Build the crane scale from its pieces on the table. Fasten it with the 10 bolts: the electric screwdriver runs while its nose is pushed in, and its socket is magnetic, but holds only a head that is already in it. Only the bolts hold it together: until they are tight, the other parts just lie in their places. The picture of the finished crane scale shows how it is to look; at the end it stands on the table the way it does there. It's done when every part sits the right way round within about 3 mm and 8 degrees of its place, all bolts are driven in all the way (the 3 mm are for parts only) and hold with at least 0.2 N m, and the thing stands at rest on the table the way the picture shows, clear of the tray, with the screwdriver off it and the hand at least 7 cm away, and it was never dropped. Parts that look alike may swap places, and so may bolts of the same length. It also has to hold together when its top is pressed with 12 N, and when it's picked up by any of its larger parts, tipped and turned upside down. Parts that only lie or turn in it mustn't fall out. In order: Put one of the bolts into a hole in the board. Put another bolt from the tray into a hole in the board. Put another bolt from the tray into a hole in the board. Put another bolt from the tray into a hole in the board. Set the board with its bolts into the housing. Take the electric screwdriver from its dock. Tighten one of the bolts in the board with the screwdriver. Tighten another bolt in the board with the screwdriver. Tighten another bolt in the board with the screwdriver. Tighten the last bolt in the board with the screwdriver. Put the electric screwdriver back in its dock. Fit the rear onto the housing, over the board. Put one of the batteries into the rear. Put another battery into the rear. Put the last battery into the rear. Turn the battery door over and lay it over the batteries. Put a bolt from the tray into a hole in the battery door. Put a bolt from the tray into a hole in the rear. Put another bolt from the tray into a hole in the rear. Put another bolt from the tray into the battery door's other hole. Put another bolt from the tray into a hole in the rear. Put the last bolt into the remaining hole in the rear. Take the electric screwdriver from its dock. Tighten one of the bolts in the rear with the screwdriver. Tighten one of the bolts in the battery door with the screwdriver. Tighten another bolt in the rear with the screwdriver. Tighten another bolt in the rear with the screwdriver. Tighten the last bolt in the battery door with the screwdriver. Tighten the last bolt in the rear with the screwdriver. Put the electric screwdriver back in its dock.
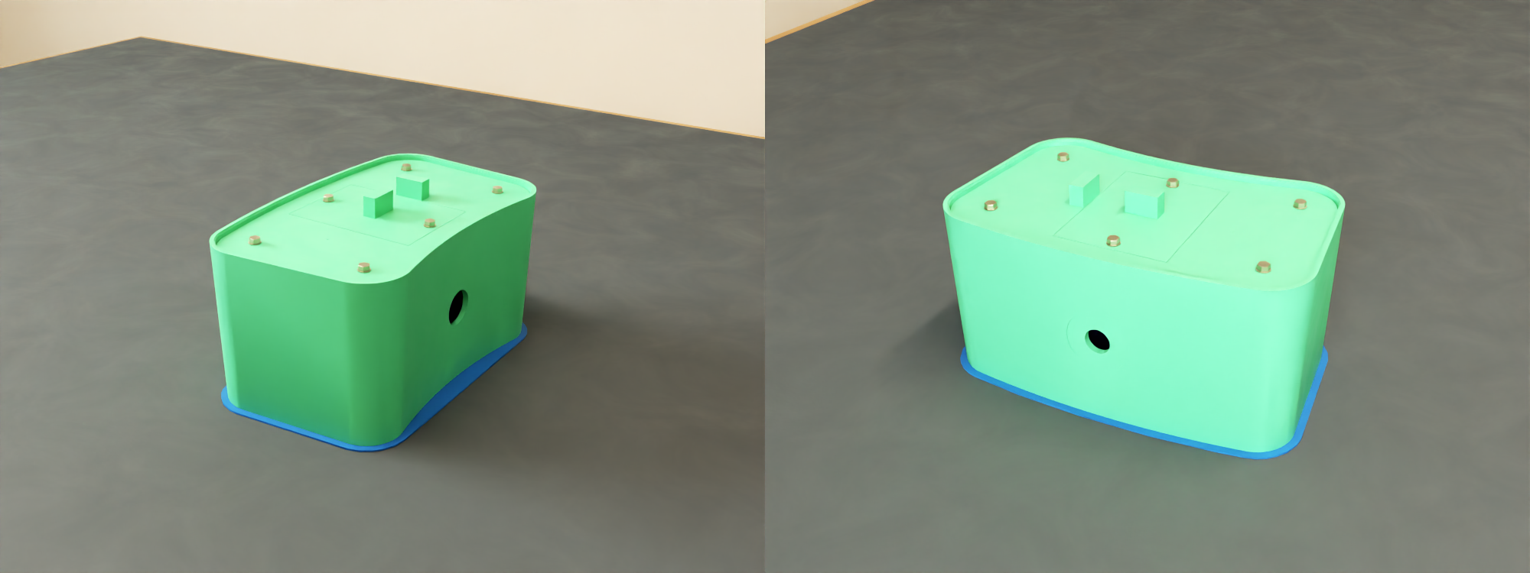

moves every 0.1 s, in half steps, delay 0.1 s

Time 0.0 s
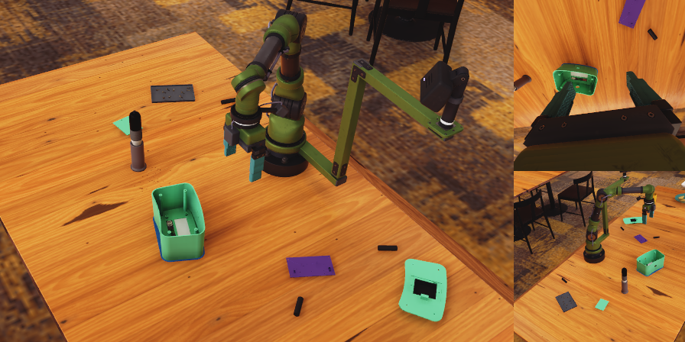C542 R515747522500600500558500418094e540694596

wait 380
R496496503500506500460
R491490506500516500460
R480482514500530500460
R470474522500546500500
R461474528500556498500
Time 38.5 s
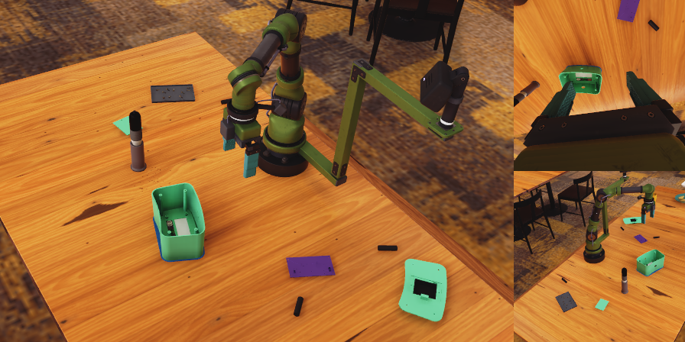C542 R513744524500600500544500410090e540694596

R459480531500562498460
R458486533500564500460
R455488540500564500460
R448490547500562498460
R443492554500562498460
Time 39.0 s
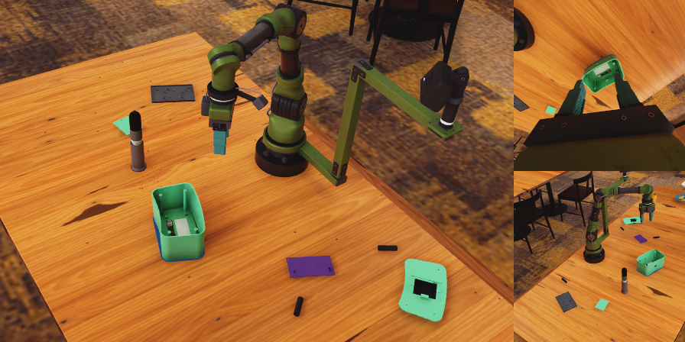C542 R501740534501600499487499401047e540693600

R441496561502564498470
R438498569502564500500
R438502578502562500500
R437508582500560500500
R437512586500558498500
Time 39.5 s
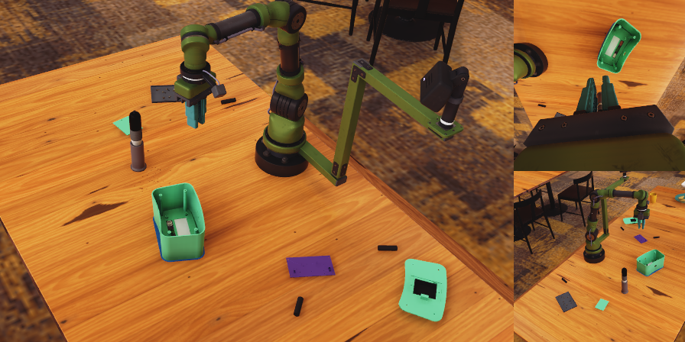C542 R485739552502600499434500425010e539692606

R442514587502556498500
R446518588502552500500
R450524589502550500500
R453528591502550498500
R457530592502548498500
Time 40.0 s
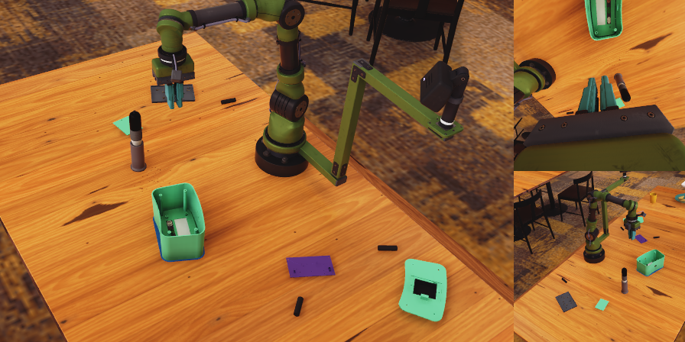C542 R470744576503600498406502466010e538691610

R461532593502548500500
R466534596502546500500
R470536596502546500500
R474540595502546500500
R477542592502546500500
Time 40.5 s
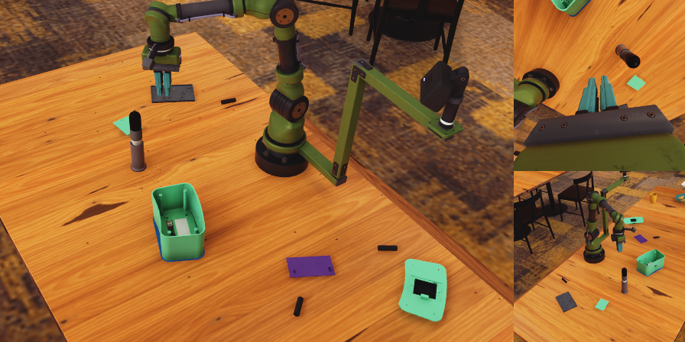C542 R460753601503600498401503510010e536692612

R480544594502544498500
R484546595502544498500
R490550596502546500500
R494550595502546500500
R496552595502546500500
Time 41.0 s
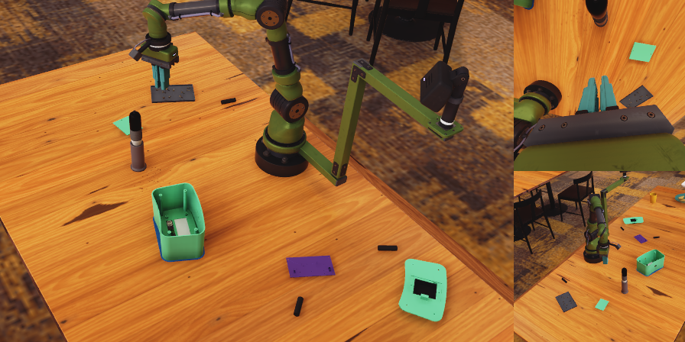C542 R456766626504600498414505550010e530693612

R500552594502546500500
R506552593502548498500
R512554589502550498500
R513560587504552499500
R513562587504556499500
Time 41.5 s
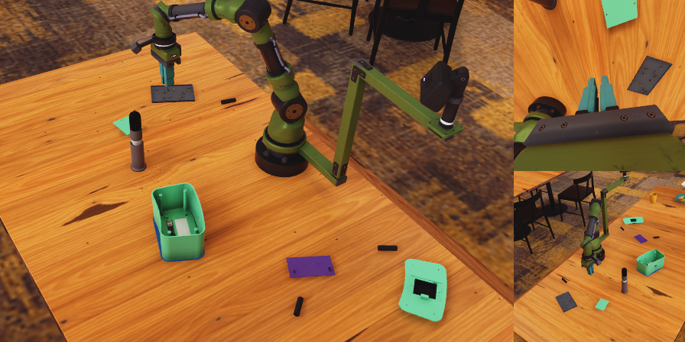C542 R458781651505600497445505583010e518697613

R515562585504558497500
R516560578504560497500
R516558572504562497500
R517558566504564497500
R518558562504564497500
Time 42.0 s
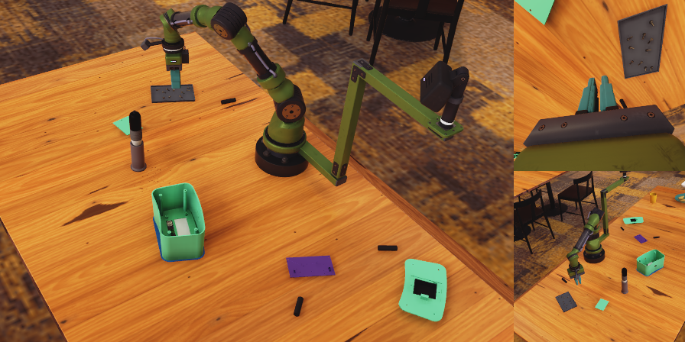C542 R462797673506600497498504600010e502705618

R519558555504562497500
R518558551504560499500
R514552542504552499500
R510540529504538497500
R507526517502524498500
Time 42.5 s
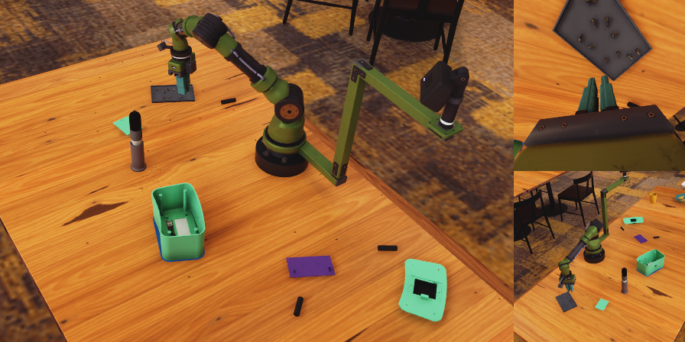C542 R467812686506600496549500587010e490717624

R504512507
hold
hold
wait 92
R498502500
R491506508
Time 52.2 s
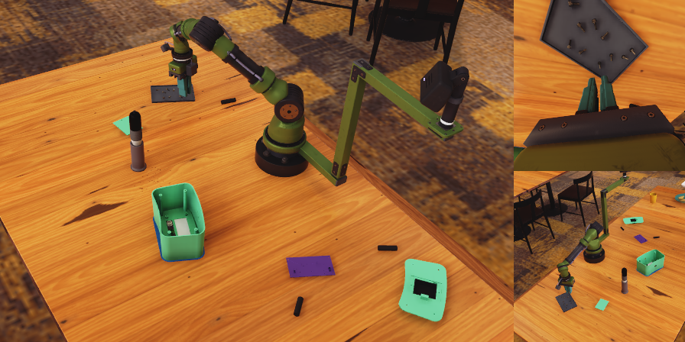C542 R467814687507600496555500583010e488720625

R483510518500502500500
R476512523
R472512524500502502500
R478514521
R484514513
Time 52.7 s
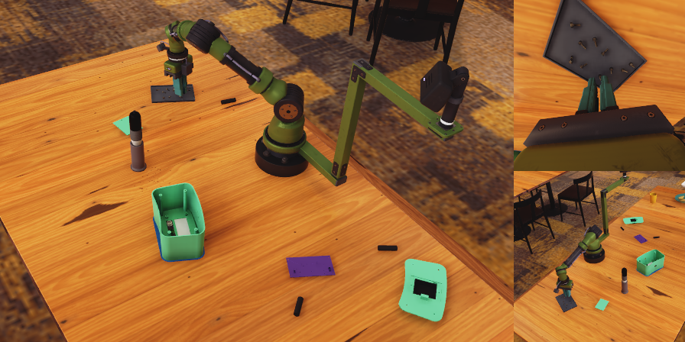C542 R462817692506600496556500583010e485725629

R493514507
R498514502
R498514502
R500512500
R500506500
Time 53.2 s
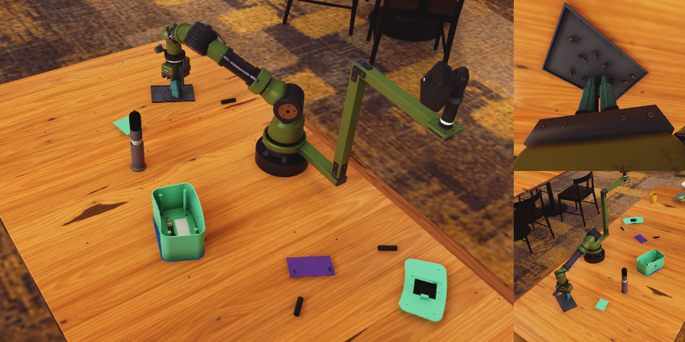C542 R460821694506600496556500583010e483728632

hold
R500502500500500500490
hold
hold
hold
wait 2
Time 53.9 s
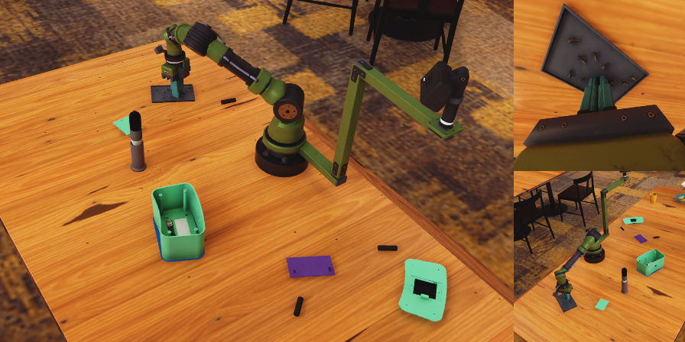C542 R460821694506600496556500583006e483729632

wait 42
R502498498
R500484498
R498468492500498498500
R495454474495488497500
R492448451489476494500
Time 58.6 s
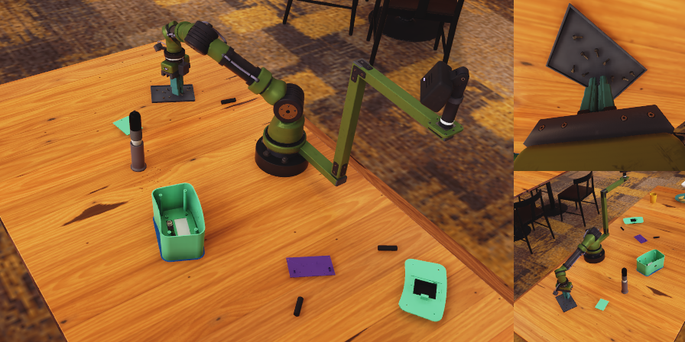C542 R460817692506600496555500584006e484727631

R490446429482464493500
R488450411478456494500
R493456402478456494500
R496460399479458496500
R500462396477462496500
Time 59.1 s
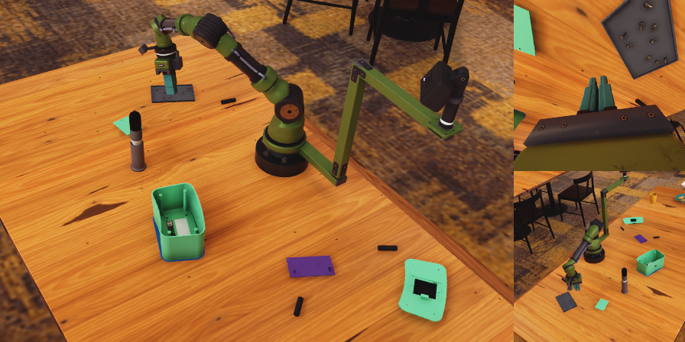C542 R458804671515598484523513597007e490717623

R504464395479464498500
R508468395479466498500
R510470394480470500500
R512472398480472500500
R516474397482472502500
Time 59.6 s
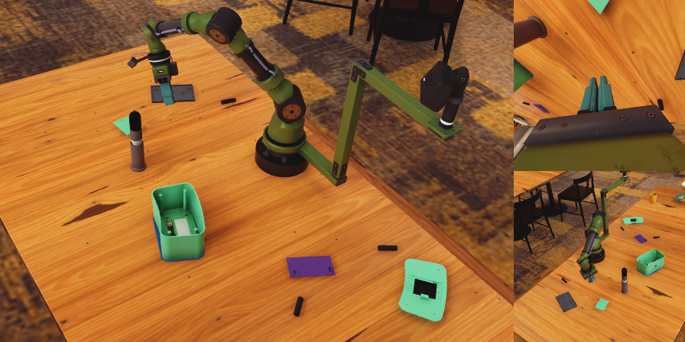C542 R459794643522593472493530595006e499708615

R520476396482472502500
R524476395480474502500
R526478397480476502500
R529480398482476504500
R535482399482476504500
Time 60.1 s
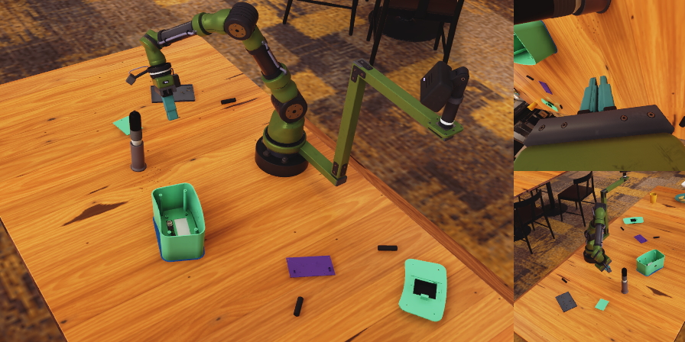C542 R465788615528588463469545584006e511701610

R539482400480476504500
R544484402480476504500
R546486403480478504500
R549488407480478504500
R553488410479478506500
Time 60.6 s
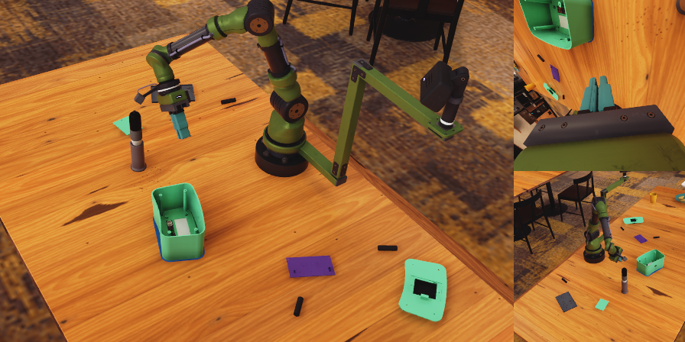C542 R477784589534583455451556566006e522696608

R557492409479478506500
R557494409479478506500
R560496411479478508500
R560500413479480508500
R564504414479480508500
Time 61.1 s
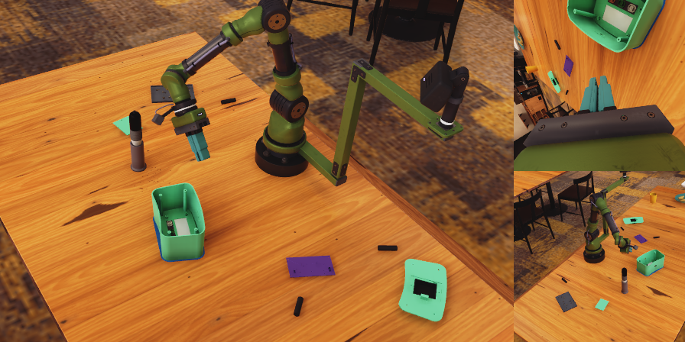C542 R492782564539576447435563543006e531693608

R567506417477480509500
R572508420477480509500
R574510422477482509500
R575512426478482511500
R574512430476482511500
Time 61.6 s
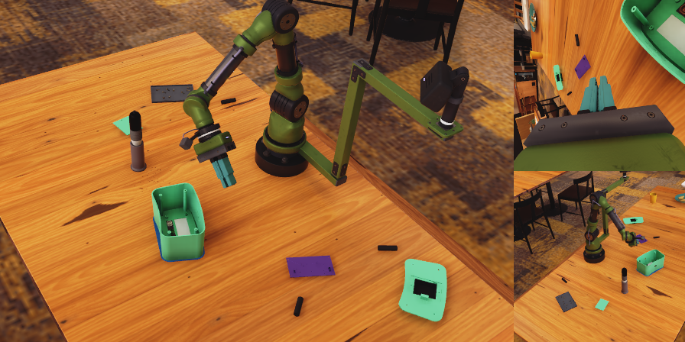C542 R511785542543568441424563517006e535693606

R576514432476482511500
R581516433476482511500
R583518437474482511500
R584520441472482514500
R585524444472482514500
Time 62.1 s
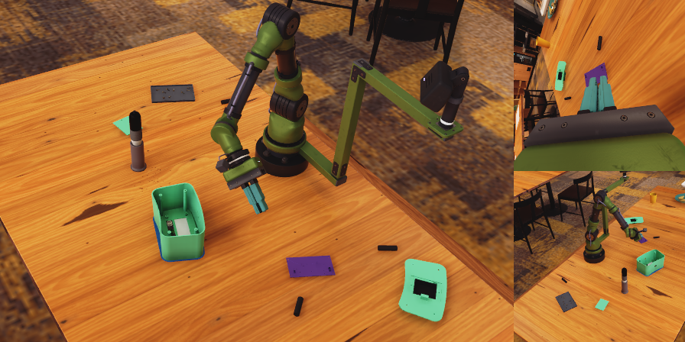C542 R533789525548558434418556489006e535694600

R585528446471482516500
R586528450469482516500
R587528454467482517500
R587530456463482520500
R588534460460484522500
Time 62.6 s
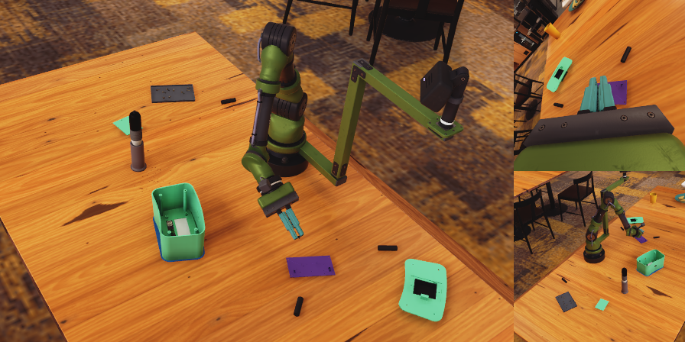C542 R557796511552546428415536461006e534699587

R589540466458484525500e519552413
R584544473458484525500
R565548479465488519500
R542548486476492513500
R521542492487496509500
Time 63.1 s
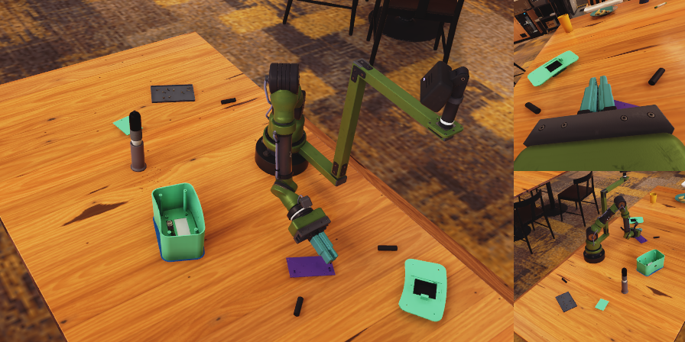C542 R577808504555530422418503443006e538712565

R507532496
R500518498
hold
hold
hold
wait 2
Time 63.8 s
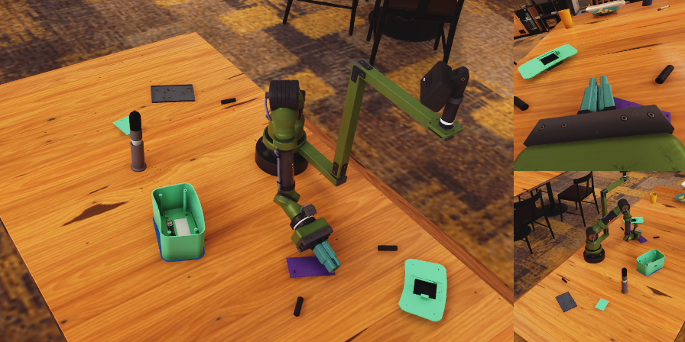C542 R579813503555529422418499442006e539720558

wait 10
R500500502
R503500505
R504502507
R503504505
hold
R500504500
R500504500
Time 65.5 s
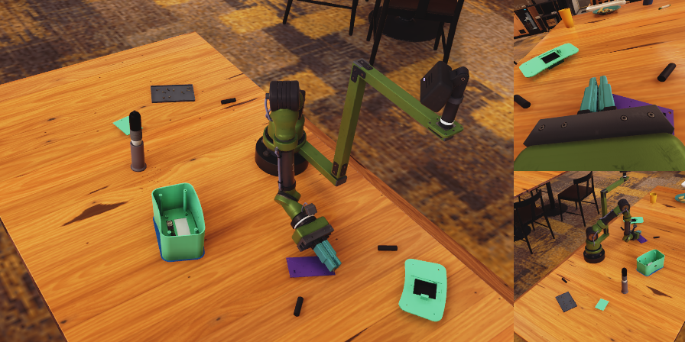C542 R580814504555529422418499442006e539720558

R500504500
hold
R500502498
R500504498
hold
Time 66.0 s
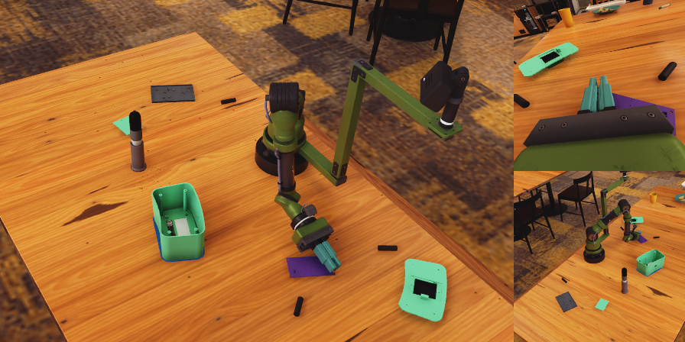C542 R580814504555529422418499442006e539721557

R498504500
R500504500
R500504500
hold
hold
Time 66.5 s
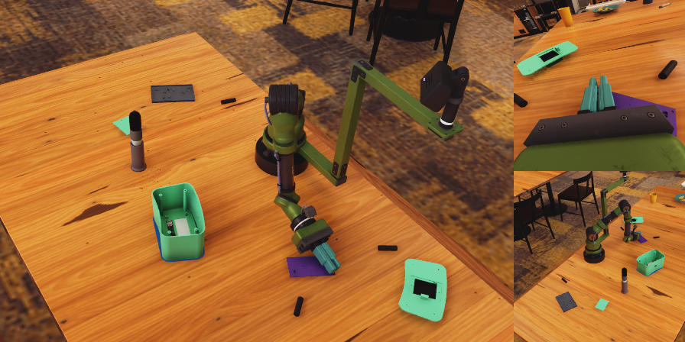C542 R580815504555529422418499442006e538722556

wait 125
R500500500500500500514
R500500500500500500505
hold
hold
R498492502
R497476505
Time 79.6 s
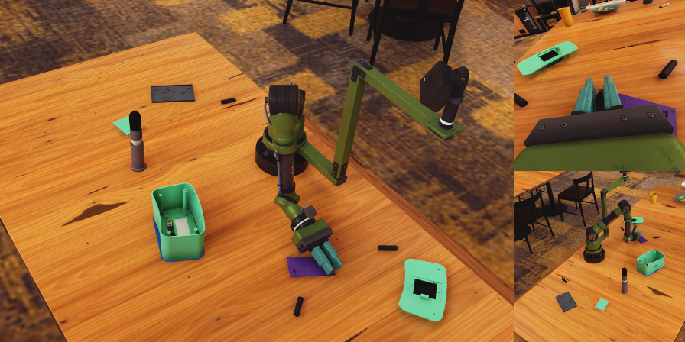C542 R580816504555529422418499442012e538722556

R485458507505502495500
R467442507516506489500
R446434507529510484500
R428436508537514478500
R414444511540516476503
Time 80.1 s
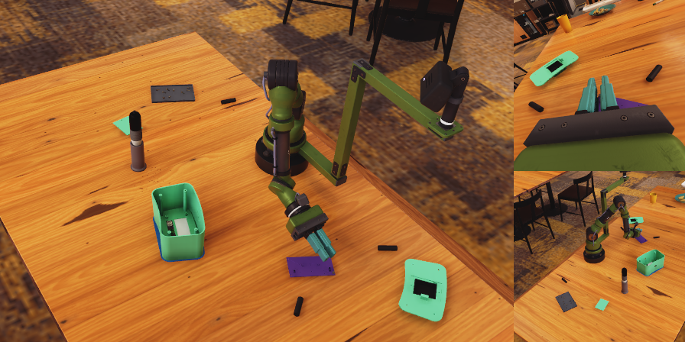C542 R573804506554534423416511446011e537709569

R409450516540518476500
R406452519538520478500
R406454521535518481500
R407458525531518482503
R408462530529518484496
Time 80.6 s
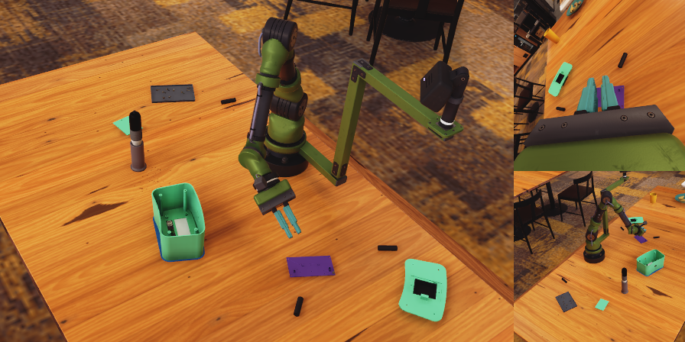C542 R549790510550550429415543470014e535696591

R407466535529518484500
R404468539528518486500
R405470543526516487500
R406472549524516487500
R409476553522516489500
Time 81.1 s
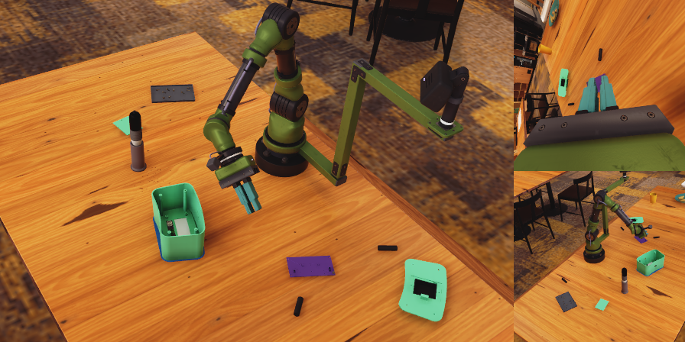C542 R523780520546561435419558497010e535694601

R411480554520516490500
R416482558520516490500
R417484563520518490500
R419484567521518492500
R422484570519516492500
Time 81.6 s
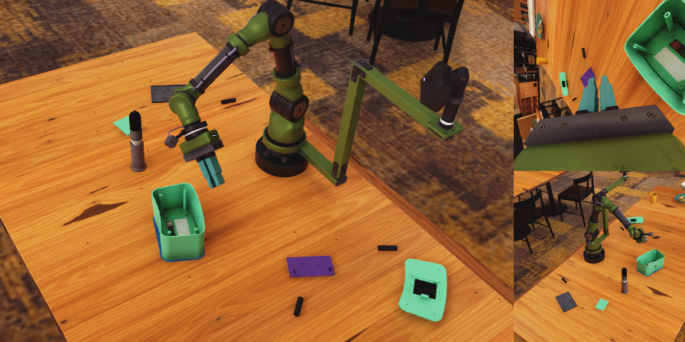C542 R499774536543568441426564521010e531694604

R425486576519516492500
R428490580519516492500
R433494583519518492500
R438498588517518495500
R441502593517518495500
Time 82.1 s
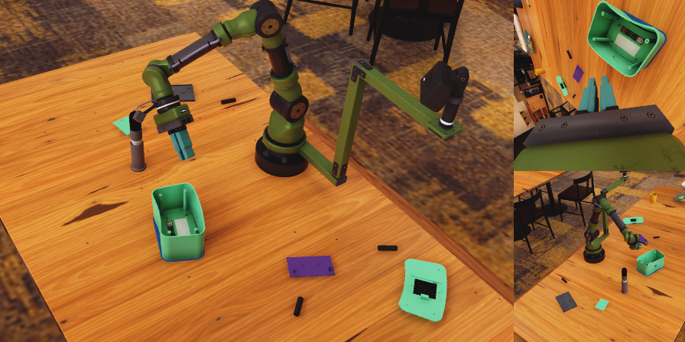C542 R479771556539575447437564544010e525695605

R445504594517518495500
R448504596517518495500
R448506598517518495500
R452508599517518495500
R459512602517520495500
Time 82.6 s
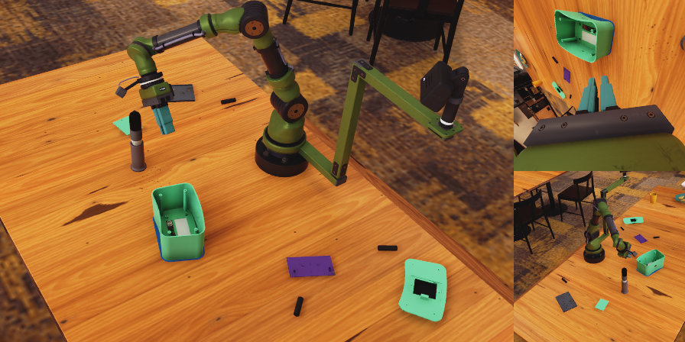C542 R464772582535581453449558563010e517698607

R467514602517520495500
R471516602518520496500
R474518603516520497500
R480520606516522497500
R486522605518522496500
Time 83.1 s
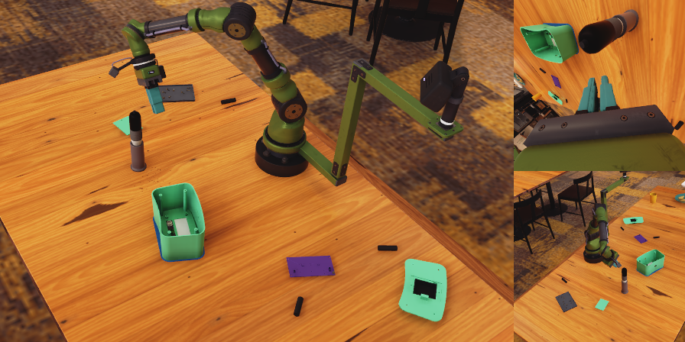C542 R455776610530587460465549580010e509702611

R490524606518522496500
R495526607518524496500
R498528604518524498500
R502532604518526498500
R505536605518528498500
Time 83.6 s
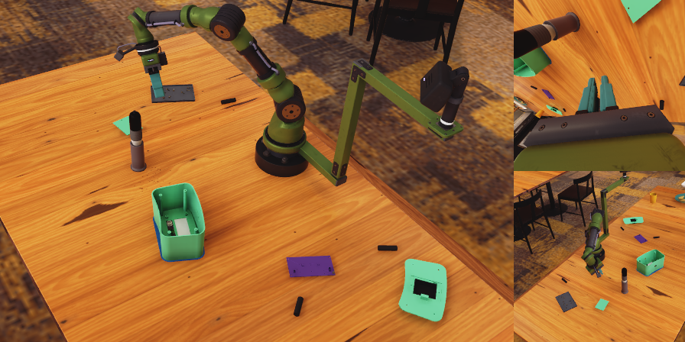C542 R453782638525591468485536592010e501706617

R510540604518528498500
R516546601518530500500
R521548598521532502500
R523546597521536502500
R525546597521538502500
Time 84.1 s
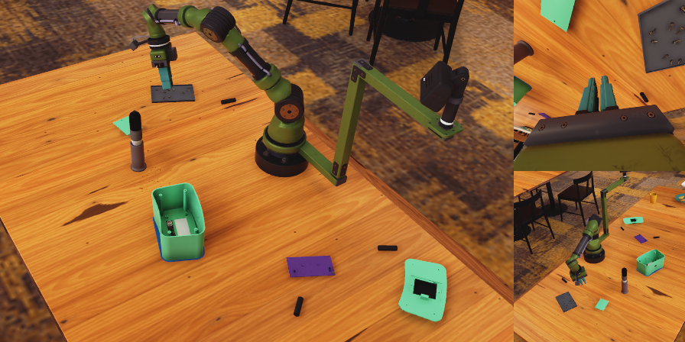C542 R457794666518596478512520597010e495712624

R528550592521542504500
R527556584522542506500
R527562576522542506500
R524558560517536505500
R518544541513524504500
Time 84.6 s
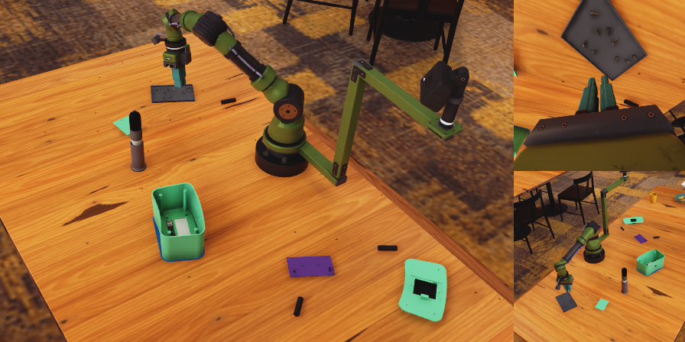C542 R464808690509599491547504588010e489720630

R511528524509514502500
hold
R500502502
hold
hold
hold
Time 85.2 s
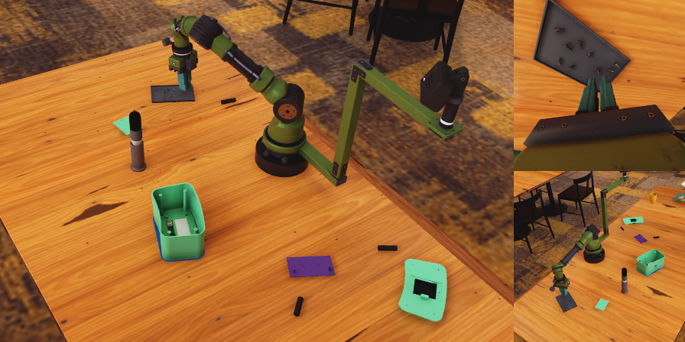C542 R466814696506600496558499581010e487723632

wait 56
R498502500
R489506508
R481512516498498500500
R477516519
R479518516500498502500
R485518509
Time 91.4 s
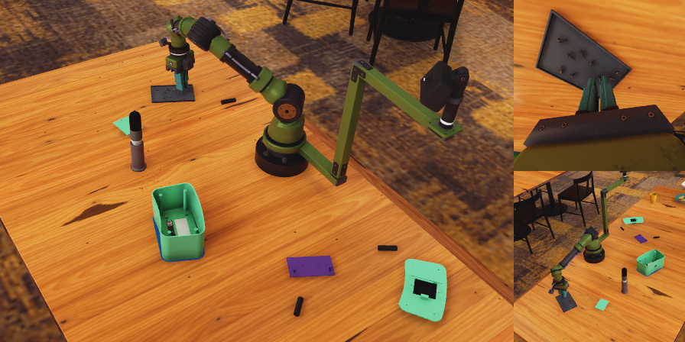C542 R463817698506600495557500582010e485727635

R495516505
R498514502
R500514500
hold
R500504500
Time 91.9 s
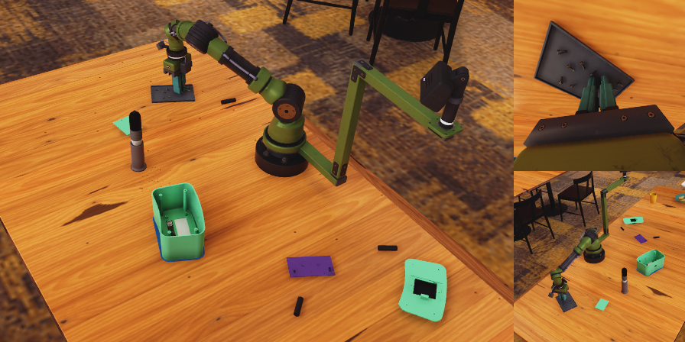C542 R461821700506600496557500582010e483730637

R500500500500500500490
hold
hold
hold
hold
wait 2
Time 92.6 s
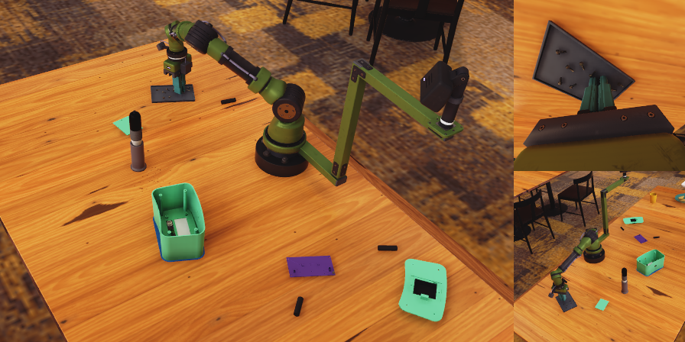C542 R461821700506600496557500582006e483730637

hold
hold
hold
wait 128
R500496500
R498482500
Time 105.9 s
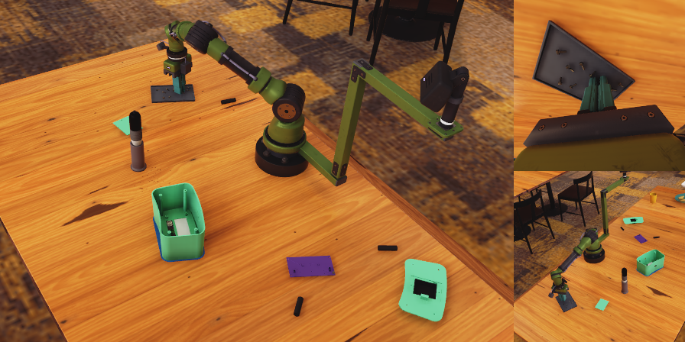C542 R461821700506600496557500582006e483730637

R497464495500496498500
R494444479501480494500
R490432461500462490500
R487434443500450488500
R483440434497442486500
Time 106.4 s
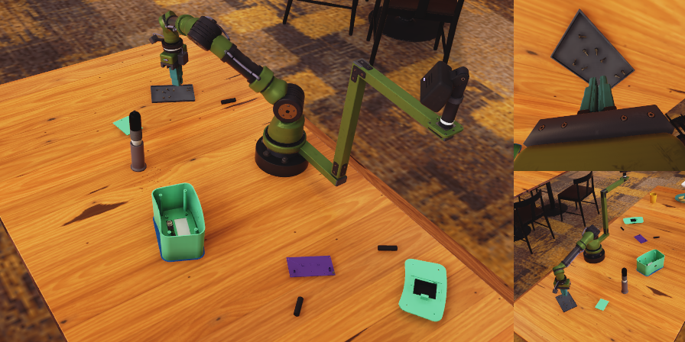C542 R460808694511599498540497592006e486724632

R481446424496440482500
R482448418494440481500
R486452411492442481500
R490454408491446484500
R492456408491450484500
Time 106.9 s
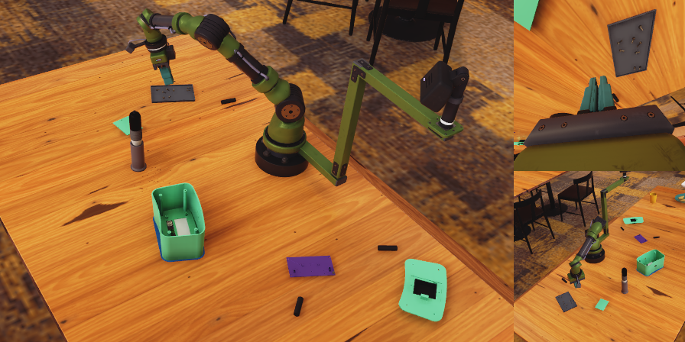C542 R455794672526597504486500599006e492715619

R490456410491452484500
R493458405491456484500
R499460400489458484500
R502462398489460484500
R503466400487462484500
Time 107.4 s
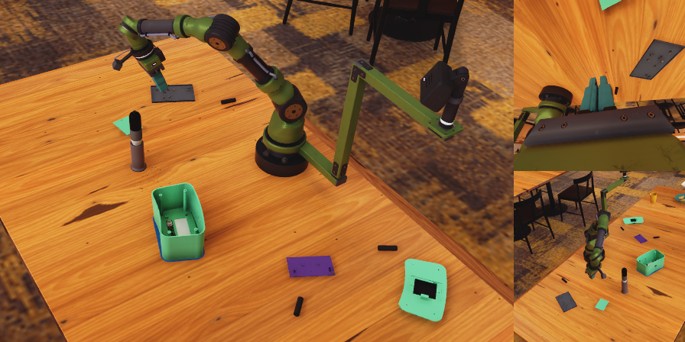C542 R454782647537592509447513584006e499709609

R504470399487464484500
R508474398486464482500
R512476398486464482500
R517476399485466485500
R523478398485466485500
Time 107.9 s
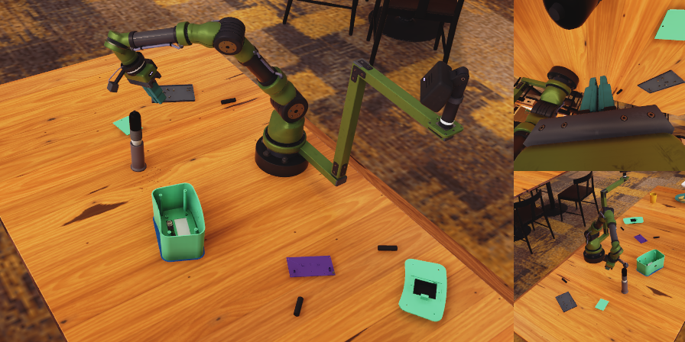C542 R456775619547587513425532559006e504707601

R528482396485466485500
R531486398484468483500
R534488404484470483500
R536490405482470483500
R538492403482468483500
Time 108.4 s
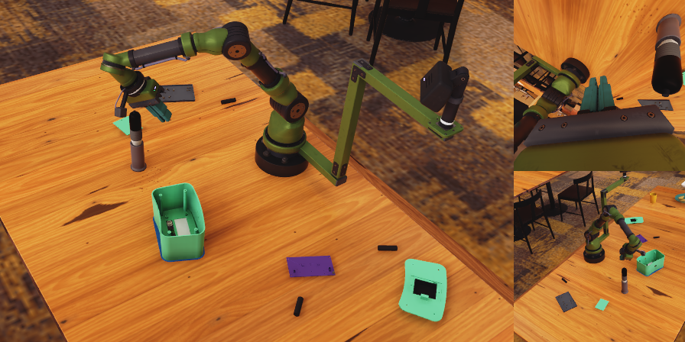C542 R464770592555582516418549529006e507706595

R540496404482470483500
R544500406482470483500
R551504406480470482500
R553506408480472482500
R556508411478472482500
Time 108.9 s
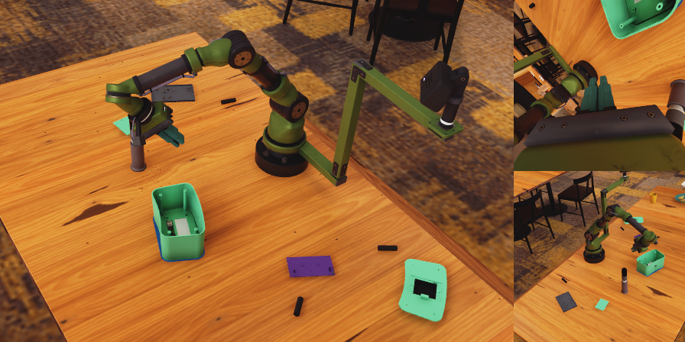C542 R476770567563575520424564495006e509708588

R558512413478472482500
R559514419478472482500
R564518422478472480500
R569520425476472480500
R573524426475474478500
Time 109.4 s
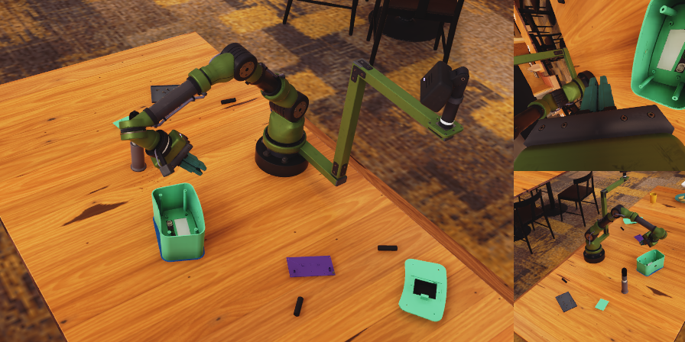C542 R493774545570568523442572463006e510712580

R573528426473474479500
R573530428473474479500
R576530432471472477500
R579532437469472476500
R581534443466474474500
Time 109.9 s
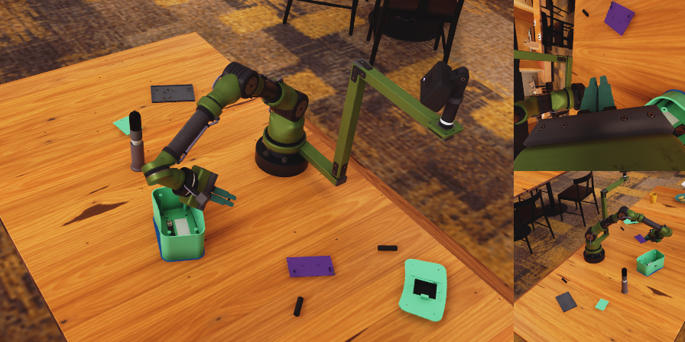C542 R513782526576559526470568433006e512719570

R581536447466474472500
R582540449464472471500
R582544451459472469500
R579546456455472468500
R573548459455474466500
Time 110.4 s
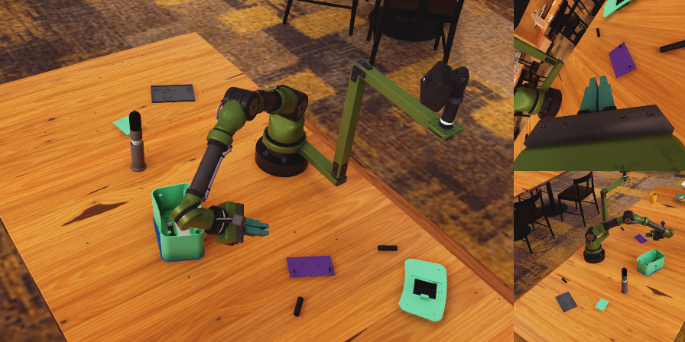C542 R535792512584546529507544410006e513730561

R568552464455474466500
R563556469455478466500
R553560477462484473500
R538560484474488481500
R519548492486494491500
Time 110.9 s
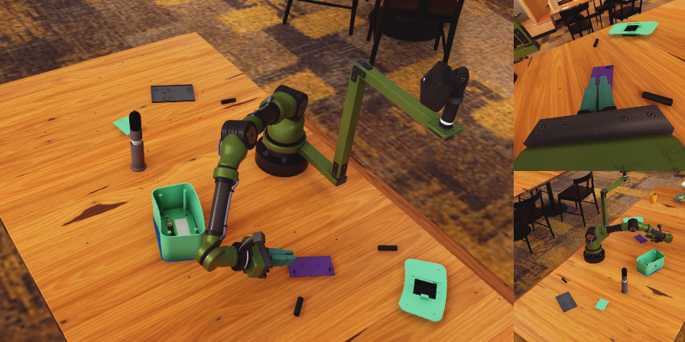C542 R552807504589533532533502406006e513748552

R505534497495498497500
hold
hold
R498500500
hold
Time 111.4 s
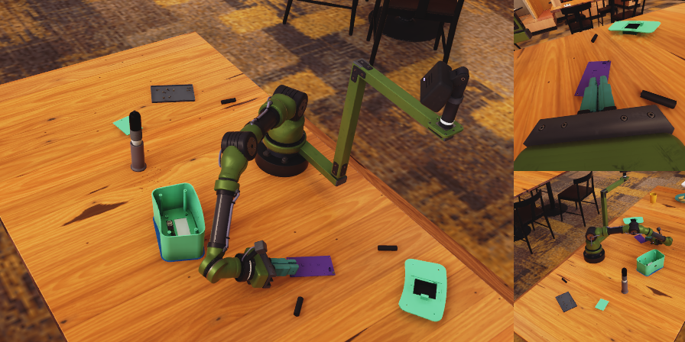C542 R553813503589532532535497406006e514755550

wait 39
R500500498
R499502496
R499504496
R500504498
R500504500
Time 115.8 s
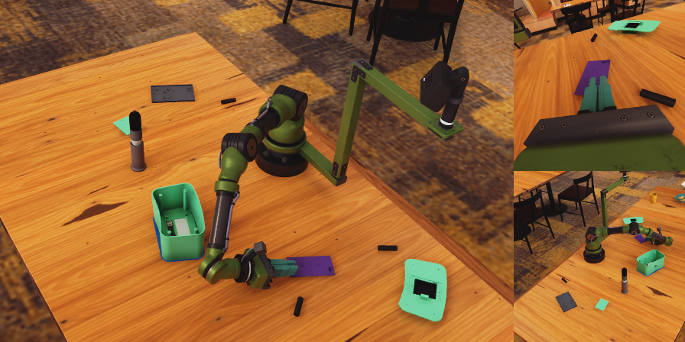C542 R553813502589532532535497406006e514756550

R500506500
hold
R498504500
hold
R500504500
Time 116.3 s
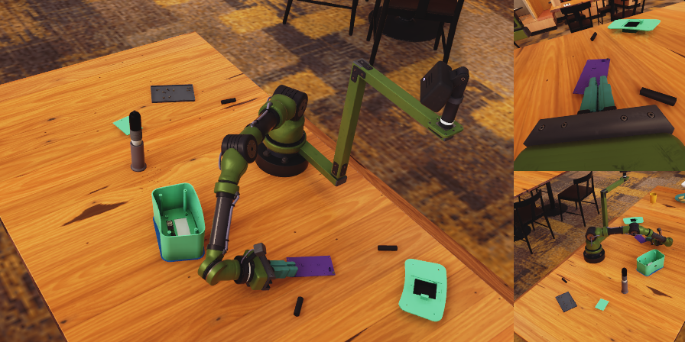C542 R553814502589532532535497406006e514757550

hold
R500502500
R498504500
hold
R500502498
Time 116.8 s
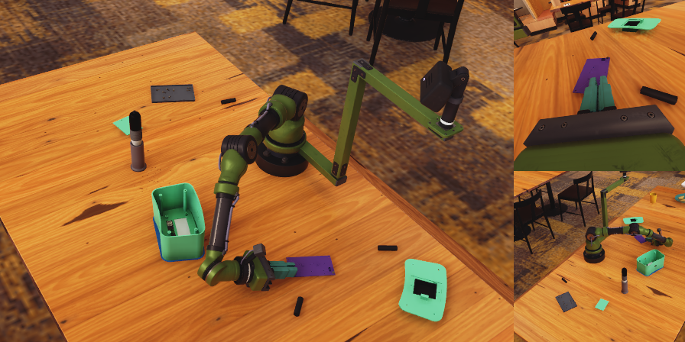C542 R553815502589532532535497406006e514757550

hold
hold
hold
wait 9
R500494500
R500488500
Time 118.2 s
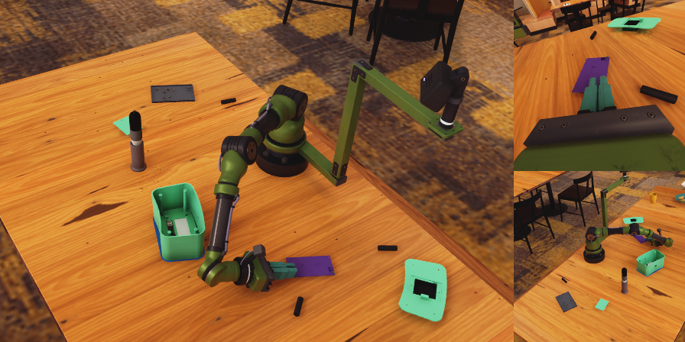C542 R553816502589532532535497406006e514758549

R500486500
R500488502
hold
R500498500
hold
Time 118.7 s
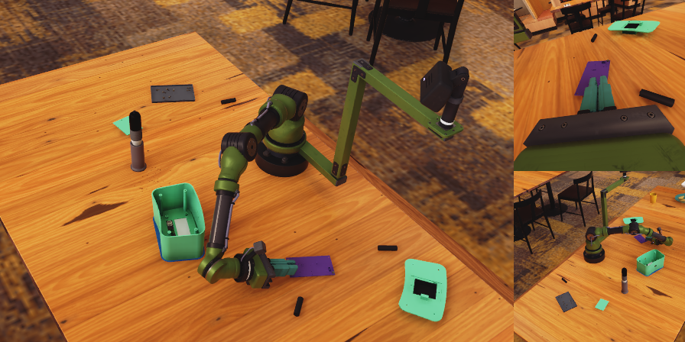C542 R553813502589532532535497406006e514755550

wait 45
R500502500
R500504498
R500504498
R500504500
R500506500
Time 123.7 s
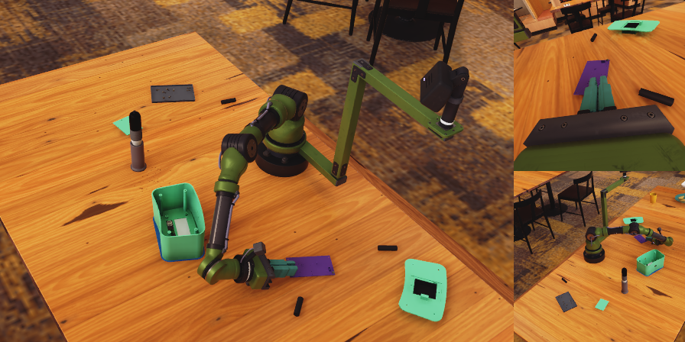C542 R553813502589532532535497406006e514756550

hold
R500504500
R500504498
hold
R500502500
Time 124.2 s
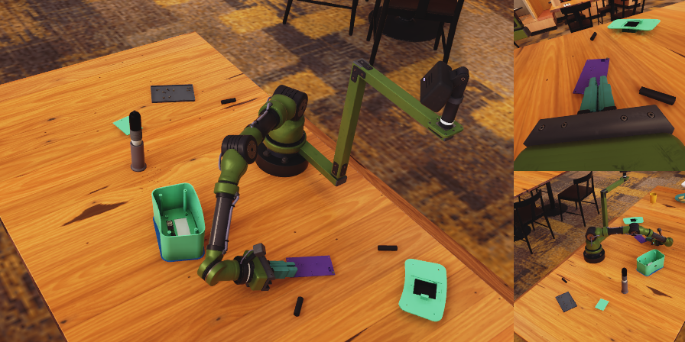C542 R553815502589532532535497406006e514757549

R500502500
R500502500
R500504500
R500506500
hold
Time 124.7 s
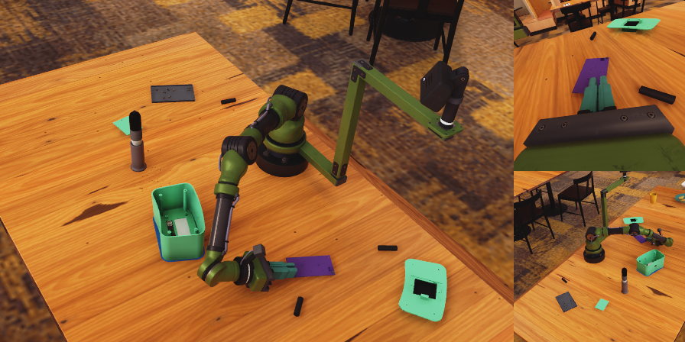C542 R553815502589532532535497406006e514758549

hold
hold
hold
hold
hold
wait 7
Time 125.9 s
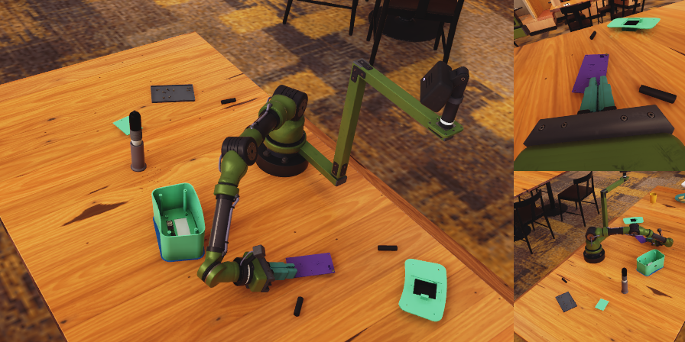C542 R553816502589532532535497406006e514758549

R500496500
R500490500
R500486500
R498486500
hold
hold
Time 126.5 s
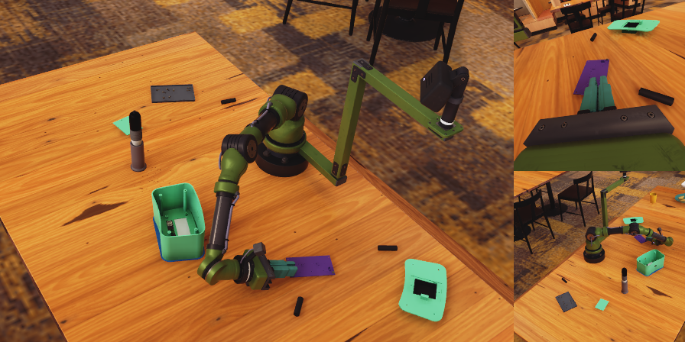C542 R552813502589532532535497406006e514756550

hold
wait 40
R502500502
R502502502
R502504502
R502504500
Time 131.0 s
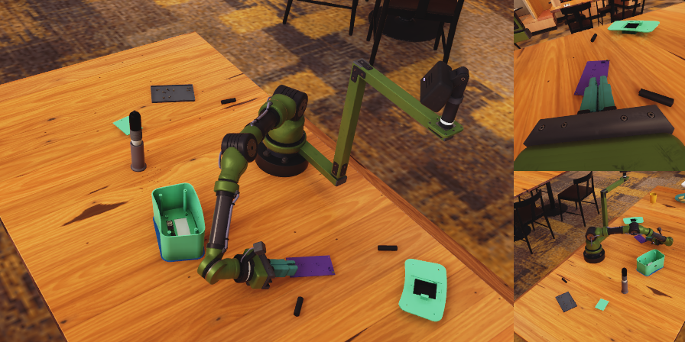C542 R553813502589532532535497406006e514756550

R500504500
R500504500
R500504500
R500504500
R500504500
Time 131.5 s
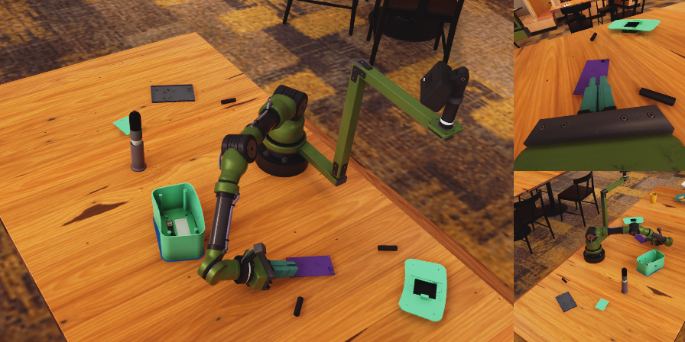C542 R553814502589532532535497406006e514757550

R500504500
R500504500
R500504498
R500504498
R500504500
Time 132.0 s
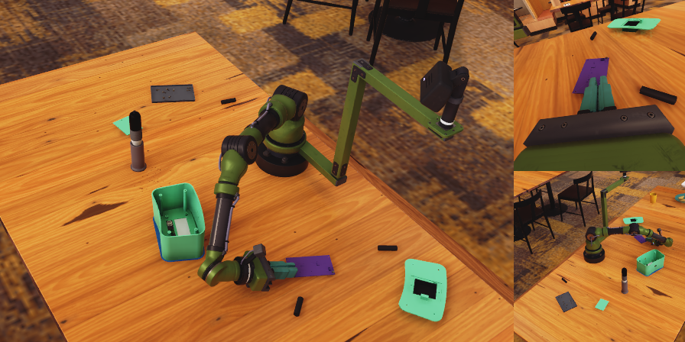C542 R553815502589532532535497406006e514758549

hold
hold
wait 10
R500498500
R502494500
R500488500
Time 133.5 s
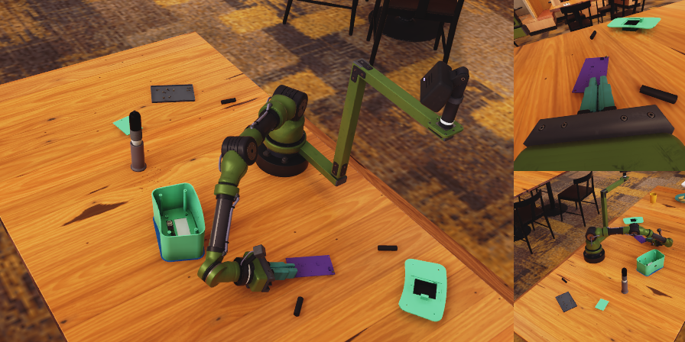C542 R553816502589532532535497406006e514758549

R500486500
R498486500
hold
hold
hold
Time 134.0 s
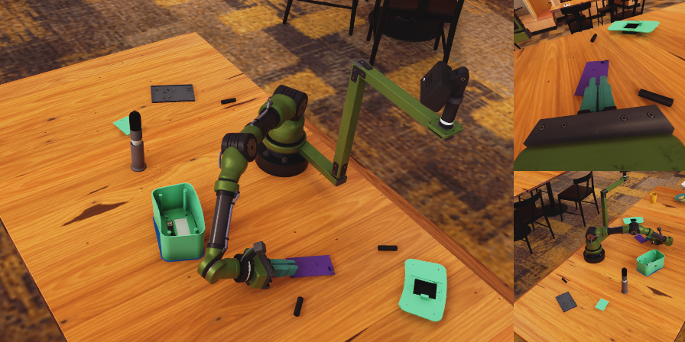C542 R553813502589532532535497406006e514756550

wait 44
R500502500
R500504498
R500504498
R500504498
R500504500
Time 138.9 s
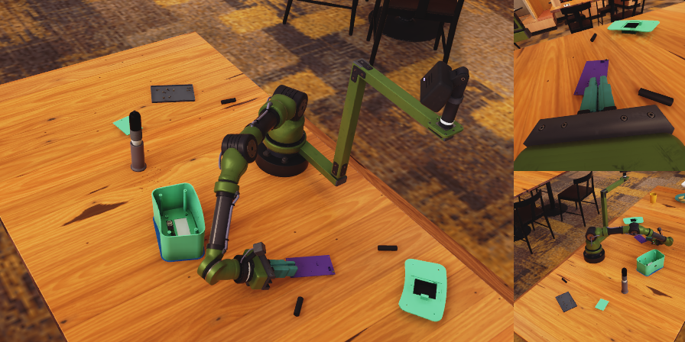C542 R553813502589532532535497406006e514757550

R502504500
R500504500
R500504500
hold
R500502500
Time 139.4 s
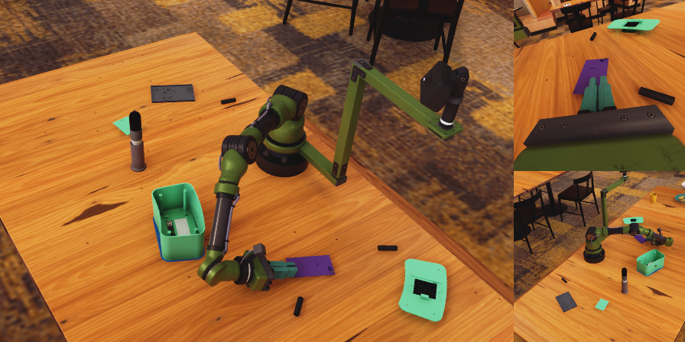C542 R553814502589532532535497406006e514757549

R500504500
hold
R500504500
R500506500
hold
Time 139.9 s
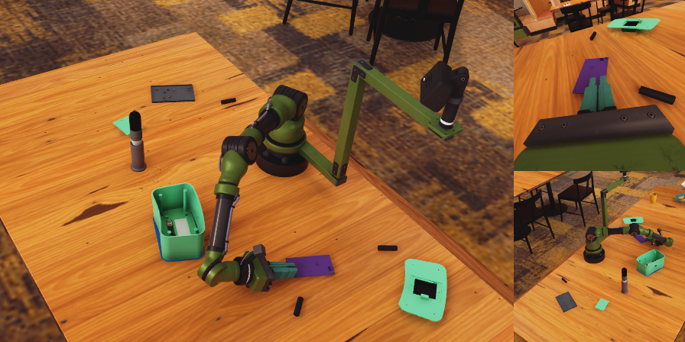C542 R553815502589532532535497406006e514758549

R500502500
hold
hold
hold
hold
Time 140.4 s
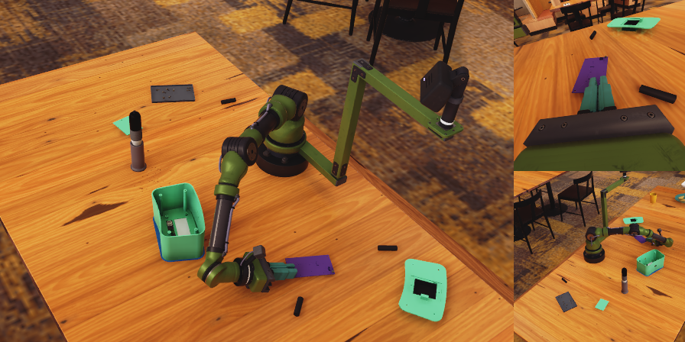C542 R553816502589532532535497406006e514759549

hold
hold
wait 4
R500498500
R500494500
R502490500
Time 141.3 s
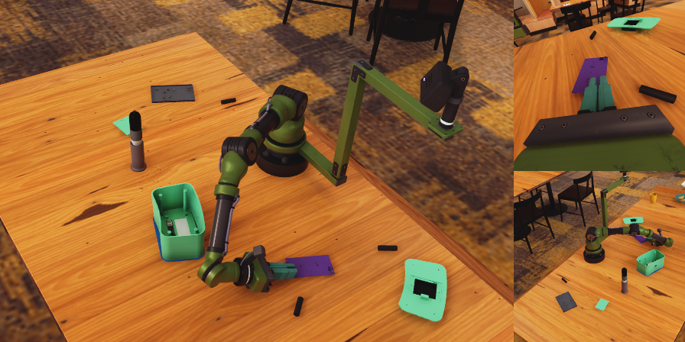C542 R553816502589532532535497406006e514758549

R502486500
R500488502
hold
R500498500
hold
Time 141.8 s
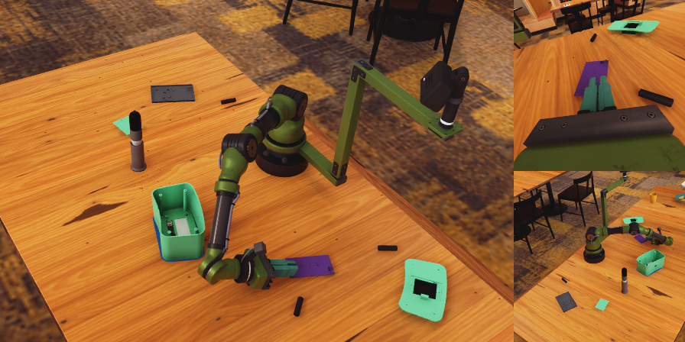C542 R553813502589532532535497406006e514756550

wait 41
R500502500
hold
R500504498
R500504498
R500504500
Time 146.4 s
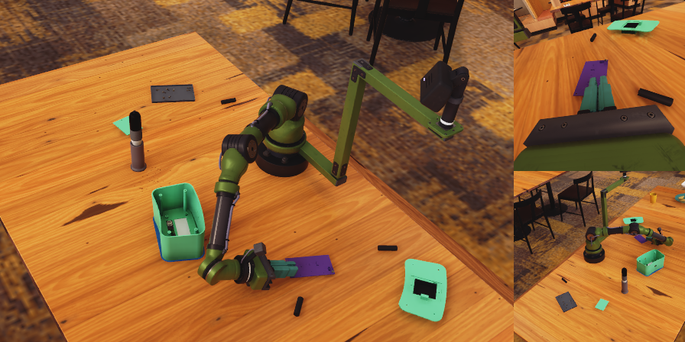C542 R553814502589532532535497406006e514757550

R500504500
R498504500
R498504498
hold
R500502500
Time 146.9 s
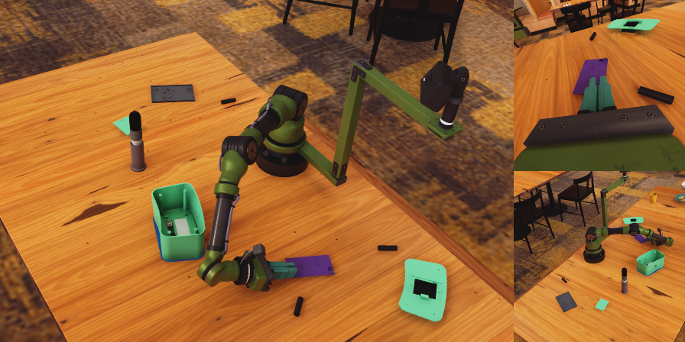C542 R552815501589532532535497406006e514758549

R500504502
R500504500
R500504500
R500504500
R500504500
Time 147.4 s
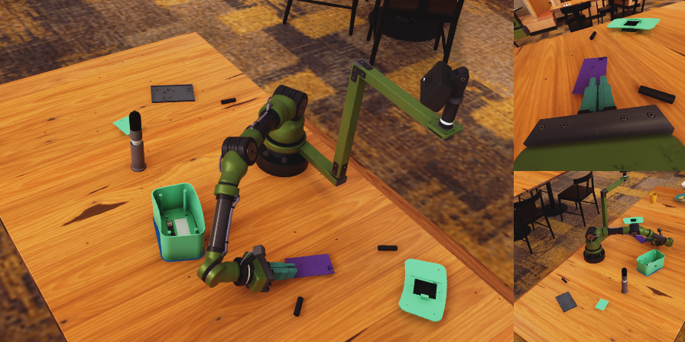C542 R553815502589532532535497406006e514758549

hold
hold
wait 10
R500494500
R500488500
R500486500
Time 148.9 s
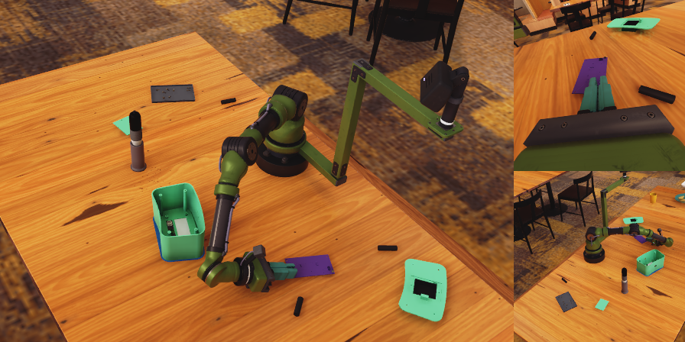C542 R553815502589532532535497406006e514758549

R500486500
hold
hold
hold
hold
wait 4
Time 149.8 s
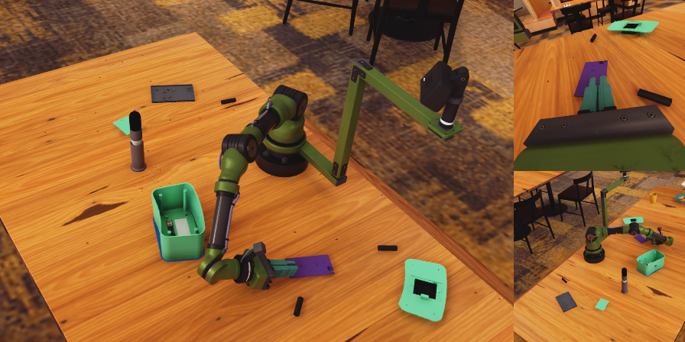C542 R553813502589532532535497406006e514756550

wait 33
R500502500
R500504500
R500506500
R500506500
hold
R500502498
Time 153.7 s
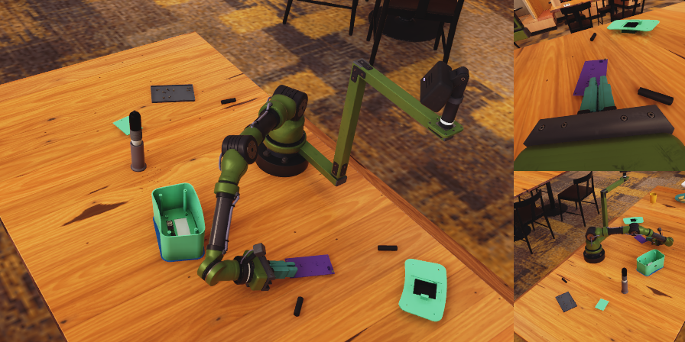C542 R553814502589532532535497406006e514757549

R500502498
R502504500
R500504500
R500504500
R500504500
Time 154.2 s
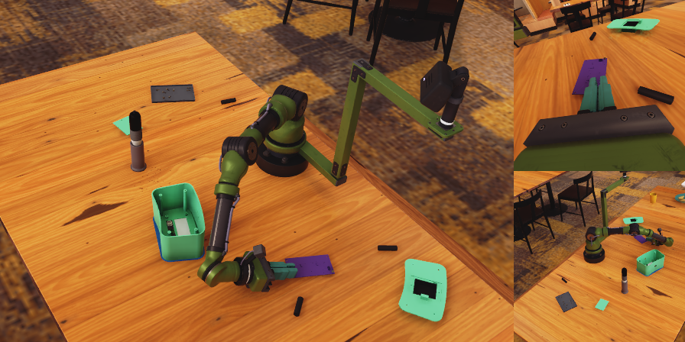C542 R553815501589532532535497406006e514758549

hold
R500506500
R500506500
R502504500
hold
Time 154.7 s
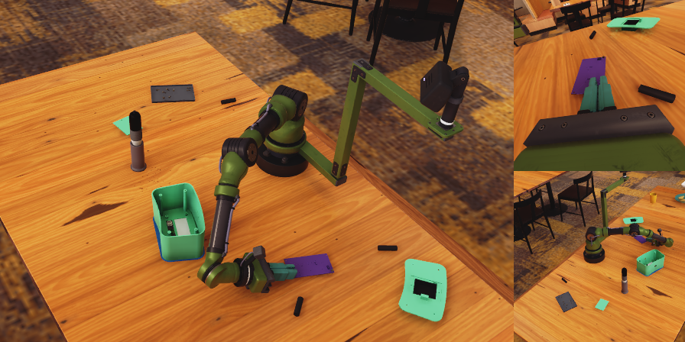C542 R553816501589532532535497406006e514759549

hold
hold
hold
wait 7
R498496500
R498490500
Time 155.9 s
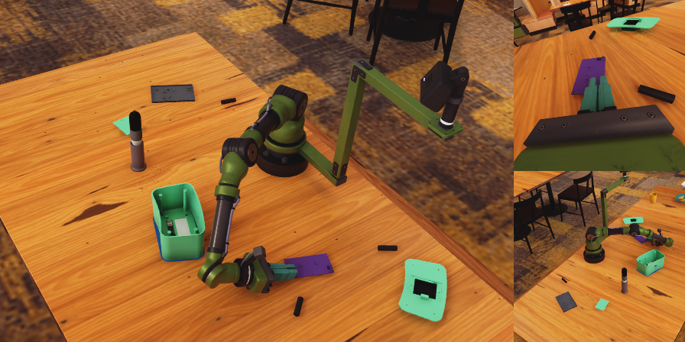C542 R553816501589532532535497406006e514759549

R500486500
R500486500
R500490502
hold
R500500500
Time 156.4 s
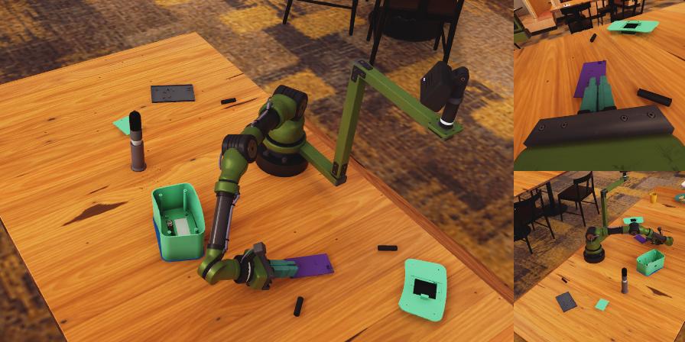C542 R553813502589532532535497406006e514757549

hold
hold
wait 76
R500502498
R500504498
R500506500
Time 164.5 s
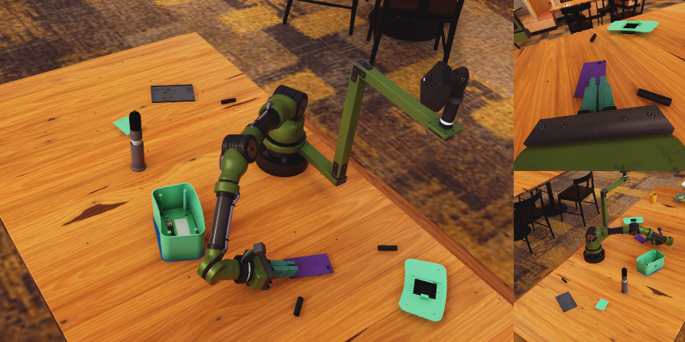C542 R553813501589532532535497406006e514757549

R500506500
R498504500
R498504500
hold
R500502500
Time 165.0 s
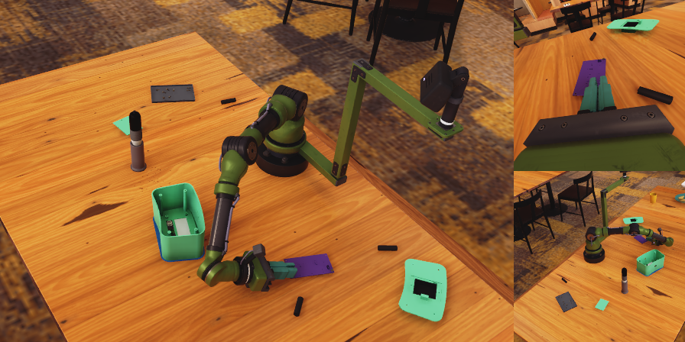C542 R552814501589532532535497406006e514758549

R500502500
R502504500
R502504500
R502504500
R500504500
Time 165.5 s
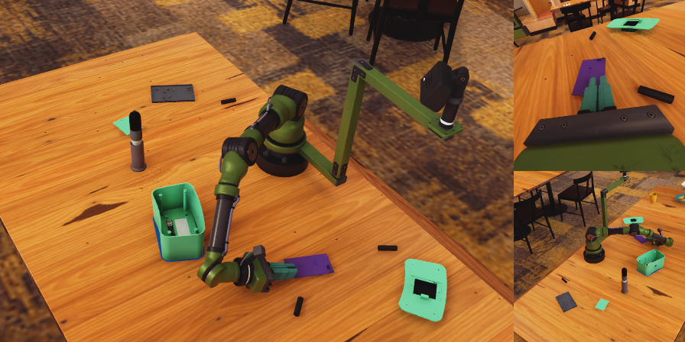C542 R553815501589532532535497406006e514759549

hold
R500502500
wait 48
R500500500500500500515
R500500500500500500507
hold
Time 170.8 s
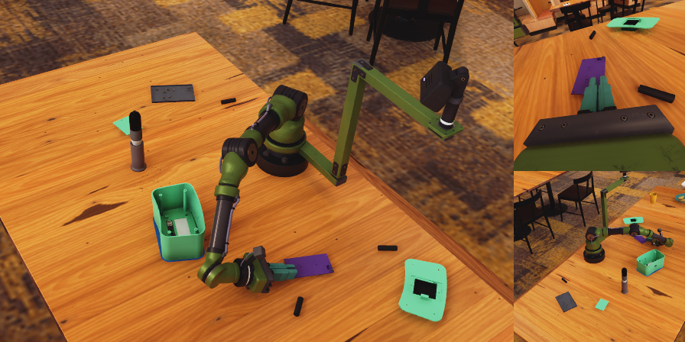C542 R553816501589532532535497406006e514759549

hold
hold
hold
R500498500
R496486501
R492468502502502502500
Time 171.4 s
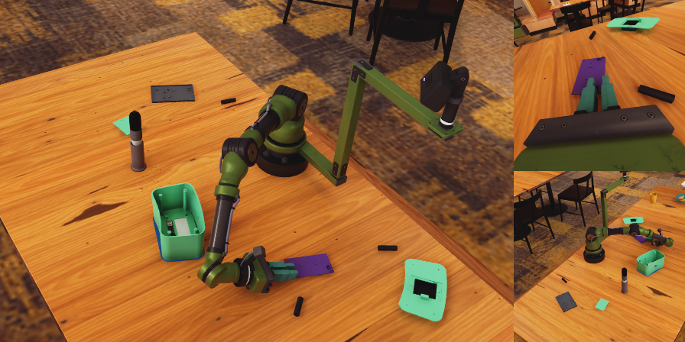C542 R553815501589532532535497406013e514759549

R477452509512506510500
R462442522524512520497
R448442537536518528507
R442444546543522532500
R435448554547524533500
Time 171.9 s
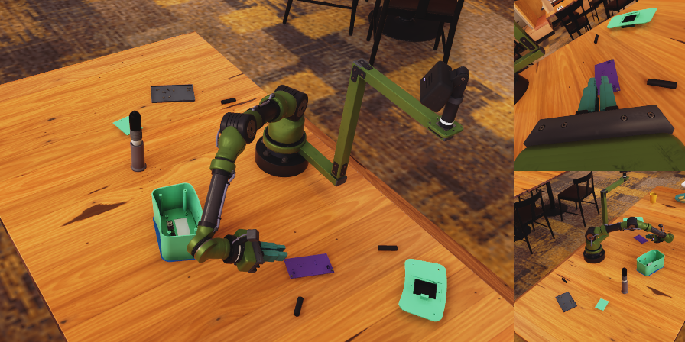C542 R543802507587540530523521405010e512744554

R430452559545526534500
R429454563543526532500
R429454565541528531500
R432456569538528529500
R433460572536526528500
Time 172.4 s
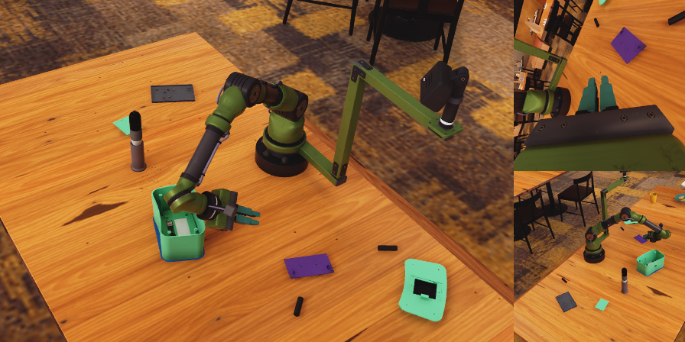C542 R525789523580554526487558420010e513723566

R434464576534526526500
R434464580532526526500
R437466582531528524500
R441470581529528523500
R441470583529528523500
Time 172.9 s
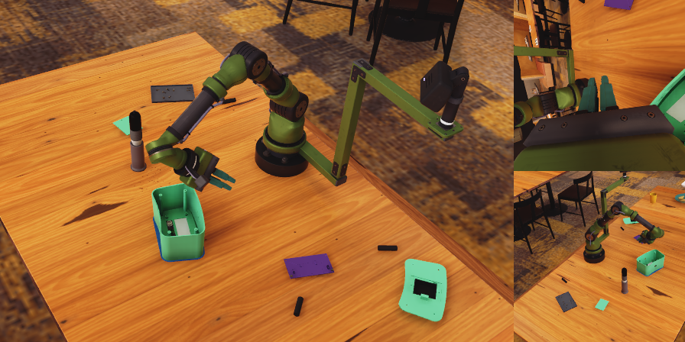C542 R508779544573564524454571447010e516710578

R442470587527528523500
R442474589527530521500
R443480591527530521500
R445484592525532522500
R447490592525534522500
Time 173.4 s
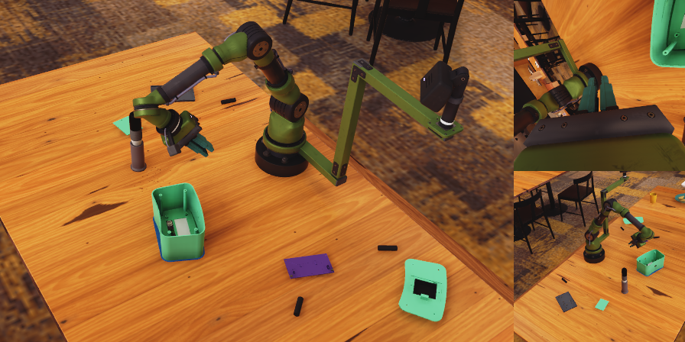C542 R492773568565573521429568482010e518702589

R451494593525534522500
R454496595523534522500
R454500597523536522500
R456504594522536520500
R456508594520536518500
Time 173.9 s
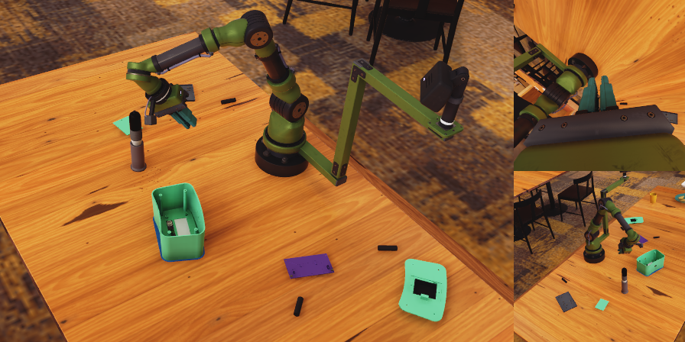C542 R480771593556581517417552521010e520699597

R454512595518536521500
R456518594518536521500
R457522592518538519500
R457522594516538517500
R458524596514538518500
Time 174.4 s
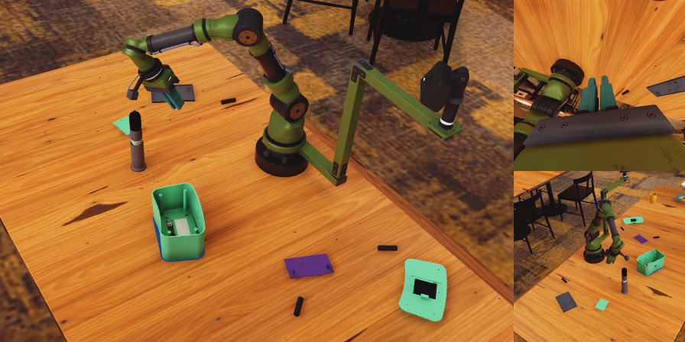C542 R468776618546588513424532556010e515700601

R462526595514538518500
R464528595514538518500
R470532594514538518500
R474534595512538518500
R478536596511540516500
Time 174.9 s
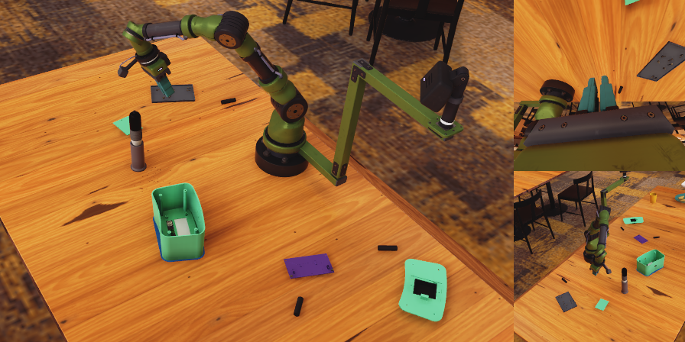C542 R458783644536593509446513583010e505705606

R481538598509542516500
R482540595510546518500
R486540593510548518500
R488544592507550517500
R490546594505552517500
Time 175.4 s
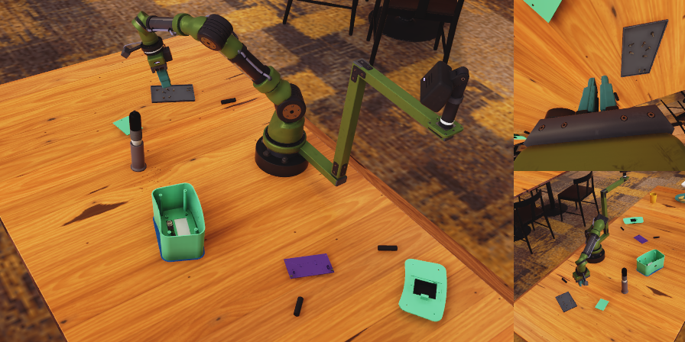C542 R454794670525597505484499599010e494713615

R494550591506556519500
R495552587504558520500
R497556578502556518500
R499558569501552516500
R500550551500540512500
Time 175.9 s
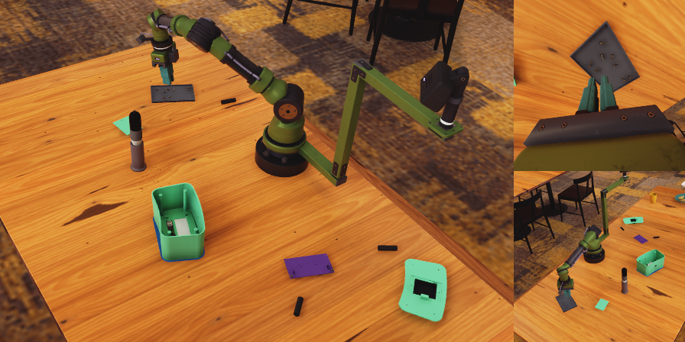C542 R453808693510599499536498593010e485724630

R503536534500528508500
R501520516
R499508504500504502500
hold
hold
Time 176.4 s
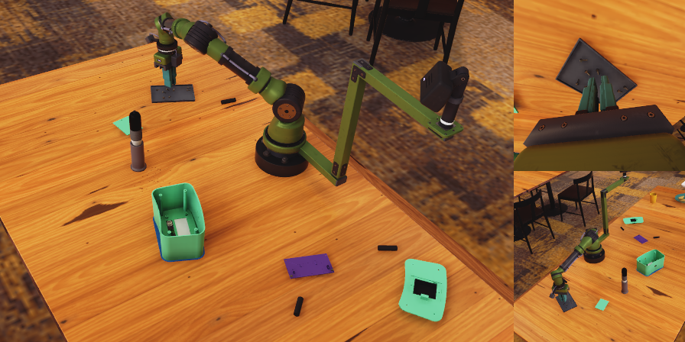C542 R453814700505600497552500586010e483730636

hold
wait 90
R495506503
R487514507500498500500
R487520509
R489520508
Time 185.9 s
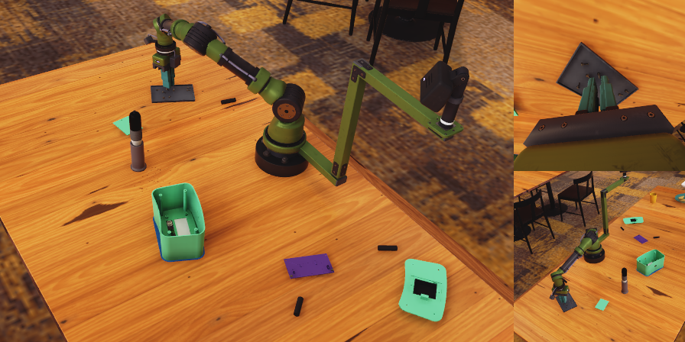C542 R451816701505600497551500586010e483731637

R493518504500500502500
R496514501
R500514500
R500512500
R500508500
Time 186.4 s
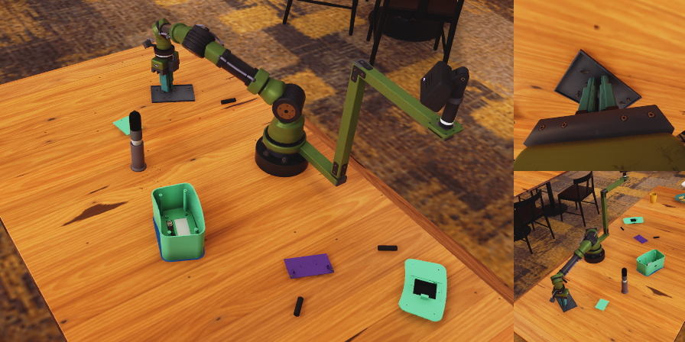C542 R450821701504600497551500586010e481734639

hold
hold
R500500500500500500490
hold
hold
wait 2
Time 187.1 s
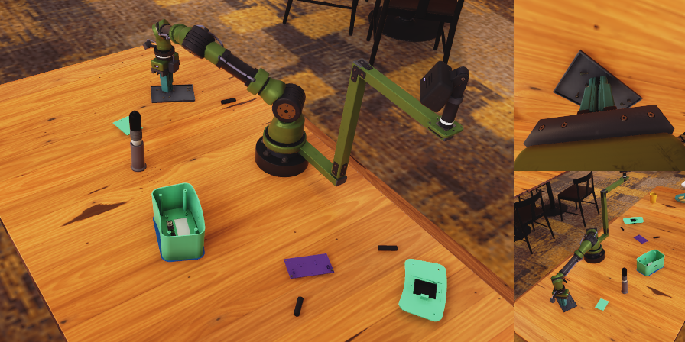C542 R450821701504600497551500586006e481735639

hold
R500496500
R504486499
R511480494
R527488482
R540498474
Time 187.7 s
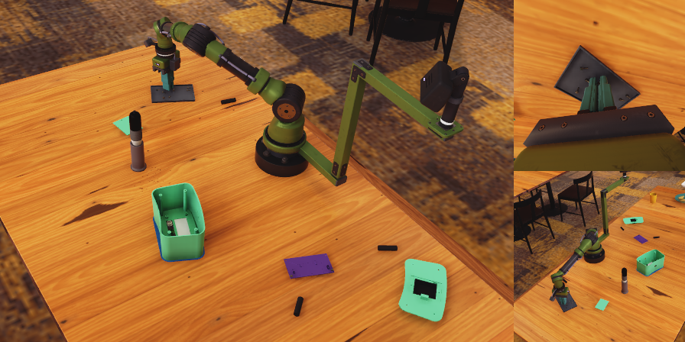C542 R452819700504600498551500586006e482733638

R545502471
R540502474498502498500
R529506484
R516510491
R505512497
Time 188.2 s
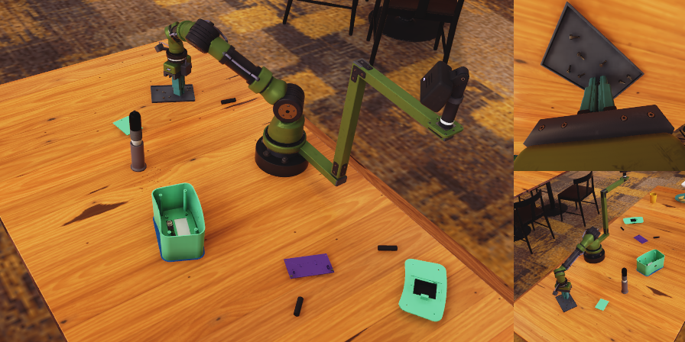C542 R462820694505600497552501586006e484726632

R500512500500500500515
R500508502502500500505
hold
R502502502500500500500
R502502502
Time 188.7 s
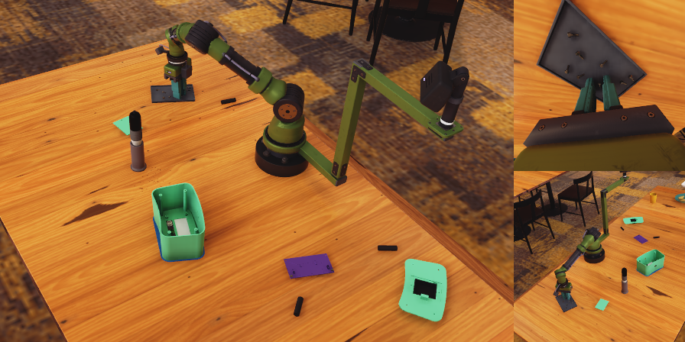C542 R462821694505600497551500586011e484727632

hold
R500498500
R500488500
R504478499
R511474494
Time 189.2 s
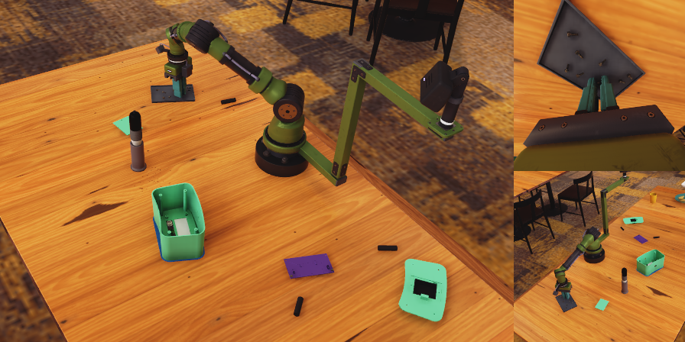C542 R462820694505600497552500586011e484726632

R515474491500500498503
R516478491499500496500
R513486491
R507494495
R502498500500500500496
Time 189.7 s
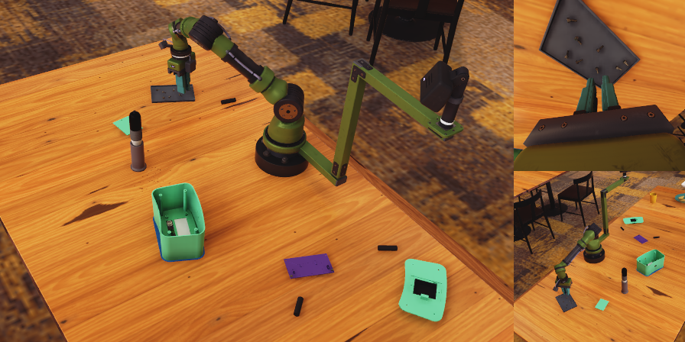C542 R466814692506600497552500586014e487722629

R500500500
hold
hold
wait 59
R493504505
R480510512498498500500
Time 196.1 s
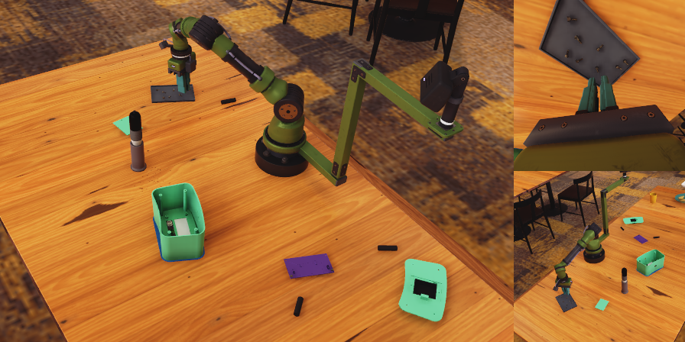C542 R466814692506600497552500586010e487722629

R473516516
R473520516500498500500
R480520510500498500500
R489518506
R496516503
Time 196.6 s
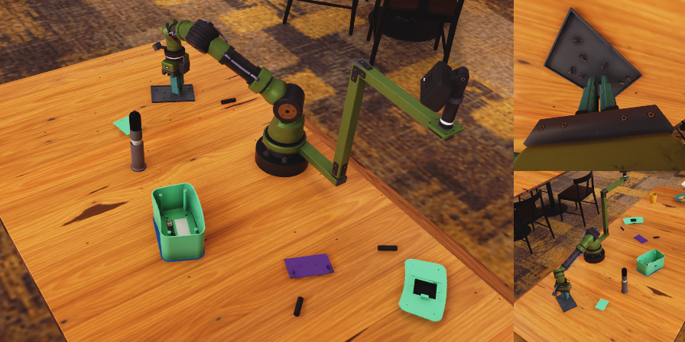C542 R460818695506600496550500586010e484727633

R500514500
R502510500
hold
hold
R502502500500500500490
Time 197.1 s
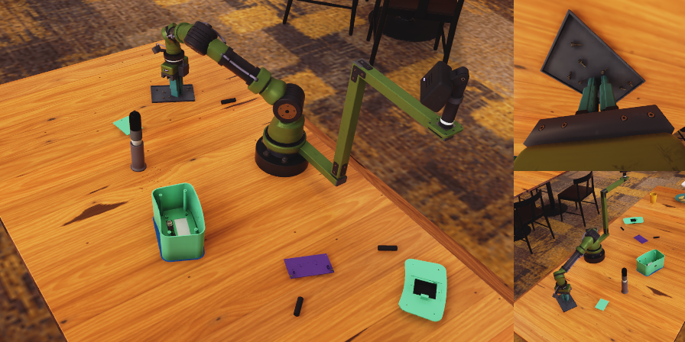C542 R459821696506600496550501587010e483729634

hold
hold
hold
R500502500
hold
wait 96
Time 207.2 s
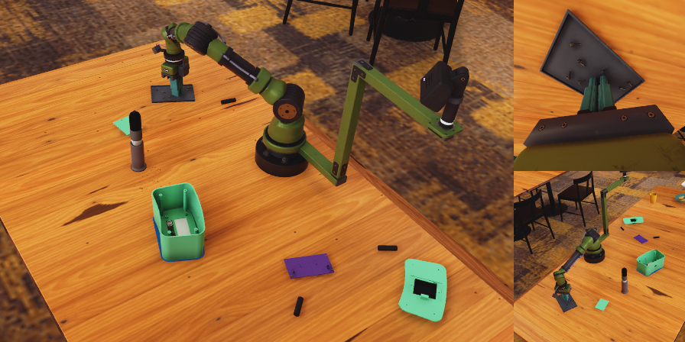C542 R460821696506600496550500586006e483729634

hold
hold
hold
hold
hold
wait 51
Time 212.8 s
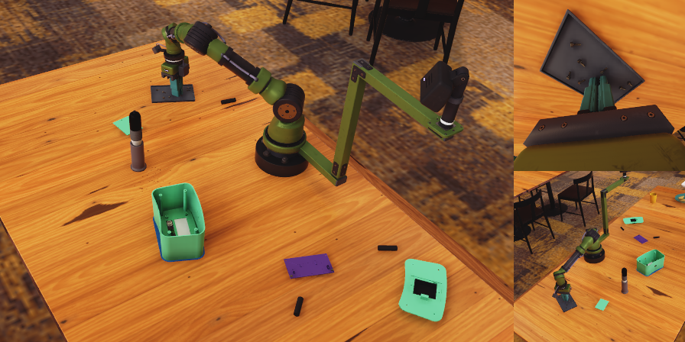C542 R460821696506600496550500586006e483729634

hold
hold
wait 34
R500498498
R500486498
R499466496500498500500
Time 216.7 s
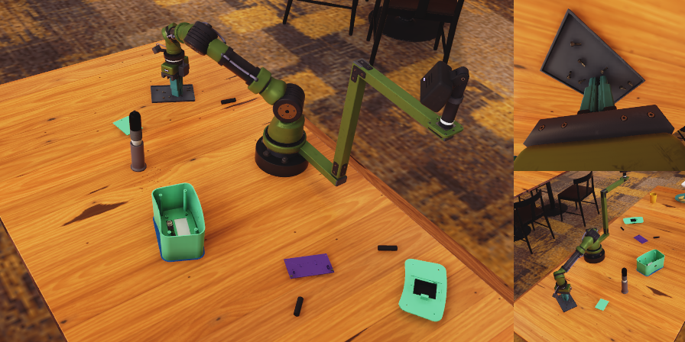C542 R460821695506600496550501587006e483729634

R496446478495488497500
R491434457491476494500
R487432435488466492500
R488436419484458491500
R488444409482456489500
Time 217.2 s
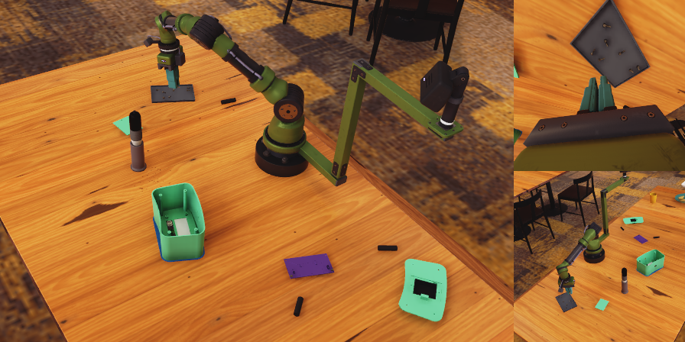C542 R458806685511599491532505595007e488721629

R487450405480458490500
R491454404480460492500
R495456405480462494500
R499458404483464495500
R505460403483468495500
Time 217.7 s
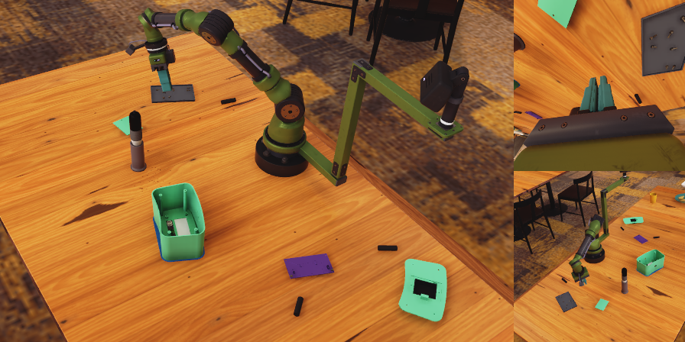C542 R456792660524595481496520598006e494712621

R511462400481470496500
R513464400481470498500
R517464399481472498500
R521464398481474498500
R524468397481474498500
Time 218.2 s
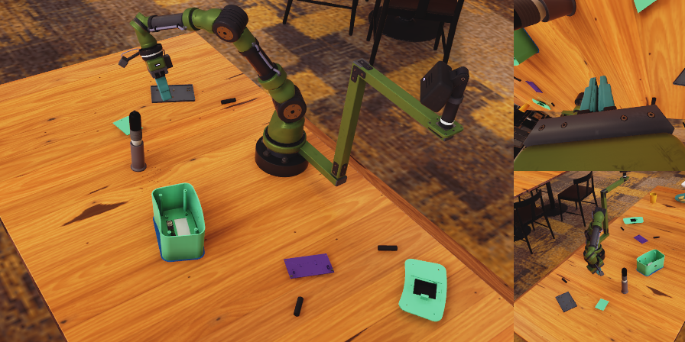C542 R459782633532591474471536589006e504705613

R528470396482474500500
R535472397482474500500
R539474400482476500500
R544478404482476500500
R549482407482476500500
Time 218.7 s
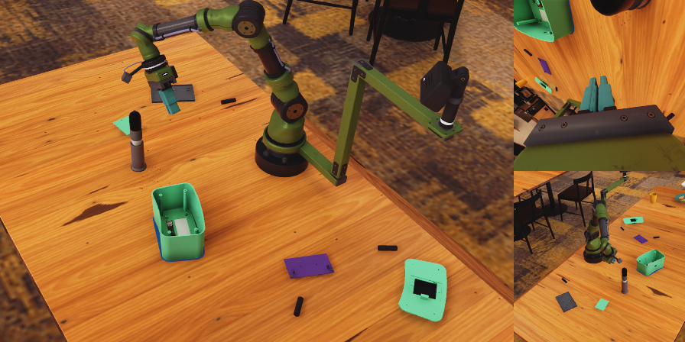C542 R468775605539586468451549572006e515698609

R551484408480476500500
R553484408480476500500
R555488408480478502500
R558492411478478502500
R561494417478478502500
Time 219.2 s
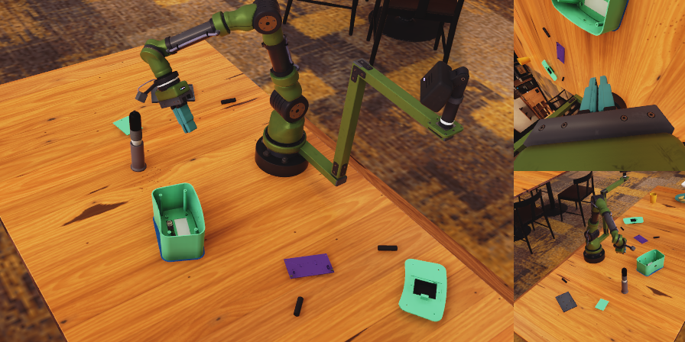C542 R482771581546580462437560550006e526694608

R564496420476476503500
R568500421476476503500
R572506422476478503500
R575510426476478503500
R577514428474478505500
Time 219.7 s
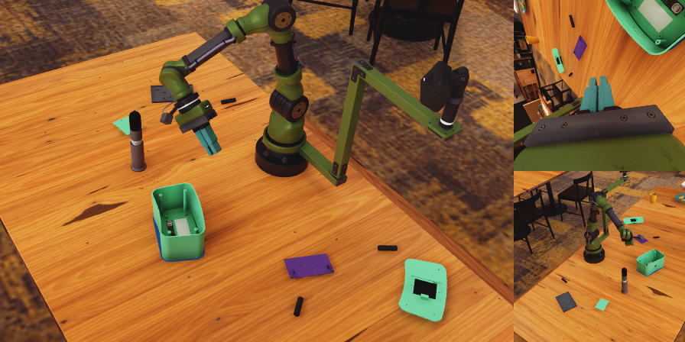C542 R501771559553573456428566521006e533692609

R580518431473478505500
R582520433473480505500
R581524437473480505500
R582528441471478506500
R583530445469478506500
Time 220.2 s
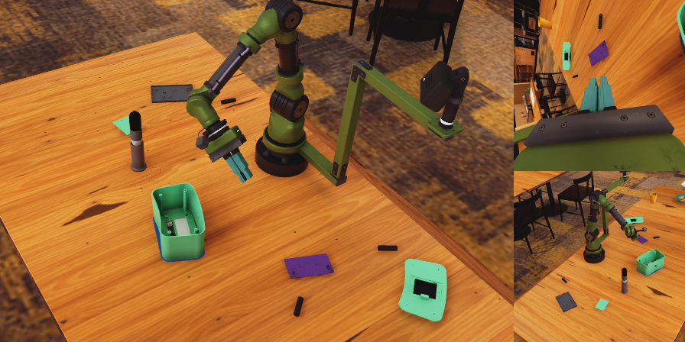C542 R522777541559564451423563489006e537692607

R585530446469480508500
R586534452467480509500
R586538459465480509500
R586542462461480510500
R588544462459478510500
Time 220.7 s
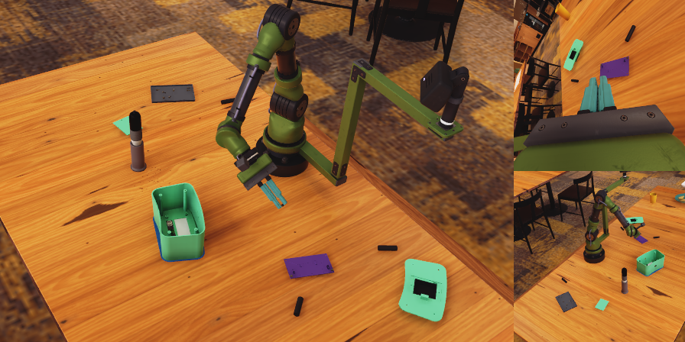C542 R546786528565552445424549457006e535694600

R589546466456478513500
R588550470454480513500
R583558477450480514500
R578562482450482514500
R559564488460486512500
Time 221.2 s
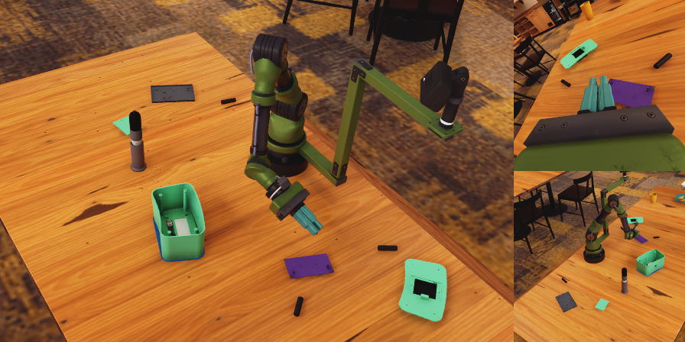C542 R569800520572536440432516428006e529703580

R535560491471492510500
R515550495485496505500
R504538499
R498522500498500500500
hold
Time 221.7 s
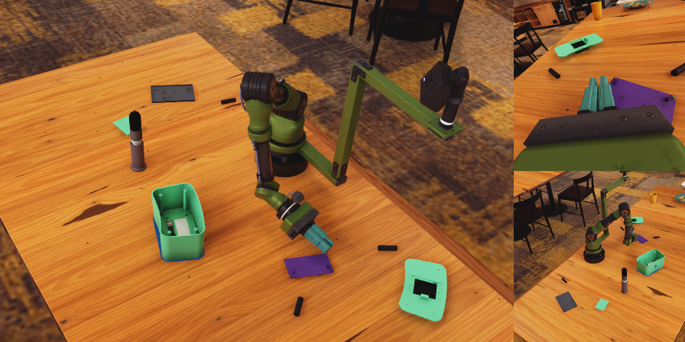C542 R576813519573529439436499423006e523719564

hold
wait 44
R500502500
R500504502
R500506502
R500506502
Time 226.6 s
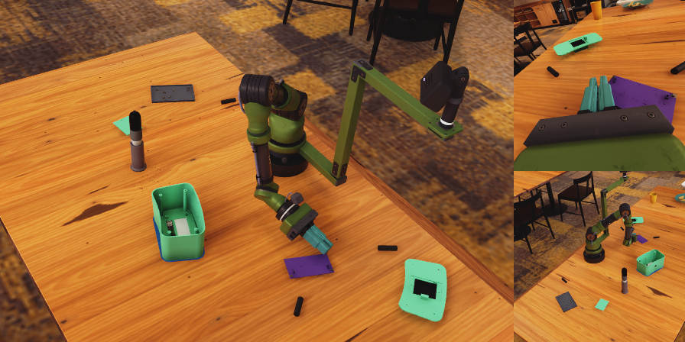C542 R576813519573529438436498423006e522721563

R500506502
hold
R500504500
hold
R500504500
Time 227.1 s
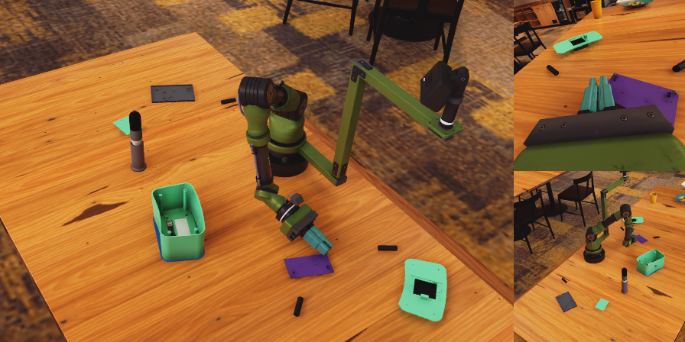C542 R576815519573529438436498423006e522722562

R500504500
R498504500
R498504500
R498506500
R500506500
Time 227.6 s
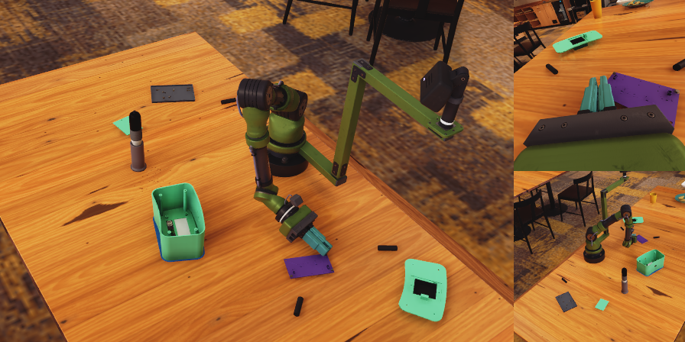C542 R576816519573529438436498423006e521723561

hold
hold
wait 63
R500500500500500500515
R500500500500500500505
hold
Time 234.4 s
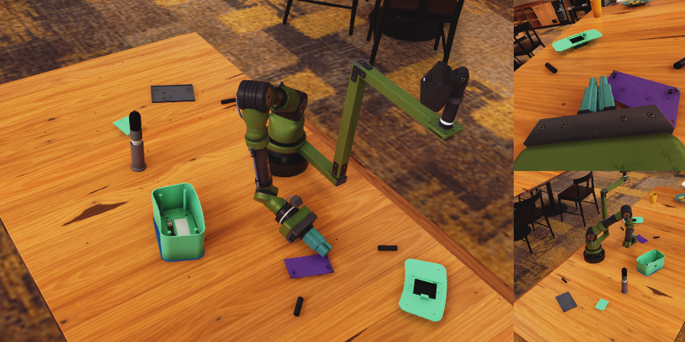C542 R576816519573529438436498423008e521724561

hold
hold
hold
R500496500
R496484503
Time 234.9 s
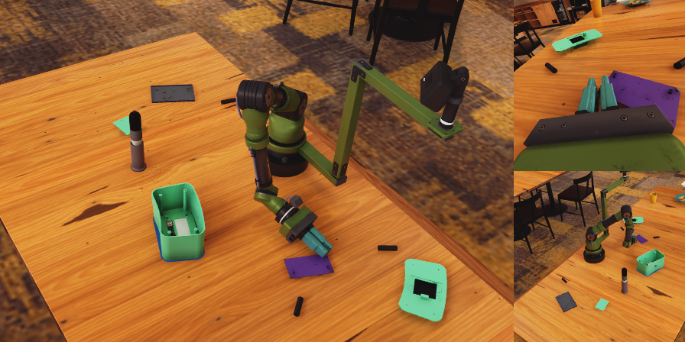C542 R576816519573529438436498423011e521724561

R491472506
R476474513504500501500
R457482521509500502500
R435492533513502504500
R417498545515502503503
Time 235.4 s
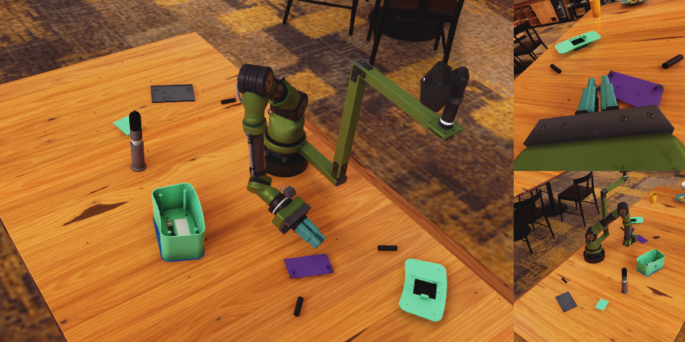C542 R569811523573532439436501423011e521716567

R410504552517502503500
R411508556519504504500
R412506558520504506500
R414502562520504506503
R416500568522504506496
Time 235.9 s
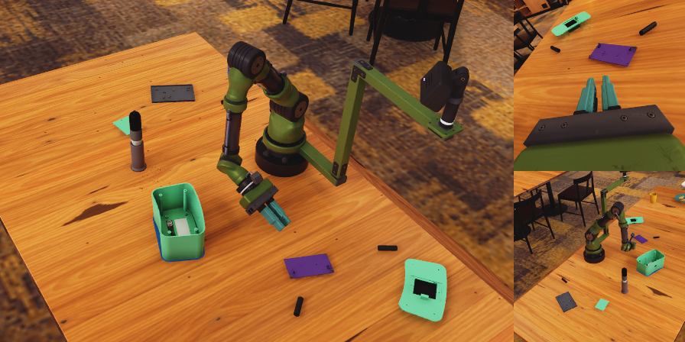C542 R545812538569545443433510427014e515710579

R418502571524506507500
R421504575524506507500
R422508579524508507500
R424506580526508509500
R426504580529510511500
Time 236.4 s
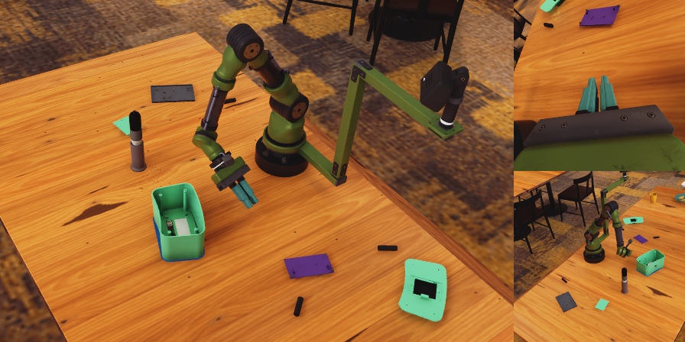C542 R524813558562561450427521435010e513705590

R427504582529510511500
R425504584529512511500
R423504585529512513500
R425504584527512513500
R425504584527512513500e493502504
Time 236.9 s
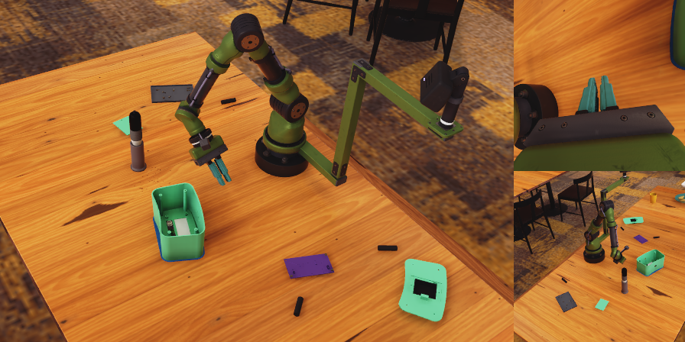C542 R504813580550578462418528450010e514701597

R423504587525514513500
R425502586525514513500
R426502588523514512500
R428504590521512512500
R434504590519512513500
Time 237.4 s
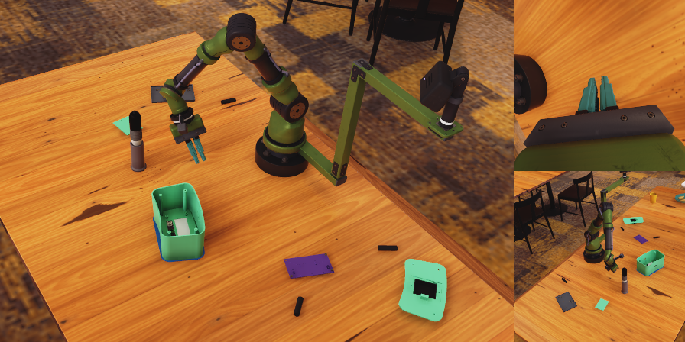C542 R484814604536590475410528467010e511703599

R439500592519512513500
R443498595517512513500
R448500596516510511500
R450504596514510511500
R454504599514510511500
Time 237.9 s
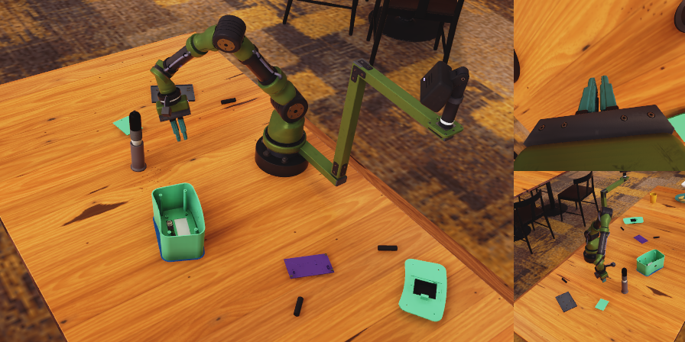C542 R469814629525596486404522481010e503707603

R461500602512510510500
R467498602512510510500
R472498604512510510500
R474500605510508510500
R478500606510508510500
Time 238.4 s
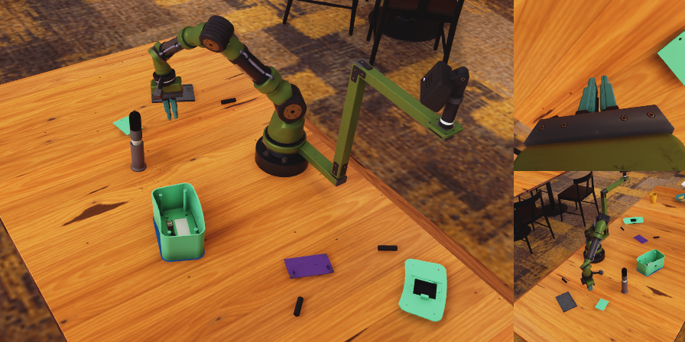C542 R459814656515599495401514492010e495712612

R482500605510508510500
R486500605510508510500
R490500606510508510500e481526549
R494500605508508511500
R500500602508506509500
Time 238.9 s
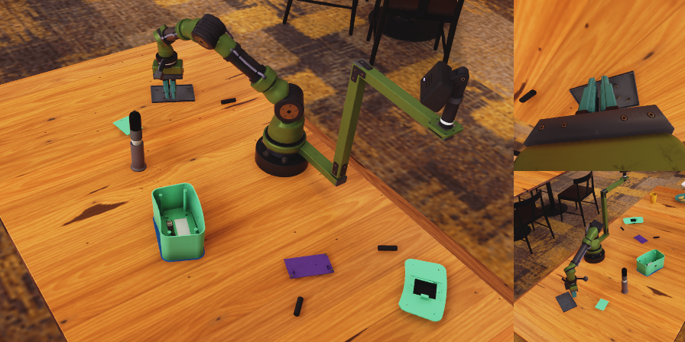C542 R456814685506600502400506501010e489718625

R502500593508506509500
R504498571505506507500
R503500546
R500500522502502502500
hold
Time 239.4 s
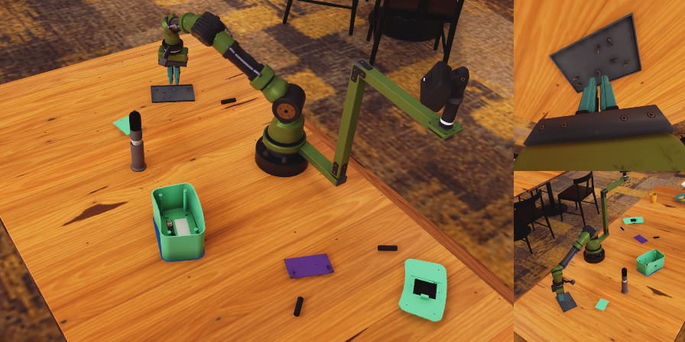C542 R456814704501600506400501505010e488723637

hold
hold
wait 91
R498504492500498500500
R498512478
R496518470500498502500
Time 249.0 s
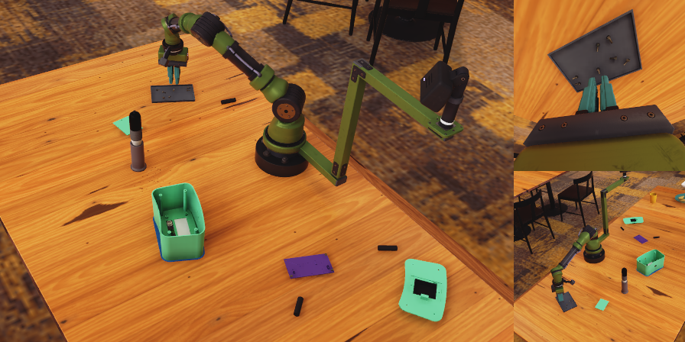C542 R456814704501600507400500505010e488724637

R498522472
R498520480
R500518492
R500516498
R500514500
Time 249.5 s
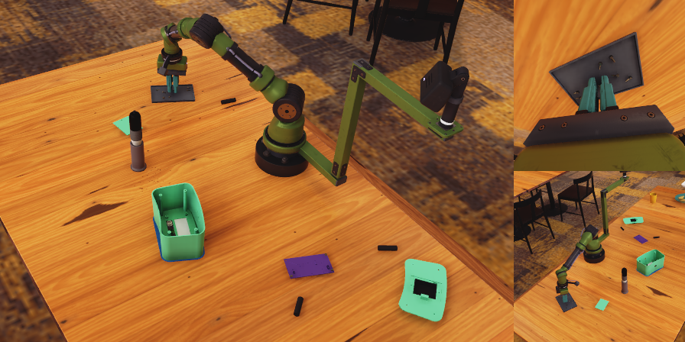C542 R456819698500600507400500504010e487723634

R500508500
hold
R500502502498500500490
hold
hold
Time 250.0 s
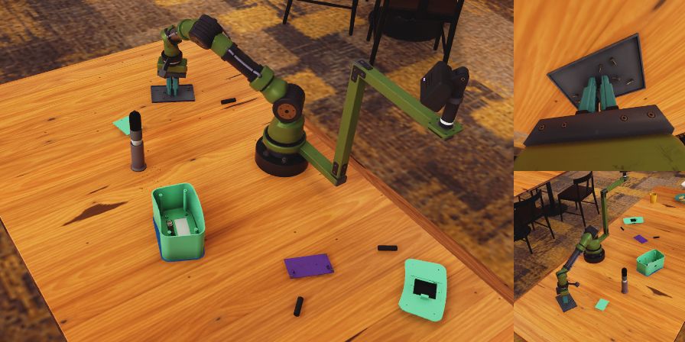C542 R456821698500600507400499504010e486724635

hold
hold
hold
hold
hold
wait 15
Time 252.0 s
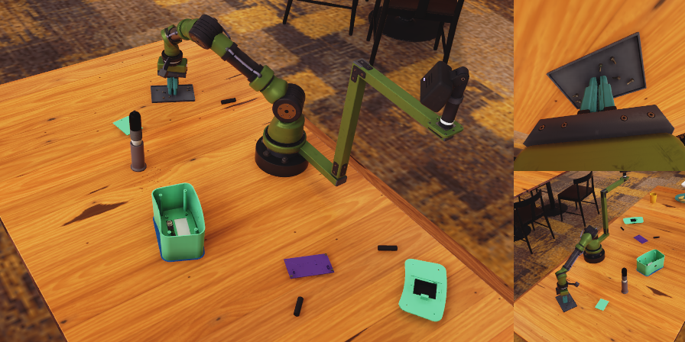C542 R456821698500600506400500504006e486724635

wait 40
R500500500
R500486498
R499468496500496500500
R491448485498480500500
R482432473495460503500
R476428460491446504500
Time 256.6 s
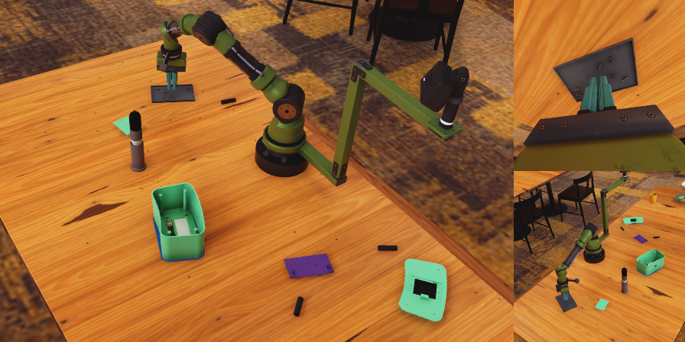C542 R454813696499600505400499494006e489721634

R472432452489438504500
R471440449489436504500
R473446448489438506500
R475448444492438510500
R474448440492438512500
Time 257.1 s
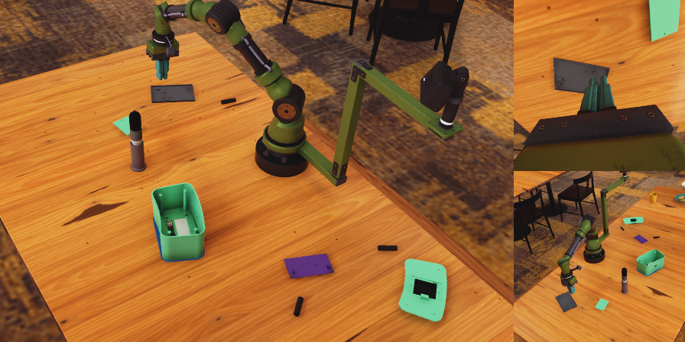C542 R447796683494600494419491442006e498711633

R473448434492436512500
R472450430493438514500
R472450422493438516500
R471450414493438516500
R472450408495440517500
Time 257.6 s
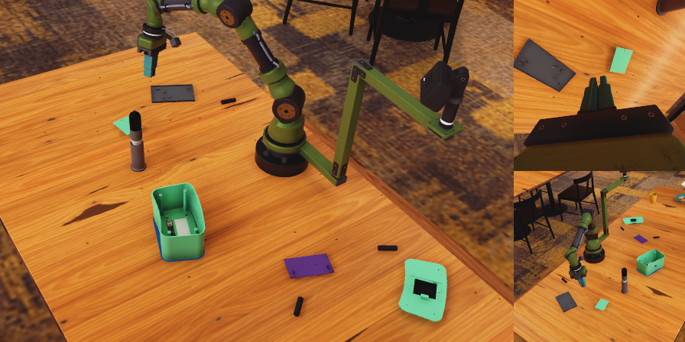C542 R440782664488598482467479408006e506704631

R474452401496442519500
R482456398496444519500
R488458398496446519500
R492460400498448519500
R496462399498450521500
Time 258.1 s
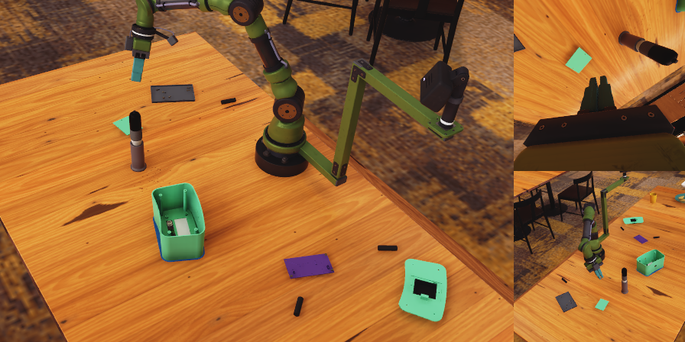C542 R435770637484594471522475406006e513699626

R500464396498452521500
R503468393498454521500
R509472392498454523500
R514474393498456523500
R522478394500456522500
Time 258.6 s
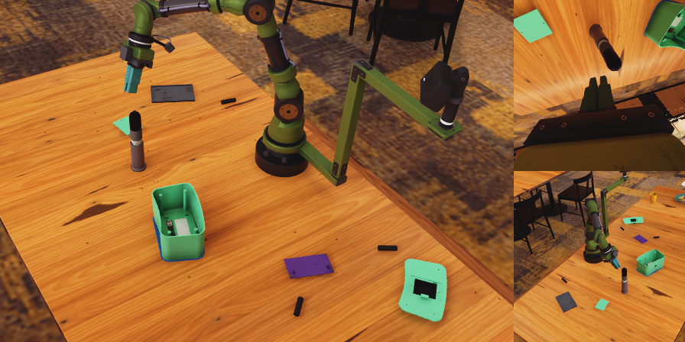C542 R436762609480590462564483425006e522695621

R528480393501456524500
R534482395501458524500
R539486398501460524500
R544490402501460526500
R546494405501460526500
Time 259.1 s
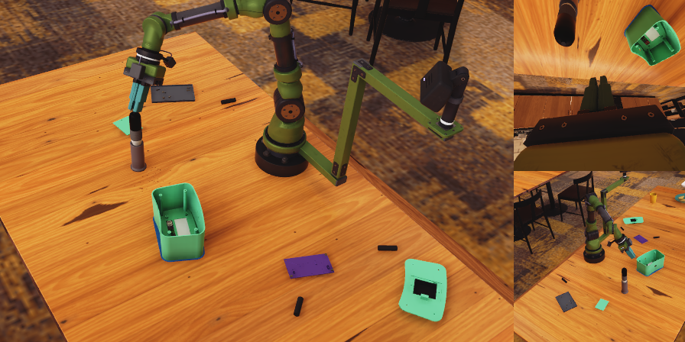C542 R444757581476586454590501456006e532692617

R549498407501460526500
R553500408501460526500
R558500411502460528500
R561500415502460530500
R565504418504462532500
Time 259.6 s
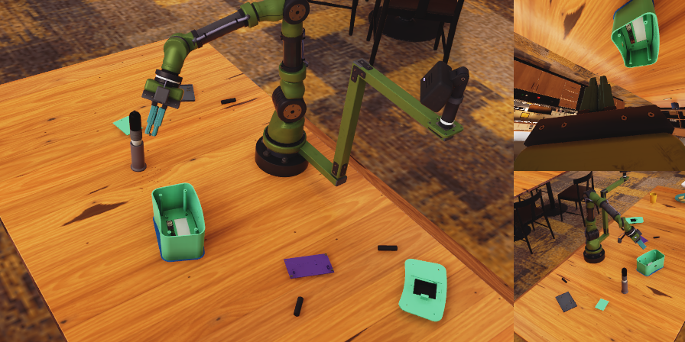C542 R458757556474580446596526492006e542691616

R570510421504462532500
R575516426503460534500
R580520429503460534500
R585524434505462536500
R586526438505462538500
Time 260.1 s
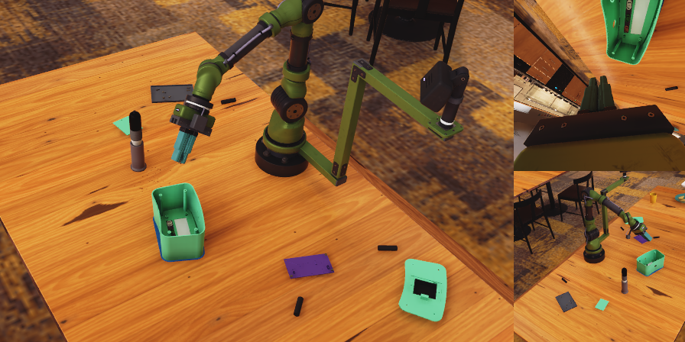C542 R478760536470573439580554526006e551690617

R589528444506460540500
R590530450506460542500
R582532459506464542500
R573532467505466538500
R569534470507466537500
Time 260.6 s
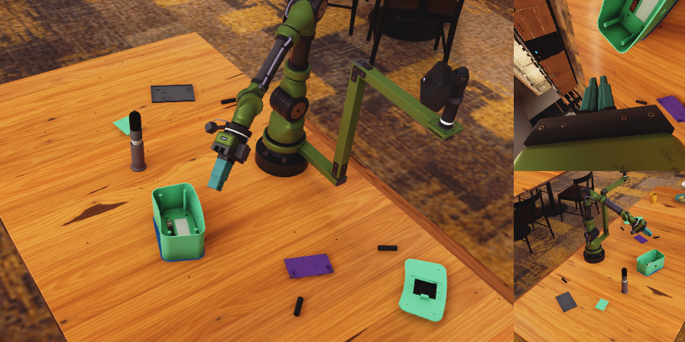C542 R501768522467565432540575552006e554691619

R573540469509464543500
R566534475506468542500
R538518486503482524500
R511504496
hold
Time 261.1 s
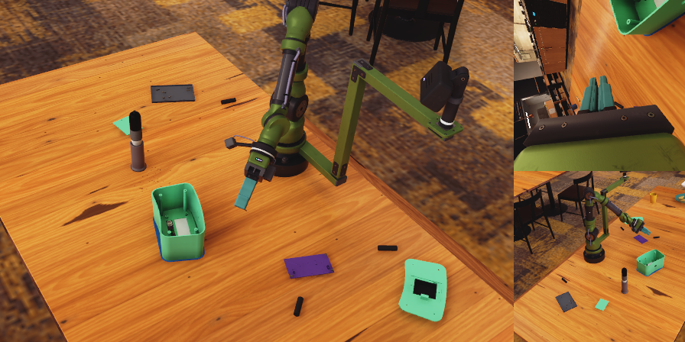C542 R515776517465559427503579562006e549690615

hold
R500500500500500500500
R523514493502488518500
R552534486506474540500
R566546485510466551500
R565546487511466553500
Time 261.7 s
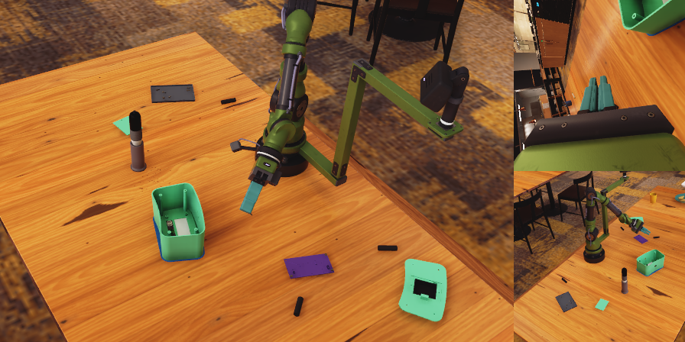C542 R521779515464555425486577563006e547691611

R559548490511468553500e482518420
R556548493509468555500
R552548496509470557500
R547546499511472557500
R542552498511472557500
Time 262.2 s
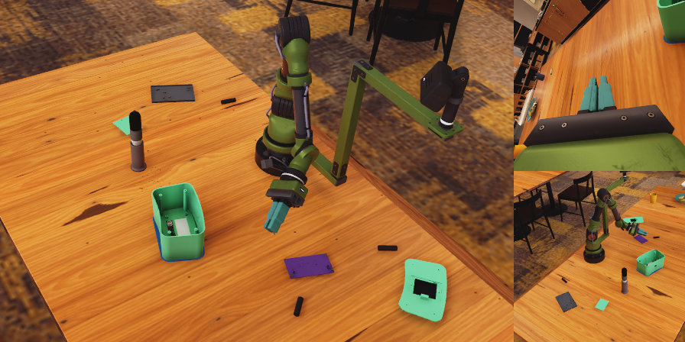C542 R537792513462544419435550557006e543696589

R538560497511474557500
R532564496508478551500
R524564497506484542500
R514554499505490526500
R506540501e500544459
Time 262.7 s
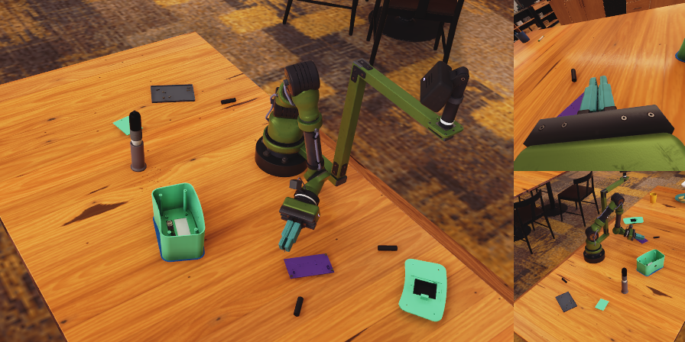C542 R546808512461533414410506543006e550713563

R500522500
hold
hold
hold
hold
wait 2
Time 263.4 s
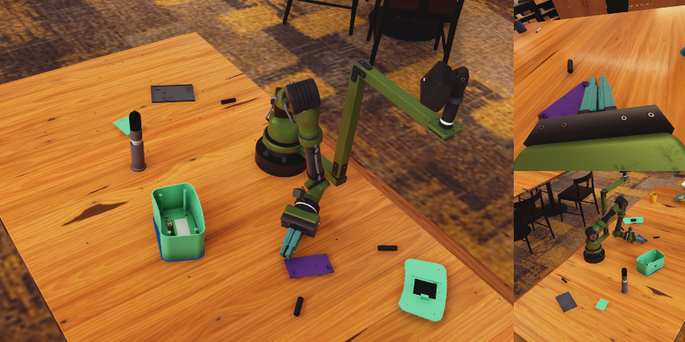C542 R547814512462533414409502541006e550719558

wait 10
R502500500
R504502501
R505504503
R503506504
R500506502
R500504500
R500504498
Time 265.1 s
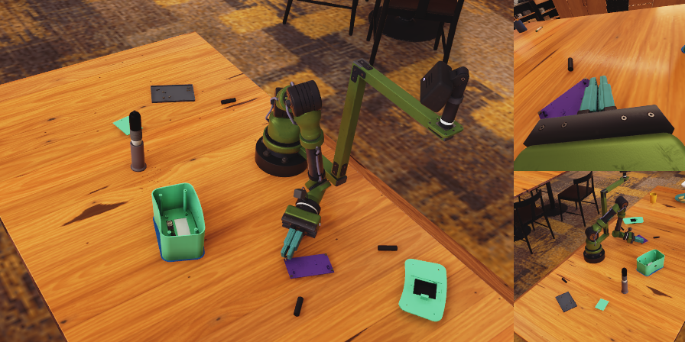C542 R548815513462533414409502541006e551721557

R500504500
hold
R500502500
R500502500
R500502500
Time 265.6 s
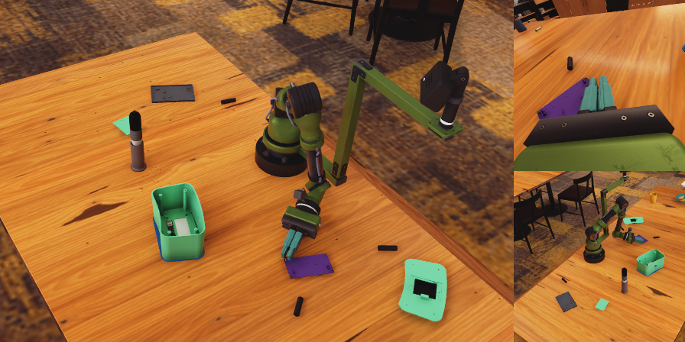C542 R548815513462533414409502541006e551721556

R500504500
R500504500
hold
R500502500
hold
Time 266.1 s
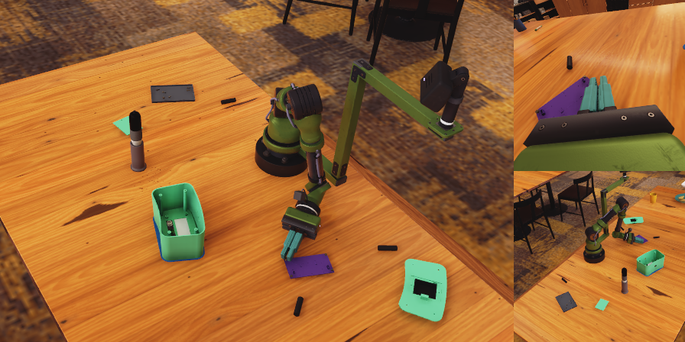C542 R548816513462533414409502541006e551722556

hold
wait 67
R500500500500500500514
R500500500500500500505
hold
hold
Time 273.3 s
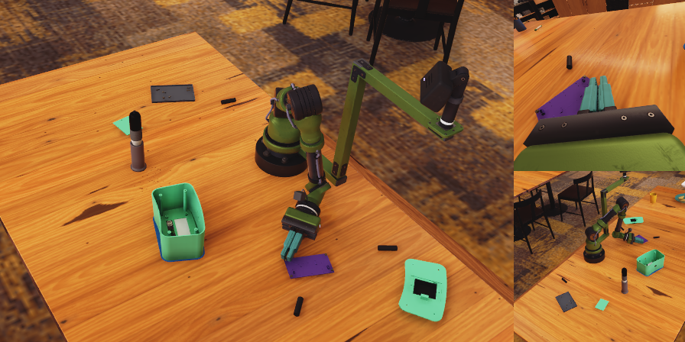C542 R548816513462533414409502541013e551722555

R500492502
R503478505e494482513
R505468503499504494500
R505468495498508482500
R507470484495512466500
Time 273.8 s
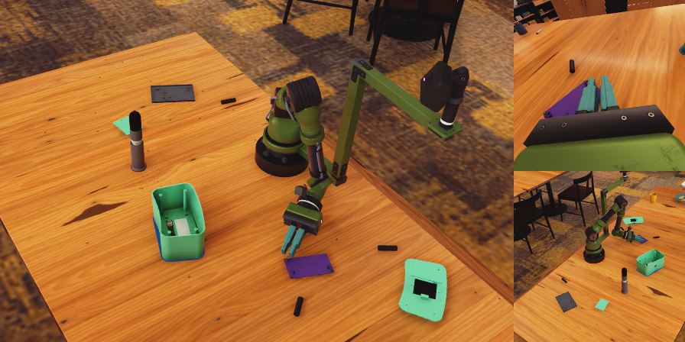C542 R548812513461534414410506543011e550718558

R507472474495518452500
R508476470493522444540
R509480472493526444540
R509484474495528444540
R509486476495528444540e477482527
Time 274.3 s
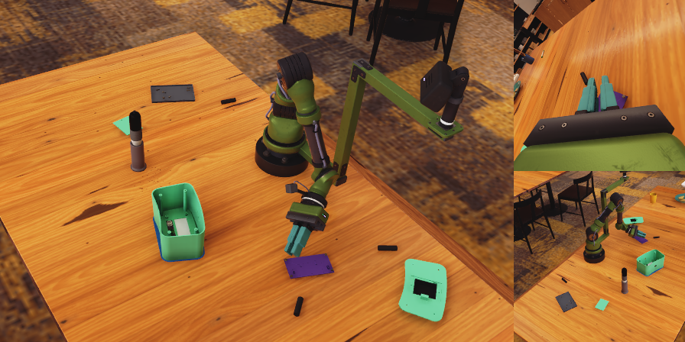C542 R550805506463547420432546558011e544708569

R508488478495530446540
R508490480495532446540
R508490480496534448538
R507490482496536450500
R507492484498538449500
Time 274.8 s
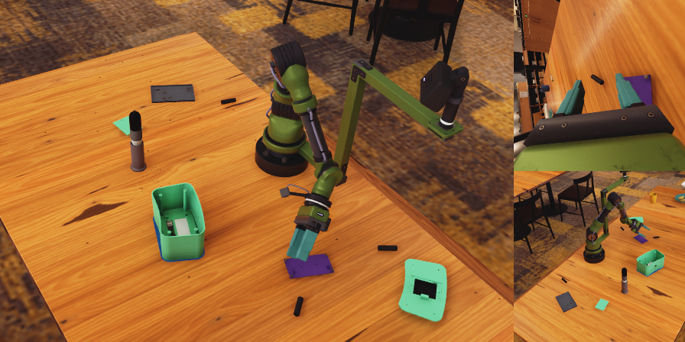C542 R552802501467561428482571568065e540704575

R509494486498540449500
R508494488499540451500e489500504
R510496490499542453500
R509498492499544455500
R511500494500544457500
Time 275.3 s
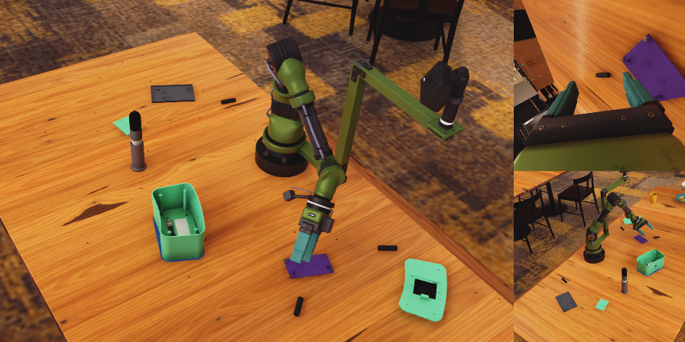C542 R555801497473574438540567562081e537703577

R509500496500546459500
R508500498502548459500
R508500500502548461500
R508500500503548463500
R509500502503550465500
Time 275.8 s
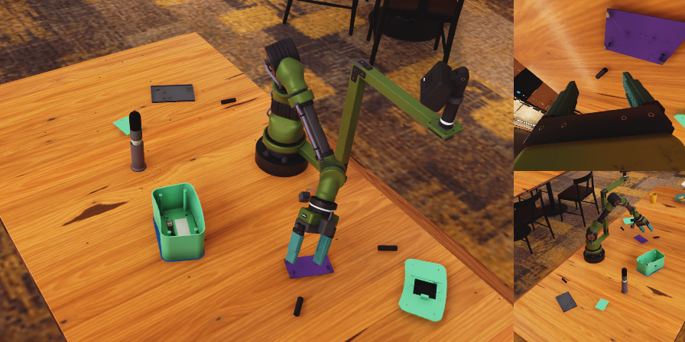C542 R557801497478584450584542535081e536704576

R507502505505552464500
R507504507506554466500
R508506509506554468500
R508506511506554470500
R507508513507554472500
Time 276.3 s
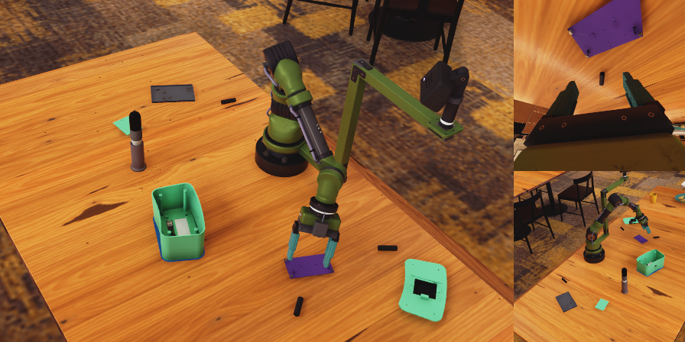C542 R559802498485592464599512489081e535705575

R507508515509556474500
R507510517509556476500
R507510517510558478500
R508512519512558479500e489510488
R506514519513558481500e473518485
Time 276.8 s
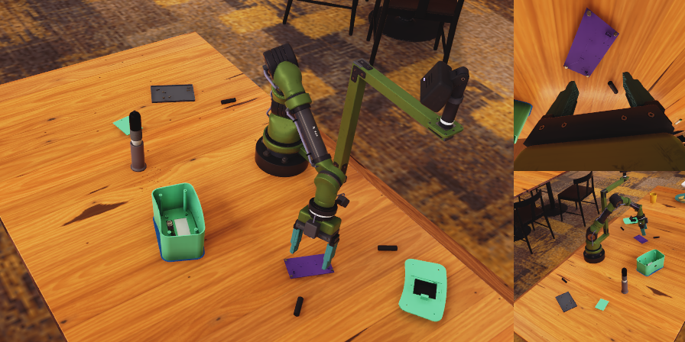C542 R561804503491597478580494440081e536706573

R504516522513558483500e464522485
R505518524513558483500e464524485
R507520525513558485500e464526485
R507520523512552489500e467526486
R504516518509538494500e473522489
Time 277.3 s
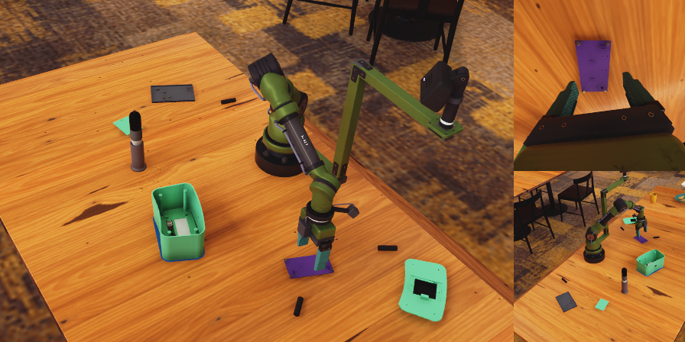C542 R563809509498600493537494407081e527712569

R500510510505522495500
R499506504502510498500
R500502502
hold
hold
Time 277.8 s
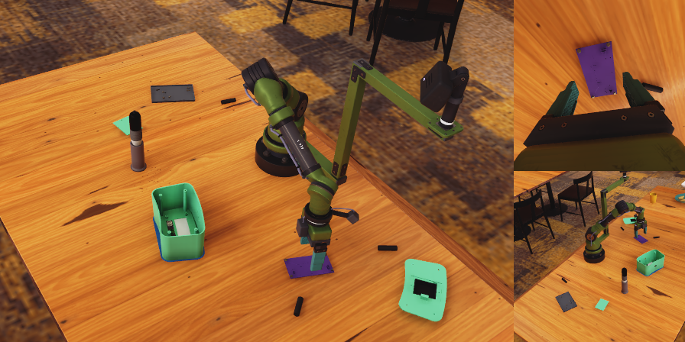C542 R563811511500600496522497403081e524715568

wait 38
R500504500
R500516498502500500500
R500528498
R500536498
R502536500500498498500
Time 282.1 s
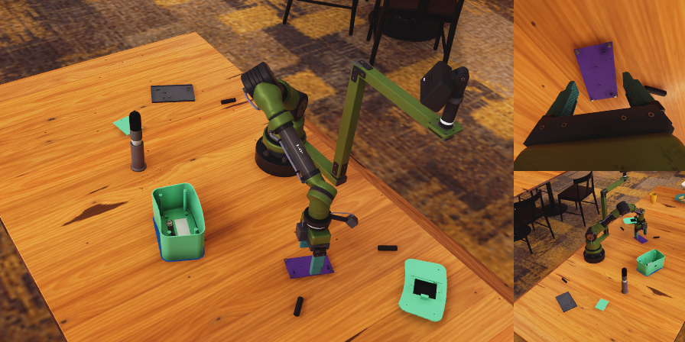C542 R563815511500600497522497403081e524716566

R500532500
R500524500500500500500
R500512500
R500504500
R500500500500500500460
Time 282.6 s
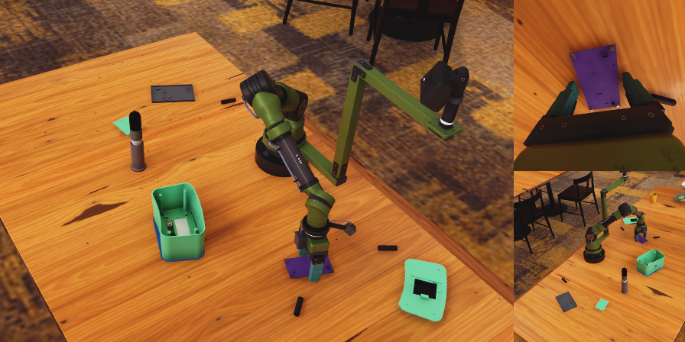C542 R563821510501600497523497403081e523720563

R500500500500500500460
R500500500500500500460
R500500500500500500460
R500500500500500500460
R500500500500500500490
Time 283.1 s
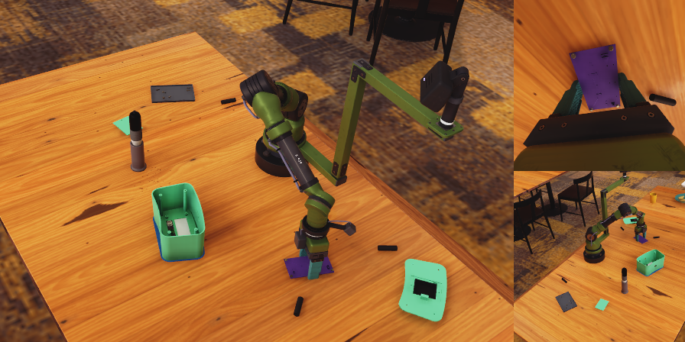C542 R563821510501600497523497403066e523720563

R500500500500500500490
R500500500500500500490
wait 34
R498492500
R498478502500502500500
R486470513500508500500
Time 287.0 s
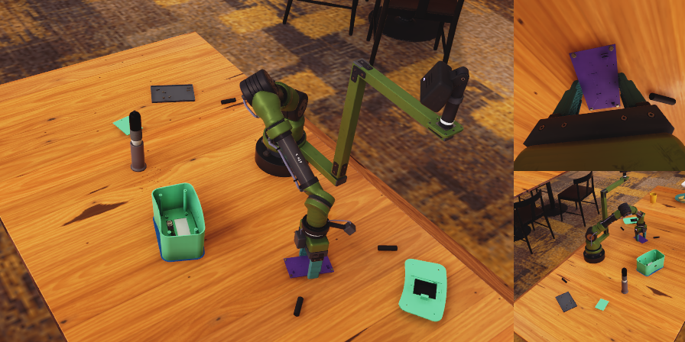C542 R563820511501600497523497403066e523720563

R469470529502514500500
R449470543502524500500e472464554
R437466553502534500500e462464567
R428464559502538500500e456466576
R425464562502542500500e453474583
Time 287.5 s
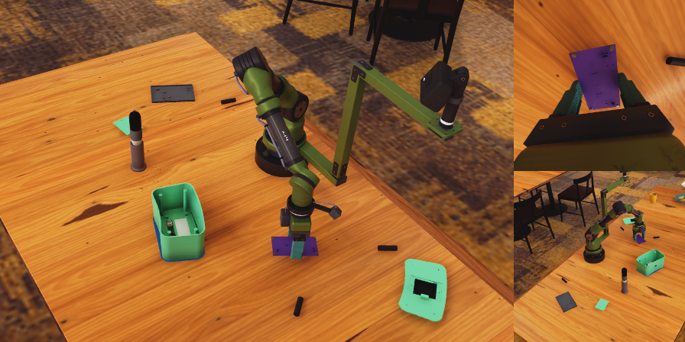C542 R551811521501600498502498400066e518711575

R424466560502546500500e459478583
R423466552502548500500e463484581
R417468545502552500500e460494577
R412468540502554500500e462500575
R406470531502556500500e466506566
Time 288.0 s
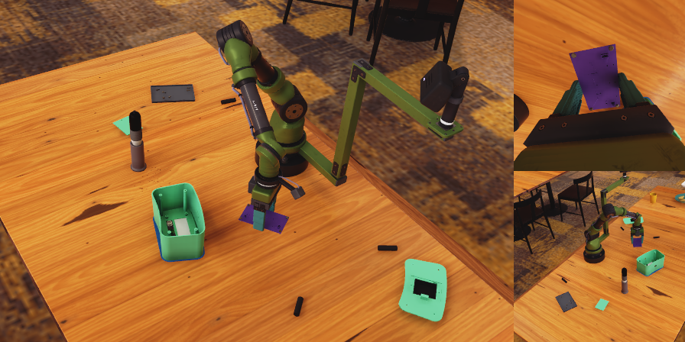C542 R530802535501600498459498409066e507706597

R402472519502556500500e476506554
R400476510502554500500e475512540
R398478502502550500500e476514525
R397480494502548502500
R398486490500546502500e476520503
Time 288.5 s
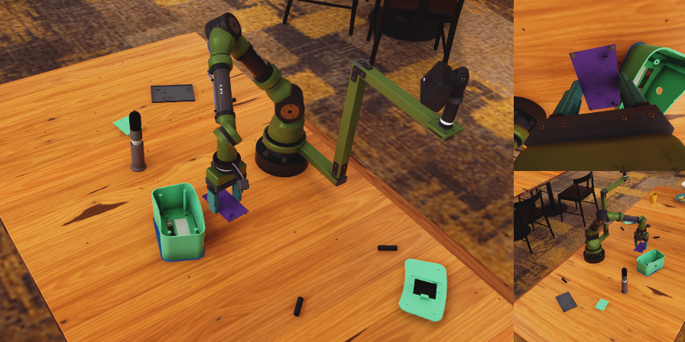C542 R504795538501600500420500440066e499708610

R401490485500542502500e467530498
R405494486500538502500
R424496487500528502500
R445498490500518502500e484520491
R470498494500510500500
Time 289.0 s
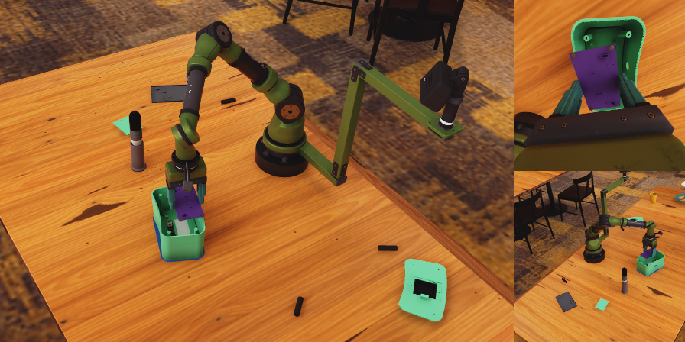C542 R480793535500600500405500470066e493714609

hold
hold
hold
R500500500
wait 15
R500506500
R498520498
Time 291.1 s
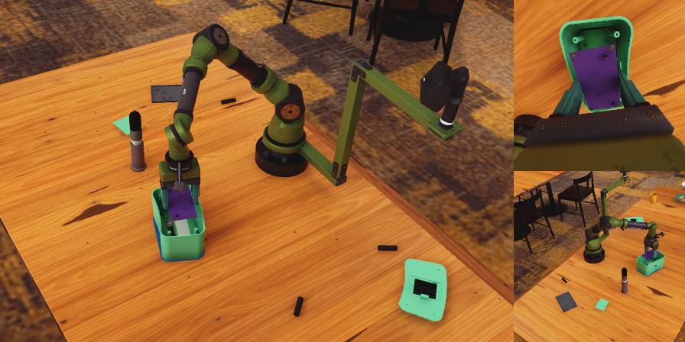C542 R478793535500600500404500472066e491716608

R498536498
R500554498
R502566498e476532493
R502570500
R502564502
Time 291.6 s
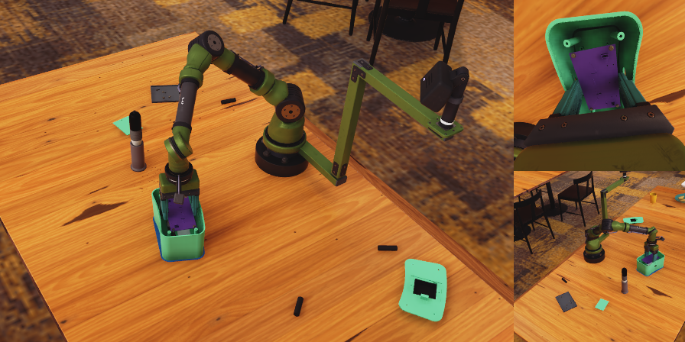C542 R477805534500600500404500472066e488721607

R498548502
R500528500
R500512500
hold
hold
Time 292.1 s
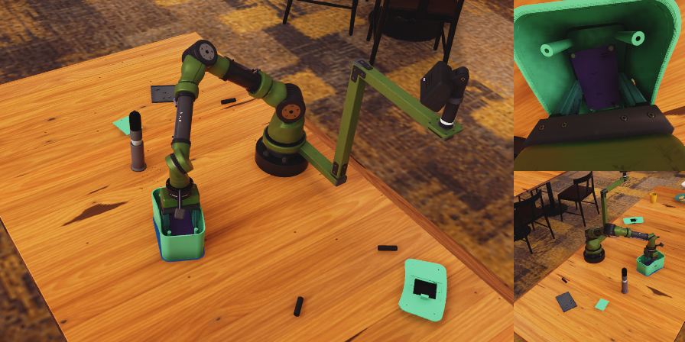C542 R477816534500600500404500472066e484726605

hold
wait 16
R498502500498502500500
R498504498
R498506500
R500506500
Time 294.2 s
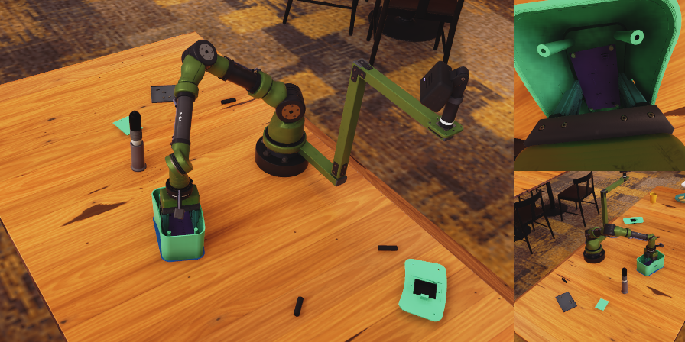C542 R477816534500600499404500473066e484726605

R500506500
R500506500
R500506500
hold
hold
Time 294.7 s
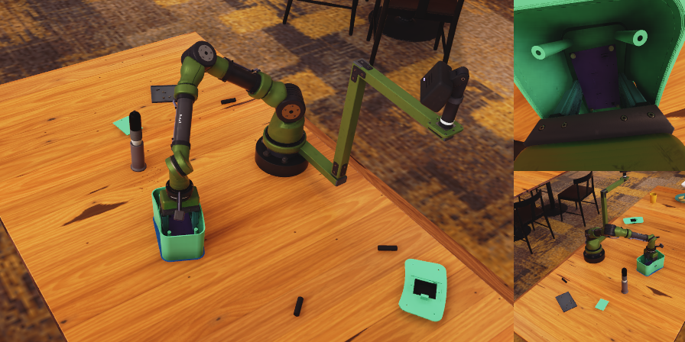C542 R477818534499600500404499473066e484727605

R500504500
R502504498
R502504500
R504504501
hold
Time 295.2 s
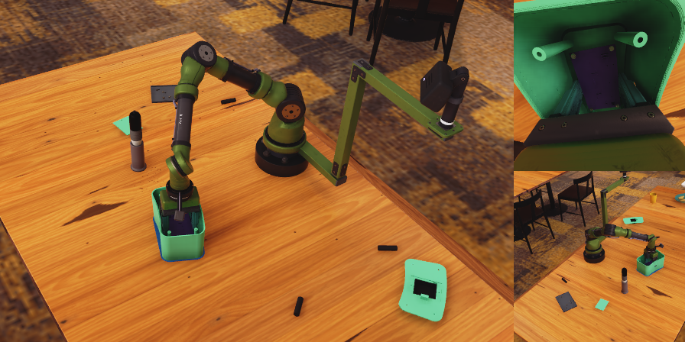C542 R477818534499600499404499473066e484727604

R503504504
R499504504
R496504503
R496504501
R498502498
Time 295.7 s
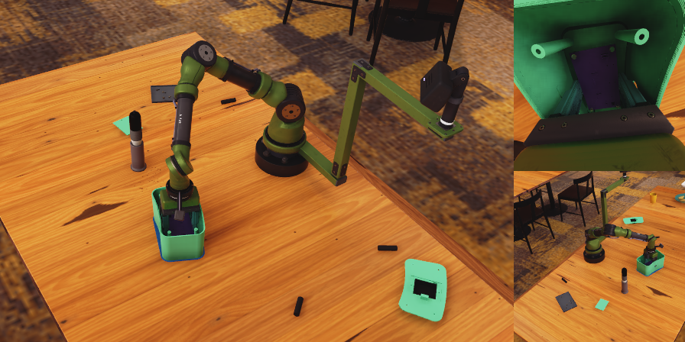C542 R477818535500600500404500473066e484727605

R497500496
R499500496
R501500496
R504500497
hold
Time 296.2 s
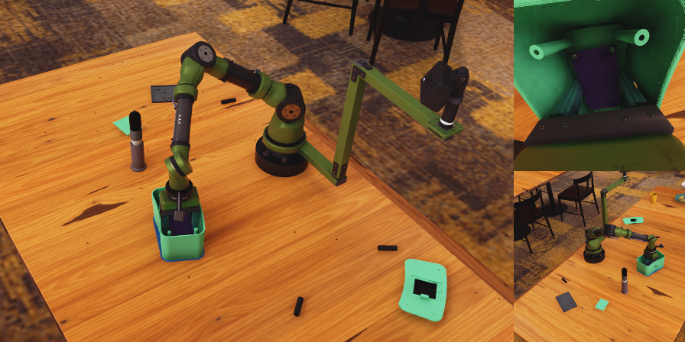C542 R477818534500600500404500473066e484727605

R502500500
R500502500
hold
hold
hold
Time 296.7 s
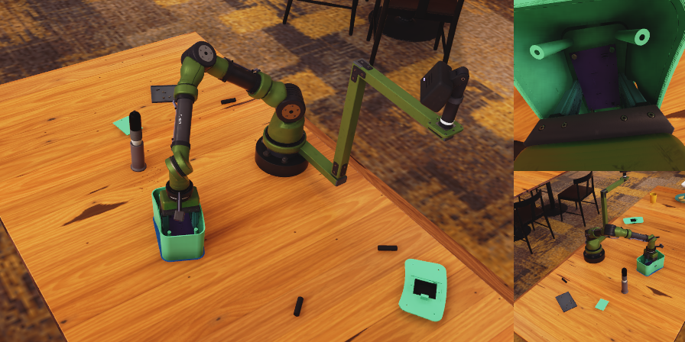C542 R477818534500600500404500473066e484727605

hold
hold
hold
hold
hold
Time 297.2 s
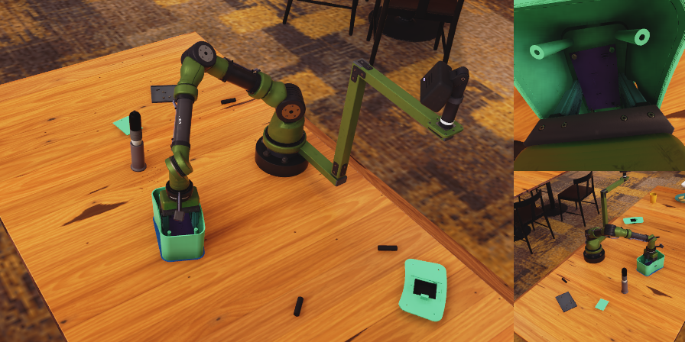C542 R477818534500600500404500473066e484727605

hold
hold
hold
hold
hold
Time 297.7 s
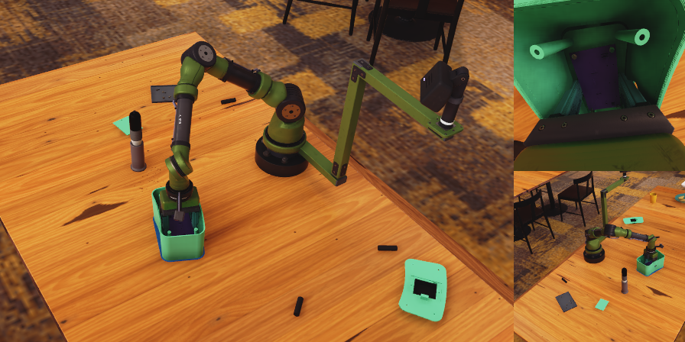C542 R477818534500600500404500473066e484727605

hold
hold
hold
hold
hold
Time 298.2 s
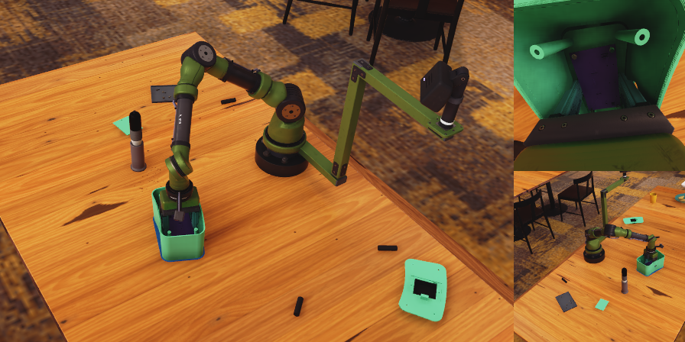C542 R477818534500600500404500473066e484727605

hold
hold
hold
hold
hold
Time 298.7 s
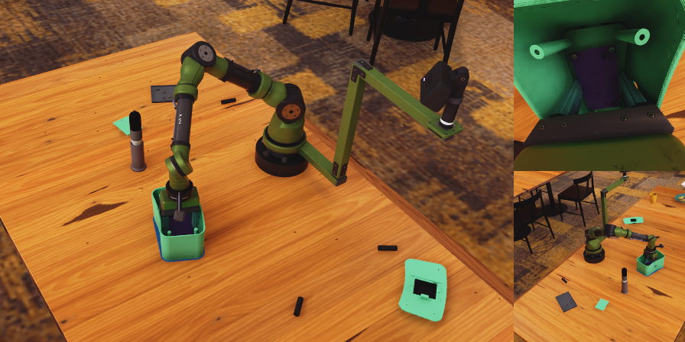C542 R477818534500600499404500473066e484727605

hold
hold
hold
hold
hold
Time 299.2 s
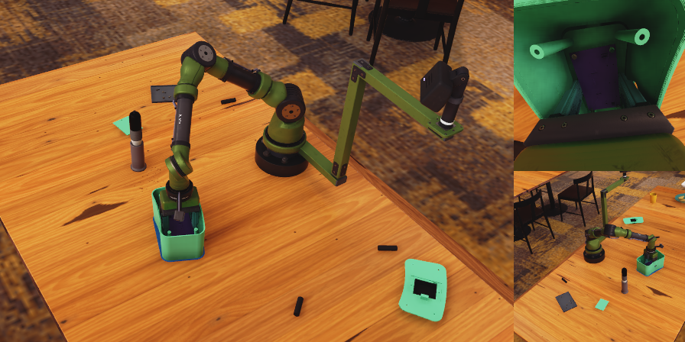C542 R477818534500600499404500473066e484727605

hold
hold
hold
hold
hold
hold
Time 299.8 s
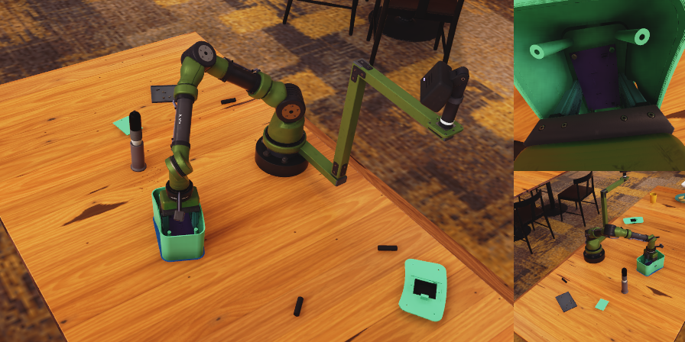C542 R477818534500600499404500473066e484727605

hold
hold
hold
hold
hold
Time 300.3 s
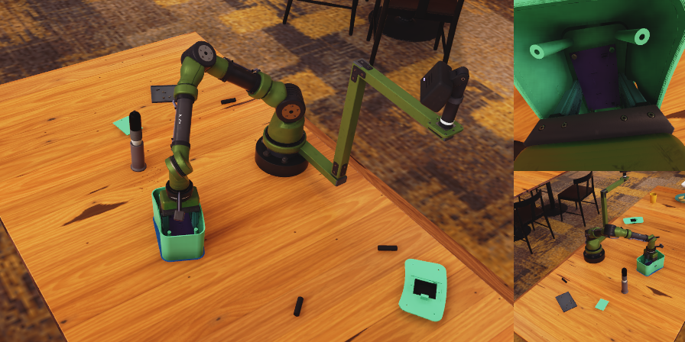C542 R477818534500600499404500473066e484727605

hold
hold
hold
hold
hold
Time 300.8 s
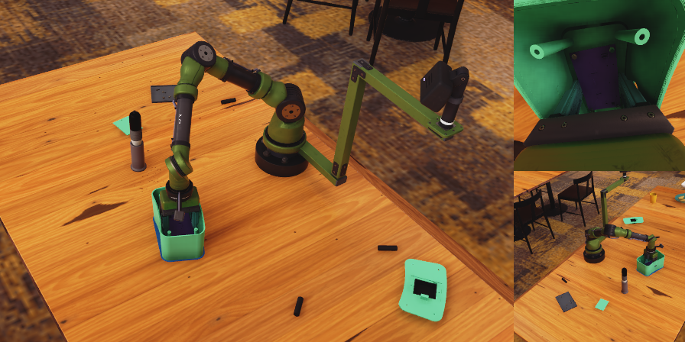C542 R477818534500600499404500473066e484727605

hold
hold
hold
hold
hold
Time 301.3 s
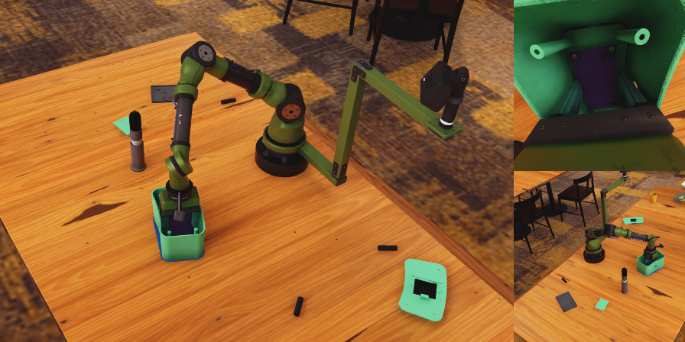C542 R477818534500600499404500473066e484727605

hold
hold
hold
hold
hold
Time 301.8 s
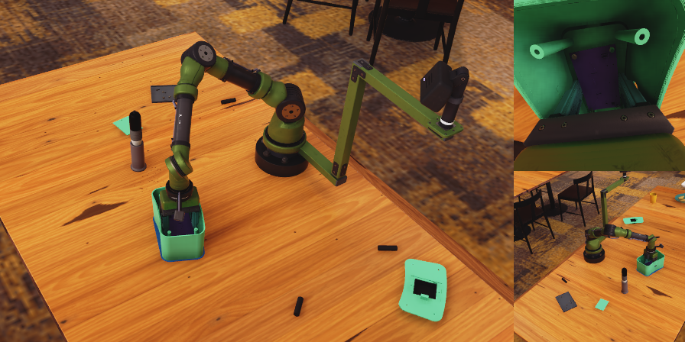C542 R477818534500600499404500473066e484727605

hold
hold
hold
hold
hold
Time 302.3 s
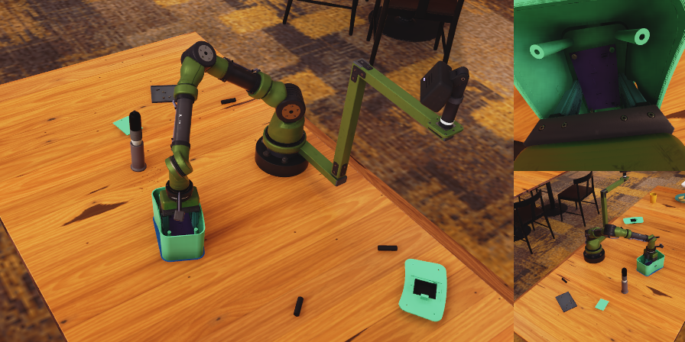C542 R477818534500600499404500473066e484727605

hold
hold
hold
hold
hold
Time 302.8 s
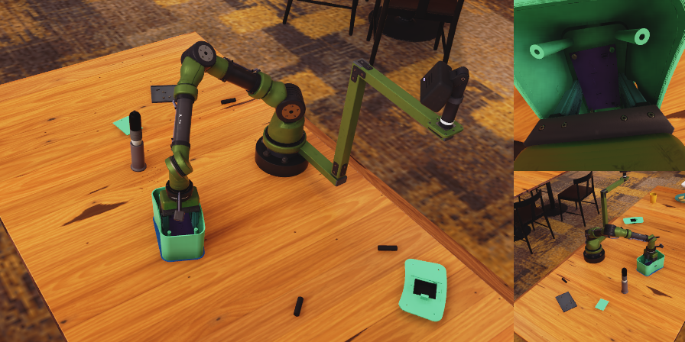C542 R477818534500600499404500473066e484727605

hold
hold
hold
hold
hold
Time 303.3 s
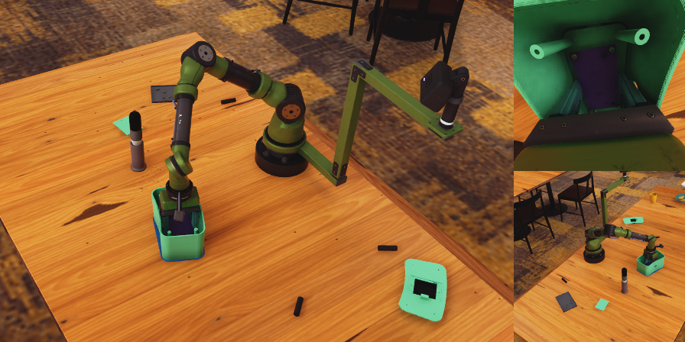C542 R477818534500600499404500473066e484727605

hold
hold
hold
hold
hold
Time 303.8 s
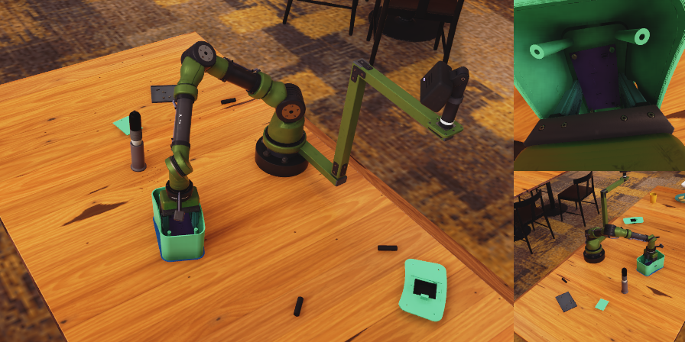C542 R477818534500600499404500473066e484727605

hold
hold
hold
hold
hold
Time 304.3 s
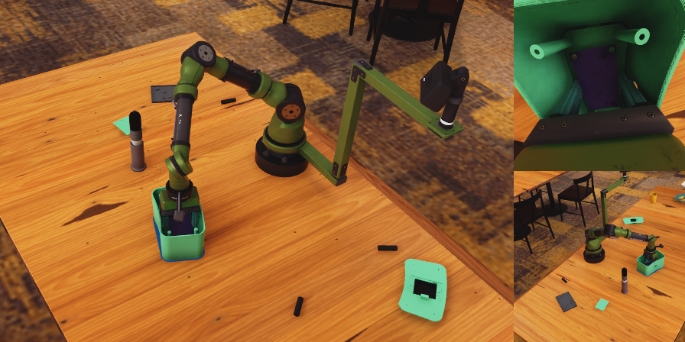C542 R477818534500600499404500473066e484727605

hold
hold
hold
hold
hold
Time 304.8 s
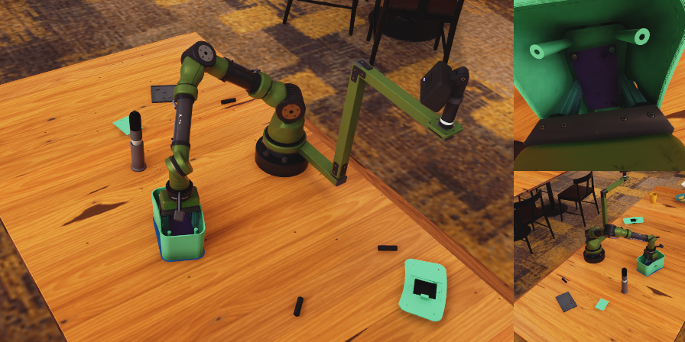C542 R477818534500600499404500473066e484727605

hold
hold
hold
hold
hold
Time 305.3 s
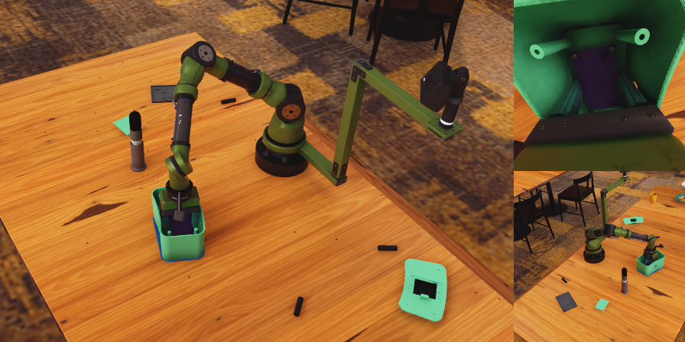C542 R477818534500600499404500473066e484727605

hold
hold
hold
hold
hold
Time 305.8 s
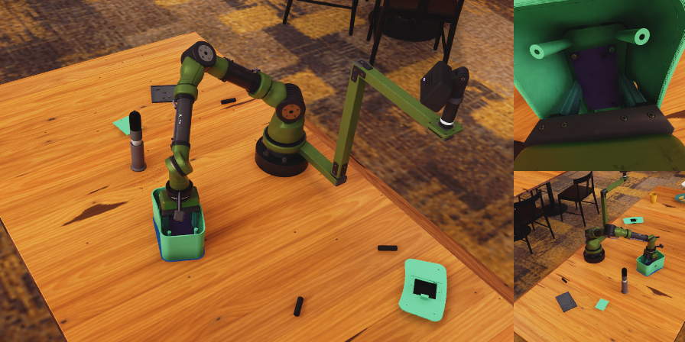C542 R477818534500600499404500473066e484727605

hold
hold
hold
hold
hold
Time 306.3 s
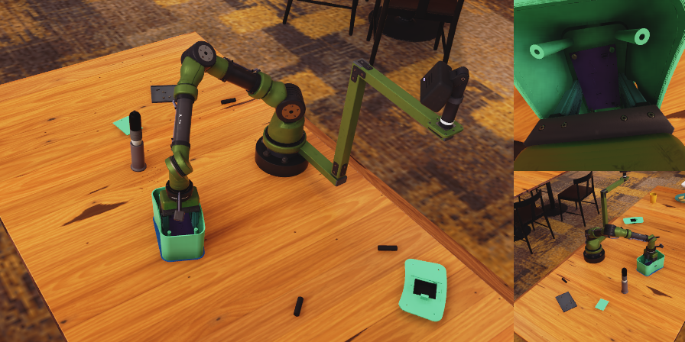C542 R477818534500600499404500473066e484727605

hold
hold
hold
hold
hold
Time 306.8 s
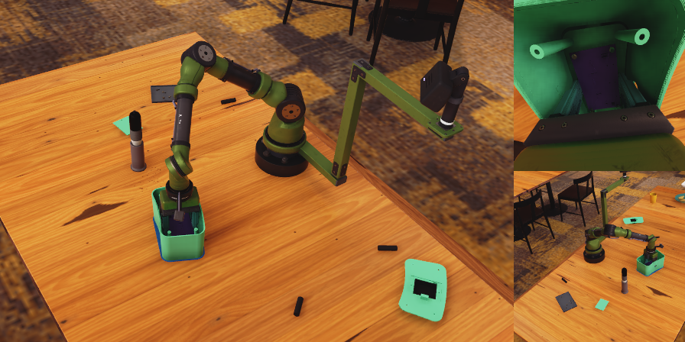C542 R477818534500600499404500473066e484727605

hold
hold
hold
hold
hold
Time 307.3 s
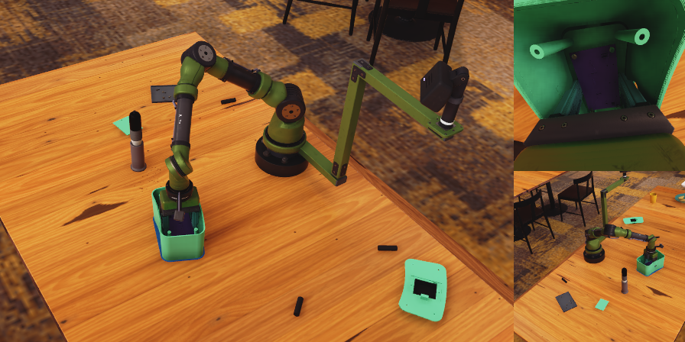C542 R477818534500600499404500473066e484727605

hold
hold
hold
hold
hold
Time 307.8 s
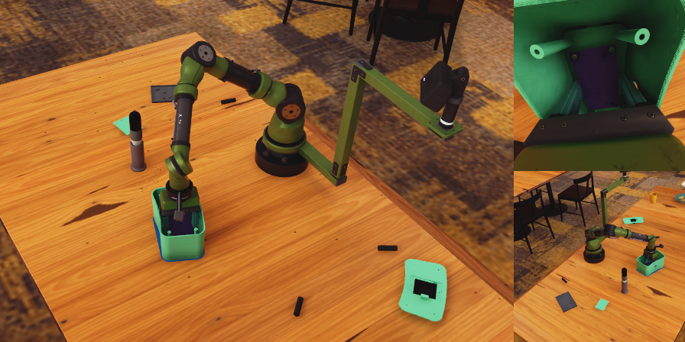C542 R477818534500600499404500473066e484727605

hold
hold
hold
hold
hold
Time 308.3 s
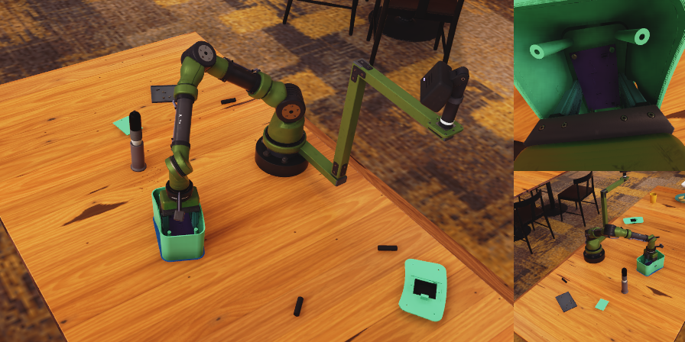C542 R477818534500600499404500473066e484727605

hold
hold
hold
R500502500500500500514
R500502500500500500506
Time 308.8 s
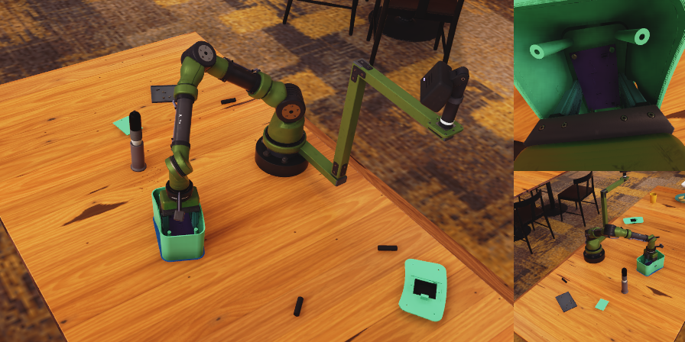C542 R477818534500600499404500473066e484727605

hold
hold
R502494500
R500480500
R500458500
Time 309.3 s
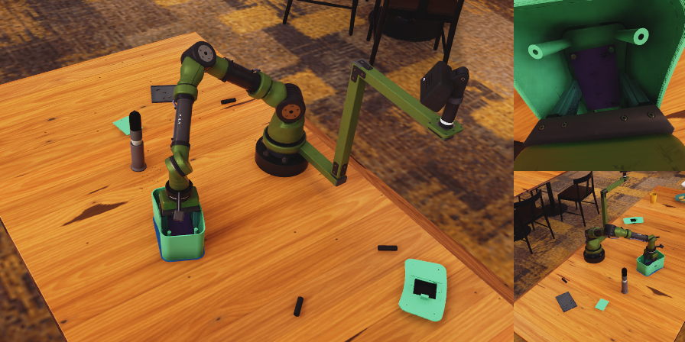C542 R477818534500600499404500473071e484727605

R500434500
R500418500e522466516
R500416500
R497424505502498500500
R491436516504496501500
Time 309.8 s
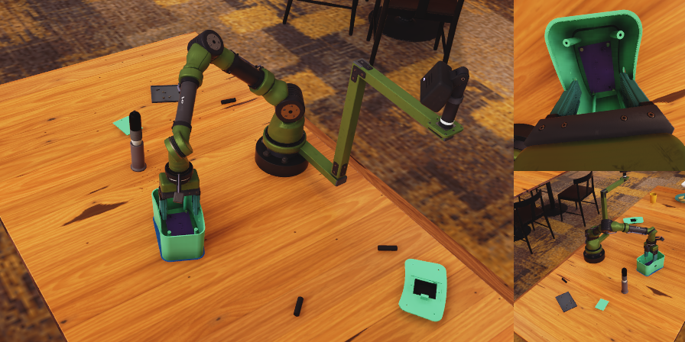C542 R477801534500600499404500473072e489719608

R480450533507496503500
R464462556511494506500
R452470575514490507503
R448478586518488509500e510488541
R448484590518488509500
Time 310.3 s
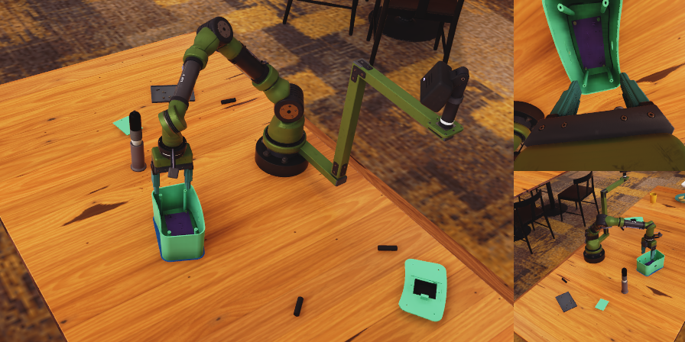C542 R470787546496600506405498468072e494713615

R448490590518488509500
R447494590520488506503
R447498592520490506495e505500536
R449502592520490506500
R454508585518490507500
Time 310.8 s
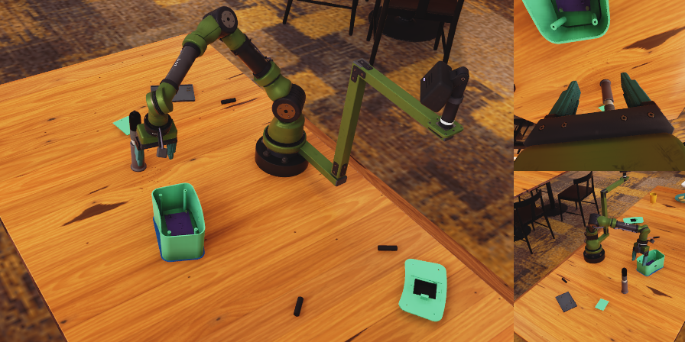C542 R456785570487597522410498457075e496711625

R459510571515492505505
R472510553511494504514e496508521
R482508532507496503500
hold
R498502502502500500491
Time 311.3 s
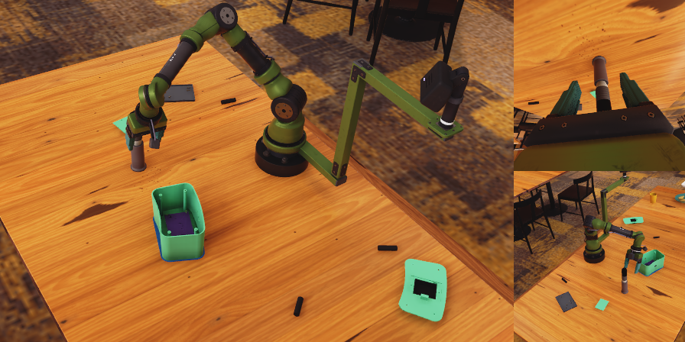C542 R447787587482593532413500451079e496712632

hold
hold
hold
hold
hold
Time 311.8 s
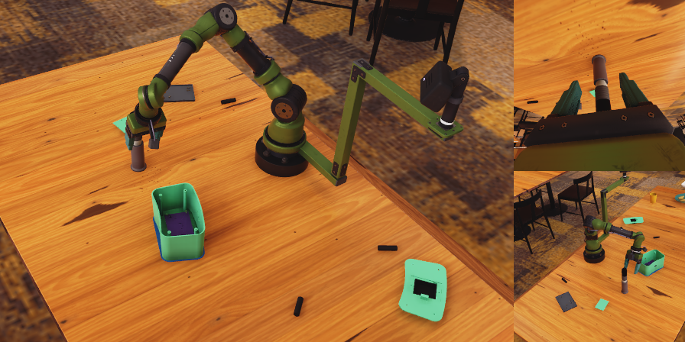C542 R446787587482593533413500451070e496712632

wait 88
R497500505
R493502514
R487504525
R483506536e509494516
R480506541e516488511
R480506541e516488507
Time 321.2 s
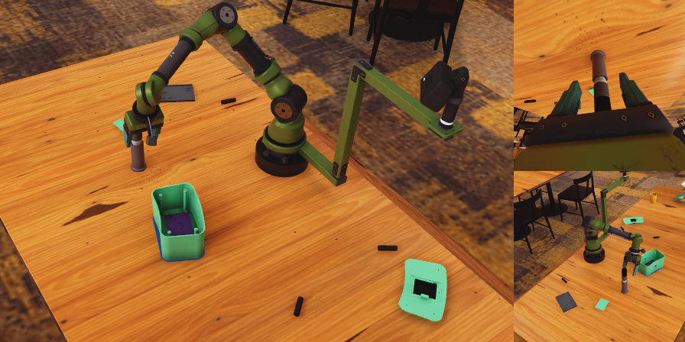C542 R444788592482593533413500451070e497712634

R481506536e513490504
R483504530
R488502521e507494503
hold
hold
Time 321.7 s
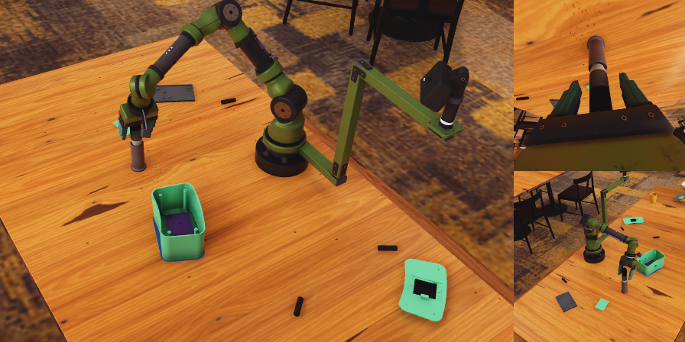C542 R439790601482593533413501451070e500710636

R500500500
R500500500500500500460
R500500500500500500460
R500500500500500500460
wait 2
R500500500500500500460
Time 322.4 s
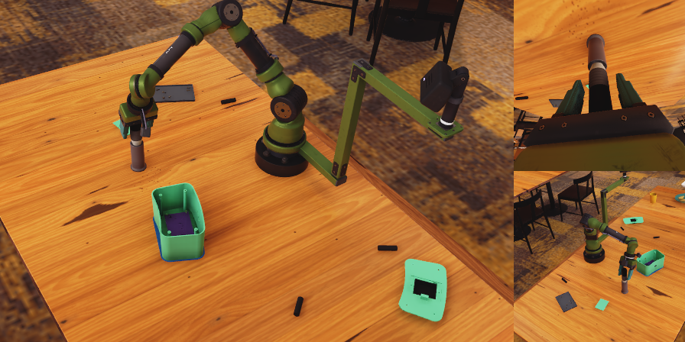C542 R439789601482593533413500451052e500710635

R500500500500500500460
R500500500500500500490
R500500500500500500490
R500500500500500500490
R500492500
R500476498e518482488
R500456498e530470476
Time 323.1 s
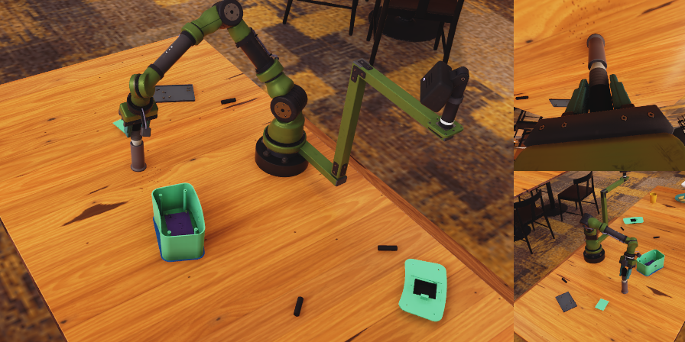C542 R439789601482593533413501451038e500710635

R500442498e538466468
R500438500e540466468
R500438498e540470466
R500438500
R500438498e518490496
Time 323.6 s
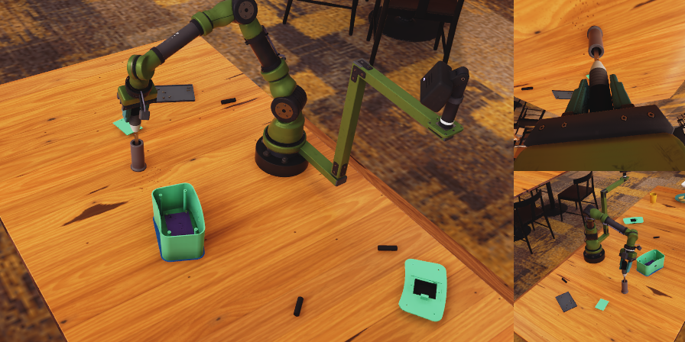C542 R439774601482593533413500451038e509702628

R504448489500496500500e503500514
R513466471500492500500e496504513
R524482448500484500500
R536492424498476498500e500498490
R543498406498472498500
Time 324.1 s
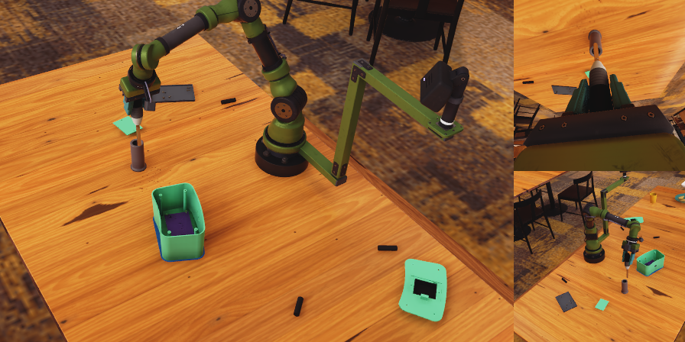C542 R443764593479593531418500443038e511701628

R544500402500472500500
R543498400500470500500e484506473
R541494400498470500500
R542494402498470500500
R544494402500470500500
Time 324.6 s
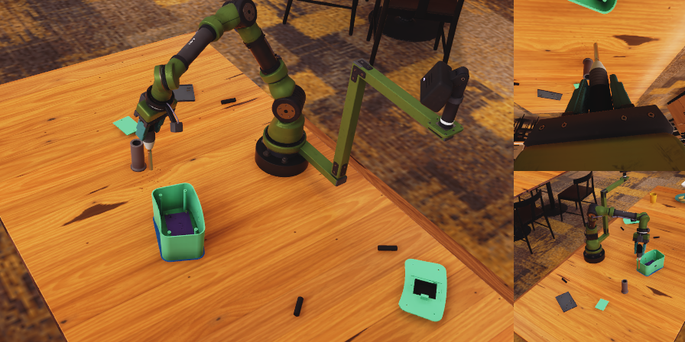C542 R454763566472593523436500423038e509701621

R544494404500470500500e481514457
R541494408500472502500
R536502424500478502500
R525520450500486502500
R511540475500492500500
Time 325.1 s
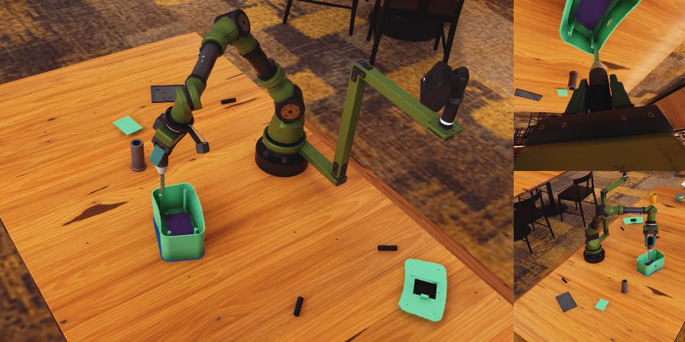C542 R465763543466593517456500410038e505704609

R504562491
R502566500
R500554502e478518500
R498532502
R500512502
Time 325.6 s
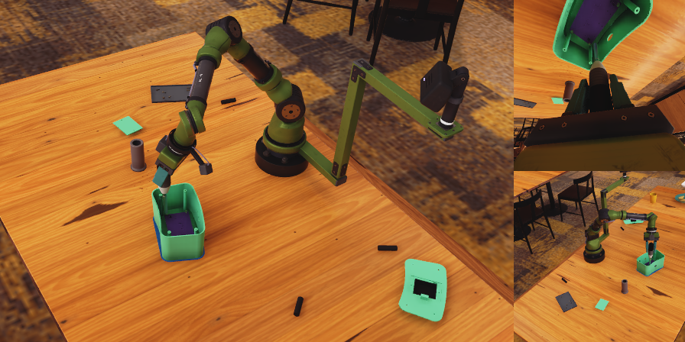C542 R466778541466593516458500409038e500709607

hold
R500498500
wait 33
R502502508
R500506522
R502512528498500500500
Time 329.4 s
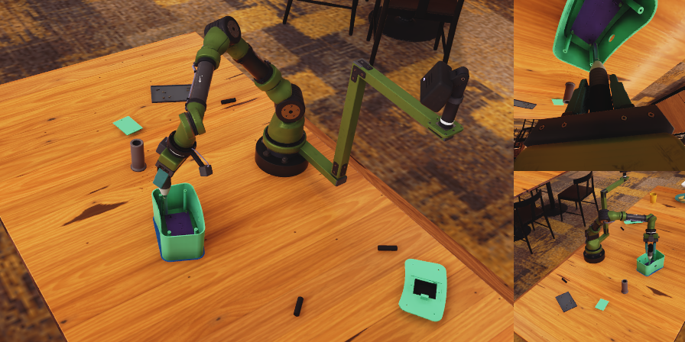C542 R466780543466593516458500409038e499709608

R500518520
R500518512
R501512504
R500508500
R500506500
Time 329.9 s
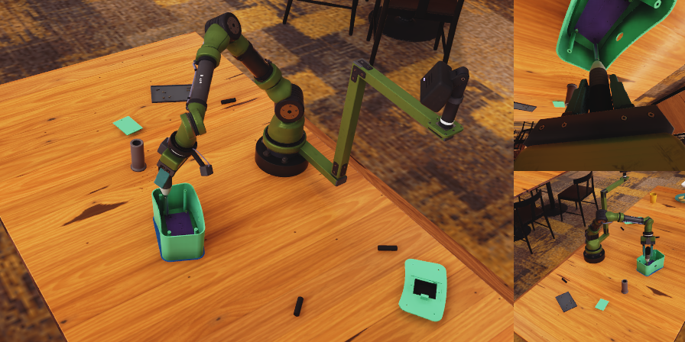C542 R466784546466593515458499409038e499709612

R500506500
R500510500
R500512500
R502514500
R502514500
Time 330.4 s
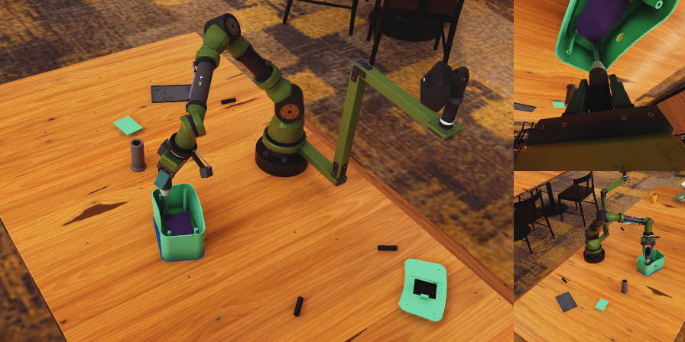C542 R466785546466593515458499409038e499709611

hold
hold
hold
hold
hold
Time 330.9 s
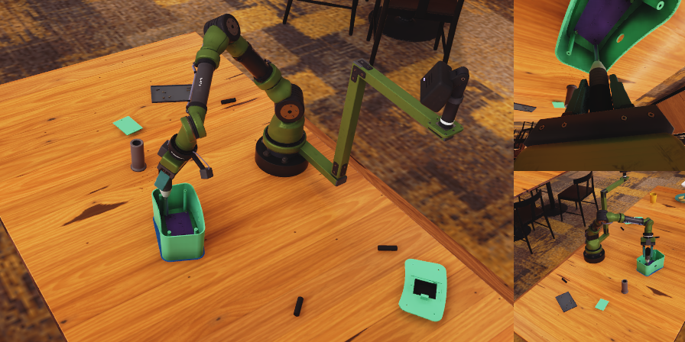C542 R466786546466593515458500409038e498709611

R500510500
hold
hold
hold
hold
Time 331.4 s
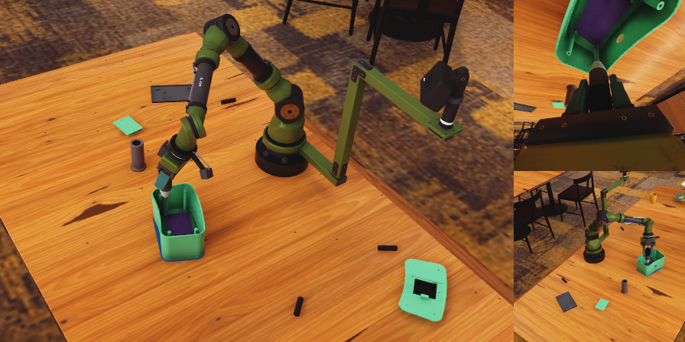C542 R466786546466593515458500409038e498709611

hold
R502510500
hold
hold
R500510500
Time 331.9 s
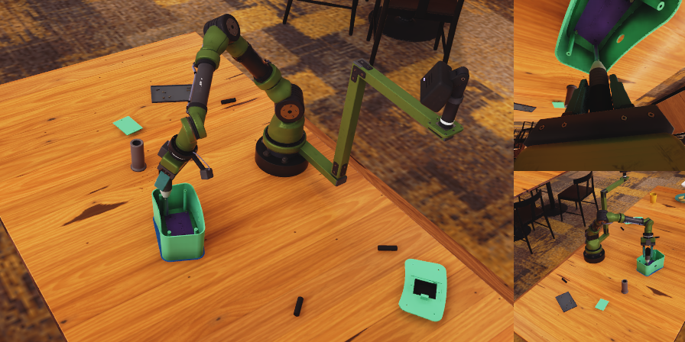C542 R466786546465593516458500409038e498709611

hold
hold
hold
hold
hold
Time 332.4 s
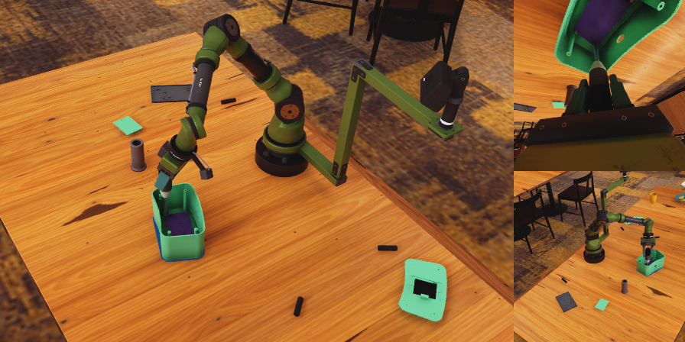C542 R466786546466593516458500409038e498709611

hold
hold
hold
hold
R500508500
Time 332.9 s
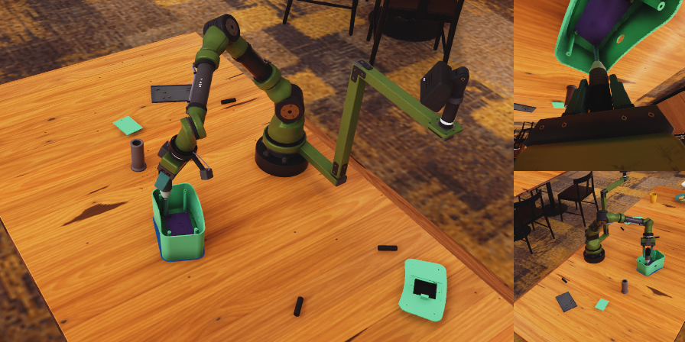C542 R466786546466593515458500409038e498709611

hold
hold
hold
R500510500
hold
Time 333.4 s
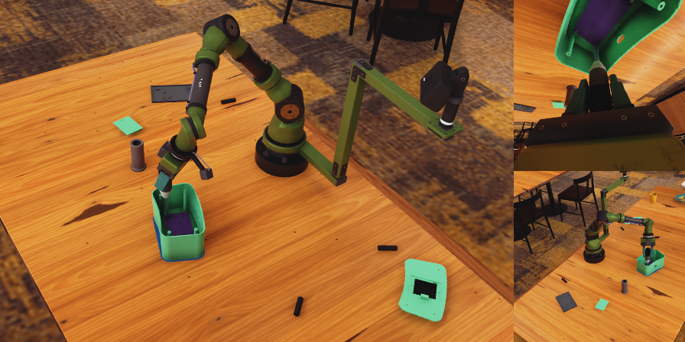C542 R466786546466593515458500409038e498709611

hold
hold
hold
hold
hold
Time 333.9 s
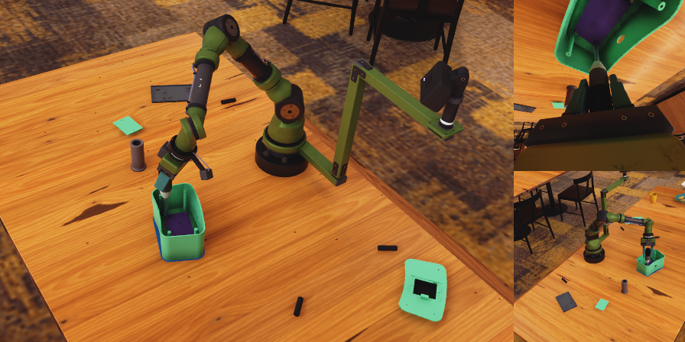C542 R466786546466593515459500409038e498709611

hold
hold
hold
hold
hold
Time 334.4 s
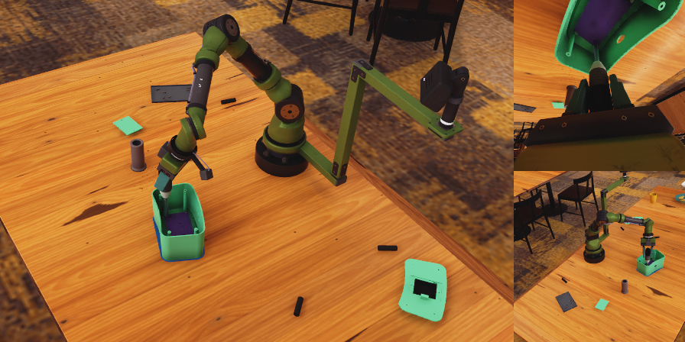C542 R466786546466593516458500409038e498709611

hold
hold
R502500500
R502484500
R505474493
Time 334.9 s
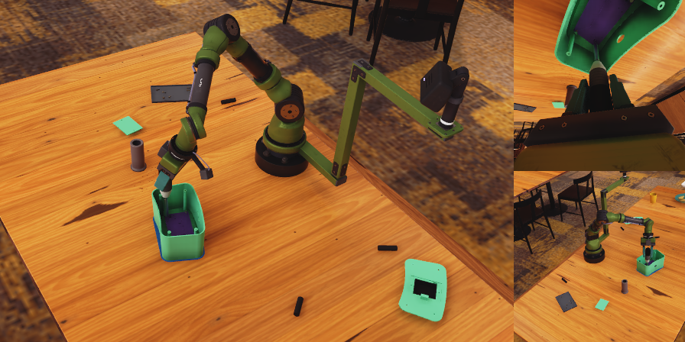C542 R466785546465593515458500409038e498709611

R509466482
R519472462
R529484439e498512449
R536492424
R537494419
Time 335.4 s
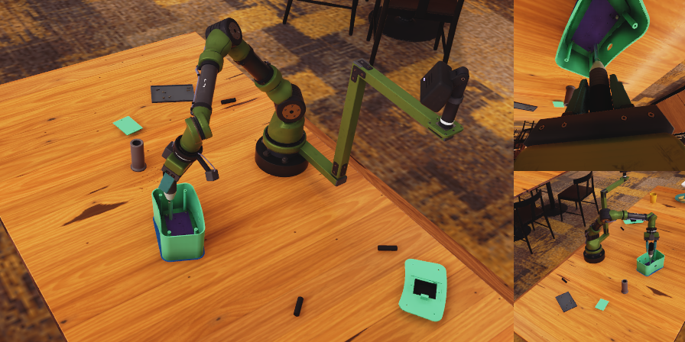C542 R471780536466593515458500409038e500709605

R533494430
R527496450
R517498470500500502500
hold
R502498498
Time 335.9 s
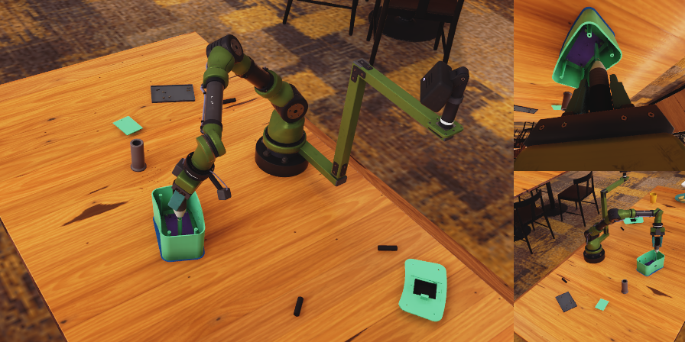C542 R478779522465593516458500409038e501713591

hold
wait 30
R495500497
R486506493
R480512490
R482516491
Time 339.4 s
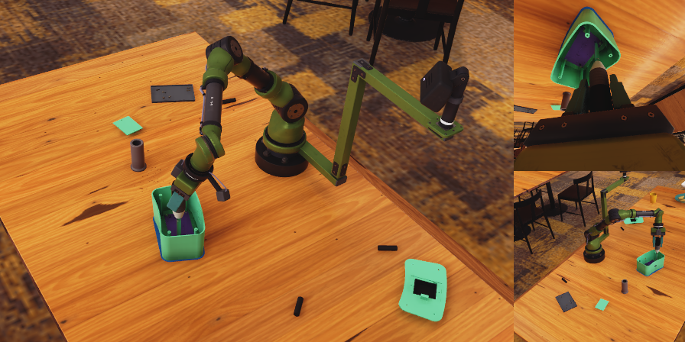C542 R476780522466593516458500409038e501714590

R489518494
R493512497
R498506498
R500504500
hold
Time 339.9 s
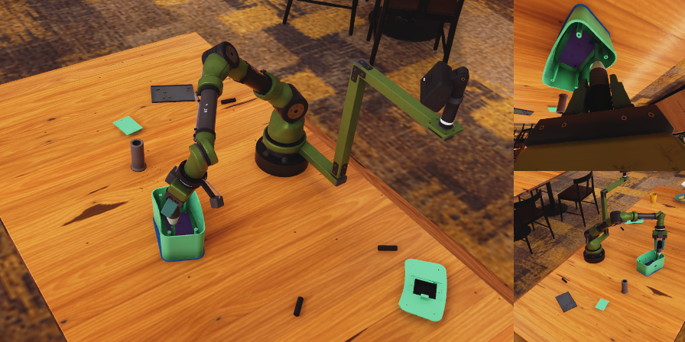C542 R473784520465593515458499409038e499717588

R500502498
hold
R499500496
hold
R501500496
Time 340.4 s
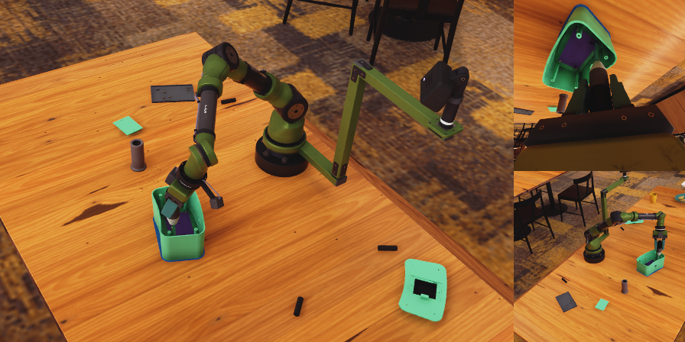C542 R473784520466593516458500409038e499717587

R502500498
R502498498
hold
hold
R500498502
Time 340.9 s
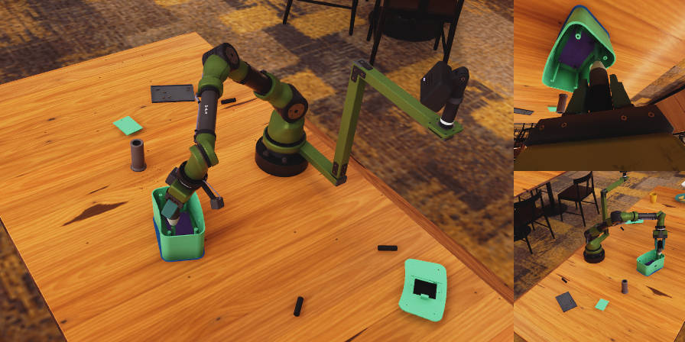C542 R474784520465593516458500409038e499717587

R500500502
R500502500
R500506500
R500508498
R500512498
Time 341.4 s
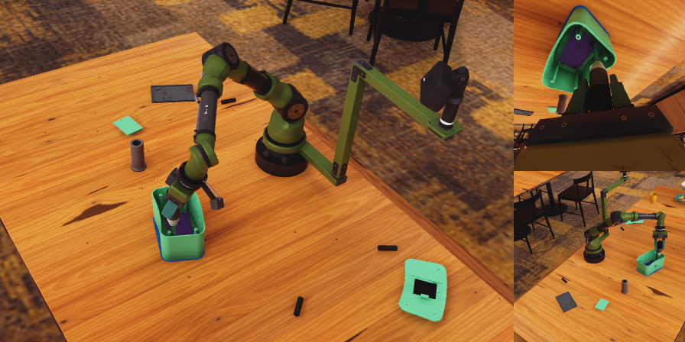C542 R474784520465593516458500409038e499717587

R500514500e488510500
R500512500498500498500
hold
R500508500
hold
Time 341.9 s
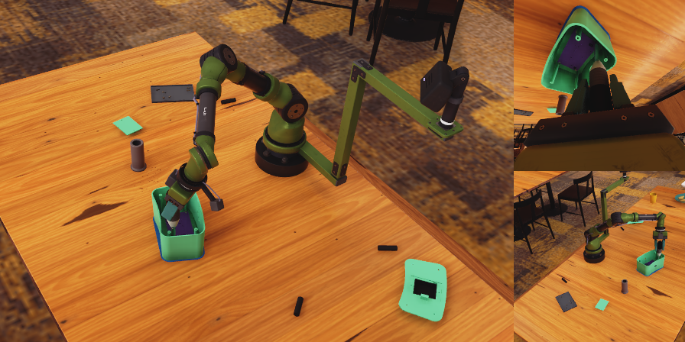C542 R474785520466593516458500409038e498718587

hold
hold
hold
hold
R500510500
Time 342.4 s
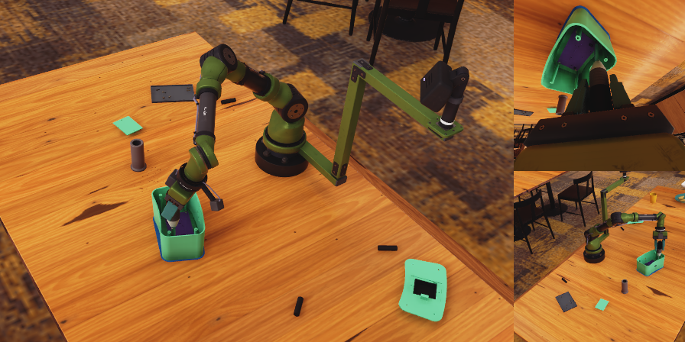C542 R474785520466593516458500409038e498718587

hold
hold
hold
hold
hold
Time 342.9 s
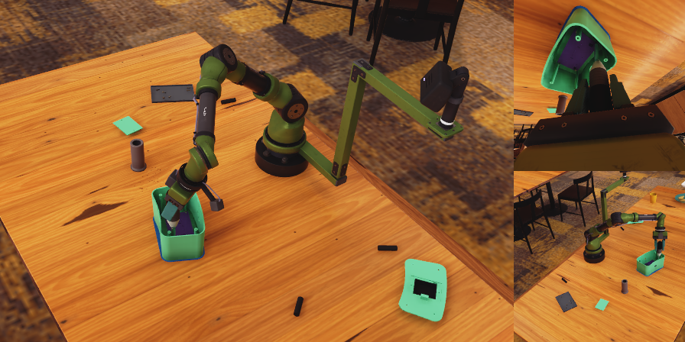C542 R474786520466593516458500409038e497718587

hold
R500510500
hold
hold
hold
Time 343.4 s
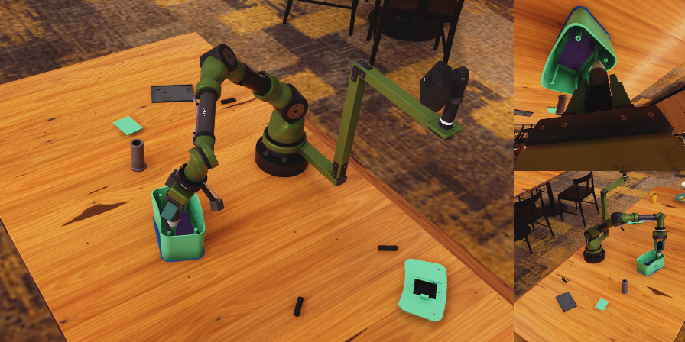C542 R474786520466593516458500409038e497718587

hold
R502508500
hold
R502510498
hold
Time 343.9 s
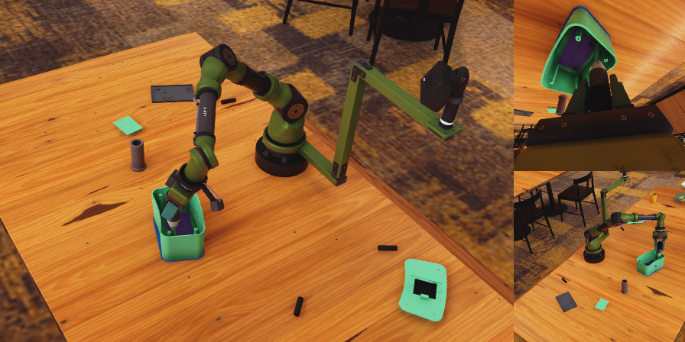C542 R474786520465592516458500409038e498718587

R500510500
hold
hold
hold
R502510500
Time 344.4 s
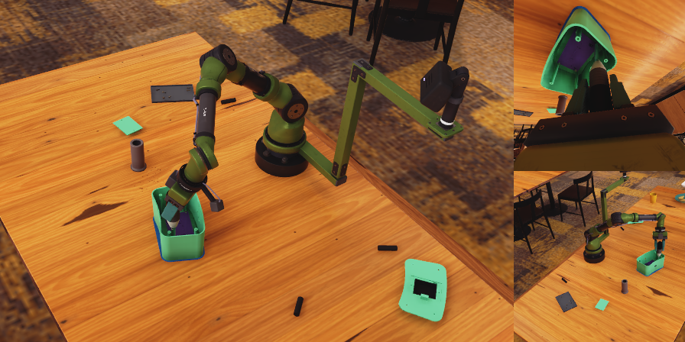C542 R474786520465593516458500409038e497718587

hold
hold
hold
hold
hold
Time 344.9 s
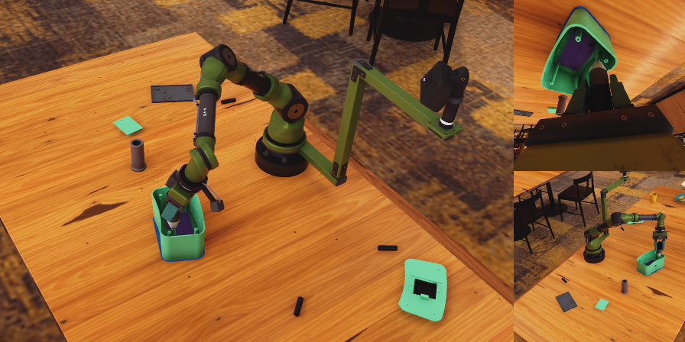C542 R474786520465592516458500409038e497718587

hold
hold
hold
hold
hold
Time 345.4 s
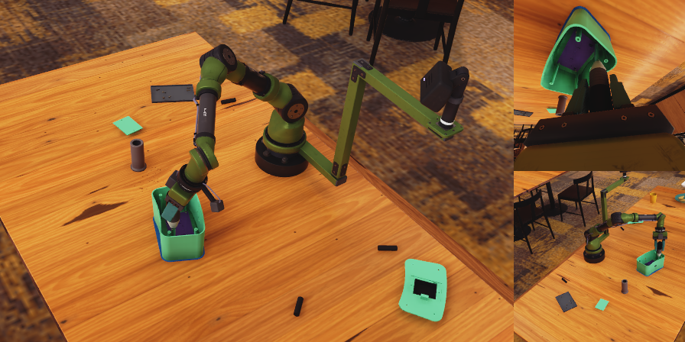C542 R474786520465592516458500409038e497718587

hold
hold
hold
R500510498
hold
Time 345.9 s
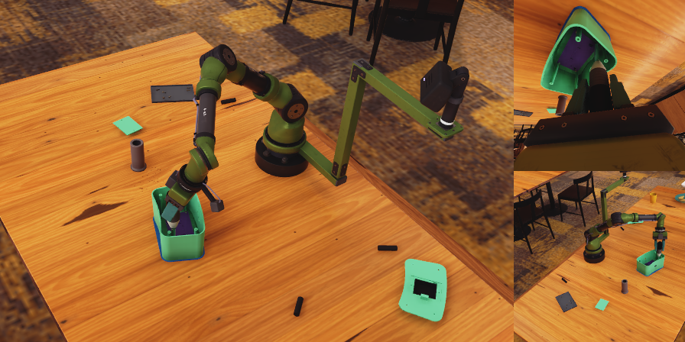C542 R474786520465592516458500409038e497718587

hold
hold
hold
hold
hold
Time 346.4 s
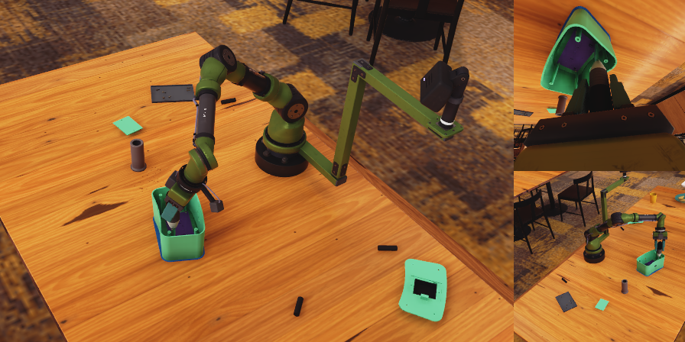C542 R474786520466593516458500409038e497719587

hold
hold
hold
hold
hold
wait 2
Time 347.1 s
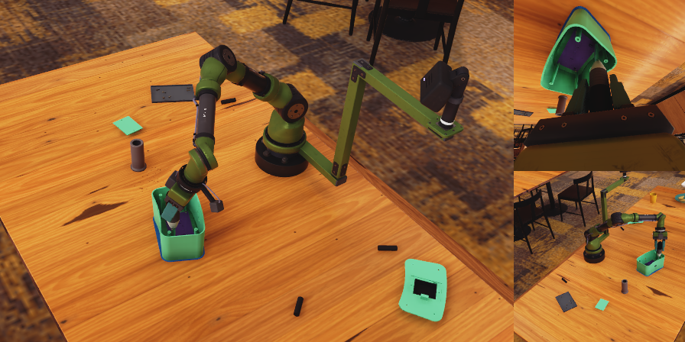C542 R474786520466593516458500409038e497719587

hold
hold
hold
hold
hold
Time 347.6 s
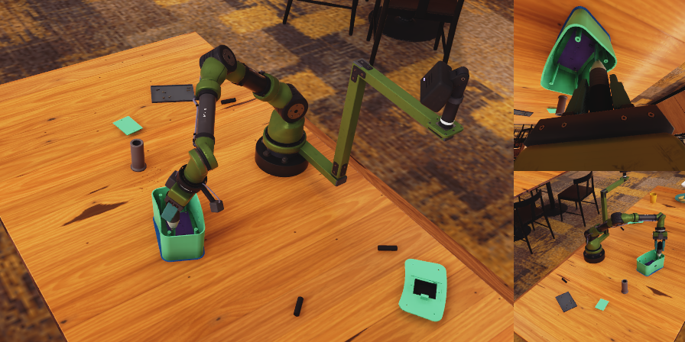C542 R474786520466593516458500409038e497719587

hold
hold
hold
hold
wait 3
R502504500
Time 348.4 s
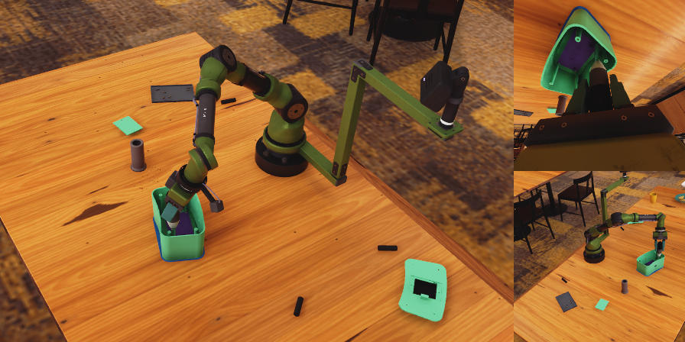C542 R474786520466593516458500409038e497719587

R502492498
R504480499
R509468502
R522460506
R537476513
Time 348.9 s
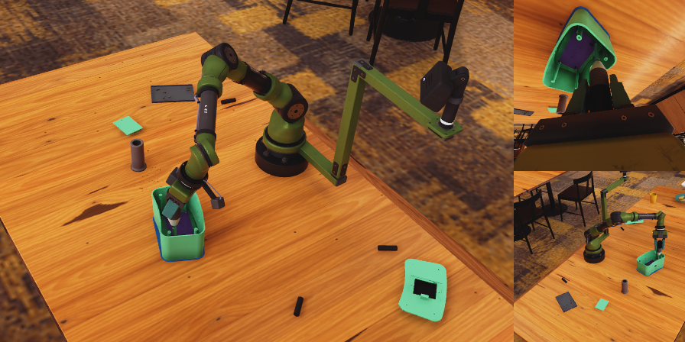C542 R475783520466593515458499409038e499717588

R550492517
R548500515
R537508511502500500500
R520516506
R507520503
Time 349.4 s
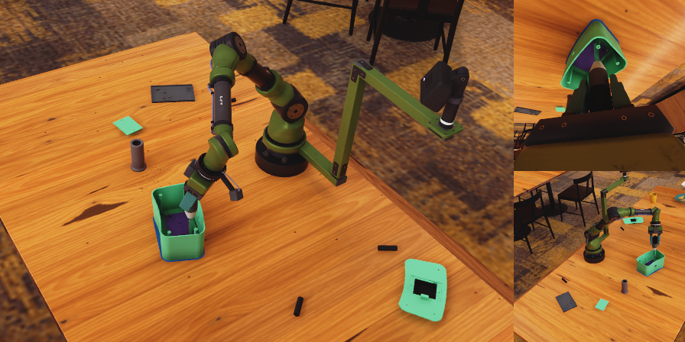C542 R485781523466593515458500409038e503711591

R500514500
R500506498
R500502500
hold
R502502500
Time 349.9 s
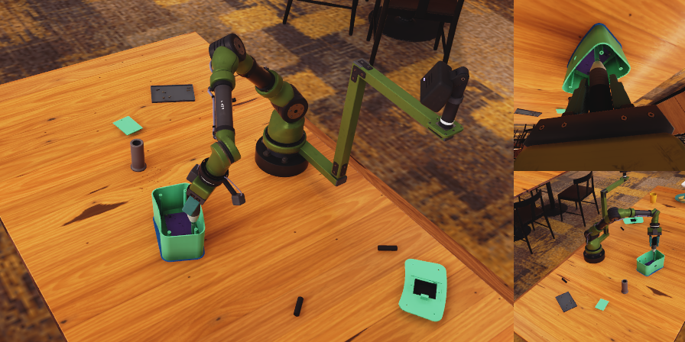C542 R486784524466593516458500409038e503712590

R504502499
hold
R504500499
R502498500
hold
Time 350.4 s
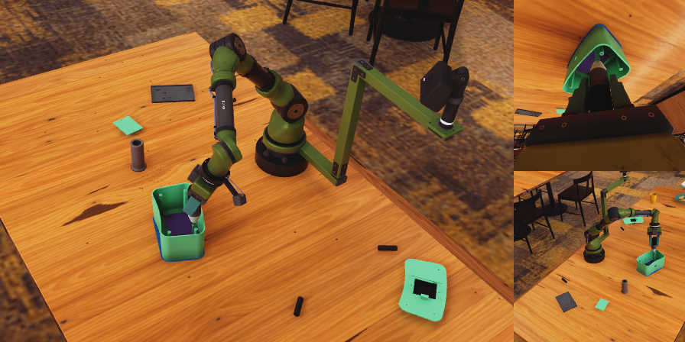C542 R487784523466593516458500409038e503712590

hold
R500496500
hold
R498496500
R498500498
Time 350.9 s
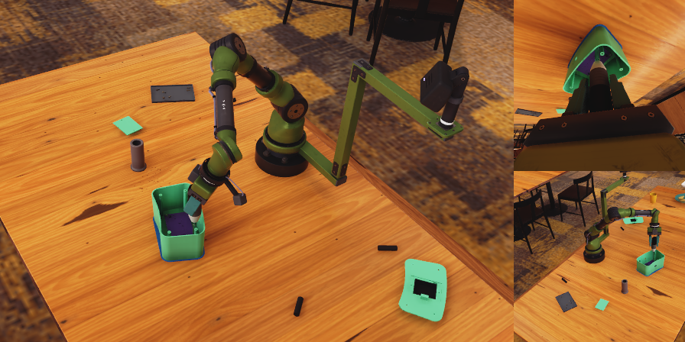C542 R487784524466593516458500409038e503712590

R498504498
R500506500
R500510500
R500514500
R500514500
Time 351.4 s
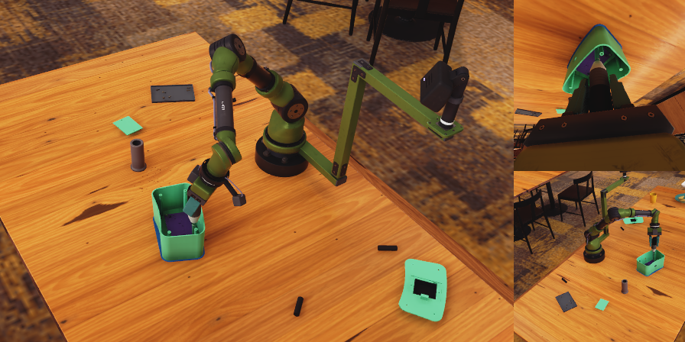C542 R486785523466593516458500409038e503712590

hold
hold
hold
R502508500
hold
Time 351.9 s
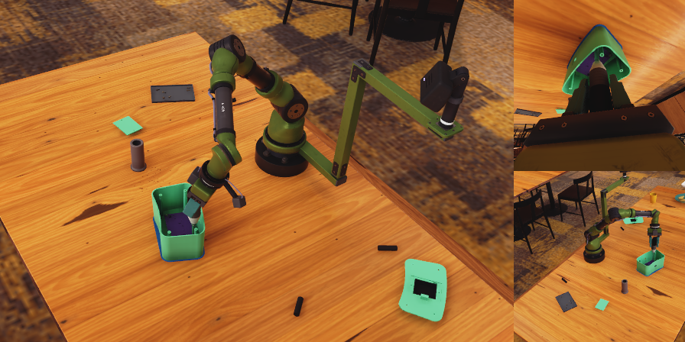C542 R486785523466593516458500409038e503712589

hold
R502508502
hold
hold
hold
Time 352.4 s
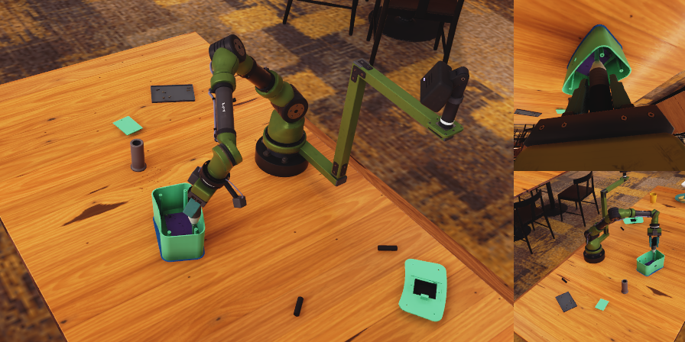C542 R487785523465592516458500409038e503712589

hold
R500510500
hold
hold
hold
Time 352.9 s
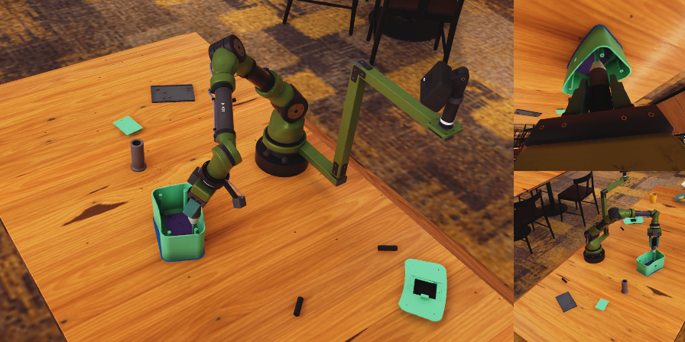C542 R486786523466593516458500409038e503712589

R502510502
hold
hold
hold
hold
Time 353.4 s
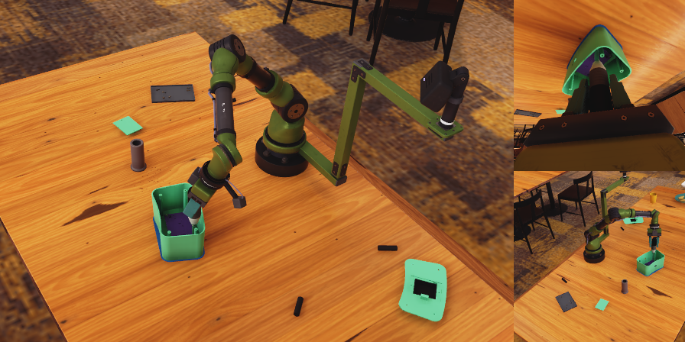C542 R486786523465592516458500409038e503712589

hold
hold
hold
hold
R502508500
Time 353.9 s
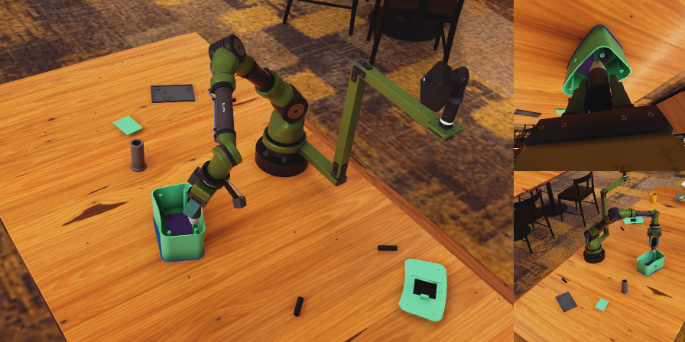C542 R486786523465592516458500409038e503712589

hold
hold
R502510500
hold
hold
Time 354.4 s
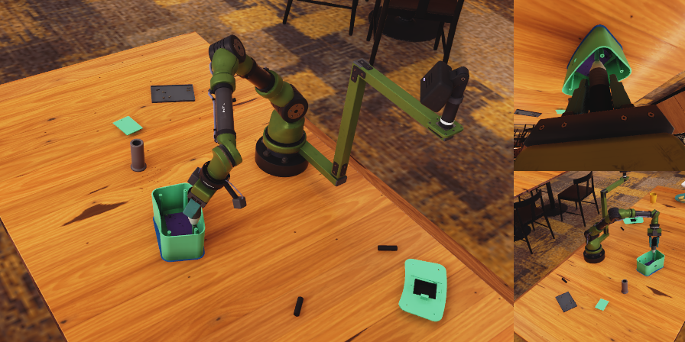C542 R486786523465592516458500409038e503712589

hold
hold
R500508500
hold
hold
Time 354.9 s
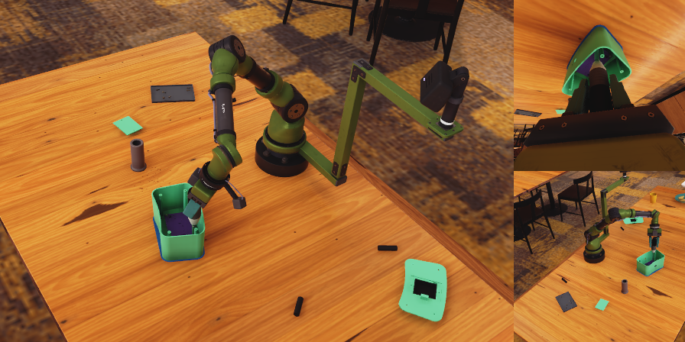C542 R486786523465592516458500409038e503712589

hold
hold
hold
hold
hold
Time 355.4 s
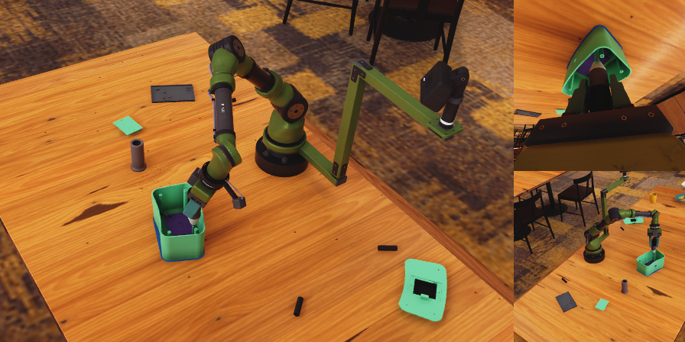C542 R486786523466593516458500409038e503712589

hold
hold
hold
hold
hold
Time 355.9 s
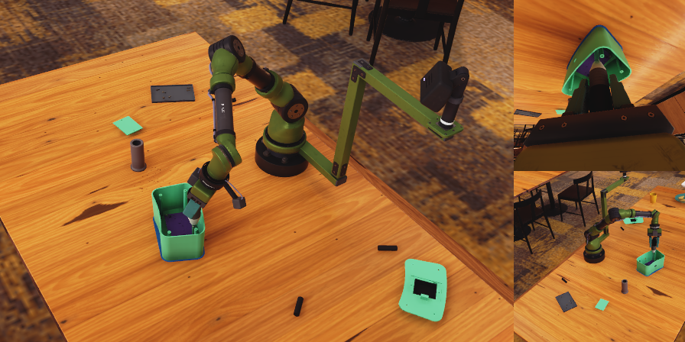C542 R486786523466593516458500409038e503712589

hold
R502504500
R502492500
R500480502e500496508
R498470509
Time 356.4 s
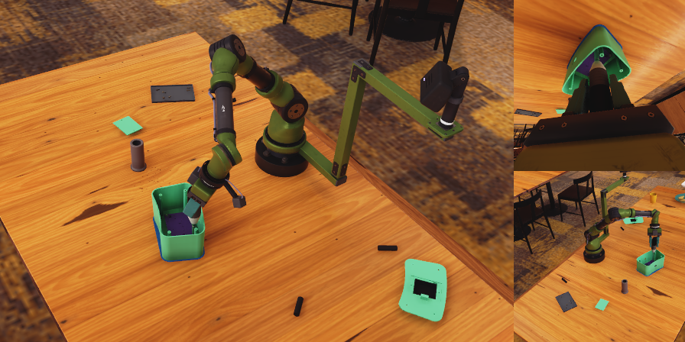C542 R486785523466593516458500409038e503712589

R490466520
R478478541
R469490559
R464494566
R468494563
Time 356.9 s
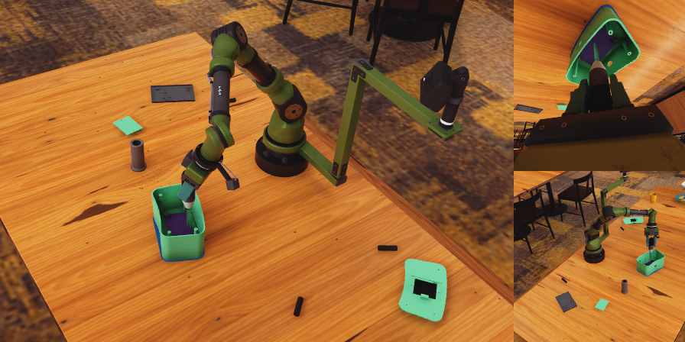C542 R481780533466593515458500409038e504708598

R473494550e500490543
R482496532
R491496516
hold
R500498500
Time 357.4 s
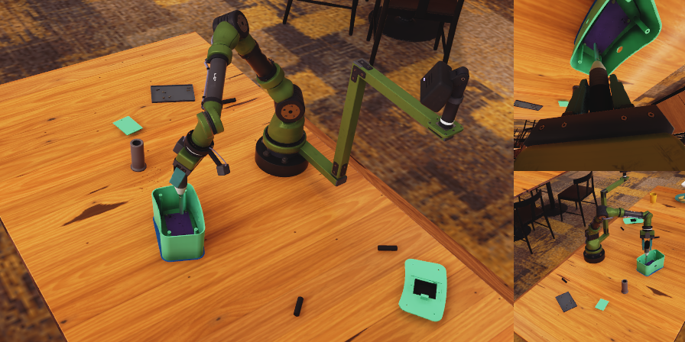C542 R476779543466593515458500409038e504705609

hold
hold
R500498500500500502500
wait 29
R501500504
R505504513
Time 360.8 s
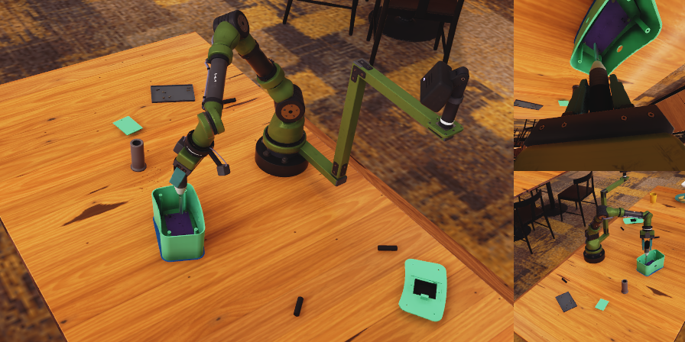C542 R476779543465593516458500409038e504705609

R509506525
R511510533
R510512531
R506514519
R502512508
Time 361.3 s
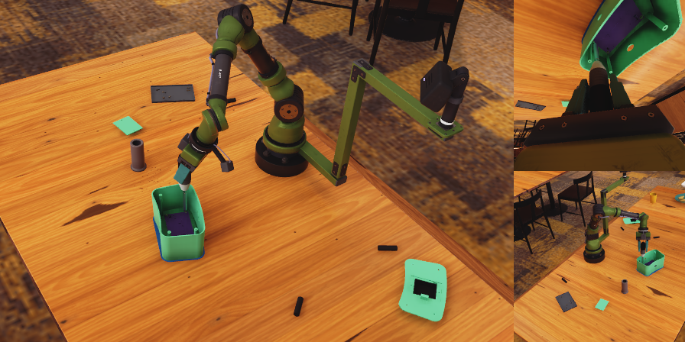C542 R478782550465592516458500409038e507703613

R501510504
R502506502
R502504500
R502504500
hold
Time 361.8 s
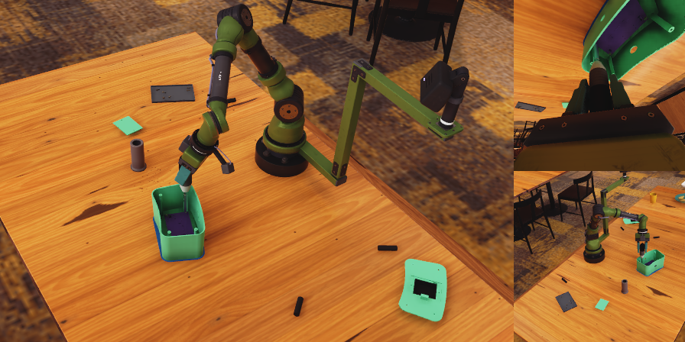C542 R479784550465593516458500409038e506703614

R502502498
R502502498
R502502498
R502500498
R502500498
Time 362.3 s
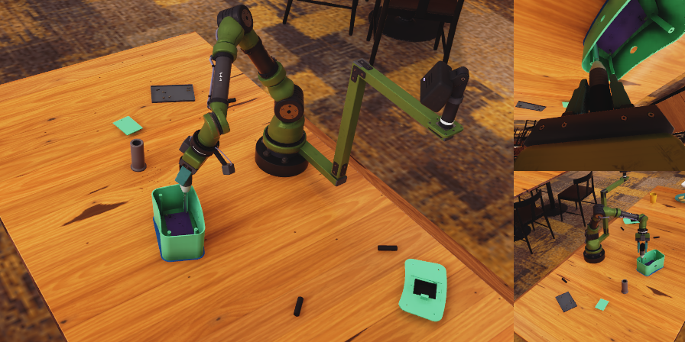C542 R479784550465592516458500409038e507703613

R502498498
R502498498498500498500
R500498500
hold
R500502500
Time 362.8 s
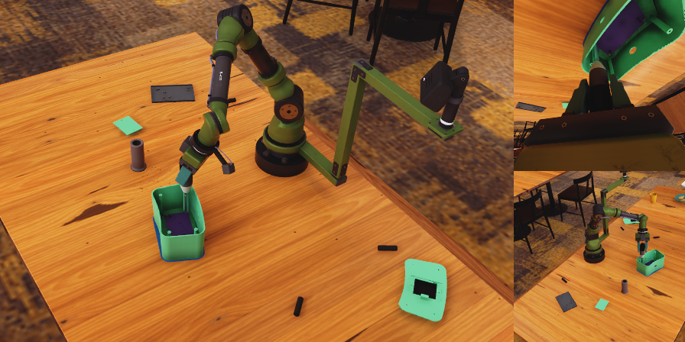C542 R479784550466593515458500409038e507703613

R500504500
R500508500
R500512500
R500514500
R500514500
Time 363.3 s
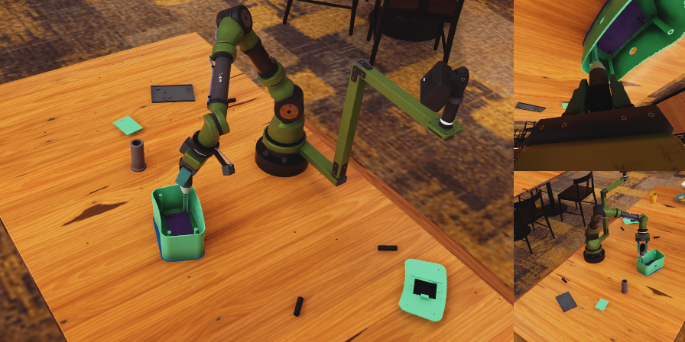C542 R479785550465592516458500409038e506703613

hold
R500512502
hold
hold
hold
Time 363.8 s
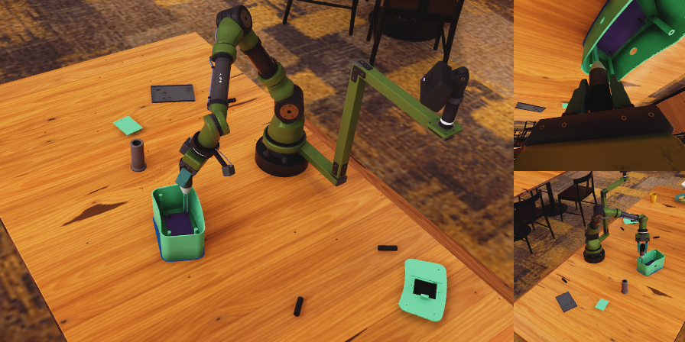C542 R479785550465592516458500409038e506703613

hold
hold
hold
R500508502
hold
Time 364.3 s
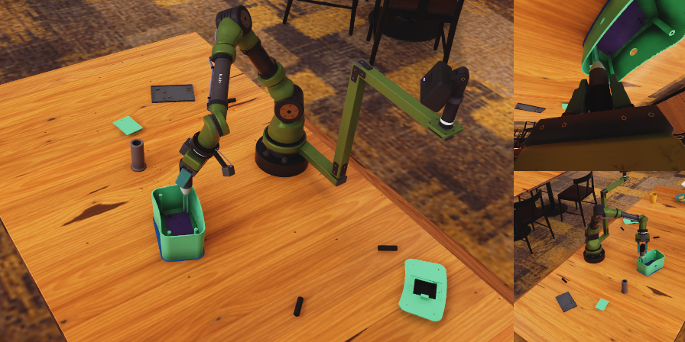C542 R479786550465592516458500409038e506703613

hold
R500508502
hold
hold
R500508502
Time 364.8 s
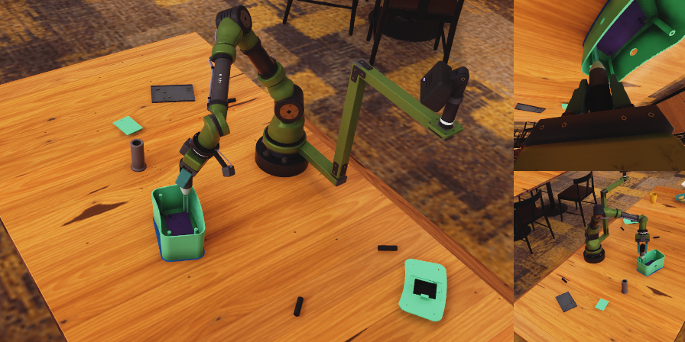C542 R479786550465592516458500409038e506703613

hold
hold
R500508500
hold
R500510502
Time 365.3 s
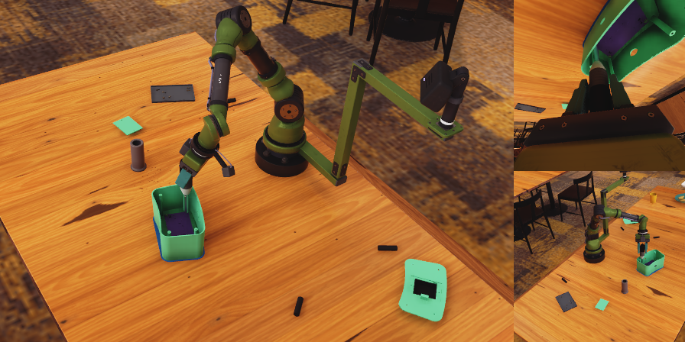C542 R479786550465592516458500409038e506703613

hold
hold
hold
hold
R500510502
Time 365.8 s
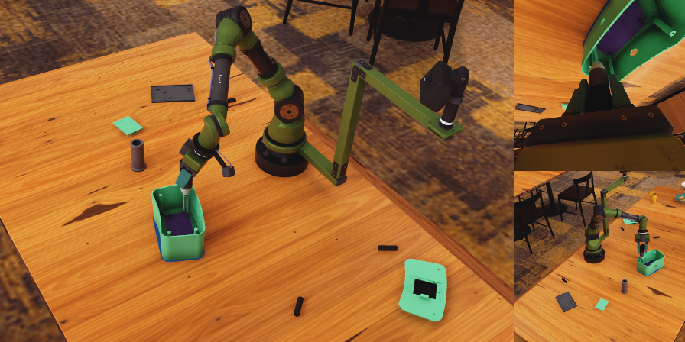C542 R479786550465592516458500409038e506703613

hold
hold
hold
R502510502
hold
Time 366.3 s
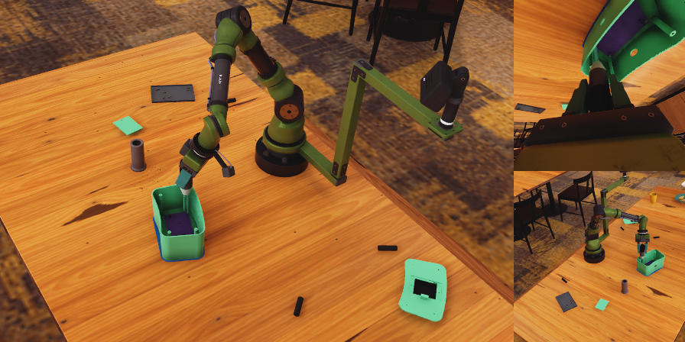C542 R479786550465592516458500409038e506703613

hold
R500510502
hold
hold
hold
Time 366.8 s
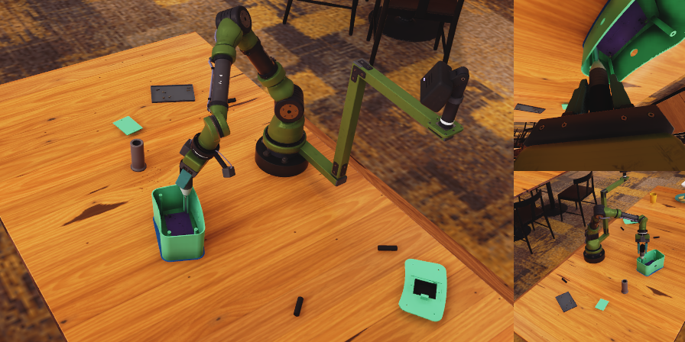C542 R479786550465592516458500409038e506703613

hold
hold
hold
hold
hold
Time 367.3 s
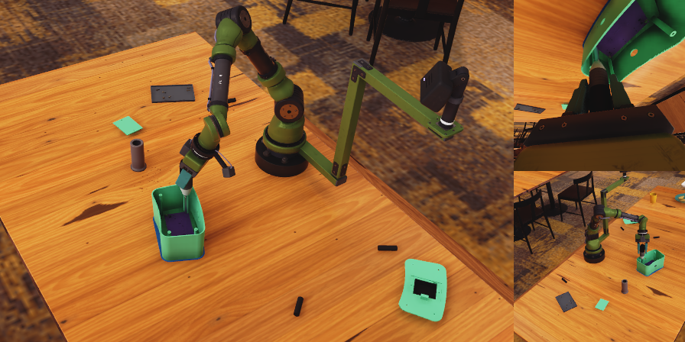C542 R479786550465592516458499409038e506703613

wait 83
R500496502
R502480502
R500452502e517488515
R500418502
R500404502
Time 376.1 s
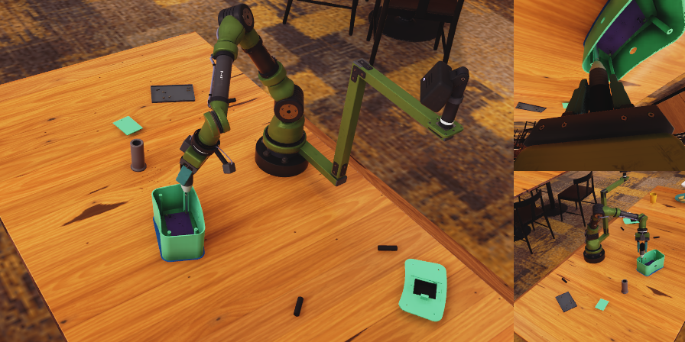C542 R479782550466593515458500409038e508702614

R500408500e535480511
R490430510500504500500e511494514
R478458525500510500500e488506523
R461484549500518500500
R446498568500524498500e491506538
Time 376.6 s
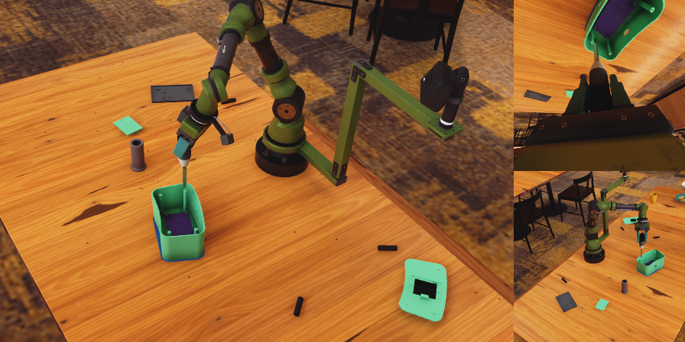C542 R477762553466593516455499411038e513699619

R436504580500528498500
R435506584500530500500
R436506586502532500500
R434506587502532500500e511496516
R432504587500530500500e515492503
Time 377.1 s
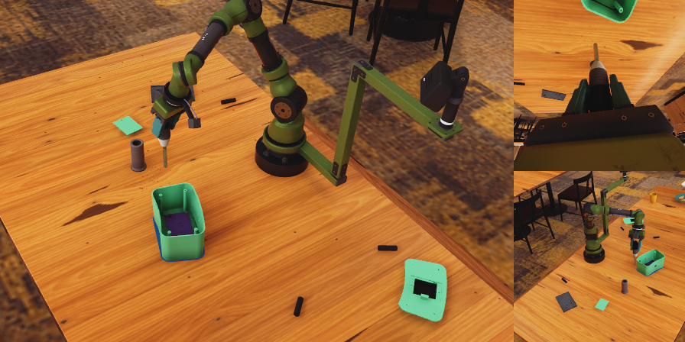C542 R461763574473593524434500425038e512700629

R432502587500530502500e509496502
R435502582502528502500e496502501
R439504575502526502500
R454512556502520502500e487506494
R471524536502514502500e492502489
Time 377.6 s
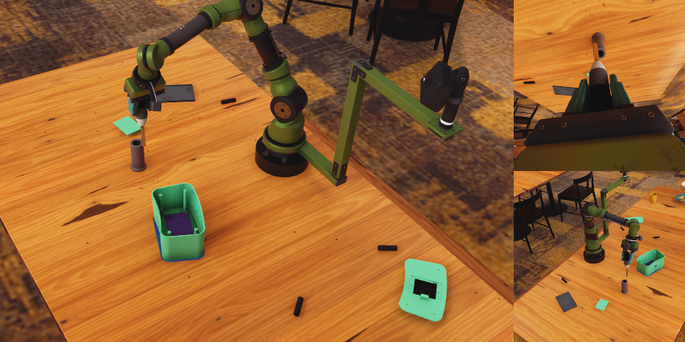C542 R443764596480593531416500446038e512701630

R485542515e495500485
R495558505e495500483
R500564500
R502564498
R502554498
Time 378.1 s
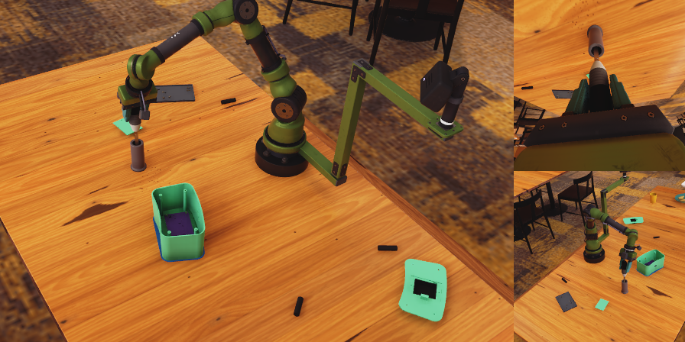C542 R439777601482592533413501451038e509702627

R502538500
R500526500
R500520500
R500516500
R500512500
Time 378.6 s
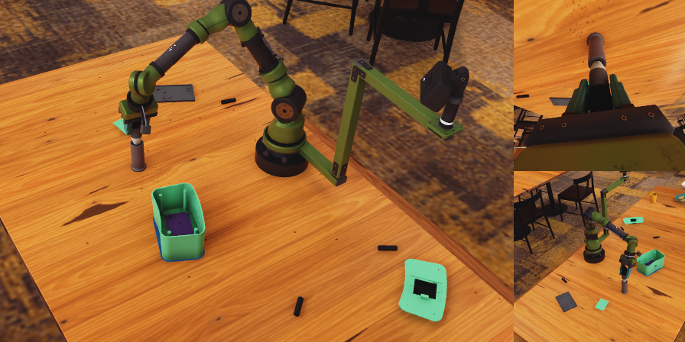C542 R439787601482593533413500451038e505704627

R500506500
R500502500
hold
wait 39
R500500500500502500522
hold
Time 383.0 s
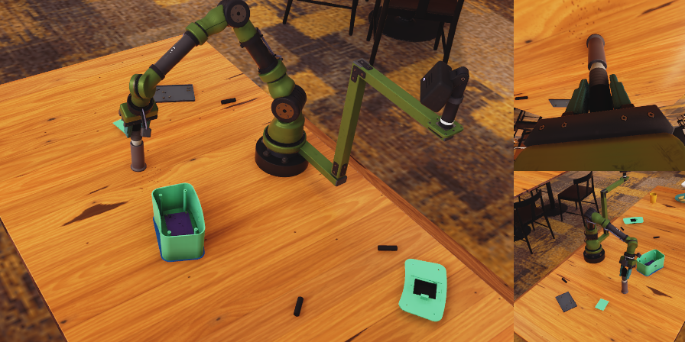C542 R439789601481592533413500451038e505705627

hold
hold
hold
hold
R503498495
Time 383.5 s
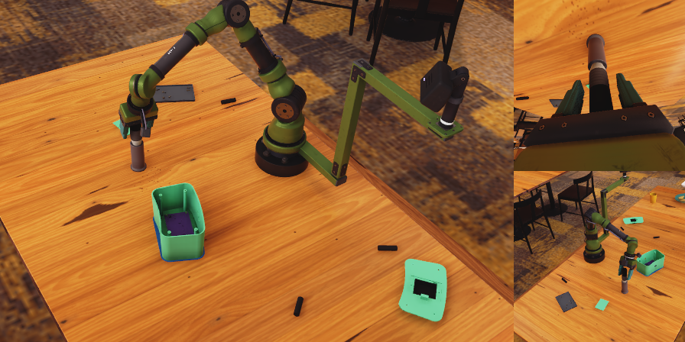C542 R439789601482593533413500451060e504705627

R509494486
R517486470
R525478452498500502500
R530472435496500509500
R523468422486500523500
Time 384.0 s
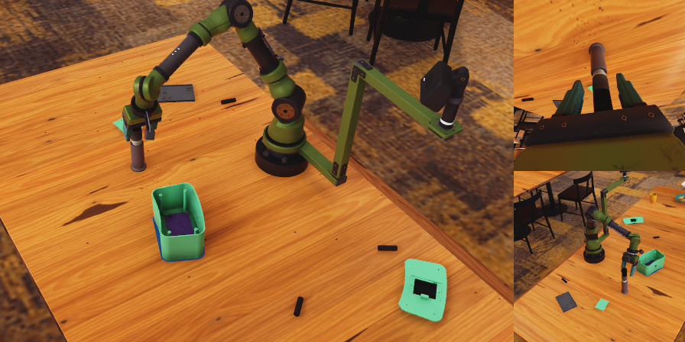C542 R443786593480592533413498451060e506703624

R515462413479500537500
R512460406472500546500
R512460404469500549500
R510460406469498547500
R508462419471498540500
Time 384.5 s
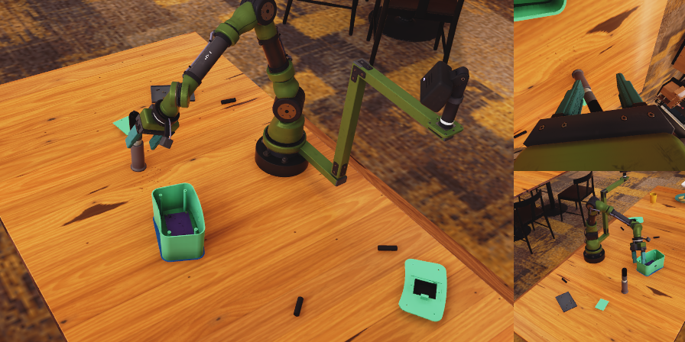C542 R447776569447584513421456457060e521695618

R506472440479498529500
R505482462485498517500
R501492484
R499498496498500502500
hold
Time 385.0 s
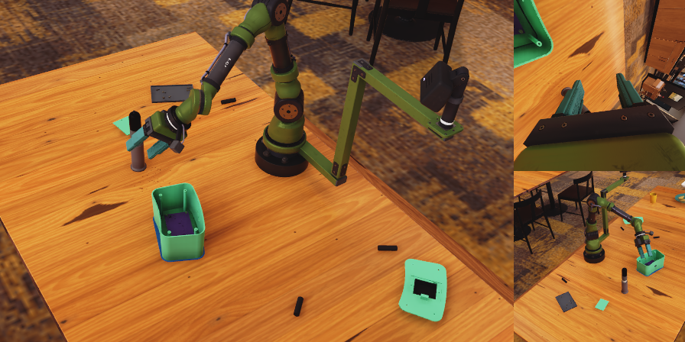C542 R449770557432573500432436464060e528693614

hold
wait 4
R501500496500498502500
R503496483500490502500
R505492464503478504500
R507488444508466509500
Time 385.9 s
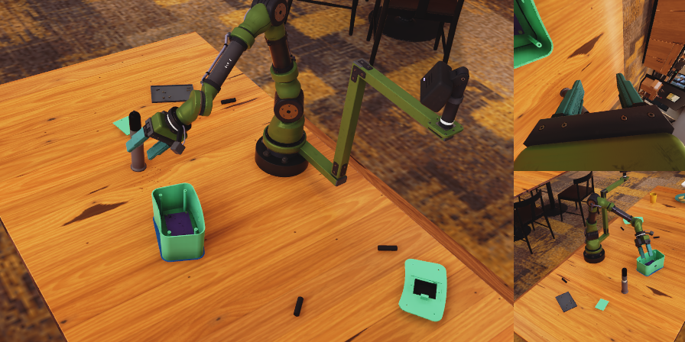C542 R449770556431572499434436461060e528693614

R515484422509454513500
R527478401511440516500
R542472384514428520500e502500489
R561468368515418526500
R584466357516410531500e503500483
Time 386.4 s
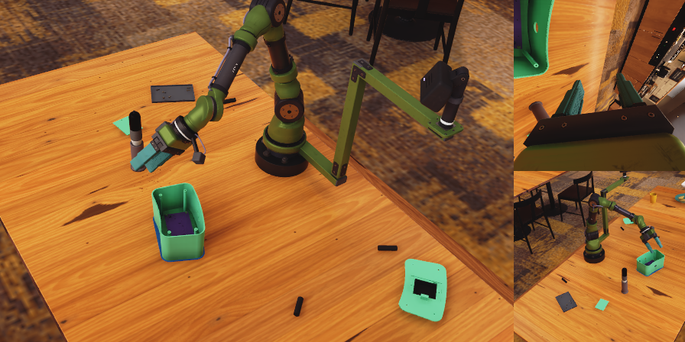C542 R455765533429565472468435431060e527694612

R610466354518402537500
R637464357519394545500
R665466367516388552500e505502483
R691470383513384555500
R702478407509386553500
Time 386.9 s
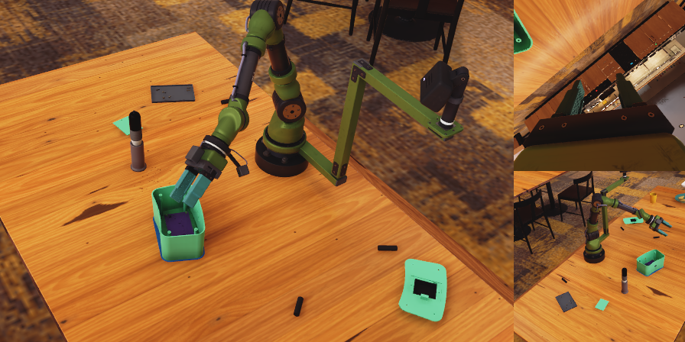C542 R486756496457551426559454434060e527694608

R685492437504398542500
R655508467505414527500
R622520490508428519500
R599530505510438518500
R578540515514444518500
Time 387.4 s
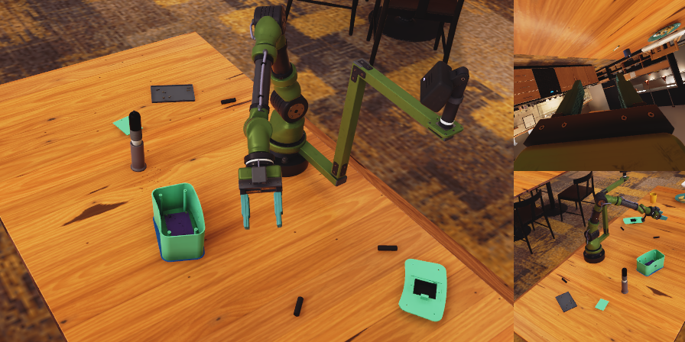C542 R531756481513551415599485507060e528695601

R565544522516450519500
R554546528518454519500
R543544530518458517500
R531542533518464517500
R522538530515470515500
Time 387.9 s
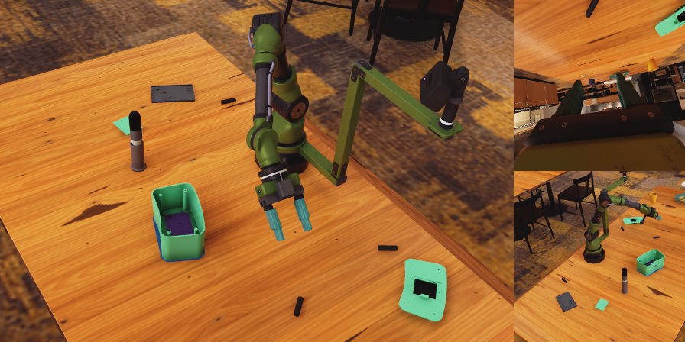C542 R548767487539566436587497549060e527697595

R516532527513476514500
R509526523513482512500
R505520517510486508500
R502512512505492505500
R501504506503496504500
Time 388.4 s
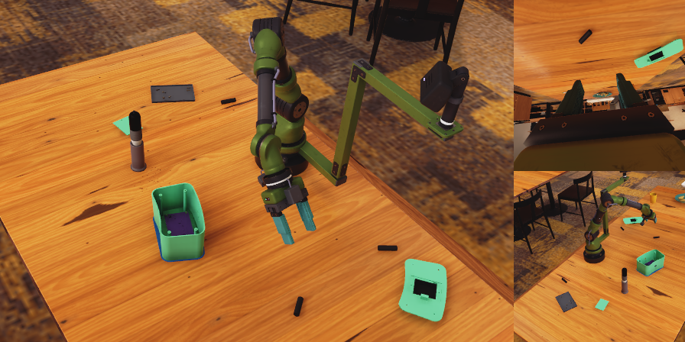C542 R552775494542578453575500566060e528698592

hold
hold
hold
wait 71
R510502498500498500463
R526502497500496500500
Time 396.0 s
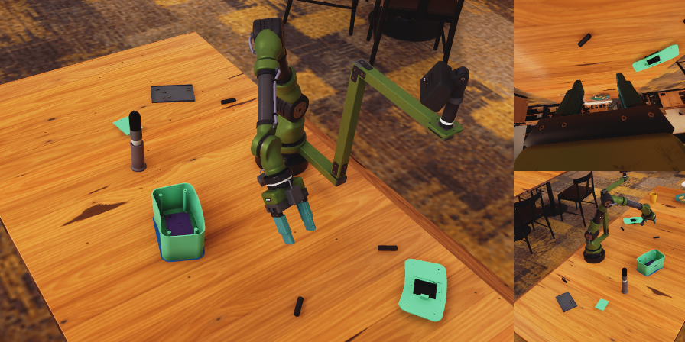C542 R552776495541579455574500568060e528698592

R552506494500490500500
R577510489500486500500
R595516487502482502500
R602522490500480502500
R604526490500480500500
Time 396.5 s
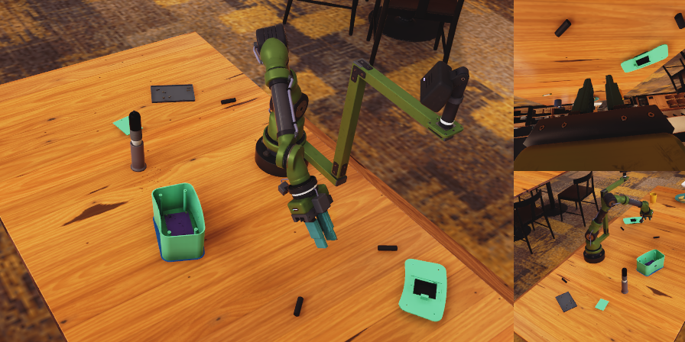C542 R571778492546580461565500576023e530700586

R606526489500480500500
R604528488500480500500
R601530486500482500500
R601536486500482500500
R602540488500480500500
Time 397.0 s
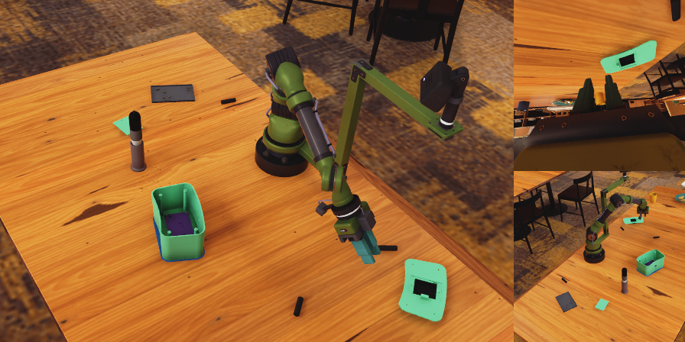C542 R599786489552580470550500587023e537707572

R600542490500480498500
R598544491498482498500
R594546492498482498500
R588548493500484498500
R572542492500486498500
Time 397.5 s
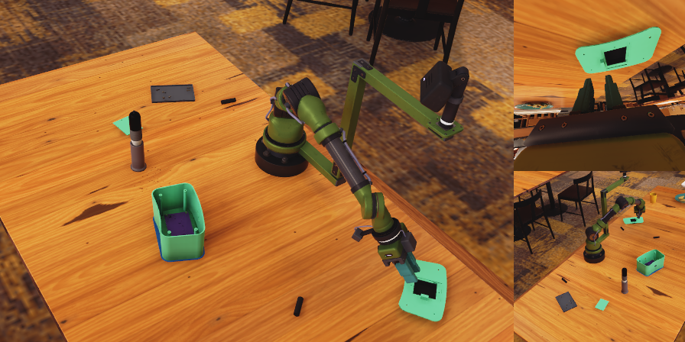C542 R625798487557580480534500594023e549720557

R551530492498490498500e523544473
R529516494
R512506498
R502500500500500498500
R500500498
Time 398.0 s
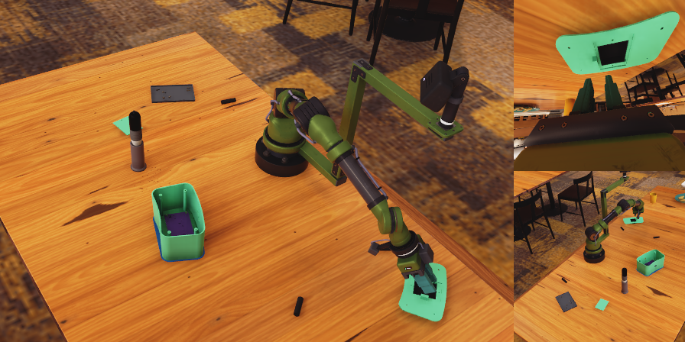C542 R635804485559579483528500596023e556729551

hold
hold
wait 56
R500504500
R500516500
R500528498
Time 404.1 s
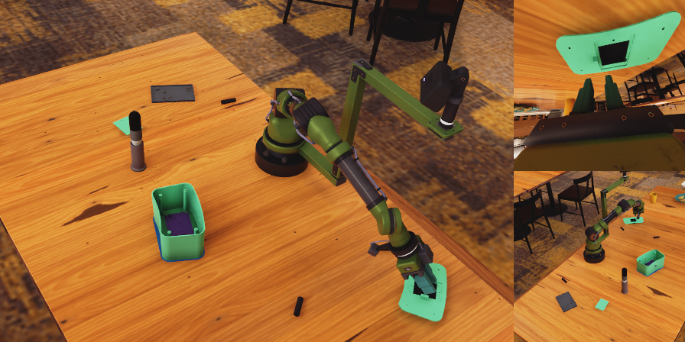C542 R635805485559579483528500596023e555730551

R500536498
R500534498
R500528500
R500520502
R500510502
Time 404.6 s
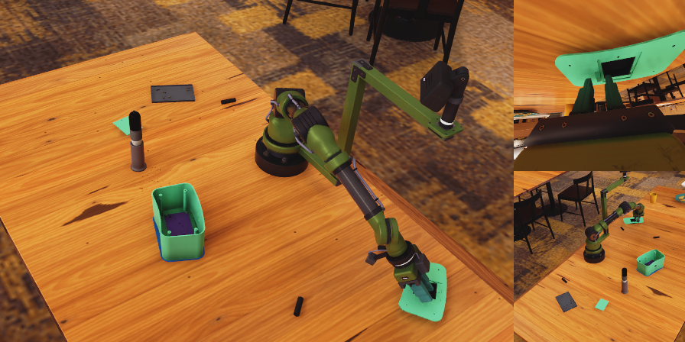C542 R635813485559579483528500596023e555734549

hold
hold
R500500500500500500477
hold
hold
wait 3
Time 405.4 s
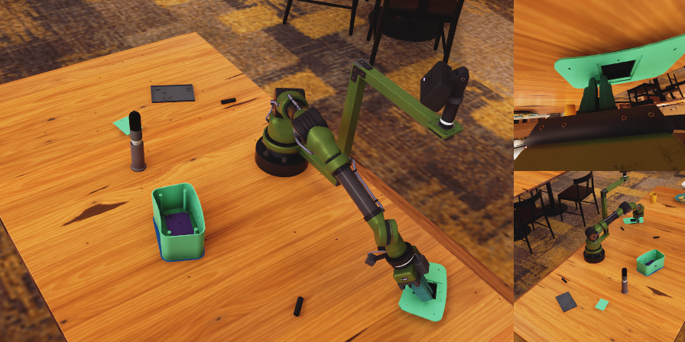C542 R635814485559579483528500596007e555735548

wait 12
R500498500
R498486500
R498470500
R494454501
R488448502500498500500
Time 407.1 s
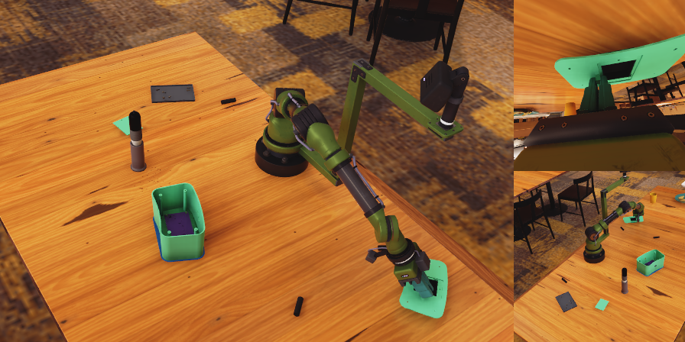C542 R635810485559579483528500596007e555733549

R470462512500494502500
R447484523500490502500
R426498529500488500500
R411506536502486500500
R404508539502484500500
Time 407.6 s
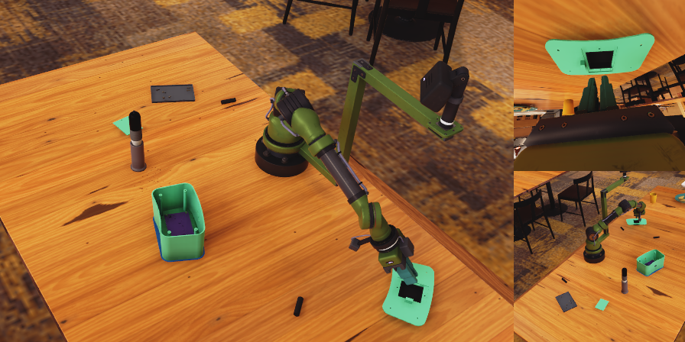C542 R621803490560579487521501598008e546726553

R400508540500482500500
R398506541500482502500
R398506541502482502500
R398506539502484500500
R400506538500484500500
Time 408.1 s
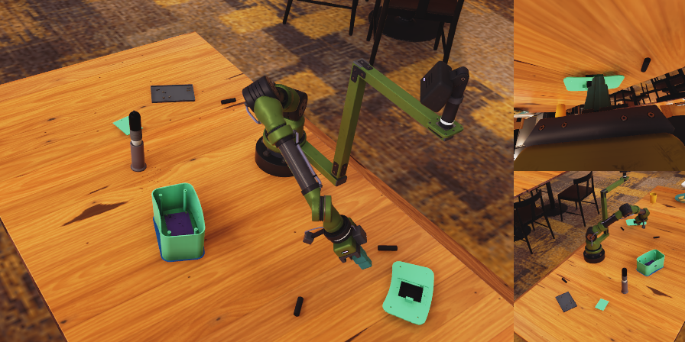C542 R595805501561579497506500600000e525722560

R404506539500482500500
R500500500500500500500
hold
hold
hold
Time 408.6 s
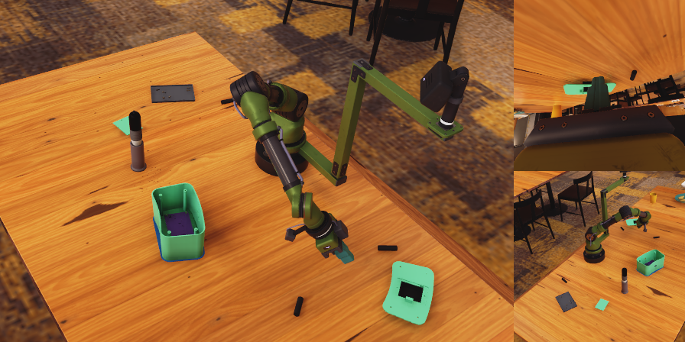C542 R586805504561579499501501600000e517722564

hold
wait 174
R502500500500500500524
R511500494501502504500
R526500485502506508500
R546500473502510512500
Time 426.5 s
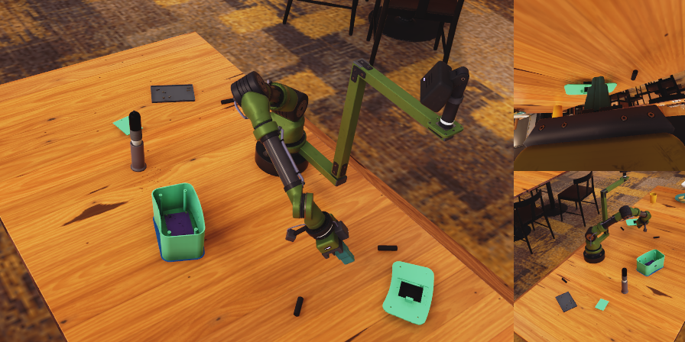C542 R587805504560580498502500600000e519722563

R564502465505514515500
R575502459506518519500
R580502453504520520500
R580498453502520520500
R579498456502520522500
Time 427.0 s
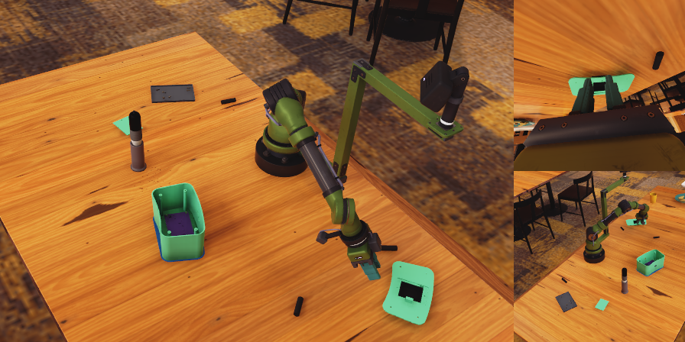C542 R604806494547588495516498599024e540722556

R575496457502520520500e594536479
R569496460501518516500e577548479
R549498470500514512500e553544481
R531500480500508508500e527538484
R514500489499504504500
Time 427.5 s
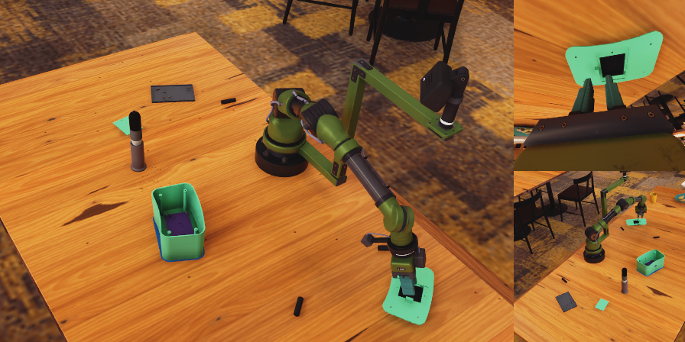C542 R623805483531595491532499595024e562731551

hold
hold
R500500500
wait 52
R500502500
R500514500e493510493
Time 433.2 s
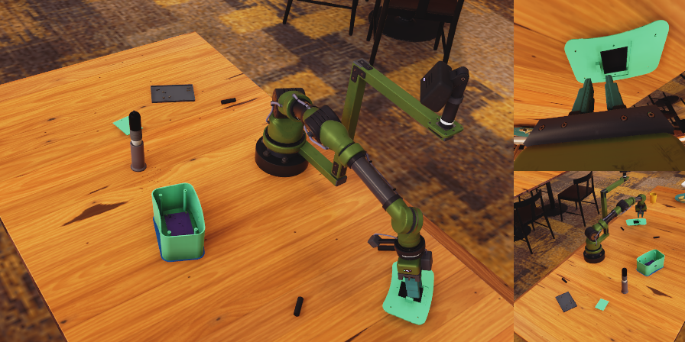C542 R625805482529595489533500594024e564734550

R502528502
R500536502e487522486
R500534502
R498530500e487522488
R500524500
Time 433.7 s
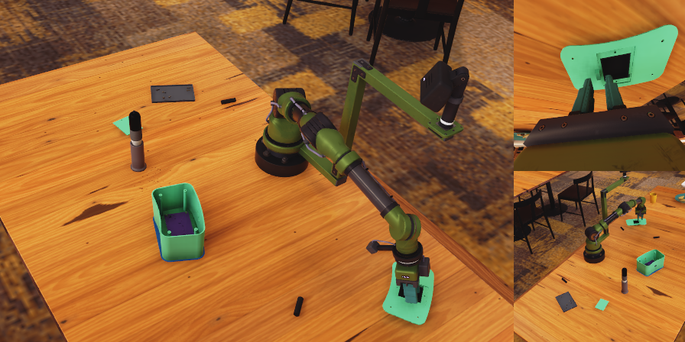C542 R625812482529595490533500594024e561738548

R500514500
hold
hold
R500500500500500500476
hold
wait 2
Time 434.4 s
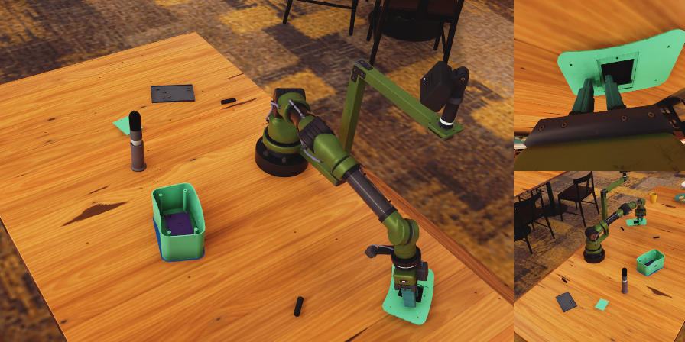C542 R625815482529595490533500594024e560740547

hold
R500500500
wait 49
R498496500
R494486501e490496500
R482484500500498500500
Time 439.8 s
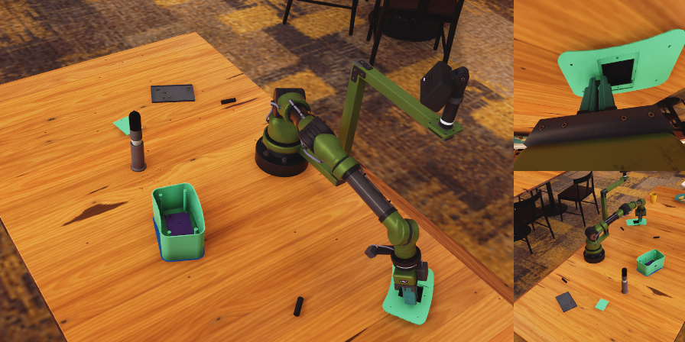C542 R625815482529595490533500594007e560740547

R459490500500494500500e459492498
R442496503500492500500
R434500505500492500500
R432500507502492500500
R432500507502492500500
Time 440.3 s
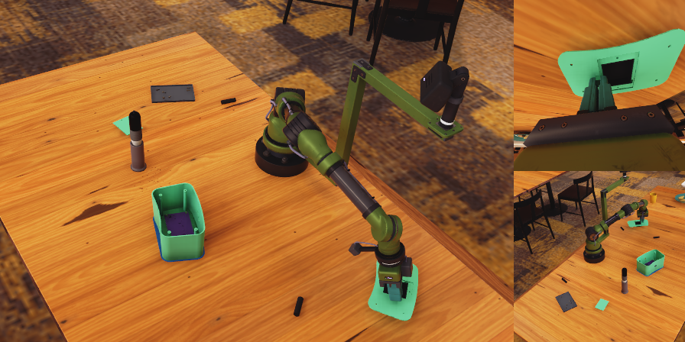C542 R613813483529595490528501596007e549737547

R432500507500492500500
R432500507500490502500
R434500505500490502500
R436500505500492500500
R446504505502494500500
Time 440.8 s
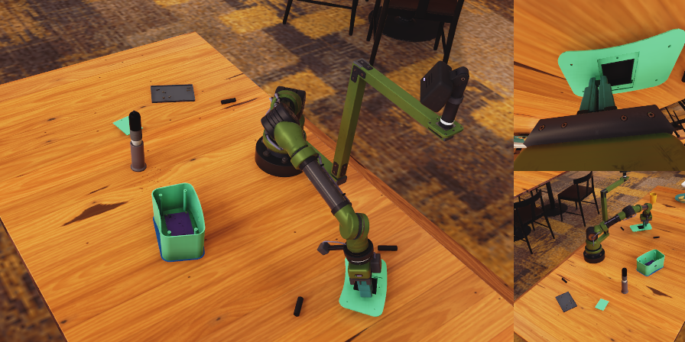C542 R595813485529595493520501598007e536734550

R464506503502496500500
R480510502
R492512502
R498512500
hold
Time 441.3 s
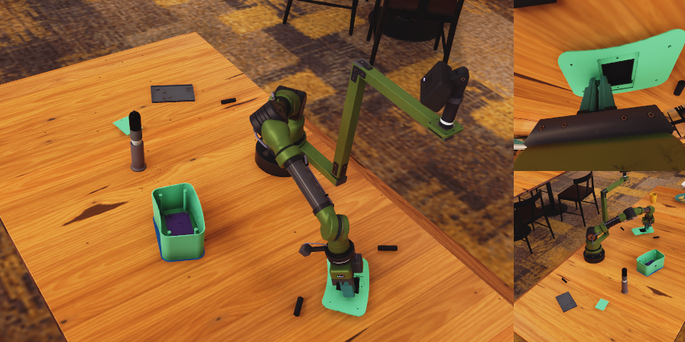C542 R586815485530595495517500599007e530734551

hold
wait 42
R500504500498500500515
R500504500498500500513
hold
hold
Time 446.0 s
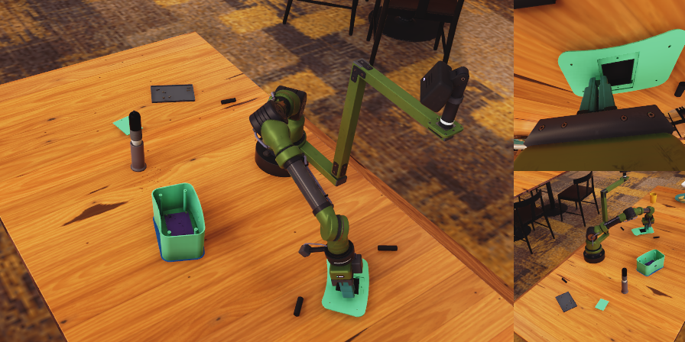C542 R586815485530595494517501599010e530734551

hold
hold
R500498500
R500486500
R500472500500500502500
R498462498502500508500
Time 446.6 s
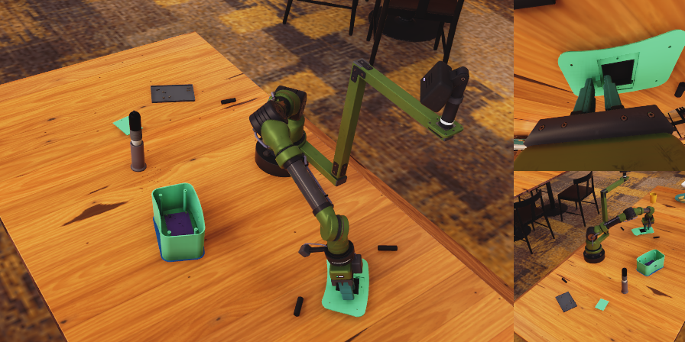C542 R586814486530595494517501599020e530733551

R498462498503500514503
R496474501505500527500
R494486501507500537500
R496492503507500533500
R496494503505500526500
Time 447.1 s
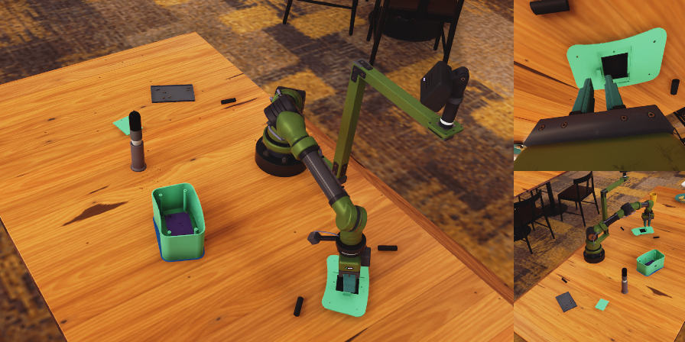C542 R585807485512599498517500599023e541729552

R498496500503500514500
hold
hold
hold
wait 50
R500508500
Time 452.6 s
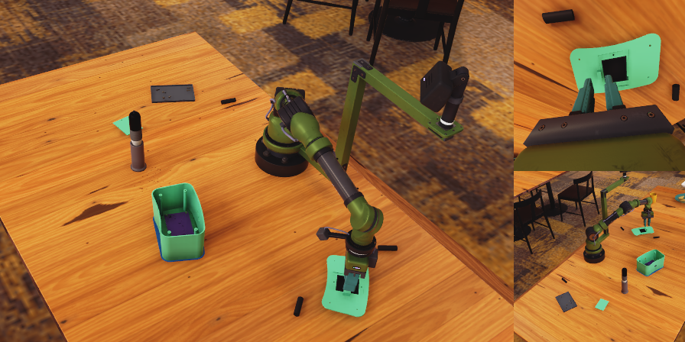C542 R585806486500600500517500599023e547729551

R500522500
R500532500
R500536500
R500534500
R500528500
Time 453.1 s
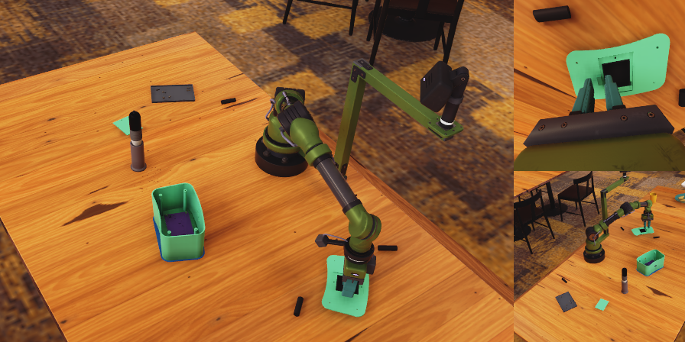C542 R585813486500600500517500599023e547732550

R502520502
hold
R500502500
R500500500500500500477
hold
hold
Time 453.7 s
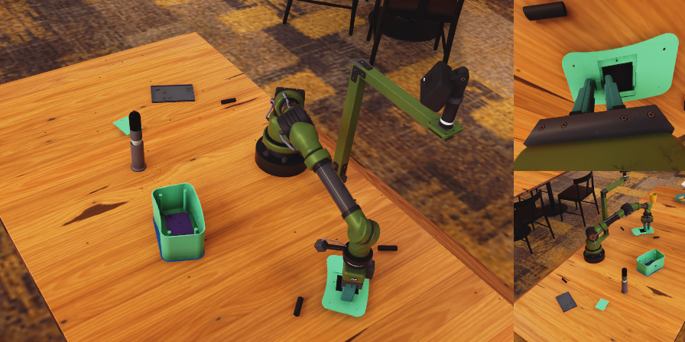C542 R585816486500600500517500599023e547733549

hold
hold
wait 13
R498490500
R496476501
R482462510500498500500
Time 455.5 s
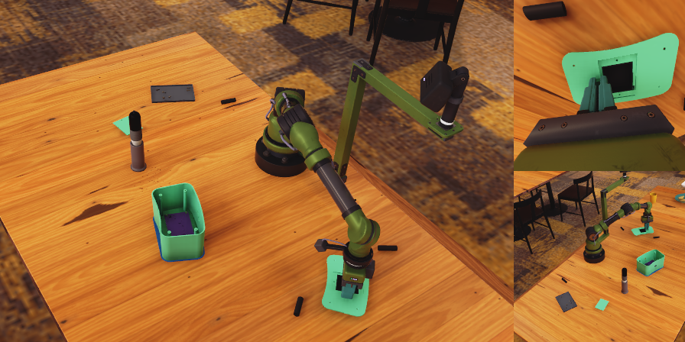C542 R585816486500600500517500599007e547733549

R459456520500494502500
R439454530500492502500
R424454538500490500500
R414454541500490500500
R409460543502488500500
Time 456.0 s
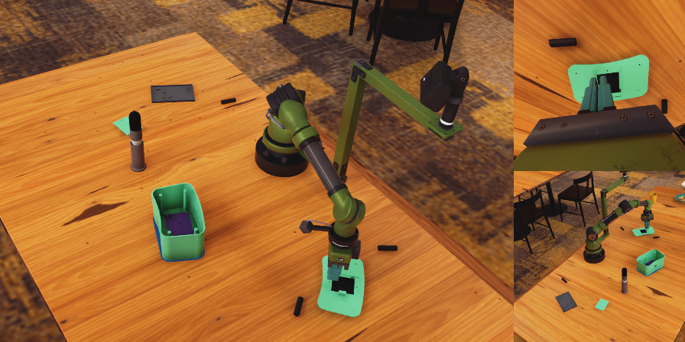C542 R573804492500600499512501599000e538722557

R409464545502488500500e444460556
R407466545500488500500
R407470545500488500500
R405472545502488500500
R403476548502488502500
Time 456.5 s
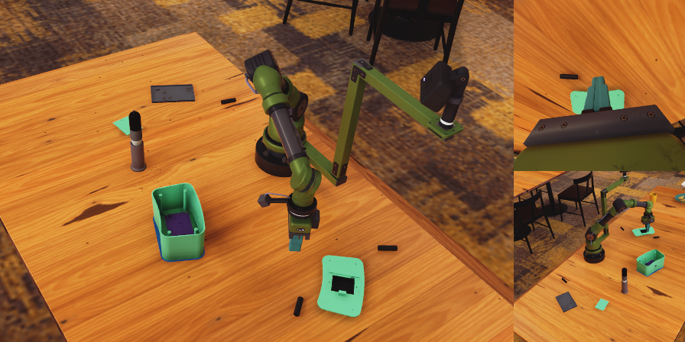C542 R548794504500600499501501600000e524710573

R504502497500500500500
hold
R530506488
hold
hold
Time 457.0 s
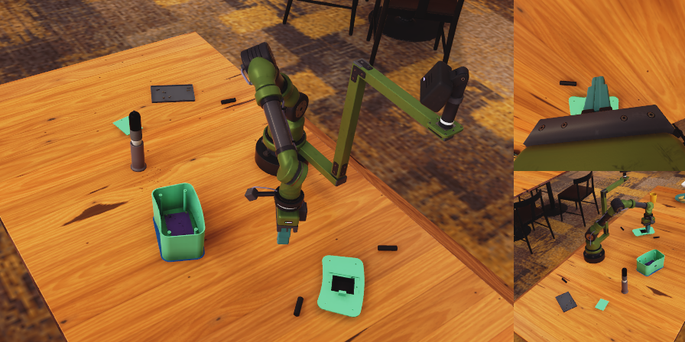C542 R543793506500600499498501600000e522708576

hold
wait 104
R500500500500500500523
R509504496500502500500
R522508489
R541514480500506500500
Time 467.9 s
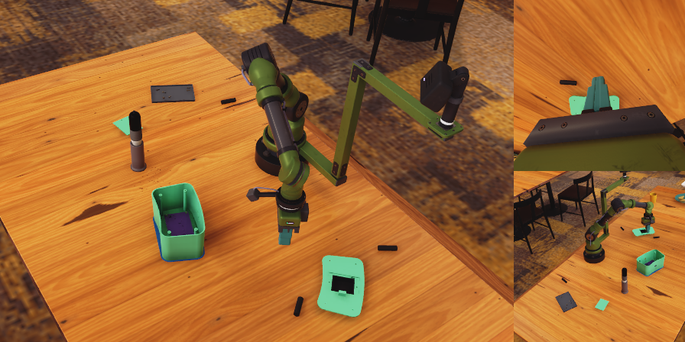C542 R545793505500600499500501600001e523708576

R560518472500508500500
R572522463500510500500
R579526458500510500500
R580528453500510500500
R580528453500510500500
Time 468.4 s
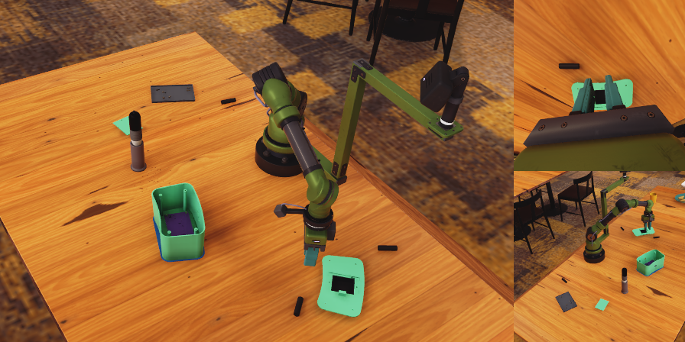C542 R562799496500600500507500600023e530715565

R577526456500510500500
R573526459500510500500
R557522468500508500500
R541514480500506500500
R520506490
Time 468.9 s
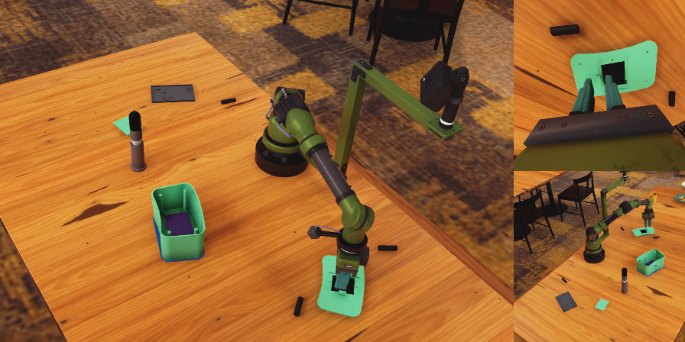C542 R580806486500600501516499599023e544727552

R507502496
hold
hold
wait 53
R500510500
R498524500
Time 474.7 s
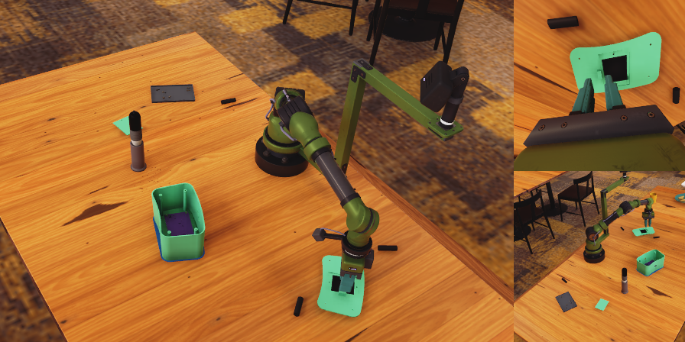C542 R582806485500600500517500599023e546729551

R496534501
R498536500
R500534502
R500526502
R500516502
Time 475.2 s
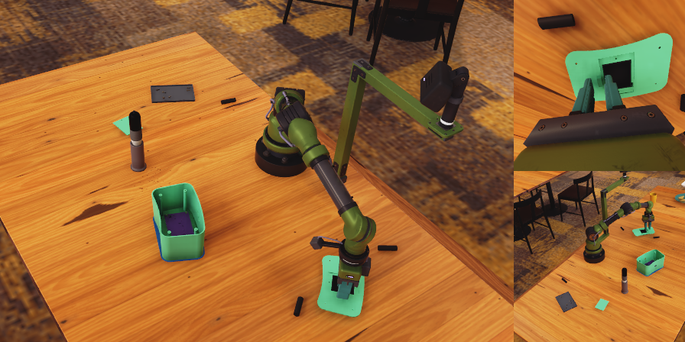C542 R582814485500600500517500599023e546732549

hold
hold
R500500500498500500477
hold
R500500500500500500500
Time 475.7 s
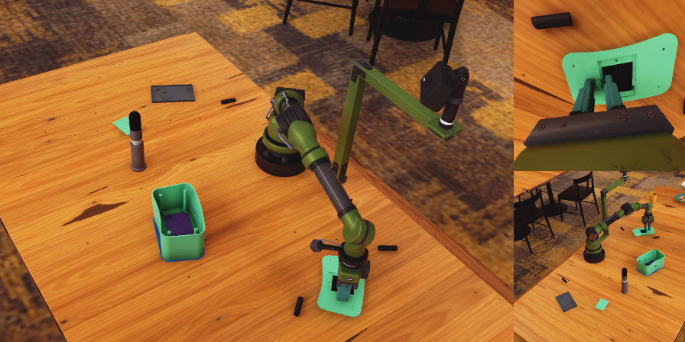C542 R582816485500600500517500599023e546733549

hold
R500500500
hold
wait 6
R500498500
R500486500e494498501
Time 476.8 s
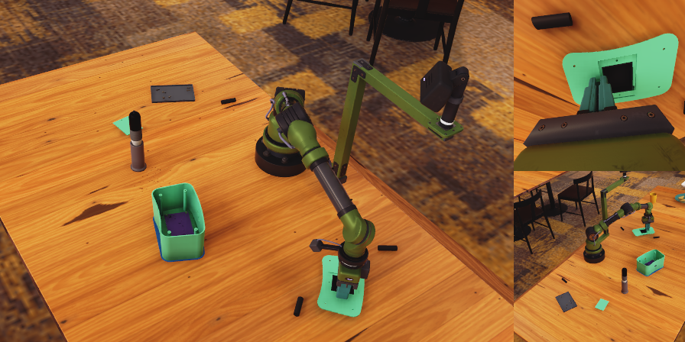C542 R582816485500600500517500599007e546733549

R500472500
R500462500
R502458500
R502462500
R500472502
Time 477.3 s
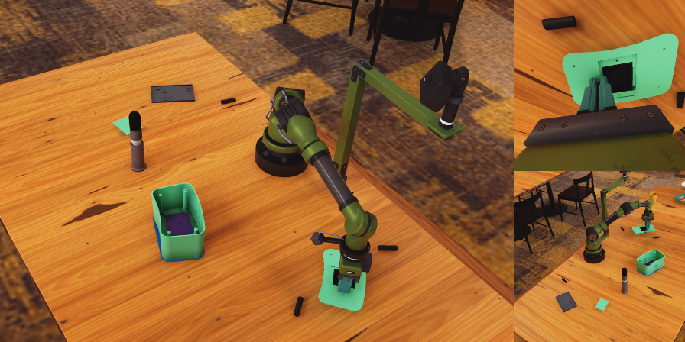C542 R582809485500600500517500599007e545730551

R500484502
hold
hold
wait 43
R498498500
R489492506
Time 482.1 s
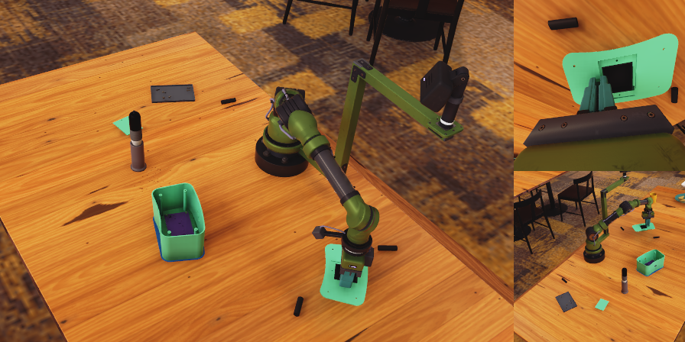C542 R582805486500600500517500599007e545728552

R478484513500498500500
R459472520500494500500
R441462530500492500500
R426460539502490500500
R419464543502490500500
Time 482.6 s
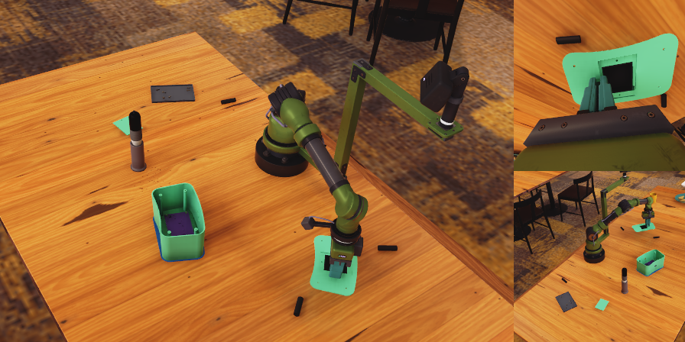C542 R574799490500600499513501599007e539721557

R415466543502490500500
R414468541500488500500
R412472542502488502500
R409478543502488502500e460472555
R409482545502488500500
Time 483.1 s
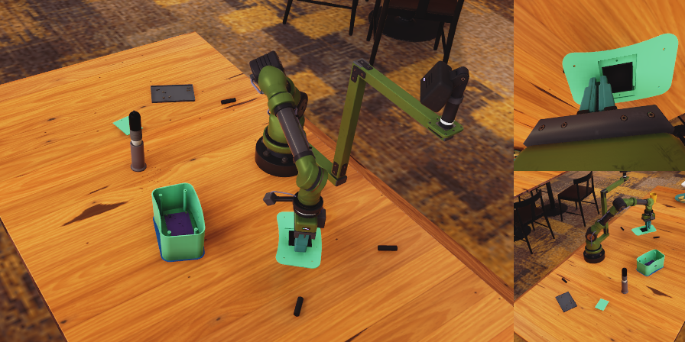C542 R551791501500600500503500600007e527710572

R409484547500488500500
R412486548500490500500
R410490548500490500500
R409492545502488500500
R409494545502488502500
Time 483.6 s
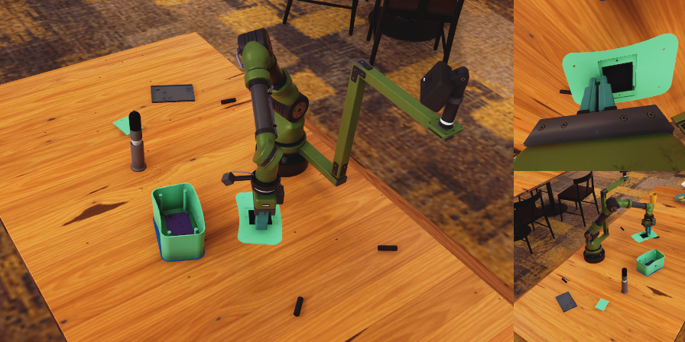C542 R527787514500600499492501600007e519703587

R409498545500488502500
R409500545500488500500
R411504544502490500500
R413508544500490502500
R418514541500490502500e471508526
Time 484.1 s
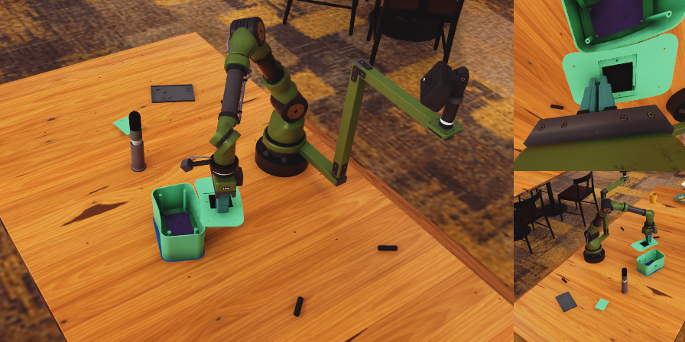C542 R502786526500600500481500598007e514701597

R426520537500490500500
R444520527500492500500
R463516518
R480510510500498500500
hold
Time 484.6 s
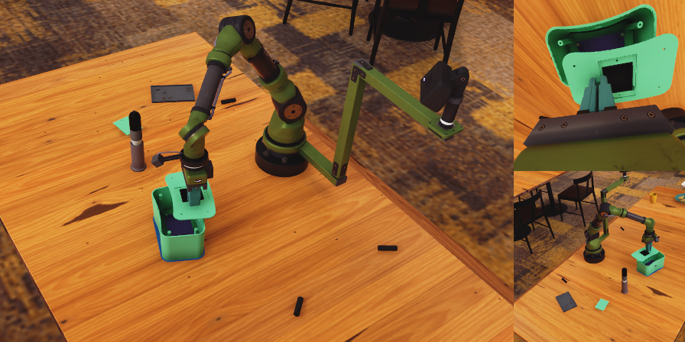C542 R485791534500600500474500597007e508704603

hold
hold
hold
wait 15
R498500492502500498500
R495502483501500496500
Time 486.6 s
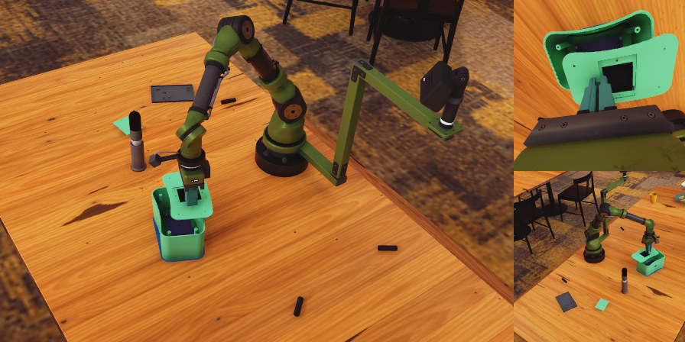C542 R484791535500600500473500596007e507704603

R489504474502500491500
R488506468502500489500
R490510471502500489500
R494514481500500492500
R496514489
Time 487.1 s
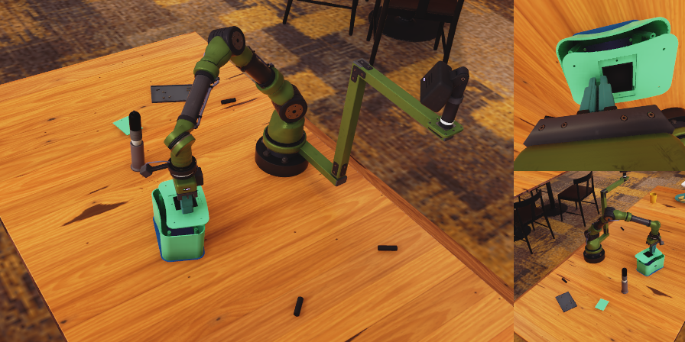C542 R482793528508600502473500596007e501710597

R499516494
R498512498
R498510502
R498506500
R496504499
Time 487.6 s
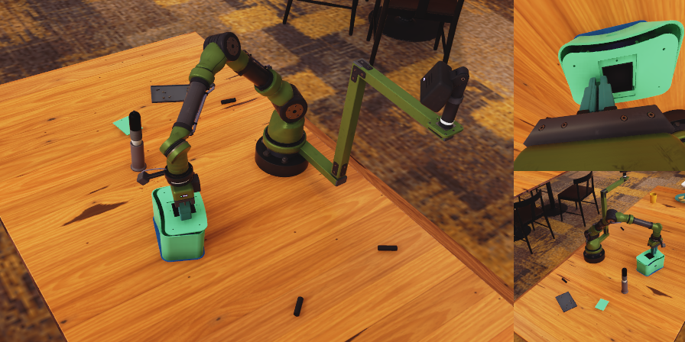C542 R482797527510600502473501596007e499713595

R491502498
R489500498
R489500498
R491502498
R495502497499500504500
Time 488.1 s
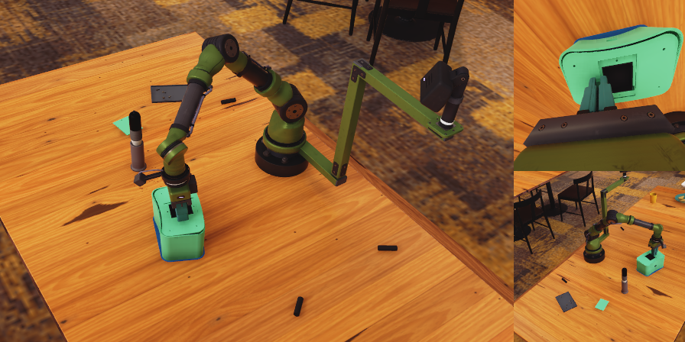C542 R479797526510600502474501596007e498714595

R497502496496500509500
R498502498496500509500
R498502498496500509500
R496502499495500507500
R496500499497500507500
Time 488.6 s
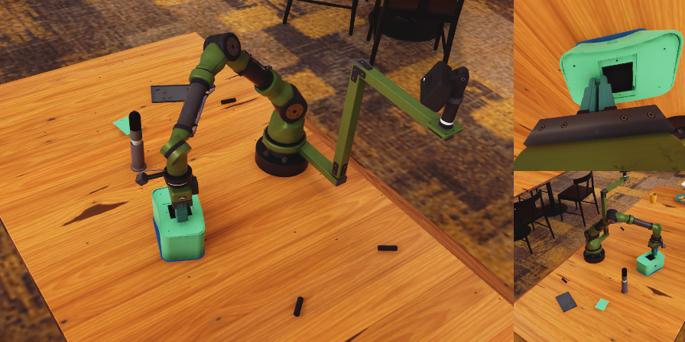C542 R479798526504600500473501596007e500712595

R496500501
R496502501499500504500
R498502500501500504500
R498504500
R500502500500500502500
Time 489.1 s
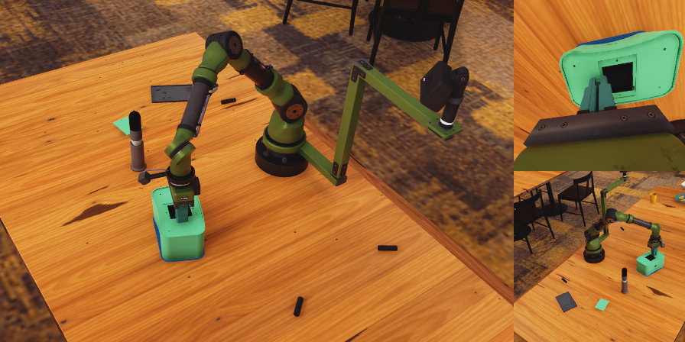C542 R479799526501600499473501596007e500711595

R500504500
hold
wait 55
R500504500500500502514
R500504500500500502510
hold
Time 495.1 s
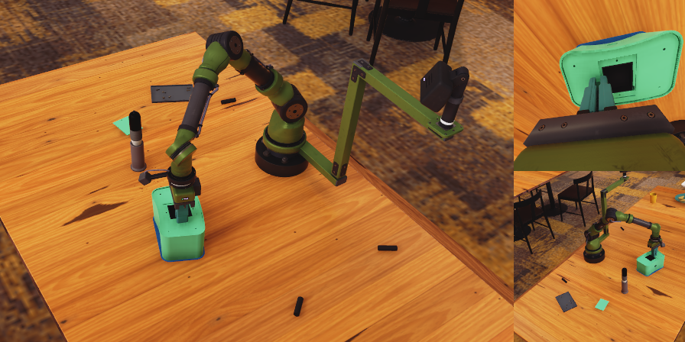C542 R479799526499600500473500596007e501711595

R500504500500500500500
hold
hold
R502494500
R502478502
R504466499
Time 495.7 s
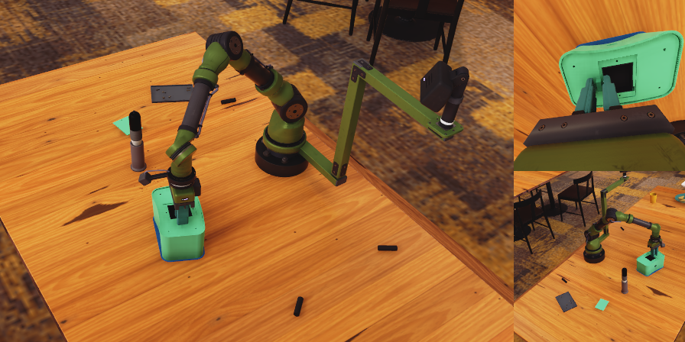C542 R479799526500600500473500596017e501711595

R511460494500502500500
R527466484500506500500
R553482469500510500500
R573496455500514500540
R586504448500516500540
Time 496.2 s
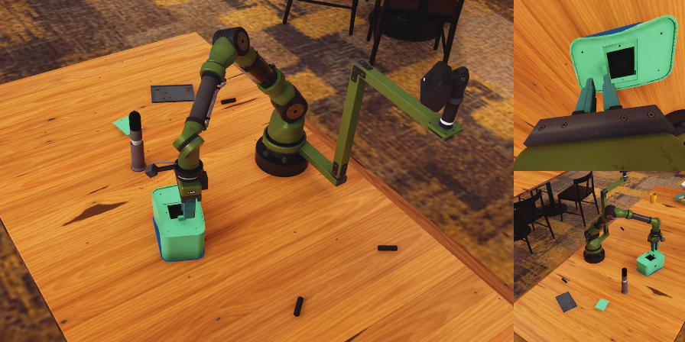C542 R485791523499600500477500597017e505708594

R589508446500518500540
R590512448500518500540
R588516448500518498540
R586520448500518498530
R586520448500516500500
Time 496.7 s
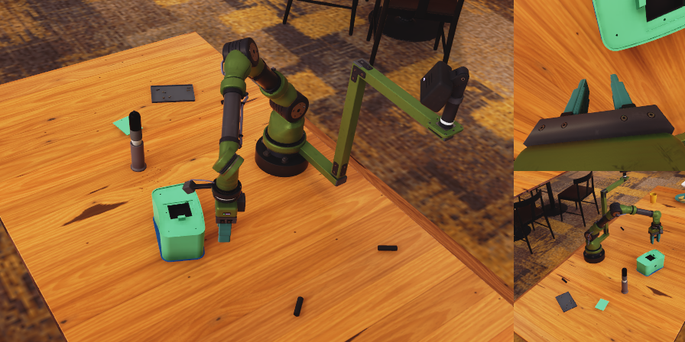C542 R509793509499600500493500600048e512710582

R586520448500516500500
R586522448500518500500
R588524448500518500500e530534443
R586526448498516500500
R586530448498516498500
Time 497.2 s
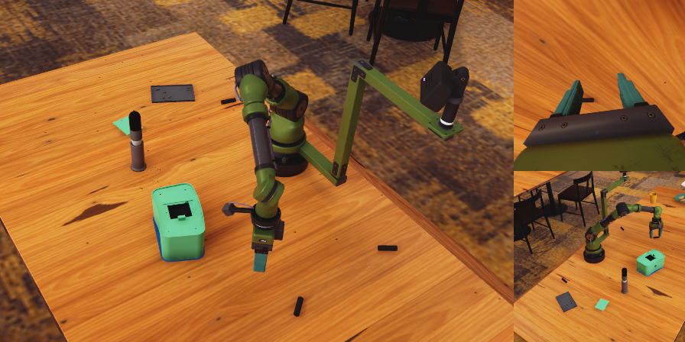C542 R532799495499600501509499600064e520717567

R582532451500516498500
R577534456500514500500
R564532463498512500500
R546526475498510500500
R527516484
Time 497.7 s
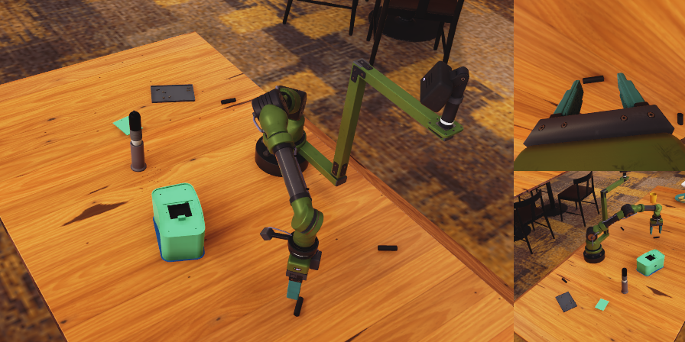C542 R553807482500600500523500597064e532728554

hold
hold
hold
hold
hold
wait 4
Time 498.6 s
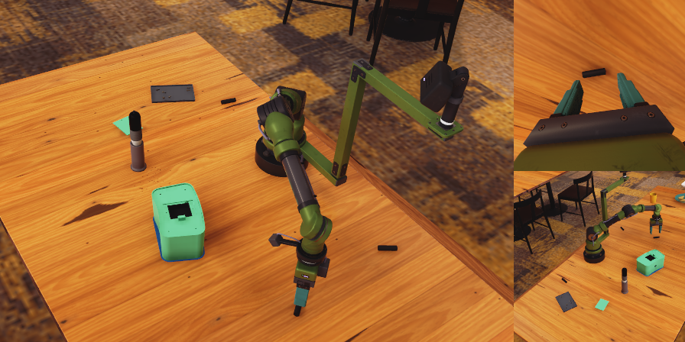C542 R556809480499600500525500597064e534730552

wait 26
R498506498
R493520493
R489530488500502500500
R490534490
R493534493
R495528497
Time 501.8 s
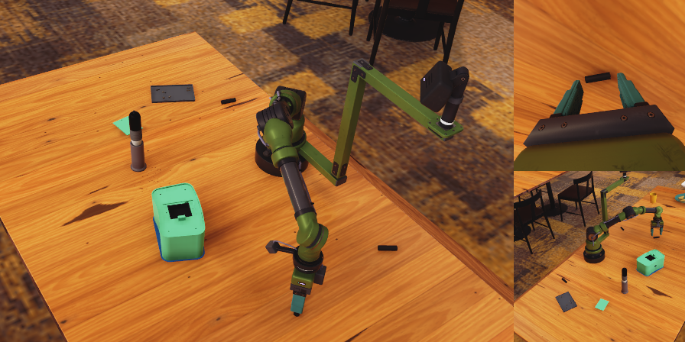C542 R555815479500600500526500597064e534734550

R500520498
hold
R500502500
R500500500500500500460
R500500500500500500460
R500500500500500500460
hold
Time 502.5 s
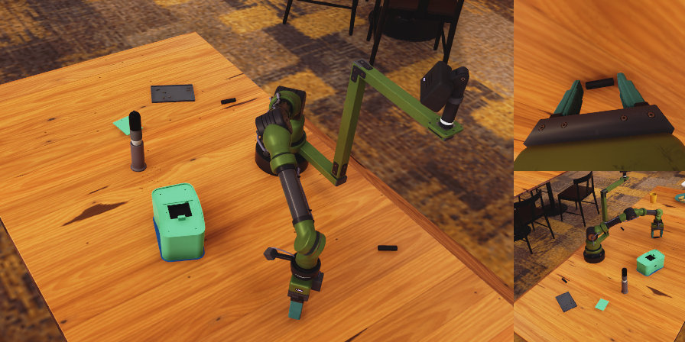C542 R554819478499600500526500597064e534736549

hold
R500500500500500500460
R500500500500500500490
R500500500500500500490
R500500500500500500490
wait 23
R500494500
R500478500
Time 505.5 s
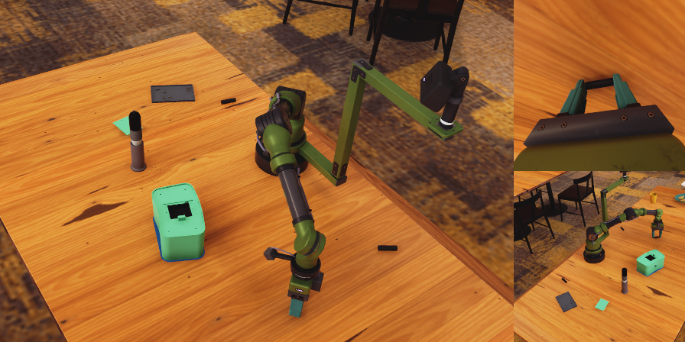C542 R554819478499600500526500597049e534736549

R496462503500504500500
R489452506500516500500
R478452514502532500500
R465458521500548500500
R461464528500558500500
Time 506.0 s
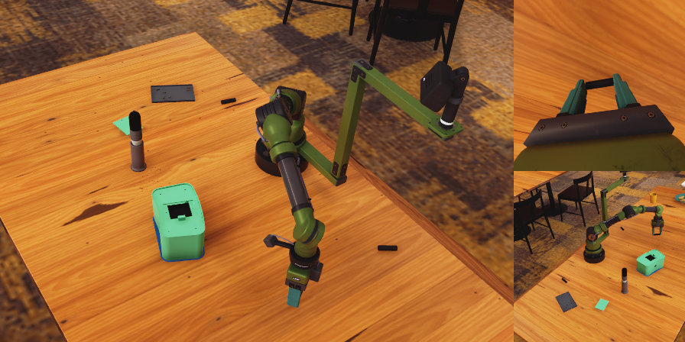C542 R552810480500600500537500593049e533731552

R461468530500562500500e476462531
R462472532502562500500
R460476532502562500500
R459478531500562500500
R459480531500562500500
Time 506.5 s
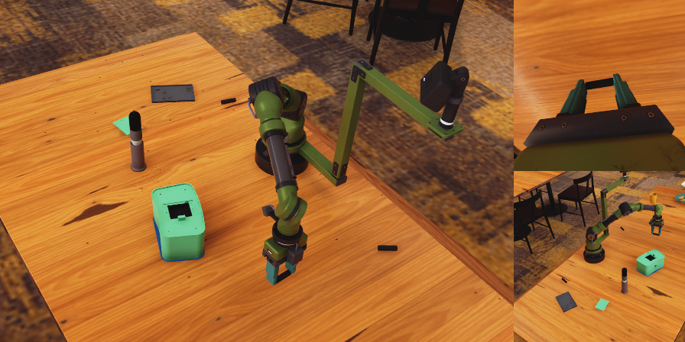C542 R541802488500600500581500558049e528720561

R459480531500562500500
R459480531500564500500
R462482532500564500500
R460484532502562500500
R460486532502562500500
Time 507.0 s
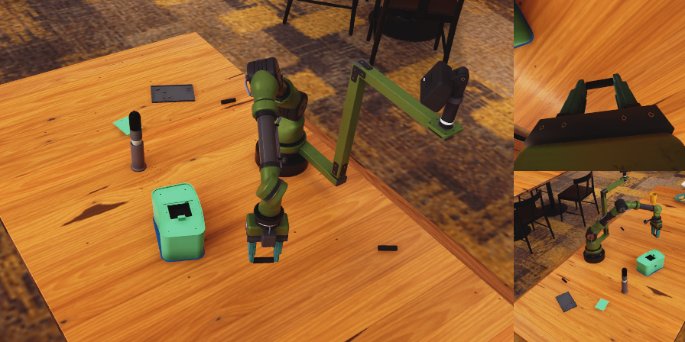C542 R530796496500600500600500503049e526712569

R459486531500562500500
R461486530500562500500
R459486531500562500500
R459488531500562500500
R461490530500562500500
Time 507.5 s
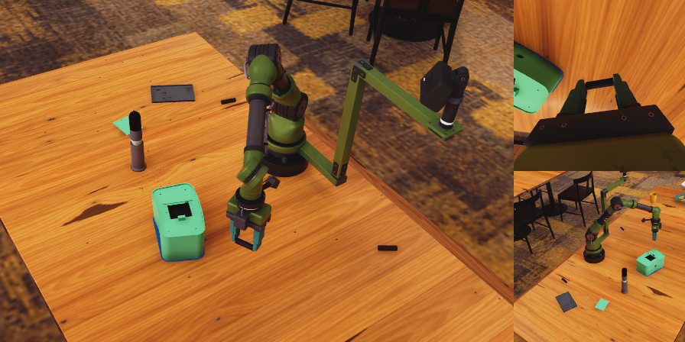C542 R520792504500600500585500448049e526706577

R459490529500564500500
R459490531500564500500
R460492532502562500500
R460492532502562500500
R459494531500562500500
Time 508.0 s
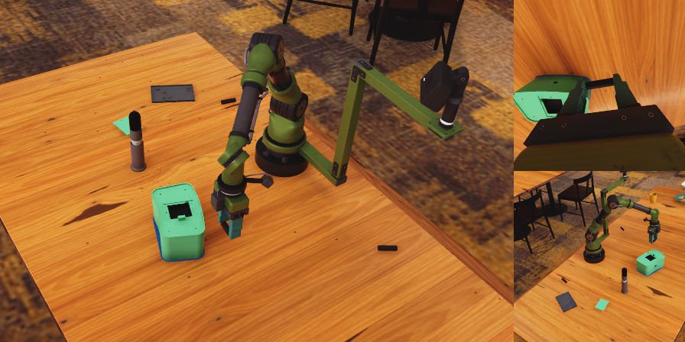C542 R509790513500600500542500409049e527703582

R461496530500562500500
R461498530500562500500
R461498528500562500500
R461500528500562502500
R461500530500562502500
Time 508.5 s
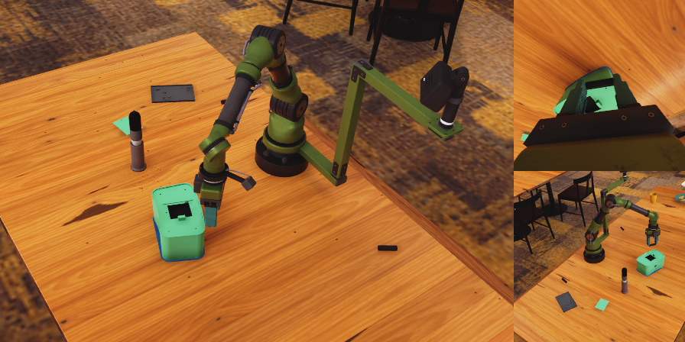C542 R498789521500600500485500401049e527701586

R459500531500562500500
R459502531500562500500
R459504531500562500500
R459506531500562500500
R459510531500562500500e487502507
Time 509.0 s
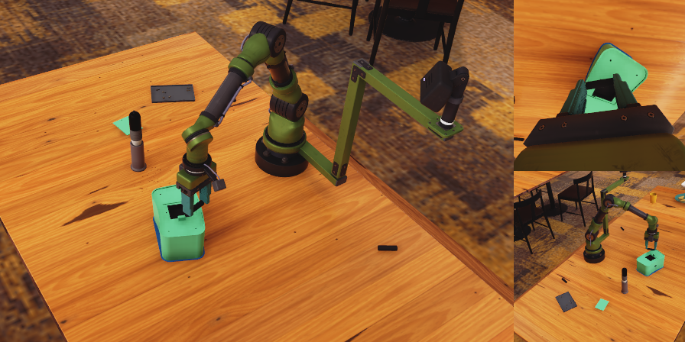C542 R487789529500600500433500426049e527700588

R461514530500560500500
R467516527500554500500
R476514521500540500500
R484510513500526500500
R493504505
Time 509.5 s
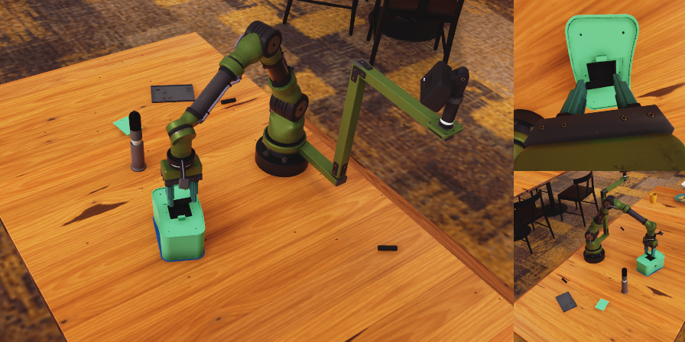C542 R478793536500600500405500468049e524701589

hold
hold
hold
R500500500
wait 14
R500502500498502502500
R498506498497502507500
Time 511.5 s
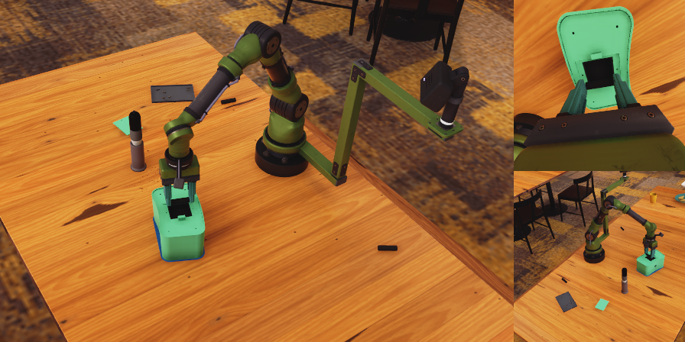C542 R477793537500600500404500473049e524701589

R498508498496500511500
R498510498496500513500
R496510499498500513500
R496510501
R498510500
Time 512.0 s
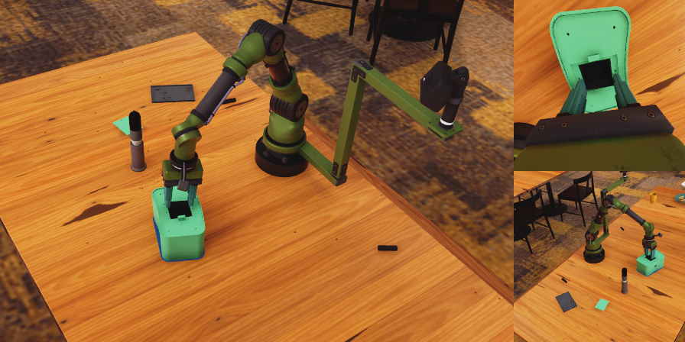C542 R476796537490599498404490473049e526700589

R500508500
R502506500
R504504501
R504502501
R504500501500500498500
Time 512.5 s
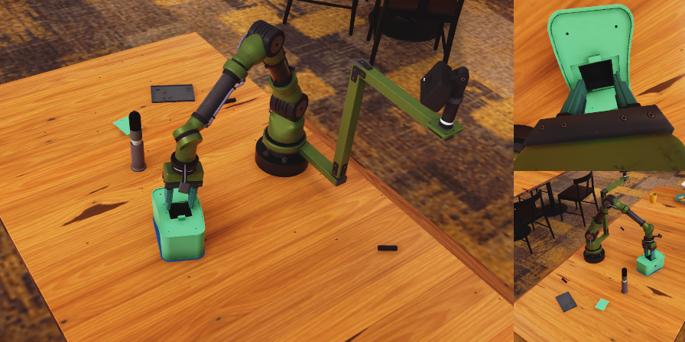C542 R477797537490599498404490473049e526700589

R504500501501500496500
R502502502502500491500
R502504500504500487500
R502504500504500487500
R502506500502500489500
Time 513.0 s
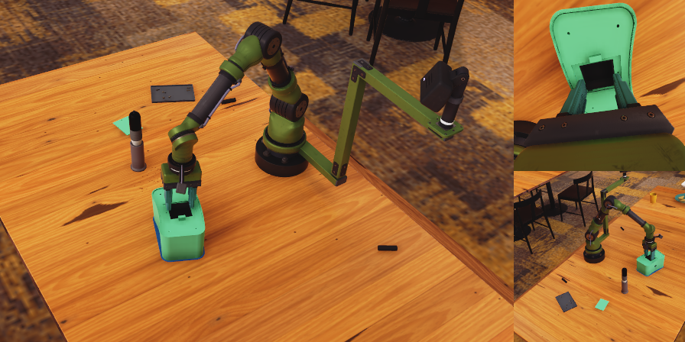C542 R477798537497600499404497473049e524701588

R502506500
R502508500
R502508500
R502508500
R500506500
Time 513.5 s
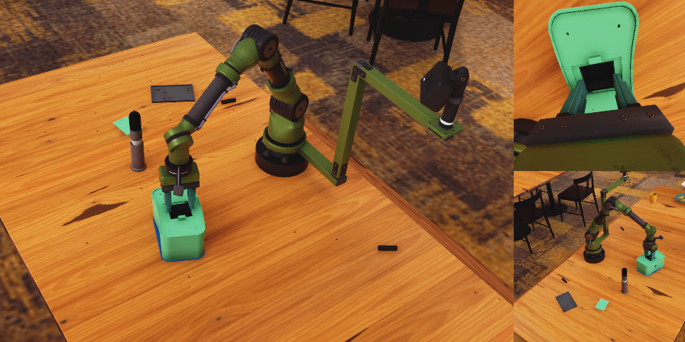C542 R477799537500600500404500473049e522702587

R500506500
hold
R500502500
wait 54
R500502500500500500514
R500502500500500500505
hold
hold
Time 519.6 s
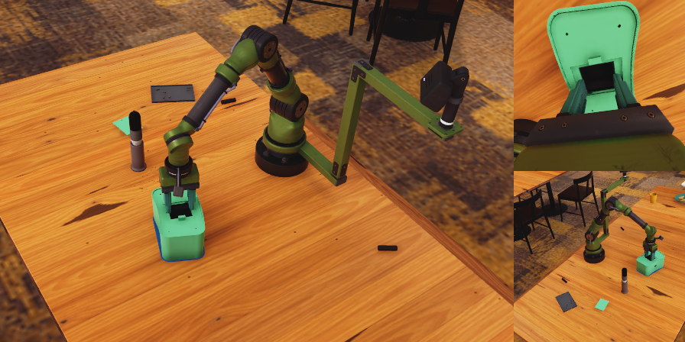C542 R477800537500600500404500473055e522702586

R502498502
R500482502
R506466499500496500500
R519460494502490500500
R542462488502478500500
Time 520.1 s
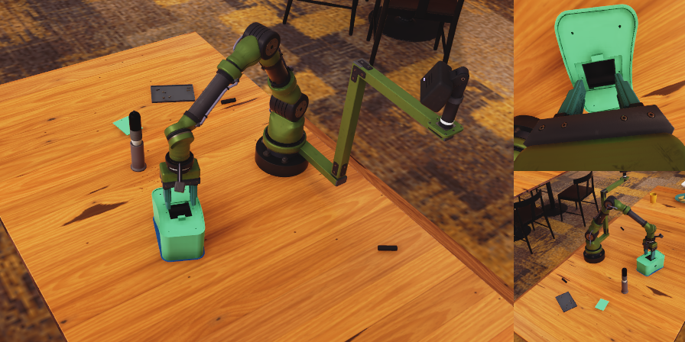C542 R478795537500600500404500471054e523701588

R570470484502462500500
R590478482504452499509
R600486480506446499500
R602490478506442499500
R600494480506438499500
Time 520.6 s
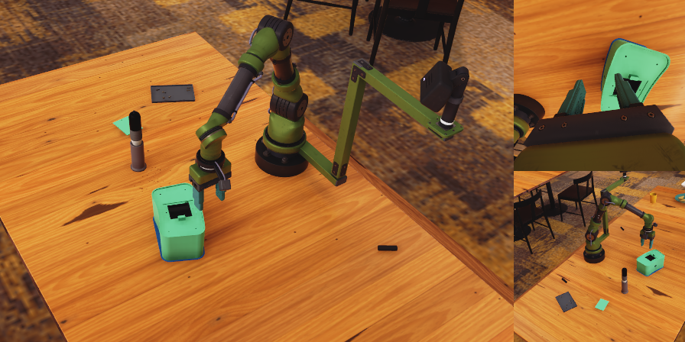C542 R499789532500600503423502436054e531697592

R601498484505438497500
R599500486505438495500
R598502489505438495500
R596504489505438495500
R596506491507440495500
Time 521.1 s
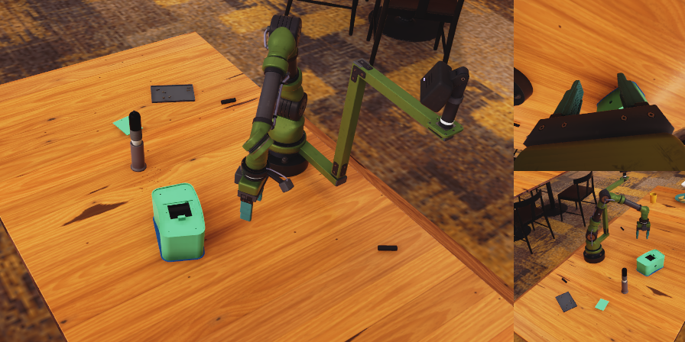C542 R526788528499600508471507405063e538696592

R595508493507440493500
R594508492505438493500
R597510493505438493500
R597512493506438491500
R597516495506440491500
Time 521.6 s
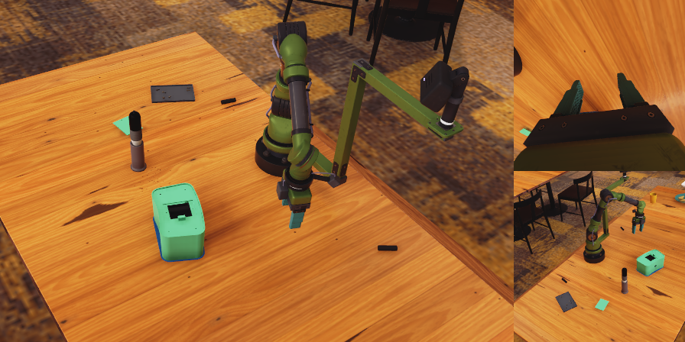C542 R552791526499599513528513405063e542697588

R599518495504440491500
R603520496504440491500
R603522496506440489500
R603522496506442489500
R602522498506444489500
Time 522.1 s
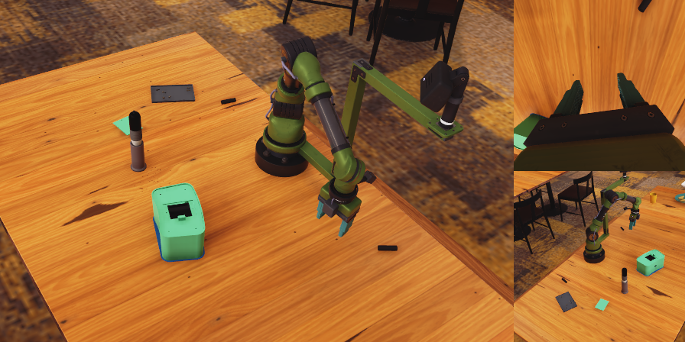C542 R579796525499598518576513436063e546702577

R600524503504446489500e527538452
R599526507504448489500e520544449
R598528509504450489500e520550447
R596530512504454489500e522560445
R590534513504458489500e522568445
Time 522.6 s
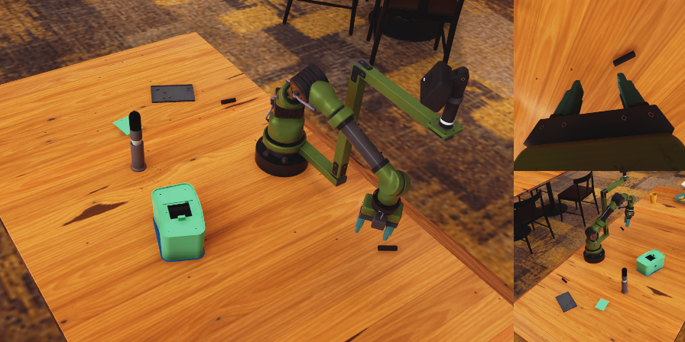C542 R605803526498598522598506480063e553714563

R578534511504464491500e521566451
R557526509503474493500e517554464
R536516505501484496500
R516506501e502516491
R504502501
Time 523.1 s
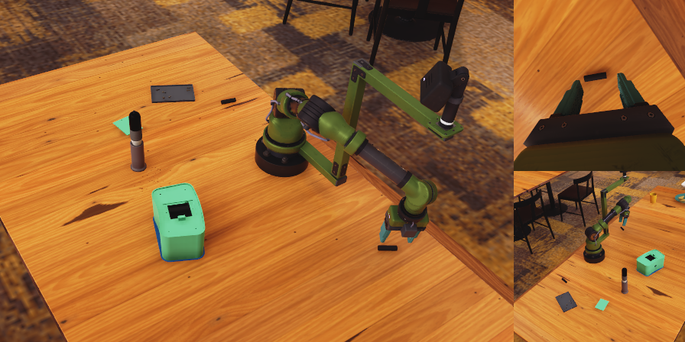C542 R621809529498597524600501506063e559728552

hold
hold
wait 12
R498502500
R492514502
R487526505
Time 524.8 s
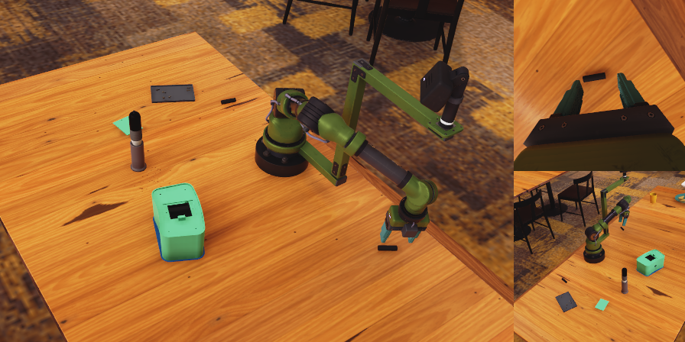C542 R621810529498597524600501506063e558729552

R485534507
R487534507
R493528504
R498522502
R500512500
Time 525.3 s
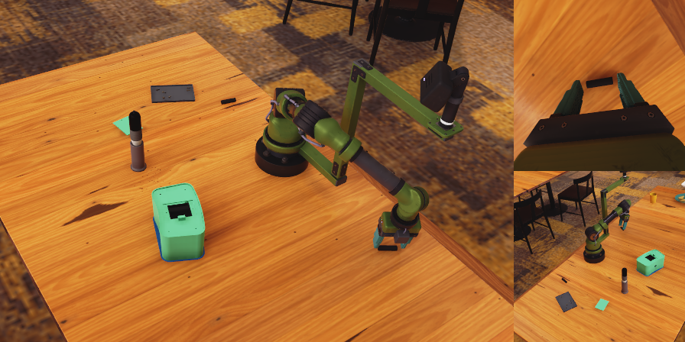C542 R618817530498597524600501506063e556731550

R500504500
R500500500498500498460
R500500500500500498460
R500500500500500500460
R500500500500500500460
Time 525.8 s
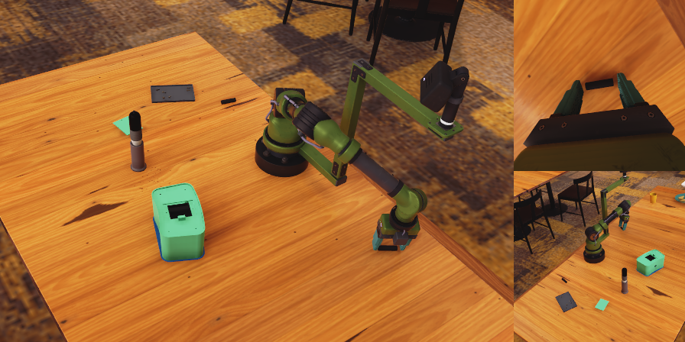C542 R618819530499597524600500506058e556732550

R500500500500500500490
R500500500500500500490
R500500500500500500490
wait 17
R500488500
R498470500
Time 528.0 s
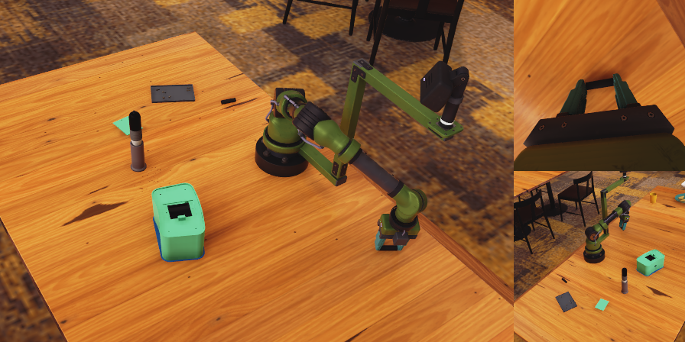C542 R618819530499597524600500505049e556732550

R485458497
R467452496
R442454495498498500500e451464520
R419458492496496501500
R404462490496496499500
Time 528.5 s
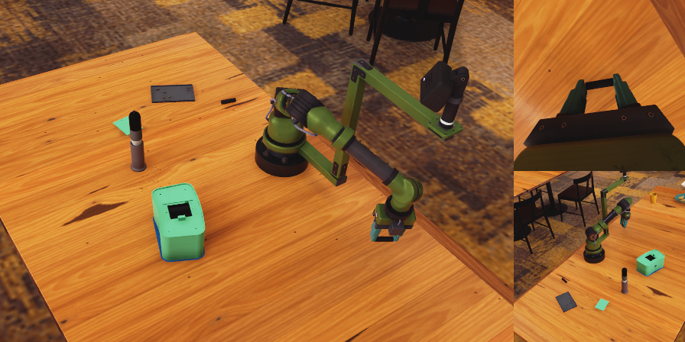C542 R611809529499597523600500506049e550725554

R400464489496496499500
R400466491496496501500
R401468493496496501500e441468544
R401472495496496499500
R400474497496496499500
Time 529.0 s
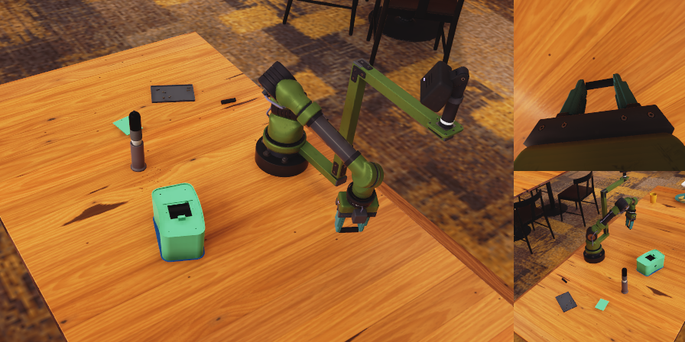C542 R585799527499598518600499510049e532714565

R400476497496494501500
R398480498496494501500
R396482500496496501500
R394482503496496499500e462484554
R395482505494494499500
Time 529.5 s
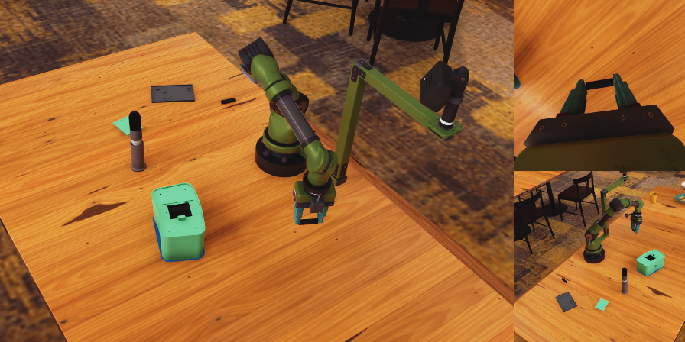C542 R558793527499599514599499514049e520707580

R395482505494494501500
R394486503494494501500
R392490499496496499500e469502537
R392494499496496499500
R394498501494496501500
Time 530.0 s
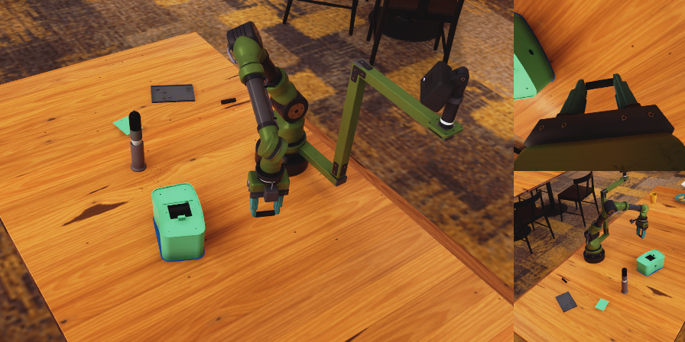C542 R529789527500600508598498519049e512704593

R393502505494496501500
R393504507494496501500e464516525
R394506509494494501500
R394508511496494501500
R399514514496496499500
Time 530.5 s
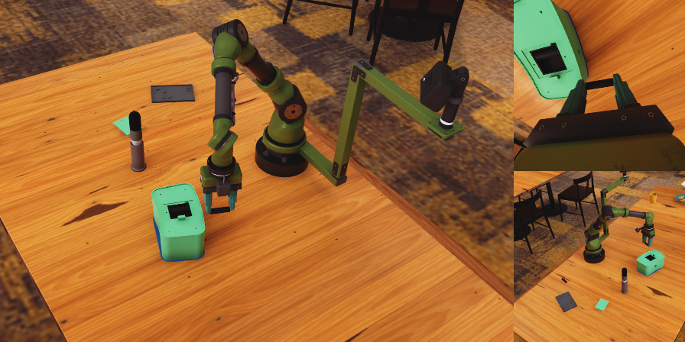C542 R500789529500600503597499524049e503707601

R407520516496498499500
R427518512496498501500
R453512507
R476506503
R492502500
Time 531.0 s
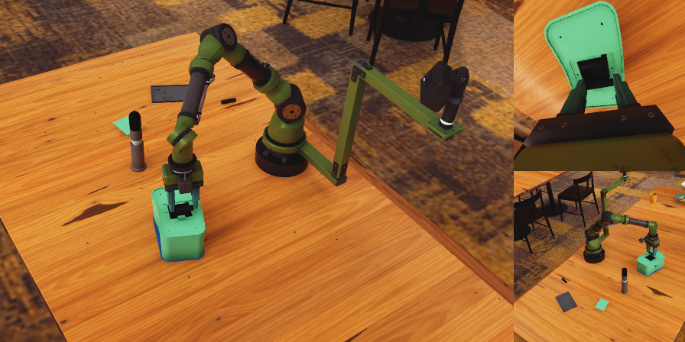C542 R479793532500600500596500526049e496712604

hold
R500500500
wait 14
R500502500498498502500
R500506500498498509500
R500508502496500513500
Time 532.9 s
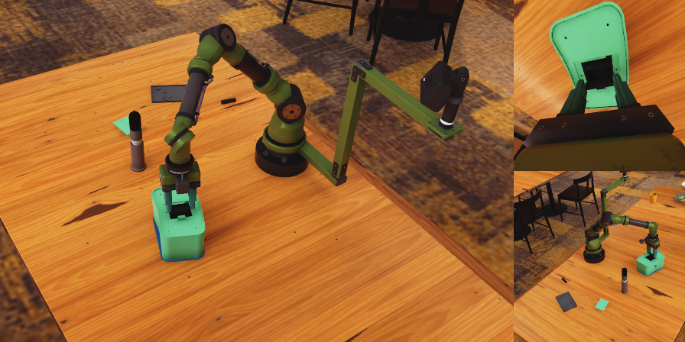C542 R478794532499600499596501527049e496712604

R498510500494500513500
R498510500496500509500
R500508498499500504500
R500508498500500502500
R500508500
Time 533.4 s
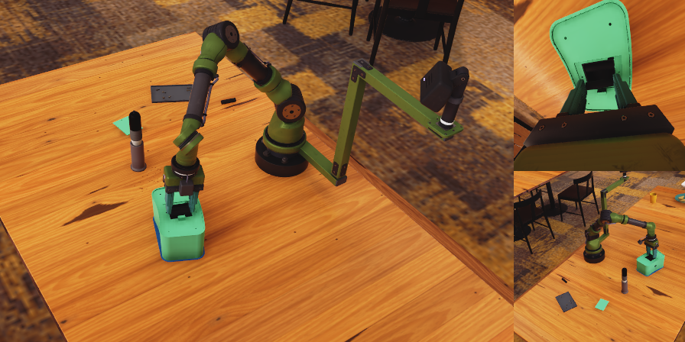C542 R478796532490599497596510527049e498711605

R502506502
hold
R504502499
R504500501502500498500
R504500501503500493500
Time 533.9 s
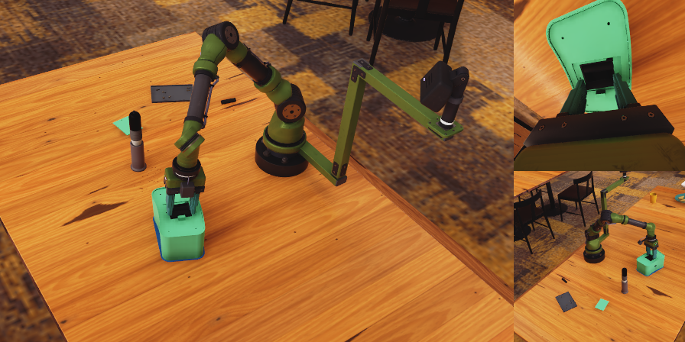C542 R478798532490599497596510527049e498711604

R502502500502500489500
R502504500502500487500
R502506500504500489500
R502506500502500491500
R502506500501500496500
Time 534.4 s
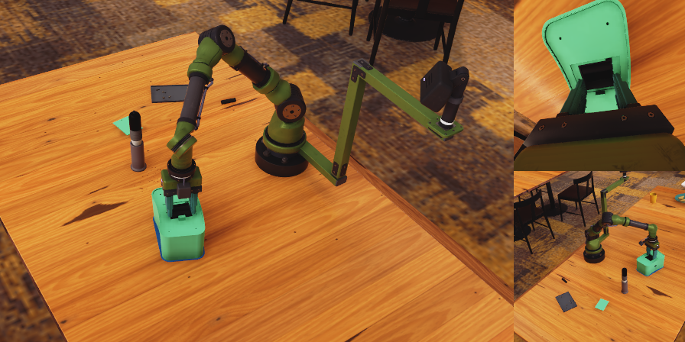C542 R478798532499600499596501527049e495713604

R500506502
R500508500
R500508500e492508502
R500506500
R498504500
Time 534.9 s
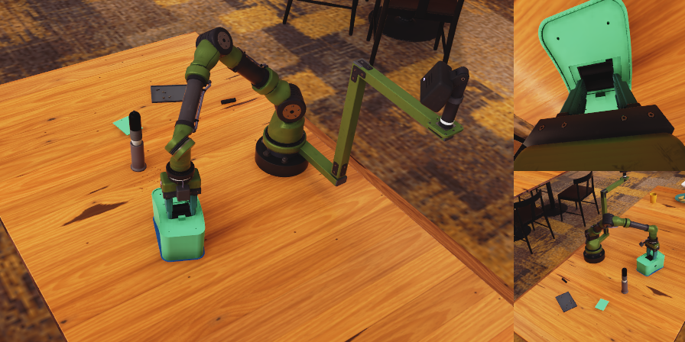C542 R478800532500600500596500527049e494715603

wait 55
R498504500500500500514
R498504500500500500505
hold
hold
hold
hold
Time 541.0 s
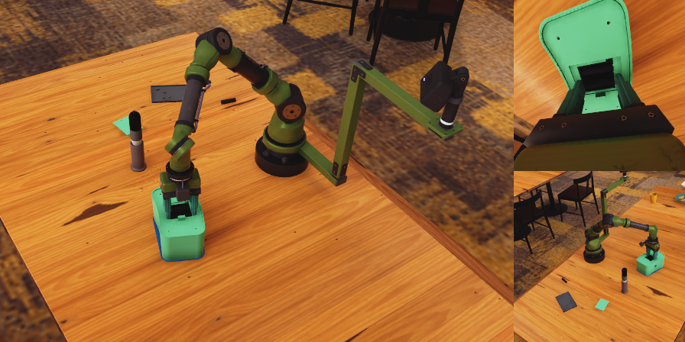C542 R478800532500600500596500527055e494715603

R500502502
R498488502
R497472505
R491464516500506500500
R484466532500514500500
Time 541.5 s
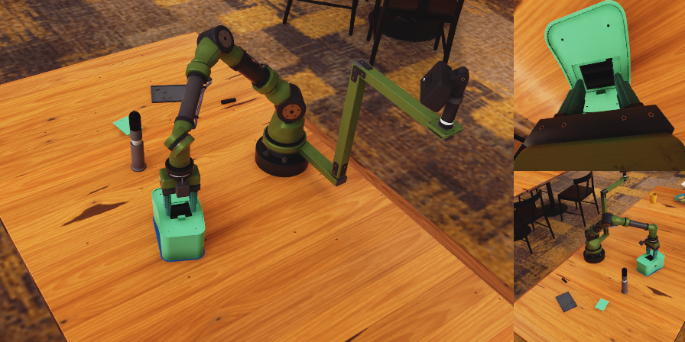C542 R478796533500600500596500526054e495714604

R474478556500526500500
R467490580500536500509
R463496593500542500500e521478563
R466498596500544500500
R471500602500546500500
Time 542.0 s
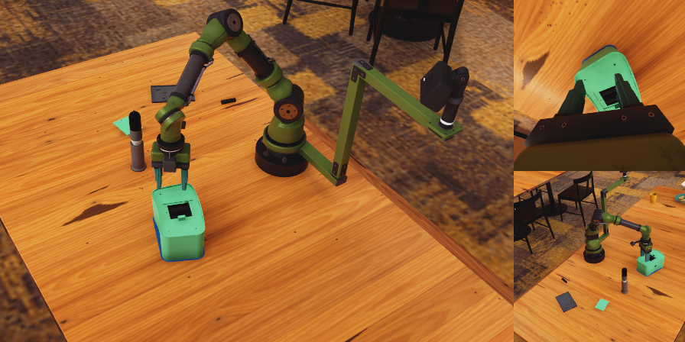C542 R470792552500600499600500497054e500707616

R478502604502548500500
R480504606502550500500e558466523
R483506607502550500500e568462503
R487506609500550500500e567466491
R491504608500552500500e558472486
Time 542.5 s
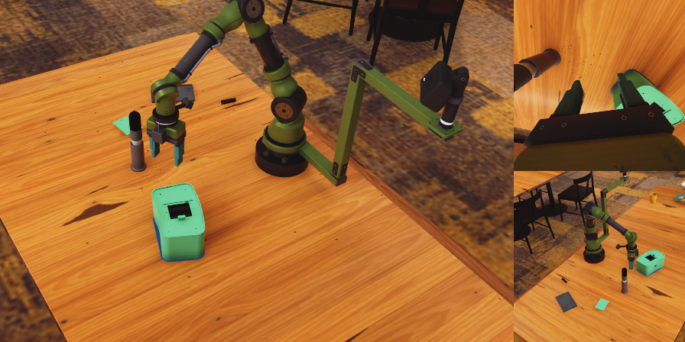C542 R464793580500600500588500453063e514699626

R495504607500554500500e548480486
R498506604502554500500e538486486
R505508605502556500500e530490488
R511510606500556500500e525492491
R516512609500558500500
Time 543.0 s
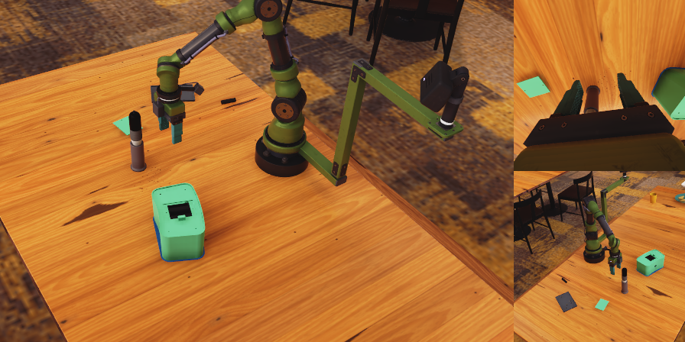C542 R464795609500600500554500416063e526694622

R521514608502560500500e513496502
R525514607502560500500
R528512602500560500500
R532514602500562498500
R534516599502562500500e493502507
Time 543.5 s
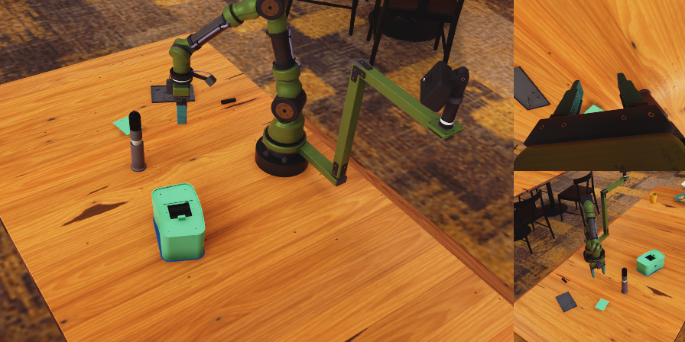C542 R470798637500600499501499400063e530693624

R538518599502562500500
R543516593502562500500
R549516592500562500500e488504513
R552516588500562500500
R556520587502562500500e478508513
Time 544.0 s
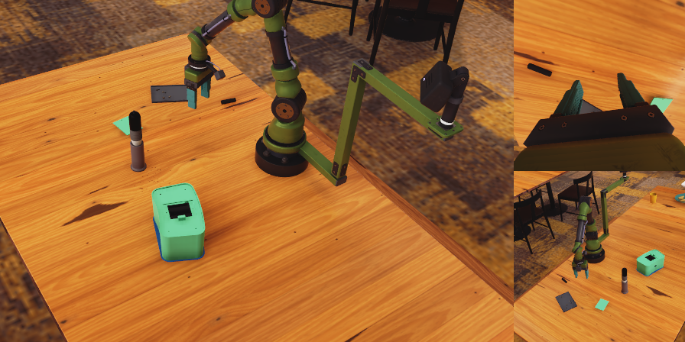C542 R482803662500600499446499416063e528694627

R560522588502562498500
R561522580500556500500e465514519
R559520574500552500500
R546516556502540500500e466516515
R532510540502528500500
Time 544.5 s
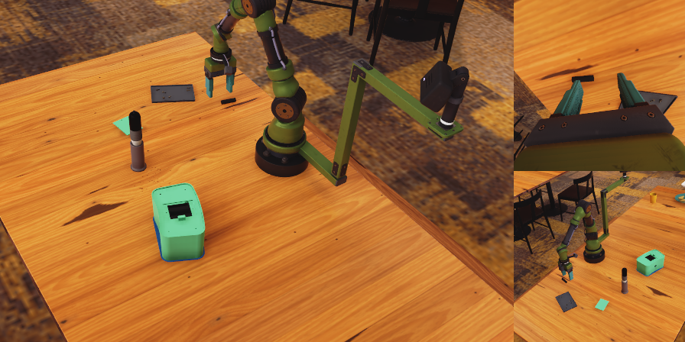C542 R498808684500600499411500455063e521697632

R516506519e482508502
R505502507500504500500
hold
hold
hold
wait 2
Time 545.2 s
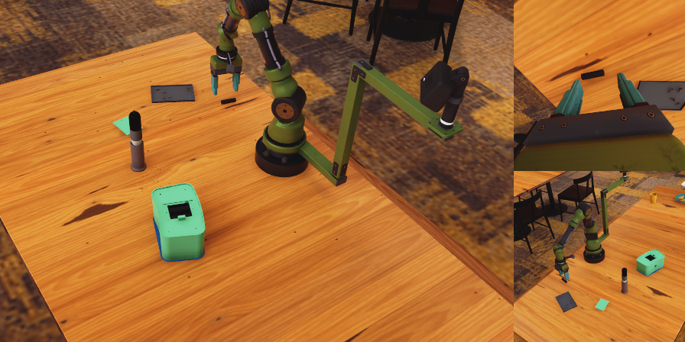C542 R501809687500600500407500463063e517699633

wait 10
R507510503
R516522507500498500500e481510508
R518532507500496500500
R515536505500496500500e468520512
R511534504
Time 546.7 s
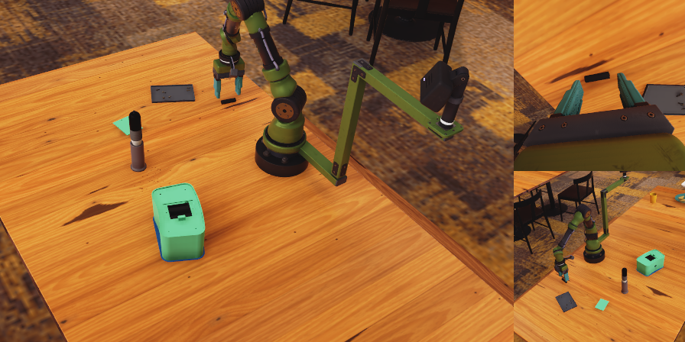C542 R503814689500600500408500461063e514701635

R504528501e473518507
R500516500
R500506500
hold
R500500500500500500460
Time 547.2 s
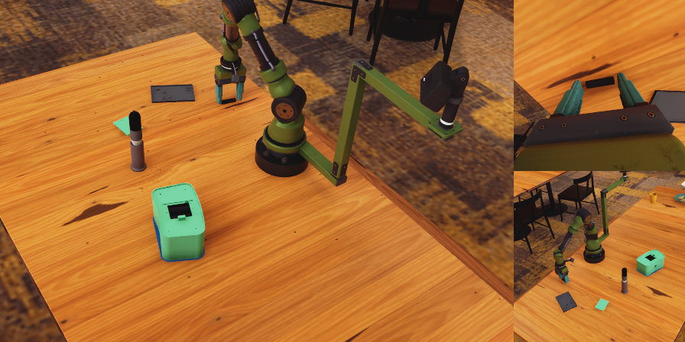C542 R504819689500600500408500461063e508704637

R500500500500500500460
R500500500500500500460
hold
R500500500502500500490
R500500500502500500490
R500500500500500500490
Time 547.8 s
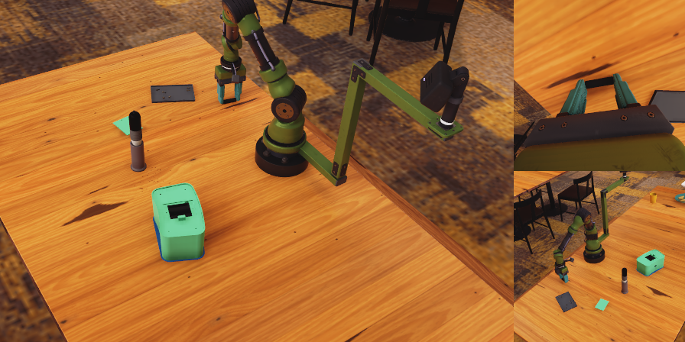C542 R504819689500600500408500461050e508704637

hold
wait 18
R500490500
R498472500
R490460492500492500500
R477454478500482500500
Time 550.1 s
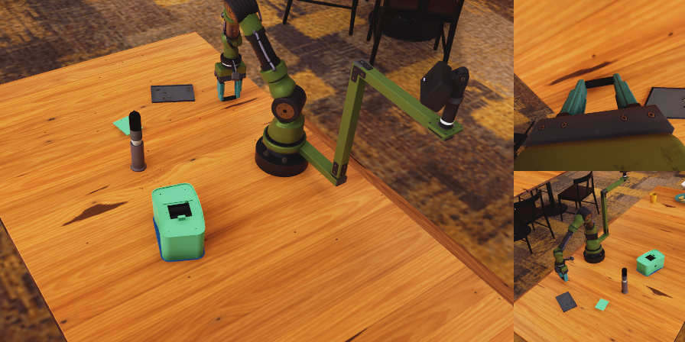C542 R504815689500600500408500460049e510703636

R459452459500470498500
R443452440500456498500
R437458427500446500500
R439464420498444500500
R442470416498442500500
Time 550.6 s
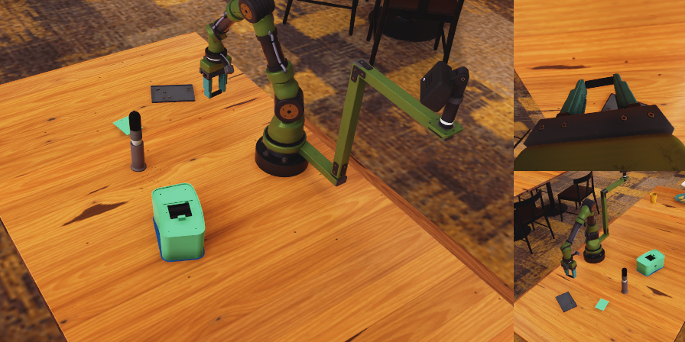C542 R491803675500600501429501430049e520696624

R444472413500440500500
R446474411500438500500
R449476408498438500500
R453478405498438500500
R458480402498440500500
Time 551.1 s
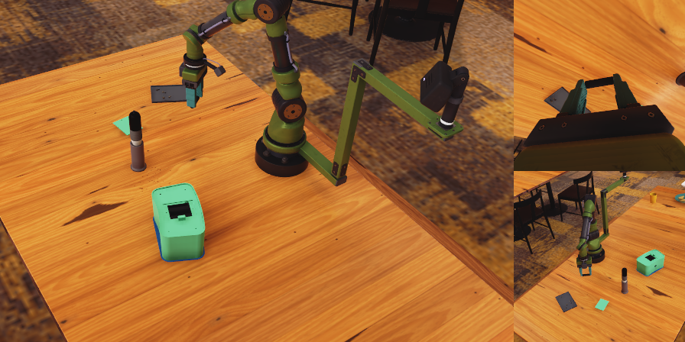C542 R477796651500600500478500402049e530693619

R462480400500440500500
R466482401500440500500
R470484400498440500500
R473486397498440500500
R477488394500440500500
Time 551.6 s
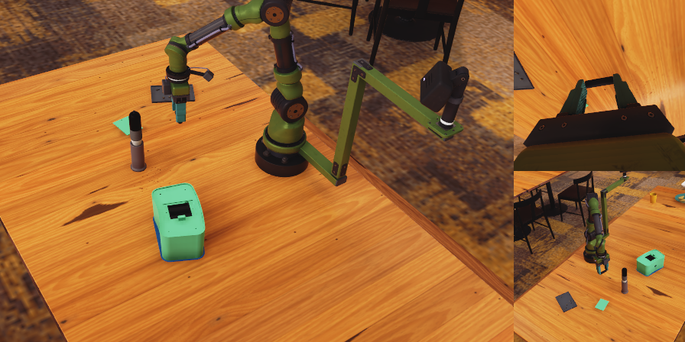C542 R467791624500600500534500406049e532692615

R481488394500442500500
R487490393498444500500
R491492394498444500500
R497496393498446500500
R503500391500448500500
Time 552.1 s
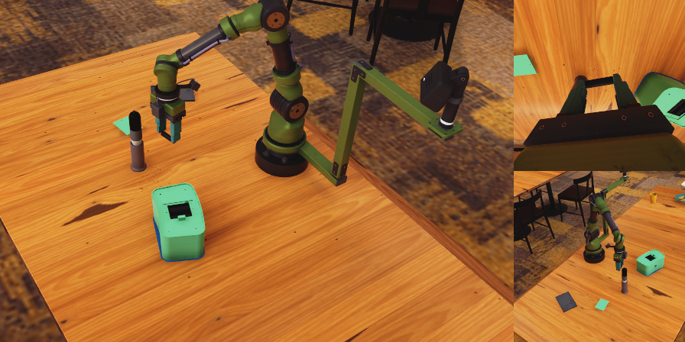C542 R463789595500600500577500437049e530693610

R509500392500448500500
R513500391498450500500
R517502393498452500500
R522504394500452500500
R526506395500452500500
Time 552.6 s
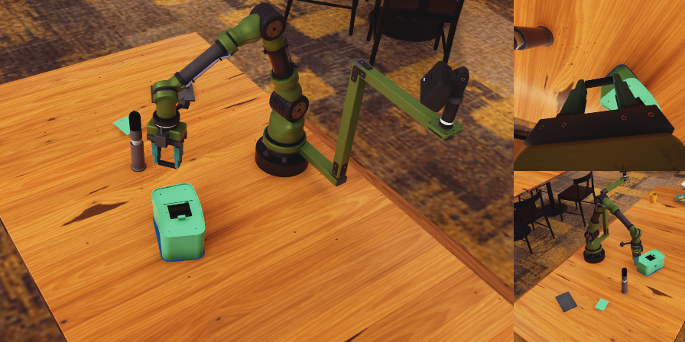C542 R467789566500600500598500479049e527695602

R528508396498454500500
R531510400498456500500
R532514406498460500500
R530514425500468500500
R522514449500478500500
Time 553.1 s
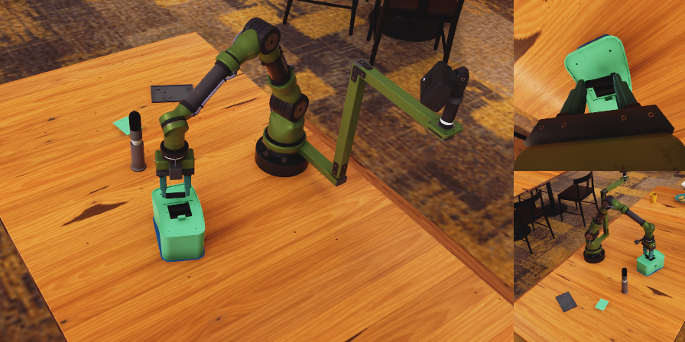C542 R475792540500600500598500519049e523700591

R513508471498488500500e502508481
R504504489
R502500498500498500500
hold
hold
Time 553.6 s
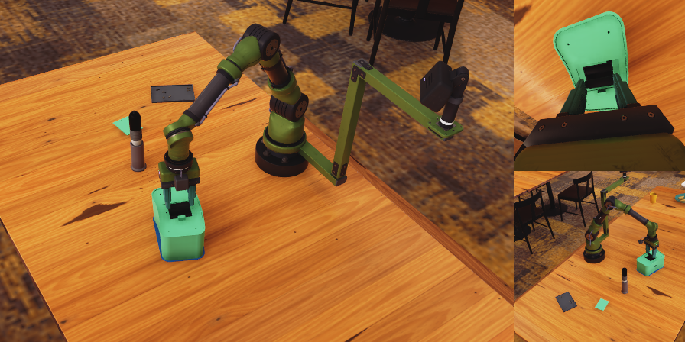C542 R477793534500600500596500527049e523702587

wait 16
R500506500501500494500
R502510502502500487500
R502512502504500487500
R502512502504500489500
R502510500502500491500
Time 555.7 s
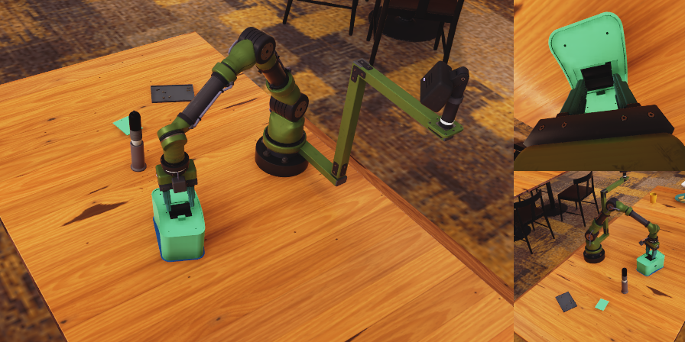C542 R477795534508600502596492527049e520703586

R502508500
R500508500
R498508500
hold
R496502499
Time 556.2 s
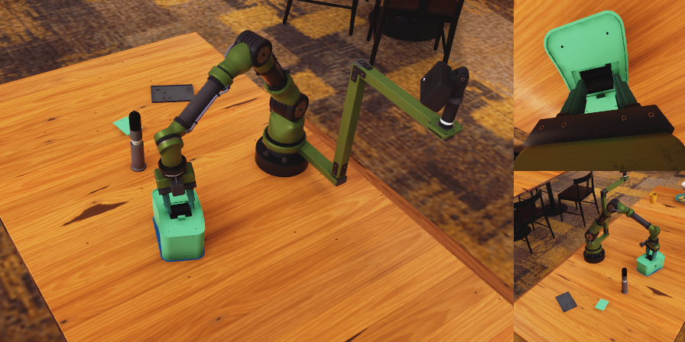C542 R478797535511599503596489527049e518705584

R494502499499500504500
R494502499499500506500
R498500498498500509500
R500500498496500511500
R500502498496500513500
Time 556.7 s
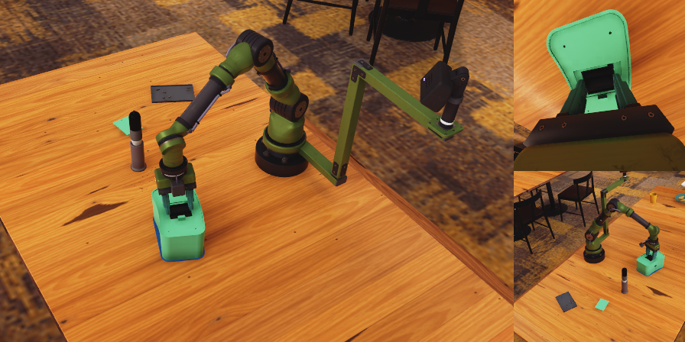C542 R477798534506600501596494527049e519705584

R500504500498500511500
R498504500
R498506500
R498506500
R500506500
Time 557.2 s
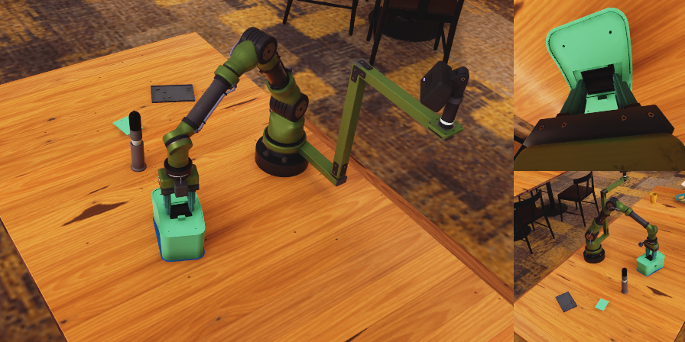C542 R477799534501600500596499527049e521703585

R500506500
R502506502
R502504502
R502504502500500500500
hold
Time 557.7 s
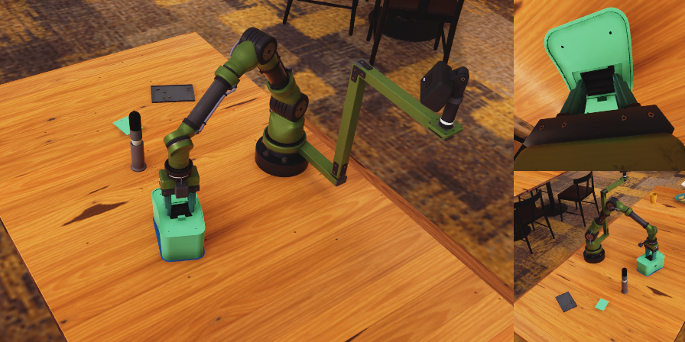C542 R477800534500600500596500527049e521703585

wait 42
R500504500500500500514
R500504500500500500505
hold
hold
hold
hold
R502502500
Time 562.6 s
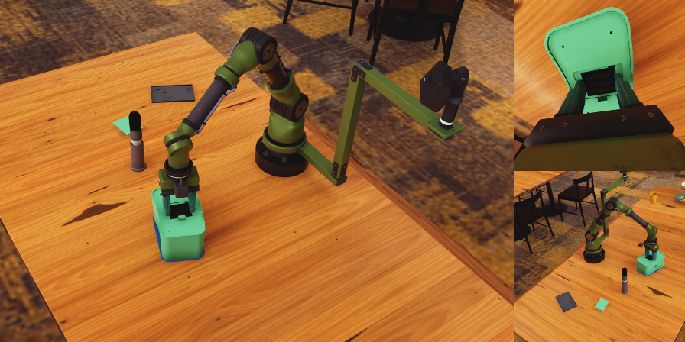C542 R477800534500600500596500527054e521703585

R502490500
R500476502
R500466512500502500500
R503466528500504500500
R507474554500508500500
R509486578500514500539
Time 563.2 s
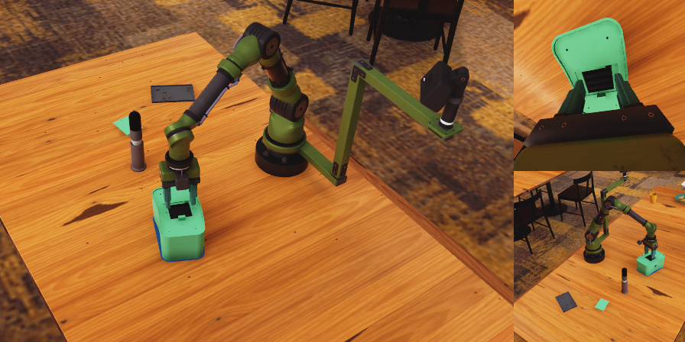C542 R477794537500600500597500526054e524701589

R514494593500518500500
R518500600500518500500
R520504602502520500500
R523504604502522500500
R523506604502524500500
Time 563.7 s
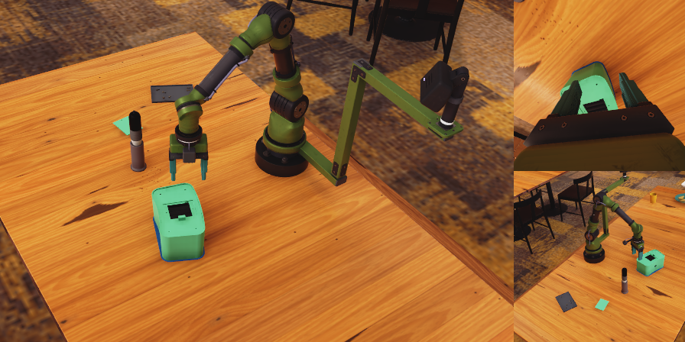C542 R481792561500600499599500510077e533693603

R518510602500528498500
R510512602500532498500
R498514604502536500500
R477518598502538500500
R457520590502540500500
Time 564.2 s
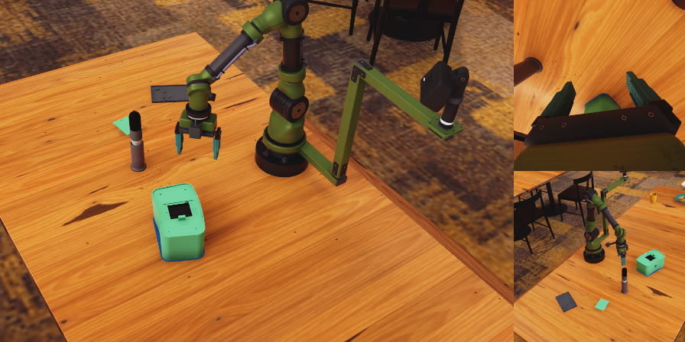C542 R485795589500600499599500483093e542691615

R441520581502536500500
R430520571502532500500
R423518564502528500500
R418518561500526502500
R416516561500522502500
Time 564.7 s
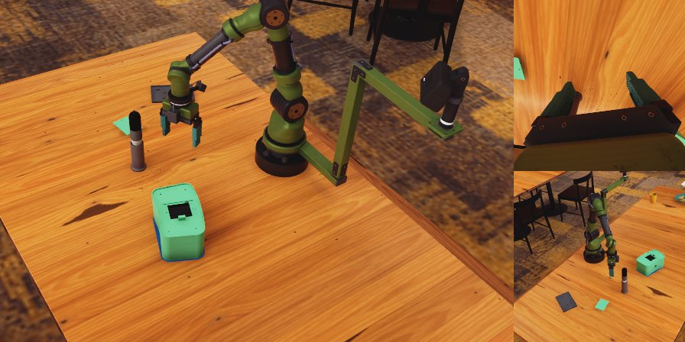C542 R469800610501600500588499453093e529693611

R414516562500520500500
R416516561500518500500
R419518563500518502500
R419518565500516502500
R421516565500514502500
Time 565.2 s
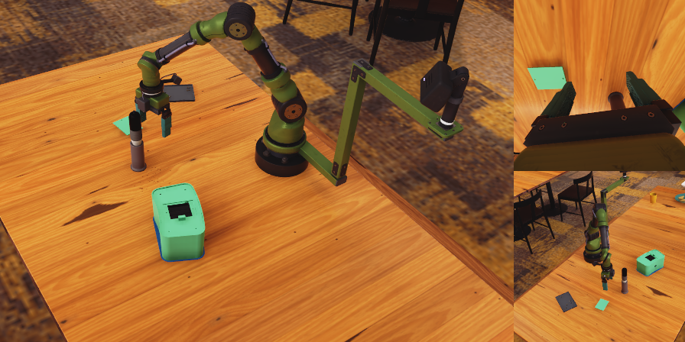C542 R447805627501600500577499437093e508702611

R425516562502514502500
R430518559502514502500
R446516545500510502500e454544515
R465510529500506502500
R481506516
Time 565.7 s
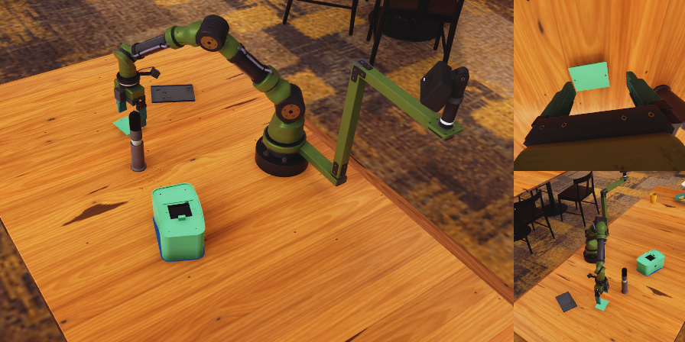C542 R428809643501600500569500428093e491715616

R493502505
hold
hold
hold
hold
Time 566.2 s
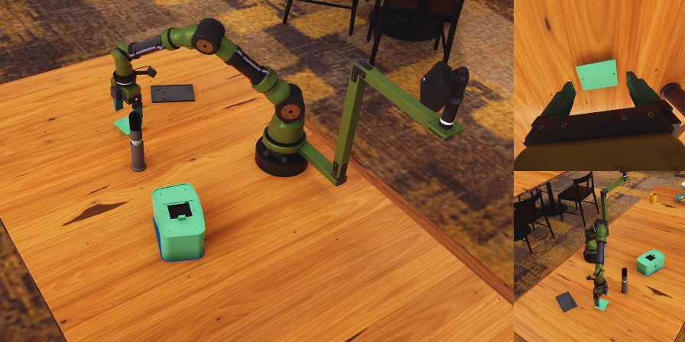C542 R426810645500600501568500427093e490717617

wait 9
R500502500
R496514503
R495528503
R495536503498500500500
R494538501
R496532501
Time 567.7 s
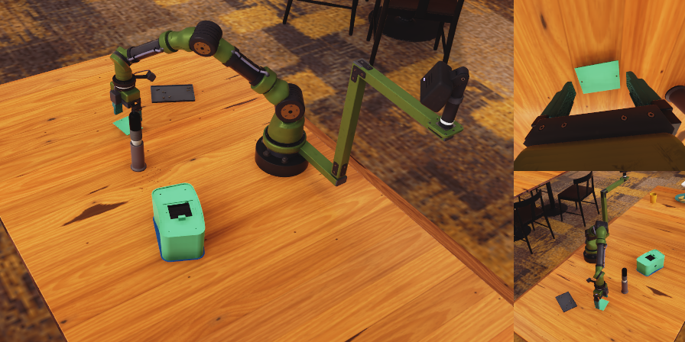C542 R425815645500600500568500427093e487720618

R500524498
R500512500
R500504500
hold
R500500500500500500460
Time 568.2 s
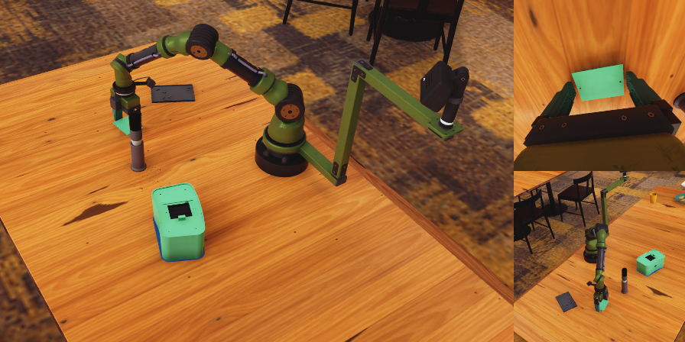C542 R425820645500600500568500427093e485723619

R500500500500500500460
R500500500500500500460
R500500500500500500460
R500500500500500500490
R500500500500500500490
R500500500500500500490
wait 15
R500492500
R502476500
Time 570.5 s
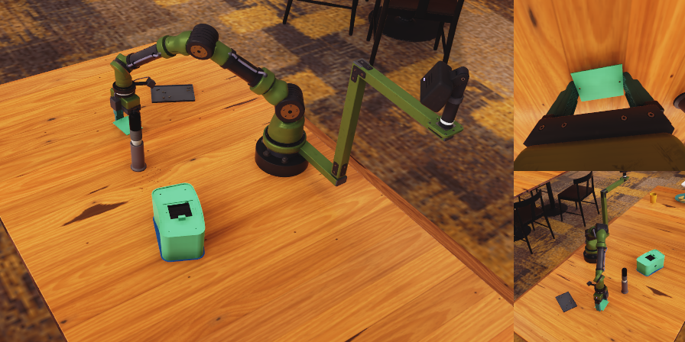C542 R425820645500600500568500427080e485723619

R504460497
R505450495
R515454485500496500500
R535466469500488500500
R554478453500482500500
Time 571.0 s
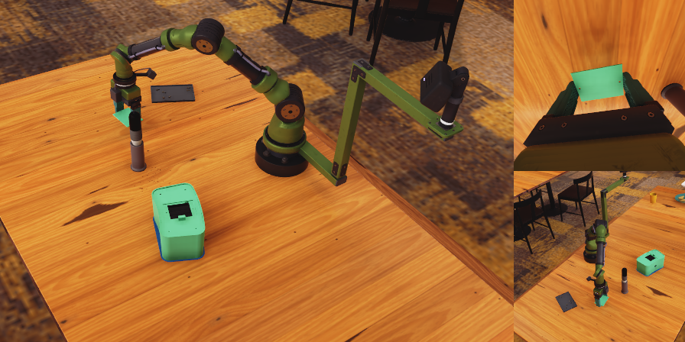C542 R426811644500600500569500428080e490717617

R568484440500478498500
R574486432500476498500
R578484430500474498500
R577482428500472500500
R577482424502470500500
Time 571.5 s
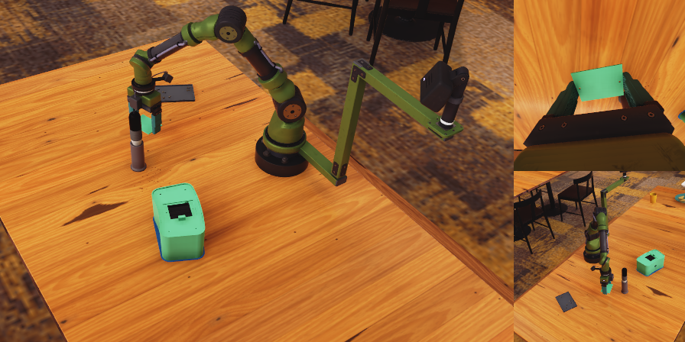C542 R444806628500600500582500443080e506703612

R574482422502468498500
R573484424500468498500
R569484425500466498500
R566484420500464498500
R559480415500462498500
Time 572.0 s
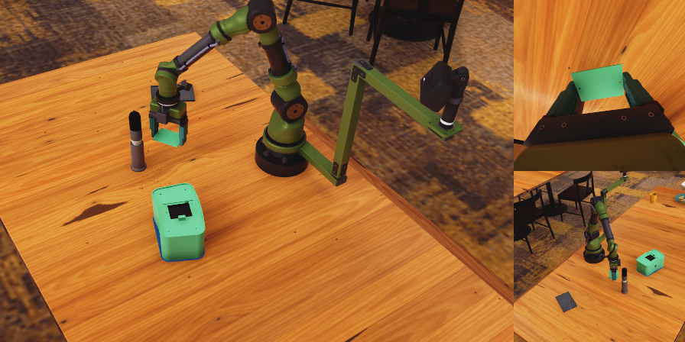C542 R464801608499600500595501470080e524695610

R552476412500462500500
R543476410500462500500
R534478404500462498500
R527480399500464498500
R522484396498466498500
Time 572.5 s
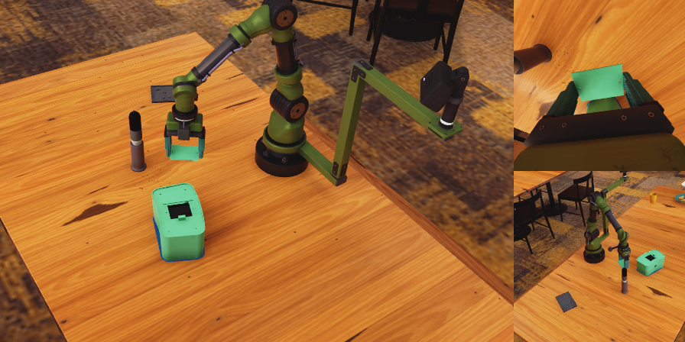C542 R477795584500600501600500505080e534692610

R518486395498468500500
R512484398500470500500
R511488412500474500500
R510500435498482500500
R506514460498488500500
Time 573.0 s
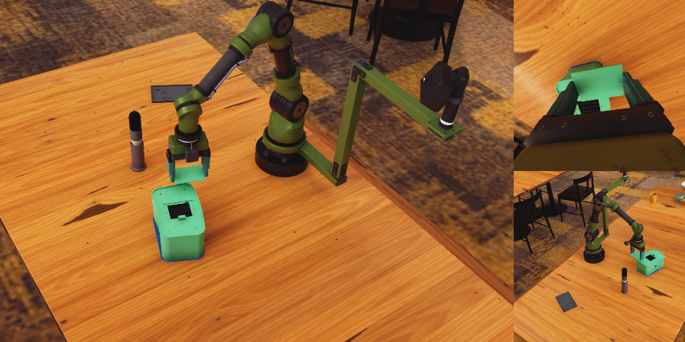C542 R481791557500600501594500533080e531694602

R502528481
R501530496
R500524502e497504486
R500514500
hold
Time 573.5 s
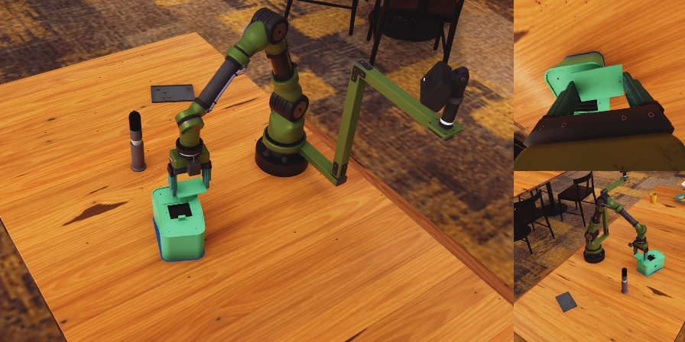C542 R482797552500600500592500538080e528696597

R500502500
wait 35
R500502502
hold
hold
hold
hold
hold
hold
hold
hold
R500502500500500500514
R500502500500500500513
hold
hold
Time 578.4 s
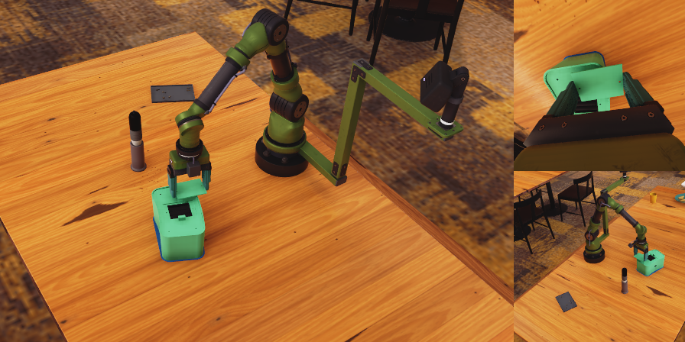C542 R482797551500600500592500538080e528696597

hold
hold
R500496502
R502482502
R502466502
R502456500500494502500
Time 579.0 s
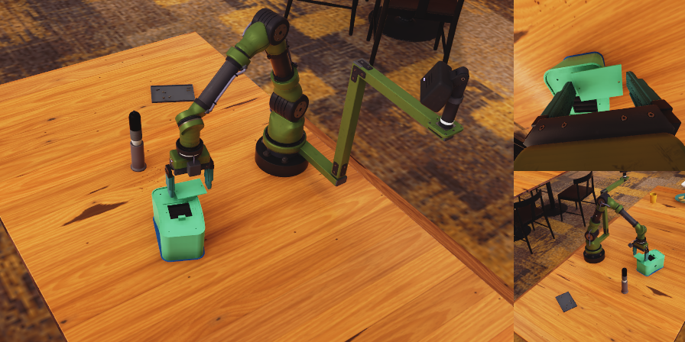C542 R482796552500600500592500538093e529696597

R502458502501486506500
R506476501503472514500
R509494502506458519500
R509502502509448523500
R510502500509444525500
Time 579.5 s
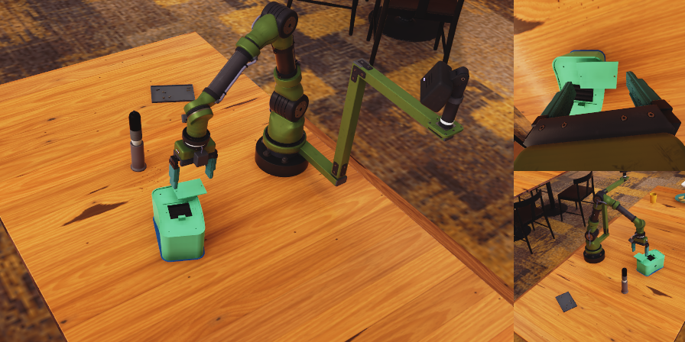C542 R483789552491600501583507556093e534693602

R510502500513442524500
R510502500515444526500
R511502502517444525500
R511502502521446524500
R511500502523446524500
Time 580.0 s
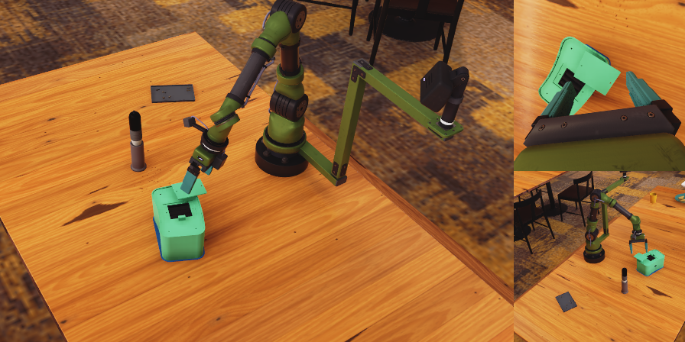C542 R486789552467594502540512591093e540692606

R511500502525448526500
R513500502529450525500
R512502500531450524460
R513500502533452524460
R515500503535454524460
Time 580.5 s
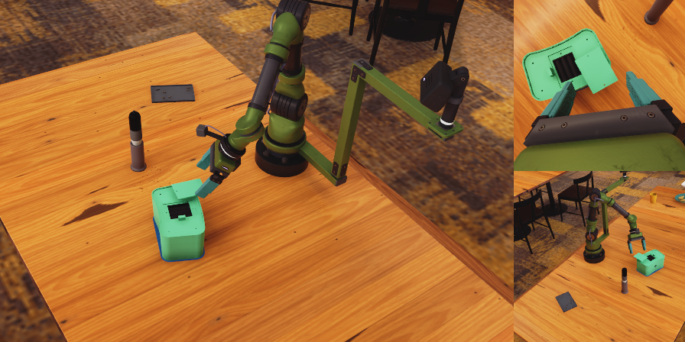C542 R489789553445584503492491599093e543691606

R515500501538456525460
R513500502540456525460
R513500504542458524465
R513500502545462524500
R513498502547464523500
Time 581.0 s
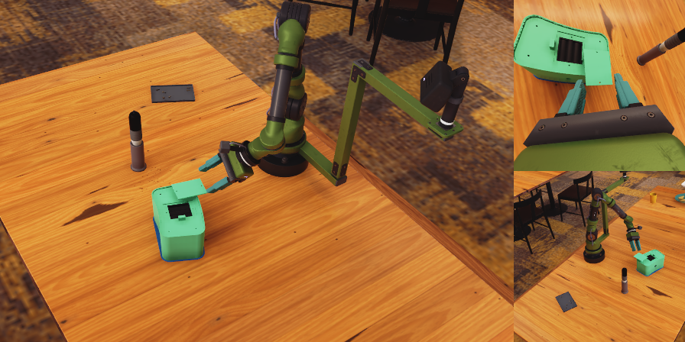C542 R493789553426568503460452578053e544692602

R513496502547466523500
R513498502549468523500
R515498501550470525500
R515498501550474525500
R513498502547478521500
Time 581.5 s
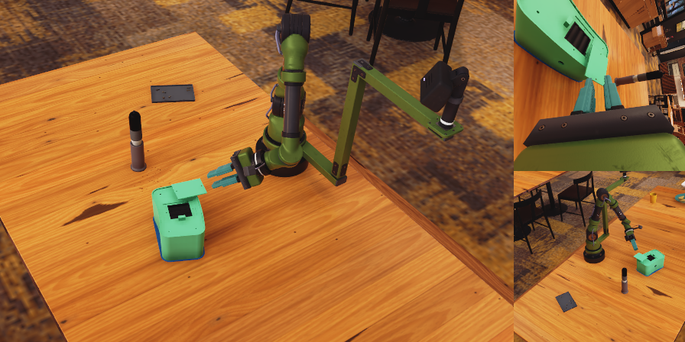C542 R497788553412548504456417534020e544695592

R509498502538484515500
R506498501525490511500
R504498501513494506500
R502498500504498501500
R500500500
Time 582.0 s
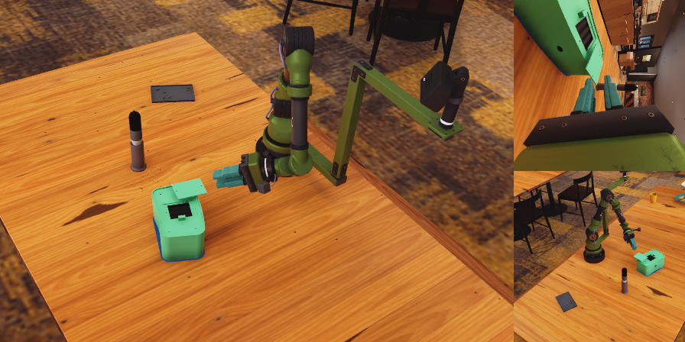C542 R499788554406534504466406501020e546698585

hold
hold
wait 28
R496506501500500508500
R490514500500500518500
R482524500502500532500
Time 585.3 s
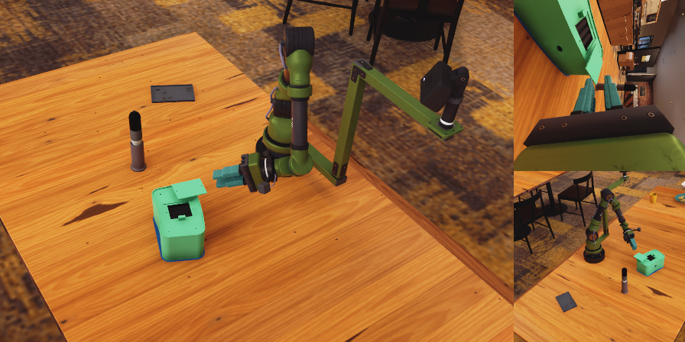C542 R499788554405532504468405502020e546699583

R478534500503500544500e509588382
R474532501502500542500
R470522502502500528500e497566435
R470510502501500514500
R472504502501500504480
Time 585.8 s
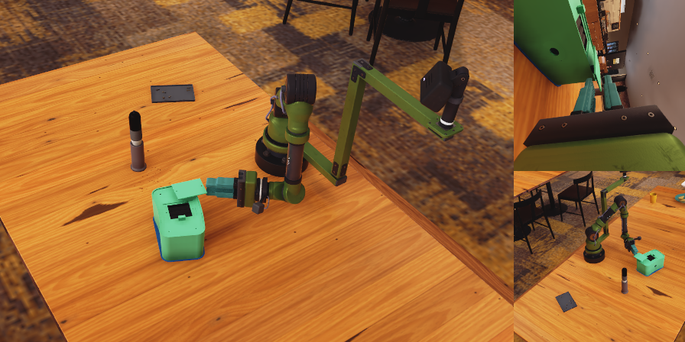C542 R492795554400501504499400500020e547717559

R480500502
R490500500
hold
hold
hold
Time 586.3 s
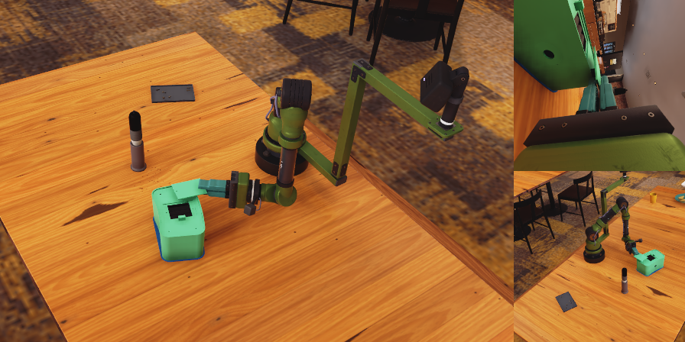C542 R488796554400499504501400500002e545719558

hold
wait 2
R500492502
R502478502
R504470497490500500500
R502474491478500500500
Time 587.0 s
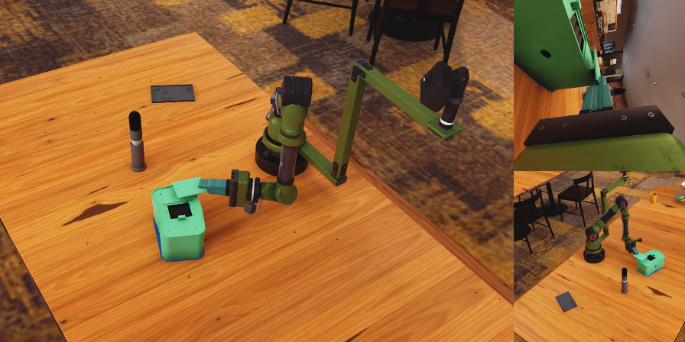C542 R488794554400499504501400500002e546717560

R503480483464500501500
R504484477452498503500
R505486475444498503500
R507486474439500502500
R507486474437500502500e487492509
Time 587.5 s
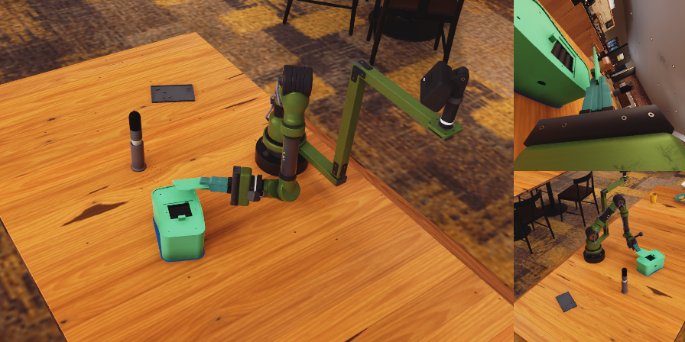C542 R489788550400500503502406535002e545713564

R505486475439500502500
R503484473439500502500
R503486473439500502500
R505488473439498502500
R505490473439498502500
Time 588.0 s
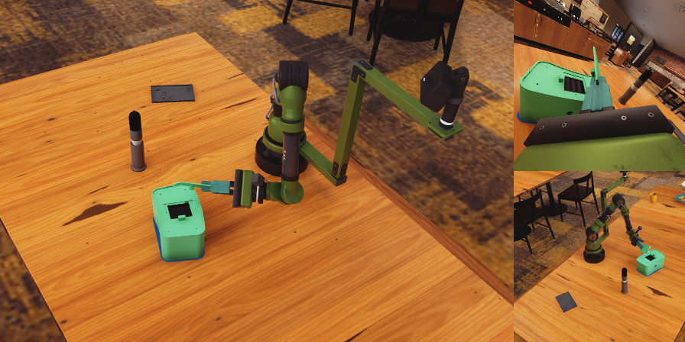C542 R491784543400501504503441580002e543711566

R505492473439500502500
R505494473439500502500
R507496474439500502500e487506494
R507498472439500502500
R505500473439500502500
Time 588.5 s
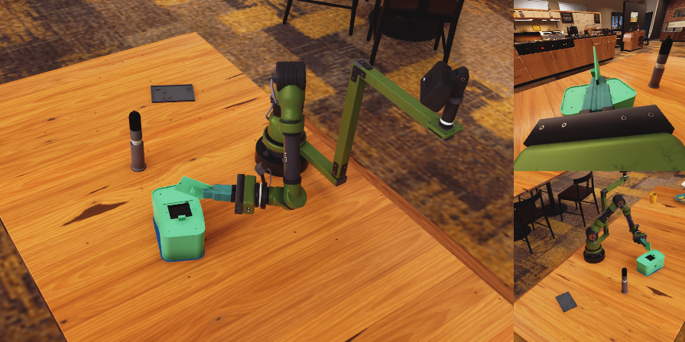C542 R492782535400501503503494600002e541711566

R505502475439500500500
R505504475439500500500
R505506475439500502500
R505508473439500502500
R506508470439500500500
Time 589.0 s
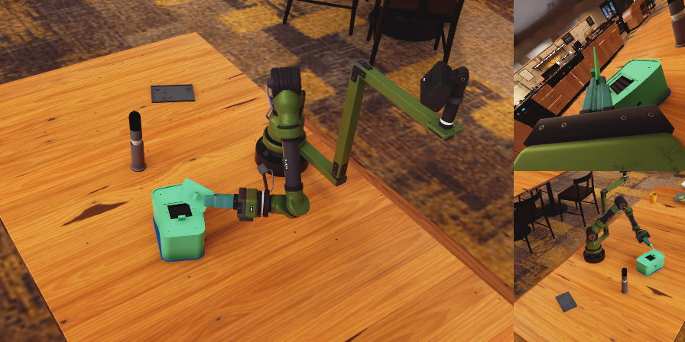C542 R493783528400501503503549587002e539714563

R507510472439502500500e483520485
R505514475439502500500
R503516475439500502500
R505516473439500502500
R507518474439500500500e505522483
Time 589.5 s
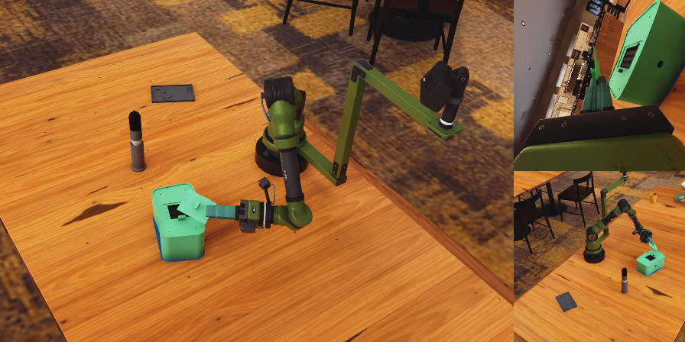C542 R495786521400502502503588547002e536720559

R505520475441502500500
R504518479451500501500e509518484
R501514485465500501500
R502508491482500500500
hold
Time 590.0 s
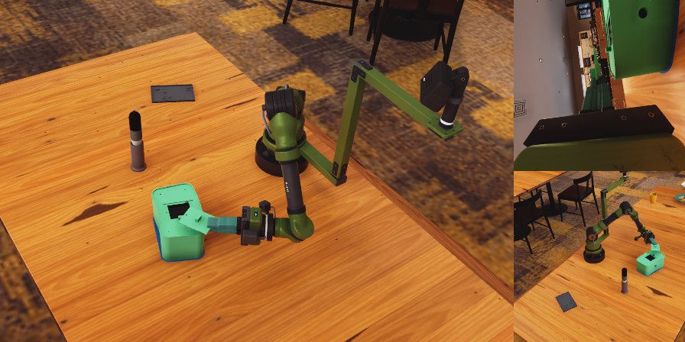C542 R496791515400503502503600501002e537725554

R500500500498500500500
hold
hold
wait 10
R500506500
R500516500
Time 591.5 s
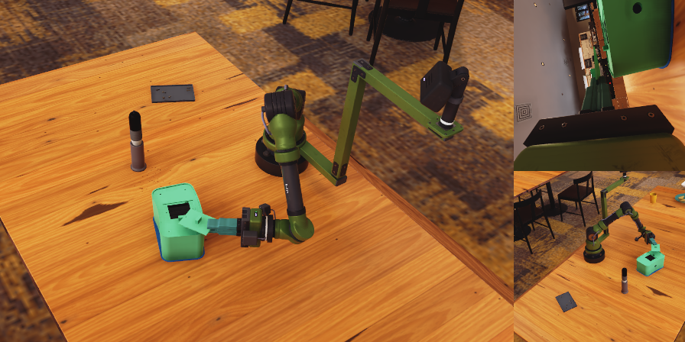C542 R496791515400503502503600498002e537726554

R500524500
R502526500
R502522500
R502514500
R500508498
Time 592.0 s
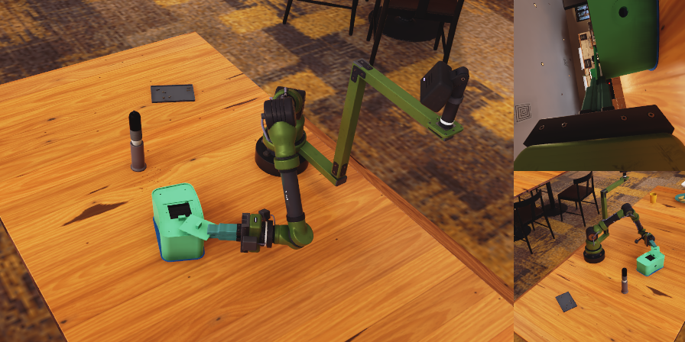C542 R496797515400503502503600498002e537730552

R500502498500500498500
R500500500
hold
hold
hold
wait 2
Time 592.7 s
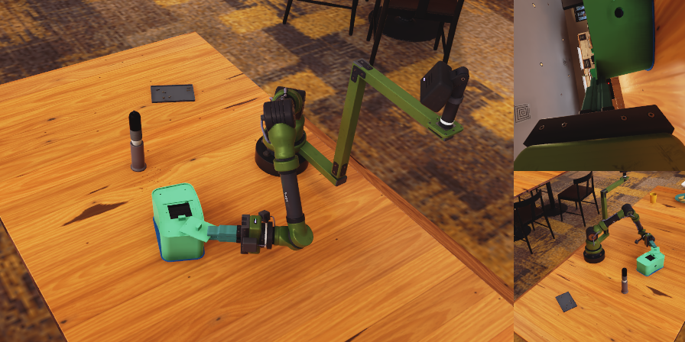C542 R496798515400504502503600498002e537730551

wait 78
R500500500500500500514
R500500500500500500512
hold
hold
hold
R512500500
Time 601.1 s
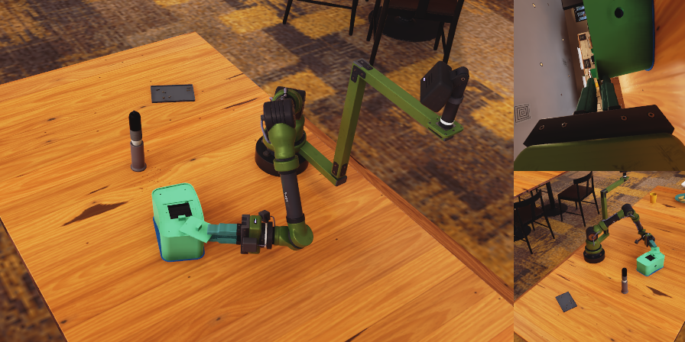C542 R496798515400504502503600498014e537730551

R526498499
R540496498500500498500
R547492501501500494500
R536484499500500482500
R518474498499500465500
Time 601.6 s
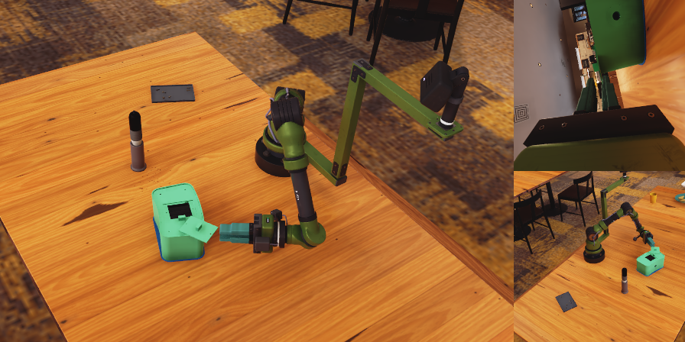C542 R505796514400507502507600498014e541729551

R502460502497502452500
R496448503493502444509
R491436504488504441500
R485428505484508442500e439436602
R475430507482510442500
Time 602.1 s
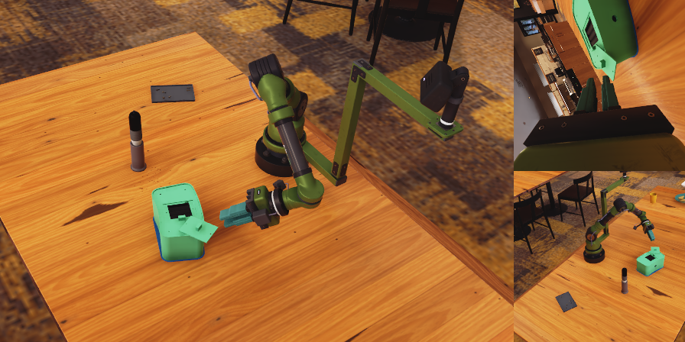C542 R505783515415552502552585491014e527712569

R466438505482512442500
R462456503484514442500
R458478506487516443500e446502556
R461506508489518443500
R465532507491518443500
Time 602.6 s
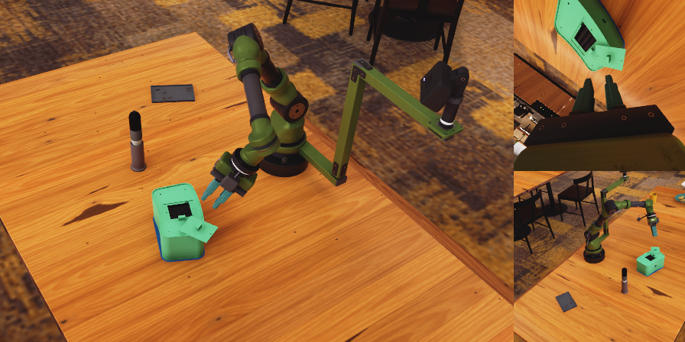C542 R496771516453588500585545472023e514704591

R473552505493518442500
R480564504493518444500
R490558500495514456500e436556507
R496544501498510470500
R498524500499506484500
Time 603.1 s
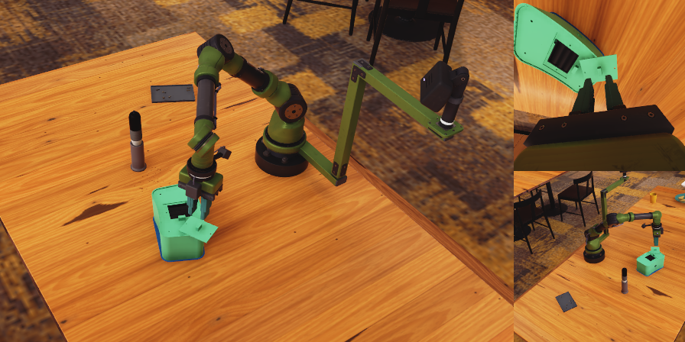C542 R491785517499600498590500457023e495716596

R498510502499502494500
hold
hold
hold
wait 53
R500506500502500500500
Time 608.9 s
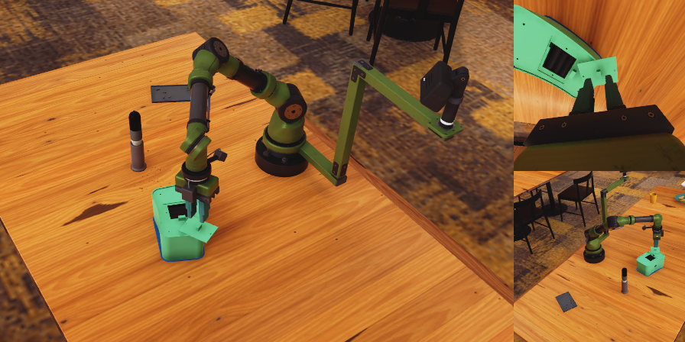C542 R490787518504600497590496456023e492719596

R500520500502500502500
R500532500503500505500
R500538500
R502534498501500504500
R502528500
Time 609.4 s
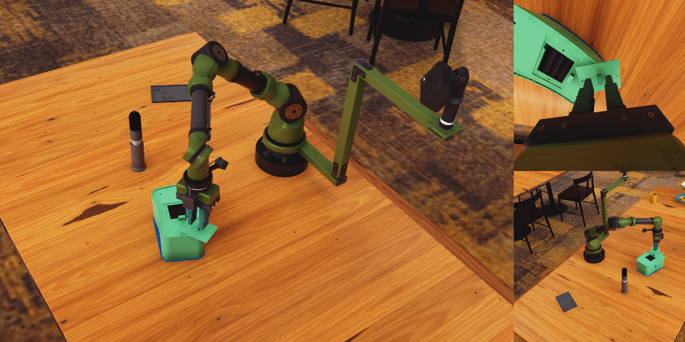C542 R490794517501600499590499456023e492721594

R500518500
hold
R500502500
R500500500500500500477
hold
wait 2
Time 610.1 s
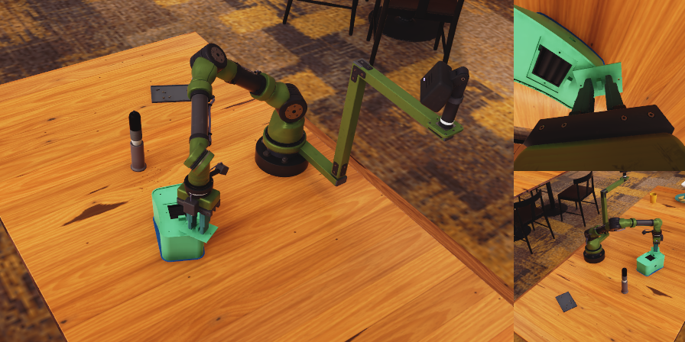C542 R491797517500600499590500456023e491722594

hold
hold
hold
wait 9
R500490500
R498478502500496500500
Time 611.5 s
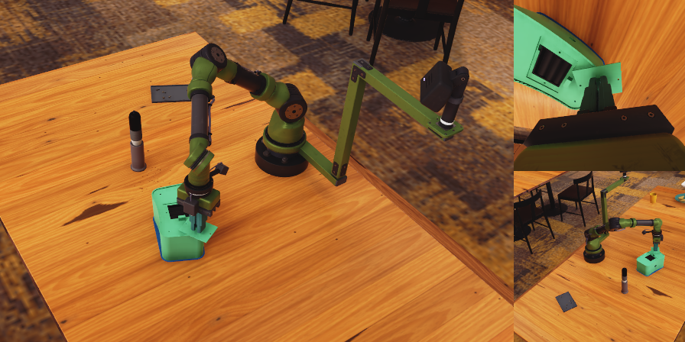C542 R490797517500600499590500456007e491722594

R490478510500482500500e498496513
R480486520500468500500
R472494532500454500500
R467496539502442500500
R463496542502438502500
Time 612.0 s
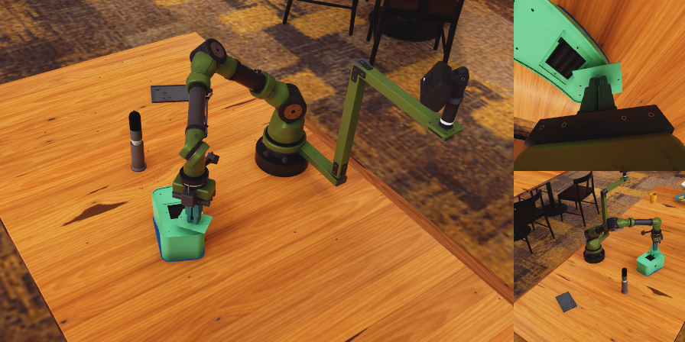C542 R487793521500600499597500476007e490721598

R463496540500440502500e489502537
R470496533500450500500
R480498524502464500500
R488500513500482500500
R495500505500494500500
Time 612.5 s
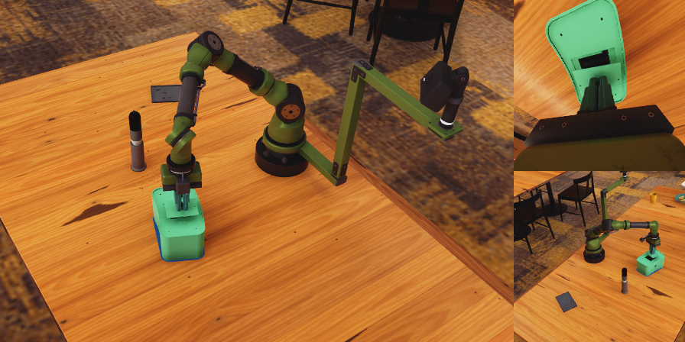C542 R479792531500600500597500524007e488720607

R500500500
hold
hold
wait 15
R499500504
R499504515504500501500
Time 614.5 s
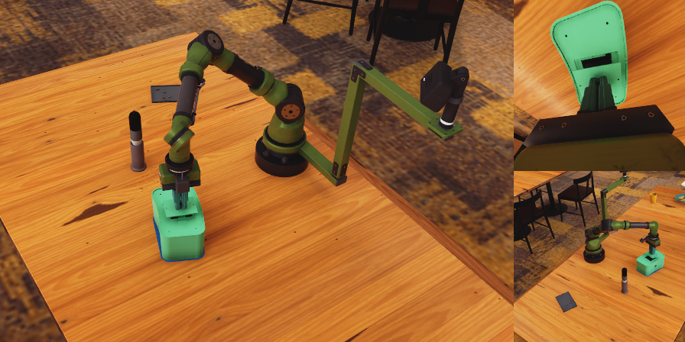C542 R478792531500600500596500527007e488720607

R498510521508500500500
R498518519508500498500
R500522510508500498500
R502520502
R502514498
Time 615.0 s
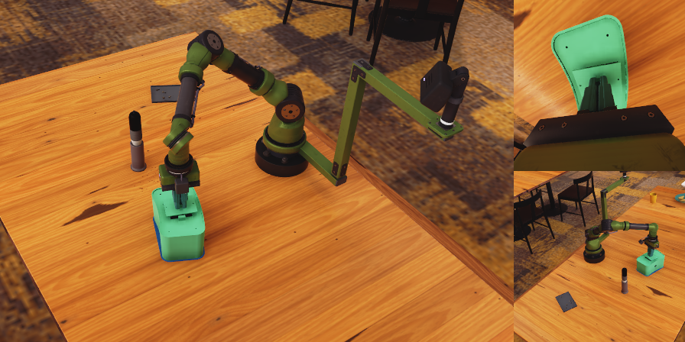C542 R478796535501600506596498527007e488720607

R500508500
R500504500
R498502498
R496502499
R496500499
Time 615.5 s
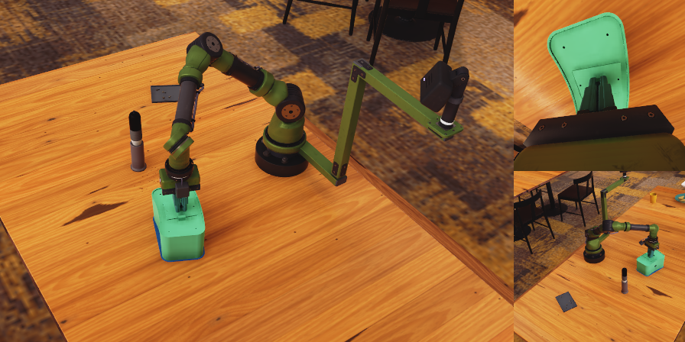C542 R478798535501600506596498527007e488721606

R496500499
R498502498500500502500
R498502500501500504500
R498502500501500506500
R500502498501500506500
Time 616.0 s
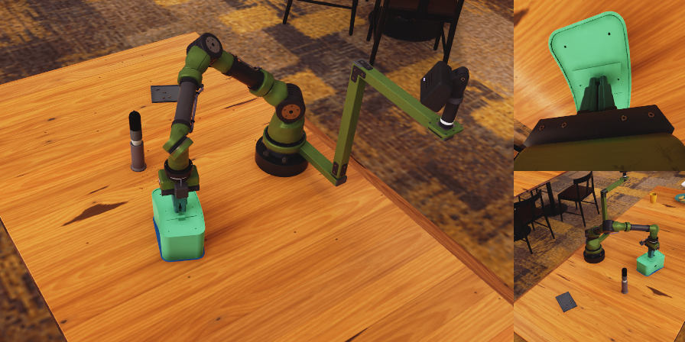C542 R477798535500600507596499527007e488721606

hold
R502502498
R501502496
R503504495
R502504498496502499500
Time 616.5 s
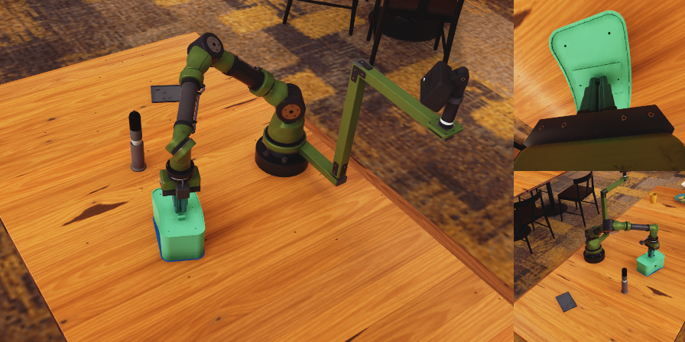C542 R477798534497600507596501527007e488721605

R502504498491500498500
R504506497489500498500e488510521
R504506497491500498500
R502506500494500499500
hold
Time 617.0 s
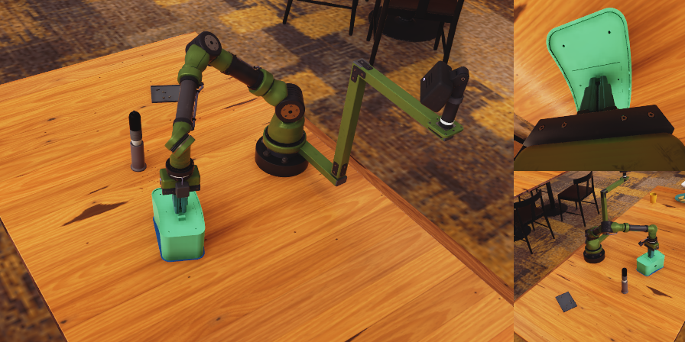C542 R477799534499600501596501527007e486722609

hold
hold
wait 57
R502504500500500498514
R502504500500500498510
hold
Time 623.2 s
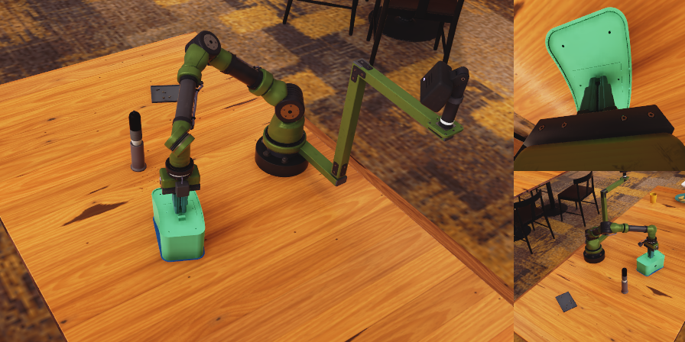C542 R477799534499600499596501527007e486722610

hold
hold
hold
hold
R500488500
R500472500
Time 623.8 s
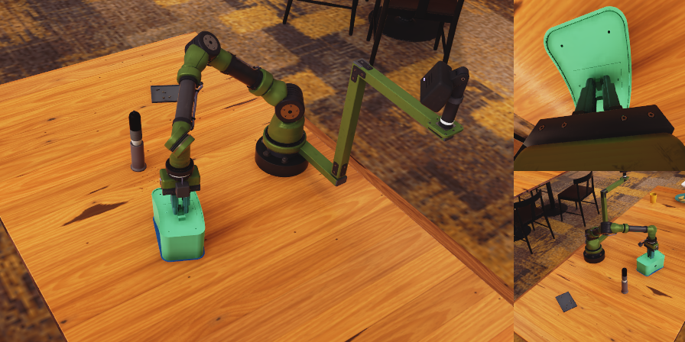C542 R477799534500600500596500527017e486723609

R497460505500506502500
R494454511500516502500
R490458522498532502500
R488466531498548500493e515478534
R484476542498558500500
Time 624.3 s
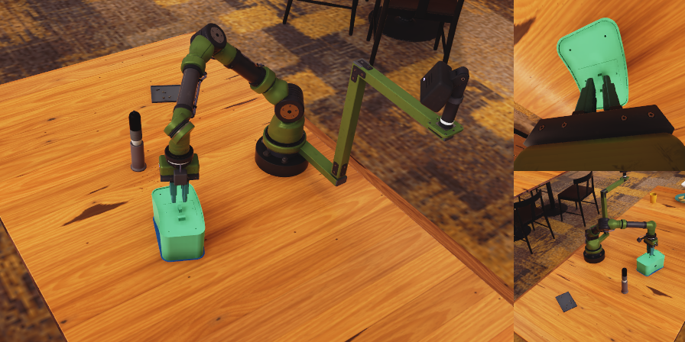C542 R476789537498600499599502515017e490717612

R483480548496562503500
R482484553496562503500
R481484559496562503500e526478548
R480486565496564501500
R479486567496562501500
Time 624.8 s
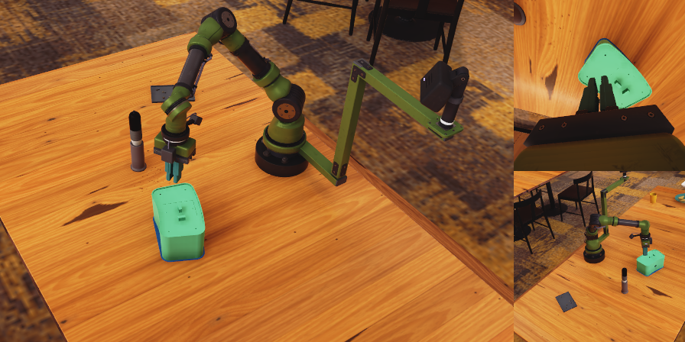C542 R472784550495600498591503459010e496711624

R482490563496554501500
R486494554496542501500e545472524
R487498547498534500500e580446482
R487496549498534500500e599436454
R480494565496544501500e600446450
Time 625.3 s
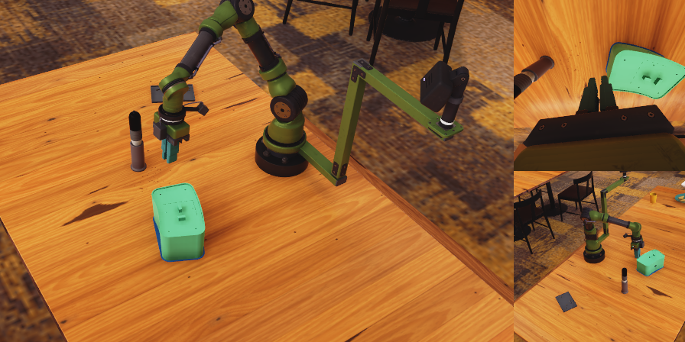C542 R467782566494600497564501423010e510702631

R474496585494556501500
R472496595492560502500
R473500599492562500500
R475504599494560499500
R477508600494560499500e518496488
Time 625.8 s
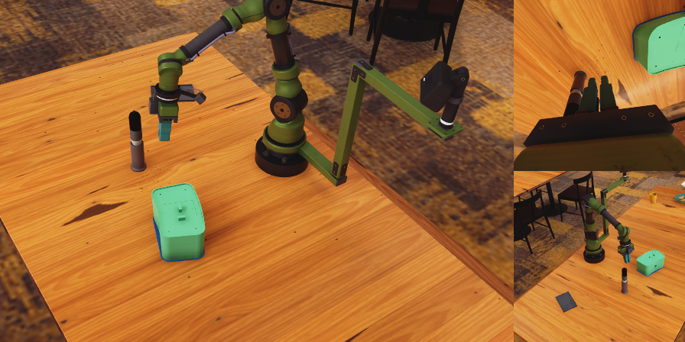C542 R461781588491599494519496402010e530693622

R477512602494558499500
R476514603492556500500e496502503
R474518607494554499500
R476520603494552499500e477506509
R476526605494552499500
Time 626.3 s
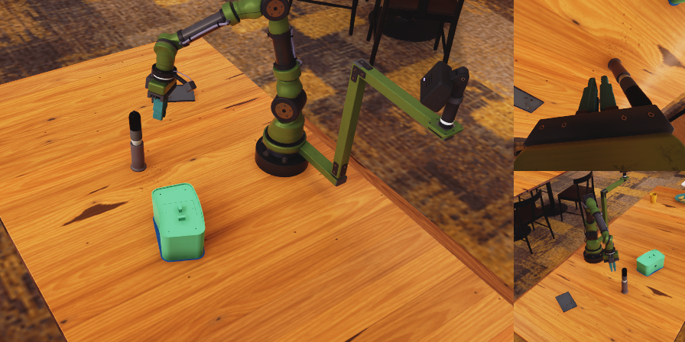C542 R454784615488599493467489406010e531693622

R477528600492552500500
R477530602492552500500e460514516
R477530600492552500500
R481530598492552500500e454520517
R483530601492552500500
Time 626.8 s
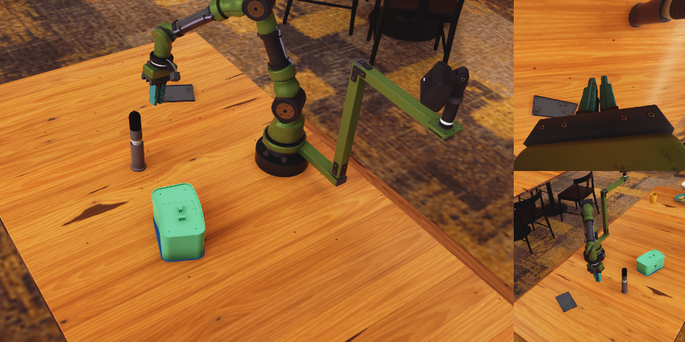C542 R448792642486599492427484434010e521696627

R487528598492552500500e453526521
R491528600489554498500
R491530598489558498500e450536524
R491534600489560498500e443542523
R494534593487560498500
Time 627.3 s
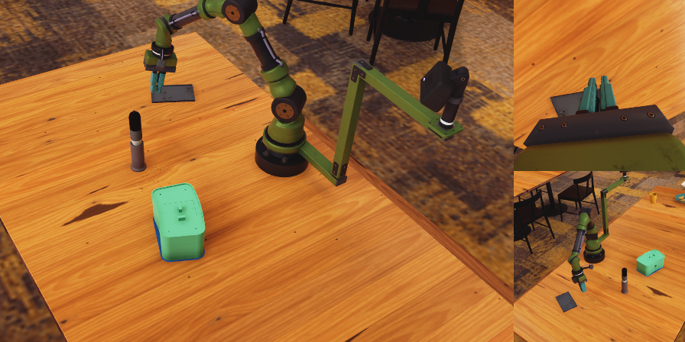C542 R445800669483598491404481480010e508704634

R497536588487562498500e451550530
R498534582487562498500e450554524
R496532572487560496500e449558520
R499532566485560497500
R499534557487556498500e463556522
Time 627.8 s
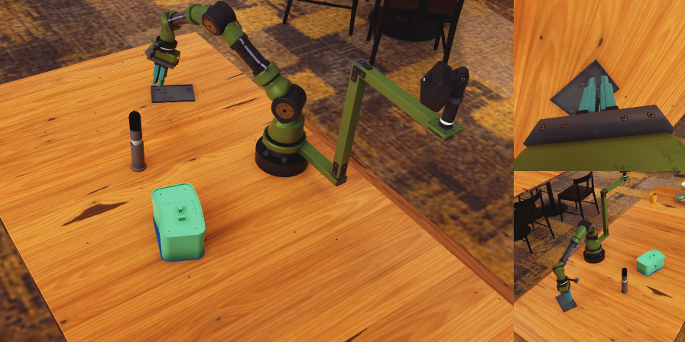C542 R444809692480597489408485538010e494718641

R503530544489544498500
R502522528494530499500
R503510516498518498500
R501504504500506500500
hold
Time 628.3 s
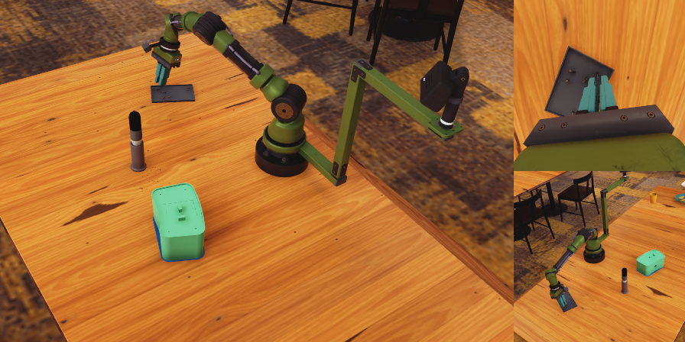C542 R444815703478597488428492569010e488728646

hold
hold
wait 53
R502500500500504498500
R504498497499510496500
R505498495498522490500
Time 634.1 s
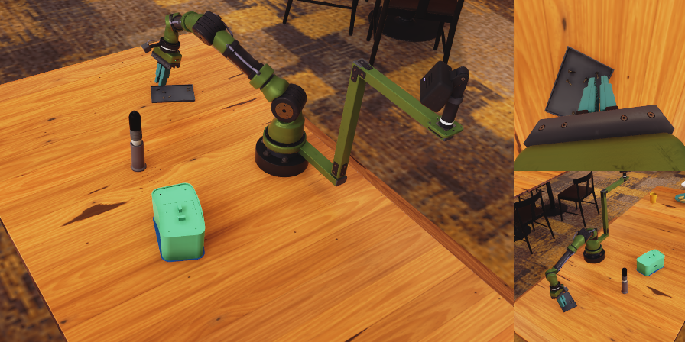C542 R444815702478597489428492569010e488727645

R509498492497536484500
R512498487498544480500
R516498487500550480500
R514498487502552479500
R514498489502554479500
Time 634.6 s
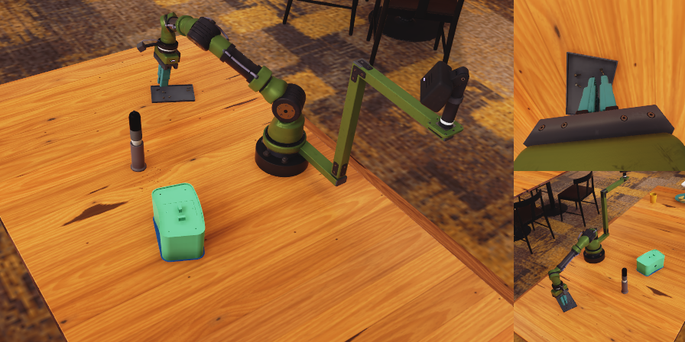C542 R447815700489599493455501589010e484729639

R514498489504552481500e477526466
R512498489505550483500
R510500490505544485500
R509498494504532487500
R505498495502520491500
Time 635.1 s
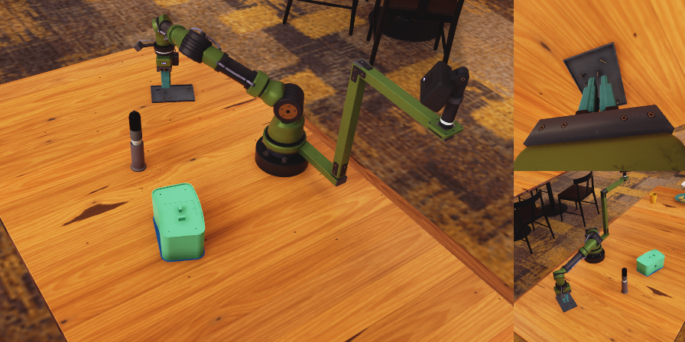C542 R450814697504600499500501600010e479734630

hold
R500500500502502500500
hold
R500500500500500500500
hold
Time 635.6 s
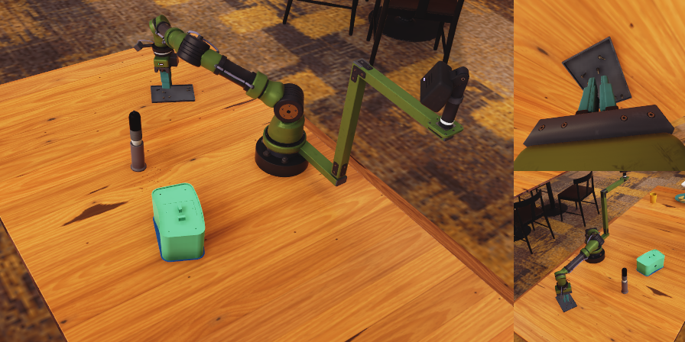C542 R451814696507600500509500600010e478736629

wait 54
R498500502498494502500
R496500503497486505500
R493502505496474509500
R489504506494462513500
R488504511495452517500
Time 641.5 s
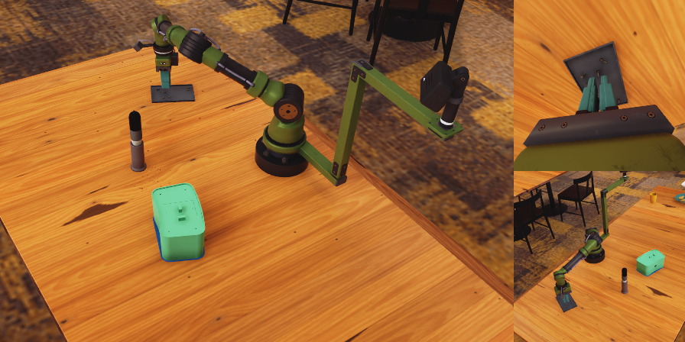C542 R450815697503600498495502600010e479734631

R486502511496448519500
R486502511496448521500
R486500513498446523500
R488502513500448522500
R488502511502452520500
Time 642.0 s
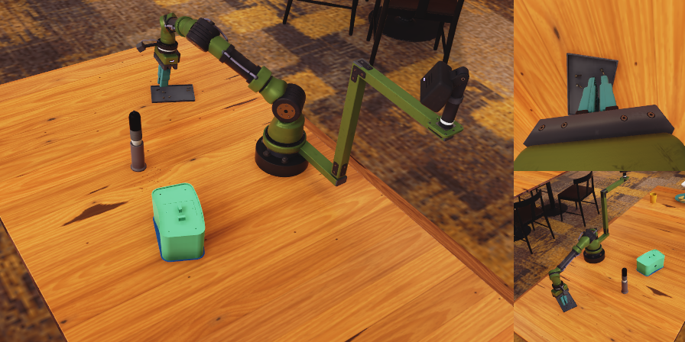C542 R446815700486599492448500586010e484729639

R490500510503460516500
R491500508502472512500
R496500503500484508500
R498500500
hold
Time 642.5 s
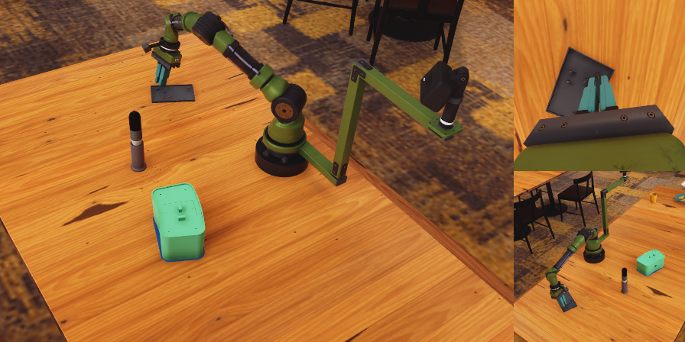C542 R444815702477597488428492568010e488727645

hold
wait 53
R494502491
R484506481
R481510477
R482514481
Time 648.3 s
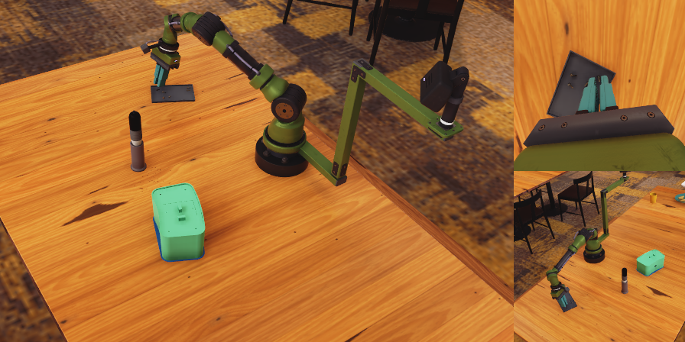C542 R442816700477597488428492569010e488727644

R487514486500498502500
R495514493
R500514498500500500500
R500512500
R500508502
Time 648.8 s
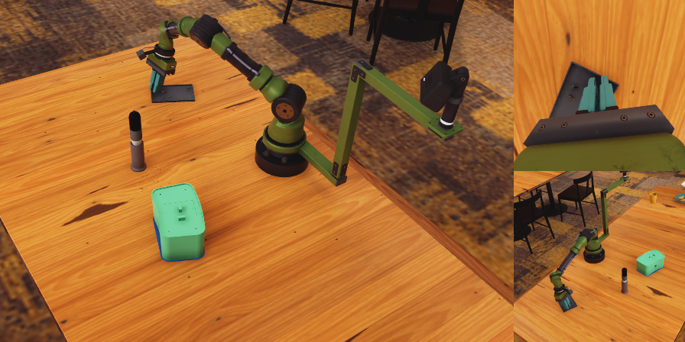C542 R440820697477597488427491568010e486729643

hold
hold
R500502502500500500490
hold
hold
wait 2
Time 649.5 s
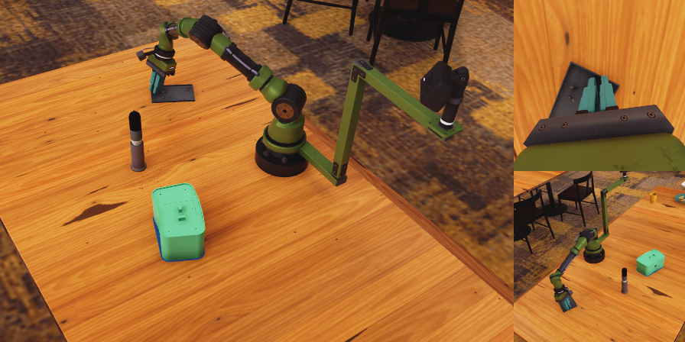C542 R440820697477597487427492568008e486729644

hold
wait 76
R500500500
R500486500
R501468494
R504448477500496498500
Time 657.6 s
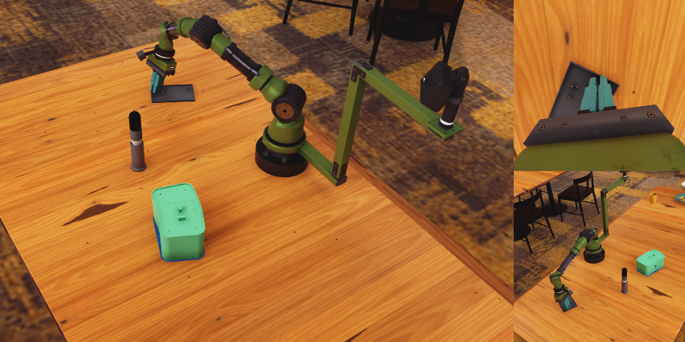C542 R440819697477597488427491568006e486729643

R509440455499492494500
R515438432498488490500
R522442416498486488500
R526448407496484489500
R528452403494482489500
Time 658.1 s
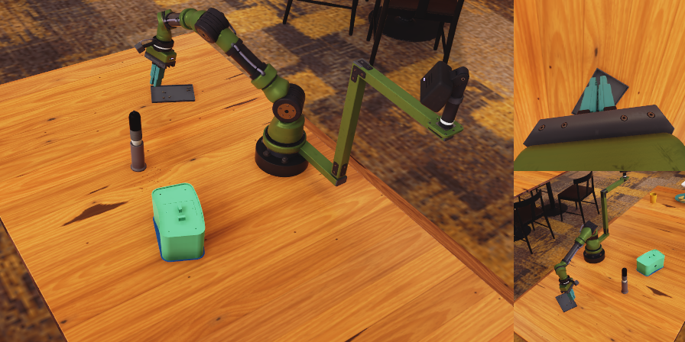C542 R443804684483598486422496562006e492717632

R530452402494482489500
R532452402493482487500
R536456403493482487500
R538458405493480487500
R538460403493480487500
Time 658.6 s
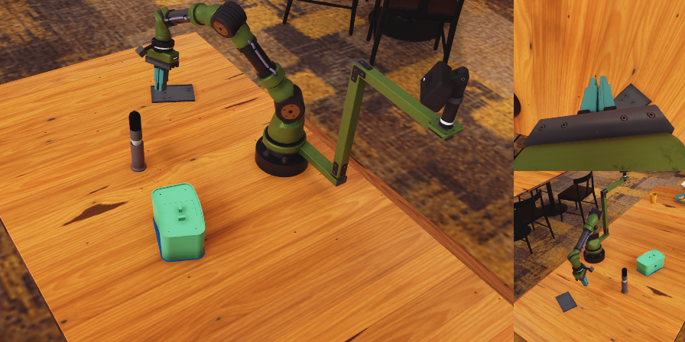C542 R451792658496598479413506549006e504705619

R539460400491480487500
R542460402489480488500
R542462404489478486500
R540464402489476484500
R537464399487474484500
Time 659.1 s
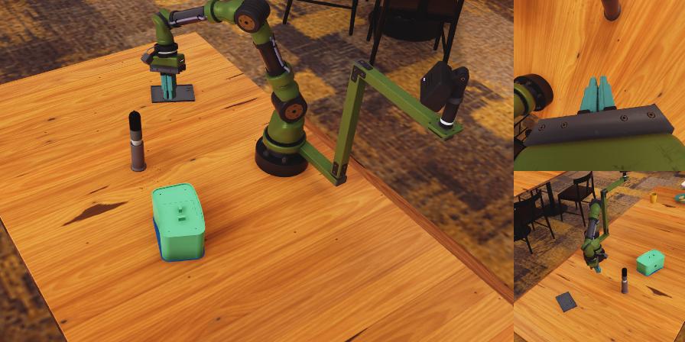C542 R462781632510596473407519531006e519697613

R537468397485472485500
R534472395482470483500
R526478393478468482500
R517484391476468482500
R508492388474468483500
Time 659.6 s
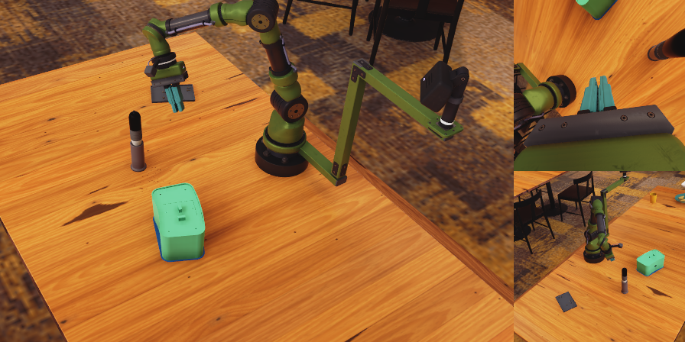C542 R471773605532588465406535502006e523695610

R503498389470466483500
R497504393468468482500
R493510393466468482500
R491514394464470483500
R489518394460470481500
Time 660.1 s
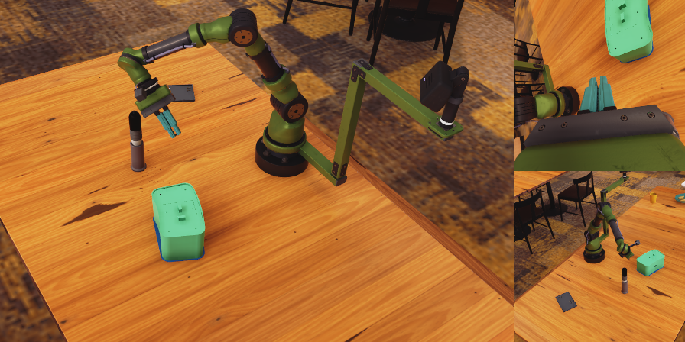C542 R471773576558570458419545463006e510703602

R492520396455470480500
R495522401451470481500
R498522409447474482500
R499524414443476481500
R499528425443480479500
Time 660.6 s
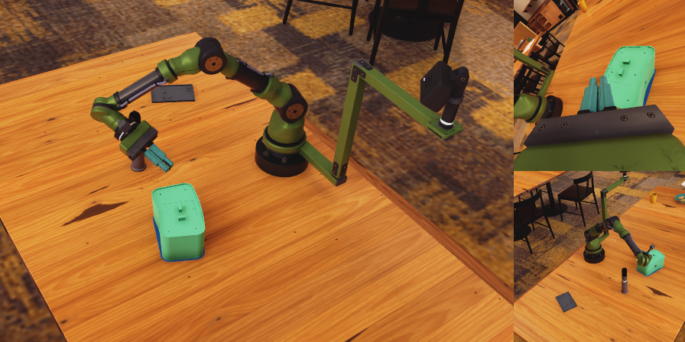C542 R470778548580539455442534426006e490722596

R499532435443482479500
R500538449451488481500e450618506
R499542464462492485500
R498540480478498492500
R500536492
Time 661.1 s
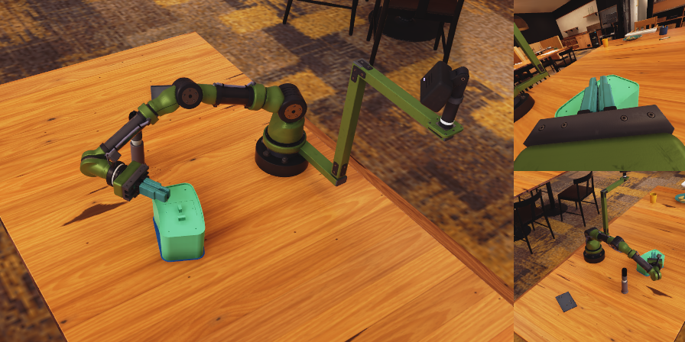C542 R470787533591502458458504409006e476752596

R500522498
hold
hold
hold
hold
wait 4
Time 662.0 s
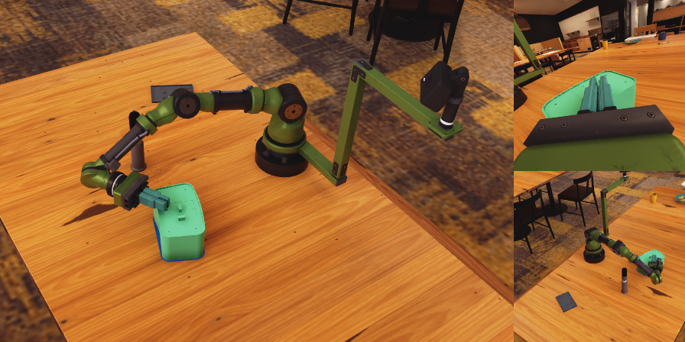C542 R470792532591500458458501409006e475757595

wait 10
R500502502
R498504502
R496506501
R498506500
R500506500
R500506500
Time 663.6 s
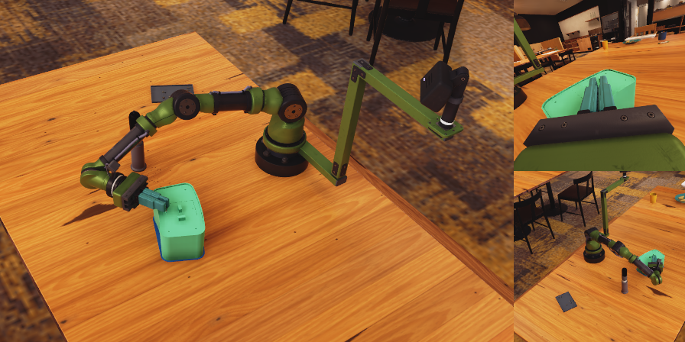C542 R469793532591500458458501409006e475758595

hold
R500502500e497510507
R500502500
R502502498500500500500
R502500500
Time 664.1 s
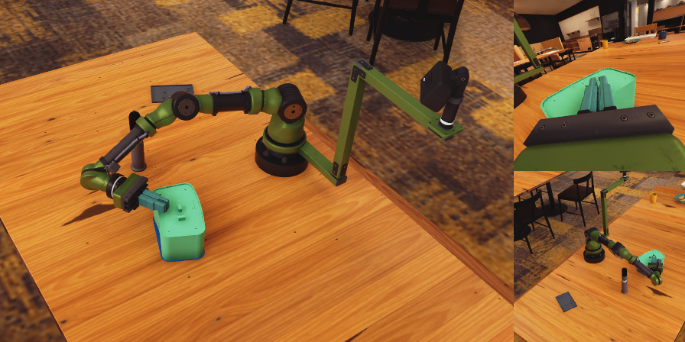C542 R469794532591500458458501409006e474760596

R500500502
R498500500
R498500498
hold
R502500500
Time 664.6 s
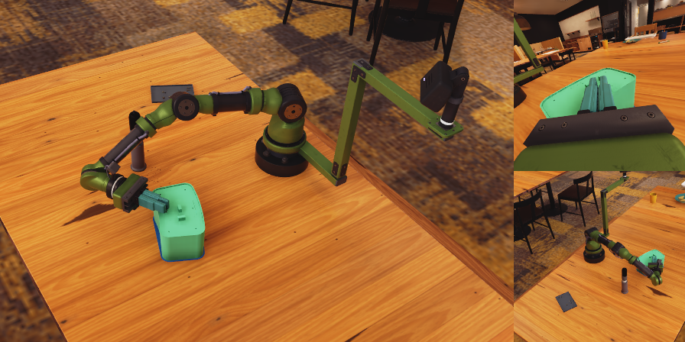C542 R469794532591500458458501409006e474760596

hold
R498500502
R498500500
R499500496
R502500498
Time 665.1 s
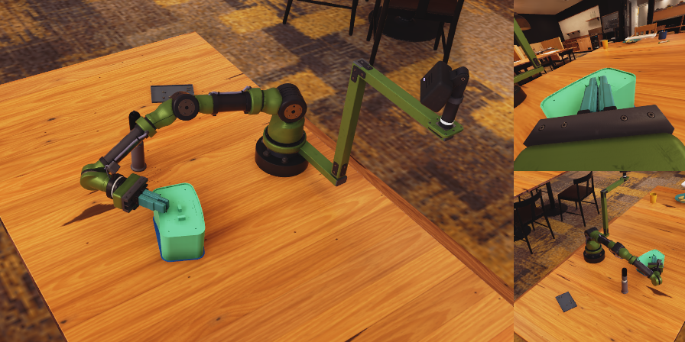C542 R469794532591500458458501409006e474760596

R502500502
R500500502
R496500501
R498502498
R504502497
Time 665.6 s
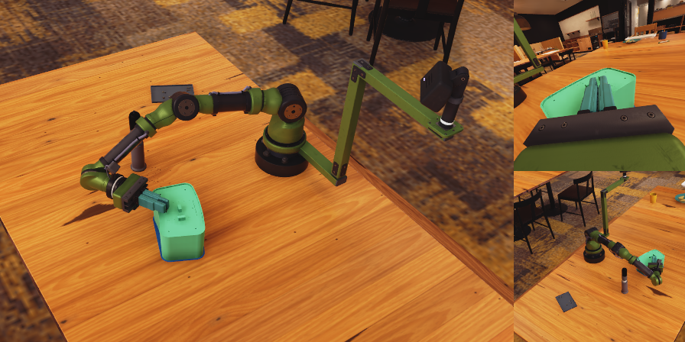C542 R469794532591500458458501409006e474760596

hold
R500500500
R498502500
hold
R500502502
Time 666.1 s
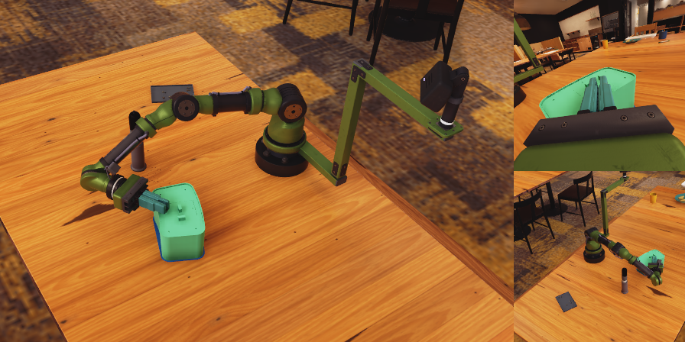C542 R469794532591500458458501409006e474760596

hold
R500502500
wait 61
R500502500500500500514
R500502500500500500507
hold
hold
hold
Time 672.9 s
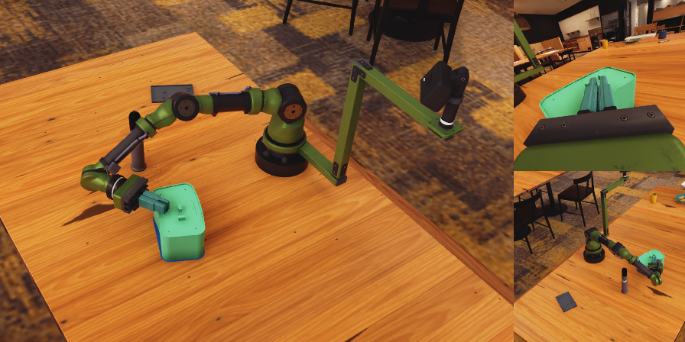C542 R469795532591500458458501409011e474760596

hold
R500496502
R496482503
R494462509504500501500
R495442525521500502500
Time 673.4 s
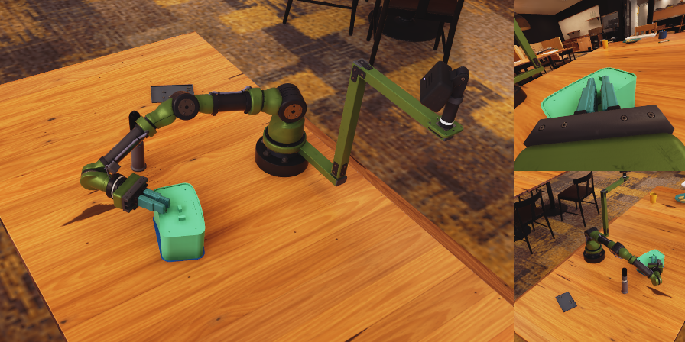C542 R469793532591500458458501409013e474759596

R499434547537500501497
R505436566549504502507
R509442578558506503500
R508446584558508505500
R508452590556508503500e540416547
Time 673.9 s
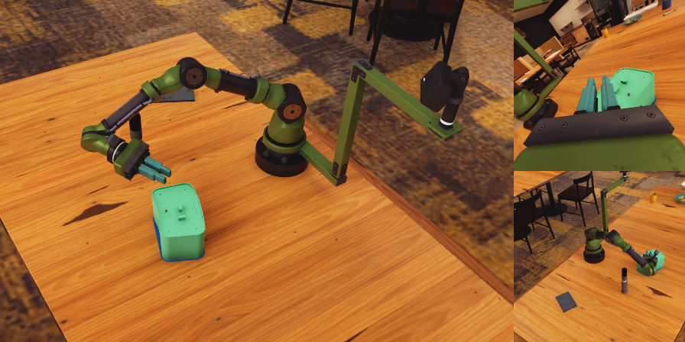C542 R469777545589517458455531416013e480734603

R509458596553510502500e540428557
R512462600551512502500
R516466601548514505500
R518470600546514505500
R518472600545516503500
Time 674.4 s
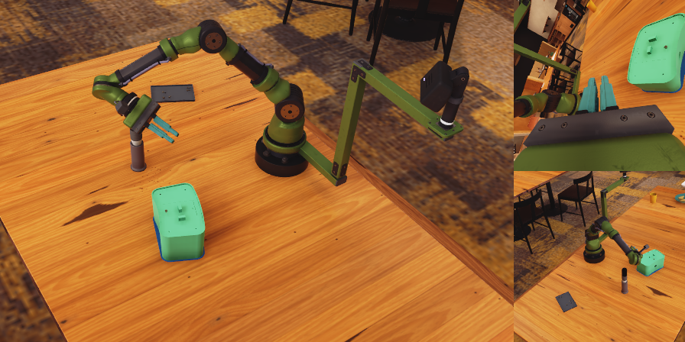C542 R472766571583540461445563446010e493714615

R516474601545518503500
R512478604546520505500
R510486604546524507500
R506498605546526507500
R500508604544528508500
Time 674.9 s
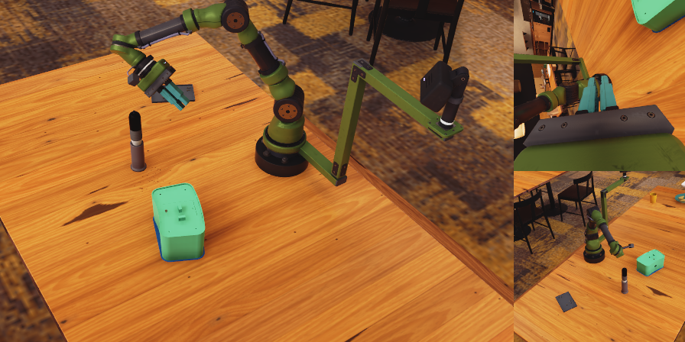C542 R476759598574559467435575487010e508702622

R492514604544530508500
R483522599542532508500
R474530597538532509500
R470538596536530509500
R468544594535530509500
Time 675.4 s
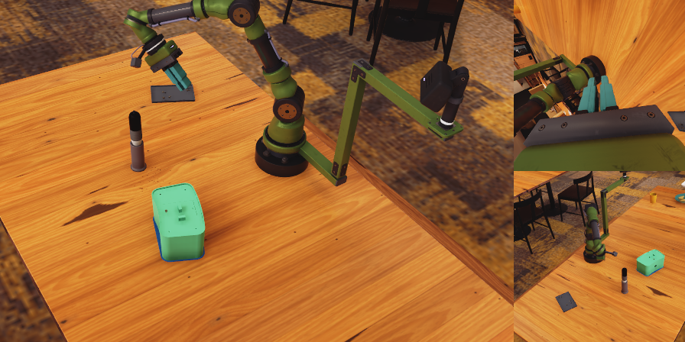C542 R473764625560575473433566535010e512700624

R467548592531530510500
R465550591529530513500e478518525
R467554590527532513500
R468556588525532513500
R470558587525532511500
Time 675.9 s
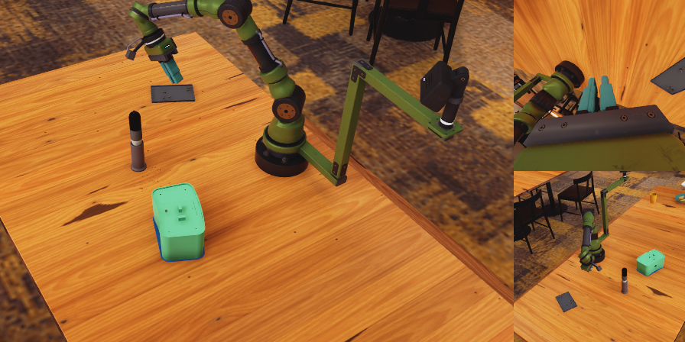C542 R465777650546587481444545569010e506704630

R472558587525534513500
R475560589524536516500
R472560587524538516500
R474562587524542518500
R478566584522544520500e475530519
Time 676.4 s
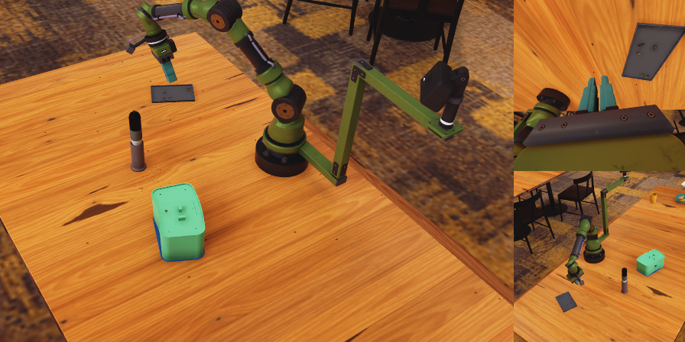C542 R457792674530595488467522592010e499711637

R481570581520544520500
R483572569518542521500e471534510
R487566556514536518500
R489548537511526514500
R494530522506516509500
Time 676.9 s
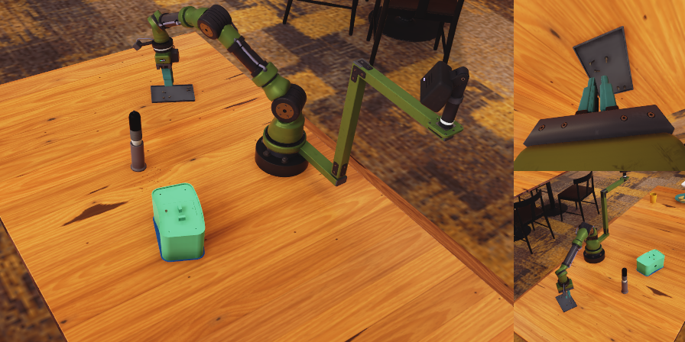C542 R453810693511599497503503600010e492720641

R495514507503506504500
hold
hold
hold
hold
hold
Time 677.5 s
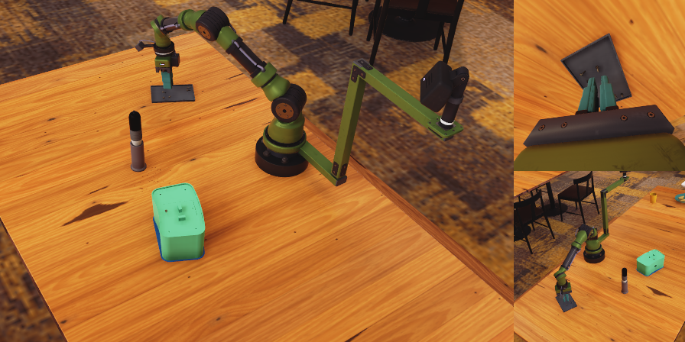C542 R452814696508600500510500600010e491722642

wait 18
R494504501
R480510502
R470516502
R468518502500500502500
R474520501
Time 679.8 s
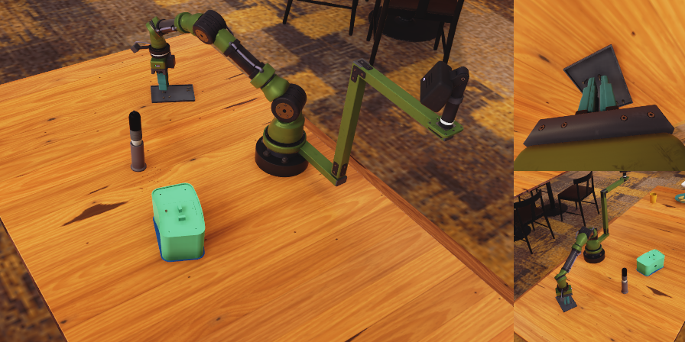C542 R447817697508600500509500600010e489725643

R484518503
R495516503
R498514502
R500512500
hold
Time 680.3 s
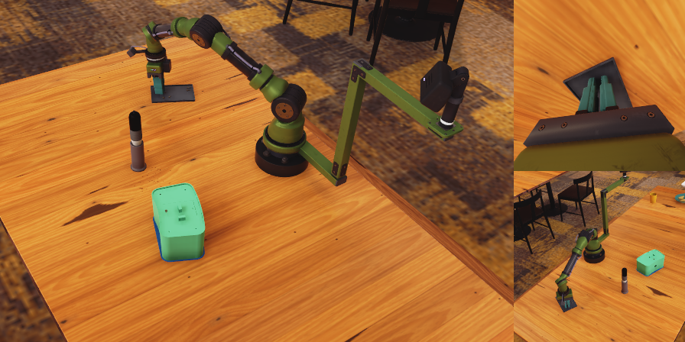C542 R445821697507600500510500600010e486729644

R500502500
R500502500500500500490
hold
hold
hold
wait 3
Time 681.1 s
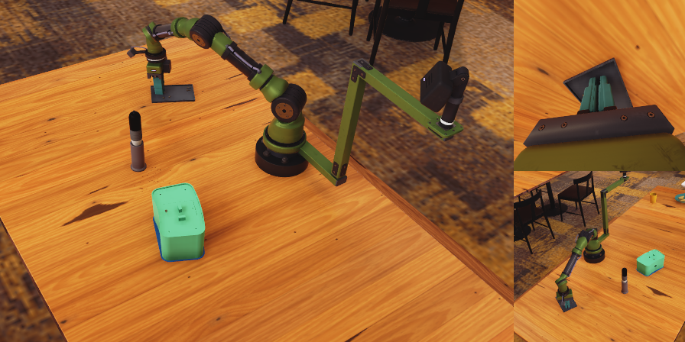C542 R444821697507600499510500600006e486730645

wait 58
R500500500
R502486500
R503472495
R500468478496496503500
R499474453491492504500
R495480424487488507500
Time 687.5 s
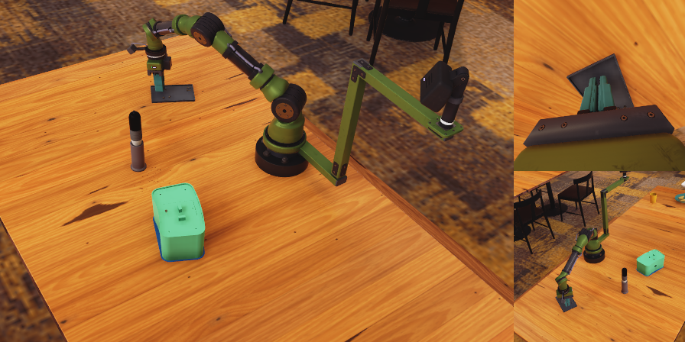C542 R445817695506600499509501600006e488726643

R495484401483484507500
R500486388482482510500
R508486384480480512500
R512484385480480512500
R512482387480480512500
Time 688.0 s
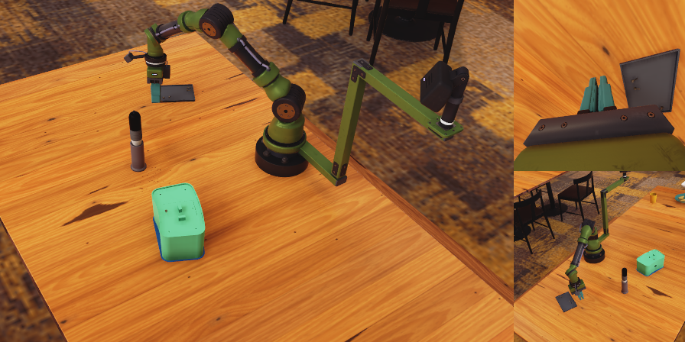C542 R445812669498599485493515599006e495714634

R515480389478478514500
R515480391479478516500
R517482393479478518500
R519484392478476521500
R517482393478476523500
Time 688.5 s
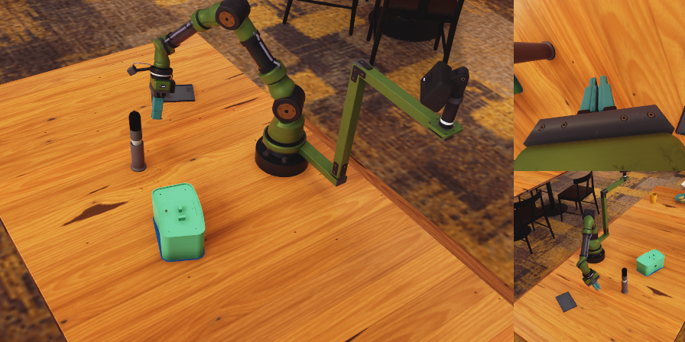C542 R449807640489593465471530591006e506704629

R515478393478476525500
R515476391479476527500e536480499
R517476389477476529500
R517474391478478531500
R517470391478478533500
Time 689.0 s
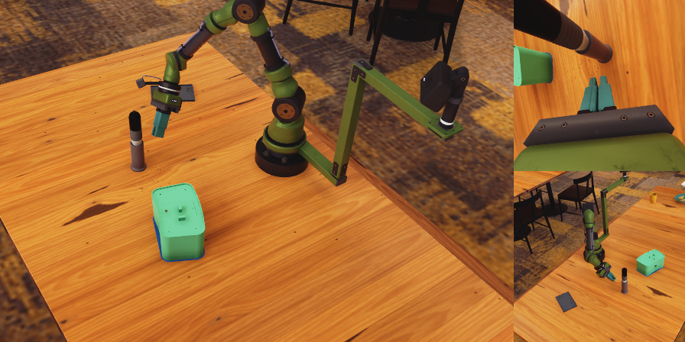C542 R453802610479580444444536574006e516698627

R515470391478480535500
R513472391480480534500
R514474393481482536500
R514474393481484536500
R514474393483486536500
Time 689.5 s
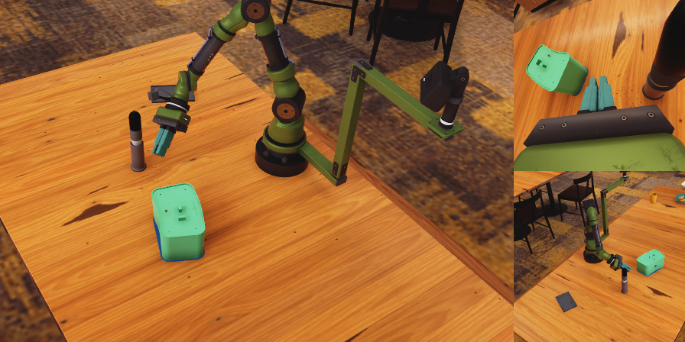C542 R457794581468560426421527555006e520696624

R514474395485488536500
R515476399485490536500
R514482405486490533500
R512492426491494524500
R509504451493496516500
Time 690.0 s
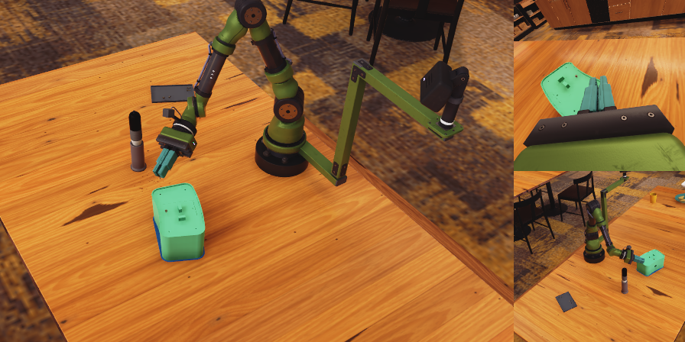C542 R461788553462537415410506543006e515698618

R506518476496498509500
R503526493
R500520502
hold
hold
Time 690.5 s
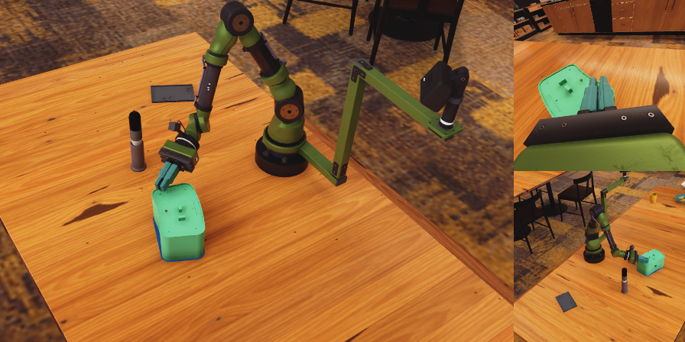C542 R463792547460531414409500542006e507702616

hold
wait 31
R500502500
R498506500
R498508500
R500506500
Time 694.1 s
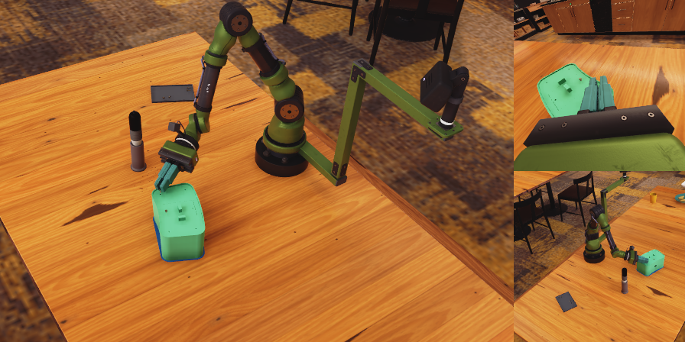C542 R462793547460531414409501542006e507703616

R500506500
R500506500
R500504500
R500502502
R500502502
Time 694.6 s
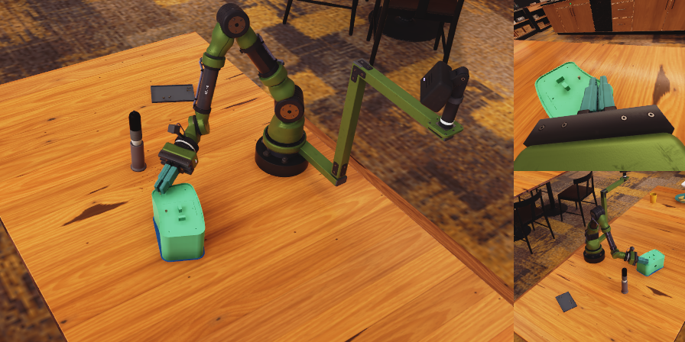C542 R462794547460531414409500542006e505704616

R498502500
R498502498
R500502498
hold
R500500500
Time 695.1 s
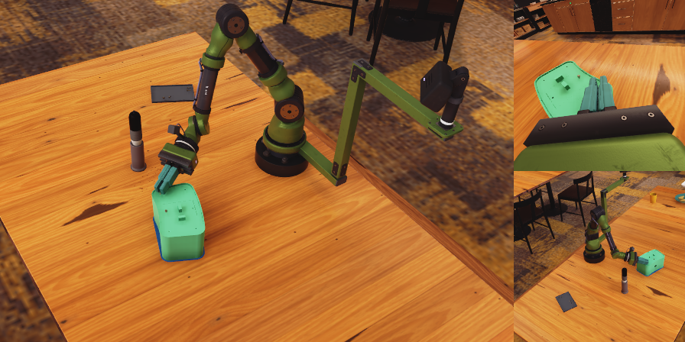C542 R462795547460531414409501542006e505704616

R498500500
R498500498
hold
R500500500
hold
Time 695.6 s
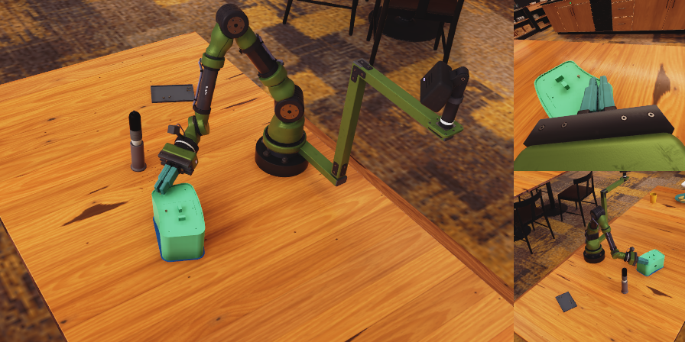C542 R462795547461531414409501542006e505704616

R498500500e497502507
R498500498
R499500496
R502500498
R500500502
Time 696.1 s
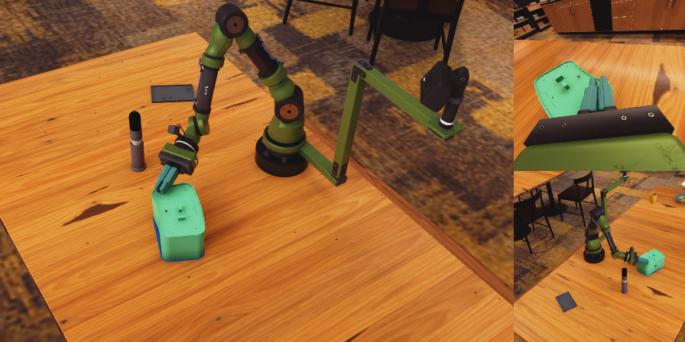C542 R462795547460531414409501542006e504704617

hold
R498500498
R497500495
R500500498
R500500500
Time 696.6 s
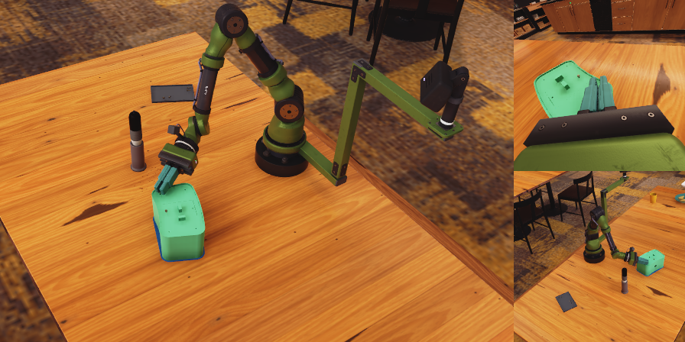C542 R462795547460531414409501542006e504704617

R500504500
hold
hold
hold
hold
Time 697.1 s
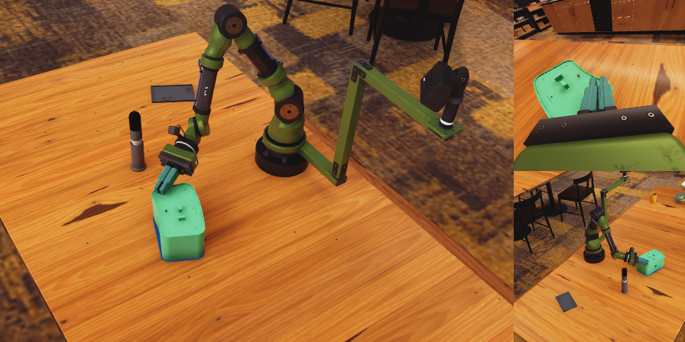C542 R462795547460531414409501542006e503705617

hold
hold
hold
hold
hold
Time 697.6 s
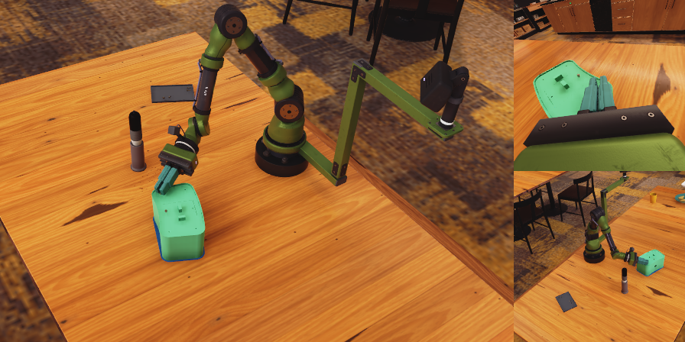C542 R462795547460531414409501542006e504705617

hold
hold
hold
hold
hold
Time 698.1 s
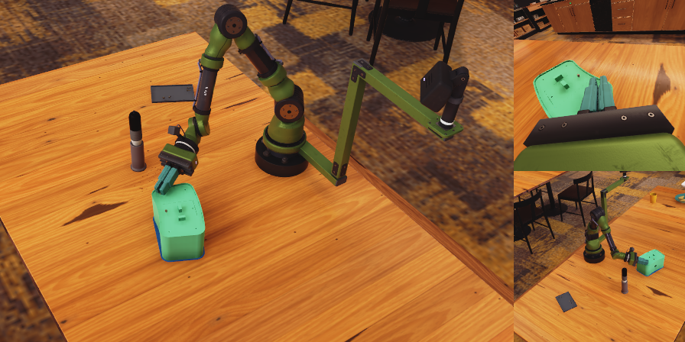C542 R462795547460531414409501542006e504705617

hold
hold
hold
hold
hold
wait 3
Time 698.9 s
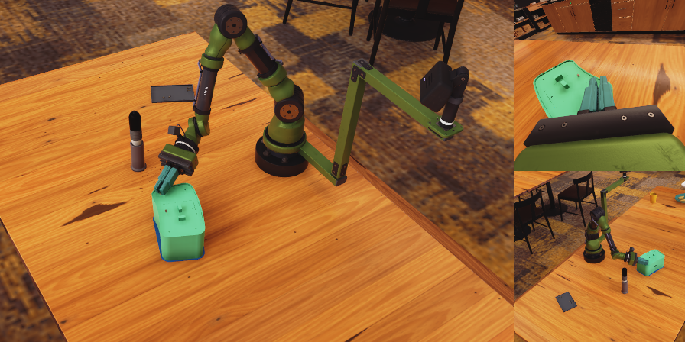C542 R462795547460531414409501542006e504705617

hold
hold
hold
hold
hold
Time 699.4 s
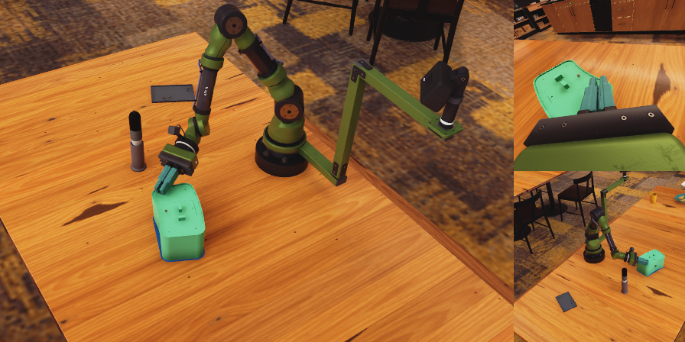C542 R462795547460531414409501542006e504705617

hold
hold
hold
hold
hold
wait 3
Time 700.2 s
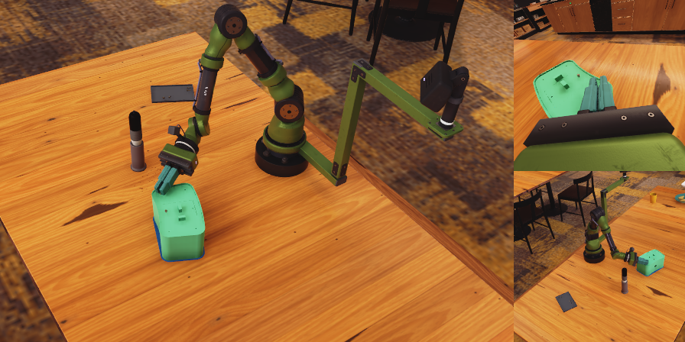C542 R462795547460531414409501542006e503705617

hold
hold
hold
hold
hold
hold
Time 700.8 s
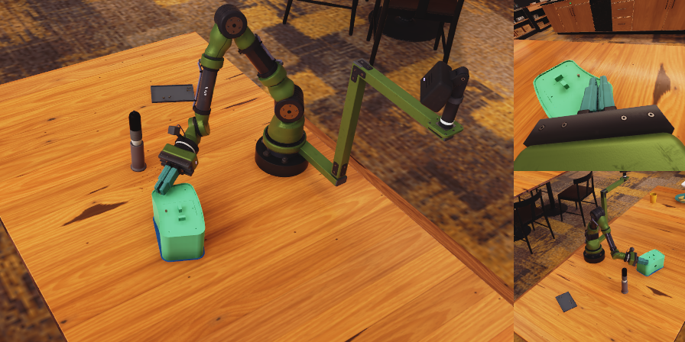C542 R462795547460531414409501542006e503705617

hold
hold
hold
hold
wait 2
R500500500500500500514
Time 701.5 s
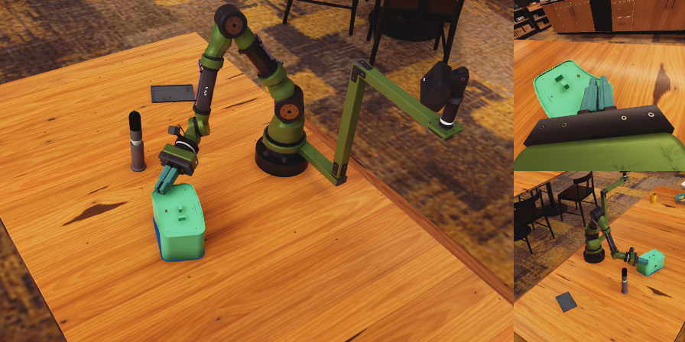C542 R462795547460531414409501542006e504705617

R500500500500500500507
hold
hold
hold
hold
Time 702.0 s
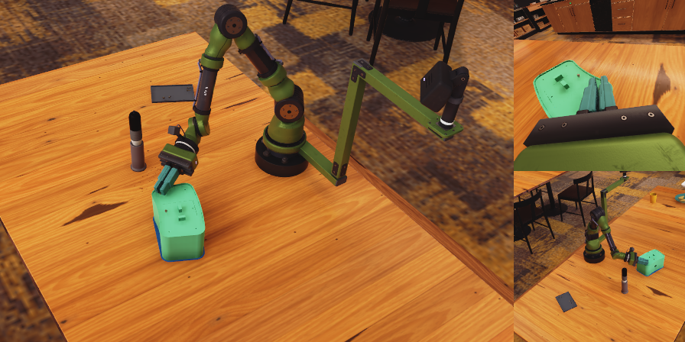C542 R462795547460531414409501542013e504705617

R500498500
R500488502
R502474508
R500478522504500499500
R496488540509500496500
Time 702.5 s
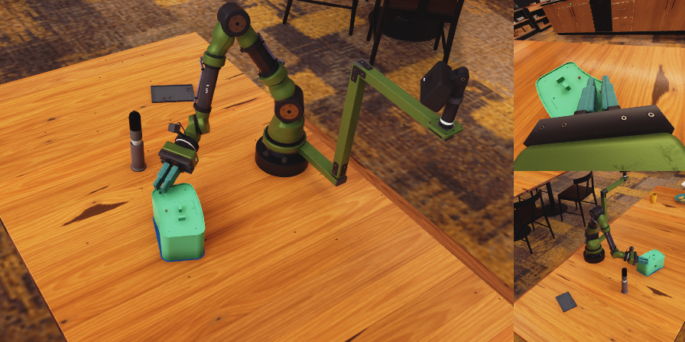C542 R462793548460531414409501542013e507703617

R488500564515500493500
R484510585521498492497
R485518597525498491507
R486524603527500491500
R486524605528500488500
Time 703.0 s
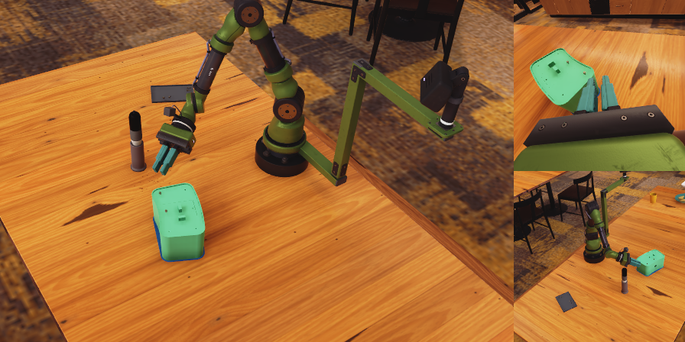C542 R460793566463546419409500541013e516698622

R486522605528500488500
R488524604528498488500
R490524604530498488500
R491524608530498488500
R491522610530498488500
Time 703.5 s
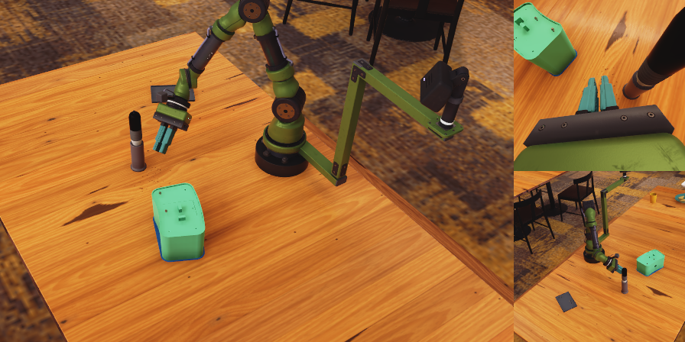C542 R456800594470569434409499540010e519697626

R492522612530498488500
R491522610530498488500
R491520608528498488500
R492518605528500488500
R494518605528500488500
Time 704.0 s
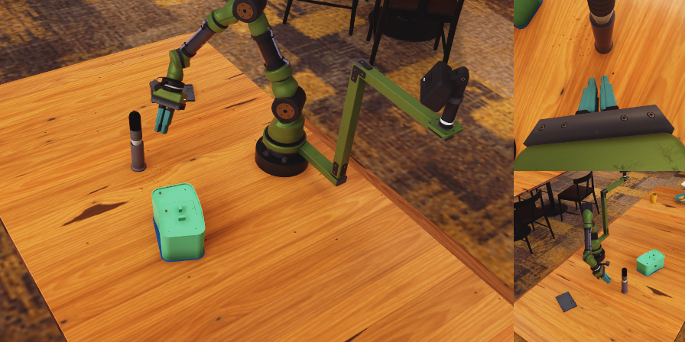C542 R454805624479587455408498538010e515699629

R493518607526498489500e475516519
R495518609526498489500
R497518611526498489500
R497516607525498491500
R497514607523498491500
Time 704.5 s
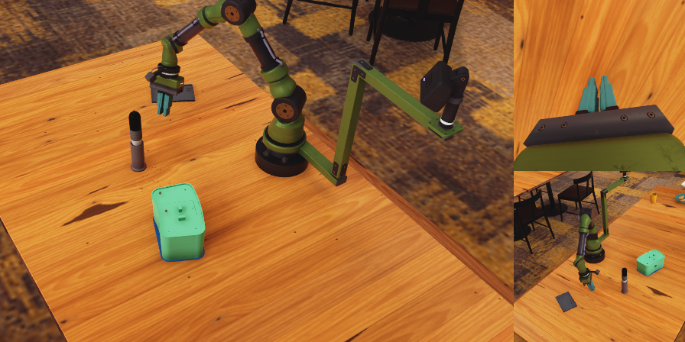C542 R453810653490597477407499537010e507704633

R501514606523498491500e463530509
R507514607522498489500
R508512600521498492500
R509510596519500492500
R507508576515500495500e476526511
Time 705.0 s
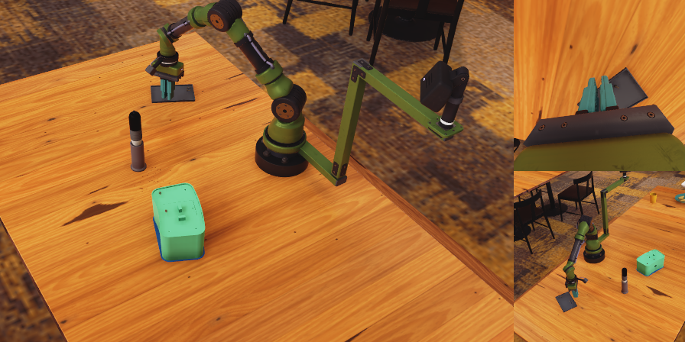C542 R453814682499600497406500535010e499712638

R503504548511500496500
R500502522
R502500508
hold
hold
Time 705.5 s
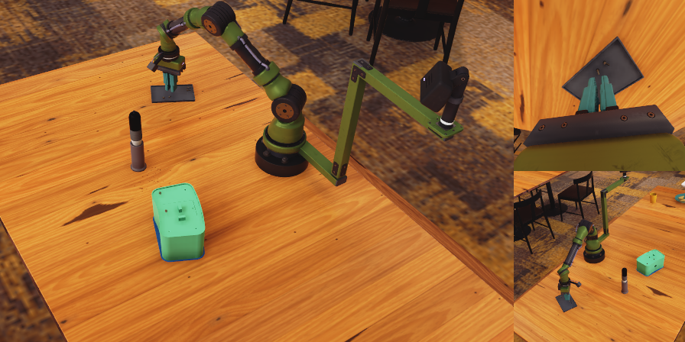C542 R455815693502600505406500535010e495716640

hold
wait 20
R500502500500498500500
R497508496500492500500
R497516495500486500500
R495520495500484502500
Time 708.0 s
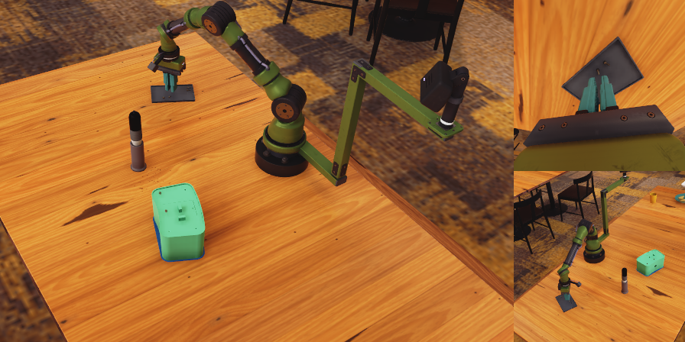C542 R455815693502600505405500533010e495716640

R497520496500488502500
R500518498500494500500
R500516498
R498512500
R500510500
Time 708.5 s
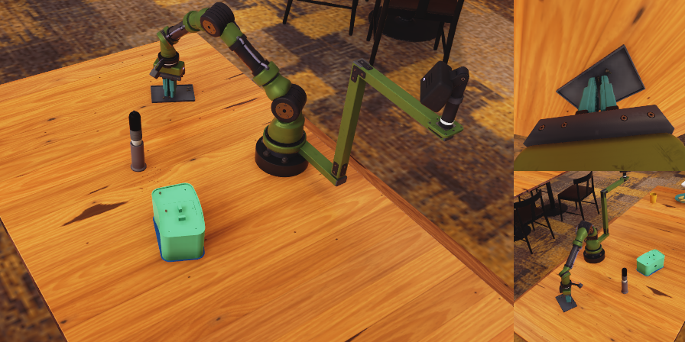C542 R454820692501600505403500524010e494718641

R500506500
hold
R500502500500500500490
hold
hold
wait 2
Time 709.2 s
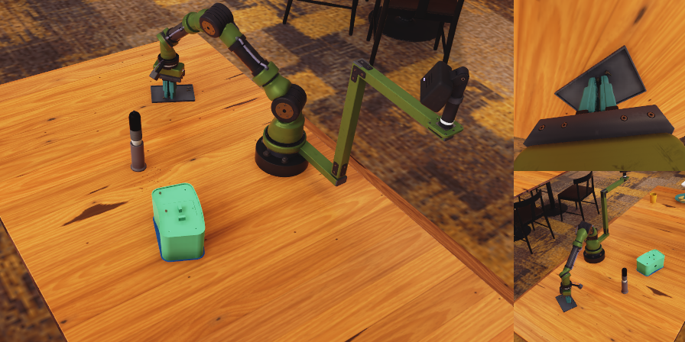C542 R454821692501600505403500524006e493718641

hold
R500500500
R500490502
R503482504500502500500
R509484515500510500500e501498496
R515494524500518500500
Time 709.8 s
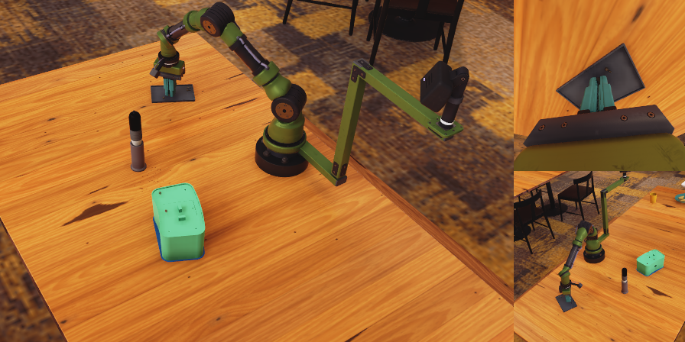C542 R454819693501600505403500526006e494717641

R512506520500516500500e490512500
R509510513500508500500
R503512504
R500512502500502500515
R500508500500500500505
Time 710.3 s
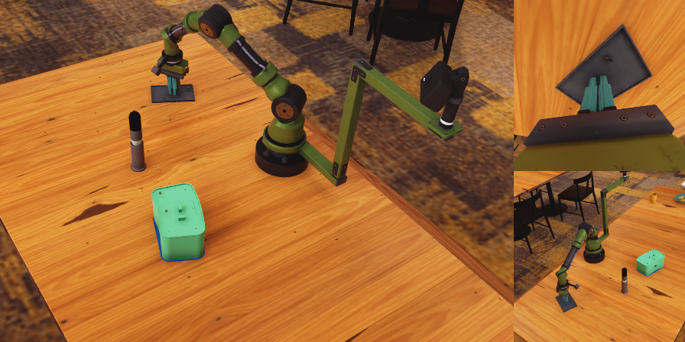C542 R457821697502600505406500534006e492719641

R500502500
hold
R500498500
R500488500
R500474500
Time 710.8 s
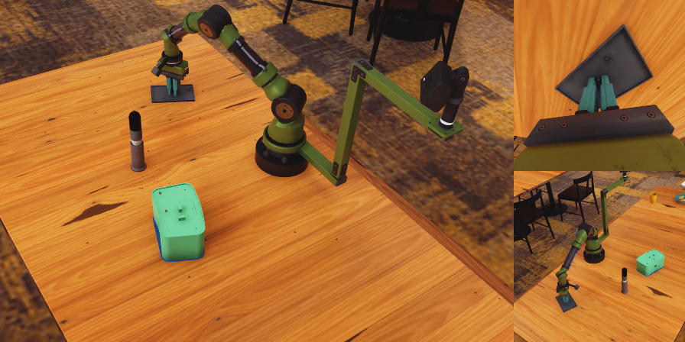C542 R457821697502600505406500534011e492720641

R503466505502500500500
R504468509504500497500
R504480507
R501494504502500500503
hold
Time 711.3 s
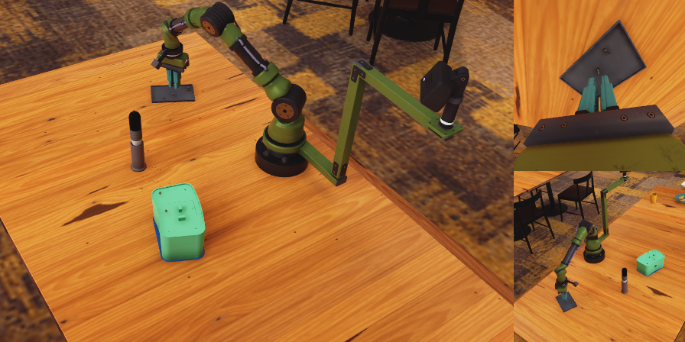C542 R457814698503600507406500534011e494717640

hold
R502500500500500500497
hold
R500500500
hold
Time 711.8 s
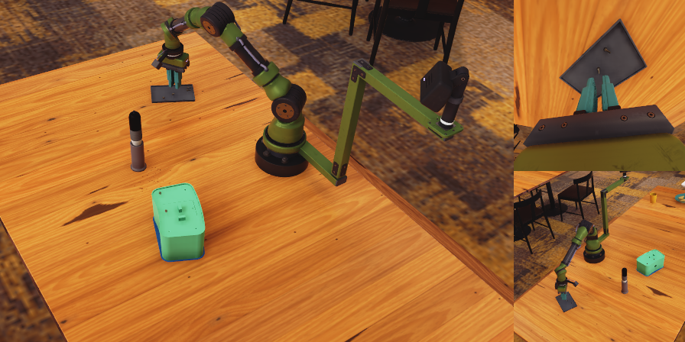C542 R458814698502600507406500534014e494717640

R500500500500500500506
R500500500
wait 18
R496506491500504500500
R490514480500510500500
R486520472500512500500
R486520472500512500500
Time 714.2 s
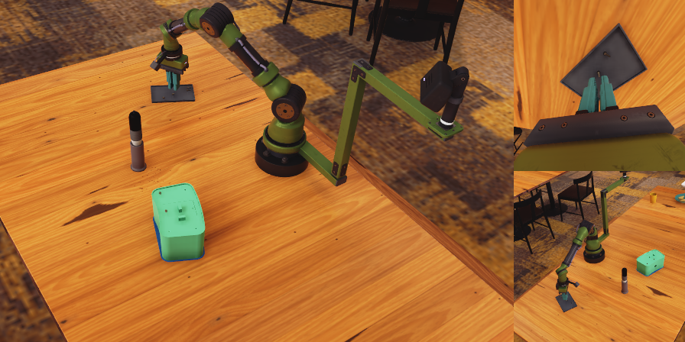C542 R456816696503600507407500538010e493717638

R492520481
R496518493
R500516498498502502500
R500512498
R500508500500500500500
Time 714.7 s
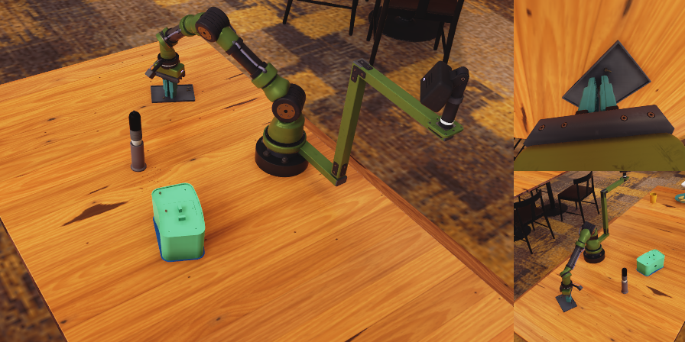C542 R455821692503600506410500543010e491719637

hold
R500504500500500500490
hold
hold
hold
hold
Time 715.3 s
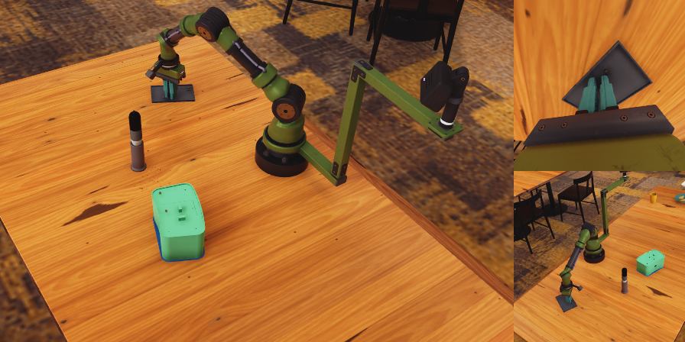C542 R455821692503600506410500543009e491719637

hold
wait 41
R498500500
R498486500
R500470498
R498466478496498499500
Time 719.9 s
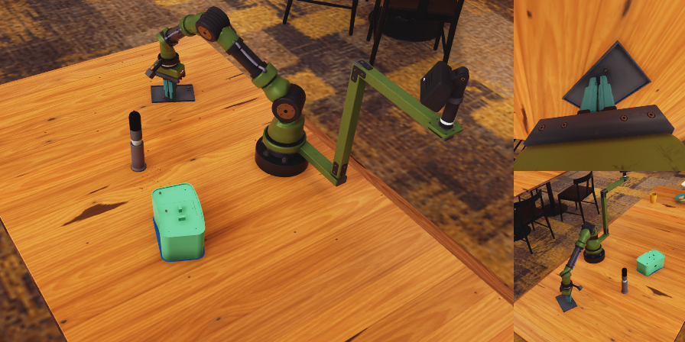C542 R454819692502600506410499543006e491719637

R494474450489496498500
R492480420484492499500
R493484402479492498500
R493484391475490499500
R496482389473490499500
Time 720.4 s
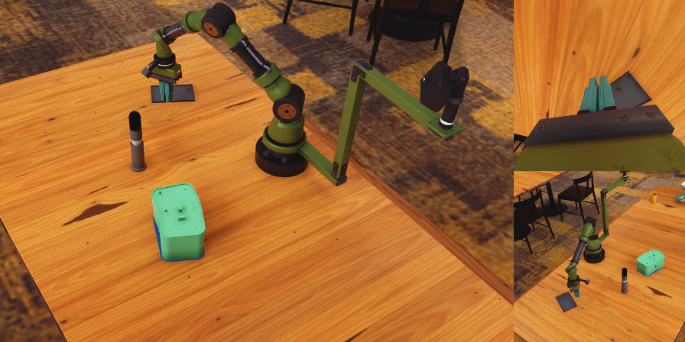C542 R453813674503600494408506538006e495713631

R500480386473490499500
R501480384473490499500
R506482387471490500500
R510482388471490500500
R517480389470490502500
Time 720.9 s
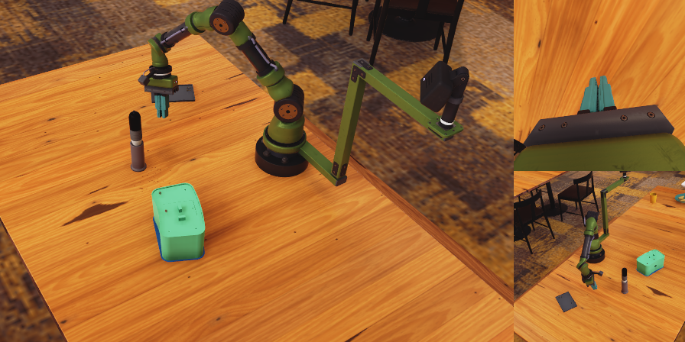C542 R454808643505595470405514527006e501707626

R518478386468490502500
R518478386468490502500
R521478388468488502500
R525474389466488505500
R529472388466490505500
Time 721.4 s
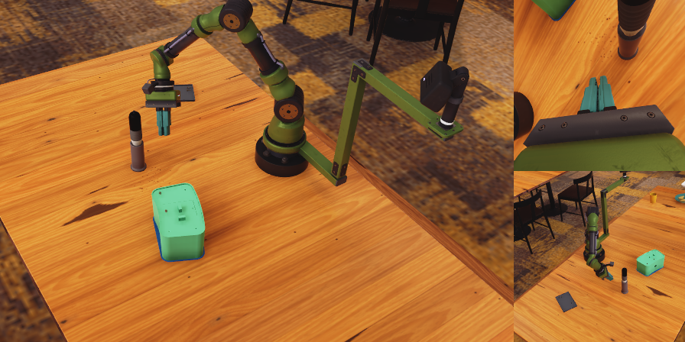C542 R459802613507583444402517512006e507703623

R529474390467492507500
R529474390465492507500
R534472391465492507500
R538470395465492507500
R539468397463492509500
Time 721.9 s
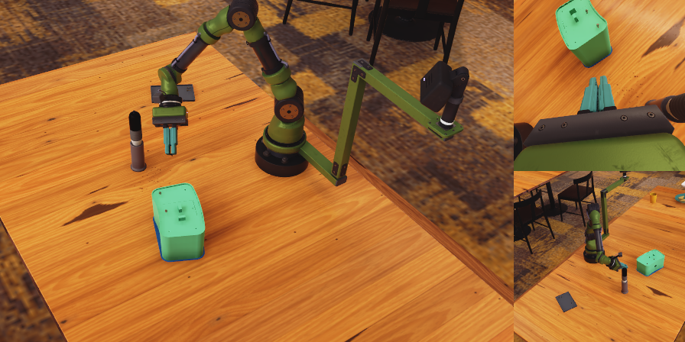C542 R467795583508562422401513500006e511700620

R539470397463492509500
R539474400467494509500
R537478409469496508500
R529490431475498507500
R521504453483498505500
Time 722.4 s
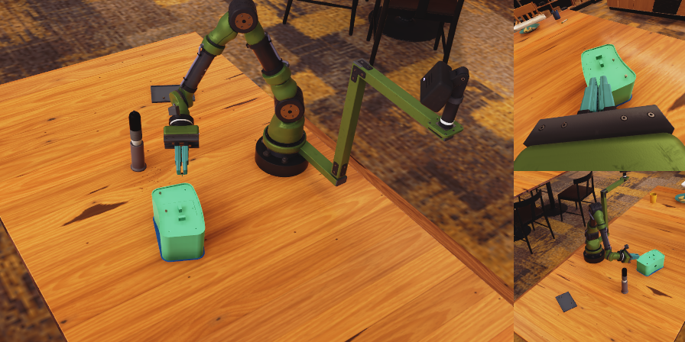C542 R477788557509536407400503491006e511700617

R511518475
R504524491
R500518500500500500500
hold
R500502500
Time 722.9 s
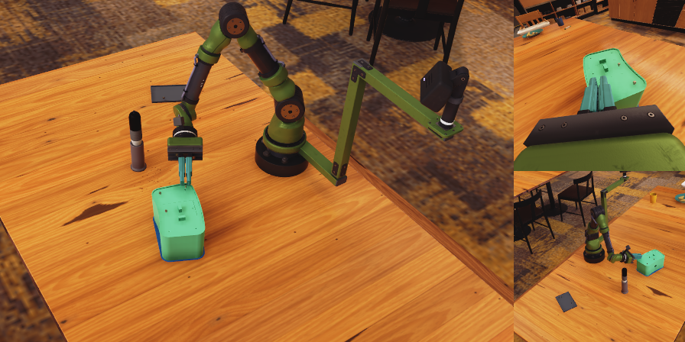C542 R479792552509531405400501491006e506703615

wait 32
R498504500
R496506501
R496506501
R498506500
R500506500
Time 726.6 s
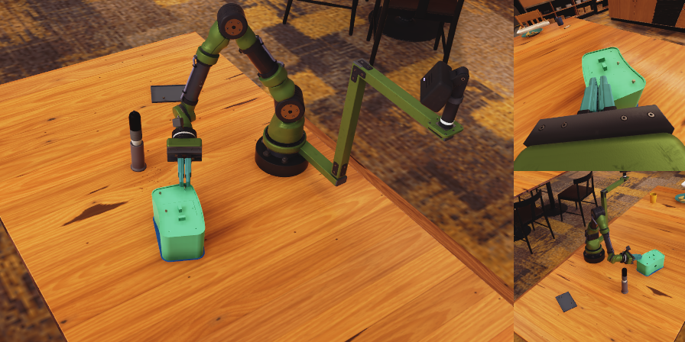C542 R479793552509531405400501491006e504704615

R500504500
R500504502
hold
R500500500
R501500496
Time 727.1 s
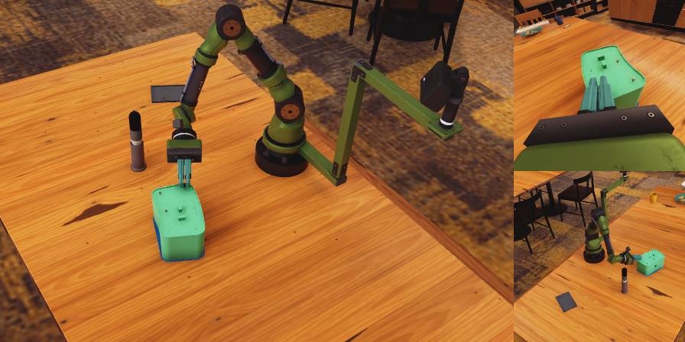C542 R479794552509531405400500491006e503705615

R502500498
hold
R498500502
hold
R500500498
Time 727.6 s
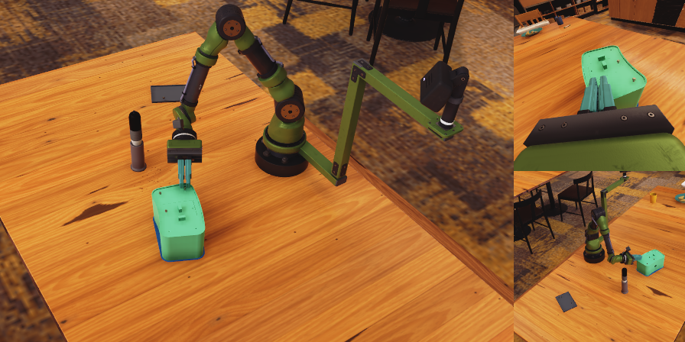C542 R479794552509531405400500491006e504705615

hold
R502502500
R503502504
R500502502
R498504500
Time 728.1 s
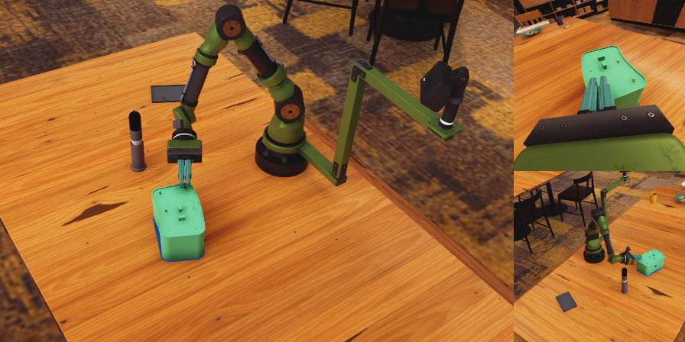C542 R479794552509531405400500491006e503705615

R500502498
R502502498
R500500500
R498500502
R498500498
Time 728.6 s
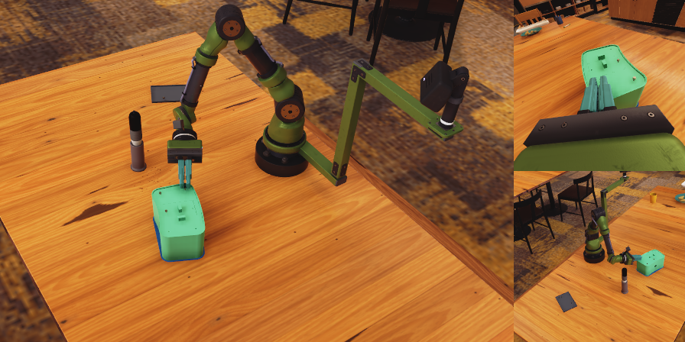C542 R479794552509531405400500491006e503705615

R499500494
R499500496
R500502498
hold
R500502498
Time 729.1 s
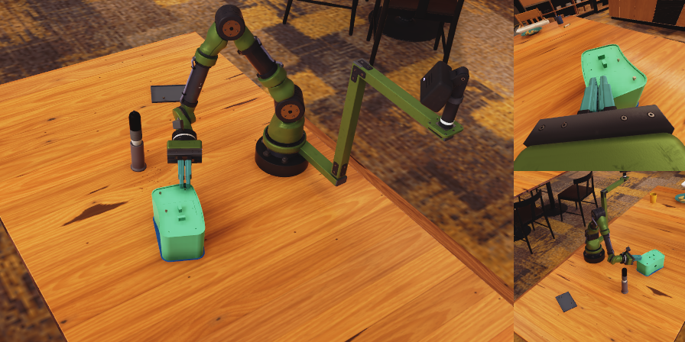C542 R479795552509532406400501491006e503705615

hold
hold
hold
hold
hold
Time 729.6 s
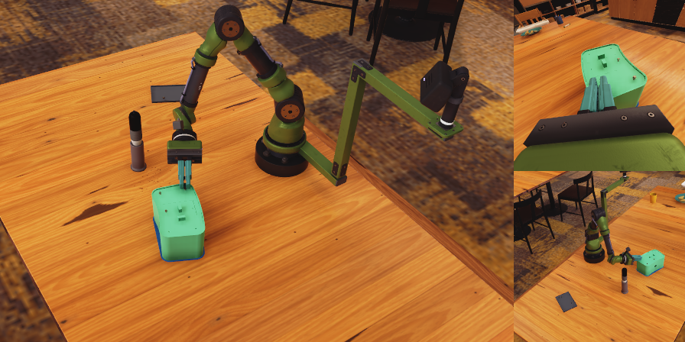C542 R479795552509531406400501491006e503705615

hold
hold
hold
hold
hold
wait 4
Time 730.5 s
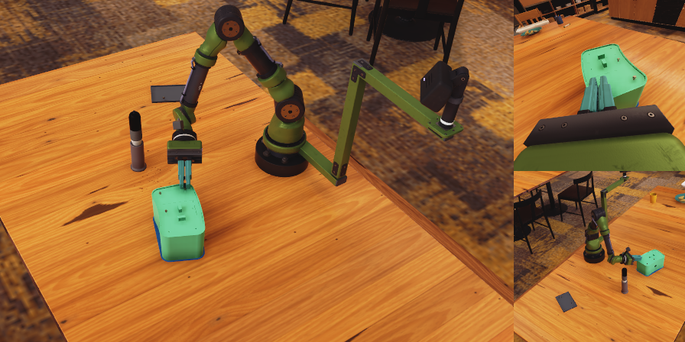C542 R479795552509531406400501491006e503705615

hold
hold
hold
hold
hold
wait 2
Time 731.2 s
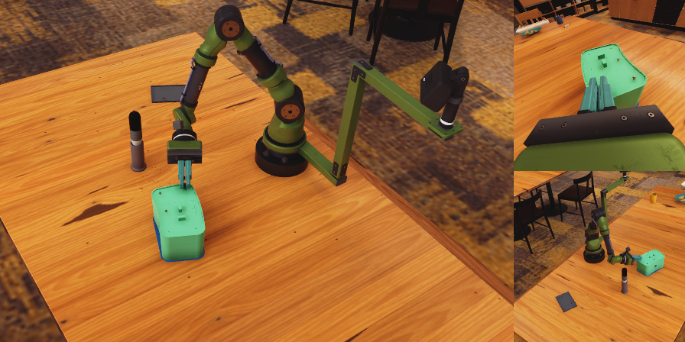C542 R479795552509531406400501491006e503705615

hold
hold
hold
hold
hold
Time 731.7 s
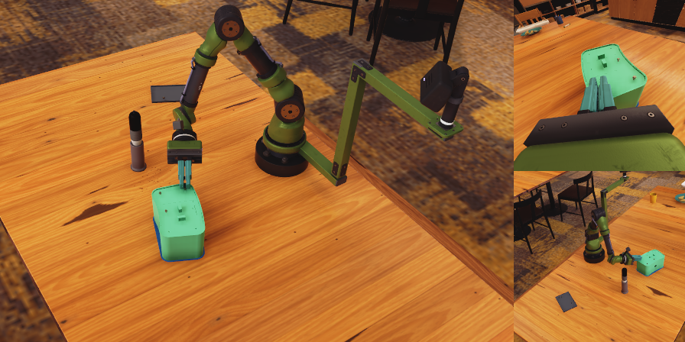C542 R479795552509531406400501491006e503705615

hold
hold
hold
hold
hold
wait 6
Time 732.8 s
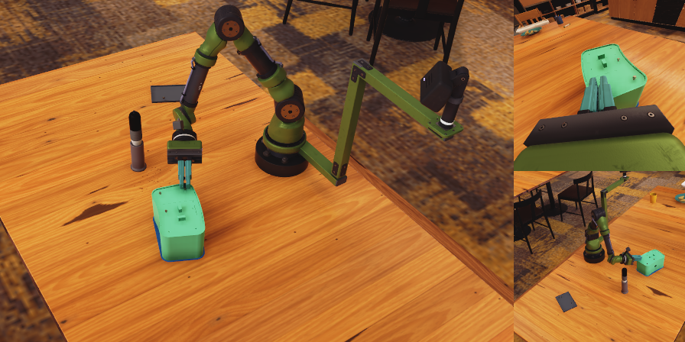C542 R479795552509531406400501491006e503705615

hold
hold
hold
hold
hold
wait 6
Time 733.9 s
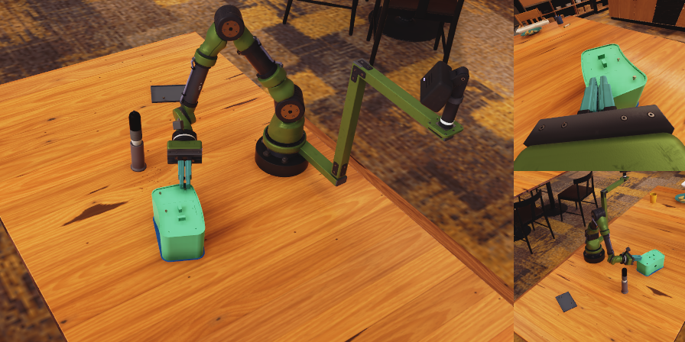C542 R479795552509531406400501491006e503705615

R500500498498500500514
R500500498498500500507
R500500498500500500500
hold
hold
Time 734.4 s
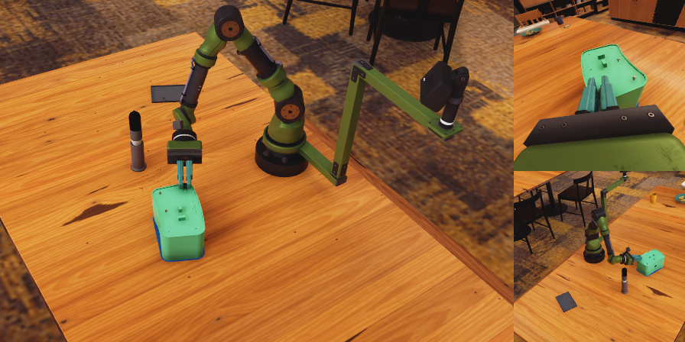C542 R479795552509531405400501491013e503705615

R498492502
R499478506
R494476520502500502500
R488484533507500503500
R478498553511498506500
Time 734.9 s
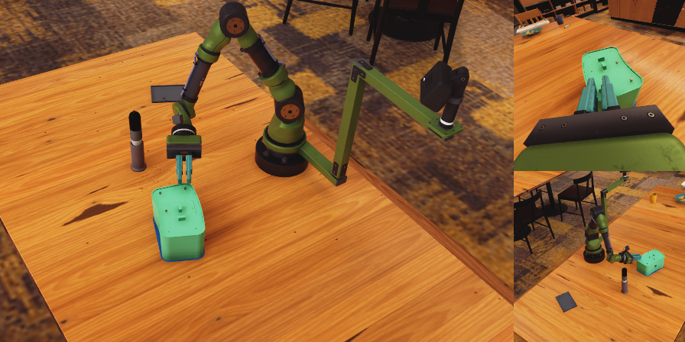C542 R478791555509533406400500491013e506703616

R468512576518498509497
R461522589522496510507
R457524594524496509500
R458524596524496509500
R460524596524494509500
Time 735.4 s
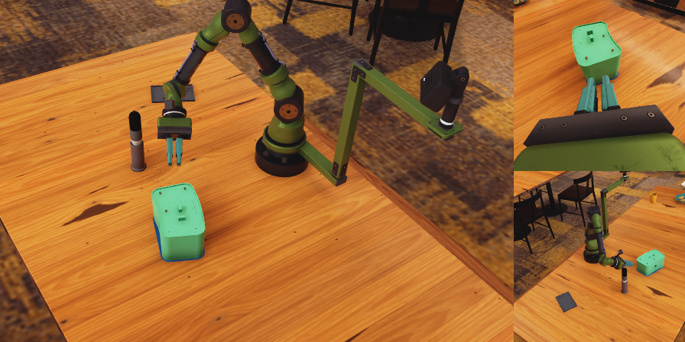C542 R469795577508550414401494487010e507702621

R462524595524494509500
R466524596524494509500
R468524596524494509500
R468524598524494509500
R469524600524494509500
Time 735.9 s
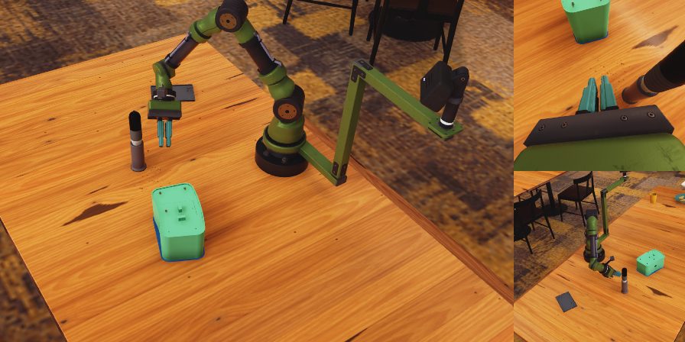C542 R459802603508568427403489480010e504705626

R469520602522494508500
R471520602522494506500
R474520603522494508500
R476518605522494508500
R476514605520494506500
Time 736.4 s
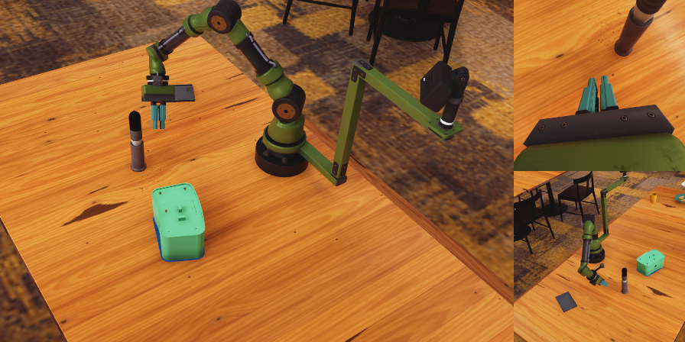C542 R452807630506582443405487472010e499709632

R480514606519494504500
R485516607520494506500
R489516608520496506500e480530520
R491514608517496505500e472534514
R492512604517494505500e473538516
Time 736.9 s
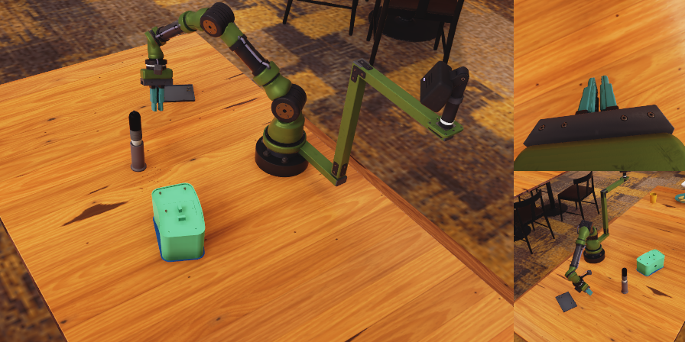C542 R447811659505591458407488465010e494717639

R496514603517494505500e475540517
R497516600517494503500e473544518
R498514594515494503500e476546521
R501510577513496504500e481538518
R503506556509498502500
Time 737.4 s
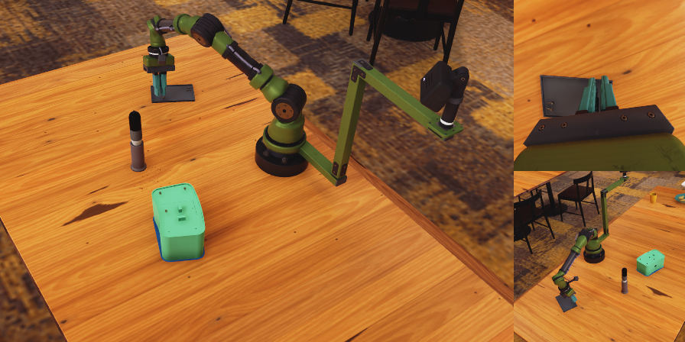C542 R446815686504596472410491458010e487728644

R502504532
R500502512502500502500
hold
hold
R500500500
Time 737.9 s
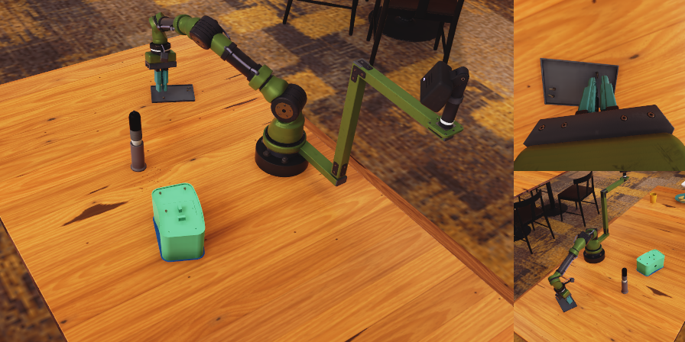C542 R447815692503597475410491457010e486732647

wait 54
R502500498
R507502486
R513506475
R513512473
R512514477
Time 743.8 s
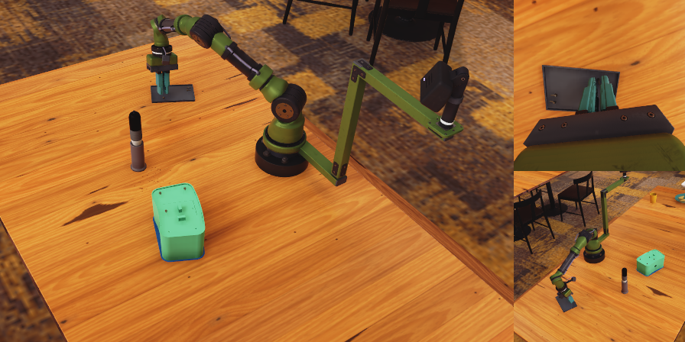C542 R449816688503597475410491457010e486729644

R507514486
R503514495
R500516500
R500514502e493510497
hold
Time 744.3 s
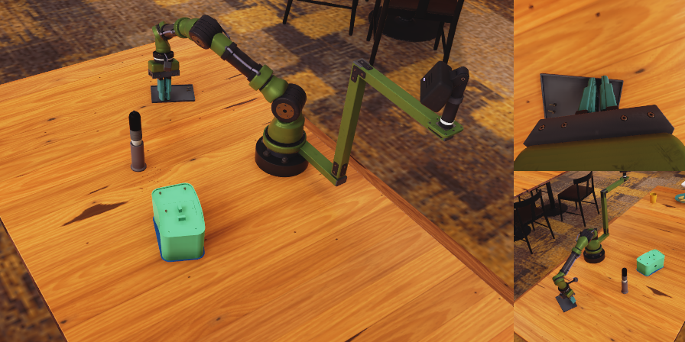C542 R450820686503597475410491457010e486729643

hold
hold
R500502500500500500490
hold
hold
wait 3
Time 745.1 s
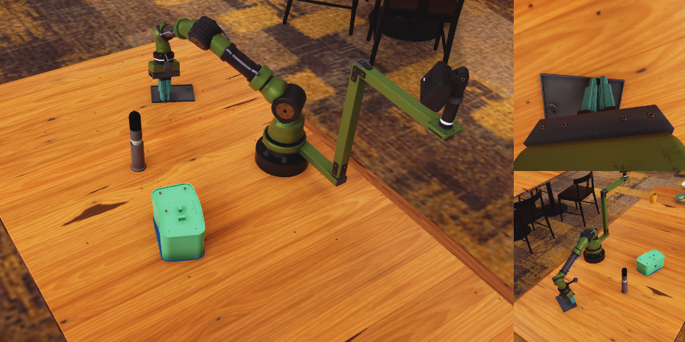C542 R450820686503597475410492457006e485730642

hold
hold
hold
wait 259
R500492498
R501476496500498502500
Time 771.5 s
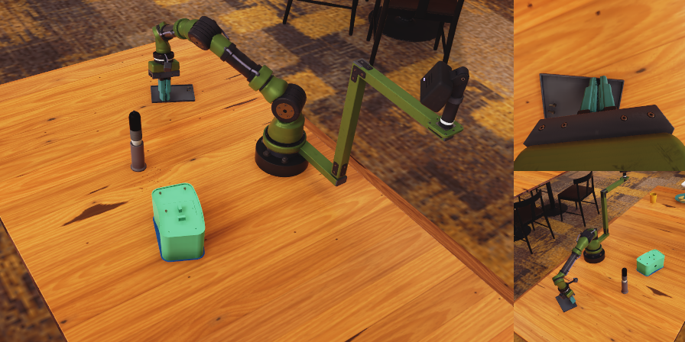C542 R450820686503597475410491457006e485729642

R500462490504490507500
R498460480505478515500
R492460469509464523500
R488462458512454528500
R488466449514450530500
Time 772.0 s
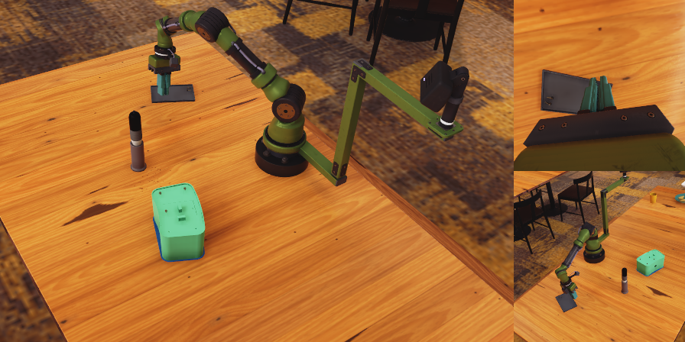C542 R449811681494598479422483439006e491720637

R489470443516448529500
R492470438518448529500
R493468434520450529500
R494468430524450528500
R493466424525450526500
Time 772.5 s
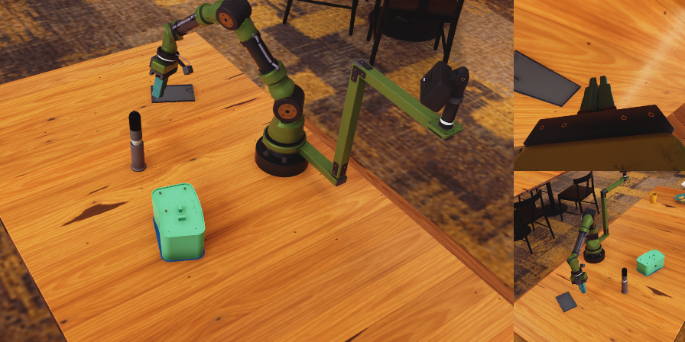C542 R446802664475596489465480408006e505704628

R496464417527450525500
R501464412529452525500
R506466407531454522500
R509466402533454520500
R510470408532460516500
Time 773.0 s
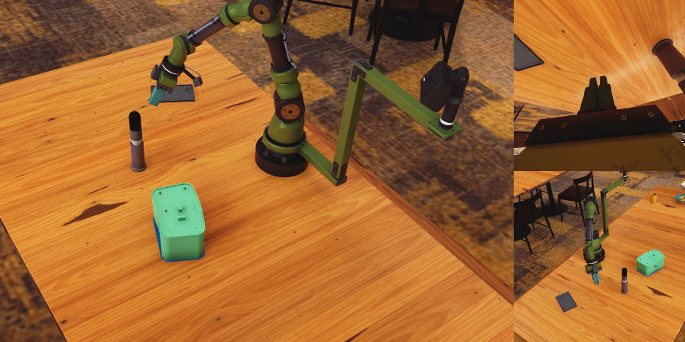C542 R446793641456590499512504401006e526694620

R511478420529466515500
R511482431525470513500
R510484439522474510500
R512486447520478508500
R512486449520480508500
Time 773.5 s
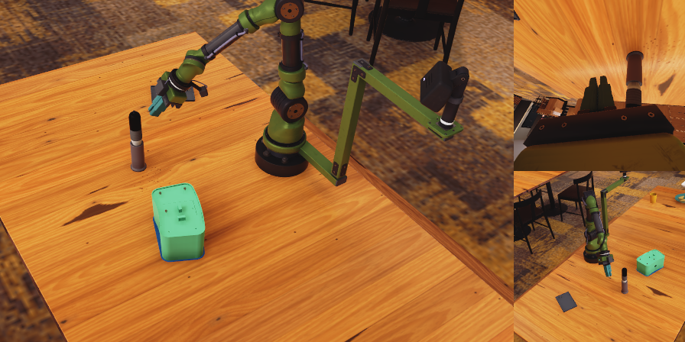C542 R449787621445583506538531413006e541691618

R514484446522480508500
R516484438526476509500
R518482427531472510500
R521482418537470511500
R525482409541468512500
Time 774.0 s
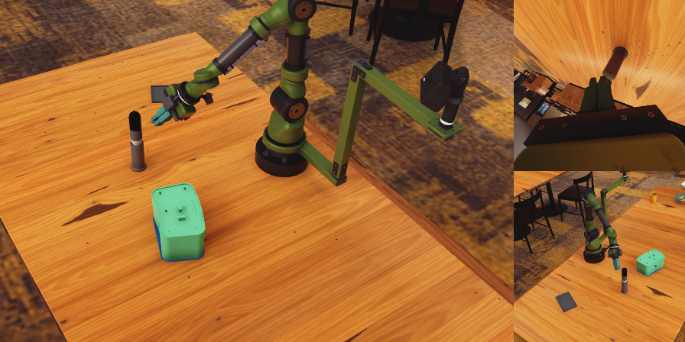C542 R454783604436576512552554433006e547690619

R530484404545466511500
R532486406549466511500
R533490408553468510500
R535496411553470510500
R537500417555472508500
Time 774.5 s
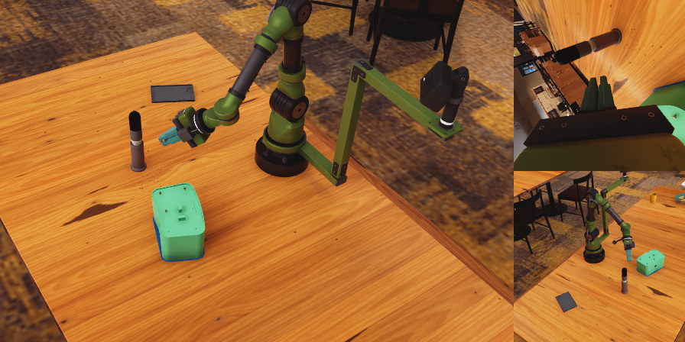C542 R462779579424561522558579482006e543691612

R537502419556472507500
R533504422556476505500
R533506428558478505500
R532506435560480504500
R533508440560482502500
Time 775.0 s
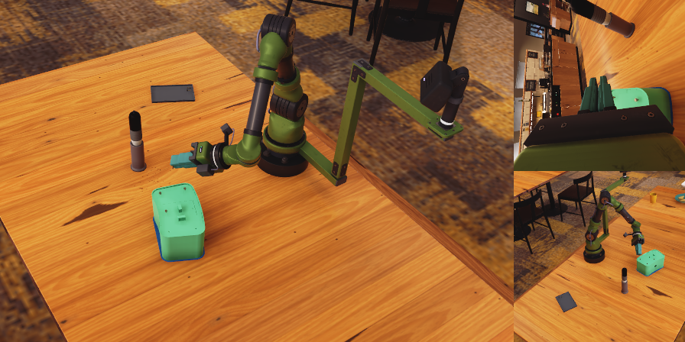C542 R472780558415543530552577538006e534696593

R530508447560484502500
R527508452562486502500
R526510454561490500500
R524510458561492498500
R524514465563492498500
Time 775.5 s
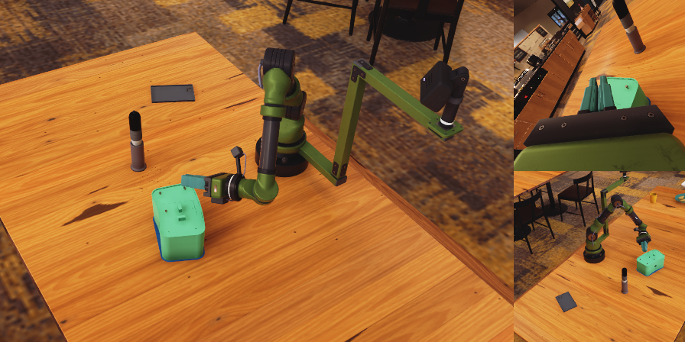C542 R479782544410522538544543579006e535707572

R522518469563494498500
R517522474553498500500
R513526481538500498500
R508530490522500500500
R503532495
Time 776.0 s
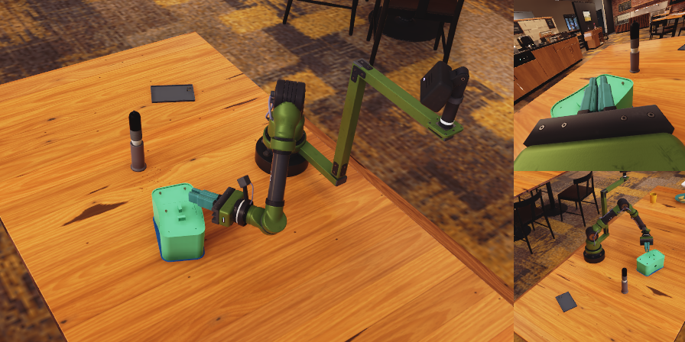C542 R484788537409505542542502591006e542720558

R500524500502500500500
hold
hold
hold
hold
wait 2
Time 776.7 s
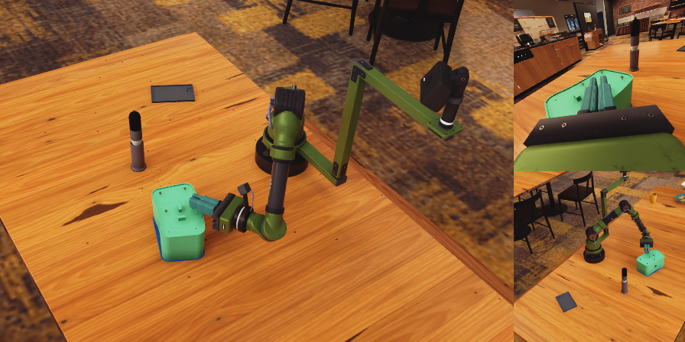C542 R484792537409504542542501591006e542724555

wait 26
R500502498
R502504498
R502504500
R502506500
R502506500
R500506500
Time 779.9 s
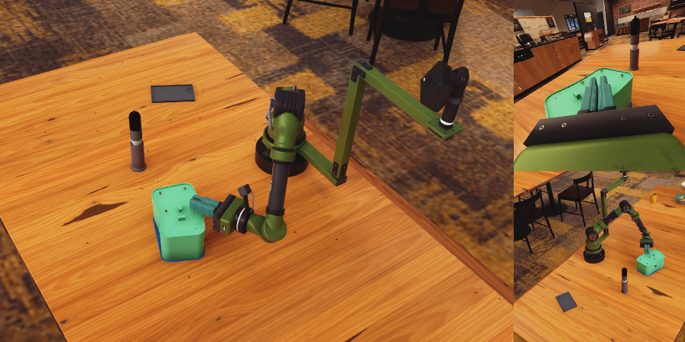C542 R485793537409504542542501591006e542725554

R500504500
R502502498
R502502500
R498500502
R496500501
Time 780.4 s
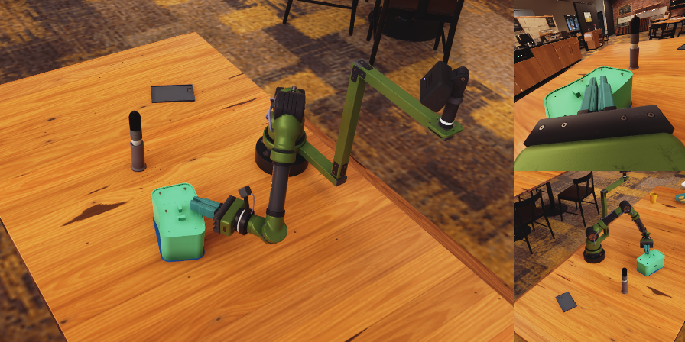C542 R485794537409504542542501591006e542725554

R498500498
hold
R502500502
hold
R498500500
R498500498
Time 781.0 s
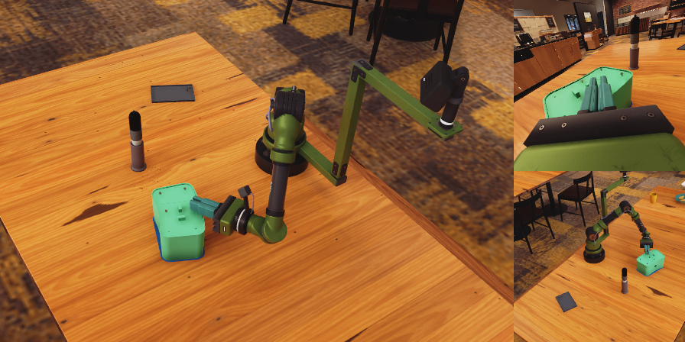C542 R485794537409504542542501591006e542725554

R502500498
R504502499
R501502504
R498502502
R498502498
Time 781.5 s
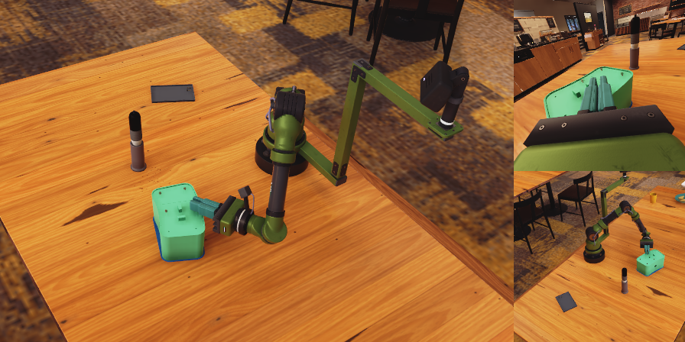C542 R485794537409504542542501591006e542725554

hold
R504500499
hold
R498500502
R498502500
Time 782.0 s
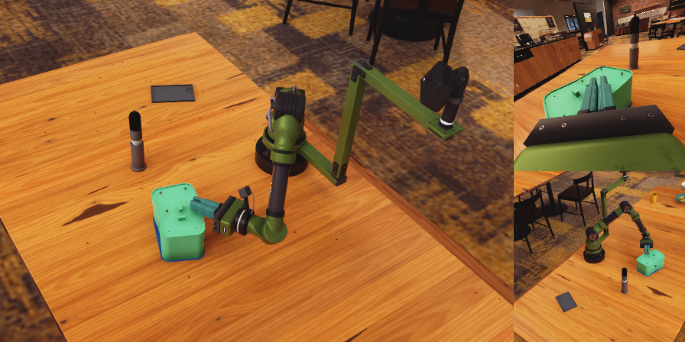C542 R485794537409504542542501591006e542726553

R500502498
R502502498
R502502498
hold
hold
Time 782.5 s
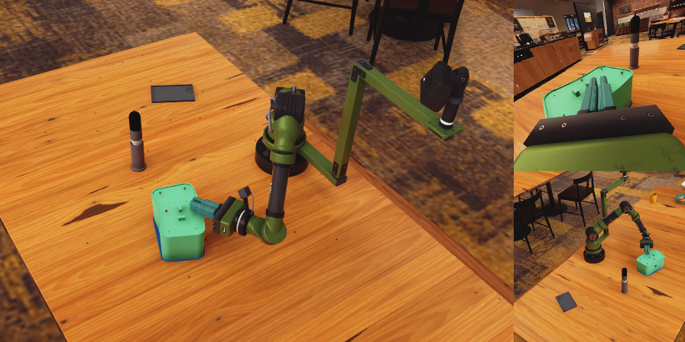C542 R485795537409504542542501591006e542726553

hold
hold
hold
hold
hold
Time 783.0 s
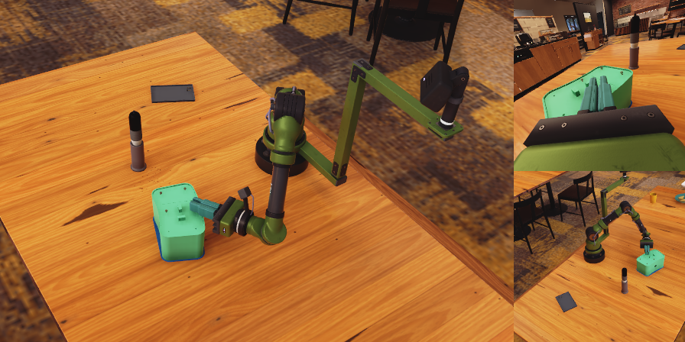C542 R485795537409504542542500591006e542726553

hold
hold
hold
hold
hold
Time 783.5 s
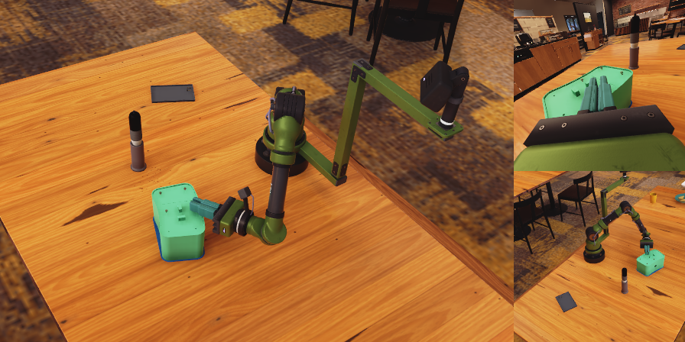C542 R485795537409504542542500591006e542726553

hold
hold
hold
hold
hold
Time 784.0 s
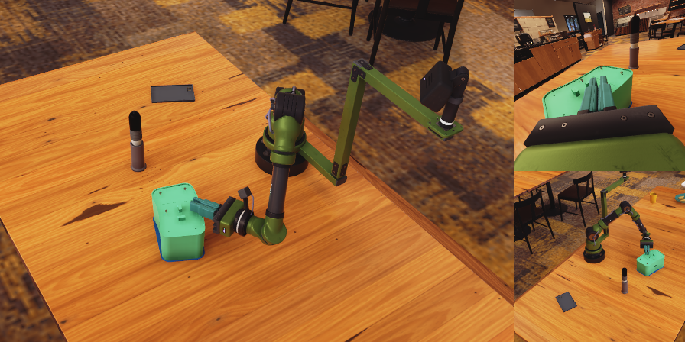C542 R485795537409504542542500591006e542726553

hold
hold
hold
hold
hold
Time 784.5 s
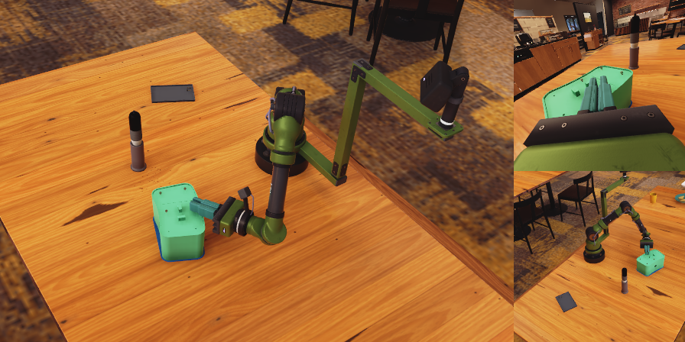C542 R485795537409504542542500591006e542726553

hold
hold
hold
hold
hold
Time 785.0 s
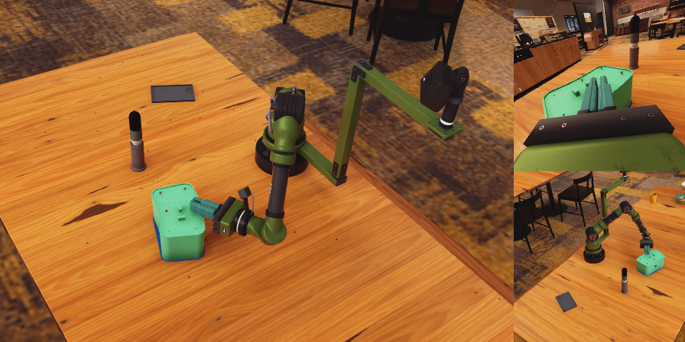C542 R485795537409504542542500591006e542726553

hold
hold
hold
hold
hold
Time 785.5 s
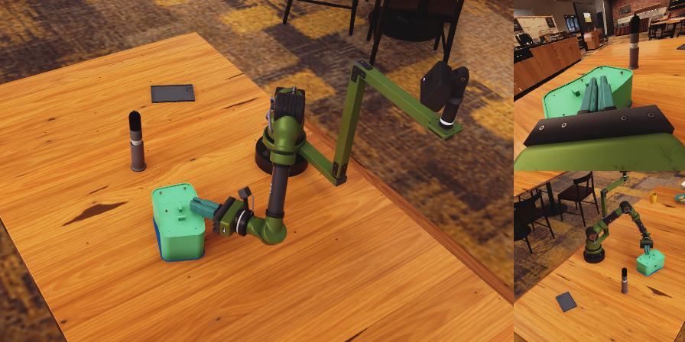C542 R485795537409504542542500591006e542726553

hold
hold
hold
hold
hold
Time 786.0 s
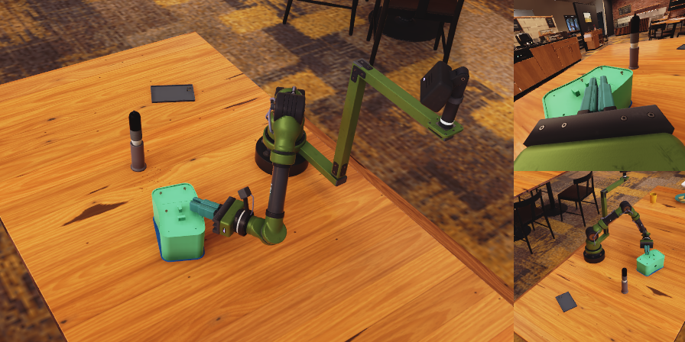C542 R485795537409504542542500591006e542726553

hold
hold
hold
hold
hold
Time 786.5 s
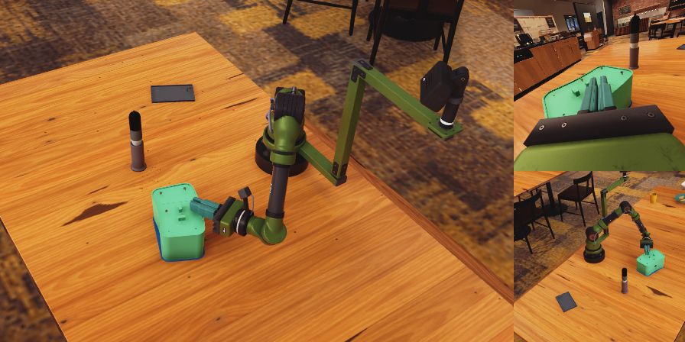C542 R485795537409504542542500591006e542726553

hold
hold
hold
hold
hold
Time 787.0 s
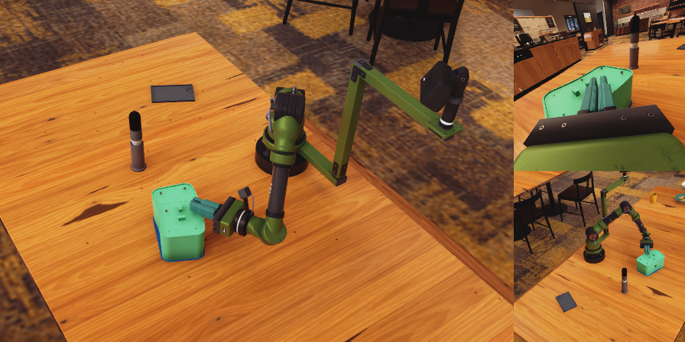C542 R485795537409504542542500591006e542726553

hold
hold
hold
hold
hold
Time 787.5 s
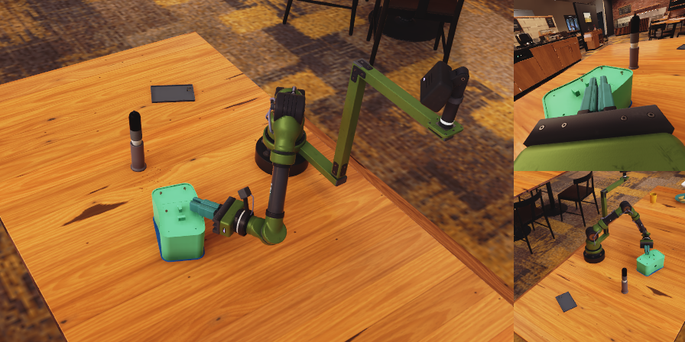C542 R485795537409504542542500591006e542726553

hold
R500500498500498500515
R500500498500498500507
hold
hold
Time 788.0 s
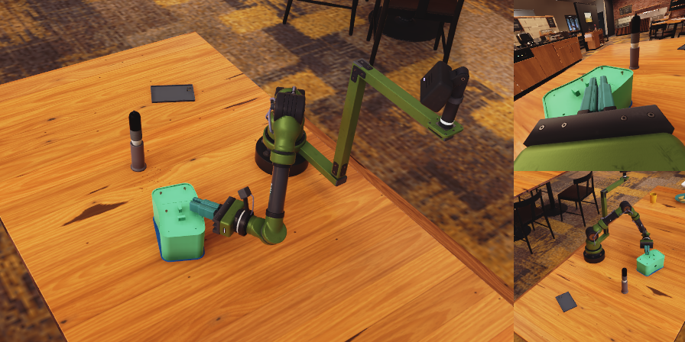C542 R485795537409504541541500591011e542726553

R502494500
R504478499
R502466502492502500500
R497468507480502502500
R491476514464502505500e477466529
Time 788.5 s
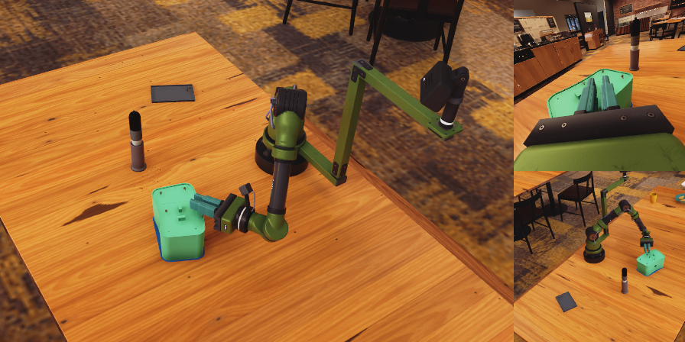C542 R485791537409505542542502591013e543723555

R482480524451504508500
R477482529441508510497
R476488531437510510507
R476490533437510510500
R474490534439512510500
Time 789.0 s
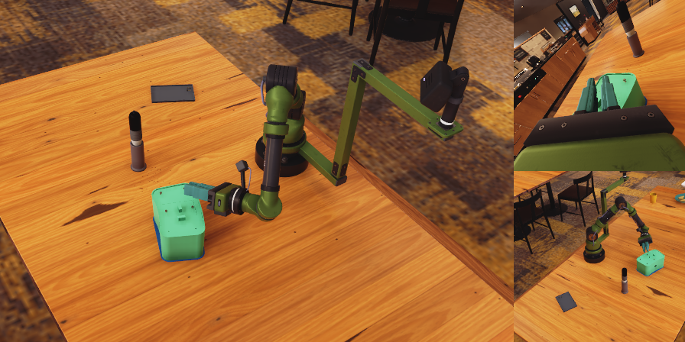C542 R481785543410518541544545577013e536713565

R473492538438516508500
R470492543438518508500
R469492547438518508500
R467492551438520508500
R468492555440522508500
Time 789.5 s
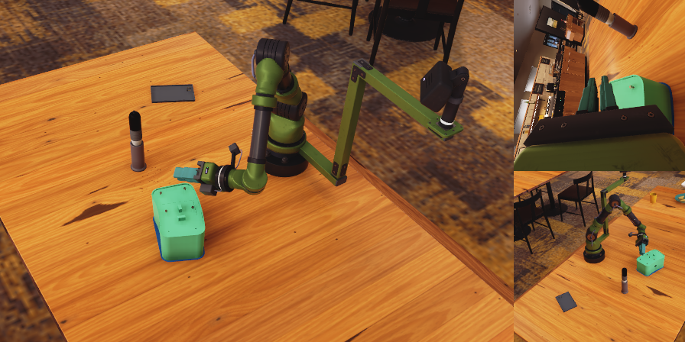C542 R473783554414533538547582533010e530703579

R467494560442524507500
R468494565442526505500
R467494570442528505500
R468496574442530505500
R468498578444532505500
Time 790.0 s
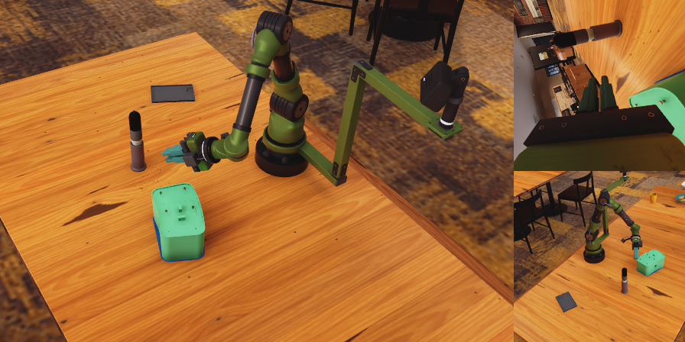C542 R464781570420548535542587475010e532695597

R469500582446534505500
R470504585446536505500
R471508591448536504500
R474508597450538504500
R477510598449538502500
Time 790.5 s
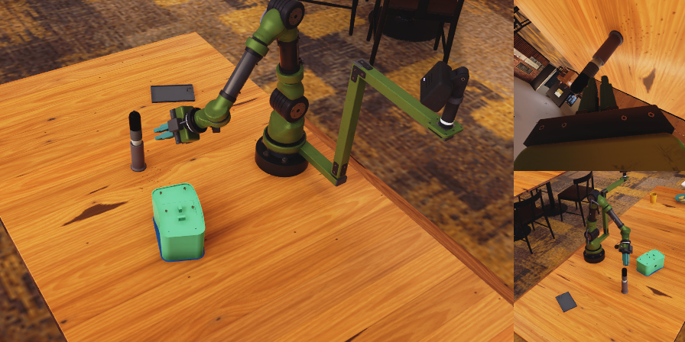C542 R456782593428562531522563425010e539691611

R479512600451540501500
R483512601451542501500
R490512604453544501500
R494514601457542500500
R496516593461540500500
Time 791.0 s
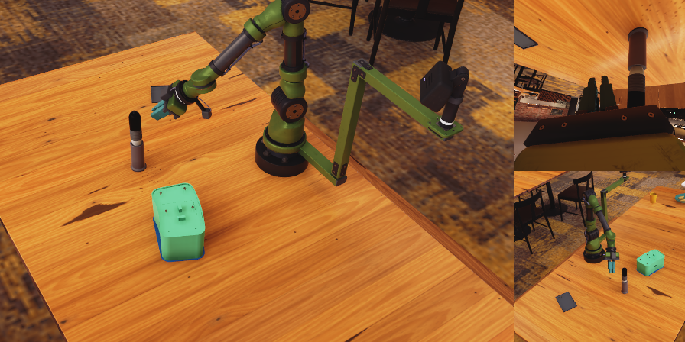C542 R451785620438574525487522403010e543691617

R499518586465540499500
R501516575469538498500
R501514567473534497500
R503514565473532499500
R506518572471538498500
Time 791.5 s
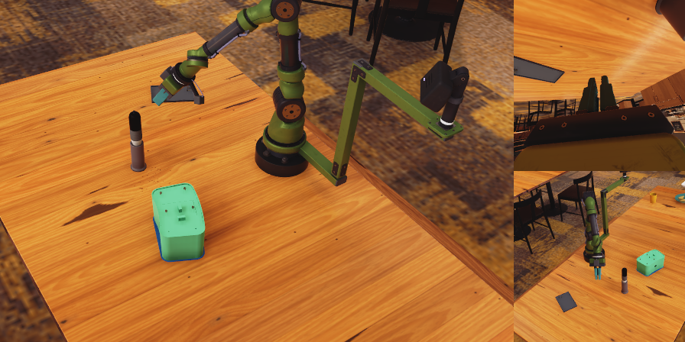C542 R451790642447582521454493412010e538691619

R512522581469544496500
R513524587466548494500
R516526589466552494500
R519528584466554494500e452516528
R524530581468556494500
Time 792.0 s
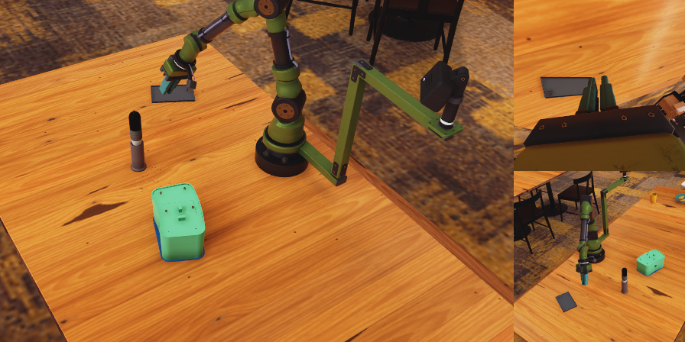C542 R454796664458590516422473443010e529693626

R523528575472556491500e447522519
R524526569474556491500
R517518544482540493500
R508508521
hold
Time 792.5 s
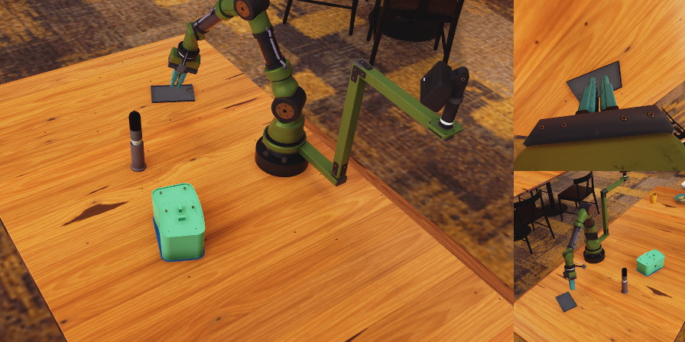C542 R460803682471595509405471493010e516699632

R500500500500500500500
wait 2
R503502505498504500500
R511512526489526496500
R522520549482548489500
R527524554479558488500
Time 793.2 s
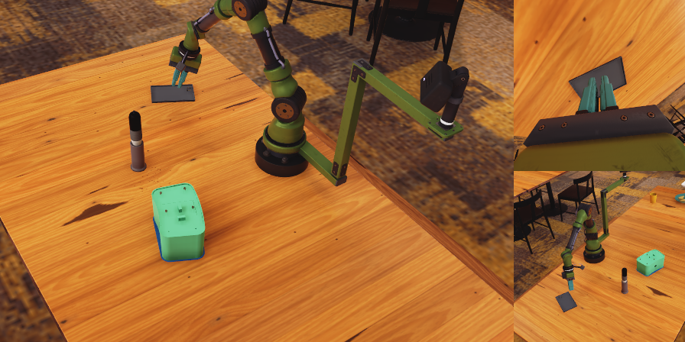C542 R461804685473596508404472503010e514700633

R526524550479560488500e443538513
R525524546481560487500
R522524540483560487500
R522526538487558484500
R519526533489554486500
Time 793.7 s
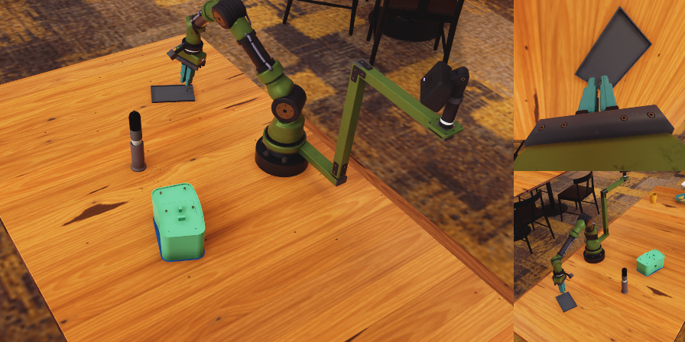C542 R467810698487599501419489558010e501710638

R515522524492542489500
R511514516495528493500
R507506507497514496500
hold
hold
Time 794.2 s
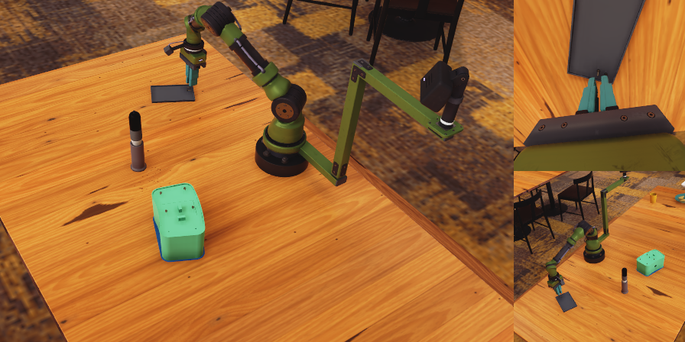C542 R471815704496600497442500582010e494718642

hold
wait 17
R491504496
R479510488
R474516483500498500500
R476518484
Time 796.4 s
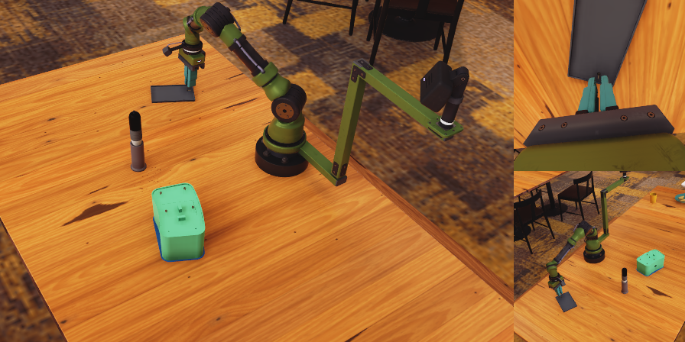C542 R469816703496600497442500582010e493718641

R486518489
R493518493
R500516498
R500512500500500500490
R500508500
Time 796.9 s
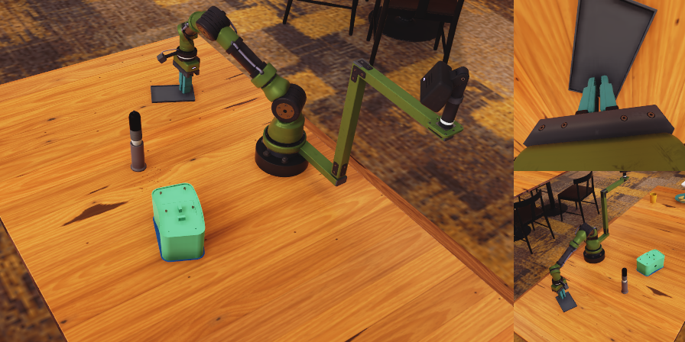C542 R466821700496600497442500581010e491721641

hold
hold
hold
hold
hold
R500494498
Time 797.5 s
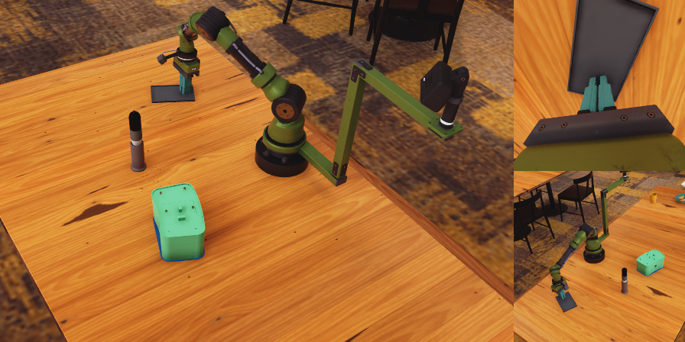C542 R466821700496600497442500581006e491721641

R497482496
R492480489
R486488478
R487500476500502500500
R493508485
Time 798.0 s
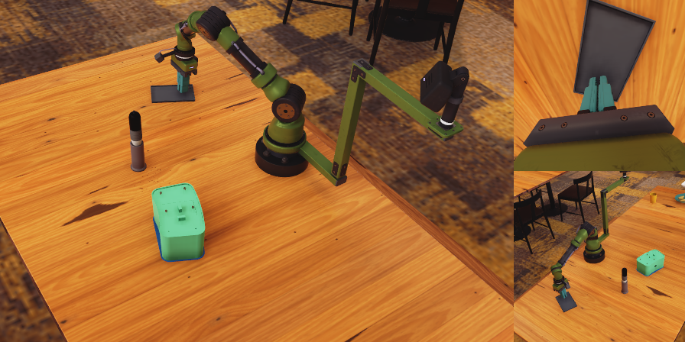C542 R464818697496600497442500581006e491719639

R497514495
R500516498500500500515
R500510500500500500505
hold
hold
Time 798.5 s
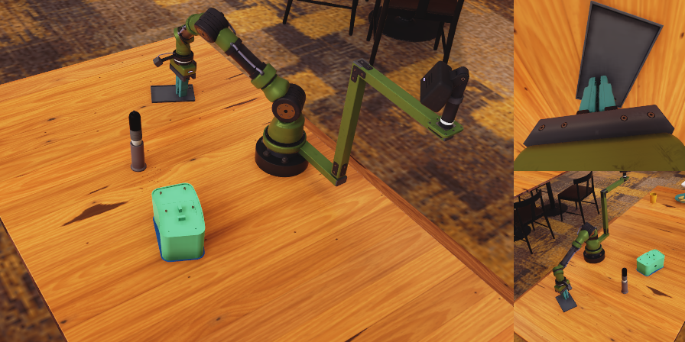C542 R463821695496600497442500582015e490720638

hold
hold
hold
R502492500
R502480500
R507476503502506498500
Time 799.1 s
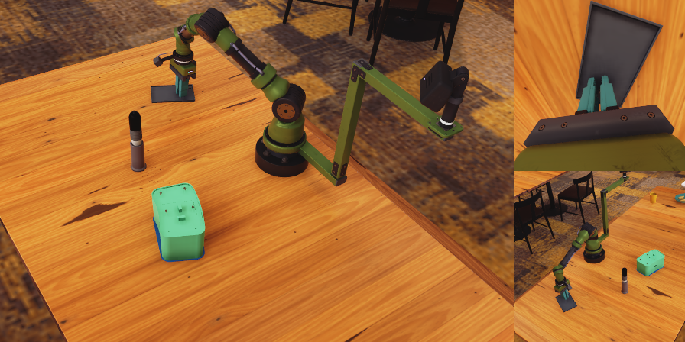C542 R463820696496600497442500582011e490720638

R511480506503516493500
R518484509504526489500
R523486512506534487503
R523488512506532489500
R516492509504524491500
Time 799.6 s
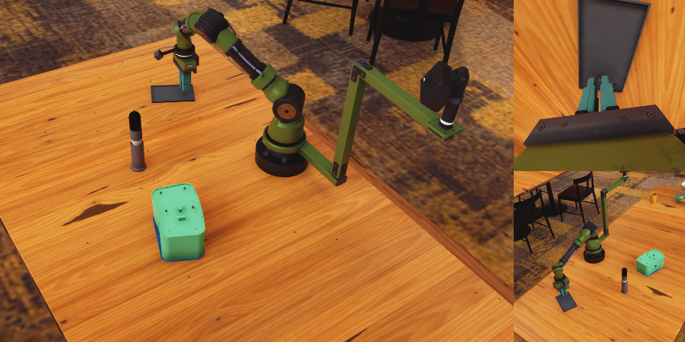C542 R467815697502600500458501591011e490719634

R509496504503514493500
R502498502502506498496
R500500500
hold
R500500500500498500506
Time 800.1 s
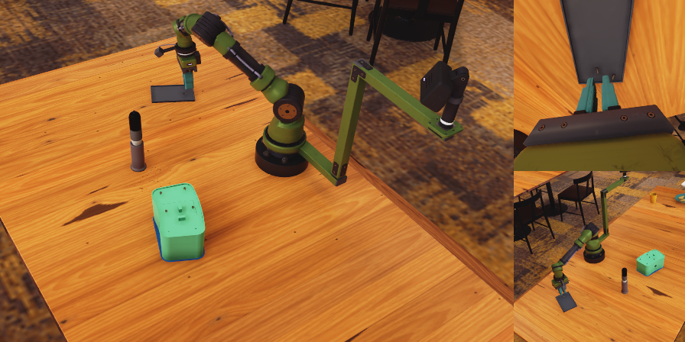C542 R469814699507600502469500595014e488721633

hold
R500500500
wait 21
R498502498
R487508494
R476516491
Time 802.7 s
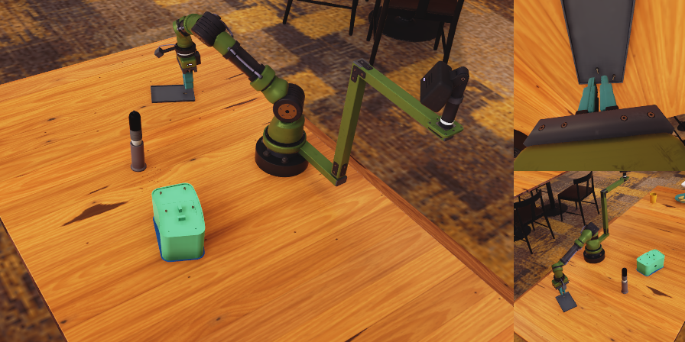C542 R469814698507600502468500595010e488721633

R471520489
R474520491500498502500
R483518495
R493516497
R500516500
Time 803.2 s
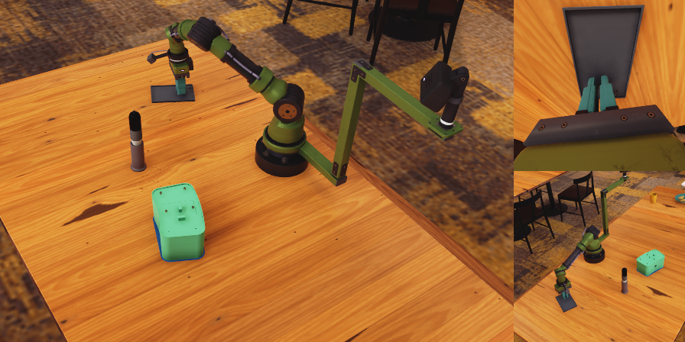C542 R463819696506600502467500595010e486724632

R502514500
R502508500
hold
hold
R502504500500500498490
hold
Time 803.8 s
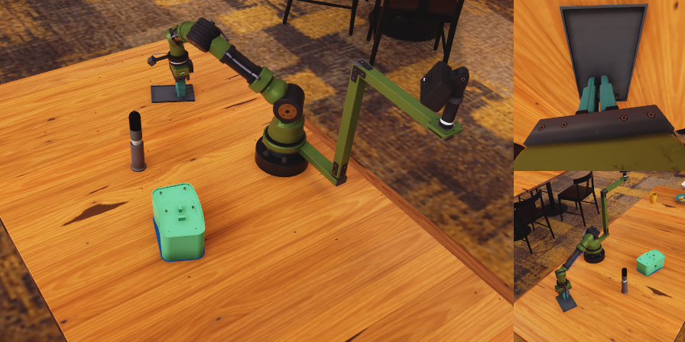C542 R463821696506600502468500595010e485725632

hold
R500504500500500500500
hold
hold
hold
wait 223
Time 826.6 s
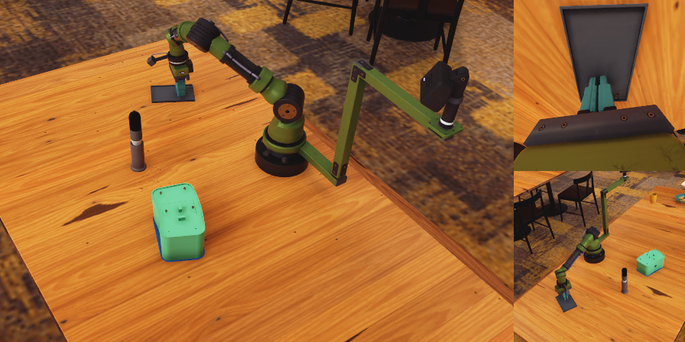C542 R463821696506600502467500595006e485726632

hold
hold
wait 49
R500494498
R500478498
R495458487496498503500
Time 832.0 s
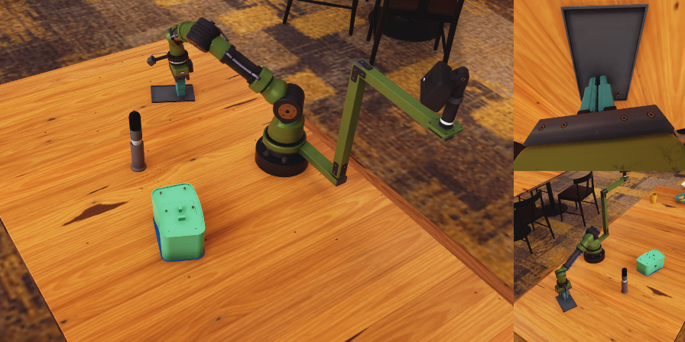C542 R463820696506600502467500595006e485725632

R488446462487492507500
R481444434479486508500
R475448413476484511500
R474452401474484513500
R479456396476484513500
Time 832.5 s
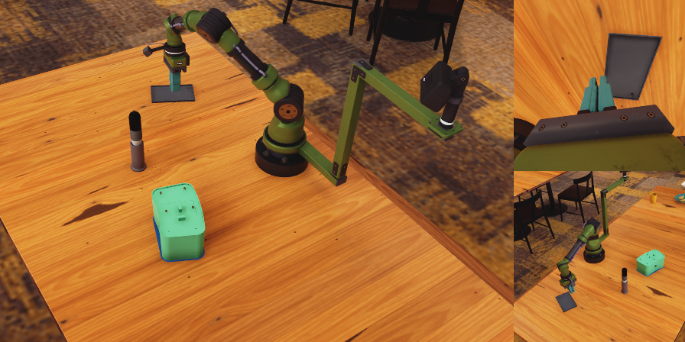C542 R458807681499599488458511590006e492715628

R483460395478486513500
R485462395480488512500
R488460396482488512500
R488460396484490511500
R489462394484490511500
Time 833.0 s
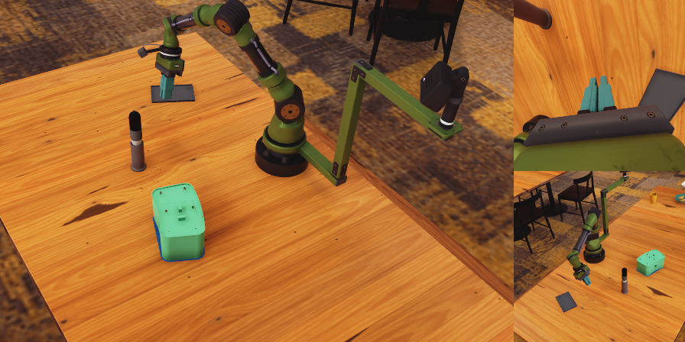C542 R454796653490595470445520581006e504704621

R493466393484490511500
R499470392486490511500
R503472391486492511500
R505474391486492511500
R507476393486492511500
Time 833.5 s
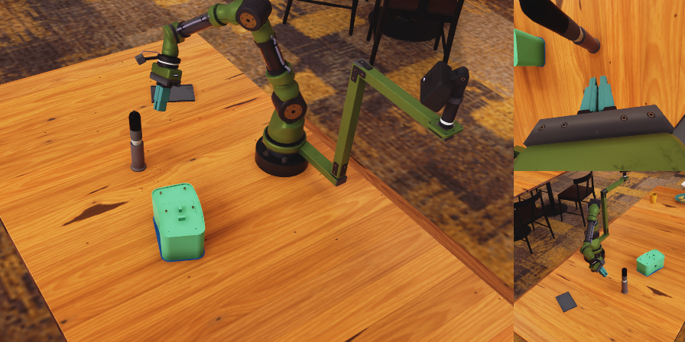C542 R453787624483588456437524574006e518696615

R511478392488492511500
R515480391488492513500
R519482390486492513500
R521482392486492513500
R526486393488492513500
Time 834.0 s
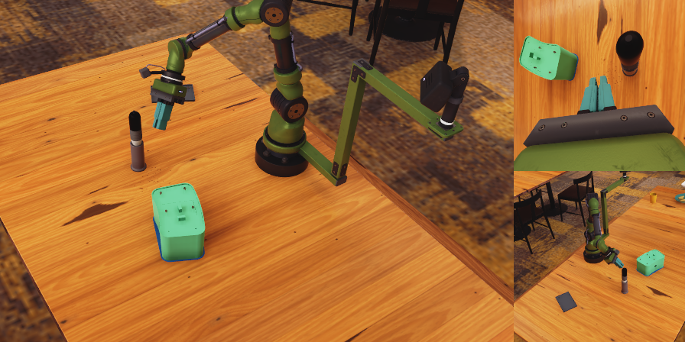C542 R457782594478580445429525566006e532692615

R528488395488492513500
R530490394487492515500
R532492396487492515500
R535496397487492515500
R537500399485492517500
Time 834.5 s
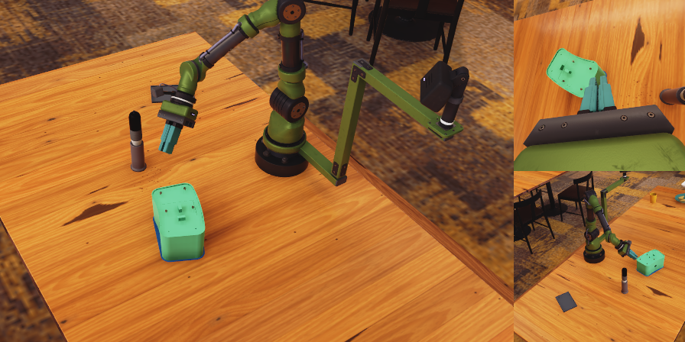C542 R465779566472570435421522557006e541691616

R539502400485492517500
R541504400485494517500
R544506404483494520500
R545510409484492522500
R548514411482492524500
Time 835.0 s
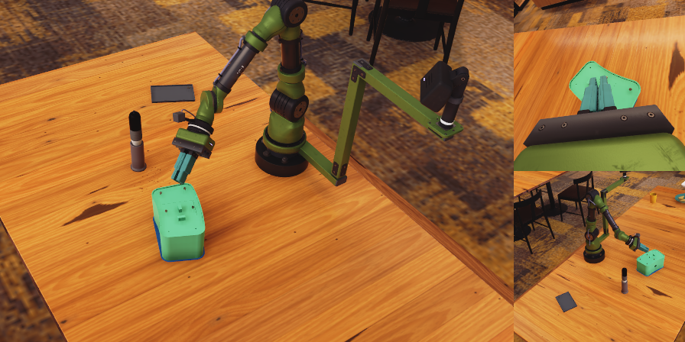C542 R476780539466556424414515549006e540691612

R552518410479492529500
R549524419479494529500
R537532438483496526500
R523538461487498519500e479536412
R509538484
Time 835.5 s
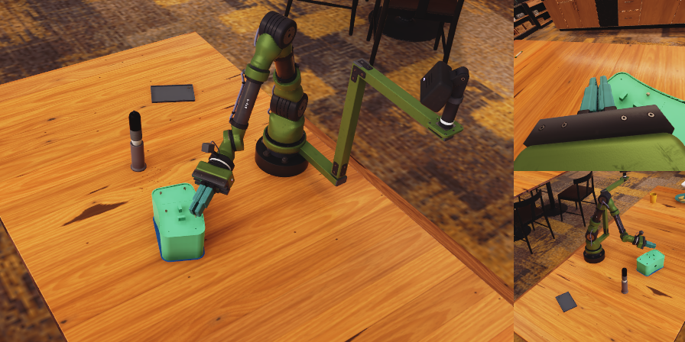C542 R488787519461534414409502542006e533696594

R501530496497500505500
hold
R500504500500500500500
hold
hold
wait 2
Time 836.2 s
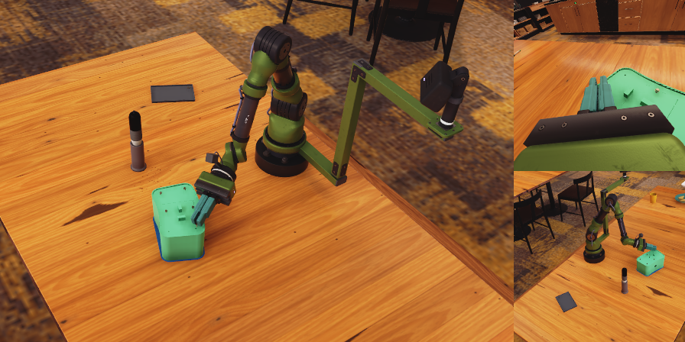C542 R489792518460531414409500542006e530701584

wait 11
R498502500
R496502499
R498504498
R500506500
R500506500
R500506500
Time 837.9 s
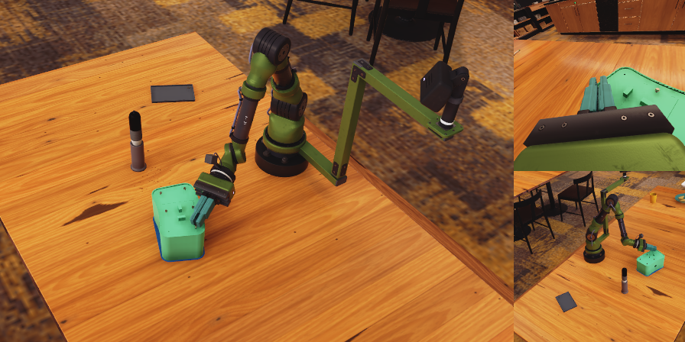C542 R488793518460531414409500542006e530702583

hold
R500502502
R500502500
R498502498
R500500498
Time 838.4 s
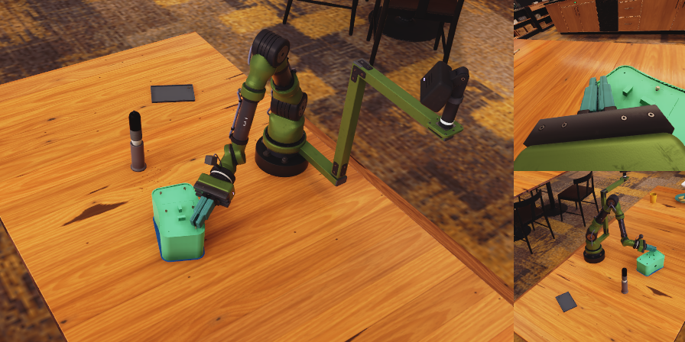C542 R488794518460531414409500542006e529702582

R502500500
R502500502
R498500502
R498500498
R499500496
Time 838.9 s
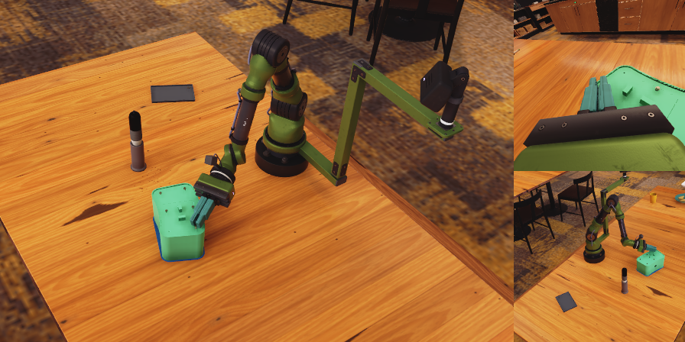C542 R488794518460531414409500542006e529702582

R502500498
R502500502
R500502502
R498502500
R498502498
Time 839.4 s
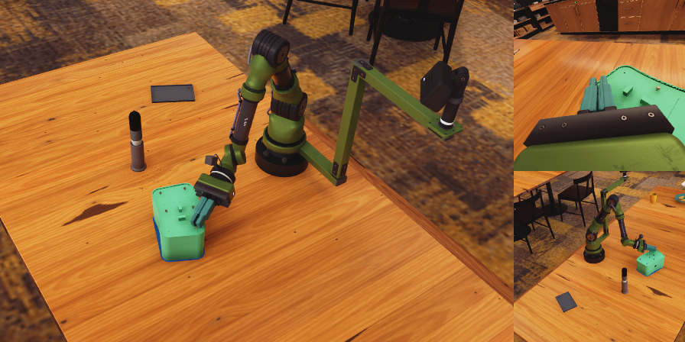C542 R488794518460531414409500542006e529702582

R502500498
R502500500
R500500502
R498500500
R497500496
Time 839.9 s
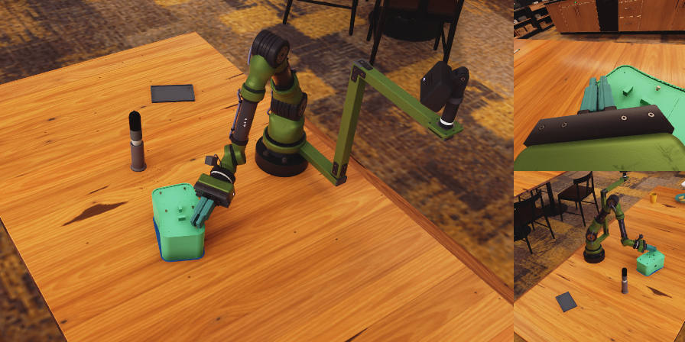C542 R488795518460531414409500542006e529702582

hold
R500500498
R500502500
R500504500
hold
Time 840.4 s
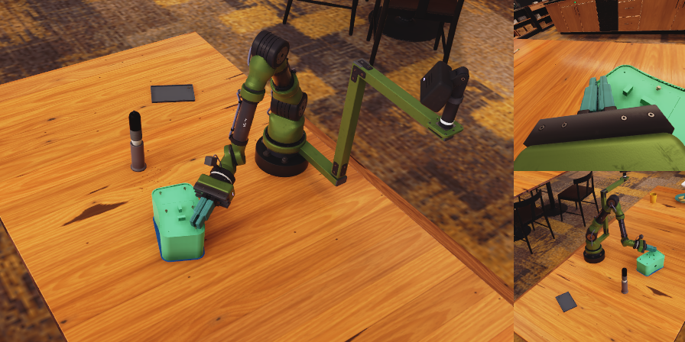C542 R488795518460531414409500542006e529703581

hold
hold
hold
hold
hold
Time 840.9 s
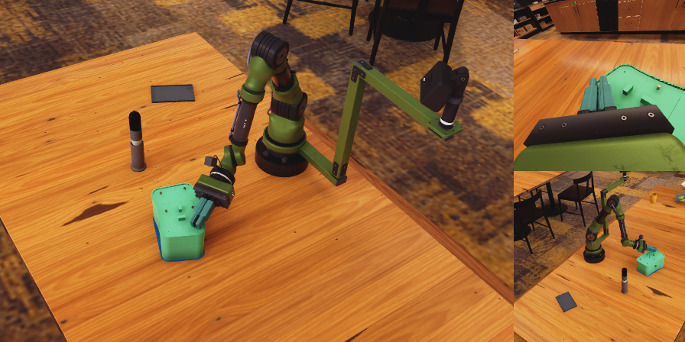C542 R488795518460531414409500542006e529703581

hold
hold
hold
hold
hold
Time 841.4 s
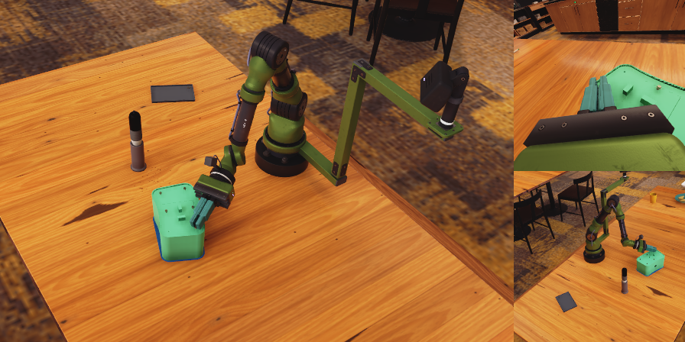C542 R488795518460531414409500542006e529703581

hold
hold
hold
hold
hold
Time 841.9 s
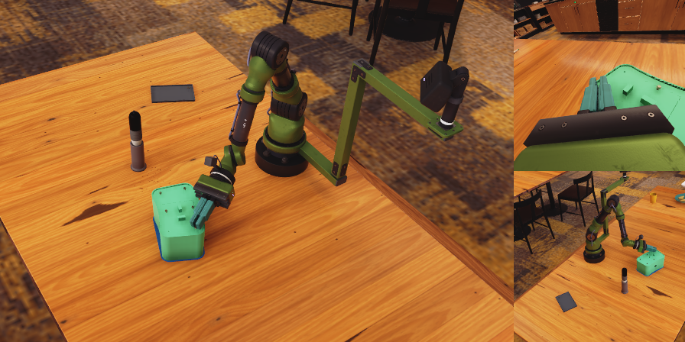C542 R488795518460531414409500542006e529703581

hold
hold
hold
hold
hold
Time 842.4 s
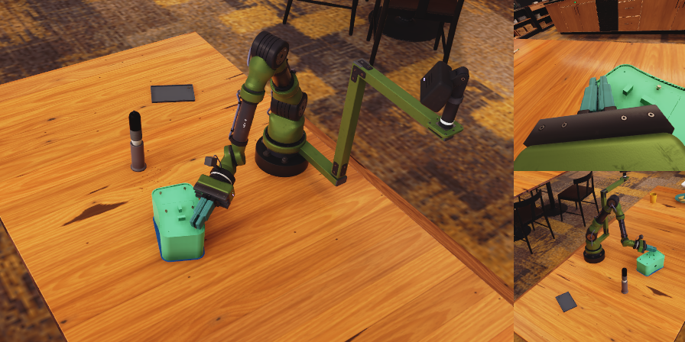C542 R488795518460531414409500542006e529703581

hold
hold
hold
hold
hold
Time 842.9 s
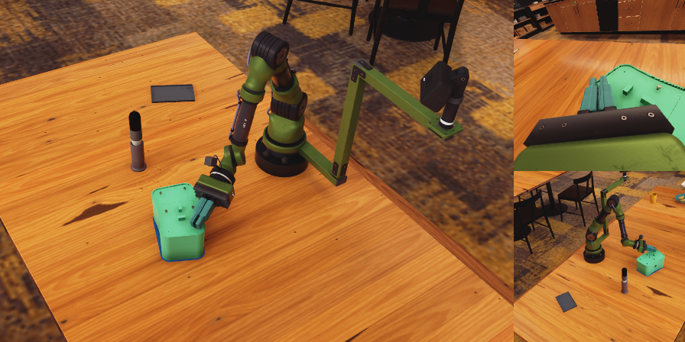C542 R488795518460531414409500542006e529703581

hold
hold
hold
hold
hold
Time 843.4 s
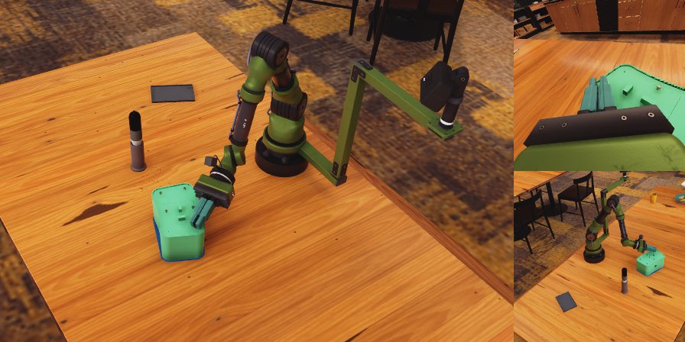C542 R488795518460531414409500542006e529703581

hold
hold
hold
hold
hold
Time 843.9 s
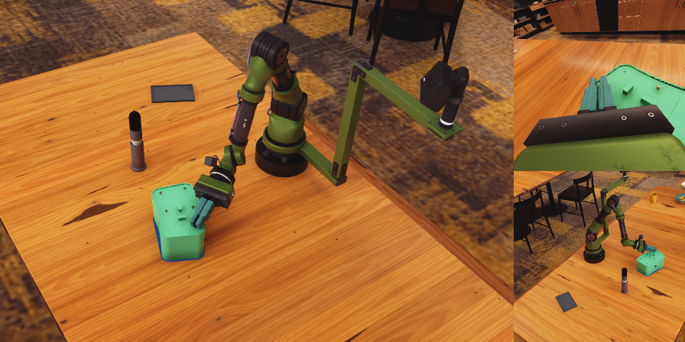C542 R488795518460531414409500542006e529703581

hold
hold
hold
hold
hold
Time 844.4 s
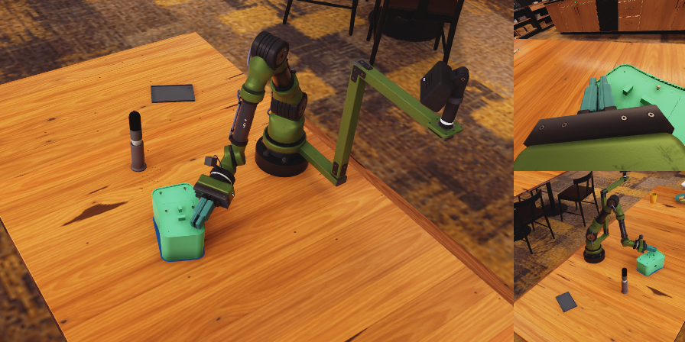C542 R488795518460531414409500542006e529703581

hold
hold
hold
hold
hold
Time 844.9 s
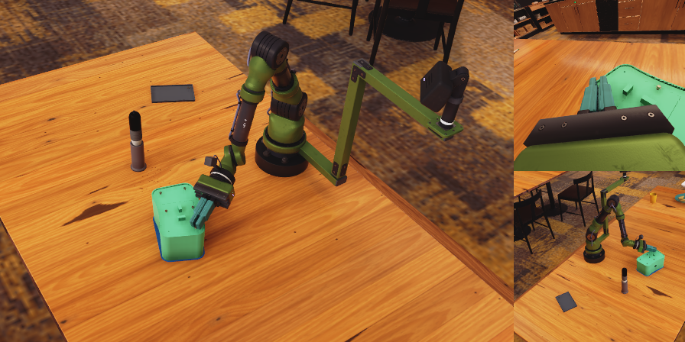C542 R488795518460531414409500542006e529703581

hold
hold
hold
hold
hold
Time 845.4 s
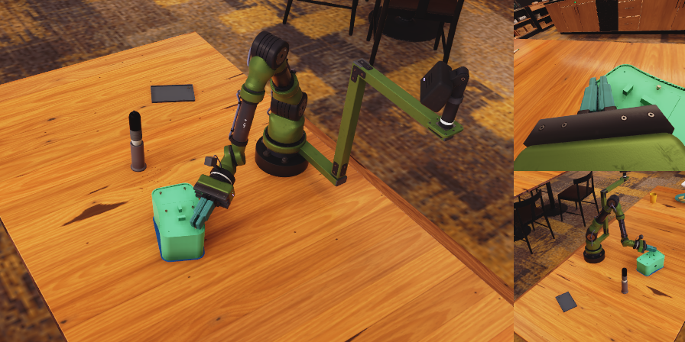C542 R488795518460531414409500542006e529703581

hold
hold
hold
hold
hold
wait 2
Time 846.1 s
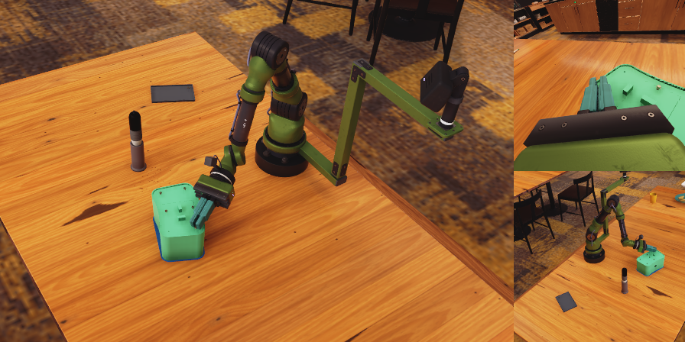C542 R488795518460531414409500542006e529703581

hold
hold
hold
hold
hold
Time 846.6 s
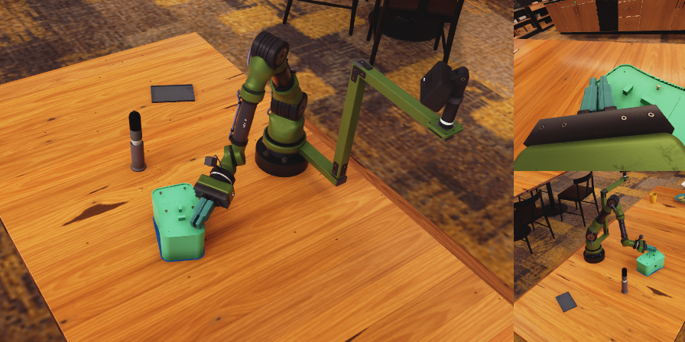C542 R488795518460531414409500542006e529703581

hold
hold
hold
hold
hold
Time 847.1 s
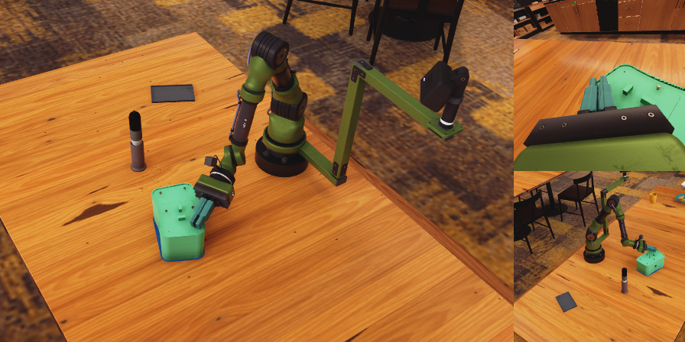C542 R488795518460531414409500542006e529703581

hold
hold
hold
hold
hold
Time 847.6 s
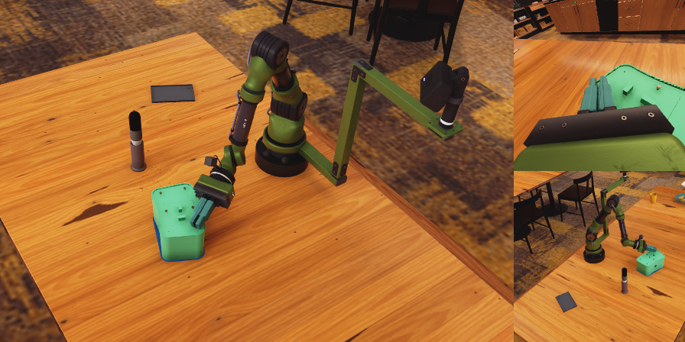C542 R488795518460531414409500542006e529703581

hold
hold
hold
hold
hold
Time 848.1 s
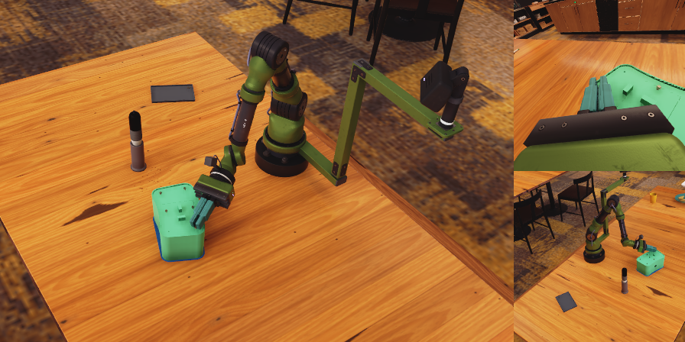C542 R488795518460531414409500542006e529703581

hold
hold
hold
R500500500500500500515
R500500500500500500507
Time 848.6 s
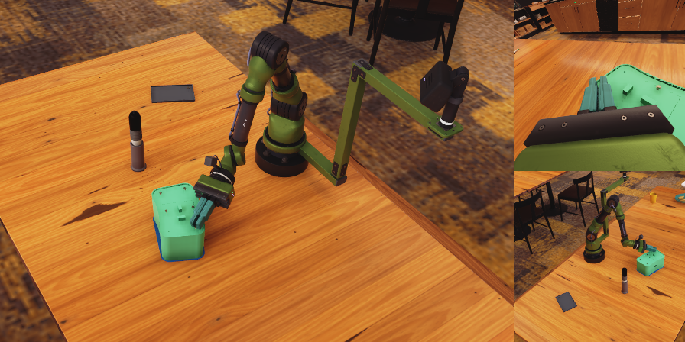C542 R488795518460531414409500542006e529703581

hold
hold
hold
hold
R500498500
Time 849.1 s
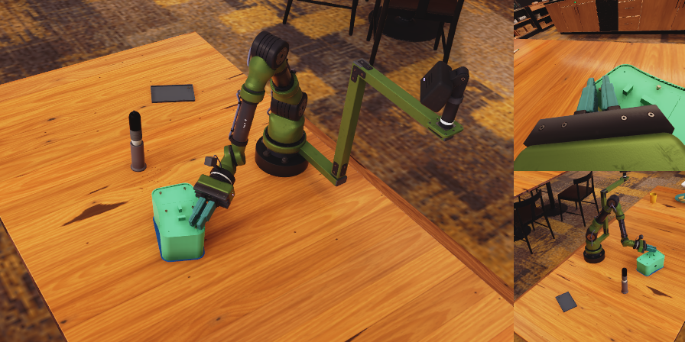C542 R488795518460531414409500542013e529703581

R503486504
R502472508502500498500
R490464522504500491500
R477462539509502482497
R463466560513506473507
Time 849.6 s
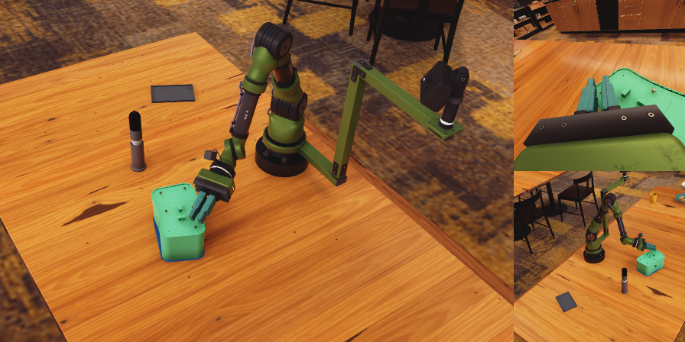C542 R488790520461533414409502542013e531699588

R452470577516510468500
R448478586516510468500
R448484588517510470500
R453488591515510475500
R457488592514510477500
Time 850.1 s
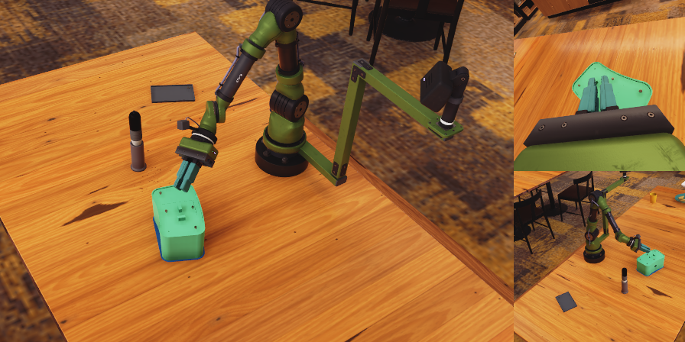C542 R476783540467554423416519550010e537692609

R460492596512510479500
R460496598513508481500
R463500599513508481500
R465500599513508481500
R466502598511508484500
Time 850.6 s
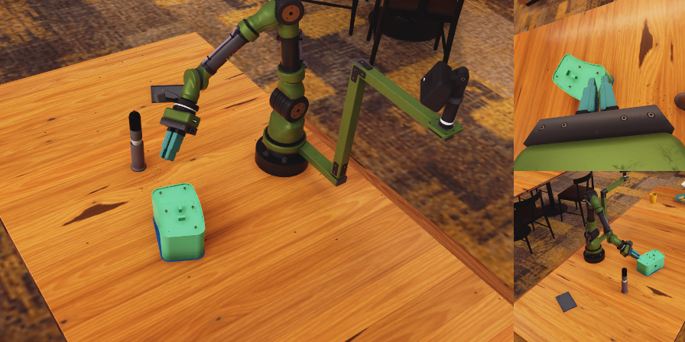C542 R465781566472568432425528560010e539691615

R471504600511508486500
R477508600511508486500
R479510602511508486500
R481510602509510486500
R484510603510510488500
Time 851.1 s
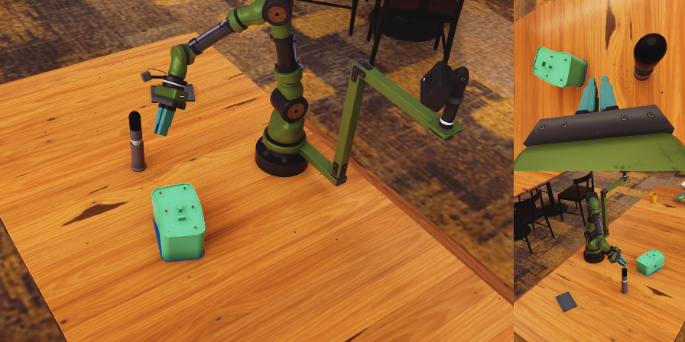C542 R457782593477578442434532568010e533692615

R488514604512508487500
R492518605512508487500
R493518607512510487500
R494518605512510487500
R496522605512510487500
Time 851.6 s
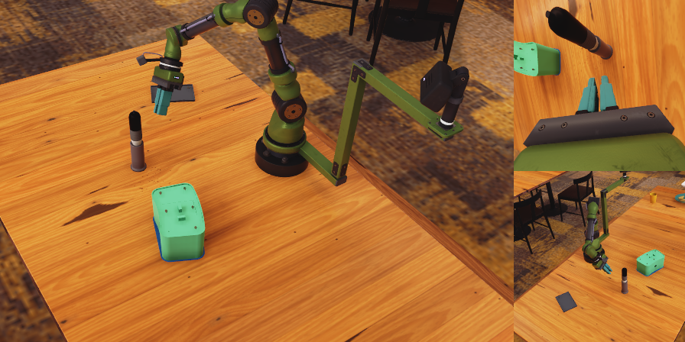C542 R454786621482586452445532577010e521695616

R500524604512510489500
R504524603512510489500
R506524603512510489500
R512528604512512487500
R516530603512512489500
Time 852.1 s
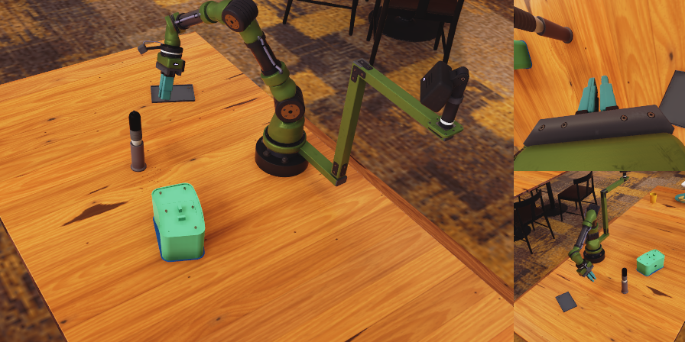C542 R455792649488592462455529585010e508702621

R520530602514512489500
R525530603516514489500
R526532601518514488500
R527534597518516488500
R531536596520518486500
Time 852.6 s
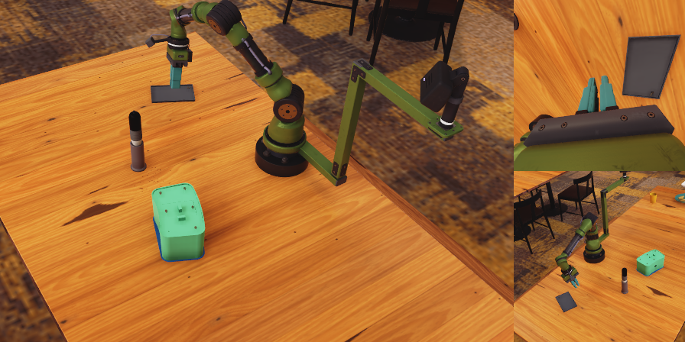C542 R460800677495597476469522593010e498710630

R534540597522518486500
R536542591524518487500
R536544580524520489500
R528538560519516492500
R518528537513510493500
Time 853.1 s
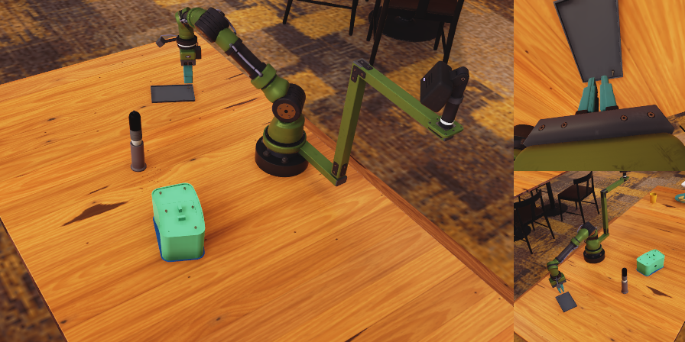C542 R470811701505600495487506599010e490721638

R508514519507506496500
hold
hold
hold
hold
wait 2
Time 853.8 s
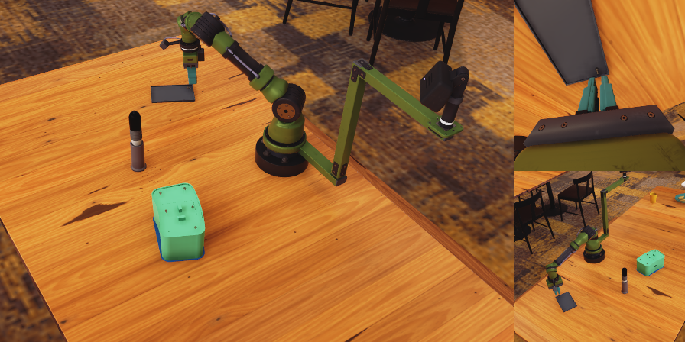C542 R472815707507600500493500600010e488724639

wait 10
R496502499
R481506498
R471512498500498500500
R471518496
R475518495500500502500
R485518497
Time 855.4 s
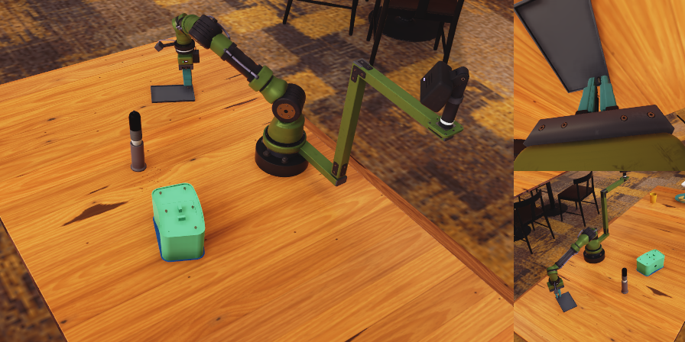C542 R467817706507600501492500600010e486727639

R494516499
R500516500
R500512500
hold
R500502500
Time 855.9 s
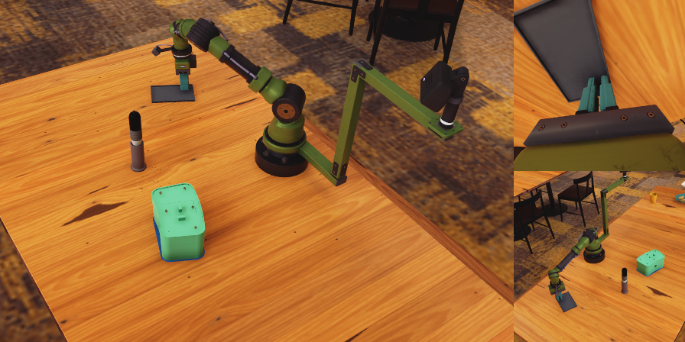C542 R465821706507600501492500600010e484729639

R500500500500500500490
hold
hold
hold
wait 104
R500488500
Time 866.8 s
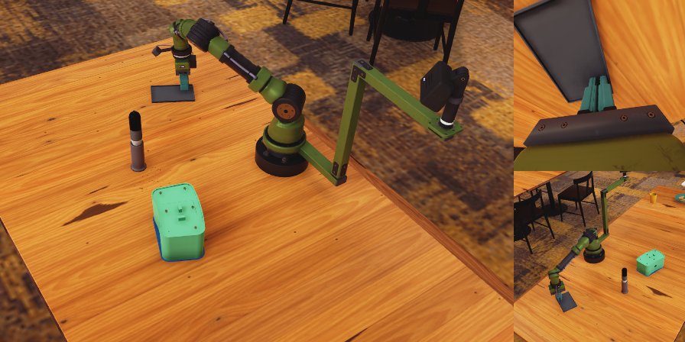C542 R465821706507600501492500600006e484730639

R500470498500498500500
R500452482497488496500
R502440459492476489500
R503436434487464484500
R504440416484454481500
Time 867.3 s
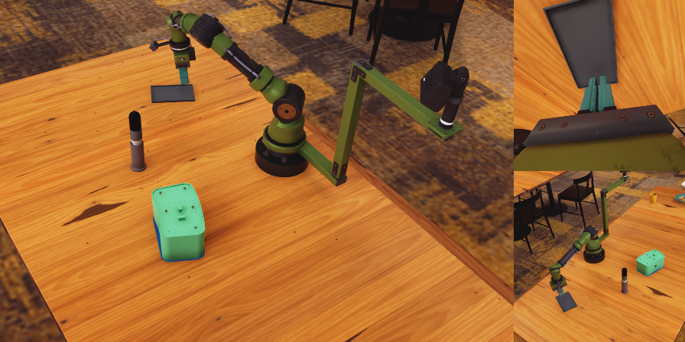C542 R465810700511599498480504598006e487724636

R505446403482452481500
R507446401480454483500
R509448400478458484500
R510450398478462484500
R514452395479464486500
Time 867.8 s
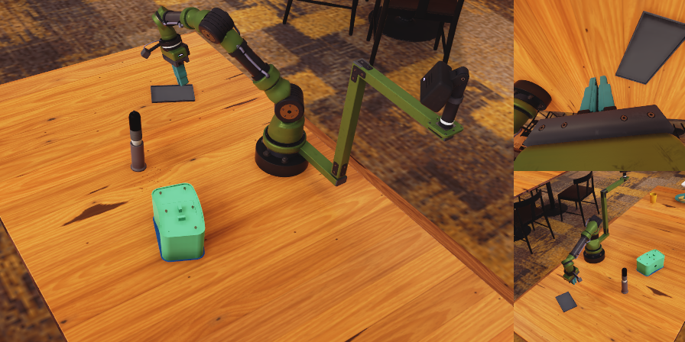C542 R467796674528595490445524580006e494713624

R516452395479464488500
R518454396480466490500
R518456396478468490500
R518458396477468488500
R518460395475468489500
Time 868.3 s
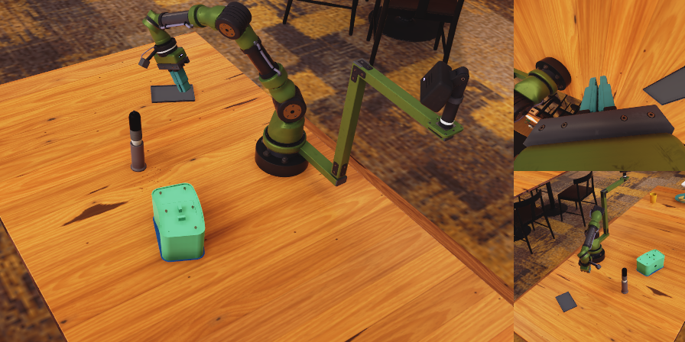C542 R471783647541590484427543553006e506703615

R515460393474468491500
R515462393474468491500
R511466392472468491500
R507470393470468492500
R501474394470470492500
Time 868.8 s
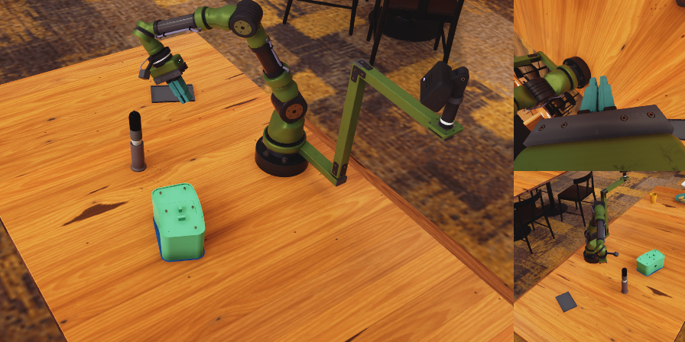C542 R475773619554582478420557518006e514699611

R495480393468470492500
R493488391468472494500
R492494389468474494500
R492500387469476496500
R490504388469476496500
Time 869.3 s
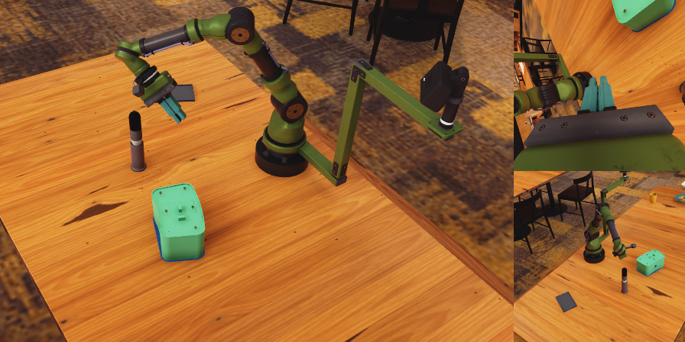C542 R474769589565571472424562479006e510702606

R488506390469478496500
R489508392467478496500
R491514392467480496500
R495520391467480498500
R497524393463480499500
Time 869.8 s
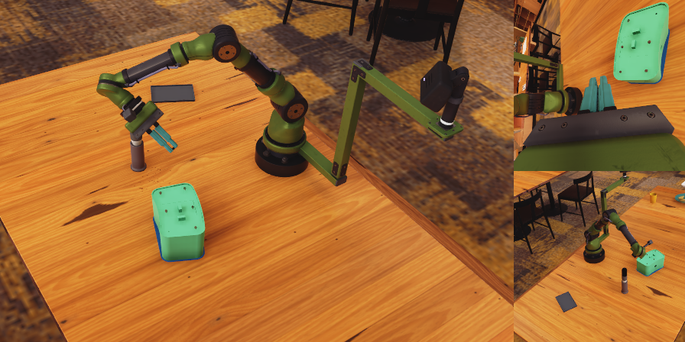C542 R471772560574559468434553447006e500711598

R499524392461480498500
R501526394459482498500
R504530397457482498500
R506534399451480500500
R508538398447482498500
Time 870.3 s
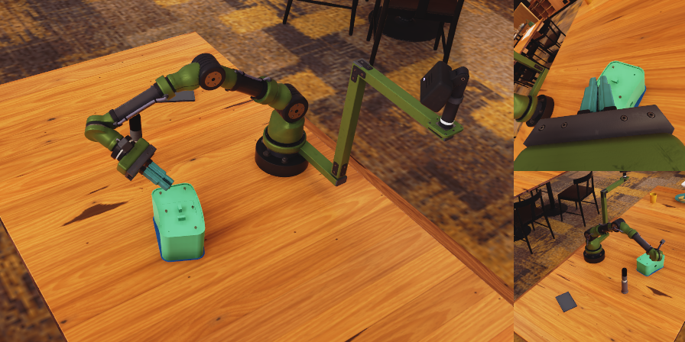C542 R472779532582544464449529419006e491726588

R508544415453486499500
R506548438464490501500
R503546463478494500500
R501542485
R500528498
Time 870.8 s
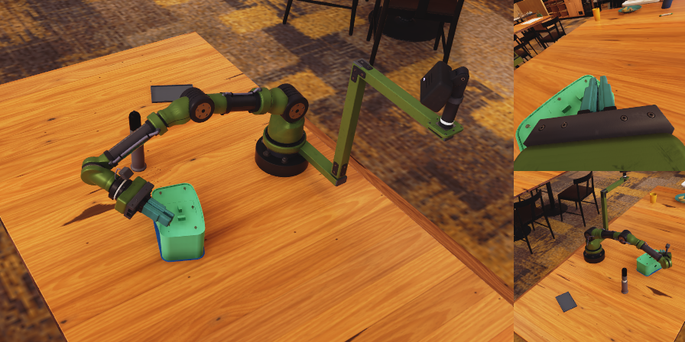C542 R474790514587531461459501409006e484747580

hold
hold
hold
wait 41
R500502500
R500504498
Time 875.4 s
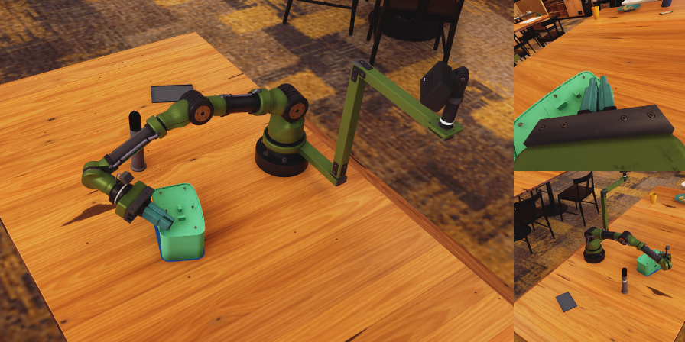C542 R474792515587531460458501409006e484749579

R500504498
R500504500
R500506500
hold
R498502500
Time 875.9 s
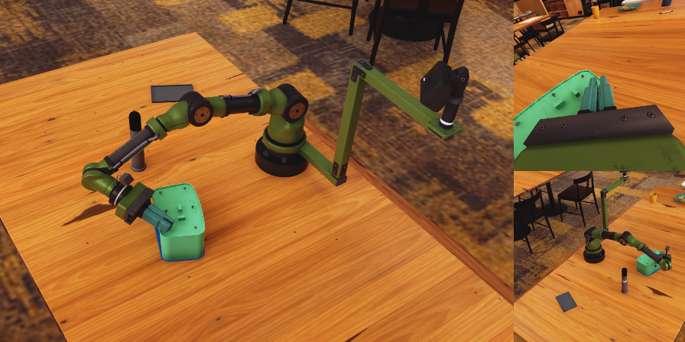C542 R474794514587531460458501409006e484749579

R500502500
hold
hold
hold
R500502502
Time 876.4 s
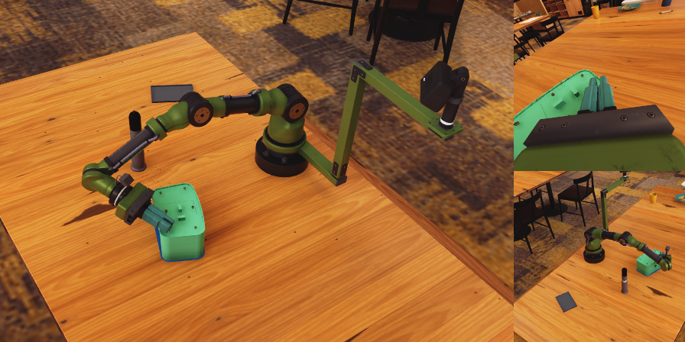C542 R474794514587531460458501409006e484750579

R498502500
hold
R502502500
hold
R500502502
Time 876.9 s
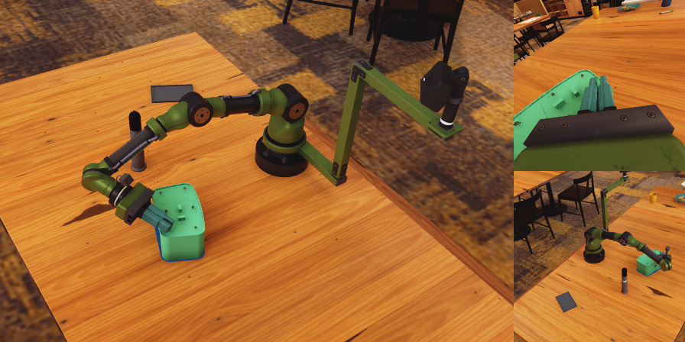C542 R474794514587531460458501409006e484750579

R496502503
R498502500
R502502498
hold
R502500500
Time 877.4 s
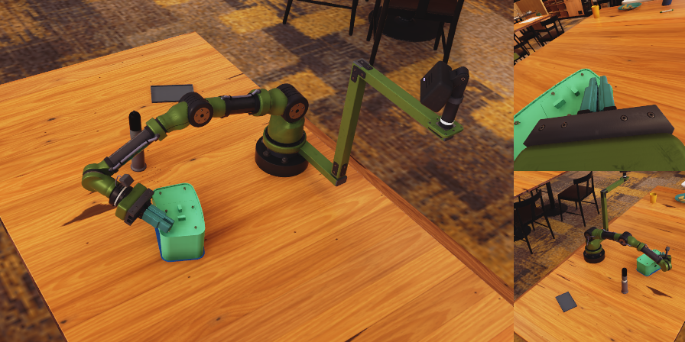C542 R474795515587531461458501409006e484750579

R498498500
R496498499
R501500496
R503500495
R502500498
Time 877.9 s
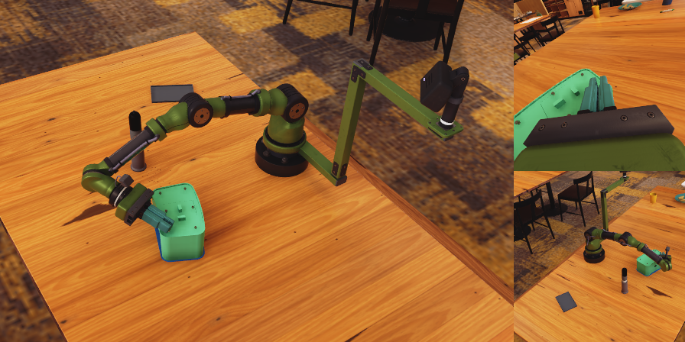C542 R474794514587531461458501409006e484750579

R500500498
R500502498
hold
R500502498
hold
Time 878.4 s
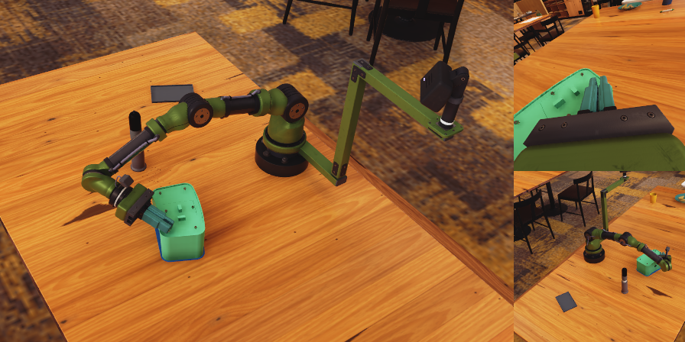C542 R474795514587531461458501409006e484750579

hold
hold
hold
hold
hold
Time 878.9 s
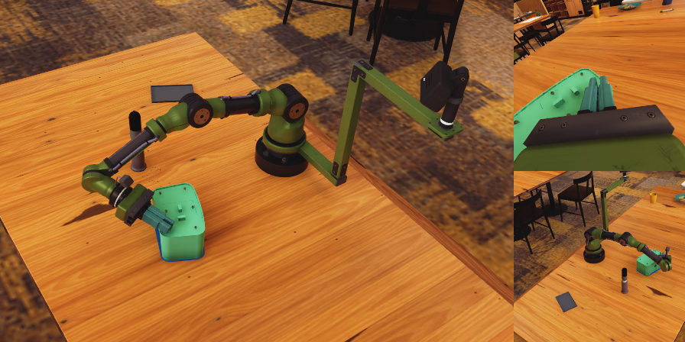C542 R474795514587531461458501409006e484751579

hold
hold
hold
hold
hold
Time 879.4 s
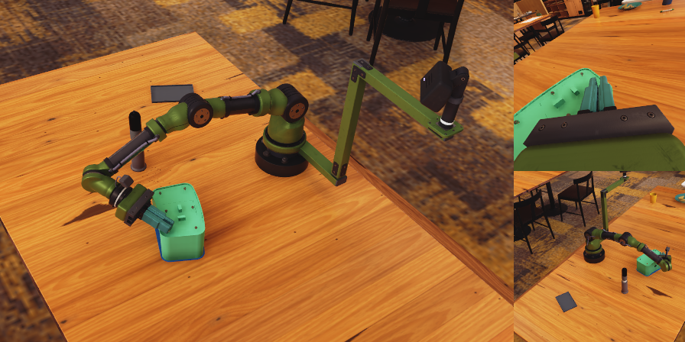C542 R474795514587531461458501409006e484751579

hold
hold
hold
hold
hold
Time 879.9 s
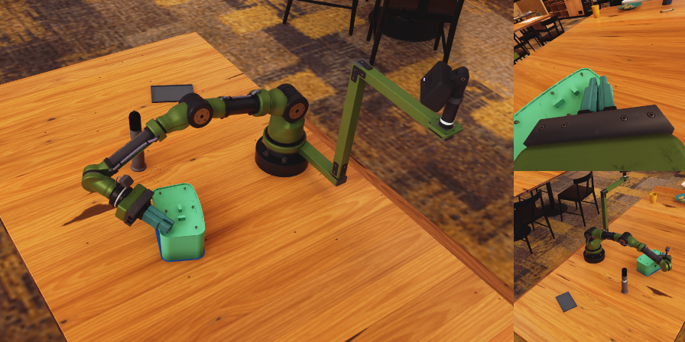C542 R474795514587531461458501409006e484751579

hold
hold
hold
hold
hold
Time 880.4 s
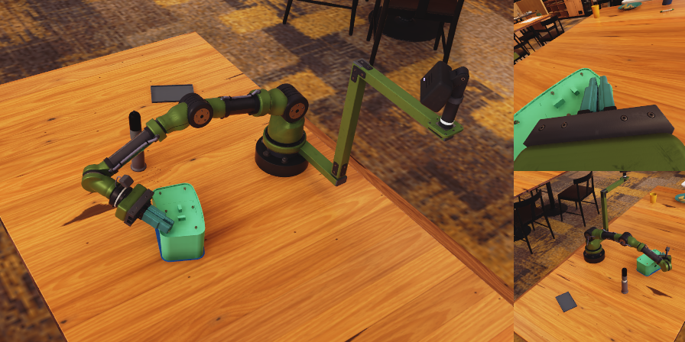C542 R474795514587531461458501409006e484751579

hold
hold
hold
hold
hold
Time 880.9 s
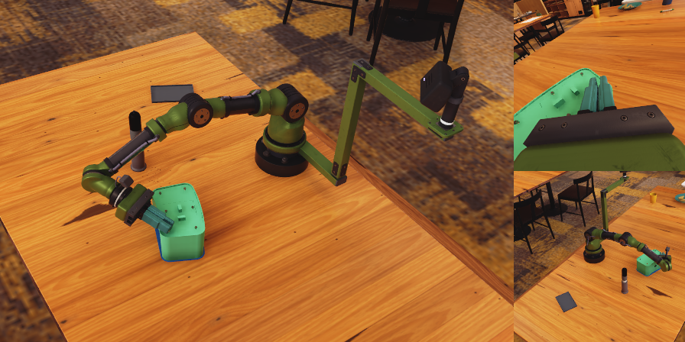C542 R474795514587531461458501409006e484751579

hold
hold
hold
hold
hold
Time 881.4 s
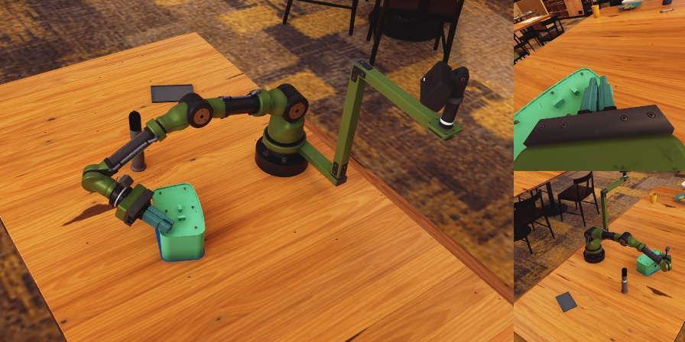C542 R474795514587531461458501409006e484751579

hold
hold
hold
hold
hold
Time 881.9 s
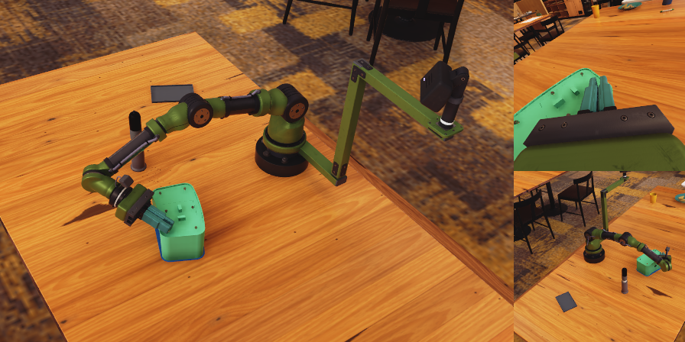C542 R474795514587531461458501409006e484751579

hold
hold
hold
hold
hold
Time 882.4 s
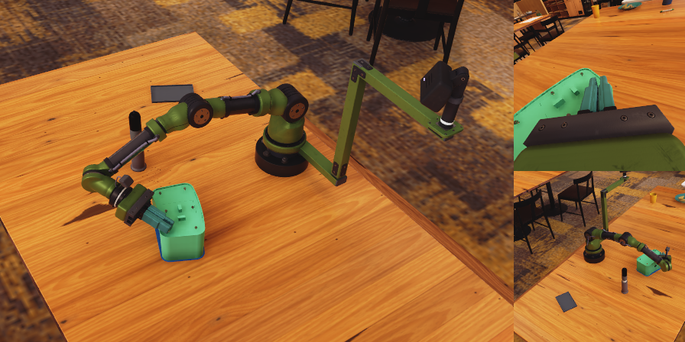C542 R474795514587531461458501409006e484751579

hold
hold
R500500498498500500514
R500500498498500500507
hold
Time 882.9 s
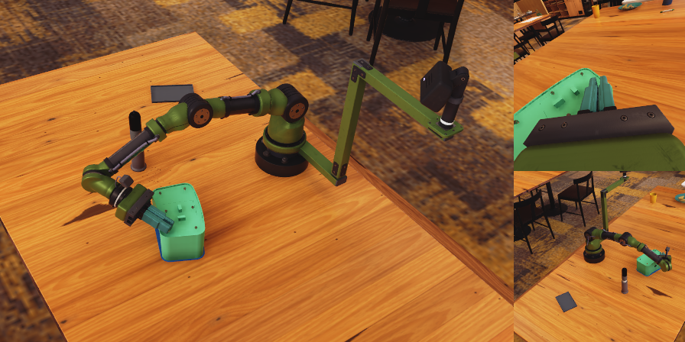C542 R474795514587531461459501409006e484751579

hold
hold
R500500500
R500498502
R496484503
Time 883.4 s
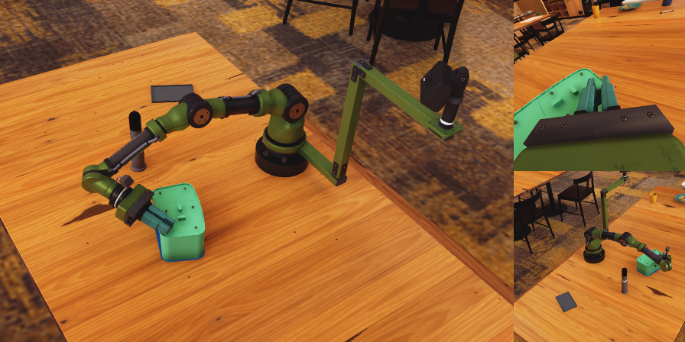C542 R474795514587531461459500409013e484751579

R493472505502502502500
R488468523508502509500
R485472546514502518540
R479476571520502529540
R477482590525504536540e538400525
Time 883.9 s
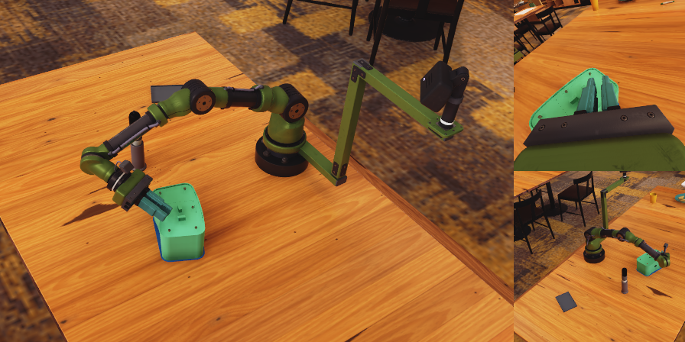C542 R471788521583541462457503410013e485742582

R473488601528506539540
R470492606529506541536
R468494608529506543500
R468494608529506543500
R468496608529508543500
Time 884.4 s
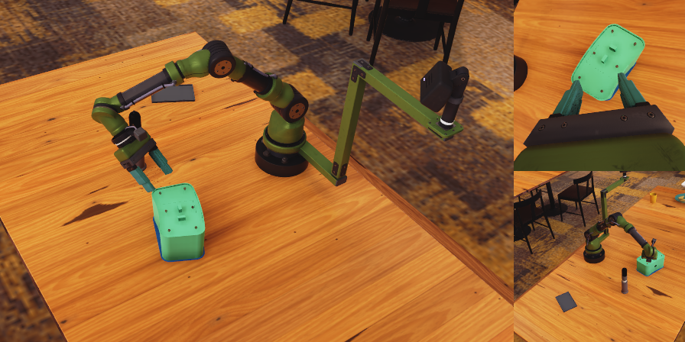C542 R463785549558577472449507414070e497717590

R466498609529508543500
R466502605527510544500
R465504603525510544500
R467510600525510542500
R470514594522510540500
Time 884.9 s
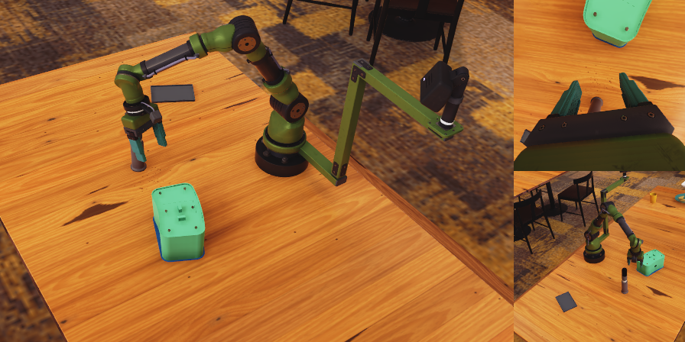C542 R454785577520597490439505421070e512703597

R477512570516506531500
R485508546510504520500
R493504524
hold
hold
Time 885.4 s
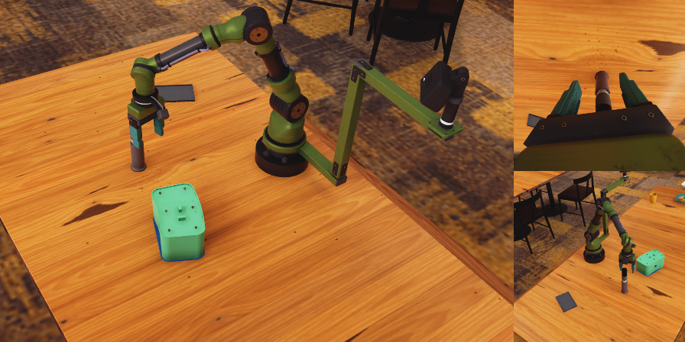C542 R450788591500600500435500424070e520698601

hold
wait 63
R490502510
R478502521
R469504529
R464506534
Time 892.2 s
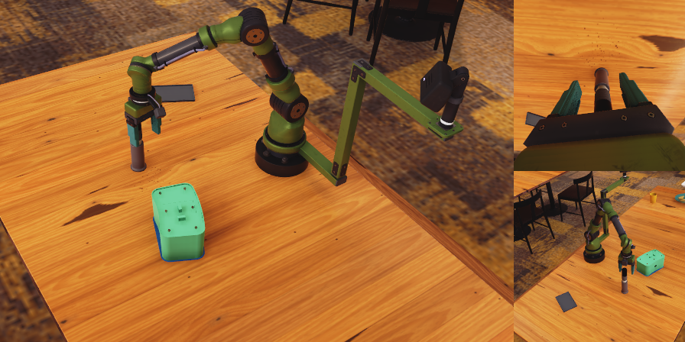C542 R447788594501600500435500424070e518699600

R465508531500500502500
R473506526
R485502515
R493500505
hold
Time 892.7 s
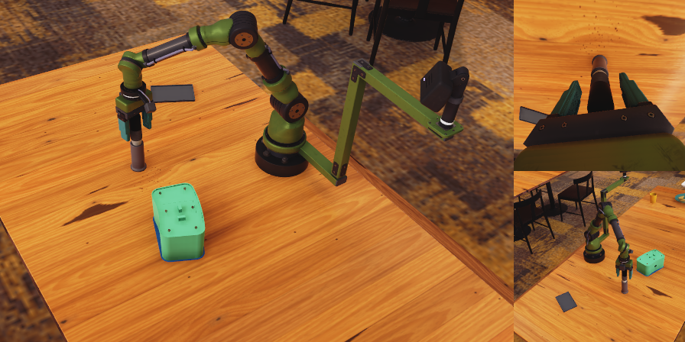C542 R440790600500600500435500424070e512702601

R500500500500500500460
R502500500500500500460
R500500500500500500460
hold
R500500500
R502500500500500500460
R500500500500500500460
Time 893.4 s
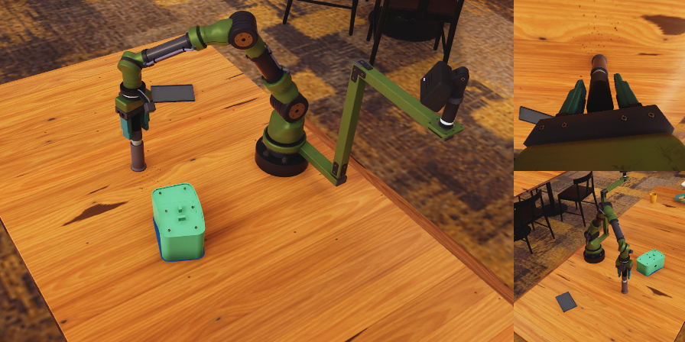C542 R440790600500600500435500424045e512702601

R500500500500500500490
R500500500500500500490
R500500500500500500490
R500498500
R500486498
R500468498
R500452498
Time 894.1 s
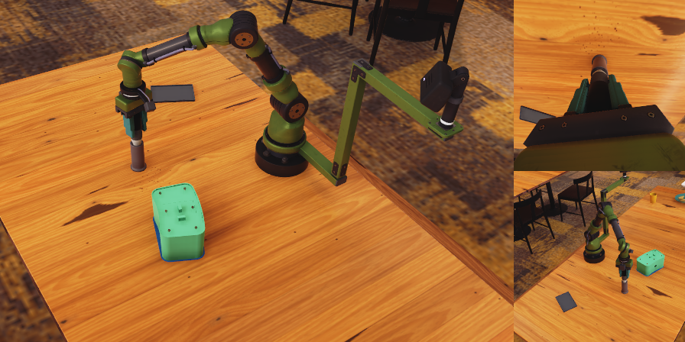C542 R440788600500600500435500424034e512702601

R500442500
R500438500
R498438500
R500440500
R502440498
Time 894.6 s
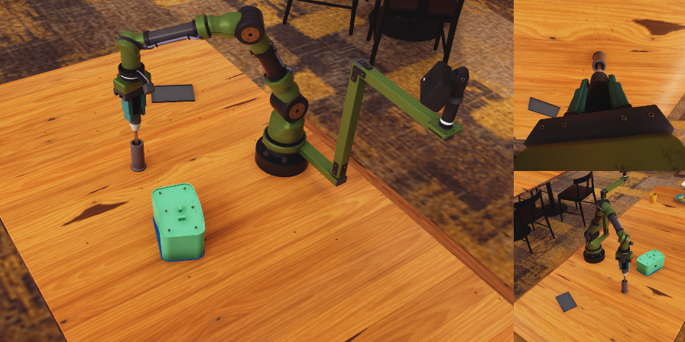C542 R440773600500600500435500424034e516699603

R511452486
R524466469
R541480449
R554488432
R564490424
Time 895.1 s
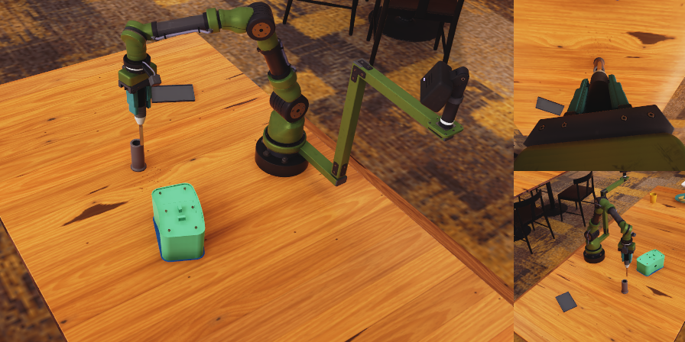C542 R447763592500600500435500424034e522697604

R568488419
R570490419500498500500
R572492419
R572490419
R570488419500500498500
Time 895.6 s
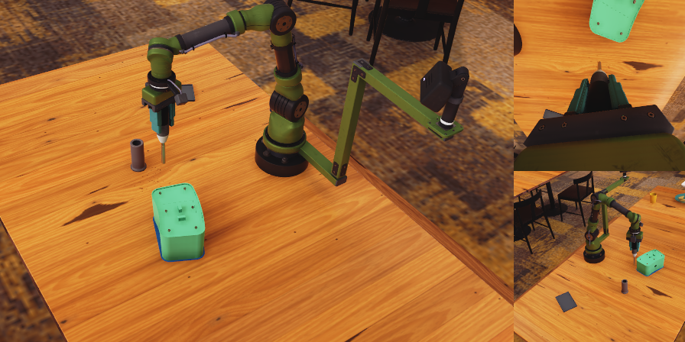C542 R465761570499600500435500424034e533693605

R559490429
R546492442
R529502464
R515514485
R507512495
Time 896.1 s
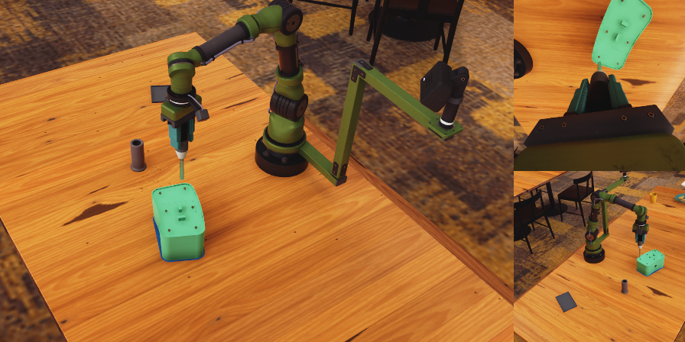C542 R477760555500600500435500424034e537693604

R502504498500498500500
hold
hold
hold
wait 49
R503502495
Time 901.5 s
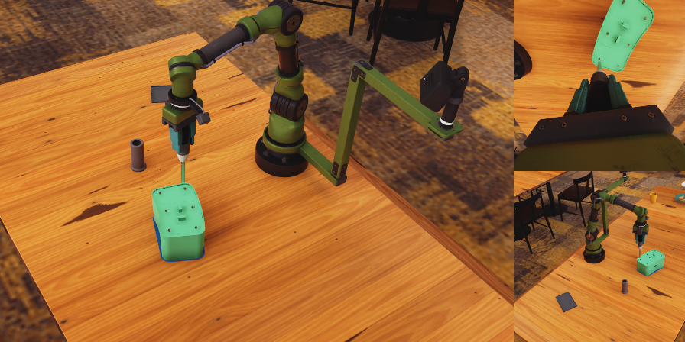C542 R478762555500600500436500423034e537693604

R506508491
R506514491
R505516495
R504512497
R500508498
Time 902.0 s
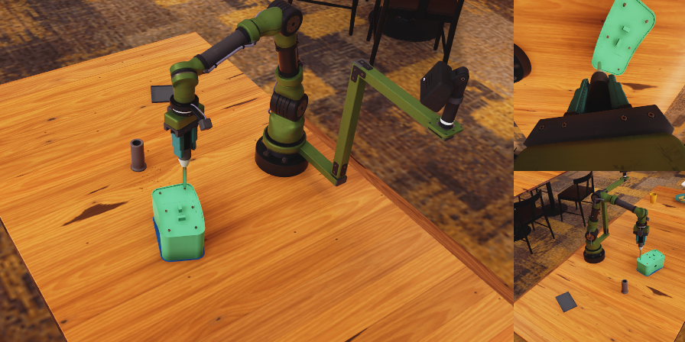C542 R479765553500600500436500423034e537693603

R500506500
R500504502
R500504500
R500508500
R500510500
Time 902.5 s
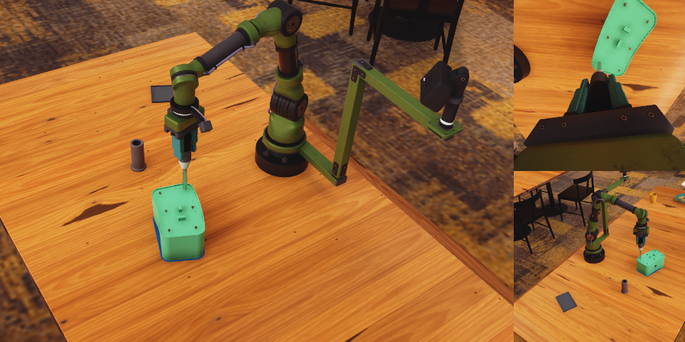C542 R479766553500600500436500423034e536693603

R502512500
R502512500
R502510500500500498500
hold
hold
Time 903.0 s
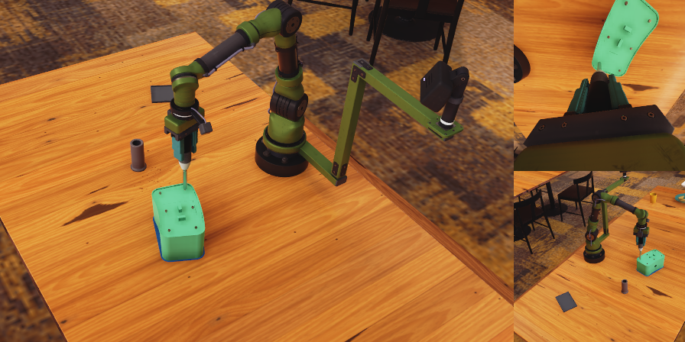C542 R479767553500600501436501423034e536693603

R502508498
hold
hold
hold
hold
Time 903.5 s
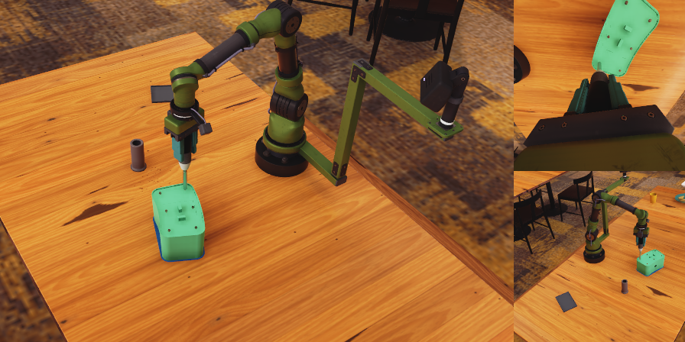C542 R479768553500600501436501423034e536693603

hold
R500508500
hold
hold
hold
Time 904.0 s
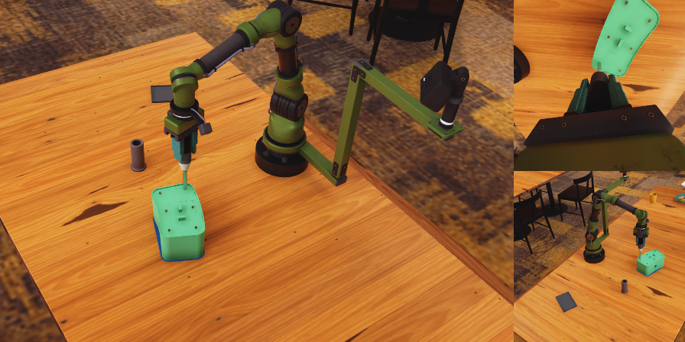C542 R479768553500600501436501423034e536693603

hold
hold
R502508500
hold
R502508498
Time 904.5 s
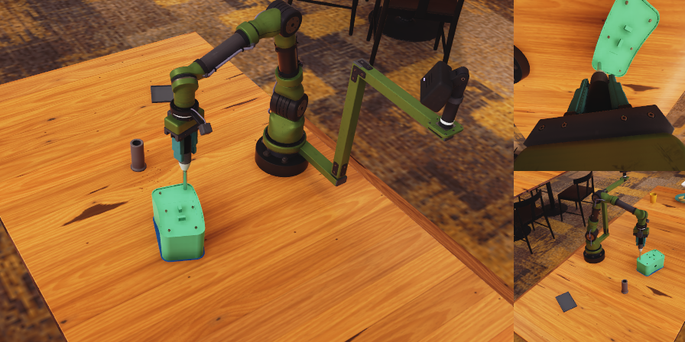C542 R479768553500600501436501423034e536693603

R500508498
hold
hold
hold
R500508500
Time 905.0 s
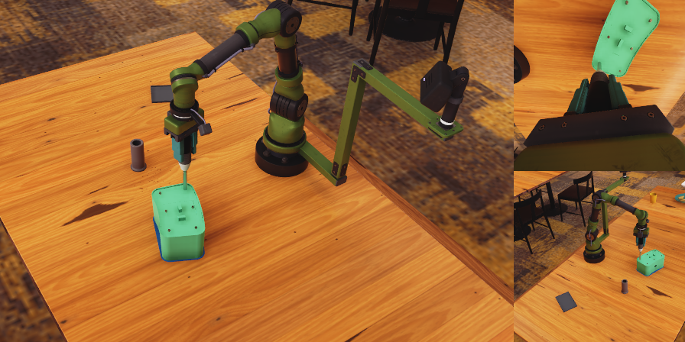C542 R479768553500600501436501423034e536693602

hold
hold
hold
R502508498
hold
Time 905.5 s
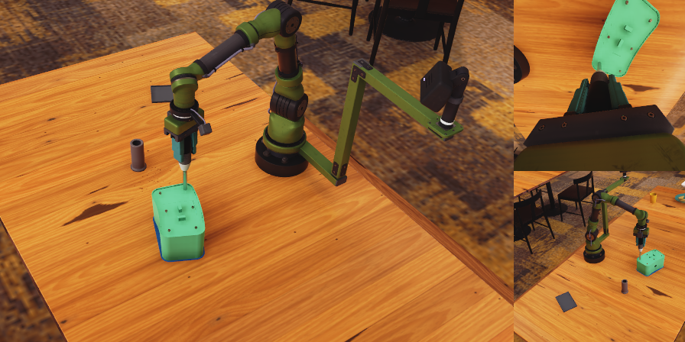C542 R479768553500600501436501423034e536693603

hold
hold
hold
hold
hold
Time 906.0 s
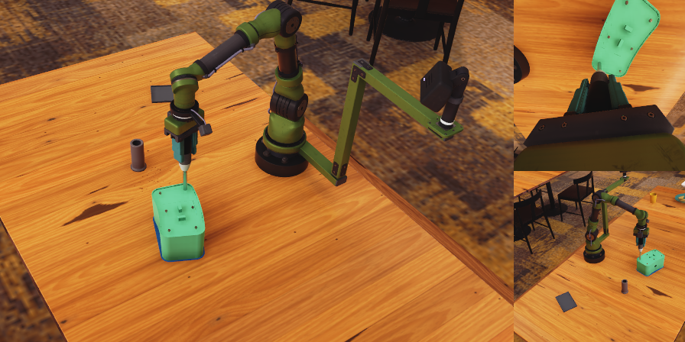C542 R479768553500600501436501423034e536693602

hold
hold
hold
hold
hold
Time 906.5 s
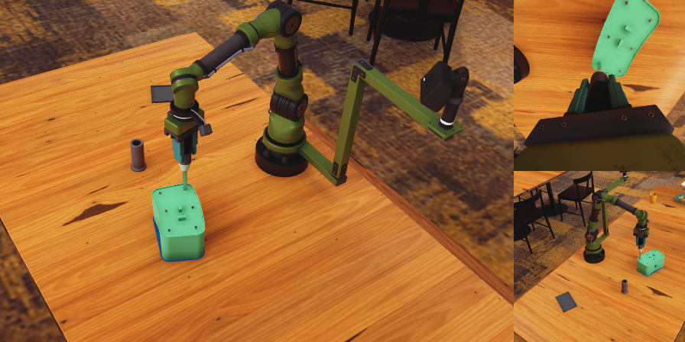C542 R479768553500600501436501423034e536693602

hold
hold
hold
hold
hold
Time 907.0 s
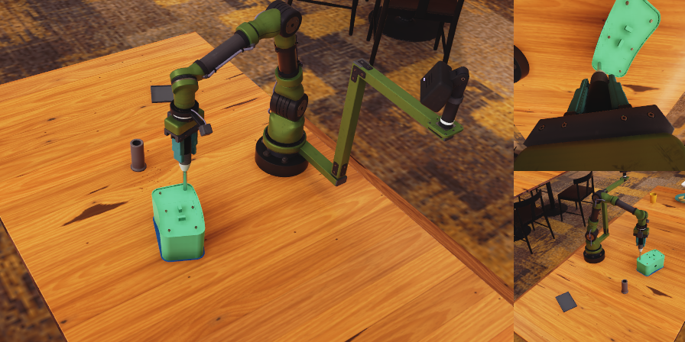C542 R479768553500600501436501423034e536693602

hold
hold
hold
hold
hold
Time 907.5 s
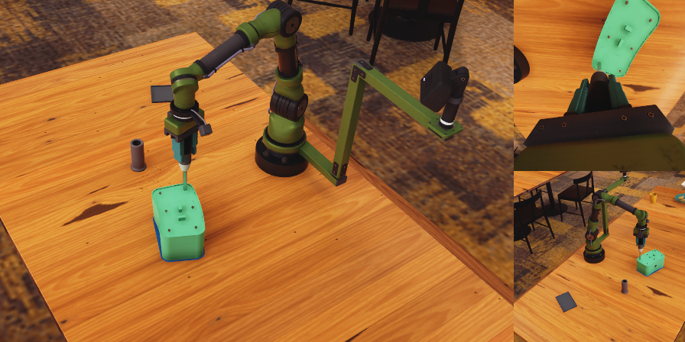C542 R479768553500600501436501423034e536693602

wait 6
R500504498
R502492498
R502478498
R506470491
R509464482
R517474460
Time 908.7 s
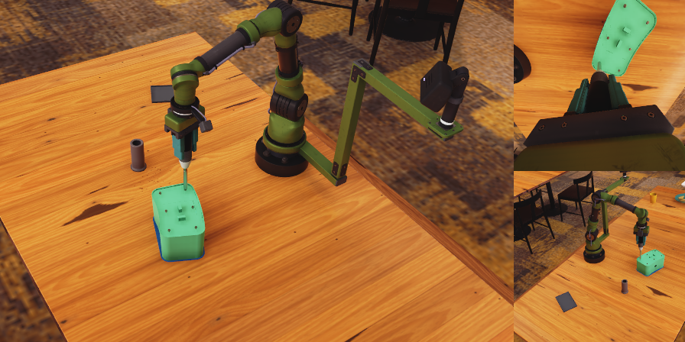C542 R480765552500600500436501423034e537693603

R522488436
R525498432
R521500441
R515508460
R507520482
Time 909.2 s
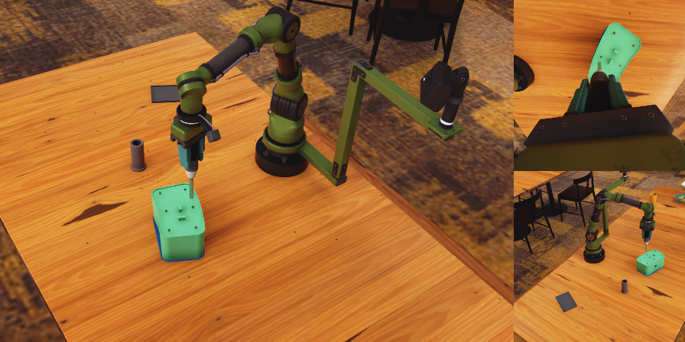C542 R485762538500600501436501423034e535695597

R501520496
R500512500
R500506502
R500504500
R500504500
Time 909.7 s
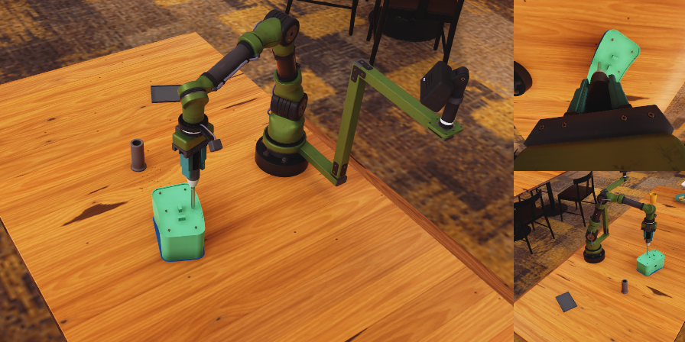C542 R486766536500600500436501423034e535695595

R500506500
R500510500
R500514500
R500514502
hold
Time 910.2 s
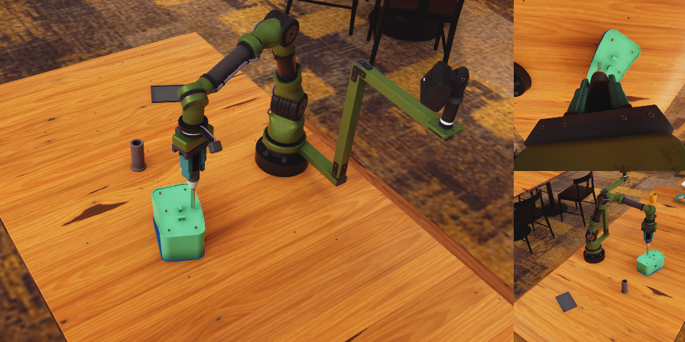C542 R486767536500600500436500423034e535695595

hold
R504510499
hold
hold
hold
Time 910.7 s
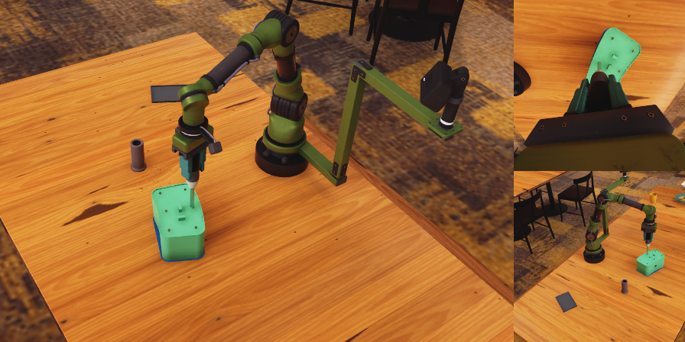C542 R486767536499600501436501423034e535695594

hold
hold
hold
hold
hold
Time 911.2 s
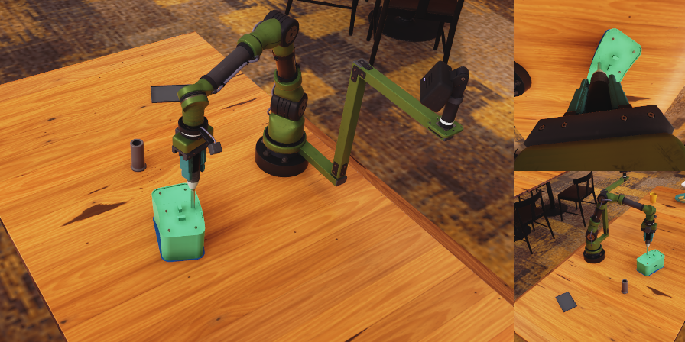C542 R486768536500600501436501423034e534696594

hold
hold
R500508500
hold
R502508500
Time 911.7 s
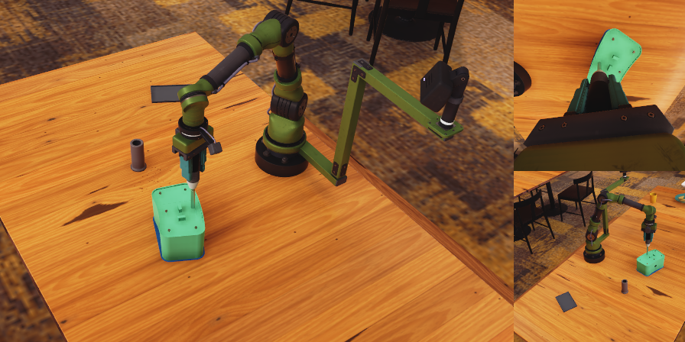C542 R486768536500600501436501423034e534696594

hold
R500508498
R500508498
hold
hold
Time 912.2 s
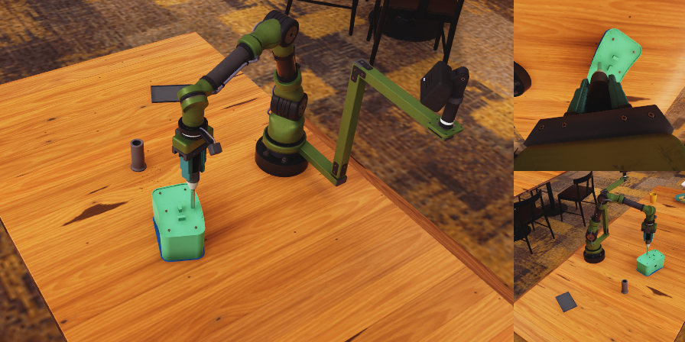C542 R486768536500600501436501423034e534696594

R502508500
hold
hold
hold
hold
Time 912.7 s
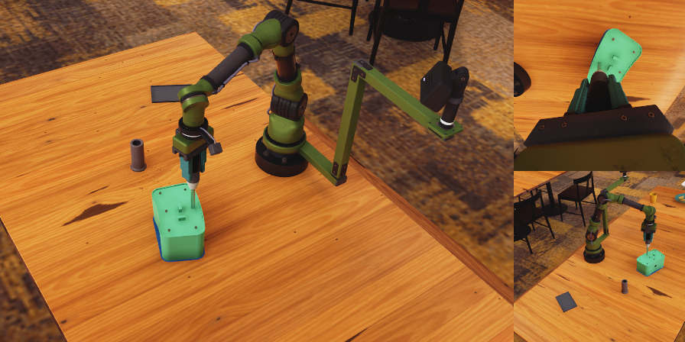C542 R486768536500600501436501423034e534695594

hold
R500508498
hold
hold
hold
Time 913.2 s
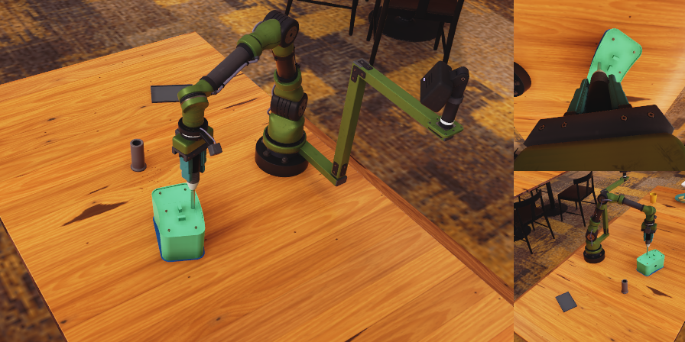C542 R486768536500600501436501423034e534696594

hold
hold
hold
hold
hold
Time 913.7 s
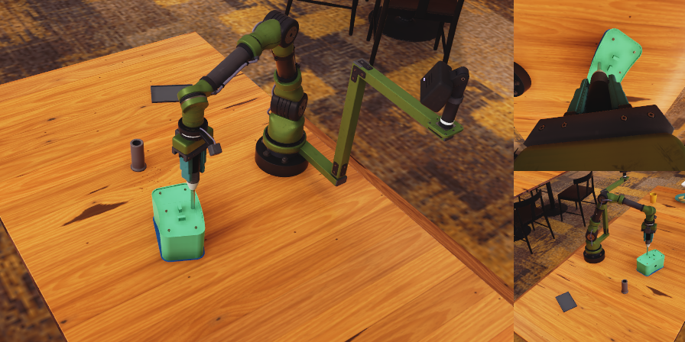C542 R486768536500600501436501423034e534696594

hold
hold
hold
hold
hold
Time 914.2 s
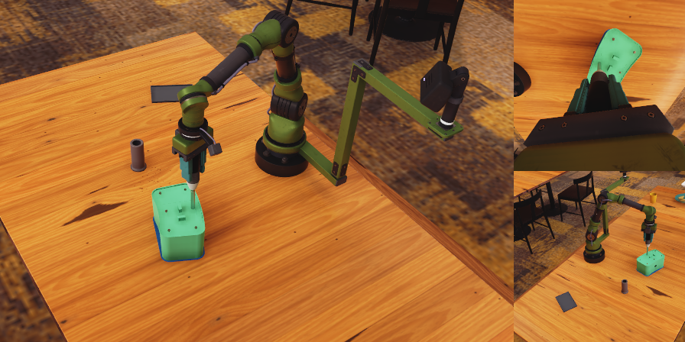C542 R486768536500600501436501423034e534696594

hold
hold
hold
hold
hold
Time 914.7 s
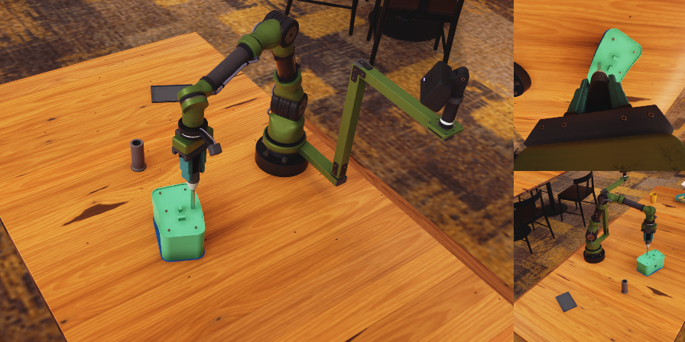C542 R486768536500600501436501423034e534696594

hold
hold
hold
hold
hold
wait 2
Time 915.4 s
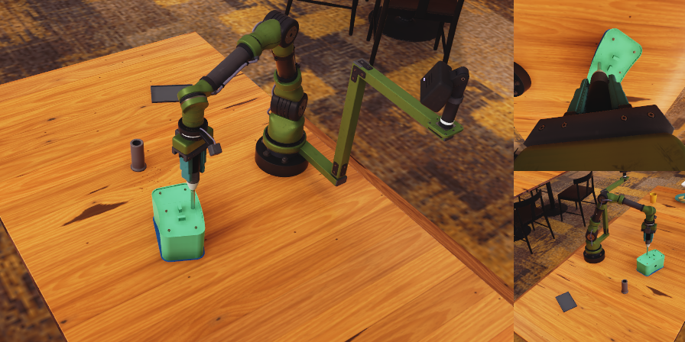C542 R486768536500600501436501423034e534696594

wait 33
R502494500
R502478498
R504470491
R504464479
R508474456
R511486433
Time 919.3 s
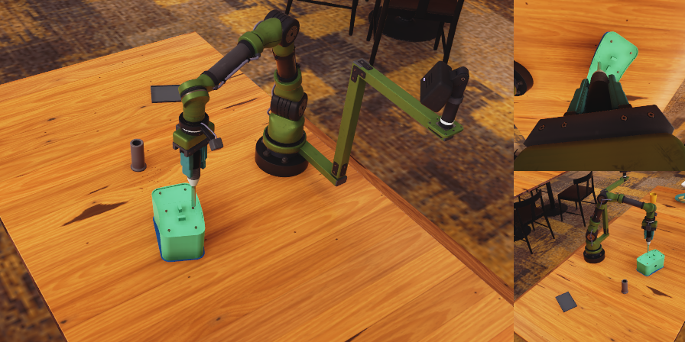C542 R486763534500600500436501423034e535696594

R513496430
R508502439
R504510460
R503520483
R501520496
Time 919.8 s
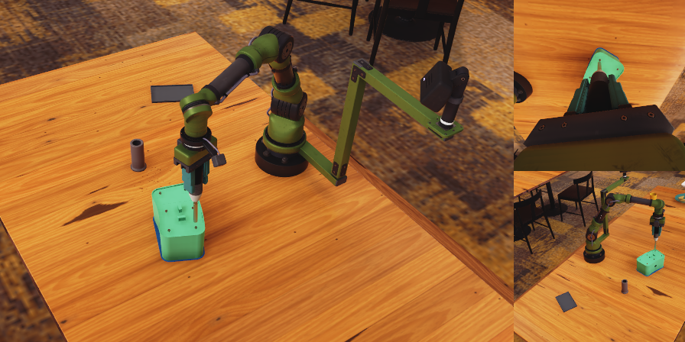C542 R489763519500600501436501423034e531701583

R500512500
R500504500
R500502502
R500506502
R500508502
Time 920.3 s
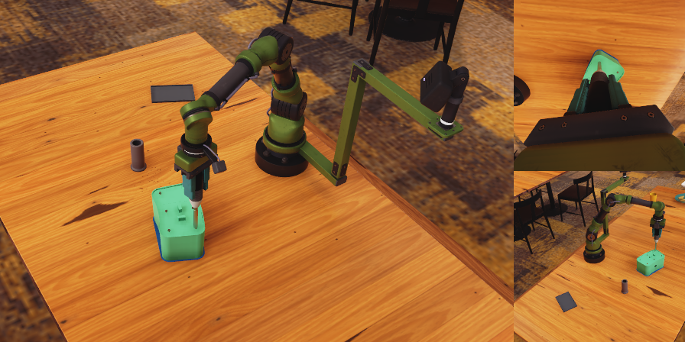C542 R489766518500600500436500423034e531701583

R500512500
R500514500
R500514500
R502512500498500500500
R504512499
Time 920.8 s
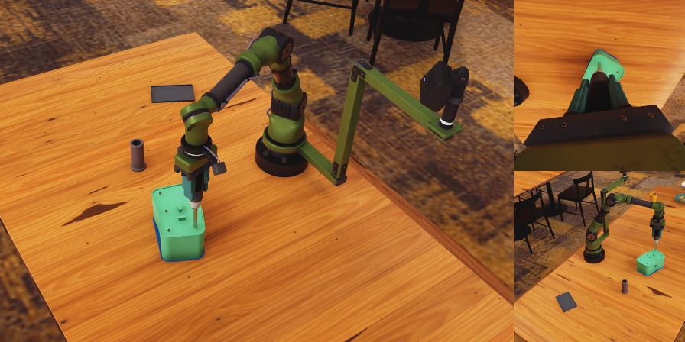C542 R489767518500600501436500423034e531701583

hold
hold
hold
hold
hold
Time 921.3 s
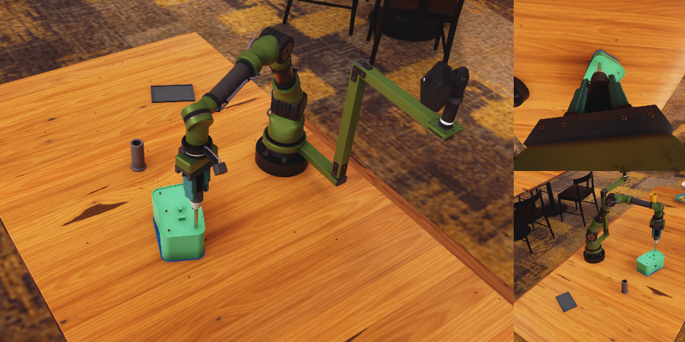C542 R489768518500600500436500423034e532701583

hold
hold
hold
hold
R500510500
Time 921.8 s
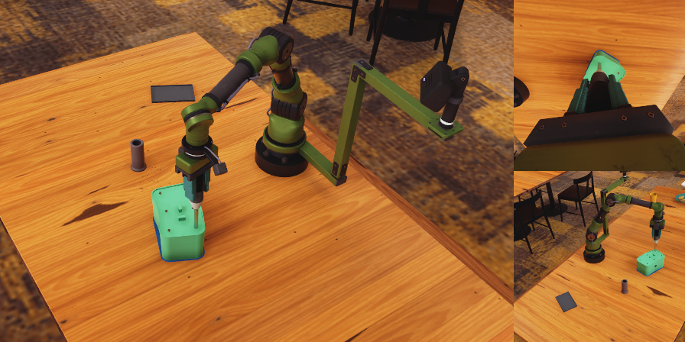C542 R489768518500600500436500423034e532701583

hold
hold
hold
hold
hold
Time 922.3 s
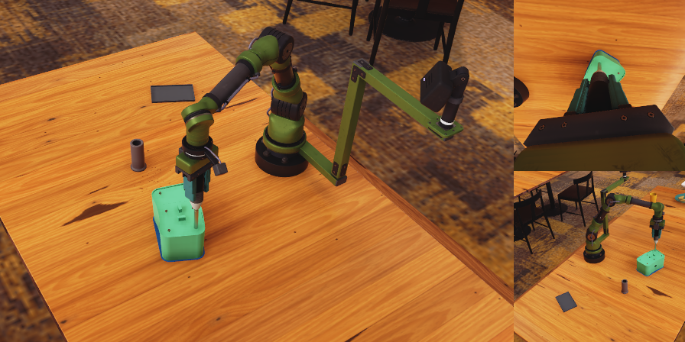C542 R489768518500600500436500423034e532701583

hold
hold
R500510498
hold
hold
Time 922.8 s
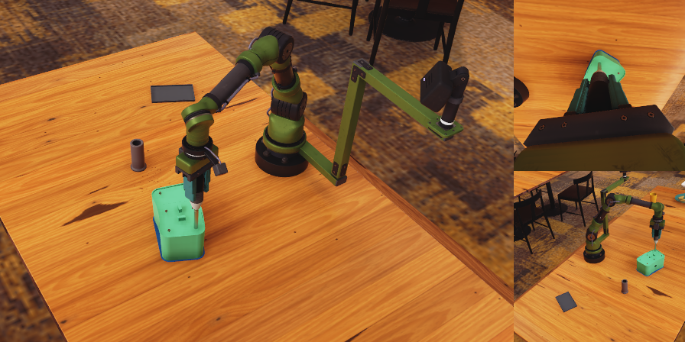C542 R489768518500600500436500423034e532701583

hold
hold
hold
hold
R498508500
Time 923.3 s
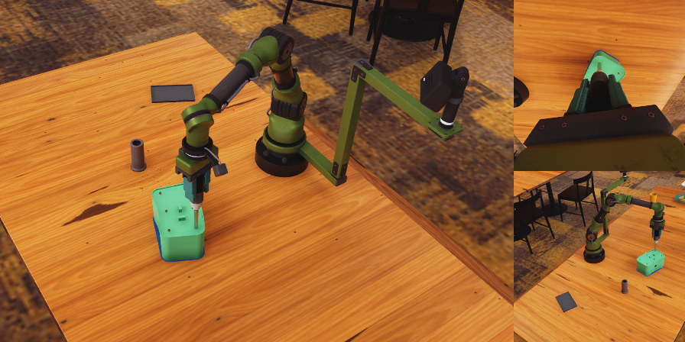C542 R489768518500600500436500423034e532701583

hold
R498510500
R500510500
hold
hold
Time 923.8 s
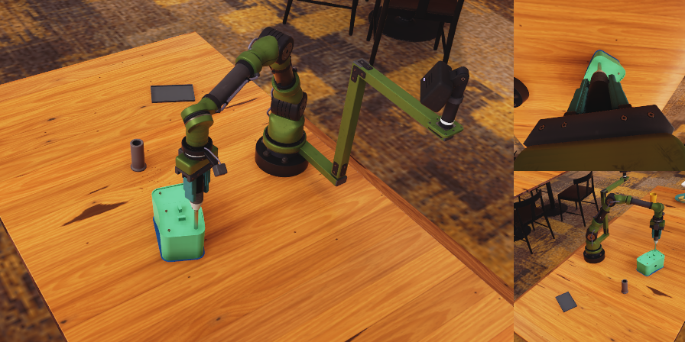C542 R489768518500600500436500423034e532701583

hold
hold
hold
hold
hold
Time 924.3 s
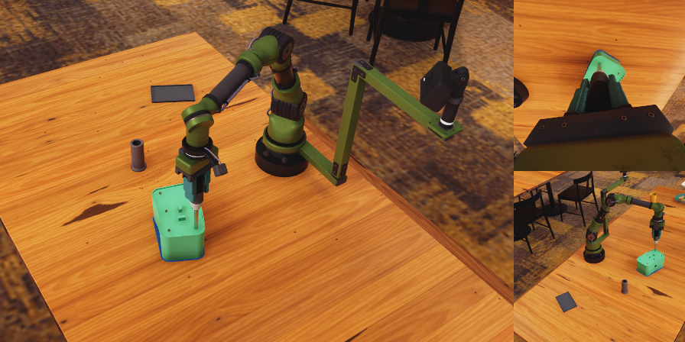C542 R489768518500600500436500423034e532701583

hold
hold
hold
hold
hold
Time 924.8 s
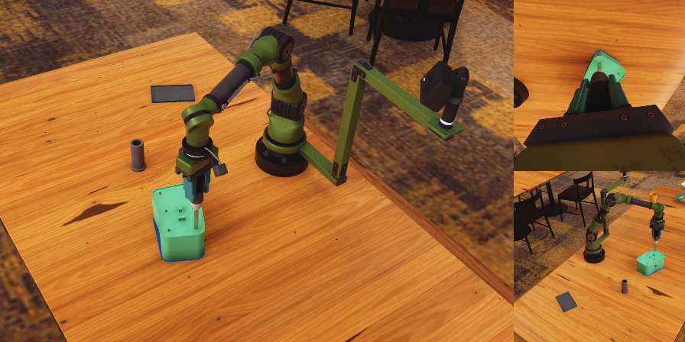C542 R489769518500600500436500423034e532701583

hold
hold
hold
hold
hold
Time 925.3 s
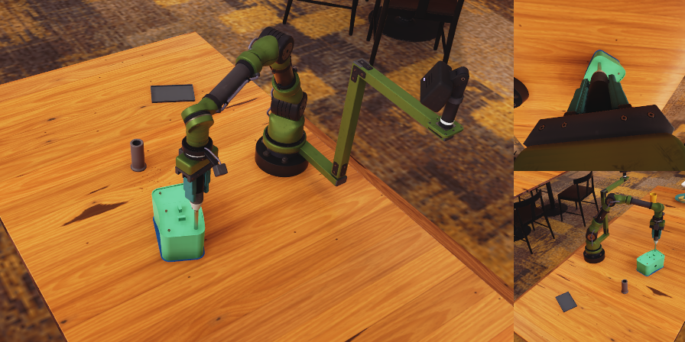C542 R489769518500600500436500423034e532701583

hold
hold
hold
hold
hold
hold
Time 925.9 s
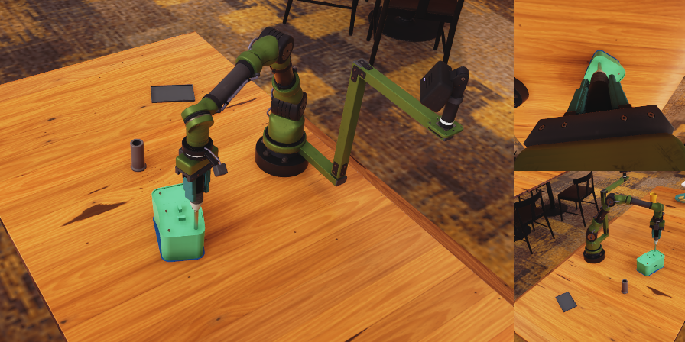C542 R489769518500600500436500423034e532701583

hold
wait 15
R500502500
R500488500
R496476499
R487466496500500500500
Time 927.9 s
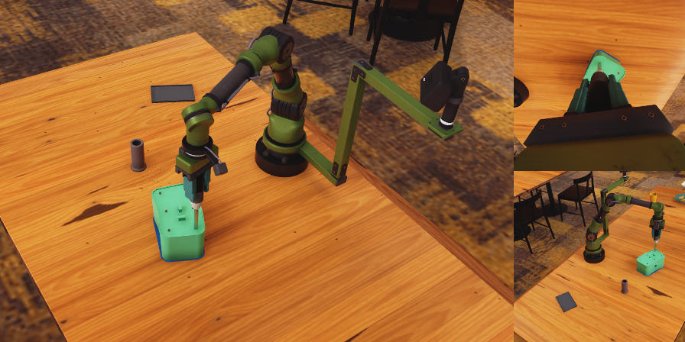C542 R489768518500600500436500423034e532701583

R470468492
R446482486
R434494485
R436500486
R455506487
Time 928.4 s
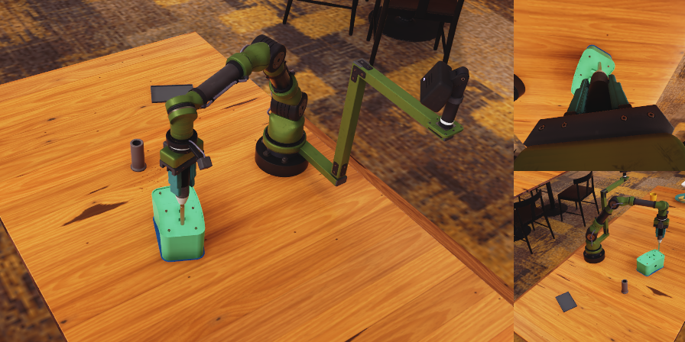C542 R479762516500600500436500423034e526706578

R476516493
R493518497
R498512500
R500506500
R500504502
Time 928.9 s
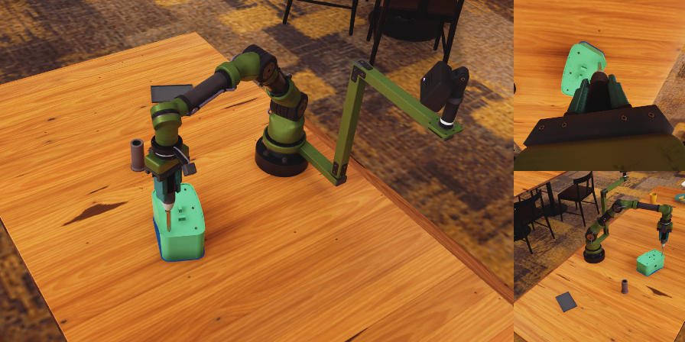C542 R473766514500600500436500423034e522710575

R500504502
R500506500
R500510500
R500514502
R500514502
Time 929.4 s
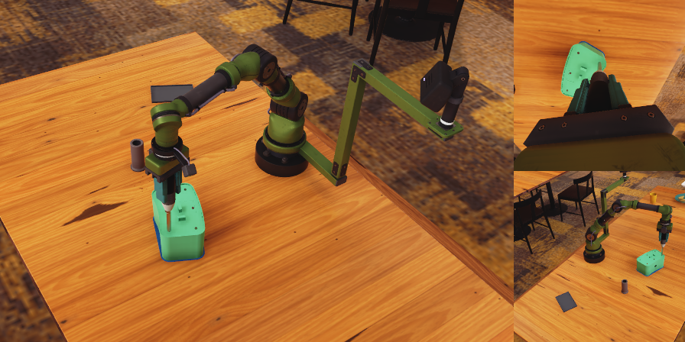C542 R473767514500600500436500423034e522709575

R500514502
hold
hold
hold
R499512496
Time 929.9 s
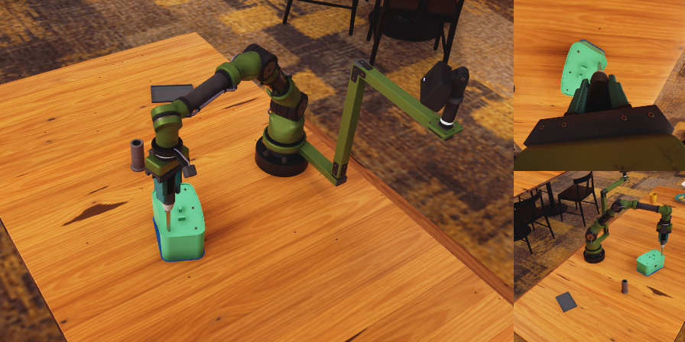C542 R473767515500600501436500423034e522709575

hold
hold
hold
hold
hold
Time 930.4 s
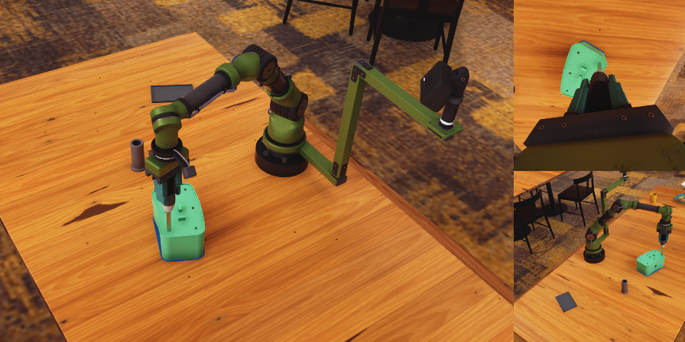C542 R473768515500600501436500423034e522709575

hold
hold
hold
R500510500
hold
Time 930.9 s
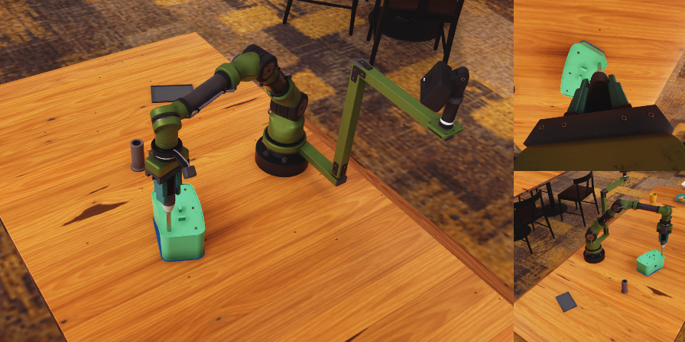C542 R473768515500600500436500423034e522709575

hold
hold
hold
hold
R500510498
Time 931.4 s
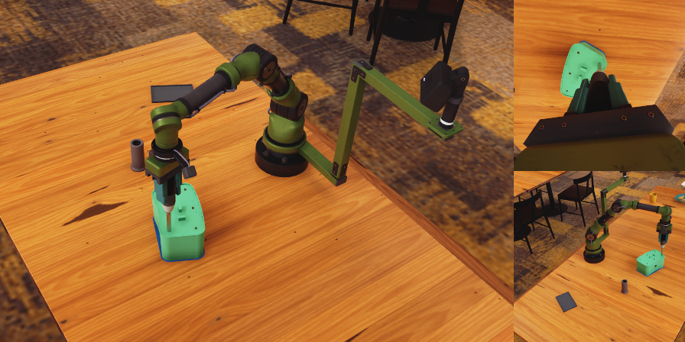C542 R473768515500600500436500423034e522709575

hold
hold
hold
hold
hold
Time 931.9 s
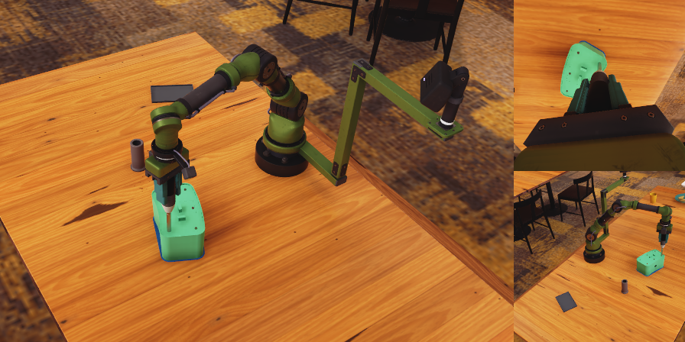C542 R473768515500600500436500423034e522709575

hold
hold
hold
R500510498
R498510498
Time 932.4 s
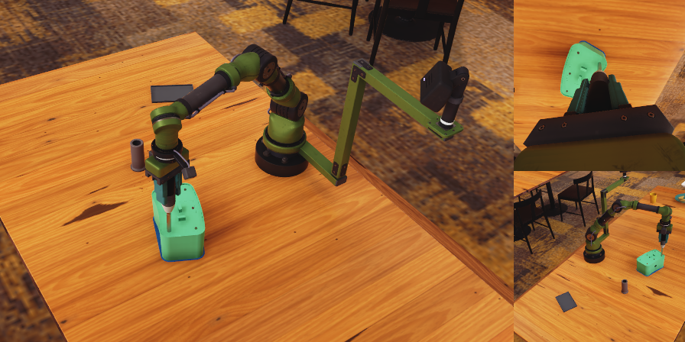C542 R473768515500600500436500423034e522709575

hold
R498508500
hold
hold
hold
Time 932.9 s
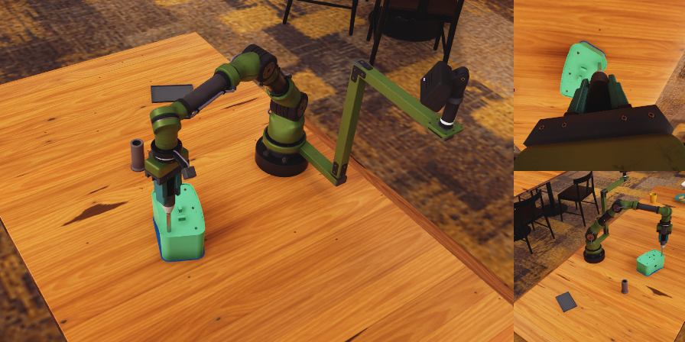C542 R473768515500600500436500423034e522709575

hold
hold
hold
R500508498500502500500
hold
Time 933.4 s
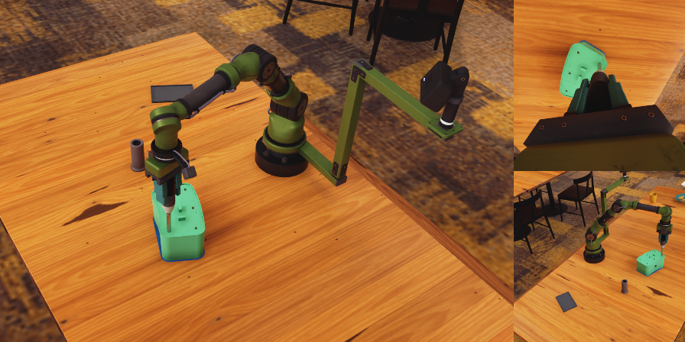C542 R473768515500600500437500423034e522709575

hold
R500508500
hold
hold
hold
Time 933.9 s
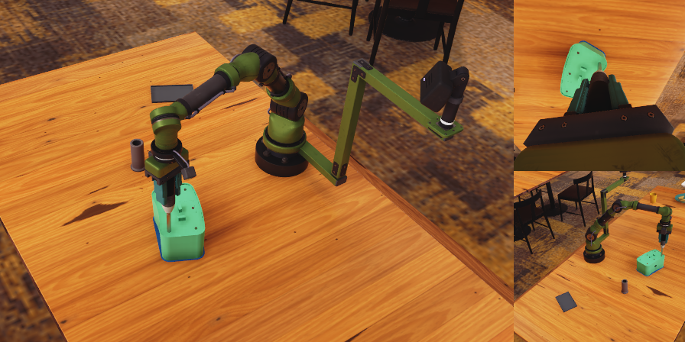C542 R473768515500600500436500423034e522709575

hold
hold
hold
hold
hold
hold
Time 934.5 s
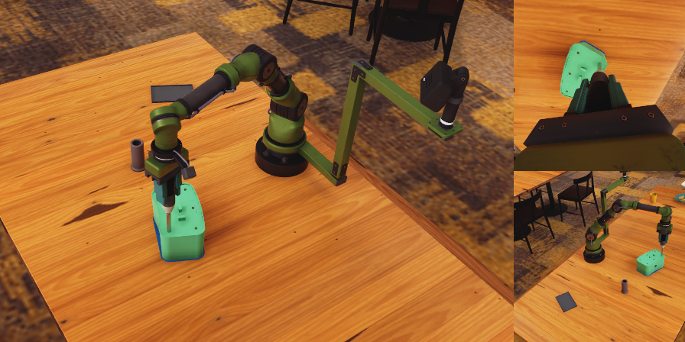C542 R473768515500600500436500423034e522709575

hold
hold
hold
hold
R500502500
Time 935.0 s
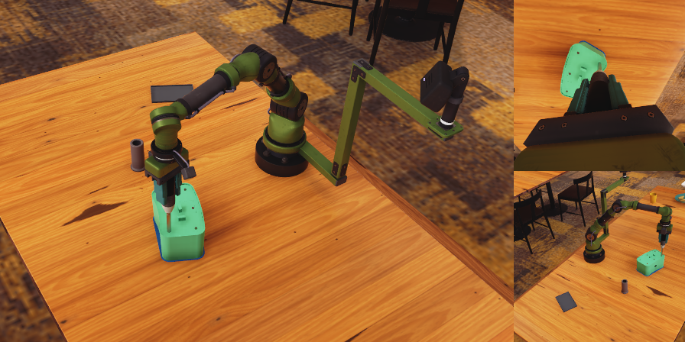C542 R473768515500600500436500423034e522709575

R500488500
R499476504
R497464515
R492466532
R486480554
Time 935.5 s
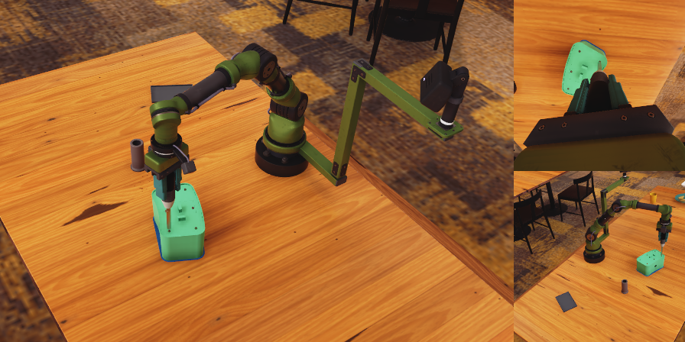C542 R472764516500600500436500423034e522709576

R485492566498500500500
R488498562
R491506545
R494516524
R498520509
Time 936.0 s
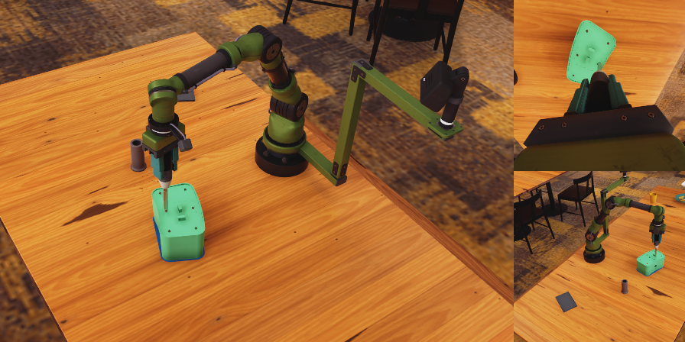C542 R469762530500600499436499423034e524702586

R500514500
R500508500
R500506500
R500506500
R502506500
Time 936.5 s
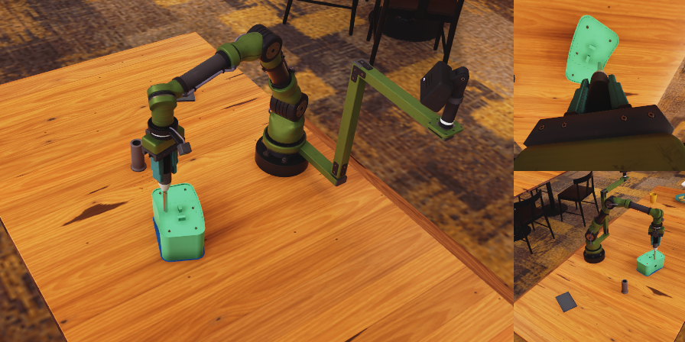C542 R469766531500600499436500423034e524702586

R502510500
R502514500
R502516500
hold
hold
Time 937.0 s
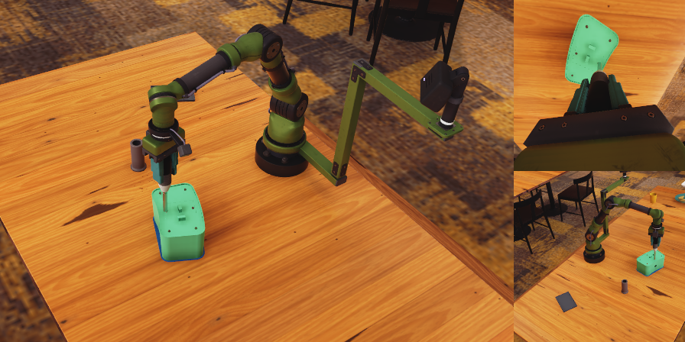C542 R469767531499600499436499423034e525702586

hold
hold
R500510492
hold
hold
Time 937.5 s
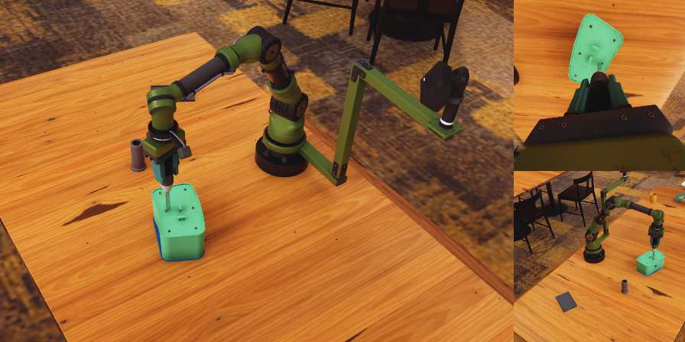C542 R470768532503600502435503424034e524702585

hold
hold
R493506505
hold
R493506507
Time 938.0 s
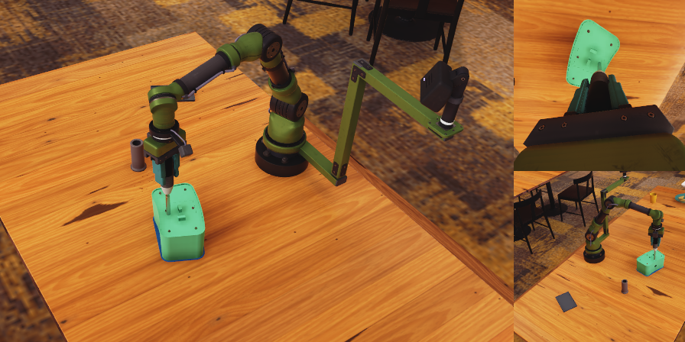C542 R470768531502600497436499423034e524702586

hold
hold
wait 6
R493508505
hold
hold
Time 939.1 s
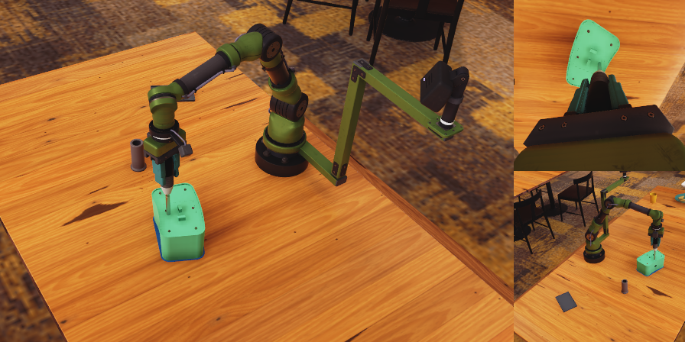C542 R470768531502600497436499423034e524702586

hold
hold
hold
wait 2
R497508507
hold
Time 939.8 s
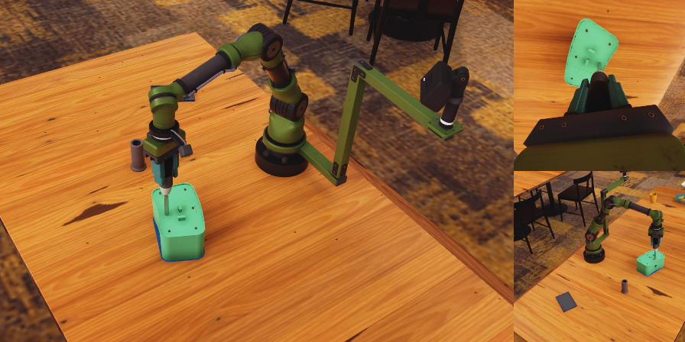C542 R470768531501600496436498423034e525701586

R498510509
hold
hold
hold
hold
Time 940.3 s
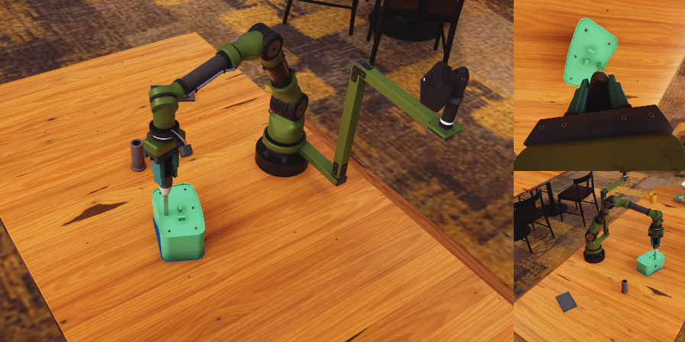C542 R469768531500600496436497423034e525701587

hold
hold
hold
hold
hold
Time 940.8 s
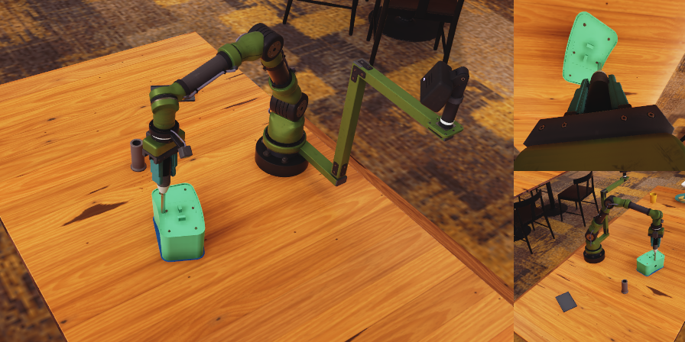C542 R468769532497600499436497423033e525701586

hold
hold
hold
hold
hold
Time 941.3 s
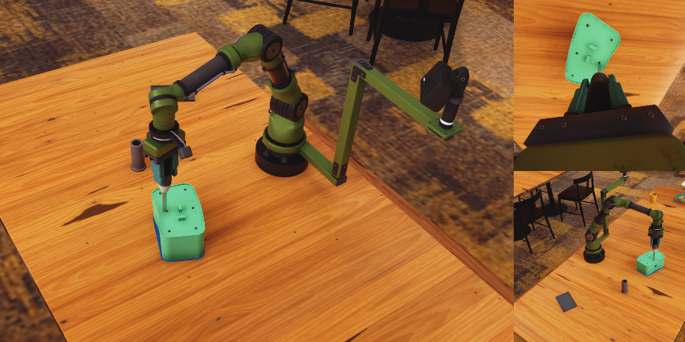C542 R469769532500600500436500423034e524702586

hold
hold
R502508498
hold
hold
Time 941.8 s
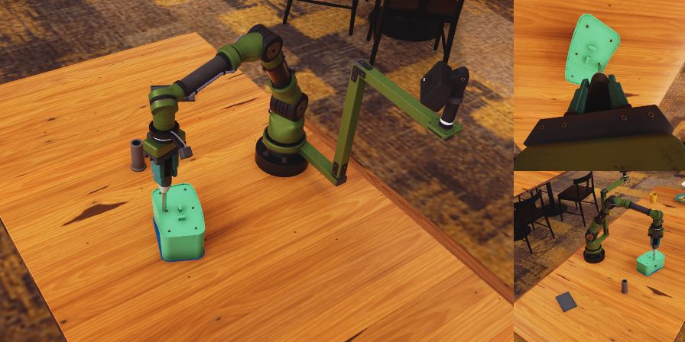C542 R469769532499600499436499423033e525702586

hold
hold
hold
hold
hold
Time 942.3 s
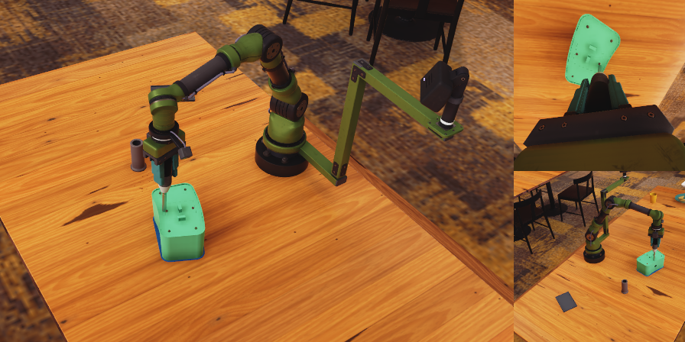C542 R469769532500600500436500423034e525702586

hold
hold
hold
hold
R500502498
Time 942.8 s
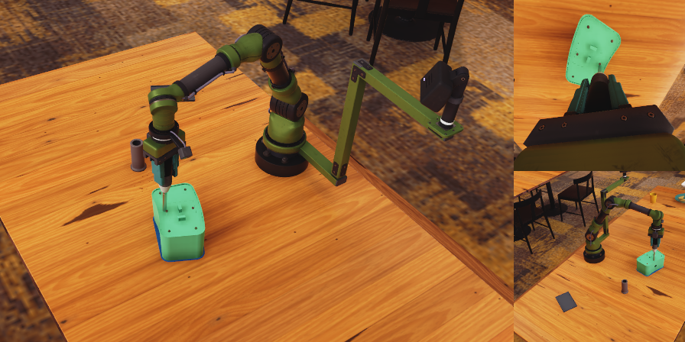C542 R469769532500600500436500423033e524702586

R500492500
R498480500
R498468500
R496462503
R493470505
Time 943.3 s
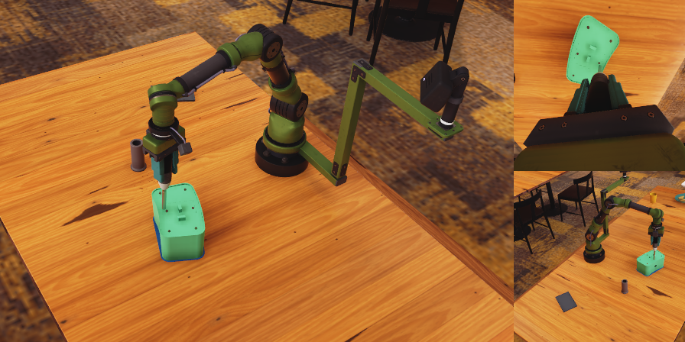C542 R469765532500600499436500423034e525701586

R493482505
R496492503502500500500
hold
hold
hold
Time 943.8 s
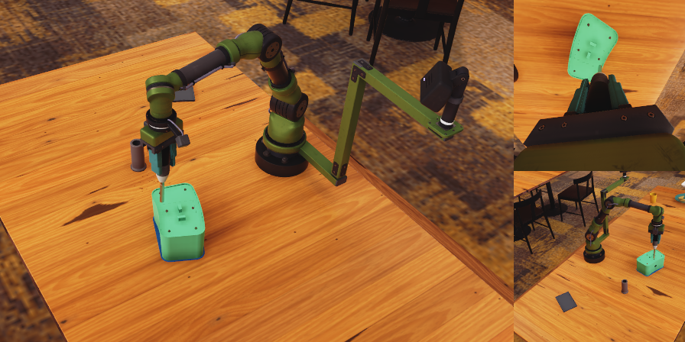C542 R468761533500600500436500423034e524702586

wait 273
R502500500498500498500
R509508494495500495500
R511514492493500493500
R509518494495500495500
R504516499497500496500
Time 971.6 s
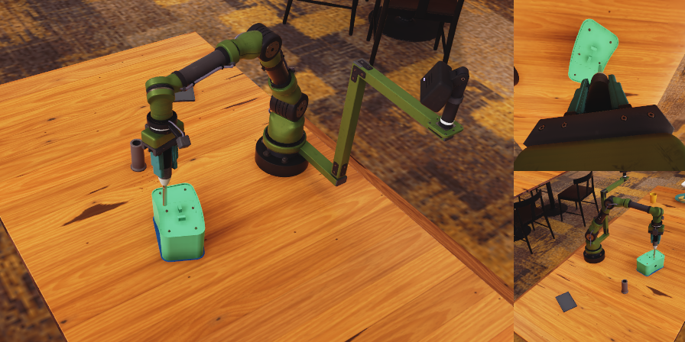C542 R469763531503600497436500423034e524701587

hold
hold
R500498500
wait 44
R500502498
R499504496502500500500
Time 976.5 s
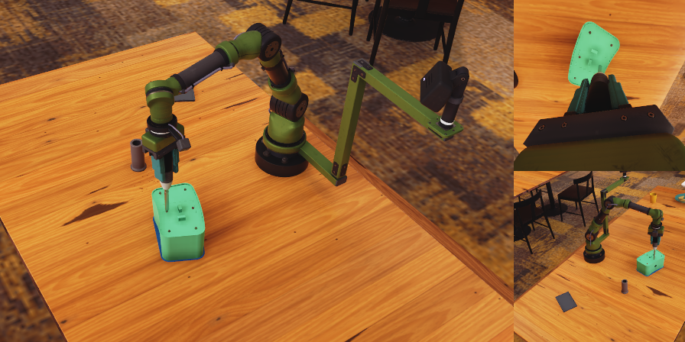C542 R470765531505600496436500423034e524701587

R502506498
R502504500
R500504500
R500504500
hold
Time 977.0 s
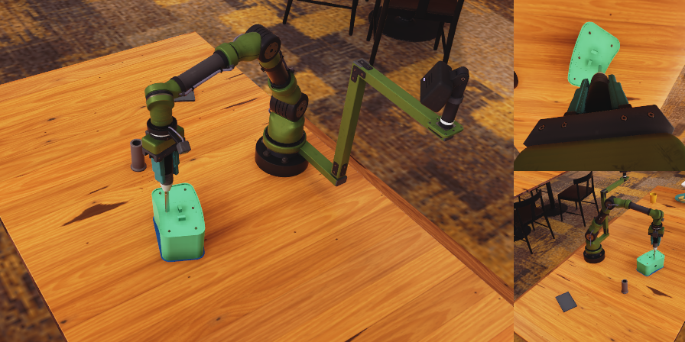C542 R470767531505600496436501423034e523702586

R498504502
R496504503
hold
R496504501
hold
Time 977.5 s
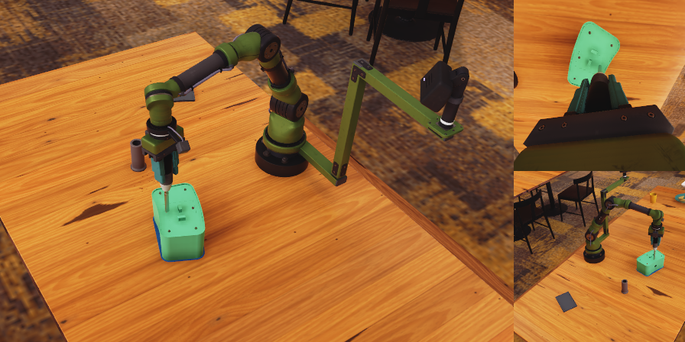C542 R470767531505600496436501423034e523702586

R498502502
hold
R498500502
hold
R500502500
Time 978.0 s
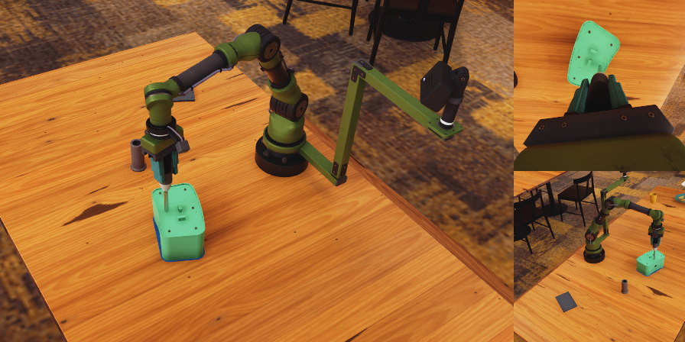C542 R470767531505600496436500423034e523702586

R500504498
R500508498
R500512498
R502514500
R502516500
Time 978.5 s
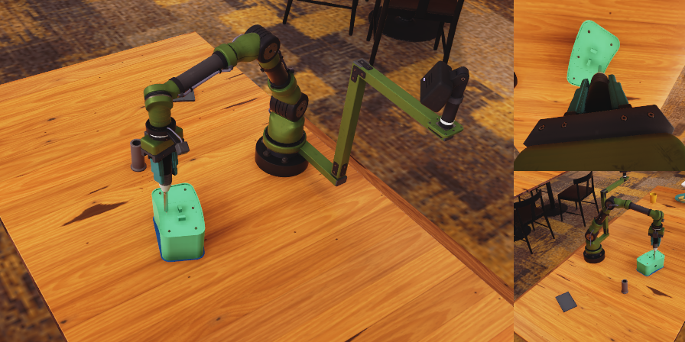C542 R469767531505600497436501423034e523702586

R502516500
hold
hold
hold
R502512498500500500500
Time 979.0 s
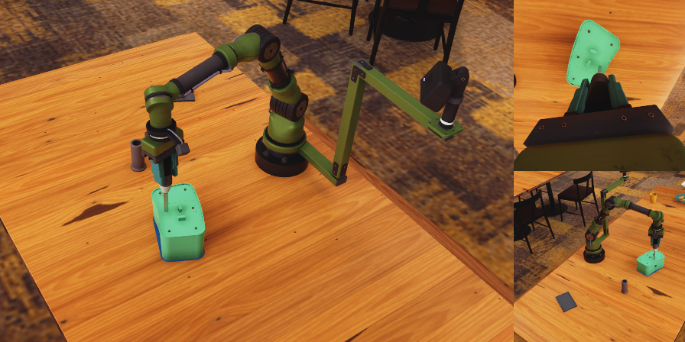C542 R470768531505600497436501423034e523702586

hold
hold
hold
hold
hold
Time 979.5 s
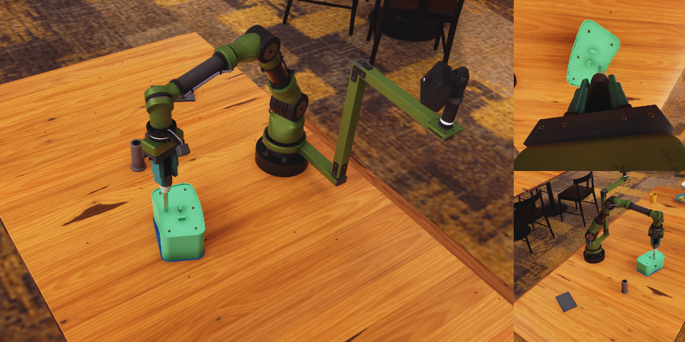C542 R470768531505600497436501423034e523702586

hold
hold
hold
hold
hold
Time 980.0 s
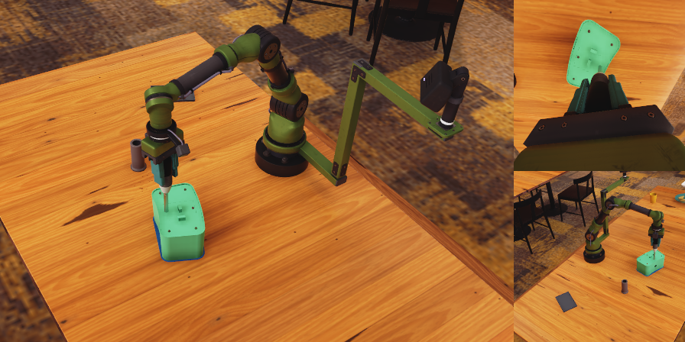C542 R470769531505600497436501423034e523702586

hold
R500512500
hold
hold
R502512500
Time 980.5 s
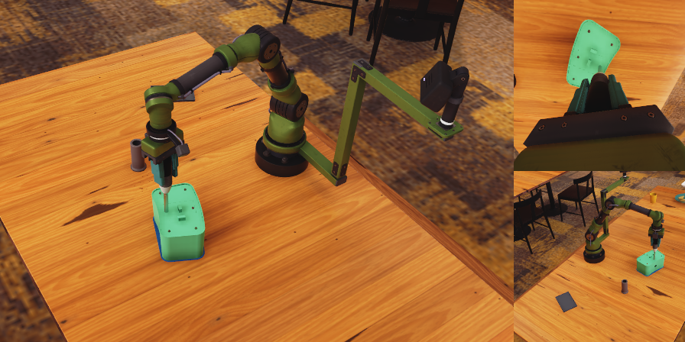C542 R470769531505600497436501423034e523702586

hold
R500512500
hold
R500514500
hold
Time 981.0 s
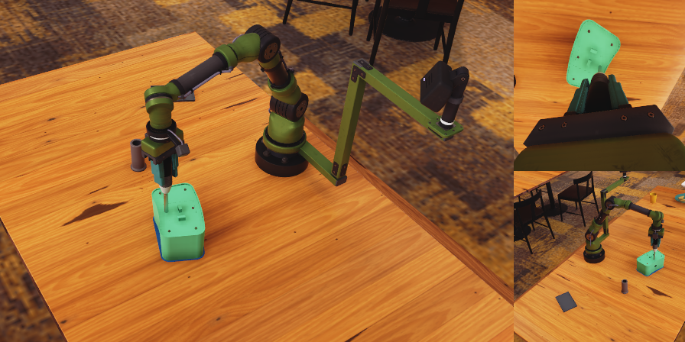C542 R470769531505600497436501423034e523702586

hold
hold
hold
hold
hold
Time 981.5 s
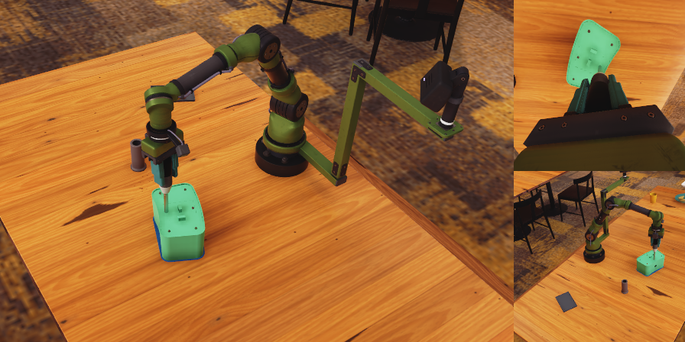C542 R470769531505600497436501423034e523702586

hold
hold
hold
hold
hold
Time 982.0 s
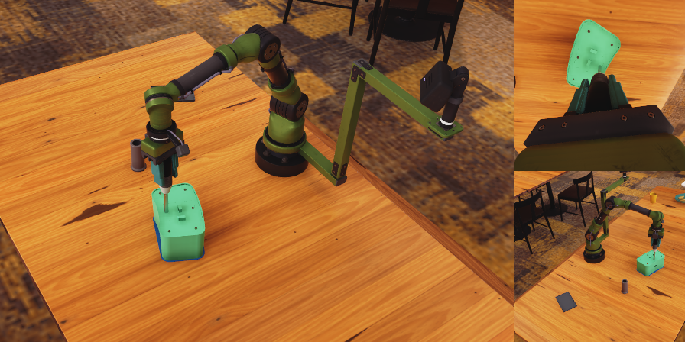C542 R470769531505600497436501423034e523702586

hold
hold
hold
hold
hold
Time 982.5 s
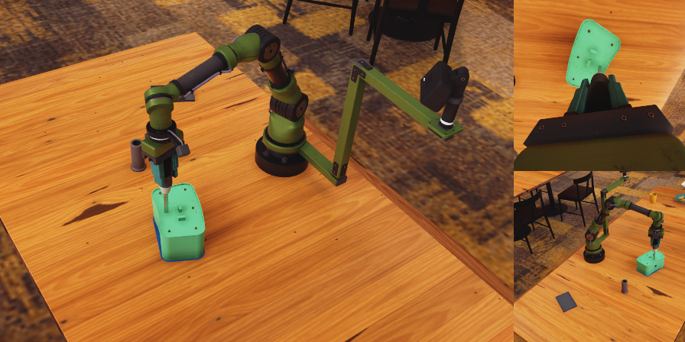C542 R470769531505600497437501423034e523702586

hold
hold
hold
hold
hold
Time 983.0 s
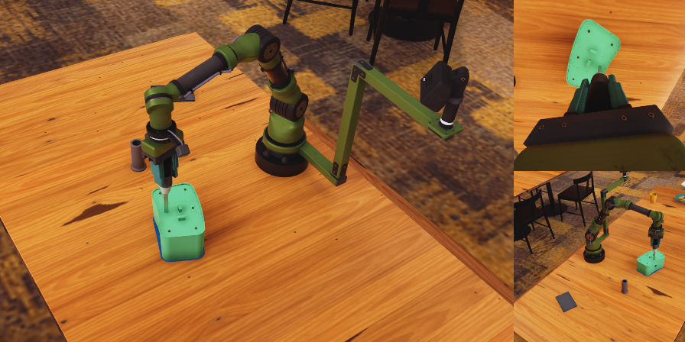C542 R470769531505600497436501423034e523702586

hold
hold
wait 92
R500508498
R500498500
R500482502
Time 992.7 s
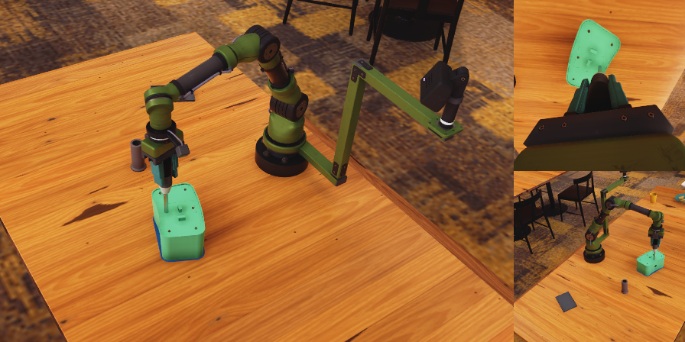C542 R470769531505600497436501423034e523702586

R498472509
R492462520
R485470540
R479484559
R478494564
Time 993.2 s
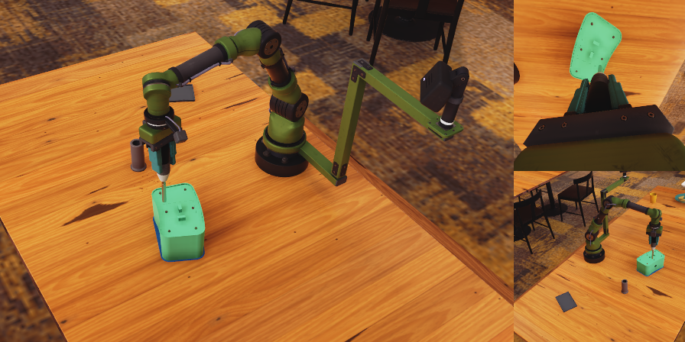C542 R467763537505600497436500423034e524701589

R480500555
R486510533
R495516515
R499514504
hold
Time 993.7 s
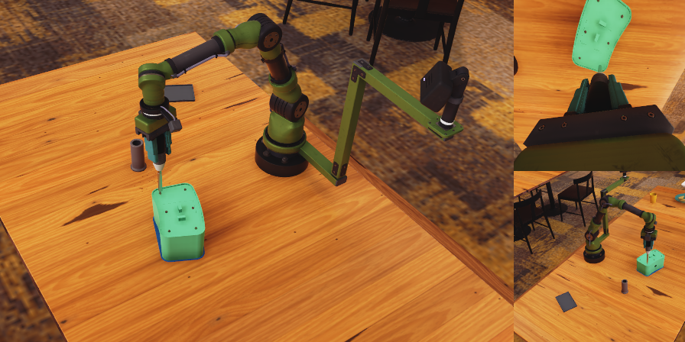C542 R464765547505600497436501423034e524698594

hold
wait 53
R500500500
R500502500498500500500
R500504500
R500504500
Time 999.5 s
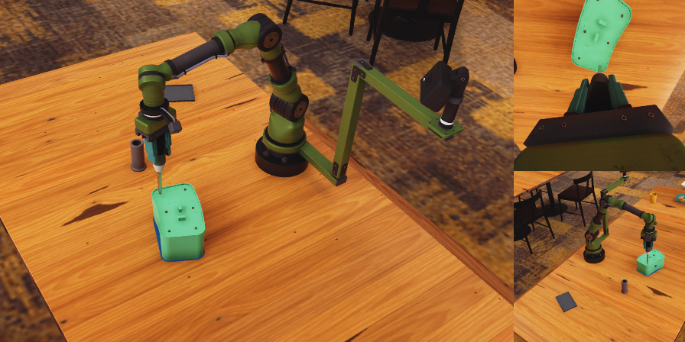C542 R464766547505600496436500423034e524698594

R500504500
R500504500
R500506500
R500510500
R500514500
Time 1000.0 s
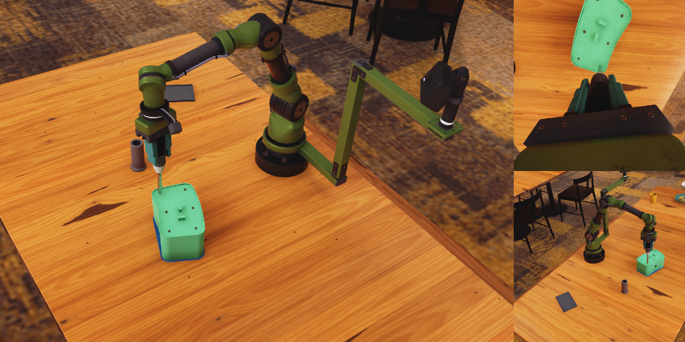C542 R464767547505600496436500423034e524698594

R500516500
R502516500
R500512500
R500508500
hold
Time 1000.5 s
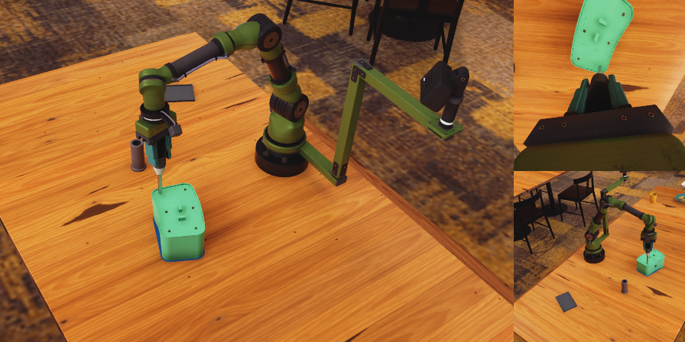C542 R464768547505600496436500423034e524699593

R500510500
hold
hold
hold
hold
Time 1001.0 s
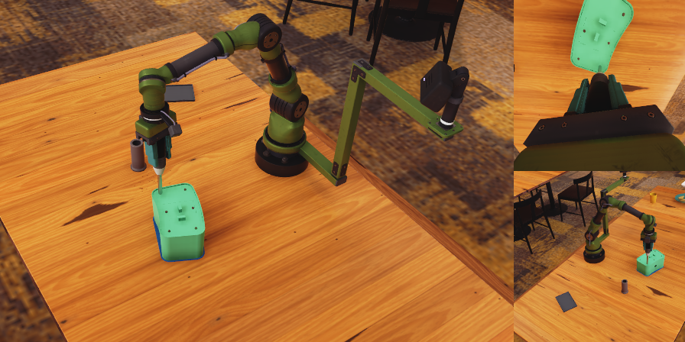C542 R464768548505600496436500423034e524699594

R500510498
hold
hold
hold
hold
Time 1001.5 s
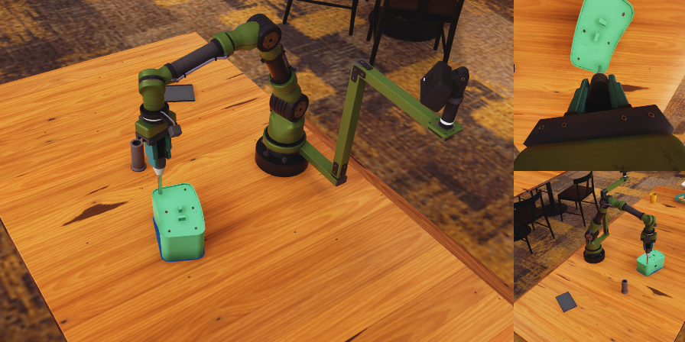C542 R464769547505600496436501423034e524699593

hold
hold
hold
hold
hold
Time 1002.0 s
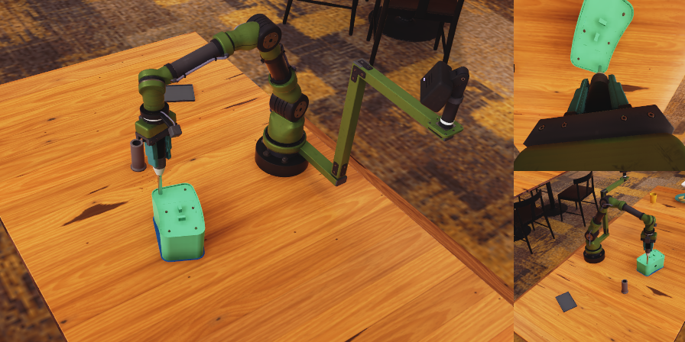C542 R464769547505600496436501423034e524699593

hold
R500510500
hold
hold
hold
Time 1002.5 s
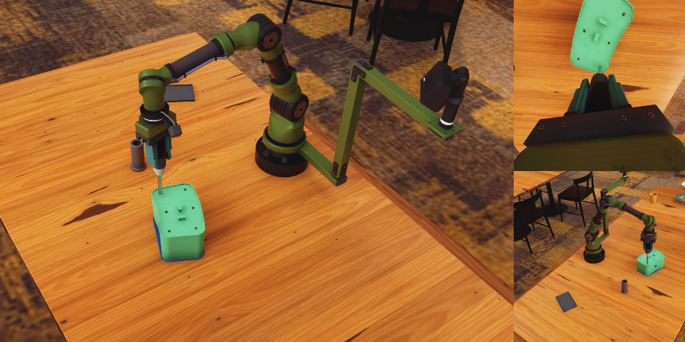C542 R464769547505600496436500423034e524699593

hold
hold
R500510500
hold
hold
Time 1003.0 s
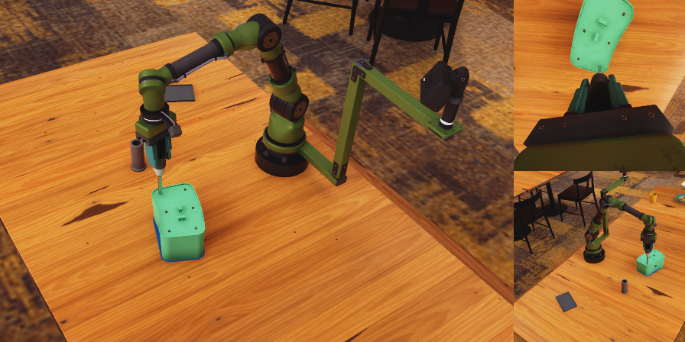C542 R464769548505600496436500423034e524699594

hold
R500510500
hold
hold
hold
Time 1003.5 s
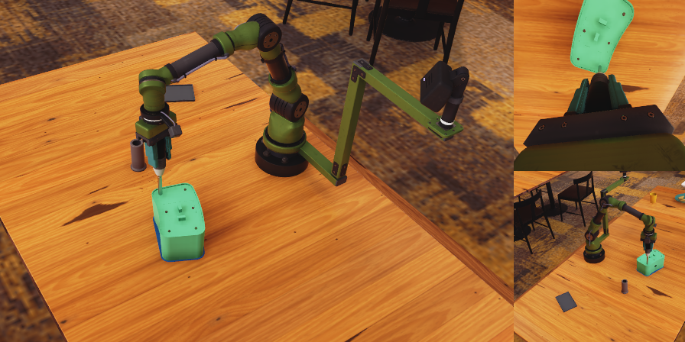C542 R464769548505600496436500423034e524699594

hold
hold
hold
hold
hold
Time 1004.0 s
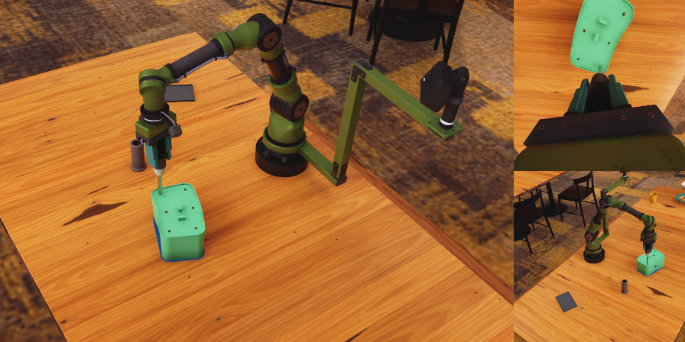C542 R464769548505600496436500423034e524699594

hold
hold
hold
hold
hold
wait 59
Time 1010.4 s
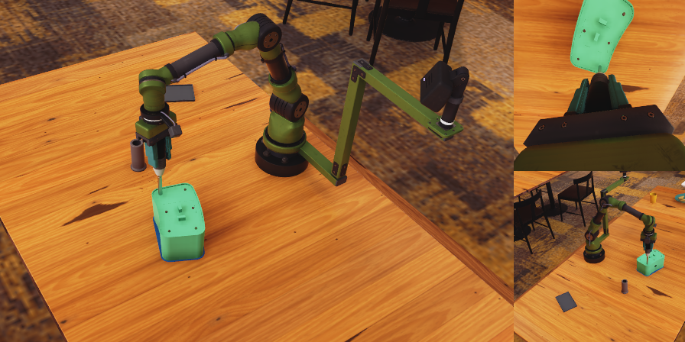C542 R464769548505600496436500423034e524699594

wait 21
R500506500
R500494500
R500478500
R497464505
R493452514
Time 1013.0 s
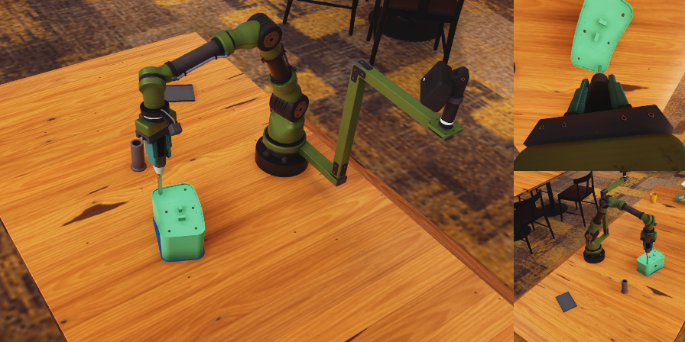C542 R464766548505600496436500423034e524698594

R481468538
R471490561
R463504579
R458506588
R456508596
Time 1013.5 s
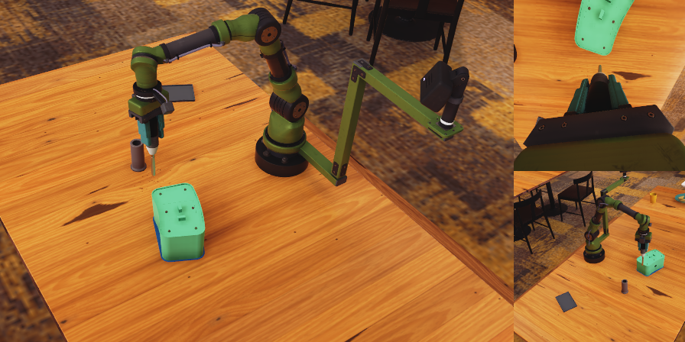C542 R457762562505600496436500423034e524697598

R457508600500502500500
R457508600
R457508594
R459506590502500500500
R463506583
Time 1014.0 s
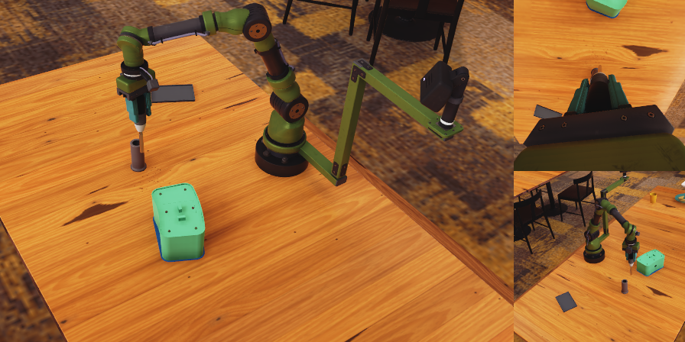C542 R445764588505600495435500424034e519698604

R471518561
R483532536
R493550516
R497560505
R500566500
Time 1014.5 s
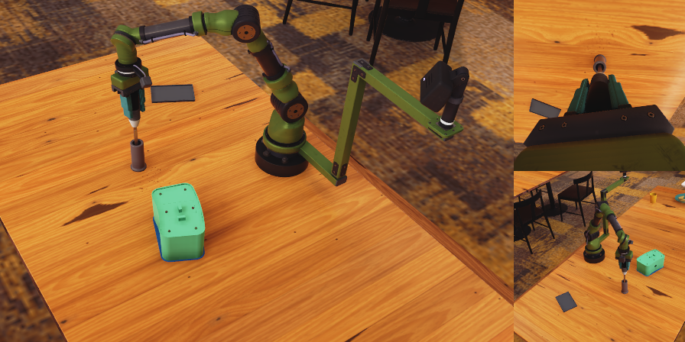C542 R440773600505600496435500424034e513700606

R502564500
R502548500
R502532500
R500522500
R500518500
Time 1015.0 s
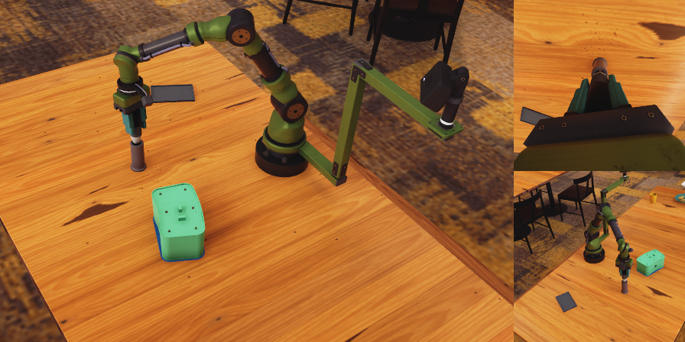C542 R440787600505600496435500424034e510702604

R500514502
R500512502
hold
hold
hold
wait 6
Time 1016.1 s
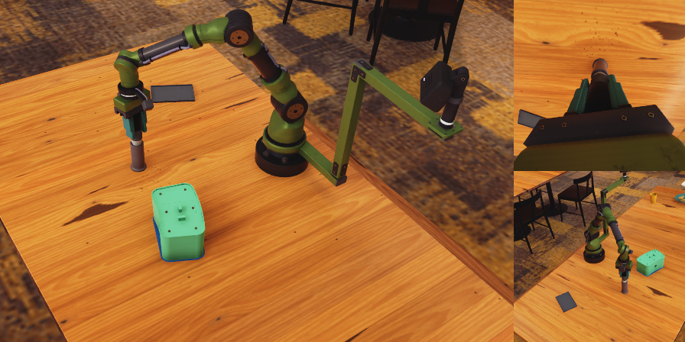C542 R440790600505600496435500424034e509703604

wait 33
R500504500500502500526
hold
R500504500500500500500
hold
hold
hold
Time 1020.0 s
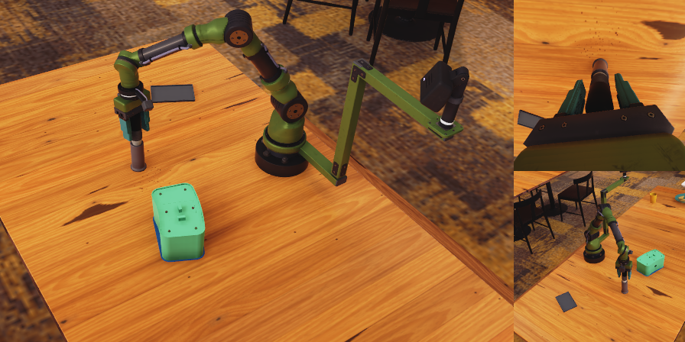C542 R440790600506600496435500424060e509703604

R504498497
R510490490
R521482482
R531470471
R533458469
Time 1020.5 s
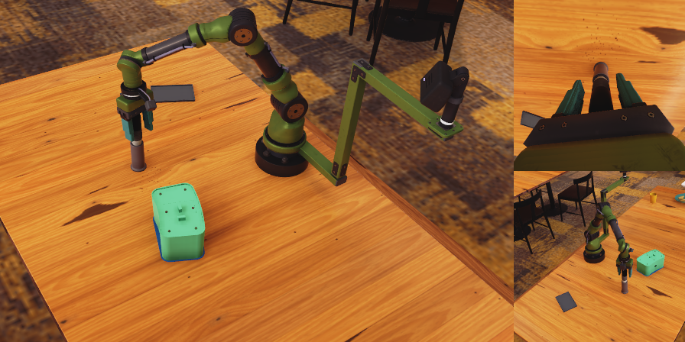C542 R443788597505600496435500424060e511701604

R523442481
R511436492
R504446497
R500464500
R500482500
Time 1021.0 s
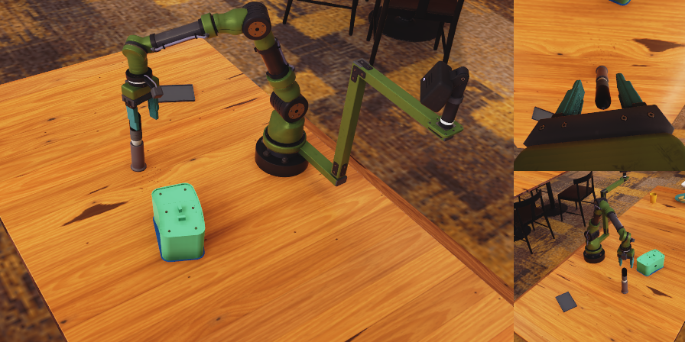C542 R448774593505600496435500424060e519697605

hold
hold
hold
hold
hold
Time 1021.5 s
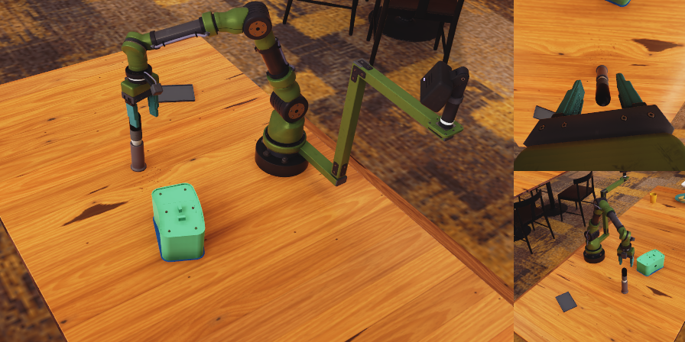C542 R448772593505600496435500424060e520697606

hold
hold
hold
hold
hold
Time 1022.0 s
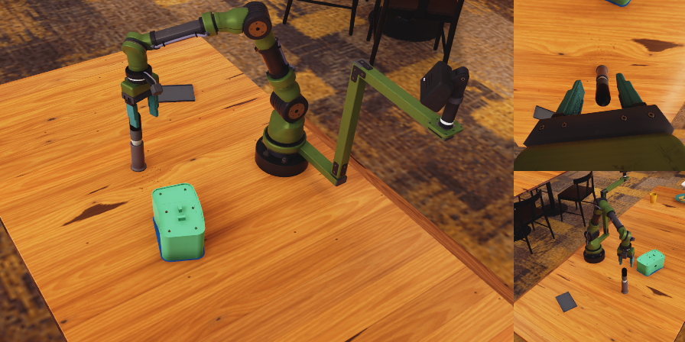C542 R448772593505600496435500424060e520697606

done
